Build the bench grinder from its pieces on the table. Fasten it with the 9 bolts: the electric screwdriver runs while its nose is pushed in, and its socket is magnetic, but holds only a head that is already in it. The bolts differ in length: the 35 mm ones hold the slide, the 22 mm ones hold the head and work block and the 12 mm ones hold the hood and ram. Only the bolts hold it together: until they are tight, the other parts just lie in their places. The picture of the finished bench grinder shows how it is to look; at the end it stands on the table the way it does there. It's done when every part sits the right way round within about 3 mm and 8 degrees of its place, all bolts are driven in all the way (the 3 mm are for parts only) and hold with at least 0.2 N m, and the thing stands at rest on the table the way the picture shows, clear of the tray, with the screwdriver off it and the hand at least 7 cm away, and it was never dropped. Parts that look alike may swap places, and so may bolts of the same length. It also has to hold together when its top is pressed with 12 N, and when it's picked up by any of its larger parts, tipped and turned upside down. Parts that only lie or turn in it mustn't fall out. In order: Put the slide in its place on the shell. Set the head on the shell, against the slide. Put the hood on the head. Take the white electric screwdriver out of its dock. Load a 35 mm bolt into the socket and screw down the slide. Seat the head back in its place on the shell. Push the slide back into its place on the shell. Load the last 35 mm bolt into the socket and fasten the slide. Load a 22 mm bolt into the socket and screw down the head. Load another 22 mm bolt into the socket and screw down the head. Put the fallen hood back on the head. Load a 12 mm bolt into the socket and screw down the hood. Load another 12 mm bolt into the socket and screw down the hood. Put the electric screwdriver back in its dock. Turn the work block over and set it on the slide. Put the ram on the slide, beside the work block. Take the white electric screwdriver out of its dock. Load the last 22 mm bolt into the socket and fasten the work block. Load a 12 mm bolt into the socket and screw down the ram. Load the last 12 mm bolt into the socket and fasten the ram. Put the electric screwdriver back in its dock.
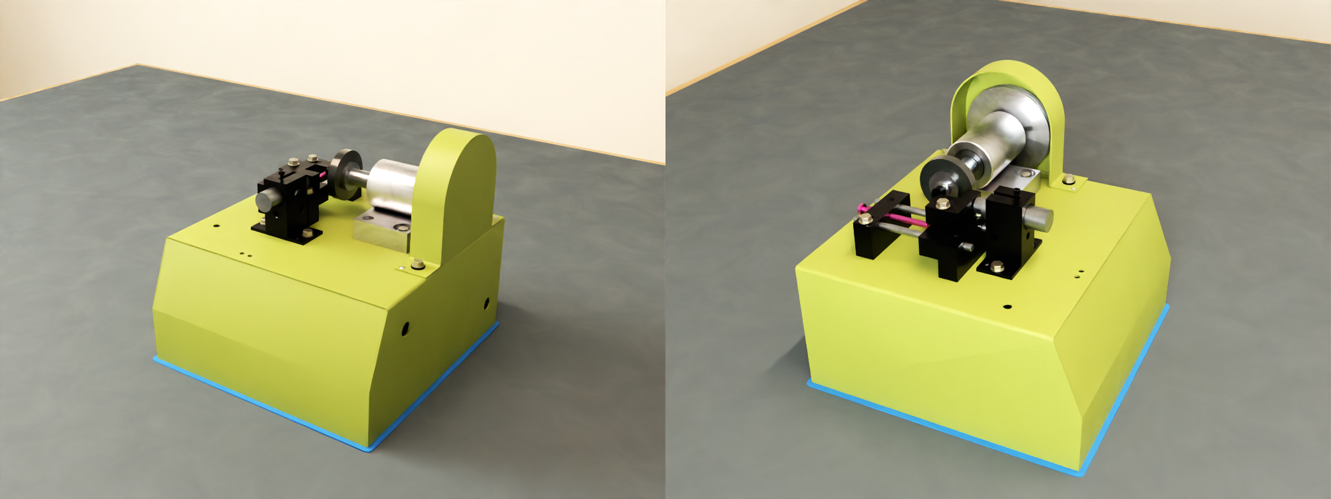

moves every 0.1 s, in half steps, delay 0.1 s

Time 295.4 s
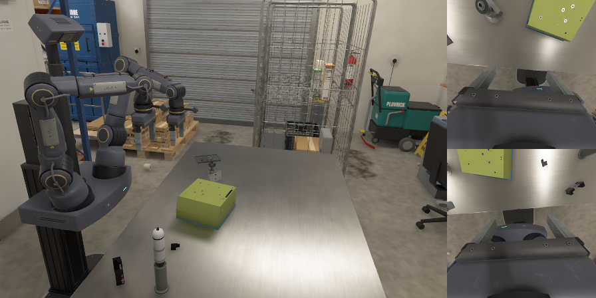C523 R427616530500600500481500402110e358557492 L448636594500600500481500402110e383558634

R497498500 L497498500
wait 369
R498492501 L498492501
R498478501e500478500 L498478501e502478499
R497462500e500458500 L499462498e502458499
R497452500e500444500 L497450500e503446500
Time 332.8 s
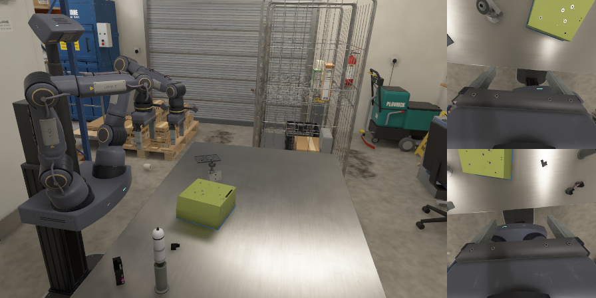C523 R427613530500600500481500402110e358553492 L448633594500600500481500402110e383554634

R497446500e502442499 L497446500e503442500
R497444500e502440499 L497446500e503440500
R499450498e503442498 L497450500e503442500
R499462498e503450498 L497460500e504450502
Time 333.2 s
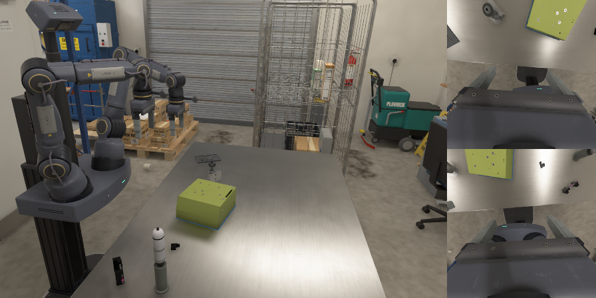C523 R427601530500600500481500402110e358543493 L448621594500600500481500402110e383544634

R497480500e503466498 L498478501e507466502
hold
hold
hold
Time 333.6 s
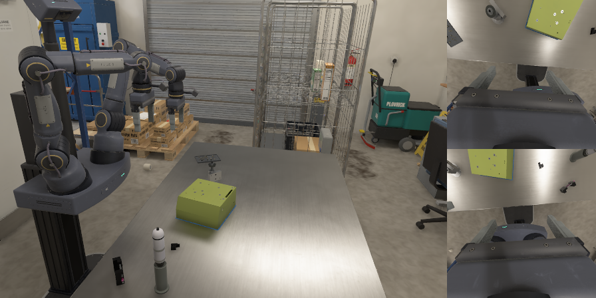C523 R427598530500600500481500402110e358538492 L448618594500600500481500402110e384540634

hold
hold
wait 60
R498498497500500500488
R496498488500498500500
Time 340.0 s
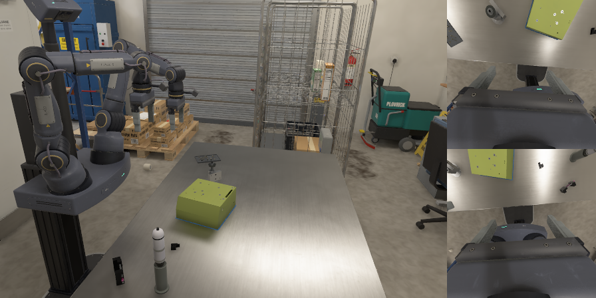C523 R427598530500600500481500402110e358539492 L448618594500600500481500402110e383540634

R495498474
R488498449500494500500
R482498425500490500500
R478500408500488500500
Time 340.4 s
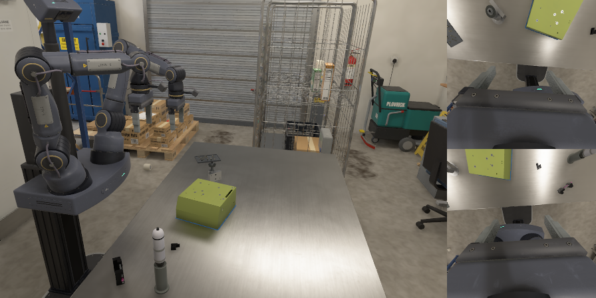C523 R426597522500600500485500401098e353539489 L448618594500600500481500402110e383540634

R478502398500488500500
R478502398500488500500
R480500399499488498500
R478500403499488498500
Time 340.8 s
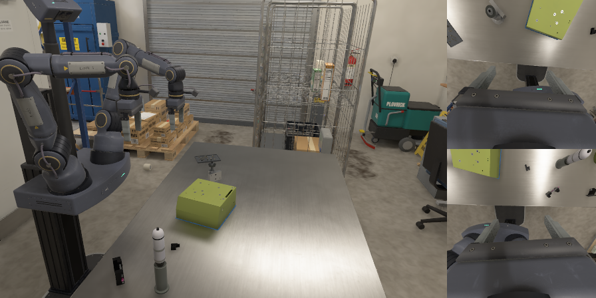C523 R421598500500600501494501400098e343539486 L448617594500600500481500402110e383540634

R477506406500488500500
R479522412498488501500
R481538424498486501500
R483556440499486498500
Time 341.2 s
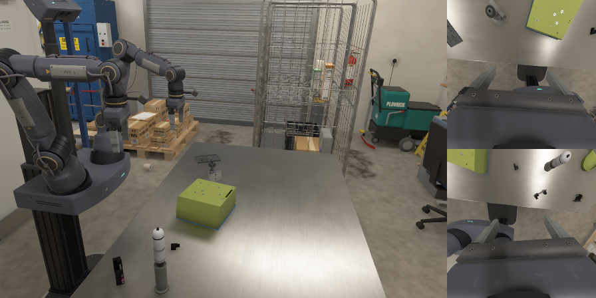C523 R417601480500600500503500400098e339540486 L448617594500600500481500402110e383540634

R487572454499488498500
R490586465500488500500
R495594471500488500500
R496598475499488498500
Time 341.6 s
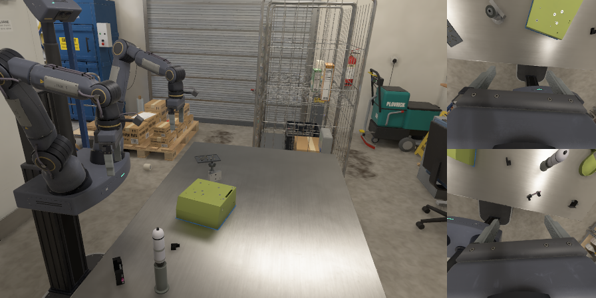C523 R415618470500600501513501401098e342540485 L448617594500600500481500402110e383540634

R494602477499488498500
R494600477499488498500
R493600475500486500500
R492598476500486500500
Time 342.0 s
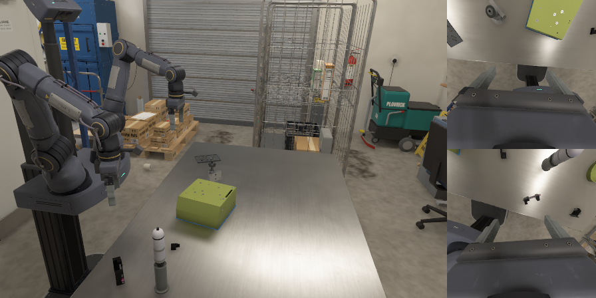C523 R415640465500600500522500403098e352541483 L448617594500600500481500402110e383540634

R492598476499488498500
R490598475499488498500
R492600473499488498500
R492598473499488498500
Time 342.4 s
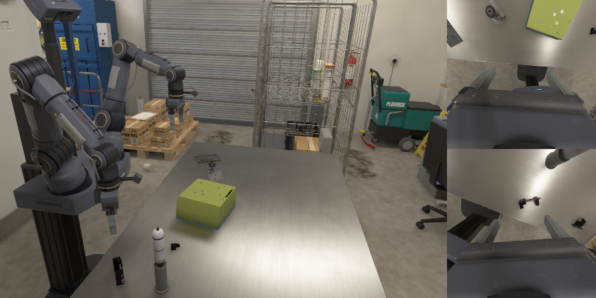C523 R413663459500600501532501405098e367546477 L448617594500600500481500402110e383540635

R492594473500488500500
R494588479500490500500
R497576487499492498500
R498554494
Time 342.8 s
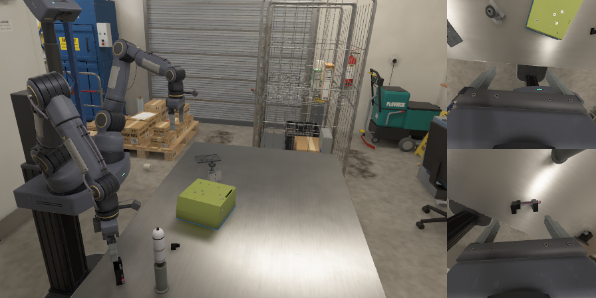C523 R412683454500600501540501408098e379557469 L448617594500600500481500402110e383540635

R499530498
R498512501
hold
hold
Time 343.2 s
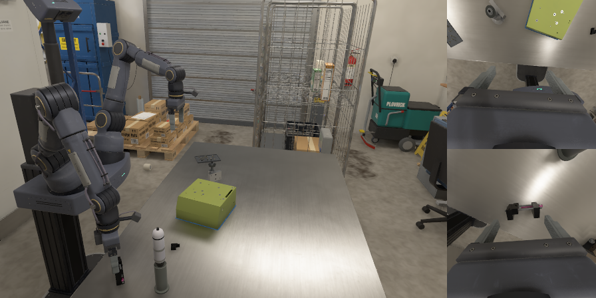C523 R412689453500600500541500409098e382559467 L448617594500600500481500402110e383540635

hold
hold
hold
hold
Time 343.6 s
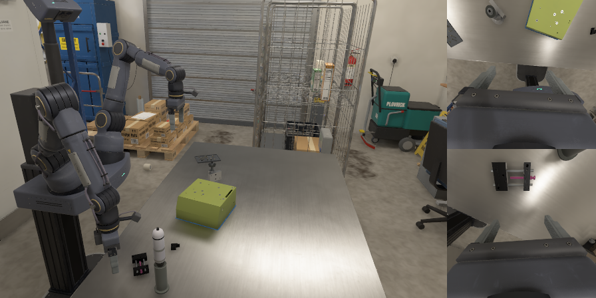C523 R412689453501600500541500409098e382559467 L448617594500600500481500402110e383540635

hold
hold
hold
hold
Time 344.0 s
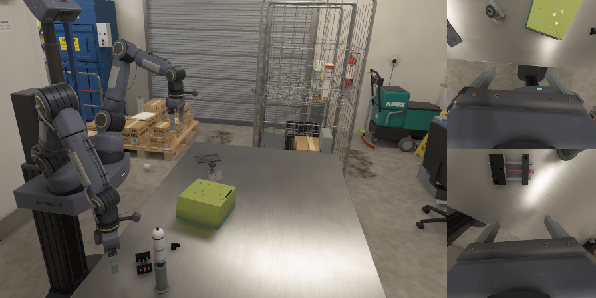C523 R412689453501600500541500409098e382559467 L448617594500600500481500402110e383540635

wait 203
R500500500500500500475
R501500502500506500500
R505498506500514500500
R510498513500528500500
R514500517500542500500
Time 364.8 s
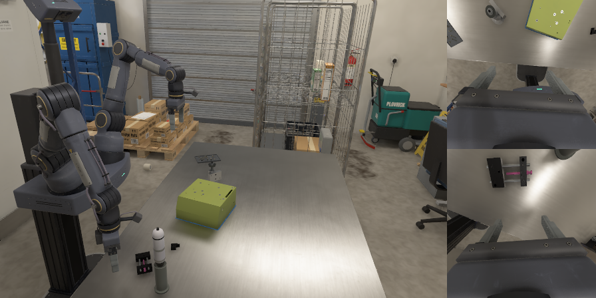C523 R413689455500600500530500405073e384559469 L448617594500600500481500402110e383540635

R517500522500554500500
R520500525500562500500
R524500527500566500500
R524500527500568500500
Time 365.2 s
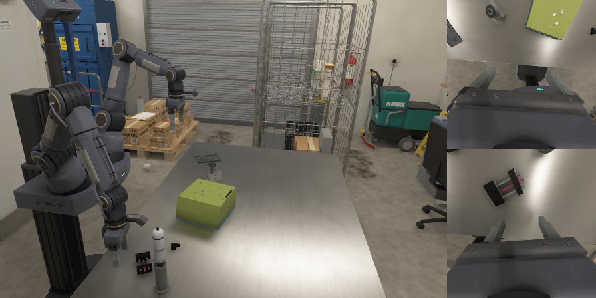C523 R418690460500600500486500401073e390559475 L448617594500600500481500402110e383540635

R524500527500568500500
R522500528500566500500
R524500527500566500500
R525500526500566500500
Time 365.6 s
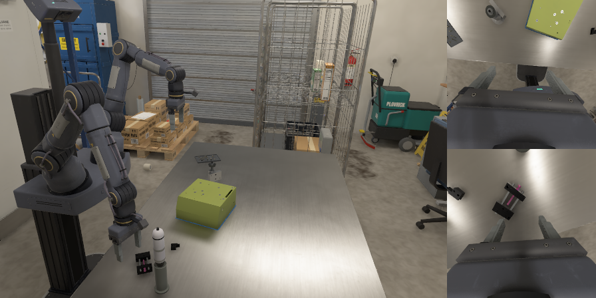C523 R423690465500600500439500421073e397560484 L448617594500600500481500402110e383540635

R525500526500566500500
R524500527500566500500
R520508522500556500500
R515516516500544500500
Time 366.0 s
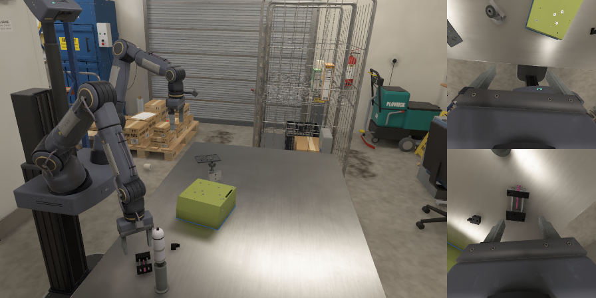C523 R429691471500600500410500457073e403561492 L448617594500600500481500402110e383540635

R509522508500526500500
R502522503
R498514501
hold
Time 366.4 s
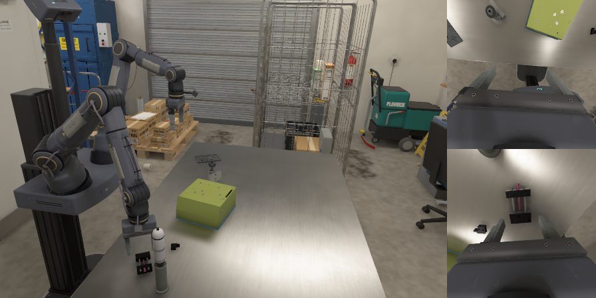C523 R430695472500600500405500468073e406565493 L448617594500600500481500402110e383540635

hold
hold
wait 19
R500502500
R503512498500502500500
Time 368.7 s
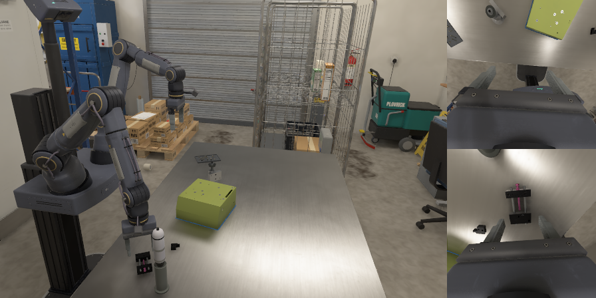C523 R430696472500600500406500467073e406565493 L448617594500600500481500402110e383540635

R503522495
R502534496
R499538498500500500490
R498528501
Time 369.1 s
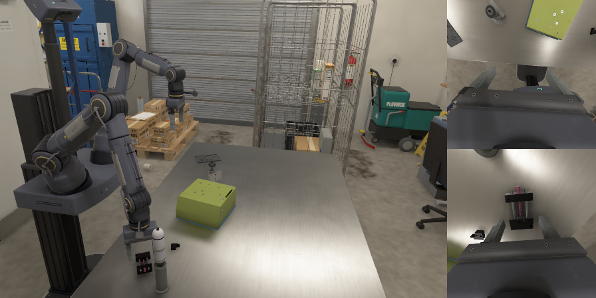C523 R431702471500600500405500468073e410571491 L448617594500600500481500402110e383540635

R498516501
hold
hold
hold
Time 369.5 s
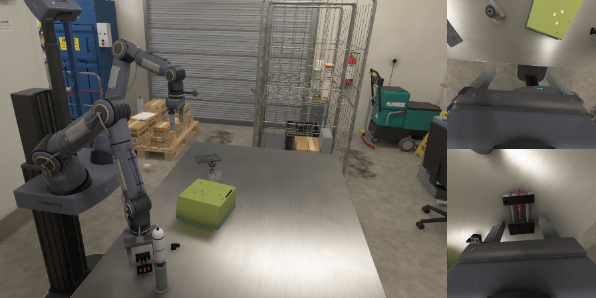C523 R431705471500600500405500468073e411572490 L448617594500600500481500402110e383540635

hold
R498498501499500498460
R498500501499500498460
R497500500500500500490
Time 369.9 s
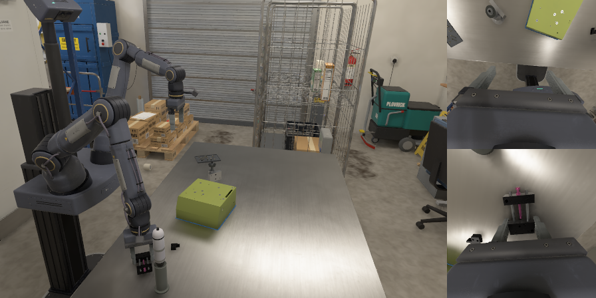C523 R431705471500600500405500468051e411572490 L448617594500600500481500402110e383540635

R497500500500500500490
R497500500500500500490
hold
hold
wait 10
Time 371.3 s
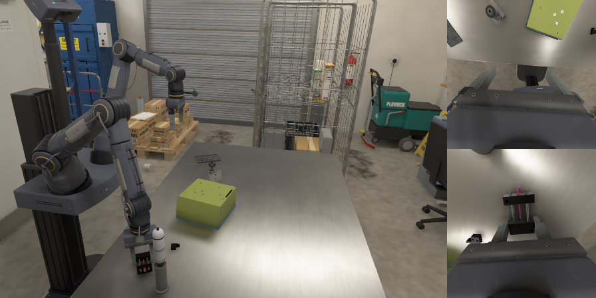C523 R431705471500600500405500468051e411572490 L448617594500600500481500402110e383540635

hold
hold
hold
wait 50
R500498500
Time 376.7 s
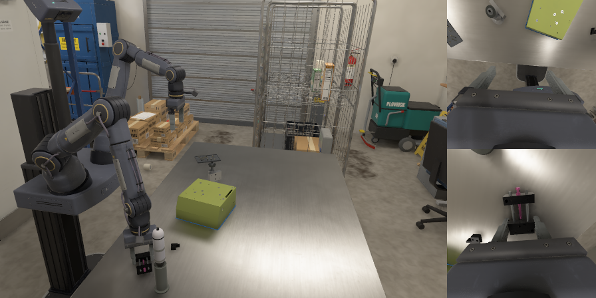C523 R431705471500600500405500468051e411572490 L448617594500600500481500402110e383540635

R498490501 L499500508
R498478501 L500500520500498500500
R501456504500492500500 L501498540500494500500
R503436508500480500500 L502496557500492500500
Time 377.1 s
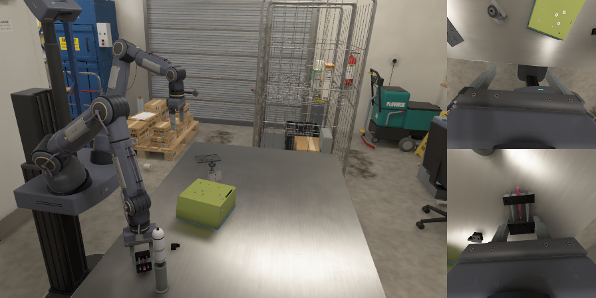C523 R431700471500600500406500466051e409569491 L448618598500600500482500402110e382540636

R505416513499464498500 L504498576500492500500
R506406518499450498500 L506500589500490500500
R511410527500444500500 L507506591500488497500
R514420535498444501500e457454529 L507514583500488497500
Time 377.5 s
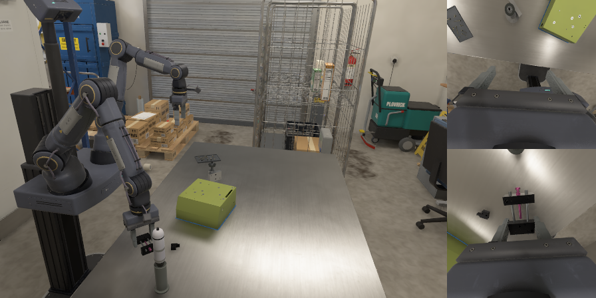C523 R433682475500600500423500437051e398556496 L450618616501600500490500400110e377540639

R520436545498444501500 L505528572500490500500
R528450559500442500500 L506542569500488500500
R534472570500444500500 L504560558500488500500
R537486580500444500500 L505572549502488499500
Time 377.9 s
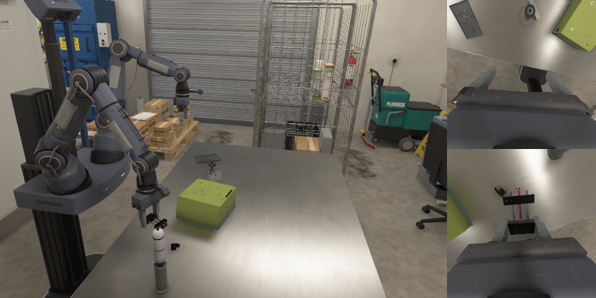C523 R439671488500600500456500410051e393551501 L452627631500600499499499400110e379540639

R541494588500444500500 L505570539502490499500
R544496592502442499500 L501560530500492500500
R543496591502442499500 L498542520500494500500
R541498588502444499500 L496524511
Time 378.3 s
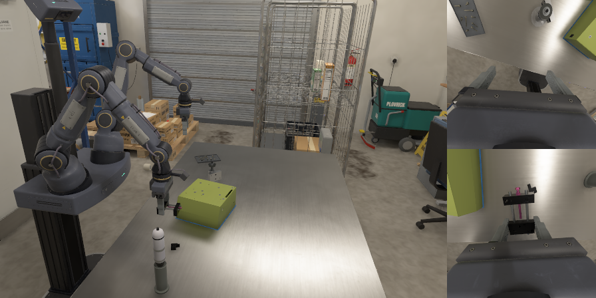C523 R448671507499600500498500400051e397553508 L453640637500600500505500400110e385541639

R543496591500444497500 L497510505502498499500
R543494591500442497500
R543494588500444500500e527526537
R545496590500444500500
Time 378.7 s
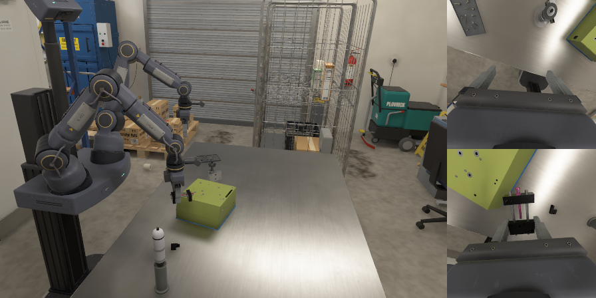C523 R458671527500600500540500408051e403557515 L452642638501600500506500400110e385542639

R545498590502444499500
R545496590502444499500
R543496591502442499500
R543496591500444497500
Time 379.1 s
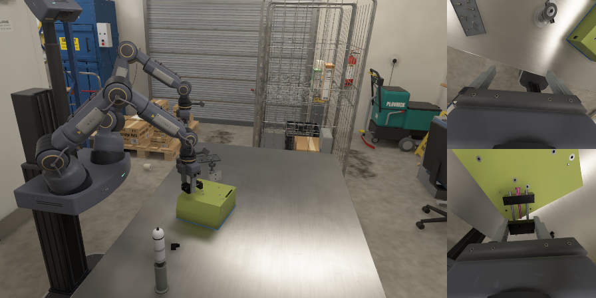C523 R468671547499600500575500434051e409565523 L452642638501600500506500400110e385542639

R539500579500450497500
R533502565502456499500
R521508537502474499500
R507514512502490499500
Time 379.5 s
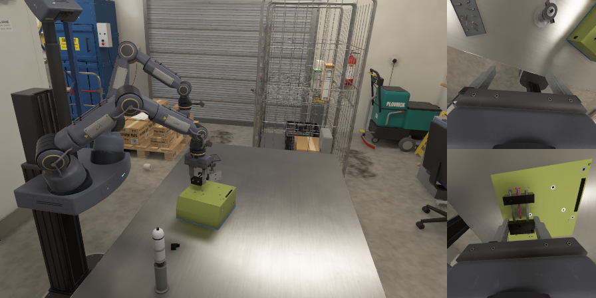C523 R475672561500600500592500460051e415574529 L452642638501600500506500400110e385542639

R499512498
R498508497
R497504500
R497504500
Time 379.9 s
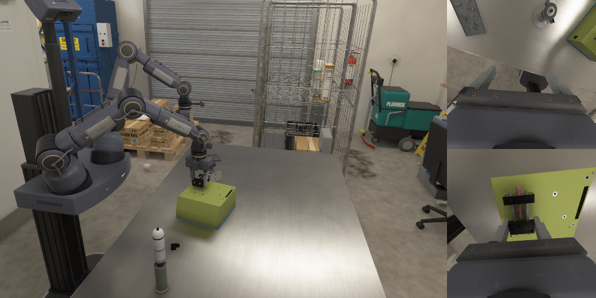C523 R475675561500600500592500460051e416576529 L452642638501600500506500400110e385542639

hold
R498500497
hold
hold
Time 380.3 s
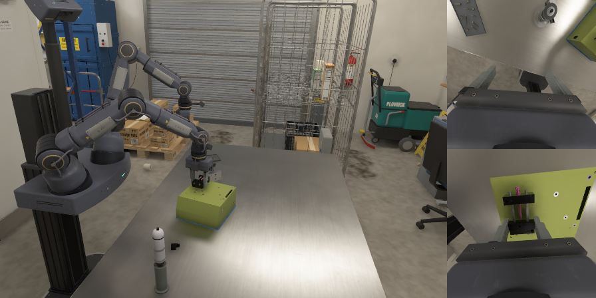C523 R475676561500600500592500460051e416576529 L452642638501600500506500400110e385542639

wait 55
R497500500
R498504501
R500508500
R500508500
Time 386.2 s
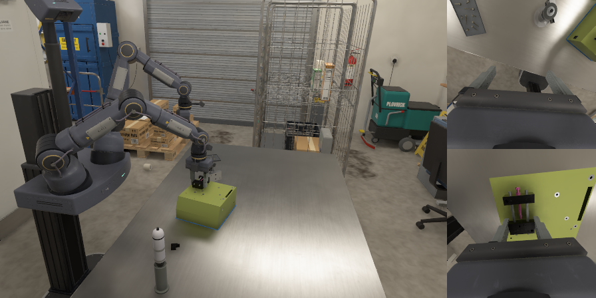C523 R475677561500600500592500460051e416577530 L452642638501600500506500400110e385542639

R497508500
R496504498
R498502497
R498502497
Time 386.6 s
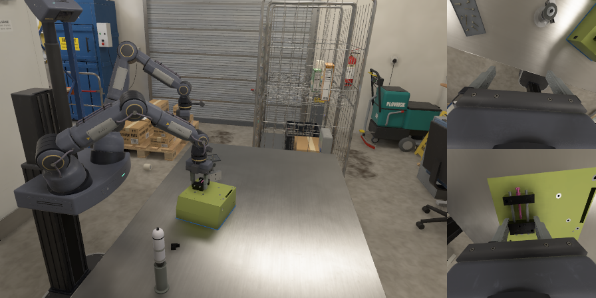C523 R475679561500600500592500460051e417578530 L452642638501600500506500400110e385542639

R499502498
R497502500
R497504500
hold
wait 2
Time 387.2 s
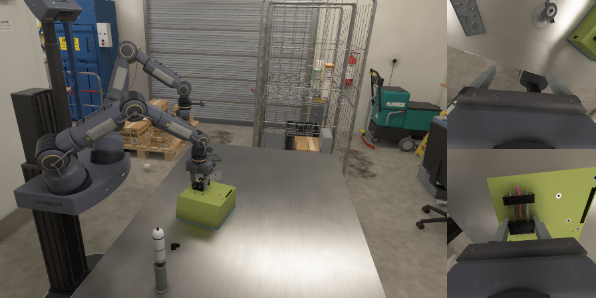C523 R475680561500600500592500460051e417578530 L452642638501600500506500400110e385542639

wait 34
R496506498500500500514
R496506498500500500512
hold
hold
hold
hold
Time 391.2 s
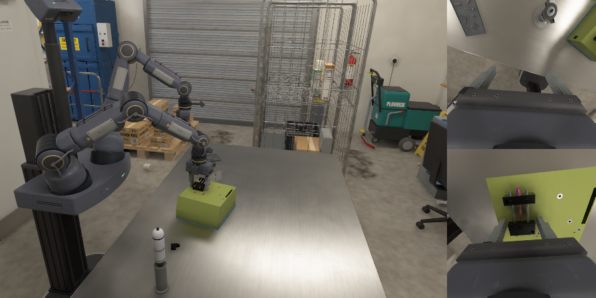C523 R475681561500600500592500460063e417579530 L452642638501600500506500400110e385542639

hold
R499498498
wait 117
R497496500 L500498497500498500460
R497488500 L506498498499494498460
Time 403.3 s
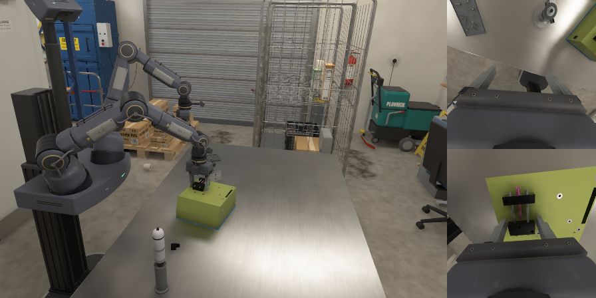C523 R475680561500600500592500460063e417578530 L453642638501600500506500400110e385542639

R498476497 L515498496495484497460
R498458497500502500500 L526498495491470495460
R493442495500508500500 L535498493487460493467
R493426491500518500500 L545498490481450492500
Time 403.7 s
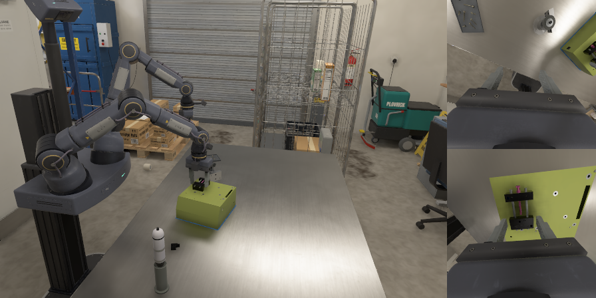C523 R475672560500600500591500458063e415574529 L458642637505600494526493404064e388542639

R489414483500528500500 L549500487479442493500
R486408478500534500500 L544508488478440494500
R481410472500536500500 L540514489476440496500
R476420466501538502500 L532522493473442498500
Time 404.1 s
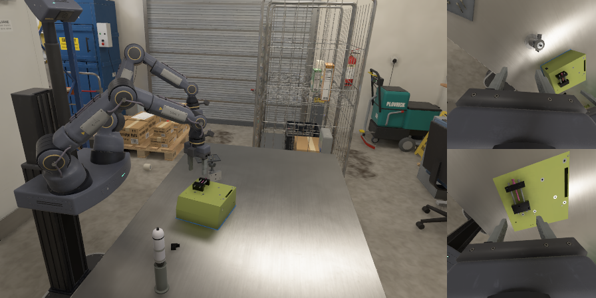C523 R472653556500600500578500438063e407563525 L469644635514597482564477426060e394545639

R471434454501538502500 L527530492472442499500
R467454445500536500500 L519540492471444502500
R458468434500536500500 L512546493470444503500
R451482421500538500500e453460469 L511548494468444505500
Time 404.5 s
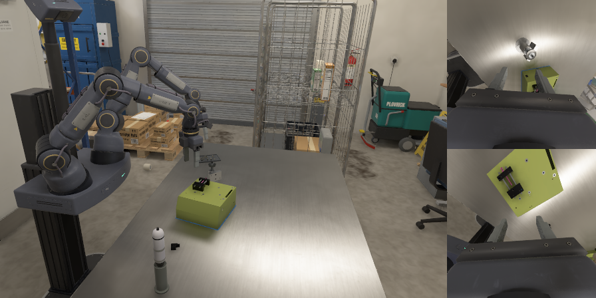C523 R466643545500600501558500418063e397553518 L474653634523592469588467466060e401548641

R448492414498538501500 L511546494468448507500
R445498414498538501500 L511546494465448510500
R445500414500536500500 L512546493466450512500
R442498413500536500500 L512548493464450513500
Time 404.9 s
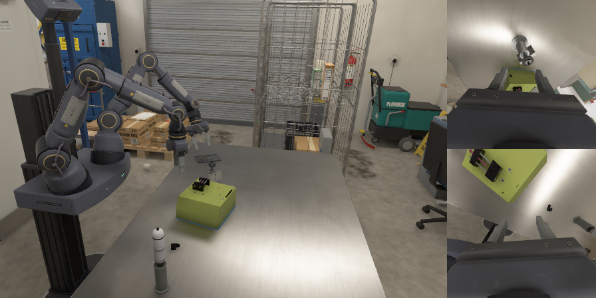C523 R454642526500600500533500405063e387546511 L477663633531585457595471511060e408555646

R441498412500538500500 L511546491463450514500
R442498413500538500500 L508544494461452515500
R441498409498538501500 L508546494462456517500
R443500410498536501500 L508546497470468513500
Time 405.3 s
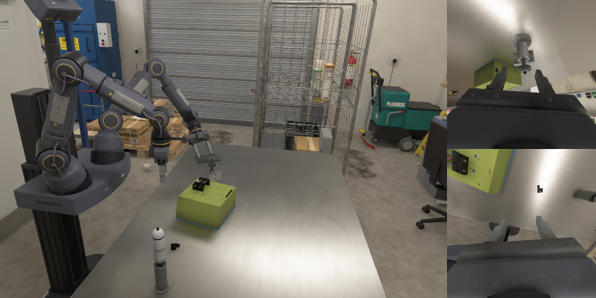C523 R442642508501600500505500400063e375541502 L479674632539575446586491550060e414564653

R443500415500536500500 L505542496479478509500
R449498425500532500500 L499532498
R461498444500524500500 L497518500
R475498461498516501500 L497508500500500500500
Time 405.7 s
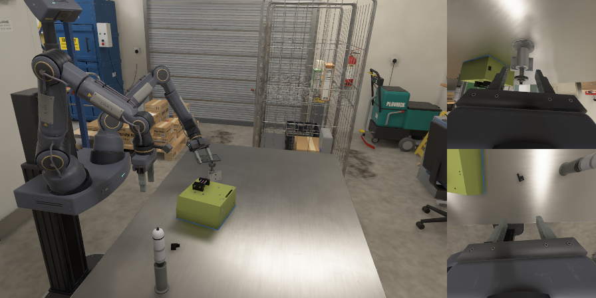C523 R432642492501600500481500402063e366539496 L480681632541571443581500558060e418571656

R486498478498510501500
hold
R496500498
hold
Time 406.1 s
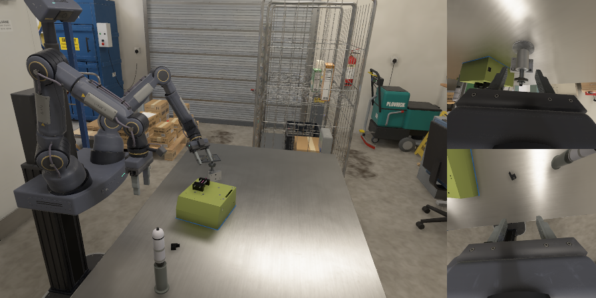C523 R430642489500600499477500403063e365539495 L480681632541571443581500559060e418571657

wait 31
L499500498
L503506495
L508514491
L512522483
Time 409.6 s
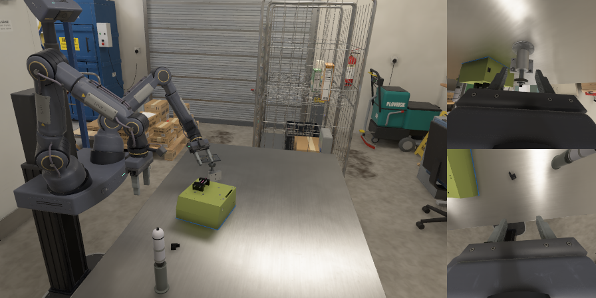C523 R430642489500600499477500403063e365539495 L481683631541571443581500559060e420573657

L516528478
L519532472
L521538468500500500490
L523540467
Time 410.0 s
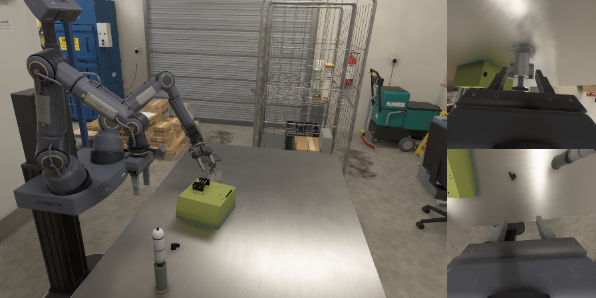C523 R431642489500600499477500403063e365539495 L485691625541571443581501558060e425579656

L521536471
L514526479
L507514487
L502504493
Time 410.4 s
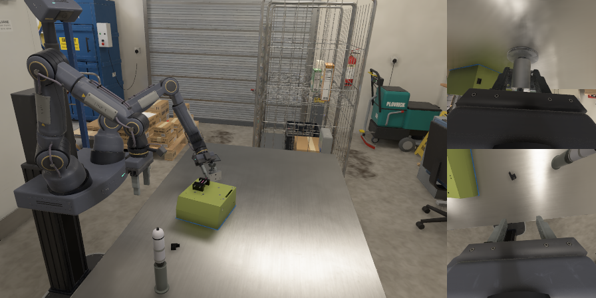C523 R431642489500600499477500403063e365539495 L489697620541571443581501558050e429585655

hold
hold
L499498498500500500460
L499498498500500500460
L497498500500500500460
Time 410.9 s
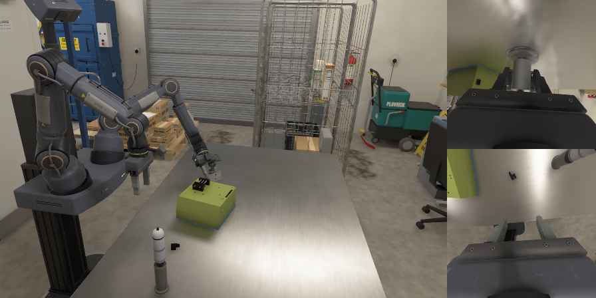C523 R430642489500600499477500403063e365539495 L489697620541571443581501559050e429585655

hold
L497498500499500498490
L497498500500500500490
L499498498500500500490
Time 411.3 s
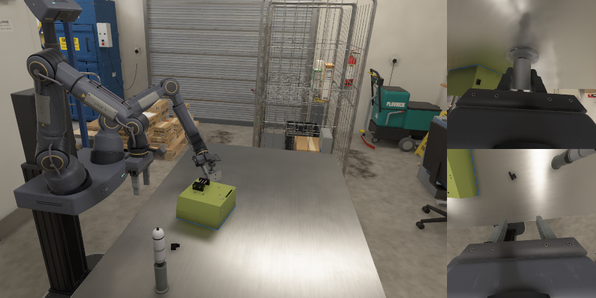C523 R431642489500600499477500403063e365539495 L489697620541571443581500558038e429585655

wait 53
L497498500
L497492500
L498484501
L500470500503502495500
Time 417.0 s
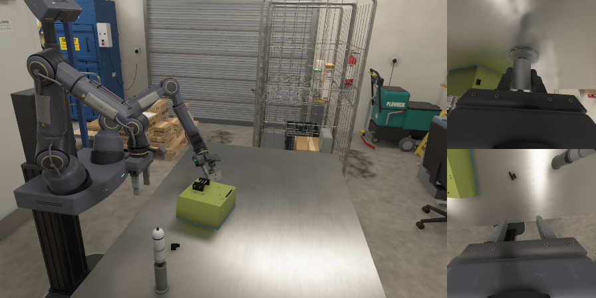C523 R431642489500600499477500403063e365539495 L489697620541572443581501559038e429584655

L500456500509510488500
L502450503516520478500
L507454505524532469500
L508456507530538464500
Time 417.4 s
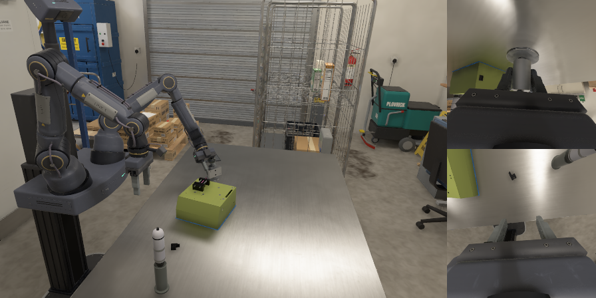C523 R430642489500600499477500403063e365539495 L490689621543572445586486549038e425578655

L508456504533540461500
L508456504533540461500
L505458503532540463500
L505458503534540463500
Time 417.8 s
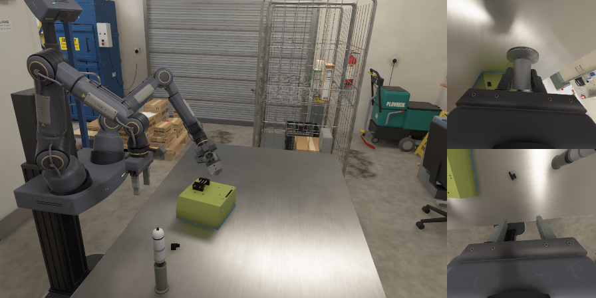C523 R431642489500600499477500403063e365539495 L492680622547572450587453514038e419572656

L505456503537540463500
L505458503535540467500
L507458505535540467500
L508456504537540466500
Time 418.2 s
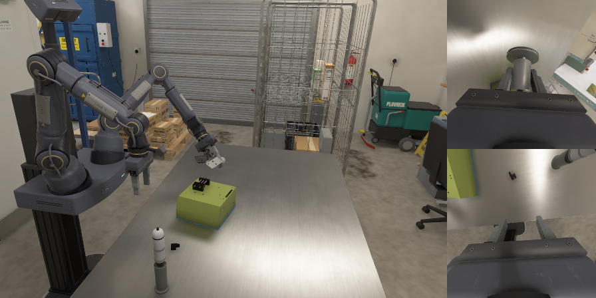C523 R431642489500600499477500403063e365539495 L494672623552572454570433473038e414567657

L508458504538540468500
L509462505539540469500
L513464507539540469500
L517468509539540469500
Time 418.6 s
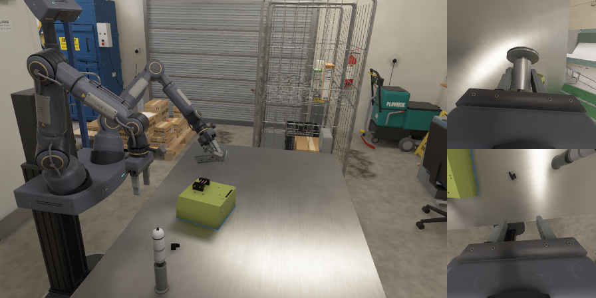C523 R431642489500600499477500403063e365539495 L496664624556572459539434436038e410564657

L520474510541540471500
L524484512542540472500
L527488512543540471500
L532494515543538474500
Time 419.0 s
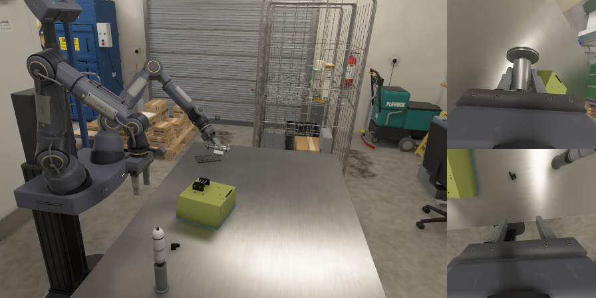C523 R431642489500600499477500403063e365539495 L501660626560572464503454411038e410564658

L535494516543540474500
L534494514541538475500
L528496513537532479500
L520494510529524485500
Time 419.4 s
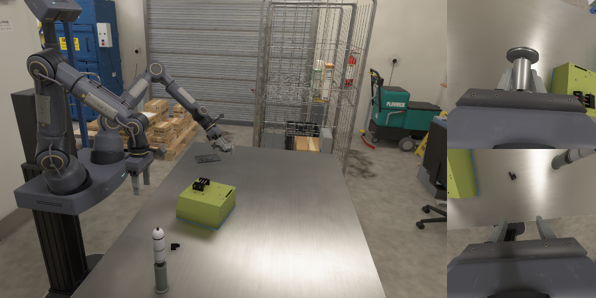C523 R431642489500600499477500403063e365539495 L509660629564571469470486406038e413568658

L511494504518516491500
L505494503509508495500
L500496500503502498500
L497496500502500499500
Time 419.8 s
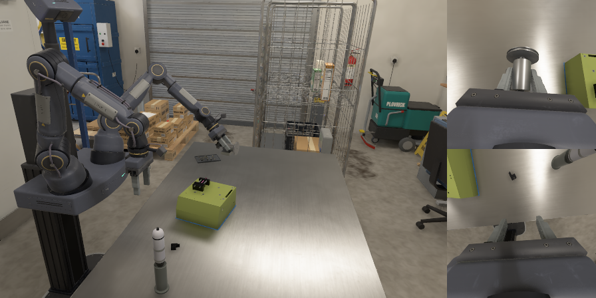C523 R431642489500600499477500403063e365539495 L512660631565571471460499408038e414568658

hold
L497494500
hold
hold
B500494500
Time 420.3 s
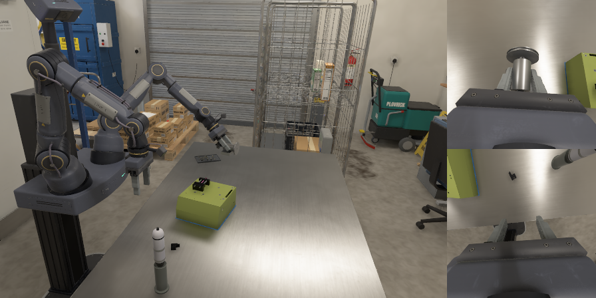C523 R431642489500600499477500403063e365539495 L512660631565571471460500408038e414568658

B501484500
B502472500
B502461500
B502452501
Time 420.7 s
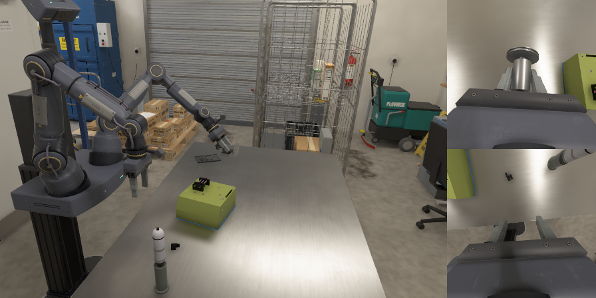C523 R429642481500600499477499403063e363539484 L511660622565571471460500408038e413568647

B503446501
R497498500 B503440501
B503436501
B504434500
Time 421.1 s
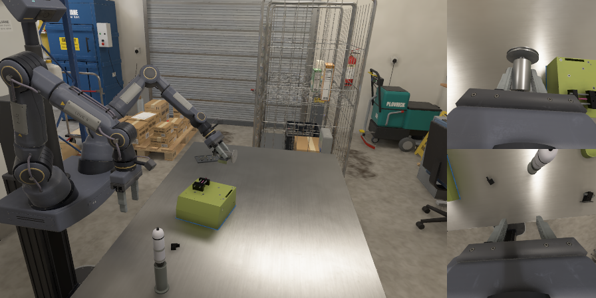C523 R426642457500600499477499403063e360539459 L507660599565571472460500408038e409568622

B504434500
B503437501
B503443501
B503450500
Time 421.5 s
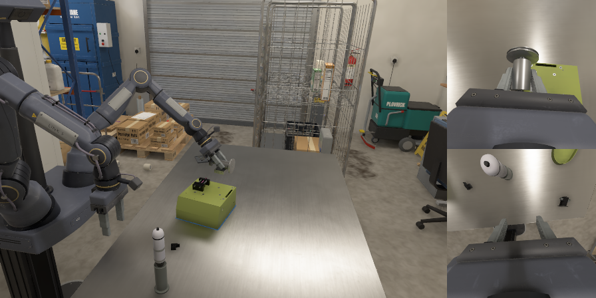C523 R422642429500600500477500403063e356539432 L503660571565571472460500408038e405568595

B502458500
B501469500
B501479500
R498498504500500500500 B501490500
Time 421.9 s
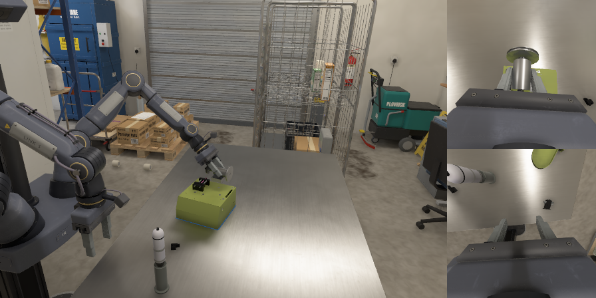C523 R420642412500600500477500403063e354539418 L501660555565571472460500408038e403568581

hold
hold
hold
hold
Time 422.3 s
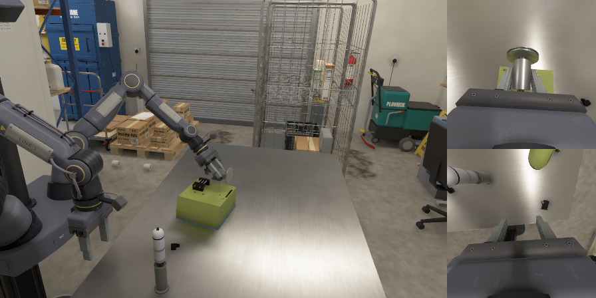C523 R420642412500600500477500403063e355539417 L501660554565571472460500408038e403568581

hold
hold
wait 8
L497496500
L498498501
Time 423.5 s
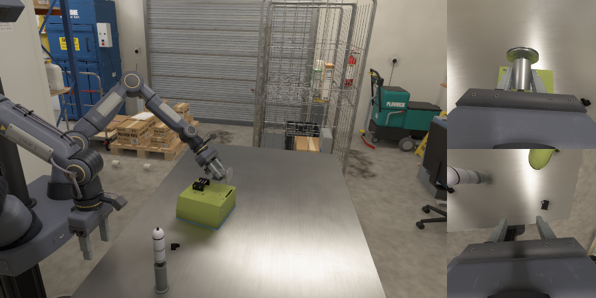C523 R420642412500600500477500403063e355539417 L501660554565571472460500408038e403568581

L498508501
L498520501
L497526500
L497526500
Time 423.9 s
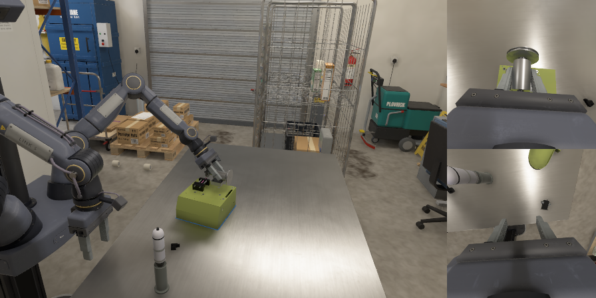C523 R420642412500600500477500403063e355539417 L501664554565571472460500408038e404571582

L497522500
L497514500
L497508500
L497506500
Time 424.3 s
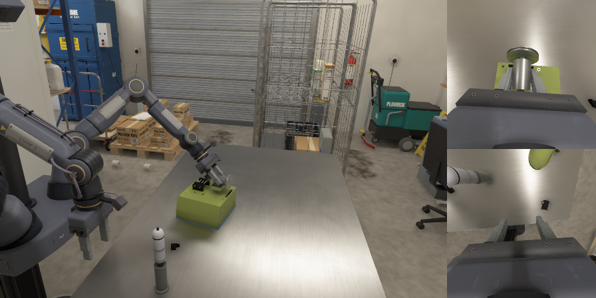C523 R420642412500600500477500403063e355539417 L501669554565571472460500408038e406575584

L497504500
L497502500
hold
L499498498
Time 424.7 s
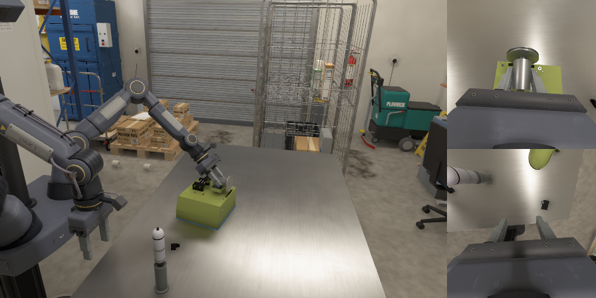C523 R420642412500600500477500403063e355539417 L501670554565571472460500408038e406576585

hold
hold
hold
hold
hold
L497496500
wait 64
L497496500
L496500498
L496504498500500497500
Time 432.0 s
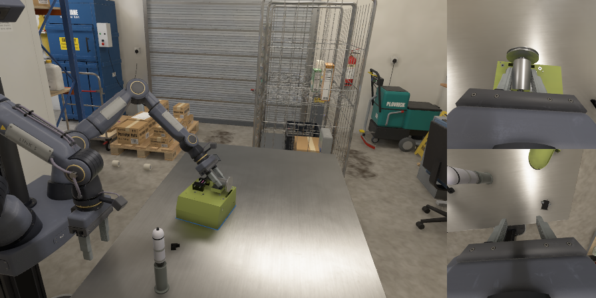C523 R420642412500600500477500403063e355539417 L501671554565571472460500408038e407577585

L498508497
L499508498500500497500
L497504500
L496502498
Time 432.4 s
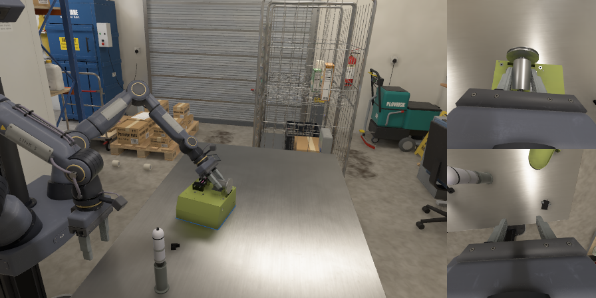C523 R420642412500600500477500403063e355539417 L501673554566570472460501408038e407579587

L496500498
hold
L497498500
hold
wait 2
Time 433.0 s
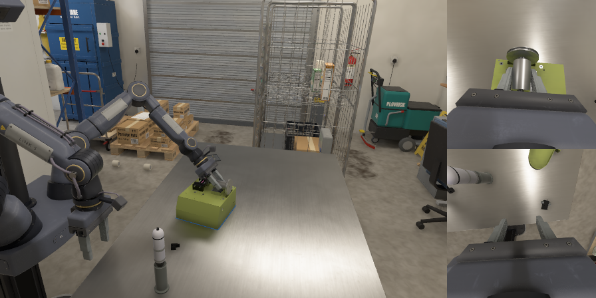C523 R420642411500600500477500403063e355539417 L501674554566570472460501408038e407580587

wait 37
L499502498500500500514
L499502498500500500512
hold
hold
hold
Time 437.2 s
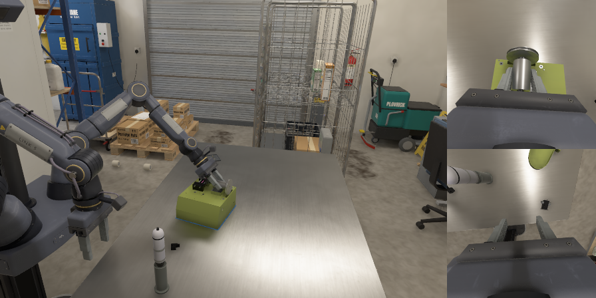C523 R420642411500600500477500403063e355539417 L501675554566570472460500408050e407580587

hold
hold
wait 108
R502500496500500500540 L497494500
R510500490500502500540 L497490500
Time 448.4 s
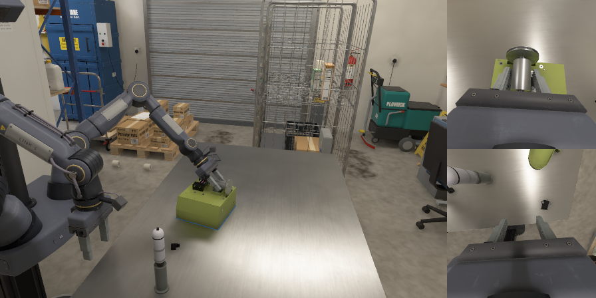C523 R420642411500600500477500403063e355539417 L501675554566570472460501408050e407580587

R524498476500506500540 L499482498
R544498458500510500540 L499470498
R561500448500514500500 L497458500
R572500439500516500500 L496450501501500502500
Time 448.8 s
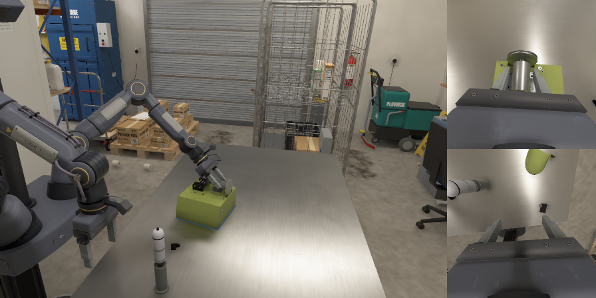C523 R428642405500600500472500404102e364542418 L501670554566570472460501408050e405575585

R573508438499518498500 L492442496502500506500
R569520439499518498500 L486434495502498516500
R559536446500518497500 L478426492505498526500
R550550453500518497500 L473416488507498535500
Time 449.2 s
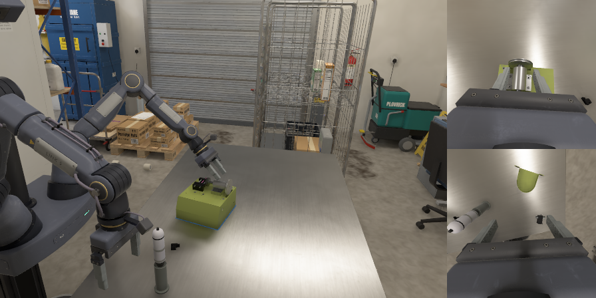C523 R443645392500600500460500409107e380551416 L499657554560575473461499408050e403561572

R539566462500518500500 L459420484510496543500
R531580471500516500500 L444438480511494547500
R526590477499518498500 L426462474513492546500
R522594480499518498500 L410484466513492543500
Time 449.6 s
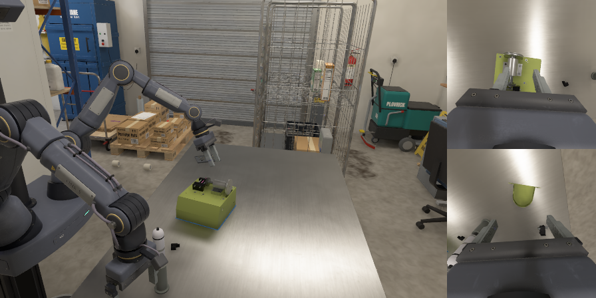C523 R452661384499600500448500415107e392563413 L490642550535592481465494406050e399551556

R521598481499518498500 L401496458512492539500
R520598484499518498500 L400502456511492530500
R519594485499516498500 L400502456510492523500
R513584485500512497500 L401502455508492517500
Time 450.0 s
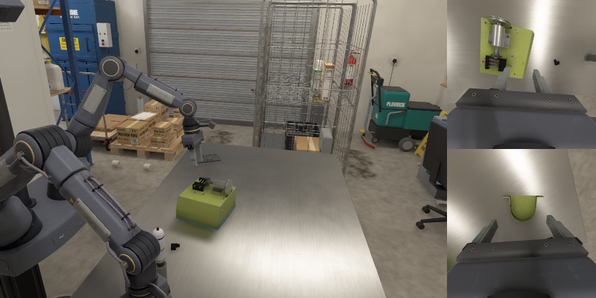C523 R457682381499600500437499423107e403577410 L470641541512599490473494404050e392546551

R507568487500508497500 L401500455507490512500
R502546493500504500500 L404500456507490509500
R500524500 L414502461507492509500
R498508501 L424502465506492508500
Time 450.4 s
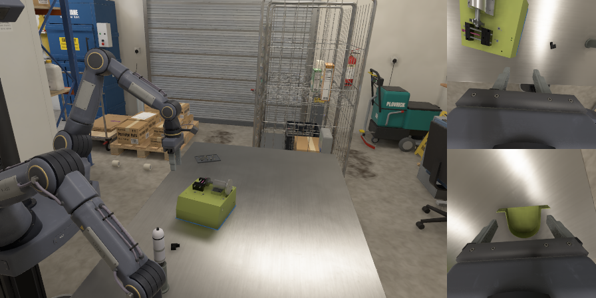C523 R459695378500600500433500426107e406586408 L449642531505600497480498402050e381541550

L439500471505494506500
L458498482504496505500
L477498493
L490500497
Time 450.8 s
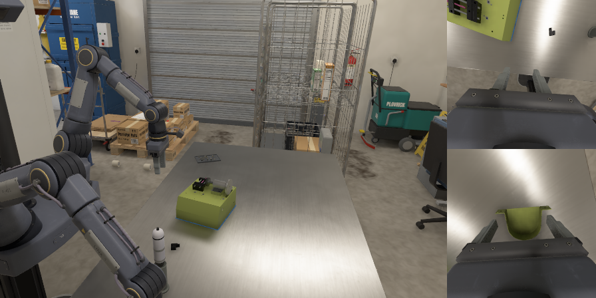C523 R459696379500600500433500426107e407586408 L438642526501600500485501401050e377540551

hold
hold
hold
hold
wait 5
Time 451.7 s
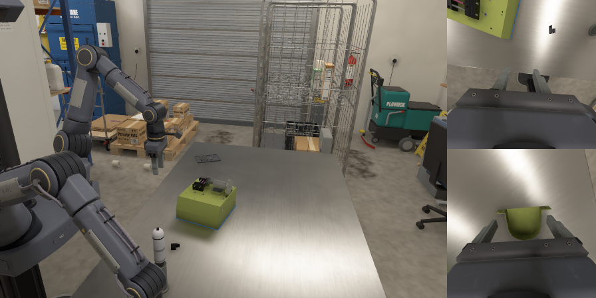C523 R459696379500600500433500426107e406586408 L438642526501600500484500401050e377540551

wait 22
R498500501
R498506497499500498500
R494516492499502498500
R494528492
R496536495500500500490
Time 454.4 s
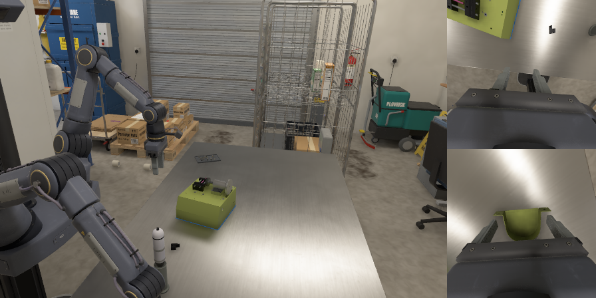C523 R458699377500600500432500427107e407588407 L438642526501600500484500401050e377540551

R499532498
R498520501
R497508502
hold
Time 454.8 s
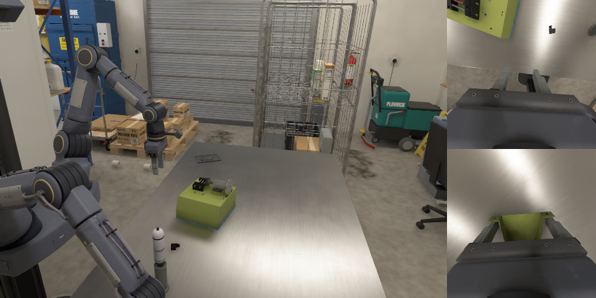C523 R458705377500600500432500426097e408592406 L438642526501600500484500401050e377540551

hold
R498498501499500498460
R498498501499500498460
R497498500500500500490
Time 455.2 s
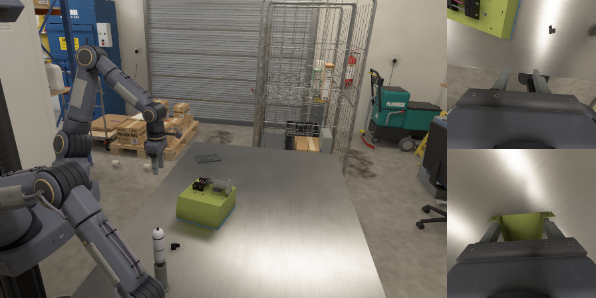C523 R458705377501600499432500426084e408591406 L438642526501600500484500401050e377540551

R497498500500500500490
R500498500500500500490
hold
hold
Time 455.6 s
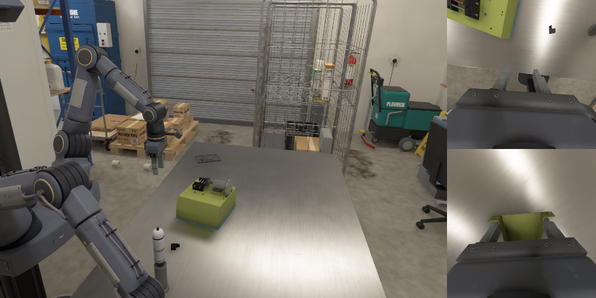C523 R458705377501600499432500426084e408592406 L438642526501600500484500401050e377540551

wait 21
R497496500 L497496500500502500540
R498486501 L498488497497506500540
R498472501502502499500 L498474494496512498540
R498452507506504501500 L496456488495524497540
R494434515511506501500 L492440481491534495536
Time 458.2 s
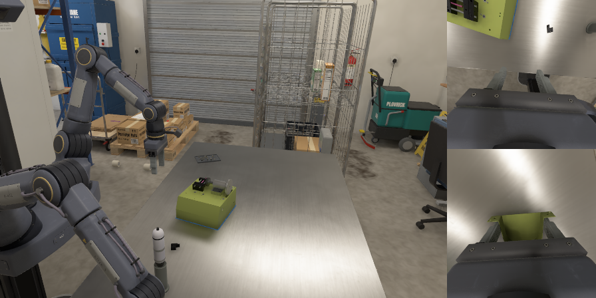C523 R458701377501600500432501427084e407588406 L438638525501600498477499403079e374539553

R492418522518508501500e476454496 L490426477489542493500
R490404526524512502500 L489420473490550490500
R488400530527514505500 L486430460489552489500
R488402530527514505500 L484446447489552489500
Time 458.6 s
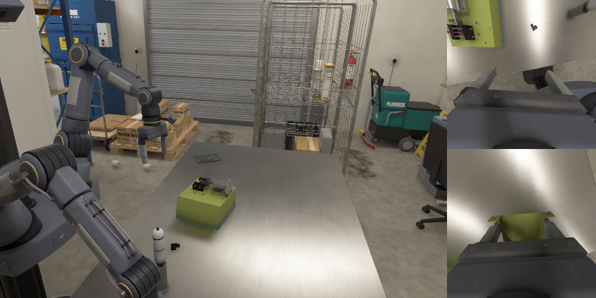C523 R457682382500599514426510433084e400577405 L436622519506599490446494416108e365539559

R489404531527512505500 L480462432490552487500
R487404533528512506500 L476474420490550485500
R487408533528512506500 L471488414490550485500
R488412537528512506500 L468498411492550483500
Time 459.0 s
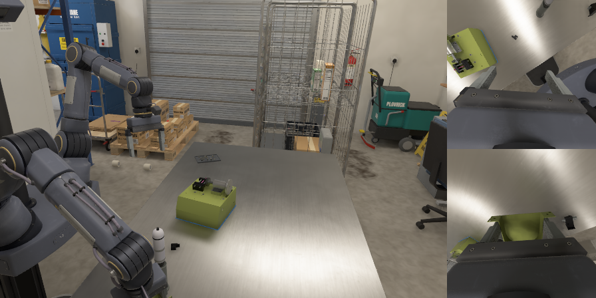C523 R454662389499594533420519443084e393569402 L431615503510597479418496443108e364539559

R485426545526512507500 L470500409492550481500
R480440556526512507500 L471498414492546481500
R476456570526512507500 L475496426492540483500
R472468578526512510500 L478498439493532485500
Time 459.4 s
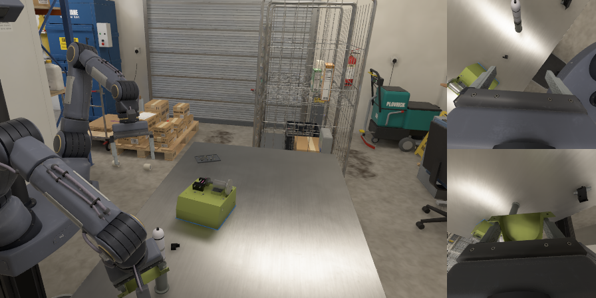C523 R451647399498586551414525456084e388563402 L425615484514595470403507476108e366538556

R471480586526510510500 L484498460497522490500
R469486593526510510500 L490498477498512494500
R464490600527510512500 L494498489498506497500
R462492598526510510500
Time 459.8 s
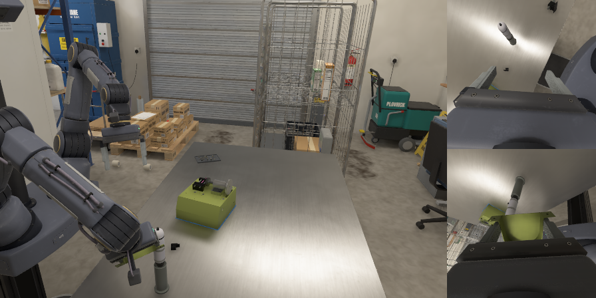C523 R445643419497574567409525468084e383558404 L423615476515593466401513491108e367538555

R461494596526510510500 L497498502
R464492597527508512500e494490512
R465492598525508513500
R465492601525508513500
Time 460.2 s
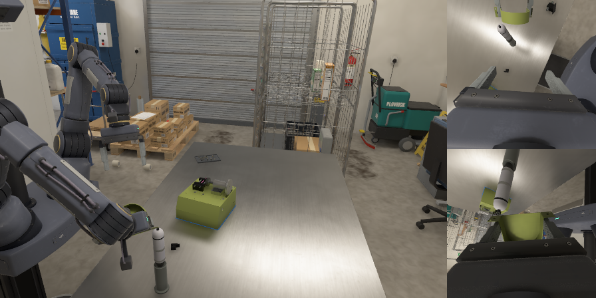C523 R437642440496559580405522479084e381556406 L422615476515593466401513491108e367538555

R464494597525506513500
R464496594525506513500
R469494580523504510500
R474492564518504506500
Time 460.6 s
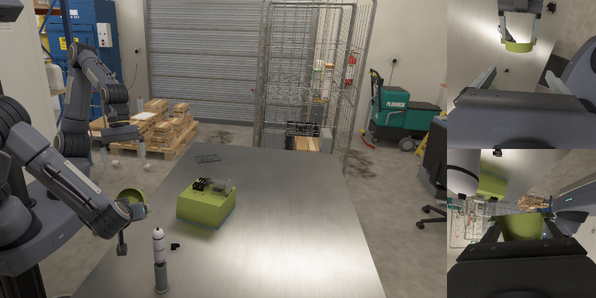C523 R430641461495543590402516487084e382556407 L422615476515593466401513491108e367538555

R482494545512502506500
R488496527507502505500
hold
R497498502
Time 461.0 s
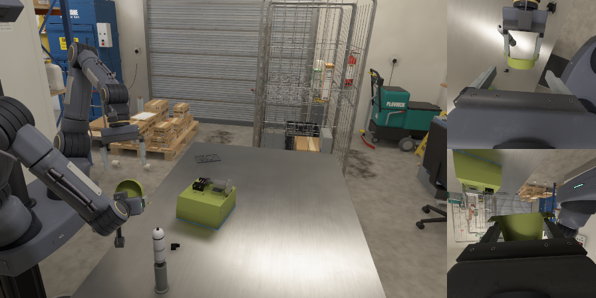C523 R426641469495536593401512490084e383556407 L423615476515593466401513491108e367538555

hold
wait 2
B500504500
B500515499
B500530499
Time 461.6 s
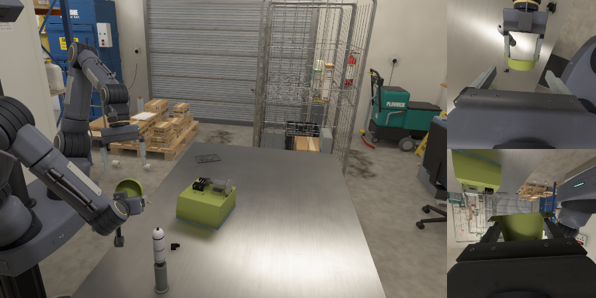C523 R426641470496536593401513490084e383556410 L423615476515593466401513491108e368538558

B500543499
B500553498
B500558498
B500558498
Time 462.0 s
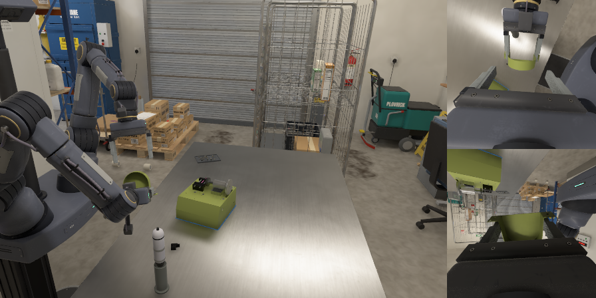C523 R430640489496536593401512491084e387556431 L426615496515593466401513491108e372538578

B500554498
B500543498
R498498494 B500534499
B500519500
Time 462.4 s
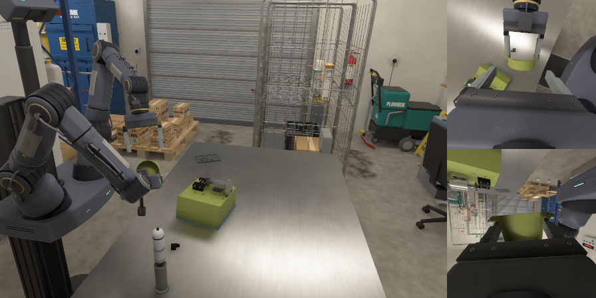C523 R434641510496536593401512491084e390556449 L431615517515593465401513492108e376538597

hold
hold
R496498495502500499500
hold
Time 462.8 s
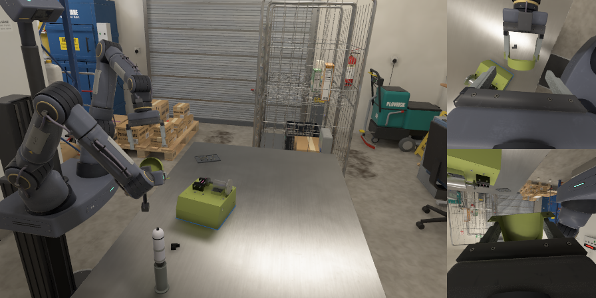C523 R435641512497536593401513492084e391556451 L431615518515593466401513492108e376538599

hold
hold
hold
hold
hold
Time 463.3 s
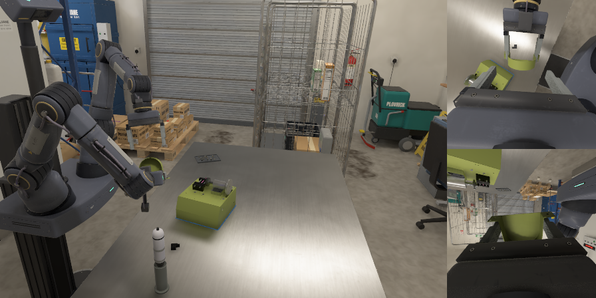C523 R435640512497536593401513491084e391556451 L431615519515593466401513492108e376538599

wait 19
L497500500
L499506498
L501514494
L503522490
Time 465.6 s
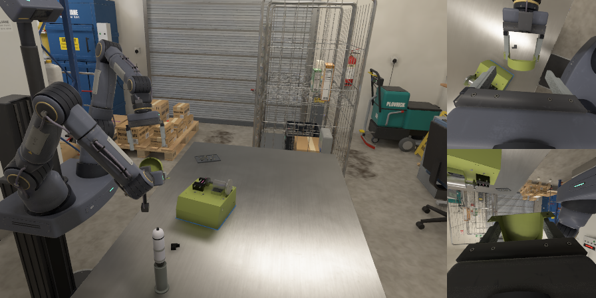C523 R435640512497536593401513491084e391556451 L431616518515593466401513492108e377538598

L503528488501498502500
L503536485
L505540483500500500490
L503544485
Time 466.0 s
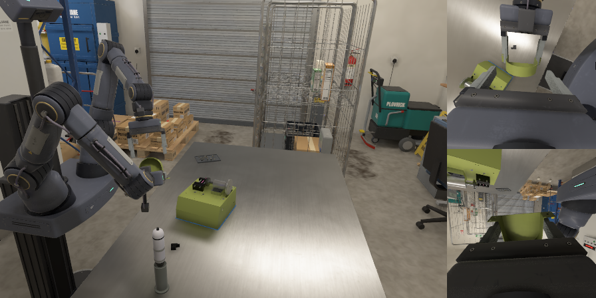C523 R435640512497536593401513491084e391556451 L432624515514593466401512491108e382538593

L503546485
L506544485
L506538488
L502524493
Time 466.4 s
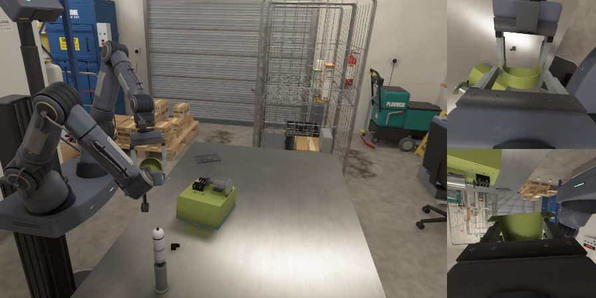C523 R435640512497536593401513491084e391556451 L434634512514593466401512492098e387539587

L499512496
L499504498
hold
L498498501500500500460
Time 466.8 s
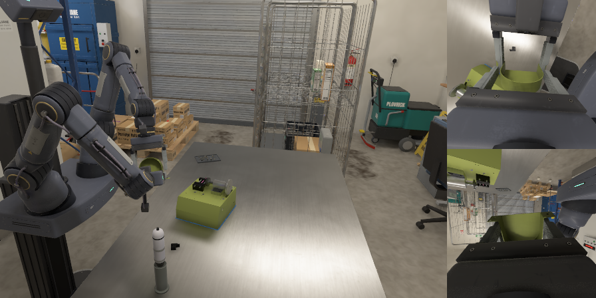C523 R435640512497536593401513491084e391556451 L434635511514593466401512492098e388539586

L498498501500500500460
L498498501500500500460
hold
L498498501499500498460
L498498501500500497490
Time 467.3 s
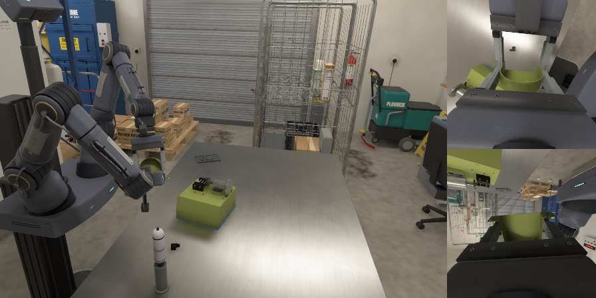C523 R435640512497536593401513492084e391556451 L434635511514593466401512492084e388539586

L498498501502500499490
L500498500500500500490
hold
L498498501
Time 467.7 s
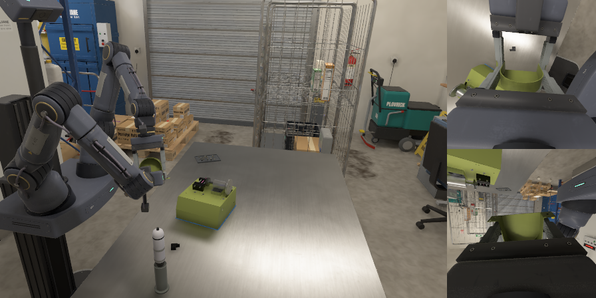C523 R435640512497536593401513492084e391556451 L434635511514593466401512492084e389539586

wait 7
R498500501500500500514
R498500501500500500513
hold
hold
hold
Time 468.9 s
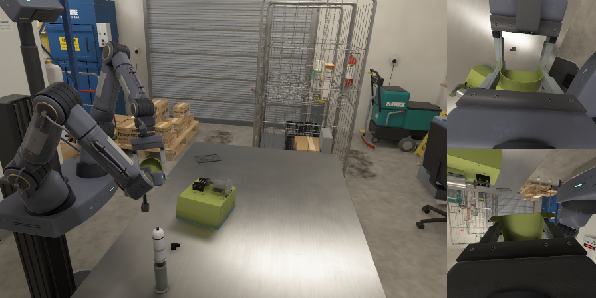C523 R435641512497535593401513492088e391556451 L434635511514593466401512492084e388539586

hold
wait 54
R497498500
R498496494
R499492483
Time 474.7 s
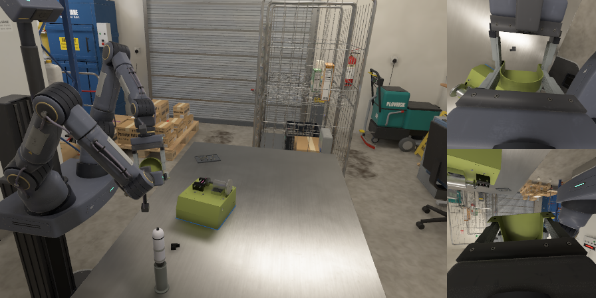C523 R435640512497535593401513491097e390556451 L434635511514593466401512492084e388539586

R499488470
R498486458499498498500
R496484450493498495500
R494486447486494488500 L505498503500498500500
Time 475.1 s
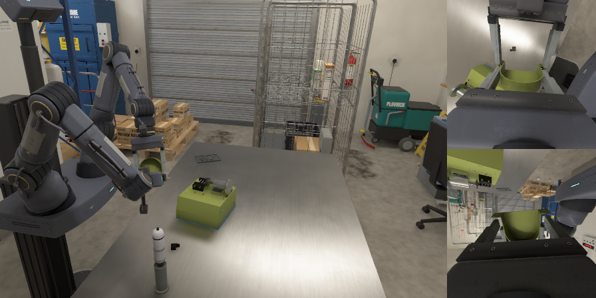C523 R435638504496536593401514491097e387555448 L434635511514593466401512492084e388539586

R490494445474488477500 L521498511502492503500
R488500443465484469500 L543500522503486508500
R485506445459478464500 L567498534503478510500
R482508445454472460500 L586498545504472512500
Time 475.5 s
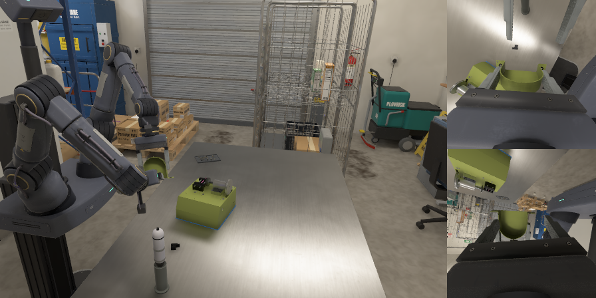C523 R433637492497555583407529477097e378549449 L441636514513594469402509484084e392540585

R481508444453468463500 L590500547507470512500
R480508439451464467500 L591502548507468512500
R482508438451462470500 L591500545507468512500
R483506440451460473500 L594498546506468511500
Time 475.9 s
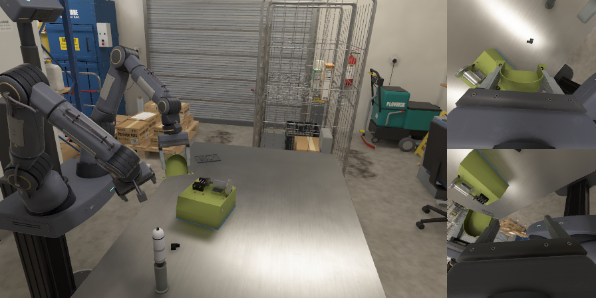C523 R430639479498581558426538444097e367544452 L461636524510597476407500462084e402544581

R483504440453458479500 L595500543507468509500
R483502440451456483500 L596500544507468509500
R483502440450456485500 L595500543507470509500
R484502444453458489500 L596500544508468507500
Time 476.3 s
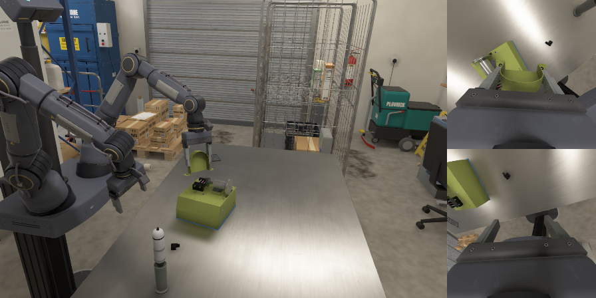C523 R427640465499597525455522414097e360541454 L482636533507598483419496441084e414552575

R488506459462466494500 L592508543509468505500
R492508476475476497500 L581518538508470507500
R494504489487486500500 L574536536508468507500
R498500497496496501500 L565552531509468505500
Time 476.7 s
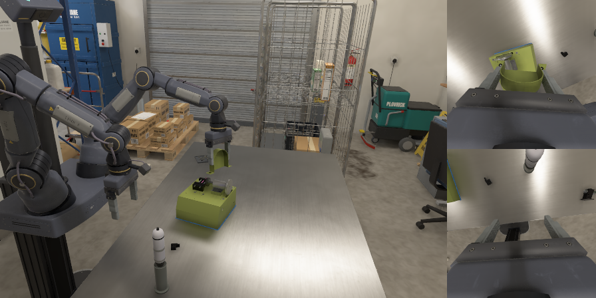C523 R425642457501600501477501403097e358540455 L502639542504600491436495424084e428566570

L554570526511468504500
L544580524508470504500
L532582521507474502500
L520572515506482501500
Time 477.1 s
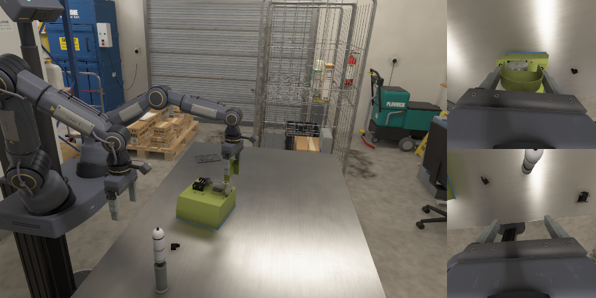C523 R425642457500600500477500403097e358540455 L513655548501600498455498411084e438584566

L508558507
L500542500500498500500
L497526500
L497514500
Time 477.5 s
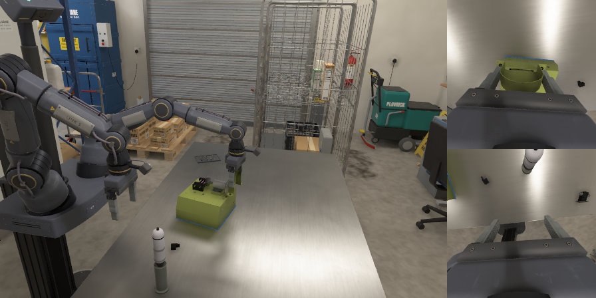C523 R425642457500600500477500403097e358540455 L515667549500600500461500408084e440590565

L498506501
L498504501
L498502501
hold
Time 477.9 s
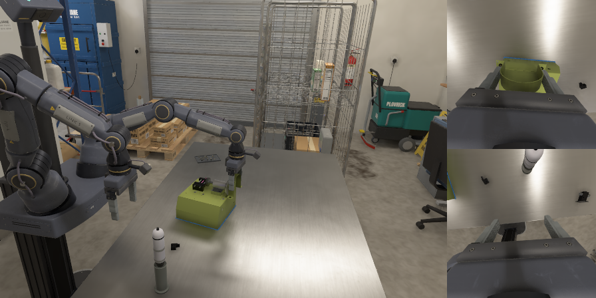C523 R425642457500600500477500403097e358540455 L515669549500600500461500408084e441591565

hold
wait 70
L496498501
L494498502
L490500503
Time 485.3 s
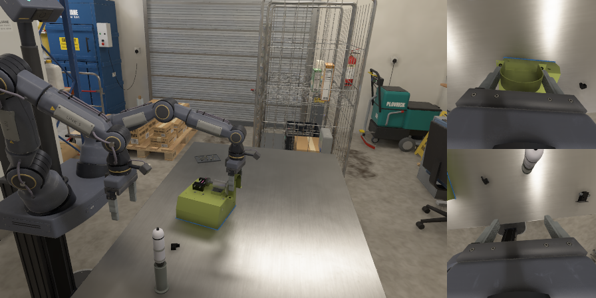C523 R425642457500600500477500403097e358540455 L515670549500600500461500408084e441590565

L485500504
L482500506
L481500508
L481500508
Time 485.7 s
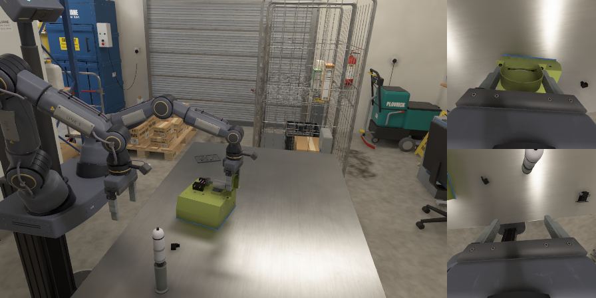C523 R425642457500600500477500403097e358540455 L512670550501600499461500408084e439586566

L473502508
L475504507501500504500
L479506506
L488506504
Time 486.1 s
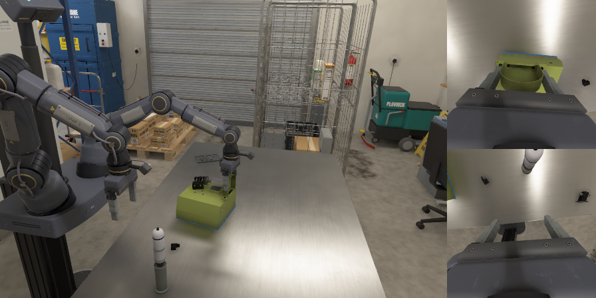C523 R425642457500600500477500403097e358540455 L509671551500600499460500408084e438582567

L492504503
L495504504
L497506502
hold
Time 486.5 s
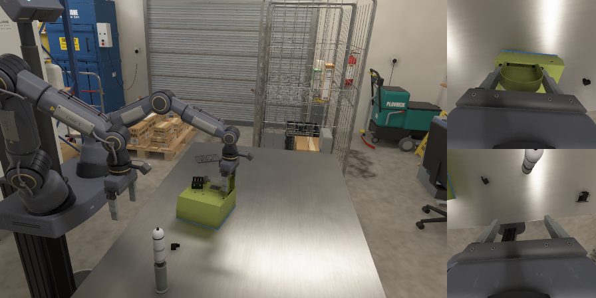C523 R425642457500600500477500403097e359540455 L508672551500600499460499408084e438583567

L497510502
hold
hold
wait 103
L494508502
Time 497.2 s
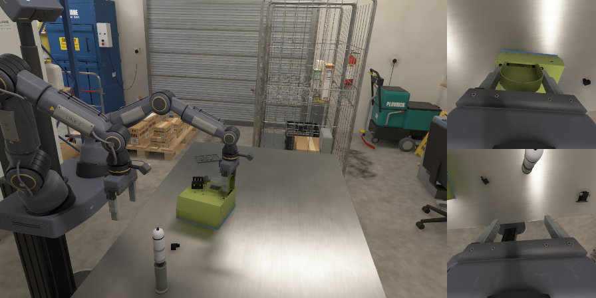C523 R425642457500600500477500403097e359540455 L508672551500600499461499408084e438583567

L494504502
L494498502
L494496502
L496496501500500497500
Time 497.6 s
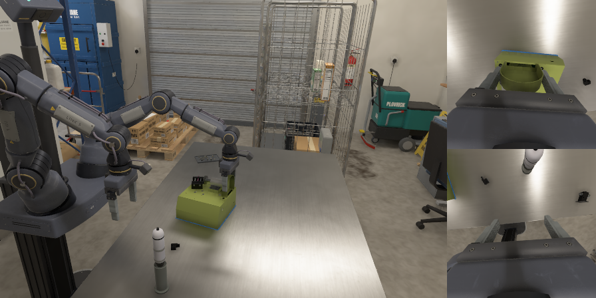C523 R425642457500600500477500403097e359540455 L508672551500600500460499408084e437582567

hold
L498500501
L498504501
L498506501
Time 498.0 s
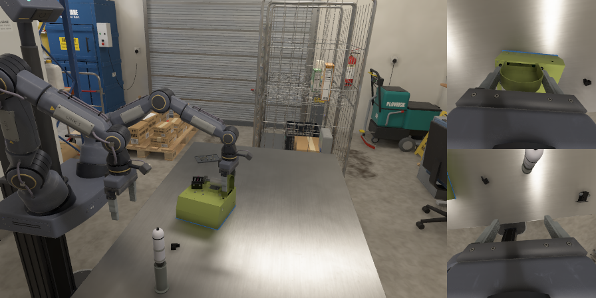C523 R425642457500600500477500403097e358540455 L508672551501600499460500408084e437582568

L498506501
hold
L499504498
L499506498
hold
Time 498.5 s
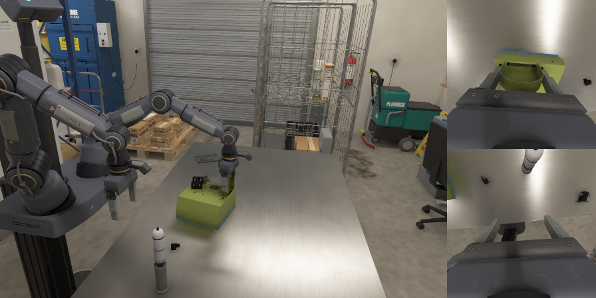C523 R425642457500600500477500403097e359540455 L508672551500600499460499408084e437582568

hold
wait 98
L497506500500500497514
L497506500500500497513
hold
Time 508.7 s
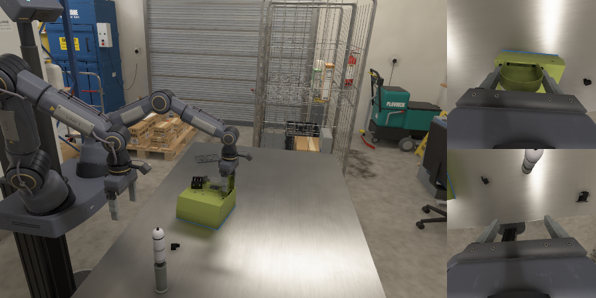C523 R425642457500600500477500403097e359540455 L508672551501600499460499408084e437582568

hold
hold
hold
L498496501500500500500
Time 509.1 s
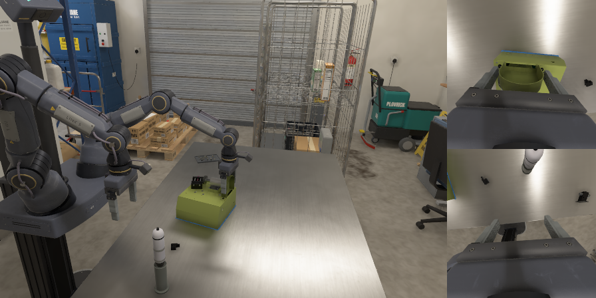C523 R425642457500600500477500403097e359540455 L508673551501600499460500408097e437582567

hold
hold
hold
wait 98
R500492500500500500463
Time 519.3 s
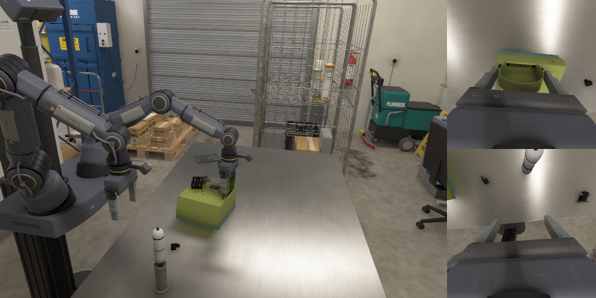C523 R425642457500600500477500403097e359540455 L508673551501600499460500408097e437582567

R503476498500502500500 L498492501
R514468492500504500500 L498484501
R534472481500506500500 L498472501
R555484472500506500500 L498462501
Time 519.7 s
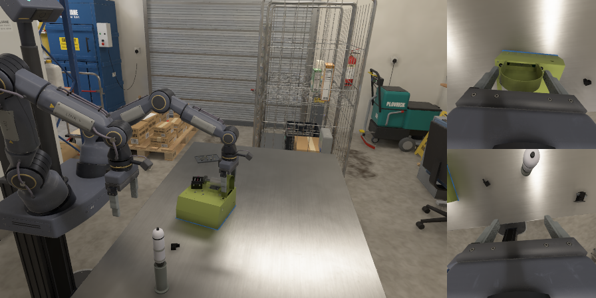C523 R429636455500600500475500403087e359540456 L508670551501600499460500408097e437581568

R564494468500506500500 L498454501
R565500467500506500500 L497446500
R566500464499506498500 L493438501500498500500
R560502466499504498500 L488430504500496500500
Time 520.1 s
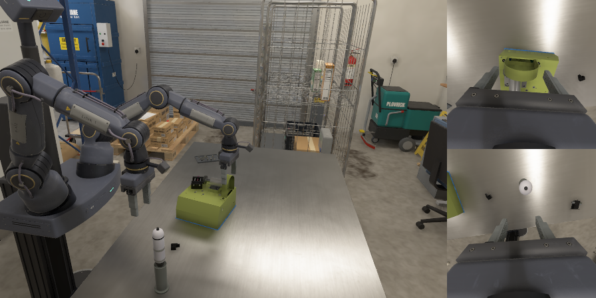C523 R443636448500600500470500405060e372544456 L508659551501600499461500408097e434576568

R549500472499504498500 L481422508500494500500e476464498
R538498480 L467426510501492502500
R526498487500502500500 L447440513501492502500
R515498493 L431462519500492500500
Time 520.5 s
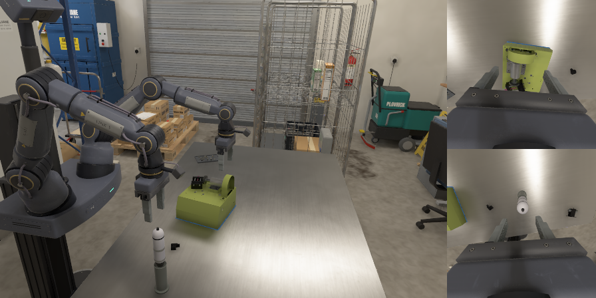C523 R452636443500600500468500405060e380548456 L501644553501600500466500406097e426565570

L414482524500490500500
L407496527501490502500
L404502530501490502500
L404502530500490500500
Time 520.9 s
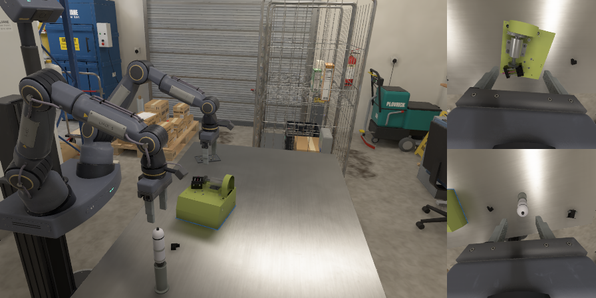C523 R453636442500600500468500405060e381549456 L482642559501600500473500404097e412551576

L405500528500492500500
L401498526500492503500
L403498528500490503500
L407498527501490502500
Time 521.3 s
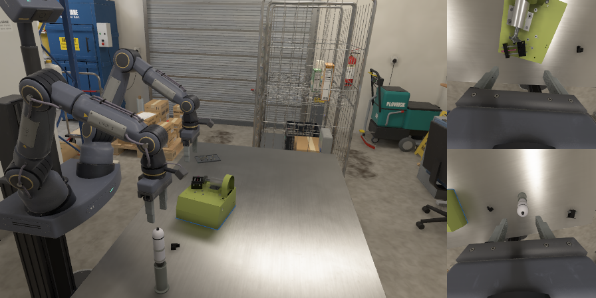C523 R453636442500600500468500405060e381549456 L461642565501600500479500402097e397543584

L419496526500492500500
L436496519500494500500
L458498515
L476500508501498502500
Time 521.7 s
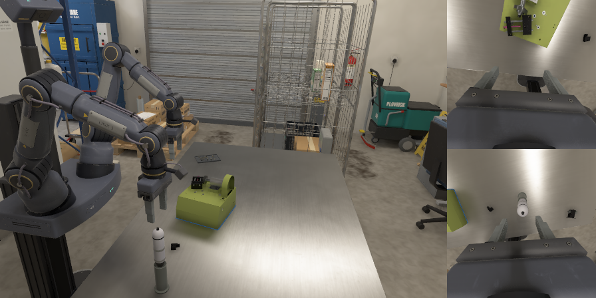C523 R453636443500600500468500405060e381549456 L447642569501600500484500401097e386539592

hold
L496498501
hold
hold
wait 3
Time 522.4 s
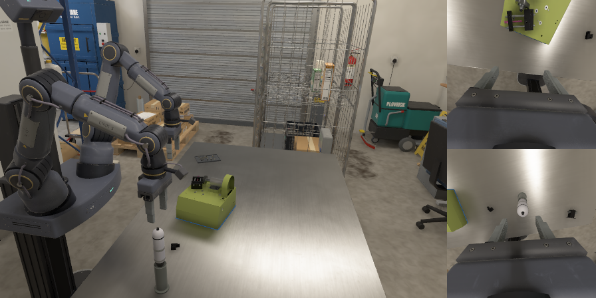C523 R453636442500600500468500405060e381549456 L446642569500600501485501401097e385539592

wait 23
R497504500
R496510498
R496520498
R496528498
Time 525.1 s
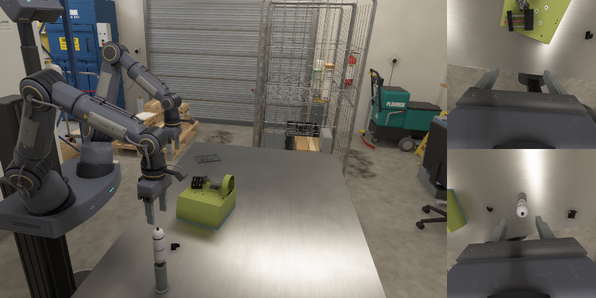C523 R453639442500600500468500405060e382549455 L446642569500600501485501401097e385539592

R498538497
R498544497
R496550498499500498500
R497554500499500498488
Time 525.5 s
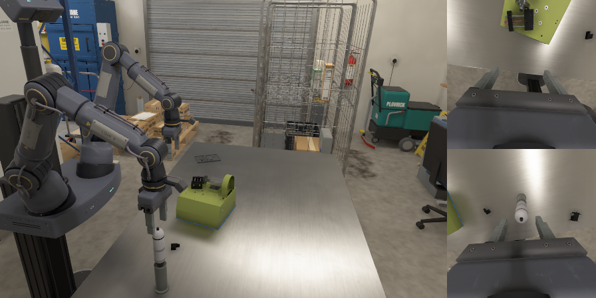C523 R453648442500600500468500405060e385551455 L446642569500600501485501401097e385539592

R497556500
R500558500
R500554500
R499548498
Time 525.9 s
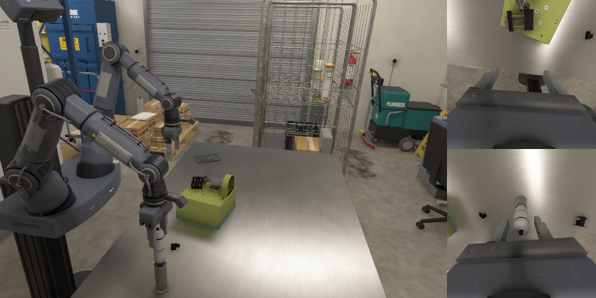C523 R453661441500600500468500405048e391555454 L446642569500600501485501401097e385539592

R497532500
R498518501
R498506501
hold
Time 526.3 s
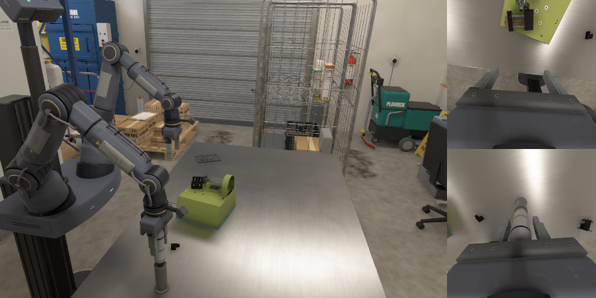C523 R453666441500600500468500405048e393557453 L446642569500600501485501401097e385539592

R497498500500500500460
R497498500500500500460
R498498501500500500460
hold
R498498501500500500460
R496500498500500500490
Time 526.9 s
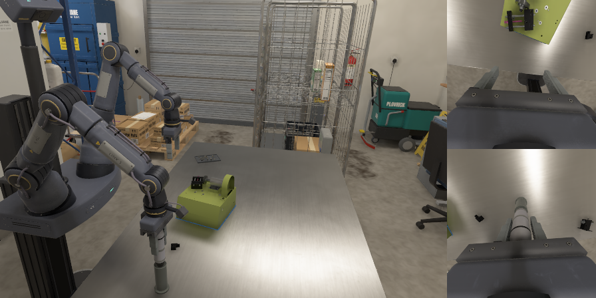C523 R453666442500600500468500405034e393557453 L446642569500600501485501401097e385539592

R496498498500500500490
R497498500500502500490
hold
hold
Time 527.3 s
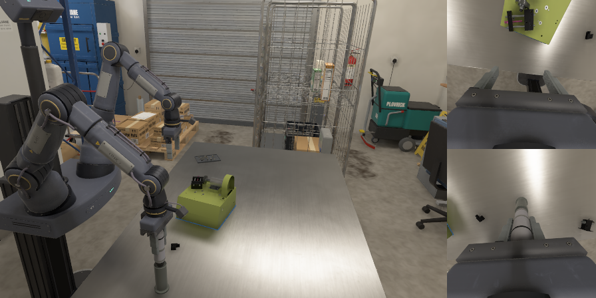C523 R453666441501600500468501405034e393557453 L446642569500600501485501401097e385539592

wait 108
R497496500 L498498501500498500460
R499488498 L504498505500492500460
R499476498 L511498511503482500460
R500454500 L522498521506466501500
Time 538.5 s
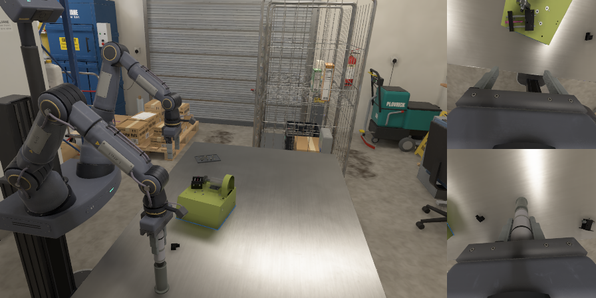C523 R453665441500600500467500406034e392557453 L447642570500600501489501401097e386539591

R498438501 L529498528509452498500
R498426501 L534502534510440497460
R497422502500498500500 L533510535512434496460
R497422502 L526522530511434494460e535508454
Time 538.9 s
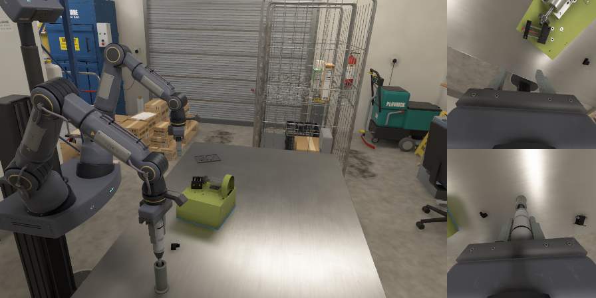C523 R453652441500600500467500405034e386552454 L454643576499600507527507404057e392540586

R498418504500494500500 L521532524512432493460
R499414508499486498500 L516542518513432490466
R498410517500476500500 L511550514511434489500
R495410527500466500500 L508552514511434489500
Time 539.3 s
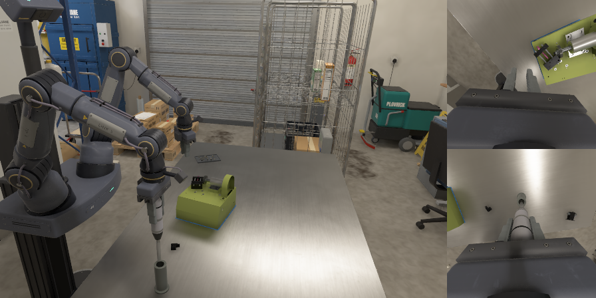C523 R453634443501600500475500403034e379547455 L459651581499599516570512430017e399543575

R494416538500460500500 L509554511513432487500
R492442557500458500500 L507554509512434486500
R489466577500456500500 L507552509510436484500
R486482592500454500500 L506546511510442484500
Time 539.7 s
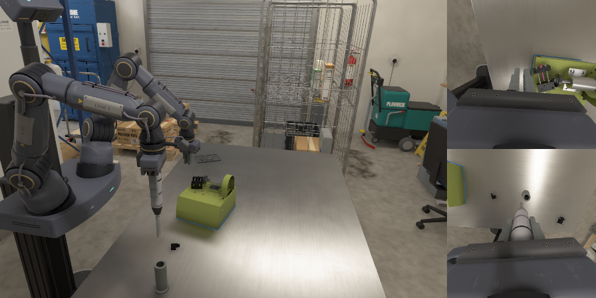C523 R452620452500600500505500400034e374544457 L461663583498597524596508474008e408551561

R486490599500456500500 L503538508509454488500
R486494605500456500500 L501526504505468491500
R485496608500456500500 L501514504503482495500
R484498606500456500500 L500506503502492496500
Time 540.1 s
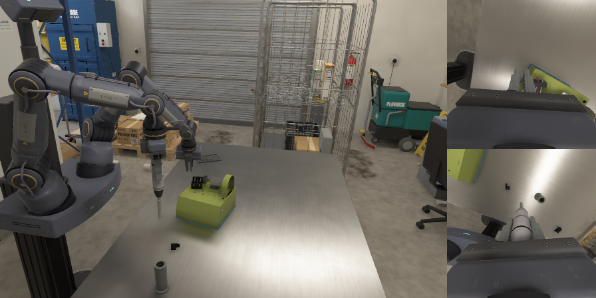C523 R449618474500600499538499407034e373543461 L462670585498596529600501505008e412556554

R484500606500456500500
R483500602501456502500e513500533 L496498501500500500500
R483498605501456502500
R486498605502456499500
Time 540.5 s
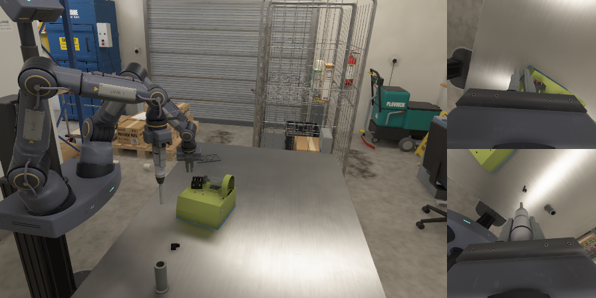C523 R446619497500600500566500425034e376543468 L462671585498595530600500507008e412556553

R486500599502458499500
R486498590500462500500
R488496573500470500500
R493496549500478500500
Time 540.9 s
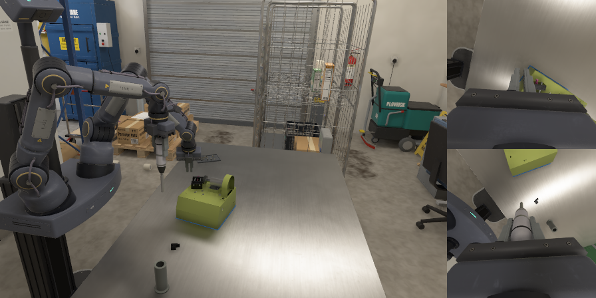C523 R443619517500600500585500448034e380544475 L462671585498595530600500507008e412556553

R495496527502488499500
hold
R497496502
R497496500500500500500
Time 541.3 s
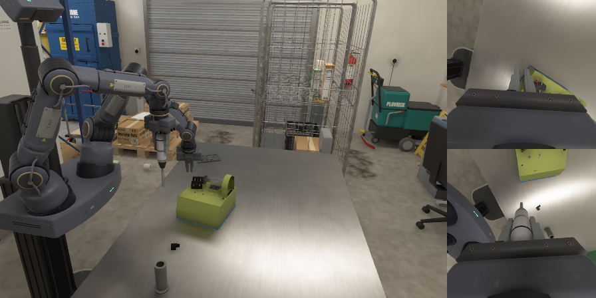C523 R443619523501600500589500455034e381544476 L462671585498595530600500507008e412556553

hold
hold
B500502500
B500508500
B500517500
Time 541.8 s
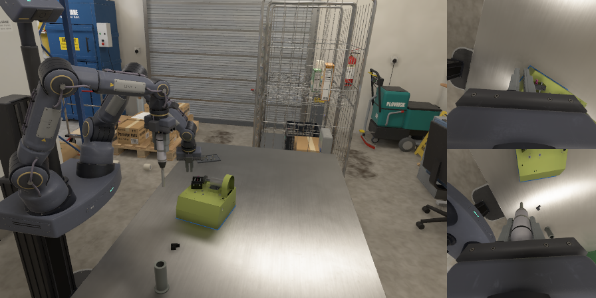C523 R443619523500600501589500455034e381544478 L462670586498595530600500507008e413556554

L500500503 B500527500
B499535501
B499543501
B499550501
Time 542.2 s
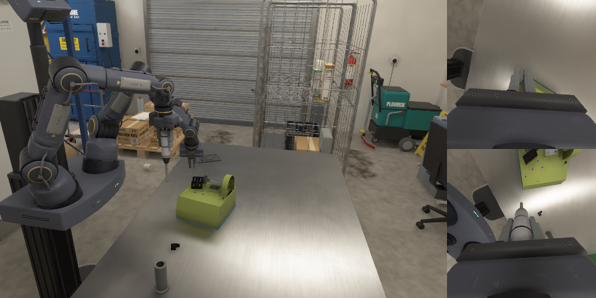C523 R445619538500600500589500455034e384544492 L465671601498595530600500507008e415556569

B499556500
B499561500
B499565501
B499568501
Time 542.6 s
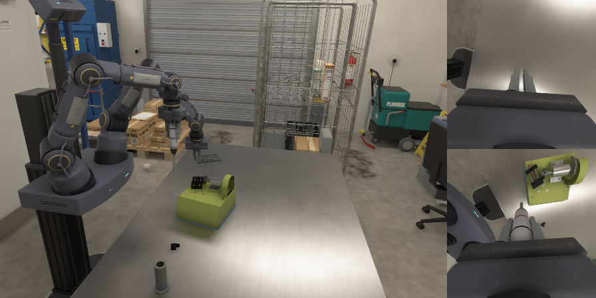C523 R450619564500600500589500455034e389544517 L470671626498595530600500507008e420556594

B499571501
B499570501
B499570501
B499566501
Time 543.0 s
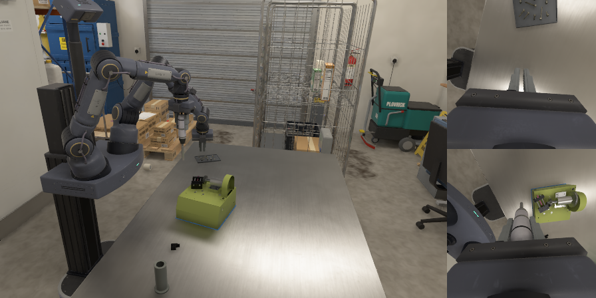C523 R456619595500600500590500455034e394544547 L475671657498596529600500508008e425556624

B499564501
B499558501
B500553501
B500546500
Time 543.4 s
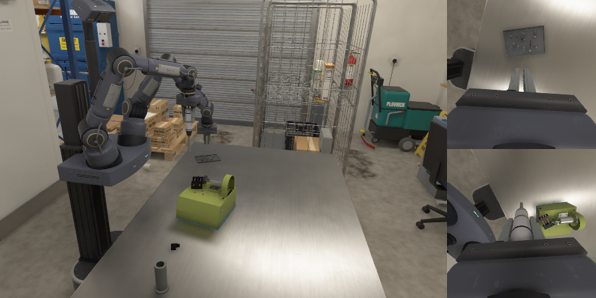C523 R460619620500600500590500456034e399544573 L479671683498596529600500508008e430556650

B499538500
B499531500
B500522501
B500512501
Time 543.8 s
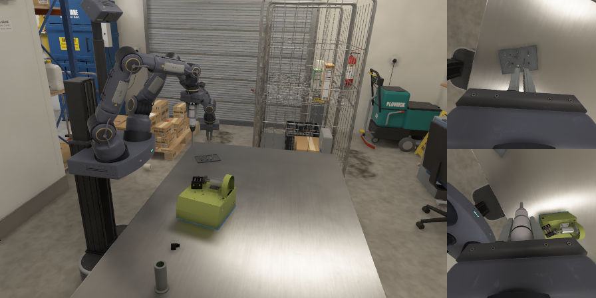C523 R463619634500600500590500456034e401544586 L482671696498596529600500508008e432556663

hold
hold
hold
hold
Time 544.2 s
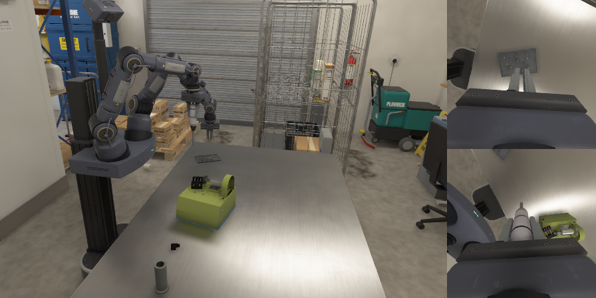C523 R463619634500600500590500456034e402544587 L482671697498595530600500508008e432556664

hold
hold
hold
hold
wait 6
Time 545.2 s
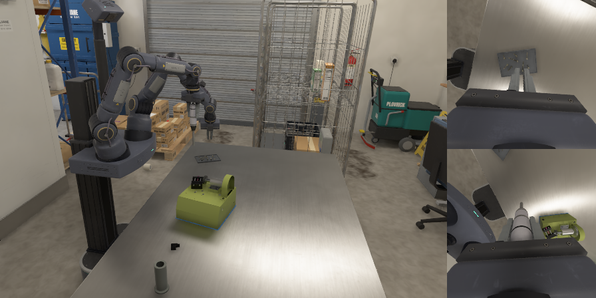C523 R463619634500600500590500456034e402544588 L482671697497595530600500508008e432556664

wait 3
R500496500 L500500500
R504496499 L506506498
R509496498500502500500 L508518497
L504538499
L500554500
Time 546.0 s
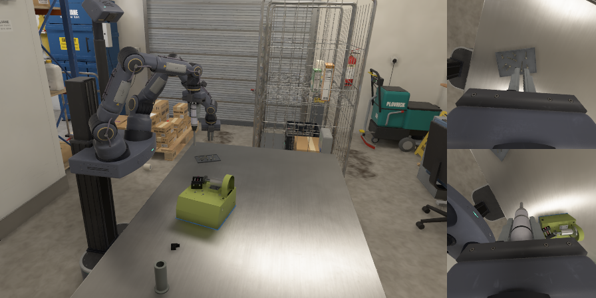C523 R465619634500600500589500455034e403545588 L483675697497595530600500508008e436560664

L497560500499502498500
L499560498
L499560498
L500552497
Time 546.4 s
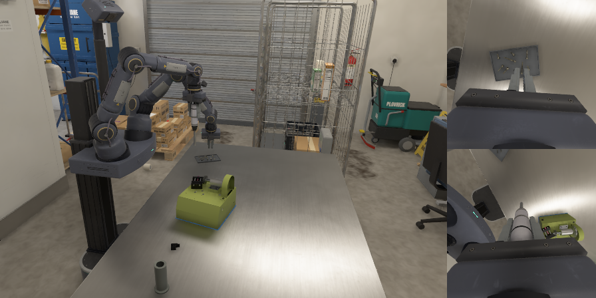C523 R465619634500600500589500455034e403545588 L483689696498596529600500507008e443568662

L499538498
L498524501
L498514501
L500508500
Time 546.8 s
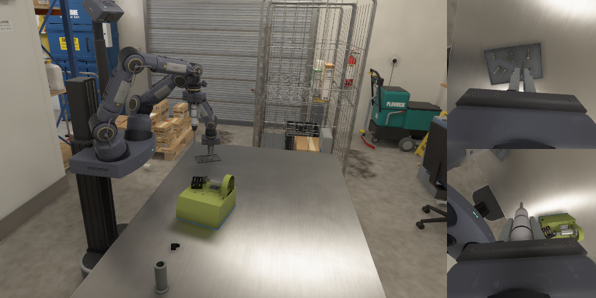C523 R465619634500600500589500455034e403545588 L483695697498596529600500507008e447573662

L500506500
L499506498
L499504498
hold
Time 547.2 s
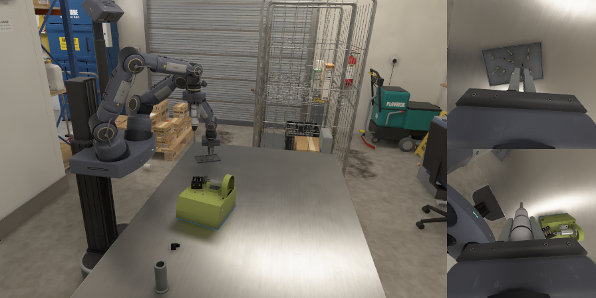C523 R465619634500600500589500455034e403545588 L484697696498596529600500507008e447574662

L497500500
hold
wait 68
L499502498494500499500
L499506498487500500500
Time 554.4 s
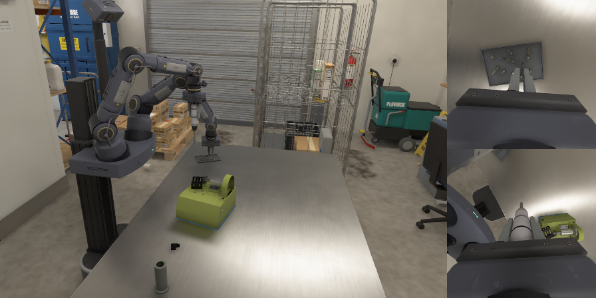C523 R465619634500600500589500455034e403545588 L484697696498596528600500507008e448574663

L498510501482500499500
L500514500476500498500
L502516499470500498500
L502516499473500498500
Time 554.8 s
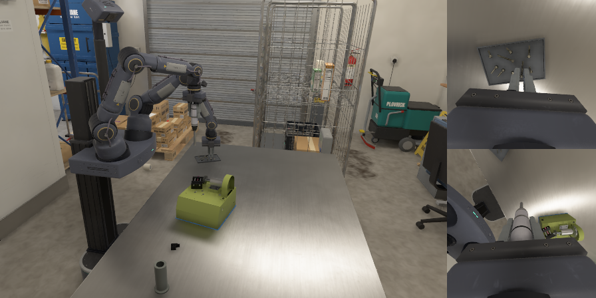C523 R465619634500600500589500455034e403545588 L484701696499599511600501507008e451572679

L500516500480500498500
L499514498488500497500
L498510497
L498508497
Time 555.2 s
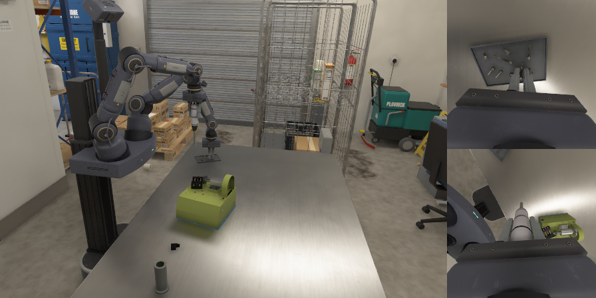C523 R465619634500600500589500455034e403545588 L484704696500600501600500507008e453573689

L498506497
hold
hold
L499498498500500500492
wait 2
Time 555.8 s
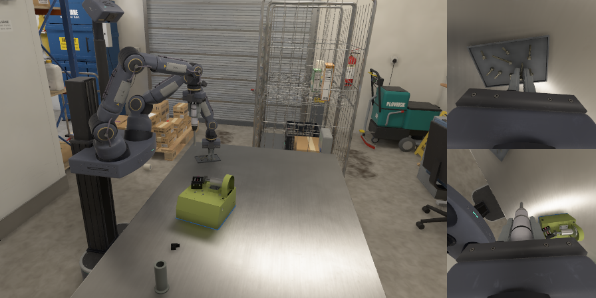C523 R465619634500600500589500455034e403545588 L484705696500600501600500507008e453574689

hold
hold
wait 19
L497494500
L497484500
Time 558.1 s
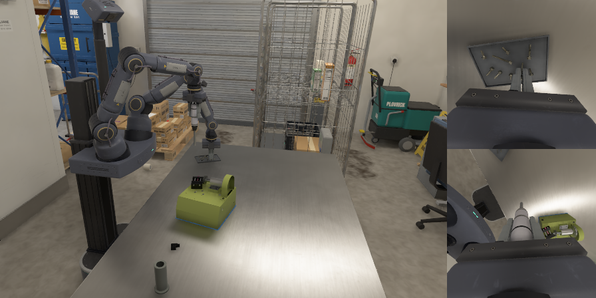C523 R465619634500600500589500455034e403545588 L484705696500600501600500507003e453574689

L496464495491502502500
L493440485477508503500
L490422475461514505500
L487410464447518506500
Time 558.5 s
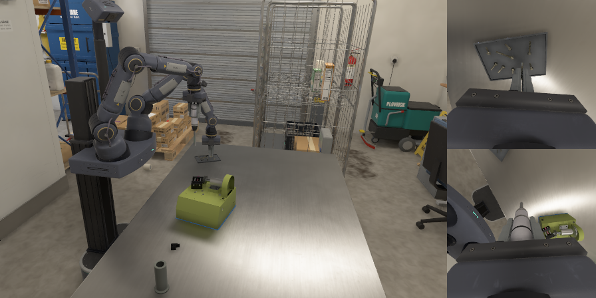C523 R465619634500600500589500455034e403545588 L484696694498599489600502503003e447566700

L485410451438522505500
L481420436433522502500
L474440421432520500500
L467462406433518499500
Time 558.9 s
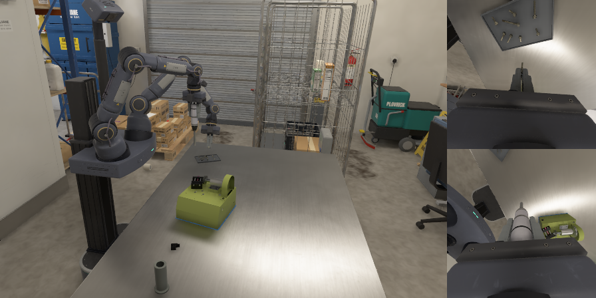C523 R465619634500600500589500455034e403545588 L480678682491585448599502487003e440565720

L463474392431516496500
L462480387431514493500
L464484389430512491500
L462484390431510490500
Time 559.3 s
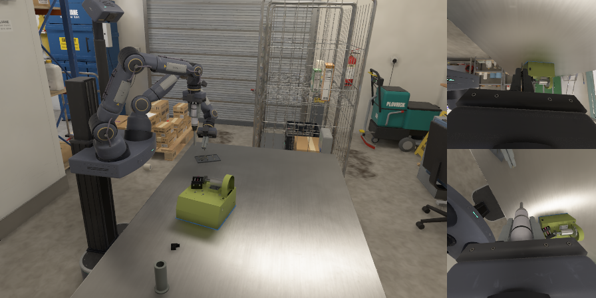C523 R465619634500600500589500455034e403545588 L473673660485551415597489476003e445580731

L463482397437506491500
L468480411448502492500
L475480429464500496500
L484482447480500498500
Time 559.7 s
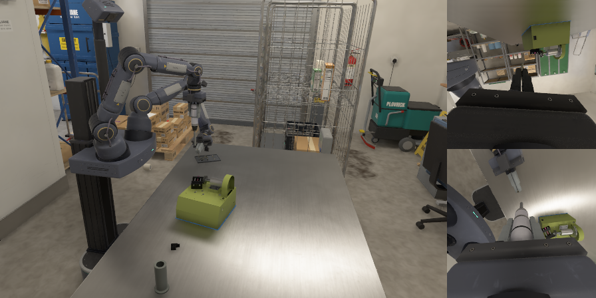C523 R465619634500600500589500455034e403545588 L466669640483513402594474480003e450601736

L493484468
L495486484
L497488492
L496490495
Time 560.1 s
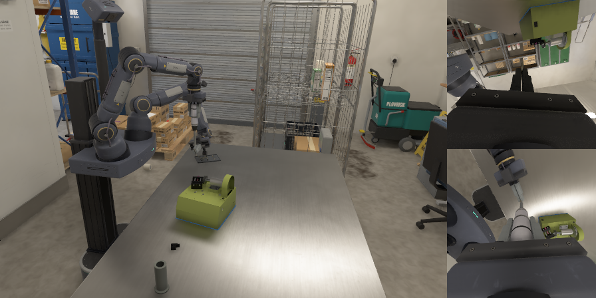C523 R465619634500600500589500455034e403545588 L465666634483508402594472482003e451601735

L498492497
hold
hold
hold
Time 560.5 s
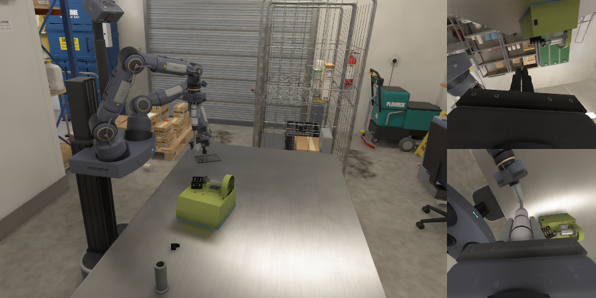C523 R465619634500600500589500455034e403545588 L465665633483508402594472482003e451600735

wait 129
L496496498
L498494497
L499492498
L499488498
L498486497
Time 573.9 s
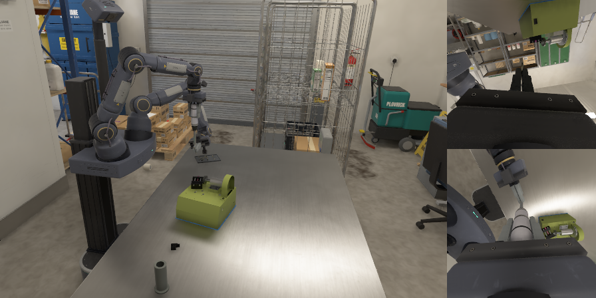C523 R465619634500600500589500455034e403545588 L465664633483508402594472482003e451599735

L498486497
L499488498
L497488500500502500500
L497490500
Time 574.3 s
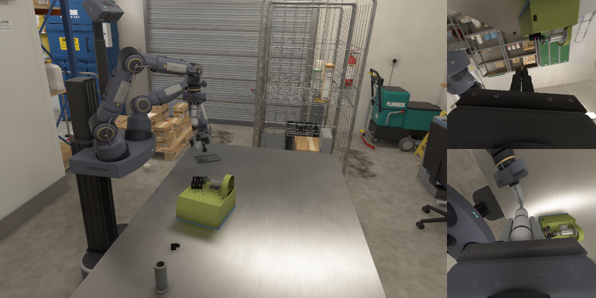C523 R465619634500600500589500455034e403545588 L465661633483508402594472481003e450597735

L499492498
L500494497
L500494497
L500496497498500501500
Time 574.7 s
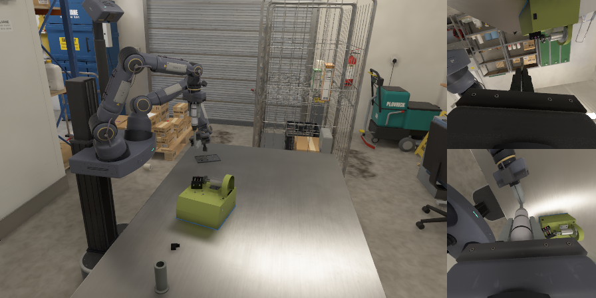C523 R465618634500600500589500455034e403545588 L465660633482508402594472481003e450596734

L502496496500500503500
L500496497502500509500
L497496500502498516500
L494496499503498523500
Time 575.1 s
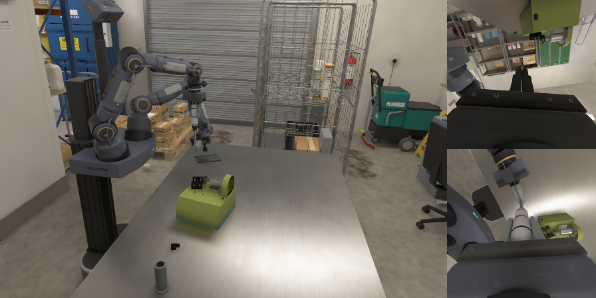C523 R465618634501600500589499455034e402544588 L466660633482508402596479481003e450595734

L494496499504500525500
L494496499503500523500
L494496499502500519500
R496500498500508500500 L494496499503500513500
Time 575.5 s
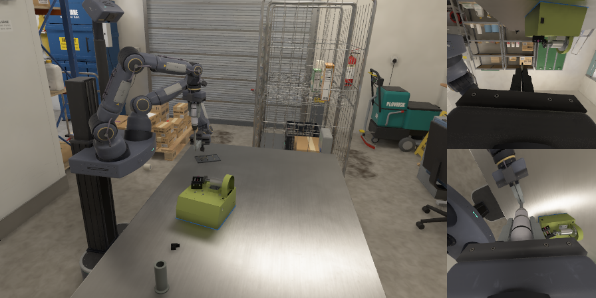C523 R465618634501600500589500455034e402545588 L465660633481508402598496481003e451594732

R496500498500518500500 L496496498502500509500
R496500498500540500500 L496496498
R496500498500560500500
R497500500500572500500
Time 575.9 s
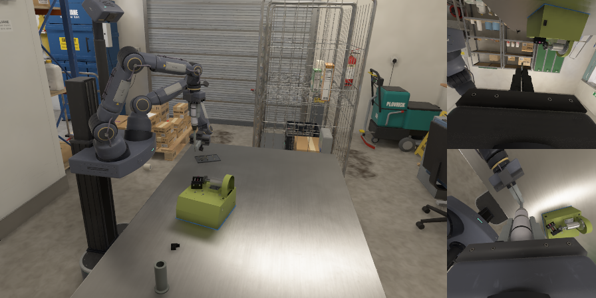C523 R464618634501600500573499432034e401544589 L464660633480509402598500480003e451593731

R497500500500574500500
R499502498501574502500
R498502497501574502500
R498498497500572500500
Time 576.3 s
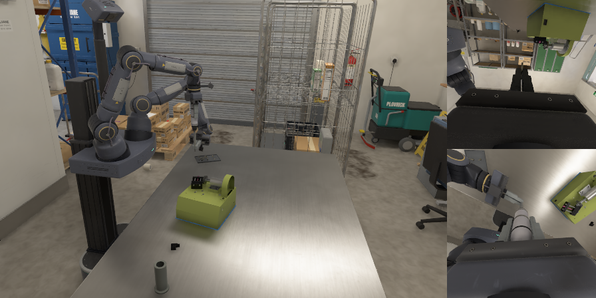C523 R465619634500600500527500404034e400543593 L464660633480508402598500480003e451593731

R496498498500568500500
R496498498500540500500
R497498500500502500500
R497498500500466500500
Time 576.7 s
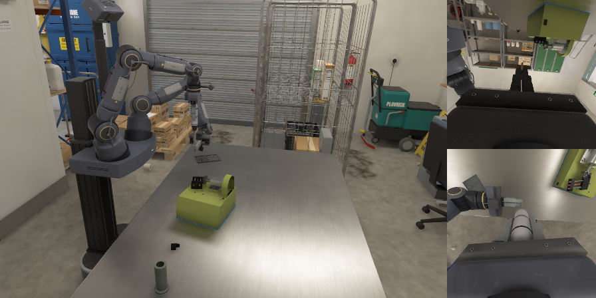C523 R465619634501600499498499400034e399543594 L464660633480508402598500480003e451593732

R497498500501440502500
R497498500501434502500
R497498500500440500500
R497498500500458500500
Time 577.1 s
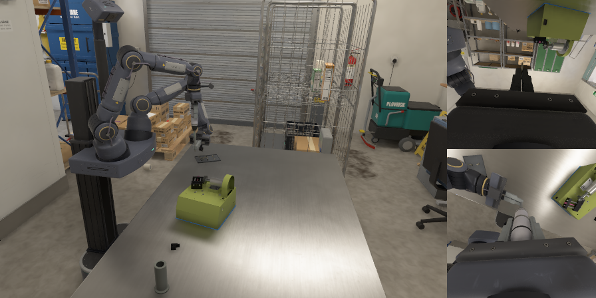C523 R465619634501600499541499409034e400543592 L464660633481508402598500481003e451593732

R496498498501474502500
R498498497501488502500
hold
R497498500
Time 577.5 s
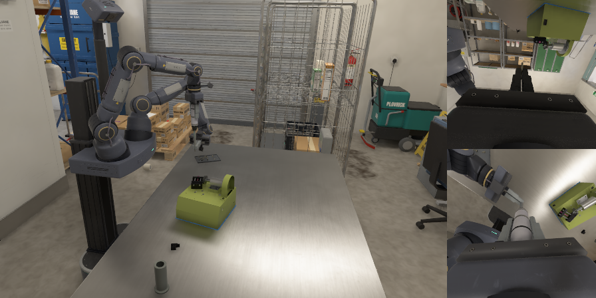C523 R465619634500600500552500414034e401544591 L464660633481508402598500481003e451593732

R497498500500500500500
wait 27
L499498498500500500514
L499498498500500500507
hold
L496498498
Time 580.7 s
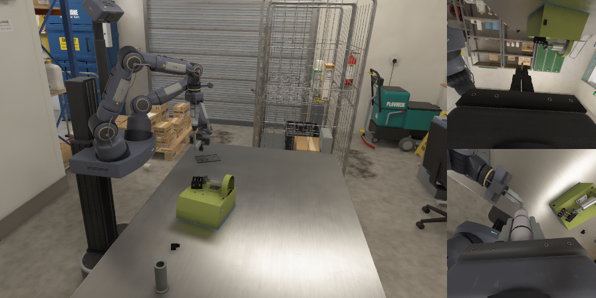C523 R465619634500600500552499414034e401544591 L465660633481508402598500480003e451594731

hold
hold
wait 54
L498498501
L501498507
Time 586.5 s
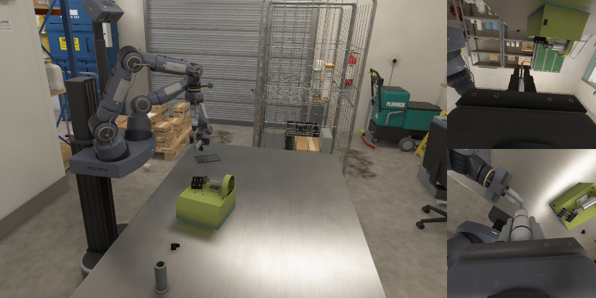C523 R465619634500600500552500414034e401544591 L464660633481508402598500480009e451593732

L503498520
R496496498 L508496537503500500500
R498496491 L513498553511500501500
R502498470 L519502566528498506500
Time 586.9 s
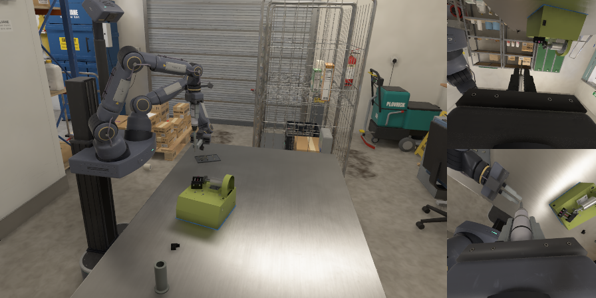C523 R465619634500600500552500415034e401544591 L466660639481510402598501481009e448590733

R507498444 L525508577543496510505
R510496419 L531510585555494512500
R513496403 L537512593563492512500
R514496401 L536512594563488512500
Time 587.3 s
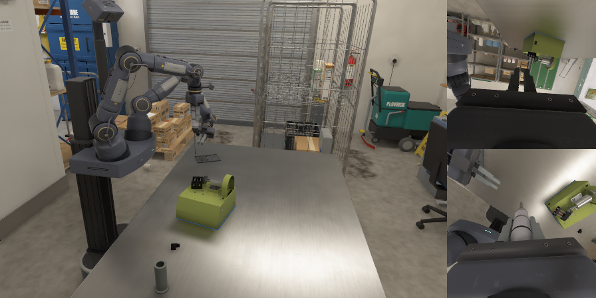C523 R467619621500600500552500415034e399543583 L472662657482541410598514487014e441572728

R515496399 L535516597564484511497
R515496399 L533526594565482508500
R518496402 L531538582565480505507
R517498405 L528554575564478503500
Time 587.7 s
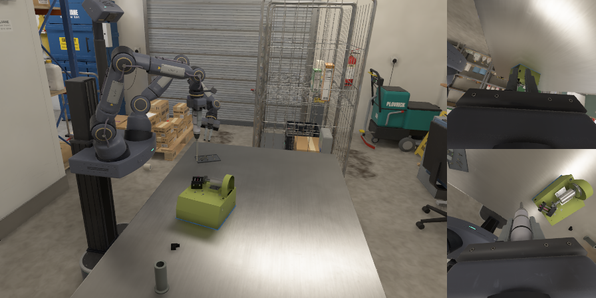C523 R471619599500600500552500415034e397544576 L480667678487576436597523508011e437562719

R516498404 L525568571564476501500
R515498402 L521582565564474498500
R514496405 L518584555560476496500
R515498402 L515582549553478494500
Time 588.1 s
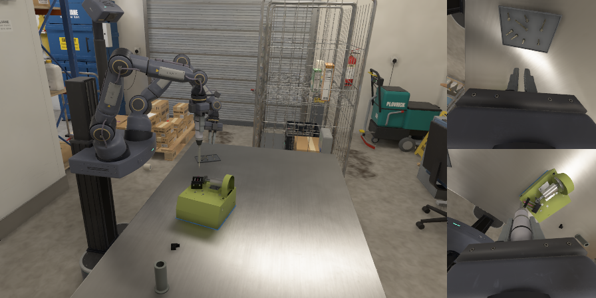C523 R475619579500600500552500415034e398545570 L486682693495597476593513535011e443563704

R514502405 L511568537542482492500e542536421
R513504413 L505548519525490496500
R510506431 L499528506
R504510464 L496516501
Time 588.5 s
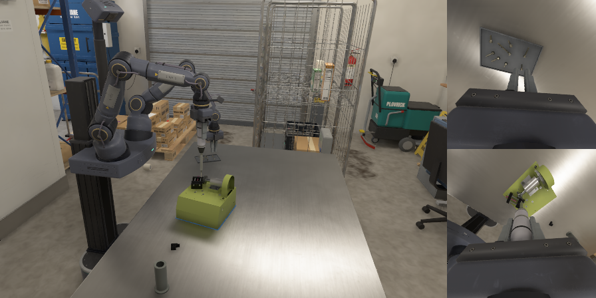C523 R479620559500600500552500415034e401548565 L488694699499600500589501546011e449568693

R500510490 L497512500
R497508500 L497508500
R497506500 L497506500
R497504500
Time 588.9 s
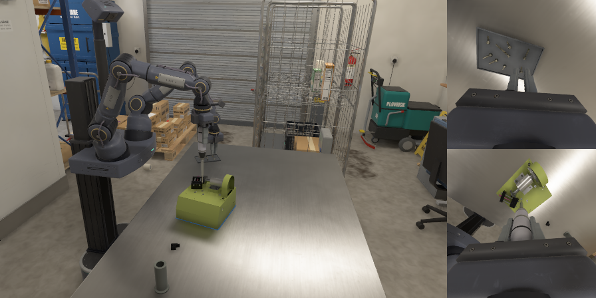C523 R479623556500600500552500415034e402549564 L488697699499600500589501546011e450570693

R498504501 L497502500
hold
hold
hold
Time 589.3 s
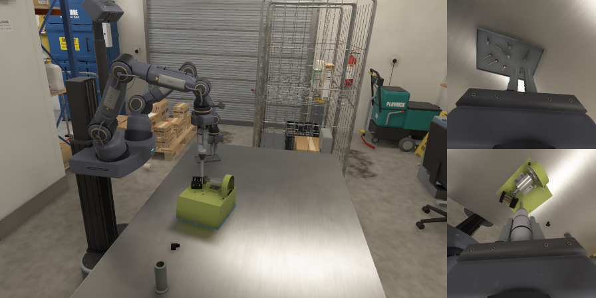C523 R479624556500600500552500414034e402549564 L488698699499600500589501546011e451570693

hold
hold
hold
L497498500502500499500
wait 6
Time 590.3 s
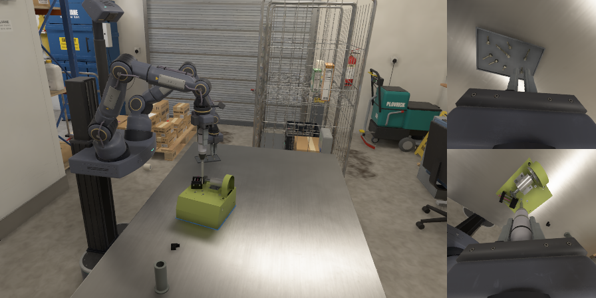C523 R479624556500600500552500414034e402549564 L488697699500600501589500546011e451570693

hold
hold
hold
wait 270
R492484496500508500500 L499494498500502500540
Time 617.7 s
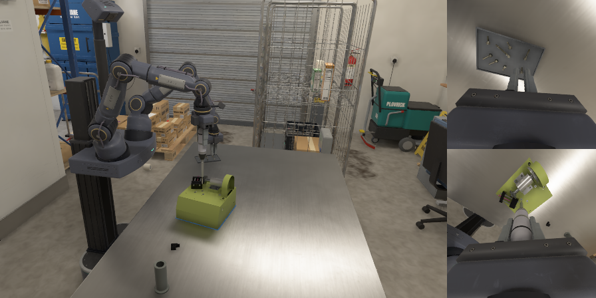C523 R479624556500600500552500414034e402549564 L488697699500600501589500546011e451570693

R481460489500524500500 L500482497499508498540
R463452476500540497500 L499462493498516497540
R440468458500552497500 L499440486498524494540
R420488443500558500500 L501420479498534491540
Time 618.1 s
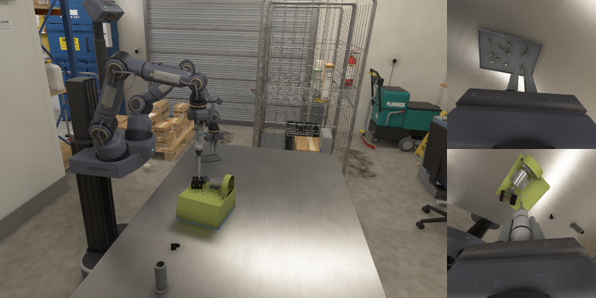C523 R472617551501600500527499404034e394545564 L488690697502600499593498536024e446564694

R418496440501558502500 L502408476498540491536
R418496437500558500500 L502400473498544491500
R417494436498558501500 L499400473500546490500
R414494435498558501500 L498410466500544490500
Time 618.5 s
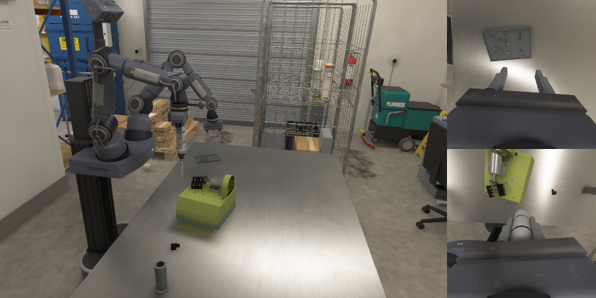C523 R454617537501600499484500401034e381542562 L489669691509600497600491505060e432551697

R414498435500558500500 L497424454500544490500
R417498436500556500500 L497440441501544489500
R418496437500556500500 L497456428503544488500
R422496439500554500500 L499472414504544489500
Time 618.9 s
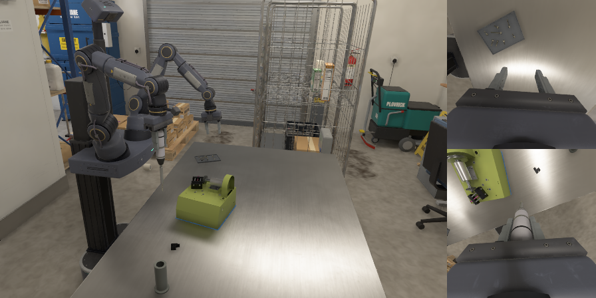C523 R437617523501600499444500417034e369540561 L489656679516599494594483472060e423545697

R431498447500550500500 L500486403504544489500
R449498461500538500500 L501496398503542488500
R467496477500524500500 L498500397503542488500e510506467
R479496489500514500500 L494500395505544486500
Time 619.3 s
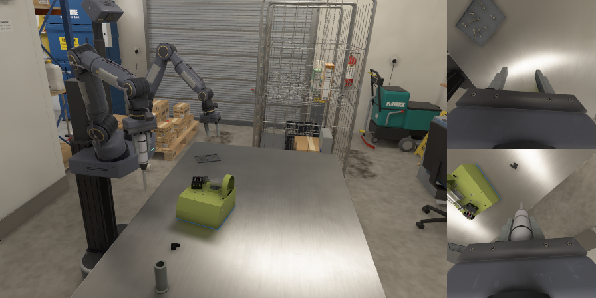C523 R425617513501600499422500437034e364540561 L489654657522597491578477442060e423546690

L495500397506544485500
L498500397507542487500
L497498396507542487500
L496496394509542485500
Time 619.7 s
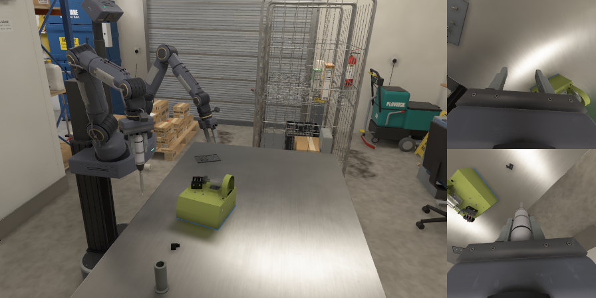C523 R424617513500600499421500439034e364540561 L488654634528595488553474419060e425547679

L495494392508542484500
L495496397508540484500
L496498394510542484500
L495500397510542484500
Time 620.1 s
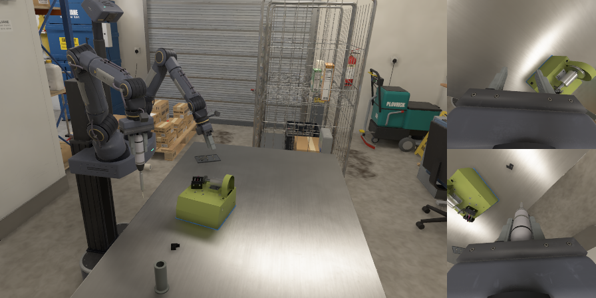C523 R424617513501600499421500439034e364540561 L488654610535593485522477405060e425551665

L497498398510540484500
L498494397512540483500
L499494394514540482500
L498498397514540482500e507542441
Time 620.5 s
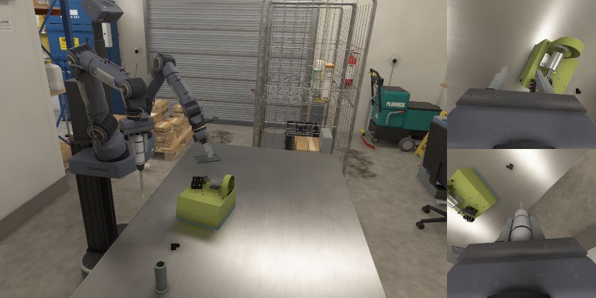C523 R424617513501600499421500439034e364540561 L487654587541589483490485402060e425558651

L498500400514540482500
L498504407513536485500
L498512423510530487500
L499518447507520489500
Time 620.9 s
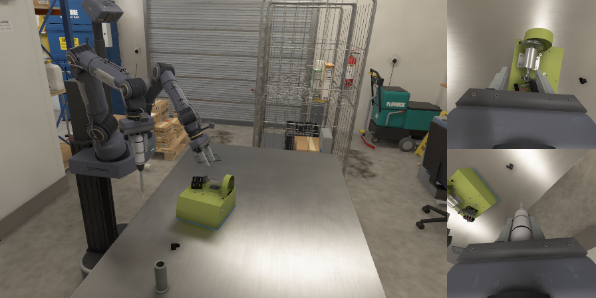C523 R424617513501600499421500439034e364540561 L487655567546587480463498407060e426568640

L500522477
L499516496
L500508503
hold
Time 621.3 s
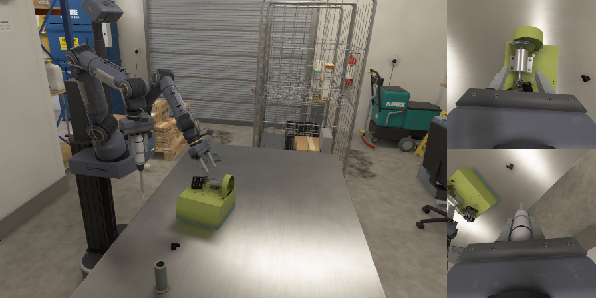C523 R424617513500600499421500439034e364540561 L487659563547586480460500408060e426571636

hold
L498498501500502500500
hold
hold
L498498504
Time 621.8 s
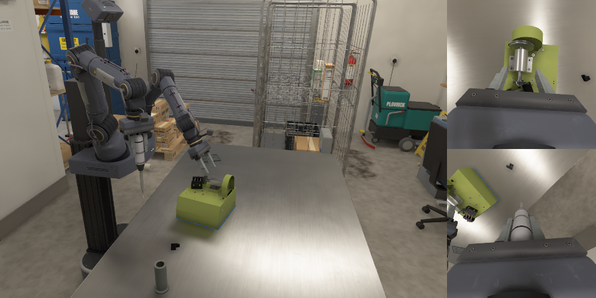C523 R424617513500600499421500439034e364540561 L487659563547586479459500409060e427571636

hold
hold
hold
hold
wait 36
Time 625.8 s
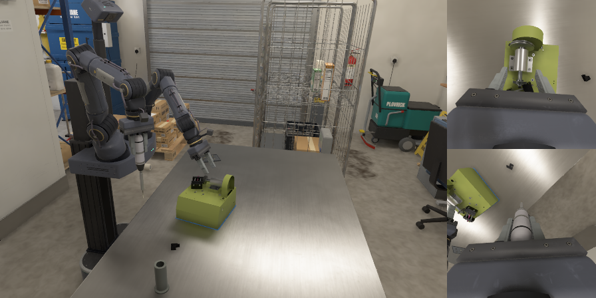C523 R424617513500600499421500439034e364540561 L487659563547586479459500409060e427571637

hold
hold
hold
hold
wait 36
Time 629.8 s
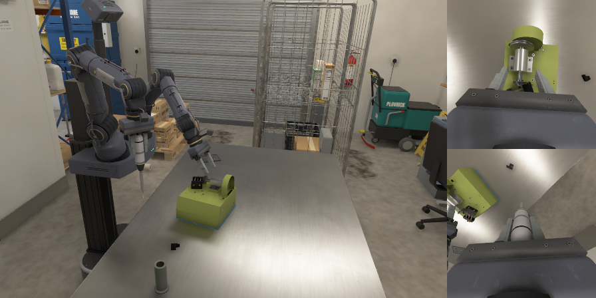C523 R424617513500600499421500439034e364540561 L487659563547586479459500409060e427571637

hold
hold
hold
hold
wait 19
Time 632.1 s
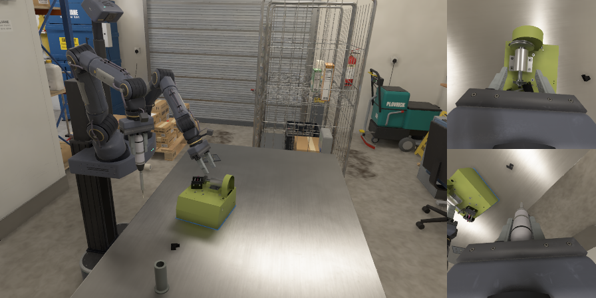C523 R424617513500600499421500439034e364540561 L487659563547586479459500409060e427571637

hold
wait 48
L501500502
L506506501
L512516499500498500500
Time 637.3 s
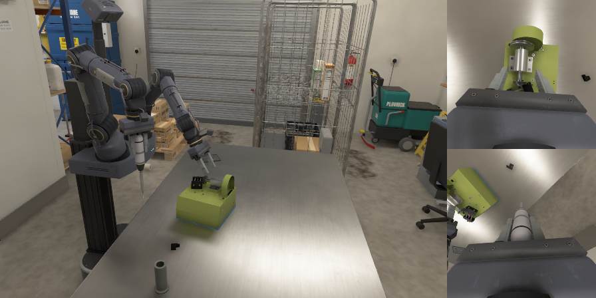C523 R424617513501600499421500439034e364540561 L488659563547586479459500409060e427572636

L516524495
L519530492
L521538491499500498490
L521538491
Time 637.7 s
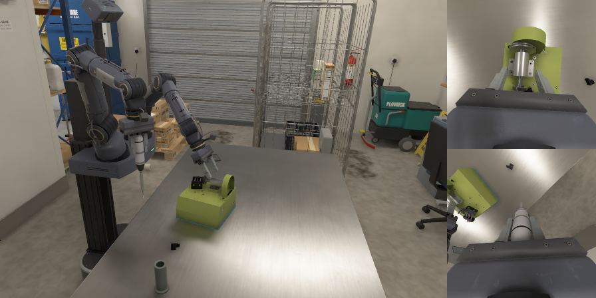C523 R424617513501600499421500439034e364540561 L492666562547586480460500408060e430579633

L519536492
L516530495
L510520497
L506508501
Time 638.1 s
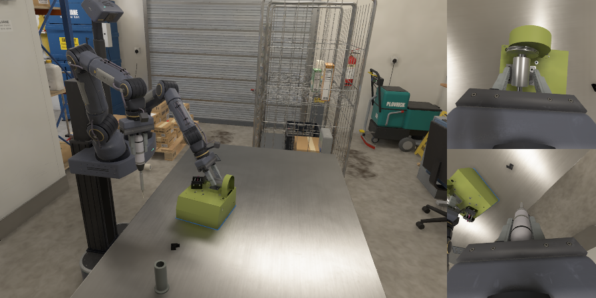C523 R424617513500600499421500439034e364540561 L496673560547586480460500408050e432586631

L501502502
hold
L497498502500500500460
L497498502500500500460
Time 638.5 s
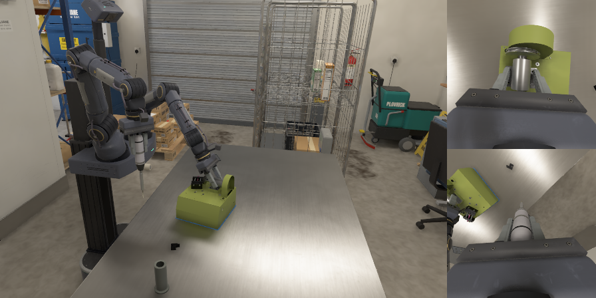C523 R424617513501600499421500439034e364540561 L497674560548586479460500408050e433586631

L497498502500500500460
L498498501500500500460
L498498501500500500490
L498498501500500500490
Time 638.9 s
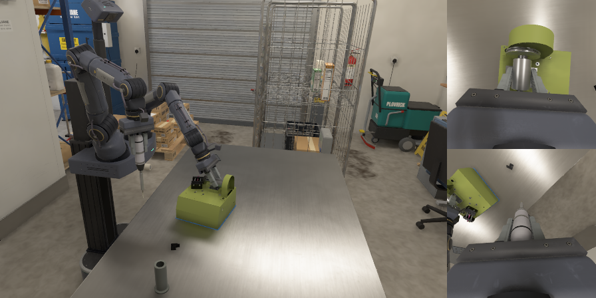C523 R424617513501600499421500439034e364540561 L497674560548586480460500408038e433586631

L498498501500500500490
hold
hold
hold
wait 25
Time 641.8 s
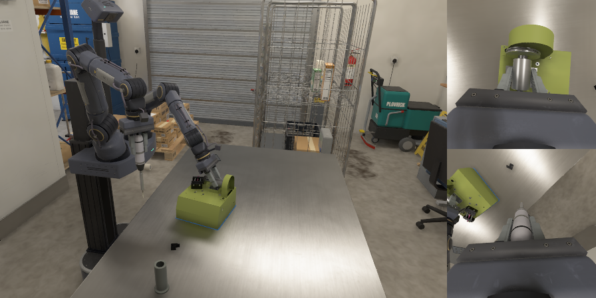C523 R424617513501600499421500439034e364540561 L497674560548586480460501408038e433587631

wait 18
L498496501
hold
L498494501
L497492502
L497488502
R497494502 L498484504
L497482505
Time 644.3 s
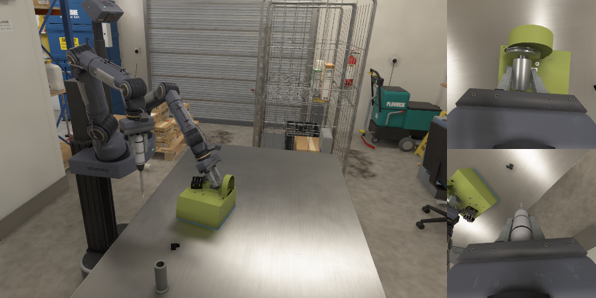C523 R424617513500600499421500439034e364540561 L496673559547586480460500408038e432586631

L495478504500500500500
L495478504
L497480502501500502500
L496486501501500504500
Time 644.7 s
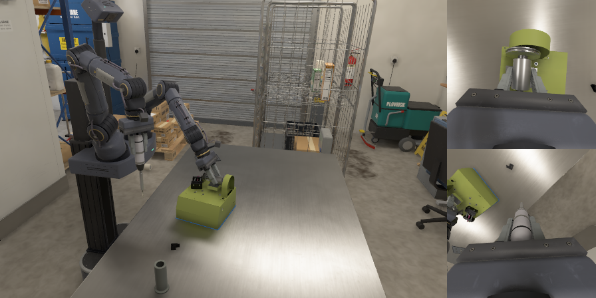C523 R424617513501600499421500439034e364540561 L496670560547586480460501408038e432584632

L493490498501500504500
L493496495502500506500
L492500493503500508500
L493500495502500506500
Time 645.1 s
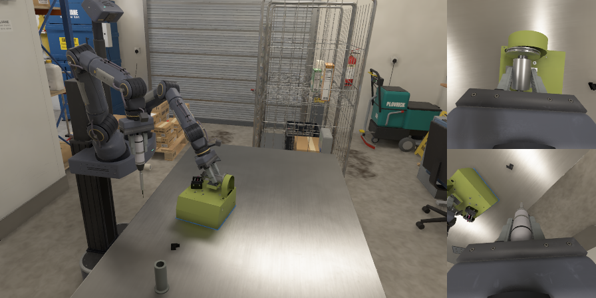C523 R424617513500600499421500439034e364540561 L495669559543588482460501408038e434586631

L493498495501500504500
L495498497501500504500
hold
hold
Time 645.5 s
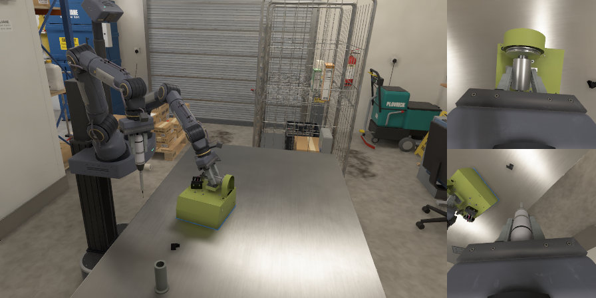C523 R424617513500600499421500439034e364540561 L494670557539590483460500408038e434589631

L497494502
hold
hold
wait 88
L498498501
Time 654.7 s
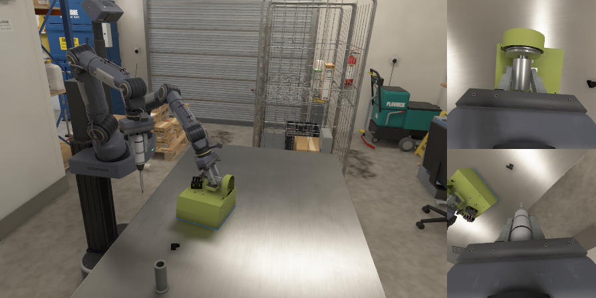C523 R424617513500600499421500439034e364540561 L494670557539590483460500408038e434589631

hold
L500500503
L502500503
L504500502500500497500
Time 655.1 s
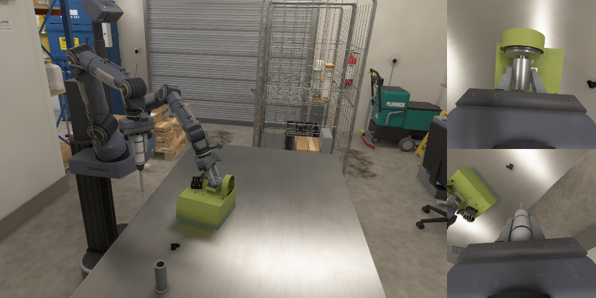C523 R424617513500600499421500439034e364540561 L495671557539590483460500408038e434590630

L506498498
L508496497498500497500
L509498498498500497500
L509498498498500494500
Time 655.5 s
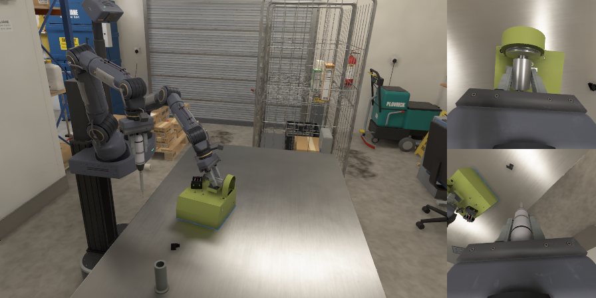C523 R424617513501600499421500439034e364540561 L497672556541589483460500408038e435592630

L509500498498500494500
L506498498496500495500
L507498499496500495500
L507496499498500494500
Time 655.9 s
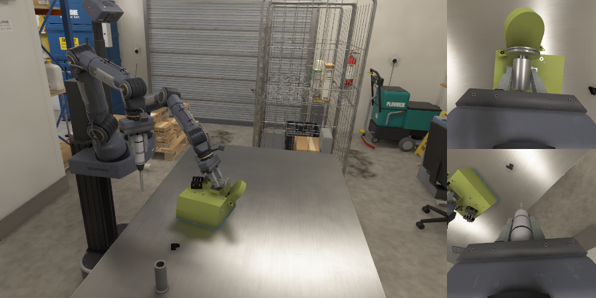C523 R424617513500600499421500439034e364540561 L499673555545587481460500408038e434593629

L504496499499500496500
L502496499
L501496502499500498500
hold
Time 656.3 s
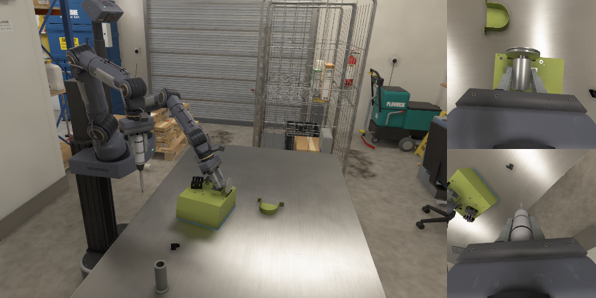C523 R424617513500600499421500439034e364540561 L500673554546587481460501408038e434594628

hold
hold
hold
hold
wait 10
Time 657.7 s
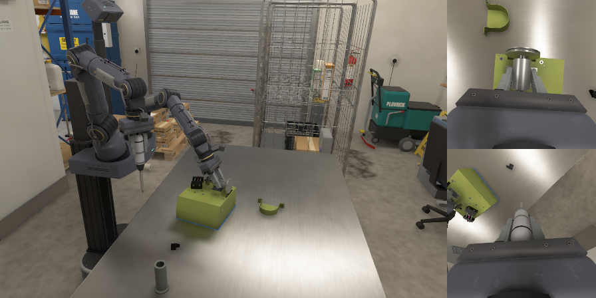C523 R424617513500600499421500439034e364540561 L500673554546586480460500408038e434594628

hold
hold
hold
hold
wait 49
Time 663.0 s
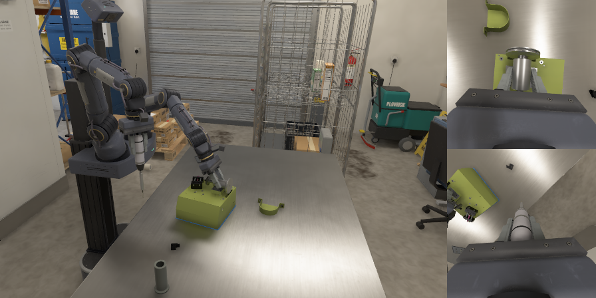C523 R424617513500600499421500439034e364540561 L500673554546586480460500408038e434594628

hold
hold
hold
hold
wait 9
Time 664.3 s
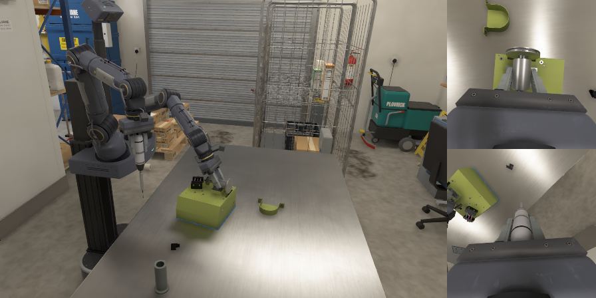C523 R424617513500600499421500439034e364540561 L500673554546586480460500408038e434594628

hold
hold
hold
hold
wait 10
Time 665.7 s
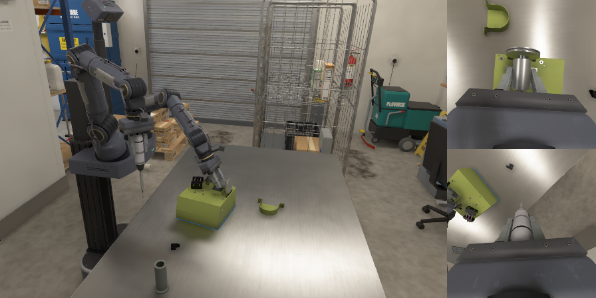C523 R424617513500600499421500439034e364540561 L500673554546586480460500408038e434594628

hold
hold
hold
hold
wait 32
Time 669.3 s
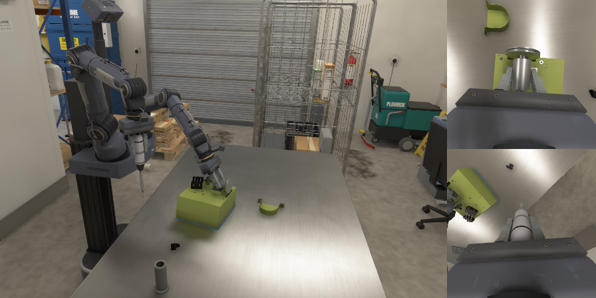C523 R424617513500600499421500439034e364540561 L500673554546586480460500408038e434594628

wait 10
L497496502
L498498504
L498500504
L498502504
hold
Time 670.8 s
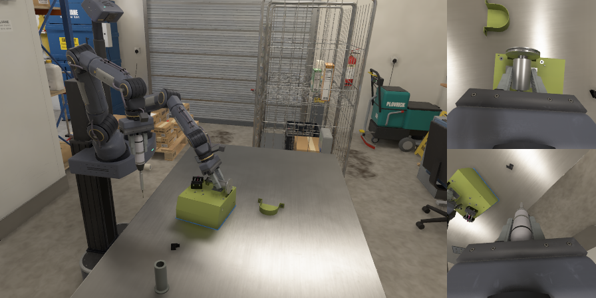C523 R424617513500600499421500439034e364540561 L500674555546586480460500408038e434594628

L498500504
L498500504
L497500502
L497500502
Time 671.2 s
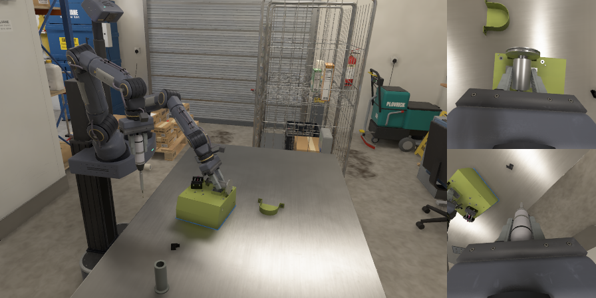C523 R424617513501600499421500439034e364540561 L500674555546586480460500408038e434594628

hold
hold
hold
hold
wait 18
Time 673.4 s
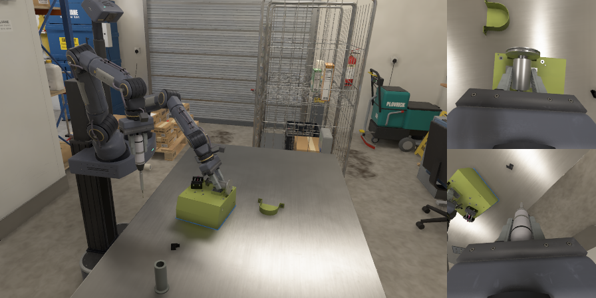C523 R424617513500600499421500439034e364540561 L500674555546586480460500408038e434594628

hold
hold
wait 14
L500504503500500500514
L500504503500500500512
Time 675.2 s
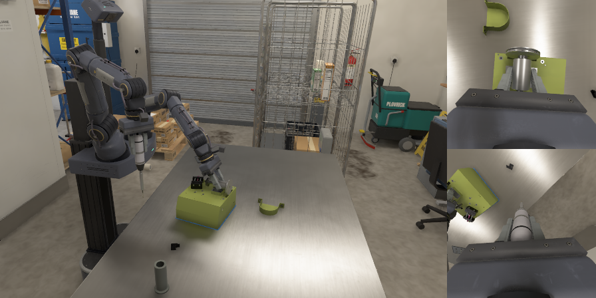C523 R424617513501600499421500439034e364540561 L500674555546586480460500408038e434594628

hold
hold
hold
hold
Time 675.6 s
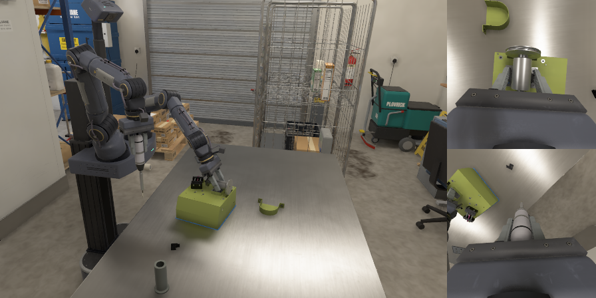C523 R424617513500600499421500439034e364540561 L500675555546587481460500408050e434595628

hold
hold
hold
hold
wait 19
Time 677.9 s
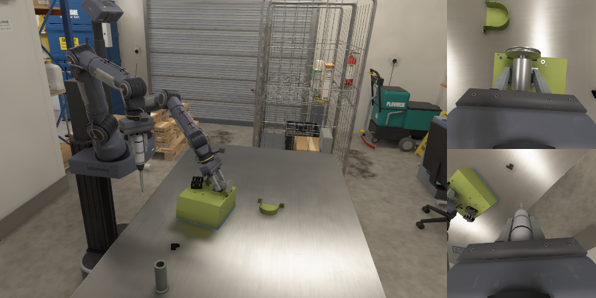C523 R424617513500600499421500439034e364540561 L500675555546586480460500408050e434595628

hold
hold
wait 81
L497496502
L497490502
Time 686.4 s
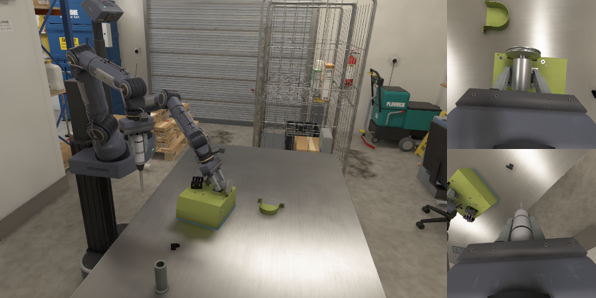C523 R424617513500600499421500439034e364540561 L500675555546586480460500408050e434595628

L497482502
L497472502
L497462502
L497454505502504499500
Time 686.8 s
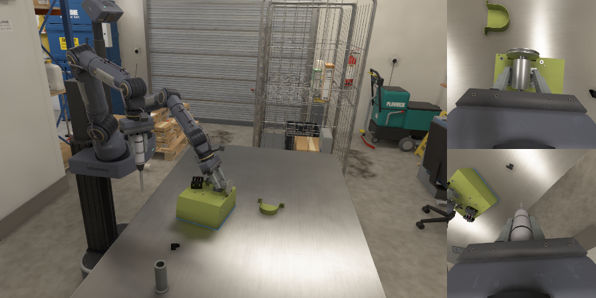C523 R424617513500600499421500439034e364540561 L500671555546586480460500408050e434592629

L492452509506508501500
L484460515511516504500
L473472524516524508500
L462480532523536510500
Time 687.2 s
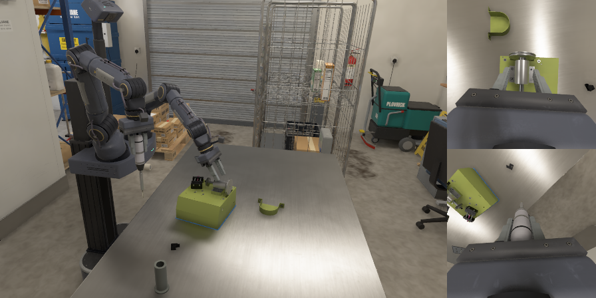C523 R424617513501600499421500439034e364540561 L498662557543588482452505412050e434585633

L453490537525546513523
L446496542527554515500
L443500544528558516500
L443502547526562517500
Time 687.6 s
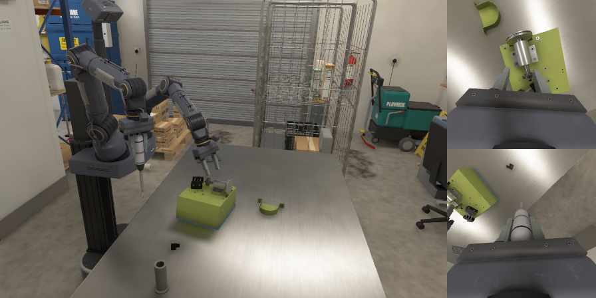C523 R424617513500600500421500439034e364540561 L488661564529595486424514437050e437579639

L446502548523560520500
L446502548520562522500
L451510541517560522500e528508529
L463528531512550519500
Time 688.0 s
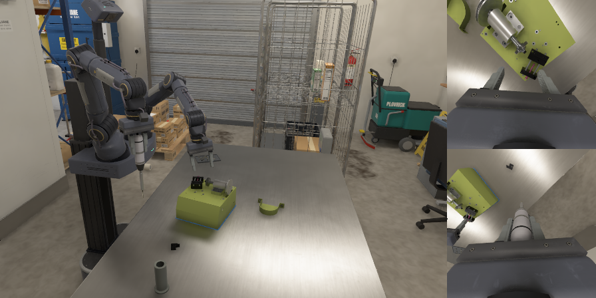C523 R424617513501600499421500439034e364540561 L476661574509599493402508480073e441578646

L478542520508536514500
L489540511503520508500
L495526507
L498512504
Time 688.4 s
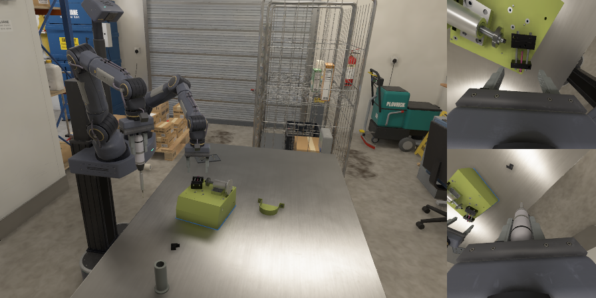C523 R424617513500600499421500439034e364540561 L472669577500600497400500503073e445582647

hold
hold
hold
L497498502
hold
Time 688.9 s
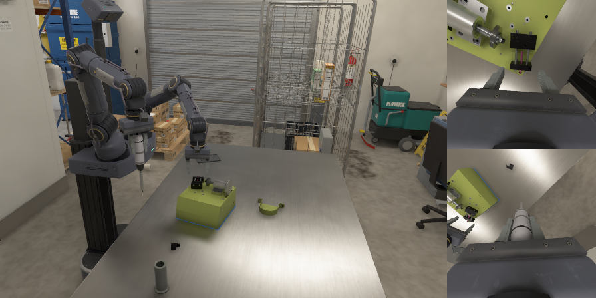C523 R424617513500600499421500439034e364540561 L472670578500600497400500502073e445582647

hold
hold
hold
hold
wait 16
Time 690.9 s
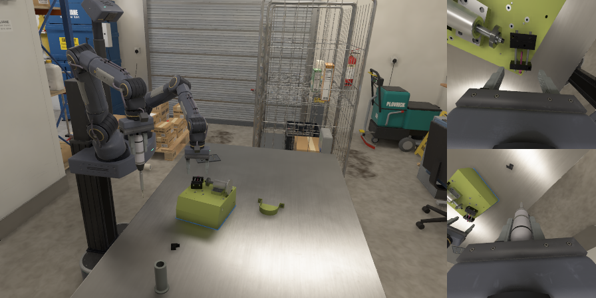C523 R424617513500600499421500439034e364540561 L472670578500600497400500502073e445582647

hold
hold
hold
hold
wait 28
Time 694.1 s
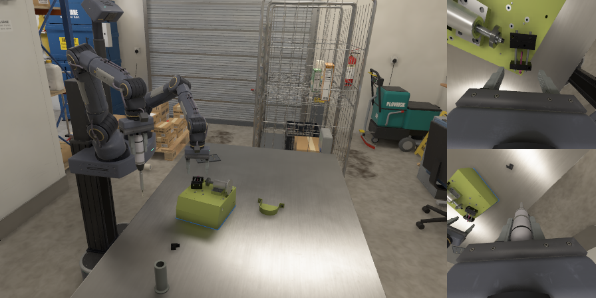C523 R424617513500600499421500439034e364540561 L472670578500600497400500502073e445582647

hold
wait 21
L500500503
L500508503
L500518500
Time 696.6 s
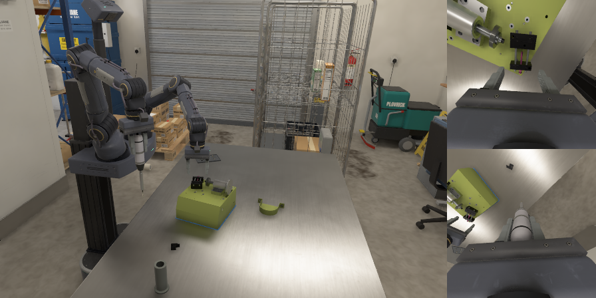C523 R424617513501600499421500439034e364540561 L472671578500600497400500502073e445583647

L500528500
L500536500500500500490
L500532500
L500520500
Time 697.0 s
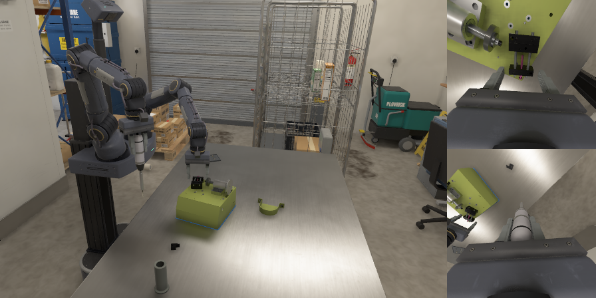C523 R424617513500600499421500439034e364540561 L472678577500600498400500502073e446587645

L500508503
hold
hold
L498496501497500500460
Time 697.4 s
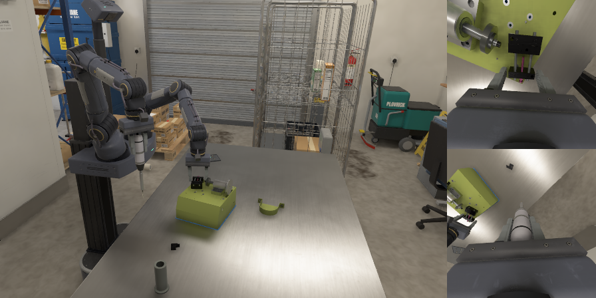C523 R424617513501600499421500439034e364540561 L473680577500600498400500502063e446587645

L498498501498500501460
L498498501500500500490
L498498501500500500490
L498498501500500500490
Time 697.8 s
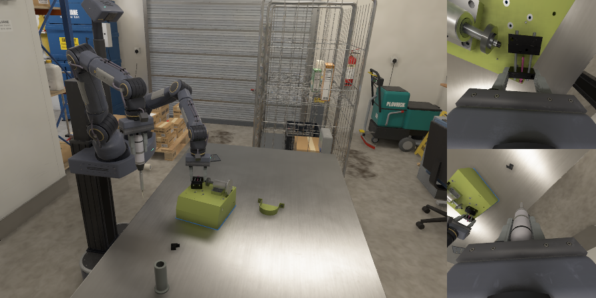C523 R424617513501600499421500439034e364540561 L473679577500600497400500502051e446587645

hold
hold
hold
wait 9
L498496504
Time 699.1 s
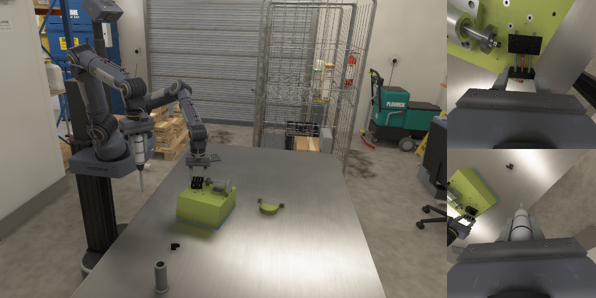C523 R424617513500600499421500439034e364540561 L473679577500600497400500502051e446587645

L498494504
L500492503
L501488502499502498500
L503488500499506498500
L506488498500512500500
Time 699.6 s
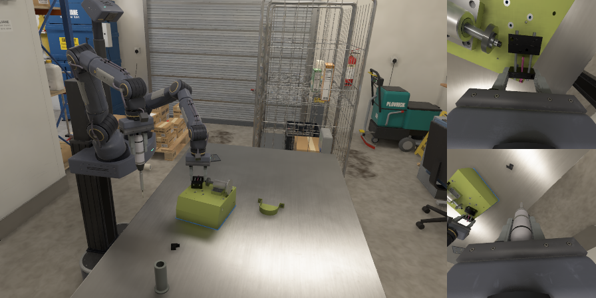C523 R424617513500600499421500439034e364540561 L473678577500600498400500503051e446587645

L509492495500516500500
L512496496500520500500
L512496496500522500500
L513496495499522498500
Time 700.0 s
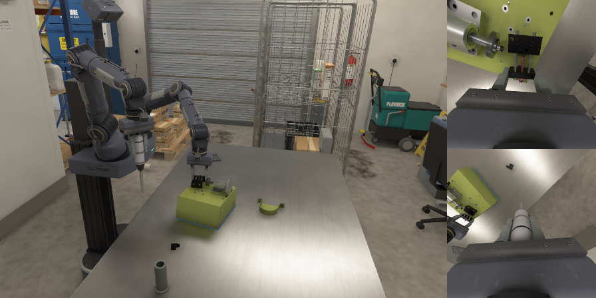C523 R424617513501600499421500439034e364540561 L475678576499600499401500516051e446590643

L513496495499522498500
L513496495500520500500
L511496494500518500500
L509496495500516500500
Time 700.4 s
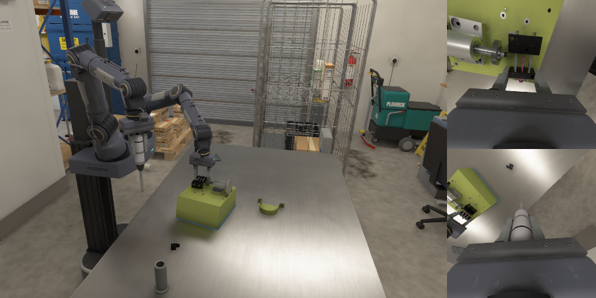C523 R424617513500600499421500439034e364540561 L479678574499600499405500532051e447594642

L506496498500514500500
L504496499500508500500
L503496500499504498500
L498496501
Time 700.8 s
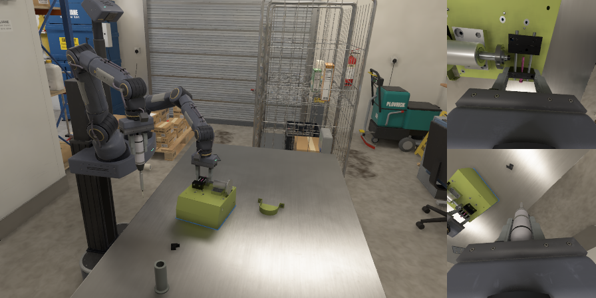C523 R424617513500600499421500439034e364540561 L480678573500600500408500539051e447595640

hold
hold
hold
hold
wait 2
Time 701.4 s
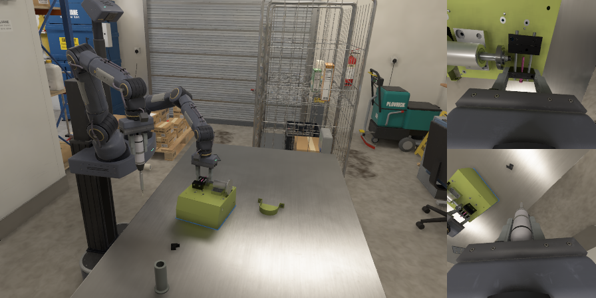C523 R424617513500600499421500439034e364540561 L480678573500600500408500540051e447595641

hold
hold
hold
hold
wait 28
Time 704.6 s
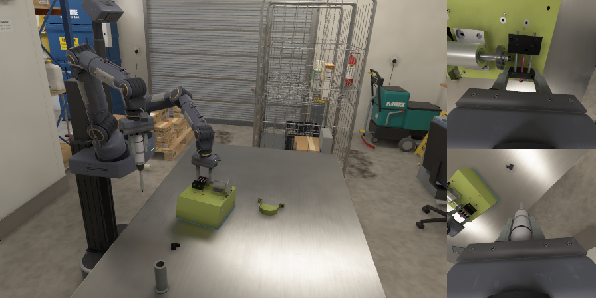C523 R424617513500600499421500439034e364540561 L480678573500600500408500540051e447595641

hold
hold
hold
hold
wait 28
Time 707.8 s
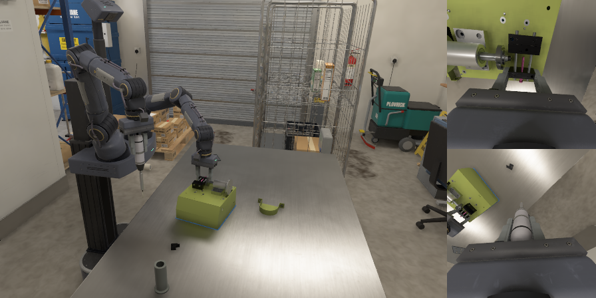C523 R424617513500600499421500439034e364540561 L480678573500600500408500540051e447595641

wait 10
L500500500
L500504500
L498506501
L500504503
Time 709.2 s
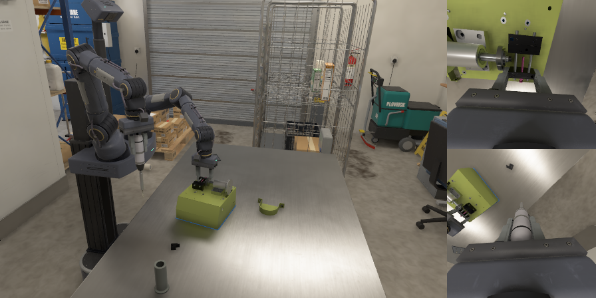C523 R424617513500600499421500439034e364540561 L480679573500600500408500540051e447596640

L500502503
L498500501
L498502501
hold
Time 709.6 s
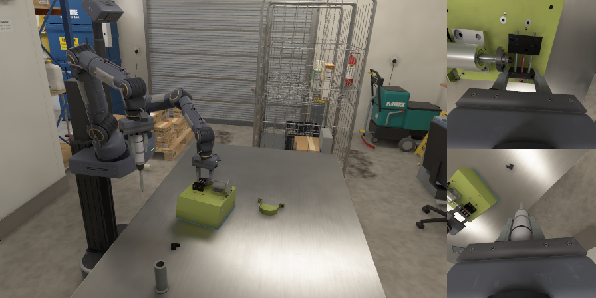C523 R424617513501600499421500439034e364540561 L481680573500600500408500540051e447597640

L498504501
hold
hold
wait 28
L498504501498500501514
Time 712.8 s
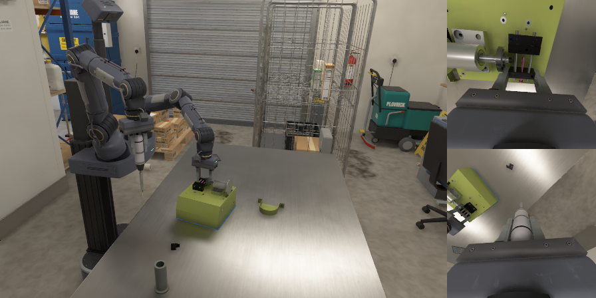C523 R424617513501600499421500439034e364540561 L481680573500600500408500540051e447597640

L498506501500500500512
hold
hold
hold
hold
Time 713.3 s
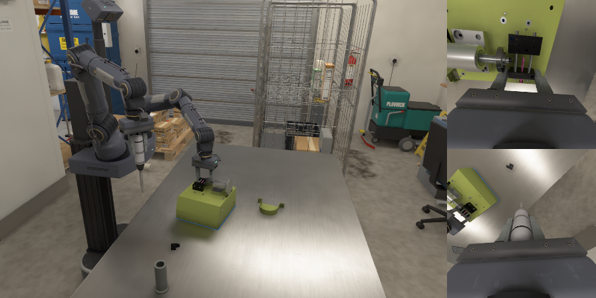C523 R424617513500600499421500439034e364540561 L481680573500600500408500540063e446598639

hold
hold
L498498504
hold
hold
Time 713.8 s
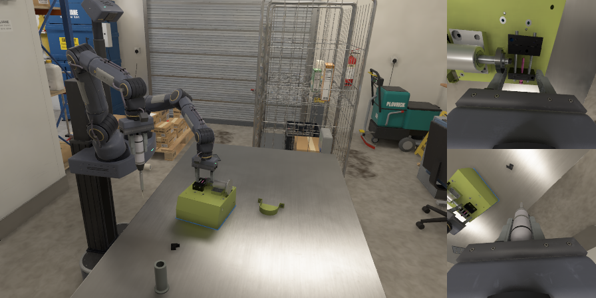C523 R424617513500600499421500439034e364540561 L481681573500600500408500540063e447598640

hold
hold
hold
hold
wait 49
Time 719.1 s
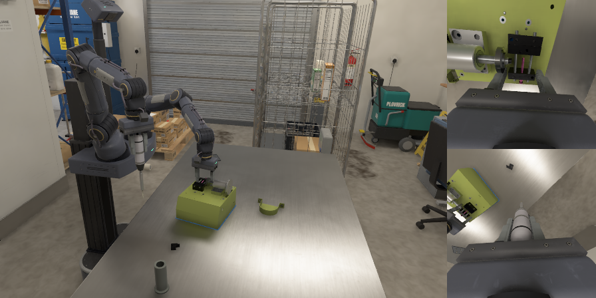C523 R424617513500600499421500439034e364540561 L481681573500600500408500540063e447598640

hold
hold
hold
hold
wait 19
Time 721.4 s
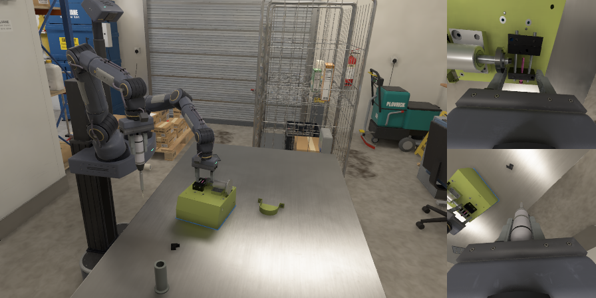C523 R424617513500600499421500439034e364540561 L481681573500600500408500540063e447598640

hold
hold
hold
hold
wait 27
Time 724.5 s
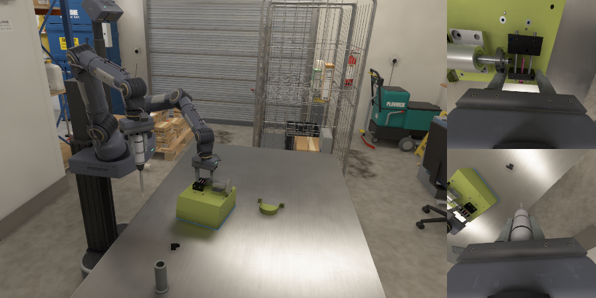C523 R424617513500600499421500439034e364540561 L481681573500600500408500540063e447598640

hold
hold
hold
hold
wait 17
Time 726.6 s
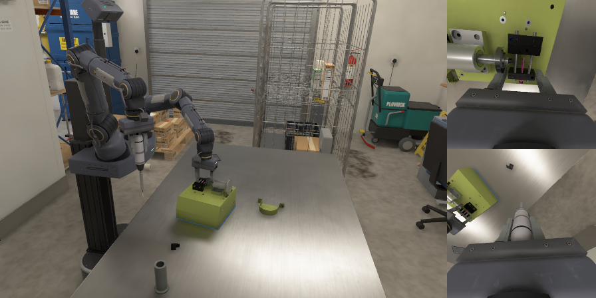C523 R424617513500600499421500439034e364540561 L481681573500600500408500540063e447598640

hold
hold
hold
hold
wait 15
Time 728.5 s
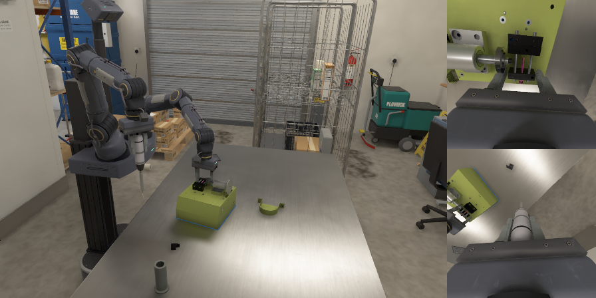C523 R424617513500600499421500439034e364540561 L481681573500600500408500540063e447598640

hold
hold
hold
hold
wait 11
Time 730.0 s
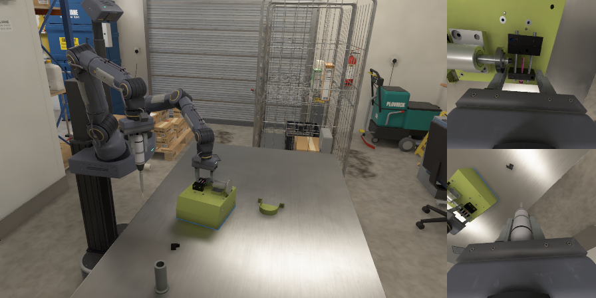C523 R424617513500600499421500439034e364540561 L481681573500600500408500540063e447598640

hold
hold
hold
hold
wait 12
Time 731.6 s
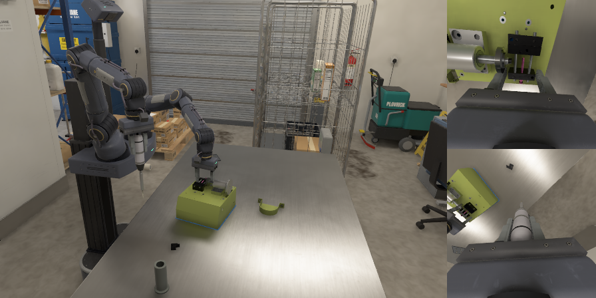C523 R424617513500600499421500439034e364540561 L481681573500600500408500540063e447598640

hold
hold
hold
hold
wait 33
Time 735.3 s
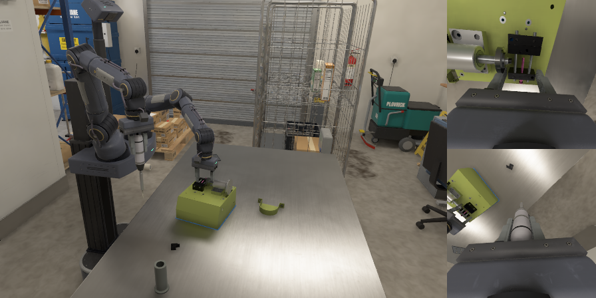C523 R424617513500600499421500439034e364540561 L481681573500600500408500540063e447598640

hold
hold
hold
hold
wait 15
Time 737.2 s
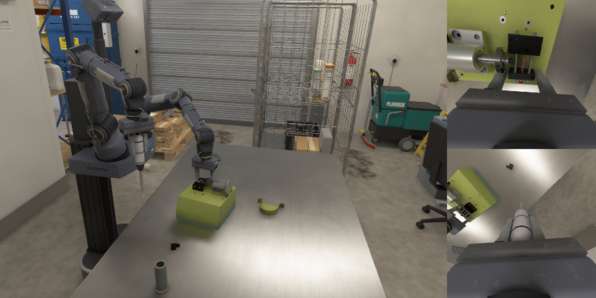C523 R424617513500600499421500439034e364540561 L481681573500600500408500540063e447598640

hold
hold
hold
hold
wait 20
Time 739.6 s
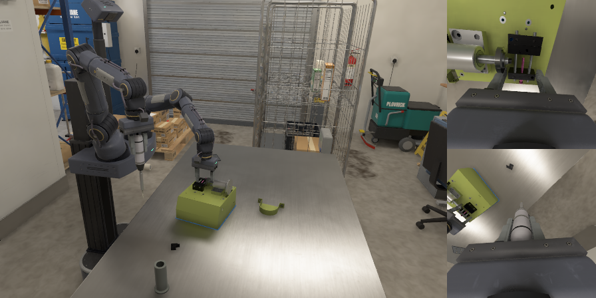C523 R424617513500600499421500439034e364540561 L481681573500600500408500540063e447598640

hold
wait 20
R501496504 L498496501
R507496509 L498488501
R518496519 L498476501
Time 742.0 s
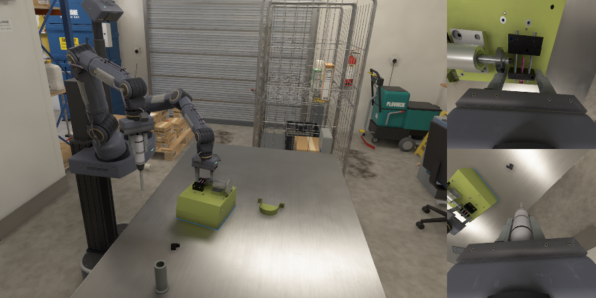C523 R425617513501600499421500439034e364540561 L481680573500600500408500540063e446597640

R534494534 L500460503
R550494545 L499452511500504500500
R565496553 L496456534500512503500
R574498562 L496466559499518506460
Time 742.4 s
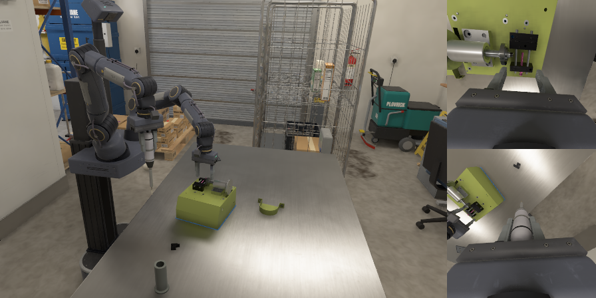C523 R436617522500600499421500439034e369540561 L480671576499600500410499544063e447591643

R577498566 L494482586501524507460
R577496566 L490494601502528506460e526458589
R578496564 L490498607499528506500
R575496560 L491498606499528506460
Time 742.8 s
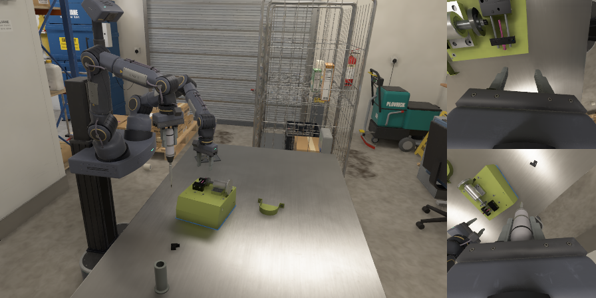C523 R453617535500600499421500439034e380541562 L479669596495600500420496560043e452581662

R579496562 L493500607501528507466
R581496564e571516526 L494500609501528507500
R578496564 L492500610499526508500
R570498560 L490498607499526508500
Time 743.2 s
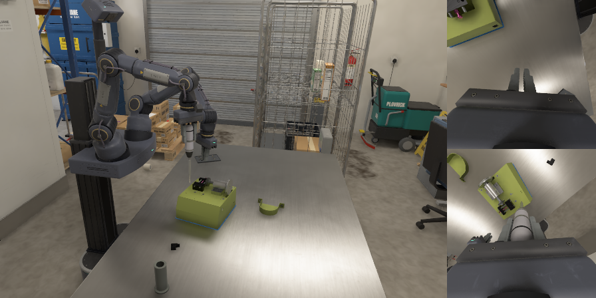C523 R471617549500600500421500439034e395545567 L478669619490600501435493576008e453575681

R555508548 L489496603498528507500
R536518533 L489496603499528506500
R512518516 L489498603499528506500
R501514504 L489498605498528507500
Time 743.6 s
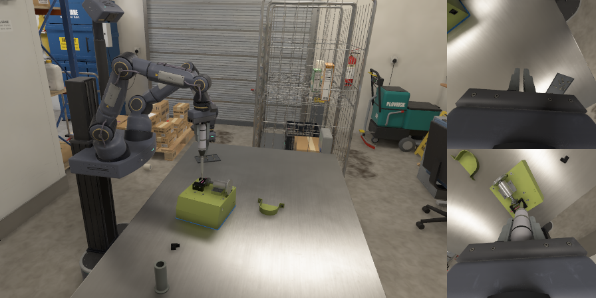C523 R479621556500600499421500439034e403548570 L476669641486599502453491588008e451571699

R496512501 L489498605496526508500
R496508501 L489498603498526507500
R496504498 L490496604498528507500
R496502498 L490496601496528508500
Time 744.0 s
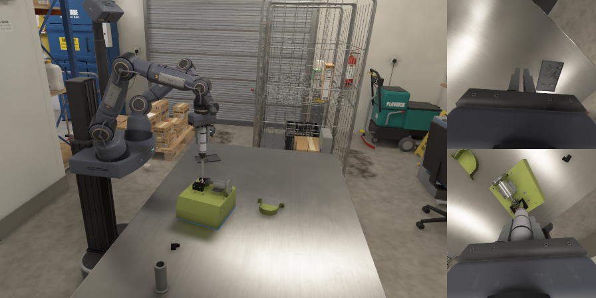C523 R479624556501600500421500439034e403548570 L474668664482598503472492596008e445568715

L490500601496526508500e474504564
R497498500 L490508601496526508500
L492522593496526508500
L494538581495528507500
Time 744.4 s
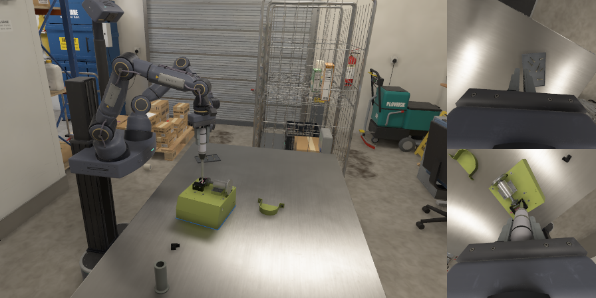C523 R479624556501600499421500439034e403548570 L472671686477597504492494600008e439569727

L496556566495528507500
L496572556495526507500
L494580548495524507500
L495578539497522505500
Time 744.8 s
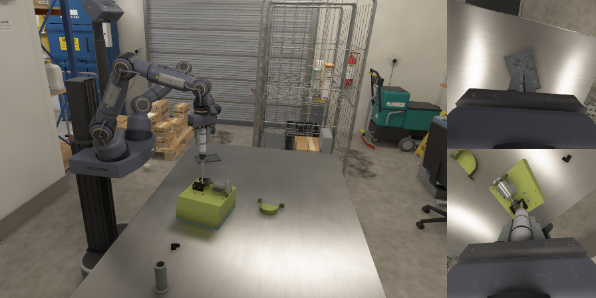C523 R479624556501600499421500439034e403548570 L472686698472596505512499599008e442579734

L497558525497514502500
L497534510
L497518502
L497512500
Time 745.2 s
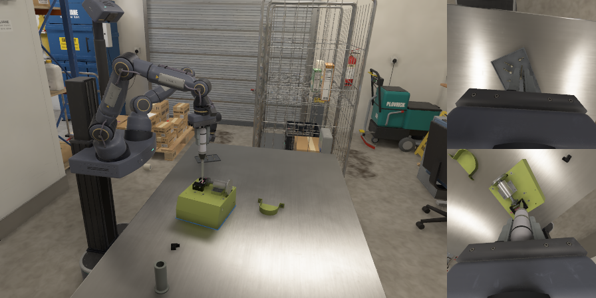C523 R479624556501600499421500439034e403548570 L471695702471596505519500598008e444585736

L498508501
L498506501
L498504501
L498502501
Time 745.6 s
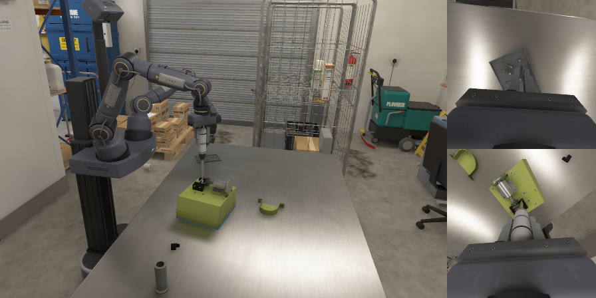C523 R479624556501600499421500439034e403548570 L471697702471596505518500598008e445586736

hold
hold
hold
hold
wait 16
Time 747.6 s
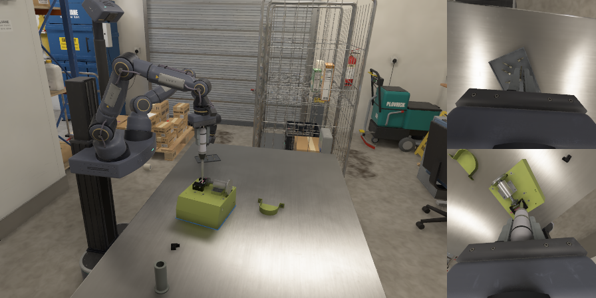C523 R479624556501600499421500439034e403548570 L471697702471596505518500598008e445586736

hold
hold
hold
hold
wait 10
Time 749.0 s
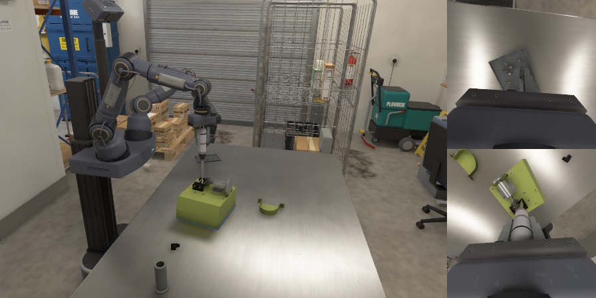C523 R479624556501600499421500439034e403548570 L471697702471596505518500598008e445586736

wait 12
R497498500
R497502500
R498504497
R498504497
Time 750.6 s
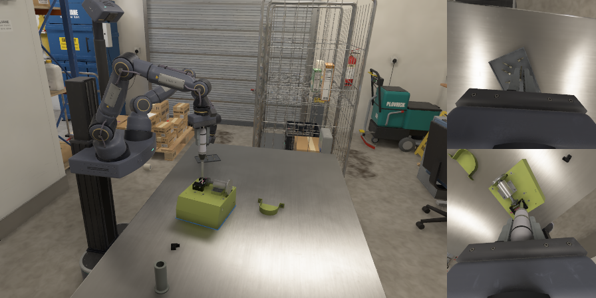C523 R479625556501600499421500439034e403548570 L471697702471596505518500598008e445586736

R497504500
R497504500
R497506500
R497506500
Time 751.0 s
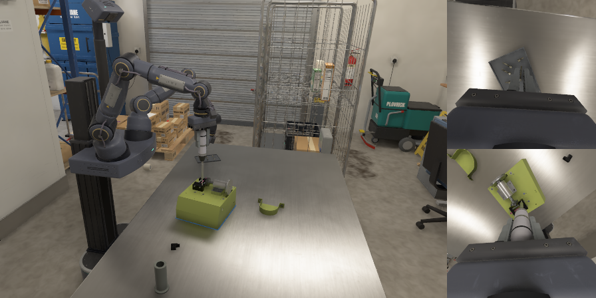C523 R479627556501600499421500439034e403548569 L471697702471596505518500598008e445586736

R497508500
R497508500
R497508500
R497506500
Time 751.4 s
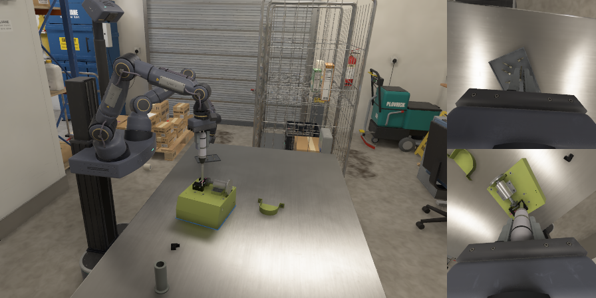C523 R479629556501600499421500439034e404548569 L471697702471596505518500598008e445586736

R497506500
R498508501
R498508501
R497506500
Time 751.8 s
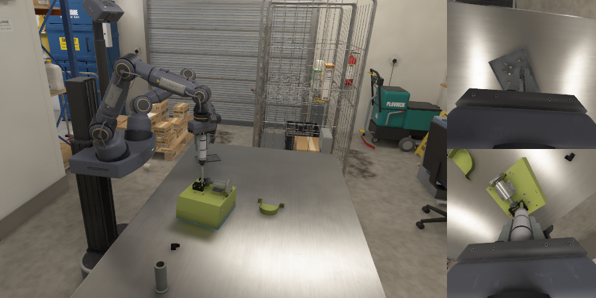C523 R479632556501600499421500439034e405549569 L471697702471596505518500598008e445586736

R497506500
R497506500
R497504500
hold
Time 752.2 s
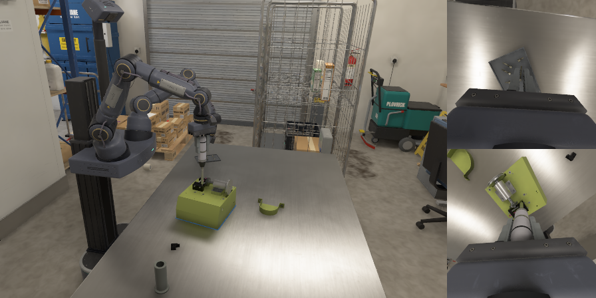C523 R479633556501600499421500439034e405549569 L471697702471596505518500598008e445586736

R498498501
hold
hold
R497496500
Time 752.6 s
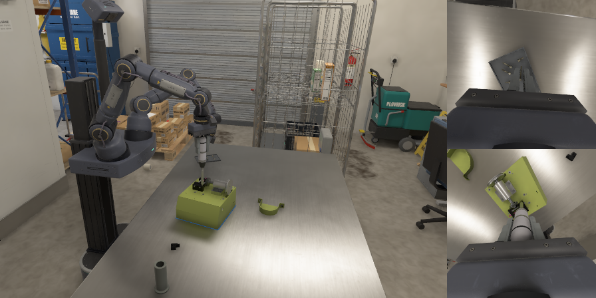C523 R479634556501600499421500439034e405549569 L471697702471596505518500598008e445586736

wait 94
R497500500
R497504500
R497504500
hold
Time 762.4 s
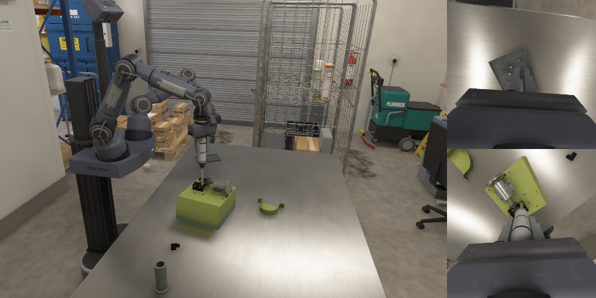C523 R479634556500600499421500439034e405549569 L471697702471596505518500598008e445586736

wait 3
R497506500
L499500498
R497506500 L499504498499500496500
L499510498499500488500
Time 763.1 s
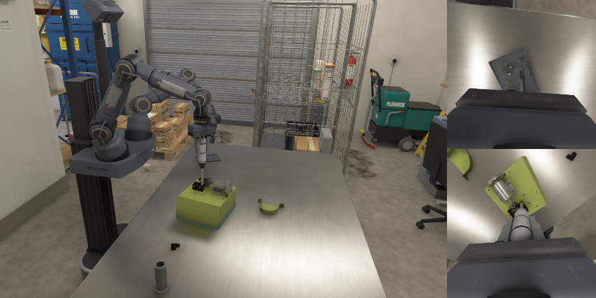C523 R479635556500600499421500439034e406549569 L472697702472596505518500598008e445586736

R497506500 L498518501498500481500
L498522501497500480500
R497508500 L497520500496500482500
L499516498499500488500
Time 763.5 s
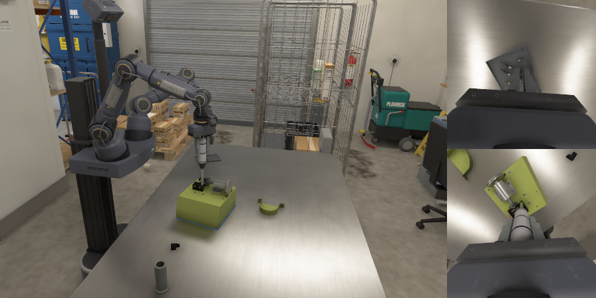C523 R479635556500600499421500439034e406550569 L471702702484599503518500598008e443585737

R497506500501500502500 L499514498
L499512498499500498500
R497508500 L500506500
L500502500
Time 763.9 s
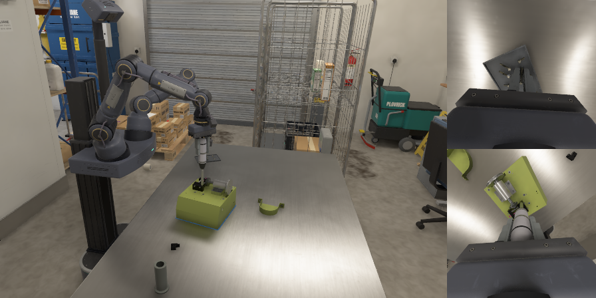C523 R479635556500600499421499439034e406550569 L472705702488599502519500598008e444586737

hold
L499500498500500500492
hold
R496508501
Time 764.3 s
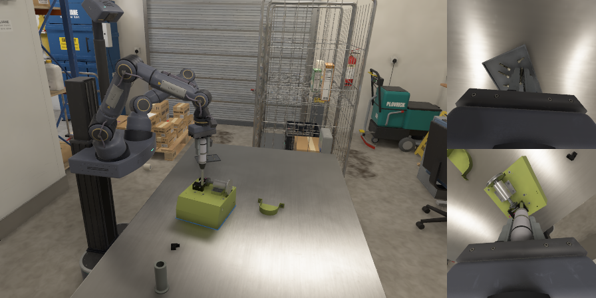C523 R479635556500600499421499439034e406550569 L472705702488599502518500598008e444586737

hold
hold
hold
R497508500
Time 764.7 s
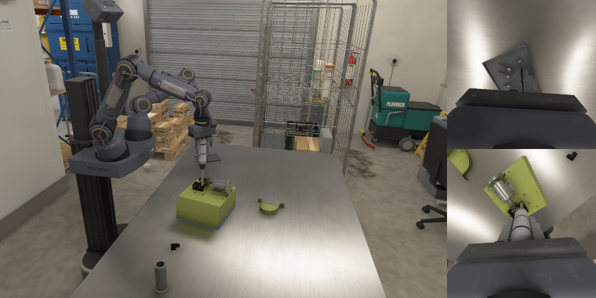C523 R479636556500600499421499439034e406550569 L472705702488599502518500598003e444586737

hold
hold
hold
hold
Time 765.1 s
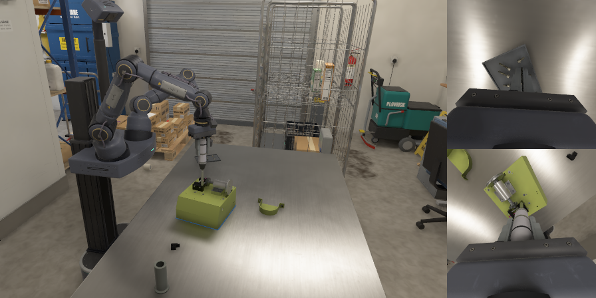C523 R479636556500600499421499439034e407550569 L472705702488599502518500598003e444586737

R496508501
hold
hold
hold
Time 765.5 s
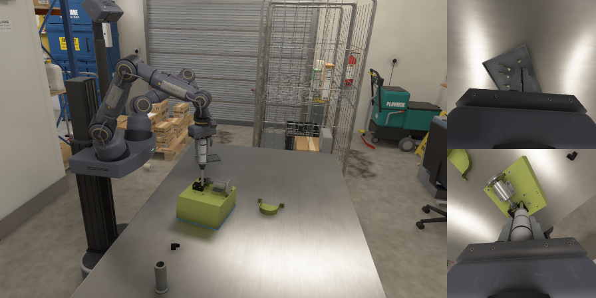C523 R479636556500600499421499439034e406550569 L472705702488599502518500598003e444586737

R497508500
hold
hold
hold
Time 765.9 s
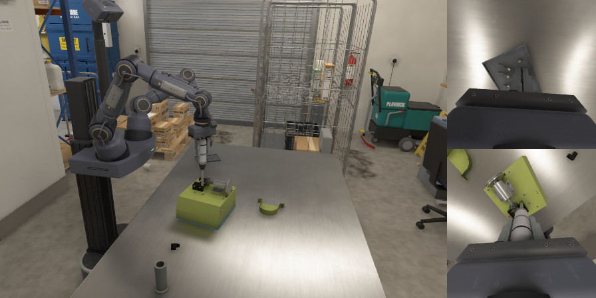C523 R479636556500600499421499439034e407550569 L472705702488599502518500598003e444586737

R496508501
hold
hold
R497508500
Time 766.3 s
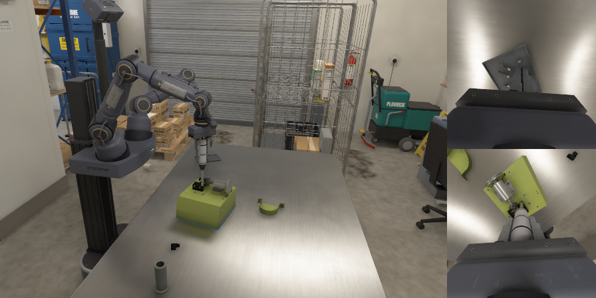C523 R479636556500600499421499439034e407550569 L472705702488599502518500598003e444586737

hold
hold
hold
hold
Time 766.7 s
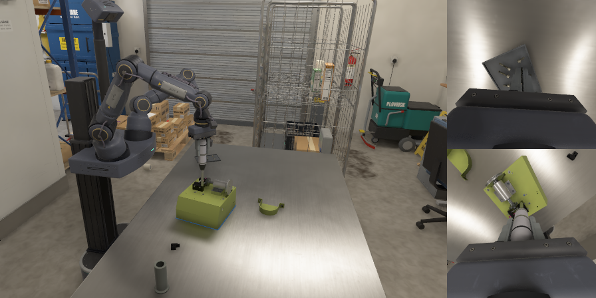C523 R479636556500600499421499439034e407550569 L472705702488599502518500598003e444586737

R496508501
hold
hold
R497508500
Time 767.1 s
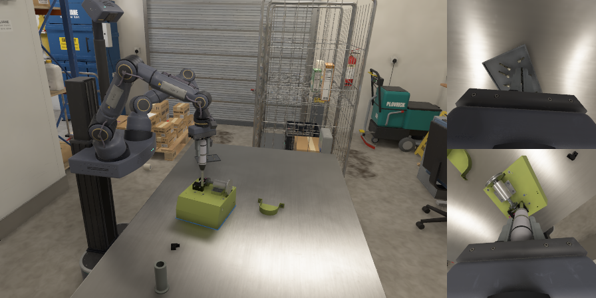C523 R479637556500600499421499439034e407550569 L472705702488599502518500598003e444586737

hold
hold
hold
hold
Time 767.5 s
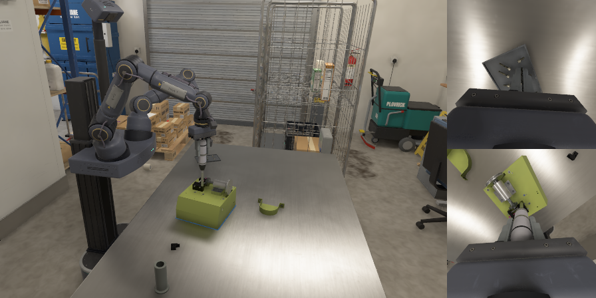C523 R479637556500600499421499439034e407550569 L472705702488599502518500598003e444586737

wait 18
R497504500 L499492498
R497498500 L498480501
R496484501 L499466498497486500500
R496470501 L498456494496466501500
R495444509 L496456488491448505500
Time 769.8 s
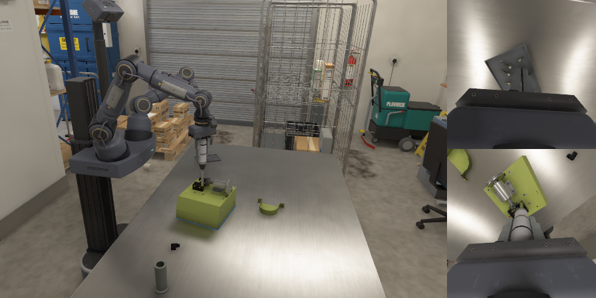C523 R479635556500600499421499439034e406550569 L472700702488599500511501599003e441582738

R495424519 L495458487488434507500
R491428540 L496458485487428510500e472484519
R487444561 L496456482489426511500
R483468582 L496458482487426515500
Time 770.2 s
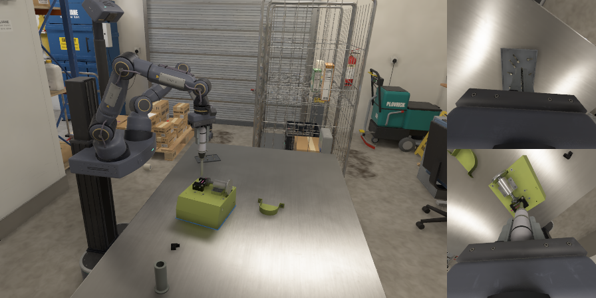C523 R478621562500600500421500439034e401546572 L471690699485598485462508592003e434577741

R482488593 L498460484486428518500
R480496602 L498462481489428521500
R479496600 L496468478488432524500
R476496603 L496470472488432527500
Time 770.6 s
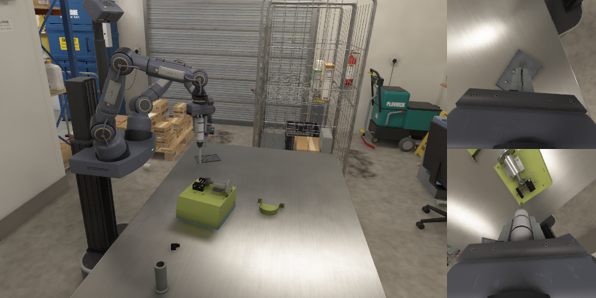C523 R474619583500600499421499439034e397543578 L471682695484594468419506558003e430573742

R478496601 L497476470488432530500
R478498601 L496482462489432534500
R476500600 L495488461490436536500
R479500600 L494492457490438539500
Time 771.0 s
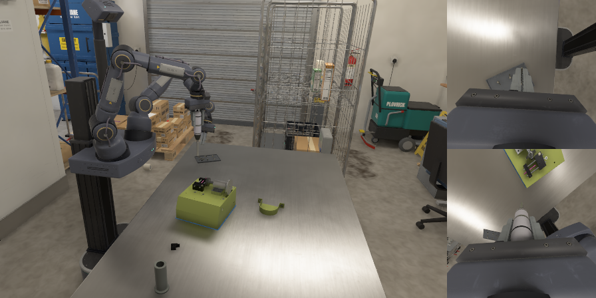C523 R470619605500600499421499439034e396542585 L470678688483586452401487511003e430573742

R480500602 L493494449489438541500
R482500593 L493496449489438544500
R483498579 L493496452490442546500
R484496558 L493496452490442549500
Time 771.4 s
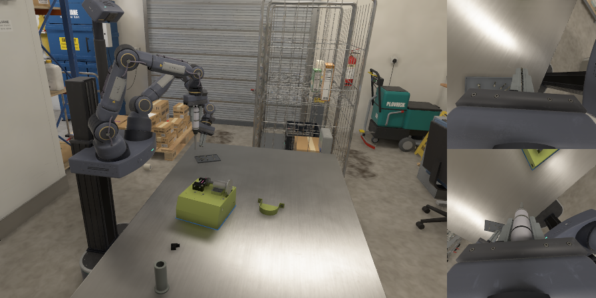C523 R466619626500600499421499439034e398542593 L469677678483576438415456469003e433575741

R489496534 L493496452491446550500
R494496515 L496494452489448551500
L496494452489450554500
R497496500 L495494451489452557500
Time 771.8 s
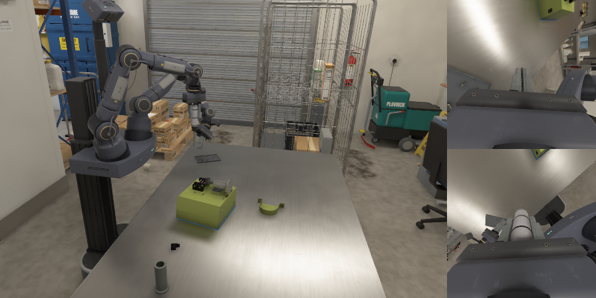C523 R465619633500600500421499439034e398542596 L469676669483566427450431448003e436578740

L492494451490454559500
L491494453490458561500
L493492455489460564500
R498496497499500498500 L495492455489462564500
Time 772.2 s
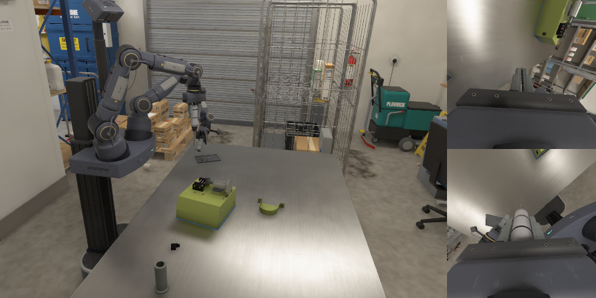C523 R465619633500600500421500439034e398542596 L468675657483551415511416447003e442584738

L494494454491464566500
L494494454489468567500
L495492455489470567500
L495492455487472568500
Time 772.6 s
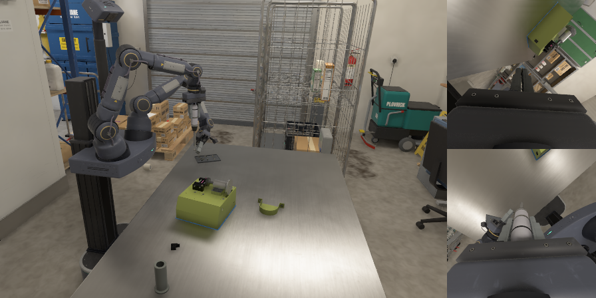C523 R465619633500600499421500439034e398542596 L467674648485536408563432463003e447590735

L494492457488478565500
L495490458490482556500
L495488461494488541500
L492484463496494524500
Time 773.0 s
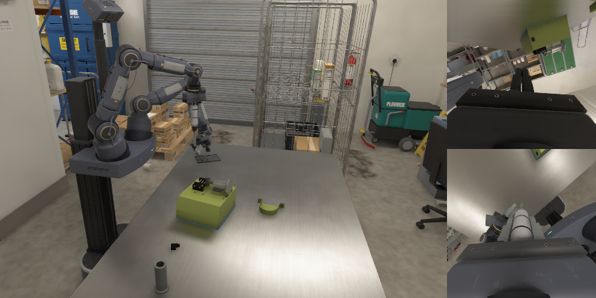C523 R465619633500600499421500439034e398542596 L467672639487522403592466480003e451595732

L493482468499498508500
L496484478
L496486488500500500500
L496490495
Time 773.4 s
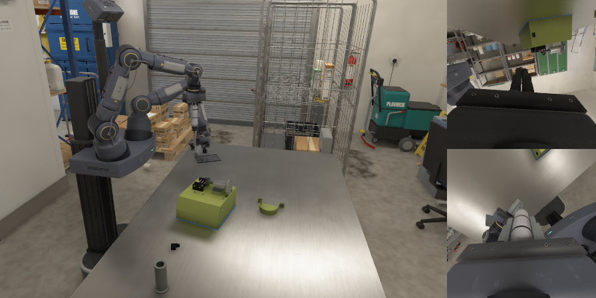C523 R465619633500600499421500439034e398542596 L466669633487520403594472481003e452594730

L497492500
L497494500
L497494500
hold
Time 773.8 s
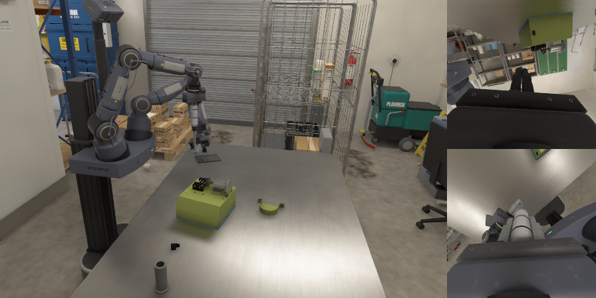C523 R465619633500600499421500439034e398542596 L465668633487519403594472481003e451593731

hold
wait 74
L499496498
L498494497
L498490497
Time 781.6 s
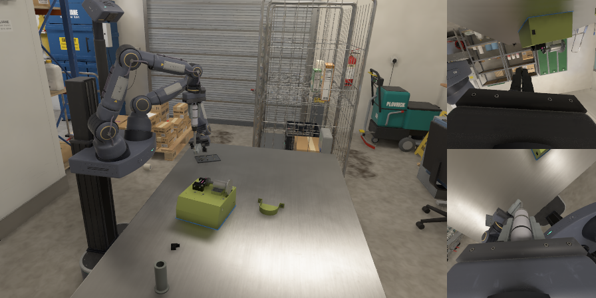C523 R465619633500600499421500439034e398542596 L466667633487519403594472481003e451592730

L498486497
L498486497
L498490497
L499490498
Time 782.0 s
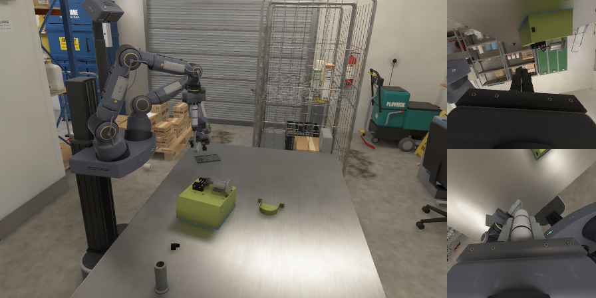C523 R465619633500600499421500439034e398542596 L466665632487519403594472481003e450590730

L500492497
L500494497
L500496497
L502496499
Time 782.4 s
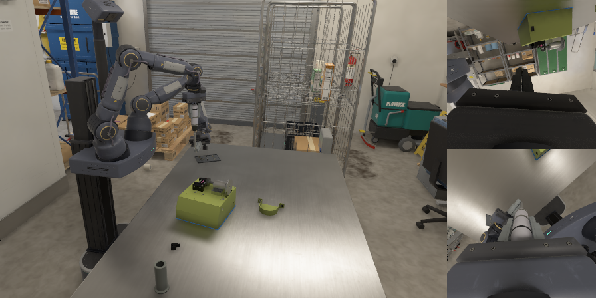C523 R465619633500600499421500439034e398542596 L466664632487520403594472481003e450590730

L500496497500500503500
L499496498502500509500
L496498498503500513500
L494498499502500516500
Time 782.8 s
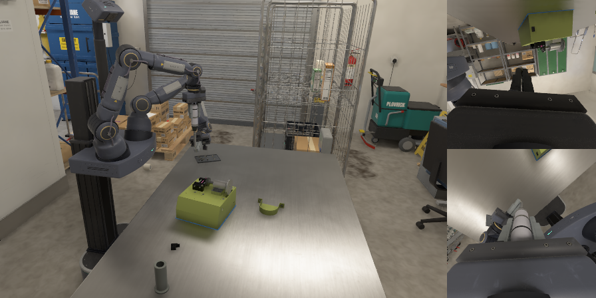C523 R465619633501600499421500439034e397542596 L466664632485520403596478481003e451589729

L493498501502500519500
L493498501503500520500
L492498499503500520500
L493498501504500518500
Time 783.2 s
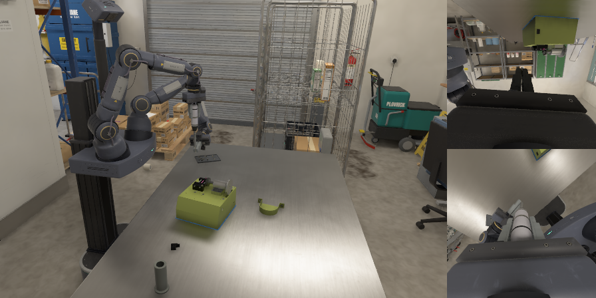C523 R465619633500600499421500439034e398542596 L465664632482520404598492480003e451588727

R497500500500498500500 L496498501503500513500
R497498500500490500500 L497498500501500507500
R496496498500476500500 L496496498499500506500
R496496498501454502500
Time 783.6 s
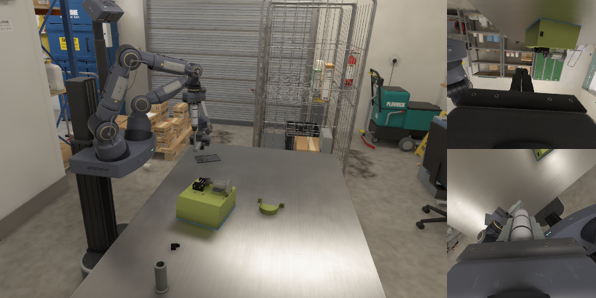C523 R465619633501600499427500432034e398542595 L465664632481520404598500480003e452587726

R497498500501436502500
R496496501501428502500
R496496501501426502500
R497496500501426502500
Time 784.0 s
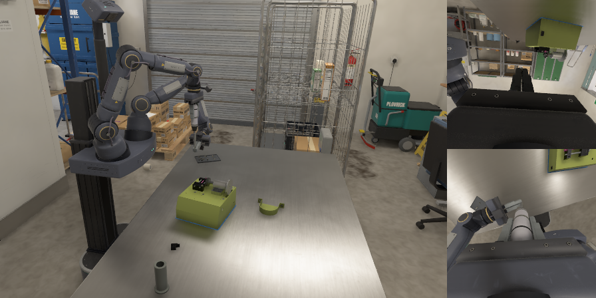C523 R465619633501600499469500405034e399543592 L465664633481520404598500480003e452587726

R497496500501424502500
R497496500501428502500
R497496500501442502500
R497496500501472502500
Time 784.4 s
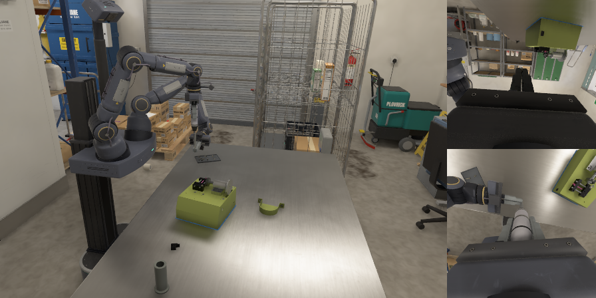C523 R465619633501600500521499402034e401544589 L465664632481520404598500480003e452587726

R497496500501510502500
R494496499501542502500
R494496499500562500500
R494494499500566500500
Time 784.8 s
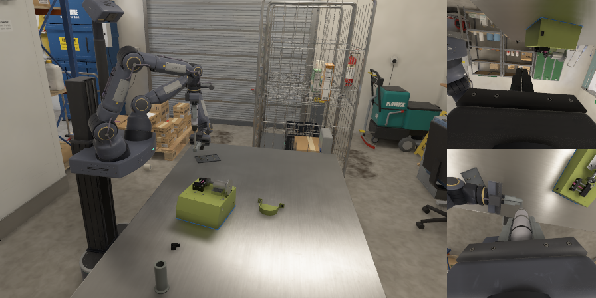C523 R465619633501600499496499400034e400543591 L465664632481520404598500480003e452587726

R496494498501556502500
R496494498501536502500
R496494498501522502500
hold
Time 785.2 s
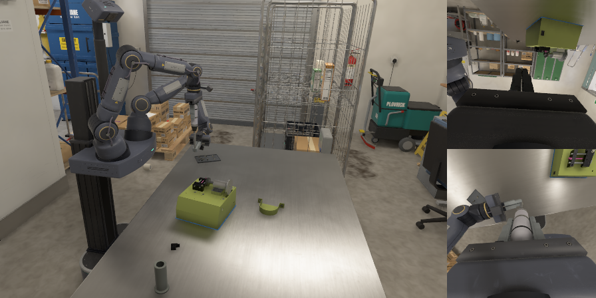C523 R465619633501600499466500406034e399543592 L464664632481519404598500480003e452587726

hold
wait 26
L499502498502500499515
L499502498502500499507
hold
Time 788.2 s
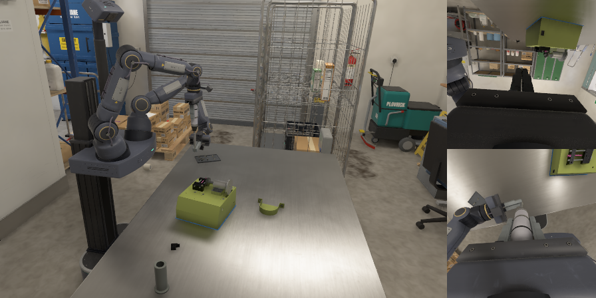C523 R465619633501600499465500406034e399543592 L465664632480520404598500480003e452588726

hold
hold
hold
hold
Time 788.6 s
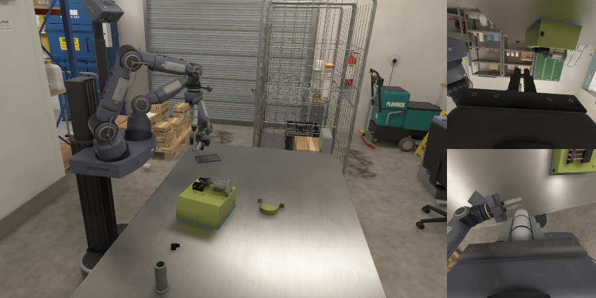C523 R464619633500600500465500406034e399543592 L465664632481520404598500480009e452588726

hold
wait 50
L499498506
L500496516
L505492532503498500500
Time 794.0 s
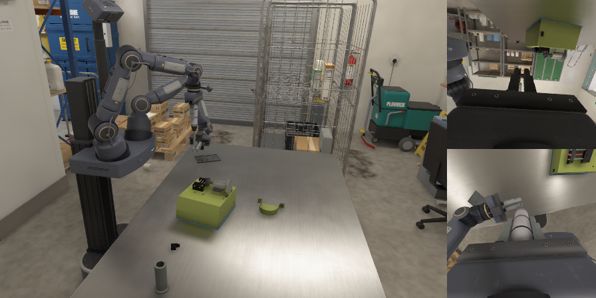C523 R464619633500600500465500406034e399543592 L465664634481520404598500480009e451587727

L510490548507498499500
R501496482 L515494567518500501500
R505496455 L520502581532498503505
R509498427 L526506591544496501500
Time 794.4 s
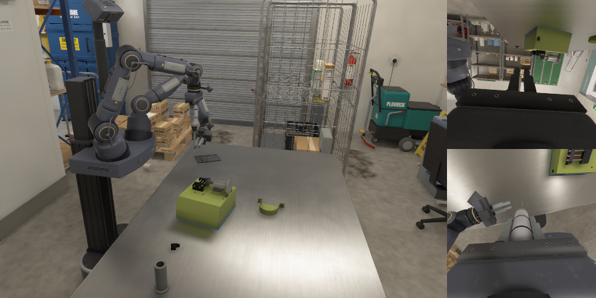C523 R465619629500600500465500406034e399543590 L468663648482533407598503482009e445577728

R513500409 L529510599551496501500
R517498398 L531510605556494500497
R518496397 L533508607556492500500
R515496399 L531510608554492498500
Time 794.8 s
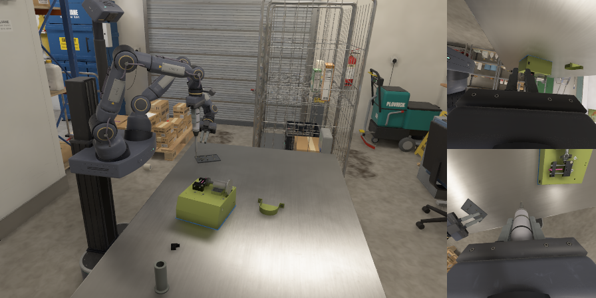C523 R469619609500600500465500406034e397542582 L475665671486566426599509489011e437564722

R515496399 L528516607554492498500
R518496402 L526530601556490497500
R520496406 L525544590555490495500
R518500407 L522562580555488495500
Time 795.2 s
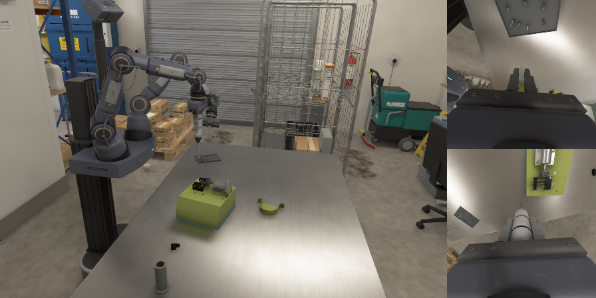C523 R473619587500600500466500406034e398544575 L481671693492590457600510500011e435559716

R513504413 L520578568553488494500
R507508441 L518588559552488492500
R502512476 L514588550549490492500
R498512497 L507570535535492493500
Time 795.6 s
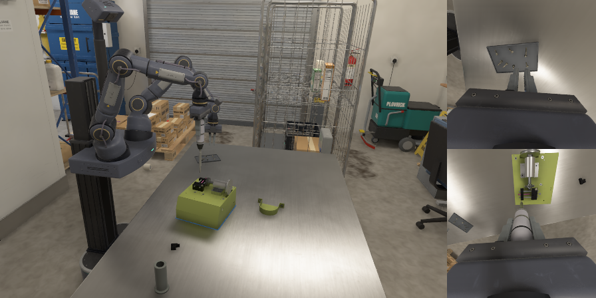C523 R476621575500600500465500406034e399545571 L486689706498600492599503512011e445564703

R496508501 L501546517518496496500
R496504501 L498528507
R497504500 L500516500
L499508498502500499500
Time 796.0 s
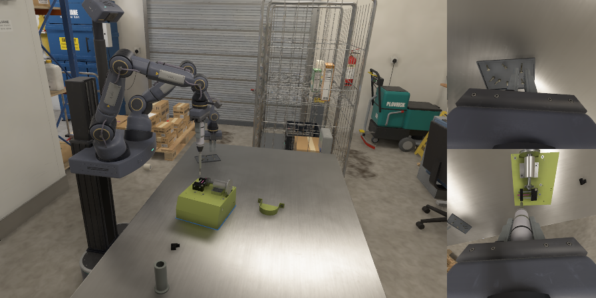C523 R476623575500600500465500406034e399545571 L486697709500600500599500514011e449569699

R500500500 L496506498
L496504498
R497498500 L499504498
hold
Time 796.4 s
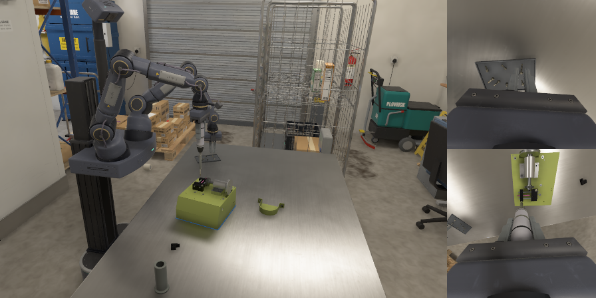C523 R476624574500600500465500406034e400546571 L486698708500600500599500514011e450570699

hold
hold
hold
hold
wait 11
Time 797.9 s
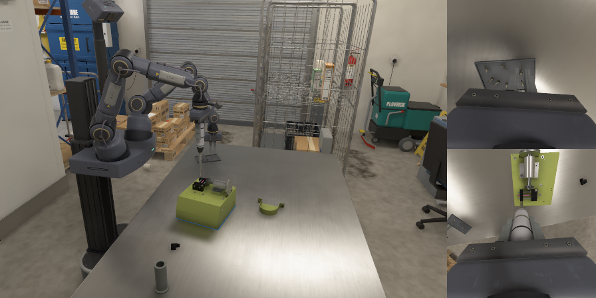C523 R476624574500600500465500406034e399545571 L486698708500600500599500514011e450570699

hold
hold
hold
hold
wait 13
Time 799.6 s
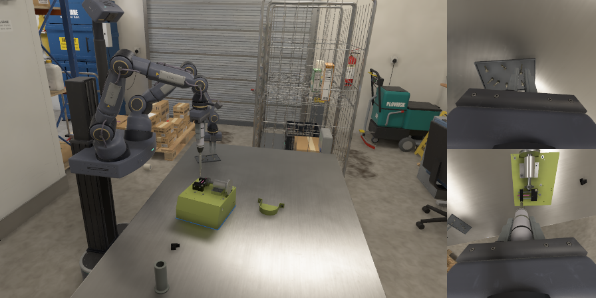C523 R476624574500600500465500406034e399545571 L486698708500600500599500514011e450570699

hold
hold
hold
hold
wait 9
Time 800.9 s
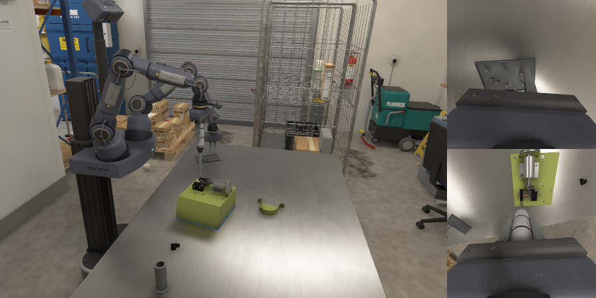C523 R476624574500600500465500406034e399545571 L486698708500600500599500514011e450570699

hold
R497498500
R497500500
R497504500
R497506500
R497506500
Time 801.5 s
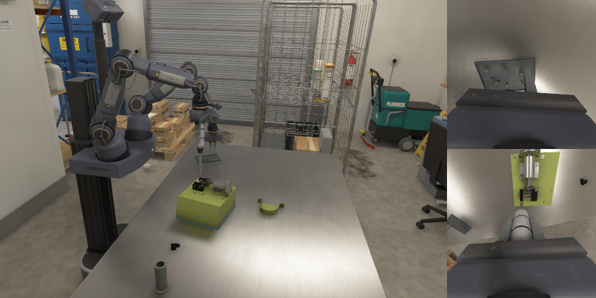C523 R476625574500600500465500406034e400546571 L486698708500600500599500514011e450570699

R497504500
R497506500
R497506500
R497506500
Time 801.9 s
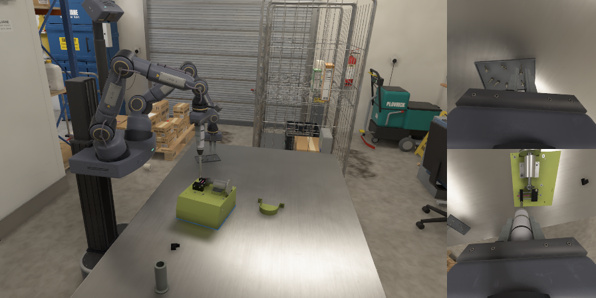C523 R476627574500600500465500406034e400546571 L486698708500600500599500514011e450570699

R497496500
R497496500
hold
hold
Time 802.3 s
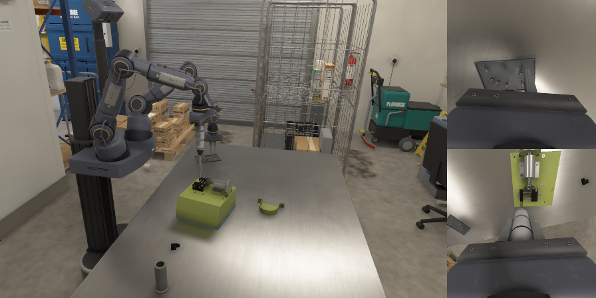C523 R476627574500600500465500406034e400546571 L486698708500600500599500514011e450570699

hold
hold
hold
hold
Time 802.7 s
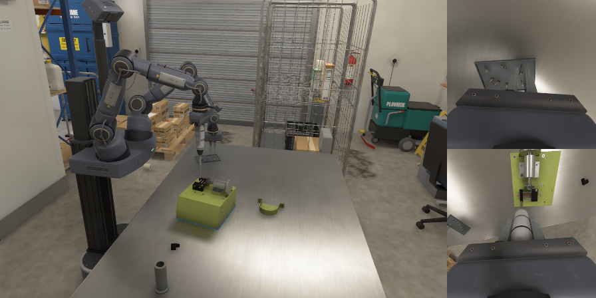C523 R476627574500600500465500406034e400546571 L486698708500600500599500514011e450570699

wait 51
R497494500
R497492500
R499492498500500497500
R500498497
R499502498500500500500
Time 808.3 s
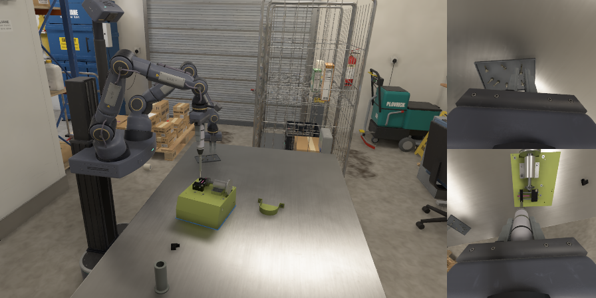C523 R476627574501600500465500406034e400546571 L486698708500600500599500514011e450570699

R499506498
R499506498
R497506500
R498506501
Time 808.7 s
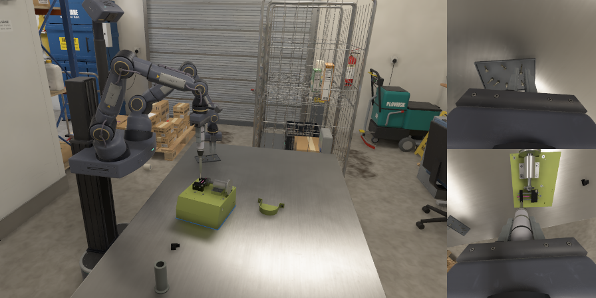C523 R476628574500600500465500406034e401546571 L486698708500600500599500514011e450570699

R498508501
R497508500
R497508500
R498506501
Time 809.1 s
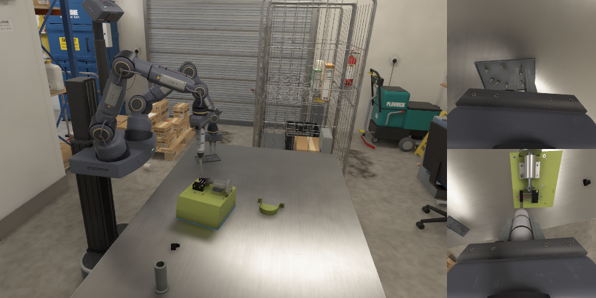C523 R476631574500600500465500406034e401546571 L486698708500600500599500514011e450570699

R498506501
R498506501
R497504500
R497502500
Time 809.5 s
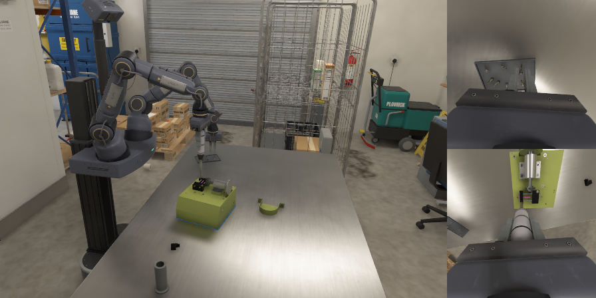C523 R476633574500600500465500406034e402547571 L486698708500600500599500514011e450570699

R497500500
hold
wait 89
R497500500
R497506500
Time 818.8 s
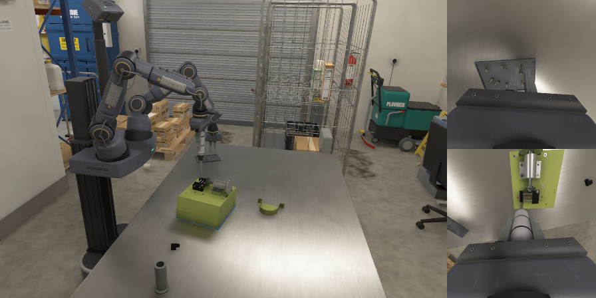C523 R476633574501600500465500406034e402547571 L486698708500600500599500514011e450570699

hold
hold
hold
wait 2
R497506500
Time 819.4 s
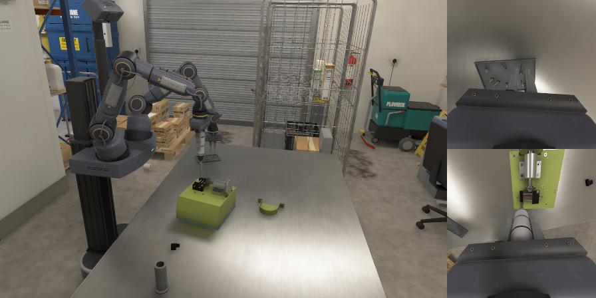C523 R476634574501600500465500406034e402547571 L486698708500600500599500514011e450570699

hold
R497506500 L497504500
L497510500
L498516501
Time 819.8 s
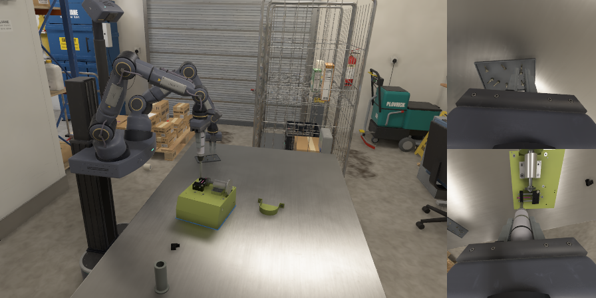C523 R476635574500600500465500406034e403547571 L486699708500600500599500514011e451571699

R499506498 L500518500
L500518500
L500516500
R497506500 L497512500
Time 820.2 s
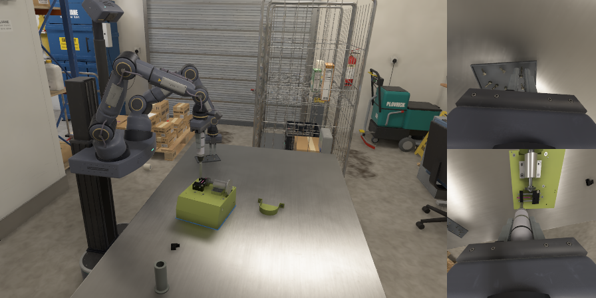C523 R476635574500600500465500406034e403547571 L486703708500600500599500514011e453574699

L497508500
L497504500
L500502500
R499506498
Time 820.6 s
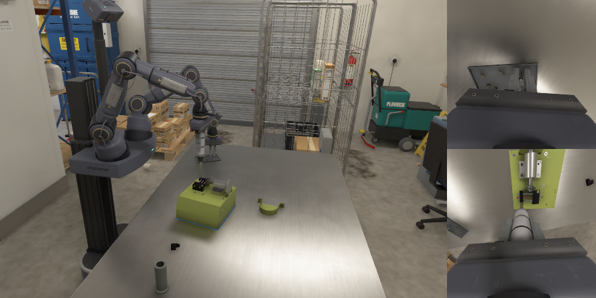C523 R476635574500600500465500406034e403547571 L486705708500600500599500513011e454575699

L497500500500500500489
R497506500
R497506500
hold
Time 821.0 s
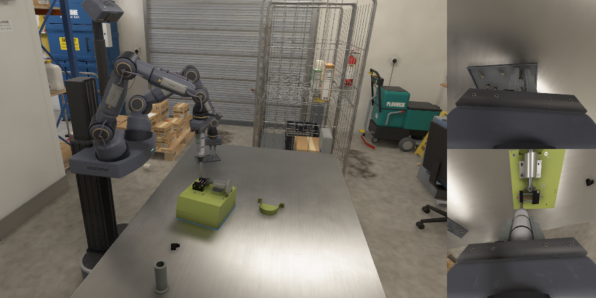C523 R476635574500600500466500406034e403547571 L486705708500600500599500513004e454575699

R499506498
hold
R497506500
R497506500
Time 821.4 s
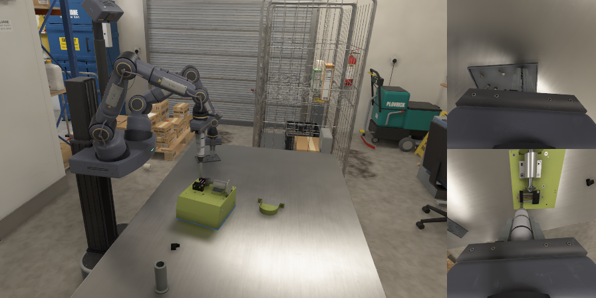C523 R476635574500600500466500406034e403547571 L486705708500600500599500514003e454575699

hold
R499506498
hold
hold
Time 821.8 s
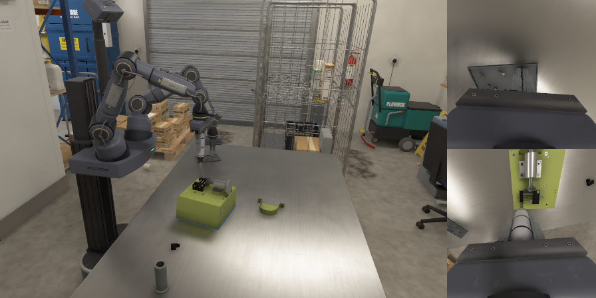C523 R476636574500600500466500406034e403548571 L486705708500600500599500514003e454575699

R497506500
hold
hold
R499506498
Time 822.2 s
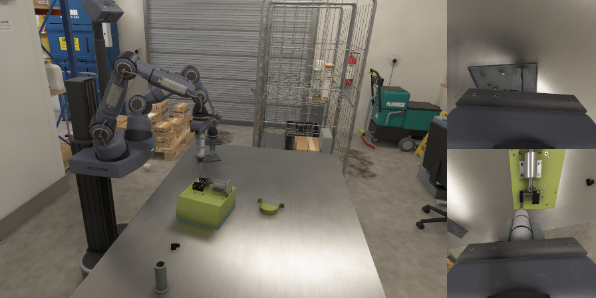C523 R476636574500600500466500406034e403547571 L486705708500600500599500514003e454575699

hold
hold
R497506500
hold
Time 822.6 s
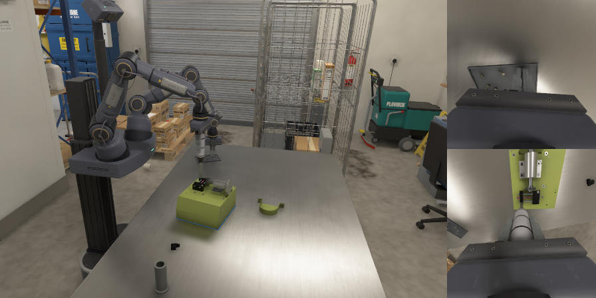C523 R476636574500600500466500406034e403548571 L486705708500600500599500514003e454575699

hold
R499506498
hold
hold
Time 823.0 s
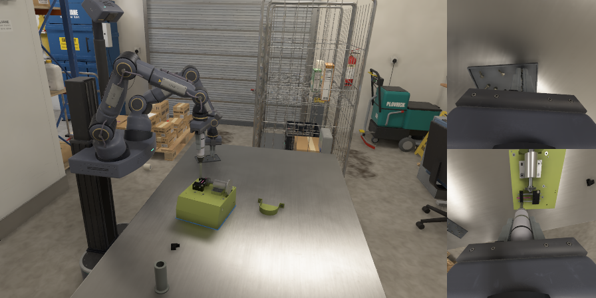C523 R476636574500600500466500406034e403548571 L486705708500600500599500514003e454575699

R497506500
hold
hold
R499506498
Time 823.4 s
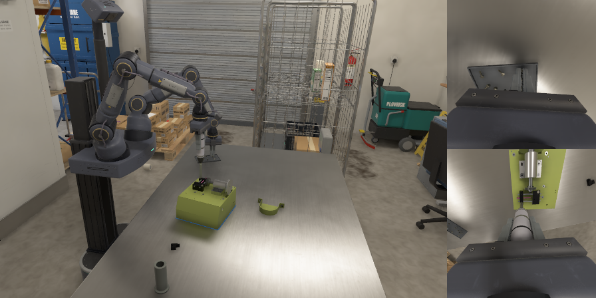C523 R476636574500600500466500406034e403548571 L486705708500600500599500514003e454575699

hold
hold
R497506500
hold
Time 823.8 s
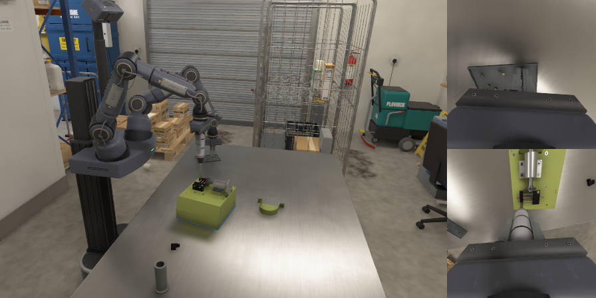C523 R476637574500600500466500406034e403548571 L486705708500600500599500514003e454575699

R499506498
hold
hold
hold
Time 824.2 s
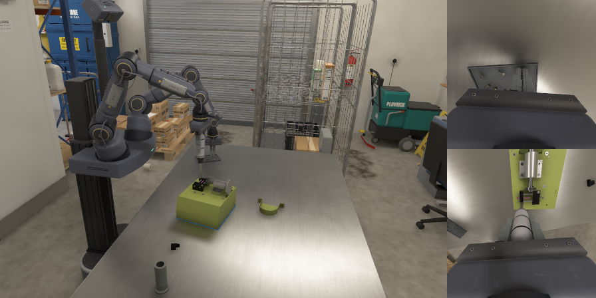C523 R476637574500600500466500406034e404548571 L486705708500600500599500514003e454575699

R497508500
hold
hold
R499506498
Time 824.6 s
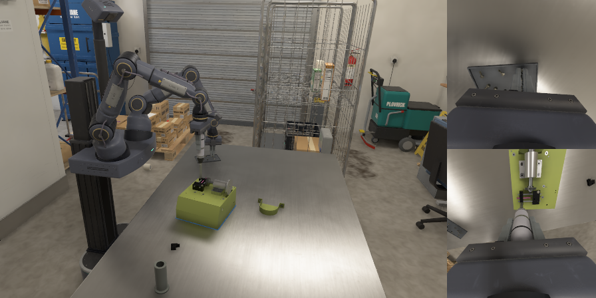C523 R476637574500600500466500406034e403548571 L486705708500600500599500514003e454575699

hold
hold
hold
hold
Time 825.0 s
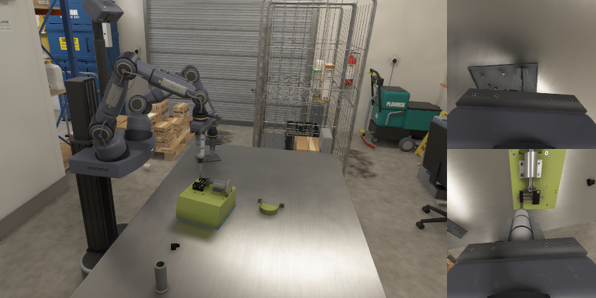C523 R476637574500600500466500406034e404548571 L486705708500600500599500514003e454575699

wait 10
L500498500
R499504498 L500490500
R499498498 L499478498
R497486500 L498454491488506501500
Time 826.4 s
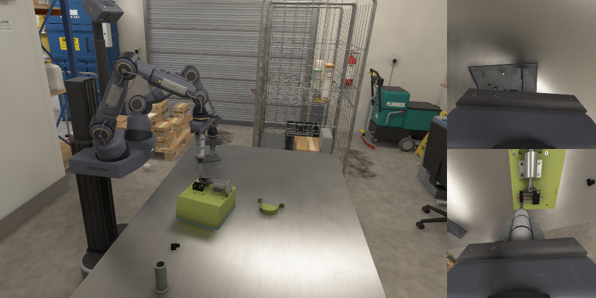C523 R476637574500600500466500406034e403548571 L486704708500600500599500513003e453574699

R498472501 L495430481474510503500
R496448508 L491412472461514505500
R495428517 L486402463451518505500
R495428532 L483410450446522502500
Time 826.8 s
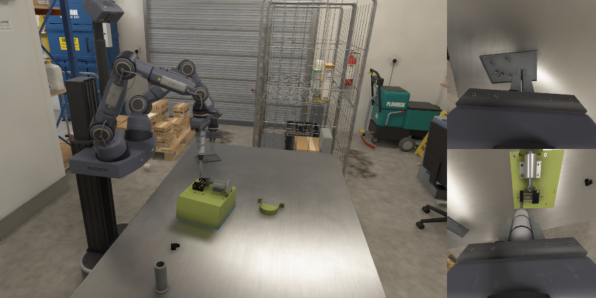C523 R476629575500600500465500406034e400546572 L485689704497598480600505505003e442565713

R493440549 L478428433444520500500
R489462570 L472452415443520499500
R484482586 L466474402442518497500
R480494597 L467484393444516496500
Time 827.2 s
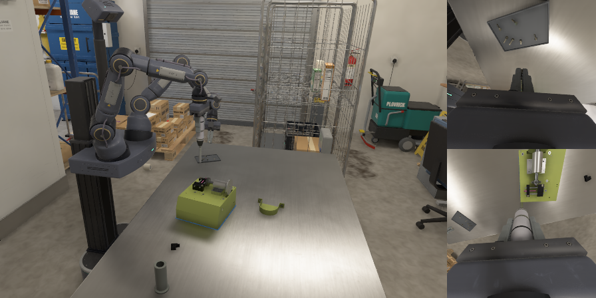C523 R474619588501600500465500406034e398544576 L480675688491582444599503488003e437566725

R478500598 L467486386444514493500
R478500598 L466486385443514492500
R477496597 L465488390444512490500
R478496596 L467488393444510490500
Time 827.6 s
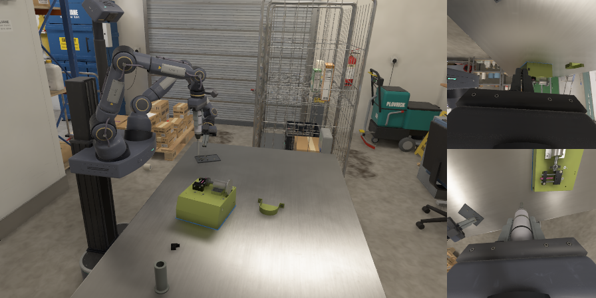C523 R470619609501600499465500406034e398543583 L473672664486553417597491478003e442578733

R477498594 L467486393444508490500
R481498583 L472484405451504490500
R483496572 L473482414460502491500
R487496548 L481482436476502496500
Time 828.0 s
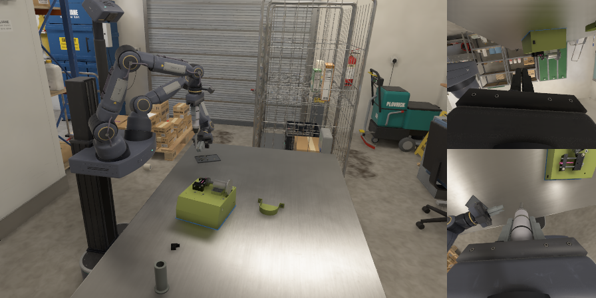C523 R466619629500600499465500406034e400543591 L467669643485520403595475480003e448596737

R490496533 L485482451489500499500
R494496515 L491486472
L493488485500500500500
L495490494
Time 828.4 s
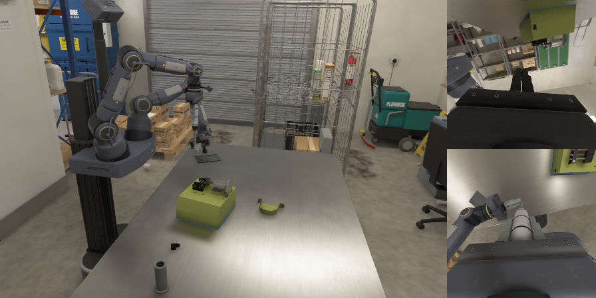C523 R465619635501600500465500406034e400543593 L465666635485512402594472482003e450598736

L498492497
hold
L499496498
Le498506504
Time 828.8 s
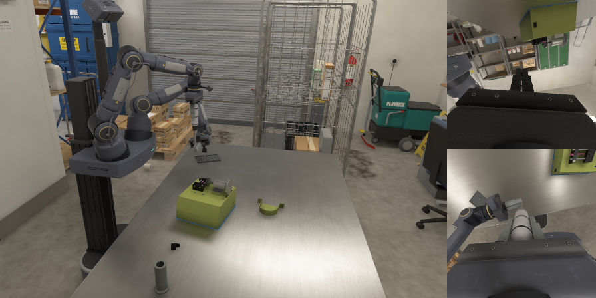C523 R465619635501600500465500406034e400543593 L465665634484512402594473481003e450598736

hold
hold
hold
hold
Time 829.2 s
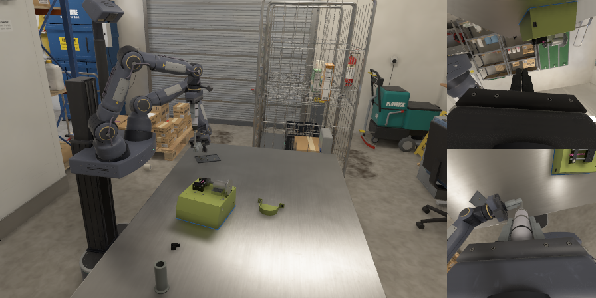C523 R465619635501600500465500406034e400544593 L465664634484512402594473481003e449598736

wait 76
L498492497
L498488497
L497486500
L497486500
L499488498
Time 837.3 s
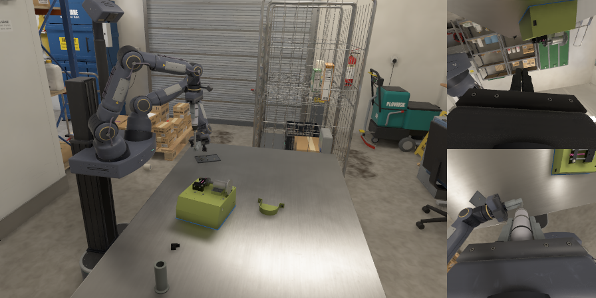C523 R465619635501600500465500406034e400544593 L465662634484512402594473481003e449596736

L499490498
L500494500
L502494499
hold
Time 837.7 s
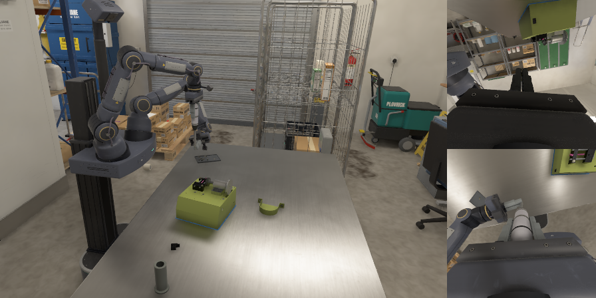C523 R465618635501600500465500406034e400543593 L465661634484512402594473481003e448595736

L500496497
L500498497499500506500
L499498498503500513500
R496498498500500500500 L494498499504500522500
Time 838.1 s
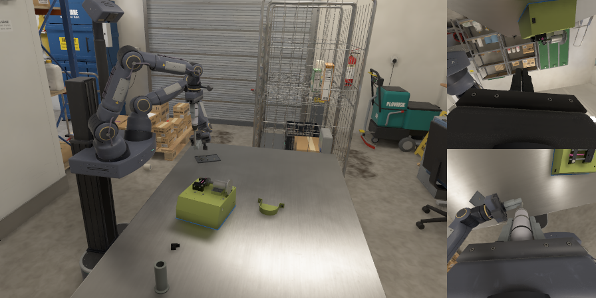C523 R465618635501600499465500406034e400543593 L466661634484512402595475481003e449595735

R496498498 L493498501504500525500
L494498499504500525500
L494498499504500522500
R496498498500494500500 L496496498504500515500
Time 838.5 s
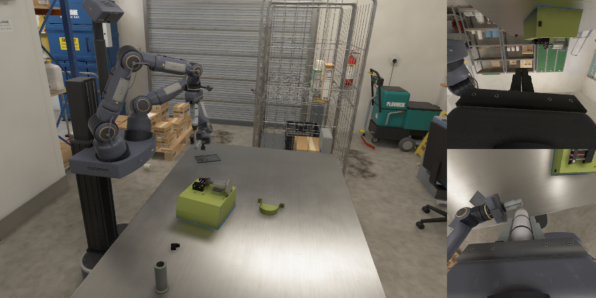C523 R465618635501600500465500406034e400543593 L465661634481513403598493480003e450593733

R496498498500486500500 L496496498502500509500
R496498498500468500500 L496498498499500506500
R498498497500446500500 L497498500
R498498497500432500500
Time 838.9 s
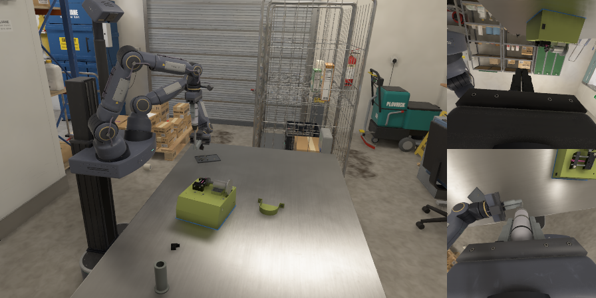C523 R465618635501600499483500402034e400544592 L465661634480512403598500480003e450593733

R496496498500426500500
R496496498498426501500
R497496500498428501500
R499496498498428501500
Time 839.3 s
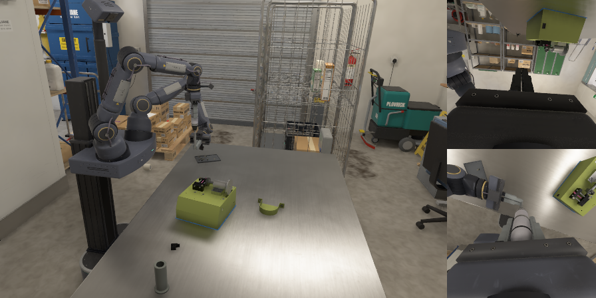C523 R465619635501600500537500407034e402545589 L465661634480512403598500480003e450593733

R498496497500428500500
R496496498500452500500
R496496498498486501500
R497496500498524501500
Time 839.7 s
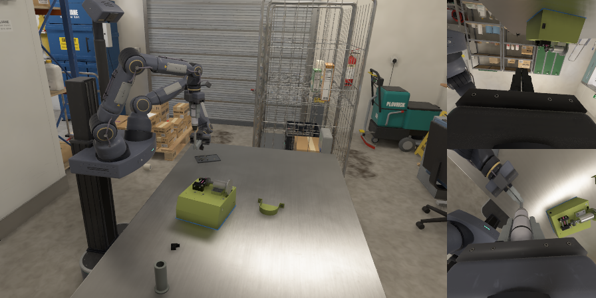C523 R465619635501600501571500430034e404546587 L465661634481512403598500480003e450593733

R498496497500554500500
R498494497500564500500
R496494498498562501500
R497494500498548501500
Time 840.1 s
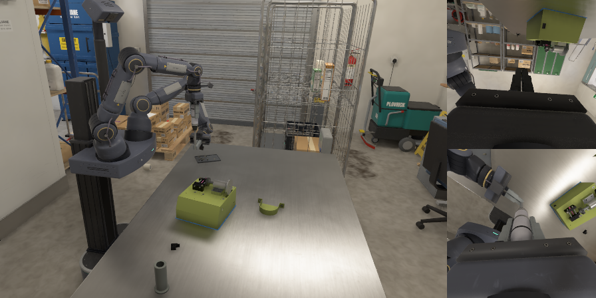C523 R465619635501600501540500408034e402545589 L465661634480512403598500480003e450593733

R496494498500532500500
R498494497500516500500
hold
hold
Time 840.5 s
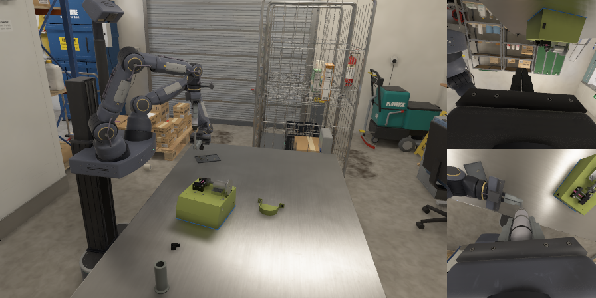C523 R465619635501600500520500402034e402544590 L465661634480512403598500480003e450593733

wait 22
L497502500502500499514
L497502500502500499507
hold
hold
hold
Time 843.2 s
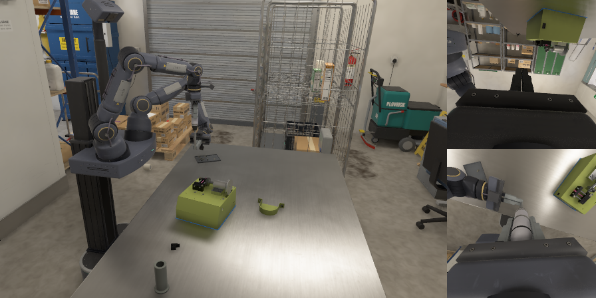C523 R465618635501600500520500402034e402544590 L465661634480512403598500480014e450593733

hold
hold
hold
hold
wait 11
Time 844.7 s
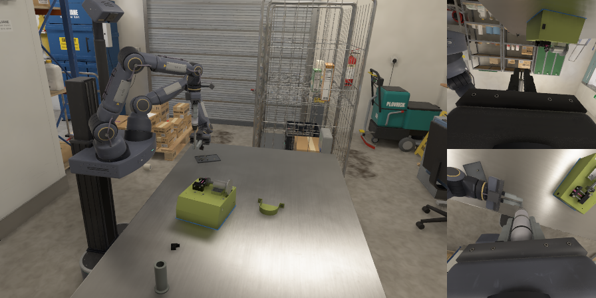C523 R465618635500600500521500402034e402544590 L465661634480513403598500480009e450593733

hold
hold
hold
hold
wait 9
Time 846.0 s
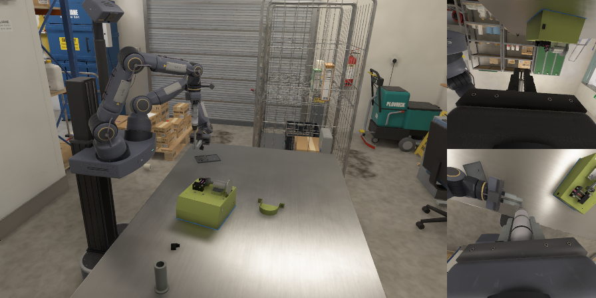C523 R465618635500600500521500402034e402544590 L465661634480513403598500480009e450593733

hold
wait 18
L498498501
L499496508
L502496519
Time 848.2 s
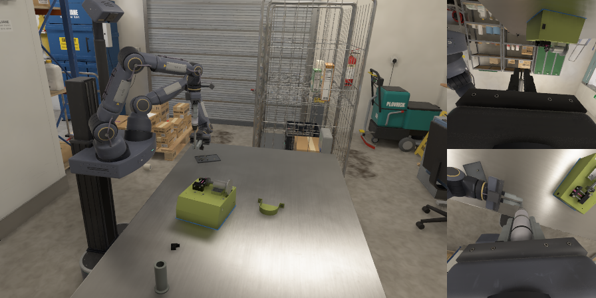C523 R465618635500600500521500402034e402544590 L465661635481513403598500480009e449592733

L506494533501500494500
R499496493 L509494547503502485500
R509498470 L504498548508506465500
R521500446 L500502546511510446503
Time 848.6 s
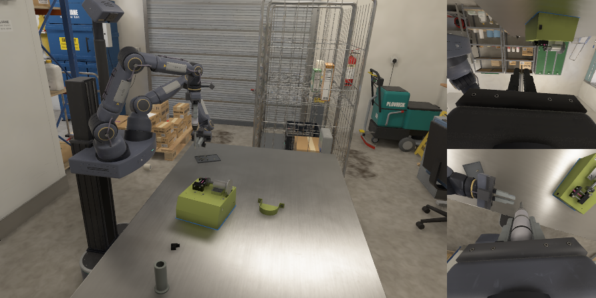C523 R466618633501600500521500402034e402544589 L467660644481518404597487478009e445588736

R529498424 L498504542512516435503
R536496413 L496506541516520429503
R537496408 L495506539517524428496
R537498408 L496506541516528429500
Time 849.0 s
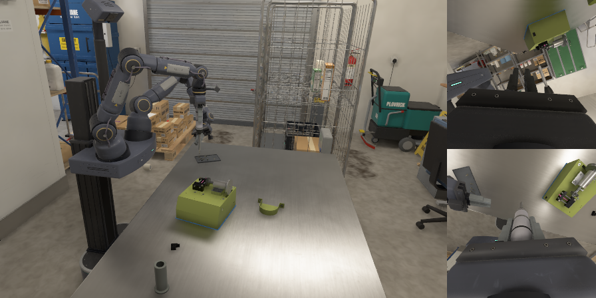C523 R474619615500600500521500402034e403546582 L466662654482538409574445462012e438579738

R540496408 L498506542515532432500
R541496407 L497506545515536432505
R541498410 L497506545516538436500
R538498409 L497504545518542438500
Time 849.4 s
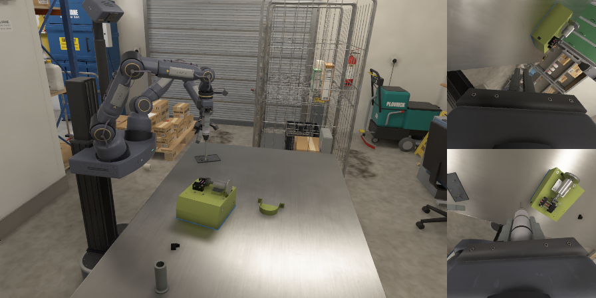C523 R483619595500600500521500402034e407549576 L466663664484557419527424441007e431572739

R540496408 L498506542519544440500
R540496405 L498510542519548440500
R540500408 L498516540520552444500
R536508416 L497522535519554447500
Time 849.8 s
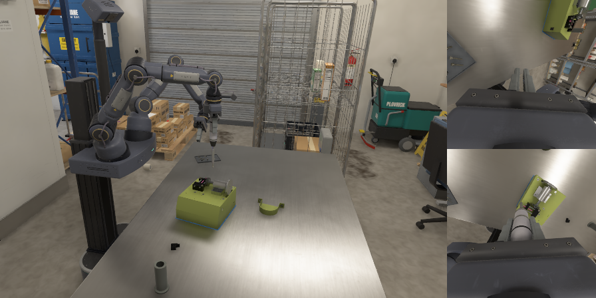C523 R492619575500600500520500402034e414555571 L466666673487574434470434432007e426566739

R529530434 L498528530520556451500
R521548453 L499532528521560453500
R507540477 L500534526521560458500
R500524490 L498538527522564460500
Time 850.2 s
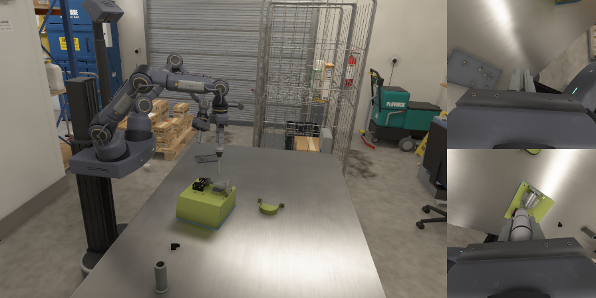C523 R498627564500600500520500402034e419560568 L466673679490587451424462448007e426565737

R497510500 L498538524522564463500
R497508500 L498538524524566466500
R497506500 L498540524525568470500
R497504500 L500538526526568475500
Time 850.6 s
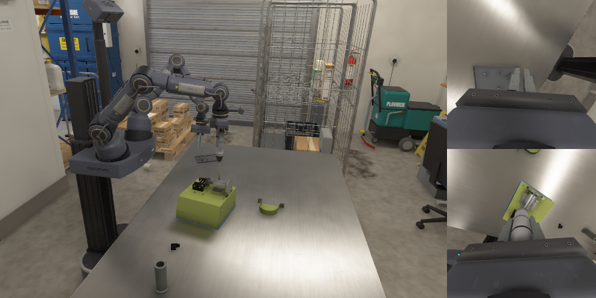C523 R498630564501600500520500402034e419561567 L466682685494595471401490489007e431566734

L500538526526570477500e530508477
R496498501 L500536526526570482500
R497498500 L497538525527568486500
L496536521524560489500
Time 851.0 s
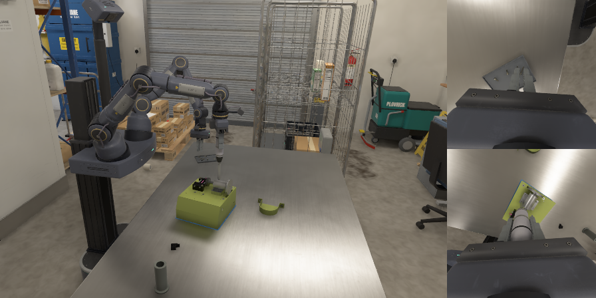C523 R497631564500600500520500402034e419561567 L467691690498600492408501540007e437568728

L497530512515538493500
L499524506506516498500
L500516503
L498510501
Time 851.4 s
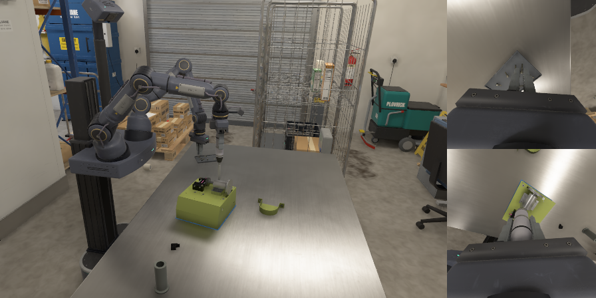C523 R498631564500600500520500402034e419561567 L467696692500600499418500557007e442570724

L498506501
L500506500
hold
L497502500
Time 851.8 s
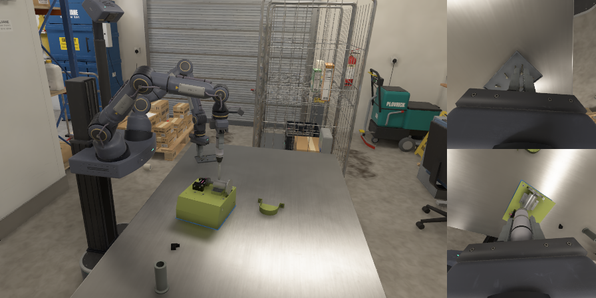C523 R498631564500600500520500402034e419561567 L467698692500600499417500556007e443571724

L497500500
hold
hold
hold
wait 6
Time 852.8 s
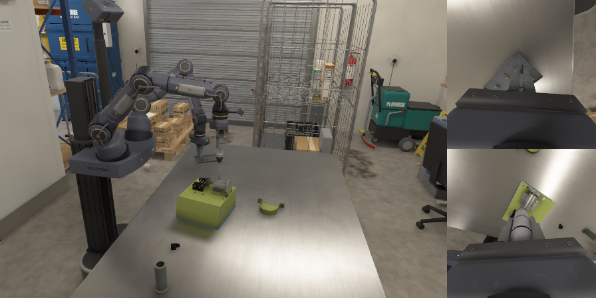C523 R498631564500600500520500402034e419561567 L467698692500600499417500556007e443571724

hold
hold
hold
hold
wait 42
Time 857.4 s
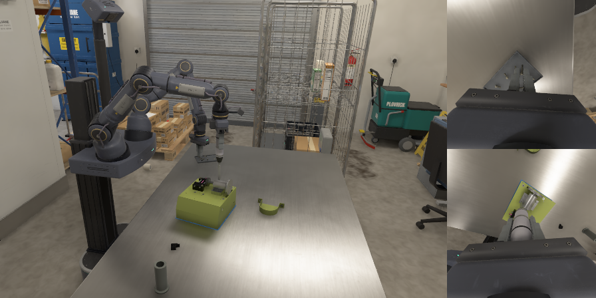C523 R498631564500600500520500402034e419561567 L467698692500600499417500556007e443571724

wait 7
R496498501
R496500501
R496502498
R496504498
R494506499
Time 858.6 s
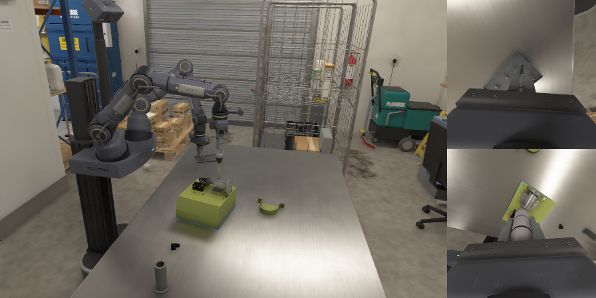C523 R497632564501600500520500402034e419561567 L467698692500600499417500556007e443571724

R496506501
R497506500
R499508498
R499508498
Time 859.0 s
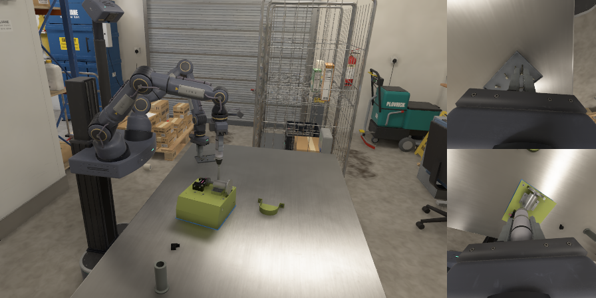C523 R497634564501600500520500402034e419561567 L467698692500600499417500556007e443571724

R498508501
R498506501
R497506500
hold
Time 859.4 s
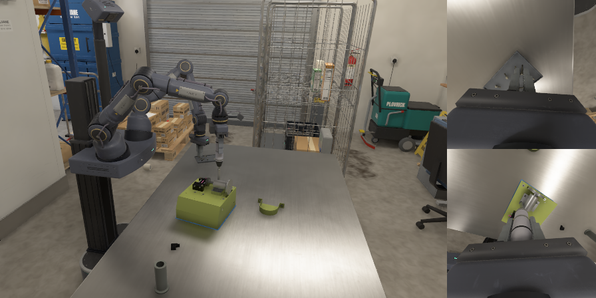C523 R497636564501600500520500402034e420562567 L467698692500600499417500556007e443571724

R496500501
hold
R498496501
hold
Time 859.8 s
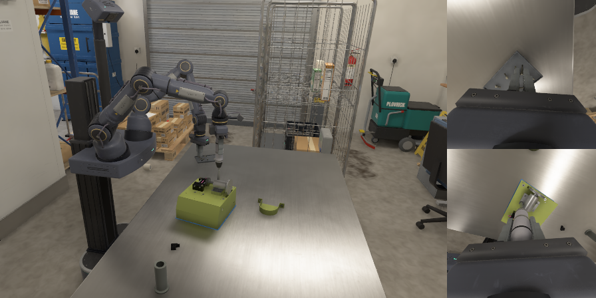C523 R497637564501600500520500402034e420562567 L467698692500600499417500556007e443571724

hold
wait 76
R497498500
R497502500
R497506500
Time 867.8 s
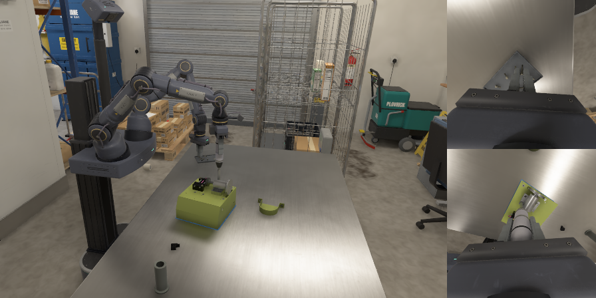C523 R497637564501600500520500402034e420562567 L467698692500600499417500556007e443571724

hold
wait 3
R497504500
R497506500
R497506500 L498500501
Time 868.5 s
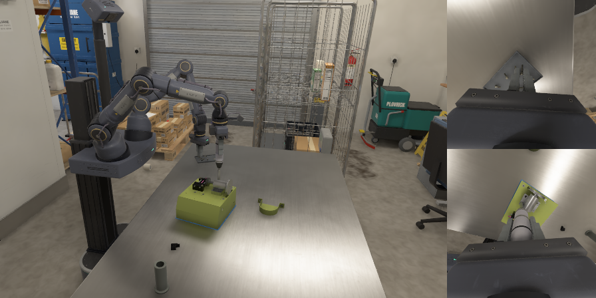C523 R497638564501600500520500402034e420562567 L467698692500600499417500556007e443571724

R497506500 L498504501
R497508500 L498510501
L498518501502500499500
L498520501
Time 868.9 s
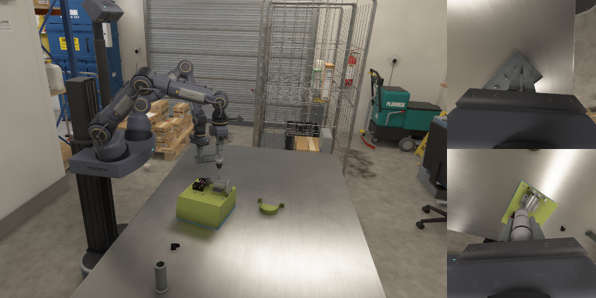C523 R497638564501600500520500402034e420562567 L467700693500600499417500556007e445573723

L498518501
R497508500 L497516502
L498512501
L497508500
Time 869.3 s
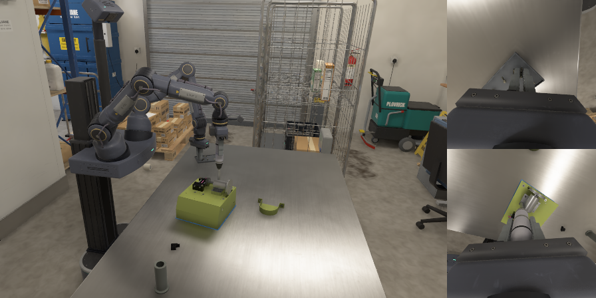C523 R497639564501600500520500402034e420562567 L467704693500600500417500556007e447575722

L497504500
R496508498
L499500498
L499500498500498500493
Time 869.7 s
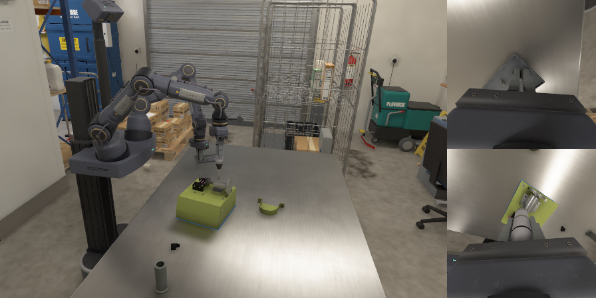C523 R497639564501600500521500402034e420562567 L466705693500600500417500556007e447576721

hold
R497508500 L499500498500500500500
hold
hold
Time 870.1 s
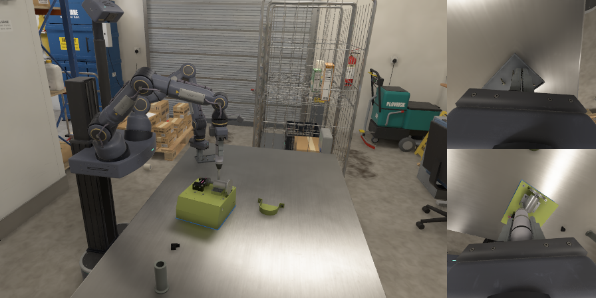C523 R497639564501600500520500402034e420562567 L466705693500600500417500556003e447576721

hold
R497508500
hold
hold
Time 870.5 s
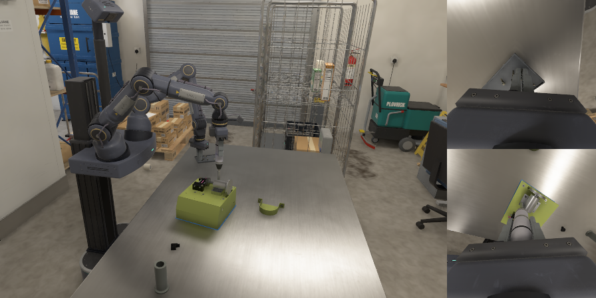C523 R497639564501600500521500402034e420562567 L466705693500600500417500556003e447576721

R497508500
hold
hold
hold
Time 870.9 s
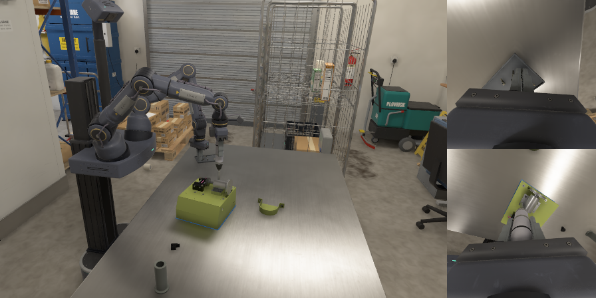C523 R497639564501600500521500402034e420562567 L466705693500600500417500556003e447576721

R497508500
hold
hold
hold
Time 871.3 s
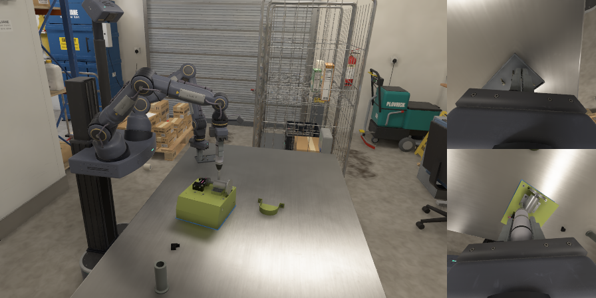C523 R497640564501600500521500402034e421562567 L466705693500600500417500556003e447576721

R497508500
hold
hold
hold
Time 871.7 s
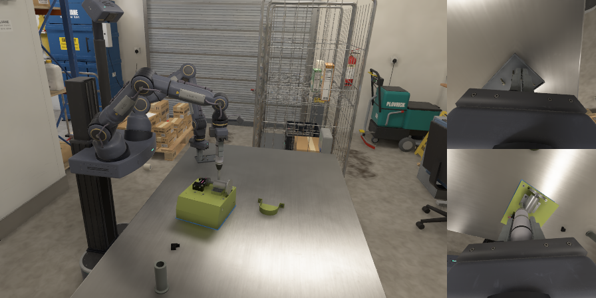C523 R497640564501600500521500402034e421562567 L466705693500600500417500556003e447576721

R497508500
hold
hold
hold
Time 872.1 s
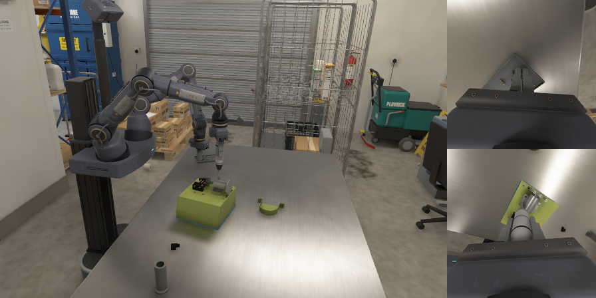C523 R497640564501600500521500402034e421562567 L466705693500600500417500556003e447576721

R497508500
hold
hold
hold
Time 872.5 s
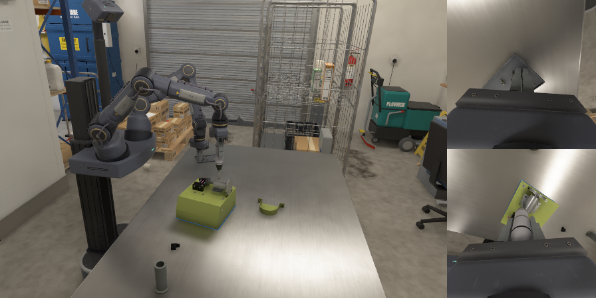C523 R497640564501600500521500402034e421562567 L466705693500600500417500556003e447576721

R497508500
hold
hold
hold
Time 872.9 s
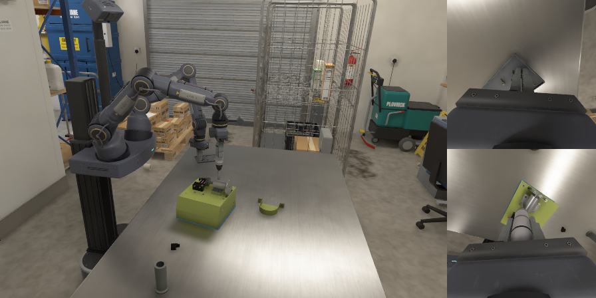C523 R497640564501600500521500402034e421562567 L466705693500600500417500556003e447576721

R497508500
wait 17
L499496498
R497502500 L499488498
R497494500 L499476498497496500500
R496478501 L498462494491480502500
R494460505 L496454488484462505500
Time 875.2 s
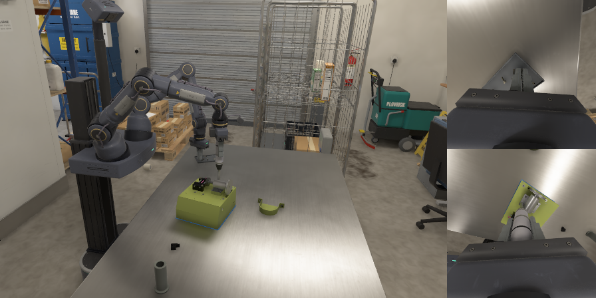C523 R497639564500600500521500402034e420562567 L467702692500600498415501553003e444573724

R491428512 L495448484477444510500
R489416521 L495450484473434514500
R483420534 L498450481471430518500
R475438550 L498450478470430521500
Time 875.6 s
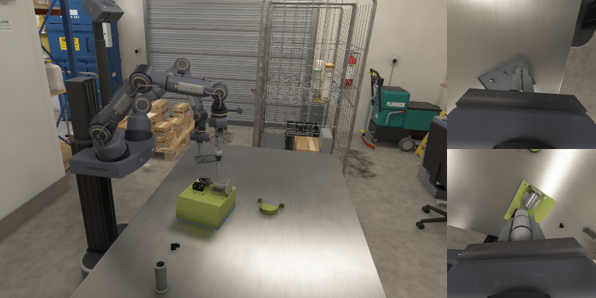C523 R496625567501600500520500402034e416557569 L466691689496598480401499513003e434569734

R466462570 L498450478471432525500
R457482587 L497452477471432531500
R453492593 L499456473473436534500
R455494591 L500464467474438538500e490514523
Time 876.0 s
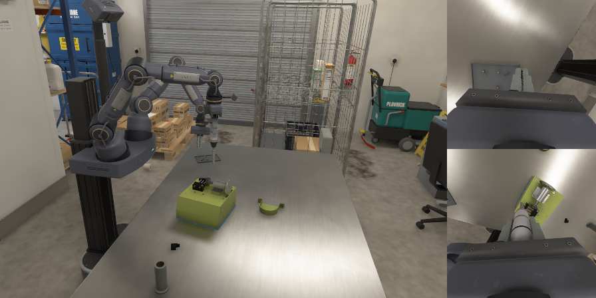C523 R488618584501600500520499402034e409551574 L466680685493590458409477465003e427569740

R455496591 L499474460475440543500
R452500591 L497482454475442545500
R452500591 L498486448476444547500
R450500592 L497488444478446550500
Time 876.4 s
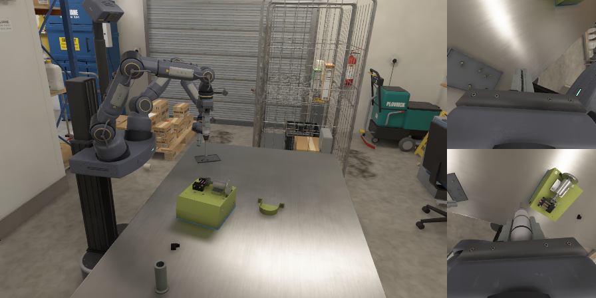C523 R479619603501600500520499402034e404546580 L466675676489578438445443439003e429573743

R452498594 L496490442478450553500
R455498591 L494492444478452556500
R462498581 L497494447478456560500
R466498570 L497492447478460563500
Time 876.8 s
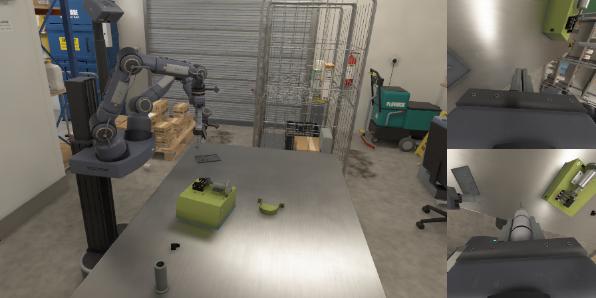C523 R469619624501600500520500402034e402544586 L466673663487561422499421439003e434581744

R475496545 L497492447480464562500
R481494528502500499500 L497492444481466566500
R490496510 L498490446481470566500
R497496502 L497488447480472569500
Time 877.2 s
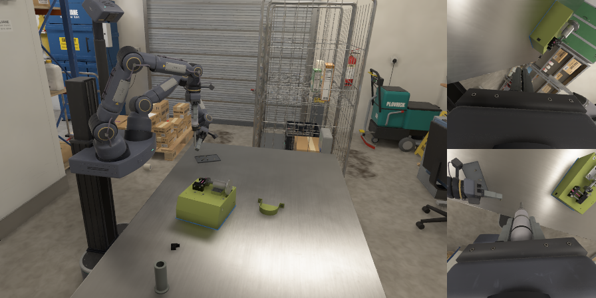C523 R465619633501600500520500402034e401544589 L466672652484541410552426457003e441590743

L497488447480476572500
L497488447480482569500
L496488450483488559500
L494486454489492544500
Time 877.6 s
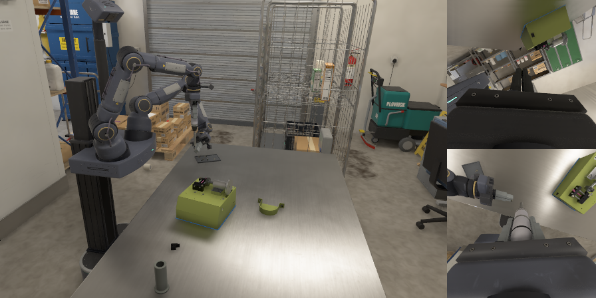C523 R465619633501600500520500402034e401544589 L466669641484519403588459477003e448600740

L493484462494496525500
L492482471
L494484479
L497488490
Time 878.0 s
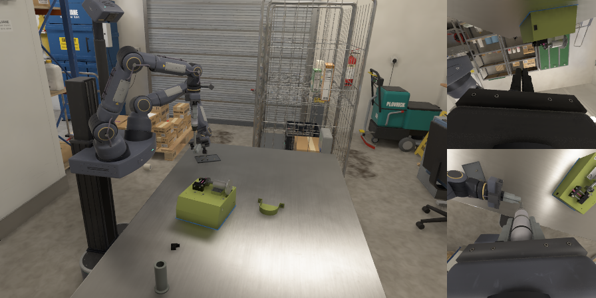C523 R465619633501600500520500402034e401544589 L465666633484512402594473481003e450601737

L498490497
L496492498
hold
L499496498
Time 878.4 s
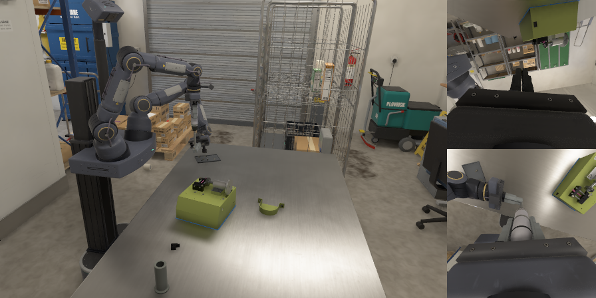C523 R465619633501600500520500402034e401544589 L464664633484512402594472481003e449600737

hold
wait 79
L497498500
L497494500
L497490500
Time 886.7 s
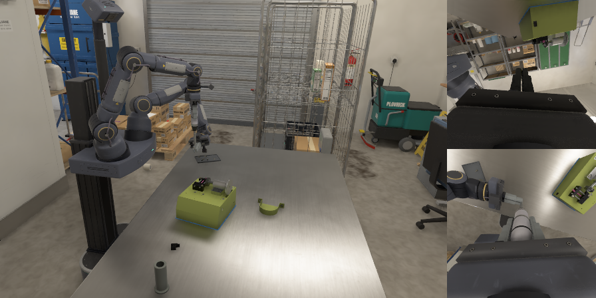C523 R465619633501600500520500402034e401544589 L465664633484512402594472481003e449599737

L498488497
L498488497
L499490498
L500492500
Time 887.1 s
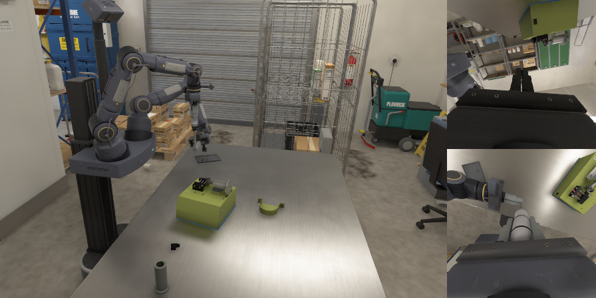C523 R465619633501600500520500402034e401544589 L465662633484512402594472481003e449597737

hold
L502494499
L503494498
L502496496
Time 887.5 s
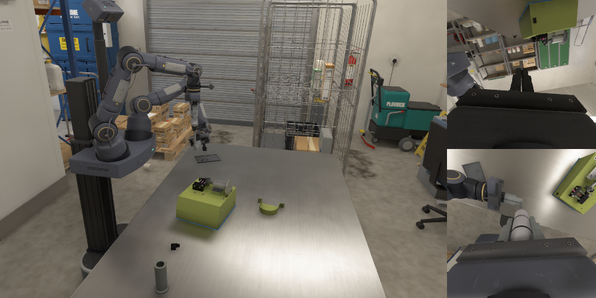C523 R465619633501600501520500402034e401544589 L465661633484512402594472481003e449597737

L500498497500500503500
L499498498501500512500
L496498498504500518500
L494498499504500522500
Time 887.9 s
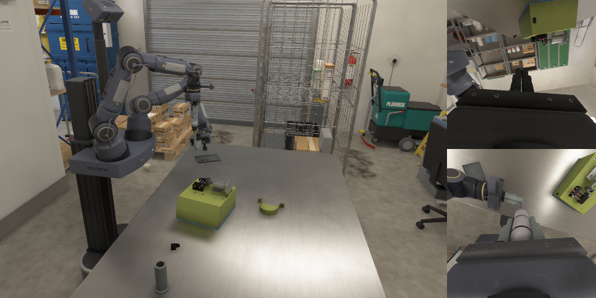C523 R465619633501600500520500402034e401544589 L466661632483512402596478481003e449596735

R496498498 L493498501506500523500e502498496
L493500501504500522500
L494500499505498519500
R496496498498492501500 L494500499503498513500
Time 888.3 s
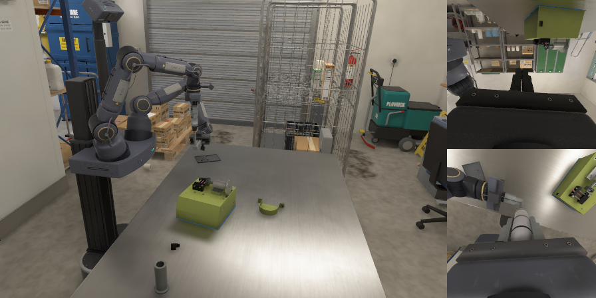C523 R465619633501600500521500402034e401544589 L465661633481512403598495480003e450595735

R496494498500480500500 L496500498501500507500
R497496500500458500500 L497500500
R497494500500438500500
R496494498500430500500 L497500500503500500500
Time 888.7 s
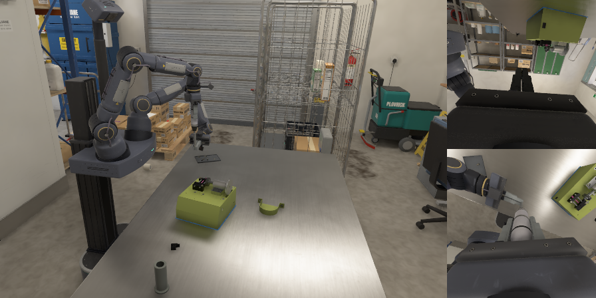C523 R465619634501600500543500410034e402544587 L464661633481512403598500481003e450595734

R496494498500428500500
R496494498500426500500
R497494500500426500500
R497494500500428500500
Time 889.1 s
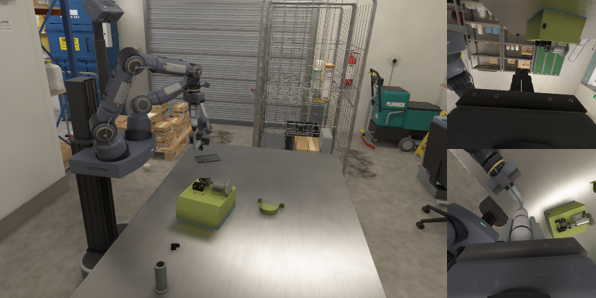C523 R464619633501600501584500445034e404546584 L464661633481513403598500481003e450595734

R497494500500434500500
R496494498
R496494498500500500500
R496494498500538500500
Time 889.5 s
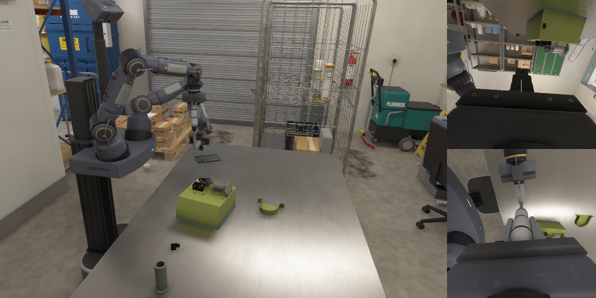C523 R464619633501600501597500477034e405546583 L464661633481513403598500481003e450595734

R496494498500562500500
R496496498500564500500
R497496500500556500500
R497494500498540501500
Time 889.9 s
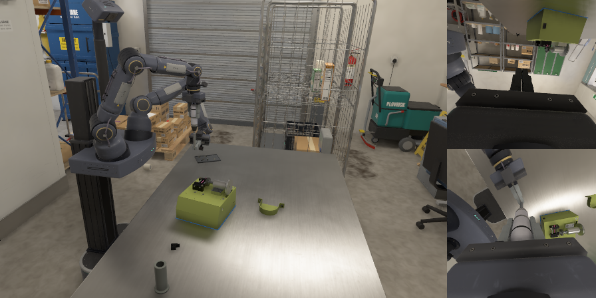C523 R464619633501600501580500440034e403545585 L464661633481513403598500481003e450595734

R499494498500524500500
R498494497500512500500
L499500498
hold
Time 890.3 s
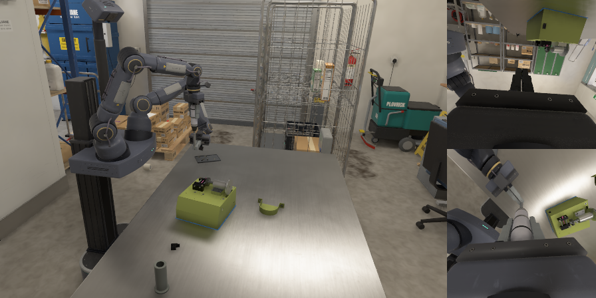C523 R464619633501600501569500428034e403545586 L464661633481512403598500481003e450595734

hold
R497496500
hold
hold
hold
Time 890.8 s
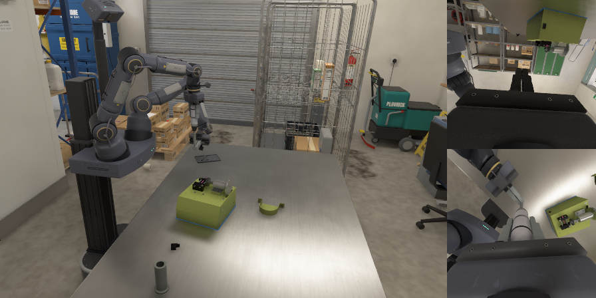C523 R464619634501600500569499428034e403545586 L464661633481513403598500481003e450595734

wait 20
L499500498500500500515
L499500498500500500507
hold
R496494498
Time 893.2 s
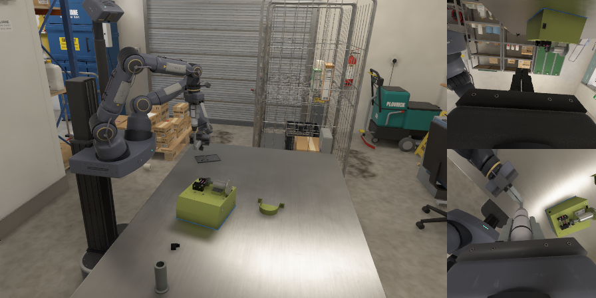C523 R464619634501600500569499428034e403545586 L465661633481513403598500481009e450595734

hold
hold
hold
hold
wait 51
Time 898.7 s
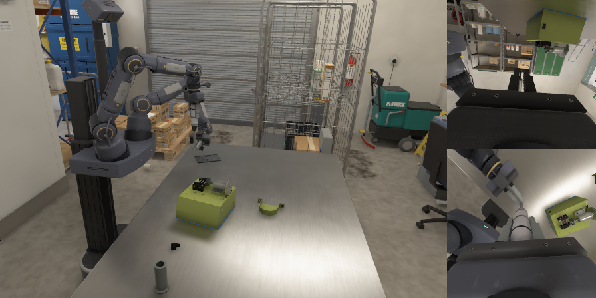C523 R464619634501600500569499428034e403545586 L465661633481513403598500481009e450595734

L498498504
L500496510
L503494520500500497500
L506492533502500496500
R502496486 L504486538509502488500
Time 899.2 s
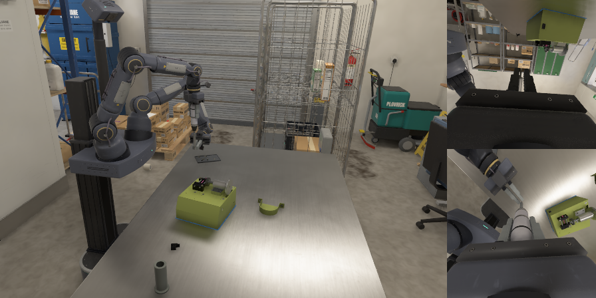C523 R464619634501600500569500428034e403545586 L465660636481513403598499481009e448593736

R510496464 L502478532517504474500
R522496437 L501468524525508460531
R528494419 L500462516530514454500
R533492409 L498460514535518450500
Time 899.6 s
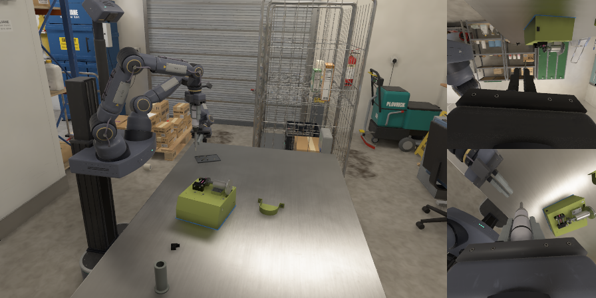C523 R468619624501600500569500428034e403545581 L466655643482531407595481475011e440576734

R533494406 L498460514535520450500
R533498406500500500500 L499460518534524453500
R533500406 L500460523535526454500
R533498409 L500466526537530456500
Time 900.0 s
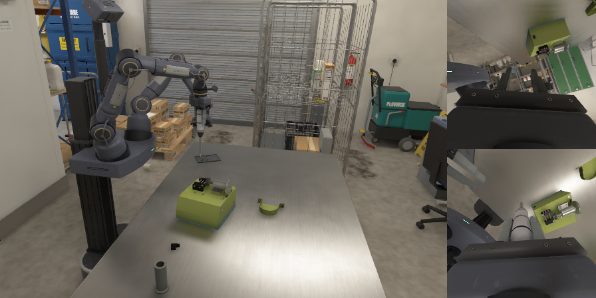C523 R476618604501600501569500428034e404547574 L467647647484560421578458453040e427557726

R533498409 L499472534536534459500
R534498410 L501480540537534463500
R537496410 L501488547537536466500
R537494408 L500494556538540468500
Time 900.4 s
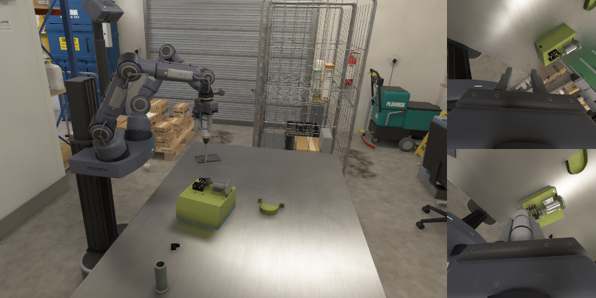C523 R484619584500600501569500428034e407551569 L467642655489583445549456425040e417548720

R534498407 L501500563539542472500
R536498406 L501502563541544475500
R536498406 L500502561541544478500
R534500407 L500502558538542483500
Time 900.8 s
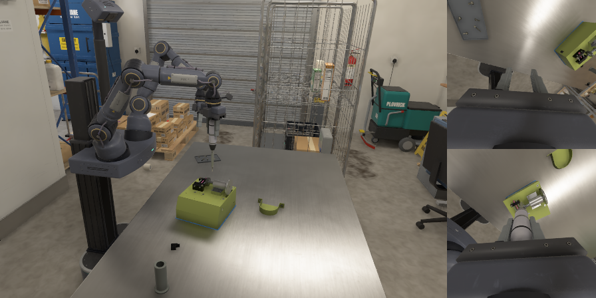C523 R492619564500600501569500428034e414558564 L468642668495597474513475404040e412545717

R531502417 L498500550534536488500
R525514437 L498500540527528492500
R511532469 L498498527516518495500
R501540492 L497498515510510497500
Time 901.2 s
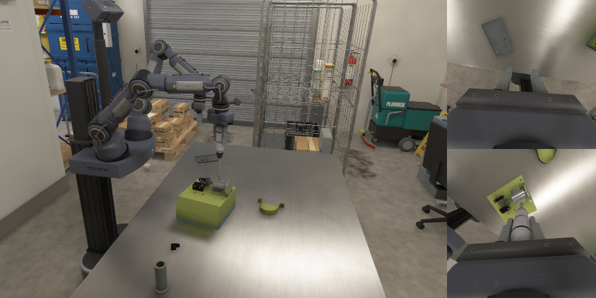C523 R499622548500600501569500428034e420565560 L468642677500600497488497401040e411544716

R496536501 L496498508504504499500
R496524501 L497500502
R498514501
R498506501
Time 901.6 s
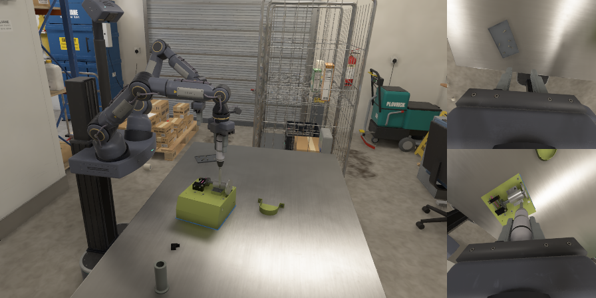C523 R498629547501600500569500428034e420566559 L468642679500600500485500401040e411544716

R496504501
R496502501
hold
hold
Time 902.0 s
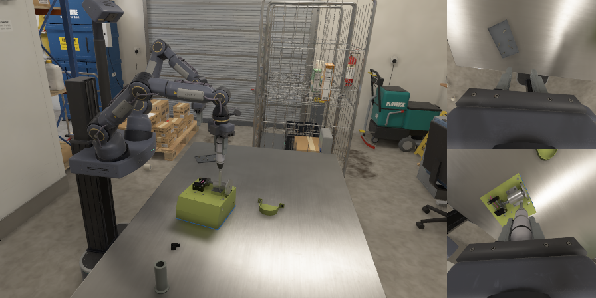C523 R498631548501600500569500428034e420566559 L468642679500600500485500401040e411544716

hold
hold
hold
hold
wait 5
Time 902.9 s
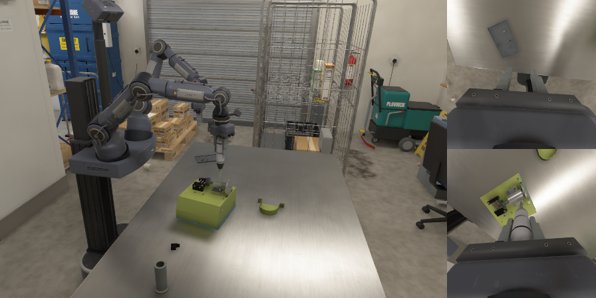C523 R498631548501600500569500428034e420566559 L468642679500600500485500401040e411544716

hold
hold
hold
hold
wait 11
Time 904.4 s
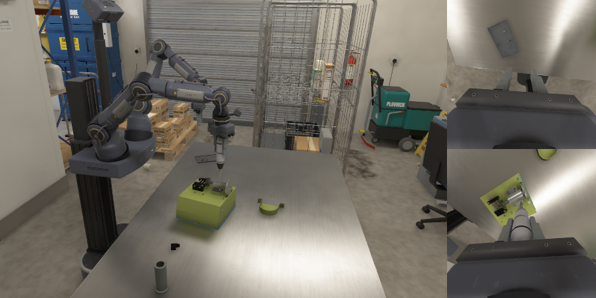C523 R498631548501600500569500428034e420566559 L468642679500600500485500401040e411544716

hold
hold
hold
hold
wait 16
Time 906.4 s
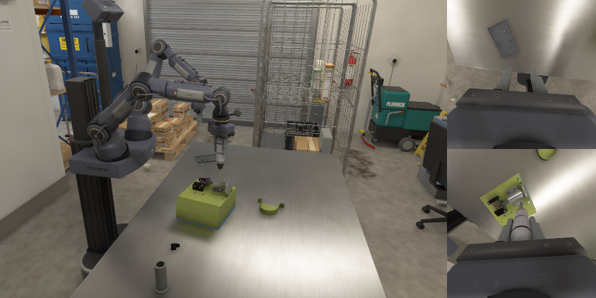C523 R498631548501600500569500428034e420566559 L468642679500600500485500401040e411544716

hold
hold
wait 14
R497498500
R497500502
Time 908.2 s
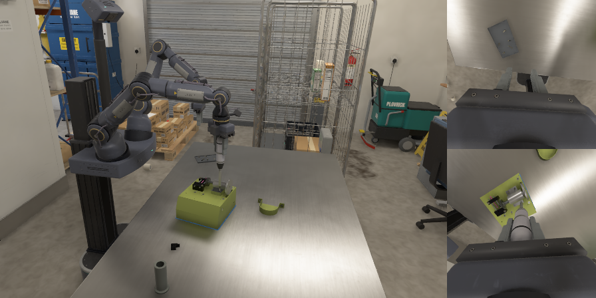C523 R498631548501600500569500428034e420566559 L468642679500600500485500401040e411544716

R497502502
R498502504
R497504502
R497504502
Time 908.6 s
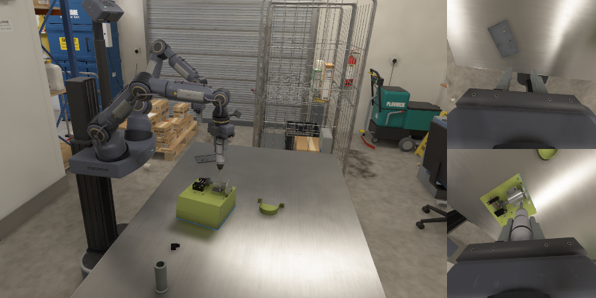C523 R498632548501600500569500428034e420566559 L468642679500600500485500401040e411544716

R497504500
R499504498
R499506498
R498506501
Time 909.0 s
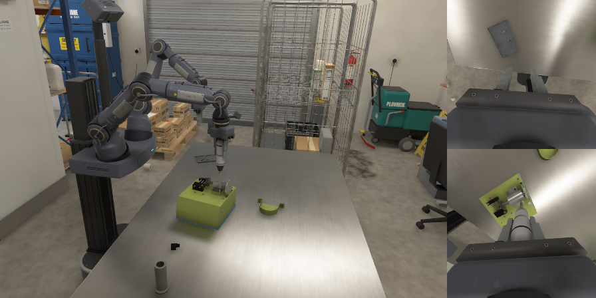C523 R499634548501600500569500428034e421566559 L468642679500600500485500401040e411544716

R497506502
R497506502
R497504500
R497504500
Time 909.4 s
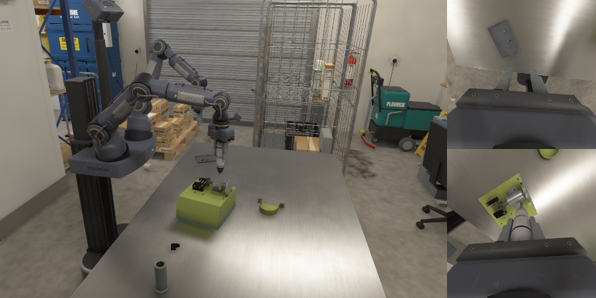C523 R499636548501600500569500428034e421567559 L468642679500600500485500401040e411544716

R498502501
R498500501
R498498501
hold
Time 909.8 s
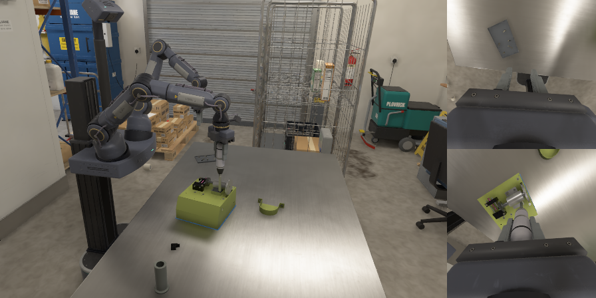C523 R499637548501600500569500428034e421567559 L468642679500600500485500401040e411544716

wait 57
R497502500
R497506500
R498504501
R498504501
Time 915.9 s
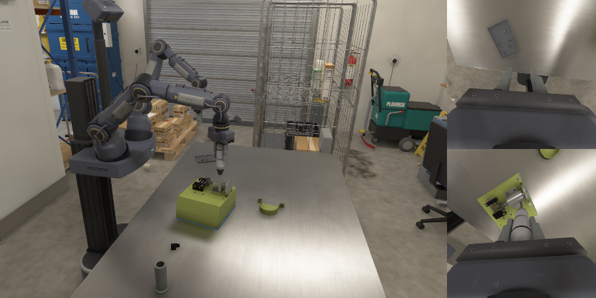C523 R499638548501600501569500428034e421567558 L468642679500600500485500401040e411544716

hold
hold
hold
R497506500
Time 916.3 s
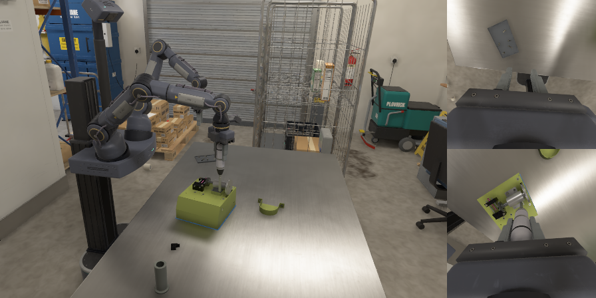C523 R499638548501600500569500428034e421567559 L468642679500600500485500401040e411544716

R497508500
hold
R498506501
R498508501
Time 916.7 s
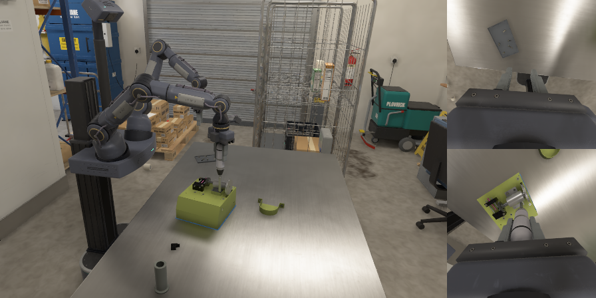C523 R499638548500600500569500428034e421567559 L468642679500600500485500401040e411544716

hold
hold
hold
R497508500
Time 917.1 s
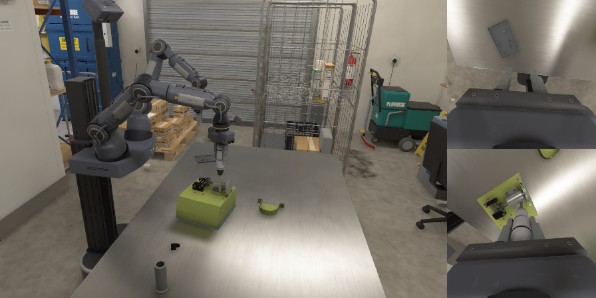C523 R499638548501600500569500428034e421567559 L468642679500600500485500401040e411544716

hold
hold
R497508500
hold
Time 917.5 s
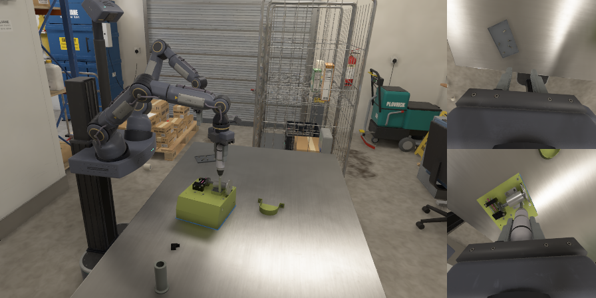C523 R499639548501600500569500428034e421567558 L468642679500600500485500401040e411544716

hold
R497508500
hold
hold
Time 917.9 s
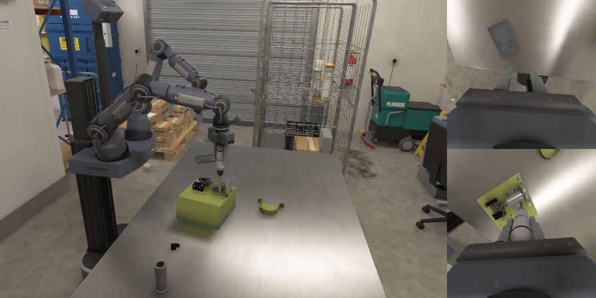C523 R499639548501600501569500428034e421567558 L468642679500600500485500401040e411544716

hold
R497508500
hold
hold
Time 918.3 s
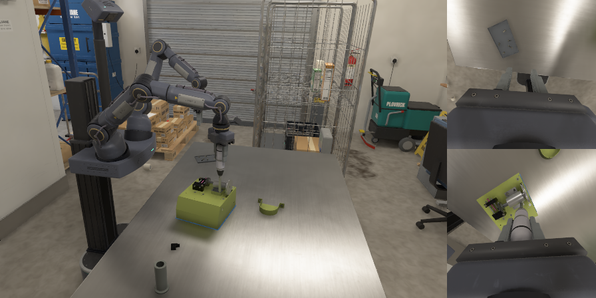C523 R499639548501600501569500428034e421567558 L468642679500600500485500401040e411544716

R497508500
hold
hold
R498508501
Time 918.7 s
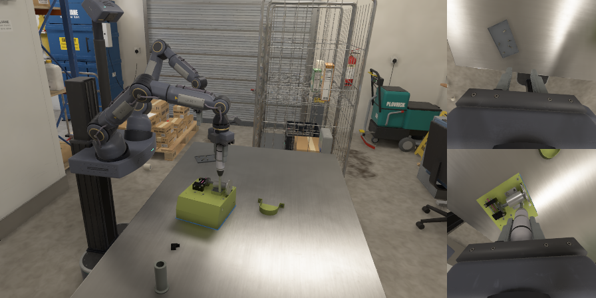C523 R499639548501600501569500428034e421567558 L468642679500600500485500401040e411544716

hold
hold
R497508500
hold
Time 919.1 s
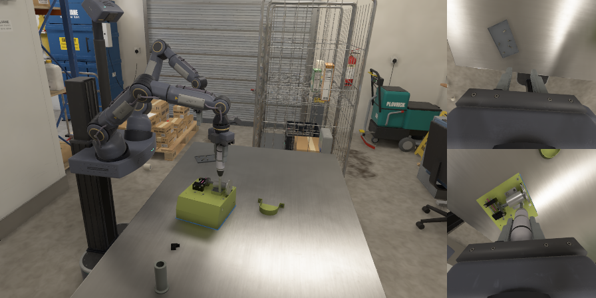C523 R499639548501600500569500428034e422568558 L468642679500600500485500401040e411544716

hold
hold
R497508500
hold
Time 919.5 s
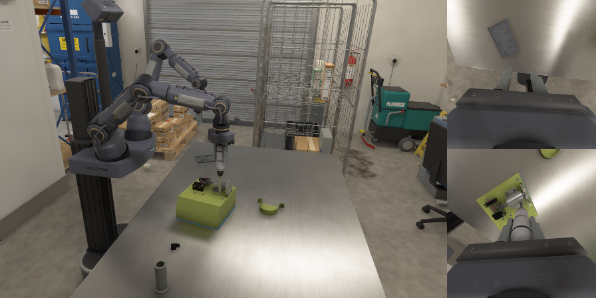C523 R499640548501600500569500428034e422568558 L468642679500600500485500401040e411544716

hold
R497508500
hold
hold
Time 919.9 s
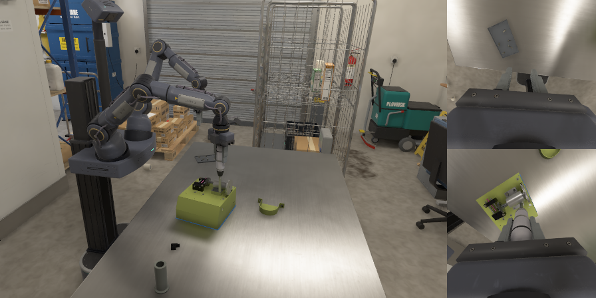C523 R499640548501600500569500428034e421568558 L468642679500600500485500401040e411544716

hold
R497508500
hold
hold
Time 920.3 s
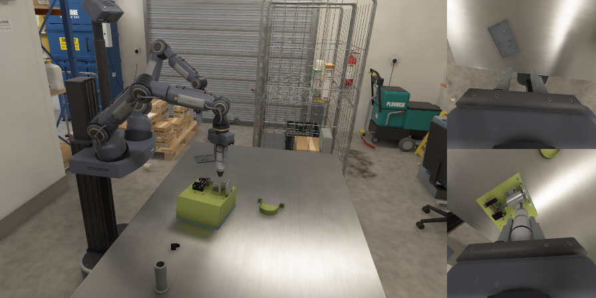C523 R499640548501600501569500428034e421568558 L468642679500600500485500401040e411544716

R498508501
hold
hold
R497508500
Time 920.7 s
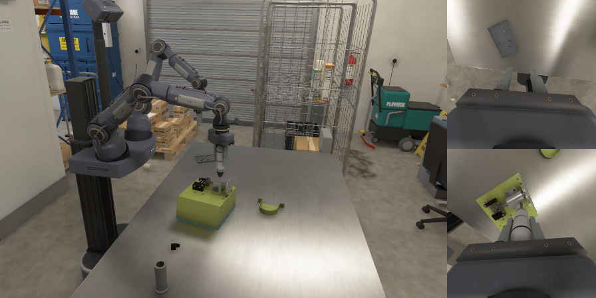C523 R499640548501600500569500428034e422568558 L468642679500600500485500401040e411544716

hold
hold
hold
hold
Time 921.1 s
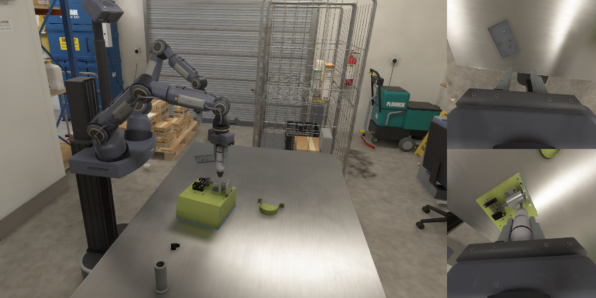C523 R499640548501600500569500428034e422568558 L468642679500600500485500401040e411544716

R497508500
hold
hold
hold
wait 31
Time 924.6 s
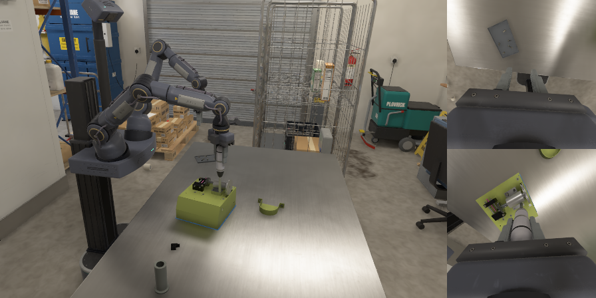C523 R499640548501600500569500428034e422568558 L468642679500600500485500401040e411544716

hold
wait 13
L500498500500500500480
R497506500 L505498496
R497500500 L512500493499502498500
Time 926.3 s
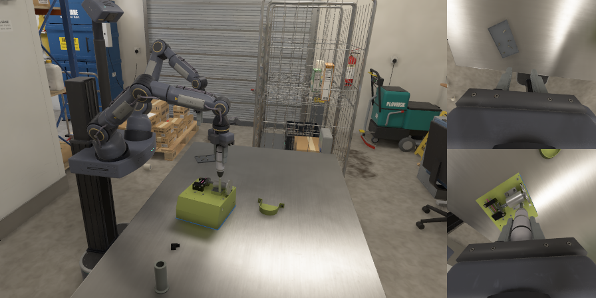C523 R499640548501600500569500428034e422568558 L468642679500600500485500401040e411544716

R497490500 L529500488499504496500
R498476501500502500500 L547500479497506492500
R492456503500510500500 L567500468495506491500
R485428504500520500500 L580498460494508489500
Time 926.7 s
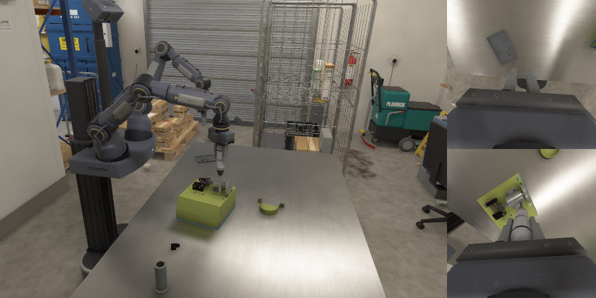C523 R498636548501600501567500426034e421566559 L479642674504600497481498402020e418547714

R475420507500530500500 L588498457494508489500
R469420512500538500500 L591500457495508487500
R452436520500540500500 L592500458495508487500e562538482
R434456526500542500500 L592498458495510487500
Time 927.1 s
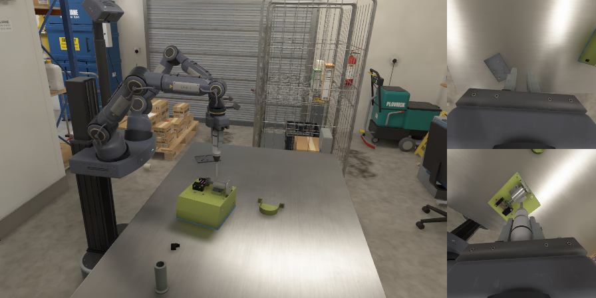C523 R492620551501600500545500411034e413558561 L499642664512599493475496403020e432554710

R419478530500540500500 L588498459495510487500
R411492532500540500500 L588498457495508487500
R403498532501542502500 L588502457495508487500
R403496532501542502500 L585506459495510487500
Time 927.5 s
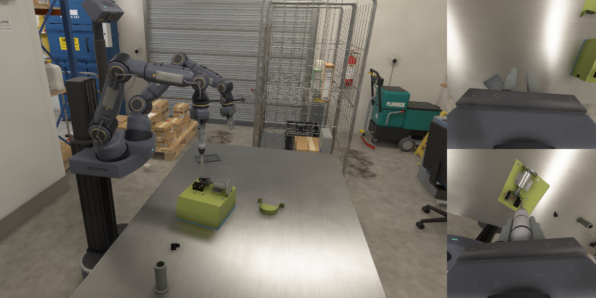C523 R473618557501600500515500401034e395546563 L518642655520597488468495405020e443563703

R405494531501540502500 L577516462496510485500
R406494533501540502500 L571528465496508485500
R415494531500538500500 L562542469496508485500
R427496530498532501500 L556556474496508485500
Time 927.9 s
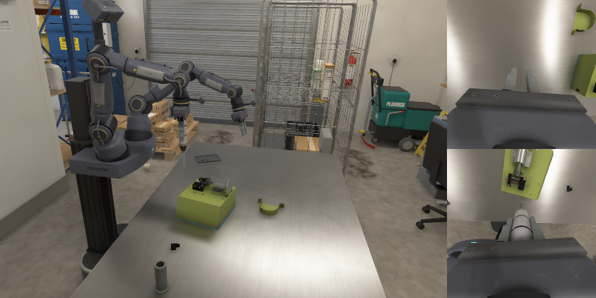C523 R454617564502600500486500401034e376540563 L534648648528595484461496408020e452573697

R444496523500524503500 L550568479496508485500
R464496516501516502500 L546576481496508485500
R482496509500508500500 L542580482496508485500
R492498503500502500500 L540584484496508485500
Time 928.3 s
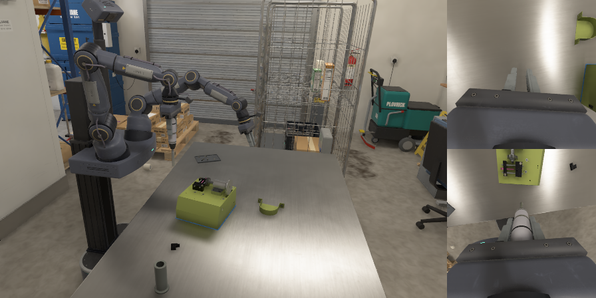C523 R445617567501600500473500404034e369540563 L545664643536591479455498411020e459585693

L538582483496508485500
L534568481496506488500
L525548486498504491500
L514532492498502494500
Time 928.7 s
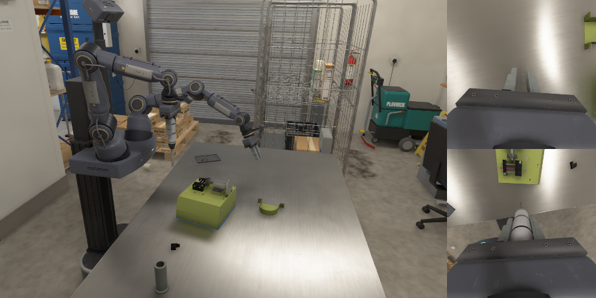C523 R446618567501600500473500404034e369540563 L552680639542587476451499413020e464598689

L506514495499502496500
R497496502 L502504499
hold
hold
hold
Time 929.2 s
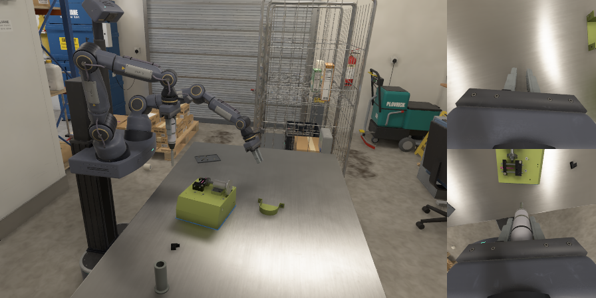C523 R445617567501600500473500404034e368540563 L553682638543587475450500413020e464600688

hold
B500494500
B500483500
B500470500
B500459499
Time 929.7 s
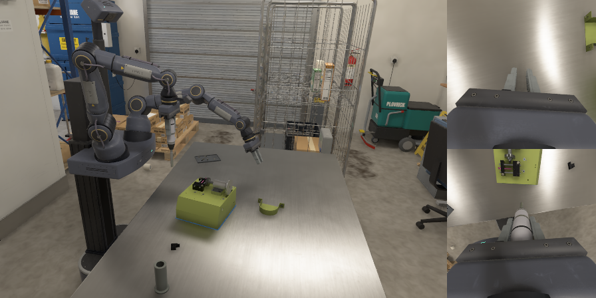C523 R444617561501600499473500404034e367540556 L552682632543586475450500413020e463600682

B501450499
B501442499
B500438499
B500437498
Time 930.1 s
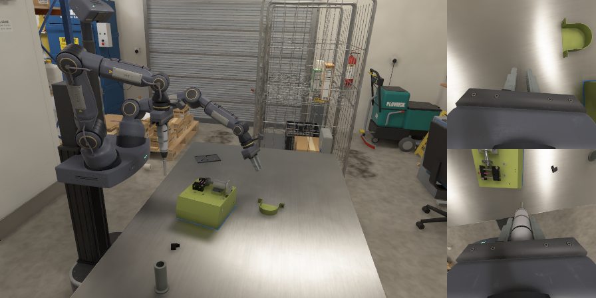C523 R440618540501600500473500404034e364540539 L548682611543587475450500413020e460600664

B500438499
B501443499
B501450499
B500458499
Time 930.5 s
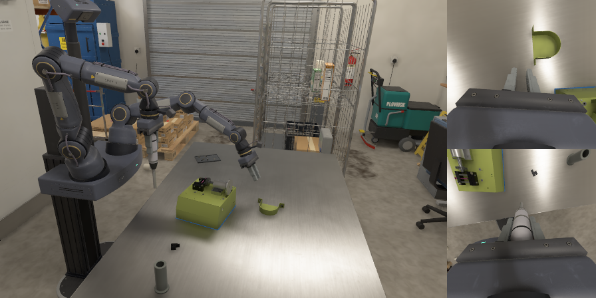C523 R435618512501600500472500404034e358540509 L543682582543587475450500414020e455600633

B500470499
B500484499
hold
hold
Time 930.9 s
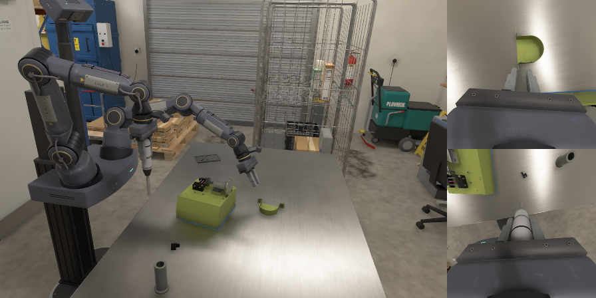C523 R433618504501600500472500404034e356540500 L541682574543587475450500414020e453600625

hold
L496498498
hold
hold
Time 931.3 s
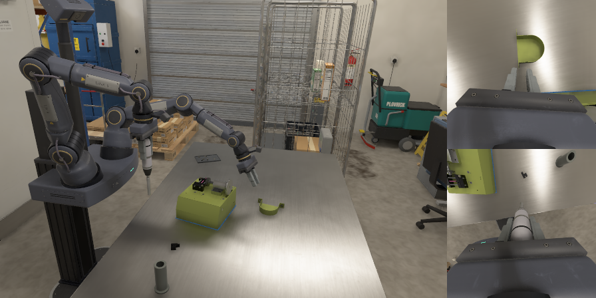C523 R433618504501600500472500404034e356540500 L541682574543587475449500414020e453600625

hold
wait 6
L498500504
L499504508
L500514510
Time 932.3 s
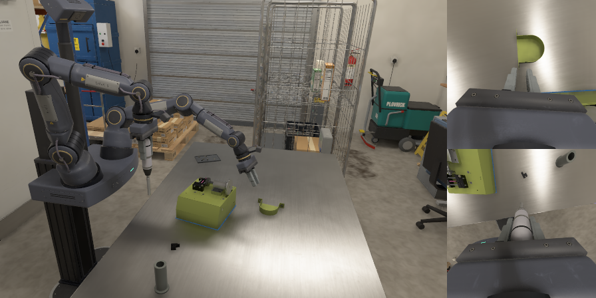C523 R433617504501600500472500404034e356540500 L541682574543587475449500414020e453600625

L499530506500498500500
L497542502
L497546502
L497538502
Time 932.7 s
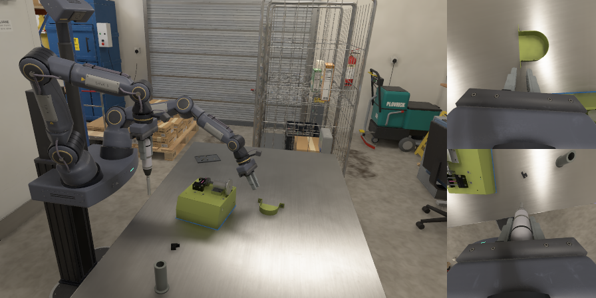C523 R433617504501600500472500404034e356540500 L541689575543587475450500413020e454606624

L498530501
L498518501
L498506501
hold
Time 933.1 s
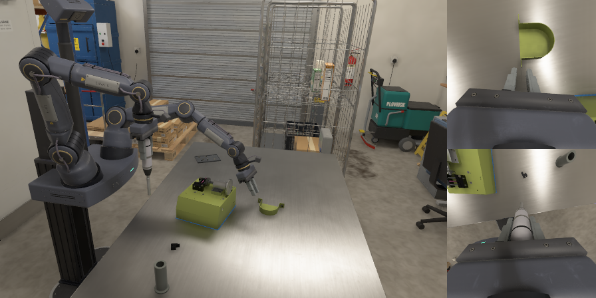C523 R433617504501600500472500404034e356540500 L542695575543587475450500413020e455609624

hold
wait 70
L500500500
L504506499
L508512497
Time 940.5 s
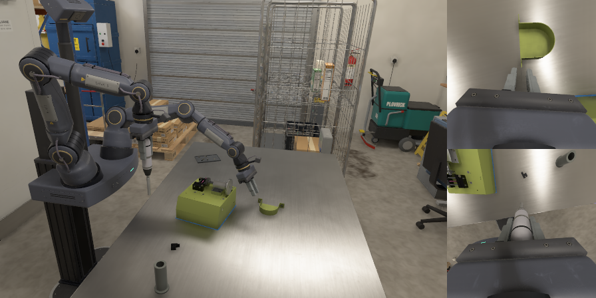C523 R433617504501600500472500404034e356540500 L542696575543587475450500413020e455610623

L509516493499500498500
L511518491
L511520491
L509520493500500500494
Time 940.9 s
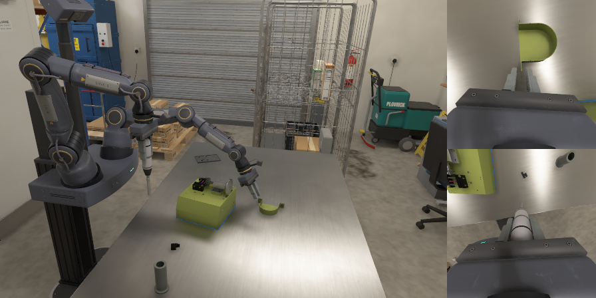C523 R433617504501600500472500404034e356540500 L545700574544586475450500413020e455617620

L506516495
L505510496
L502506499500500500504
L500502500
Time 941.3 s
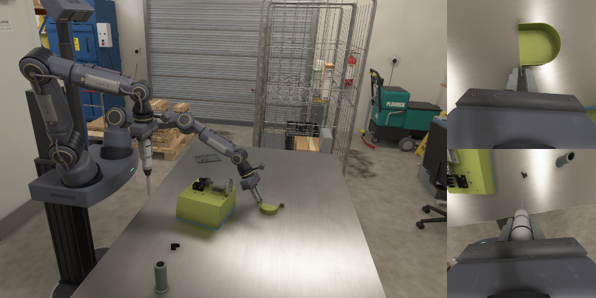C523 R433617504501600500472500404034e356540500 L546703572543586475450500413014e455623617

hold
hold
L497500502499500498486
hold
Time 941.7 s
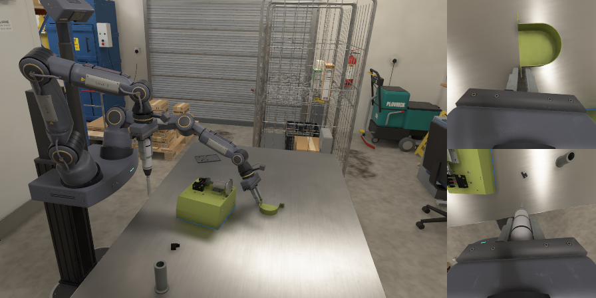C523 R433617504501600500472500404034e356540500 L547704572543586475450500413008e455623617

hold
hold
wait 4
L497498500
hold
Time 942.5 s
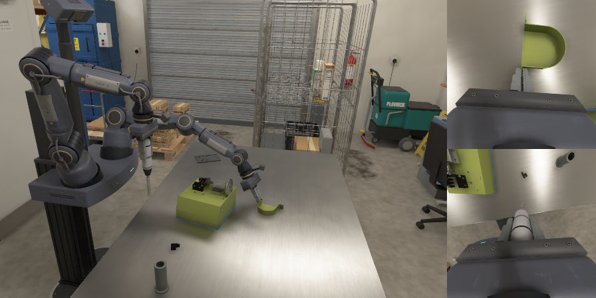C523 R433618504501600500472500404034e356540500 L547704573544586475450500413003e455623617

L497498500500500500500
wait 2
L497494500
L497488500
L498480501
L498474504
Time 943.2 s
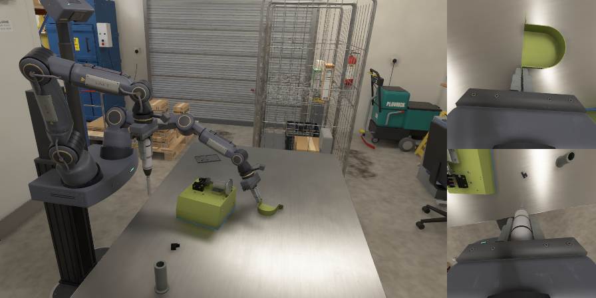C523 R433618504501600500472500404034e356540500 L546703572543587475450500413003e455621617

L498472504
L498478501
L500484500
L498490501
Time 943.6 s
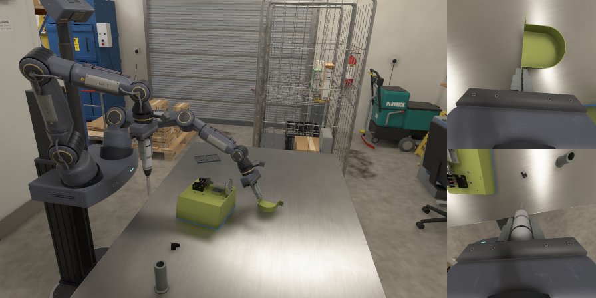C523 R433617504501600500472500404034e356540500 L547698573544586475450500413003e455618618

L498494501
hold
hold
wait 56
L498496507
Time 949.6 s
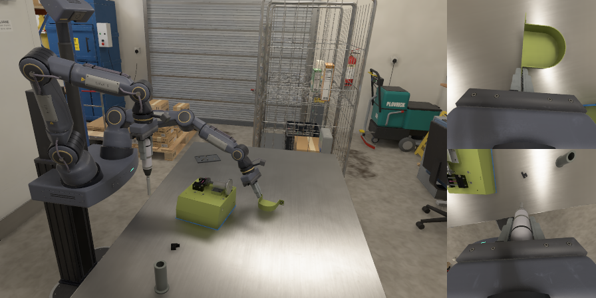C523 R433617504501600500472500404034e356540500 L547698573544586475450500413003e455618618

L501494514
L504492528
L505490539
L503490549499502498500
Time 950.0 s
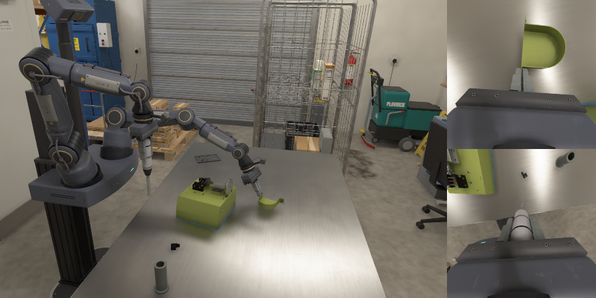C523 R433617504501600500472500404034e356540500 L548697578544586475450500413003e455617622

L497492558500504500500
L489494567500506500500
L483496572498508501500
L478498576498510501500
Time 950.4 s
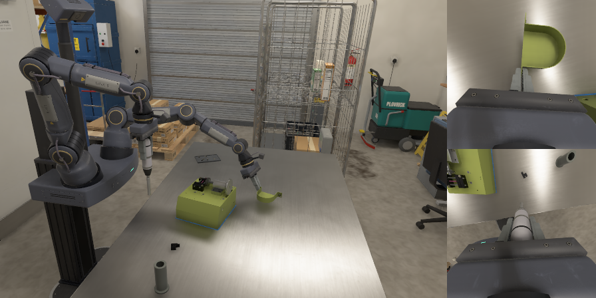C523 R433617504501600500472500404034e356540500 L546696592542587473446500416003e455613634

L475502578500510500500
L475504578500510500500
L475504578500510500500
L473504579500512500500e480506572
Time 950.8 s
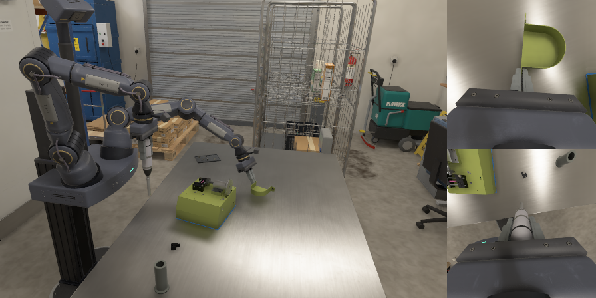C523 R433617504501600500472500404034e356540500 L541697609540587470440500420003e452610649

L472500578498512501500
L472500578498510501500
L474500577499510498500
L475502575500510500500
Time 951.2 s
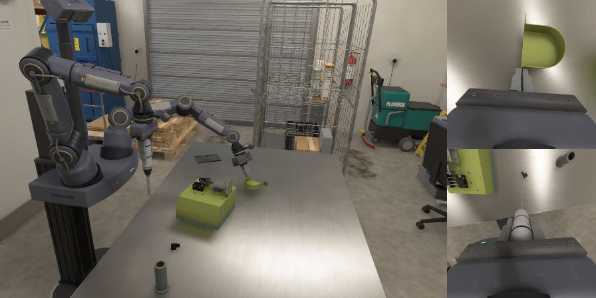C523 R433617504501600500472500404034e356540500 L536698626537587467433500425003e446611664

L476504570500510500500
L484510551
L489518529500504500500
L496518511
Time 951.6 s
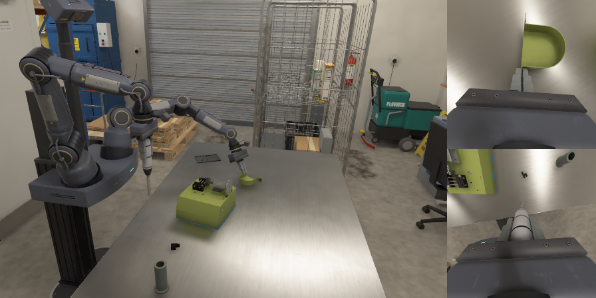C523 R433617504501600500472500404034e356540500 L532700637535587465429500429003e443614671

L497514502
L499508498
L499506498
hold
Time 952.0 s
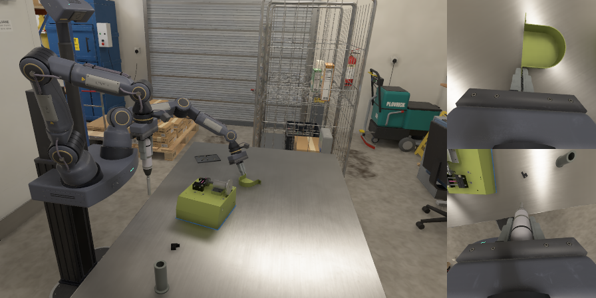C523 R433617504501600500472500404034e356540500 L532703638535587465429500429003e443616670

L497502500
L497500500
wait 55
L497500500500500500514
L497500500500500500512
hold
hold
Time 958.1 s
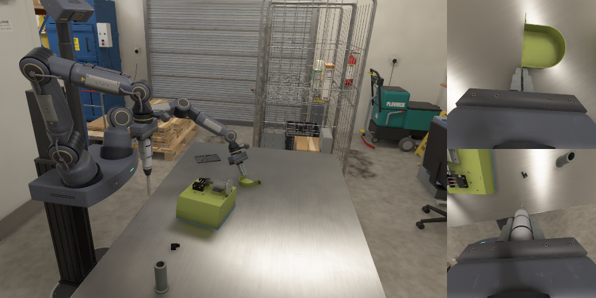C523 R433617504501600500472500404034e356540500 L532704638535587465429500429003e443616670

hold
hold
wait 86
L497496500
L495490504
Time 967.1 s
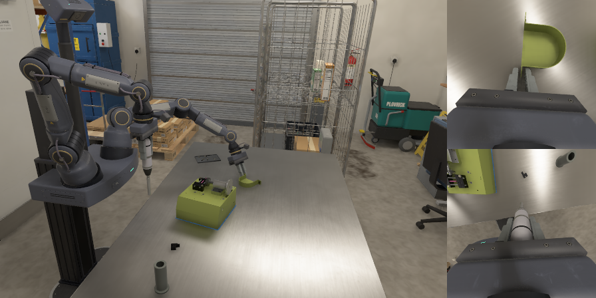C523 R433617504501600500472500404034e356540500 L532704638535587465429500429015e443616670

L491480507
L486468511502502499500
L484460512508506494500
L487458510520514490500
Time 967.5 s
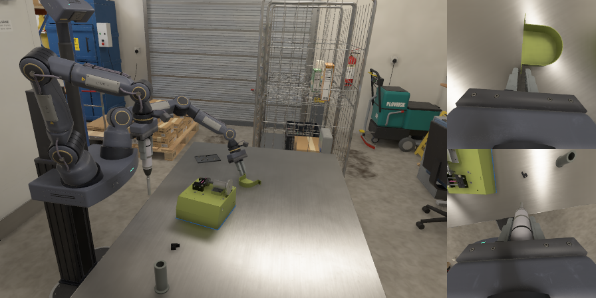C523 R433617504501600500472500404034e356540500 L530699639535587465428501430015e441610673

L494458502530524487540
L499458496539534482540
L501464489546538481540e506444465
L500474480550538483540
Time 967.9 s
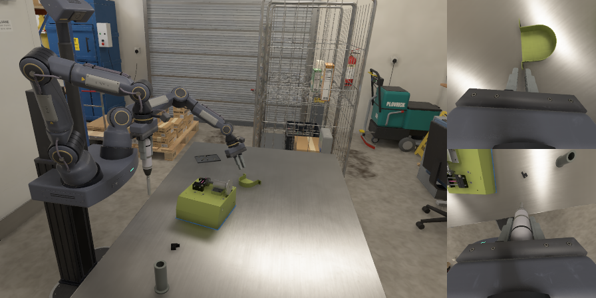C523 R433617504501600500472500404034e356540501 L530691640540589480418525449015e441597669

L497484474549538487540
L498490468551540491540
L498496466551538493540
L497496464552536495540
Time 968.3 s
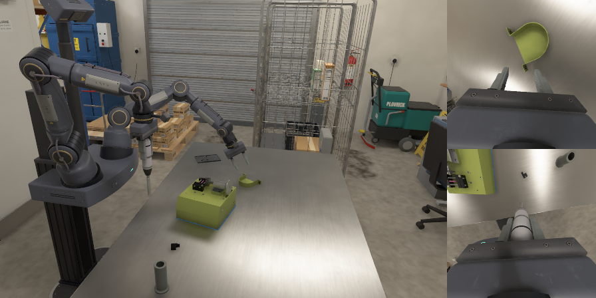C523 R433617504501600500472500404034e356540500 L530688634545589501411545489069e445588653

L496498465552536498531
L496498465552536502500
L494496464555536505500
L497494464553534507500
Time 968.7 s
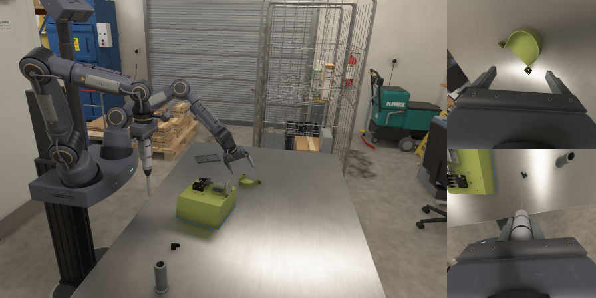C523 R433617504501600500472500404034e356540500 L529688626549585522414541531108e448586635

L497494464553532509500
L497496464554532514500
L495500468550528515500
L495508474540520512500
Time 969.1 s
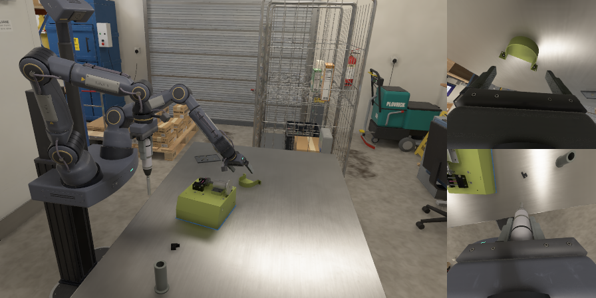C523 R433617504501600500472500404034e356540500 L529687618550576542424515563108e450590620

L496516482527514509500
L497522492
L497518500
hold
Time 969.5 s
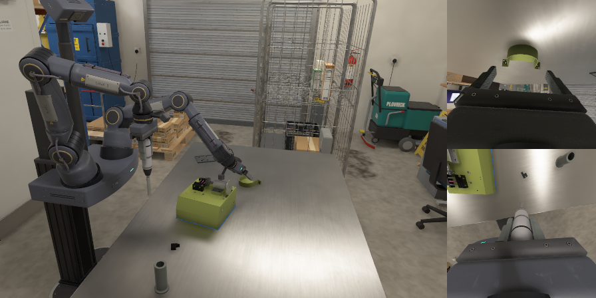C523 R433617504501600500472500404034e356540500 L529691615550571550429500571108e451595614

hold
L498498501500500500500
hold
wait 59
L500502503
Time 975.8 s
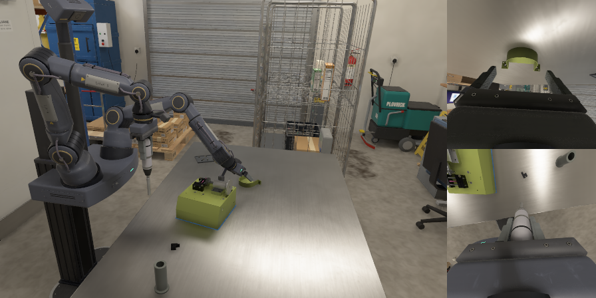C523 R433617504501600500472500404034e356540500 L529692615550571550429500571108e451595614

L505508509
L511516514
L519524521
L523532526500500500490e512544516
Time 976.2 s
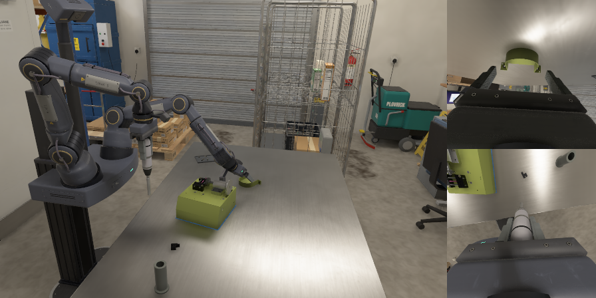C523 R433617504501600500472500404034e356540500 L531695617550571550429500571108e452599615

L525536529
L523532526
L515520519
L507512512
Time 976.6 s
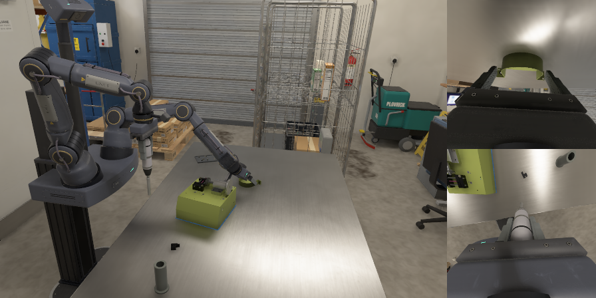C523 R433617504501600500472500404034e356540500 L536702623549571550429500570098e454608618

hold
hold
L500496500499500498460
L500498500499500498460
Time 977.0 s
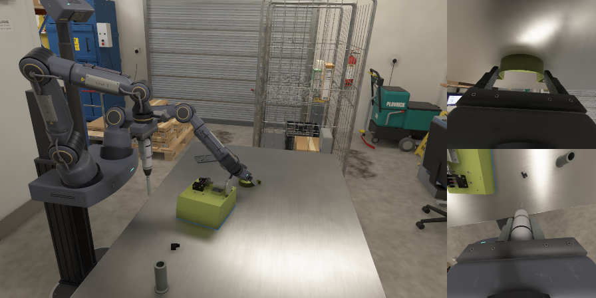C523 R433617504501600500472500404034e356540500 L537703623550571550429500571085e454609618

L498498501500500500490
L498498501500500500490
L498498501500500500490
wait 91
R497496500
R494496492500502500500 L497488500
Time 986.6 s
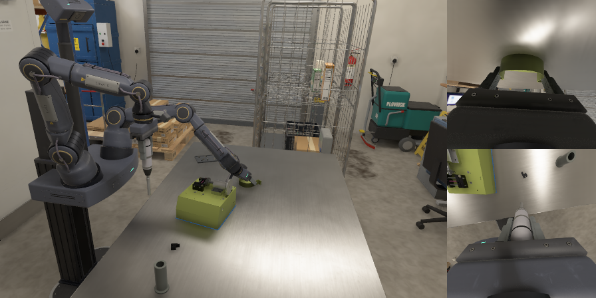C523 R433617504501600500472500404034e356540500 L537703623550571550429500571084e454609618

R489496483500506500500 L497476500
R483496468500512500500 L496454495495496497500
R477496452500518500500 L493436488488492491500
R468496433500522500500 L494416482479488486500
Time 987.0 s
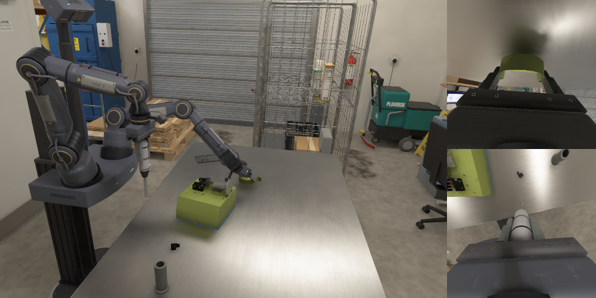C523 R430617497500600500464500407034e353540500 L536694622550572548427505568084e453601619

R463496420500526500500 L494406479474484483500
R459496415500530500500 L494400477471482482500
R459496415499530498500 L495402474471482482500e476434524
R461498414497528500500 L495402474470482485500
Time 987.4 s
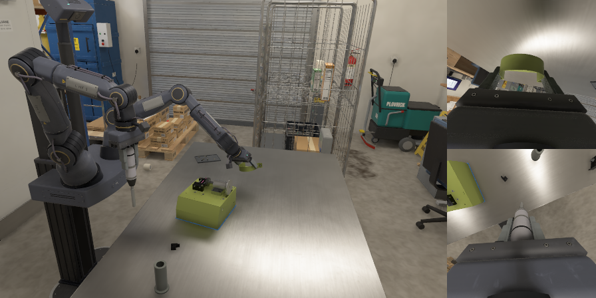C523 R422617479501600500445501416034e348540499 L535674617555574540422528555084e447584623

R461498414498528501500 L493402475469480486500
R461496414500530500500 L491404472468480485500
R462494416500528500500 L487414464468480485500
R469496428498524501500 L484430454470482488500
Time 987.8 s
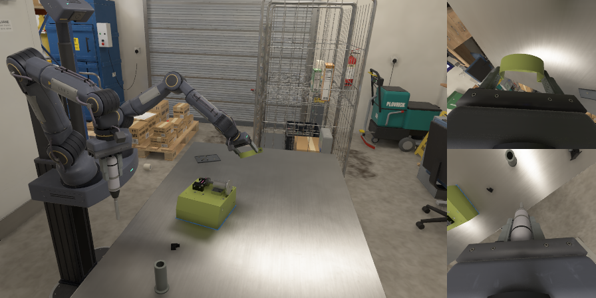C523 R414617460500600500429500430034e348540499 L534654610558576530419548534084e440571627

R476496443498520501500 L483446442469482489500
R484496460499514498500 L482460428469480489500
R490496477499508498500 L479476418469480489500
R493496491 L474486406467480490500
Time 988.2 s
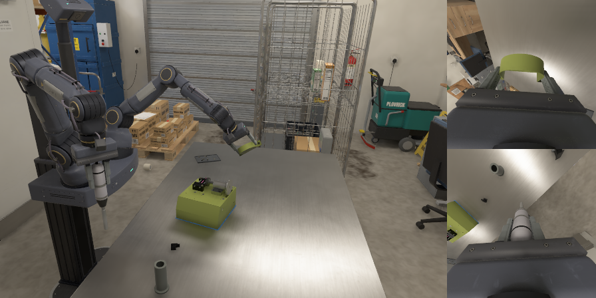C523 R410617450501600499421500439034e350540498 L530645594561577521421560510084e437566624

R497496500 L472494400465480492500
L470498397467480493500e499504463
L468498398467482493500
L468498401467482493500
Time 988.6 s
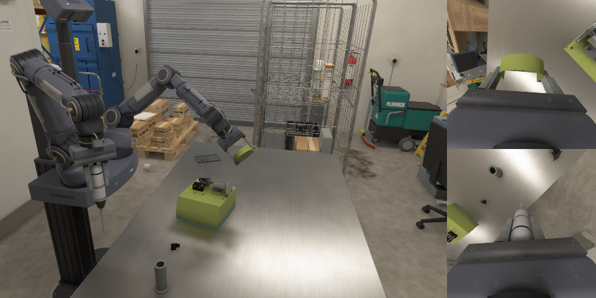C523 R410617449500600499421500439034e350540498 L524644572563577510425563483084e436566616

L468498401465480494500
L472498403466480496500
L474498401465480497500
L475498403466482499500
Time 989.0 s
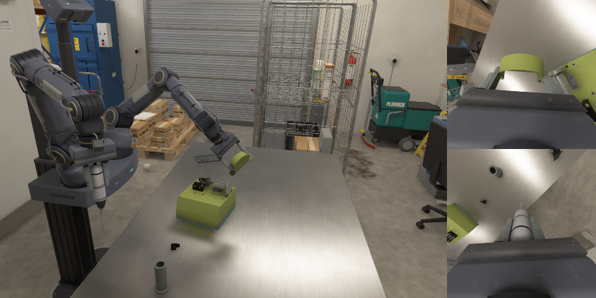C523 R410617449500600499421500439034e350540498 L518645550564577500431558456084e434568605

L472496403466482499500
L470496399466480499500e495522451
L471496401466480499500
L470496404466482502500
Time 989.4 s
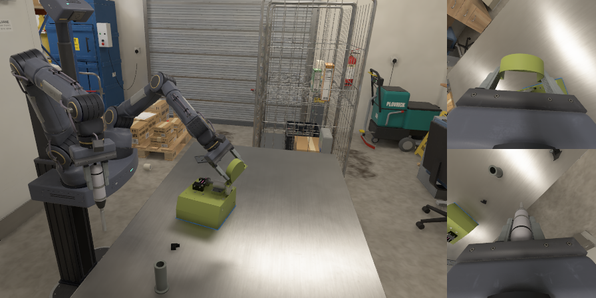C523 R410617449500600499421500439034e350540498 L512645528565575491440544433084e433572594

L470496407464482503500
L471494408465482504500
L470496404465482504500
L472496403465482504500
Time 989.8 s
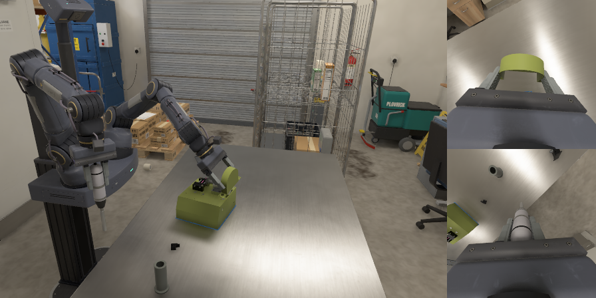C523 R410617449500600499421500439034e350540498 L506644506565574480450522416084e430578583

L474500406467484503500
L479512428472486504500
L484522454478490504500
L491516479487494503500
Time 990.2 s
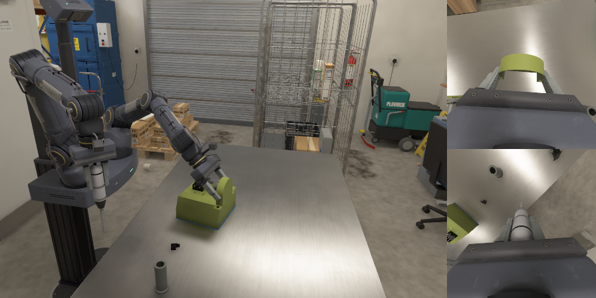C523 R410617449500600499421500439034e350540498 L502647490565571473459502409084e427586573

L496504495
hold
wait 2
L498496504499500498500 B500502500
B500511500
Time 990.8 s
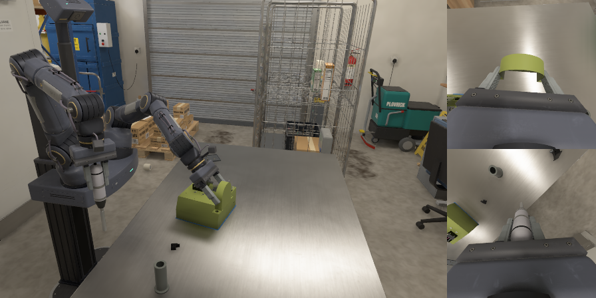C523 R410617449500600499421500439034e350540499 L502648489565571472460500408084e427587573

B500524500
B500538500
B501549501
L499498506 B501556501
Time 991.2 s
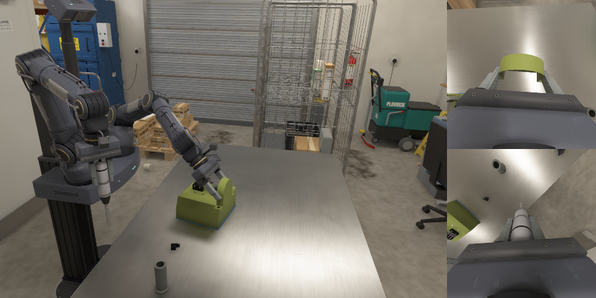C523 R413617461501600499421500439034e353540513 L504648501565570472460500408084e430586588

B501560500
B501561500
B500562500
B500556501
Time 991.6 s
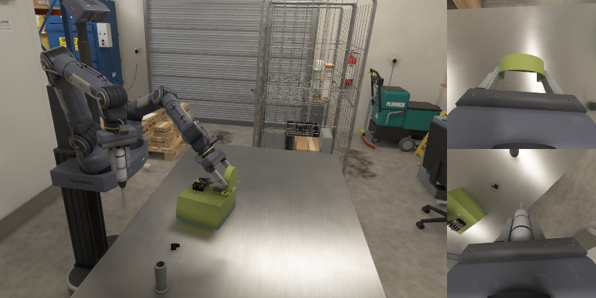C523 R418617487500600499421500439034e359540539 L510648526565570472460500408084e435587613

B500548501
B501538500
B501525500
B500513500
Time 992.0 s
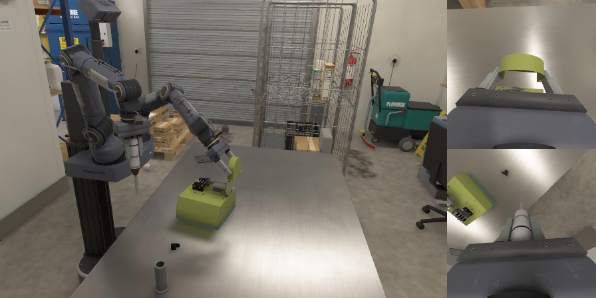C523 R422617506500600499421500439034e363540555 L514648546565570471460500408084e439587629

hold
hold
hold
hold
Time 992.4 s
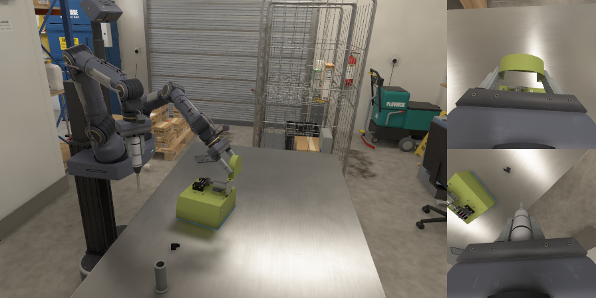C523 R422617507501600499421500439034e363540556 L514648547565570472460500408084e439587630

hold
hold
hold
hold
hold
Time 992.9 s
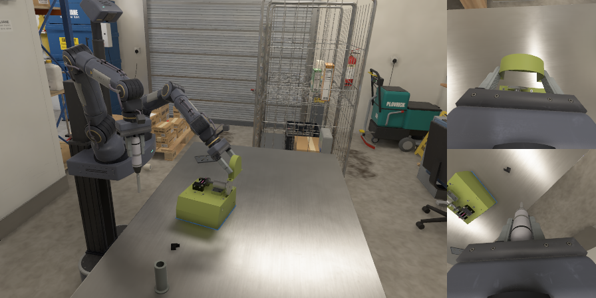C523 R423617508500600499421500438034e362540556 L514648547565570472460500408084e439587631

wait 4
L498500504
L498506507
L499522508
L498538507
L497550505
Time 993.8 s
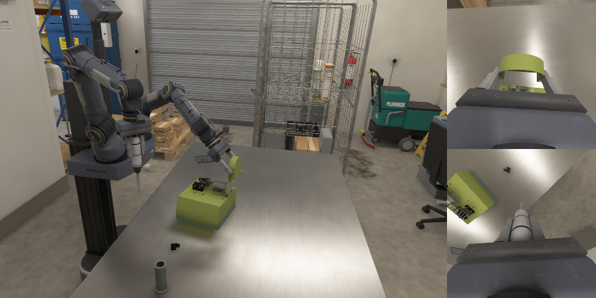C523 R423617508500600499421500438034e362540556 L514652548565570472460500408084e439588630

L497552502
L497552502
L497546502
L497538502
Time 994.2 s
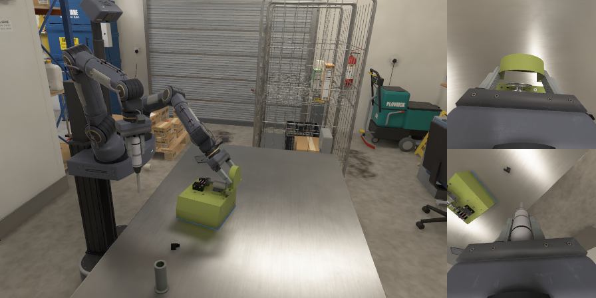C523 R423617508500600499421500438034e362540556 L514663548565570472460500408084e439593628

L497524502
L497514502
L497508502
L498506501
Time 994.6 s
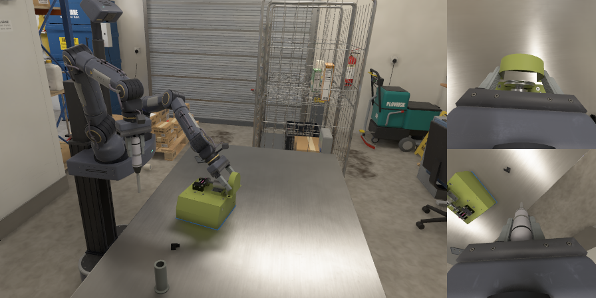C523 R423617508500600499421500438034e362540556 L514669548565570472460500408084e439596627

L498504501
L500502503
hold
L498498504
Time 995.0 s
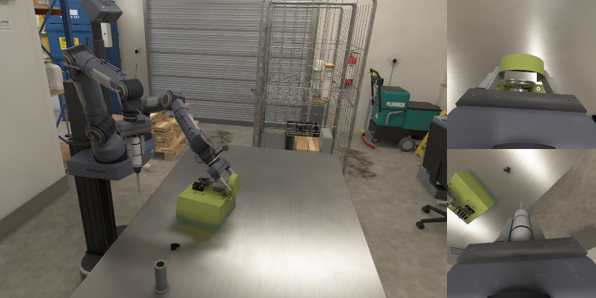C523 R423617508500600499421500438034e362540556 L514670548565570472460500408084e440597627

hold
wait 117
L497498502
L494498505
L488500507
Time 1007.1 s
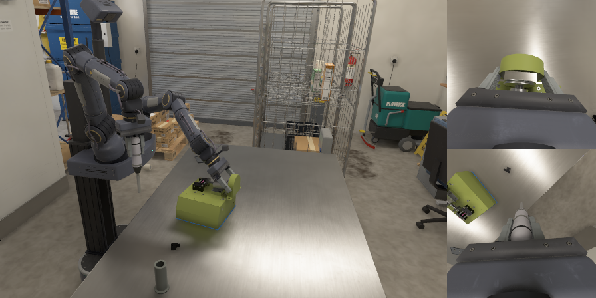C523 R423617508500600499421500438034e362540556 L514671548565571472460500408084e439596627

L485500510
L483500511
L484498512
L483500514
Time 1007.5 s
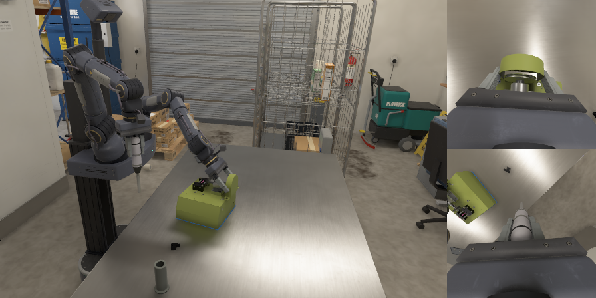C523 R423617508500600499421500438034e362540556 L511671549565570472460500408084e438592627

L483504514
L486502508
L491502507
L495504507
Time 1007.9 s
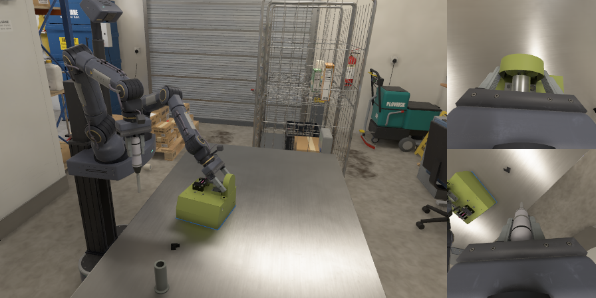C523 R423617508500600499421500438034e362540556 L508672551565570472460500408084e436590627

L498504504
L498504501
L498504501
L497504502
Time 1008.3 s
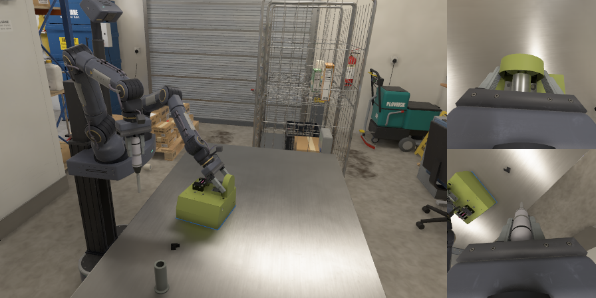C523 R423617508500600499421500438034e362540556 L508673551565570472460500408084e436590626

L498506504
hold
hold
hold
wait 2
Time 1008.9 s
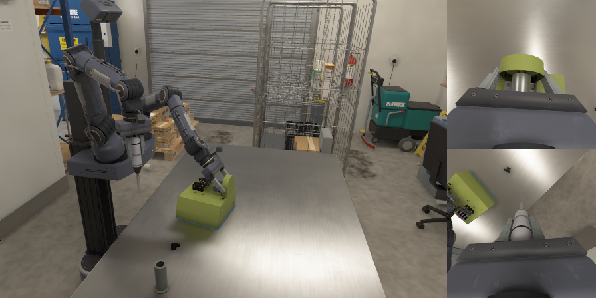C523 R423617508500600499421500438034e363540556 L508673551565570471460500408084e436590626

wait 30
L498506504501500502514
L498506504501500502513
hold
hold
hold
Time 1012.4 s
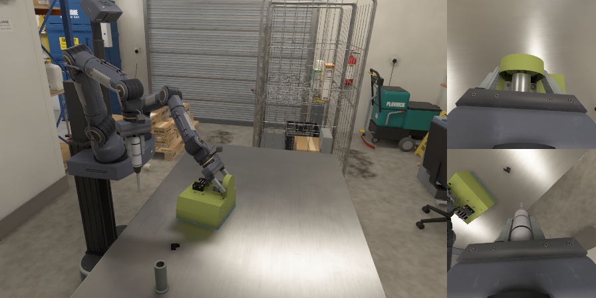C523 R423617508500600499421500438034e363540556 L508674552565571472460500408091e436591626

hold
hold
hold
hold
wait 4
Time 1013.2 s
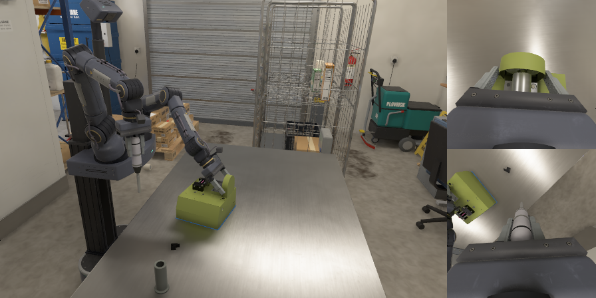C523 R423617508500600499421500438034e362540556 L508674552565571472460500408097e436591626

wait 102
L498496501
L498490501
L497480502
L497468502
L497458502
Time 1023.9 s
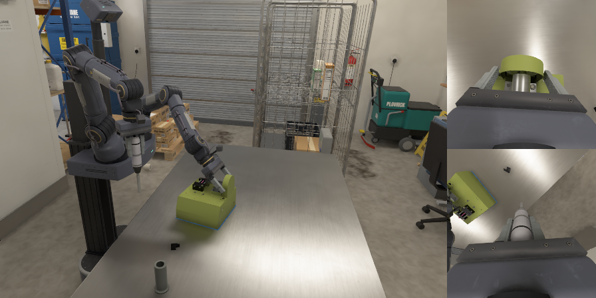C523 R423617508500600499421500438034e362540556 L508671551565571472460500408097e436589627

R499496506500498500500 L498446504e505476519
R504496518500494500500 L498438504
R512496544500482500500 L499436506498500501500
R519496569500470500500 L496440511497496505500
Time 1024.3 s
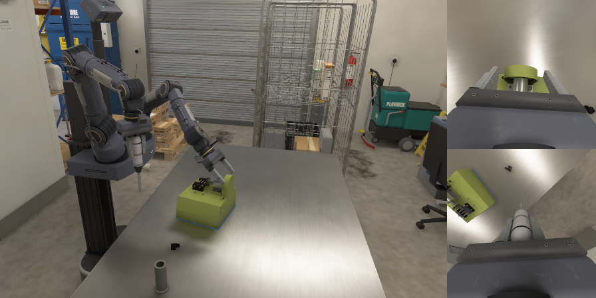C523 R424617512500600500425500434034e361540557 L508658552565571471460500408097e437582631

R525494587500460500500 L494450535493486513500
R530494596500456500500 L490466559488478520460
R532496599500454500500 L490482584485472527460
R531498598500454500500 L486498599485468530460
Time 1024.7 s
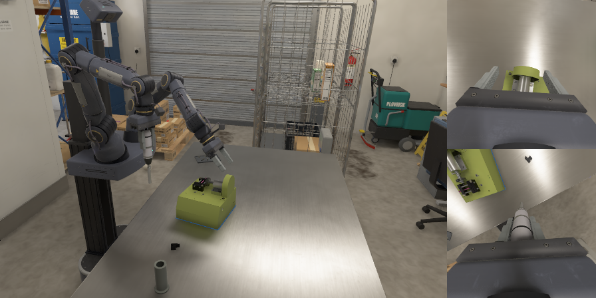C523 R431617531500600499450500414034e358540558 L506651563558577475475488404097e438573641

R531498598500454500500 L485502604486466531500
R530498593500456500500 L483502602488466530500
R528498595502456499500 L484502606488464530460e515470575
R527496593502456499500 L484502606489462529460
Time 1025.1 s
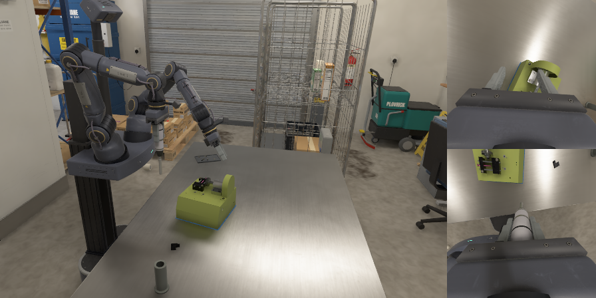C523 R437618552501600499482500402034e361540558 L503651585546586480504475403057e440564657

R528496595500454500500 L485502608492462529460
R528498595500454500500 L484500606494462528460
R530500596500456500500 L483500605495462527461
R531500598500456500500 L482500603495460527500
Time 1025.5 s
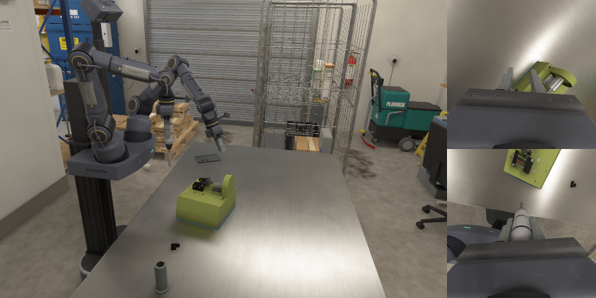C523 R444618572501600500516499401034e369539559 L500652608533593486537474411022e440558671

R530500596500456500500 L483500602497460525500e498488560
R528500597502456499500 L483500605498458524500
R528500597502456499500 L483500605499458521500
R530498596500454500500 L485500604499458518500
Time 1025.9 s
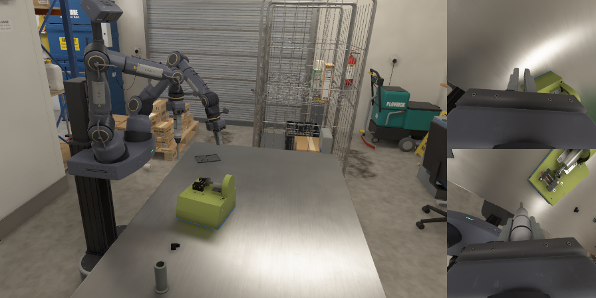C523 R451619593501600500548500412034e381540563 L497652630519598492566481427011e438555684

R531496595500454500500 L486500605500460516500
R533494594502454499500 L485500604500460513500
R532494592502456499500 L485500601500458510500
R530496591500458500500 L485500601499458508500
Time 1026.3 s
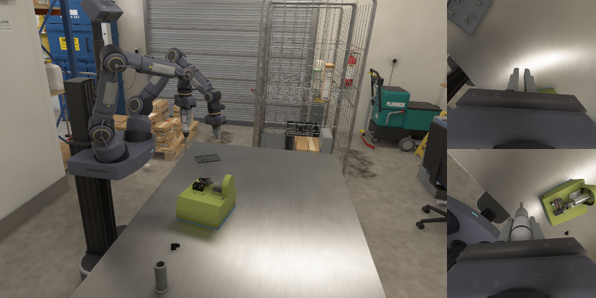C523 R458618613500600500575500433034e394542571 L494652652511599496586488451011e433552693

R527496583500462500500 L483504602498458507500e477492546
R520496568502468499500 L484512599498458507500
R512496544502478499500 L485522591499458506500
R506496523502488499500 L486532580499458506500
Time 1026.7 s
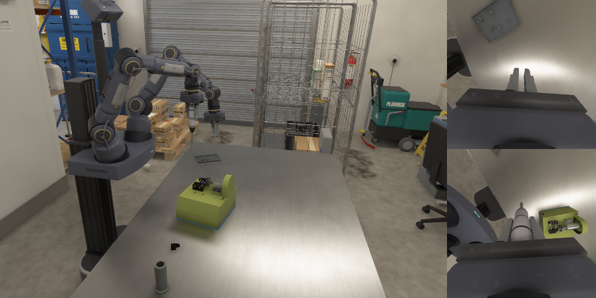C523 R463618628500600500588500453034e404545578 L491655673508600497598492481011e429550702

R502496509 L491548570501458504500
R498498501500498500500 L494562561501460504500
L494576551499460506500
L496584546501458504500
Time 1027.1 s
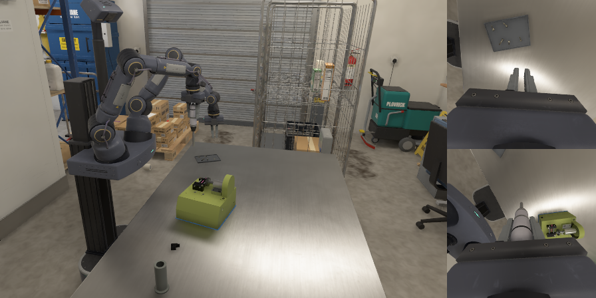C523 R463618630500600501589500455034e405546579 L490669687504600498599496512011e434554703

L493590546501458504500
L492586545501460504500
L490582543502462503500e545550505
L492570532501470502500
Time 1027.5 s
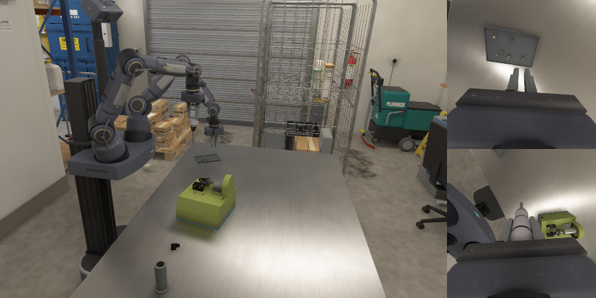C523 R463618630500600501589500455034e404546579 L489688697501600500591500541011e444564704

L494550518501482502500
L497528505
L499514498
L498510497
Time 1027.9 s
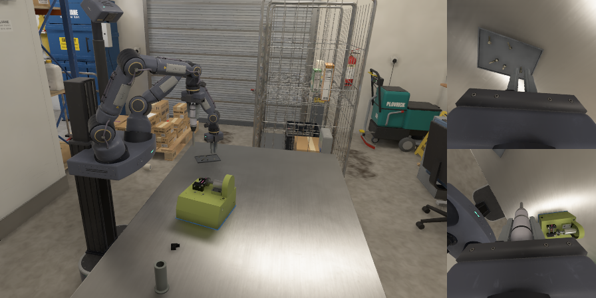C523 R463618630500600501589500455034e404546579 L488696700500600500587500549011e448570704

L498506497
L497504500
L497502500
L499502498
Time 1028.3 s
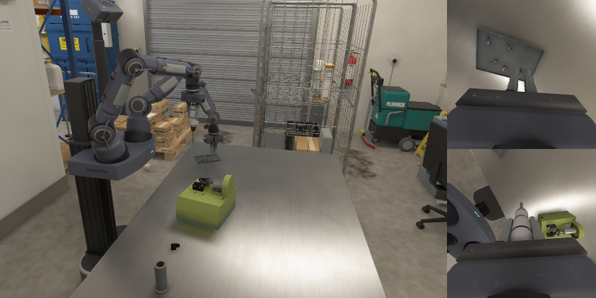C523 R463618630500600501589500455034e404546579 L488698700500600500587500549011e449571704

hold
hold
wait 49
L497502500
L499506498
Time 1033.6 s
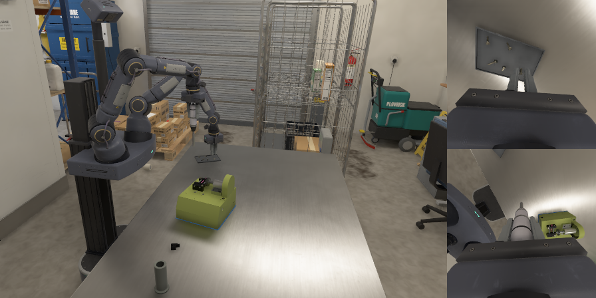C523 R463618630500600501589500455034e404546579 L488698700500600500587500548011e449571704

L499512498
L499518498
L499518498
L499516498
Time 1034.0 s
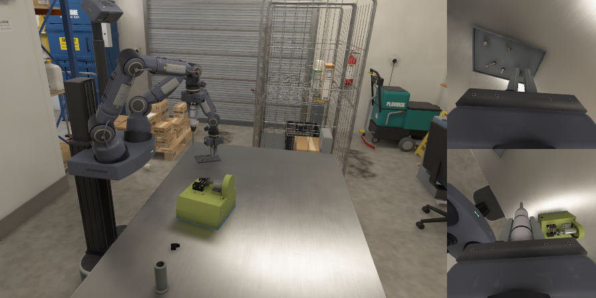C523 R463618630500600501589500455034e404546579 L488702699500600500588500548011e451574703

L499514498
L497512500
L497508500
hold
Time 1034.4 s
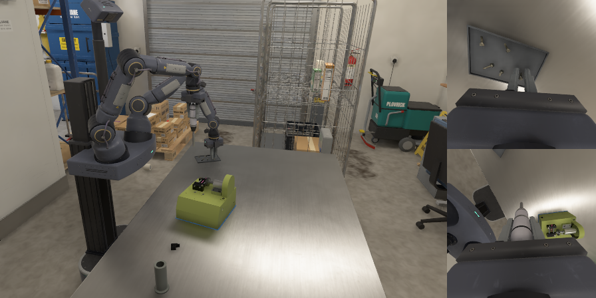C523 R463618630500600501589500455034e404546579 L488705699500600500587500548011e453576703

L499500498
L499500498499500498489
hold
hold
hold
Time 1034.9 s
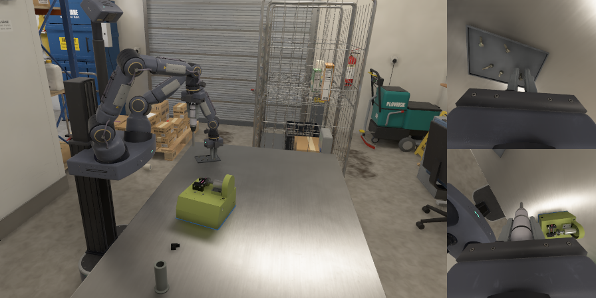C523 R463618630500600501589500455034e404546579 L488705699500600500587500549004e453576703

hold
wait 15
L497492500
L497480500
L497456492493508501500
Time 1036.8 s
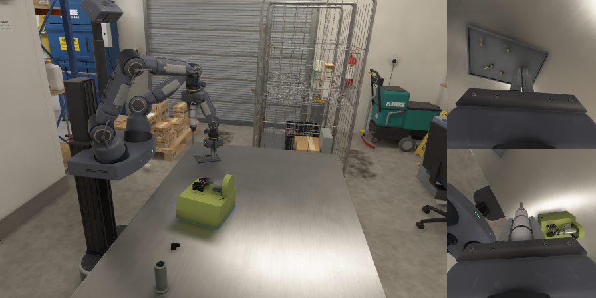C523 R464618630500600501589500455034e404546579 L488704699500600500587500549003e452575703

L494430482478516502500
L489412470464524503500
L484404460456530502500
L482412448450532498500e443490586
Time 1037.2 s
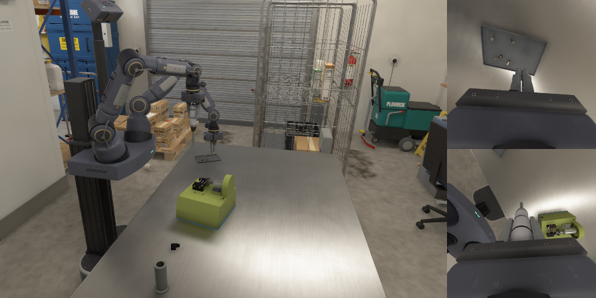C523 R463618630500600501589500455034e404546579 L487689695498598481593509535003e440567718

L479428438448532495500
L475448423447530493500
L470464407446530489500
L463480397446528486500
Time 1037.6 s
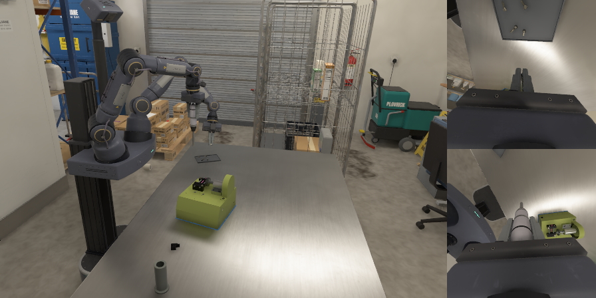C523 R463618630500600501589500455034e405546579 L482675680494585448599513509003e434570731

L457488394445526485500
L459488392445524482500e510588558
L460486394446522479500
L460486394444518478500
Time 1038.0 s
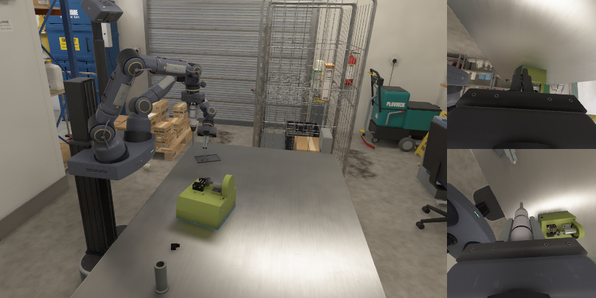C523 R463618630500600501589500455034e404546579 L474672658490560421599499487003e435587742

L460486394444516478500
L463484404453512479500
L469484418464506483500
L474484434476502488500
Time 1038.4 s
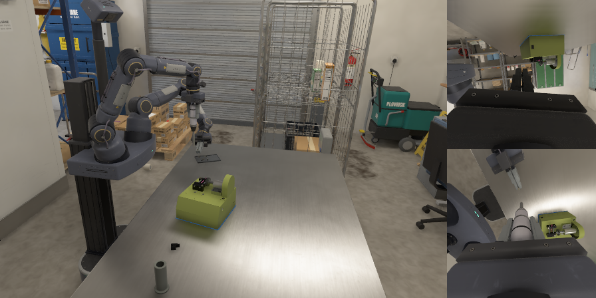C523 R464618630500600501589500455034e404546579 L467669637488529405595477480003e439611748

L483482455489500496500
L491482472
L495486487e505502496
Re500498503 L496490495
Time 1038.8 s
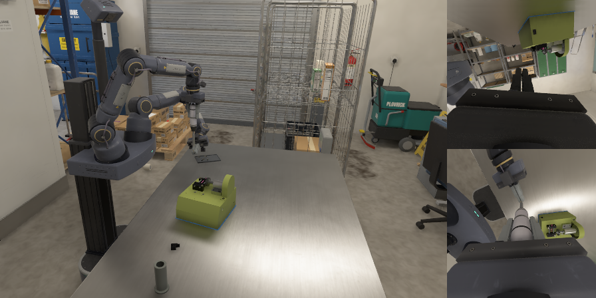C523 R463618630500600501589500455034e405545579 L464666629488522403594473482003e440615747

L497492500
hold
L497492500
L496498498
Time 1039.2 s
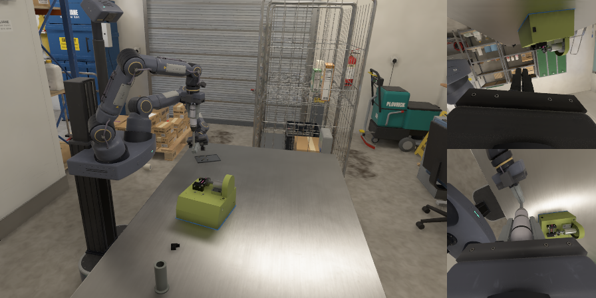C523 R463618630500600501589500455034e404546579 L464664629488522403594473482003e440615747

hold
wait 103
L499496498
L500492500
L500488500500502500500
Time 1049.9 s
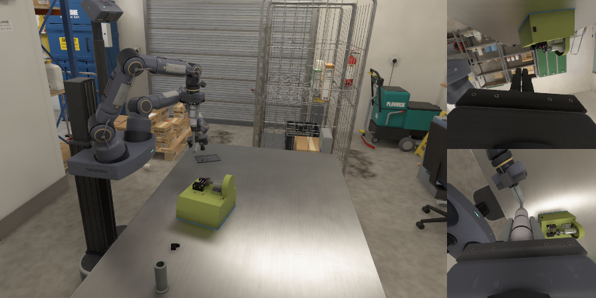C523 R463618630500600501589500455034e404546579 L464664629488522403594473482003e440614747

L497488500
L497486500
L498486501
L497488500
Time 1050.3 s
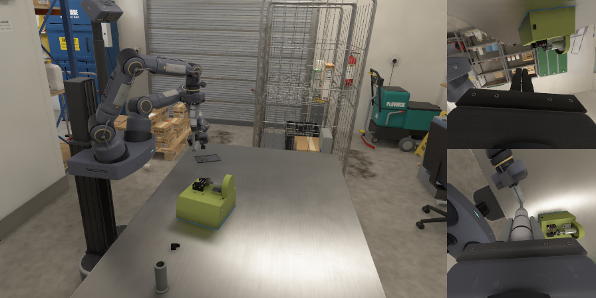C523 R463618630500600501589500455034e404546579 L464661629487522403594473481003e439612747

L499492498
L500494497
L502496499
L500496497
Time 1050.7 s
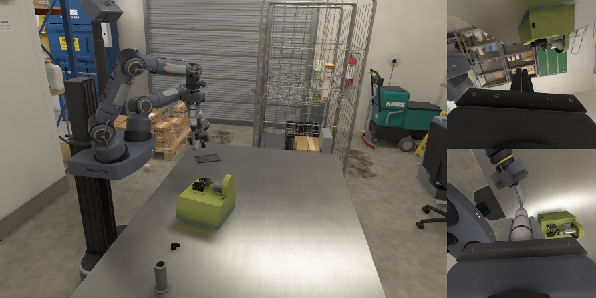C523 R463618630500600501589500455034e404546579 L464660629487522403594473481003e439611747

L500496497500500503500
L499496498500500510500
L497496500504500518500
L494496499506500523500
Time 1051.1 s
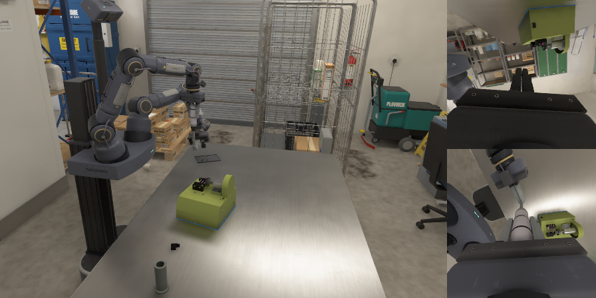C523 R464618630501600501589500455034e404546579 L465660629486522404596478481003e440609746

L494496499504500525500
L494498499503500523500
R496500498500504500500 L496498501502500519500
R498500497500512500500 L496496501503500513500
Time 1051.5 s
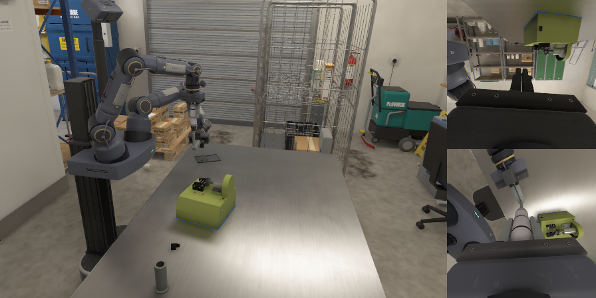C523 R464618630501600501589500455034e404545579 L464661629482523404598495480003e442606744

R498500497500528500500
R498502497498552501500
R498502497498566501500 L496498498498500501500
R496500498498574501500
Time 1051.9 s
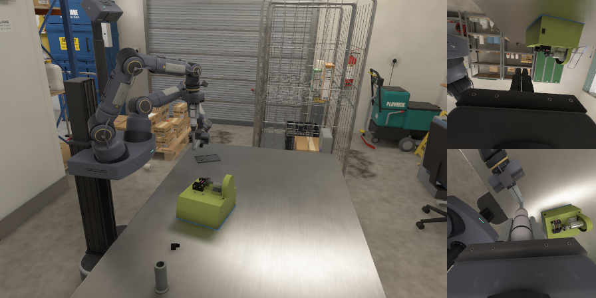C523 R464618630501600501573500432034e403545581 L464660629481523405598500480003e442605743

R496498498500574500500
R496496498500576500500 L498498501
R496496498500572500500
R498496497498572501500
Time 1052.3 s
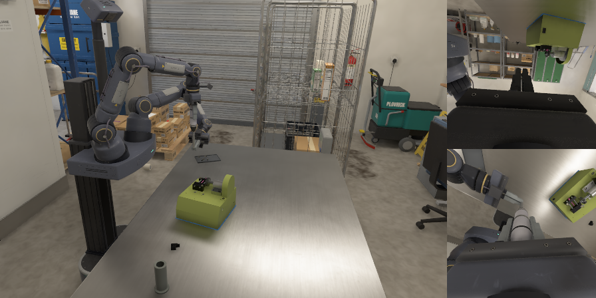C523 R464618630501600501526501403034e401543584 L463660629481523405598500480003e442606743

R498498497498556501500
R498498497500522500500
R496496498499482498500
R496496498498450501500
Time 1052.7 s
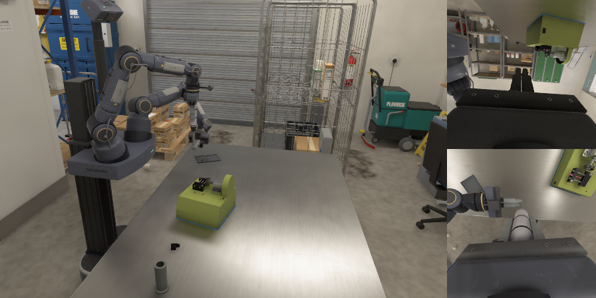C523 R464618630501600501498501400034e400543585 L464660629481523405598500480003e442606743

R496496498498436501500
R496498498500438500500
R496498498500450500500
R496496498498466501500
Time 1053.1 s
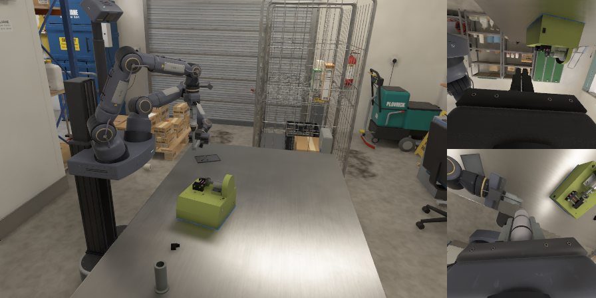C523 R463618630501600501540500409034e401544582 L464660629481523405598500480003e442606743

R497496500498480501500
hold
R498496497
hold
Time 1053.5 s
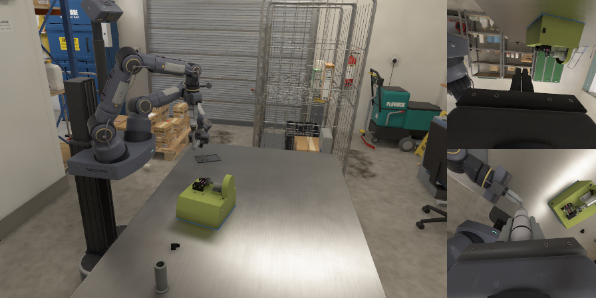C523 R464618630501600501552500415034e402544582 L463660629481523405598500480003e442606743

hold
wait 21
L499500498502500499514
L499500498502500499507
hold
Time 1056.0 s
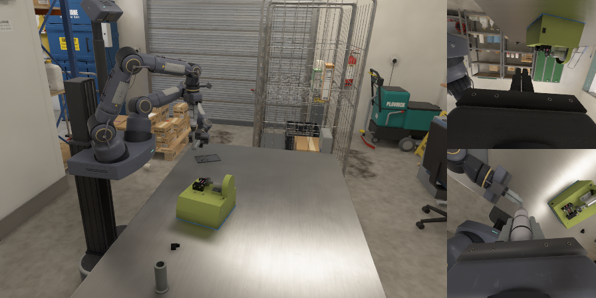C523 R464618630501600501552500414034e402544582 L464660629481523405598500480003e442605743

R496496498
hold
hold
hold
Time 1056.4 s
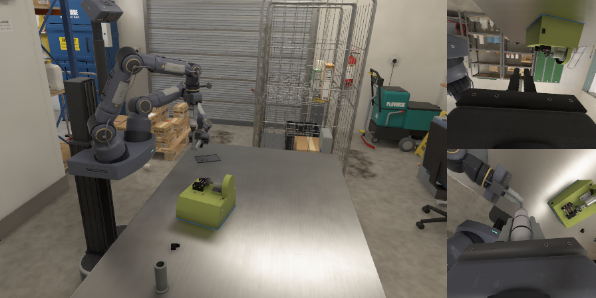C523 R463618630500600500552500414034e402544582 L464660629481523405598500480009e442605743

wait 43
L497498500
L498496507
L499494518
R498496497 L504492535501500494500
R503496490 L509492547502502486500
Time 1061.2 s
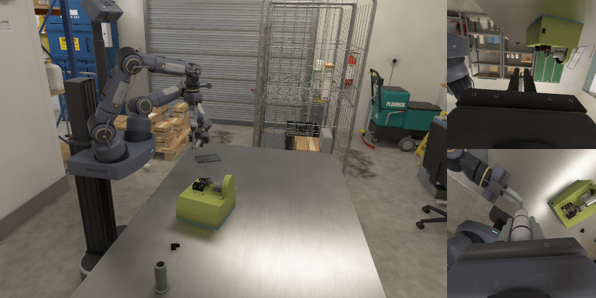C523 R463618630500600500552500414034e402544582 L464660632481523405598499480009e440603745

R518496468500502500500 L511492553507508467500
R534494446500504500500 L512496554511514449505
R549494423500506500500 L515502555512522435500
R556494416502506499500 L513506553513526432500
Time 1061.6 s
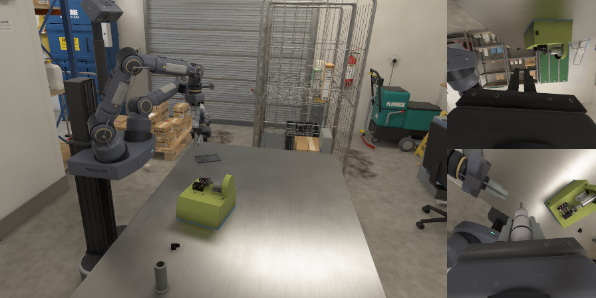C523 R469618621500600500550500413034e404546579 L467659644482534408592472472009e433596748

R555496411500506497500 L513506556514530430500e471476512
R551496412499506498500 L513504556515532432497
R550498415500506500500 L513504556515536432500
R555500414500506500500 L515506555517540434500
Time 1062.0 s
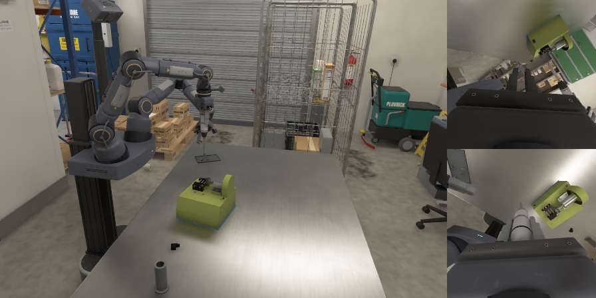C523 R481618603501600500546500411034e409549574 L470660657485552416558436450014e427590751

R556500413499506498500 L513508553516542436507
R557498410499506498500 L512510551516544439500
R555498411500506500500 L510516548518546442500
R555502411500506500500 L510524545520550444500e494502505
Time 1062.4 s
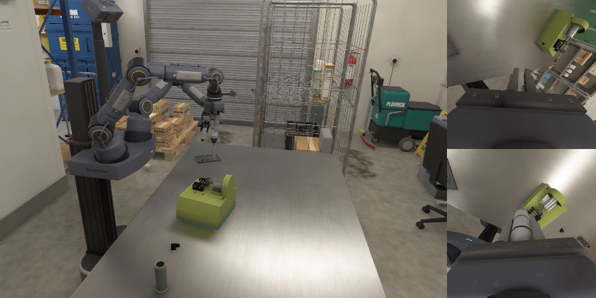C523 R494618584500600500542500409034e418557570 L473663668488568428506428431011e423587751

R555516421499506498500 L509532541519554447500
R557532433499506498500 L507540538521556448500
R556552448499506498500 L506546533521558453500
R550562463 L507548528522558457500
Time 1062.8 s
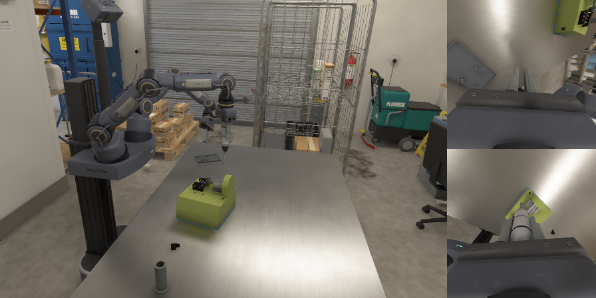C523 R507624568500600500538500407034e429570568 L476671677492582444451447431011e424588752

R532550480502502499500 L507550528522560460500
R512530493502502499500 L502548529523562462500e518516496
R500514500 L502548529523564464500
R496508501 L504550528524566469500
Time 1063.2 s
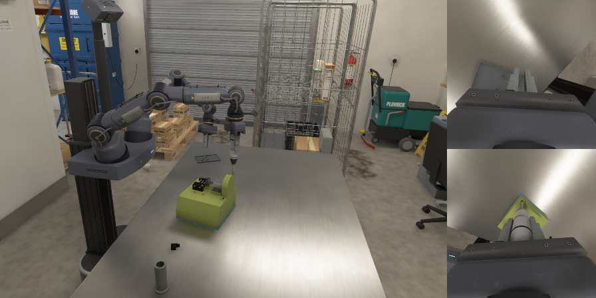C523 R513634564501600501536500407034e434577568 L477682684496592461412478457011e427592751

R497504500 L507550528525564473500
R497504500 L506546523521556478500
L502534516513534487500
L498524507506512495500
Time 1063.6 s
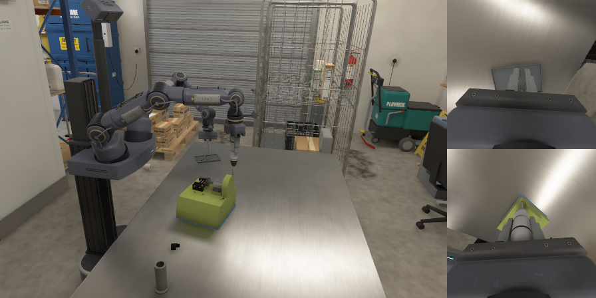C523 R513636564501600500536500407034e434577568 L479693689499597477400499498011e432594749

R497496500 L497518502
L499510498502500499500
L499506498e504514502
L499506498
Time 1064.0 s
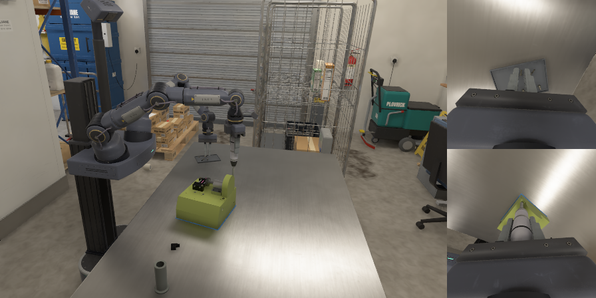C523 R514636565501600500536500407034e434577568 L479696690500598479400500501011e433596749

L497504500
L497502500
hold
hold
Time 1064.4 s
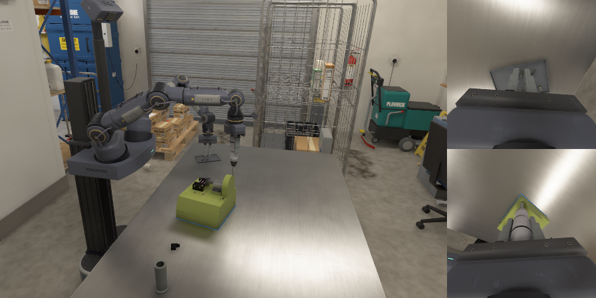C523 R513636565501600500536500407034e434577568 L479697690500598479400500501011e433597749

hold
L499498498
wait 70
R496498498
R495500497
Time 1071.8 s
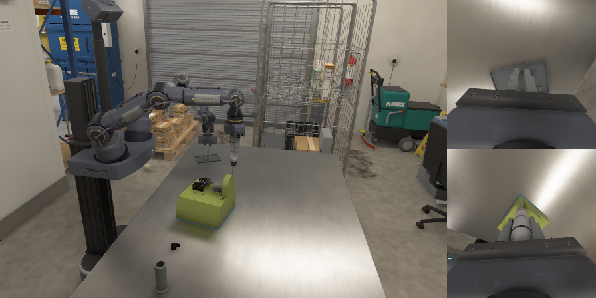C523 R513636565501600500536500407034e434577568 L479697690500598479400500501011e433597749

R493502495
R495504497
R496504498
R496504498
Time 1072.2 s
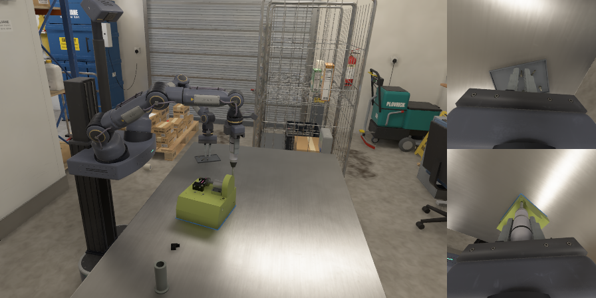C523 R513637564501600500536500407034e434576567 L479697690500598479400500501011e433597749

R496506498
R496506498
R497504500
R497500500
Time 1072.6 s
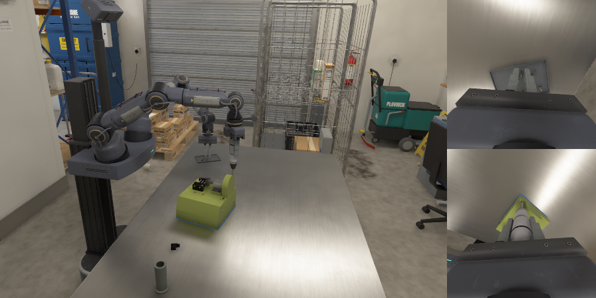C523 R513639564501600500536500407034e434577567 L479697690500598479400500501011e433597749

hold
hold
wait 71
R496500498
R496504498
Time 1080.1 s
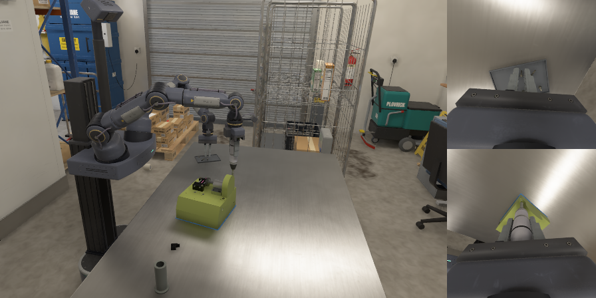C523 R513639564501600500536500407034e434577567 L479697690500598479400500501011e433597749

R497506500
hold
hold
hold
R496498498500500500500
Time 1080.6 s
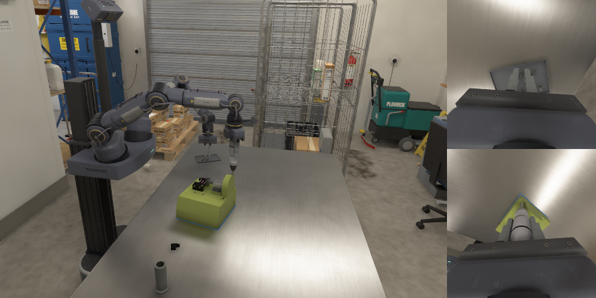C523 R513640564501600500536500407034e434577567 L479697690500598479400500501011e433597749

R496500498
R496502498
R497506500 L497502500
R497508500 L497508500
L497514500
R496506498 L497520500
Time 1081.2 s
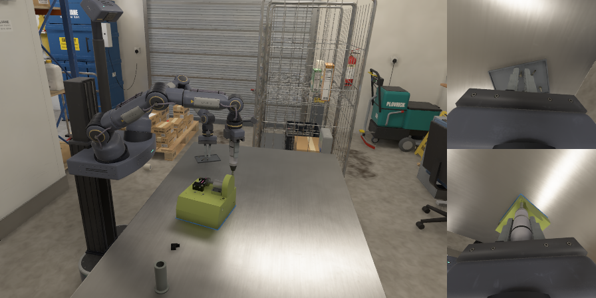C523 R513641564501600500536500407034e434577567 L479699690500598479400500501011e434598749

R496508498 L497520500500498500500
L497516500
L500510500
R497508500 L500508500
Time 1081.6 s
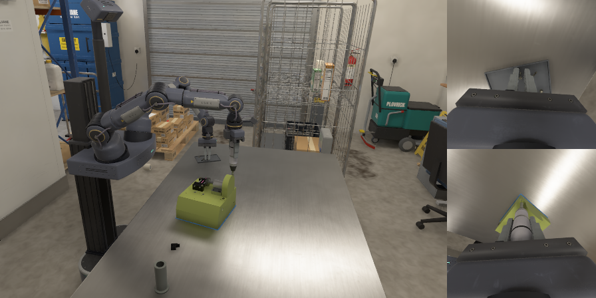C523 R513641564501600500536500407034e434577566 L478703690500598479400500500011e435601749

L499506498
R497508500 L498504497
hold
R496508498
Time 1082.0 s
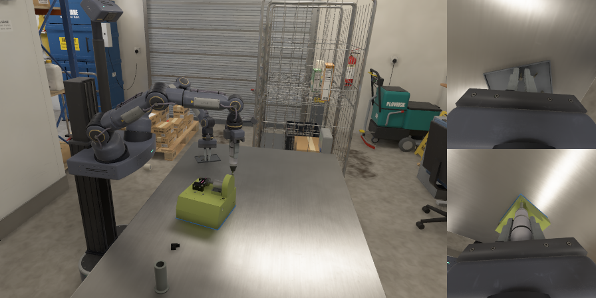C523 R513641564501600500536500407034e434577567 L479704690500598479400500500011e435602749

L499498498500500500489
R497508500
R497508500
hold
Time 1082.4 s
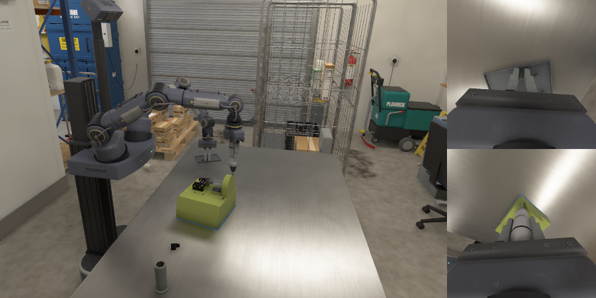C523 R513642564501600500536500407034e434577567 L479704690500598479400500500004e435602749

R496508498
hold
hold
R497508500
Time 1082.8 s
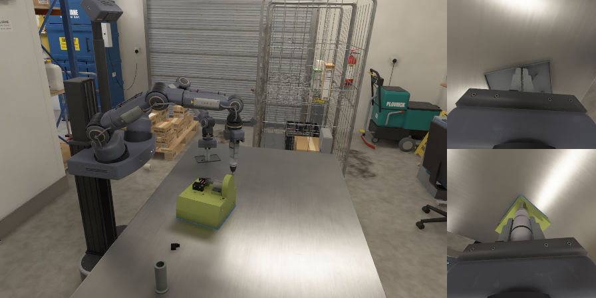C523 R513642564501600500536500407034e434577566 L479704690500598479400500500003e435602749

R497510500
hold
hold
hold
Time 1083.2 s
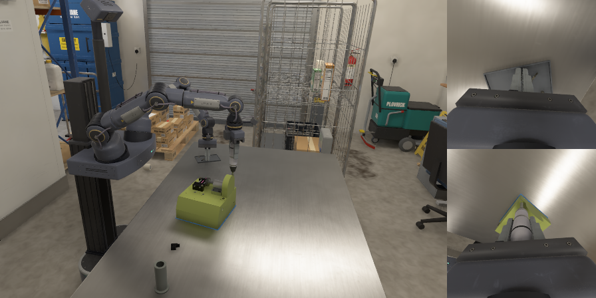C523 R513642564501600500536500407034e434577566 L479704690500598479400500500003e435602749

hold
hold
R496510498
hold
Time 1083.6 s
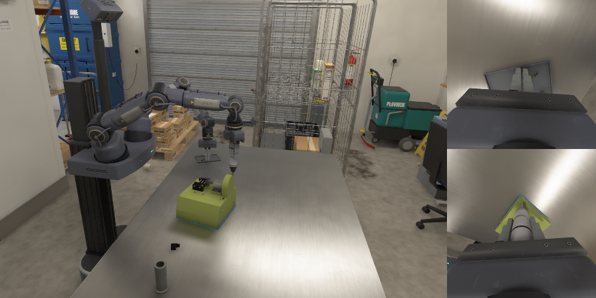C523 R513642564501600500536500407034e434577566 L479704690500598479400500500003e435602749

hold
R497508500
hold
hold
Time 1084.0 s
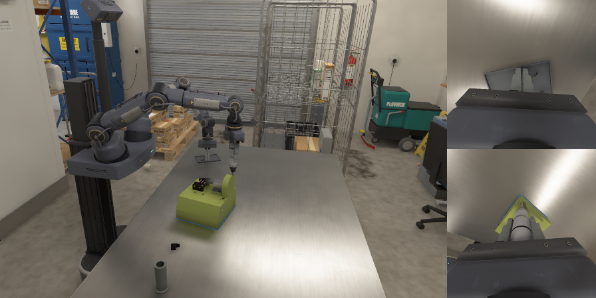C523 R513642564501600500536500407034e434577566 L479704690500598479400500500003e435602749

R497510500
hold
hold
hold
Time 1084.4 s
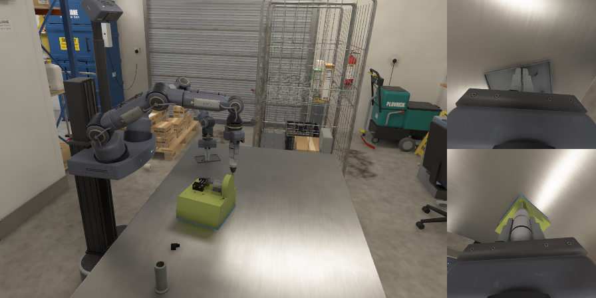C523 R513642564501600500536500407034e434577566 L479704690500598479400500500003e435602749

hold
hold
hold
hold
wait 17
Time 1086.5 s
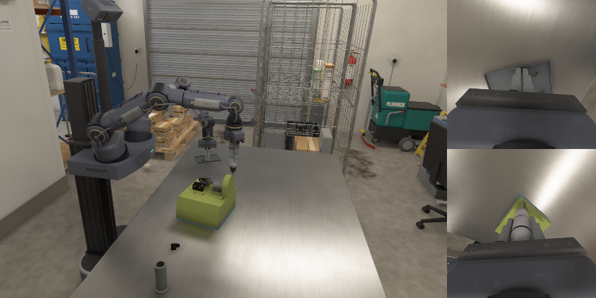C523 R513642564501600500536500407034e434577567 L479704690500598479400500500003e435602749

hold
hold
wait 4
R496508498
R496506498 L499488498
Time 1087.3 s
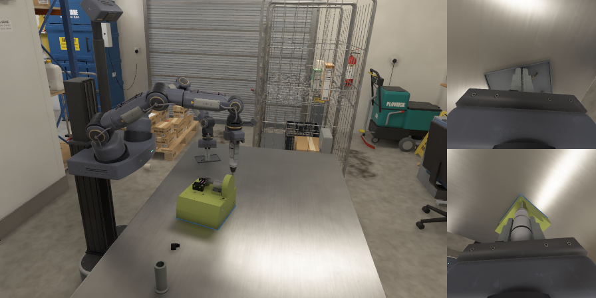C523 R513642564501600500536500407034e434577566 L479704690500598479400500500003e435602749

R496500498 L498476497498498501500
R496492498 L497458492494482505500
R494482499 L496444488487464510500
R494472499 L494436482482448516500e470476513
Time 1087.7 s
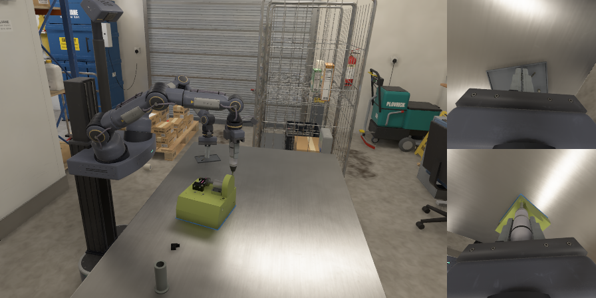C523 R513641564501600500536500407034e434577566 L479696689500597474401496486003e432596750

R496460501 L491436479479438522500
R497460500 L493434478477434526500
R498460497 L494434477475432530500
R496460498 L493442472475434533500
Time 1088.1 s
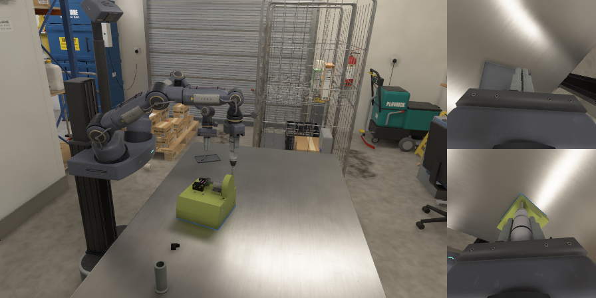C523 R513633564501600500536500407034e434577568 L477682684498591458422473444003e425590752

R491460502 L493452465476438534500e487494505
R473452508 L488462456477440538500
R454444516 L485470448478442540500
R440448534 L482480441479442544500
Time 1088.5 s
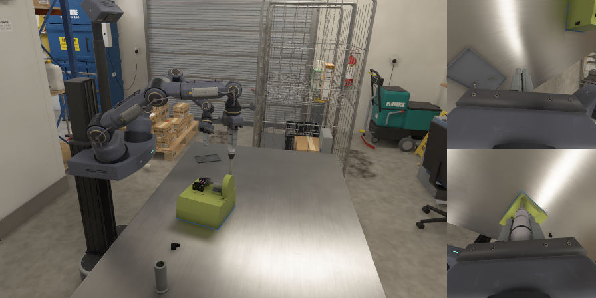C523 R508623566501600500536500407034e429569568 L476674675497581442465445424003e423588752

R434462552 L481488436479444547500
R437478569 L481492434477446548500
R440492580 L479494435478450550500e520524500
R441498587 L479494435479452554500
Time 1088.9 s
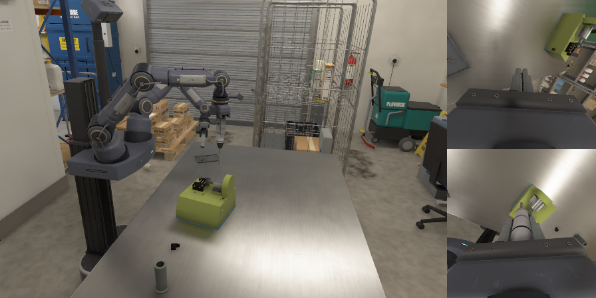C523 R495619580501600500536500407034e416556570 L472672661496569428520430431003e427590751

R441496587 L481494434479452557500
R441496584 L481494434480456556500
R440496585 L481494431480458559500
R440496585 L480492432480462562500
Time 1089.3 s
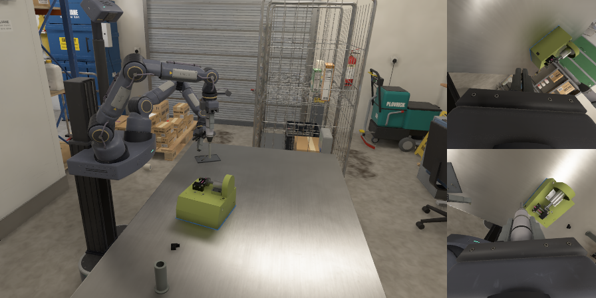C523 R482619599501600500536500407034e408548574 L468671646494555417569442457003e433596749

R441496584 L479492435481466560500
R441496584 L482490441484472551500
R441494584 L484486447488480537500
R450492575 L487484457495490519500
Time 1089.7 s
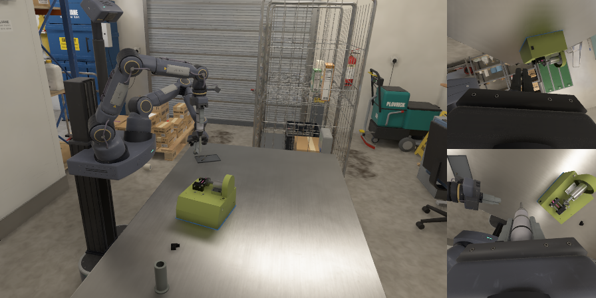C523 R470618618501600500536500407034e403545579 L465669633494542410593469480003e439603746

R458492563 L490482467498496507500
R467496546 L496484478
R477498526 L498488491
R489498511 L499490496
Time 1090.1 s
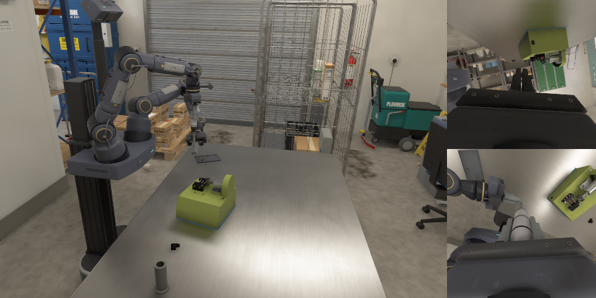C523 R463618628501600500536500407034e401543583 L464666629494541409594472482003e441602744

R494498502 L498492497
hold
L497496500
R499496498
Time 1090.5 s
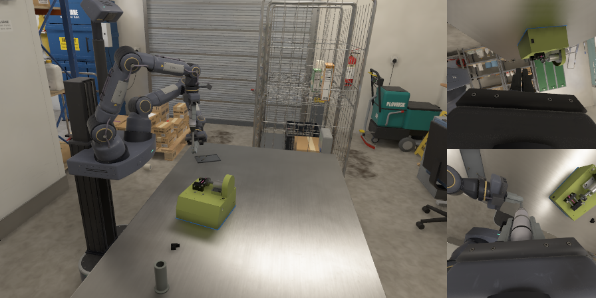C523 R463618629501600500536500407034e401543583 L464665628494541409594472482003e440601744

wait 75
L499498498
L499496498
L499492498
L496488498
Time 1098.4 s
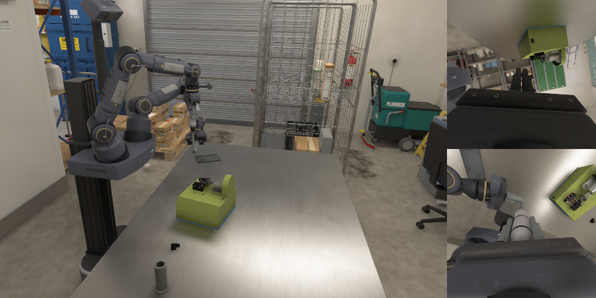C523 R463618629501600500536500407034e401543583 L464664629494541409594472482003e440600744

L496486498
L496486498
L497486500
L497488500
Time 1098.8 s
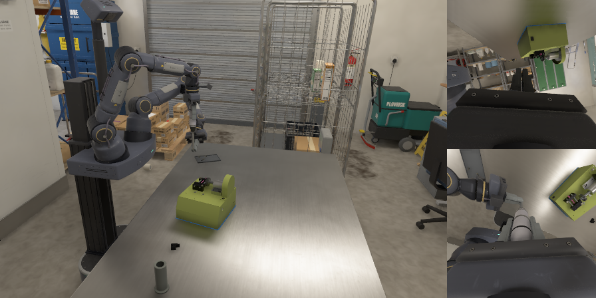C523 R463618629501600500536500407034e401543583 L463662628494541409594472482003e439598744

L499492498
hold
L500496497
L502496499
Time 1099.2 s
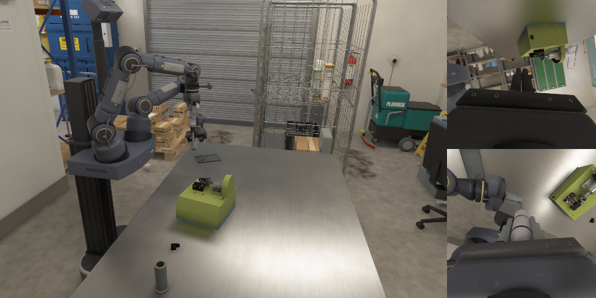C523 R463618629501600500536500407034e401543583 L464661629494541409594472482003e439597744

L502496499500502503500
L500498497502500509500
L499498498504500518500e507492489
L494498499504500525500
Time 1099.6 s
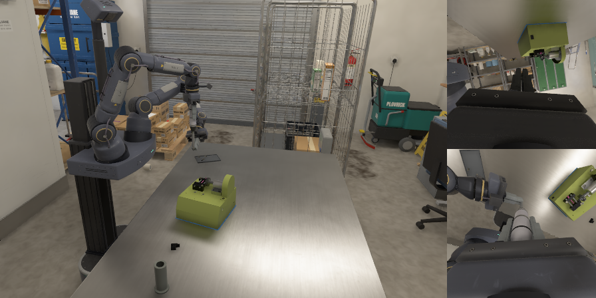C523 R463618629502600500536499407034e400543583 L464661628492542410595477481003e440596742

L494496499504500525500
L494496499504500522500
R496500498501496502500 L494496499504500518500
R497500500501488502500 L494496499503500513500
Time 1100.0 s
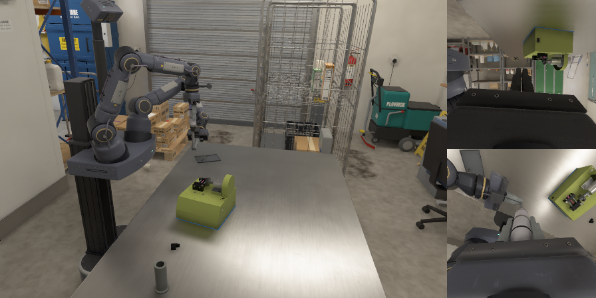C523 R463618629501600500536499407034e400544583 L463661629484543411598495480003e442592739

R497500500500474500500 L496496498502500509500
R497502500500452500500
R496502498501436502500
R498502497501428502500
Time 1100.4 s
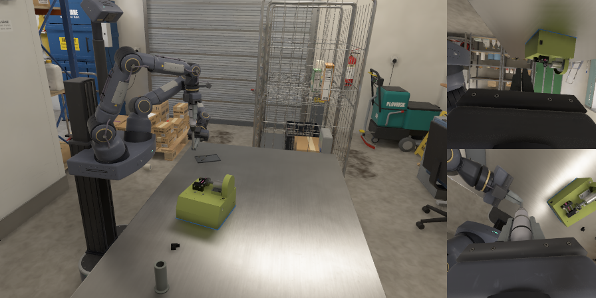C523 R463618629501600500560499420034e402544581 L463661629482543412598500480003e443591738

R496502498501426502500
R497500500500426500500
R497500500500426500500
R497498500503428500500
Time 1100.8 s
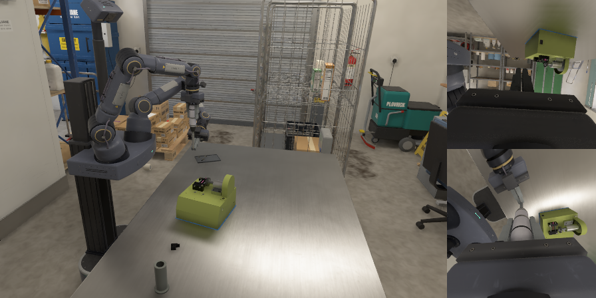C523 R463618629501600500593499464034e404546578 L463660629482543412598500480003e443592738

R496498498502442499500
R497498500500476500500
R497498500500512500500
R499498498500546500500
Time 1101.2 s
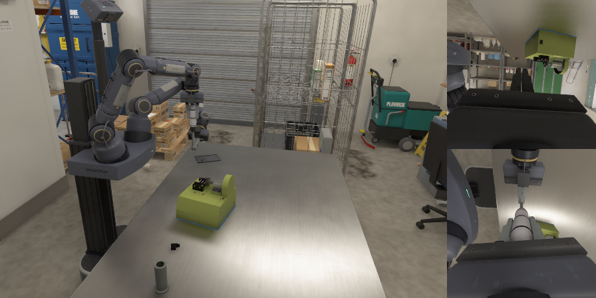C523 R463618629500600500600500493034e405546577 L463660629482543412598500480003e443592738

R499498498502564499500
R499498498502564499500
R497498500500554500500 L497498500
R497498500500534500500
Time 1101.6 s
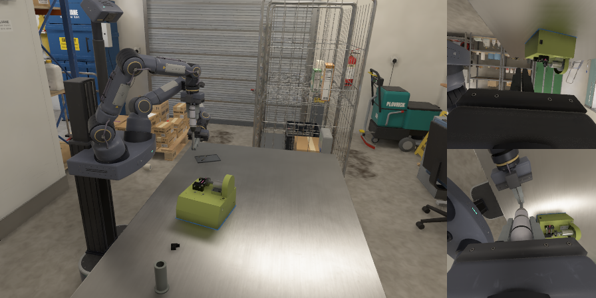C523 R463618629500600500587500451034e403545580 L463660629482543412598500480003e443592738

R499498498502518499500
R498498497502508499500
hold
hold
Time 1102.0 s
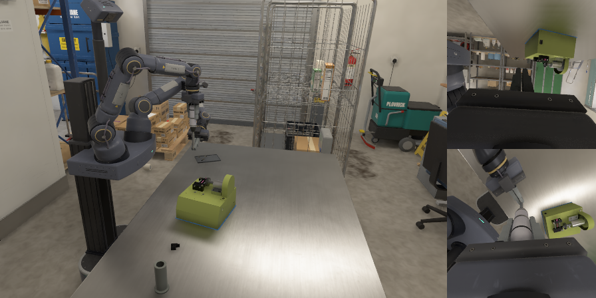C523 R463619629501600501580500440034e403545580 L463660629482543412598500480003e443592738

R497498500500500500500
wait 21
L499500498500500500514
L499500498500500500507
hold
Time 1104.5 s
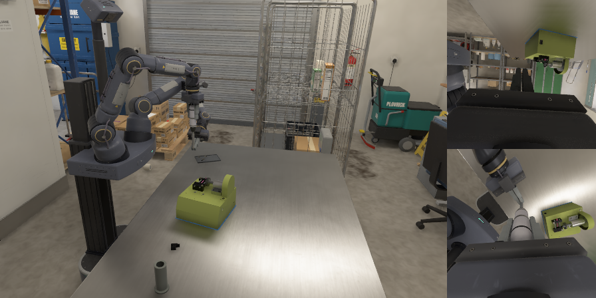C523 R463619629501600500580500440034e403545580 L463661629482543412598500480003e443592738

hold
hold
L496498498
hold
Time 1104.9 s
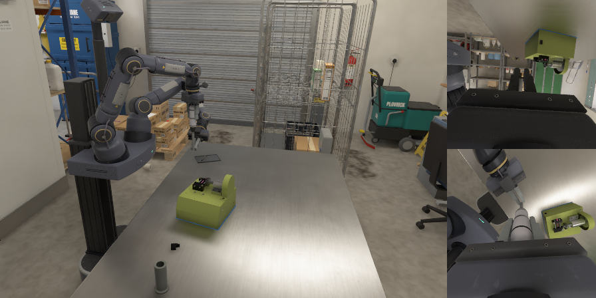C523 R463619629500600501580500440034e403545580 L463661629482543412598500480009e443592738

hold
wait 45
L500496503
L500494510
L500488520500500497500
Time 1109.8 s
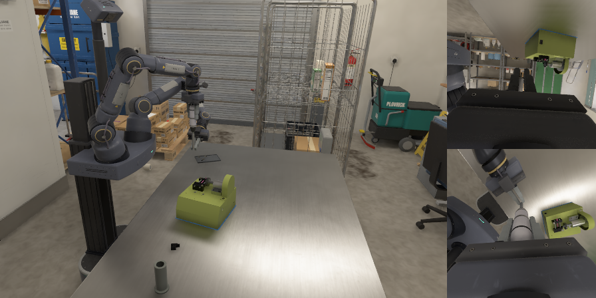C523 R463619629500600500580500440034e403545580 L463660630482543412598500480009e442591738

L503478533502500496500
R499488496 L506470536506506488500
R500476490 L503466530513514475500
R510474467 L500460523522520463531
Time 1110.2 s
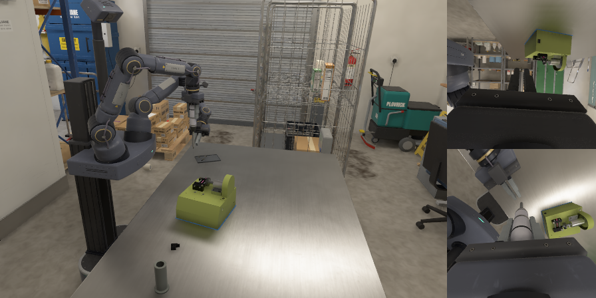C523 R463617628500600500580500440034e402545579 L465655637483549415596491475009e436582739

R524484433 L498454520527526453500
R534492410 L498454520529532452500
R536496403 L500460523530534457500
R533496403 L501466530531536458500
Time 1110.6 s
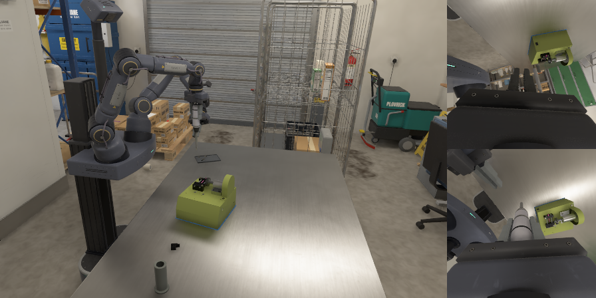C523 R470615611500600501580500440034e402546573 L465645642486571431581468451021e426563731

R532494401 L499474534530540461500
R534496400 L499482541532544463500e473466478
R535498402 L503490549533544467500
R538498402 L504494558534546468500
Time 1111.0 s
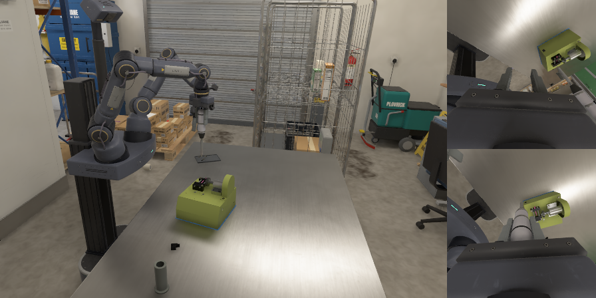C523 R478615590500600501580500440034e403548566 L465641651491588454550464421040e419555726

R539498401 L504500563533548471500
R538500402 L502504564534550476500
R536500403 L501504566535550480500
R536496400 L501500563533546484500
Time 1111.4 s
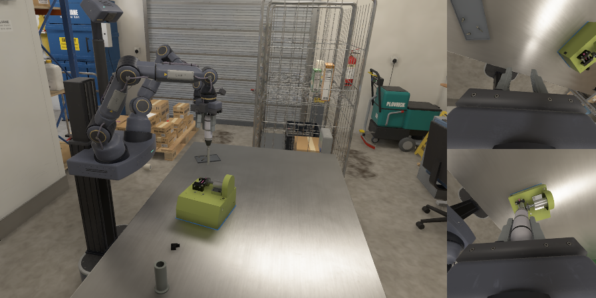C523 R487615569500600501580500440034e409552561 L467642665496598480511481403040e415551723

R538494402 L502498554531542488500
R538496406 L501498540524532492500e503502500
R539500404 L499500528516520495500
R537514418 L500500516509510498500
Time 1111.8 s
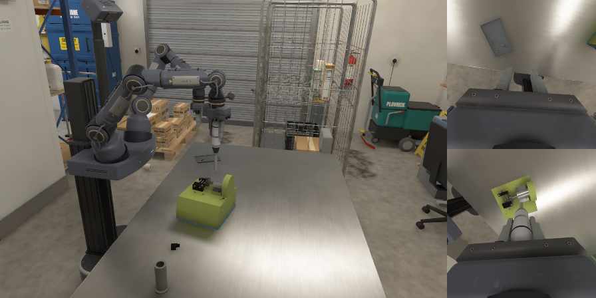C523 R496615547500600501580500440034e418562557 L467642674501600498486499401040e414550723

R537536443
R529550469
R514556489 L498500501500500500500
R502550499
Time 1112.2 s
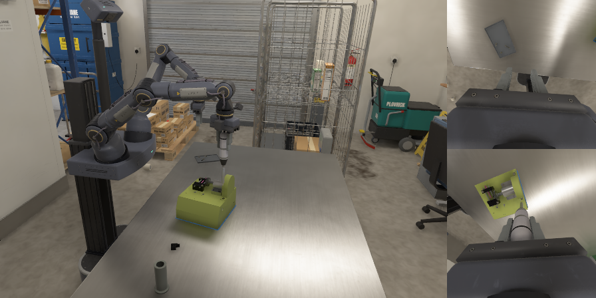C523 R502625539500600501580500440034e425571554 L468642675500600500484500401040e414550723

R497542502 L496498501
R497532502
R497522502
R498512501
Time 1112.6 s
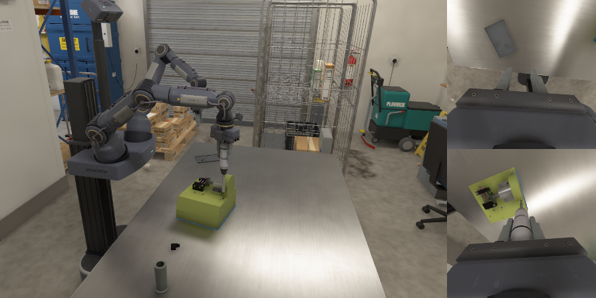C523 R502634539501600500580500440034e425572553 L467642675500600500484500401040e414550723

R496508501
R497504500
R497500500
hold
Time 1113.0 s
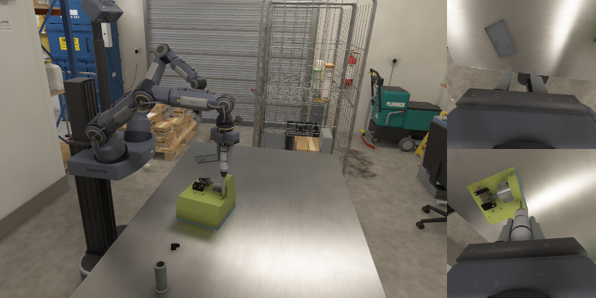C523 R502636539500600500580500440034e425572553 L467642675500600500484500401040e414550723

hold
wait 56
R498498501
R498500504
R498502504
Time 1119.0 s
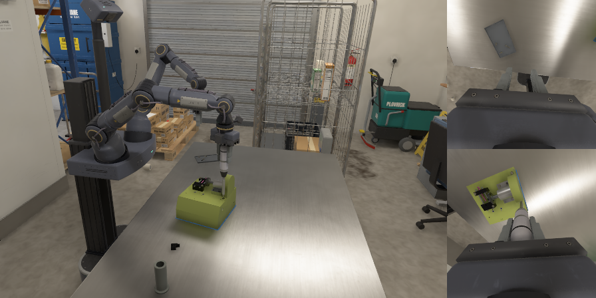C523 R502636539500600501580500440034e425572553 L467642675500600500484500401040e414550723

R498502504
R497504502
R497504502
R497504500
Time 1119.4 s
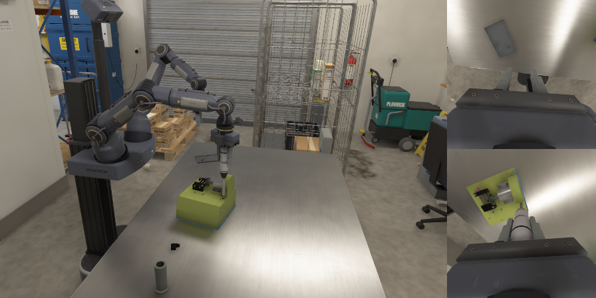C523 R502638540500600500580500440034e425572553 L467642675500600500484500401040e414550723

R497506500
R497506500
R498502501
hold
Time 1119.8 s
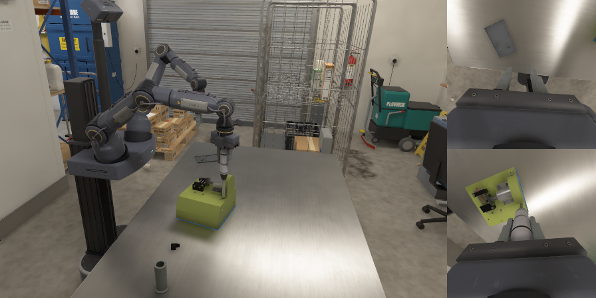C523 R502639540501600501580500440034e425572552 L467642675500600500484500401040e414550723

hold
R496496501
hold
hold
hold
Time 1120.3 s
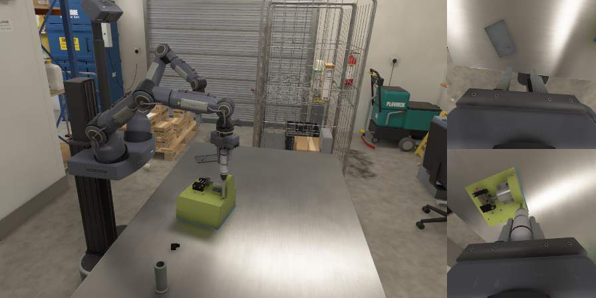C523 R502639540500600501580500440034e425572552 L467642675500600500484500401040e414550723

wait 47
R498498501
R498502501
R497506500
hold
R497500500
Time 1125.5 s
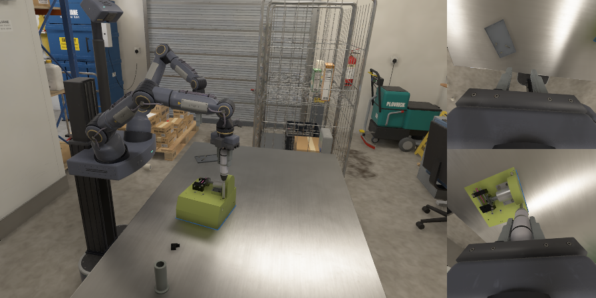C523 R502640540501600501580500440034e425572552 L467642675500600500484500401040e414550723

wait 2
R497502500
R497504500
R497506500
R497506500
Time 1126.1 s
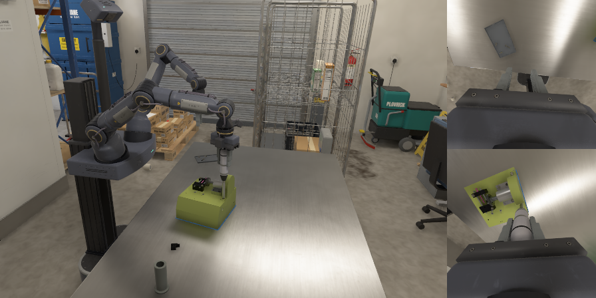C523 R502641540501600501580500440034e425573552 L467642675500600500484500401040e414550723

R497506500
R497506500
R497508500
hold
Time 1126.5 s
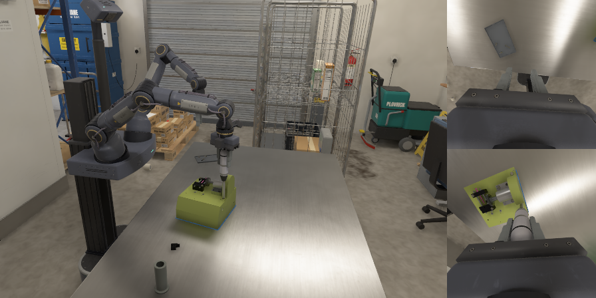C523 R502641540501600501580500440034e425573552 L467642675500600500484500401040e414550723

hold
hold
R497508500
hold
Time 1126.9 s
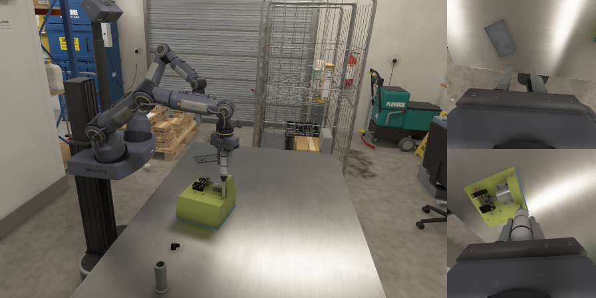C523 R502641540501600501580500440034e425573552 L467642675500600500484500401040e414550723

hold
hold
R497508500
hold
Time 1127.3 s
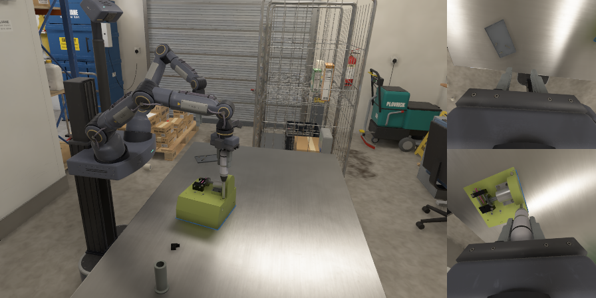C523 R502641540501600501580500440034e425573552 L467642675500600500484500401040e414550723

hold
hold
R497508500
hold
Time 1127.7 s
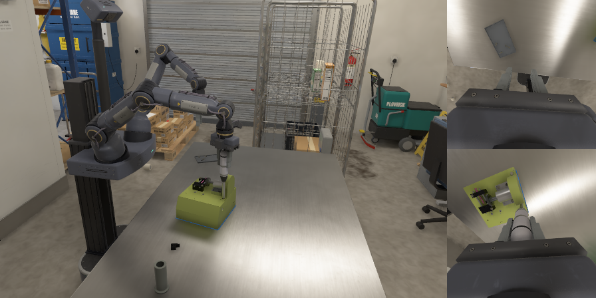C523 R502642540501600501580500440034e425573552 L467642675500600500484500401040e414550723

hold
hold
R497508500
hold
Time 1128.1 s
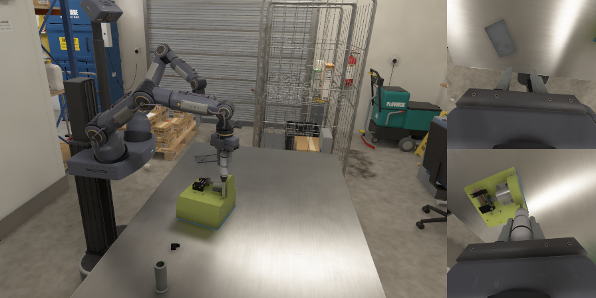C523 R502642540501600501580500440034e425573552 L467642675500600500484500401040e414550723

hold
hold
R497508500
hold
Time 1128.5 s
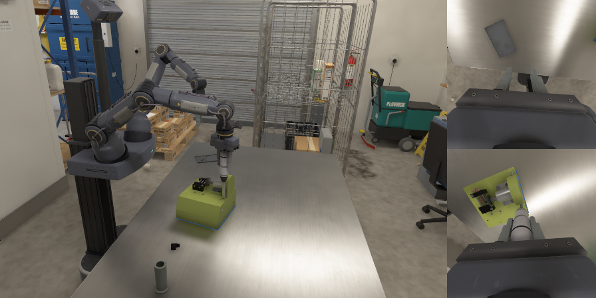C523 R502642540501600501580500440034e425573552 L467642675500600500484500401040e414550723

hold
hold
R497508500
hold
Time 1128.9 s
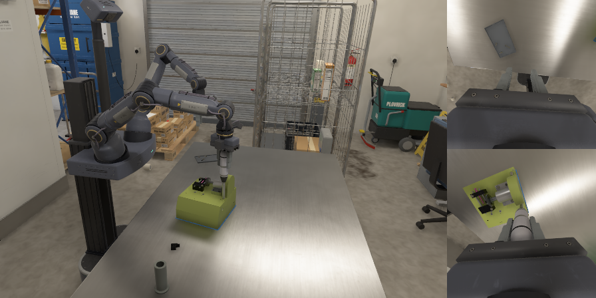C523 R502642540501600501580500440034e425573552 L467642675500600500484500401040e414550723

hold
hold
R497508500
hold
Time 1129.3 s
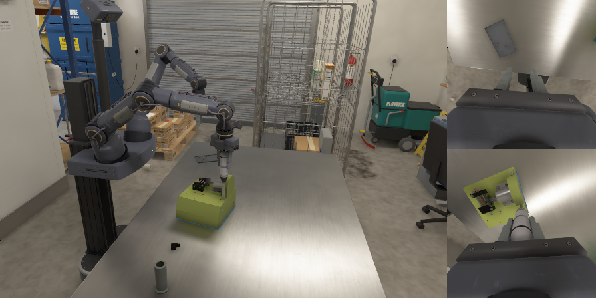C523 R502642540501600501581500441034e425573552 L467642675500600500484500401040e414550723

hold
hold
hold
hold
hold
R497508500
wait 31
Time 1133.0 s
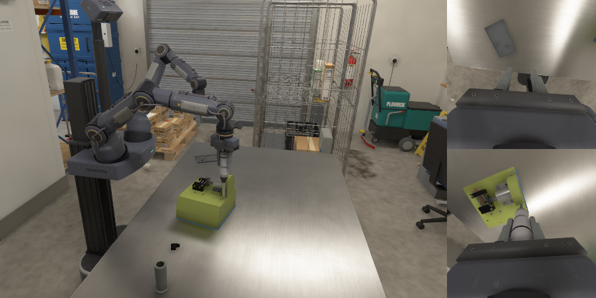C523 R502642540501600501580500440034e425573552 L467642675500600500484500401040e414550723

hold
hold
hold
hold
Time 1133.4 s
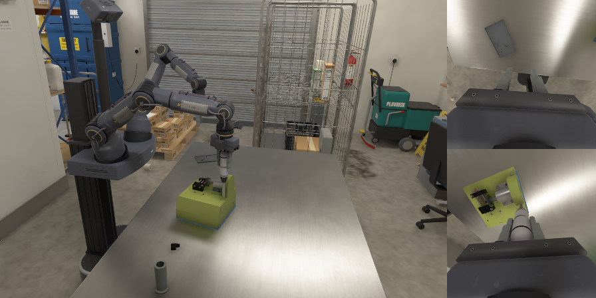C523 R502642540501600501580500440034e425573552 L467642675500600500484500401040e414550723

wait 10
R497502500
R497496500
R497484500
R494474499500506500500
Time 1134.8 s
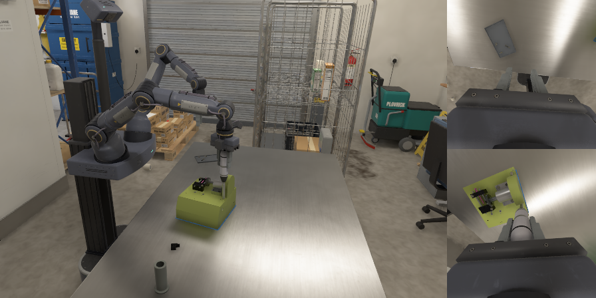C523 R502642540501600501580500440034e425573552 L467642675500600500484500401040e414550723

R485466494500524500500
R470466488499544498500
R456482479500558500500
R446492474500564500500
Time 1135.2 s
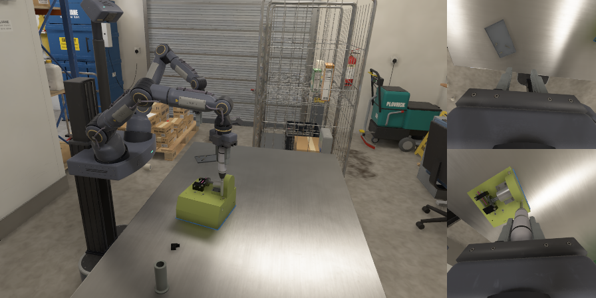C523 R499636538501600500565499424034e420567552 L467642675500600500484500401040e414550723

R440496468500570500500
R439494471500568500500
R440494468501568502500
R441496470501568502500
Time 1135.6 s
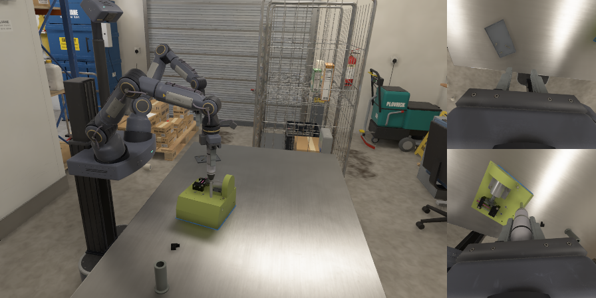C523 R486636531501600500519500402034e410559550 L467642675500600500484500401040e414550723

R441498467498570501500
R444496470498566501500
R449496474500558500500
R457496478500548500500
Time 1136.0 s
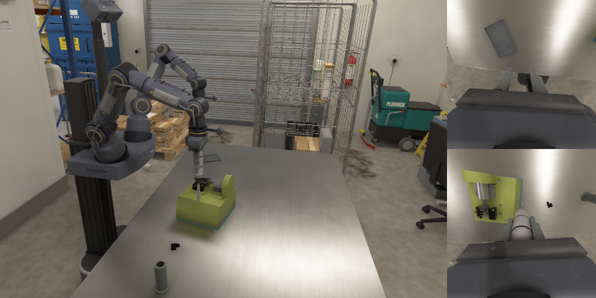C523 R474636524500600499469500405034e402554550 L467642675500600500484500401040e414550723

R469496483500536500500
R480496490500522500500
hold
hold
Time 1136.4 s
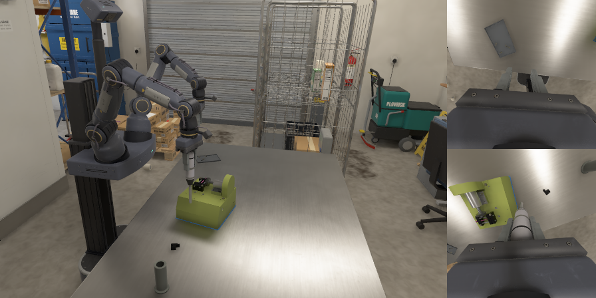C523 R469636521500600500448500415034e400552550 L467642675500600500484500401040e414550723

hold
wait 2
B500498500
B500491500
B500480500
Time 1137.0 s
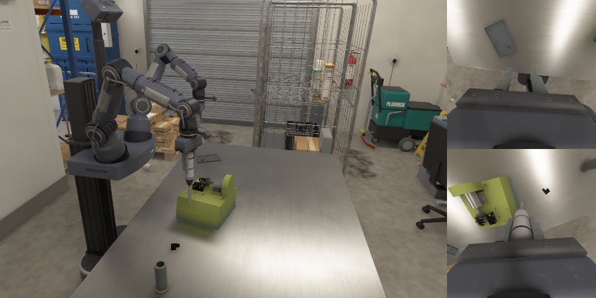C523 R469636521500600499448500415034e400552549 L467642674500600500484500401040e414550721

B500468500
B500457500
B500449499
B499443499
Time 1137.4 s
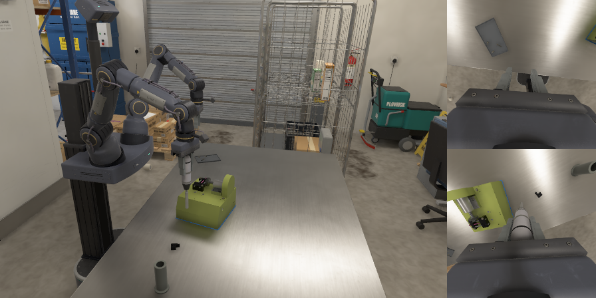C523 R466636506500600499448500415034e396552532 L464642659500600500484500401040e410550704

B499439500
R497496502 B500435500
B500435499
B499435499
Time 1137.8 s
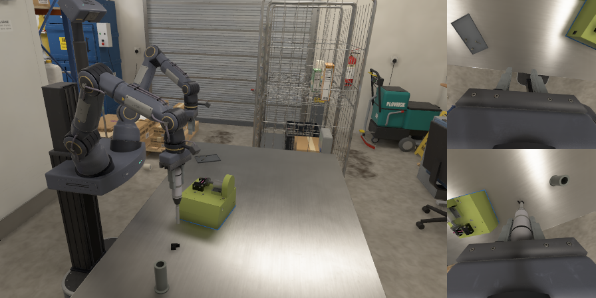C523 R460636479500600499448500415034e390552505 L459642633501600500484500401040e405550677

B499438500
B500445500
B500452499
B500460499
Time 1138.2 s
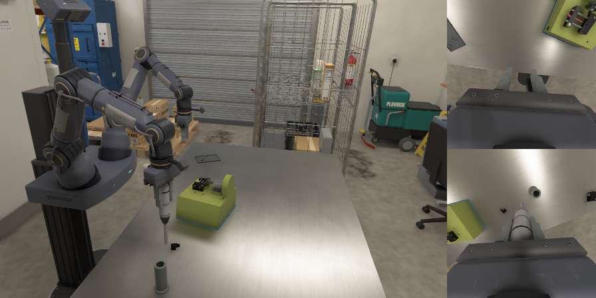C523 R454636453500600500448500415034e385552481 L453642607501600500484500401040e400550653

B500471500
B500482500
B500493500
hold
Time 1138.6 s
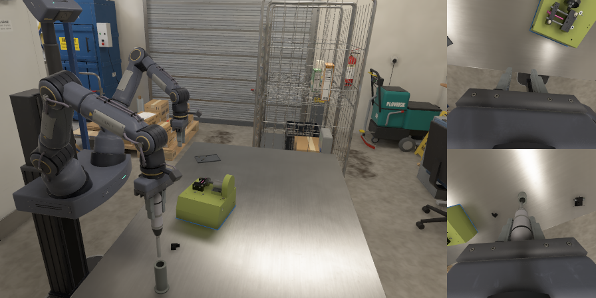C523 R452636442500600500447500415034e383552473 L451642596501600500484500401040e398550645

hold
hold
hold
hold
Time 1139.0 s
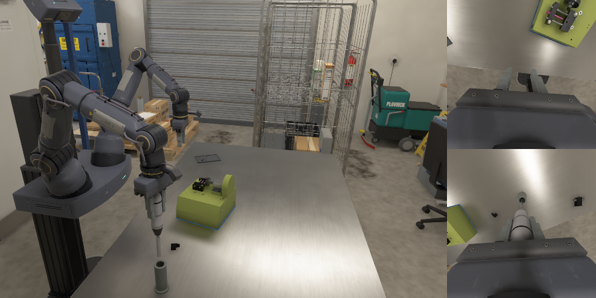C523 R452636443500600499448500415034e383552473 L451642597500600500484500401040e398550645

hold
hold
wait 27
R499502498
R500512497
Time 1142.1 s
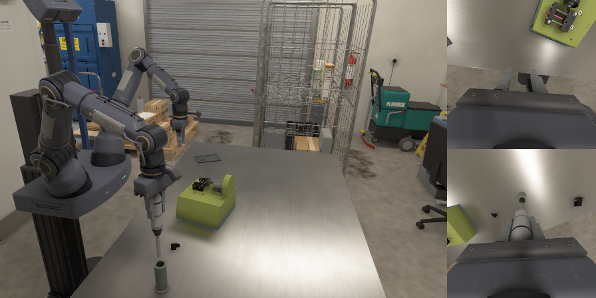C523 R452637443500600499448500415034e384552473 L451642597500600500484500401040e398550645

R500528497
R499546498
R499558498
R499560498
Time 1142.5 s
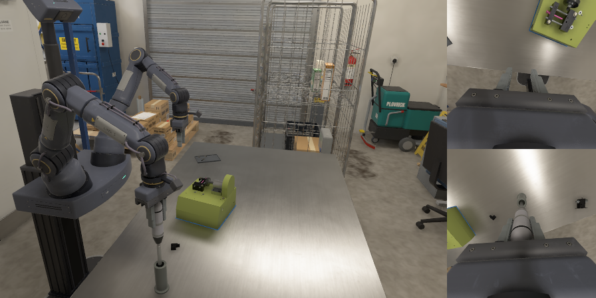C523 R453647442500600499448500415034e387555471 L451642597500600500484500401040e398550645

R498556501
R498552501
R498544501
R498536501
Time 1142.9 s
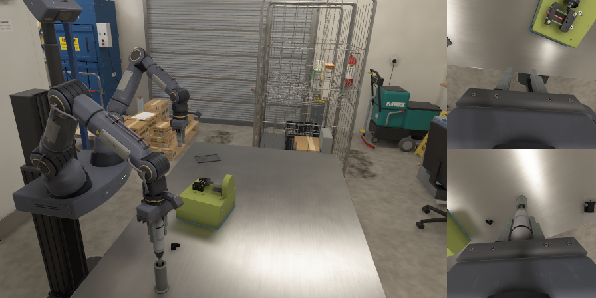C523 R453659442500600500448500415034e391559469 L451642597500600500484500401040e398550645

R498528501
R497522500
R496516501
R497510502
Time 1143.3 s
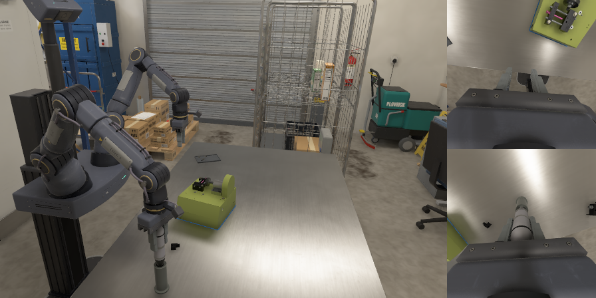C523 R453665442500600500448500415034e393561468 L451642597500600500484500401040e398550645

R498504501
R498502501
hold
hold
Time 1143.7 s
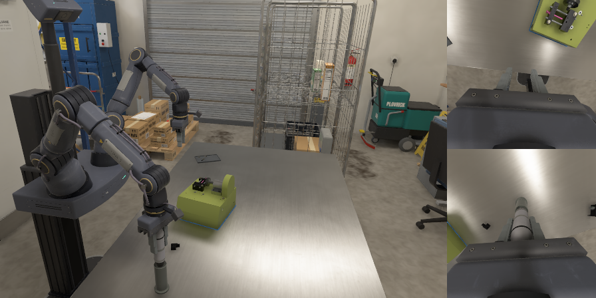C523 R453666442501600499448500415034e394561468 L451642597500600500484500401040e398550645

R497498502
hold
hold
R497500502500500500518
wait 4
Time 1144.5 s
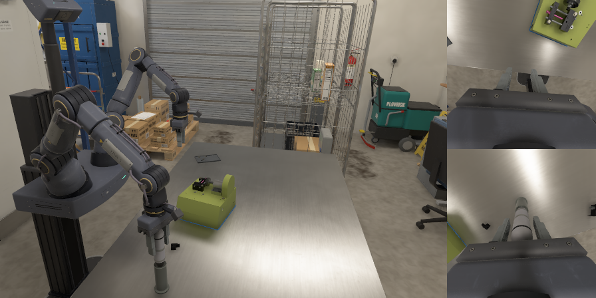C523 R453666442501600499448500415052e394561468 L451642597500600500484500401040e398550645

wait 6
R498496501
R498490501
R497480500
R497468500
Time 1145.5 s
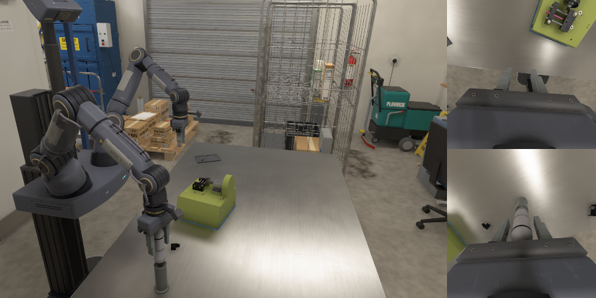C523 R453665442501600499448500415052e393561469 L451642597500600500484500401040e398550645

R497456500
R498444501
R500436503
R498430501
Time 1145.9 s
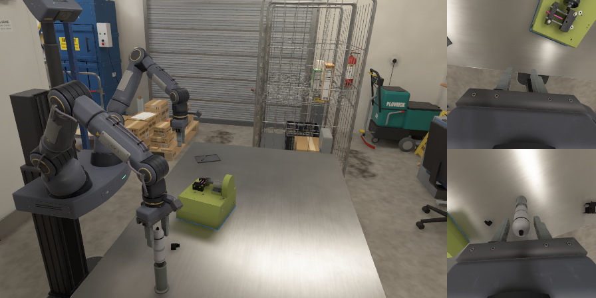C523 R453655442501600499448500415052e389556470 L451642597500600500484500401040e398550645

R497432500500500500528
R497440500
R500454500
R500468500
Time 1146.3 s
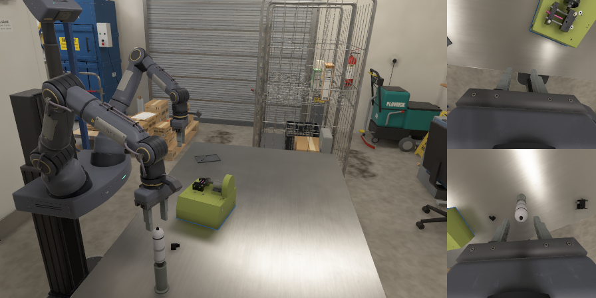C523 R453641442501600499448500415062e385553472 L451642597500600500484500401040e398550645

R498482501
hold
hold
hold
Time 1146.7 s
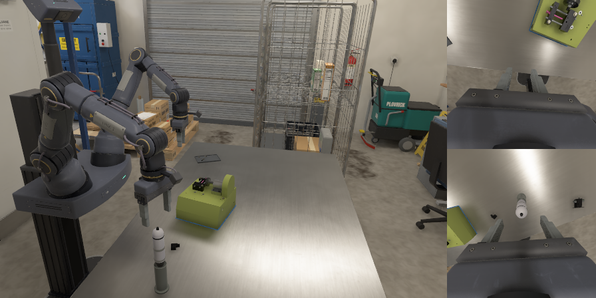C523 R453638442501600499448500415080e384553472 L451642597500600500484500401040e398550645

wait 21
R498498501500500500466
R499498511500498500500
R500500523500494500500
R502498544500490500500
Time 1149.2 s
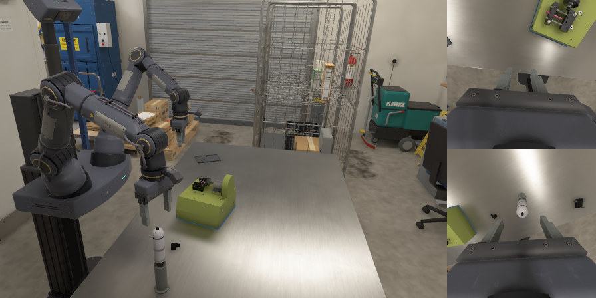C523 R453638444501600499449500414067e384552473 L451642597500600500484500401040e398550645

R503498566500486500500
R504498583500484500500
R504502593500480500500
R503510589500478500500
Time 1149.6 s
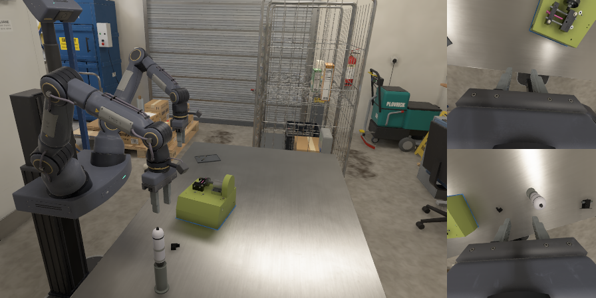C523 R454638461501600499460499408046e383549477 L451642597500600500484500401040e398550645

R500522578500478500500
R501538566501478502500
R503552556503478500500
R503566546502478499500
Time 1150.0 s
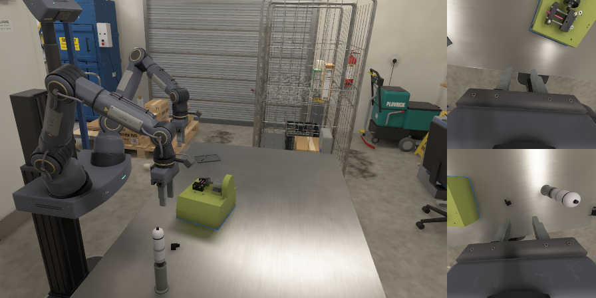C523 R455647476500600500476500403046e386550480 L451642597500600500484500401040e398550645

R500578536500478500500
R501586530500478500500
R500594526500478500500
R500596526500478500500
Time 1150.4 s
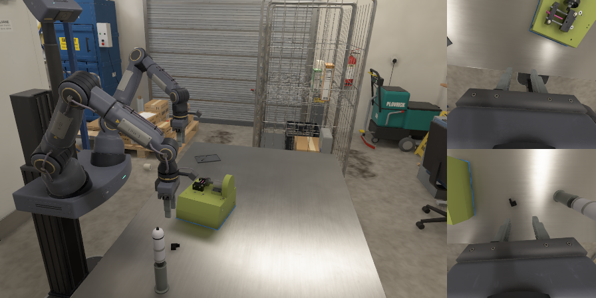C523 R456665483500600500493500400046e396556481 L451642597500600500484500401040e398550645

R500594523502480499500
R498592524502480499500
R497594525500478500500
R500586520499482498500
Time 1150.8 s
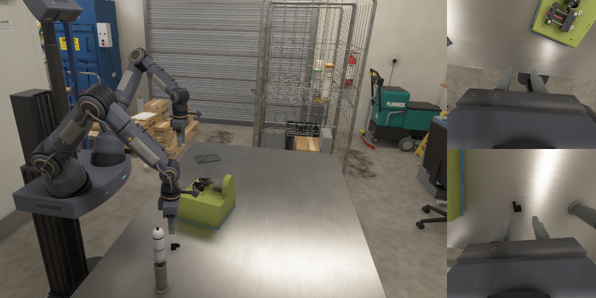C523 R456686488500600500509500400046e407566482 L451642597501600500484500401040e398550645

R501572514499488498500
R499552508
R497532502502498499500
R497512500
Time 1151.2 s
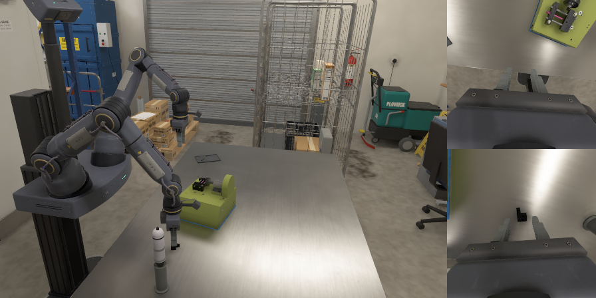C523 R456698490500600500514500401046e414574483 L452642597500600500484500401040e398550645

hold
hold
hold
R499500498
hold
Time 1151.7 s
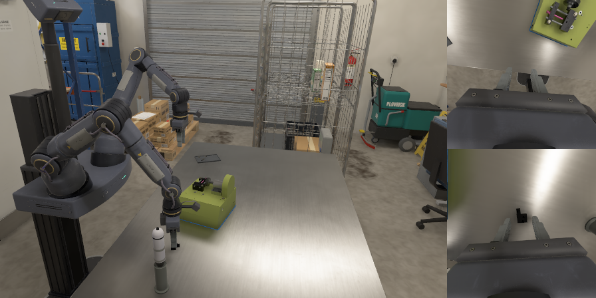C523 R456699490500600500514500401046e414574483 L451642597500600500484500401040e398550645

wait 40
R498498501
hold
hold
hold
hold
hold
hold
hold
hold
hold
hold
hold
hold
hold
R499500498
R502504499
R504510499
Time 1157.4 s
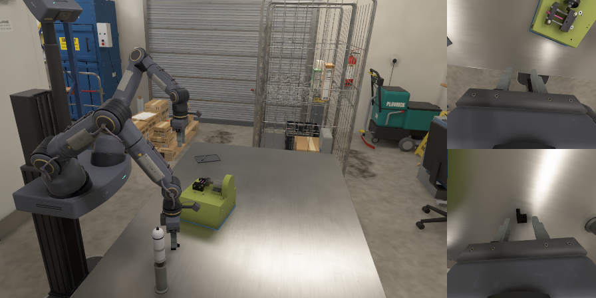C523 R456700490500600500514500401046e414575483 L451642597500600500484500401040e398550645

R503518500498500501500
R498522501
R498518501
R500512500
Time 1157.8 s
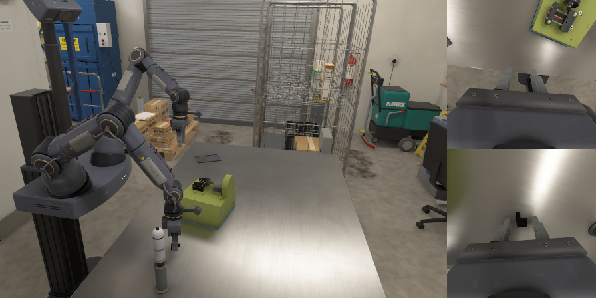C523 R457704490499600500514500401046e417578484 L452642597500600500484500401040e398550645

R500506500
hold
hold
R497498500500500497460
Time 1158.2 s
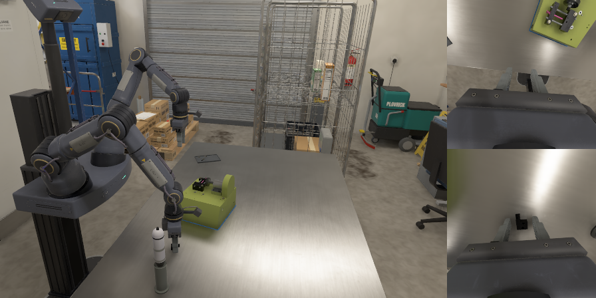C523 R457705490500600500514500401046e417579484 L451642597500600500484500401040e398550645

R497498500500500500460
R498498501500500500460
hold
R499498498500500500467
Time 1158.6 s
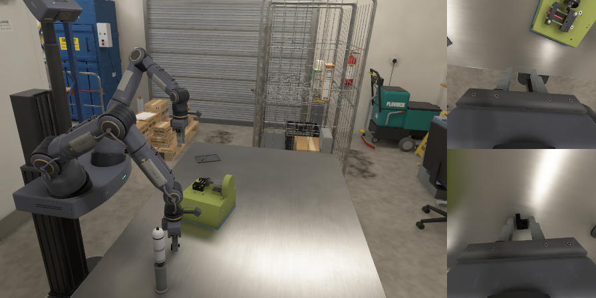C523 R457705491500600500514500401023e417579484 L451642597500600500484500401040e398550645

hold
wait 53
R498498501 L497498500500500500515
R498490501 L498498494496498501500
R498478501 L496500485488496501500
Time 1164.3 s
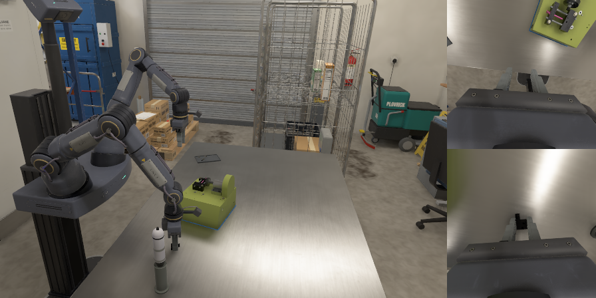C523 R457704490500600500514500401023e417578484 L451642597500600500484500401040e398550645

R498460504506510498500 L492500473477494506500
R497446510513522497500 L489498460463490508500
R495434517524536499500 L488496446453486511500
R494428522533548500500 L488496439447484516500
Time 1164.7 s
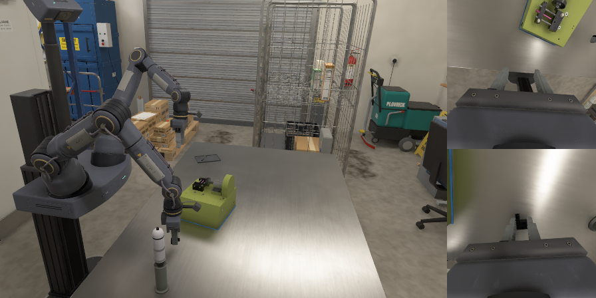C523 R457695492502600506503506400023e410571479 L450642590496598479491478403055e397552648

R493426526538552503500 L487496434442484520500e520544548
R493426526539552505500 L487494434442486520500
R493422526540554509500 L485490435440486521500
R493422526541552514500 L486486437442486523500
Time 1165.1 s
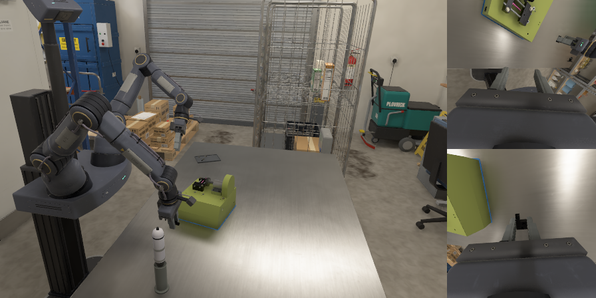C523 R456679497507595532465532412023e398565469 L448641575488579439507440421055e402563659

R493422526541550516500 L486486440443488524500
R493420523542548521500 L486486440443490527500e545618561
R493420526544546524500 L486484440443492527500
R493424526543542525500 L487484444444494526500
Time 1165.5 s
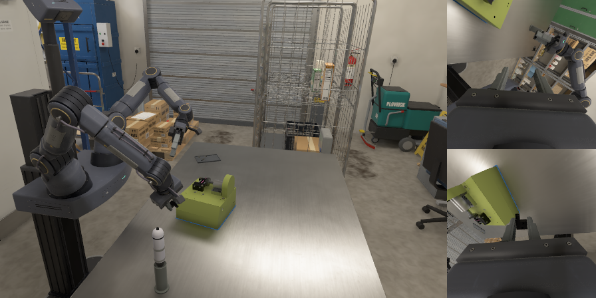C523 R454662503511582556431547444023e389561464 L445638562482543411528416454055e411586671

R491424527543542530500 L487488451449496525500
R491426530545540531500 L492490461458498520500
R487434535544536534500 L495492471471498515500
R482444539546532535500 L496494482482500509500
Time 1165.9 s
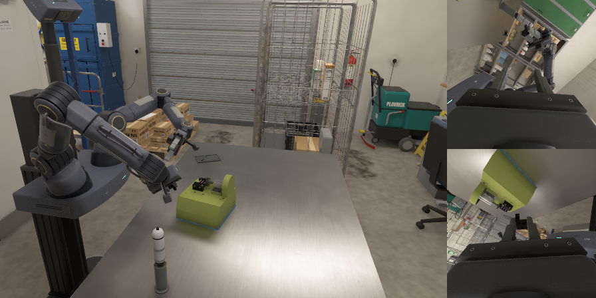C523 R453646509515564576410540485023e383558462 L444636552480506402543411486055e417611675

R479456547545528538500 L497496492491500505500
R474466554546526540500
R470476562546522543500 L497498500
R466482567547520544500
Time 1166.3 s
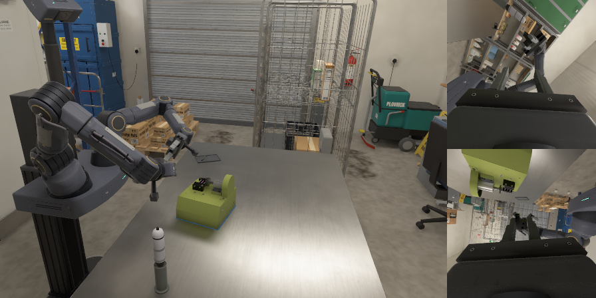C523 R448637520518540590402512514023e382560460 L444635551481500402546412491055e418615674

R466486570547516544500
R467488569545512544500e526536477
R471490563540508542500
R475492553536506536500
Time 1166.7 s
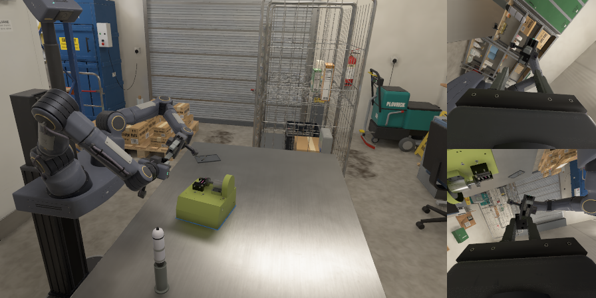C523 R442634535519514597407472522023e387566456 L443635551481500402546412491055e418615674

R482496535527502525500
R486498521518500516500
R492498509
R495498504501500502500
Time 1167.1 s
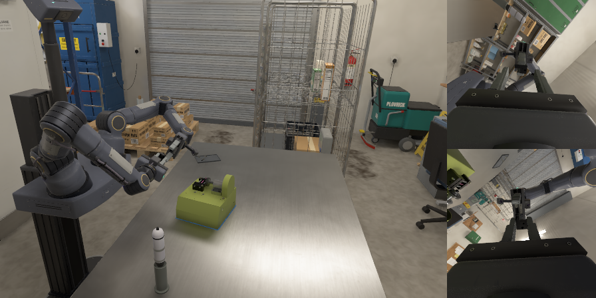C523 R438634542519500598413453517023e391571454 L444635551481500402546412491055e418615674

hold
hold
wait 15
L498500497
L495500487
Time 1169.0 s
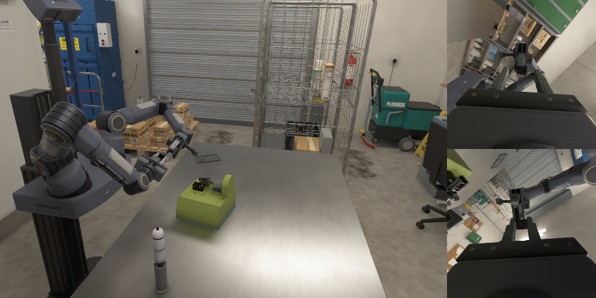C523 R438634542519500598413453517023e391571455 L443635551481500402546412491055e418615674

L489502473
L488500461
L490500457500500500490
L491500466
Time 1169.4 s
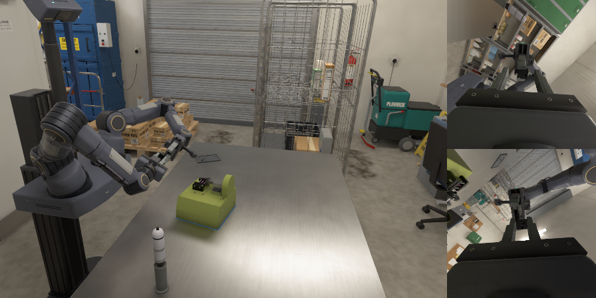C523 R438634542519500598413453517023e391571455 L442635543480500402546412491055e423617670

L494500482
L497498492
hold
hold
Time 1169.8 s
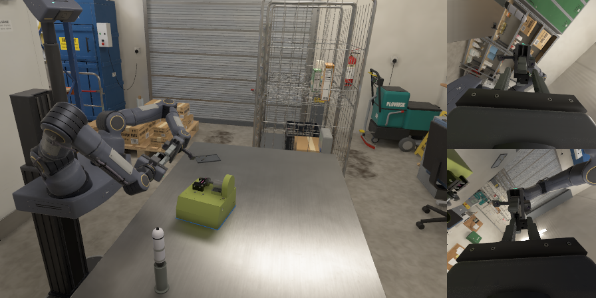C523 R438634542519500598413453517023e391571455 L441635541480500402546412491045e425618669

L498498501500500500460
L497498500500500500460
L497500500500500500490
L497500500500500500490
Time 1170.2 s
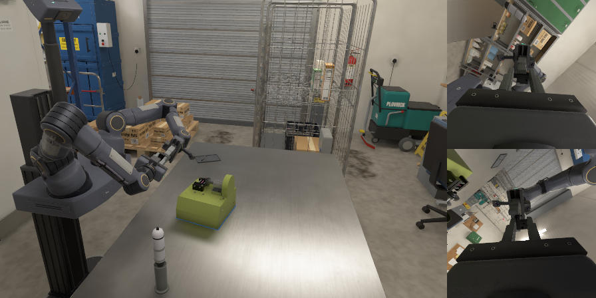C523 R438634542519500598413453517023e391571455 L441635541480500402546412491033e425618669

L497498500500500500490
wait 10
R498498501500500500515
R498498501500500500513
hold
L497500500
hold
R497500500
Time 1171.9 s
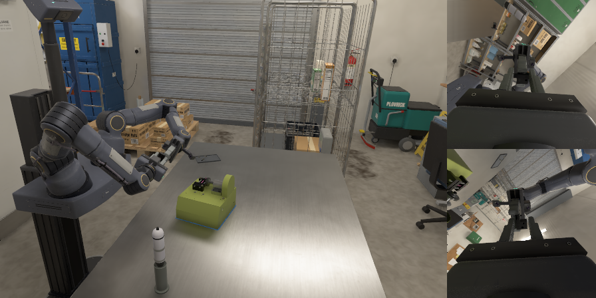C523 R438634542519500598413453517036e391571455 L441635541480500402546412491033e425618669

hold
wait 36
R496498495
R496498488
R492498473
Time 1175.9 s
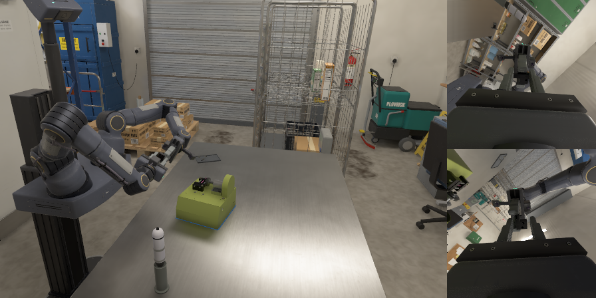C523 R438634542519500598414453517036e390571454 L441635541480500402546412491033e425618669

R491500459499500498500
R489502450491500492500
R489502450482500484500
R490504457469496473500 L501500502503500495500
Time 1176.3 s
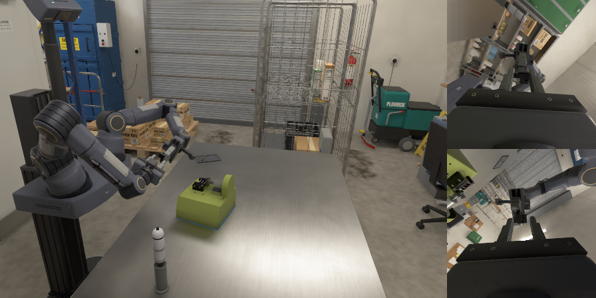C523 R437634533519504598412457519036e384567453 L441635541480500402546412491033e425618669

R490508462459494464504 L507502502506500485500
R492510463452490459500 L518504506514502469500
R492510463451486460500 L529506508520504451500
R493508462452482461500 L534508511526508442500
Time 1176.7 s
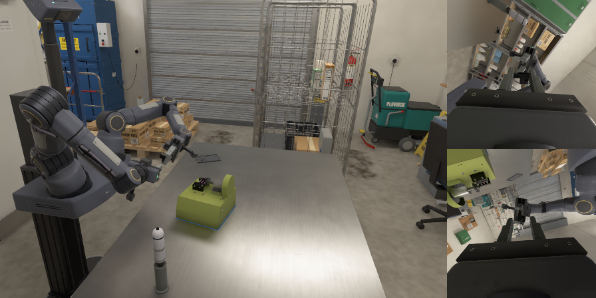C523 R435636524518529594403489522036e375557459 L444636542480511403531406484033e425608668

R494508459452480461500 L535508513527512441500
R491510459452476464500 L535508513526516442500e503434475
R491510459452472464500 L535508513526520442500
R494508459451468467500 L537506514527522443500
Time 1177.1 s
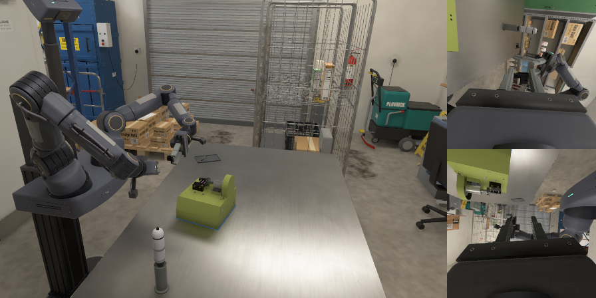C523 R434638515516556581403522504040e367550465 L452639544481537409486407465033e426593662

R494506459454466470500 L535506513526524446500
R491506459453464473500 L535510513528530448500
R491506459454462477500 L533514513529532449500
R491504456454458477500 L530516512529536452500
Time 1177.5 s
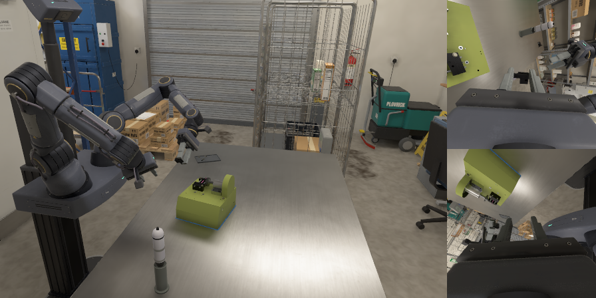C523 R432640506512578562413538469040e363546470 L460641547484561423444430456033e427582654

R491506456455456482500 L525522513530538454500
R491504456456456486500 L523528513531540458500
R490502457457454488500 L520530512530542461500
R490502455458452492500 L518532514530546464500
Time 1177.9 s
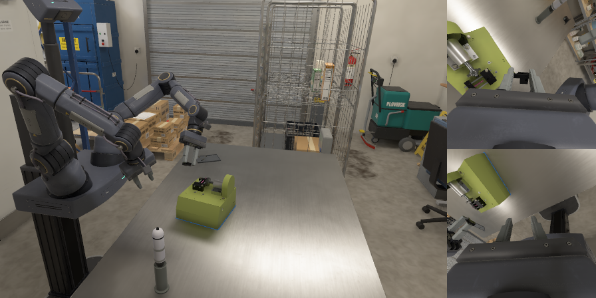C523 R431641497507593536435532431040e360544473 L466646550488581443414463465033e431578644

R488502456459450496500 L515536513530546467500e522500457
R491502459463454498500 L515536513532548470500
R493500465467460500500 L515536513535550473500
R493500475476472501500 L515534513533552477500
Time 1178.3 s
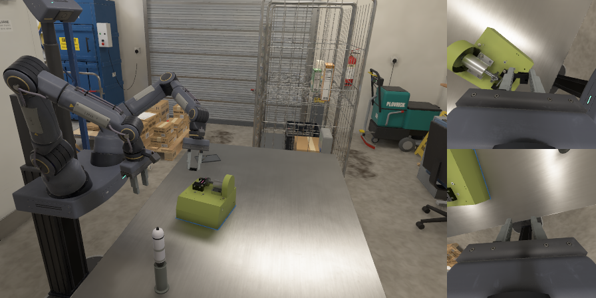C523 R429642487502600510465510407040e361543474 L470654553493594467401491494033e435577634

R495500484486482501500 L514534515534552481500
R497500490491490502500 L514534515533550484500
L514530512530544489500e521518453
R498498501 L509526508521532494500
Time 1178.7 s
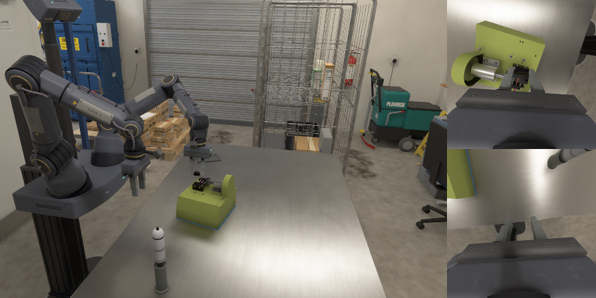C523 R429642484500600499477499403040e362543475 L474662555498600493405500531033e440580624

L504522505
L500518503502502499500
L497512500
L497508500
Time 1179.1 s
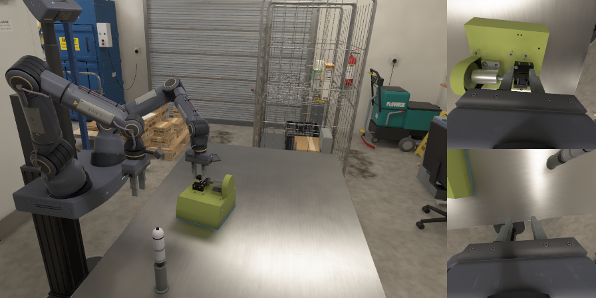C523 R429642484500600499477499403040e362543475 L475667556499600500408500540033e441582622

L498506501
L498504501
L498502501
hold
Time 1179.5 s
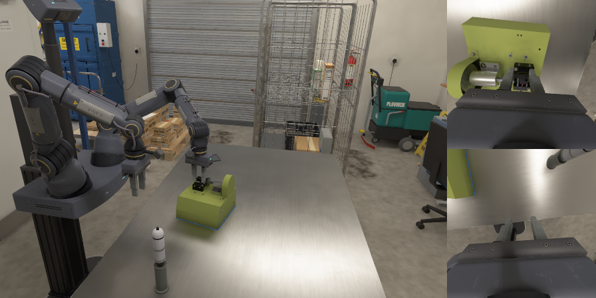C523 R429642484500600499477500403040e362543475 L475668556499600500408500540033e442582622

hold
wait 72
L498500501
L498504501
L500508503
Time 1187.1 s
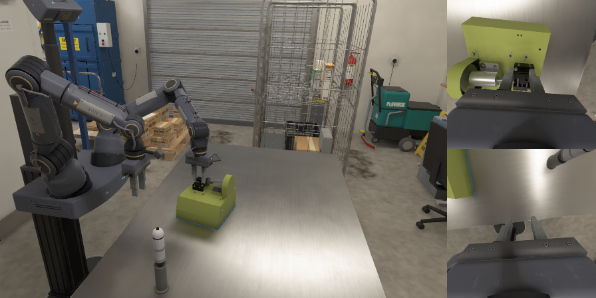C523 R429642484500600500477500403040e362543475 L475669556499600500408500540033e442583622

L500512503
L501512502
L500512500500500497500
L498508501
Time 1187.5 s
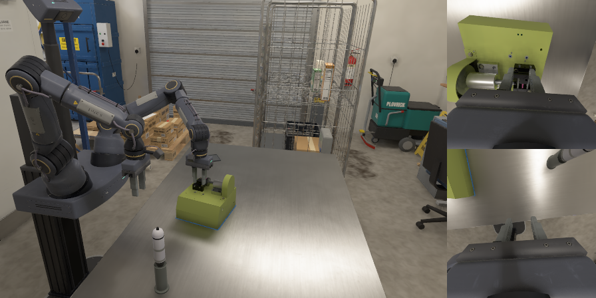C523 R429642484500600500477500403040e362543475 L476672556500600500408500540033e442584621

L497504502500500500500
L498506501
L498508501
hold
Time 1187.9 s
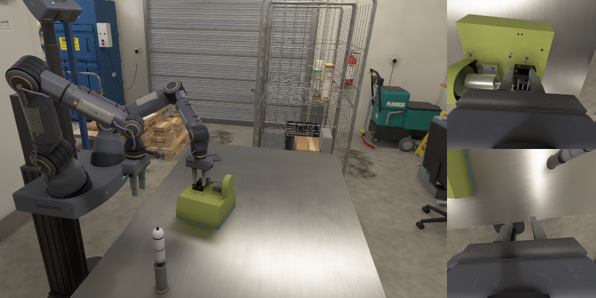C523 R429642484500600499477500403040e362543475 L476673557500600500408500540033e443584621

L498506501
hold
L498508501
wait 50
L497508500500500500514
L497508500500500500513
hold
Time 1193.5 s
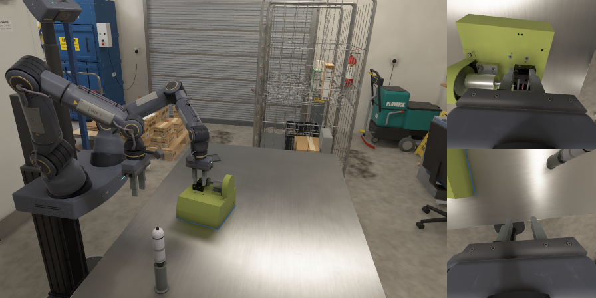C523 R429642484500600499477500403040e362543475 L476673557500600500408500540033e443584621

hold
hold
hold
hold
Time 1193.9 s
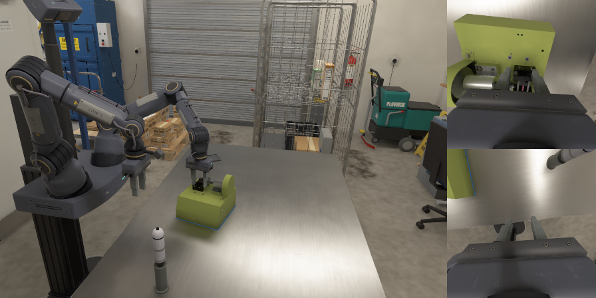C523 R429642484500600500477500403040e362543475 L475674556500600500408500540046e443585621

hold
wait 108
R497498500500500500508 L498496501
R494498492 L498486501
R491500482500502500500 L497472502500496500500
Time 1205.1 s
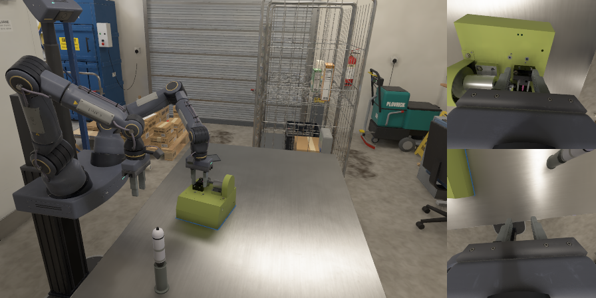C523 R429642483500600500477499403040e361543475 L476673557500600500408500540046e443584621

R484500460500504500500 L493452508500480500500
R479498438500504500500 L490436513500460500500e478464514
R473500420500506500500 L488424514500446500500
R471500411500506500500 L488420520500440500500
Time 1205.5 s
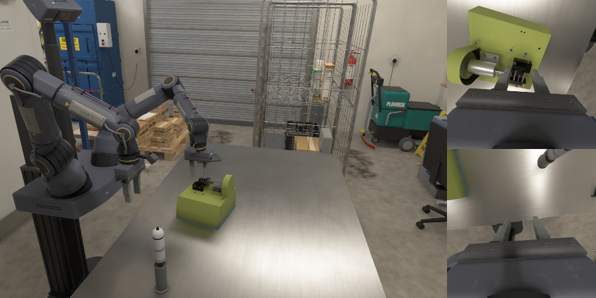C523 R425642471500600500473500404048e357543474 L474660559500600500401500515046e438576623

R467500406500506500500 L486426524500438500500
R465498403500506500500 L484434528500438500500
R466498402499508498500 L479448534500438500500
R469500402499508498500 L473458544500438500500e458462528
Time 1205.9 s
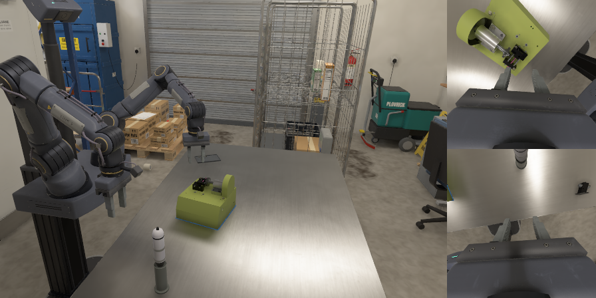C523 R418642450500600500469500405048e354543472 L471646564501600500405501468046e428565627

R470500404498506501500 L469470552500438500500
R469496405498506501500 L466480557501438502500
R468496403498508501500 L459490565501438502500
R469500405500508500500 L456496570500438500500
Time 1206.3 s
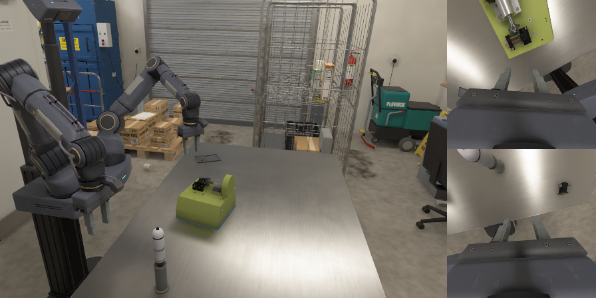C523 R412642429500600500464500407048e356545469 L464641576500600500429501429046e417556634

R470510409500506500500 L455500573500436500500
R470520417499506498500 L457500569500438500500
R473534427497506500500 L461500561500446500500
R477546434498508501500e517534456 L465500550498456501500
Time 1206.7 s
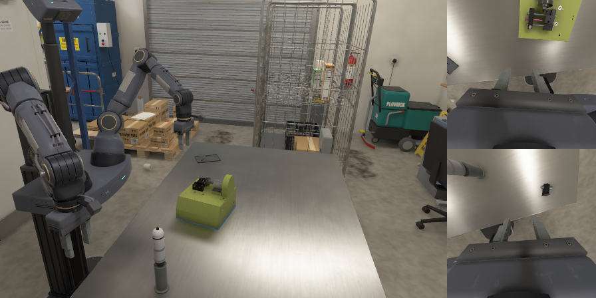C523 R406646410500600500459500409048e360550461 L455642591501600500468501405046e402549638

R483562442500508500500 L477500536498468501500
R483576450499506498500 L486500521500482500500
R485584455497506500500 L491500512501492502500
R487584457498506501500
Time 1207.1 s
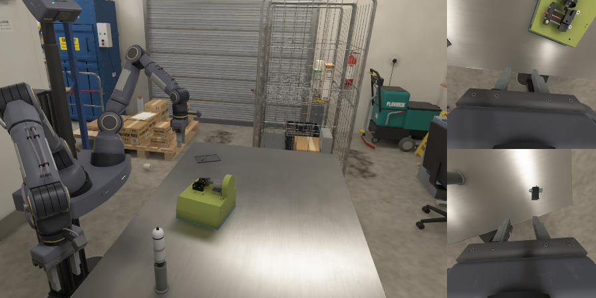C523 R402662398500600500455500411048e364560451 L451642596500600500484500401046e396547639

R485584458500506500500 L500498503500500500500
R482584461499508498500
R483582465
R489572473497504500500
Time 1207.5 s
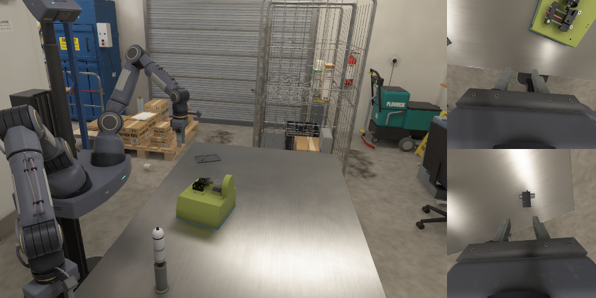C523 R399681389500600500450500413048e368572441 L451642596500600500484500401046e396547639

R495554484
R498534494500502500500
R498514501 L497500502
hold
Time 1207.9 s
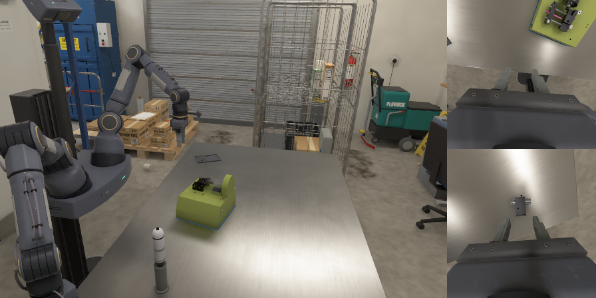C523 R399690387499600500449500414048e370579438 L451642596500600500484500401046e396547639

hold
hold
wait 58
R500504500
R502514499
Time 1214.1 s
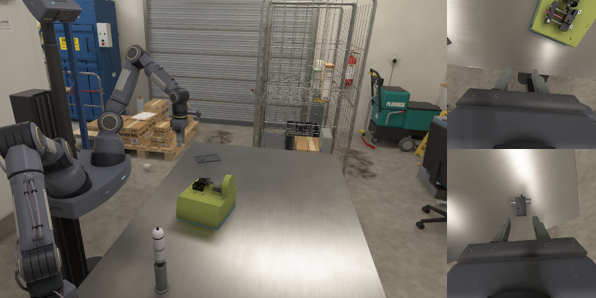C523 R399690387499600500449500414048e370579438 L451642596500600500484500401046e396547639

R502526499
R501534502
R500538503
R500536500499500498490
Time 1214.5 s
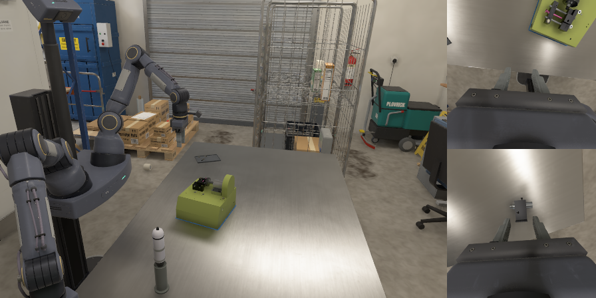C523 R399697387499600500449500414048e371584436 L451642596500600500484500401046e396547639

R498526501
R498514501
R498506501
R498500501
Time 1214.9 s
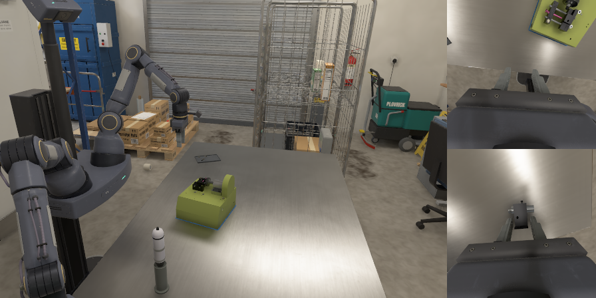C523 R400702387500600500449500414038e372587434 L451642596500600500484500401046e396547639

hold
R500496503500500500462
R500498503
hold
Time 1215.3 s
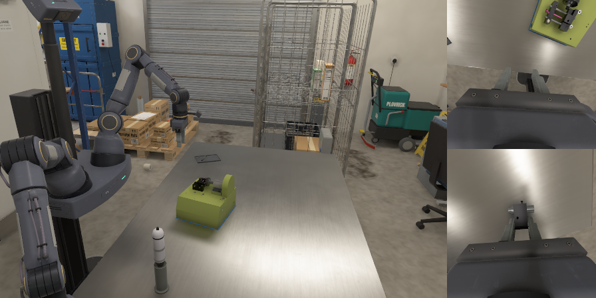C523 R400702387500600500449500414025e372587434 L451642596500600500484500401046e396547639

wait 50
R498494501 L497494500497500502503
R498484501 L497480492483504511500
R498468501500498500500 L494468479469510522500
R499442508502494499500 L492472458457512529495e533526525
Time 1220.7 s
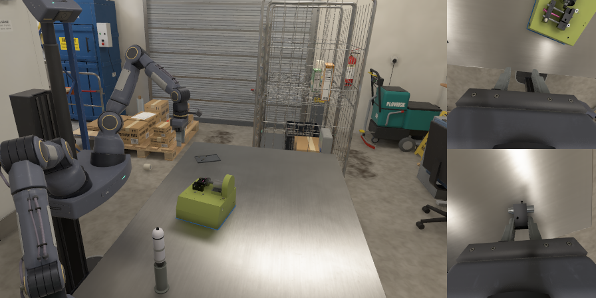C523 R399700387500600500449500414025e371585435 L451639594494599492482491402049e396547640

R502422516503490498500 L492480438449514532500
R506404521505484496500 L492486428444514536500
R507400525508480497500 L490488426443514534505
R505396526508478497500 L491488423441514531500
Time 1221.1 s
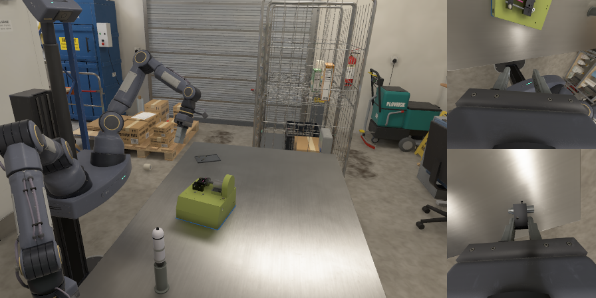C523 R400683390501600503458503409025e367573441 L449635581468585459480451415044e409558646

R505394526508478497500 L491488423438512531500
R505396526506478495500 L492488425439510530500
R505398526508478494500 L496488430441506528500e570602521
R505400532508478494500 L498488438449504525500
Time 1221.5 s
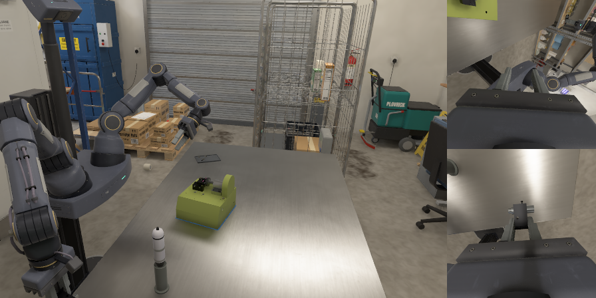C523 R402661395503600508474509404025e361562448 L448632564447550431489416447044e425577651

R506404536506478495500 L499490453456504519500
R510414548508478494500 L498492466469502512500
R513432559508480494500 L498494481483500508500
R515450572507480492500 L498496491492500503500
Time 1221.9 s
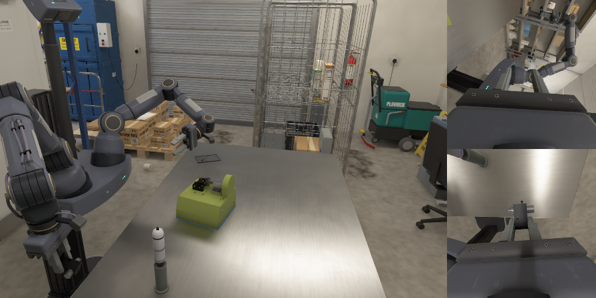C523 R404642404506599515490515402025e357554456 L448630554441522422500404473044e432590652

R517466583507478492500
R520482594507478492500
R523492601507478492500
R523496604507478492500
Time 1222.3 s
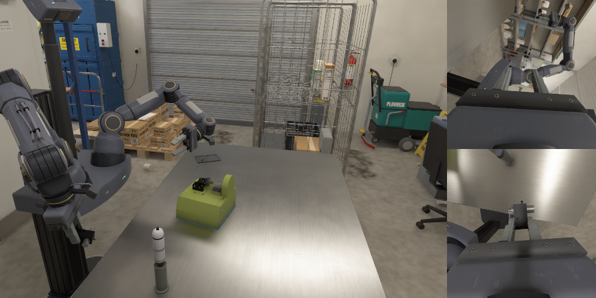C523 R408636423508598520507520402025e353548464 L448630553441520422501403475044e433590652

R523496604507480492500
R523496601507480492500
R523496604507478492500
R522496602505480491500
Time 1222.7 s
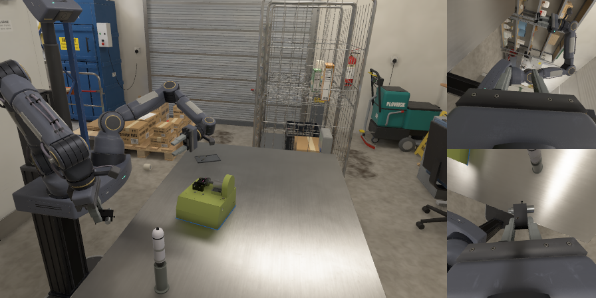C523 R414636445510596526524523406025e349544470 L448630553441520422501403475044e432590652

R523496604505480491500
R525496607507480489500
R527498606507480489500
R524498606506480488500
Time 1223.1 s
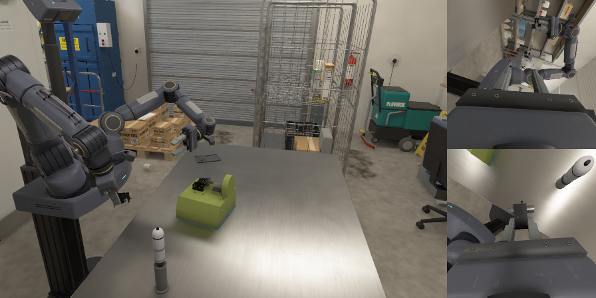C523 R419636468512594531539525411025e348542474 L448630553441520422501403475044e432590652

R523496604506478488500
R522494602506480488500
R523496604506480488500
R525498603506480488500
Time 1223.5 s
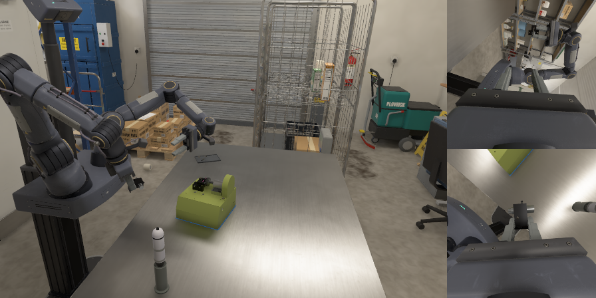C523 R424636491514592537554524420025e349542474 L448630553441520422501403475044e432590652

R525496603506480488500
R526494604506480488500e535510483
R527492606506480488500
R529492605505482486500
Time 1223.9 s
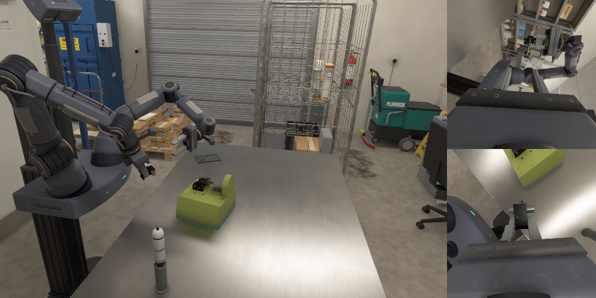C523 R430635513516589542568521430025e356544471 L448630554441520422501403475044e432590652

R528492600505482486500
R525494590505484486500
R521498572504486489500
R513500549504490492500
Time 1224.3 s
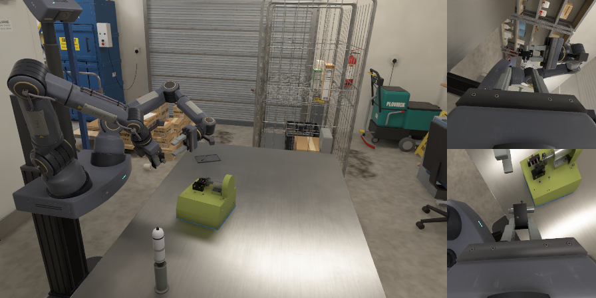C523 R436635534518586547578517440025e367546471 L448630554441520422501403475044e432590652

R505500529
R500498513500498497500
hold
hold
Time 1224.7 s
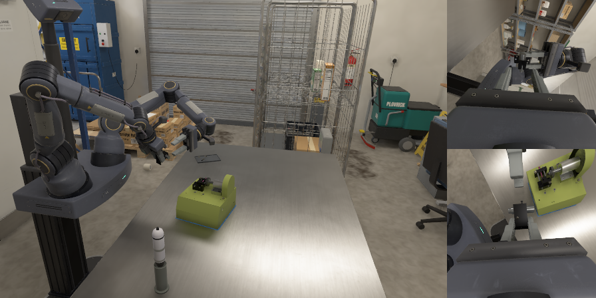C523 R437635539519586548581515443025e370547472 L448630554441520422501403475044e432590652

hold
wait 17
L493500495
L489500489
L482502476
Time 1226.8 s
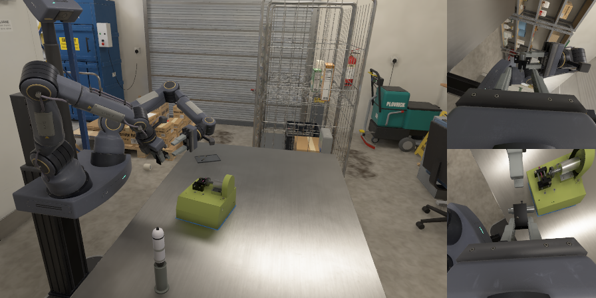C523 R437635539518586548581515443025e370547472 L448630553441520422501403475044e433590652

L474506464499498498490
L468510459
L466508460500500500500
L470506465
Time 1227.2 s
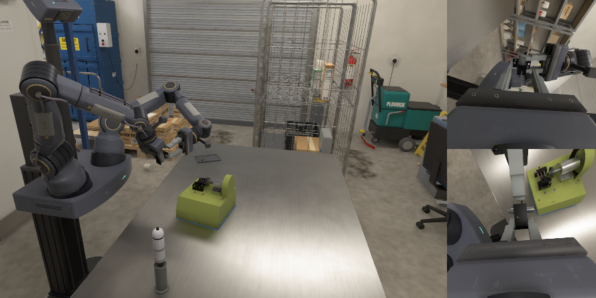C523 R437635539518586548581515443025e370547472 L442632545441519421500403476035e434591649

L480504475
L489502489
hold
hold
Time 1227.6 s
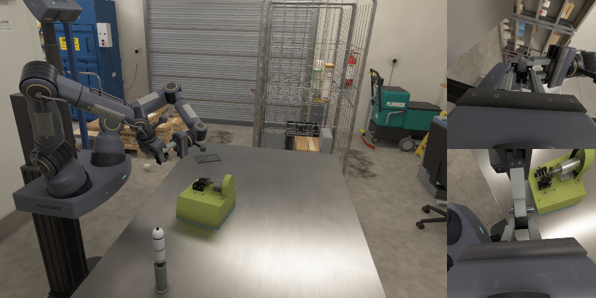C523 R437635539518586548581515443025e370547472 L439633541441519422501403476034e435591648

L498498501500500500467
hold
hold
hold
hold
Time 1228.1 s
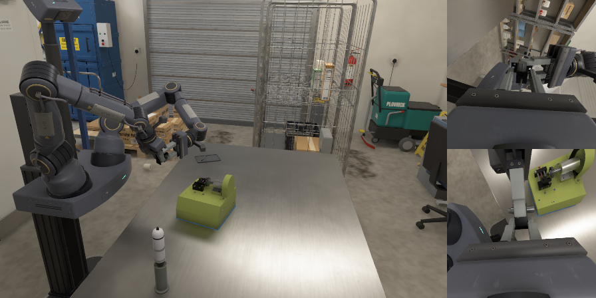C523 R437635539518586548581515443025e370547472 L439633541441519422501403476021e435591648

hold
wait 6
R498498501500500500515
R498498501500500500512
hold
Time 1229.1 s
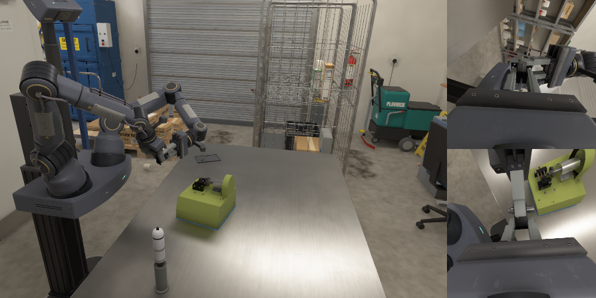C523 R437635539518586548581515443025e370547472 L439633541441519422501403476021e435591648

hold
hold
hold
hold
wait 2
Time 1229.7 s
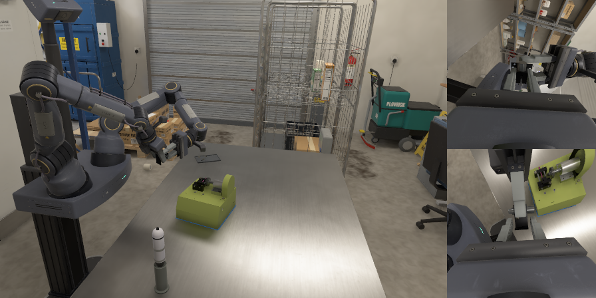C523 R437635539518586548581515443037e370547472 L439633541441520422501403475021e435591648

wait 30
R498496497
R496494495
R494486492
R492476486
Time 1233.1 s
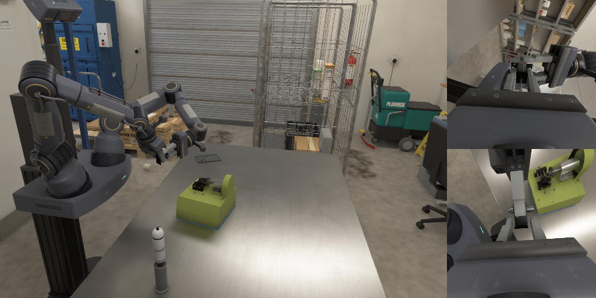C523 R437634538518586548581515443037e368546472 L439633541441520422501403475021e435591648

R491464479
R489458470501502502500
R488456461499506506500 L502498499500500497500
R487462451496514511500 L510500500500502487500
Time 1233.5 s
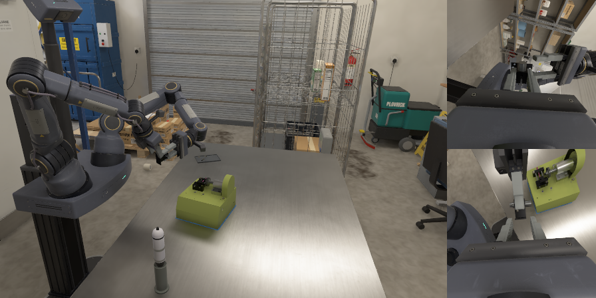C523 R435625532518586548579516441037e359544473 L439633541441520422500403475021e435591648

R486472437492524516500 L522502503502506473500
R488484423489534521500 L536506504505510458500
R487494411487542525503 L549508505507514444500
R486500401484548528500 L556508507508518438500
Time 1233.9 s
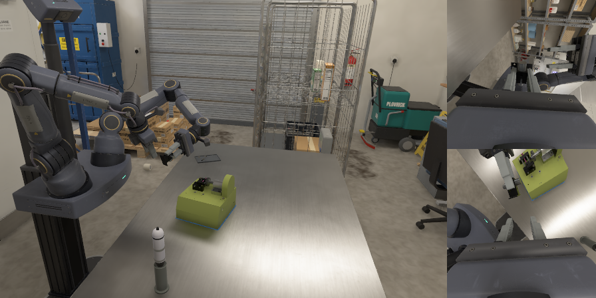C523 R433621516515592538560522423037e352542475 L447635542444539427470408473021e435585644

R484506398481554528500 L557510508510524439500
R486520404480556526500 L555516508512528440500e506480462
R487536419478556524500 L547524509514530443500
R488554433478556520500 L543532510515532445500
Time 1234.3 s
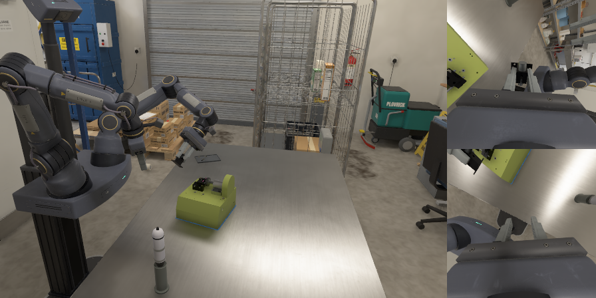C523 R430626496508598519520517404040e352542475 L459639544455568442429434477021e436580636

R490566445478554517500 L537538509517536446500
R491566453480548513500 L530546509517538451500
R496554465482538509500 L526552510519540452500
R497534480488526504500 L521554511521542456500
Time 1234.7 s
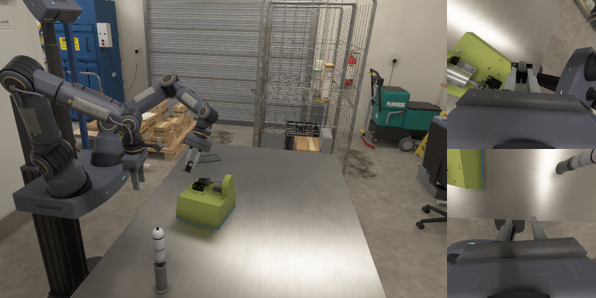C523 R429639485501600503483503401040e359544473 L467649546472588463406467495021e437577628

R494518489492516503500 L521556511525546457500
R495506497 L523556510528546461500
L523554510527544466500
L520552510528542471500
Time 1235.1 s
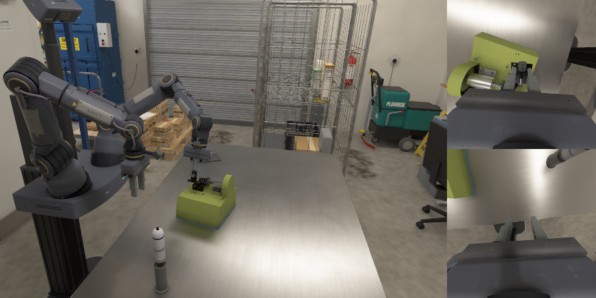C523 R428642484500600500476500403040e361544473 L472662548491599488403494525021e439576617

L516544508524534479500e512514460
L505530503513518490500
L500520503
L497514502
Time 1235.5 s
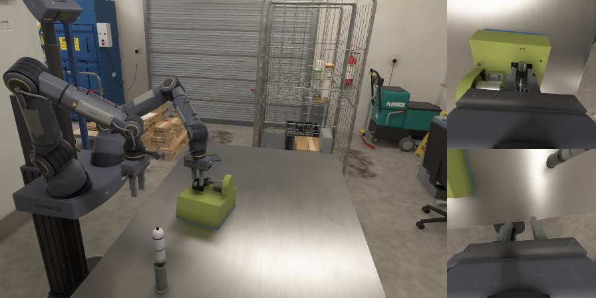C523 R429642484500600500476500403040e361544473 L474669549500600500408500540021e441579612

L497510502
L498506501
L498504501
L500502500
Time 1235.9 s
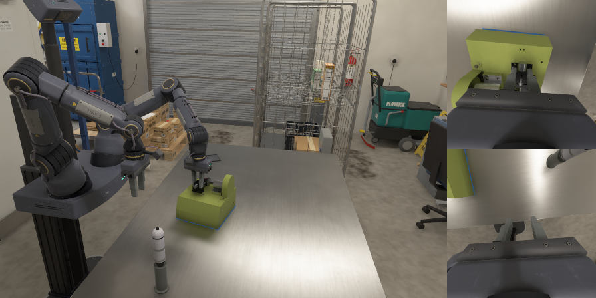C523 R428642484500600500476500403040e361544473 L474672549499600500408499540021e441580612

hold
hold
L497498500
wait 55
L500498503500500497500
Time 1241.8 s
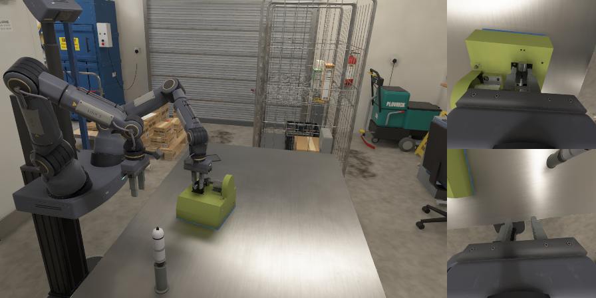C523 R429642484500600500476500403040e361544473 L474672548499600500408499540021e442580611

L502502506
L502504509
L502506509
L501506507
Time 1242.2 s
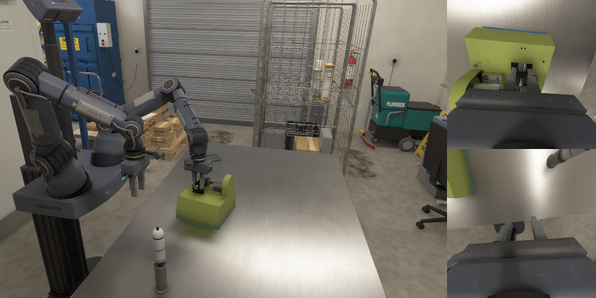C523 R428642484500600500476500403040e361544473 L475673550500600500408500540021e442580612

L499504506
L498502504
L498502501
L498504501
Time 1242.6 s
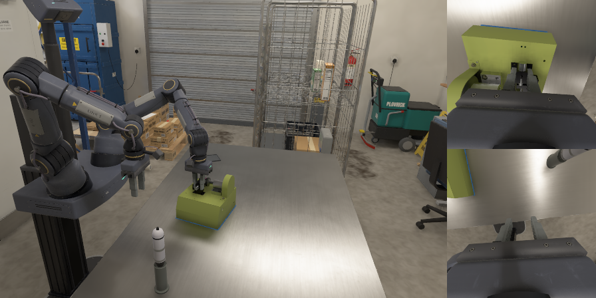C523 R428642484500600500476500403040e361544473 L475675550500600500408500540021e442581612

L498504501
hold
L498504501
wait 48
L498504501500500500514
L498504501500500500512
hold
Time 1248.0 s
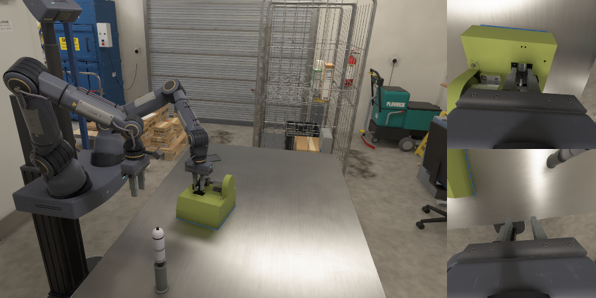C523 R428642484500600500476500403040e361544473 L475675551500600500408500540021e442581612

hold
hold
hold
hold
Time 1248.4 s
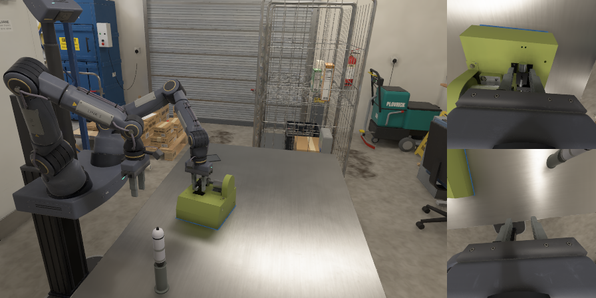C523 R428642484500600500476500403040e361544473 L475676551500600500408500540033e442582612

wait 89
R500494497499502498520
R506474488499506498500 L498492501
R513458475500512500500 L498482501
R528468445500516500500 L497468500
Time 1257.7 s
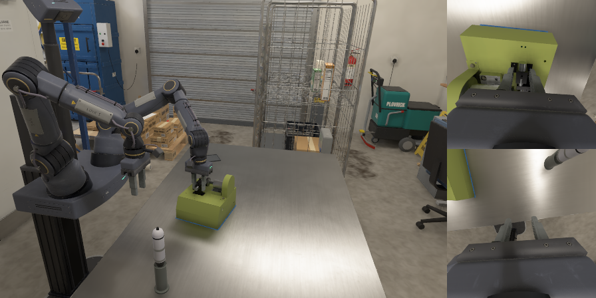C523 R430637481500600499472500404057e360544473 L475674551500600500408500540033e442581612

R542488421500518500500 L498458501499496498500
R551500409500518500500 L497446502500486500500
R553502408500518500500e547528466 L493434508500474500500
R551500409500518500500 L491422515500458500500
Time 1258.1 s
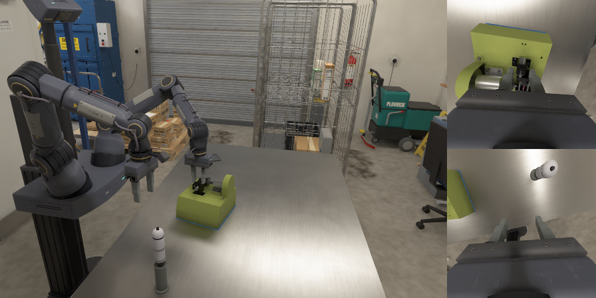C523 R441636462500600500459500409060e368548468 L475663551501600500405501530033e438574614

R546498416499516498500 L490420523500444500507
R540500425499516498500 L487426528500438500500e465458520
R535500434499514498500 L480432536500436500500
R524500456497508500500 L475448545501434502500
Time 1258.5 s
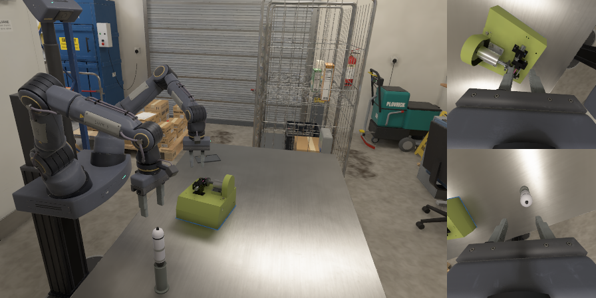C523 R450636445500600500449500414060e377555463 L472647557501600500401501486040e430564618

R513498475497506500500 L469462557500434500500
R505498491 L465480568500436500500
L462490578500434500500
L462496581498434501500
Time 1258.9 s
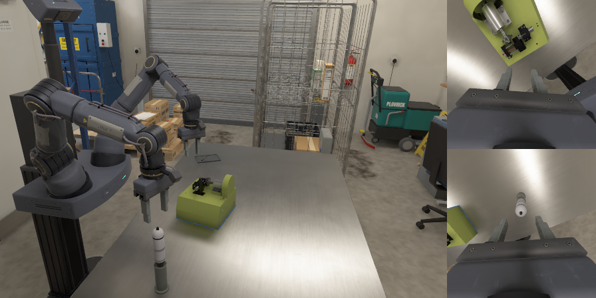C523 R452636442500600499447499416060e379557462 L465642571501600500420501440040e417554626

L459498583498434501500
L459498583501434502500
L459498580501436502500
L464498574500444500500
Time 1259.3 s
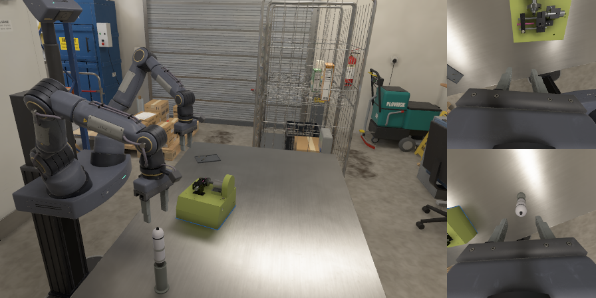C523 R452636442500600499447499415060e379557462 L457642588500600500458500409040e403547633

L470500562500452500500
L478500540500468500500
L486500524501480502500
L493500511
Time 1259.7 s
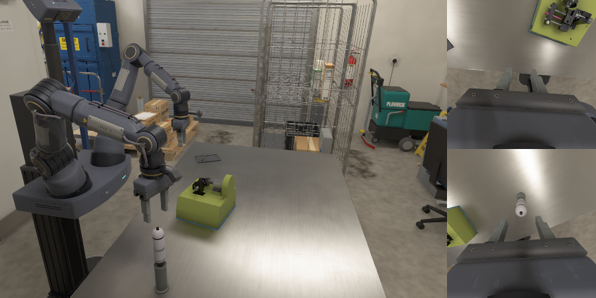C523 R452636442500600499447499415060e379557462 L452642598500600500483500401040e395544635

hold
hold
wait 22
R498500501
R498502501
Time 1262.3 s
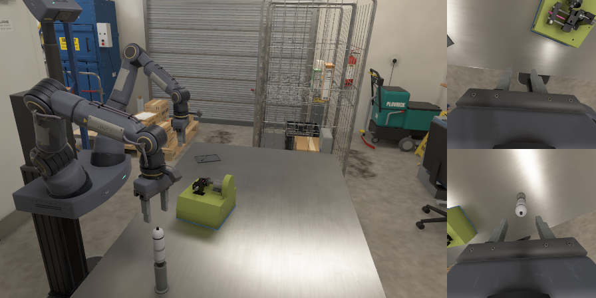C523 R452636442500600499447499415060e379557462 L452642598500600501484501401040e395544635

R501508502
R498518501
R498528501
R498536501
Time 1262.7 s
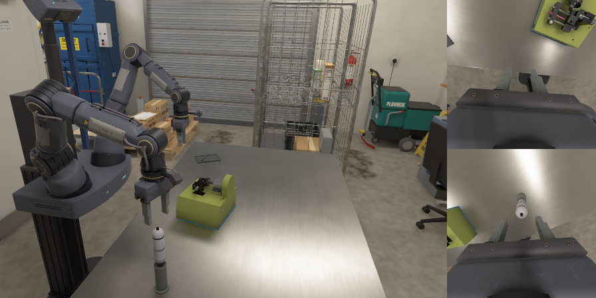C523 R453640442500600499447499415060e380558461 L452642598500600501484501401040e395544635

R500542503
R497548502
R497550502500500500488
R497552500
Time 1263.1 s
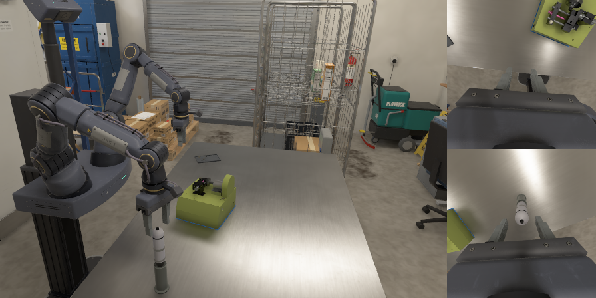C523 R453651442500600499447499415060e383560460 L452642598500600501484501401040e395544635

R497554500
R497556502
R498548501
R498534501
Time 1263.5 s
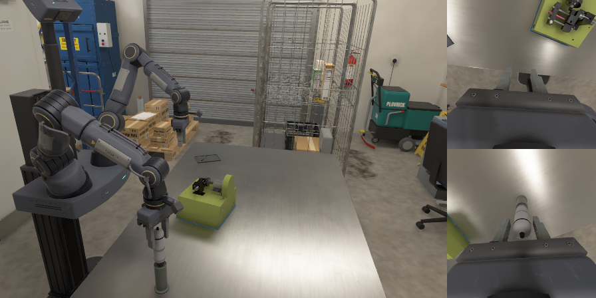C523 R453663442500600499446499416048e386564458 L452642598500600501484501401040e395544635

R498522501
hold
hold
hold
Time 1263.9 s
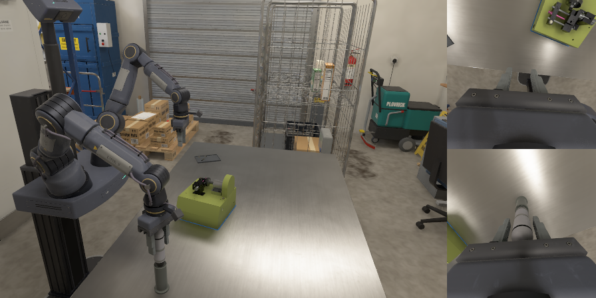C523 R453666442500600499447499415048e387566457 L452642598500600501484501401040e395544635

R498498501502500499460
R498498501502500499460
R500498500500500500460
hold
hold
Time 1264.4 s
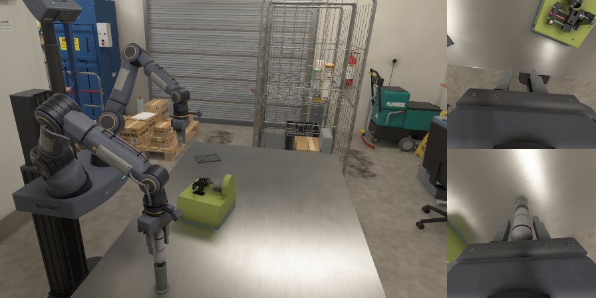C523 R453666442500600500447500416041e387566457 L452642598500600501484501401040e395544635

R497498502500500500465
hold
hold
hold
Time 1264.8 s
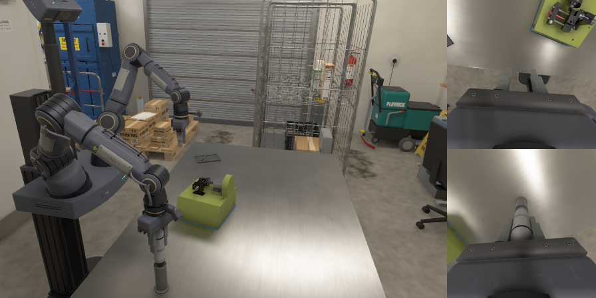C523 R453666442500600499446499416034e387566457 L452642598500600501484501401040e395544635

hold
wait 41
L497498502500500500471
R500492503 L499498508500502500500
R498484501 L502500519500508500500
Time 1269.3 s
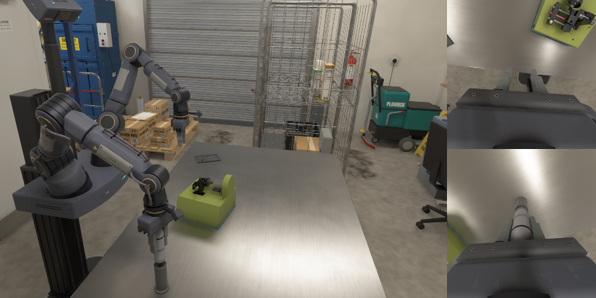C523 R453666442500600499447499415034e387565457 L452642598500600501483501401040e394544635

R498466501 L505500539499518498500
R497446502 L508500559499526498500
R498432504 L513500581500534500500
R500424503e479480506 L518500598500542500500
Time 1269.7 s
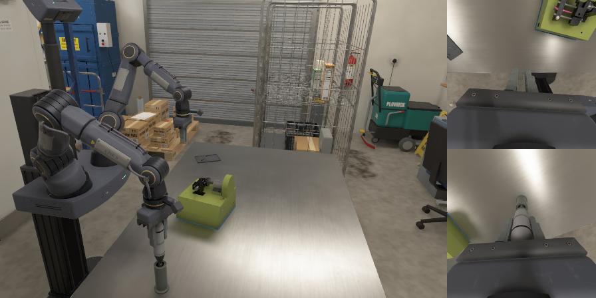C523 R453656442500600500447500415034e384562459 L454642611500600500465500406011e392544637

R498424501 L519500599500544500500
R497422500500498500500 L518498598500546500500
R498418504500490500500 L517496596502546499500
R497414510500484500500 L517496596502546499500e503512523
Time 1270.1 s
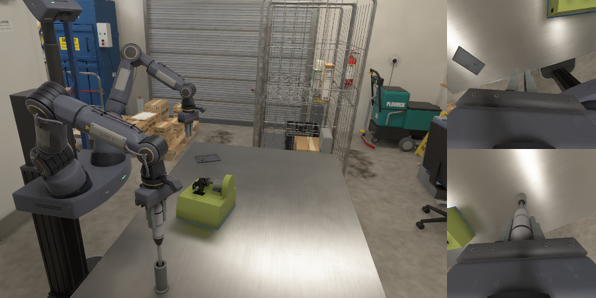C523 R453639443500600500449500414034e380557461 L459642632500600500436500423011e390545641

R495410517499474498500 L518496598500546500500
R495410527499466498500 L519498599500546500500
R492428545500462500500 L519504592502544499500
R490450561500462500500 L517512586502544499500
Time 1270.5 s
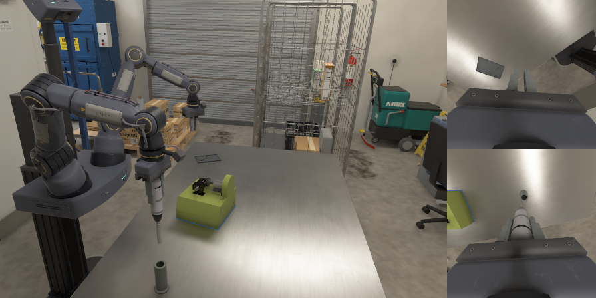C523 R452622448500600499470500405034e375553465 L463642652500600500414500448011e393549646

R486470582500460500500 L516524582502546499500
R486486595500460500500 L512538574500546500500
R486494602501460502500 L511552565500546500500
R486496602501462502500 L512564557502546499500
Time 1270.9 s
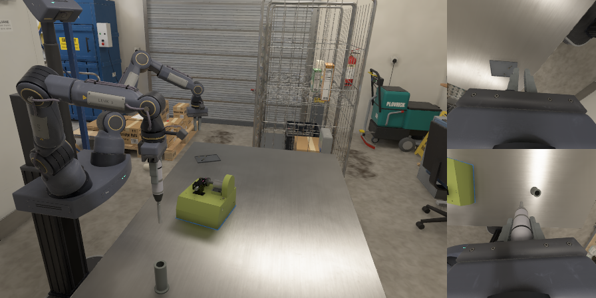C523 R449618468500600499500499400034e371548469 L466650669500600500402500480011e398556653

R485496601500460500500 L508576549502546499500
R487498597500460500500 L505582545502544499500
R485498598502460499500 L503584543502544499500
R484498599503462500500 L507584545502544499500
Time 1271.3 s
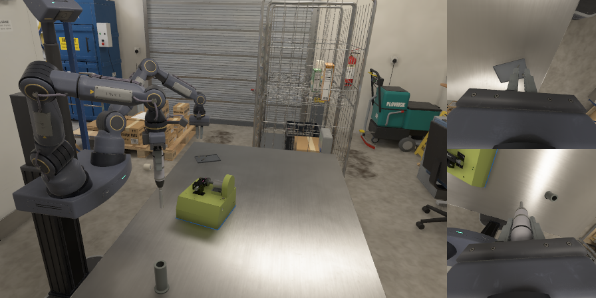C523 R447618490500600499529499404034e371546473 L468668679500600500401500514011e404566662

R483496602501460502500e517502509 L509588547500546500500
R485496604500460500500 L509588544499546498500
R485498601500462500500 L508584539500540497500
R484496599500462500500 L506574533502534499500
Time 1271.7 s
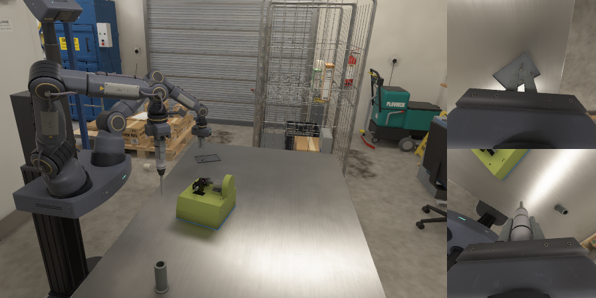C523 R444618513500600499556499417034e375547476 L470687689500600499411500546011e409582670

R484496596502460499500 L503552520502522499500
R484496596503460500500 L501532507502510499500
R482496598501462502500 L498516501
R484496596500462500500 L497508500
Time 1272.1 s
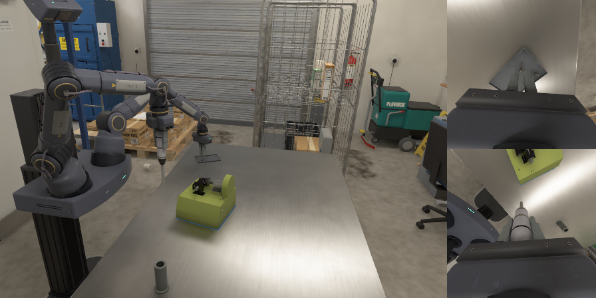C523 R440618534500600500578500437034e383548482 L471696692500600500416500555011e412589672

R485498591502464499500 L499506498
R485498578502470499500 L498506497
R489498557500478500500
R493498533500486500500e524512514 L498500497
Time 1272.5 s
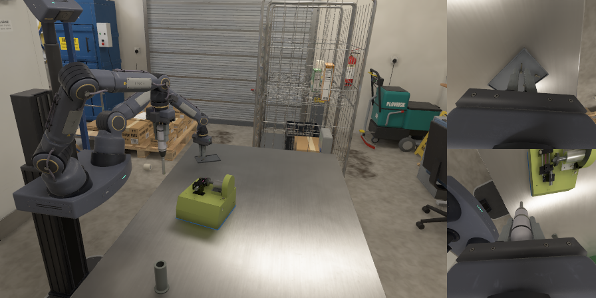C523 R438618551500600500590500457034e391549489 L471698692500600500416500555011e412590672

R495498514
R497498502502498499500 L498498497
hold
hold
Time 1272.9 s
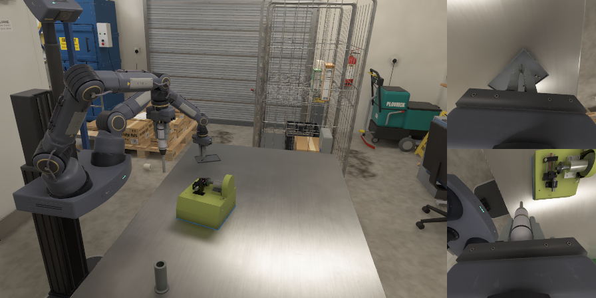C523 R438619553500600500592500460034e392550490 L471698692500600500416500554011e412590672

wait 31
L497500500
L497504500
L497510500
L499516498
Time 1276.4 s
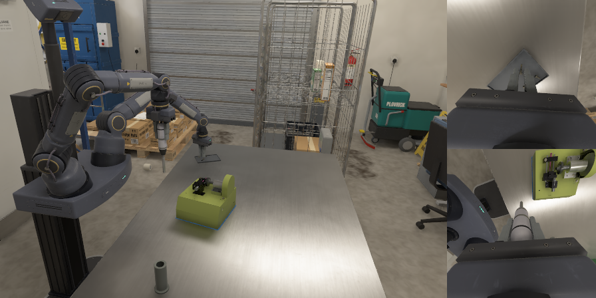C523 R438619553500600500592500460034e392550490 L471699692500600500416500554011e412591673

L499518498
L499518498
L498514497
L499510498
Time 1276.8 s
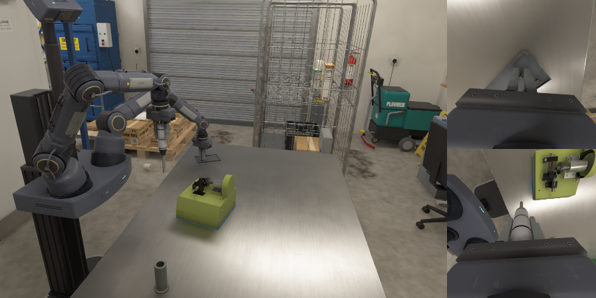C523 R438619553500600500592500460034e392550490 L471704691500600500416500554011e413594673

L499506498
L497504500
hold
hold
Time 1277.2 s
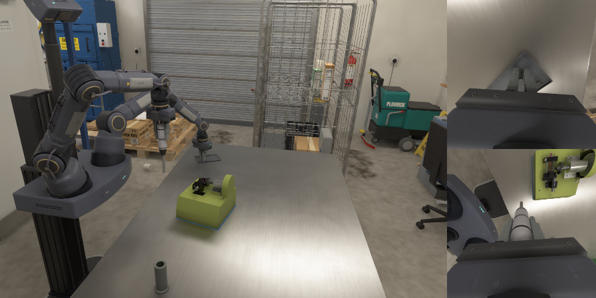C523 R438619553500600500592500460034e392550490 L471705692500600500416500554011e414595673

L499498498500500500489
hold
hold
hold
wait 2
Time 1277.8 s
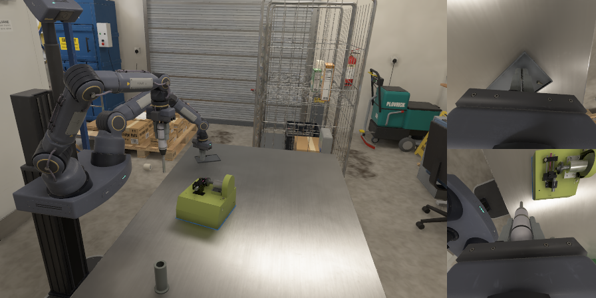C523 R438619553500600500592500460034e392550490 L471705692500600500416500554003e414595673

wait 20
L496494498
L498484497
L498468497497496500500
L497442490491480502500
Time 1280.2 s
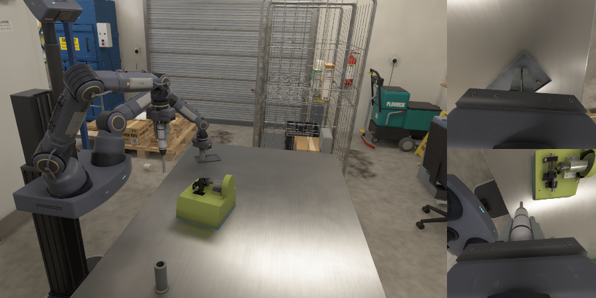C523 R438619553500600500592500460034e392550490 L471702691500600499416501554003e413593673

L492420481484462505500
L489410470477448510500e478464497
L488410461474440513500
L487424447472436517500
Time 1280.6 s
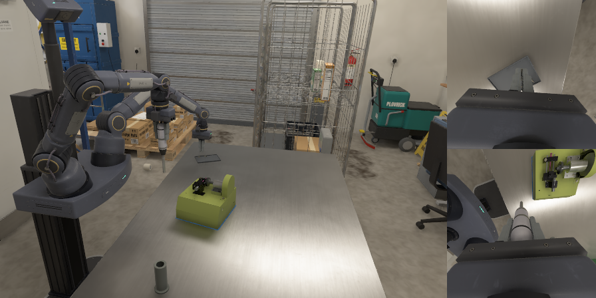C523 R438619553500600500592500460034e392550490 L469684686497599484402500520003e408584672

L483442430472436519500
L477464412473436524500
L472480400474436528500
L473492394475440530500
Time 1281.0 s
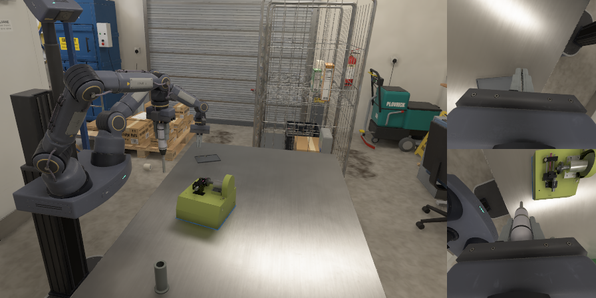C523 R438619553500600500592500460034e392550490 L465676668494593463405483474003e406577669

L473496394476440534500
L472496393476442537500
L472496393477446538500
L471496388478446543500
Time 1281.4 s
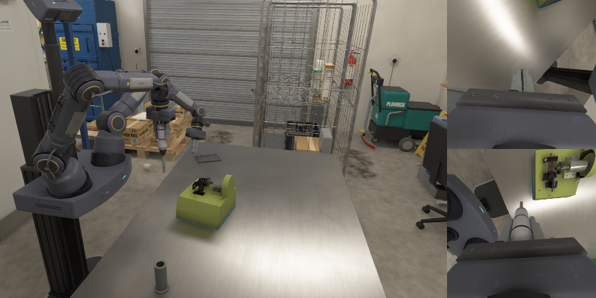C523 R438619553500600500592500460034e392550490 L459675645491582444432454443003e407575667

L471492388477448546500
L469492392477450548500
L470492397478454550500
L474492396479456552500
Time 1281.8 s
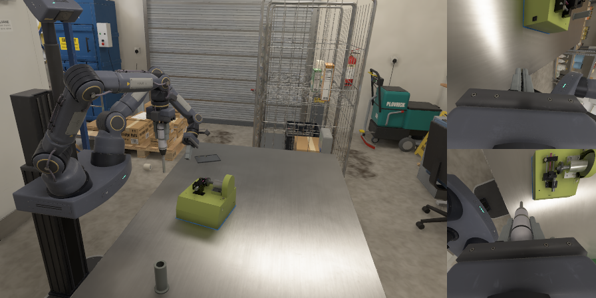C523 R438619553500600500592500460034e392550490 L454674622487568427478427436003e410574664

L475492393480458556500
L474492396482462558500
L473492394480464559500
L473492394480468559500
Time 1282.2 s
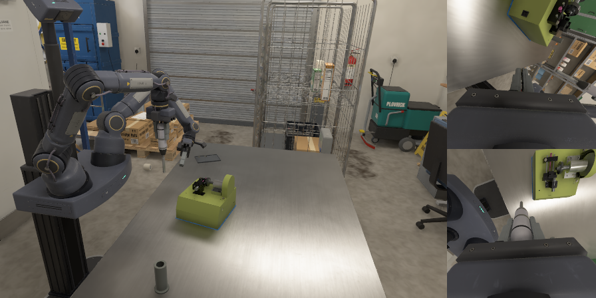C523 R438619553500600500592500460034e392550490 L448673599485550415530420448003e416578662

L471492395481472560500
L473492394482474565500
L474490396481476566500
L475488397481480566500
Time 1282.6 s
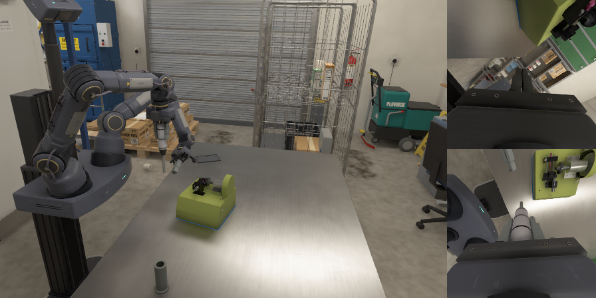C523 R438619553500600500592500460034e392550490 L443671576484530406573440468003e425586659

L475488403482486562500
L478486413487490551500e535546483
L480484426491492537500
L486484450496496518500
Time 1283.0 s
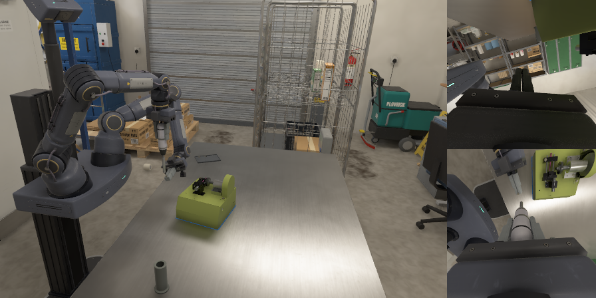C523 R438619553500600500592500460034e392550490 L439668557484513402593470480003e432596655

L493484468
L495486481
L497488492
L496490498
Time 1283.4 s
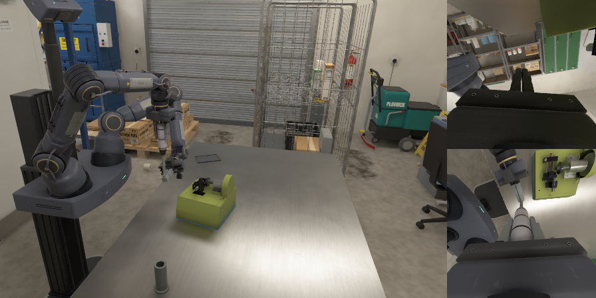C523 R438619553500600500592500460034e392550490 L438666552484512402594472481003e433595653

L497492500
L498494497
L498496497
hold
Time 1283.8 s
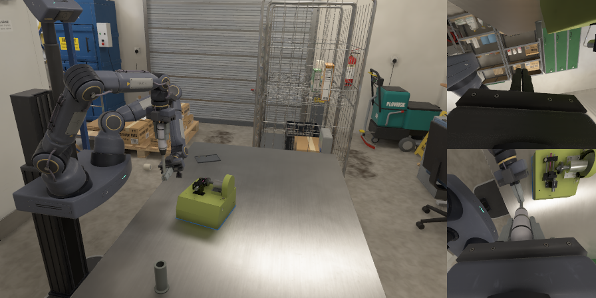C523 R438619553500600500592500460034e392550490 L438664552484512402594472481003e433594653

L497498500
R497496500
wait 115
L497496500
hold
L500492500
L500488500
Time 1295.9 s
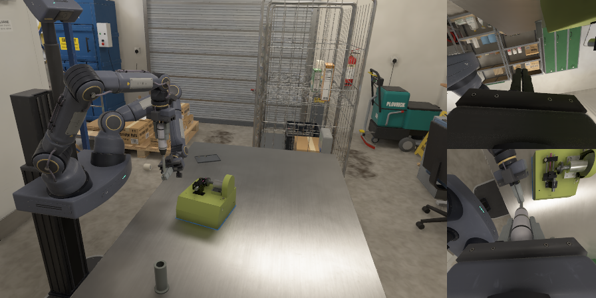C523 R438619553500600500592500460034e392550490 L438664552484512402594472481003e433593653

L500486500
L500486500
L500490500
L500492500
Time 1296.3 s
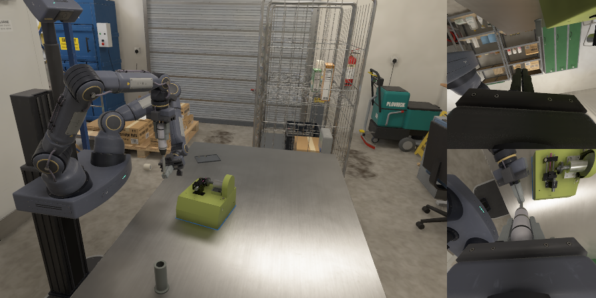C523 R438619553500600500592500460034e392550490 L438661553484513402594472481003e432591653

L502494499
L500494497498500501500
L500496497
L502496499500500503500
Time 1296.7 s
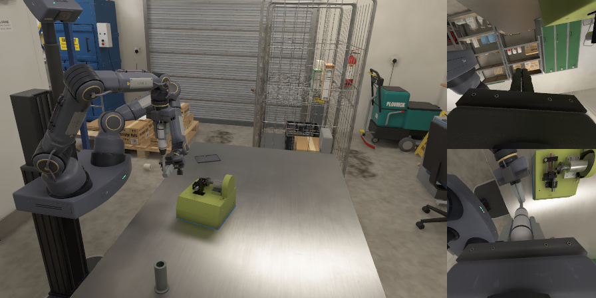C523 R438618553500600500592500460034e392550490 L439661553484512402594473481003e432590653

L499496498502500509500
L496496498502500516500
L494496499504500522500
L494498499504500525500
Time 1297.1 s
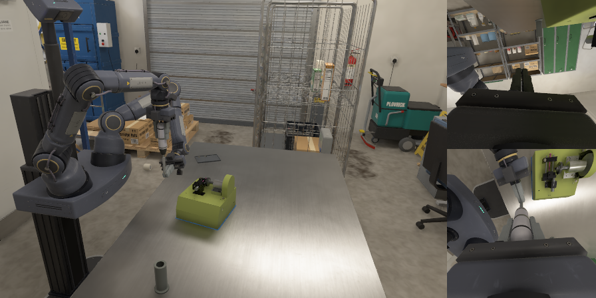C523 R438618553501600500592499460034e392550490 L439661553482513402596481480003e432589652

L494498499503500523500
L494498499503500520500
R497500500501508502500 L494498499501500514500
R498498497501520502500 L496496498501500507500
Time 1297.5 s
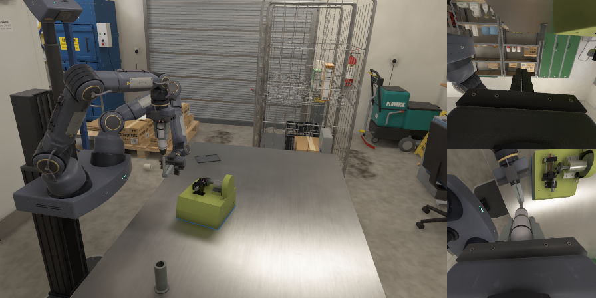C523 R438618553501600500591500459034e392550490 L438661553480513403598497480003e433588650

R497498500500542500500 L496496498501500504500
R497500500500562500500
R497500500500572500500
R499500498502572499500 L499496498
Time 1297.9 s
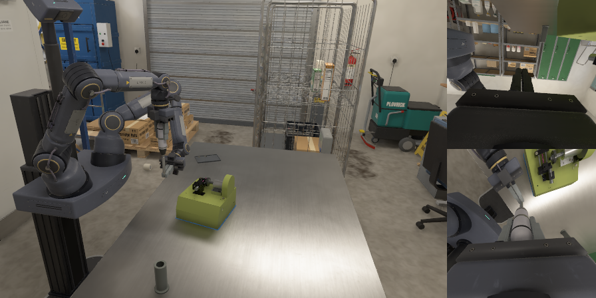C523 R438618553500600500571500429034e390548492 L438661553480513403598500480003e433588649

R499498498502574499500
R499498498500574500500
R497496500500572500500
R497496500502564499500
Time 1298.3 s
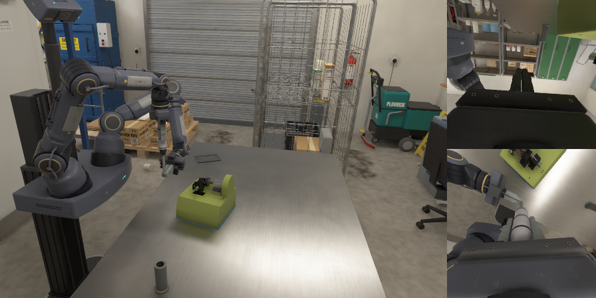C523 R438618553499600500523500403034e387546495 L438661553480512403598500480003e433588649

R496496498502534499500
R497498500502498499500
R499496498500462500500
R499496498500440500500
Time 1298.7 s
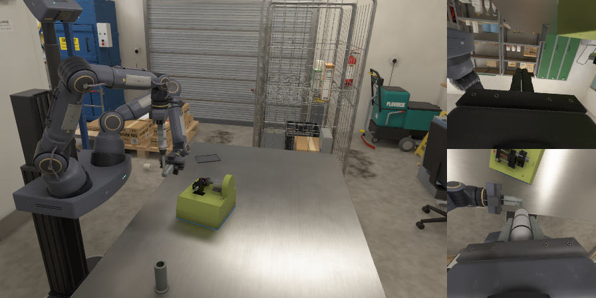C523 R438619553500600501508501400034e387546495 L438661553480512403598500480003e433588649

R499496498502436499500e516512485
R497496500502442499500
R497496500502460499500
R497496500502476499500
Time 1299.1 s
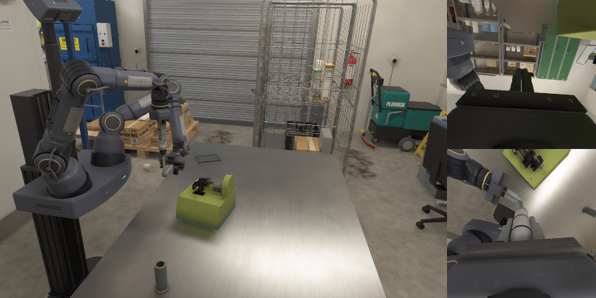C523 R438618553500600500550501413034e389548492 L438661553480512403598500480003e433588649

R497496500500488500500
hold
hold
hold
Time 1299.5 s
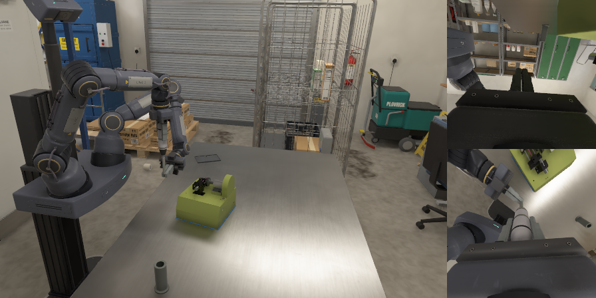C523 R438618553500600500556500417034e390548492 L438661553480512403598500480003e433588649

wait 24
L497500500500500500514
L497500500500500500507
hold
hold
hold
hold
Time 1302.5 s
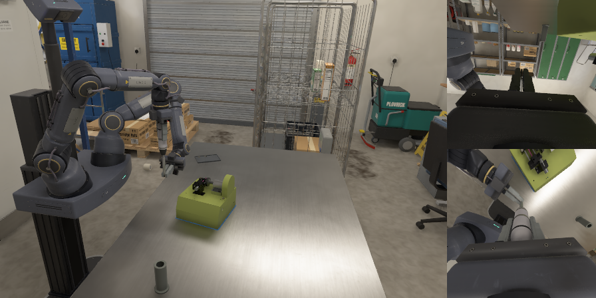C523 R438618553500600500556501417034e390548492 L438661553480512403598500480009e433588650

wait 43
L500498503
L500496510
L503496526502500499500
L506496543503500500500
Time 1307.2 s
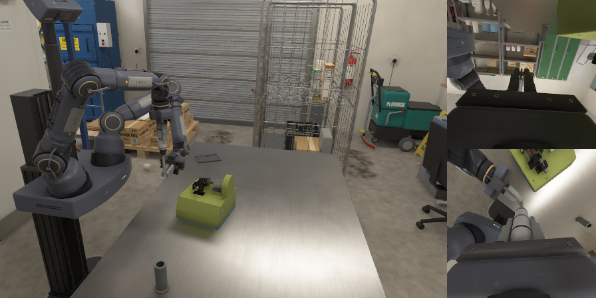C523 R438618553500600500556501417034e390548492 L438660555480512403598500480009e432587651

R506498501 L508496559508500501500
R522498506 L512500574517500505500
R542498508 L513502589523502507505
R561498510 L514504599530502509500
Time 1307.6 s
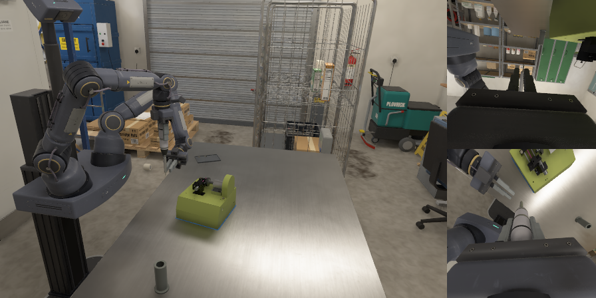C523 R441619554499600500556501417034e393550495 L441660569480521404598505480009e426578652

R574498513 L512504603535500508500
R574498516 L512504600533498507500
R575498515 L513506601535498508497
R574498516 L515506600535498508500
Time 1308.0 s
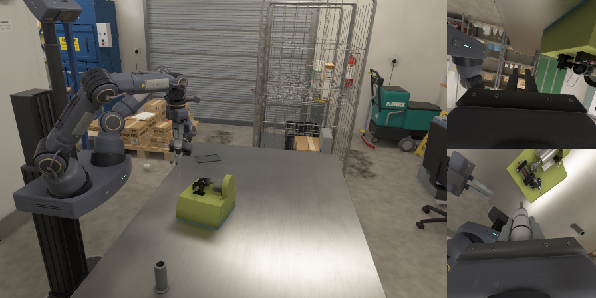C523 R458619558499600500556501417034e404557503 L444662592479542412597515484014e418568651

R571500516 L516506602533498507507
R564504513499500498500 L517504603533496507500
R547506509 L516504604535494506500
R522510503 L515504603535494506500
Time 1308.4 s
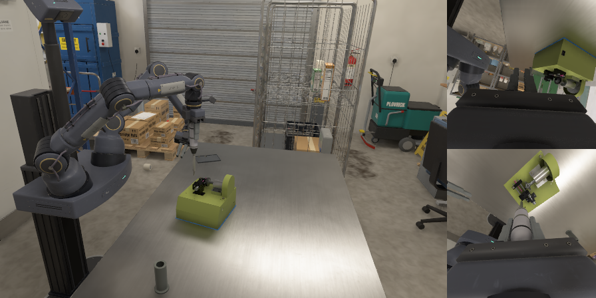C523 R473620561499600500556500417034e413566513 L448663614478561424597524491011e415563649

R503510498 L513504601535494506500
R498508497500500500500 L515504600534494504500
R498504497 L516506604534494504500
R497504500 L515504607534492504500
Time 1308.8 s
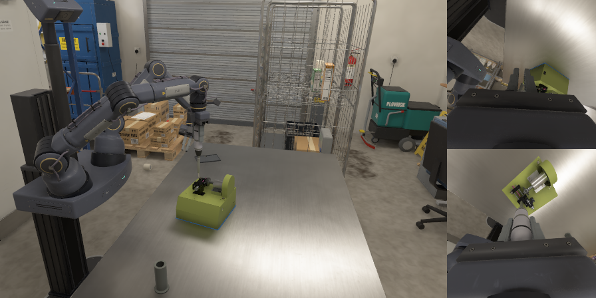C523 R475623561499600500556500417034e413567513 L452664637479578441596529503011e414563648

R497502500 L517504606534492501500
R496500498 L521504608536490500500
L520504606536490500500
L520504606534490498500
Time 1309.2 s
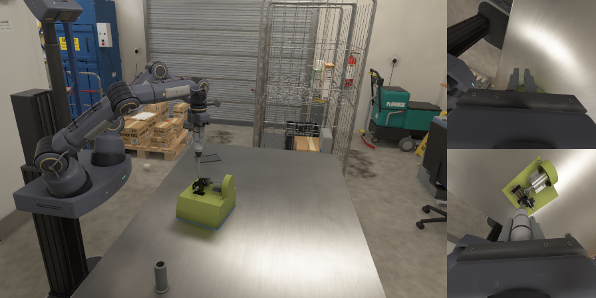C523 R475624561499600500556500417034e413567513 L456665661481590461595528517011e416565649

L518508600532490498500
L515516597534490498500e516524510
L511528588533490497500
L512540580532490495500
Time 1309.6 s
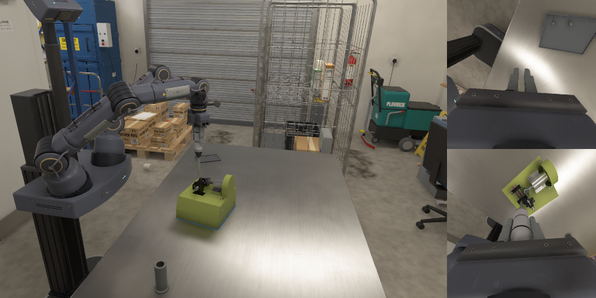C523 R475624561499600500556500417034e413567513 L460668683483597483593521530011e420569650

L510556571533488494500
L508574562533488494500
L505582555533490494500
L504582548531490494500
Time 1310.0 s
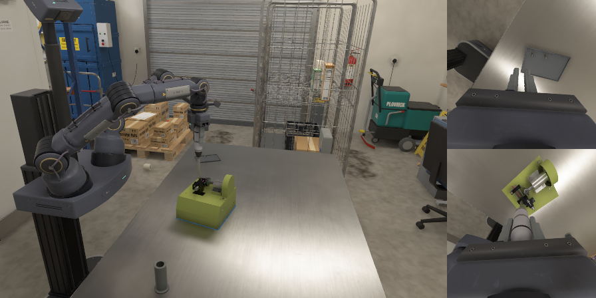C523 R475624561499600500556500417034e413567512 L463682699487599505590510542011e426577651

L504572535523492494500
L504548515513496495500
L501526502
L498514497
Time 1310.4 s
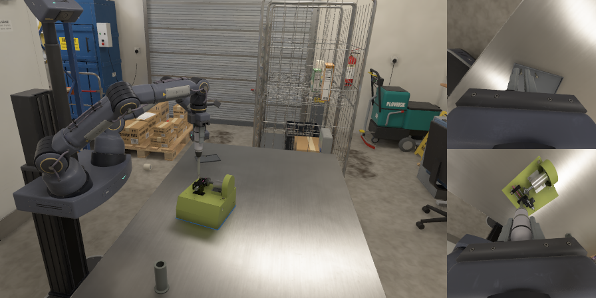C523 R475624561499600500556500417034e413567512 L464695705490598518588500547011e431585651

L498508497
L498506497
L499504498
L497502500
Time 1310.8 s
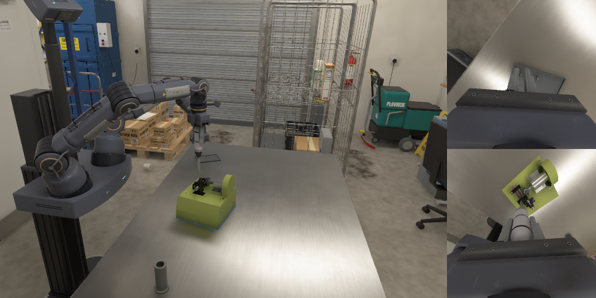C523 R475624561499600500556500417034e413567512 L464697705490598518588500547011e431586651

L496502498
hold
hold
L499496498
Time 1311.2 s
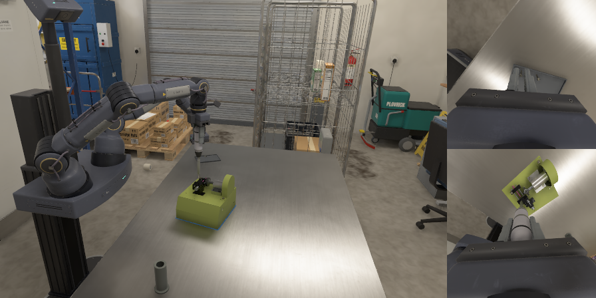C523 R475624561499600500556500417034e413567513 L464698705490598518588500547011e431586651

hold
hold
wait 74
R498500497
R498502497
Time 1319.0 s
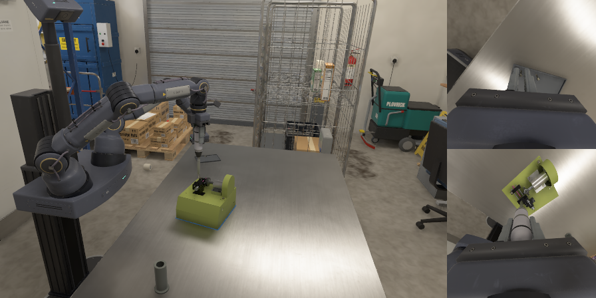C523 R475624561499600500556500417034e413567512 L464698705490598518588500547011e431586651

R498504497
R498504497
R498504497
R498504497
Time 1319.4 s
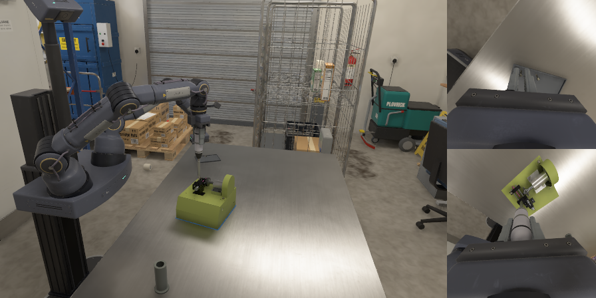C523 R475626561499600500556500417034e414567512 L464698705490598518588500547011e431586651

R496506498
R497506500
R499506498
R499506498
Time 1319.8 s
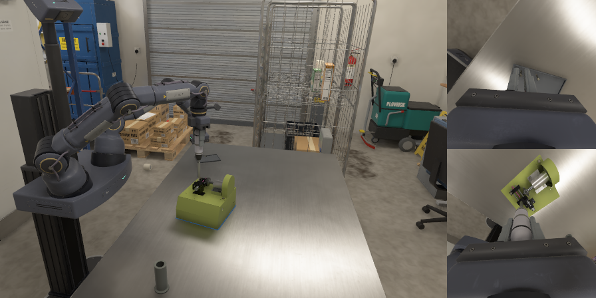C523 R475628561499600500556500417034e414568512 L464698705490598518588500547011e431586651

R496506498
R496506498
R496502498
hold
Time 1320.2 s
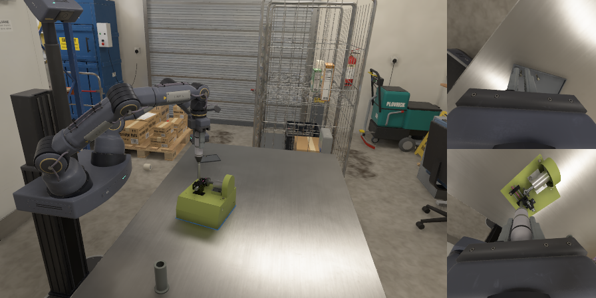C523 R475630561499600500556500417034e414568511 L464698705490598518588500547011e431586651

R499498498
hold
hold
hold
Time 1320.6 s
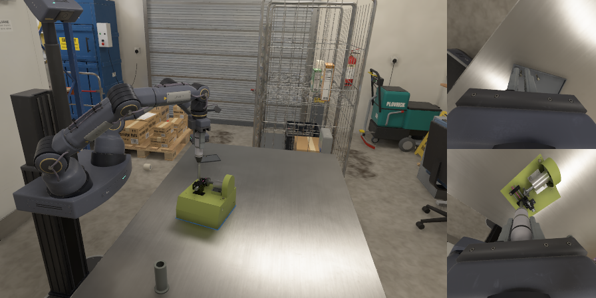C523 R475630561499600500556500417034e414568512 L464698705490598518588500547011e431586651

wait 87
R496498498
R496502498
R498504497
R498504497
hold
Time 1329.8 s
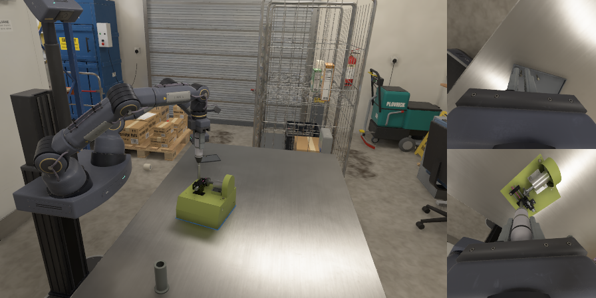C523 R475630561499600500556500417034e414568511 L464698705490598518588500547011e431586651

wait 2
R496504498
R496506498
R499508498 L499500498
L499504498
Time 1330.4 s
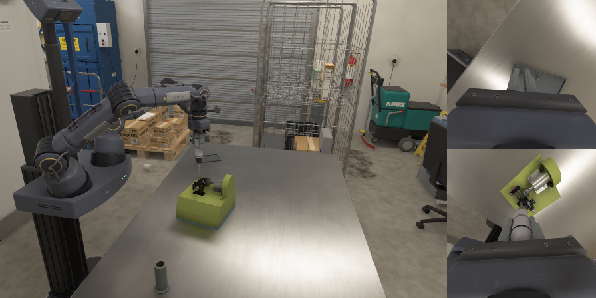C523 R475631561499600500556500417034e415569511 L464698705490598518588500547011e431586651

L497512500
R498508497 L497518500
L497518500
L497516500
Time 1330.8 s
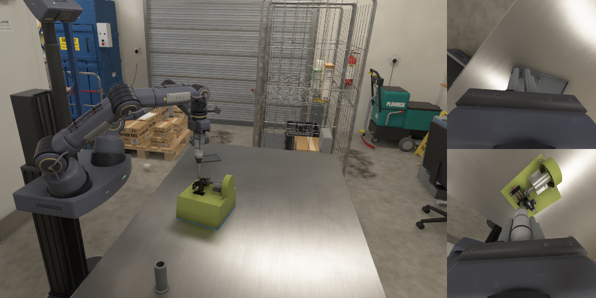C523 R475631561499600500556501417034e415569511 L463702705490598518588500547011e432589652

L497514500
R496506498 L500510500
R496508498 L499506498
R499508498 L499502498
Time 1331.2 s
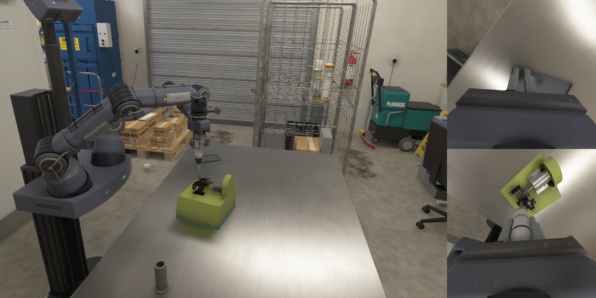C523 R475631561499600500556501417034e415569511 L463704705490598519588500547011e433591652

L499504498500500500489
R498508497
hold
hold
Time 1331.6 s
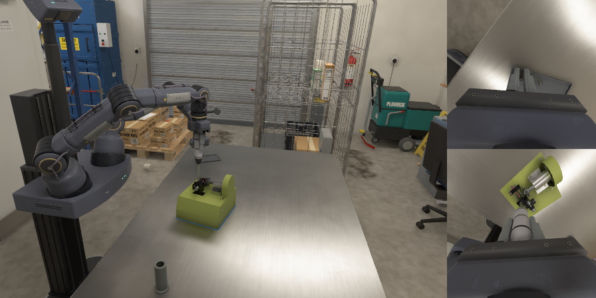C523 R475632561498600500556501417034e415569512 L464704705491598519588499547003e433591652

R499508496
hold
hold
hold
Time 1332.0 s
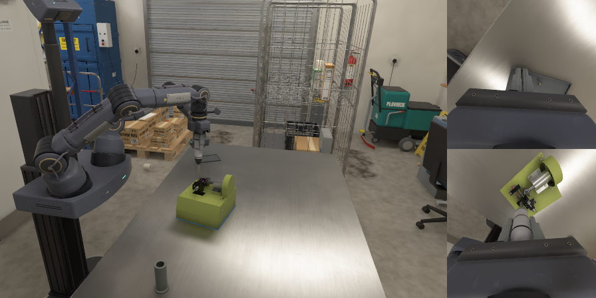C523 R475632561498600500557501418034e415569511 L464704705491598519588499547003e433591652

R499508496
hold
hold
hold
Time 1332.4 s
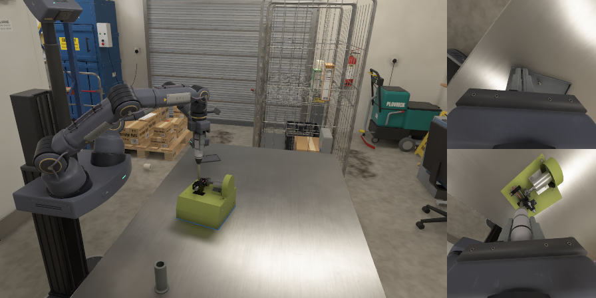C523 R475632561499600501556501417034e415569511 L464704705491598519588499547003e433591652

hold
R499510496
hold
hold
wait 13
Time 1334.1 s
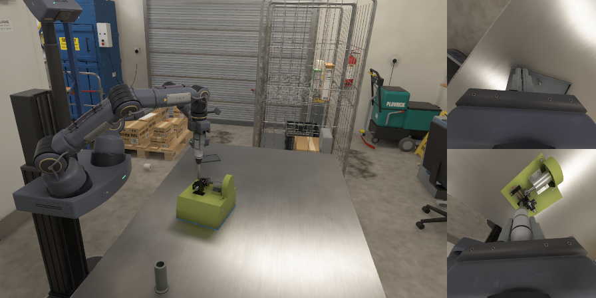C523 R475632561498600501556501417034e415569511 L464704705491598519588499547003e433591652

hold
hold
hold
hold
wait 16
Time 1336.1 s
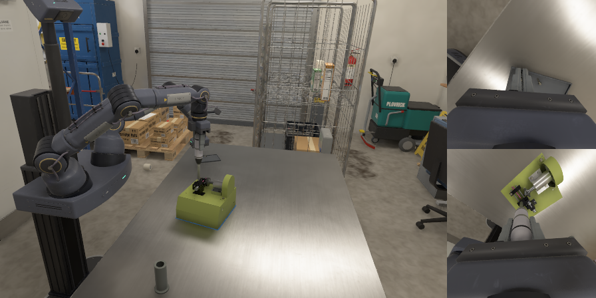C523 R475632561498600500556501417034e415569511 L464704705491598519588499547003e433591652

hold
hold
hold
R499512498
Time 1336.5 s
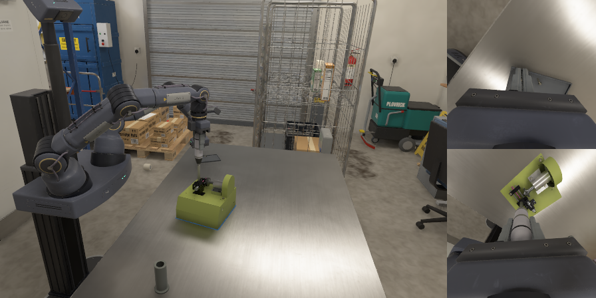C523 R475631561499600500556501417034e415569511 L464704705491598519588499547003e433591652

hold
R498510497
hold
hold
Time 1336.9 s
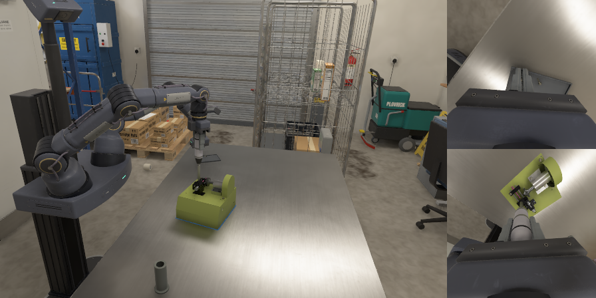C523 R475631561499600500556501417034e415569511 L464704705491598519588499547003e433591652

hold
hold
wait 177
L495496497
L496486495
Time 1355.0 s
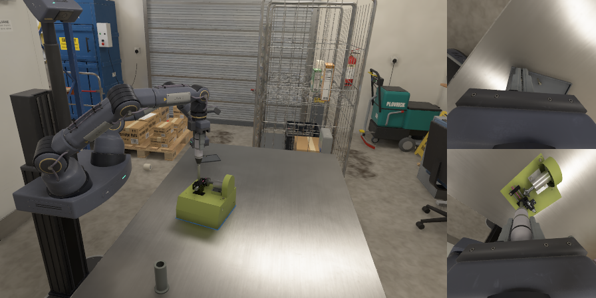C523 R475631561499600500556501417034e415569511 L464704705490598519588500547003e433591652

L498462491494502502500
L500438484487506503500
L502422476480510503500
L504410469474512505500
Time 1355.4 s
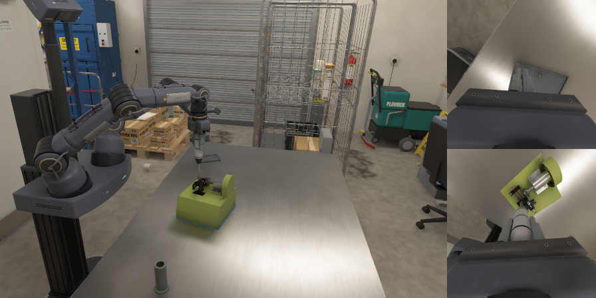C523 R475631561499600500556501417034e415569511 L464693702489599510590505543003e429584652

L502412460469514506500
L499422450468514505500
L499442437467514503500
L504456424466514502500
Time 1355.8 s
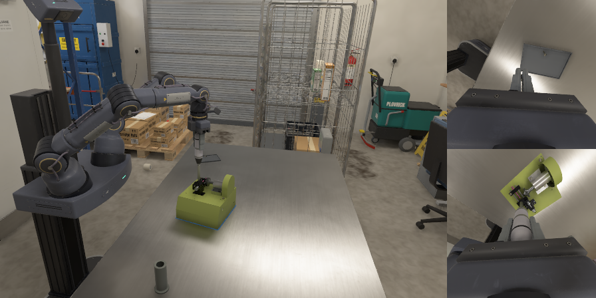C523 R475631561499600500556501417034e415569511 L464677692486598489594517531003e423577653

L507474411466514502500
L505490399467514500500
L507498395469512499500
L507496393468512497500
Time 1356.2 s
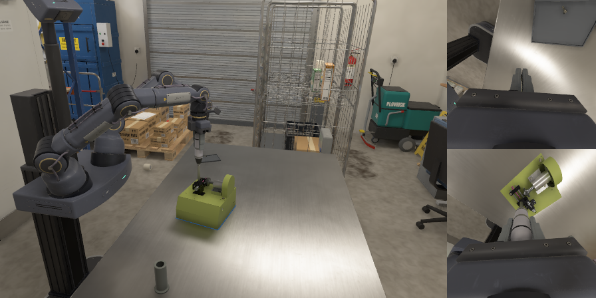C523 R475631561499600500556501417034e415569511 L466673671484593467596523516003e423575652

L506494394468512497500
L505494392466512496500
L506494394466512496500
L507494395466510496500
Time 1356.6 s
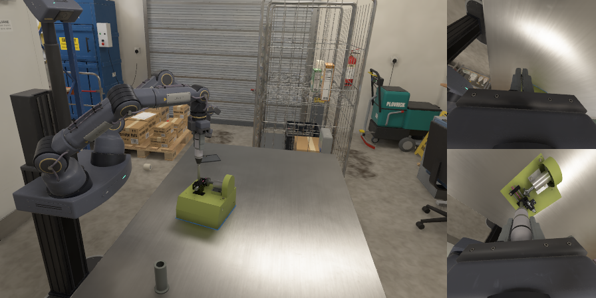C523 R475631561499600500556501417034e415569511 L468673649482583447597522502003e423575652

L507492395467510493500
L509492394465510492500e506516508
L509492394465508492500
L509492394465508492500
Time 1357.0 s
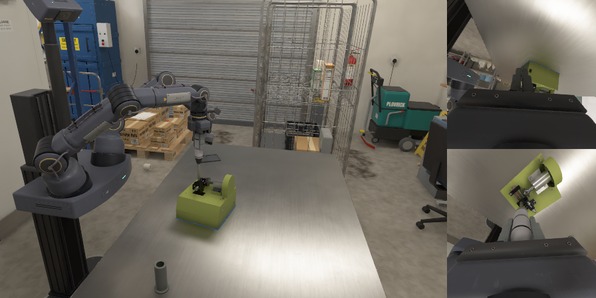C523 R475631561499600500556501417034e415569511 L470671626481568429598516489003e425578652

L508490397467508490500
L507490398469506489500
L504492408471504489500
L502494422475504491500
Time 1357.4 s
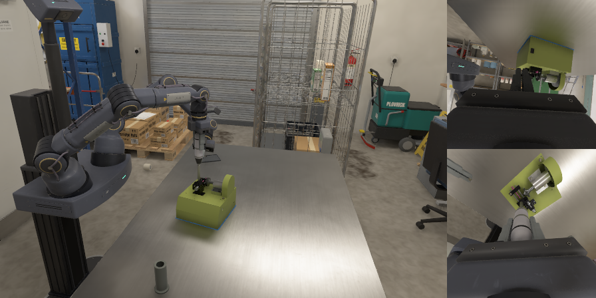C523 R475631561499600500556501417034e415569511 L472670604482551416598505482003e428582652

L503496442481502495500
L502498463488500497500
L498498481493500498500
L498498494
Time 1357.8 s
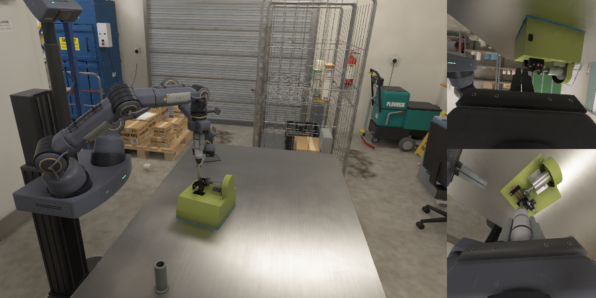C523 R475631561499600500556501417034e415569511 L472669595482543411598500480003e430586652

hold
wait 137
R499508498
R499506498
R498502497
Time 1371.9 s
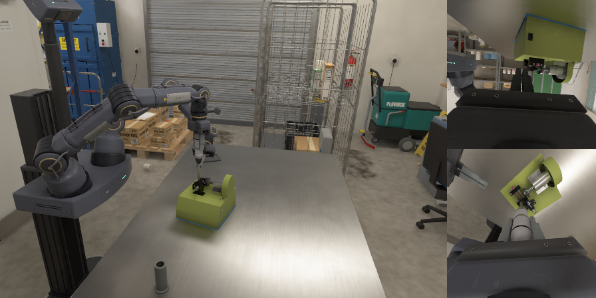C523 R475631561499600500556500417034e415569512 L473669595482543411598500480003e430586652

R498498497
R496496498
R496496498
R496496498
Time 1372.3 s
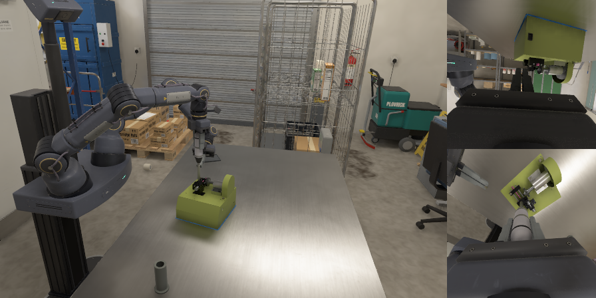C523 R475630561499600500556500417034e414568512 L473669595482543411598500480003e430586652

R498494497
hold
hold
hold
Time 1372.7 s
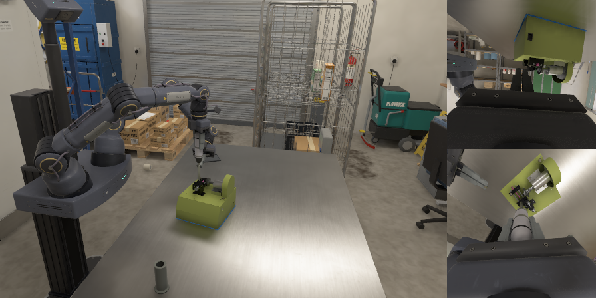C523 R475630561499600500556500417034e414568511 L473669595482543411598500480003e430586652

hold
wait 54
R497496500
R497502500
R496504498
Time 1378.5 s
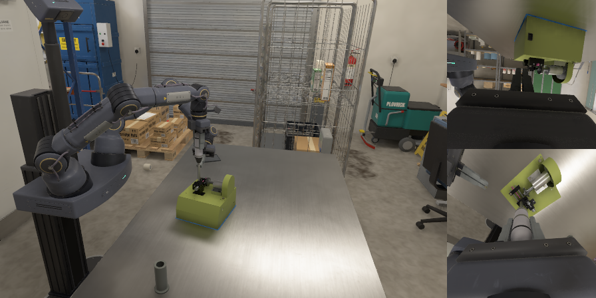C523 R475630561499600500556500417034e414568512 L473669595482543411598500480003e430586652

R498504497
hold
hold
hold
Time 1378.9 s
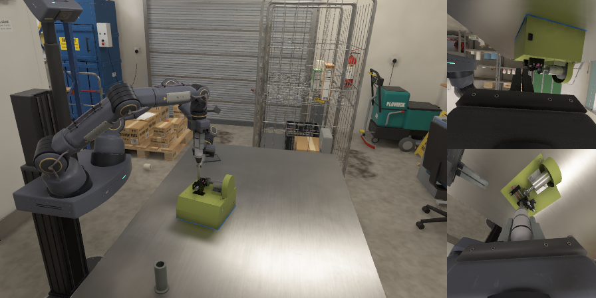C523 R475630561499600500556500417034e414568512 L473669595482543411598500480003e430586652

R498506497
R498508497
R498508497
R498508497
R498508497
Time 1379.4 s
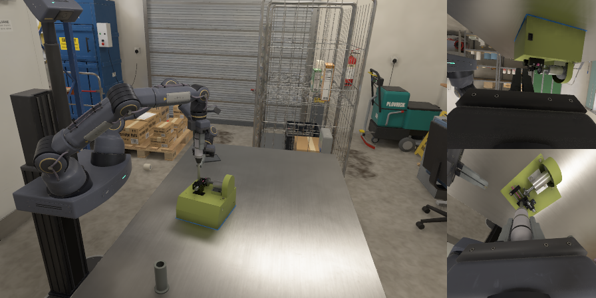C523 R475631561499600500556500417034e414568511 L473669595482543411598500480003e430586652

R498510497
hold
hold
R499508498
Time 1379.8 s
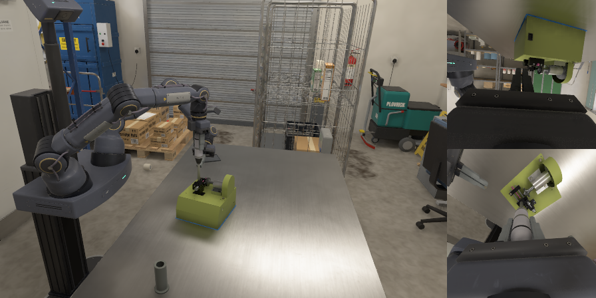C523 R475631561499600500556500417034e415568511 L473669595482543411598500480003e430586652

hold
R498510497
hold
R498508497
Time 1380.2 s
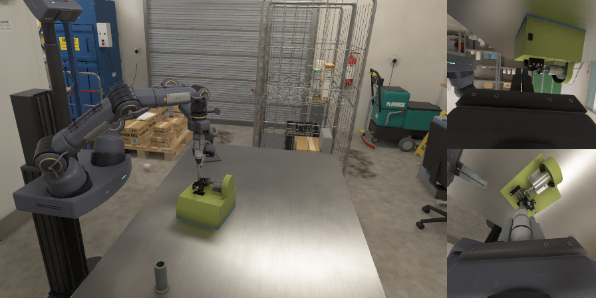C523 R475632561499600500556500417034e415569511 L473669595482543411598500480003e430586652

hold
hold
R498510497
hold
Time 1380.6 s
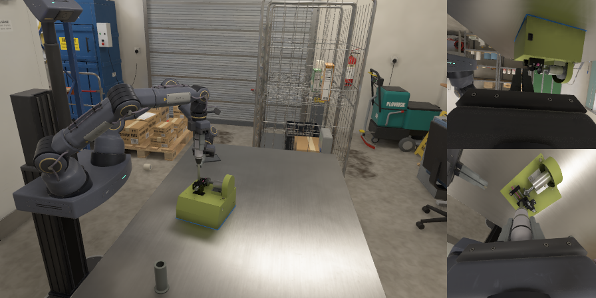C523 R475632561499600500556500417034e415569511 L473669595482543411598500480003e430586652

hold
hold
R499510498
hold
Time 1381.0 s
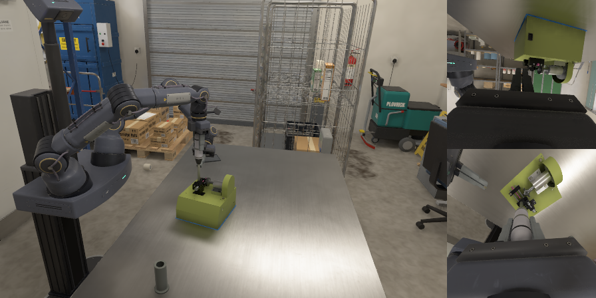C523 R475632561499600500556500417034e415569511 L473669595482543411598500480003e430586652

hold
hold
hold
R498510497
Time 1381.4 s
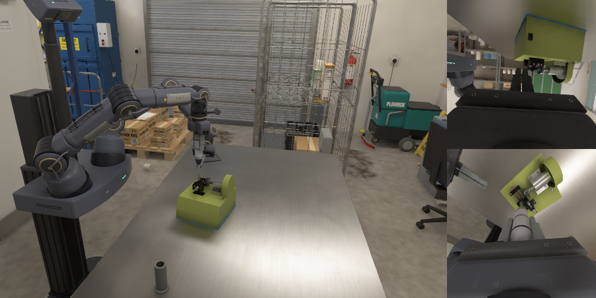C523 R475632561499600500556500417034e415569512 L473669595482543411598500480003e430586652

hold
hold
hold
hold
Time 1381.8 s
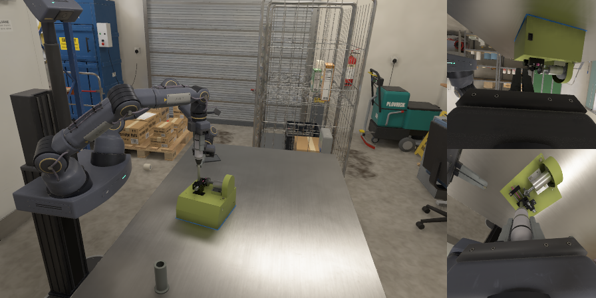C523 R475632561499600500556500417034e415569511 L473669595482543411598500480003e430586652

R498510497
hold
hold
hold
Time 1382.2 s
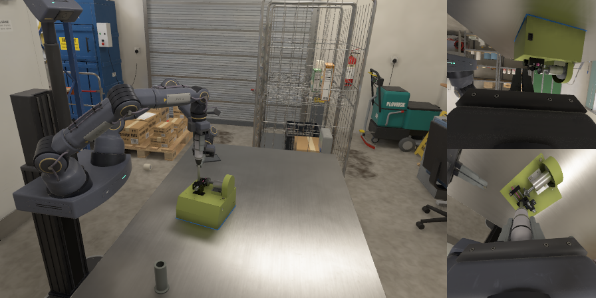C523 R475633561499600500556500417034e415569511 L473669595482543411598500480003e430586652

hold
R499510498
hold
hold
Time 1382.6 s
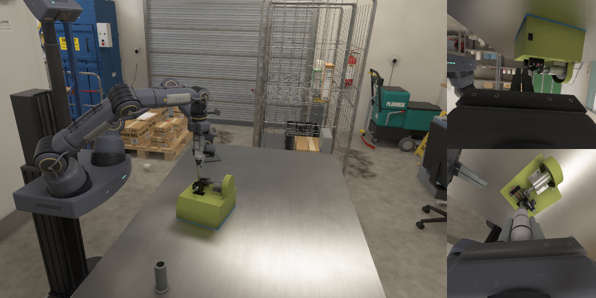C523 R475633561499600500556500417034e415569512 L473669595482543411598500480003e430586652

hold
R498510497
hold
R498512497
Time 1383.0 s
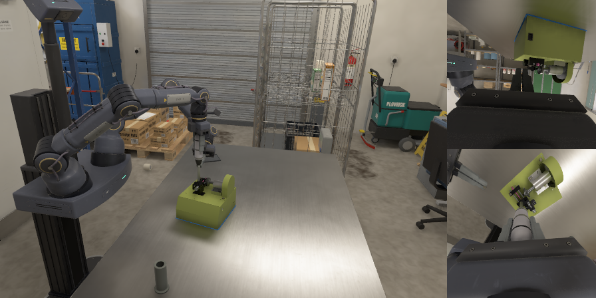C523 R475633561499600500557500418034e415569511 L472669595482543411598500480003e430586652

R498508497
hold
R498510497
hold
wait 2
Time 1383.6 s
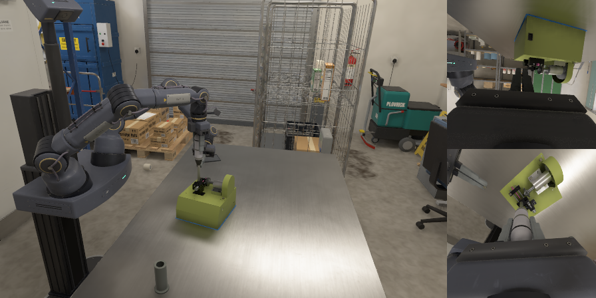C523 R475633561499600500556500417034e415569511 L473669595482543411598500480003e430586652

hold
hold
hold
hold
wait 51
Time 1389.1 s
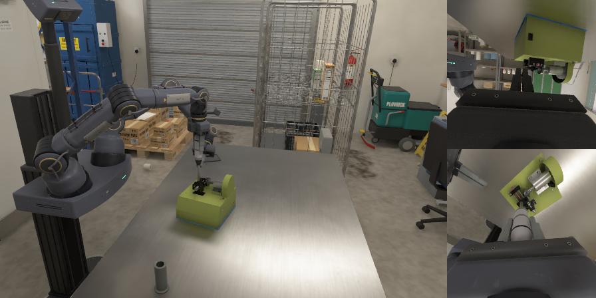C523 R475633561499600500556500417034e415569511 L473669595482543411598500480003e430586652

hold
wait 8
R499506498 L493498491500500497500
R499500498 L485498481
R498490497 L471498467499500493500
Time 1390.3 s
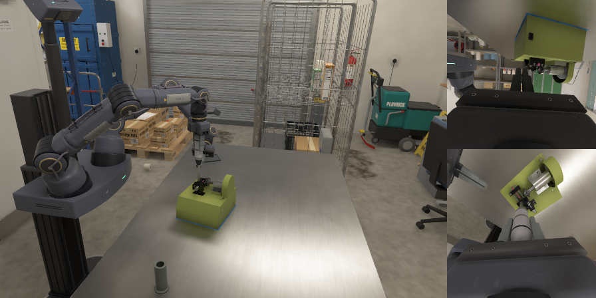C523 R475632561499600500556500417034e415569512 L471669594483543411598499480003e430585652

R498480497 L455498452497500490500
R492458496 L442498439497500487500
R483434495 L432500429498500484500
R463438491 L428500424498500484500
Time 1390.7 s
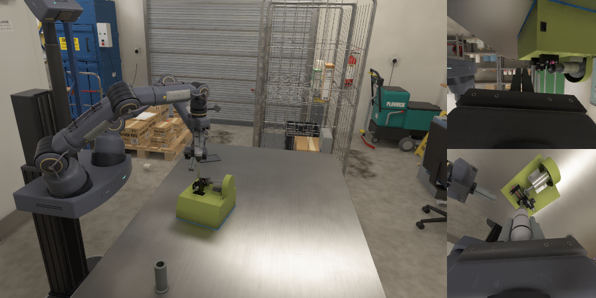C523 R474624561499600500556500417034e413566512 L460669581487542410597489480003e427580653

R443456486 L432502426498500484500
R425474482 L431502425498500484500
R416490480 L429502429498500484500
R410496479 L438496434497500487500
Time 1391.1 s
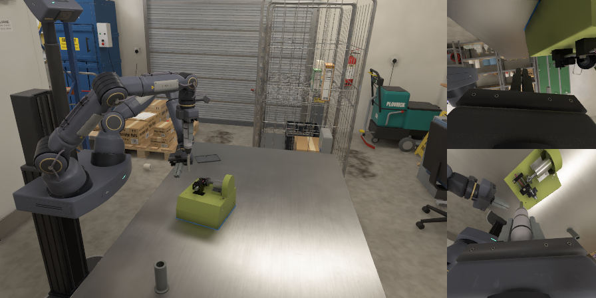C523 R459619558500600500556500417034e403556503 L445670565492542410595477481003e425581654

R407496479 L450490440497500490500e504524512
R417496481 L470486452
R429496484 L484482464500500497500
R451496490 L493482478
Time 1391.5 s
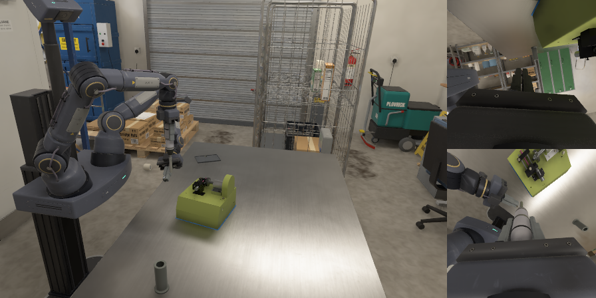C523 R442619554500600500556500417034e391548495 L438667554494541409594472481003e426583655

R469496493 L497486490
R485496497 L499490496
L500490497
L499492498
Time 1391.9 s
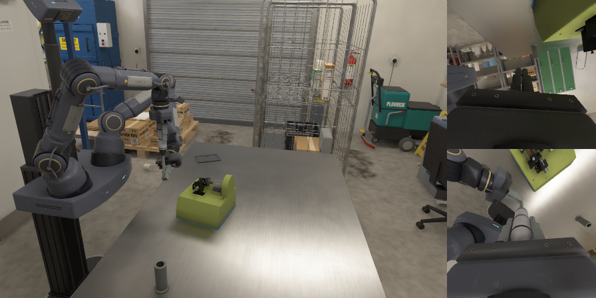C523 R438619553499600500556500417034e388547494 L438665553494541409594472481003e426581655

hold
L497496500
hold
hold
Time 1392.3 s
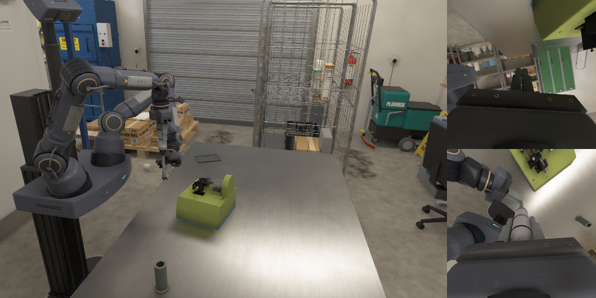C523 R438619553499600500556500417034e388547494 L438664553494541409594472481003e425580654

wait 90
L500498500
L500494500
L500492500
L499488498500502500500
L499490498
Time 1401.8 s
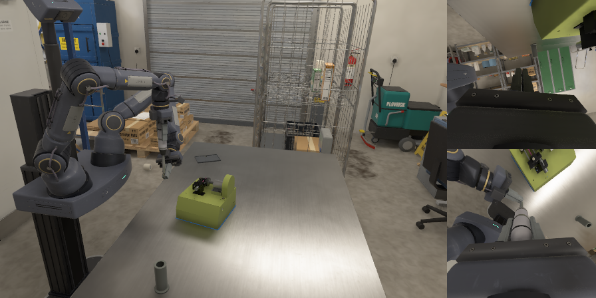C523 R438619553499600500556500417034e388547494 L439663553494541409594472481003e425579654

L499494498
L499496498
L500496500
L502498499
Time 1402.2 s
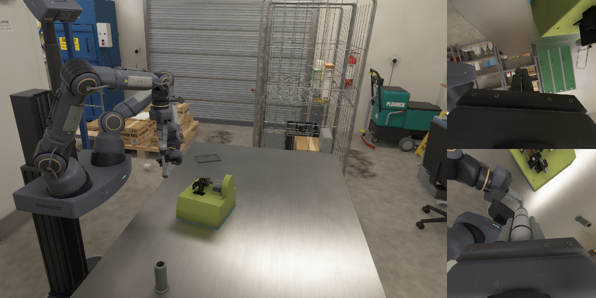C523 R438619553499600500556500417034e388547494 L439662553493541409594473480003e424578653

L502498499
L499498498501500507500
R496498498 L496498498504500515500
R496498498501500502500 L496498498505500519500
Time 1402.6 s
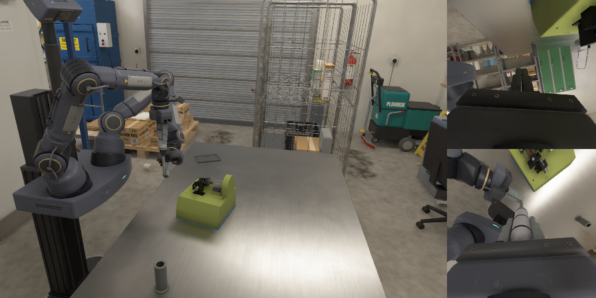C523 R438619553500600499556500417034e388547494 L439662553491541409595476480003e425576651

L494498499504500525500
L493498501504498525500
L493498498503498520500
R497498500501494502500 L494498499504500515500
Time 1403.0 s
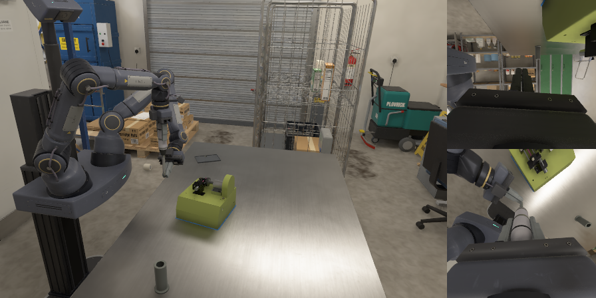C523 R438619553499600499556500417034e388547494 L438662553485543411598493480003e426574647

R497498500501484502500 L496498498502500509500
R497498500501464502500 L497498500501500504500
R497498500500444500500
R497498500502432499500
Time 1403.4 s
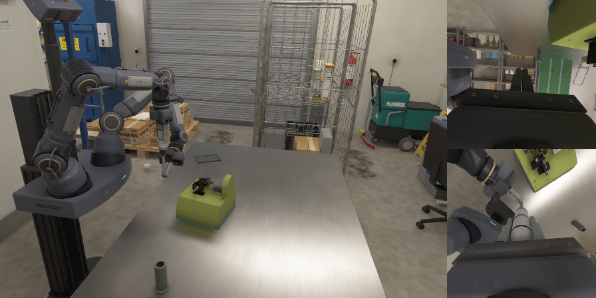C523 R438619553499600499571500430034e390548493 L438662554482543412598500480003e427573645

R498498497501428502500e518514484
R498498497501426502500
R497498500500426500500
R497498500500426500500
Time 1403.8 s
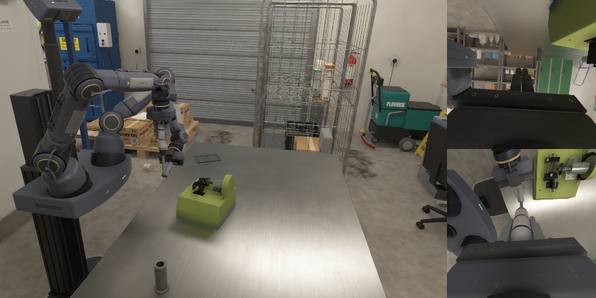C523 R438619553499600500597501477034e393550490 L438662553482543411598500480003e427573645

R497496500500428500500
R498496497500454500500
R496498498500490500500
R496498498500528500500
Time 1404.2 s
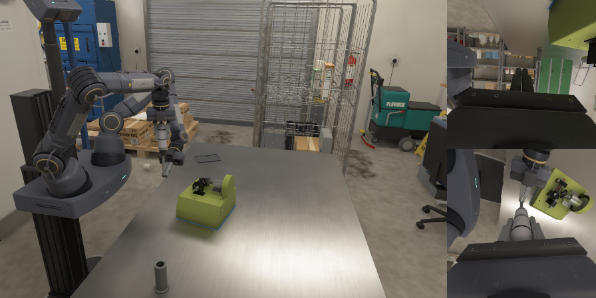C523 R438619553500600499599501517034e394552489 L438662553482543411598500480003e427573645

R497496500500556500500
R497494500500564500500
R498496501500562500500
R497496500500546500500 L499500498
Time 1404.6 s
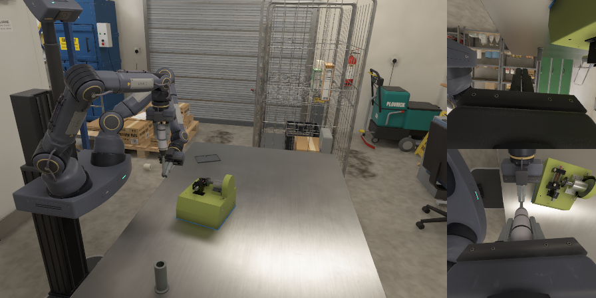C523 R438619553499600499598501478034e392550491 L438662553482543411598500480003e427573646

R497496500500530500500e501500502
R497496500500514500500
hold
hold
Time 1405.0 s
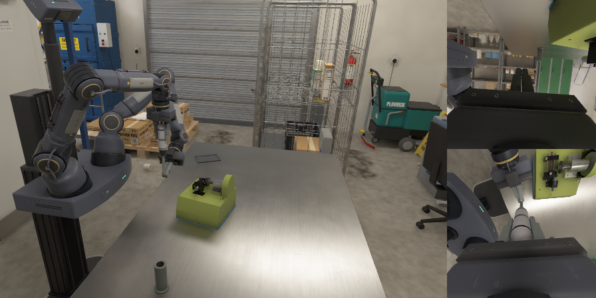C523 R438619553499600499592500460034e392549491 L438662553482543411598500480003e427573645

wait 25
L499500498500500500514
L499500498500500500507
hold
hold
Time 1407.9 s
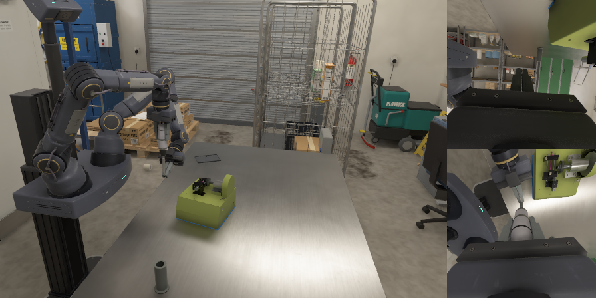C523 R438619553499600499592500460034e392549491 L438662553482542411598500480004e427573645

hold
R498496497500502500500
hold
hold
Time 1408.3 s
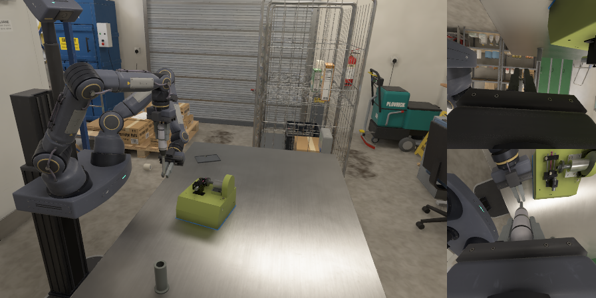C523 R438619553499600499591501460034e392549491 L438662553482543411598500480009e427573645

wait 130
L497498500
L498496507
L501492517
L505486532501500502500
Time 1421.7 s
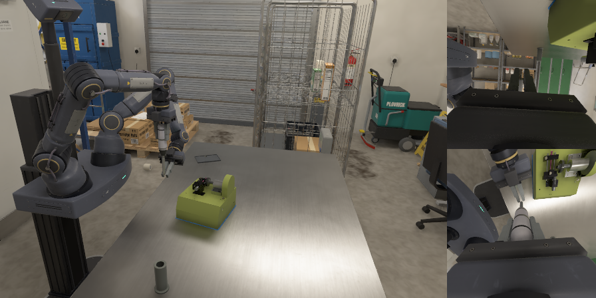C523 R438619553499600499591501460034e392549491 L438661555482543411598500480009e426572646

R504496499 L508482549505498503500
R522496498 L513486569511496507500
R542496498 L516494582517496512500
R562496498 L519500592522494516500
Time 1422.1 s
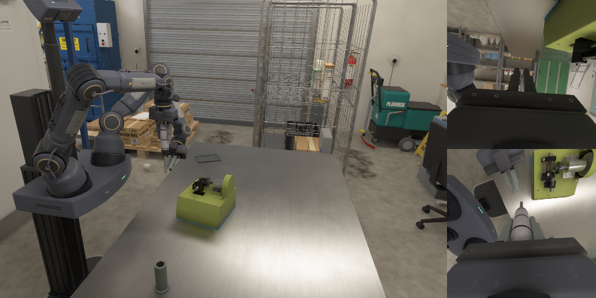C523 R443619553499600499591501459034e395551493 L441659569481548414598507482009e419565647

R576496496 L522502600526492517500
R579500497 L521502598526492517500
R577508498500500497500 L521502598526490517500
R567524498 L520504601528490516500
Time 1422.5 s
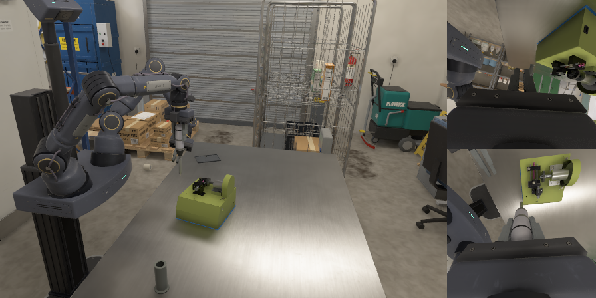C523 R460620553499600499591501459034e405558498 L446660591480561424597522492009e413560645

R554540498 L522504600527490515500
R540552499 L522504600527488515500
R529556498 L523504604527486515500e499504506
R512538499502500499500 L520504601525486513500
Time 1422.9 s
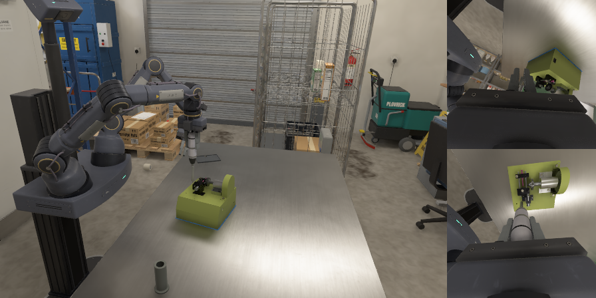C523 R470631553500600499591500460034e411565502 L452661613479573435594533506009e412559645

R500520497 L520506604527486512500
R496508498 L520504596527486512500
R498506497 L522504600529486511500
R498504497 L522504600527486509500
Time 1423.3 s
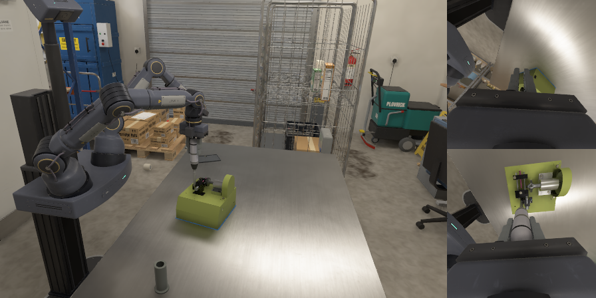C523 R471635553500600500591500460034e412566501 L457662636478583448589538524009e414561646

R496504498 L519502599527484509500
L519500605527482509500
L520500604528482506500
L522502602528482506500
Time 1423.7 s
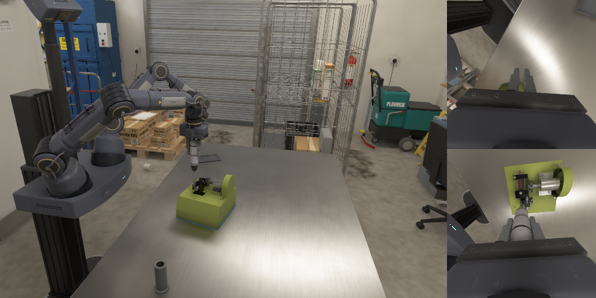C523 R471636553500600500591500460034e412566501 L461663659478590463582537543009e418565647

L522500600527482505500
L524502598528482503500
R497498500 L523508594528482503500
L519520586527482502500
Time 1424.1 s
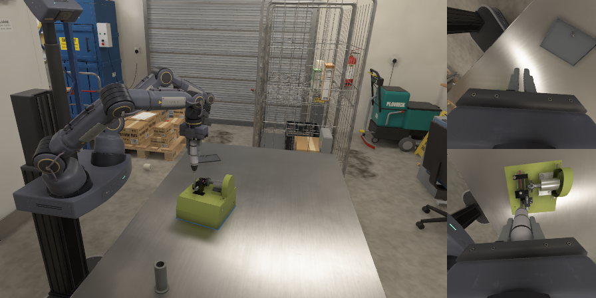C523 R471636553500600500591500460034e412566501 L467664680479595478574530560009e424573649

L517536583527482502500
L513550571526482500500
L511562563527480499500
L510574555528480496500
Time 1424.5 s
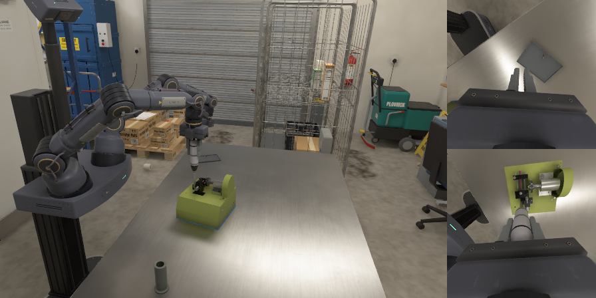C523 R471636553500600500591500460034e412566501 L470674697479598494563518575009e429584652

L511582550528482496500
L508584542525482496500
L506576533520486497500
L501550517512492496500
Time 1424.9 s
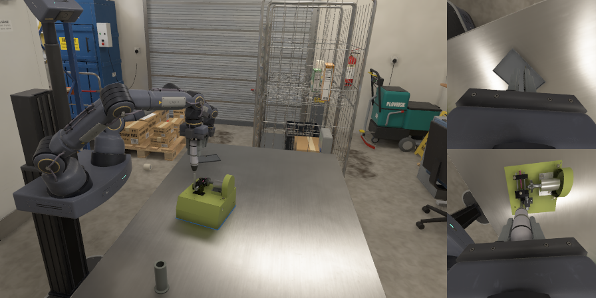C523 R471636553500600500591500460034e412566501 L473691707481598509553503584009e434596653

L498528504
L499516498502500499500
L500510497
L499508498
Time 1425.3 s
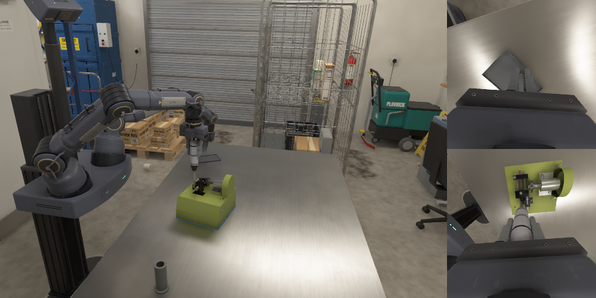C523 R471636553500600500591500460034e412566501 L473696708482598511552500585009e435599653

L497504500
L496502498
L498500497
hold
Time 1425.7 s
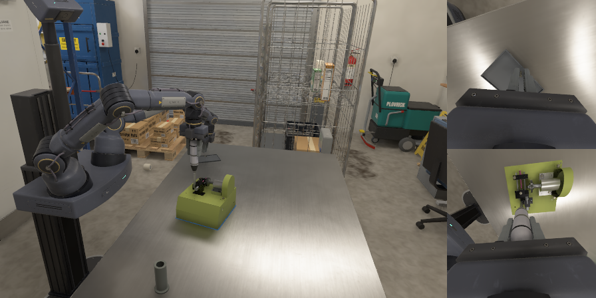C523 R471636553500600500591500460034e412566501 L473698708482598511552500585009e435600653

L499498498
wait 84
R498496497
R498498497
R499502496
R498504497
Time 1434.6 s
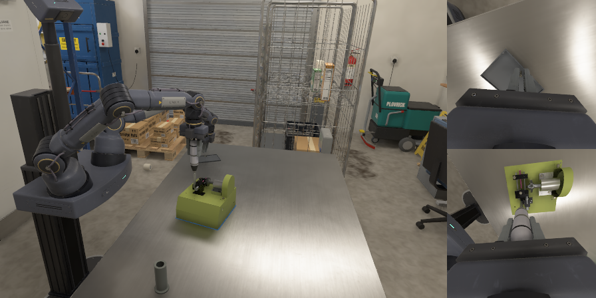C523 R471636552500600500591500460034e413566501 L473698708482598511553500585009e435600653

R498504497
R496504498
R496504498
R497504500
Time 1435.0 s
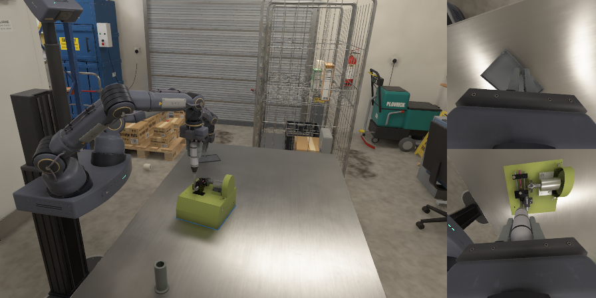C523 R471638552500600500591500460034e413567500 L473698708482598511553500585009e435600653

R499502498
R499502498
hold
hold
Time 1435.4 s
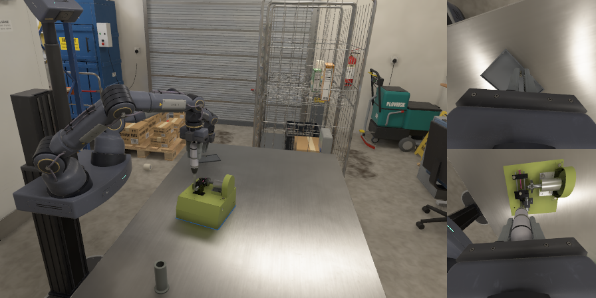C523 R471639552500600500591500460034e413567501 L473698708482598511553500585009e435600653

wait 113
R496500498
R496504498
R498504497
hold
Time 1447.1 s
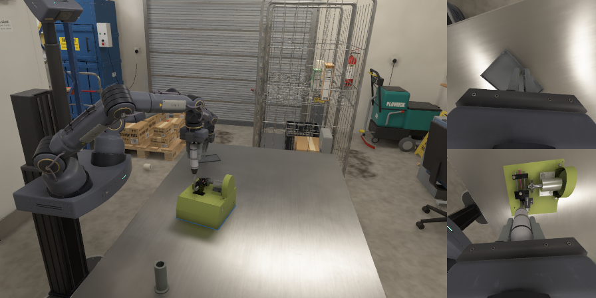C523 R471640552500600500591500460034e413567500 L473698708482598511553500585009e435600653

hold
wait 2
R497504500
R497506500
hold
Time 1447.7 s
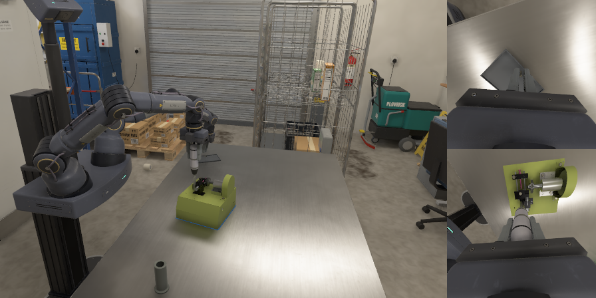C523 R471640552500600500591500459034e413567501 L473698708482598511553500585009e435600653

R499506498
L500500497499500498504
R497506500 L503504495497498492500
R496506498 L508510491492498486500
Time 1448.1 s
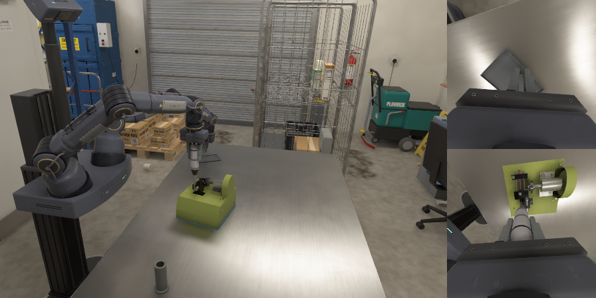C523 R471641553500600500591500460034e413568501 L473698707484598509552500585009e435600654

L514518489487498477500
R496506498 L514522489487498477500
R496506498 L509518493492500483500
L503512495495500491500
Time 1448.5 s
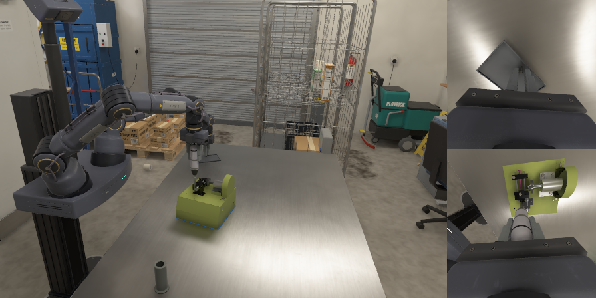C523 R471641552500600500591500459034e413568500 L476703706498600501551500586013e432600658

R498508497 L500508497
hold
L498500497
L498500497500500500487
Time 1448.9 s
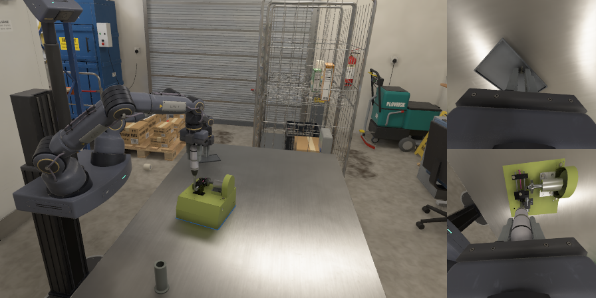C523 R471641552500600500591500460034e414568500 L477704705500600500551500586014e431600659

hold
R496508498
hold
hold
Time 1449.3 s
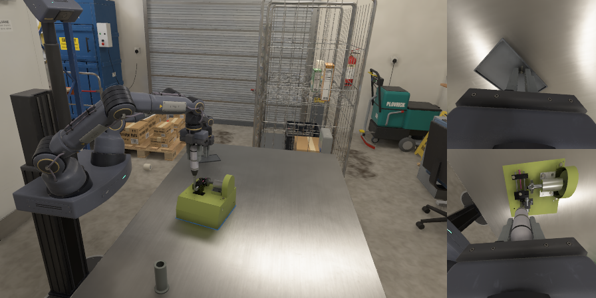C523 R471642552500600500591500460034e414568500 L477704705500600501551500586014e431600658

hold
hold
R496508498
hold
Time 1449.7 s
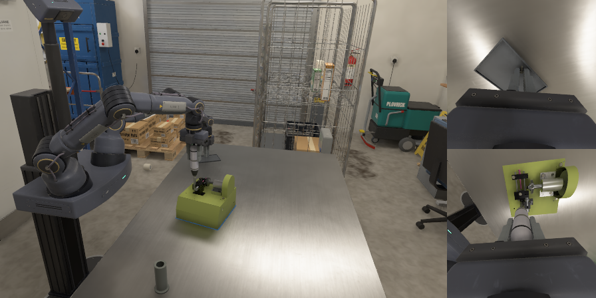C523 R471642552500600500591500459034e414568500 L477704705500600500551500586009e431600658

hold
hold
hold
R497508500
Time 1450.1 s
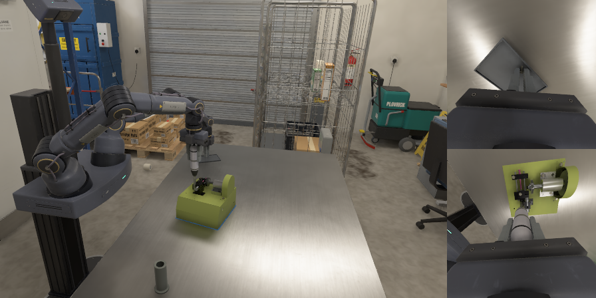C523 R471642552500600500591500459034e414568500 L477704705500600500551500586009e431600658

hold
hold
L497500500
R498508497 L499494498
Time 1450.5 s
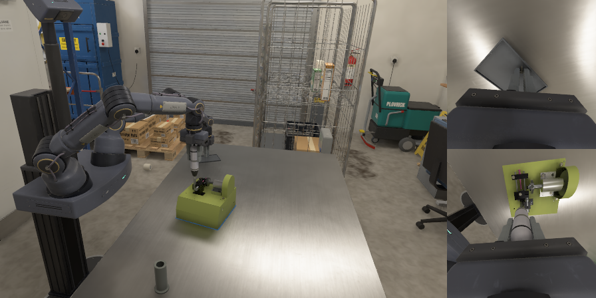C523 R471642552500600500591500459034e414568501 L477704705500600500551500586009e431600659

L498490497
L501484492
R496506498 L504484489
L506492485
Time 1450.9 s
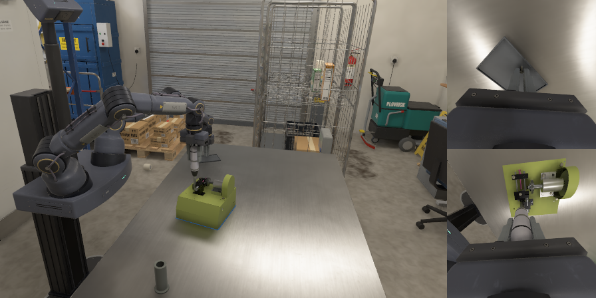C523 R471642552500600500592500460034e414568501 L477702704500600500551500586009e432598658

L505502483
R496508498 L503508488
L501510494
L499508498
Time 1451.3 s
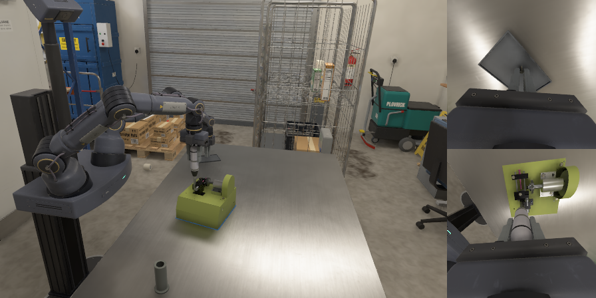C523 R471642552500600500591500460034e414568501 L478704702500600500551500586009e433599657

L497504500500500500514
L499500498500500500504
hold
hold
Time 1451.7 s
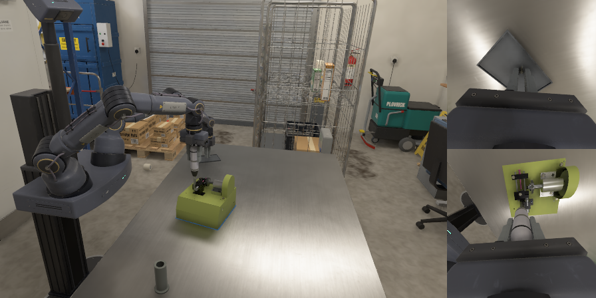C523 R471642552500600500591500460034e414568501 L478704702499600500551500586023e433600657

hold
hold
hold
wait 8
L496492498
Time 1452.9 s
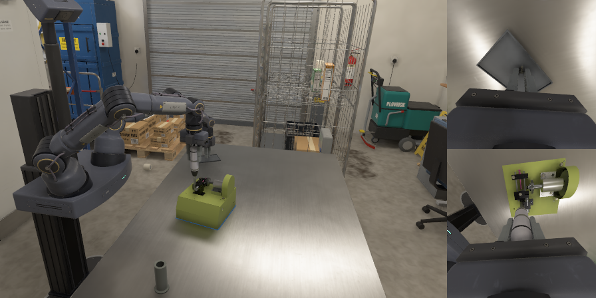C523 R471642552500600500591500459034e414568501 L478704702500600500551500586013e433600657

L496486498
L496480501e492488506
L492478503
L488478507
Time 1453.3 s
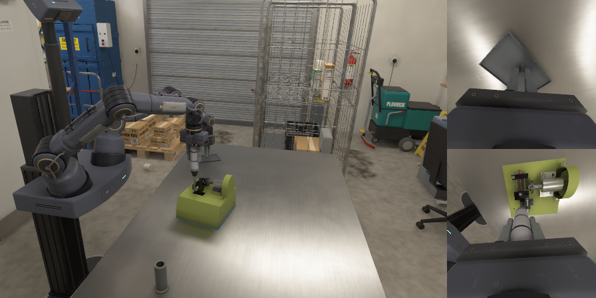C523 R471642552500600500591500459034e414568501 L478701702500600500551500586013e431597657

L485482507500500500503
L487486505
L491492502
L496494501
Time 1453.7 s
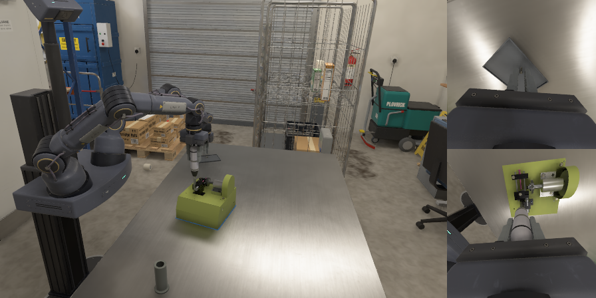C523 R471642552500600500591500459034e414568501 L475698703500600500551500586016e430594658

L497496500500500500496
hold
hold
hold
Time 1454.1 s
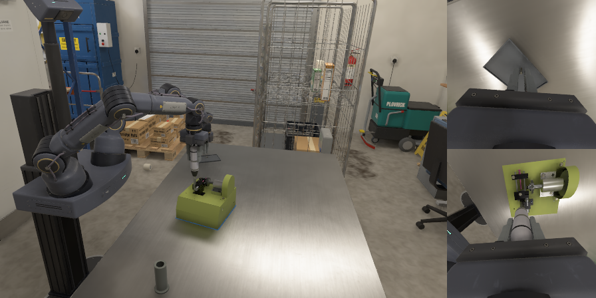C523 R471642552500600500591500459034e414568501 L475698704499600500551500586012e430594658

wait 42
L497502500
L496508498
L496516498
L496518498
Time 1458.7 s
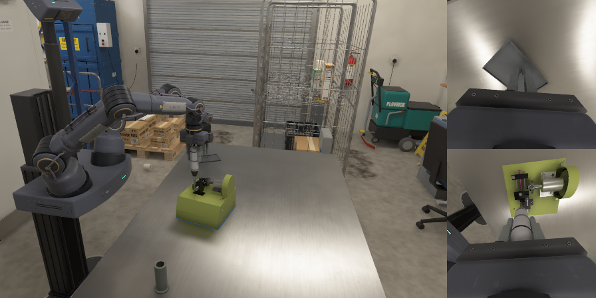C523 R471642552500600500591500459034e414568501 L475700704499600500551500586012e430595658

L496518498
L499514498
L499512498
L499510498
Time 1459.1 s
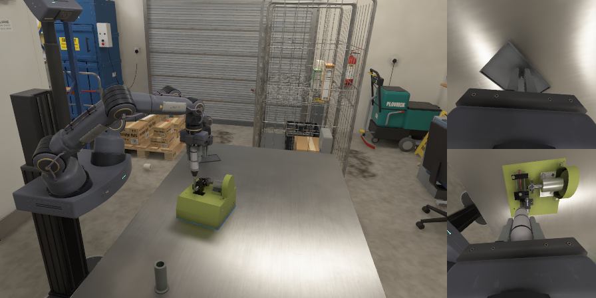C523 R471642552500600500591500459034e414568501 L475704704499600500551500586012e431598659

L499506498
hold
L499500498500498500489
hold
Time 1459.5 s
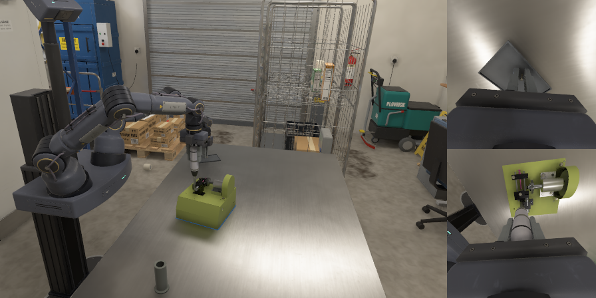C523 R471642552500600500591500459034e414568501 L475705704499600500551500586011e431599659

hold
hold
hold
hold
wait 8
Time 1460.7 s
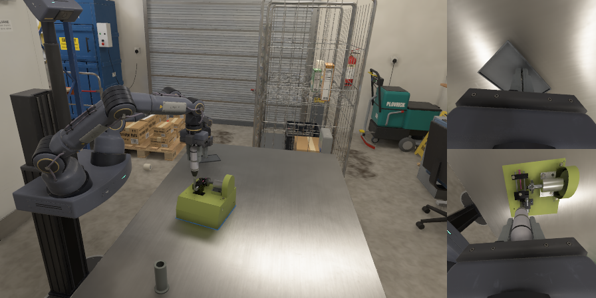C523 R471642552500600500591500459034e414568501 L475705704500600500550500586003e431599659

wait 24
R498504497 L498494497
R498500497 L498482497
R495488497 L498456494496506498500
R495476497 L496430485490512500500
R490456497 L492414476483518501500
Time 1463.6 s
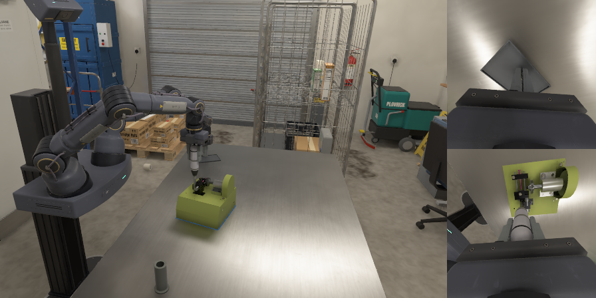C523 R471641552500600500591500460034e413567500 L475699703500600498553502585003e429593658

R484432500 L488408466478524502500
R476422501 L484416457474526500500
R467418500 L484428441473526498500
R455432497 L480450426473526498500
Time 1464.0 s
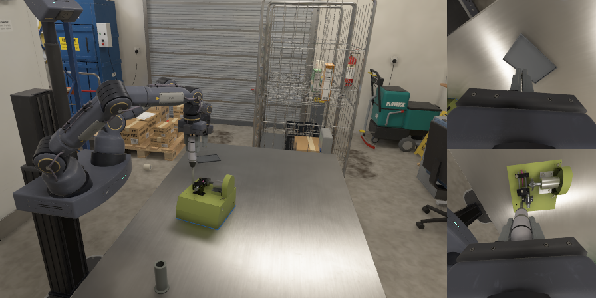C523 R467627552500600500591500460034e408561500 L473681695498598482567515573003e423582659

R439448500 L478470408473528498500
R423470502 L475484397473526495500
R408486503e453470473 L474490396472526494500
R410496502 L471494395472526494500
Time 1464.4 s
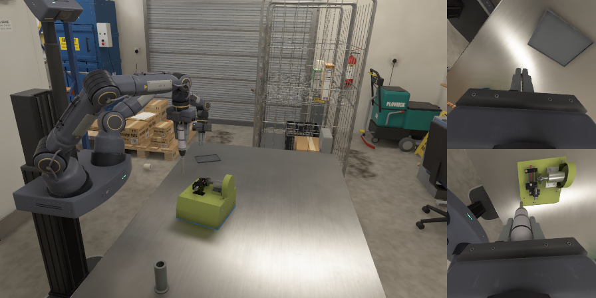C523 R453618553500600500591500460034e398553495 L468675675495593464580525554003e419575657

R423496499 L469496395474524493500
R443496499 L470496394474522490500
R460498498 L471496391471522489500
R480500498 L472496393473522488500
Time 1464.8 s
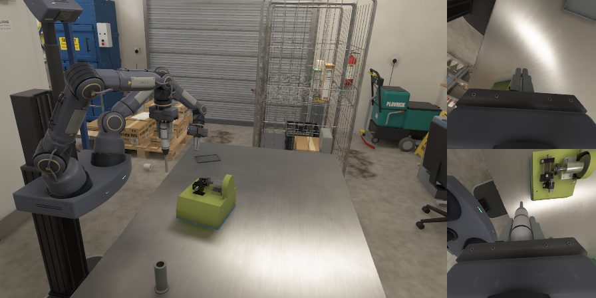C523 R439618553500600500591500460034e390549492 L462674652493585447590528533003e416570656

L472496393473522488500e491496507
L469494389472522487500
L471494391470520485500
L471494395472518484500
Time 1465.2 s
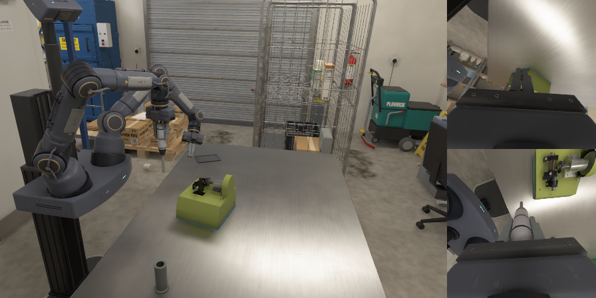C523 R437618553500600500591500460034e390548492 L456674629490573432596524512003e414570657

L472494393472518484500
L471494395472516481500
R497496500 L473494397472516481500
L474494396472516481500
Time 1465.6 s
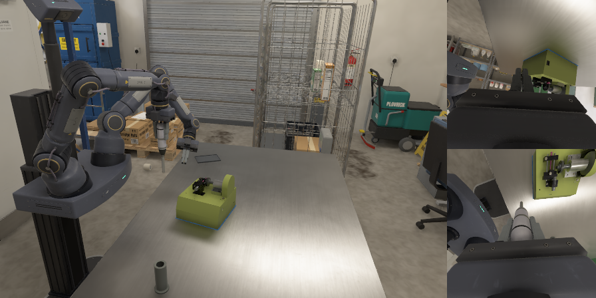C523 R437618553500600500591500460034e390548492 L451673606490559420599512496003e415573659

L474494396472514481500
L474494399471512479500e519550521
L473494397471512479500
L474494399471510479500
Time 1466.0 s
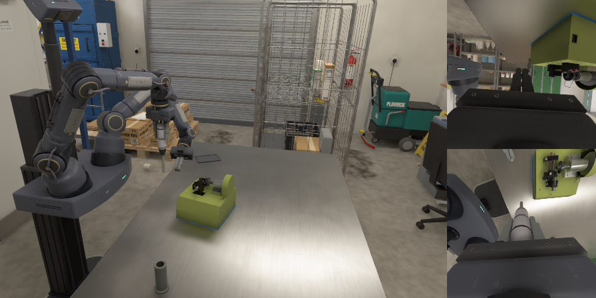C523 R437618553500600500591500460034e390548492 L446672583488542410599495484003e420583662

L473496394472508477500
L475494403477506480500
L477488416480504485500
L482484435487502490500
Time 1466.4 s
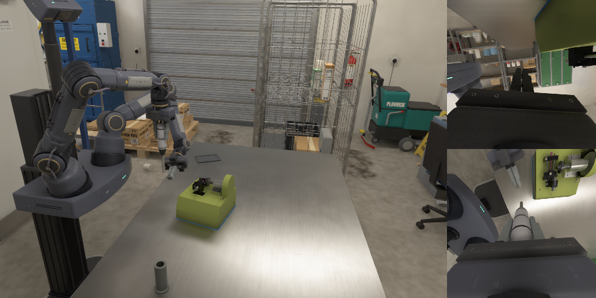C523 R437618553500600500591500460034e390548492 L440670562487526404595477481003e426597664

L486480453493502495500
L493482472
L496486485
L497486492
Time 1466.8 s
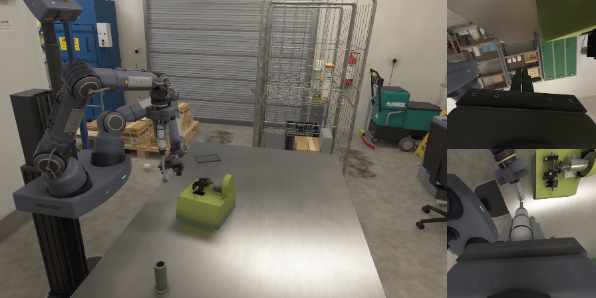C523 R437618553500600500591500460034e390548492 L438667553487522403594472481003e428599662

L498488497
L497492500
hold
L497498500
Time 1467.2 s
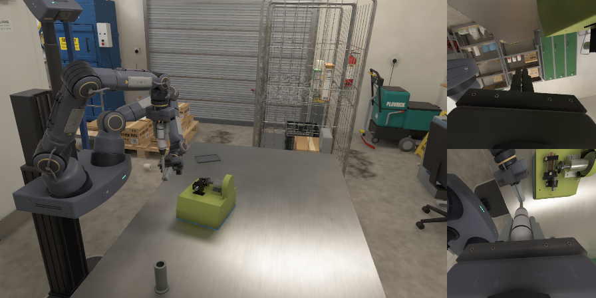C523 R437618553500600500591500460034e390548492 L438665552487522403594473481003e427597662

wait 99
L497496500
hold
L497492500
L496488498
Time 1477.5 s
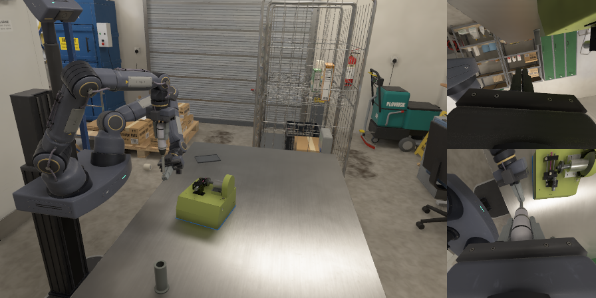C523 R437618553500600500591500460034e390548492 L438664553487522403594473481003e427597662

L496486498
L496486498
L497486500
L499488498
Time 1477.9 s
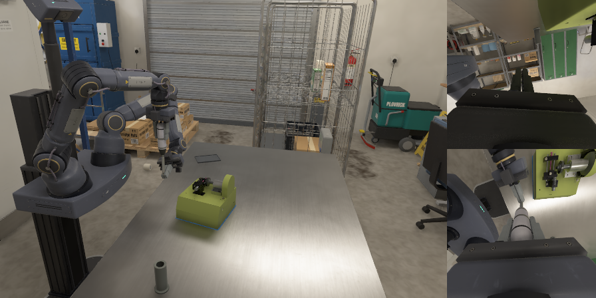C523 R437618553500600500591500460034e390548492 L438661553487522403594473481003e426594662

L502492499
L500494497
L502494499
L502494499
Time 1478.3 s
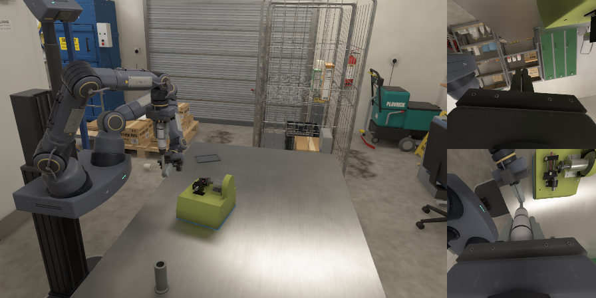C523 R437618553500600500591500460034e390548492 L438661553487523403594473481003e426593662

L502494499500500503500
L499496498500500510500
L496496498502500519500
L494498499504498525500
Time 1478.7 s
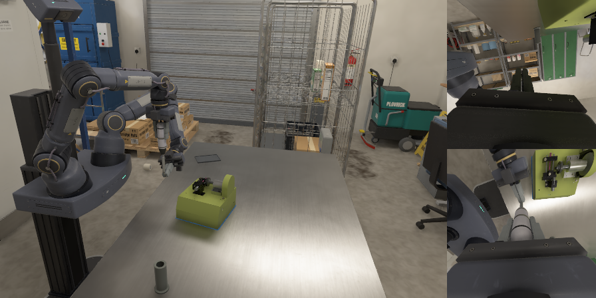C523 R438618553501600500591499460034e390548492 L439661553485523404596479480003e427592660

L494498499505498526500
L493496501504500525500
R496500498500504500500 L494496499504500518500
R496500498500514500500 L497496500501500512500
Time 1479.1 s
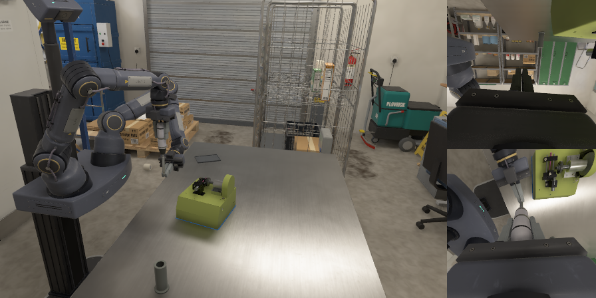C523 R437618553500600500591500459034e390548492 L438661553482524405598497481003e428589657

R498502497500532500500 L497496500
R498502497501554502500
R496500498498568501500
R497500500498576501500
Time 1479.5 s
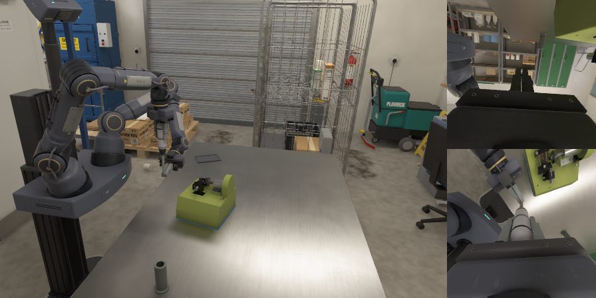C523 R437618553500600500571500429034e388547493 L438660553481523405598500480003e428588657

R497498500500576500500
R499498498500572500500 L499498498500500500500
R497498500500572500500
R497498500500572500500 L497498500
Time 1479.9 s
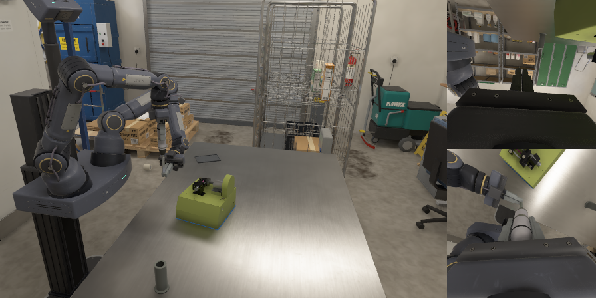C523 R438618553500600500523500403034e385545496 L438660553481523405598500480003e428588657

R497498500500550500500
R496498498500514500500
R498498497500476500500
R498498497500446500500e515512486
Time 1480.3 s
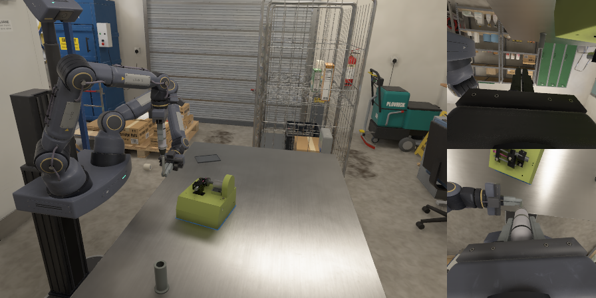C523 R437618553500600500509500400034e385544497 L438660553481523405598500480003e428588657

R498498497500436500500
R498498497500438500500
R496498498500452500500
R496498498498468501500
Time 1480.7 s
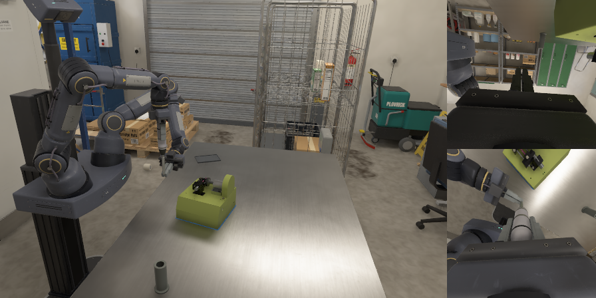C523 R437618553500600500550500413034e387546494 L438660553481523405598500480003e428588657

R497498500498482501500
hold
R498498497
R498498497500500500500
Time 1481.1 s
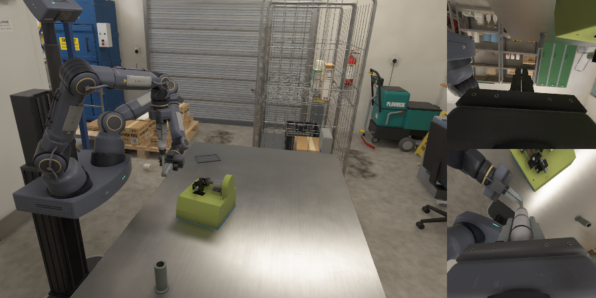C523 R437618553500600500556500417034e388547494 L438660553481523405598500480003e428588657

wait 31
L499500498500500500514
L499500498500500500507
hold
L497498500
hold
hold
hold
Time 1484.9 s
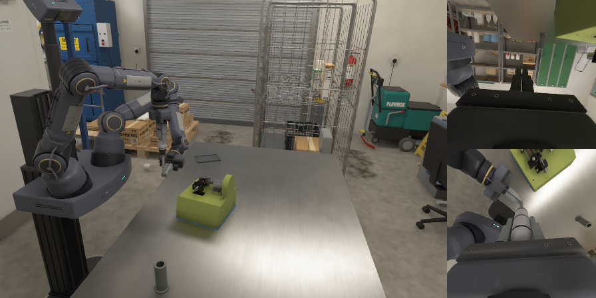C523 R438618553500600500556500417034e388547494 L438661553481523405598500480003e428589657

hold
hold
hold
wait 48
L498498504
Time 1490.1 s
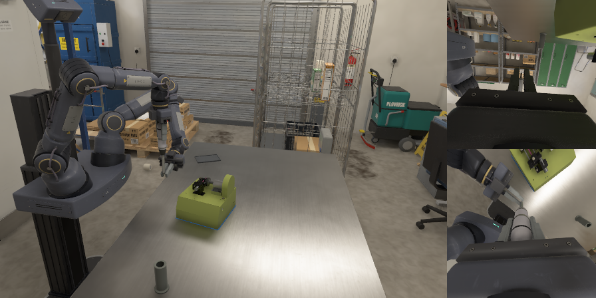C523 R438618553499600500557500417034e388547494 L438661553481523405598500480009e428589657

L500496510
L502490522502500499500
R499496498 L506484533502502496500
R515496496500498500500 L505470539507504487500
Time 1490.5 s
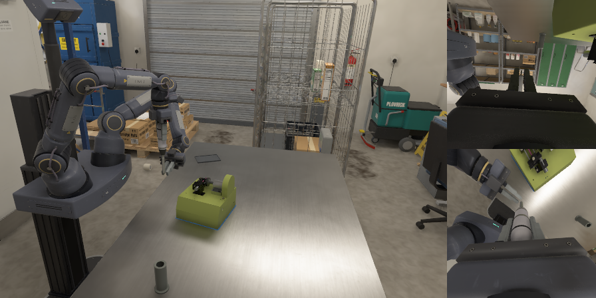C523 R438618553499600500557500418034e388547494 L439659557481524405598499480009e425585658

R545498493500496500500 L505454539517506474500
R573498489500492500500 L503442533527512463531
R590498488500490500500 L502434532533518454500
R598498489502490499500 L504438538536522452500
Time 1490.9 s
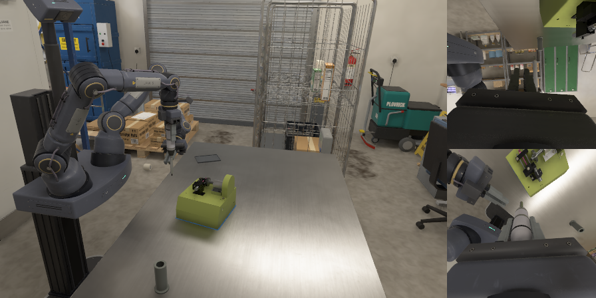C523 R452618551499600499561500421034e396552497 L440647566482545413593479470014e411563652

R598496489500490497500 L509450551539526452500
R594498490500490497500 L515470567537528456500
R591506493500488497500 L514486583538532458500
R576526494499490498500 L513498594538534460500
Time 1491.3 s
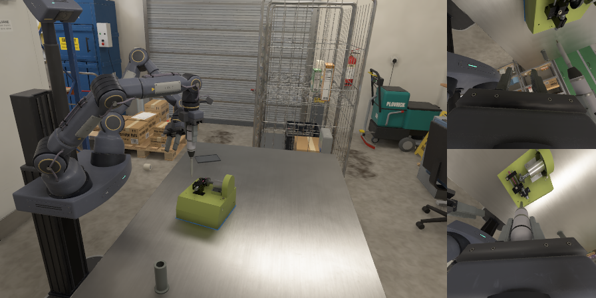C523 R473619549499600500567500426034e409562504 L443640580487573433573462443040e394548644

R548550493499492498500 L512504597538536465500
R526560495 L515506600540540466500
R506552495502498499500 L515506597541542471500
R496534498 L516504599543542474500
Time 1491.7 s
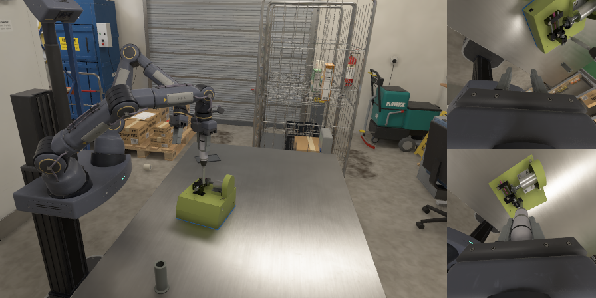C523 R481631548500600500570500428034e415569506 L447641602492592461543467416040e387545641

R496518498 L515504600543544477500
R498508497 L516502595539542482500
R498506497 L516502582536538487500
R498502497 L512500561529530492500
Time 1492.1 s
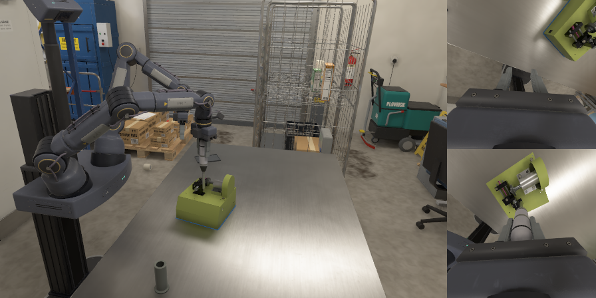C523 R481635548500600500570500428034e415570505 L451642622498599490511490401040e385544640

R498500497 L505500539519520495500
R497498500 L502500522510510497500
hold
R497496500
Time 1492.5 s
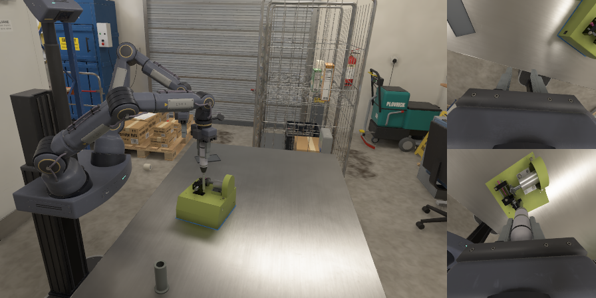C523 R481635548500600500570500428034e415570505 L452642628500600499502499400040e385544640

hold
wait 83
R496500498
R493502498
R493504498
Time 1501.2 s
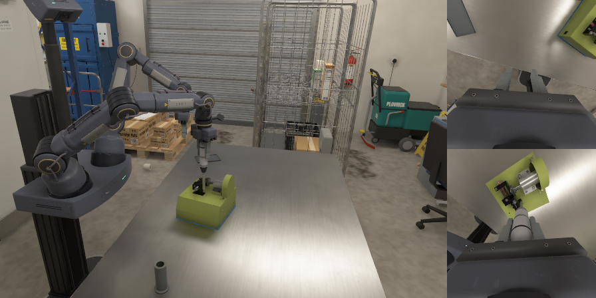C523 R481636548500600500570500428034e415570505 L452642628500600499502499400040e385544640

R494504499
R496504498
R498504497
R499506498e508510497
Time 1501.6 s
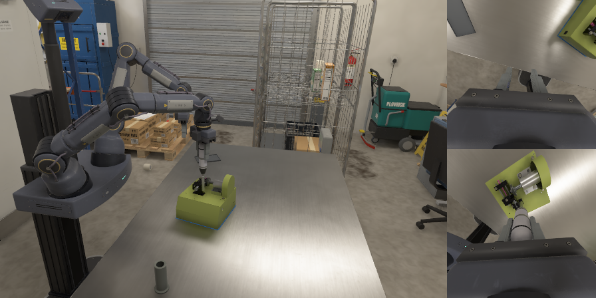C523 R480638548500600500570500428034e415570505 L452642628500600499502499400040e385544640

R497506500
R497504500
R497500500500500500500
hold
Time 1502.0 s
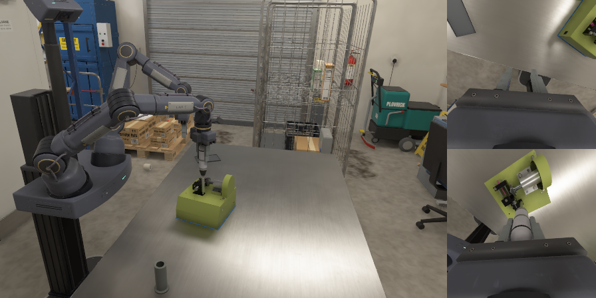C523 R480639548500600500570500428034e416571504 L452642628500600499502499400040e385544640

hold
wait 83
R498500497
R498504497
R496504498
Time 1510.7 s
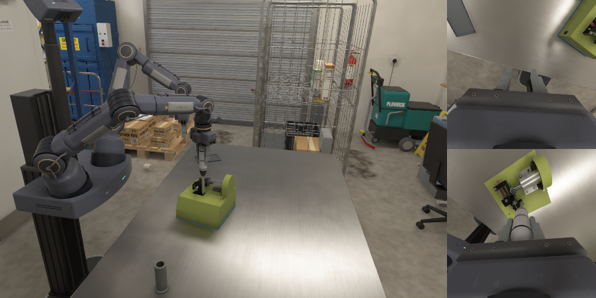C523 R480640548500600500570500428034e416571504 L452642628500600499502499400040e385544640

hold
hold
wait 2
R499504498
R499506498
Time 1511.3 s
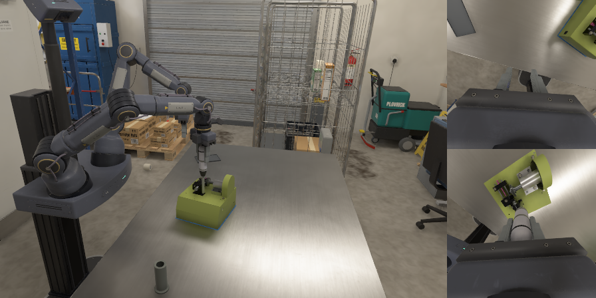C523 R480640548500600500570500428034e416571504 L452642628500600499502499400040e385544640

hold
R496506498
hold
R498506497
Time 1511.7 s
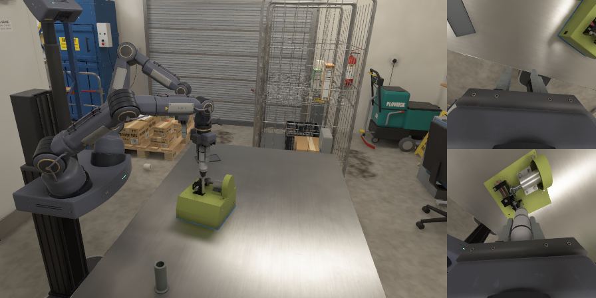C523 R480641548500600500570500428034e416571504 L452642628500600499502499400040e385544640

hold
hold
R497508500
hold
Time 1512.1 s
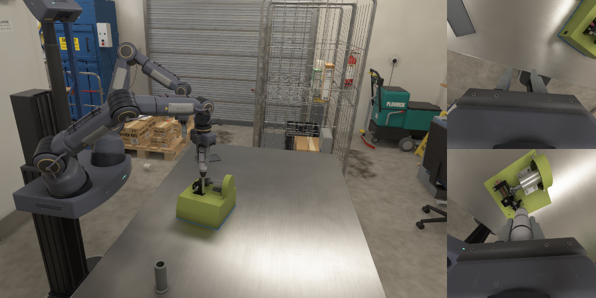C523 R480641548500600500570500428034e416571504 L452642628500600499502499400040e385544640

hold
hold
R498506497
hold
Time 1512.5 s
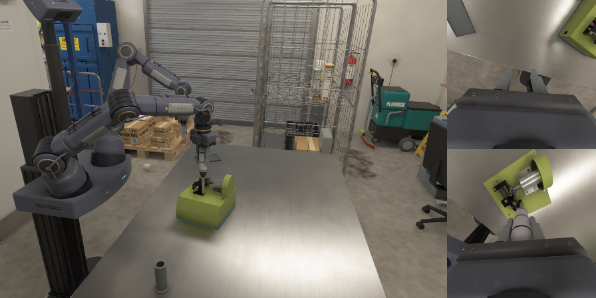C523 R480641549500600499570500428034e417572504 L452642628500600499502499400040e385544640

R498508497
hold
hold
hold
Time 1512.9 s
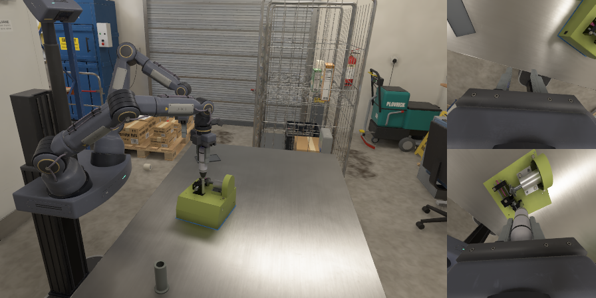C523 R480641548500600500570500428034e417572504 L452642628500600499502499400040e385544640

hold
R496508498
hold
hold
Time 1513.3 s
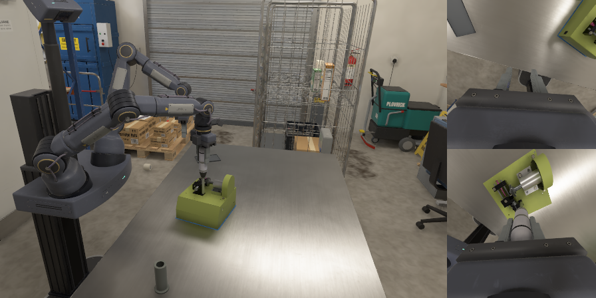C523 R480642548500600500570500428034e416571504 L452642628500600499502499400040e385544640

hold
hold
hold
R499508498
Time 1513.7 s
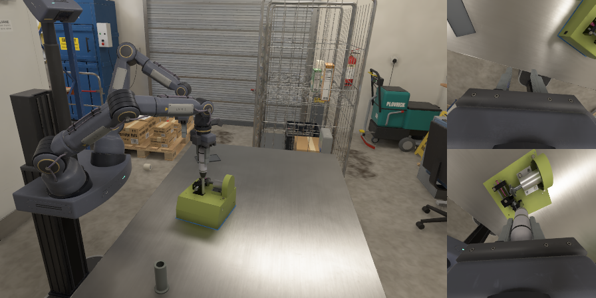C523 R480642548500600500570500428034e416572504 L452642628500600499502499400040e385544640

hold
hold
R496506498
hold
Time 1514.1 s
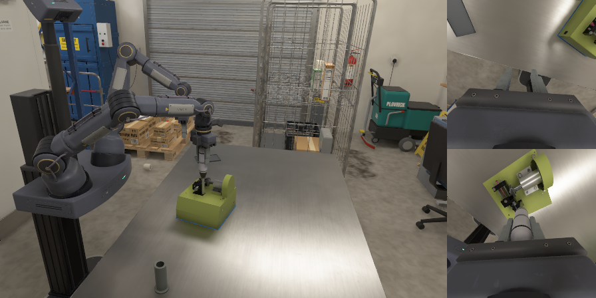C523 R480642548500600500570500428034e417572504 L452642628500600499502499400040e385544640

hold
R498508497
hold
hold
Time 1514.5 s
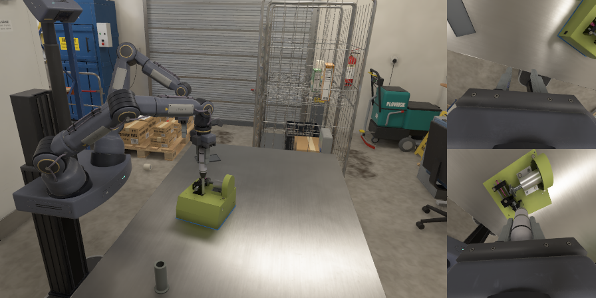C523 R480642548500600500570500428034e417572504 L452642628500600499502499400040e385544640

hold
hold
R497508500
hold
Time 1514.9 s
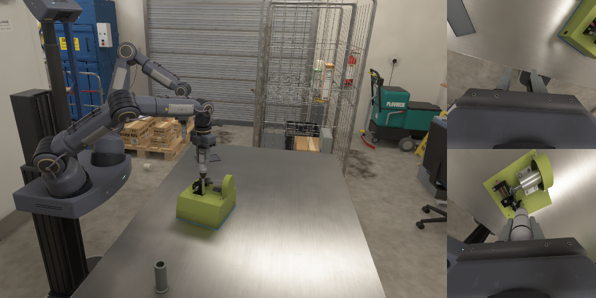C523 R480642548500600500570500428034e417572504 L452642628500600499502499400040e385544640

hold
hold
hold
hold
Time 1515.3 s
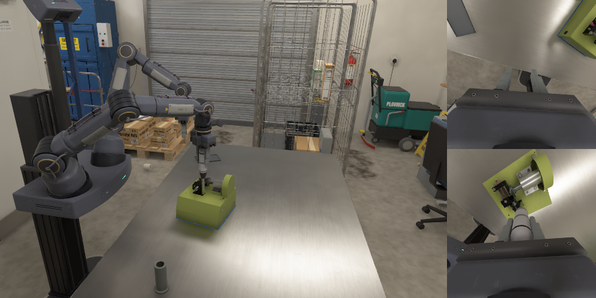C523 R480642548500600500570500428034e417572504 L452642628500600499502499400040e385544640

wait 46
R498506497
R496502498
R496494498
R496480498500502500500
R495464494500504500500
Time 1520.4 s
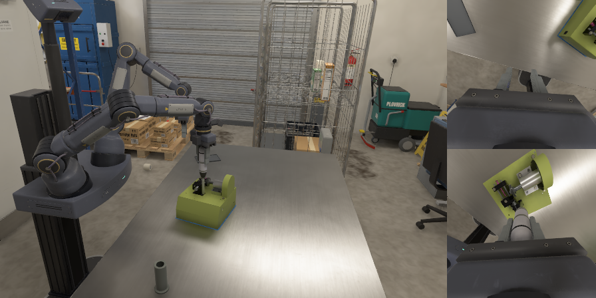C523 R480641548500600500570500428034e416571504 L452642628500600499502499400040e385544640

R493436488500512500500
R493420478500522500500
R487426457500528500500
R481444436500530500500
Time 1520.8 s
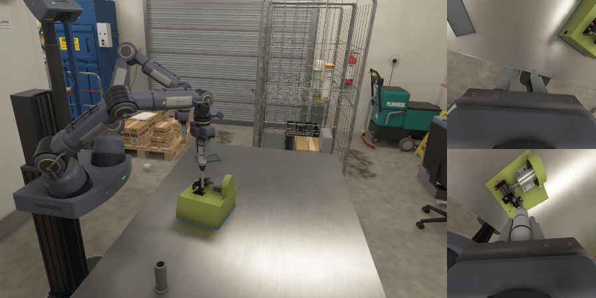C523 R479628545499600500561500421034e412566503 L452642628500600499502499400040e385544640

R475468416500532500500
R473484404500532500500
R473492397500532500500
R471494395500530500500
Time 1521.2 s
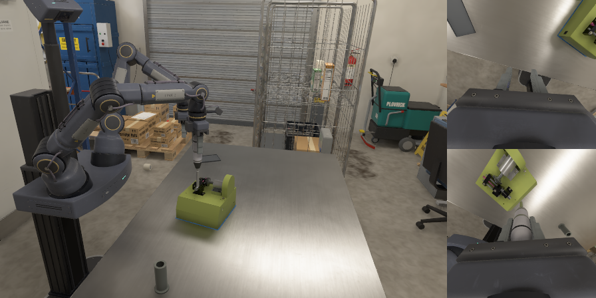C523 R474623527499600500540500409034e403559491 L452642628500600499502499400040e385544640

R471498398500530500500
R471500398500532500500
R470498397500532500500
R470496397500530500500
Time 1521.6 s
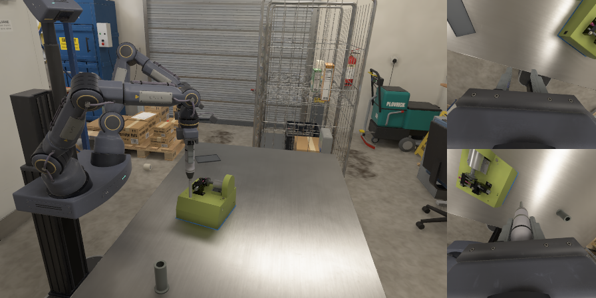C523 R469623505500600500518500402034e393554481 L452642628500600499502499400040e385544640

R471496395500532500500
R470496397498532501500
R470494397498530501500
R470492397500530500500
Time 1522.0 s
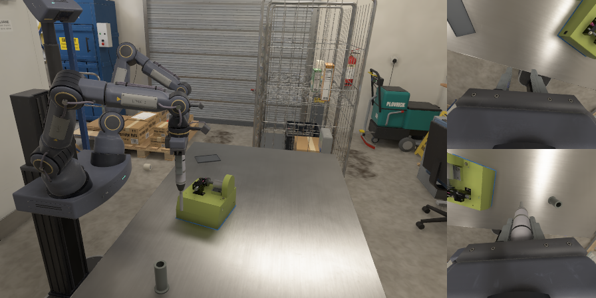C523 R463623482499600500495500400034e385552474 L452642628500600499502499400040e385544640

R469494395499532498500
R470496399499532498500e476502473
R472500403500530500500
R475508403500530500500
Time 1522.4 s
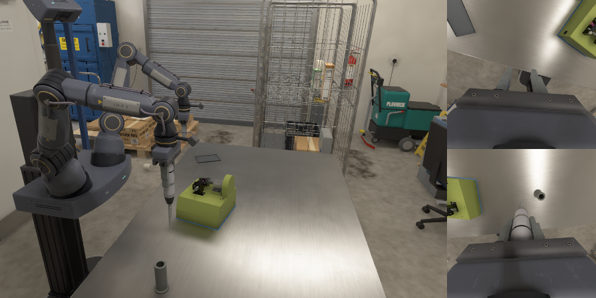C523 R457622460500600500471500404034e379552468 L452642628500600499502499400040e385544640

R478532420498530501500
R482554438498530501500
R486554460500524500500
R492538476500516500500
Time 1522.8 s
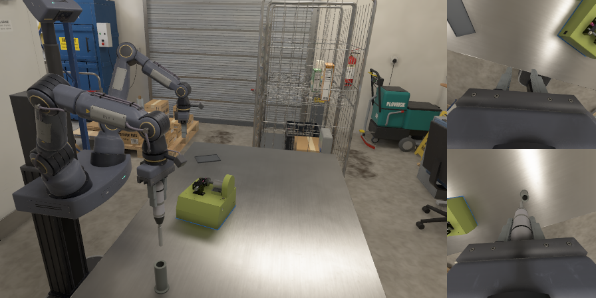C523 R453631443499600500451500413034e380555464 L452642628500600499502499400040e385544640

R495518491
hold
hold
hold
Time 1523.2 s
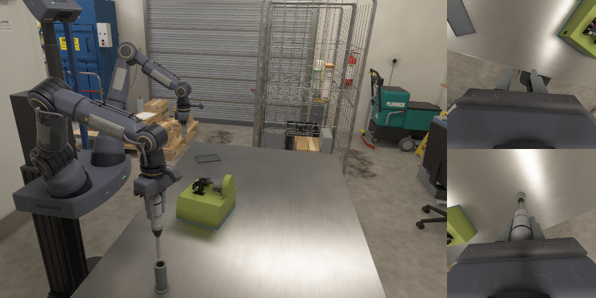C523 R452635441499600500447500415034e380556464 L452642628500600499502499400040e385544640

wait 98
R497498500
R497506500
R498518501
R498534501
R497550500
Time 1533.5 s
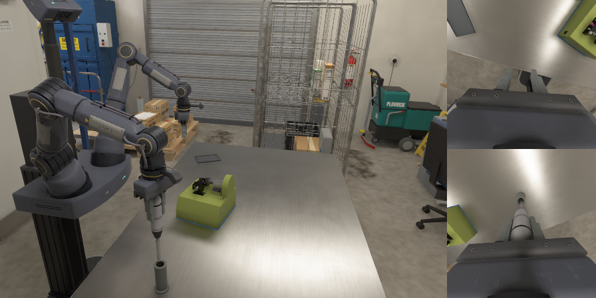C523 R453639441499600500447500415034e381557463 L452642628500600499502499400040e385544640

R497558500
R498560501
R497556502
R497550502
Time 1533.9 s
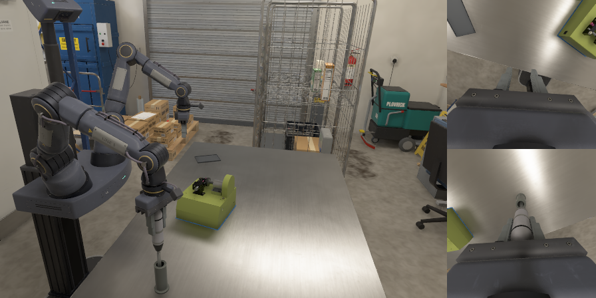C523 R452652441499600500447500415034e385561461 L452642628500600499502499400040e385544640

R498542501
R500536503
R500528503
R498520501
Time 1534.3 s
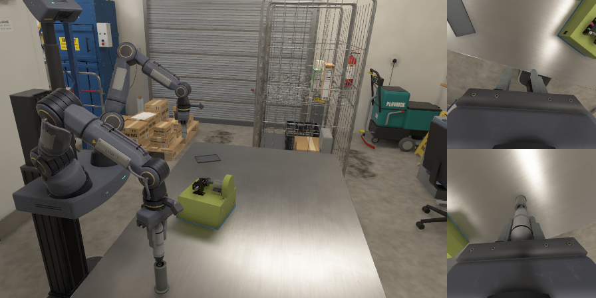C523 R452662442499600500447500415034e388564460 L452642628500600499502499400040e385544640

R498514501
R500508503
R500504503
R497500502
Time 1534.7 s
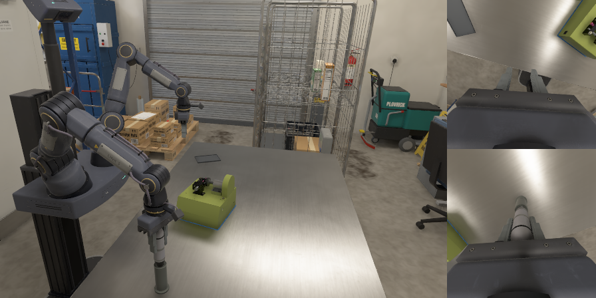C523 R453665442499600500447500415034e389565459 L452642628500600499502499400040e385544640

R497498502
hold
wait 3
R497500502500500500518
hold
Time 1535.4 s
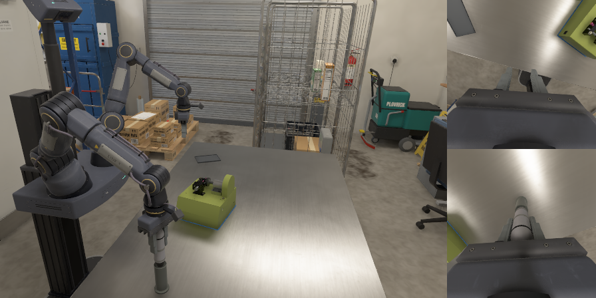C523 R453666442500600500447500415034e389565459 L452642628500600499502499400040e385544640

hold
hold
hold
hold
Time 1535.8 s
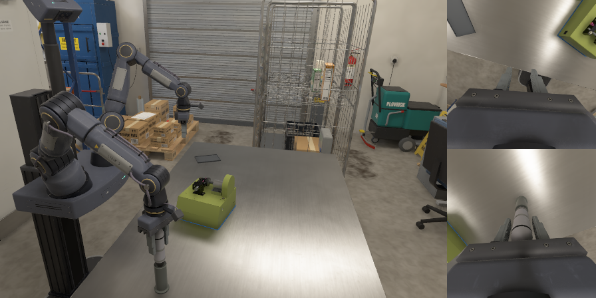C523 R453666442499600500447500415052e389565459 L452642628500600499502499400040e385544640

hold
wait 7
R498494501
R498488501
R498478501
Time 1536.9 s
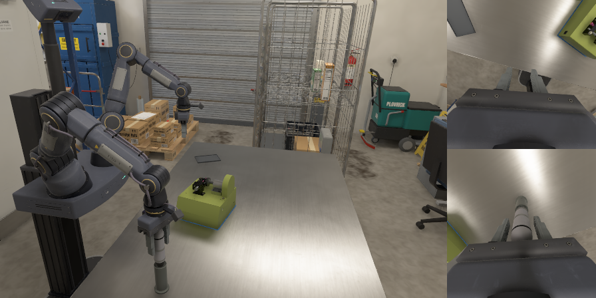C523 R453665442499600500447500415052e389564460 L452642628500600499502499400040e385544640

R497468500
R496456501
R496446501
R498434501e478482504
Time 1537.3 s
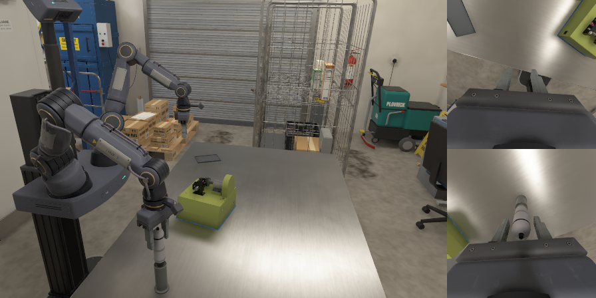C523 R452658442500600500447500415052e385561461 L452642628500600499502499400040e385544640

R498426501502500499528
R497430500
R497438500
R500456500
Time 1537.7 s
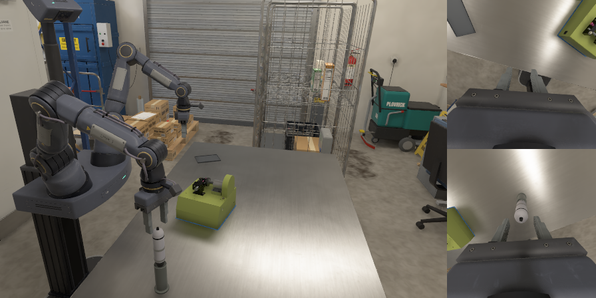C523 R452643442500600500447500415052e381557463 L452642628500600499502499400040e385544640

R502470499
R500484500
hold
hold
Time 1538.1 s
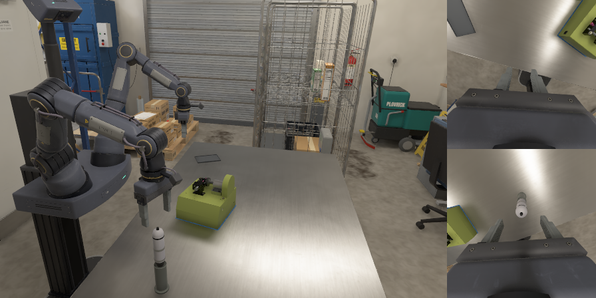C523 R453638442500600501447500415080e380556463 L452642628500600499502499400040e385544640

hold
hold
hold
hold
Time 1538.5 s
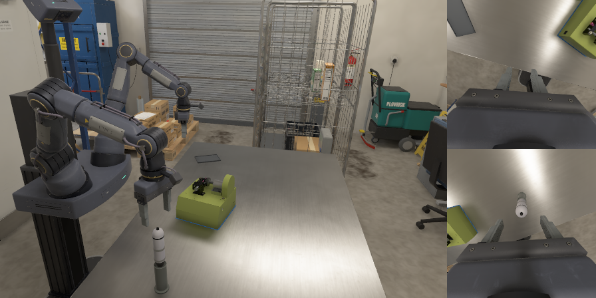C523 R453638442500600501447500415080e380556463 L452642628500600499502499400040e385544640

hold
hold
hold
hold
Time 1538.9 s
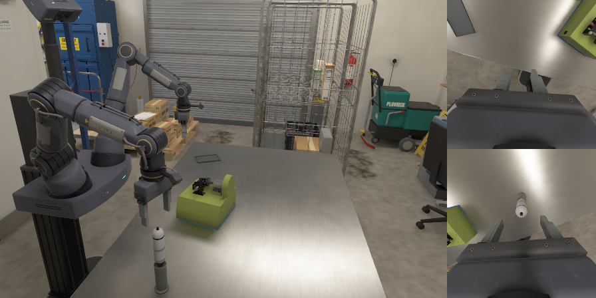C523 R453638442500600501447500415080e380556463 L452642628500600499502499400040e385544640

done
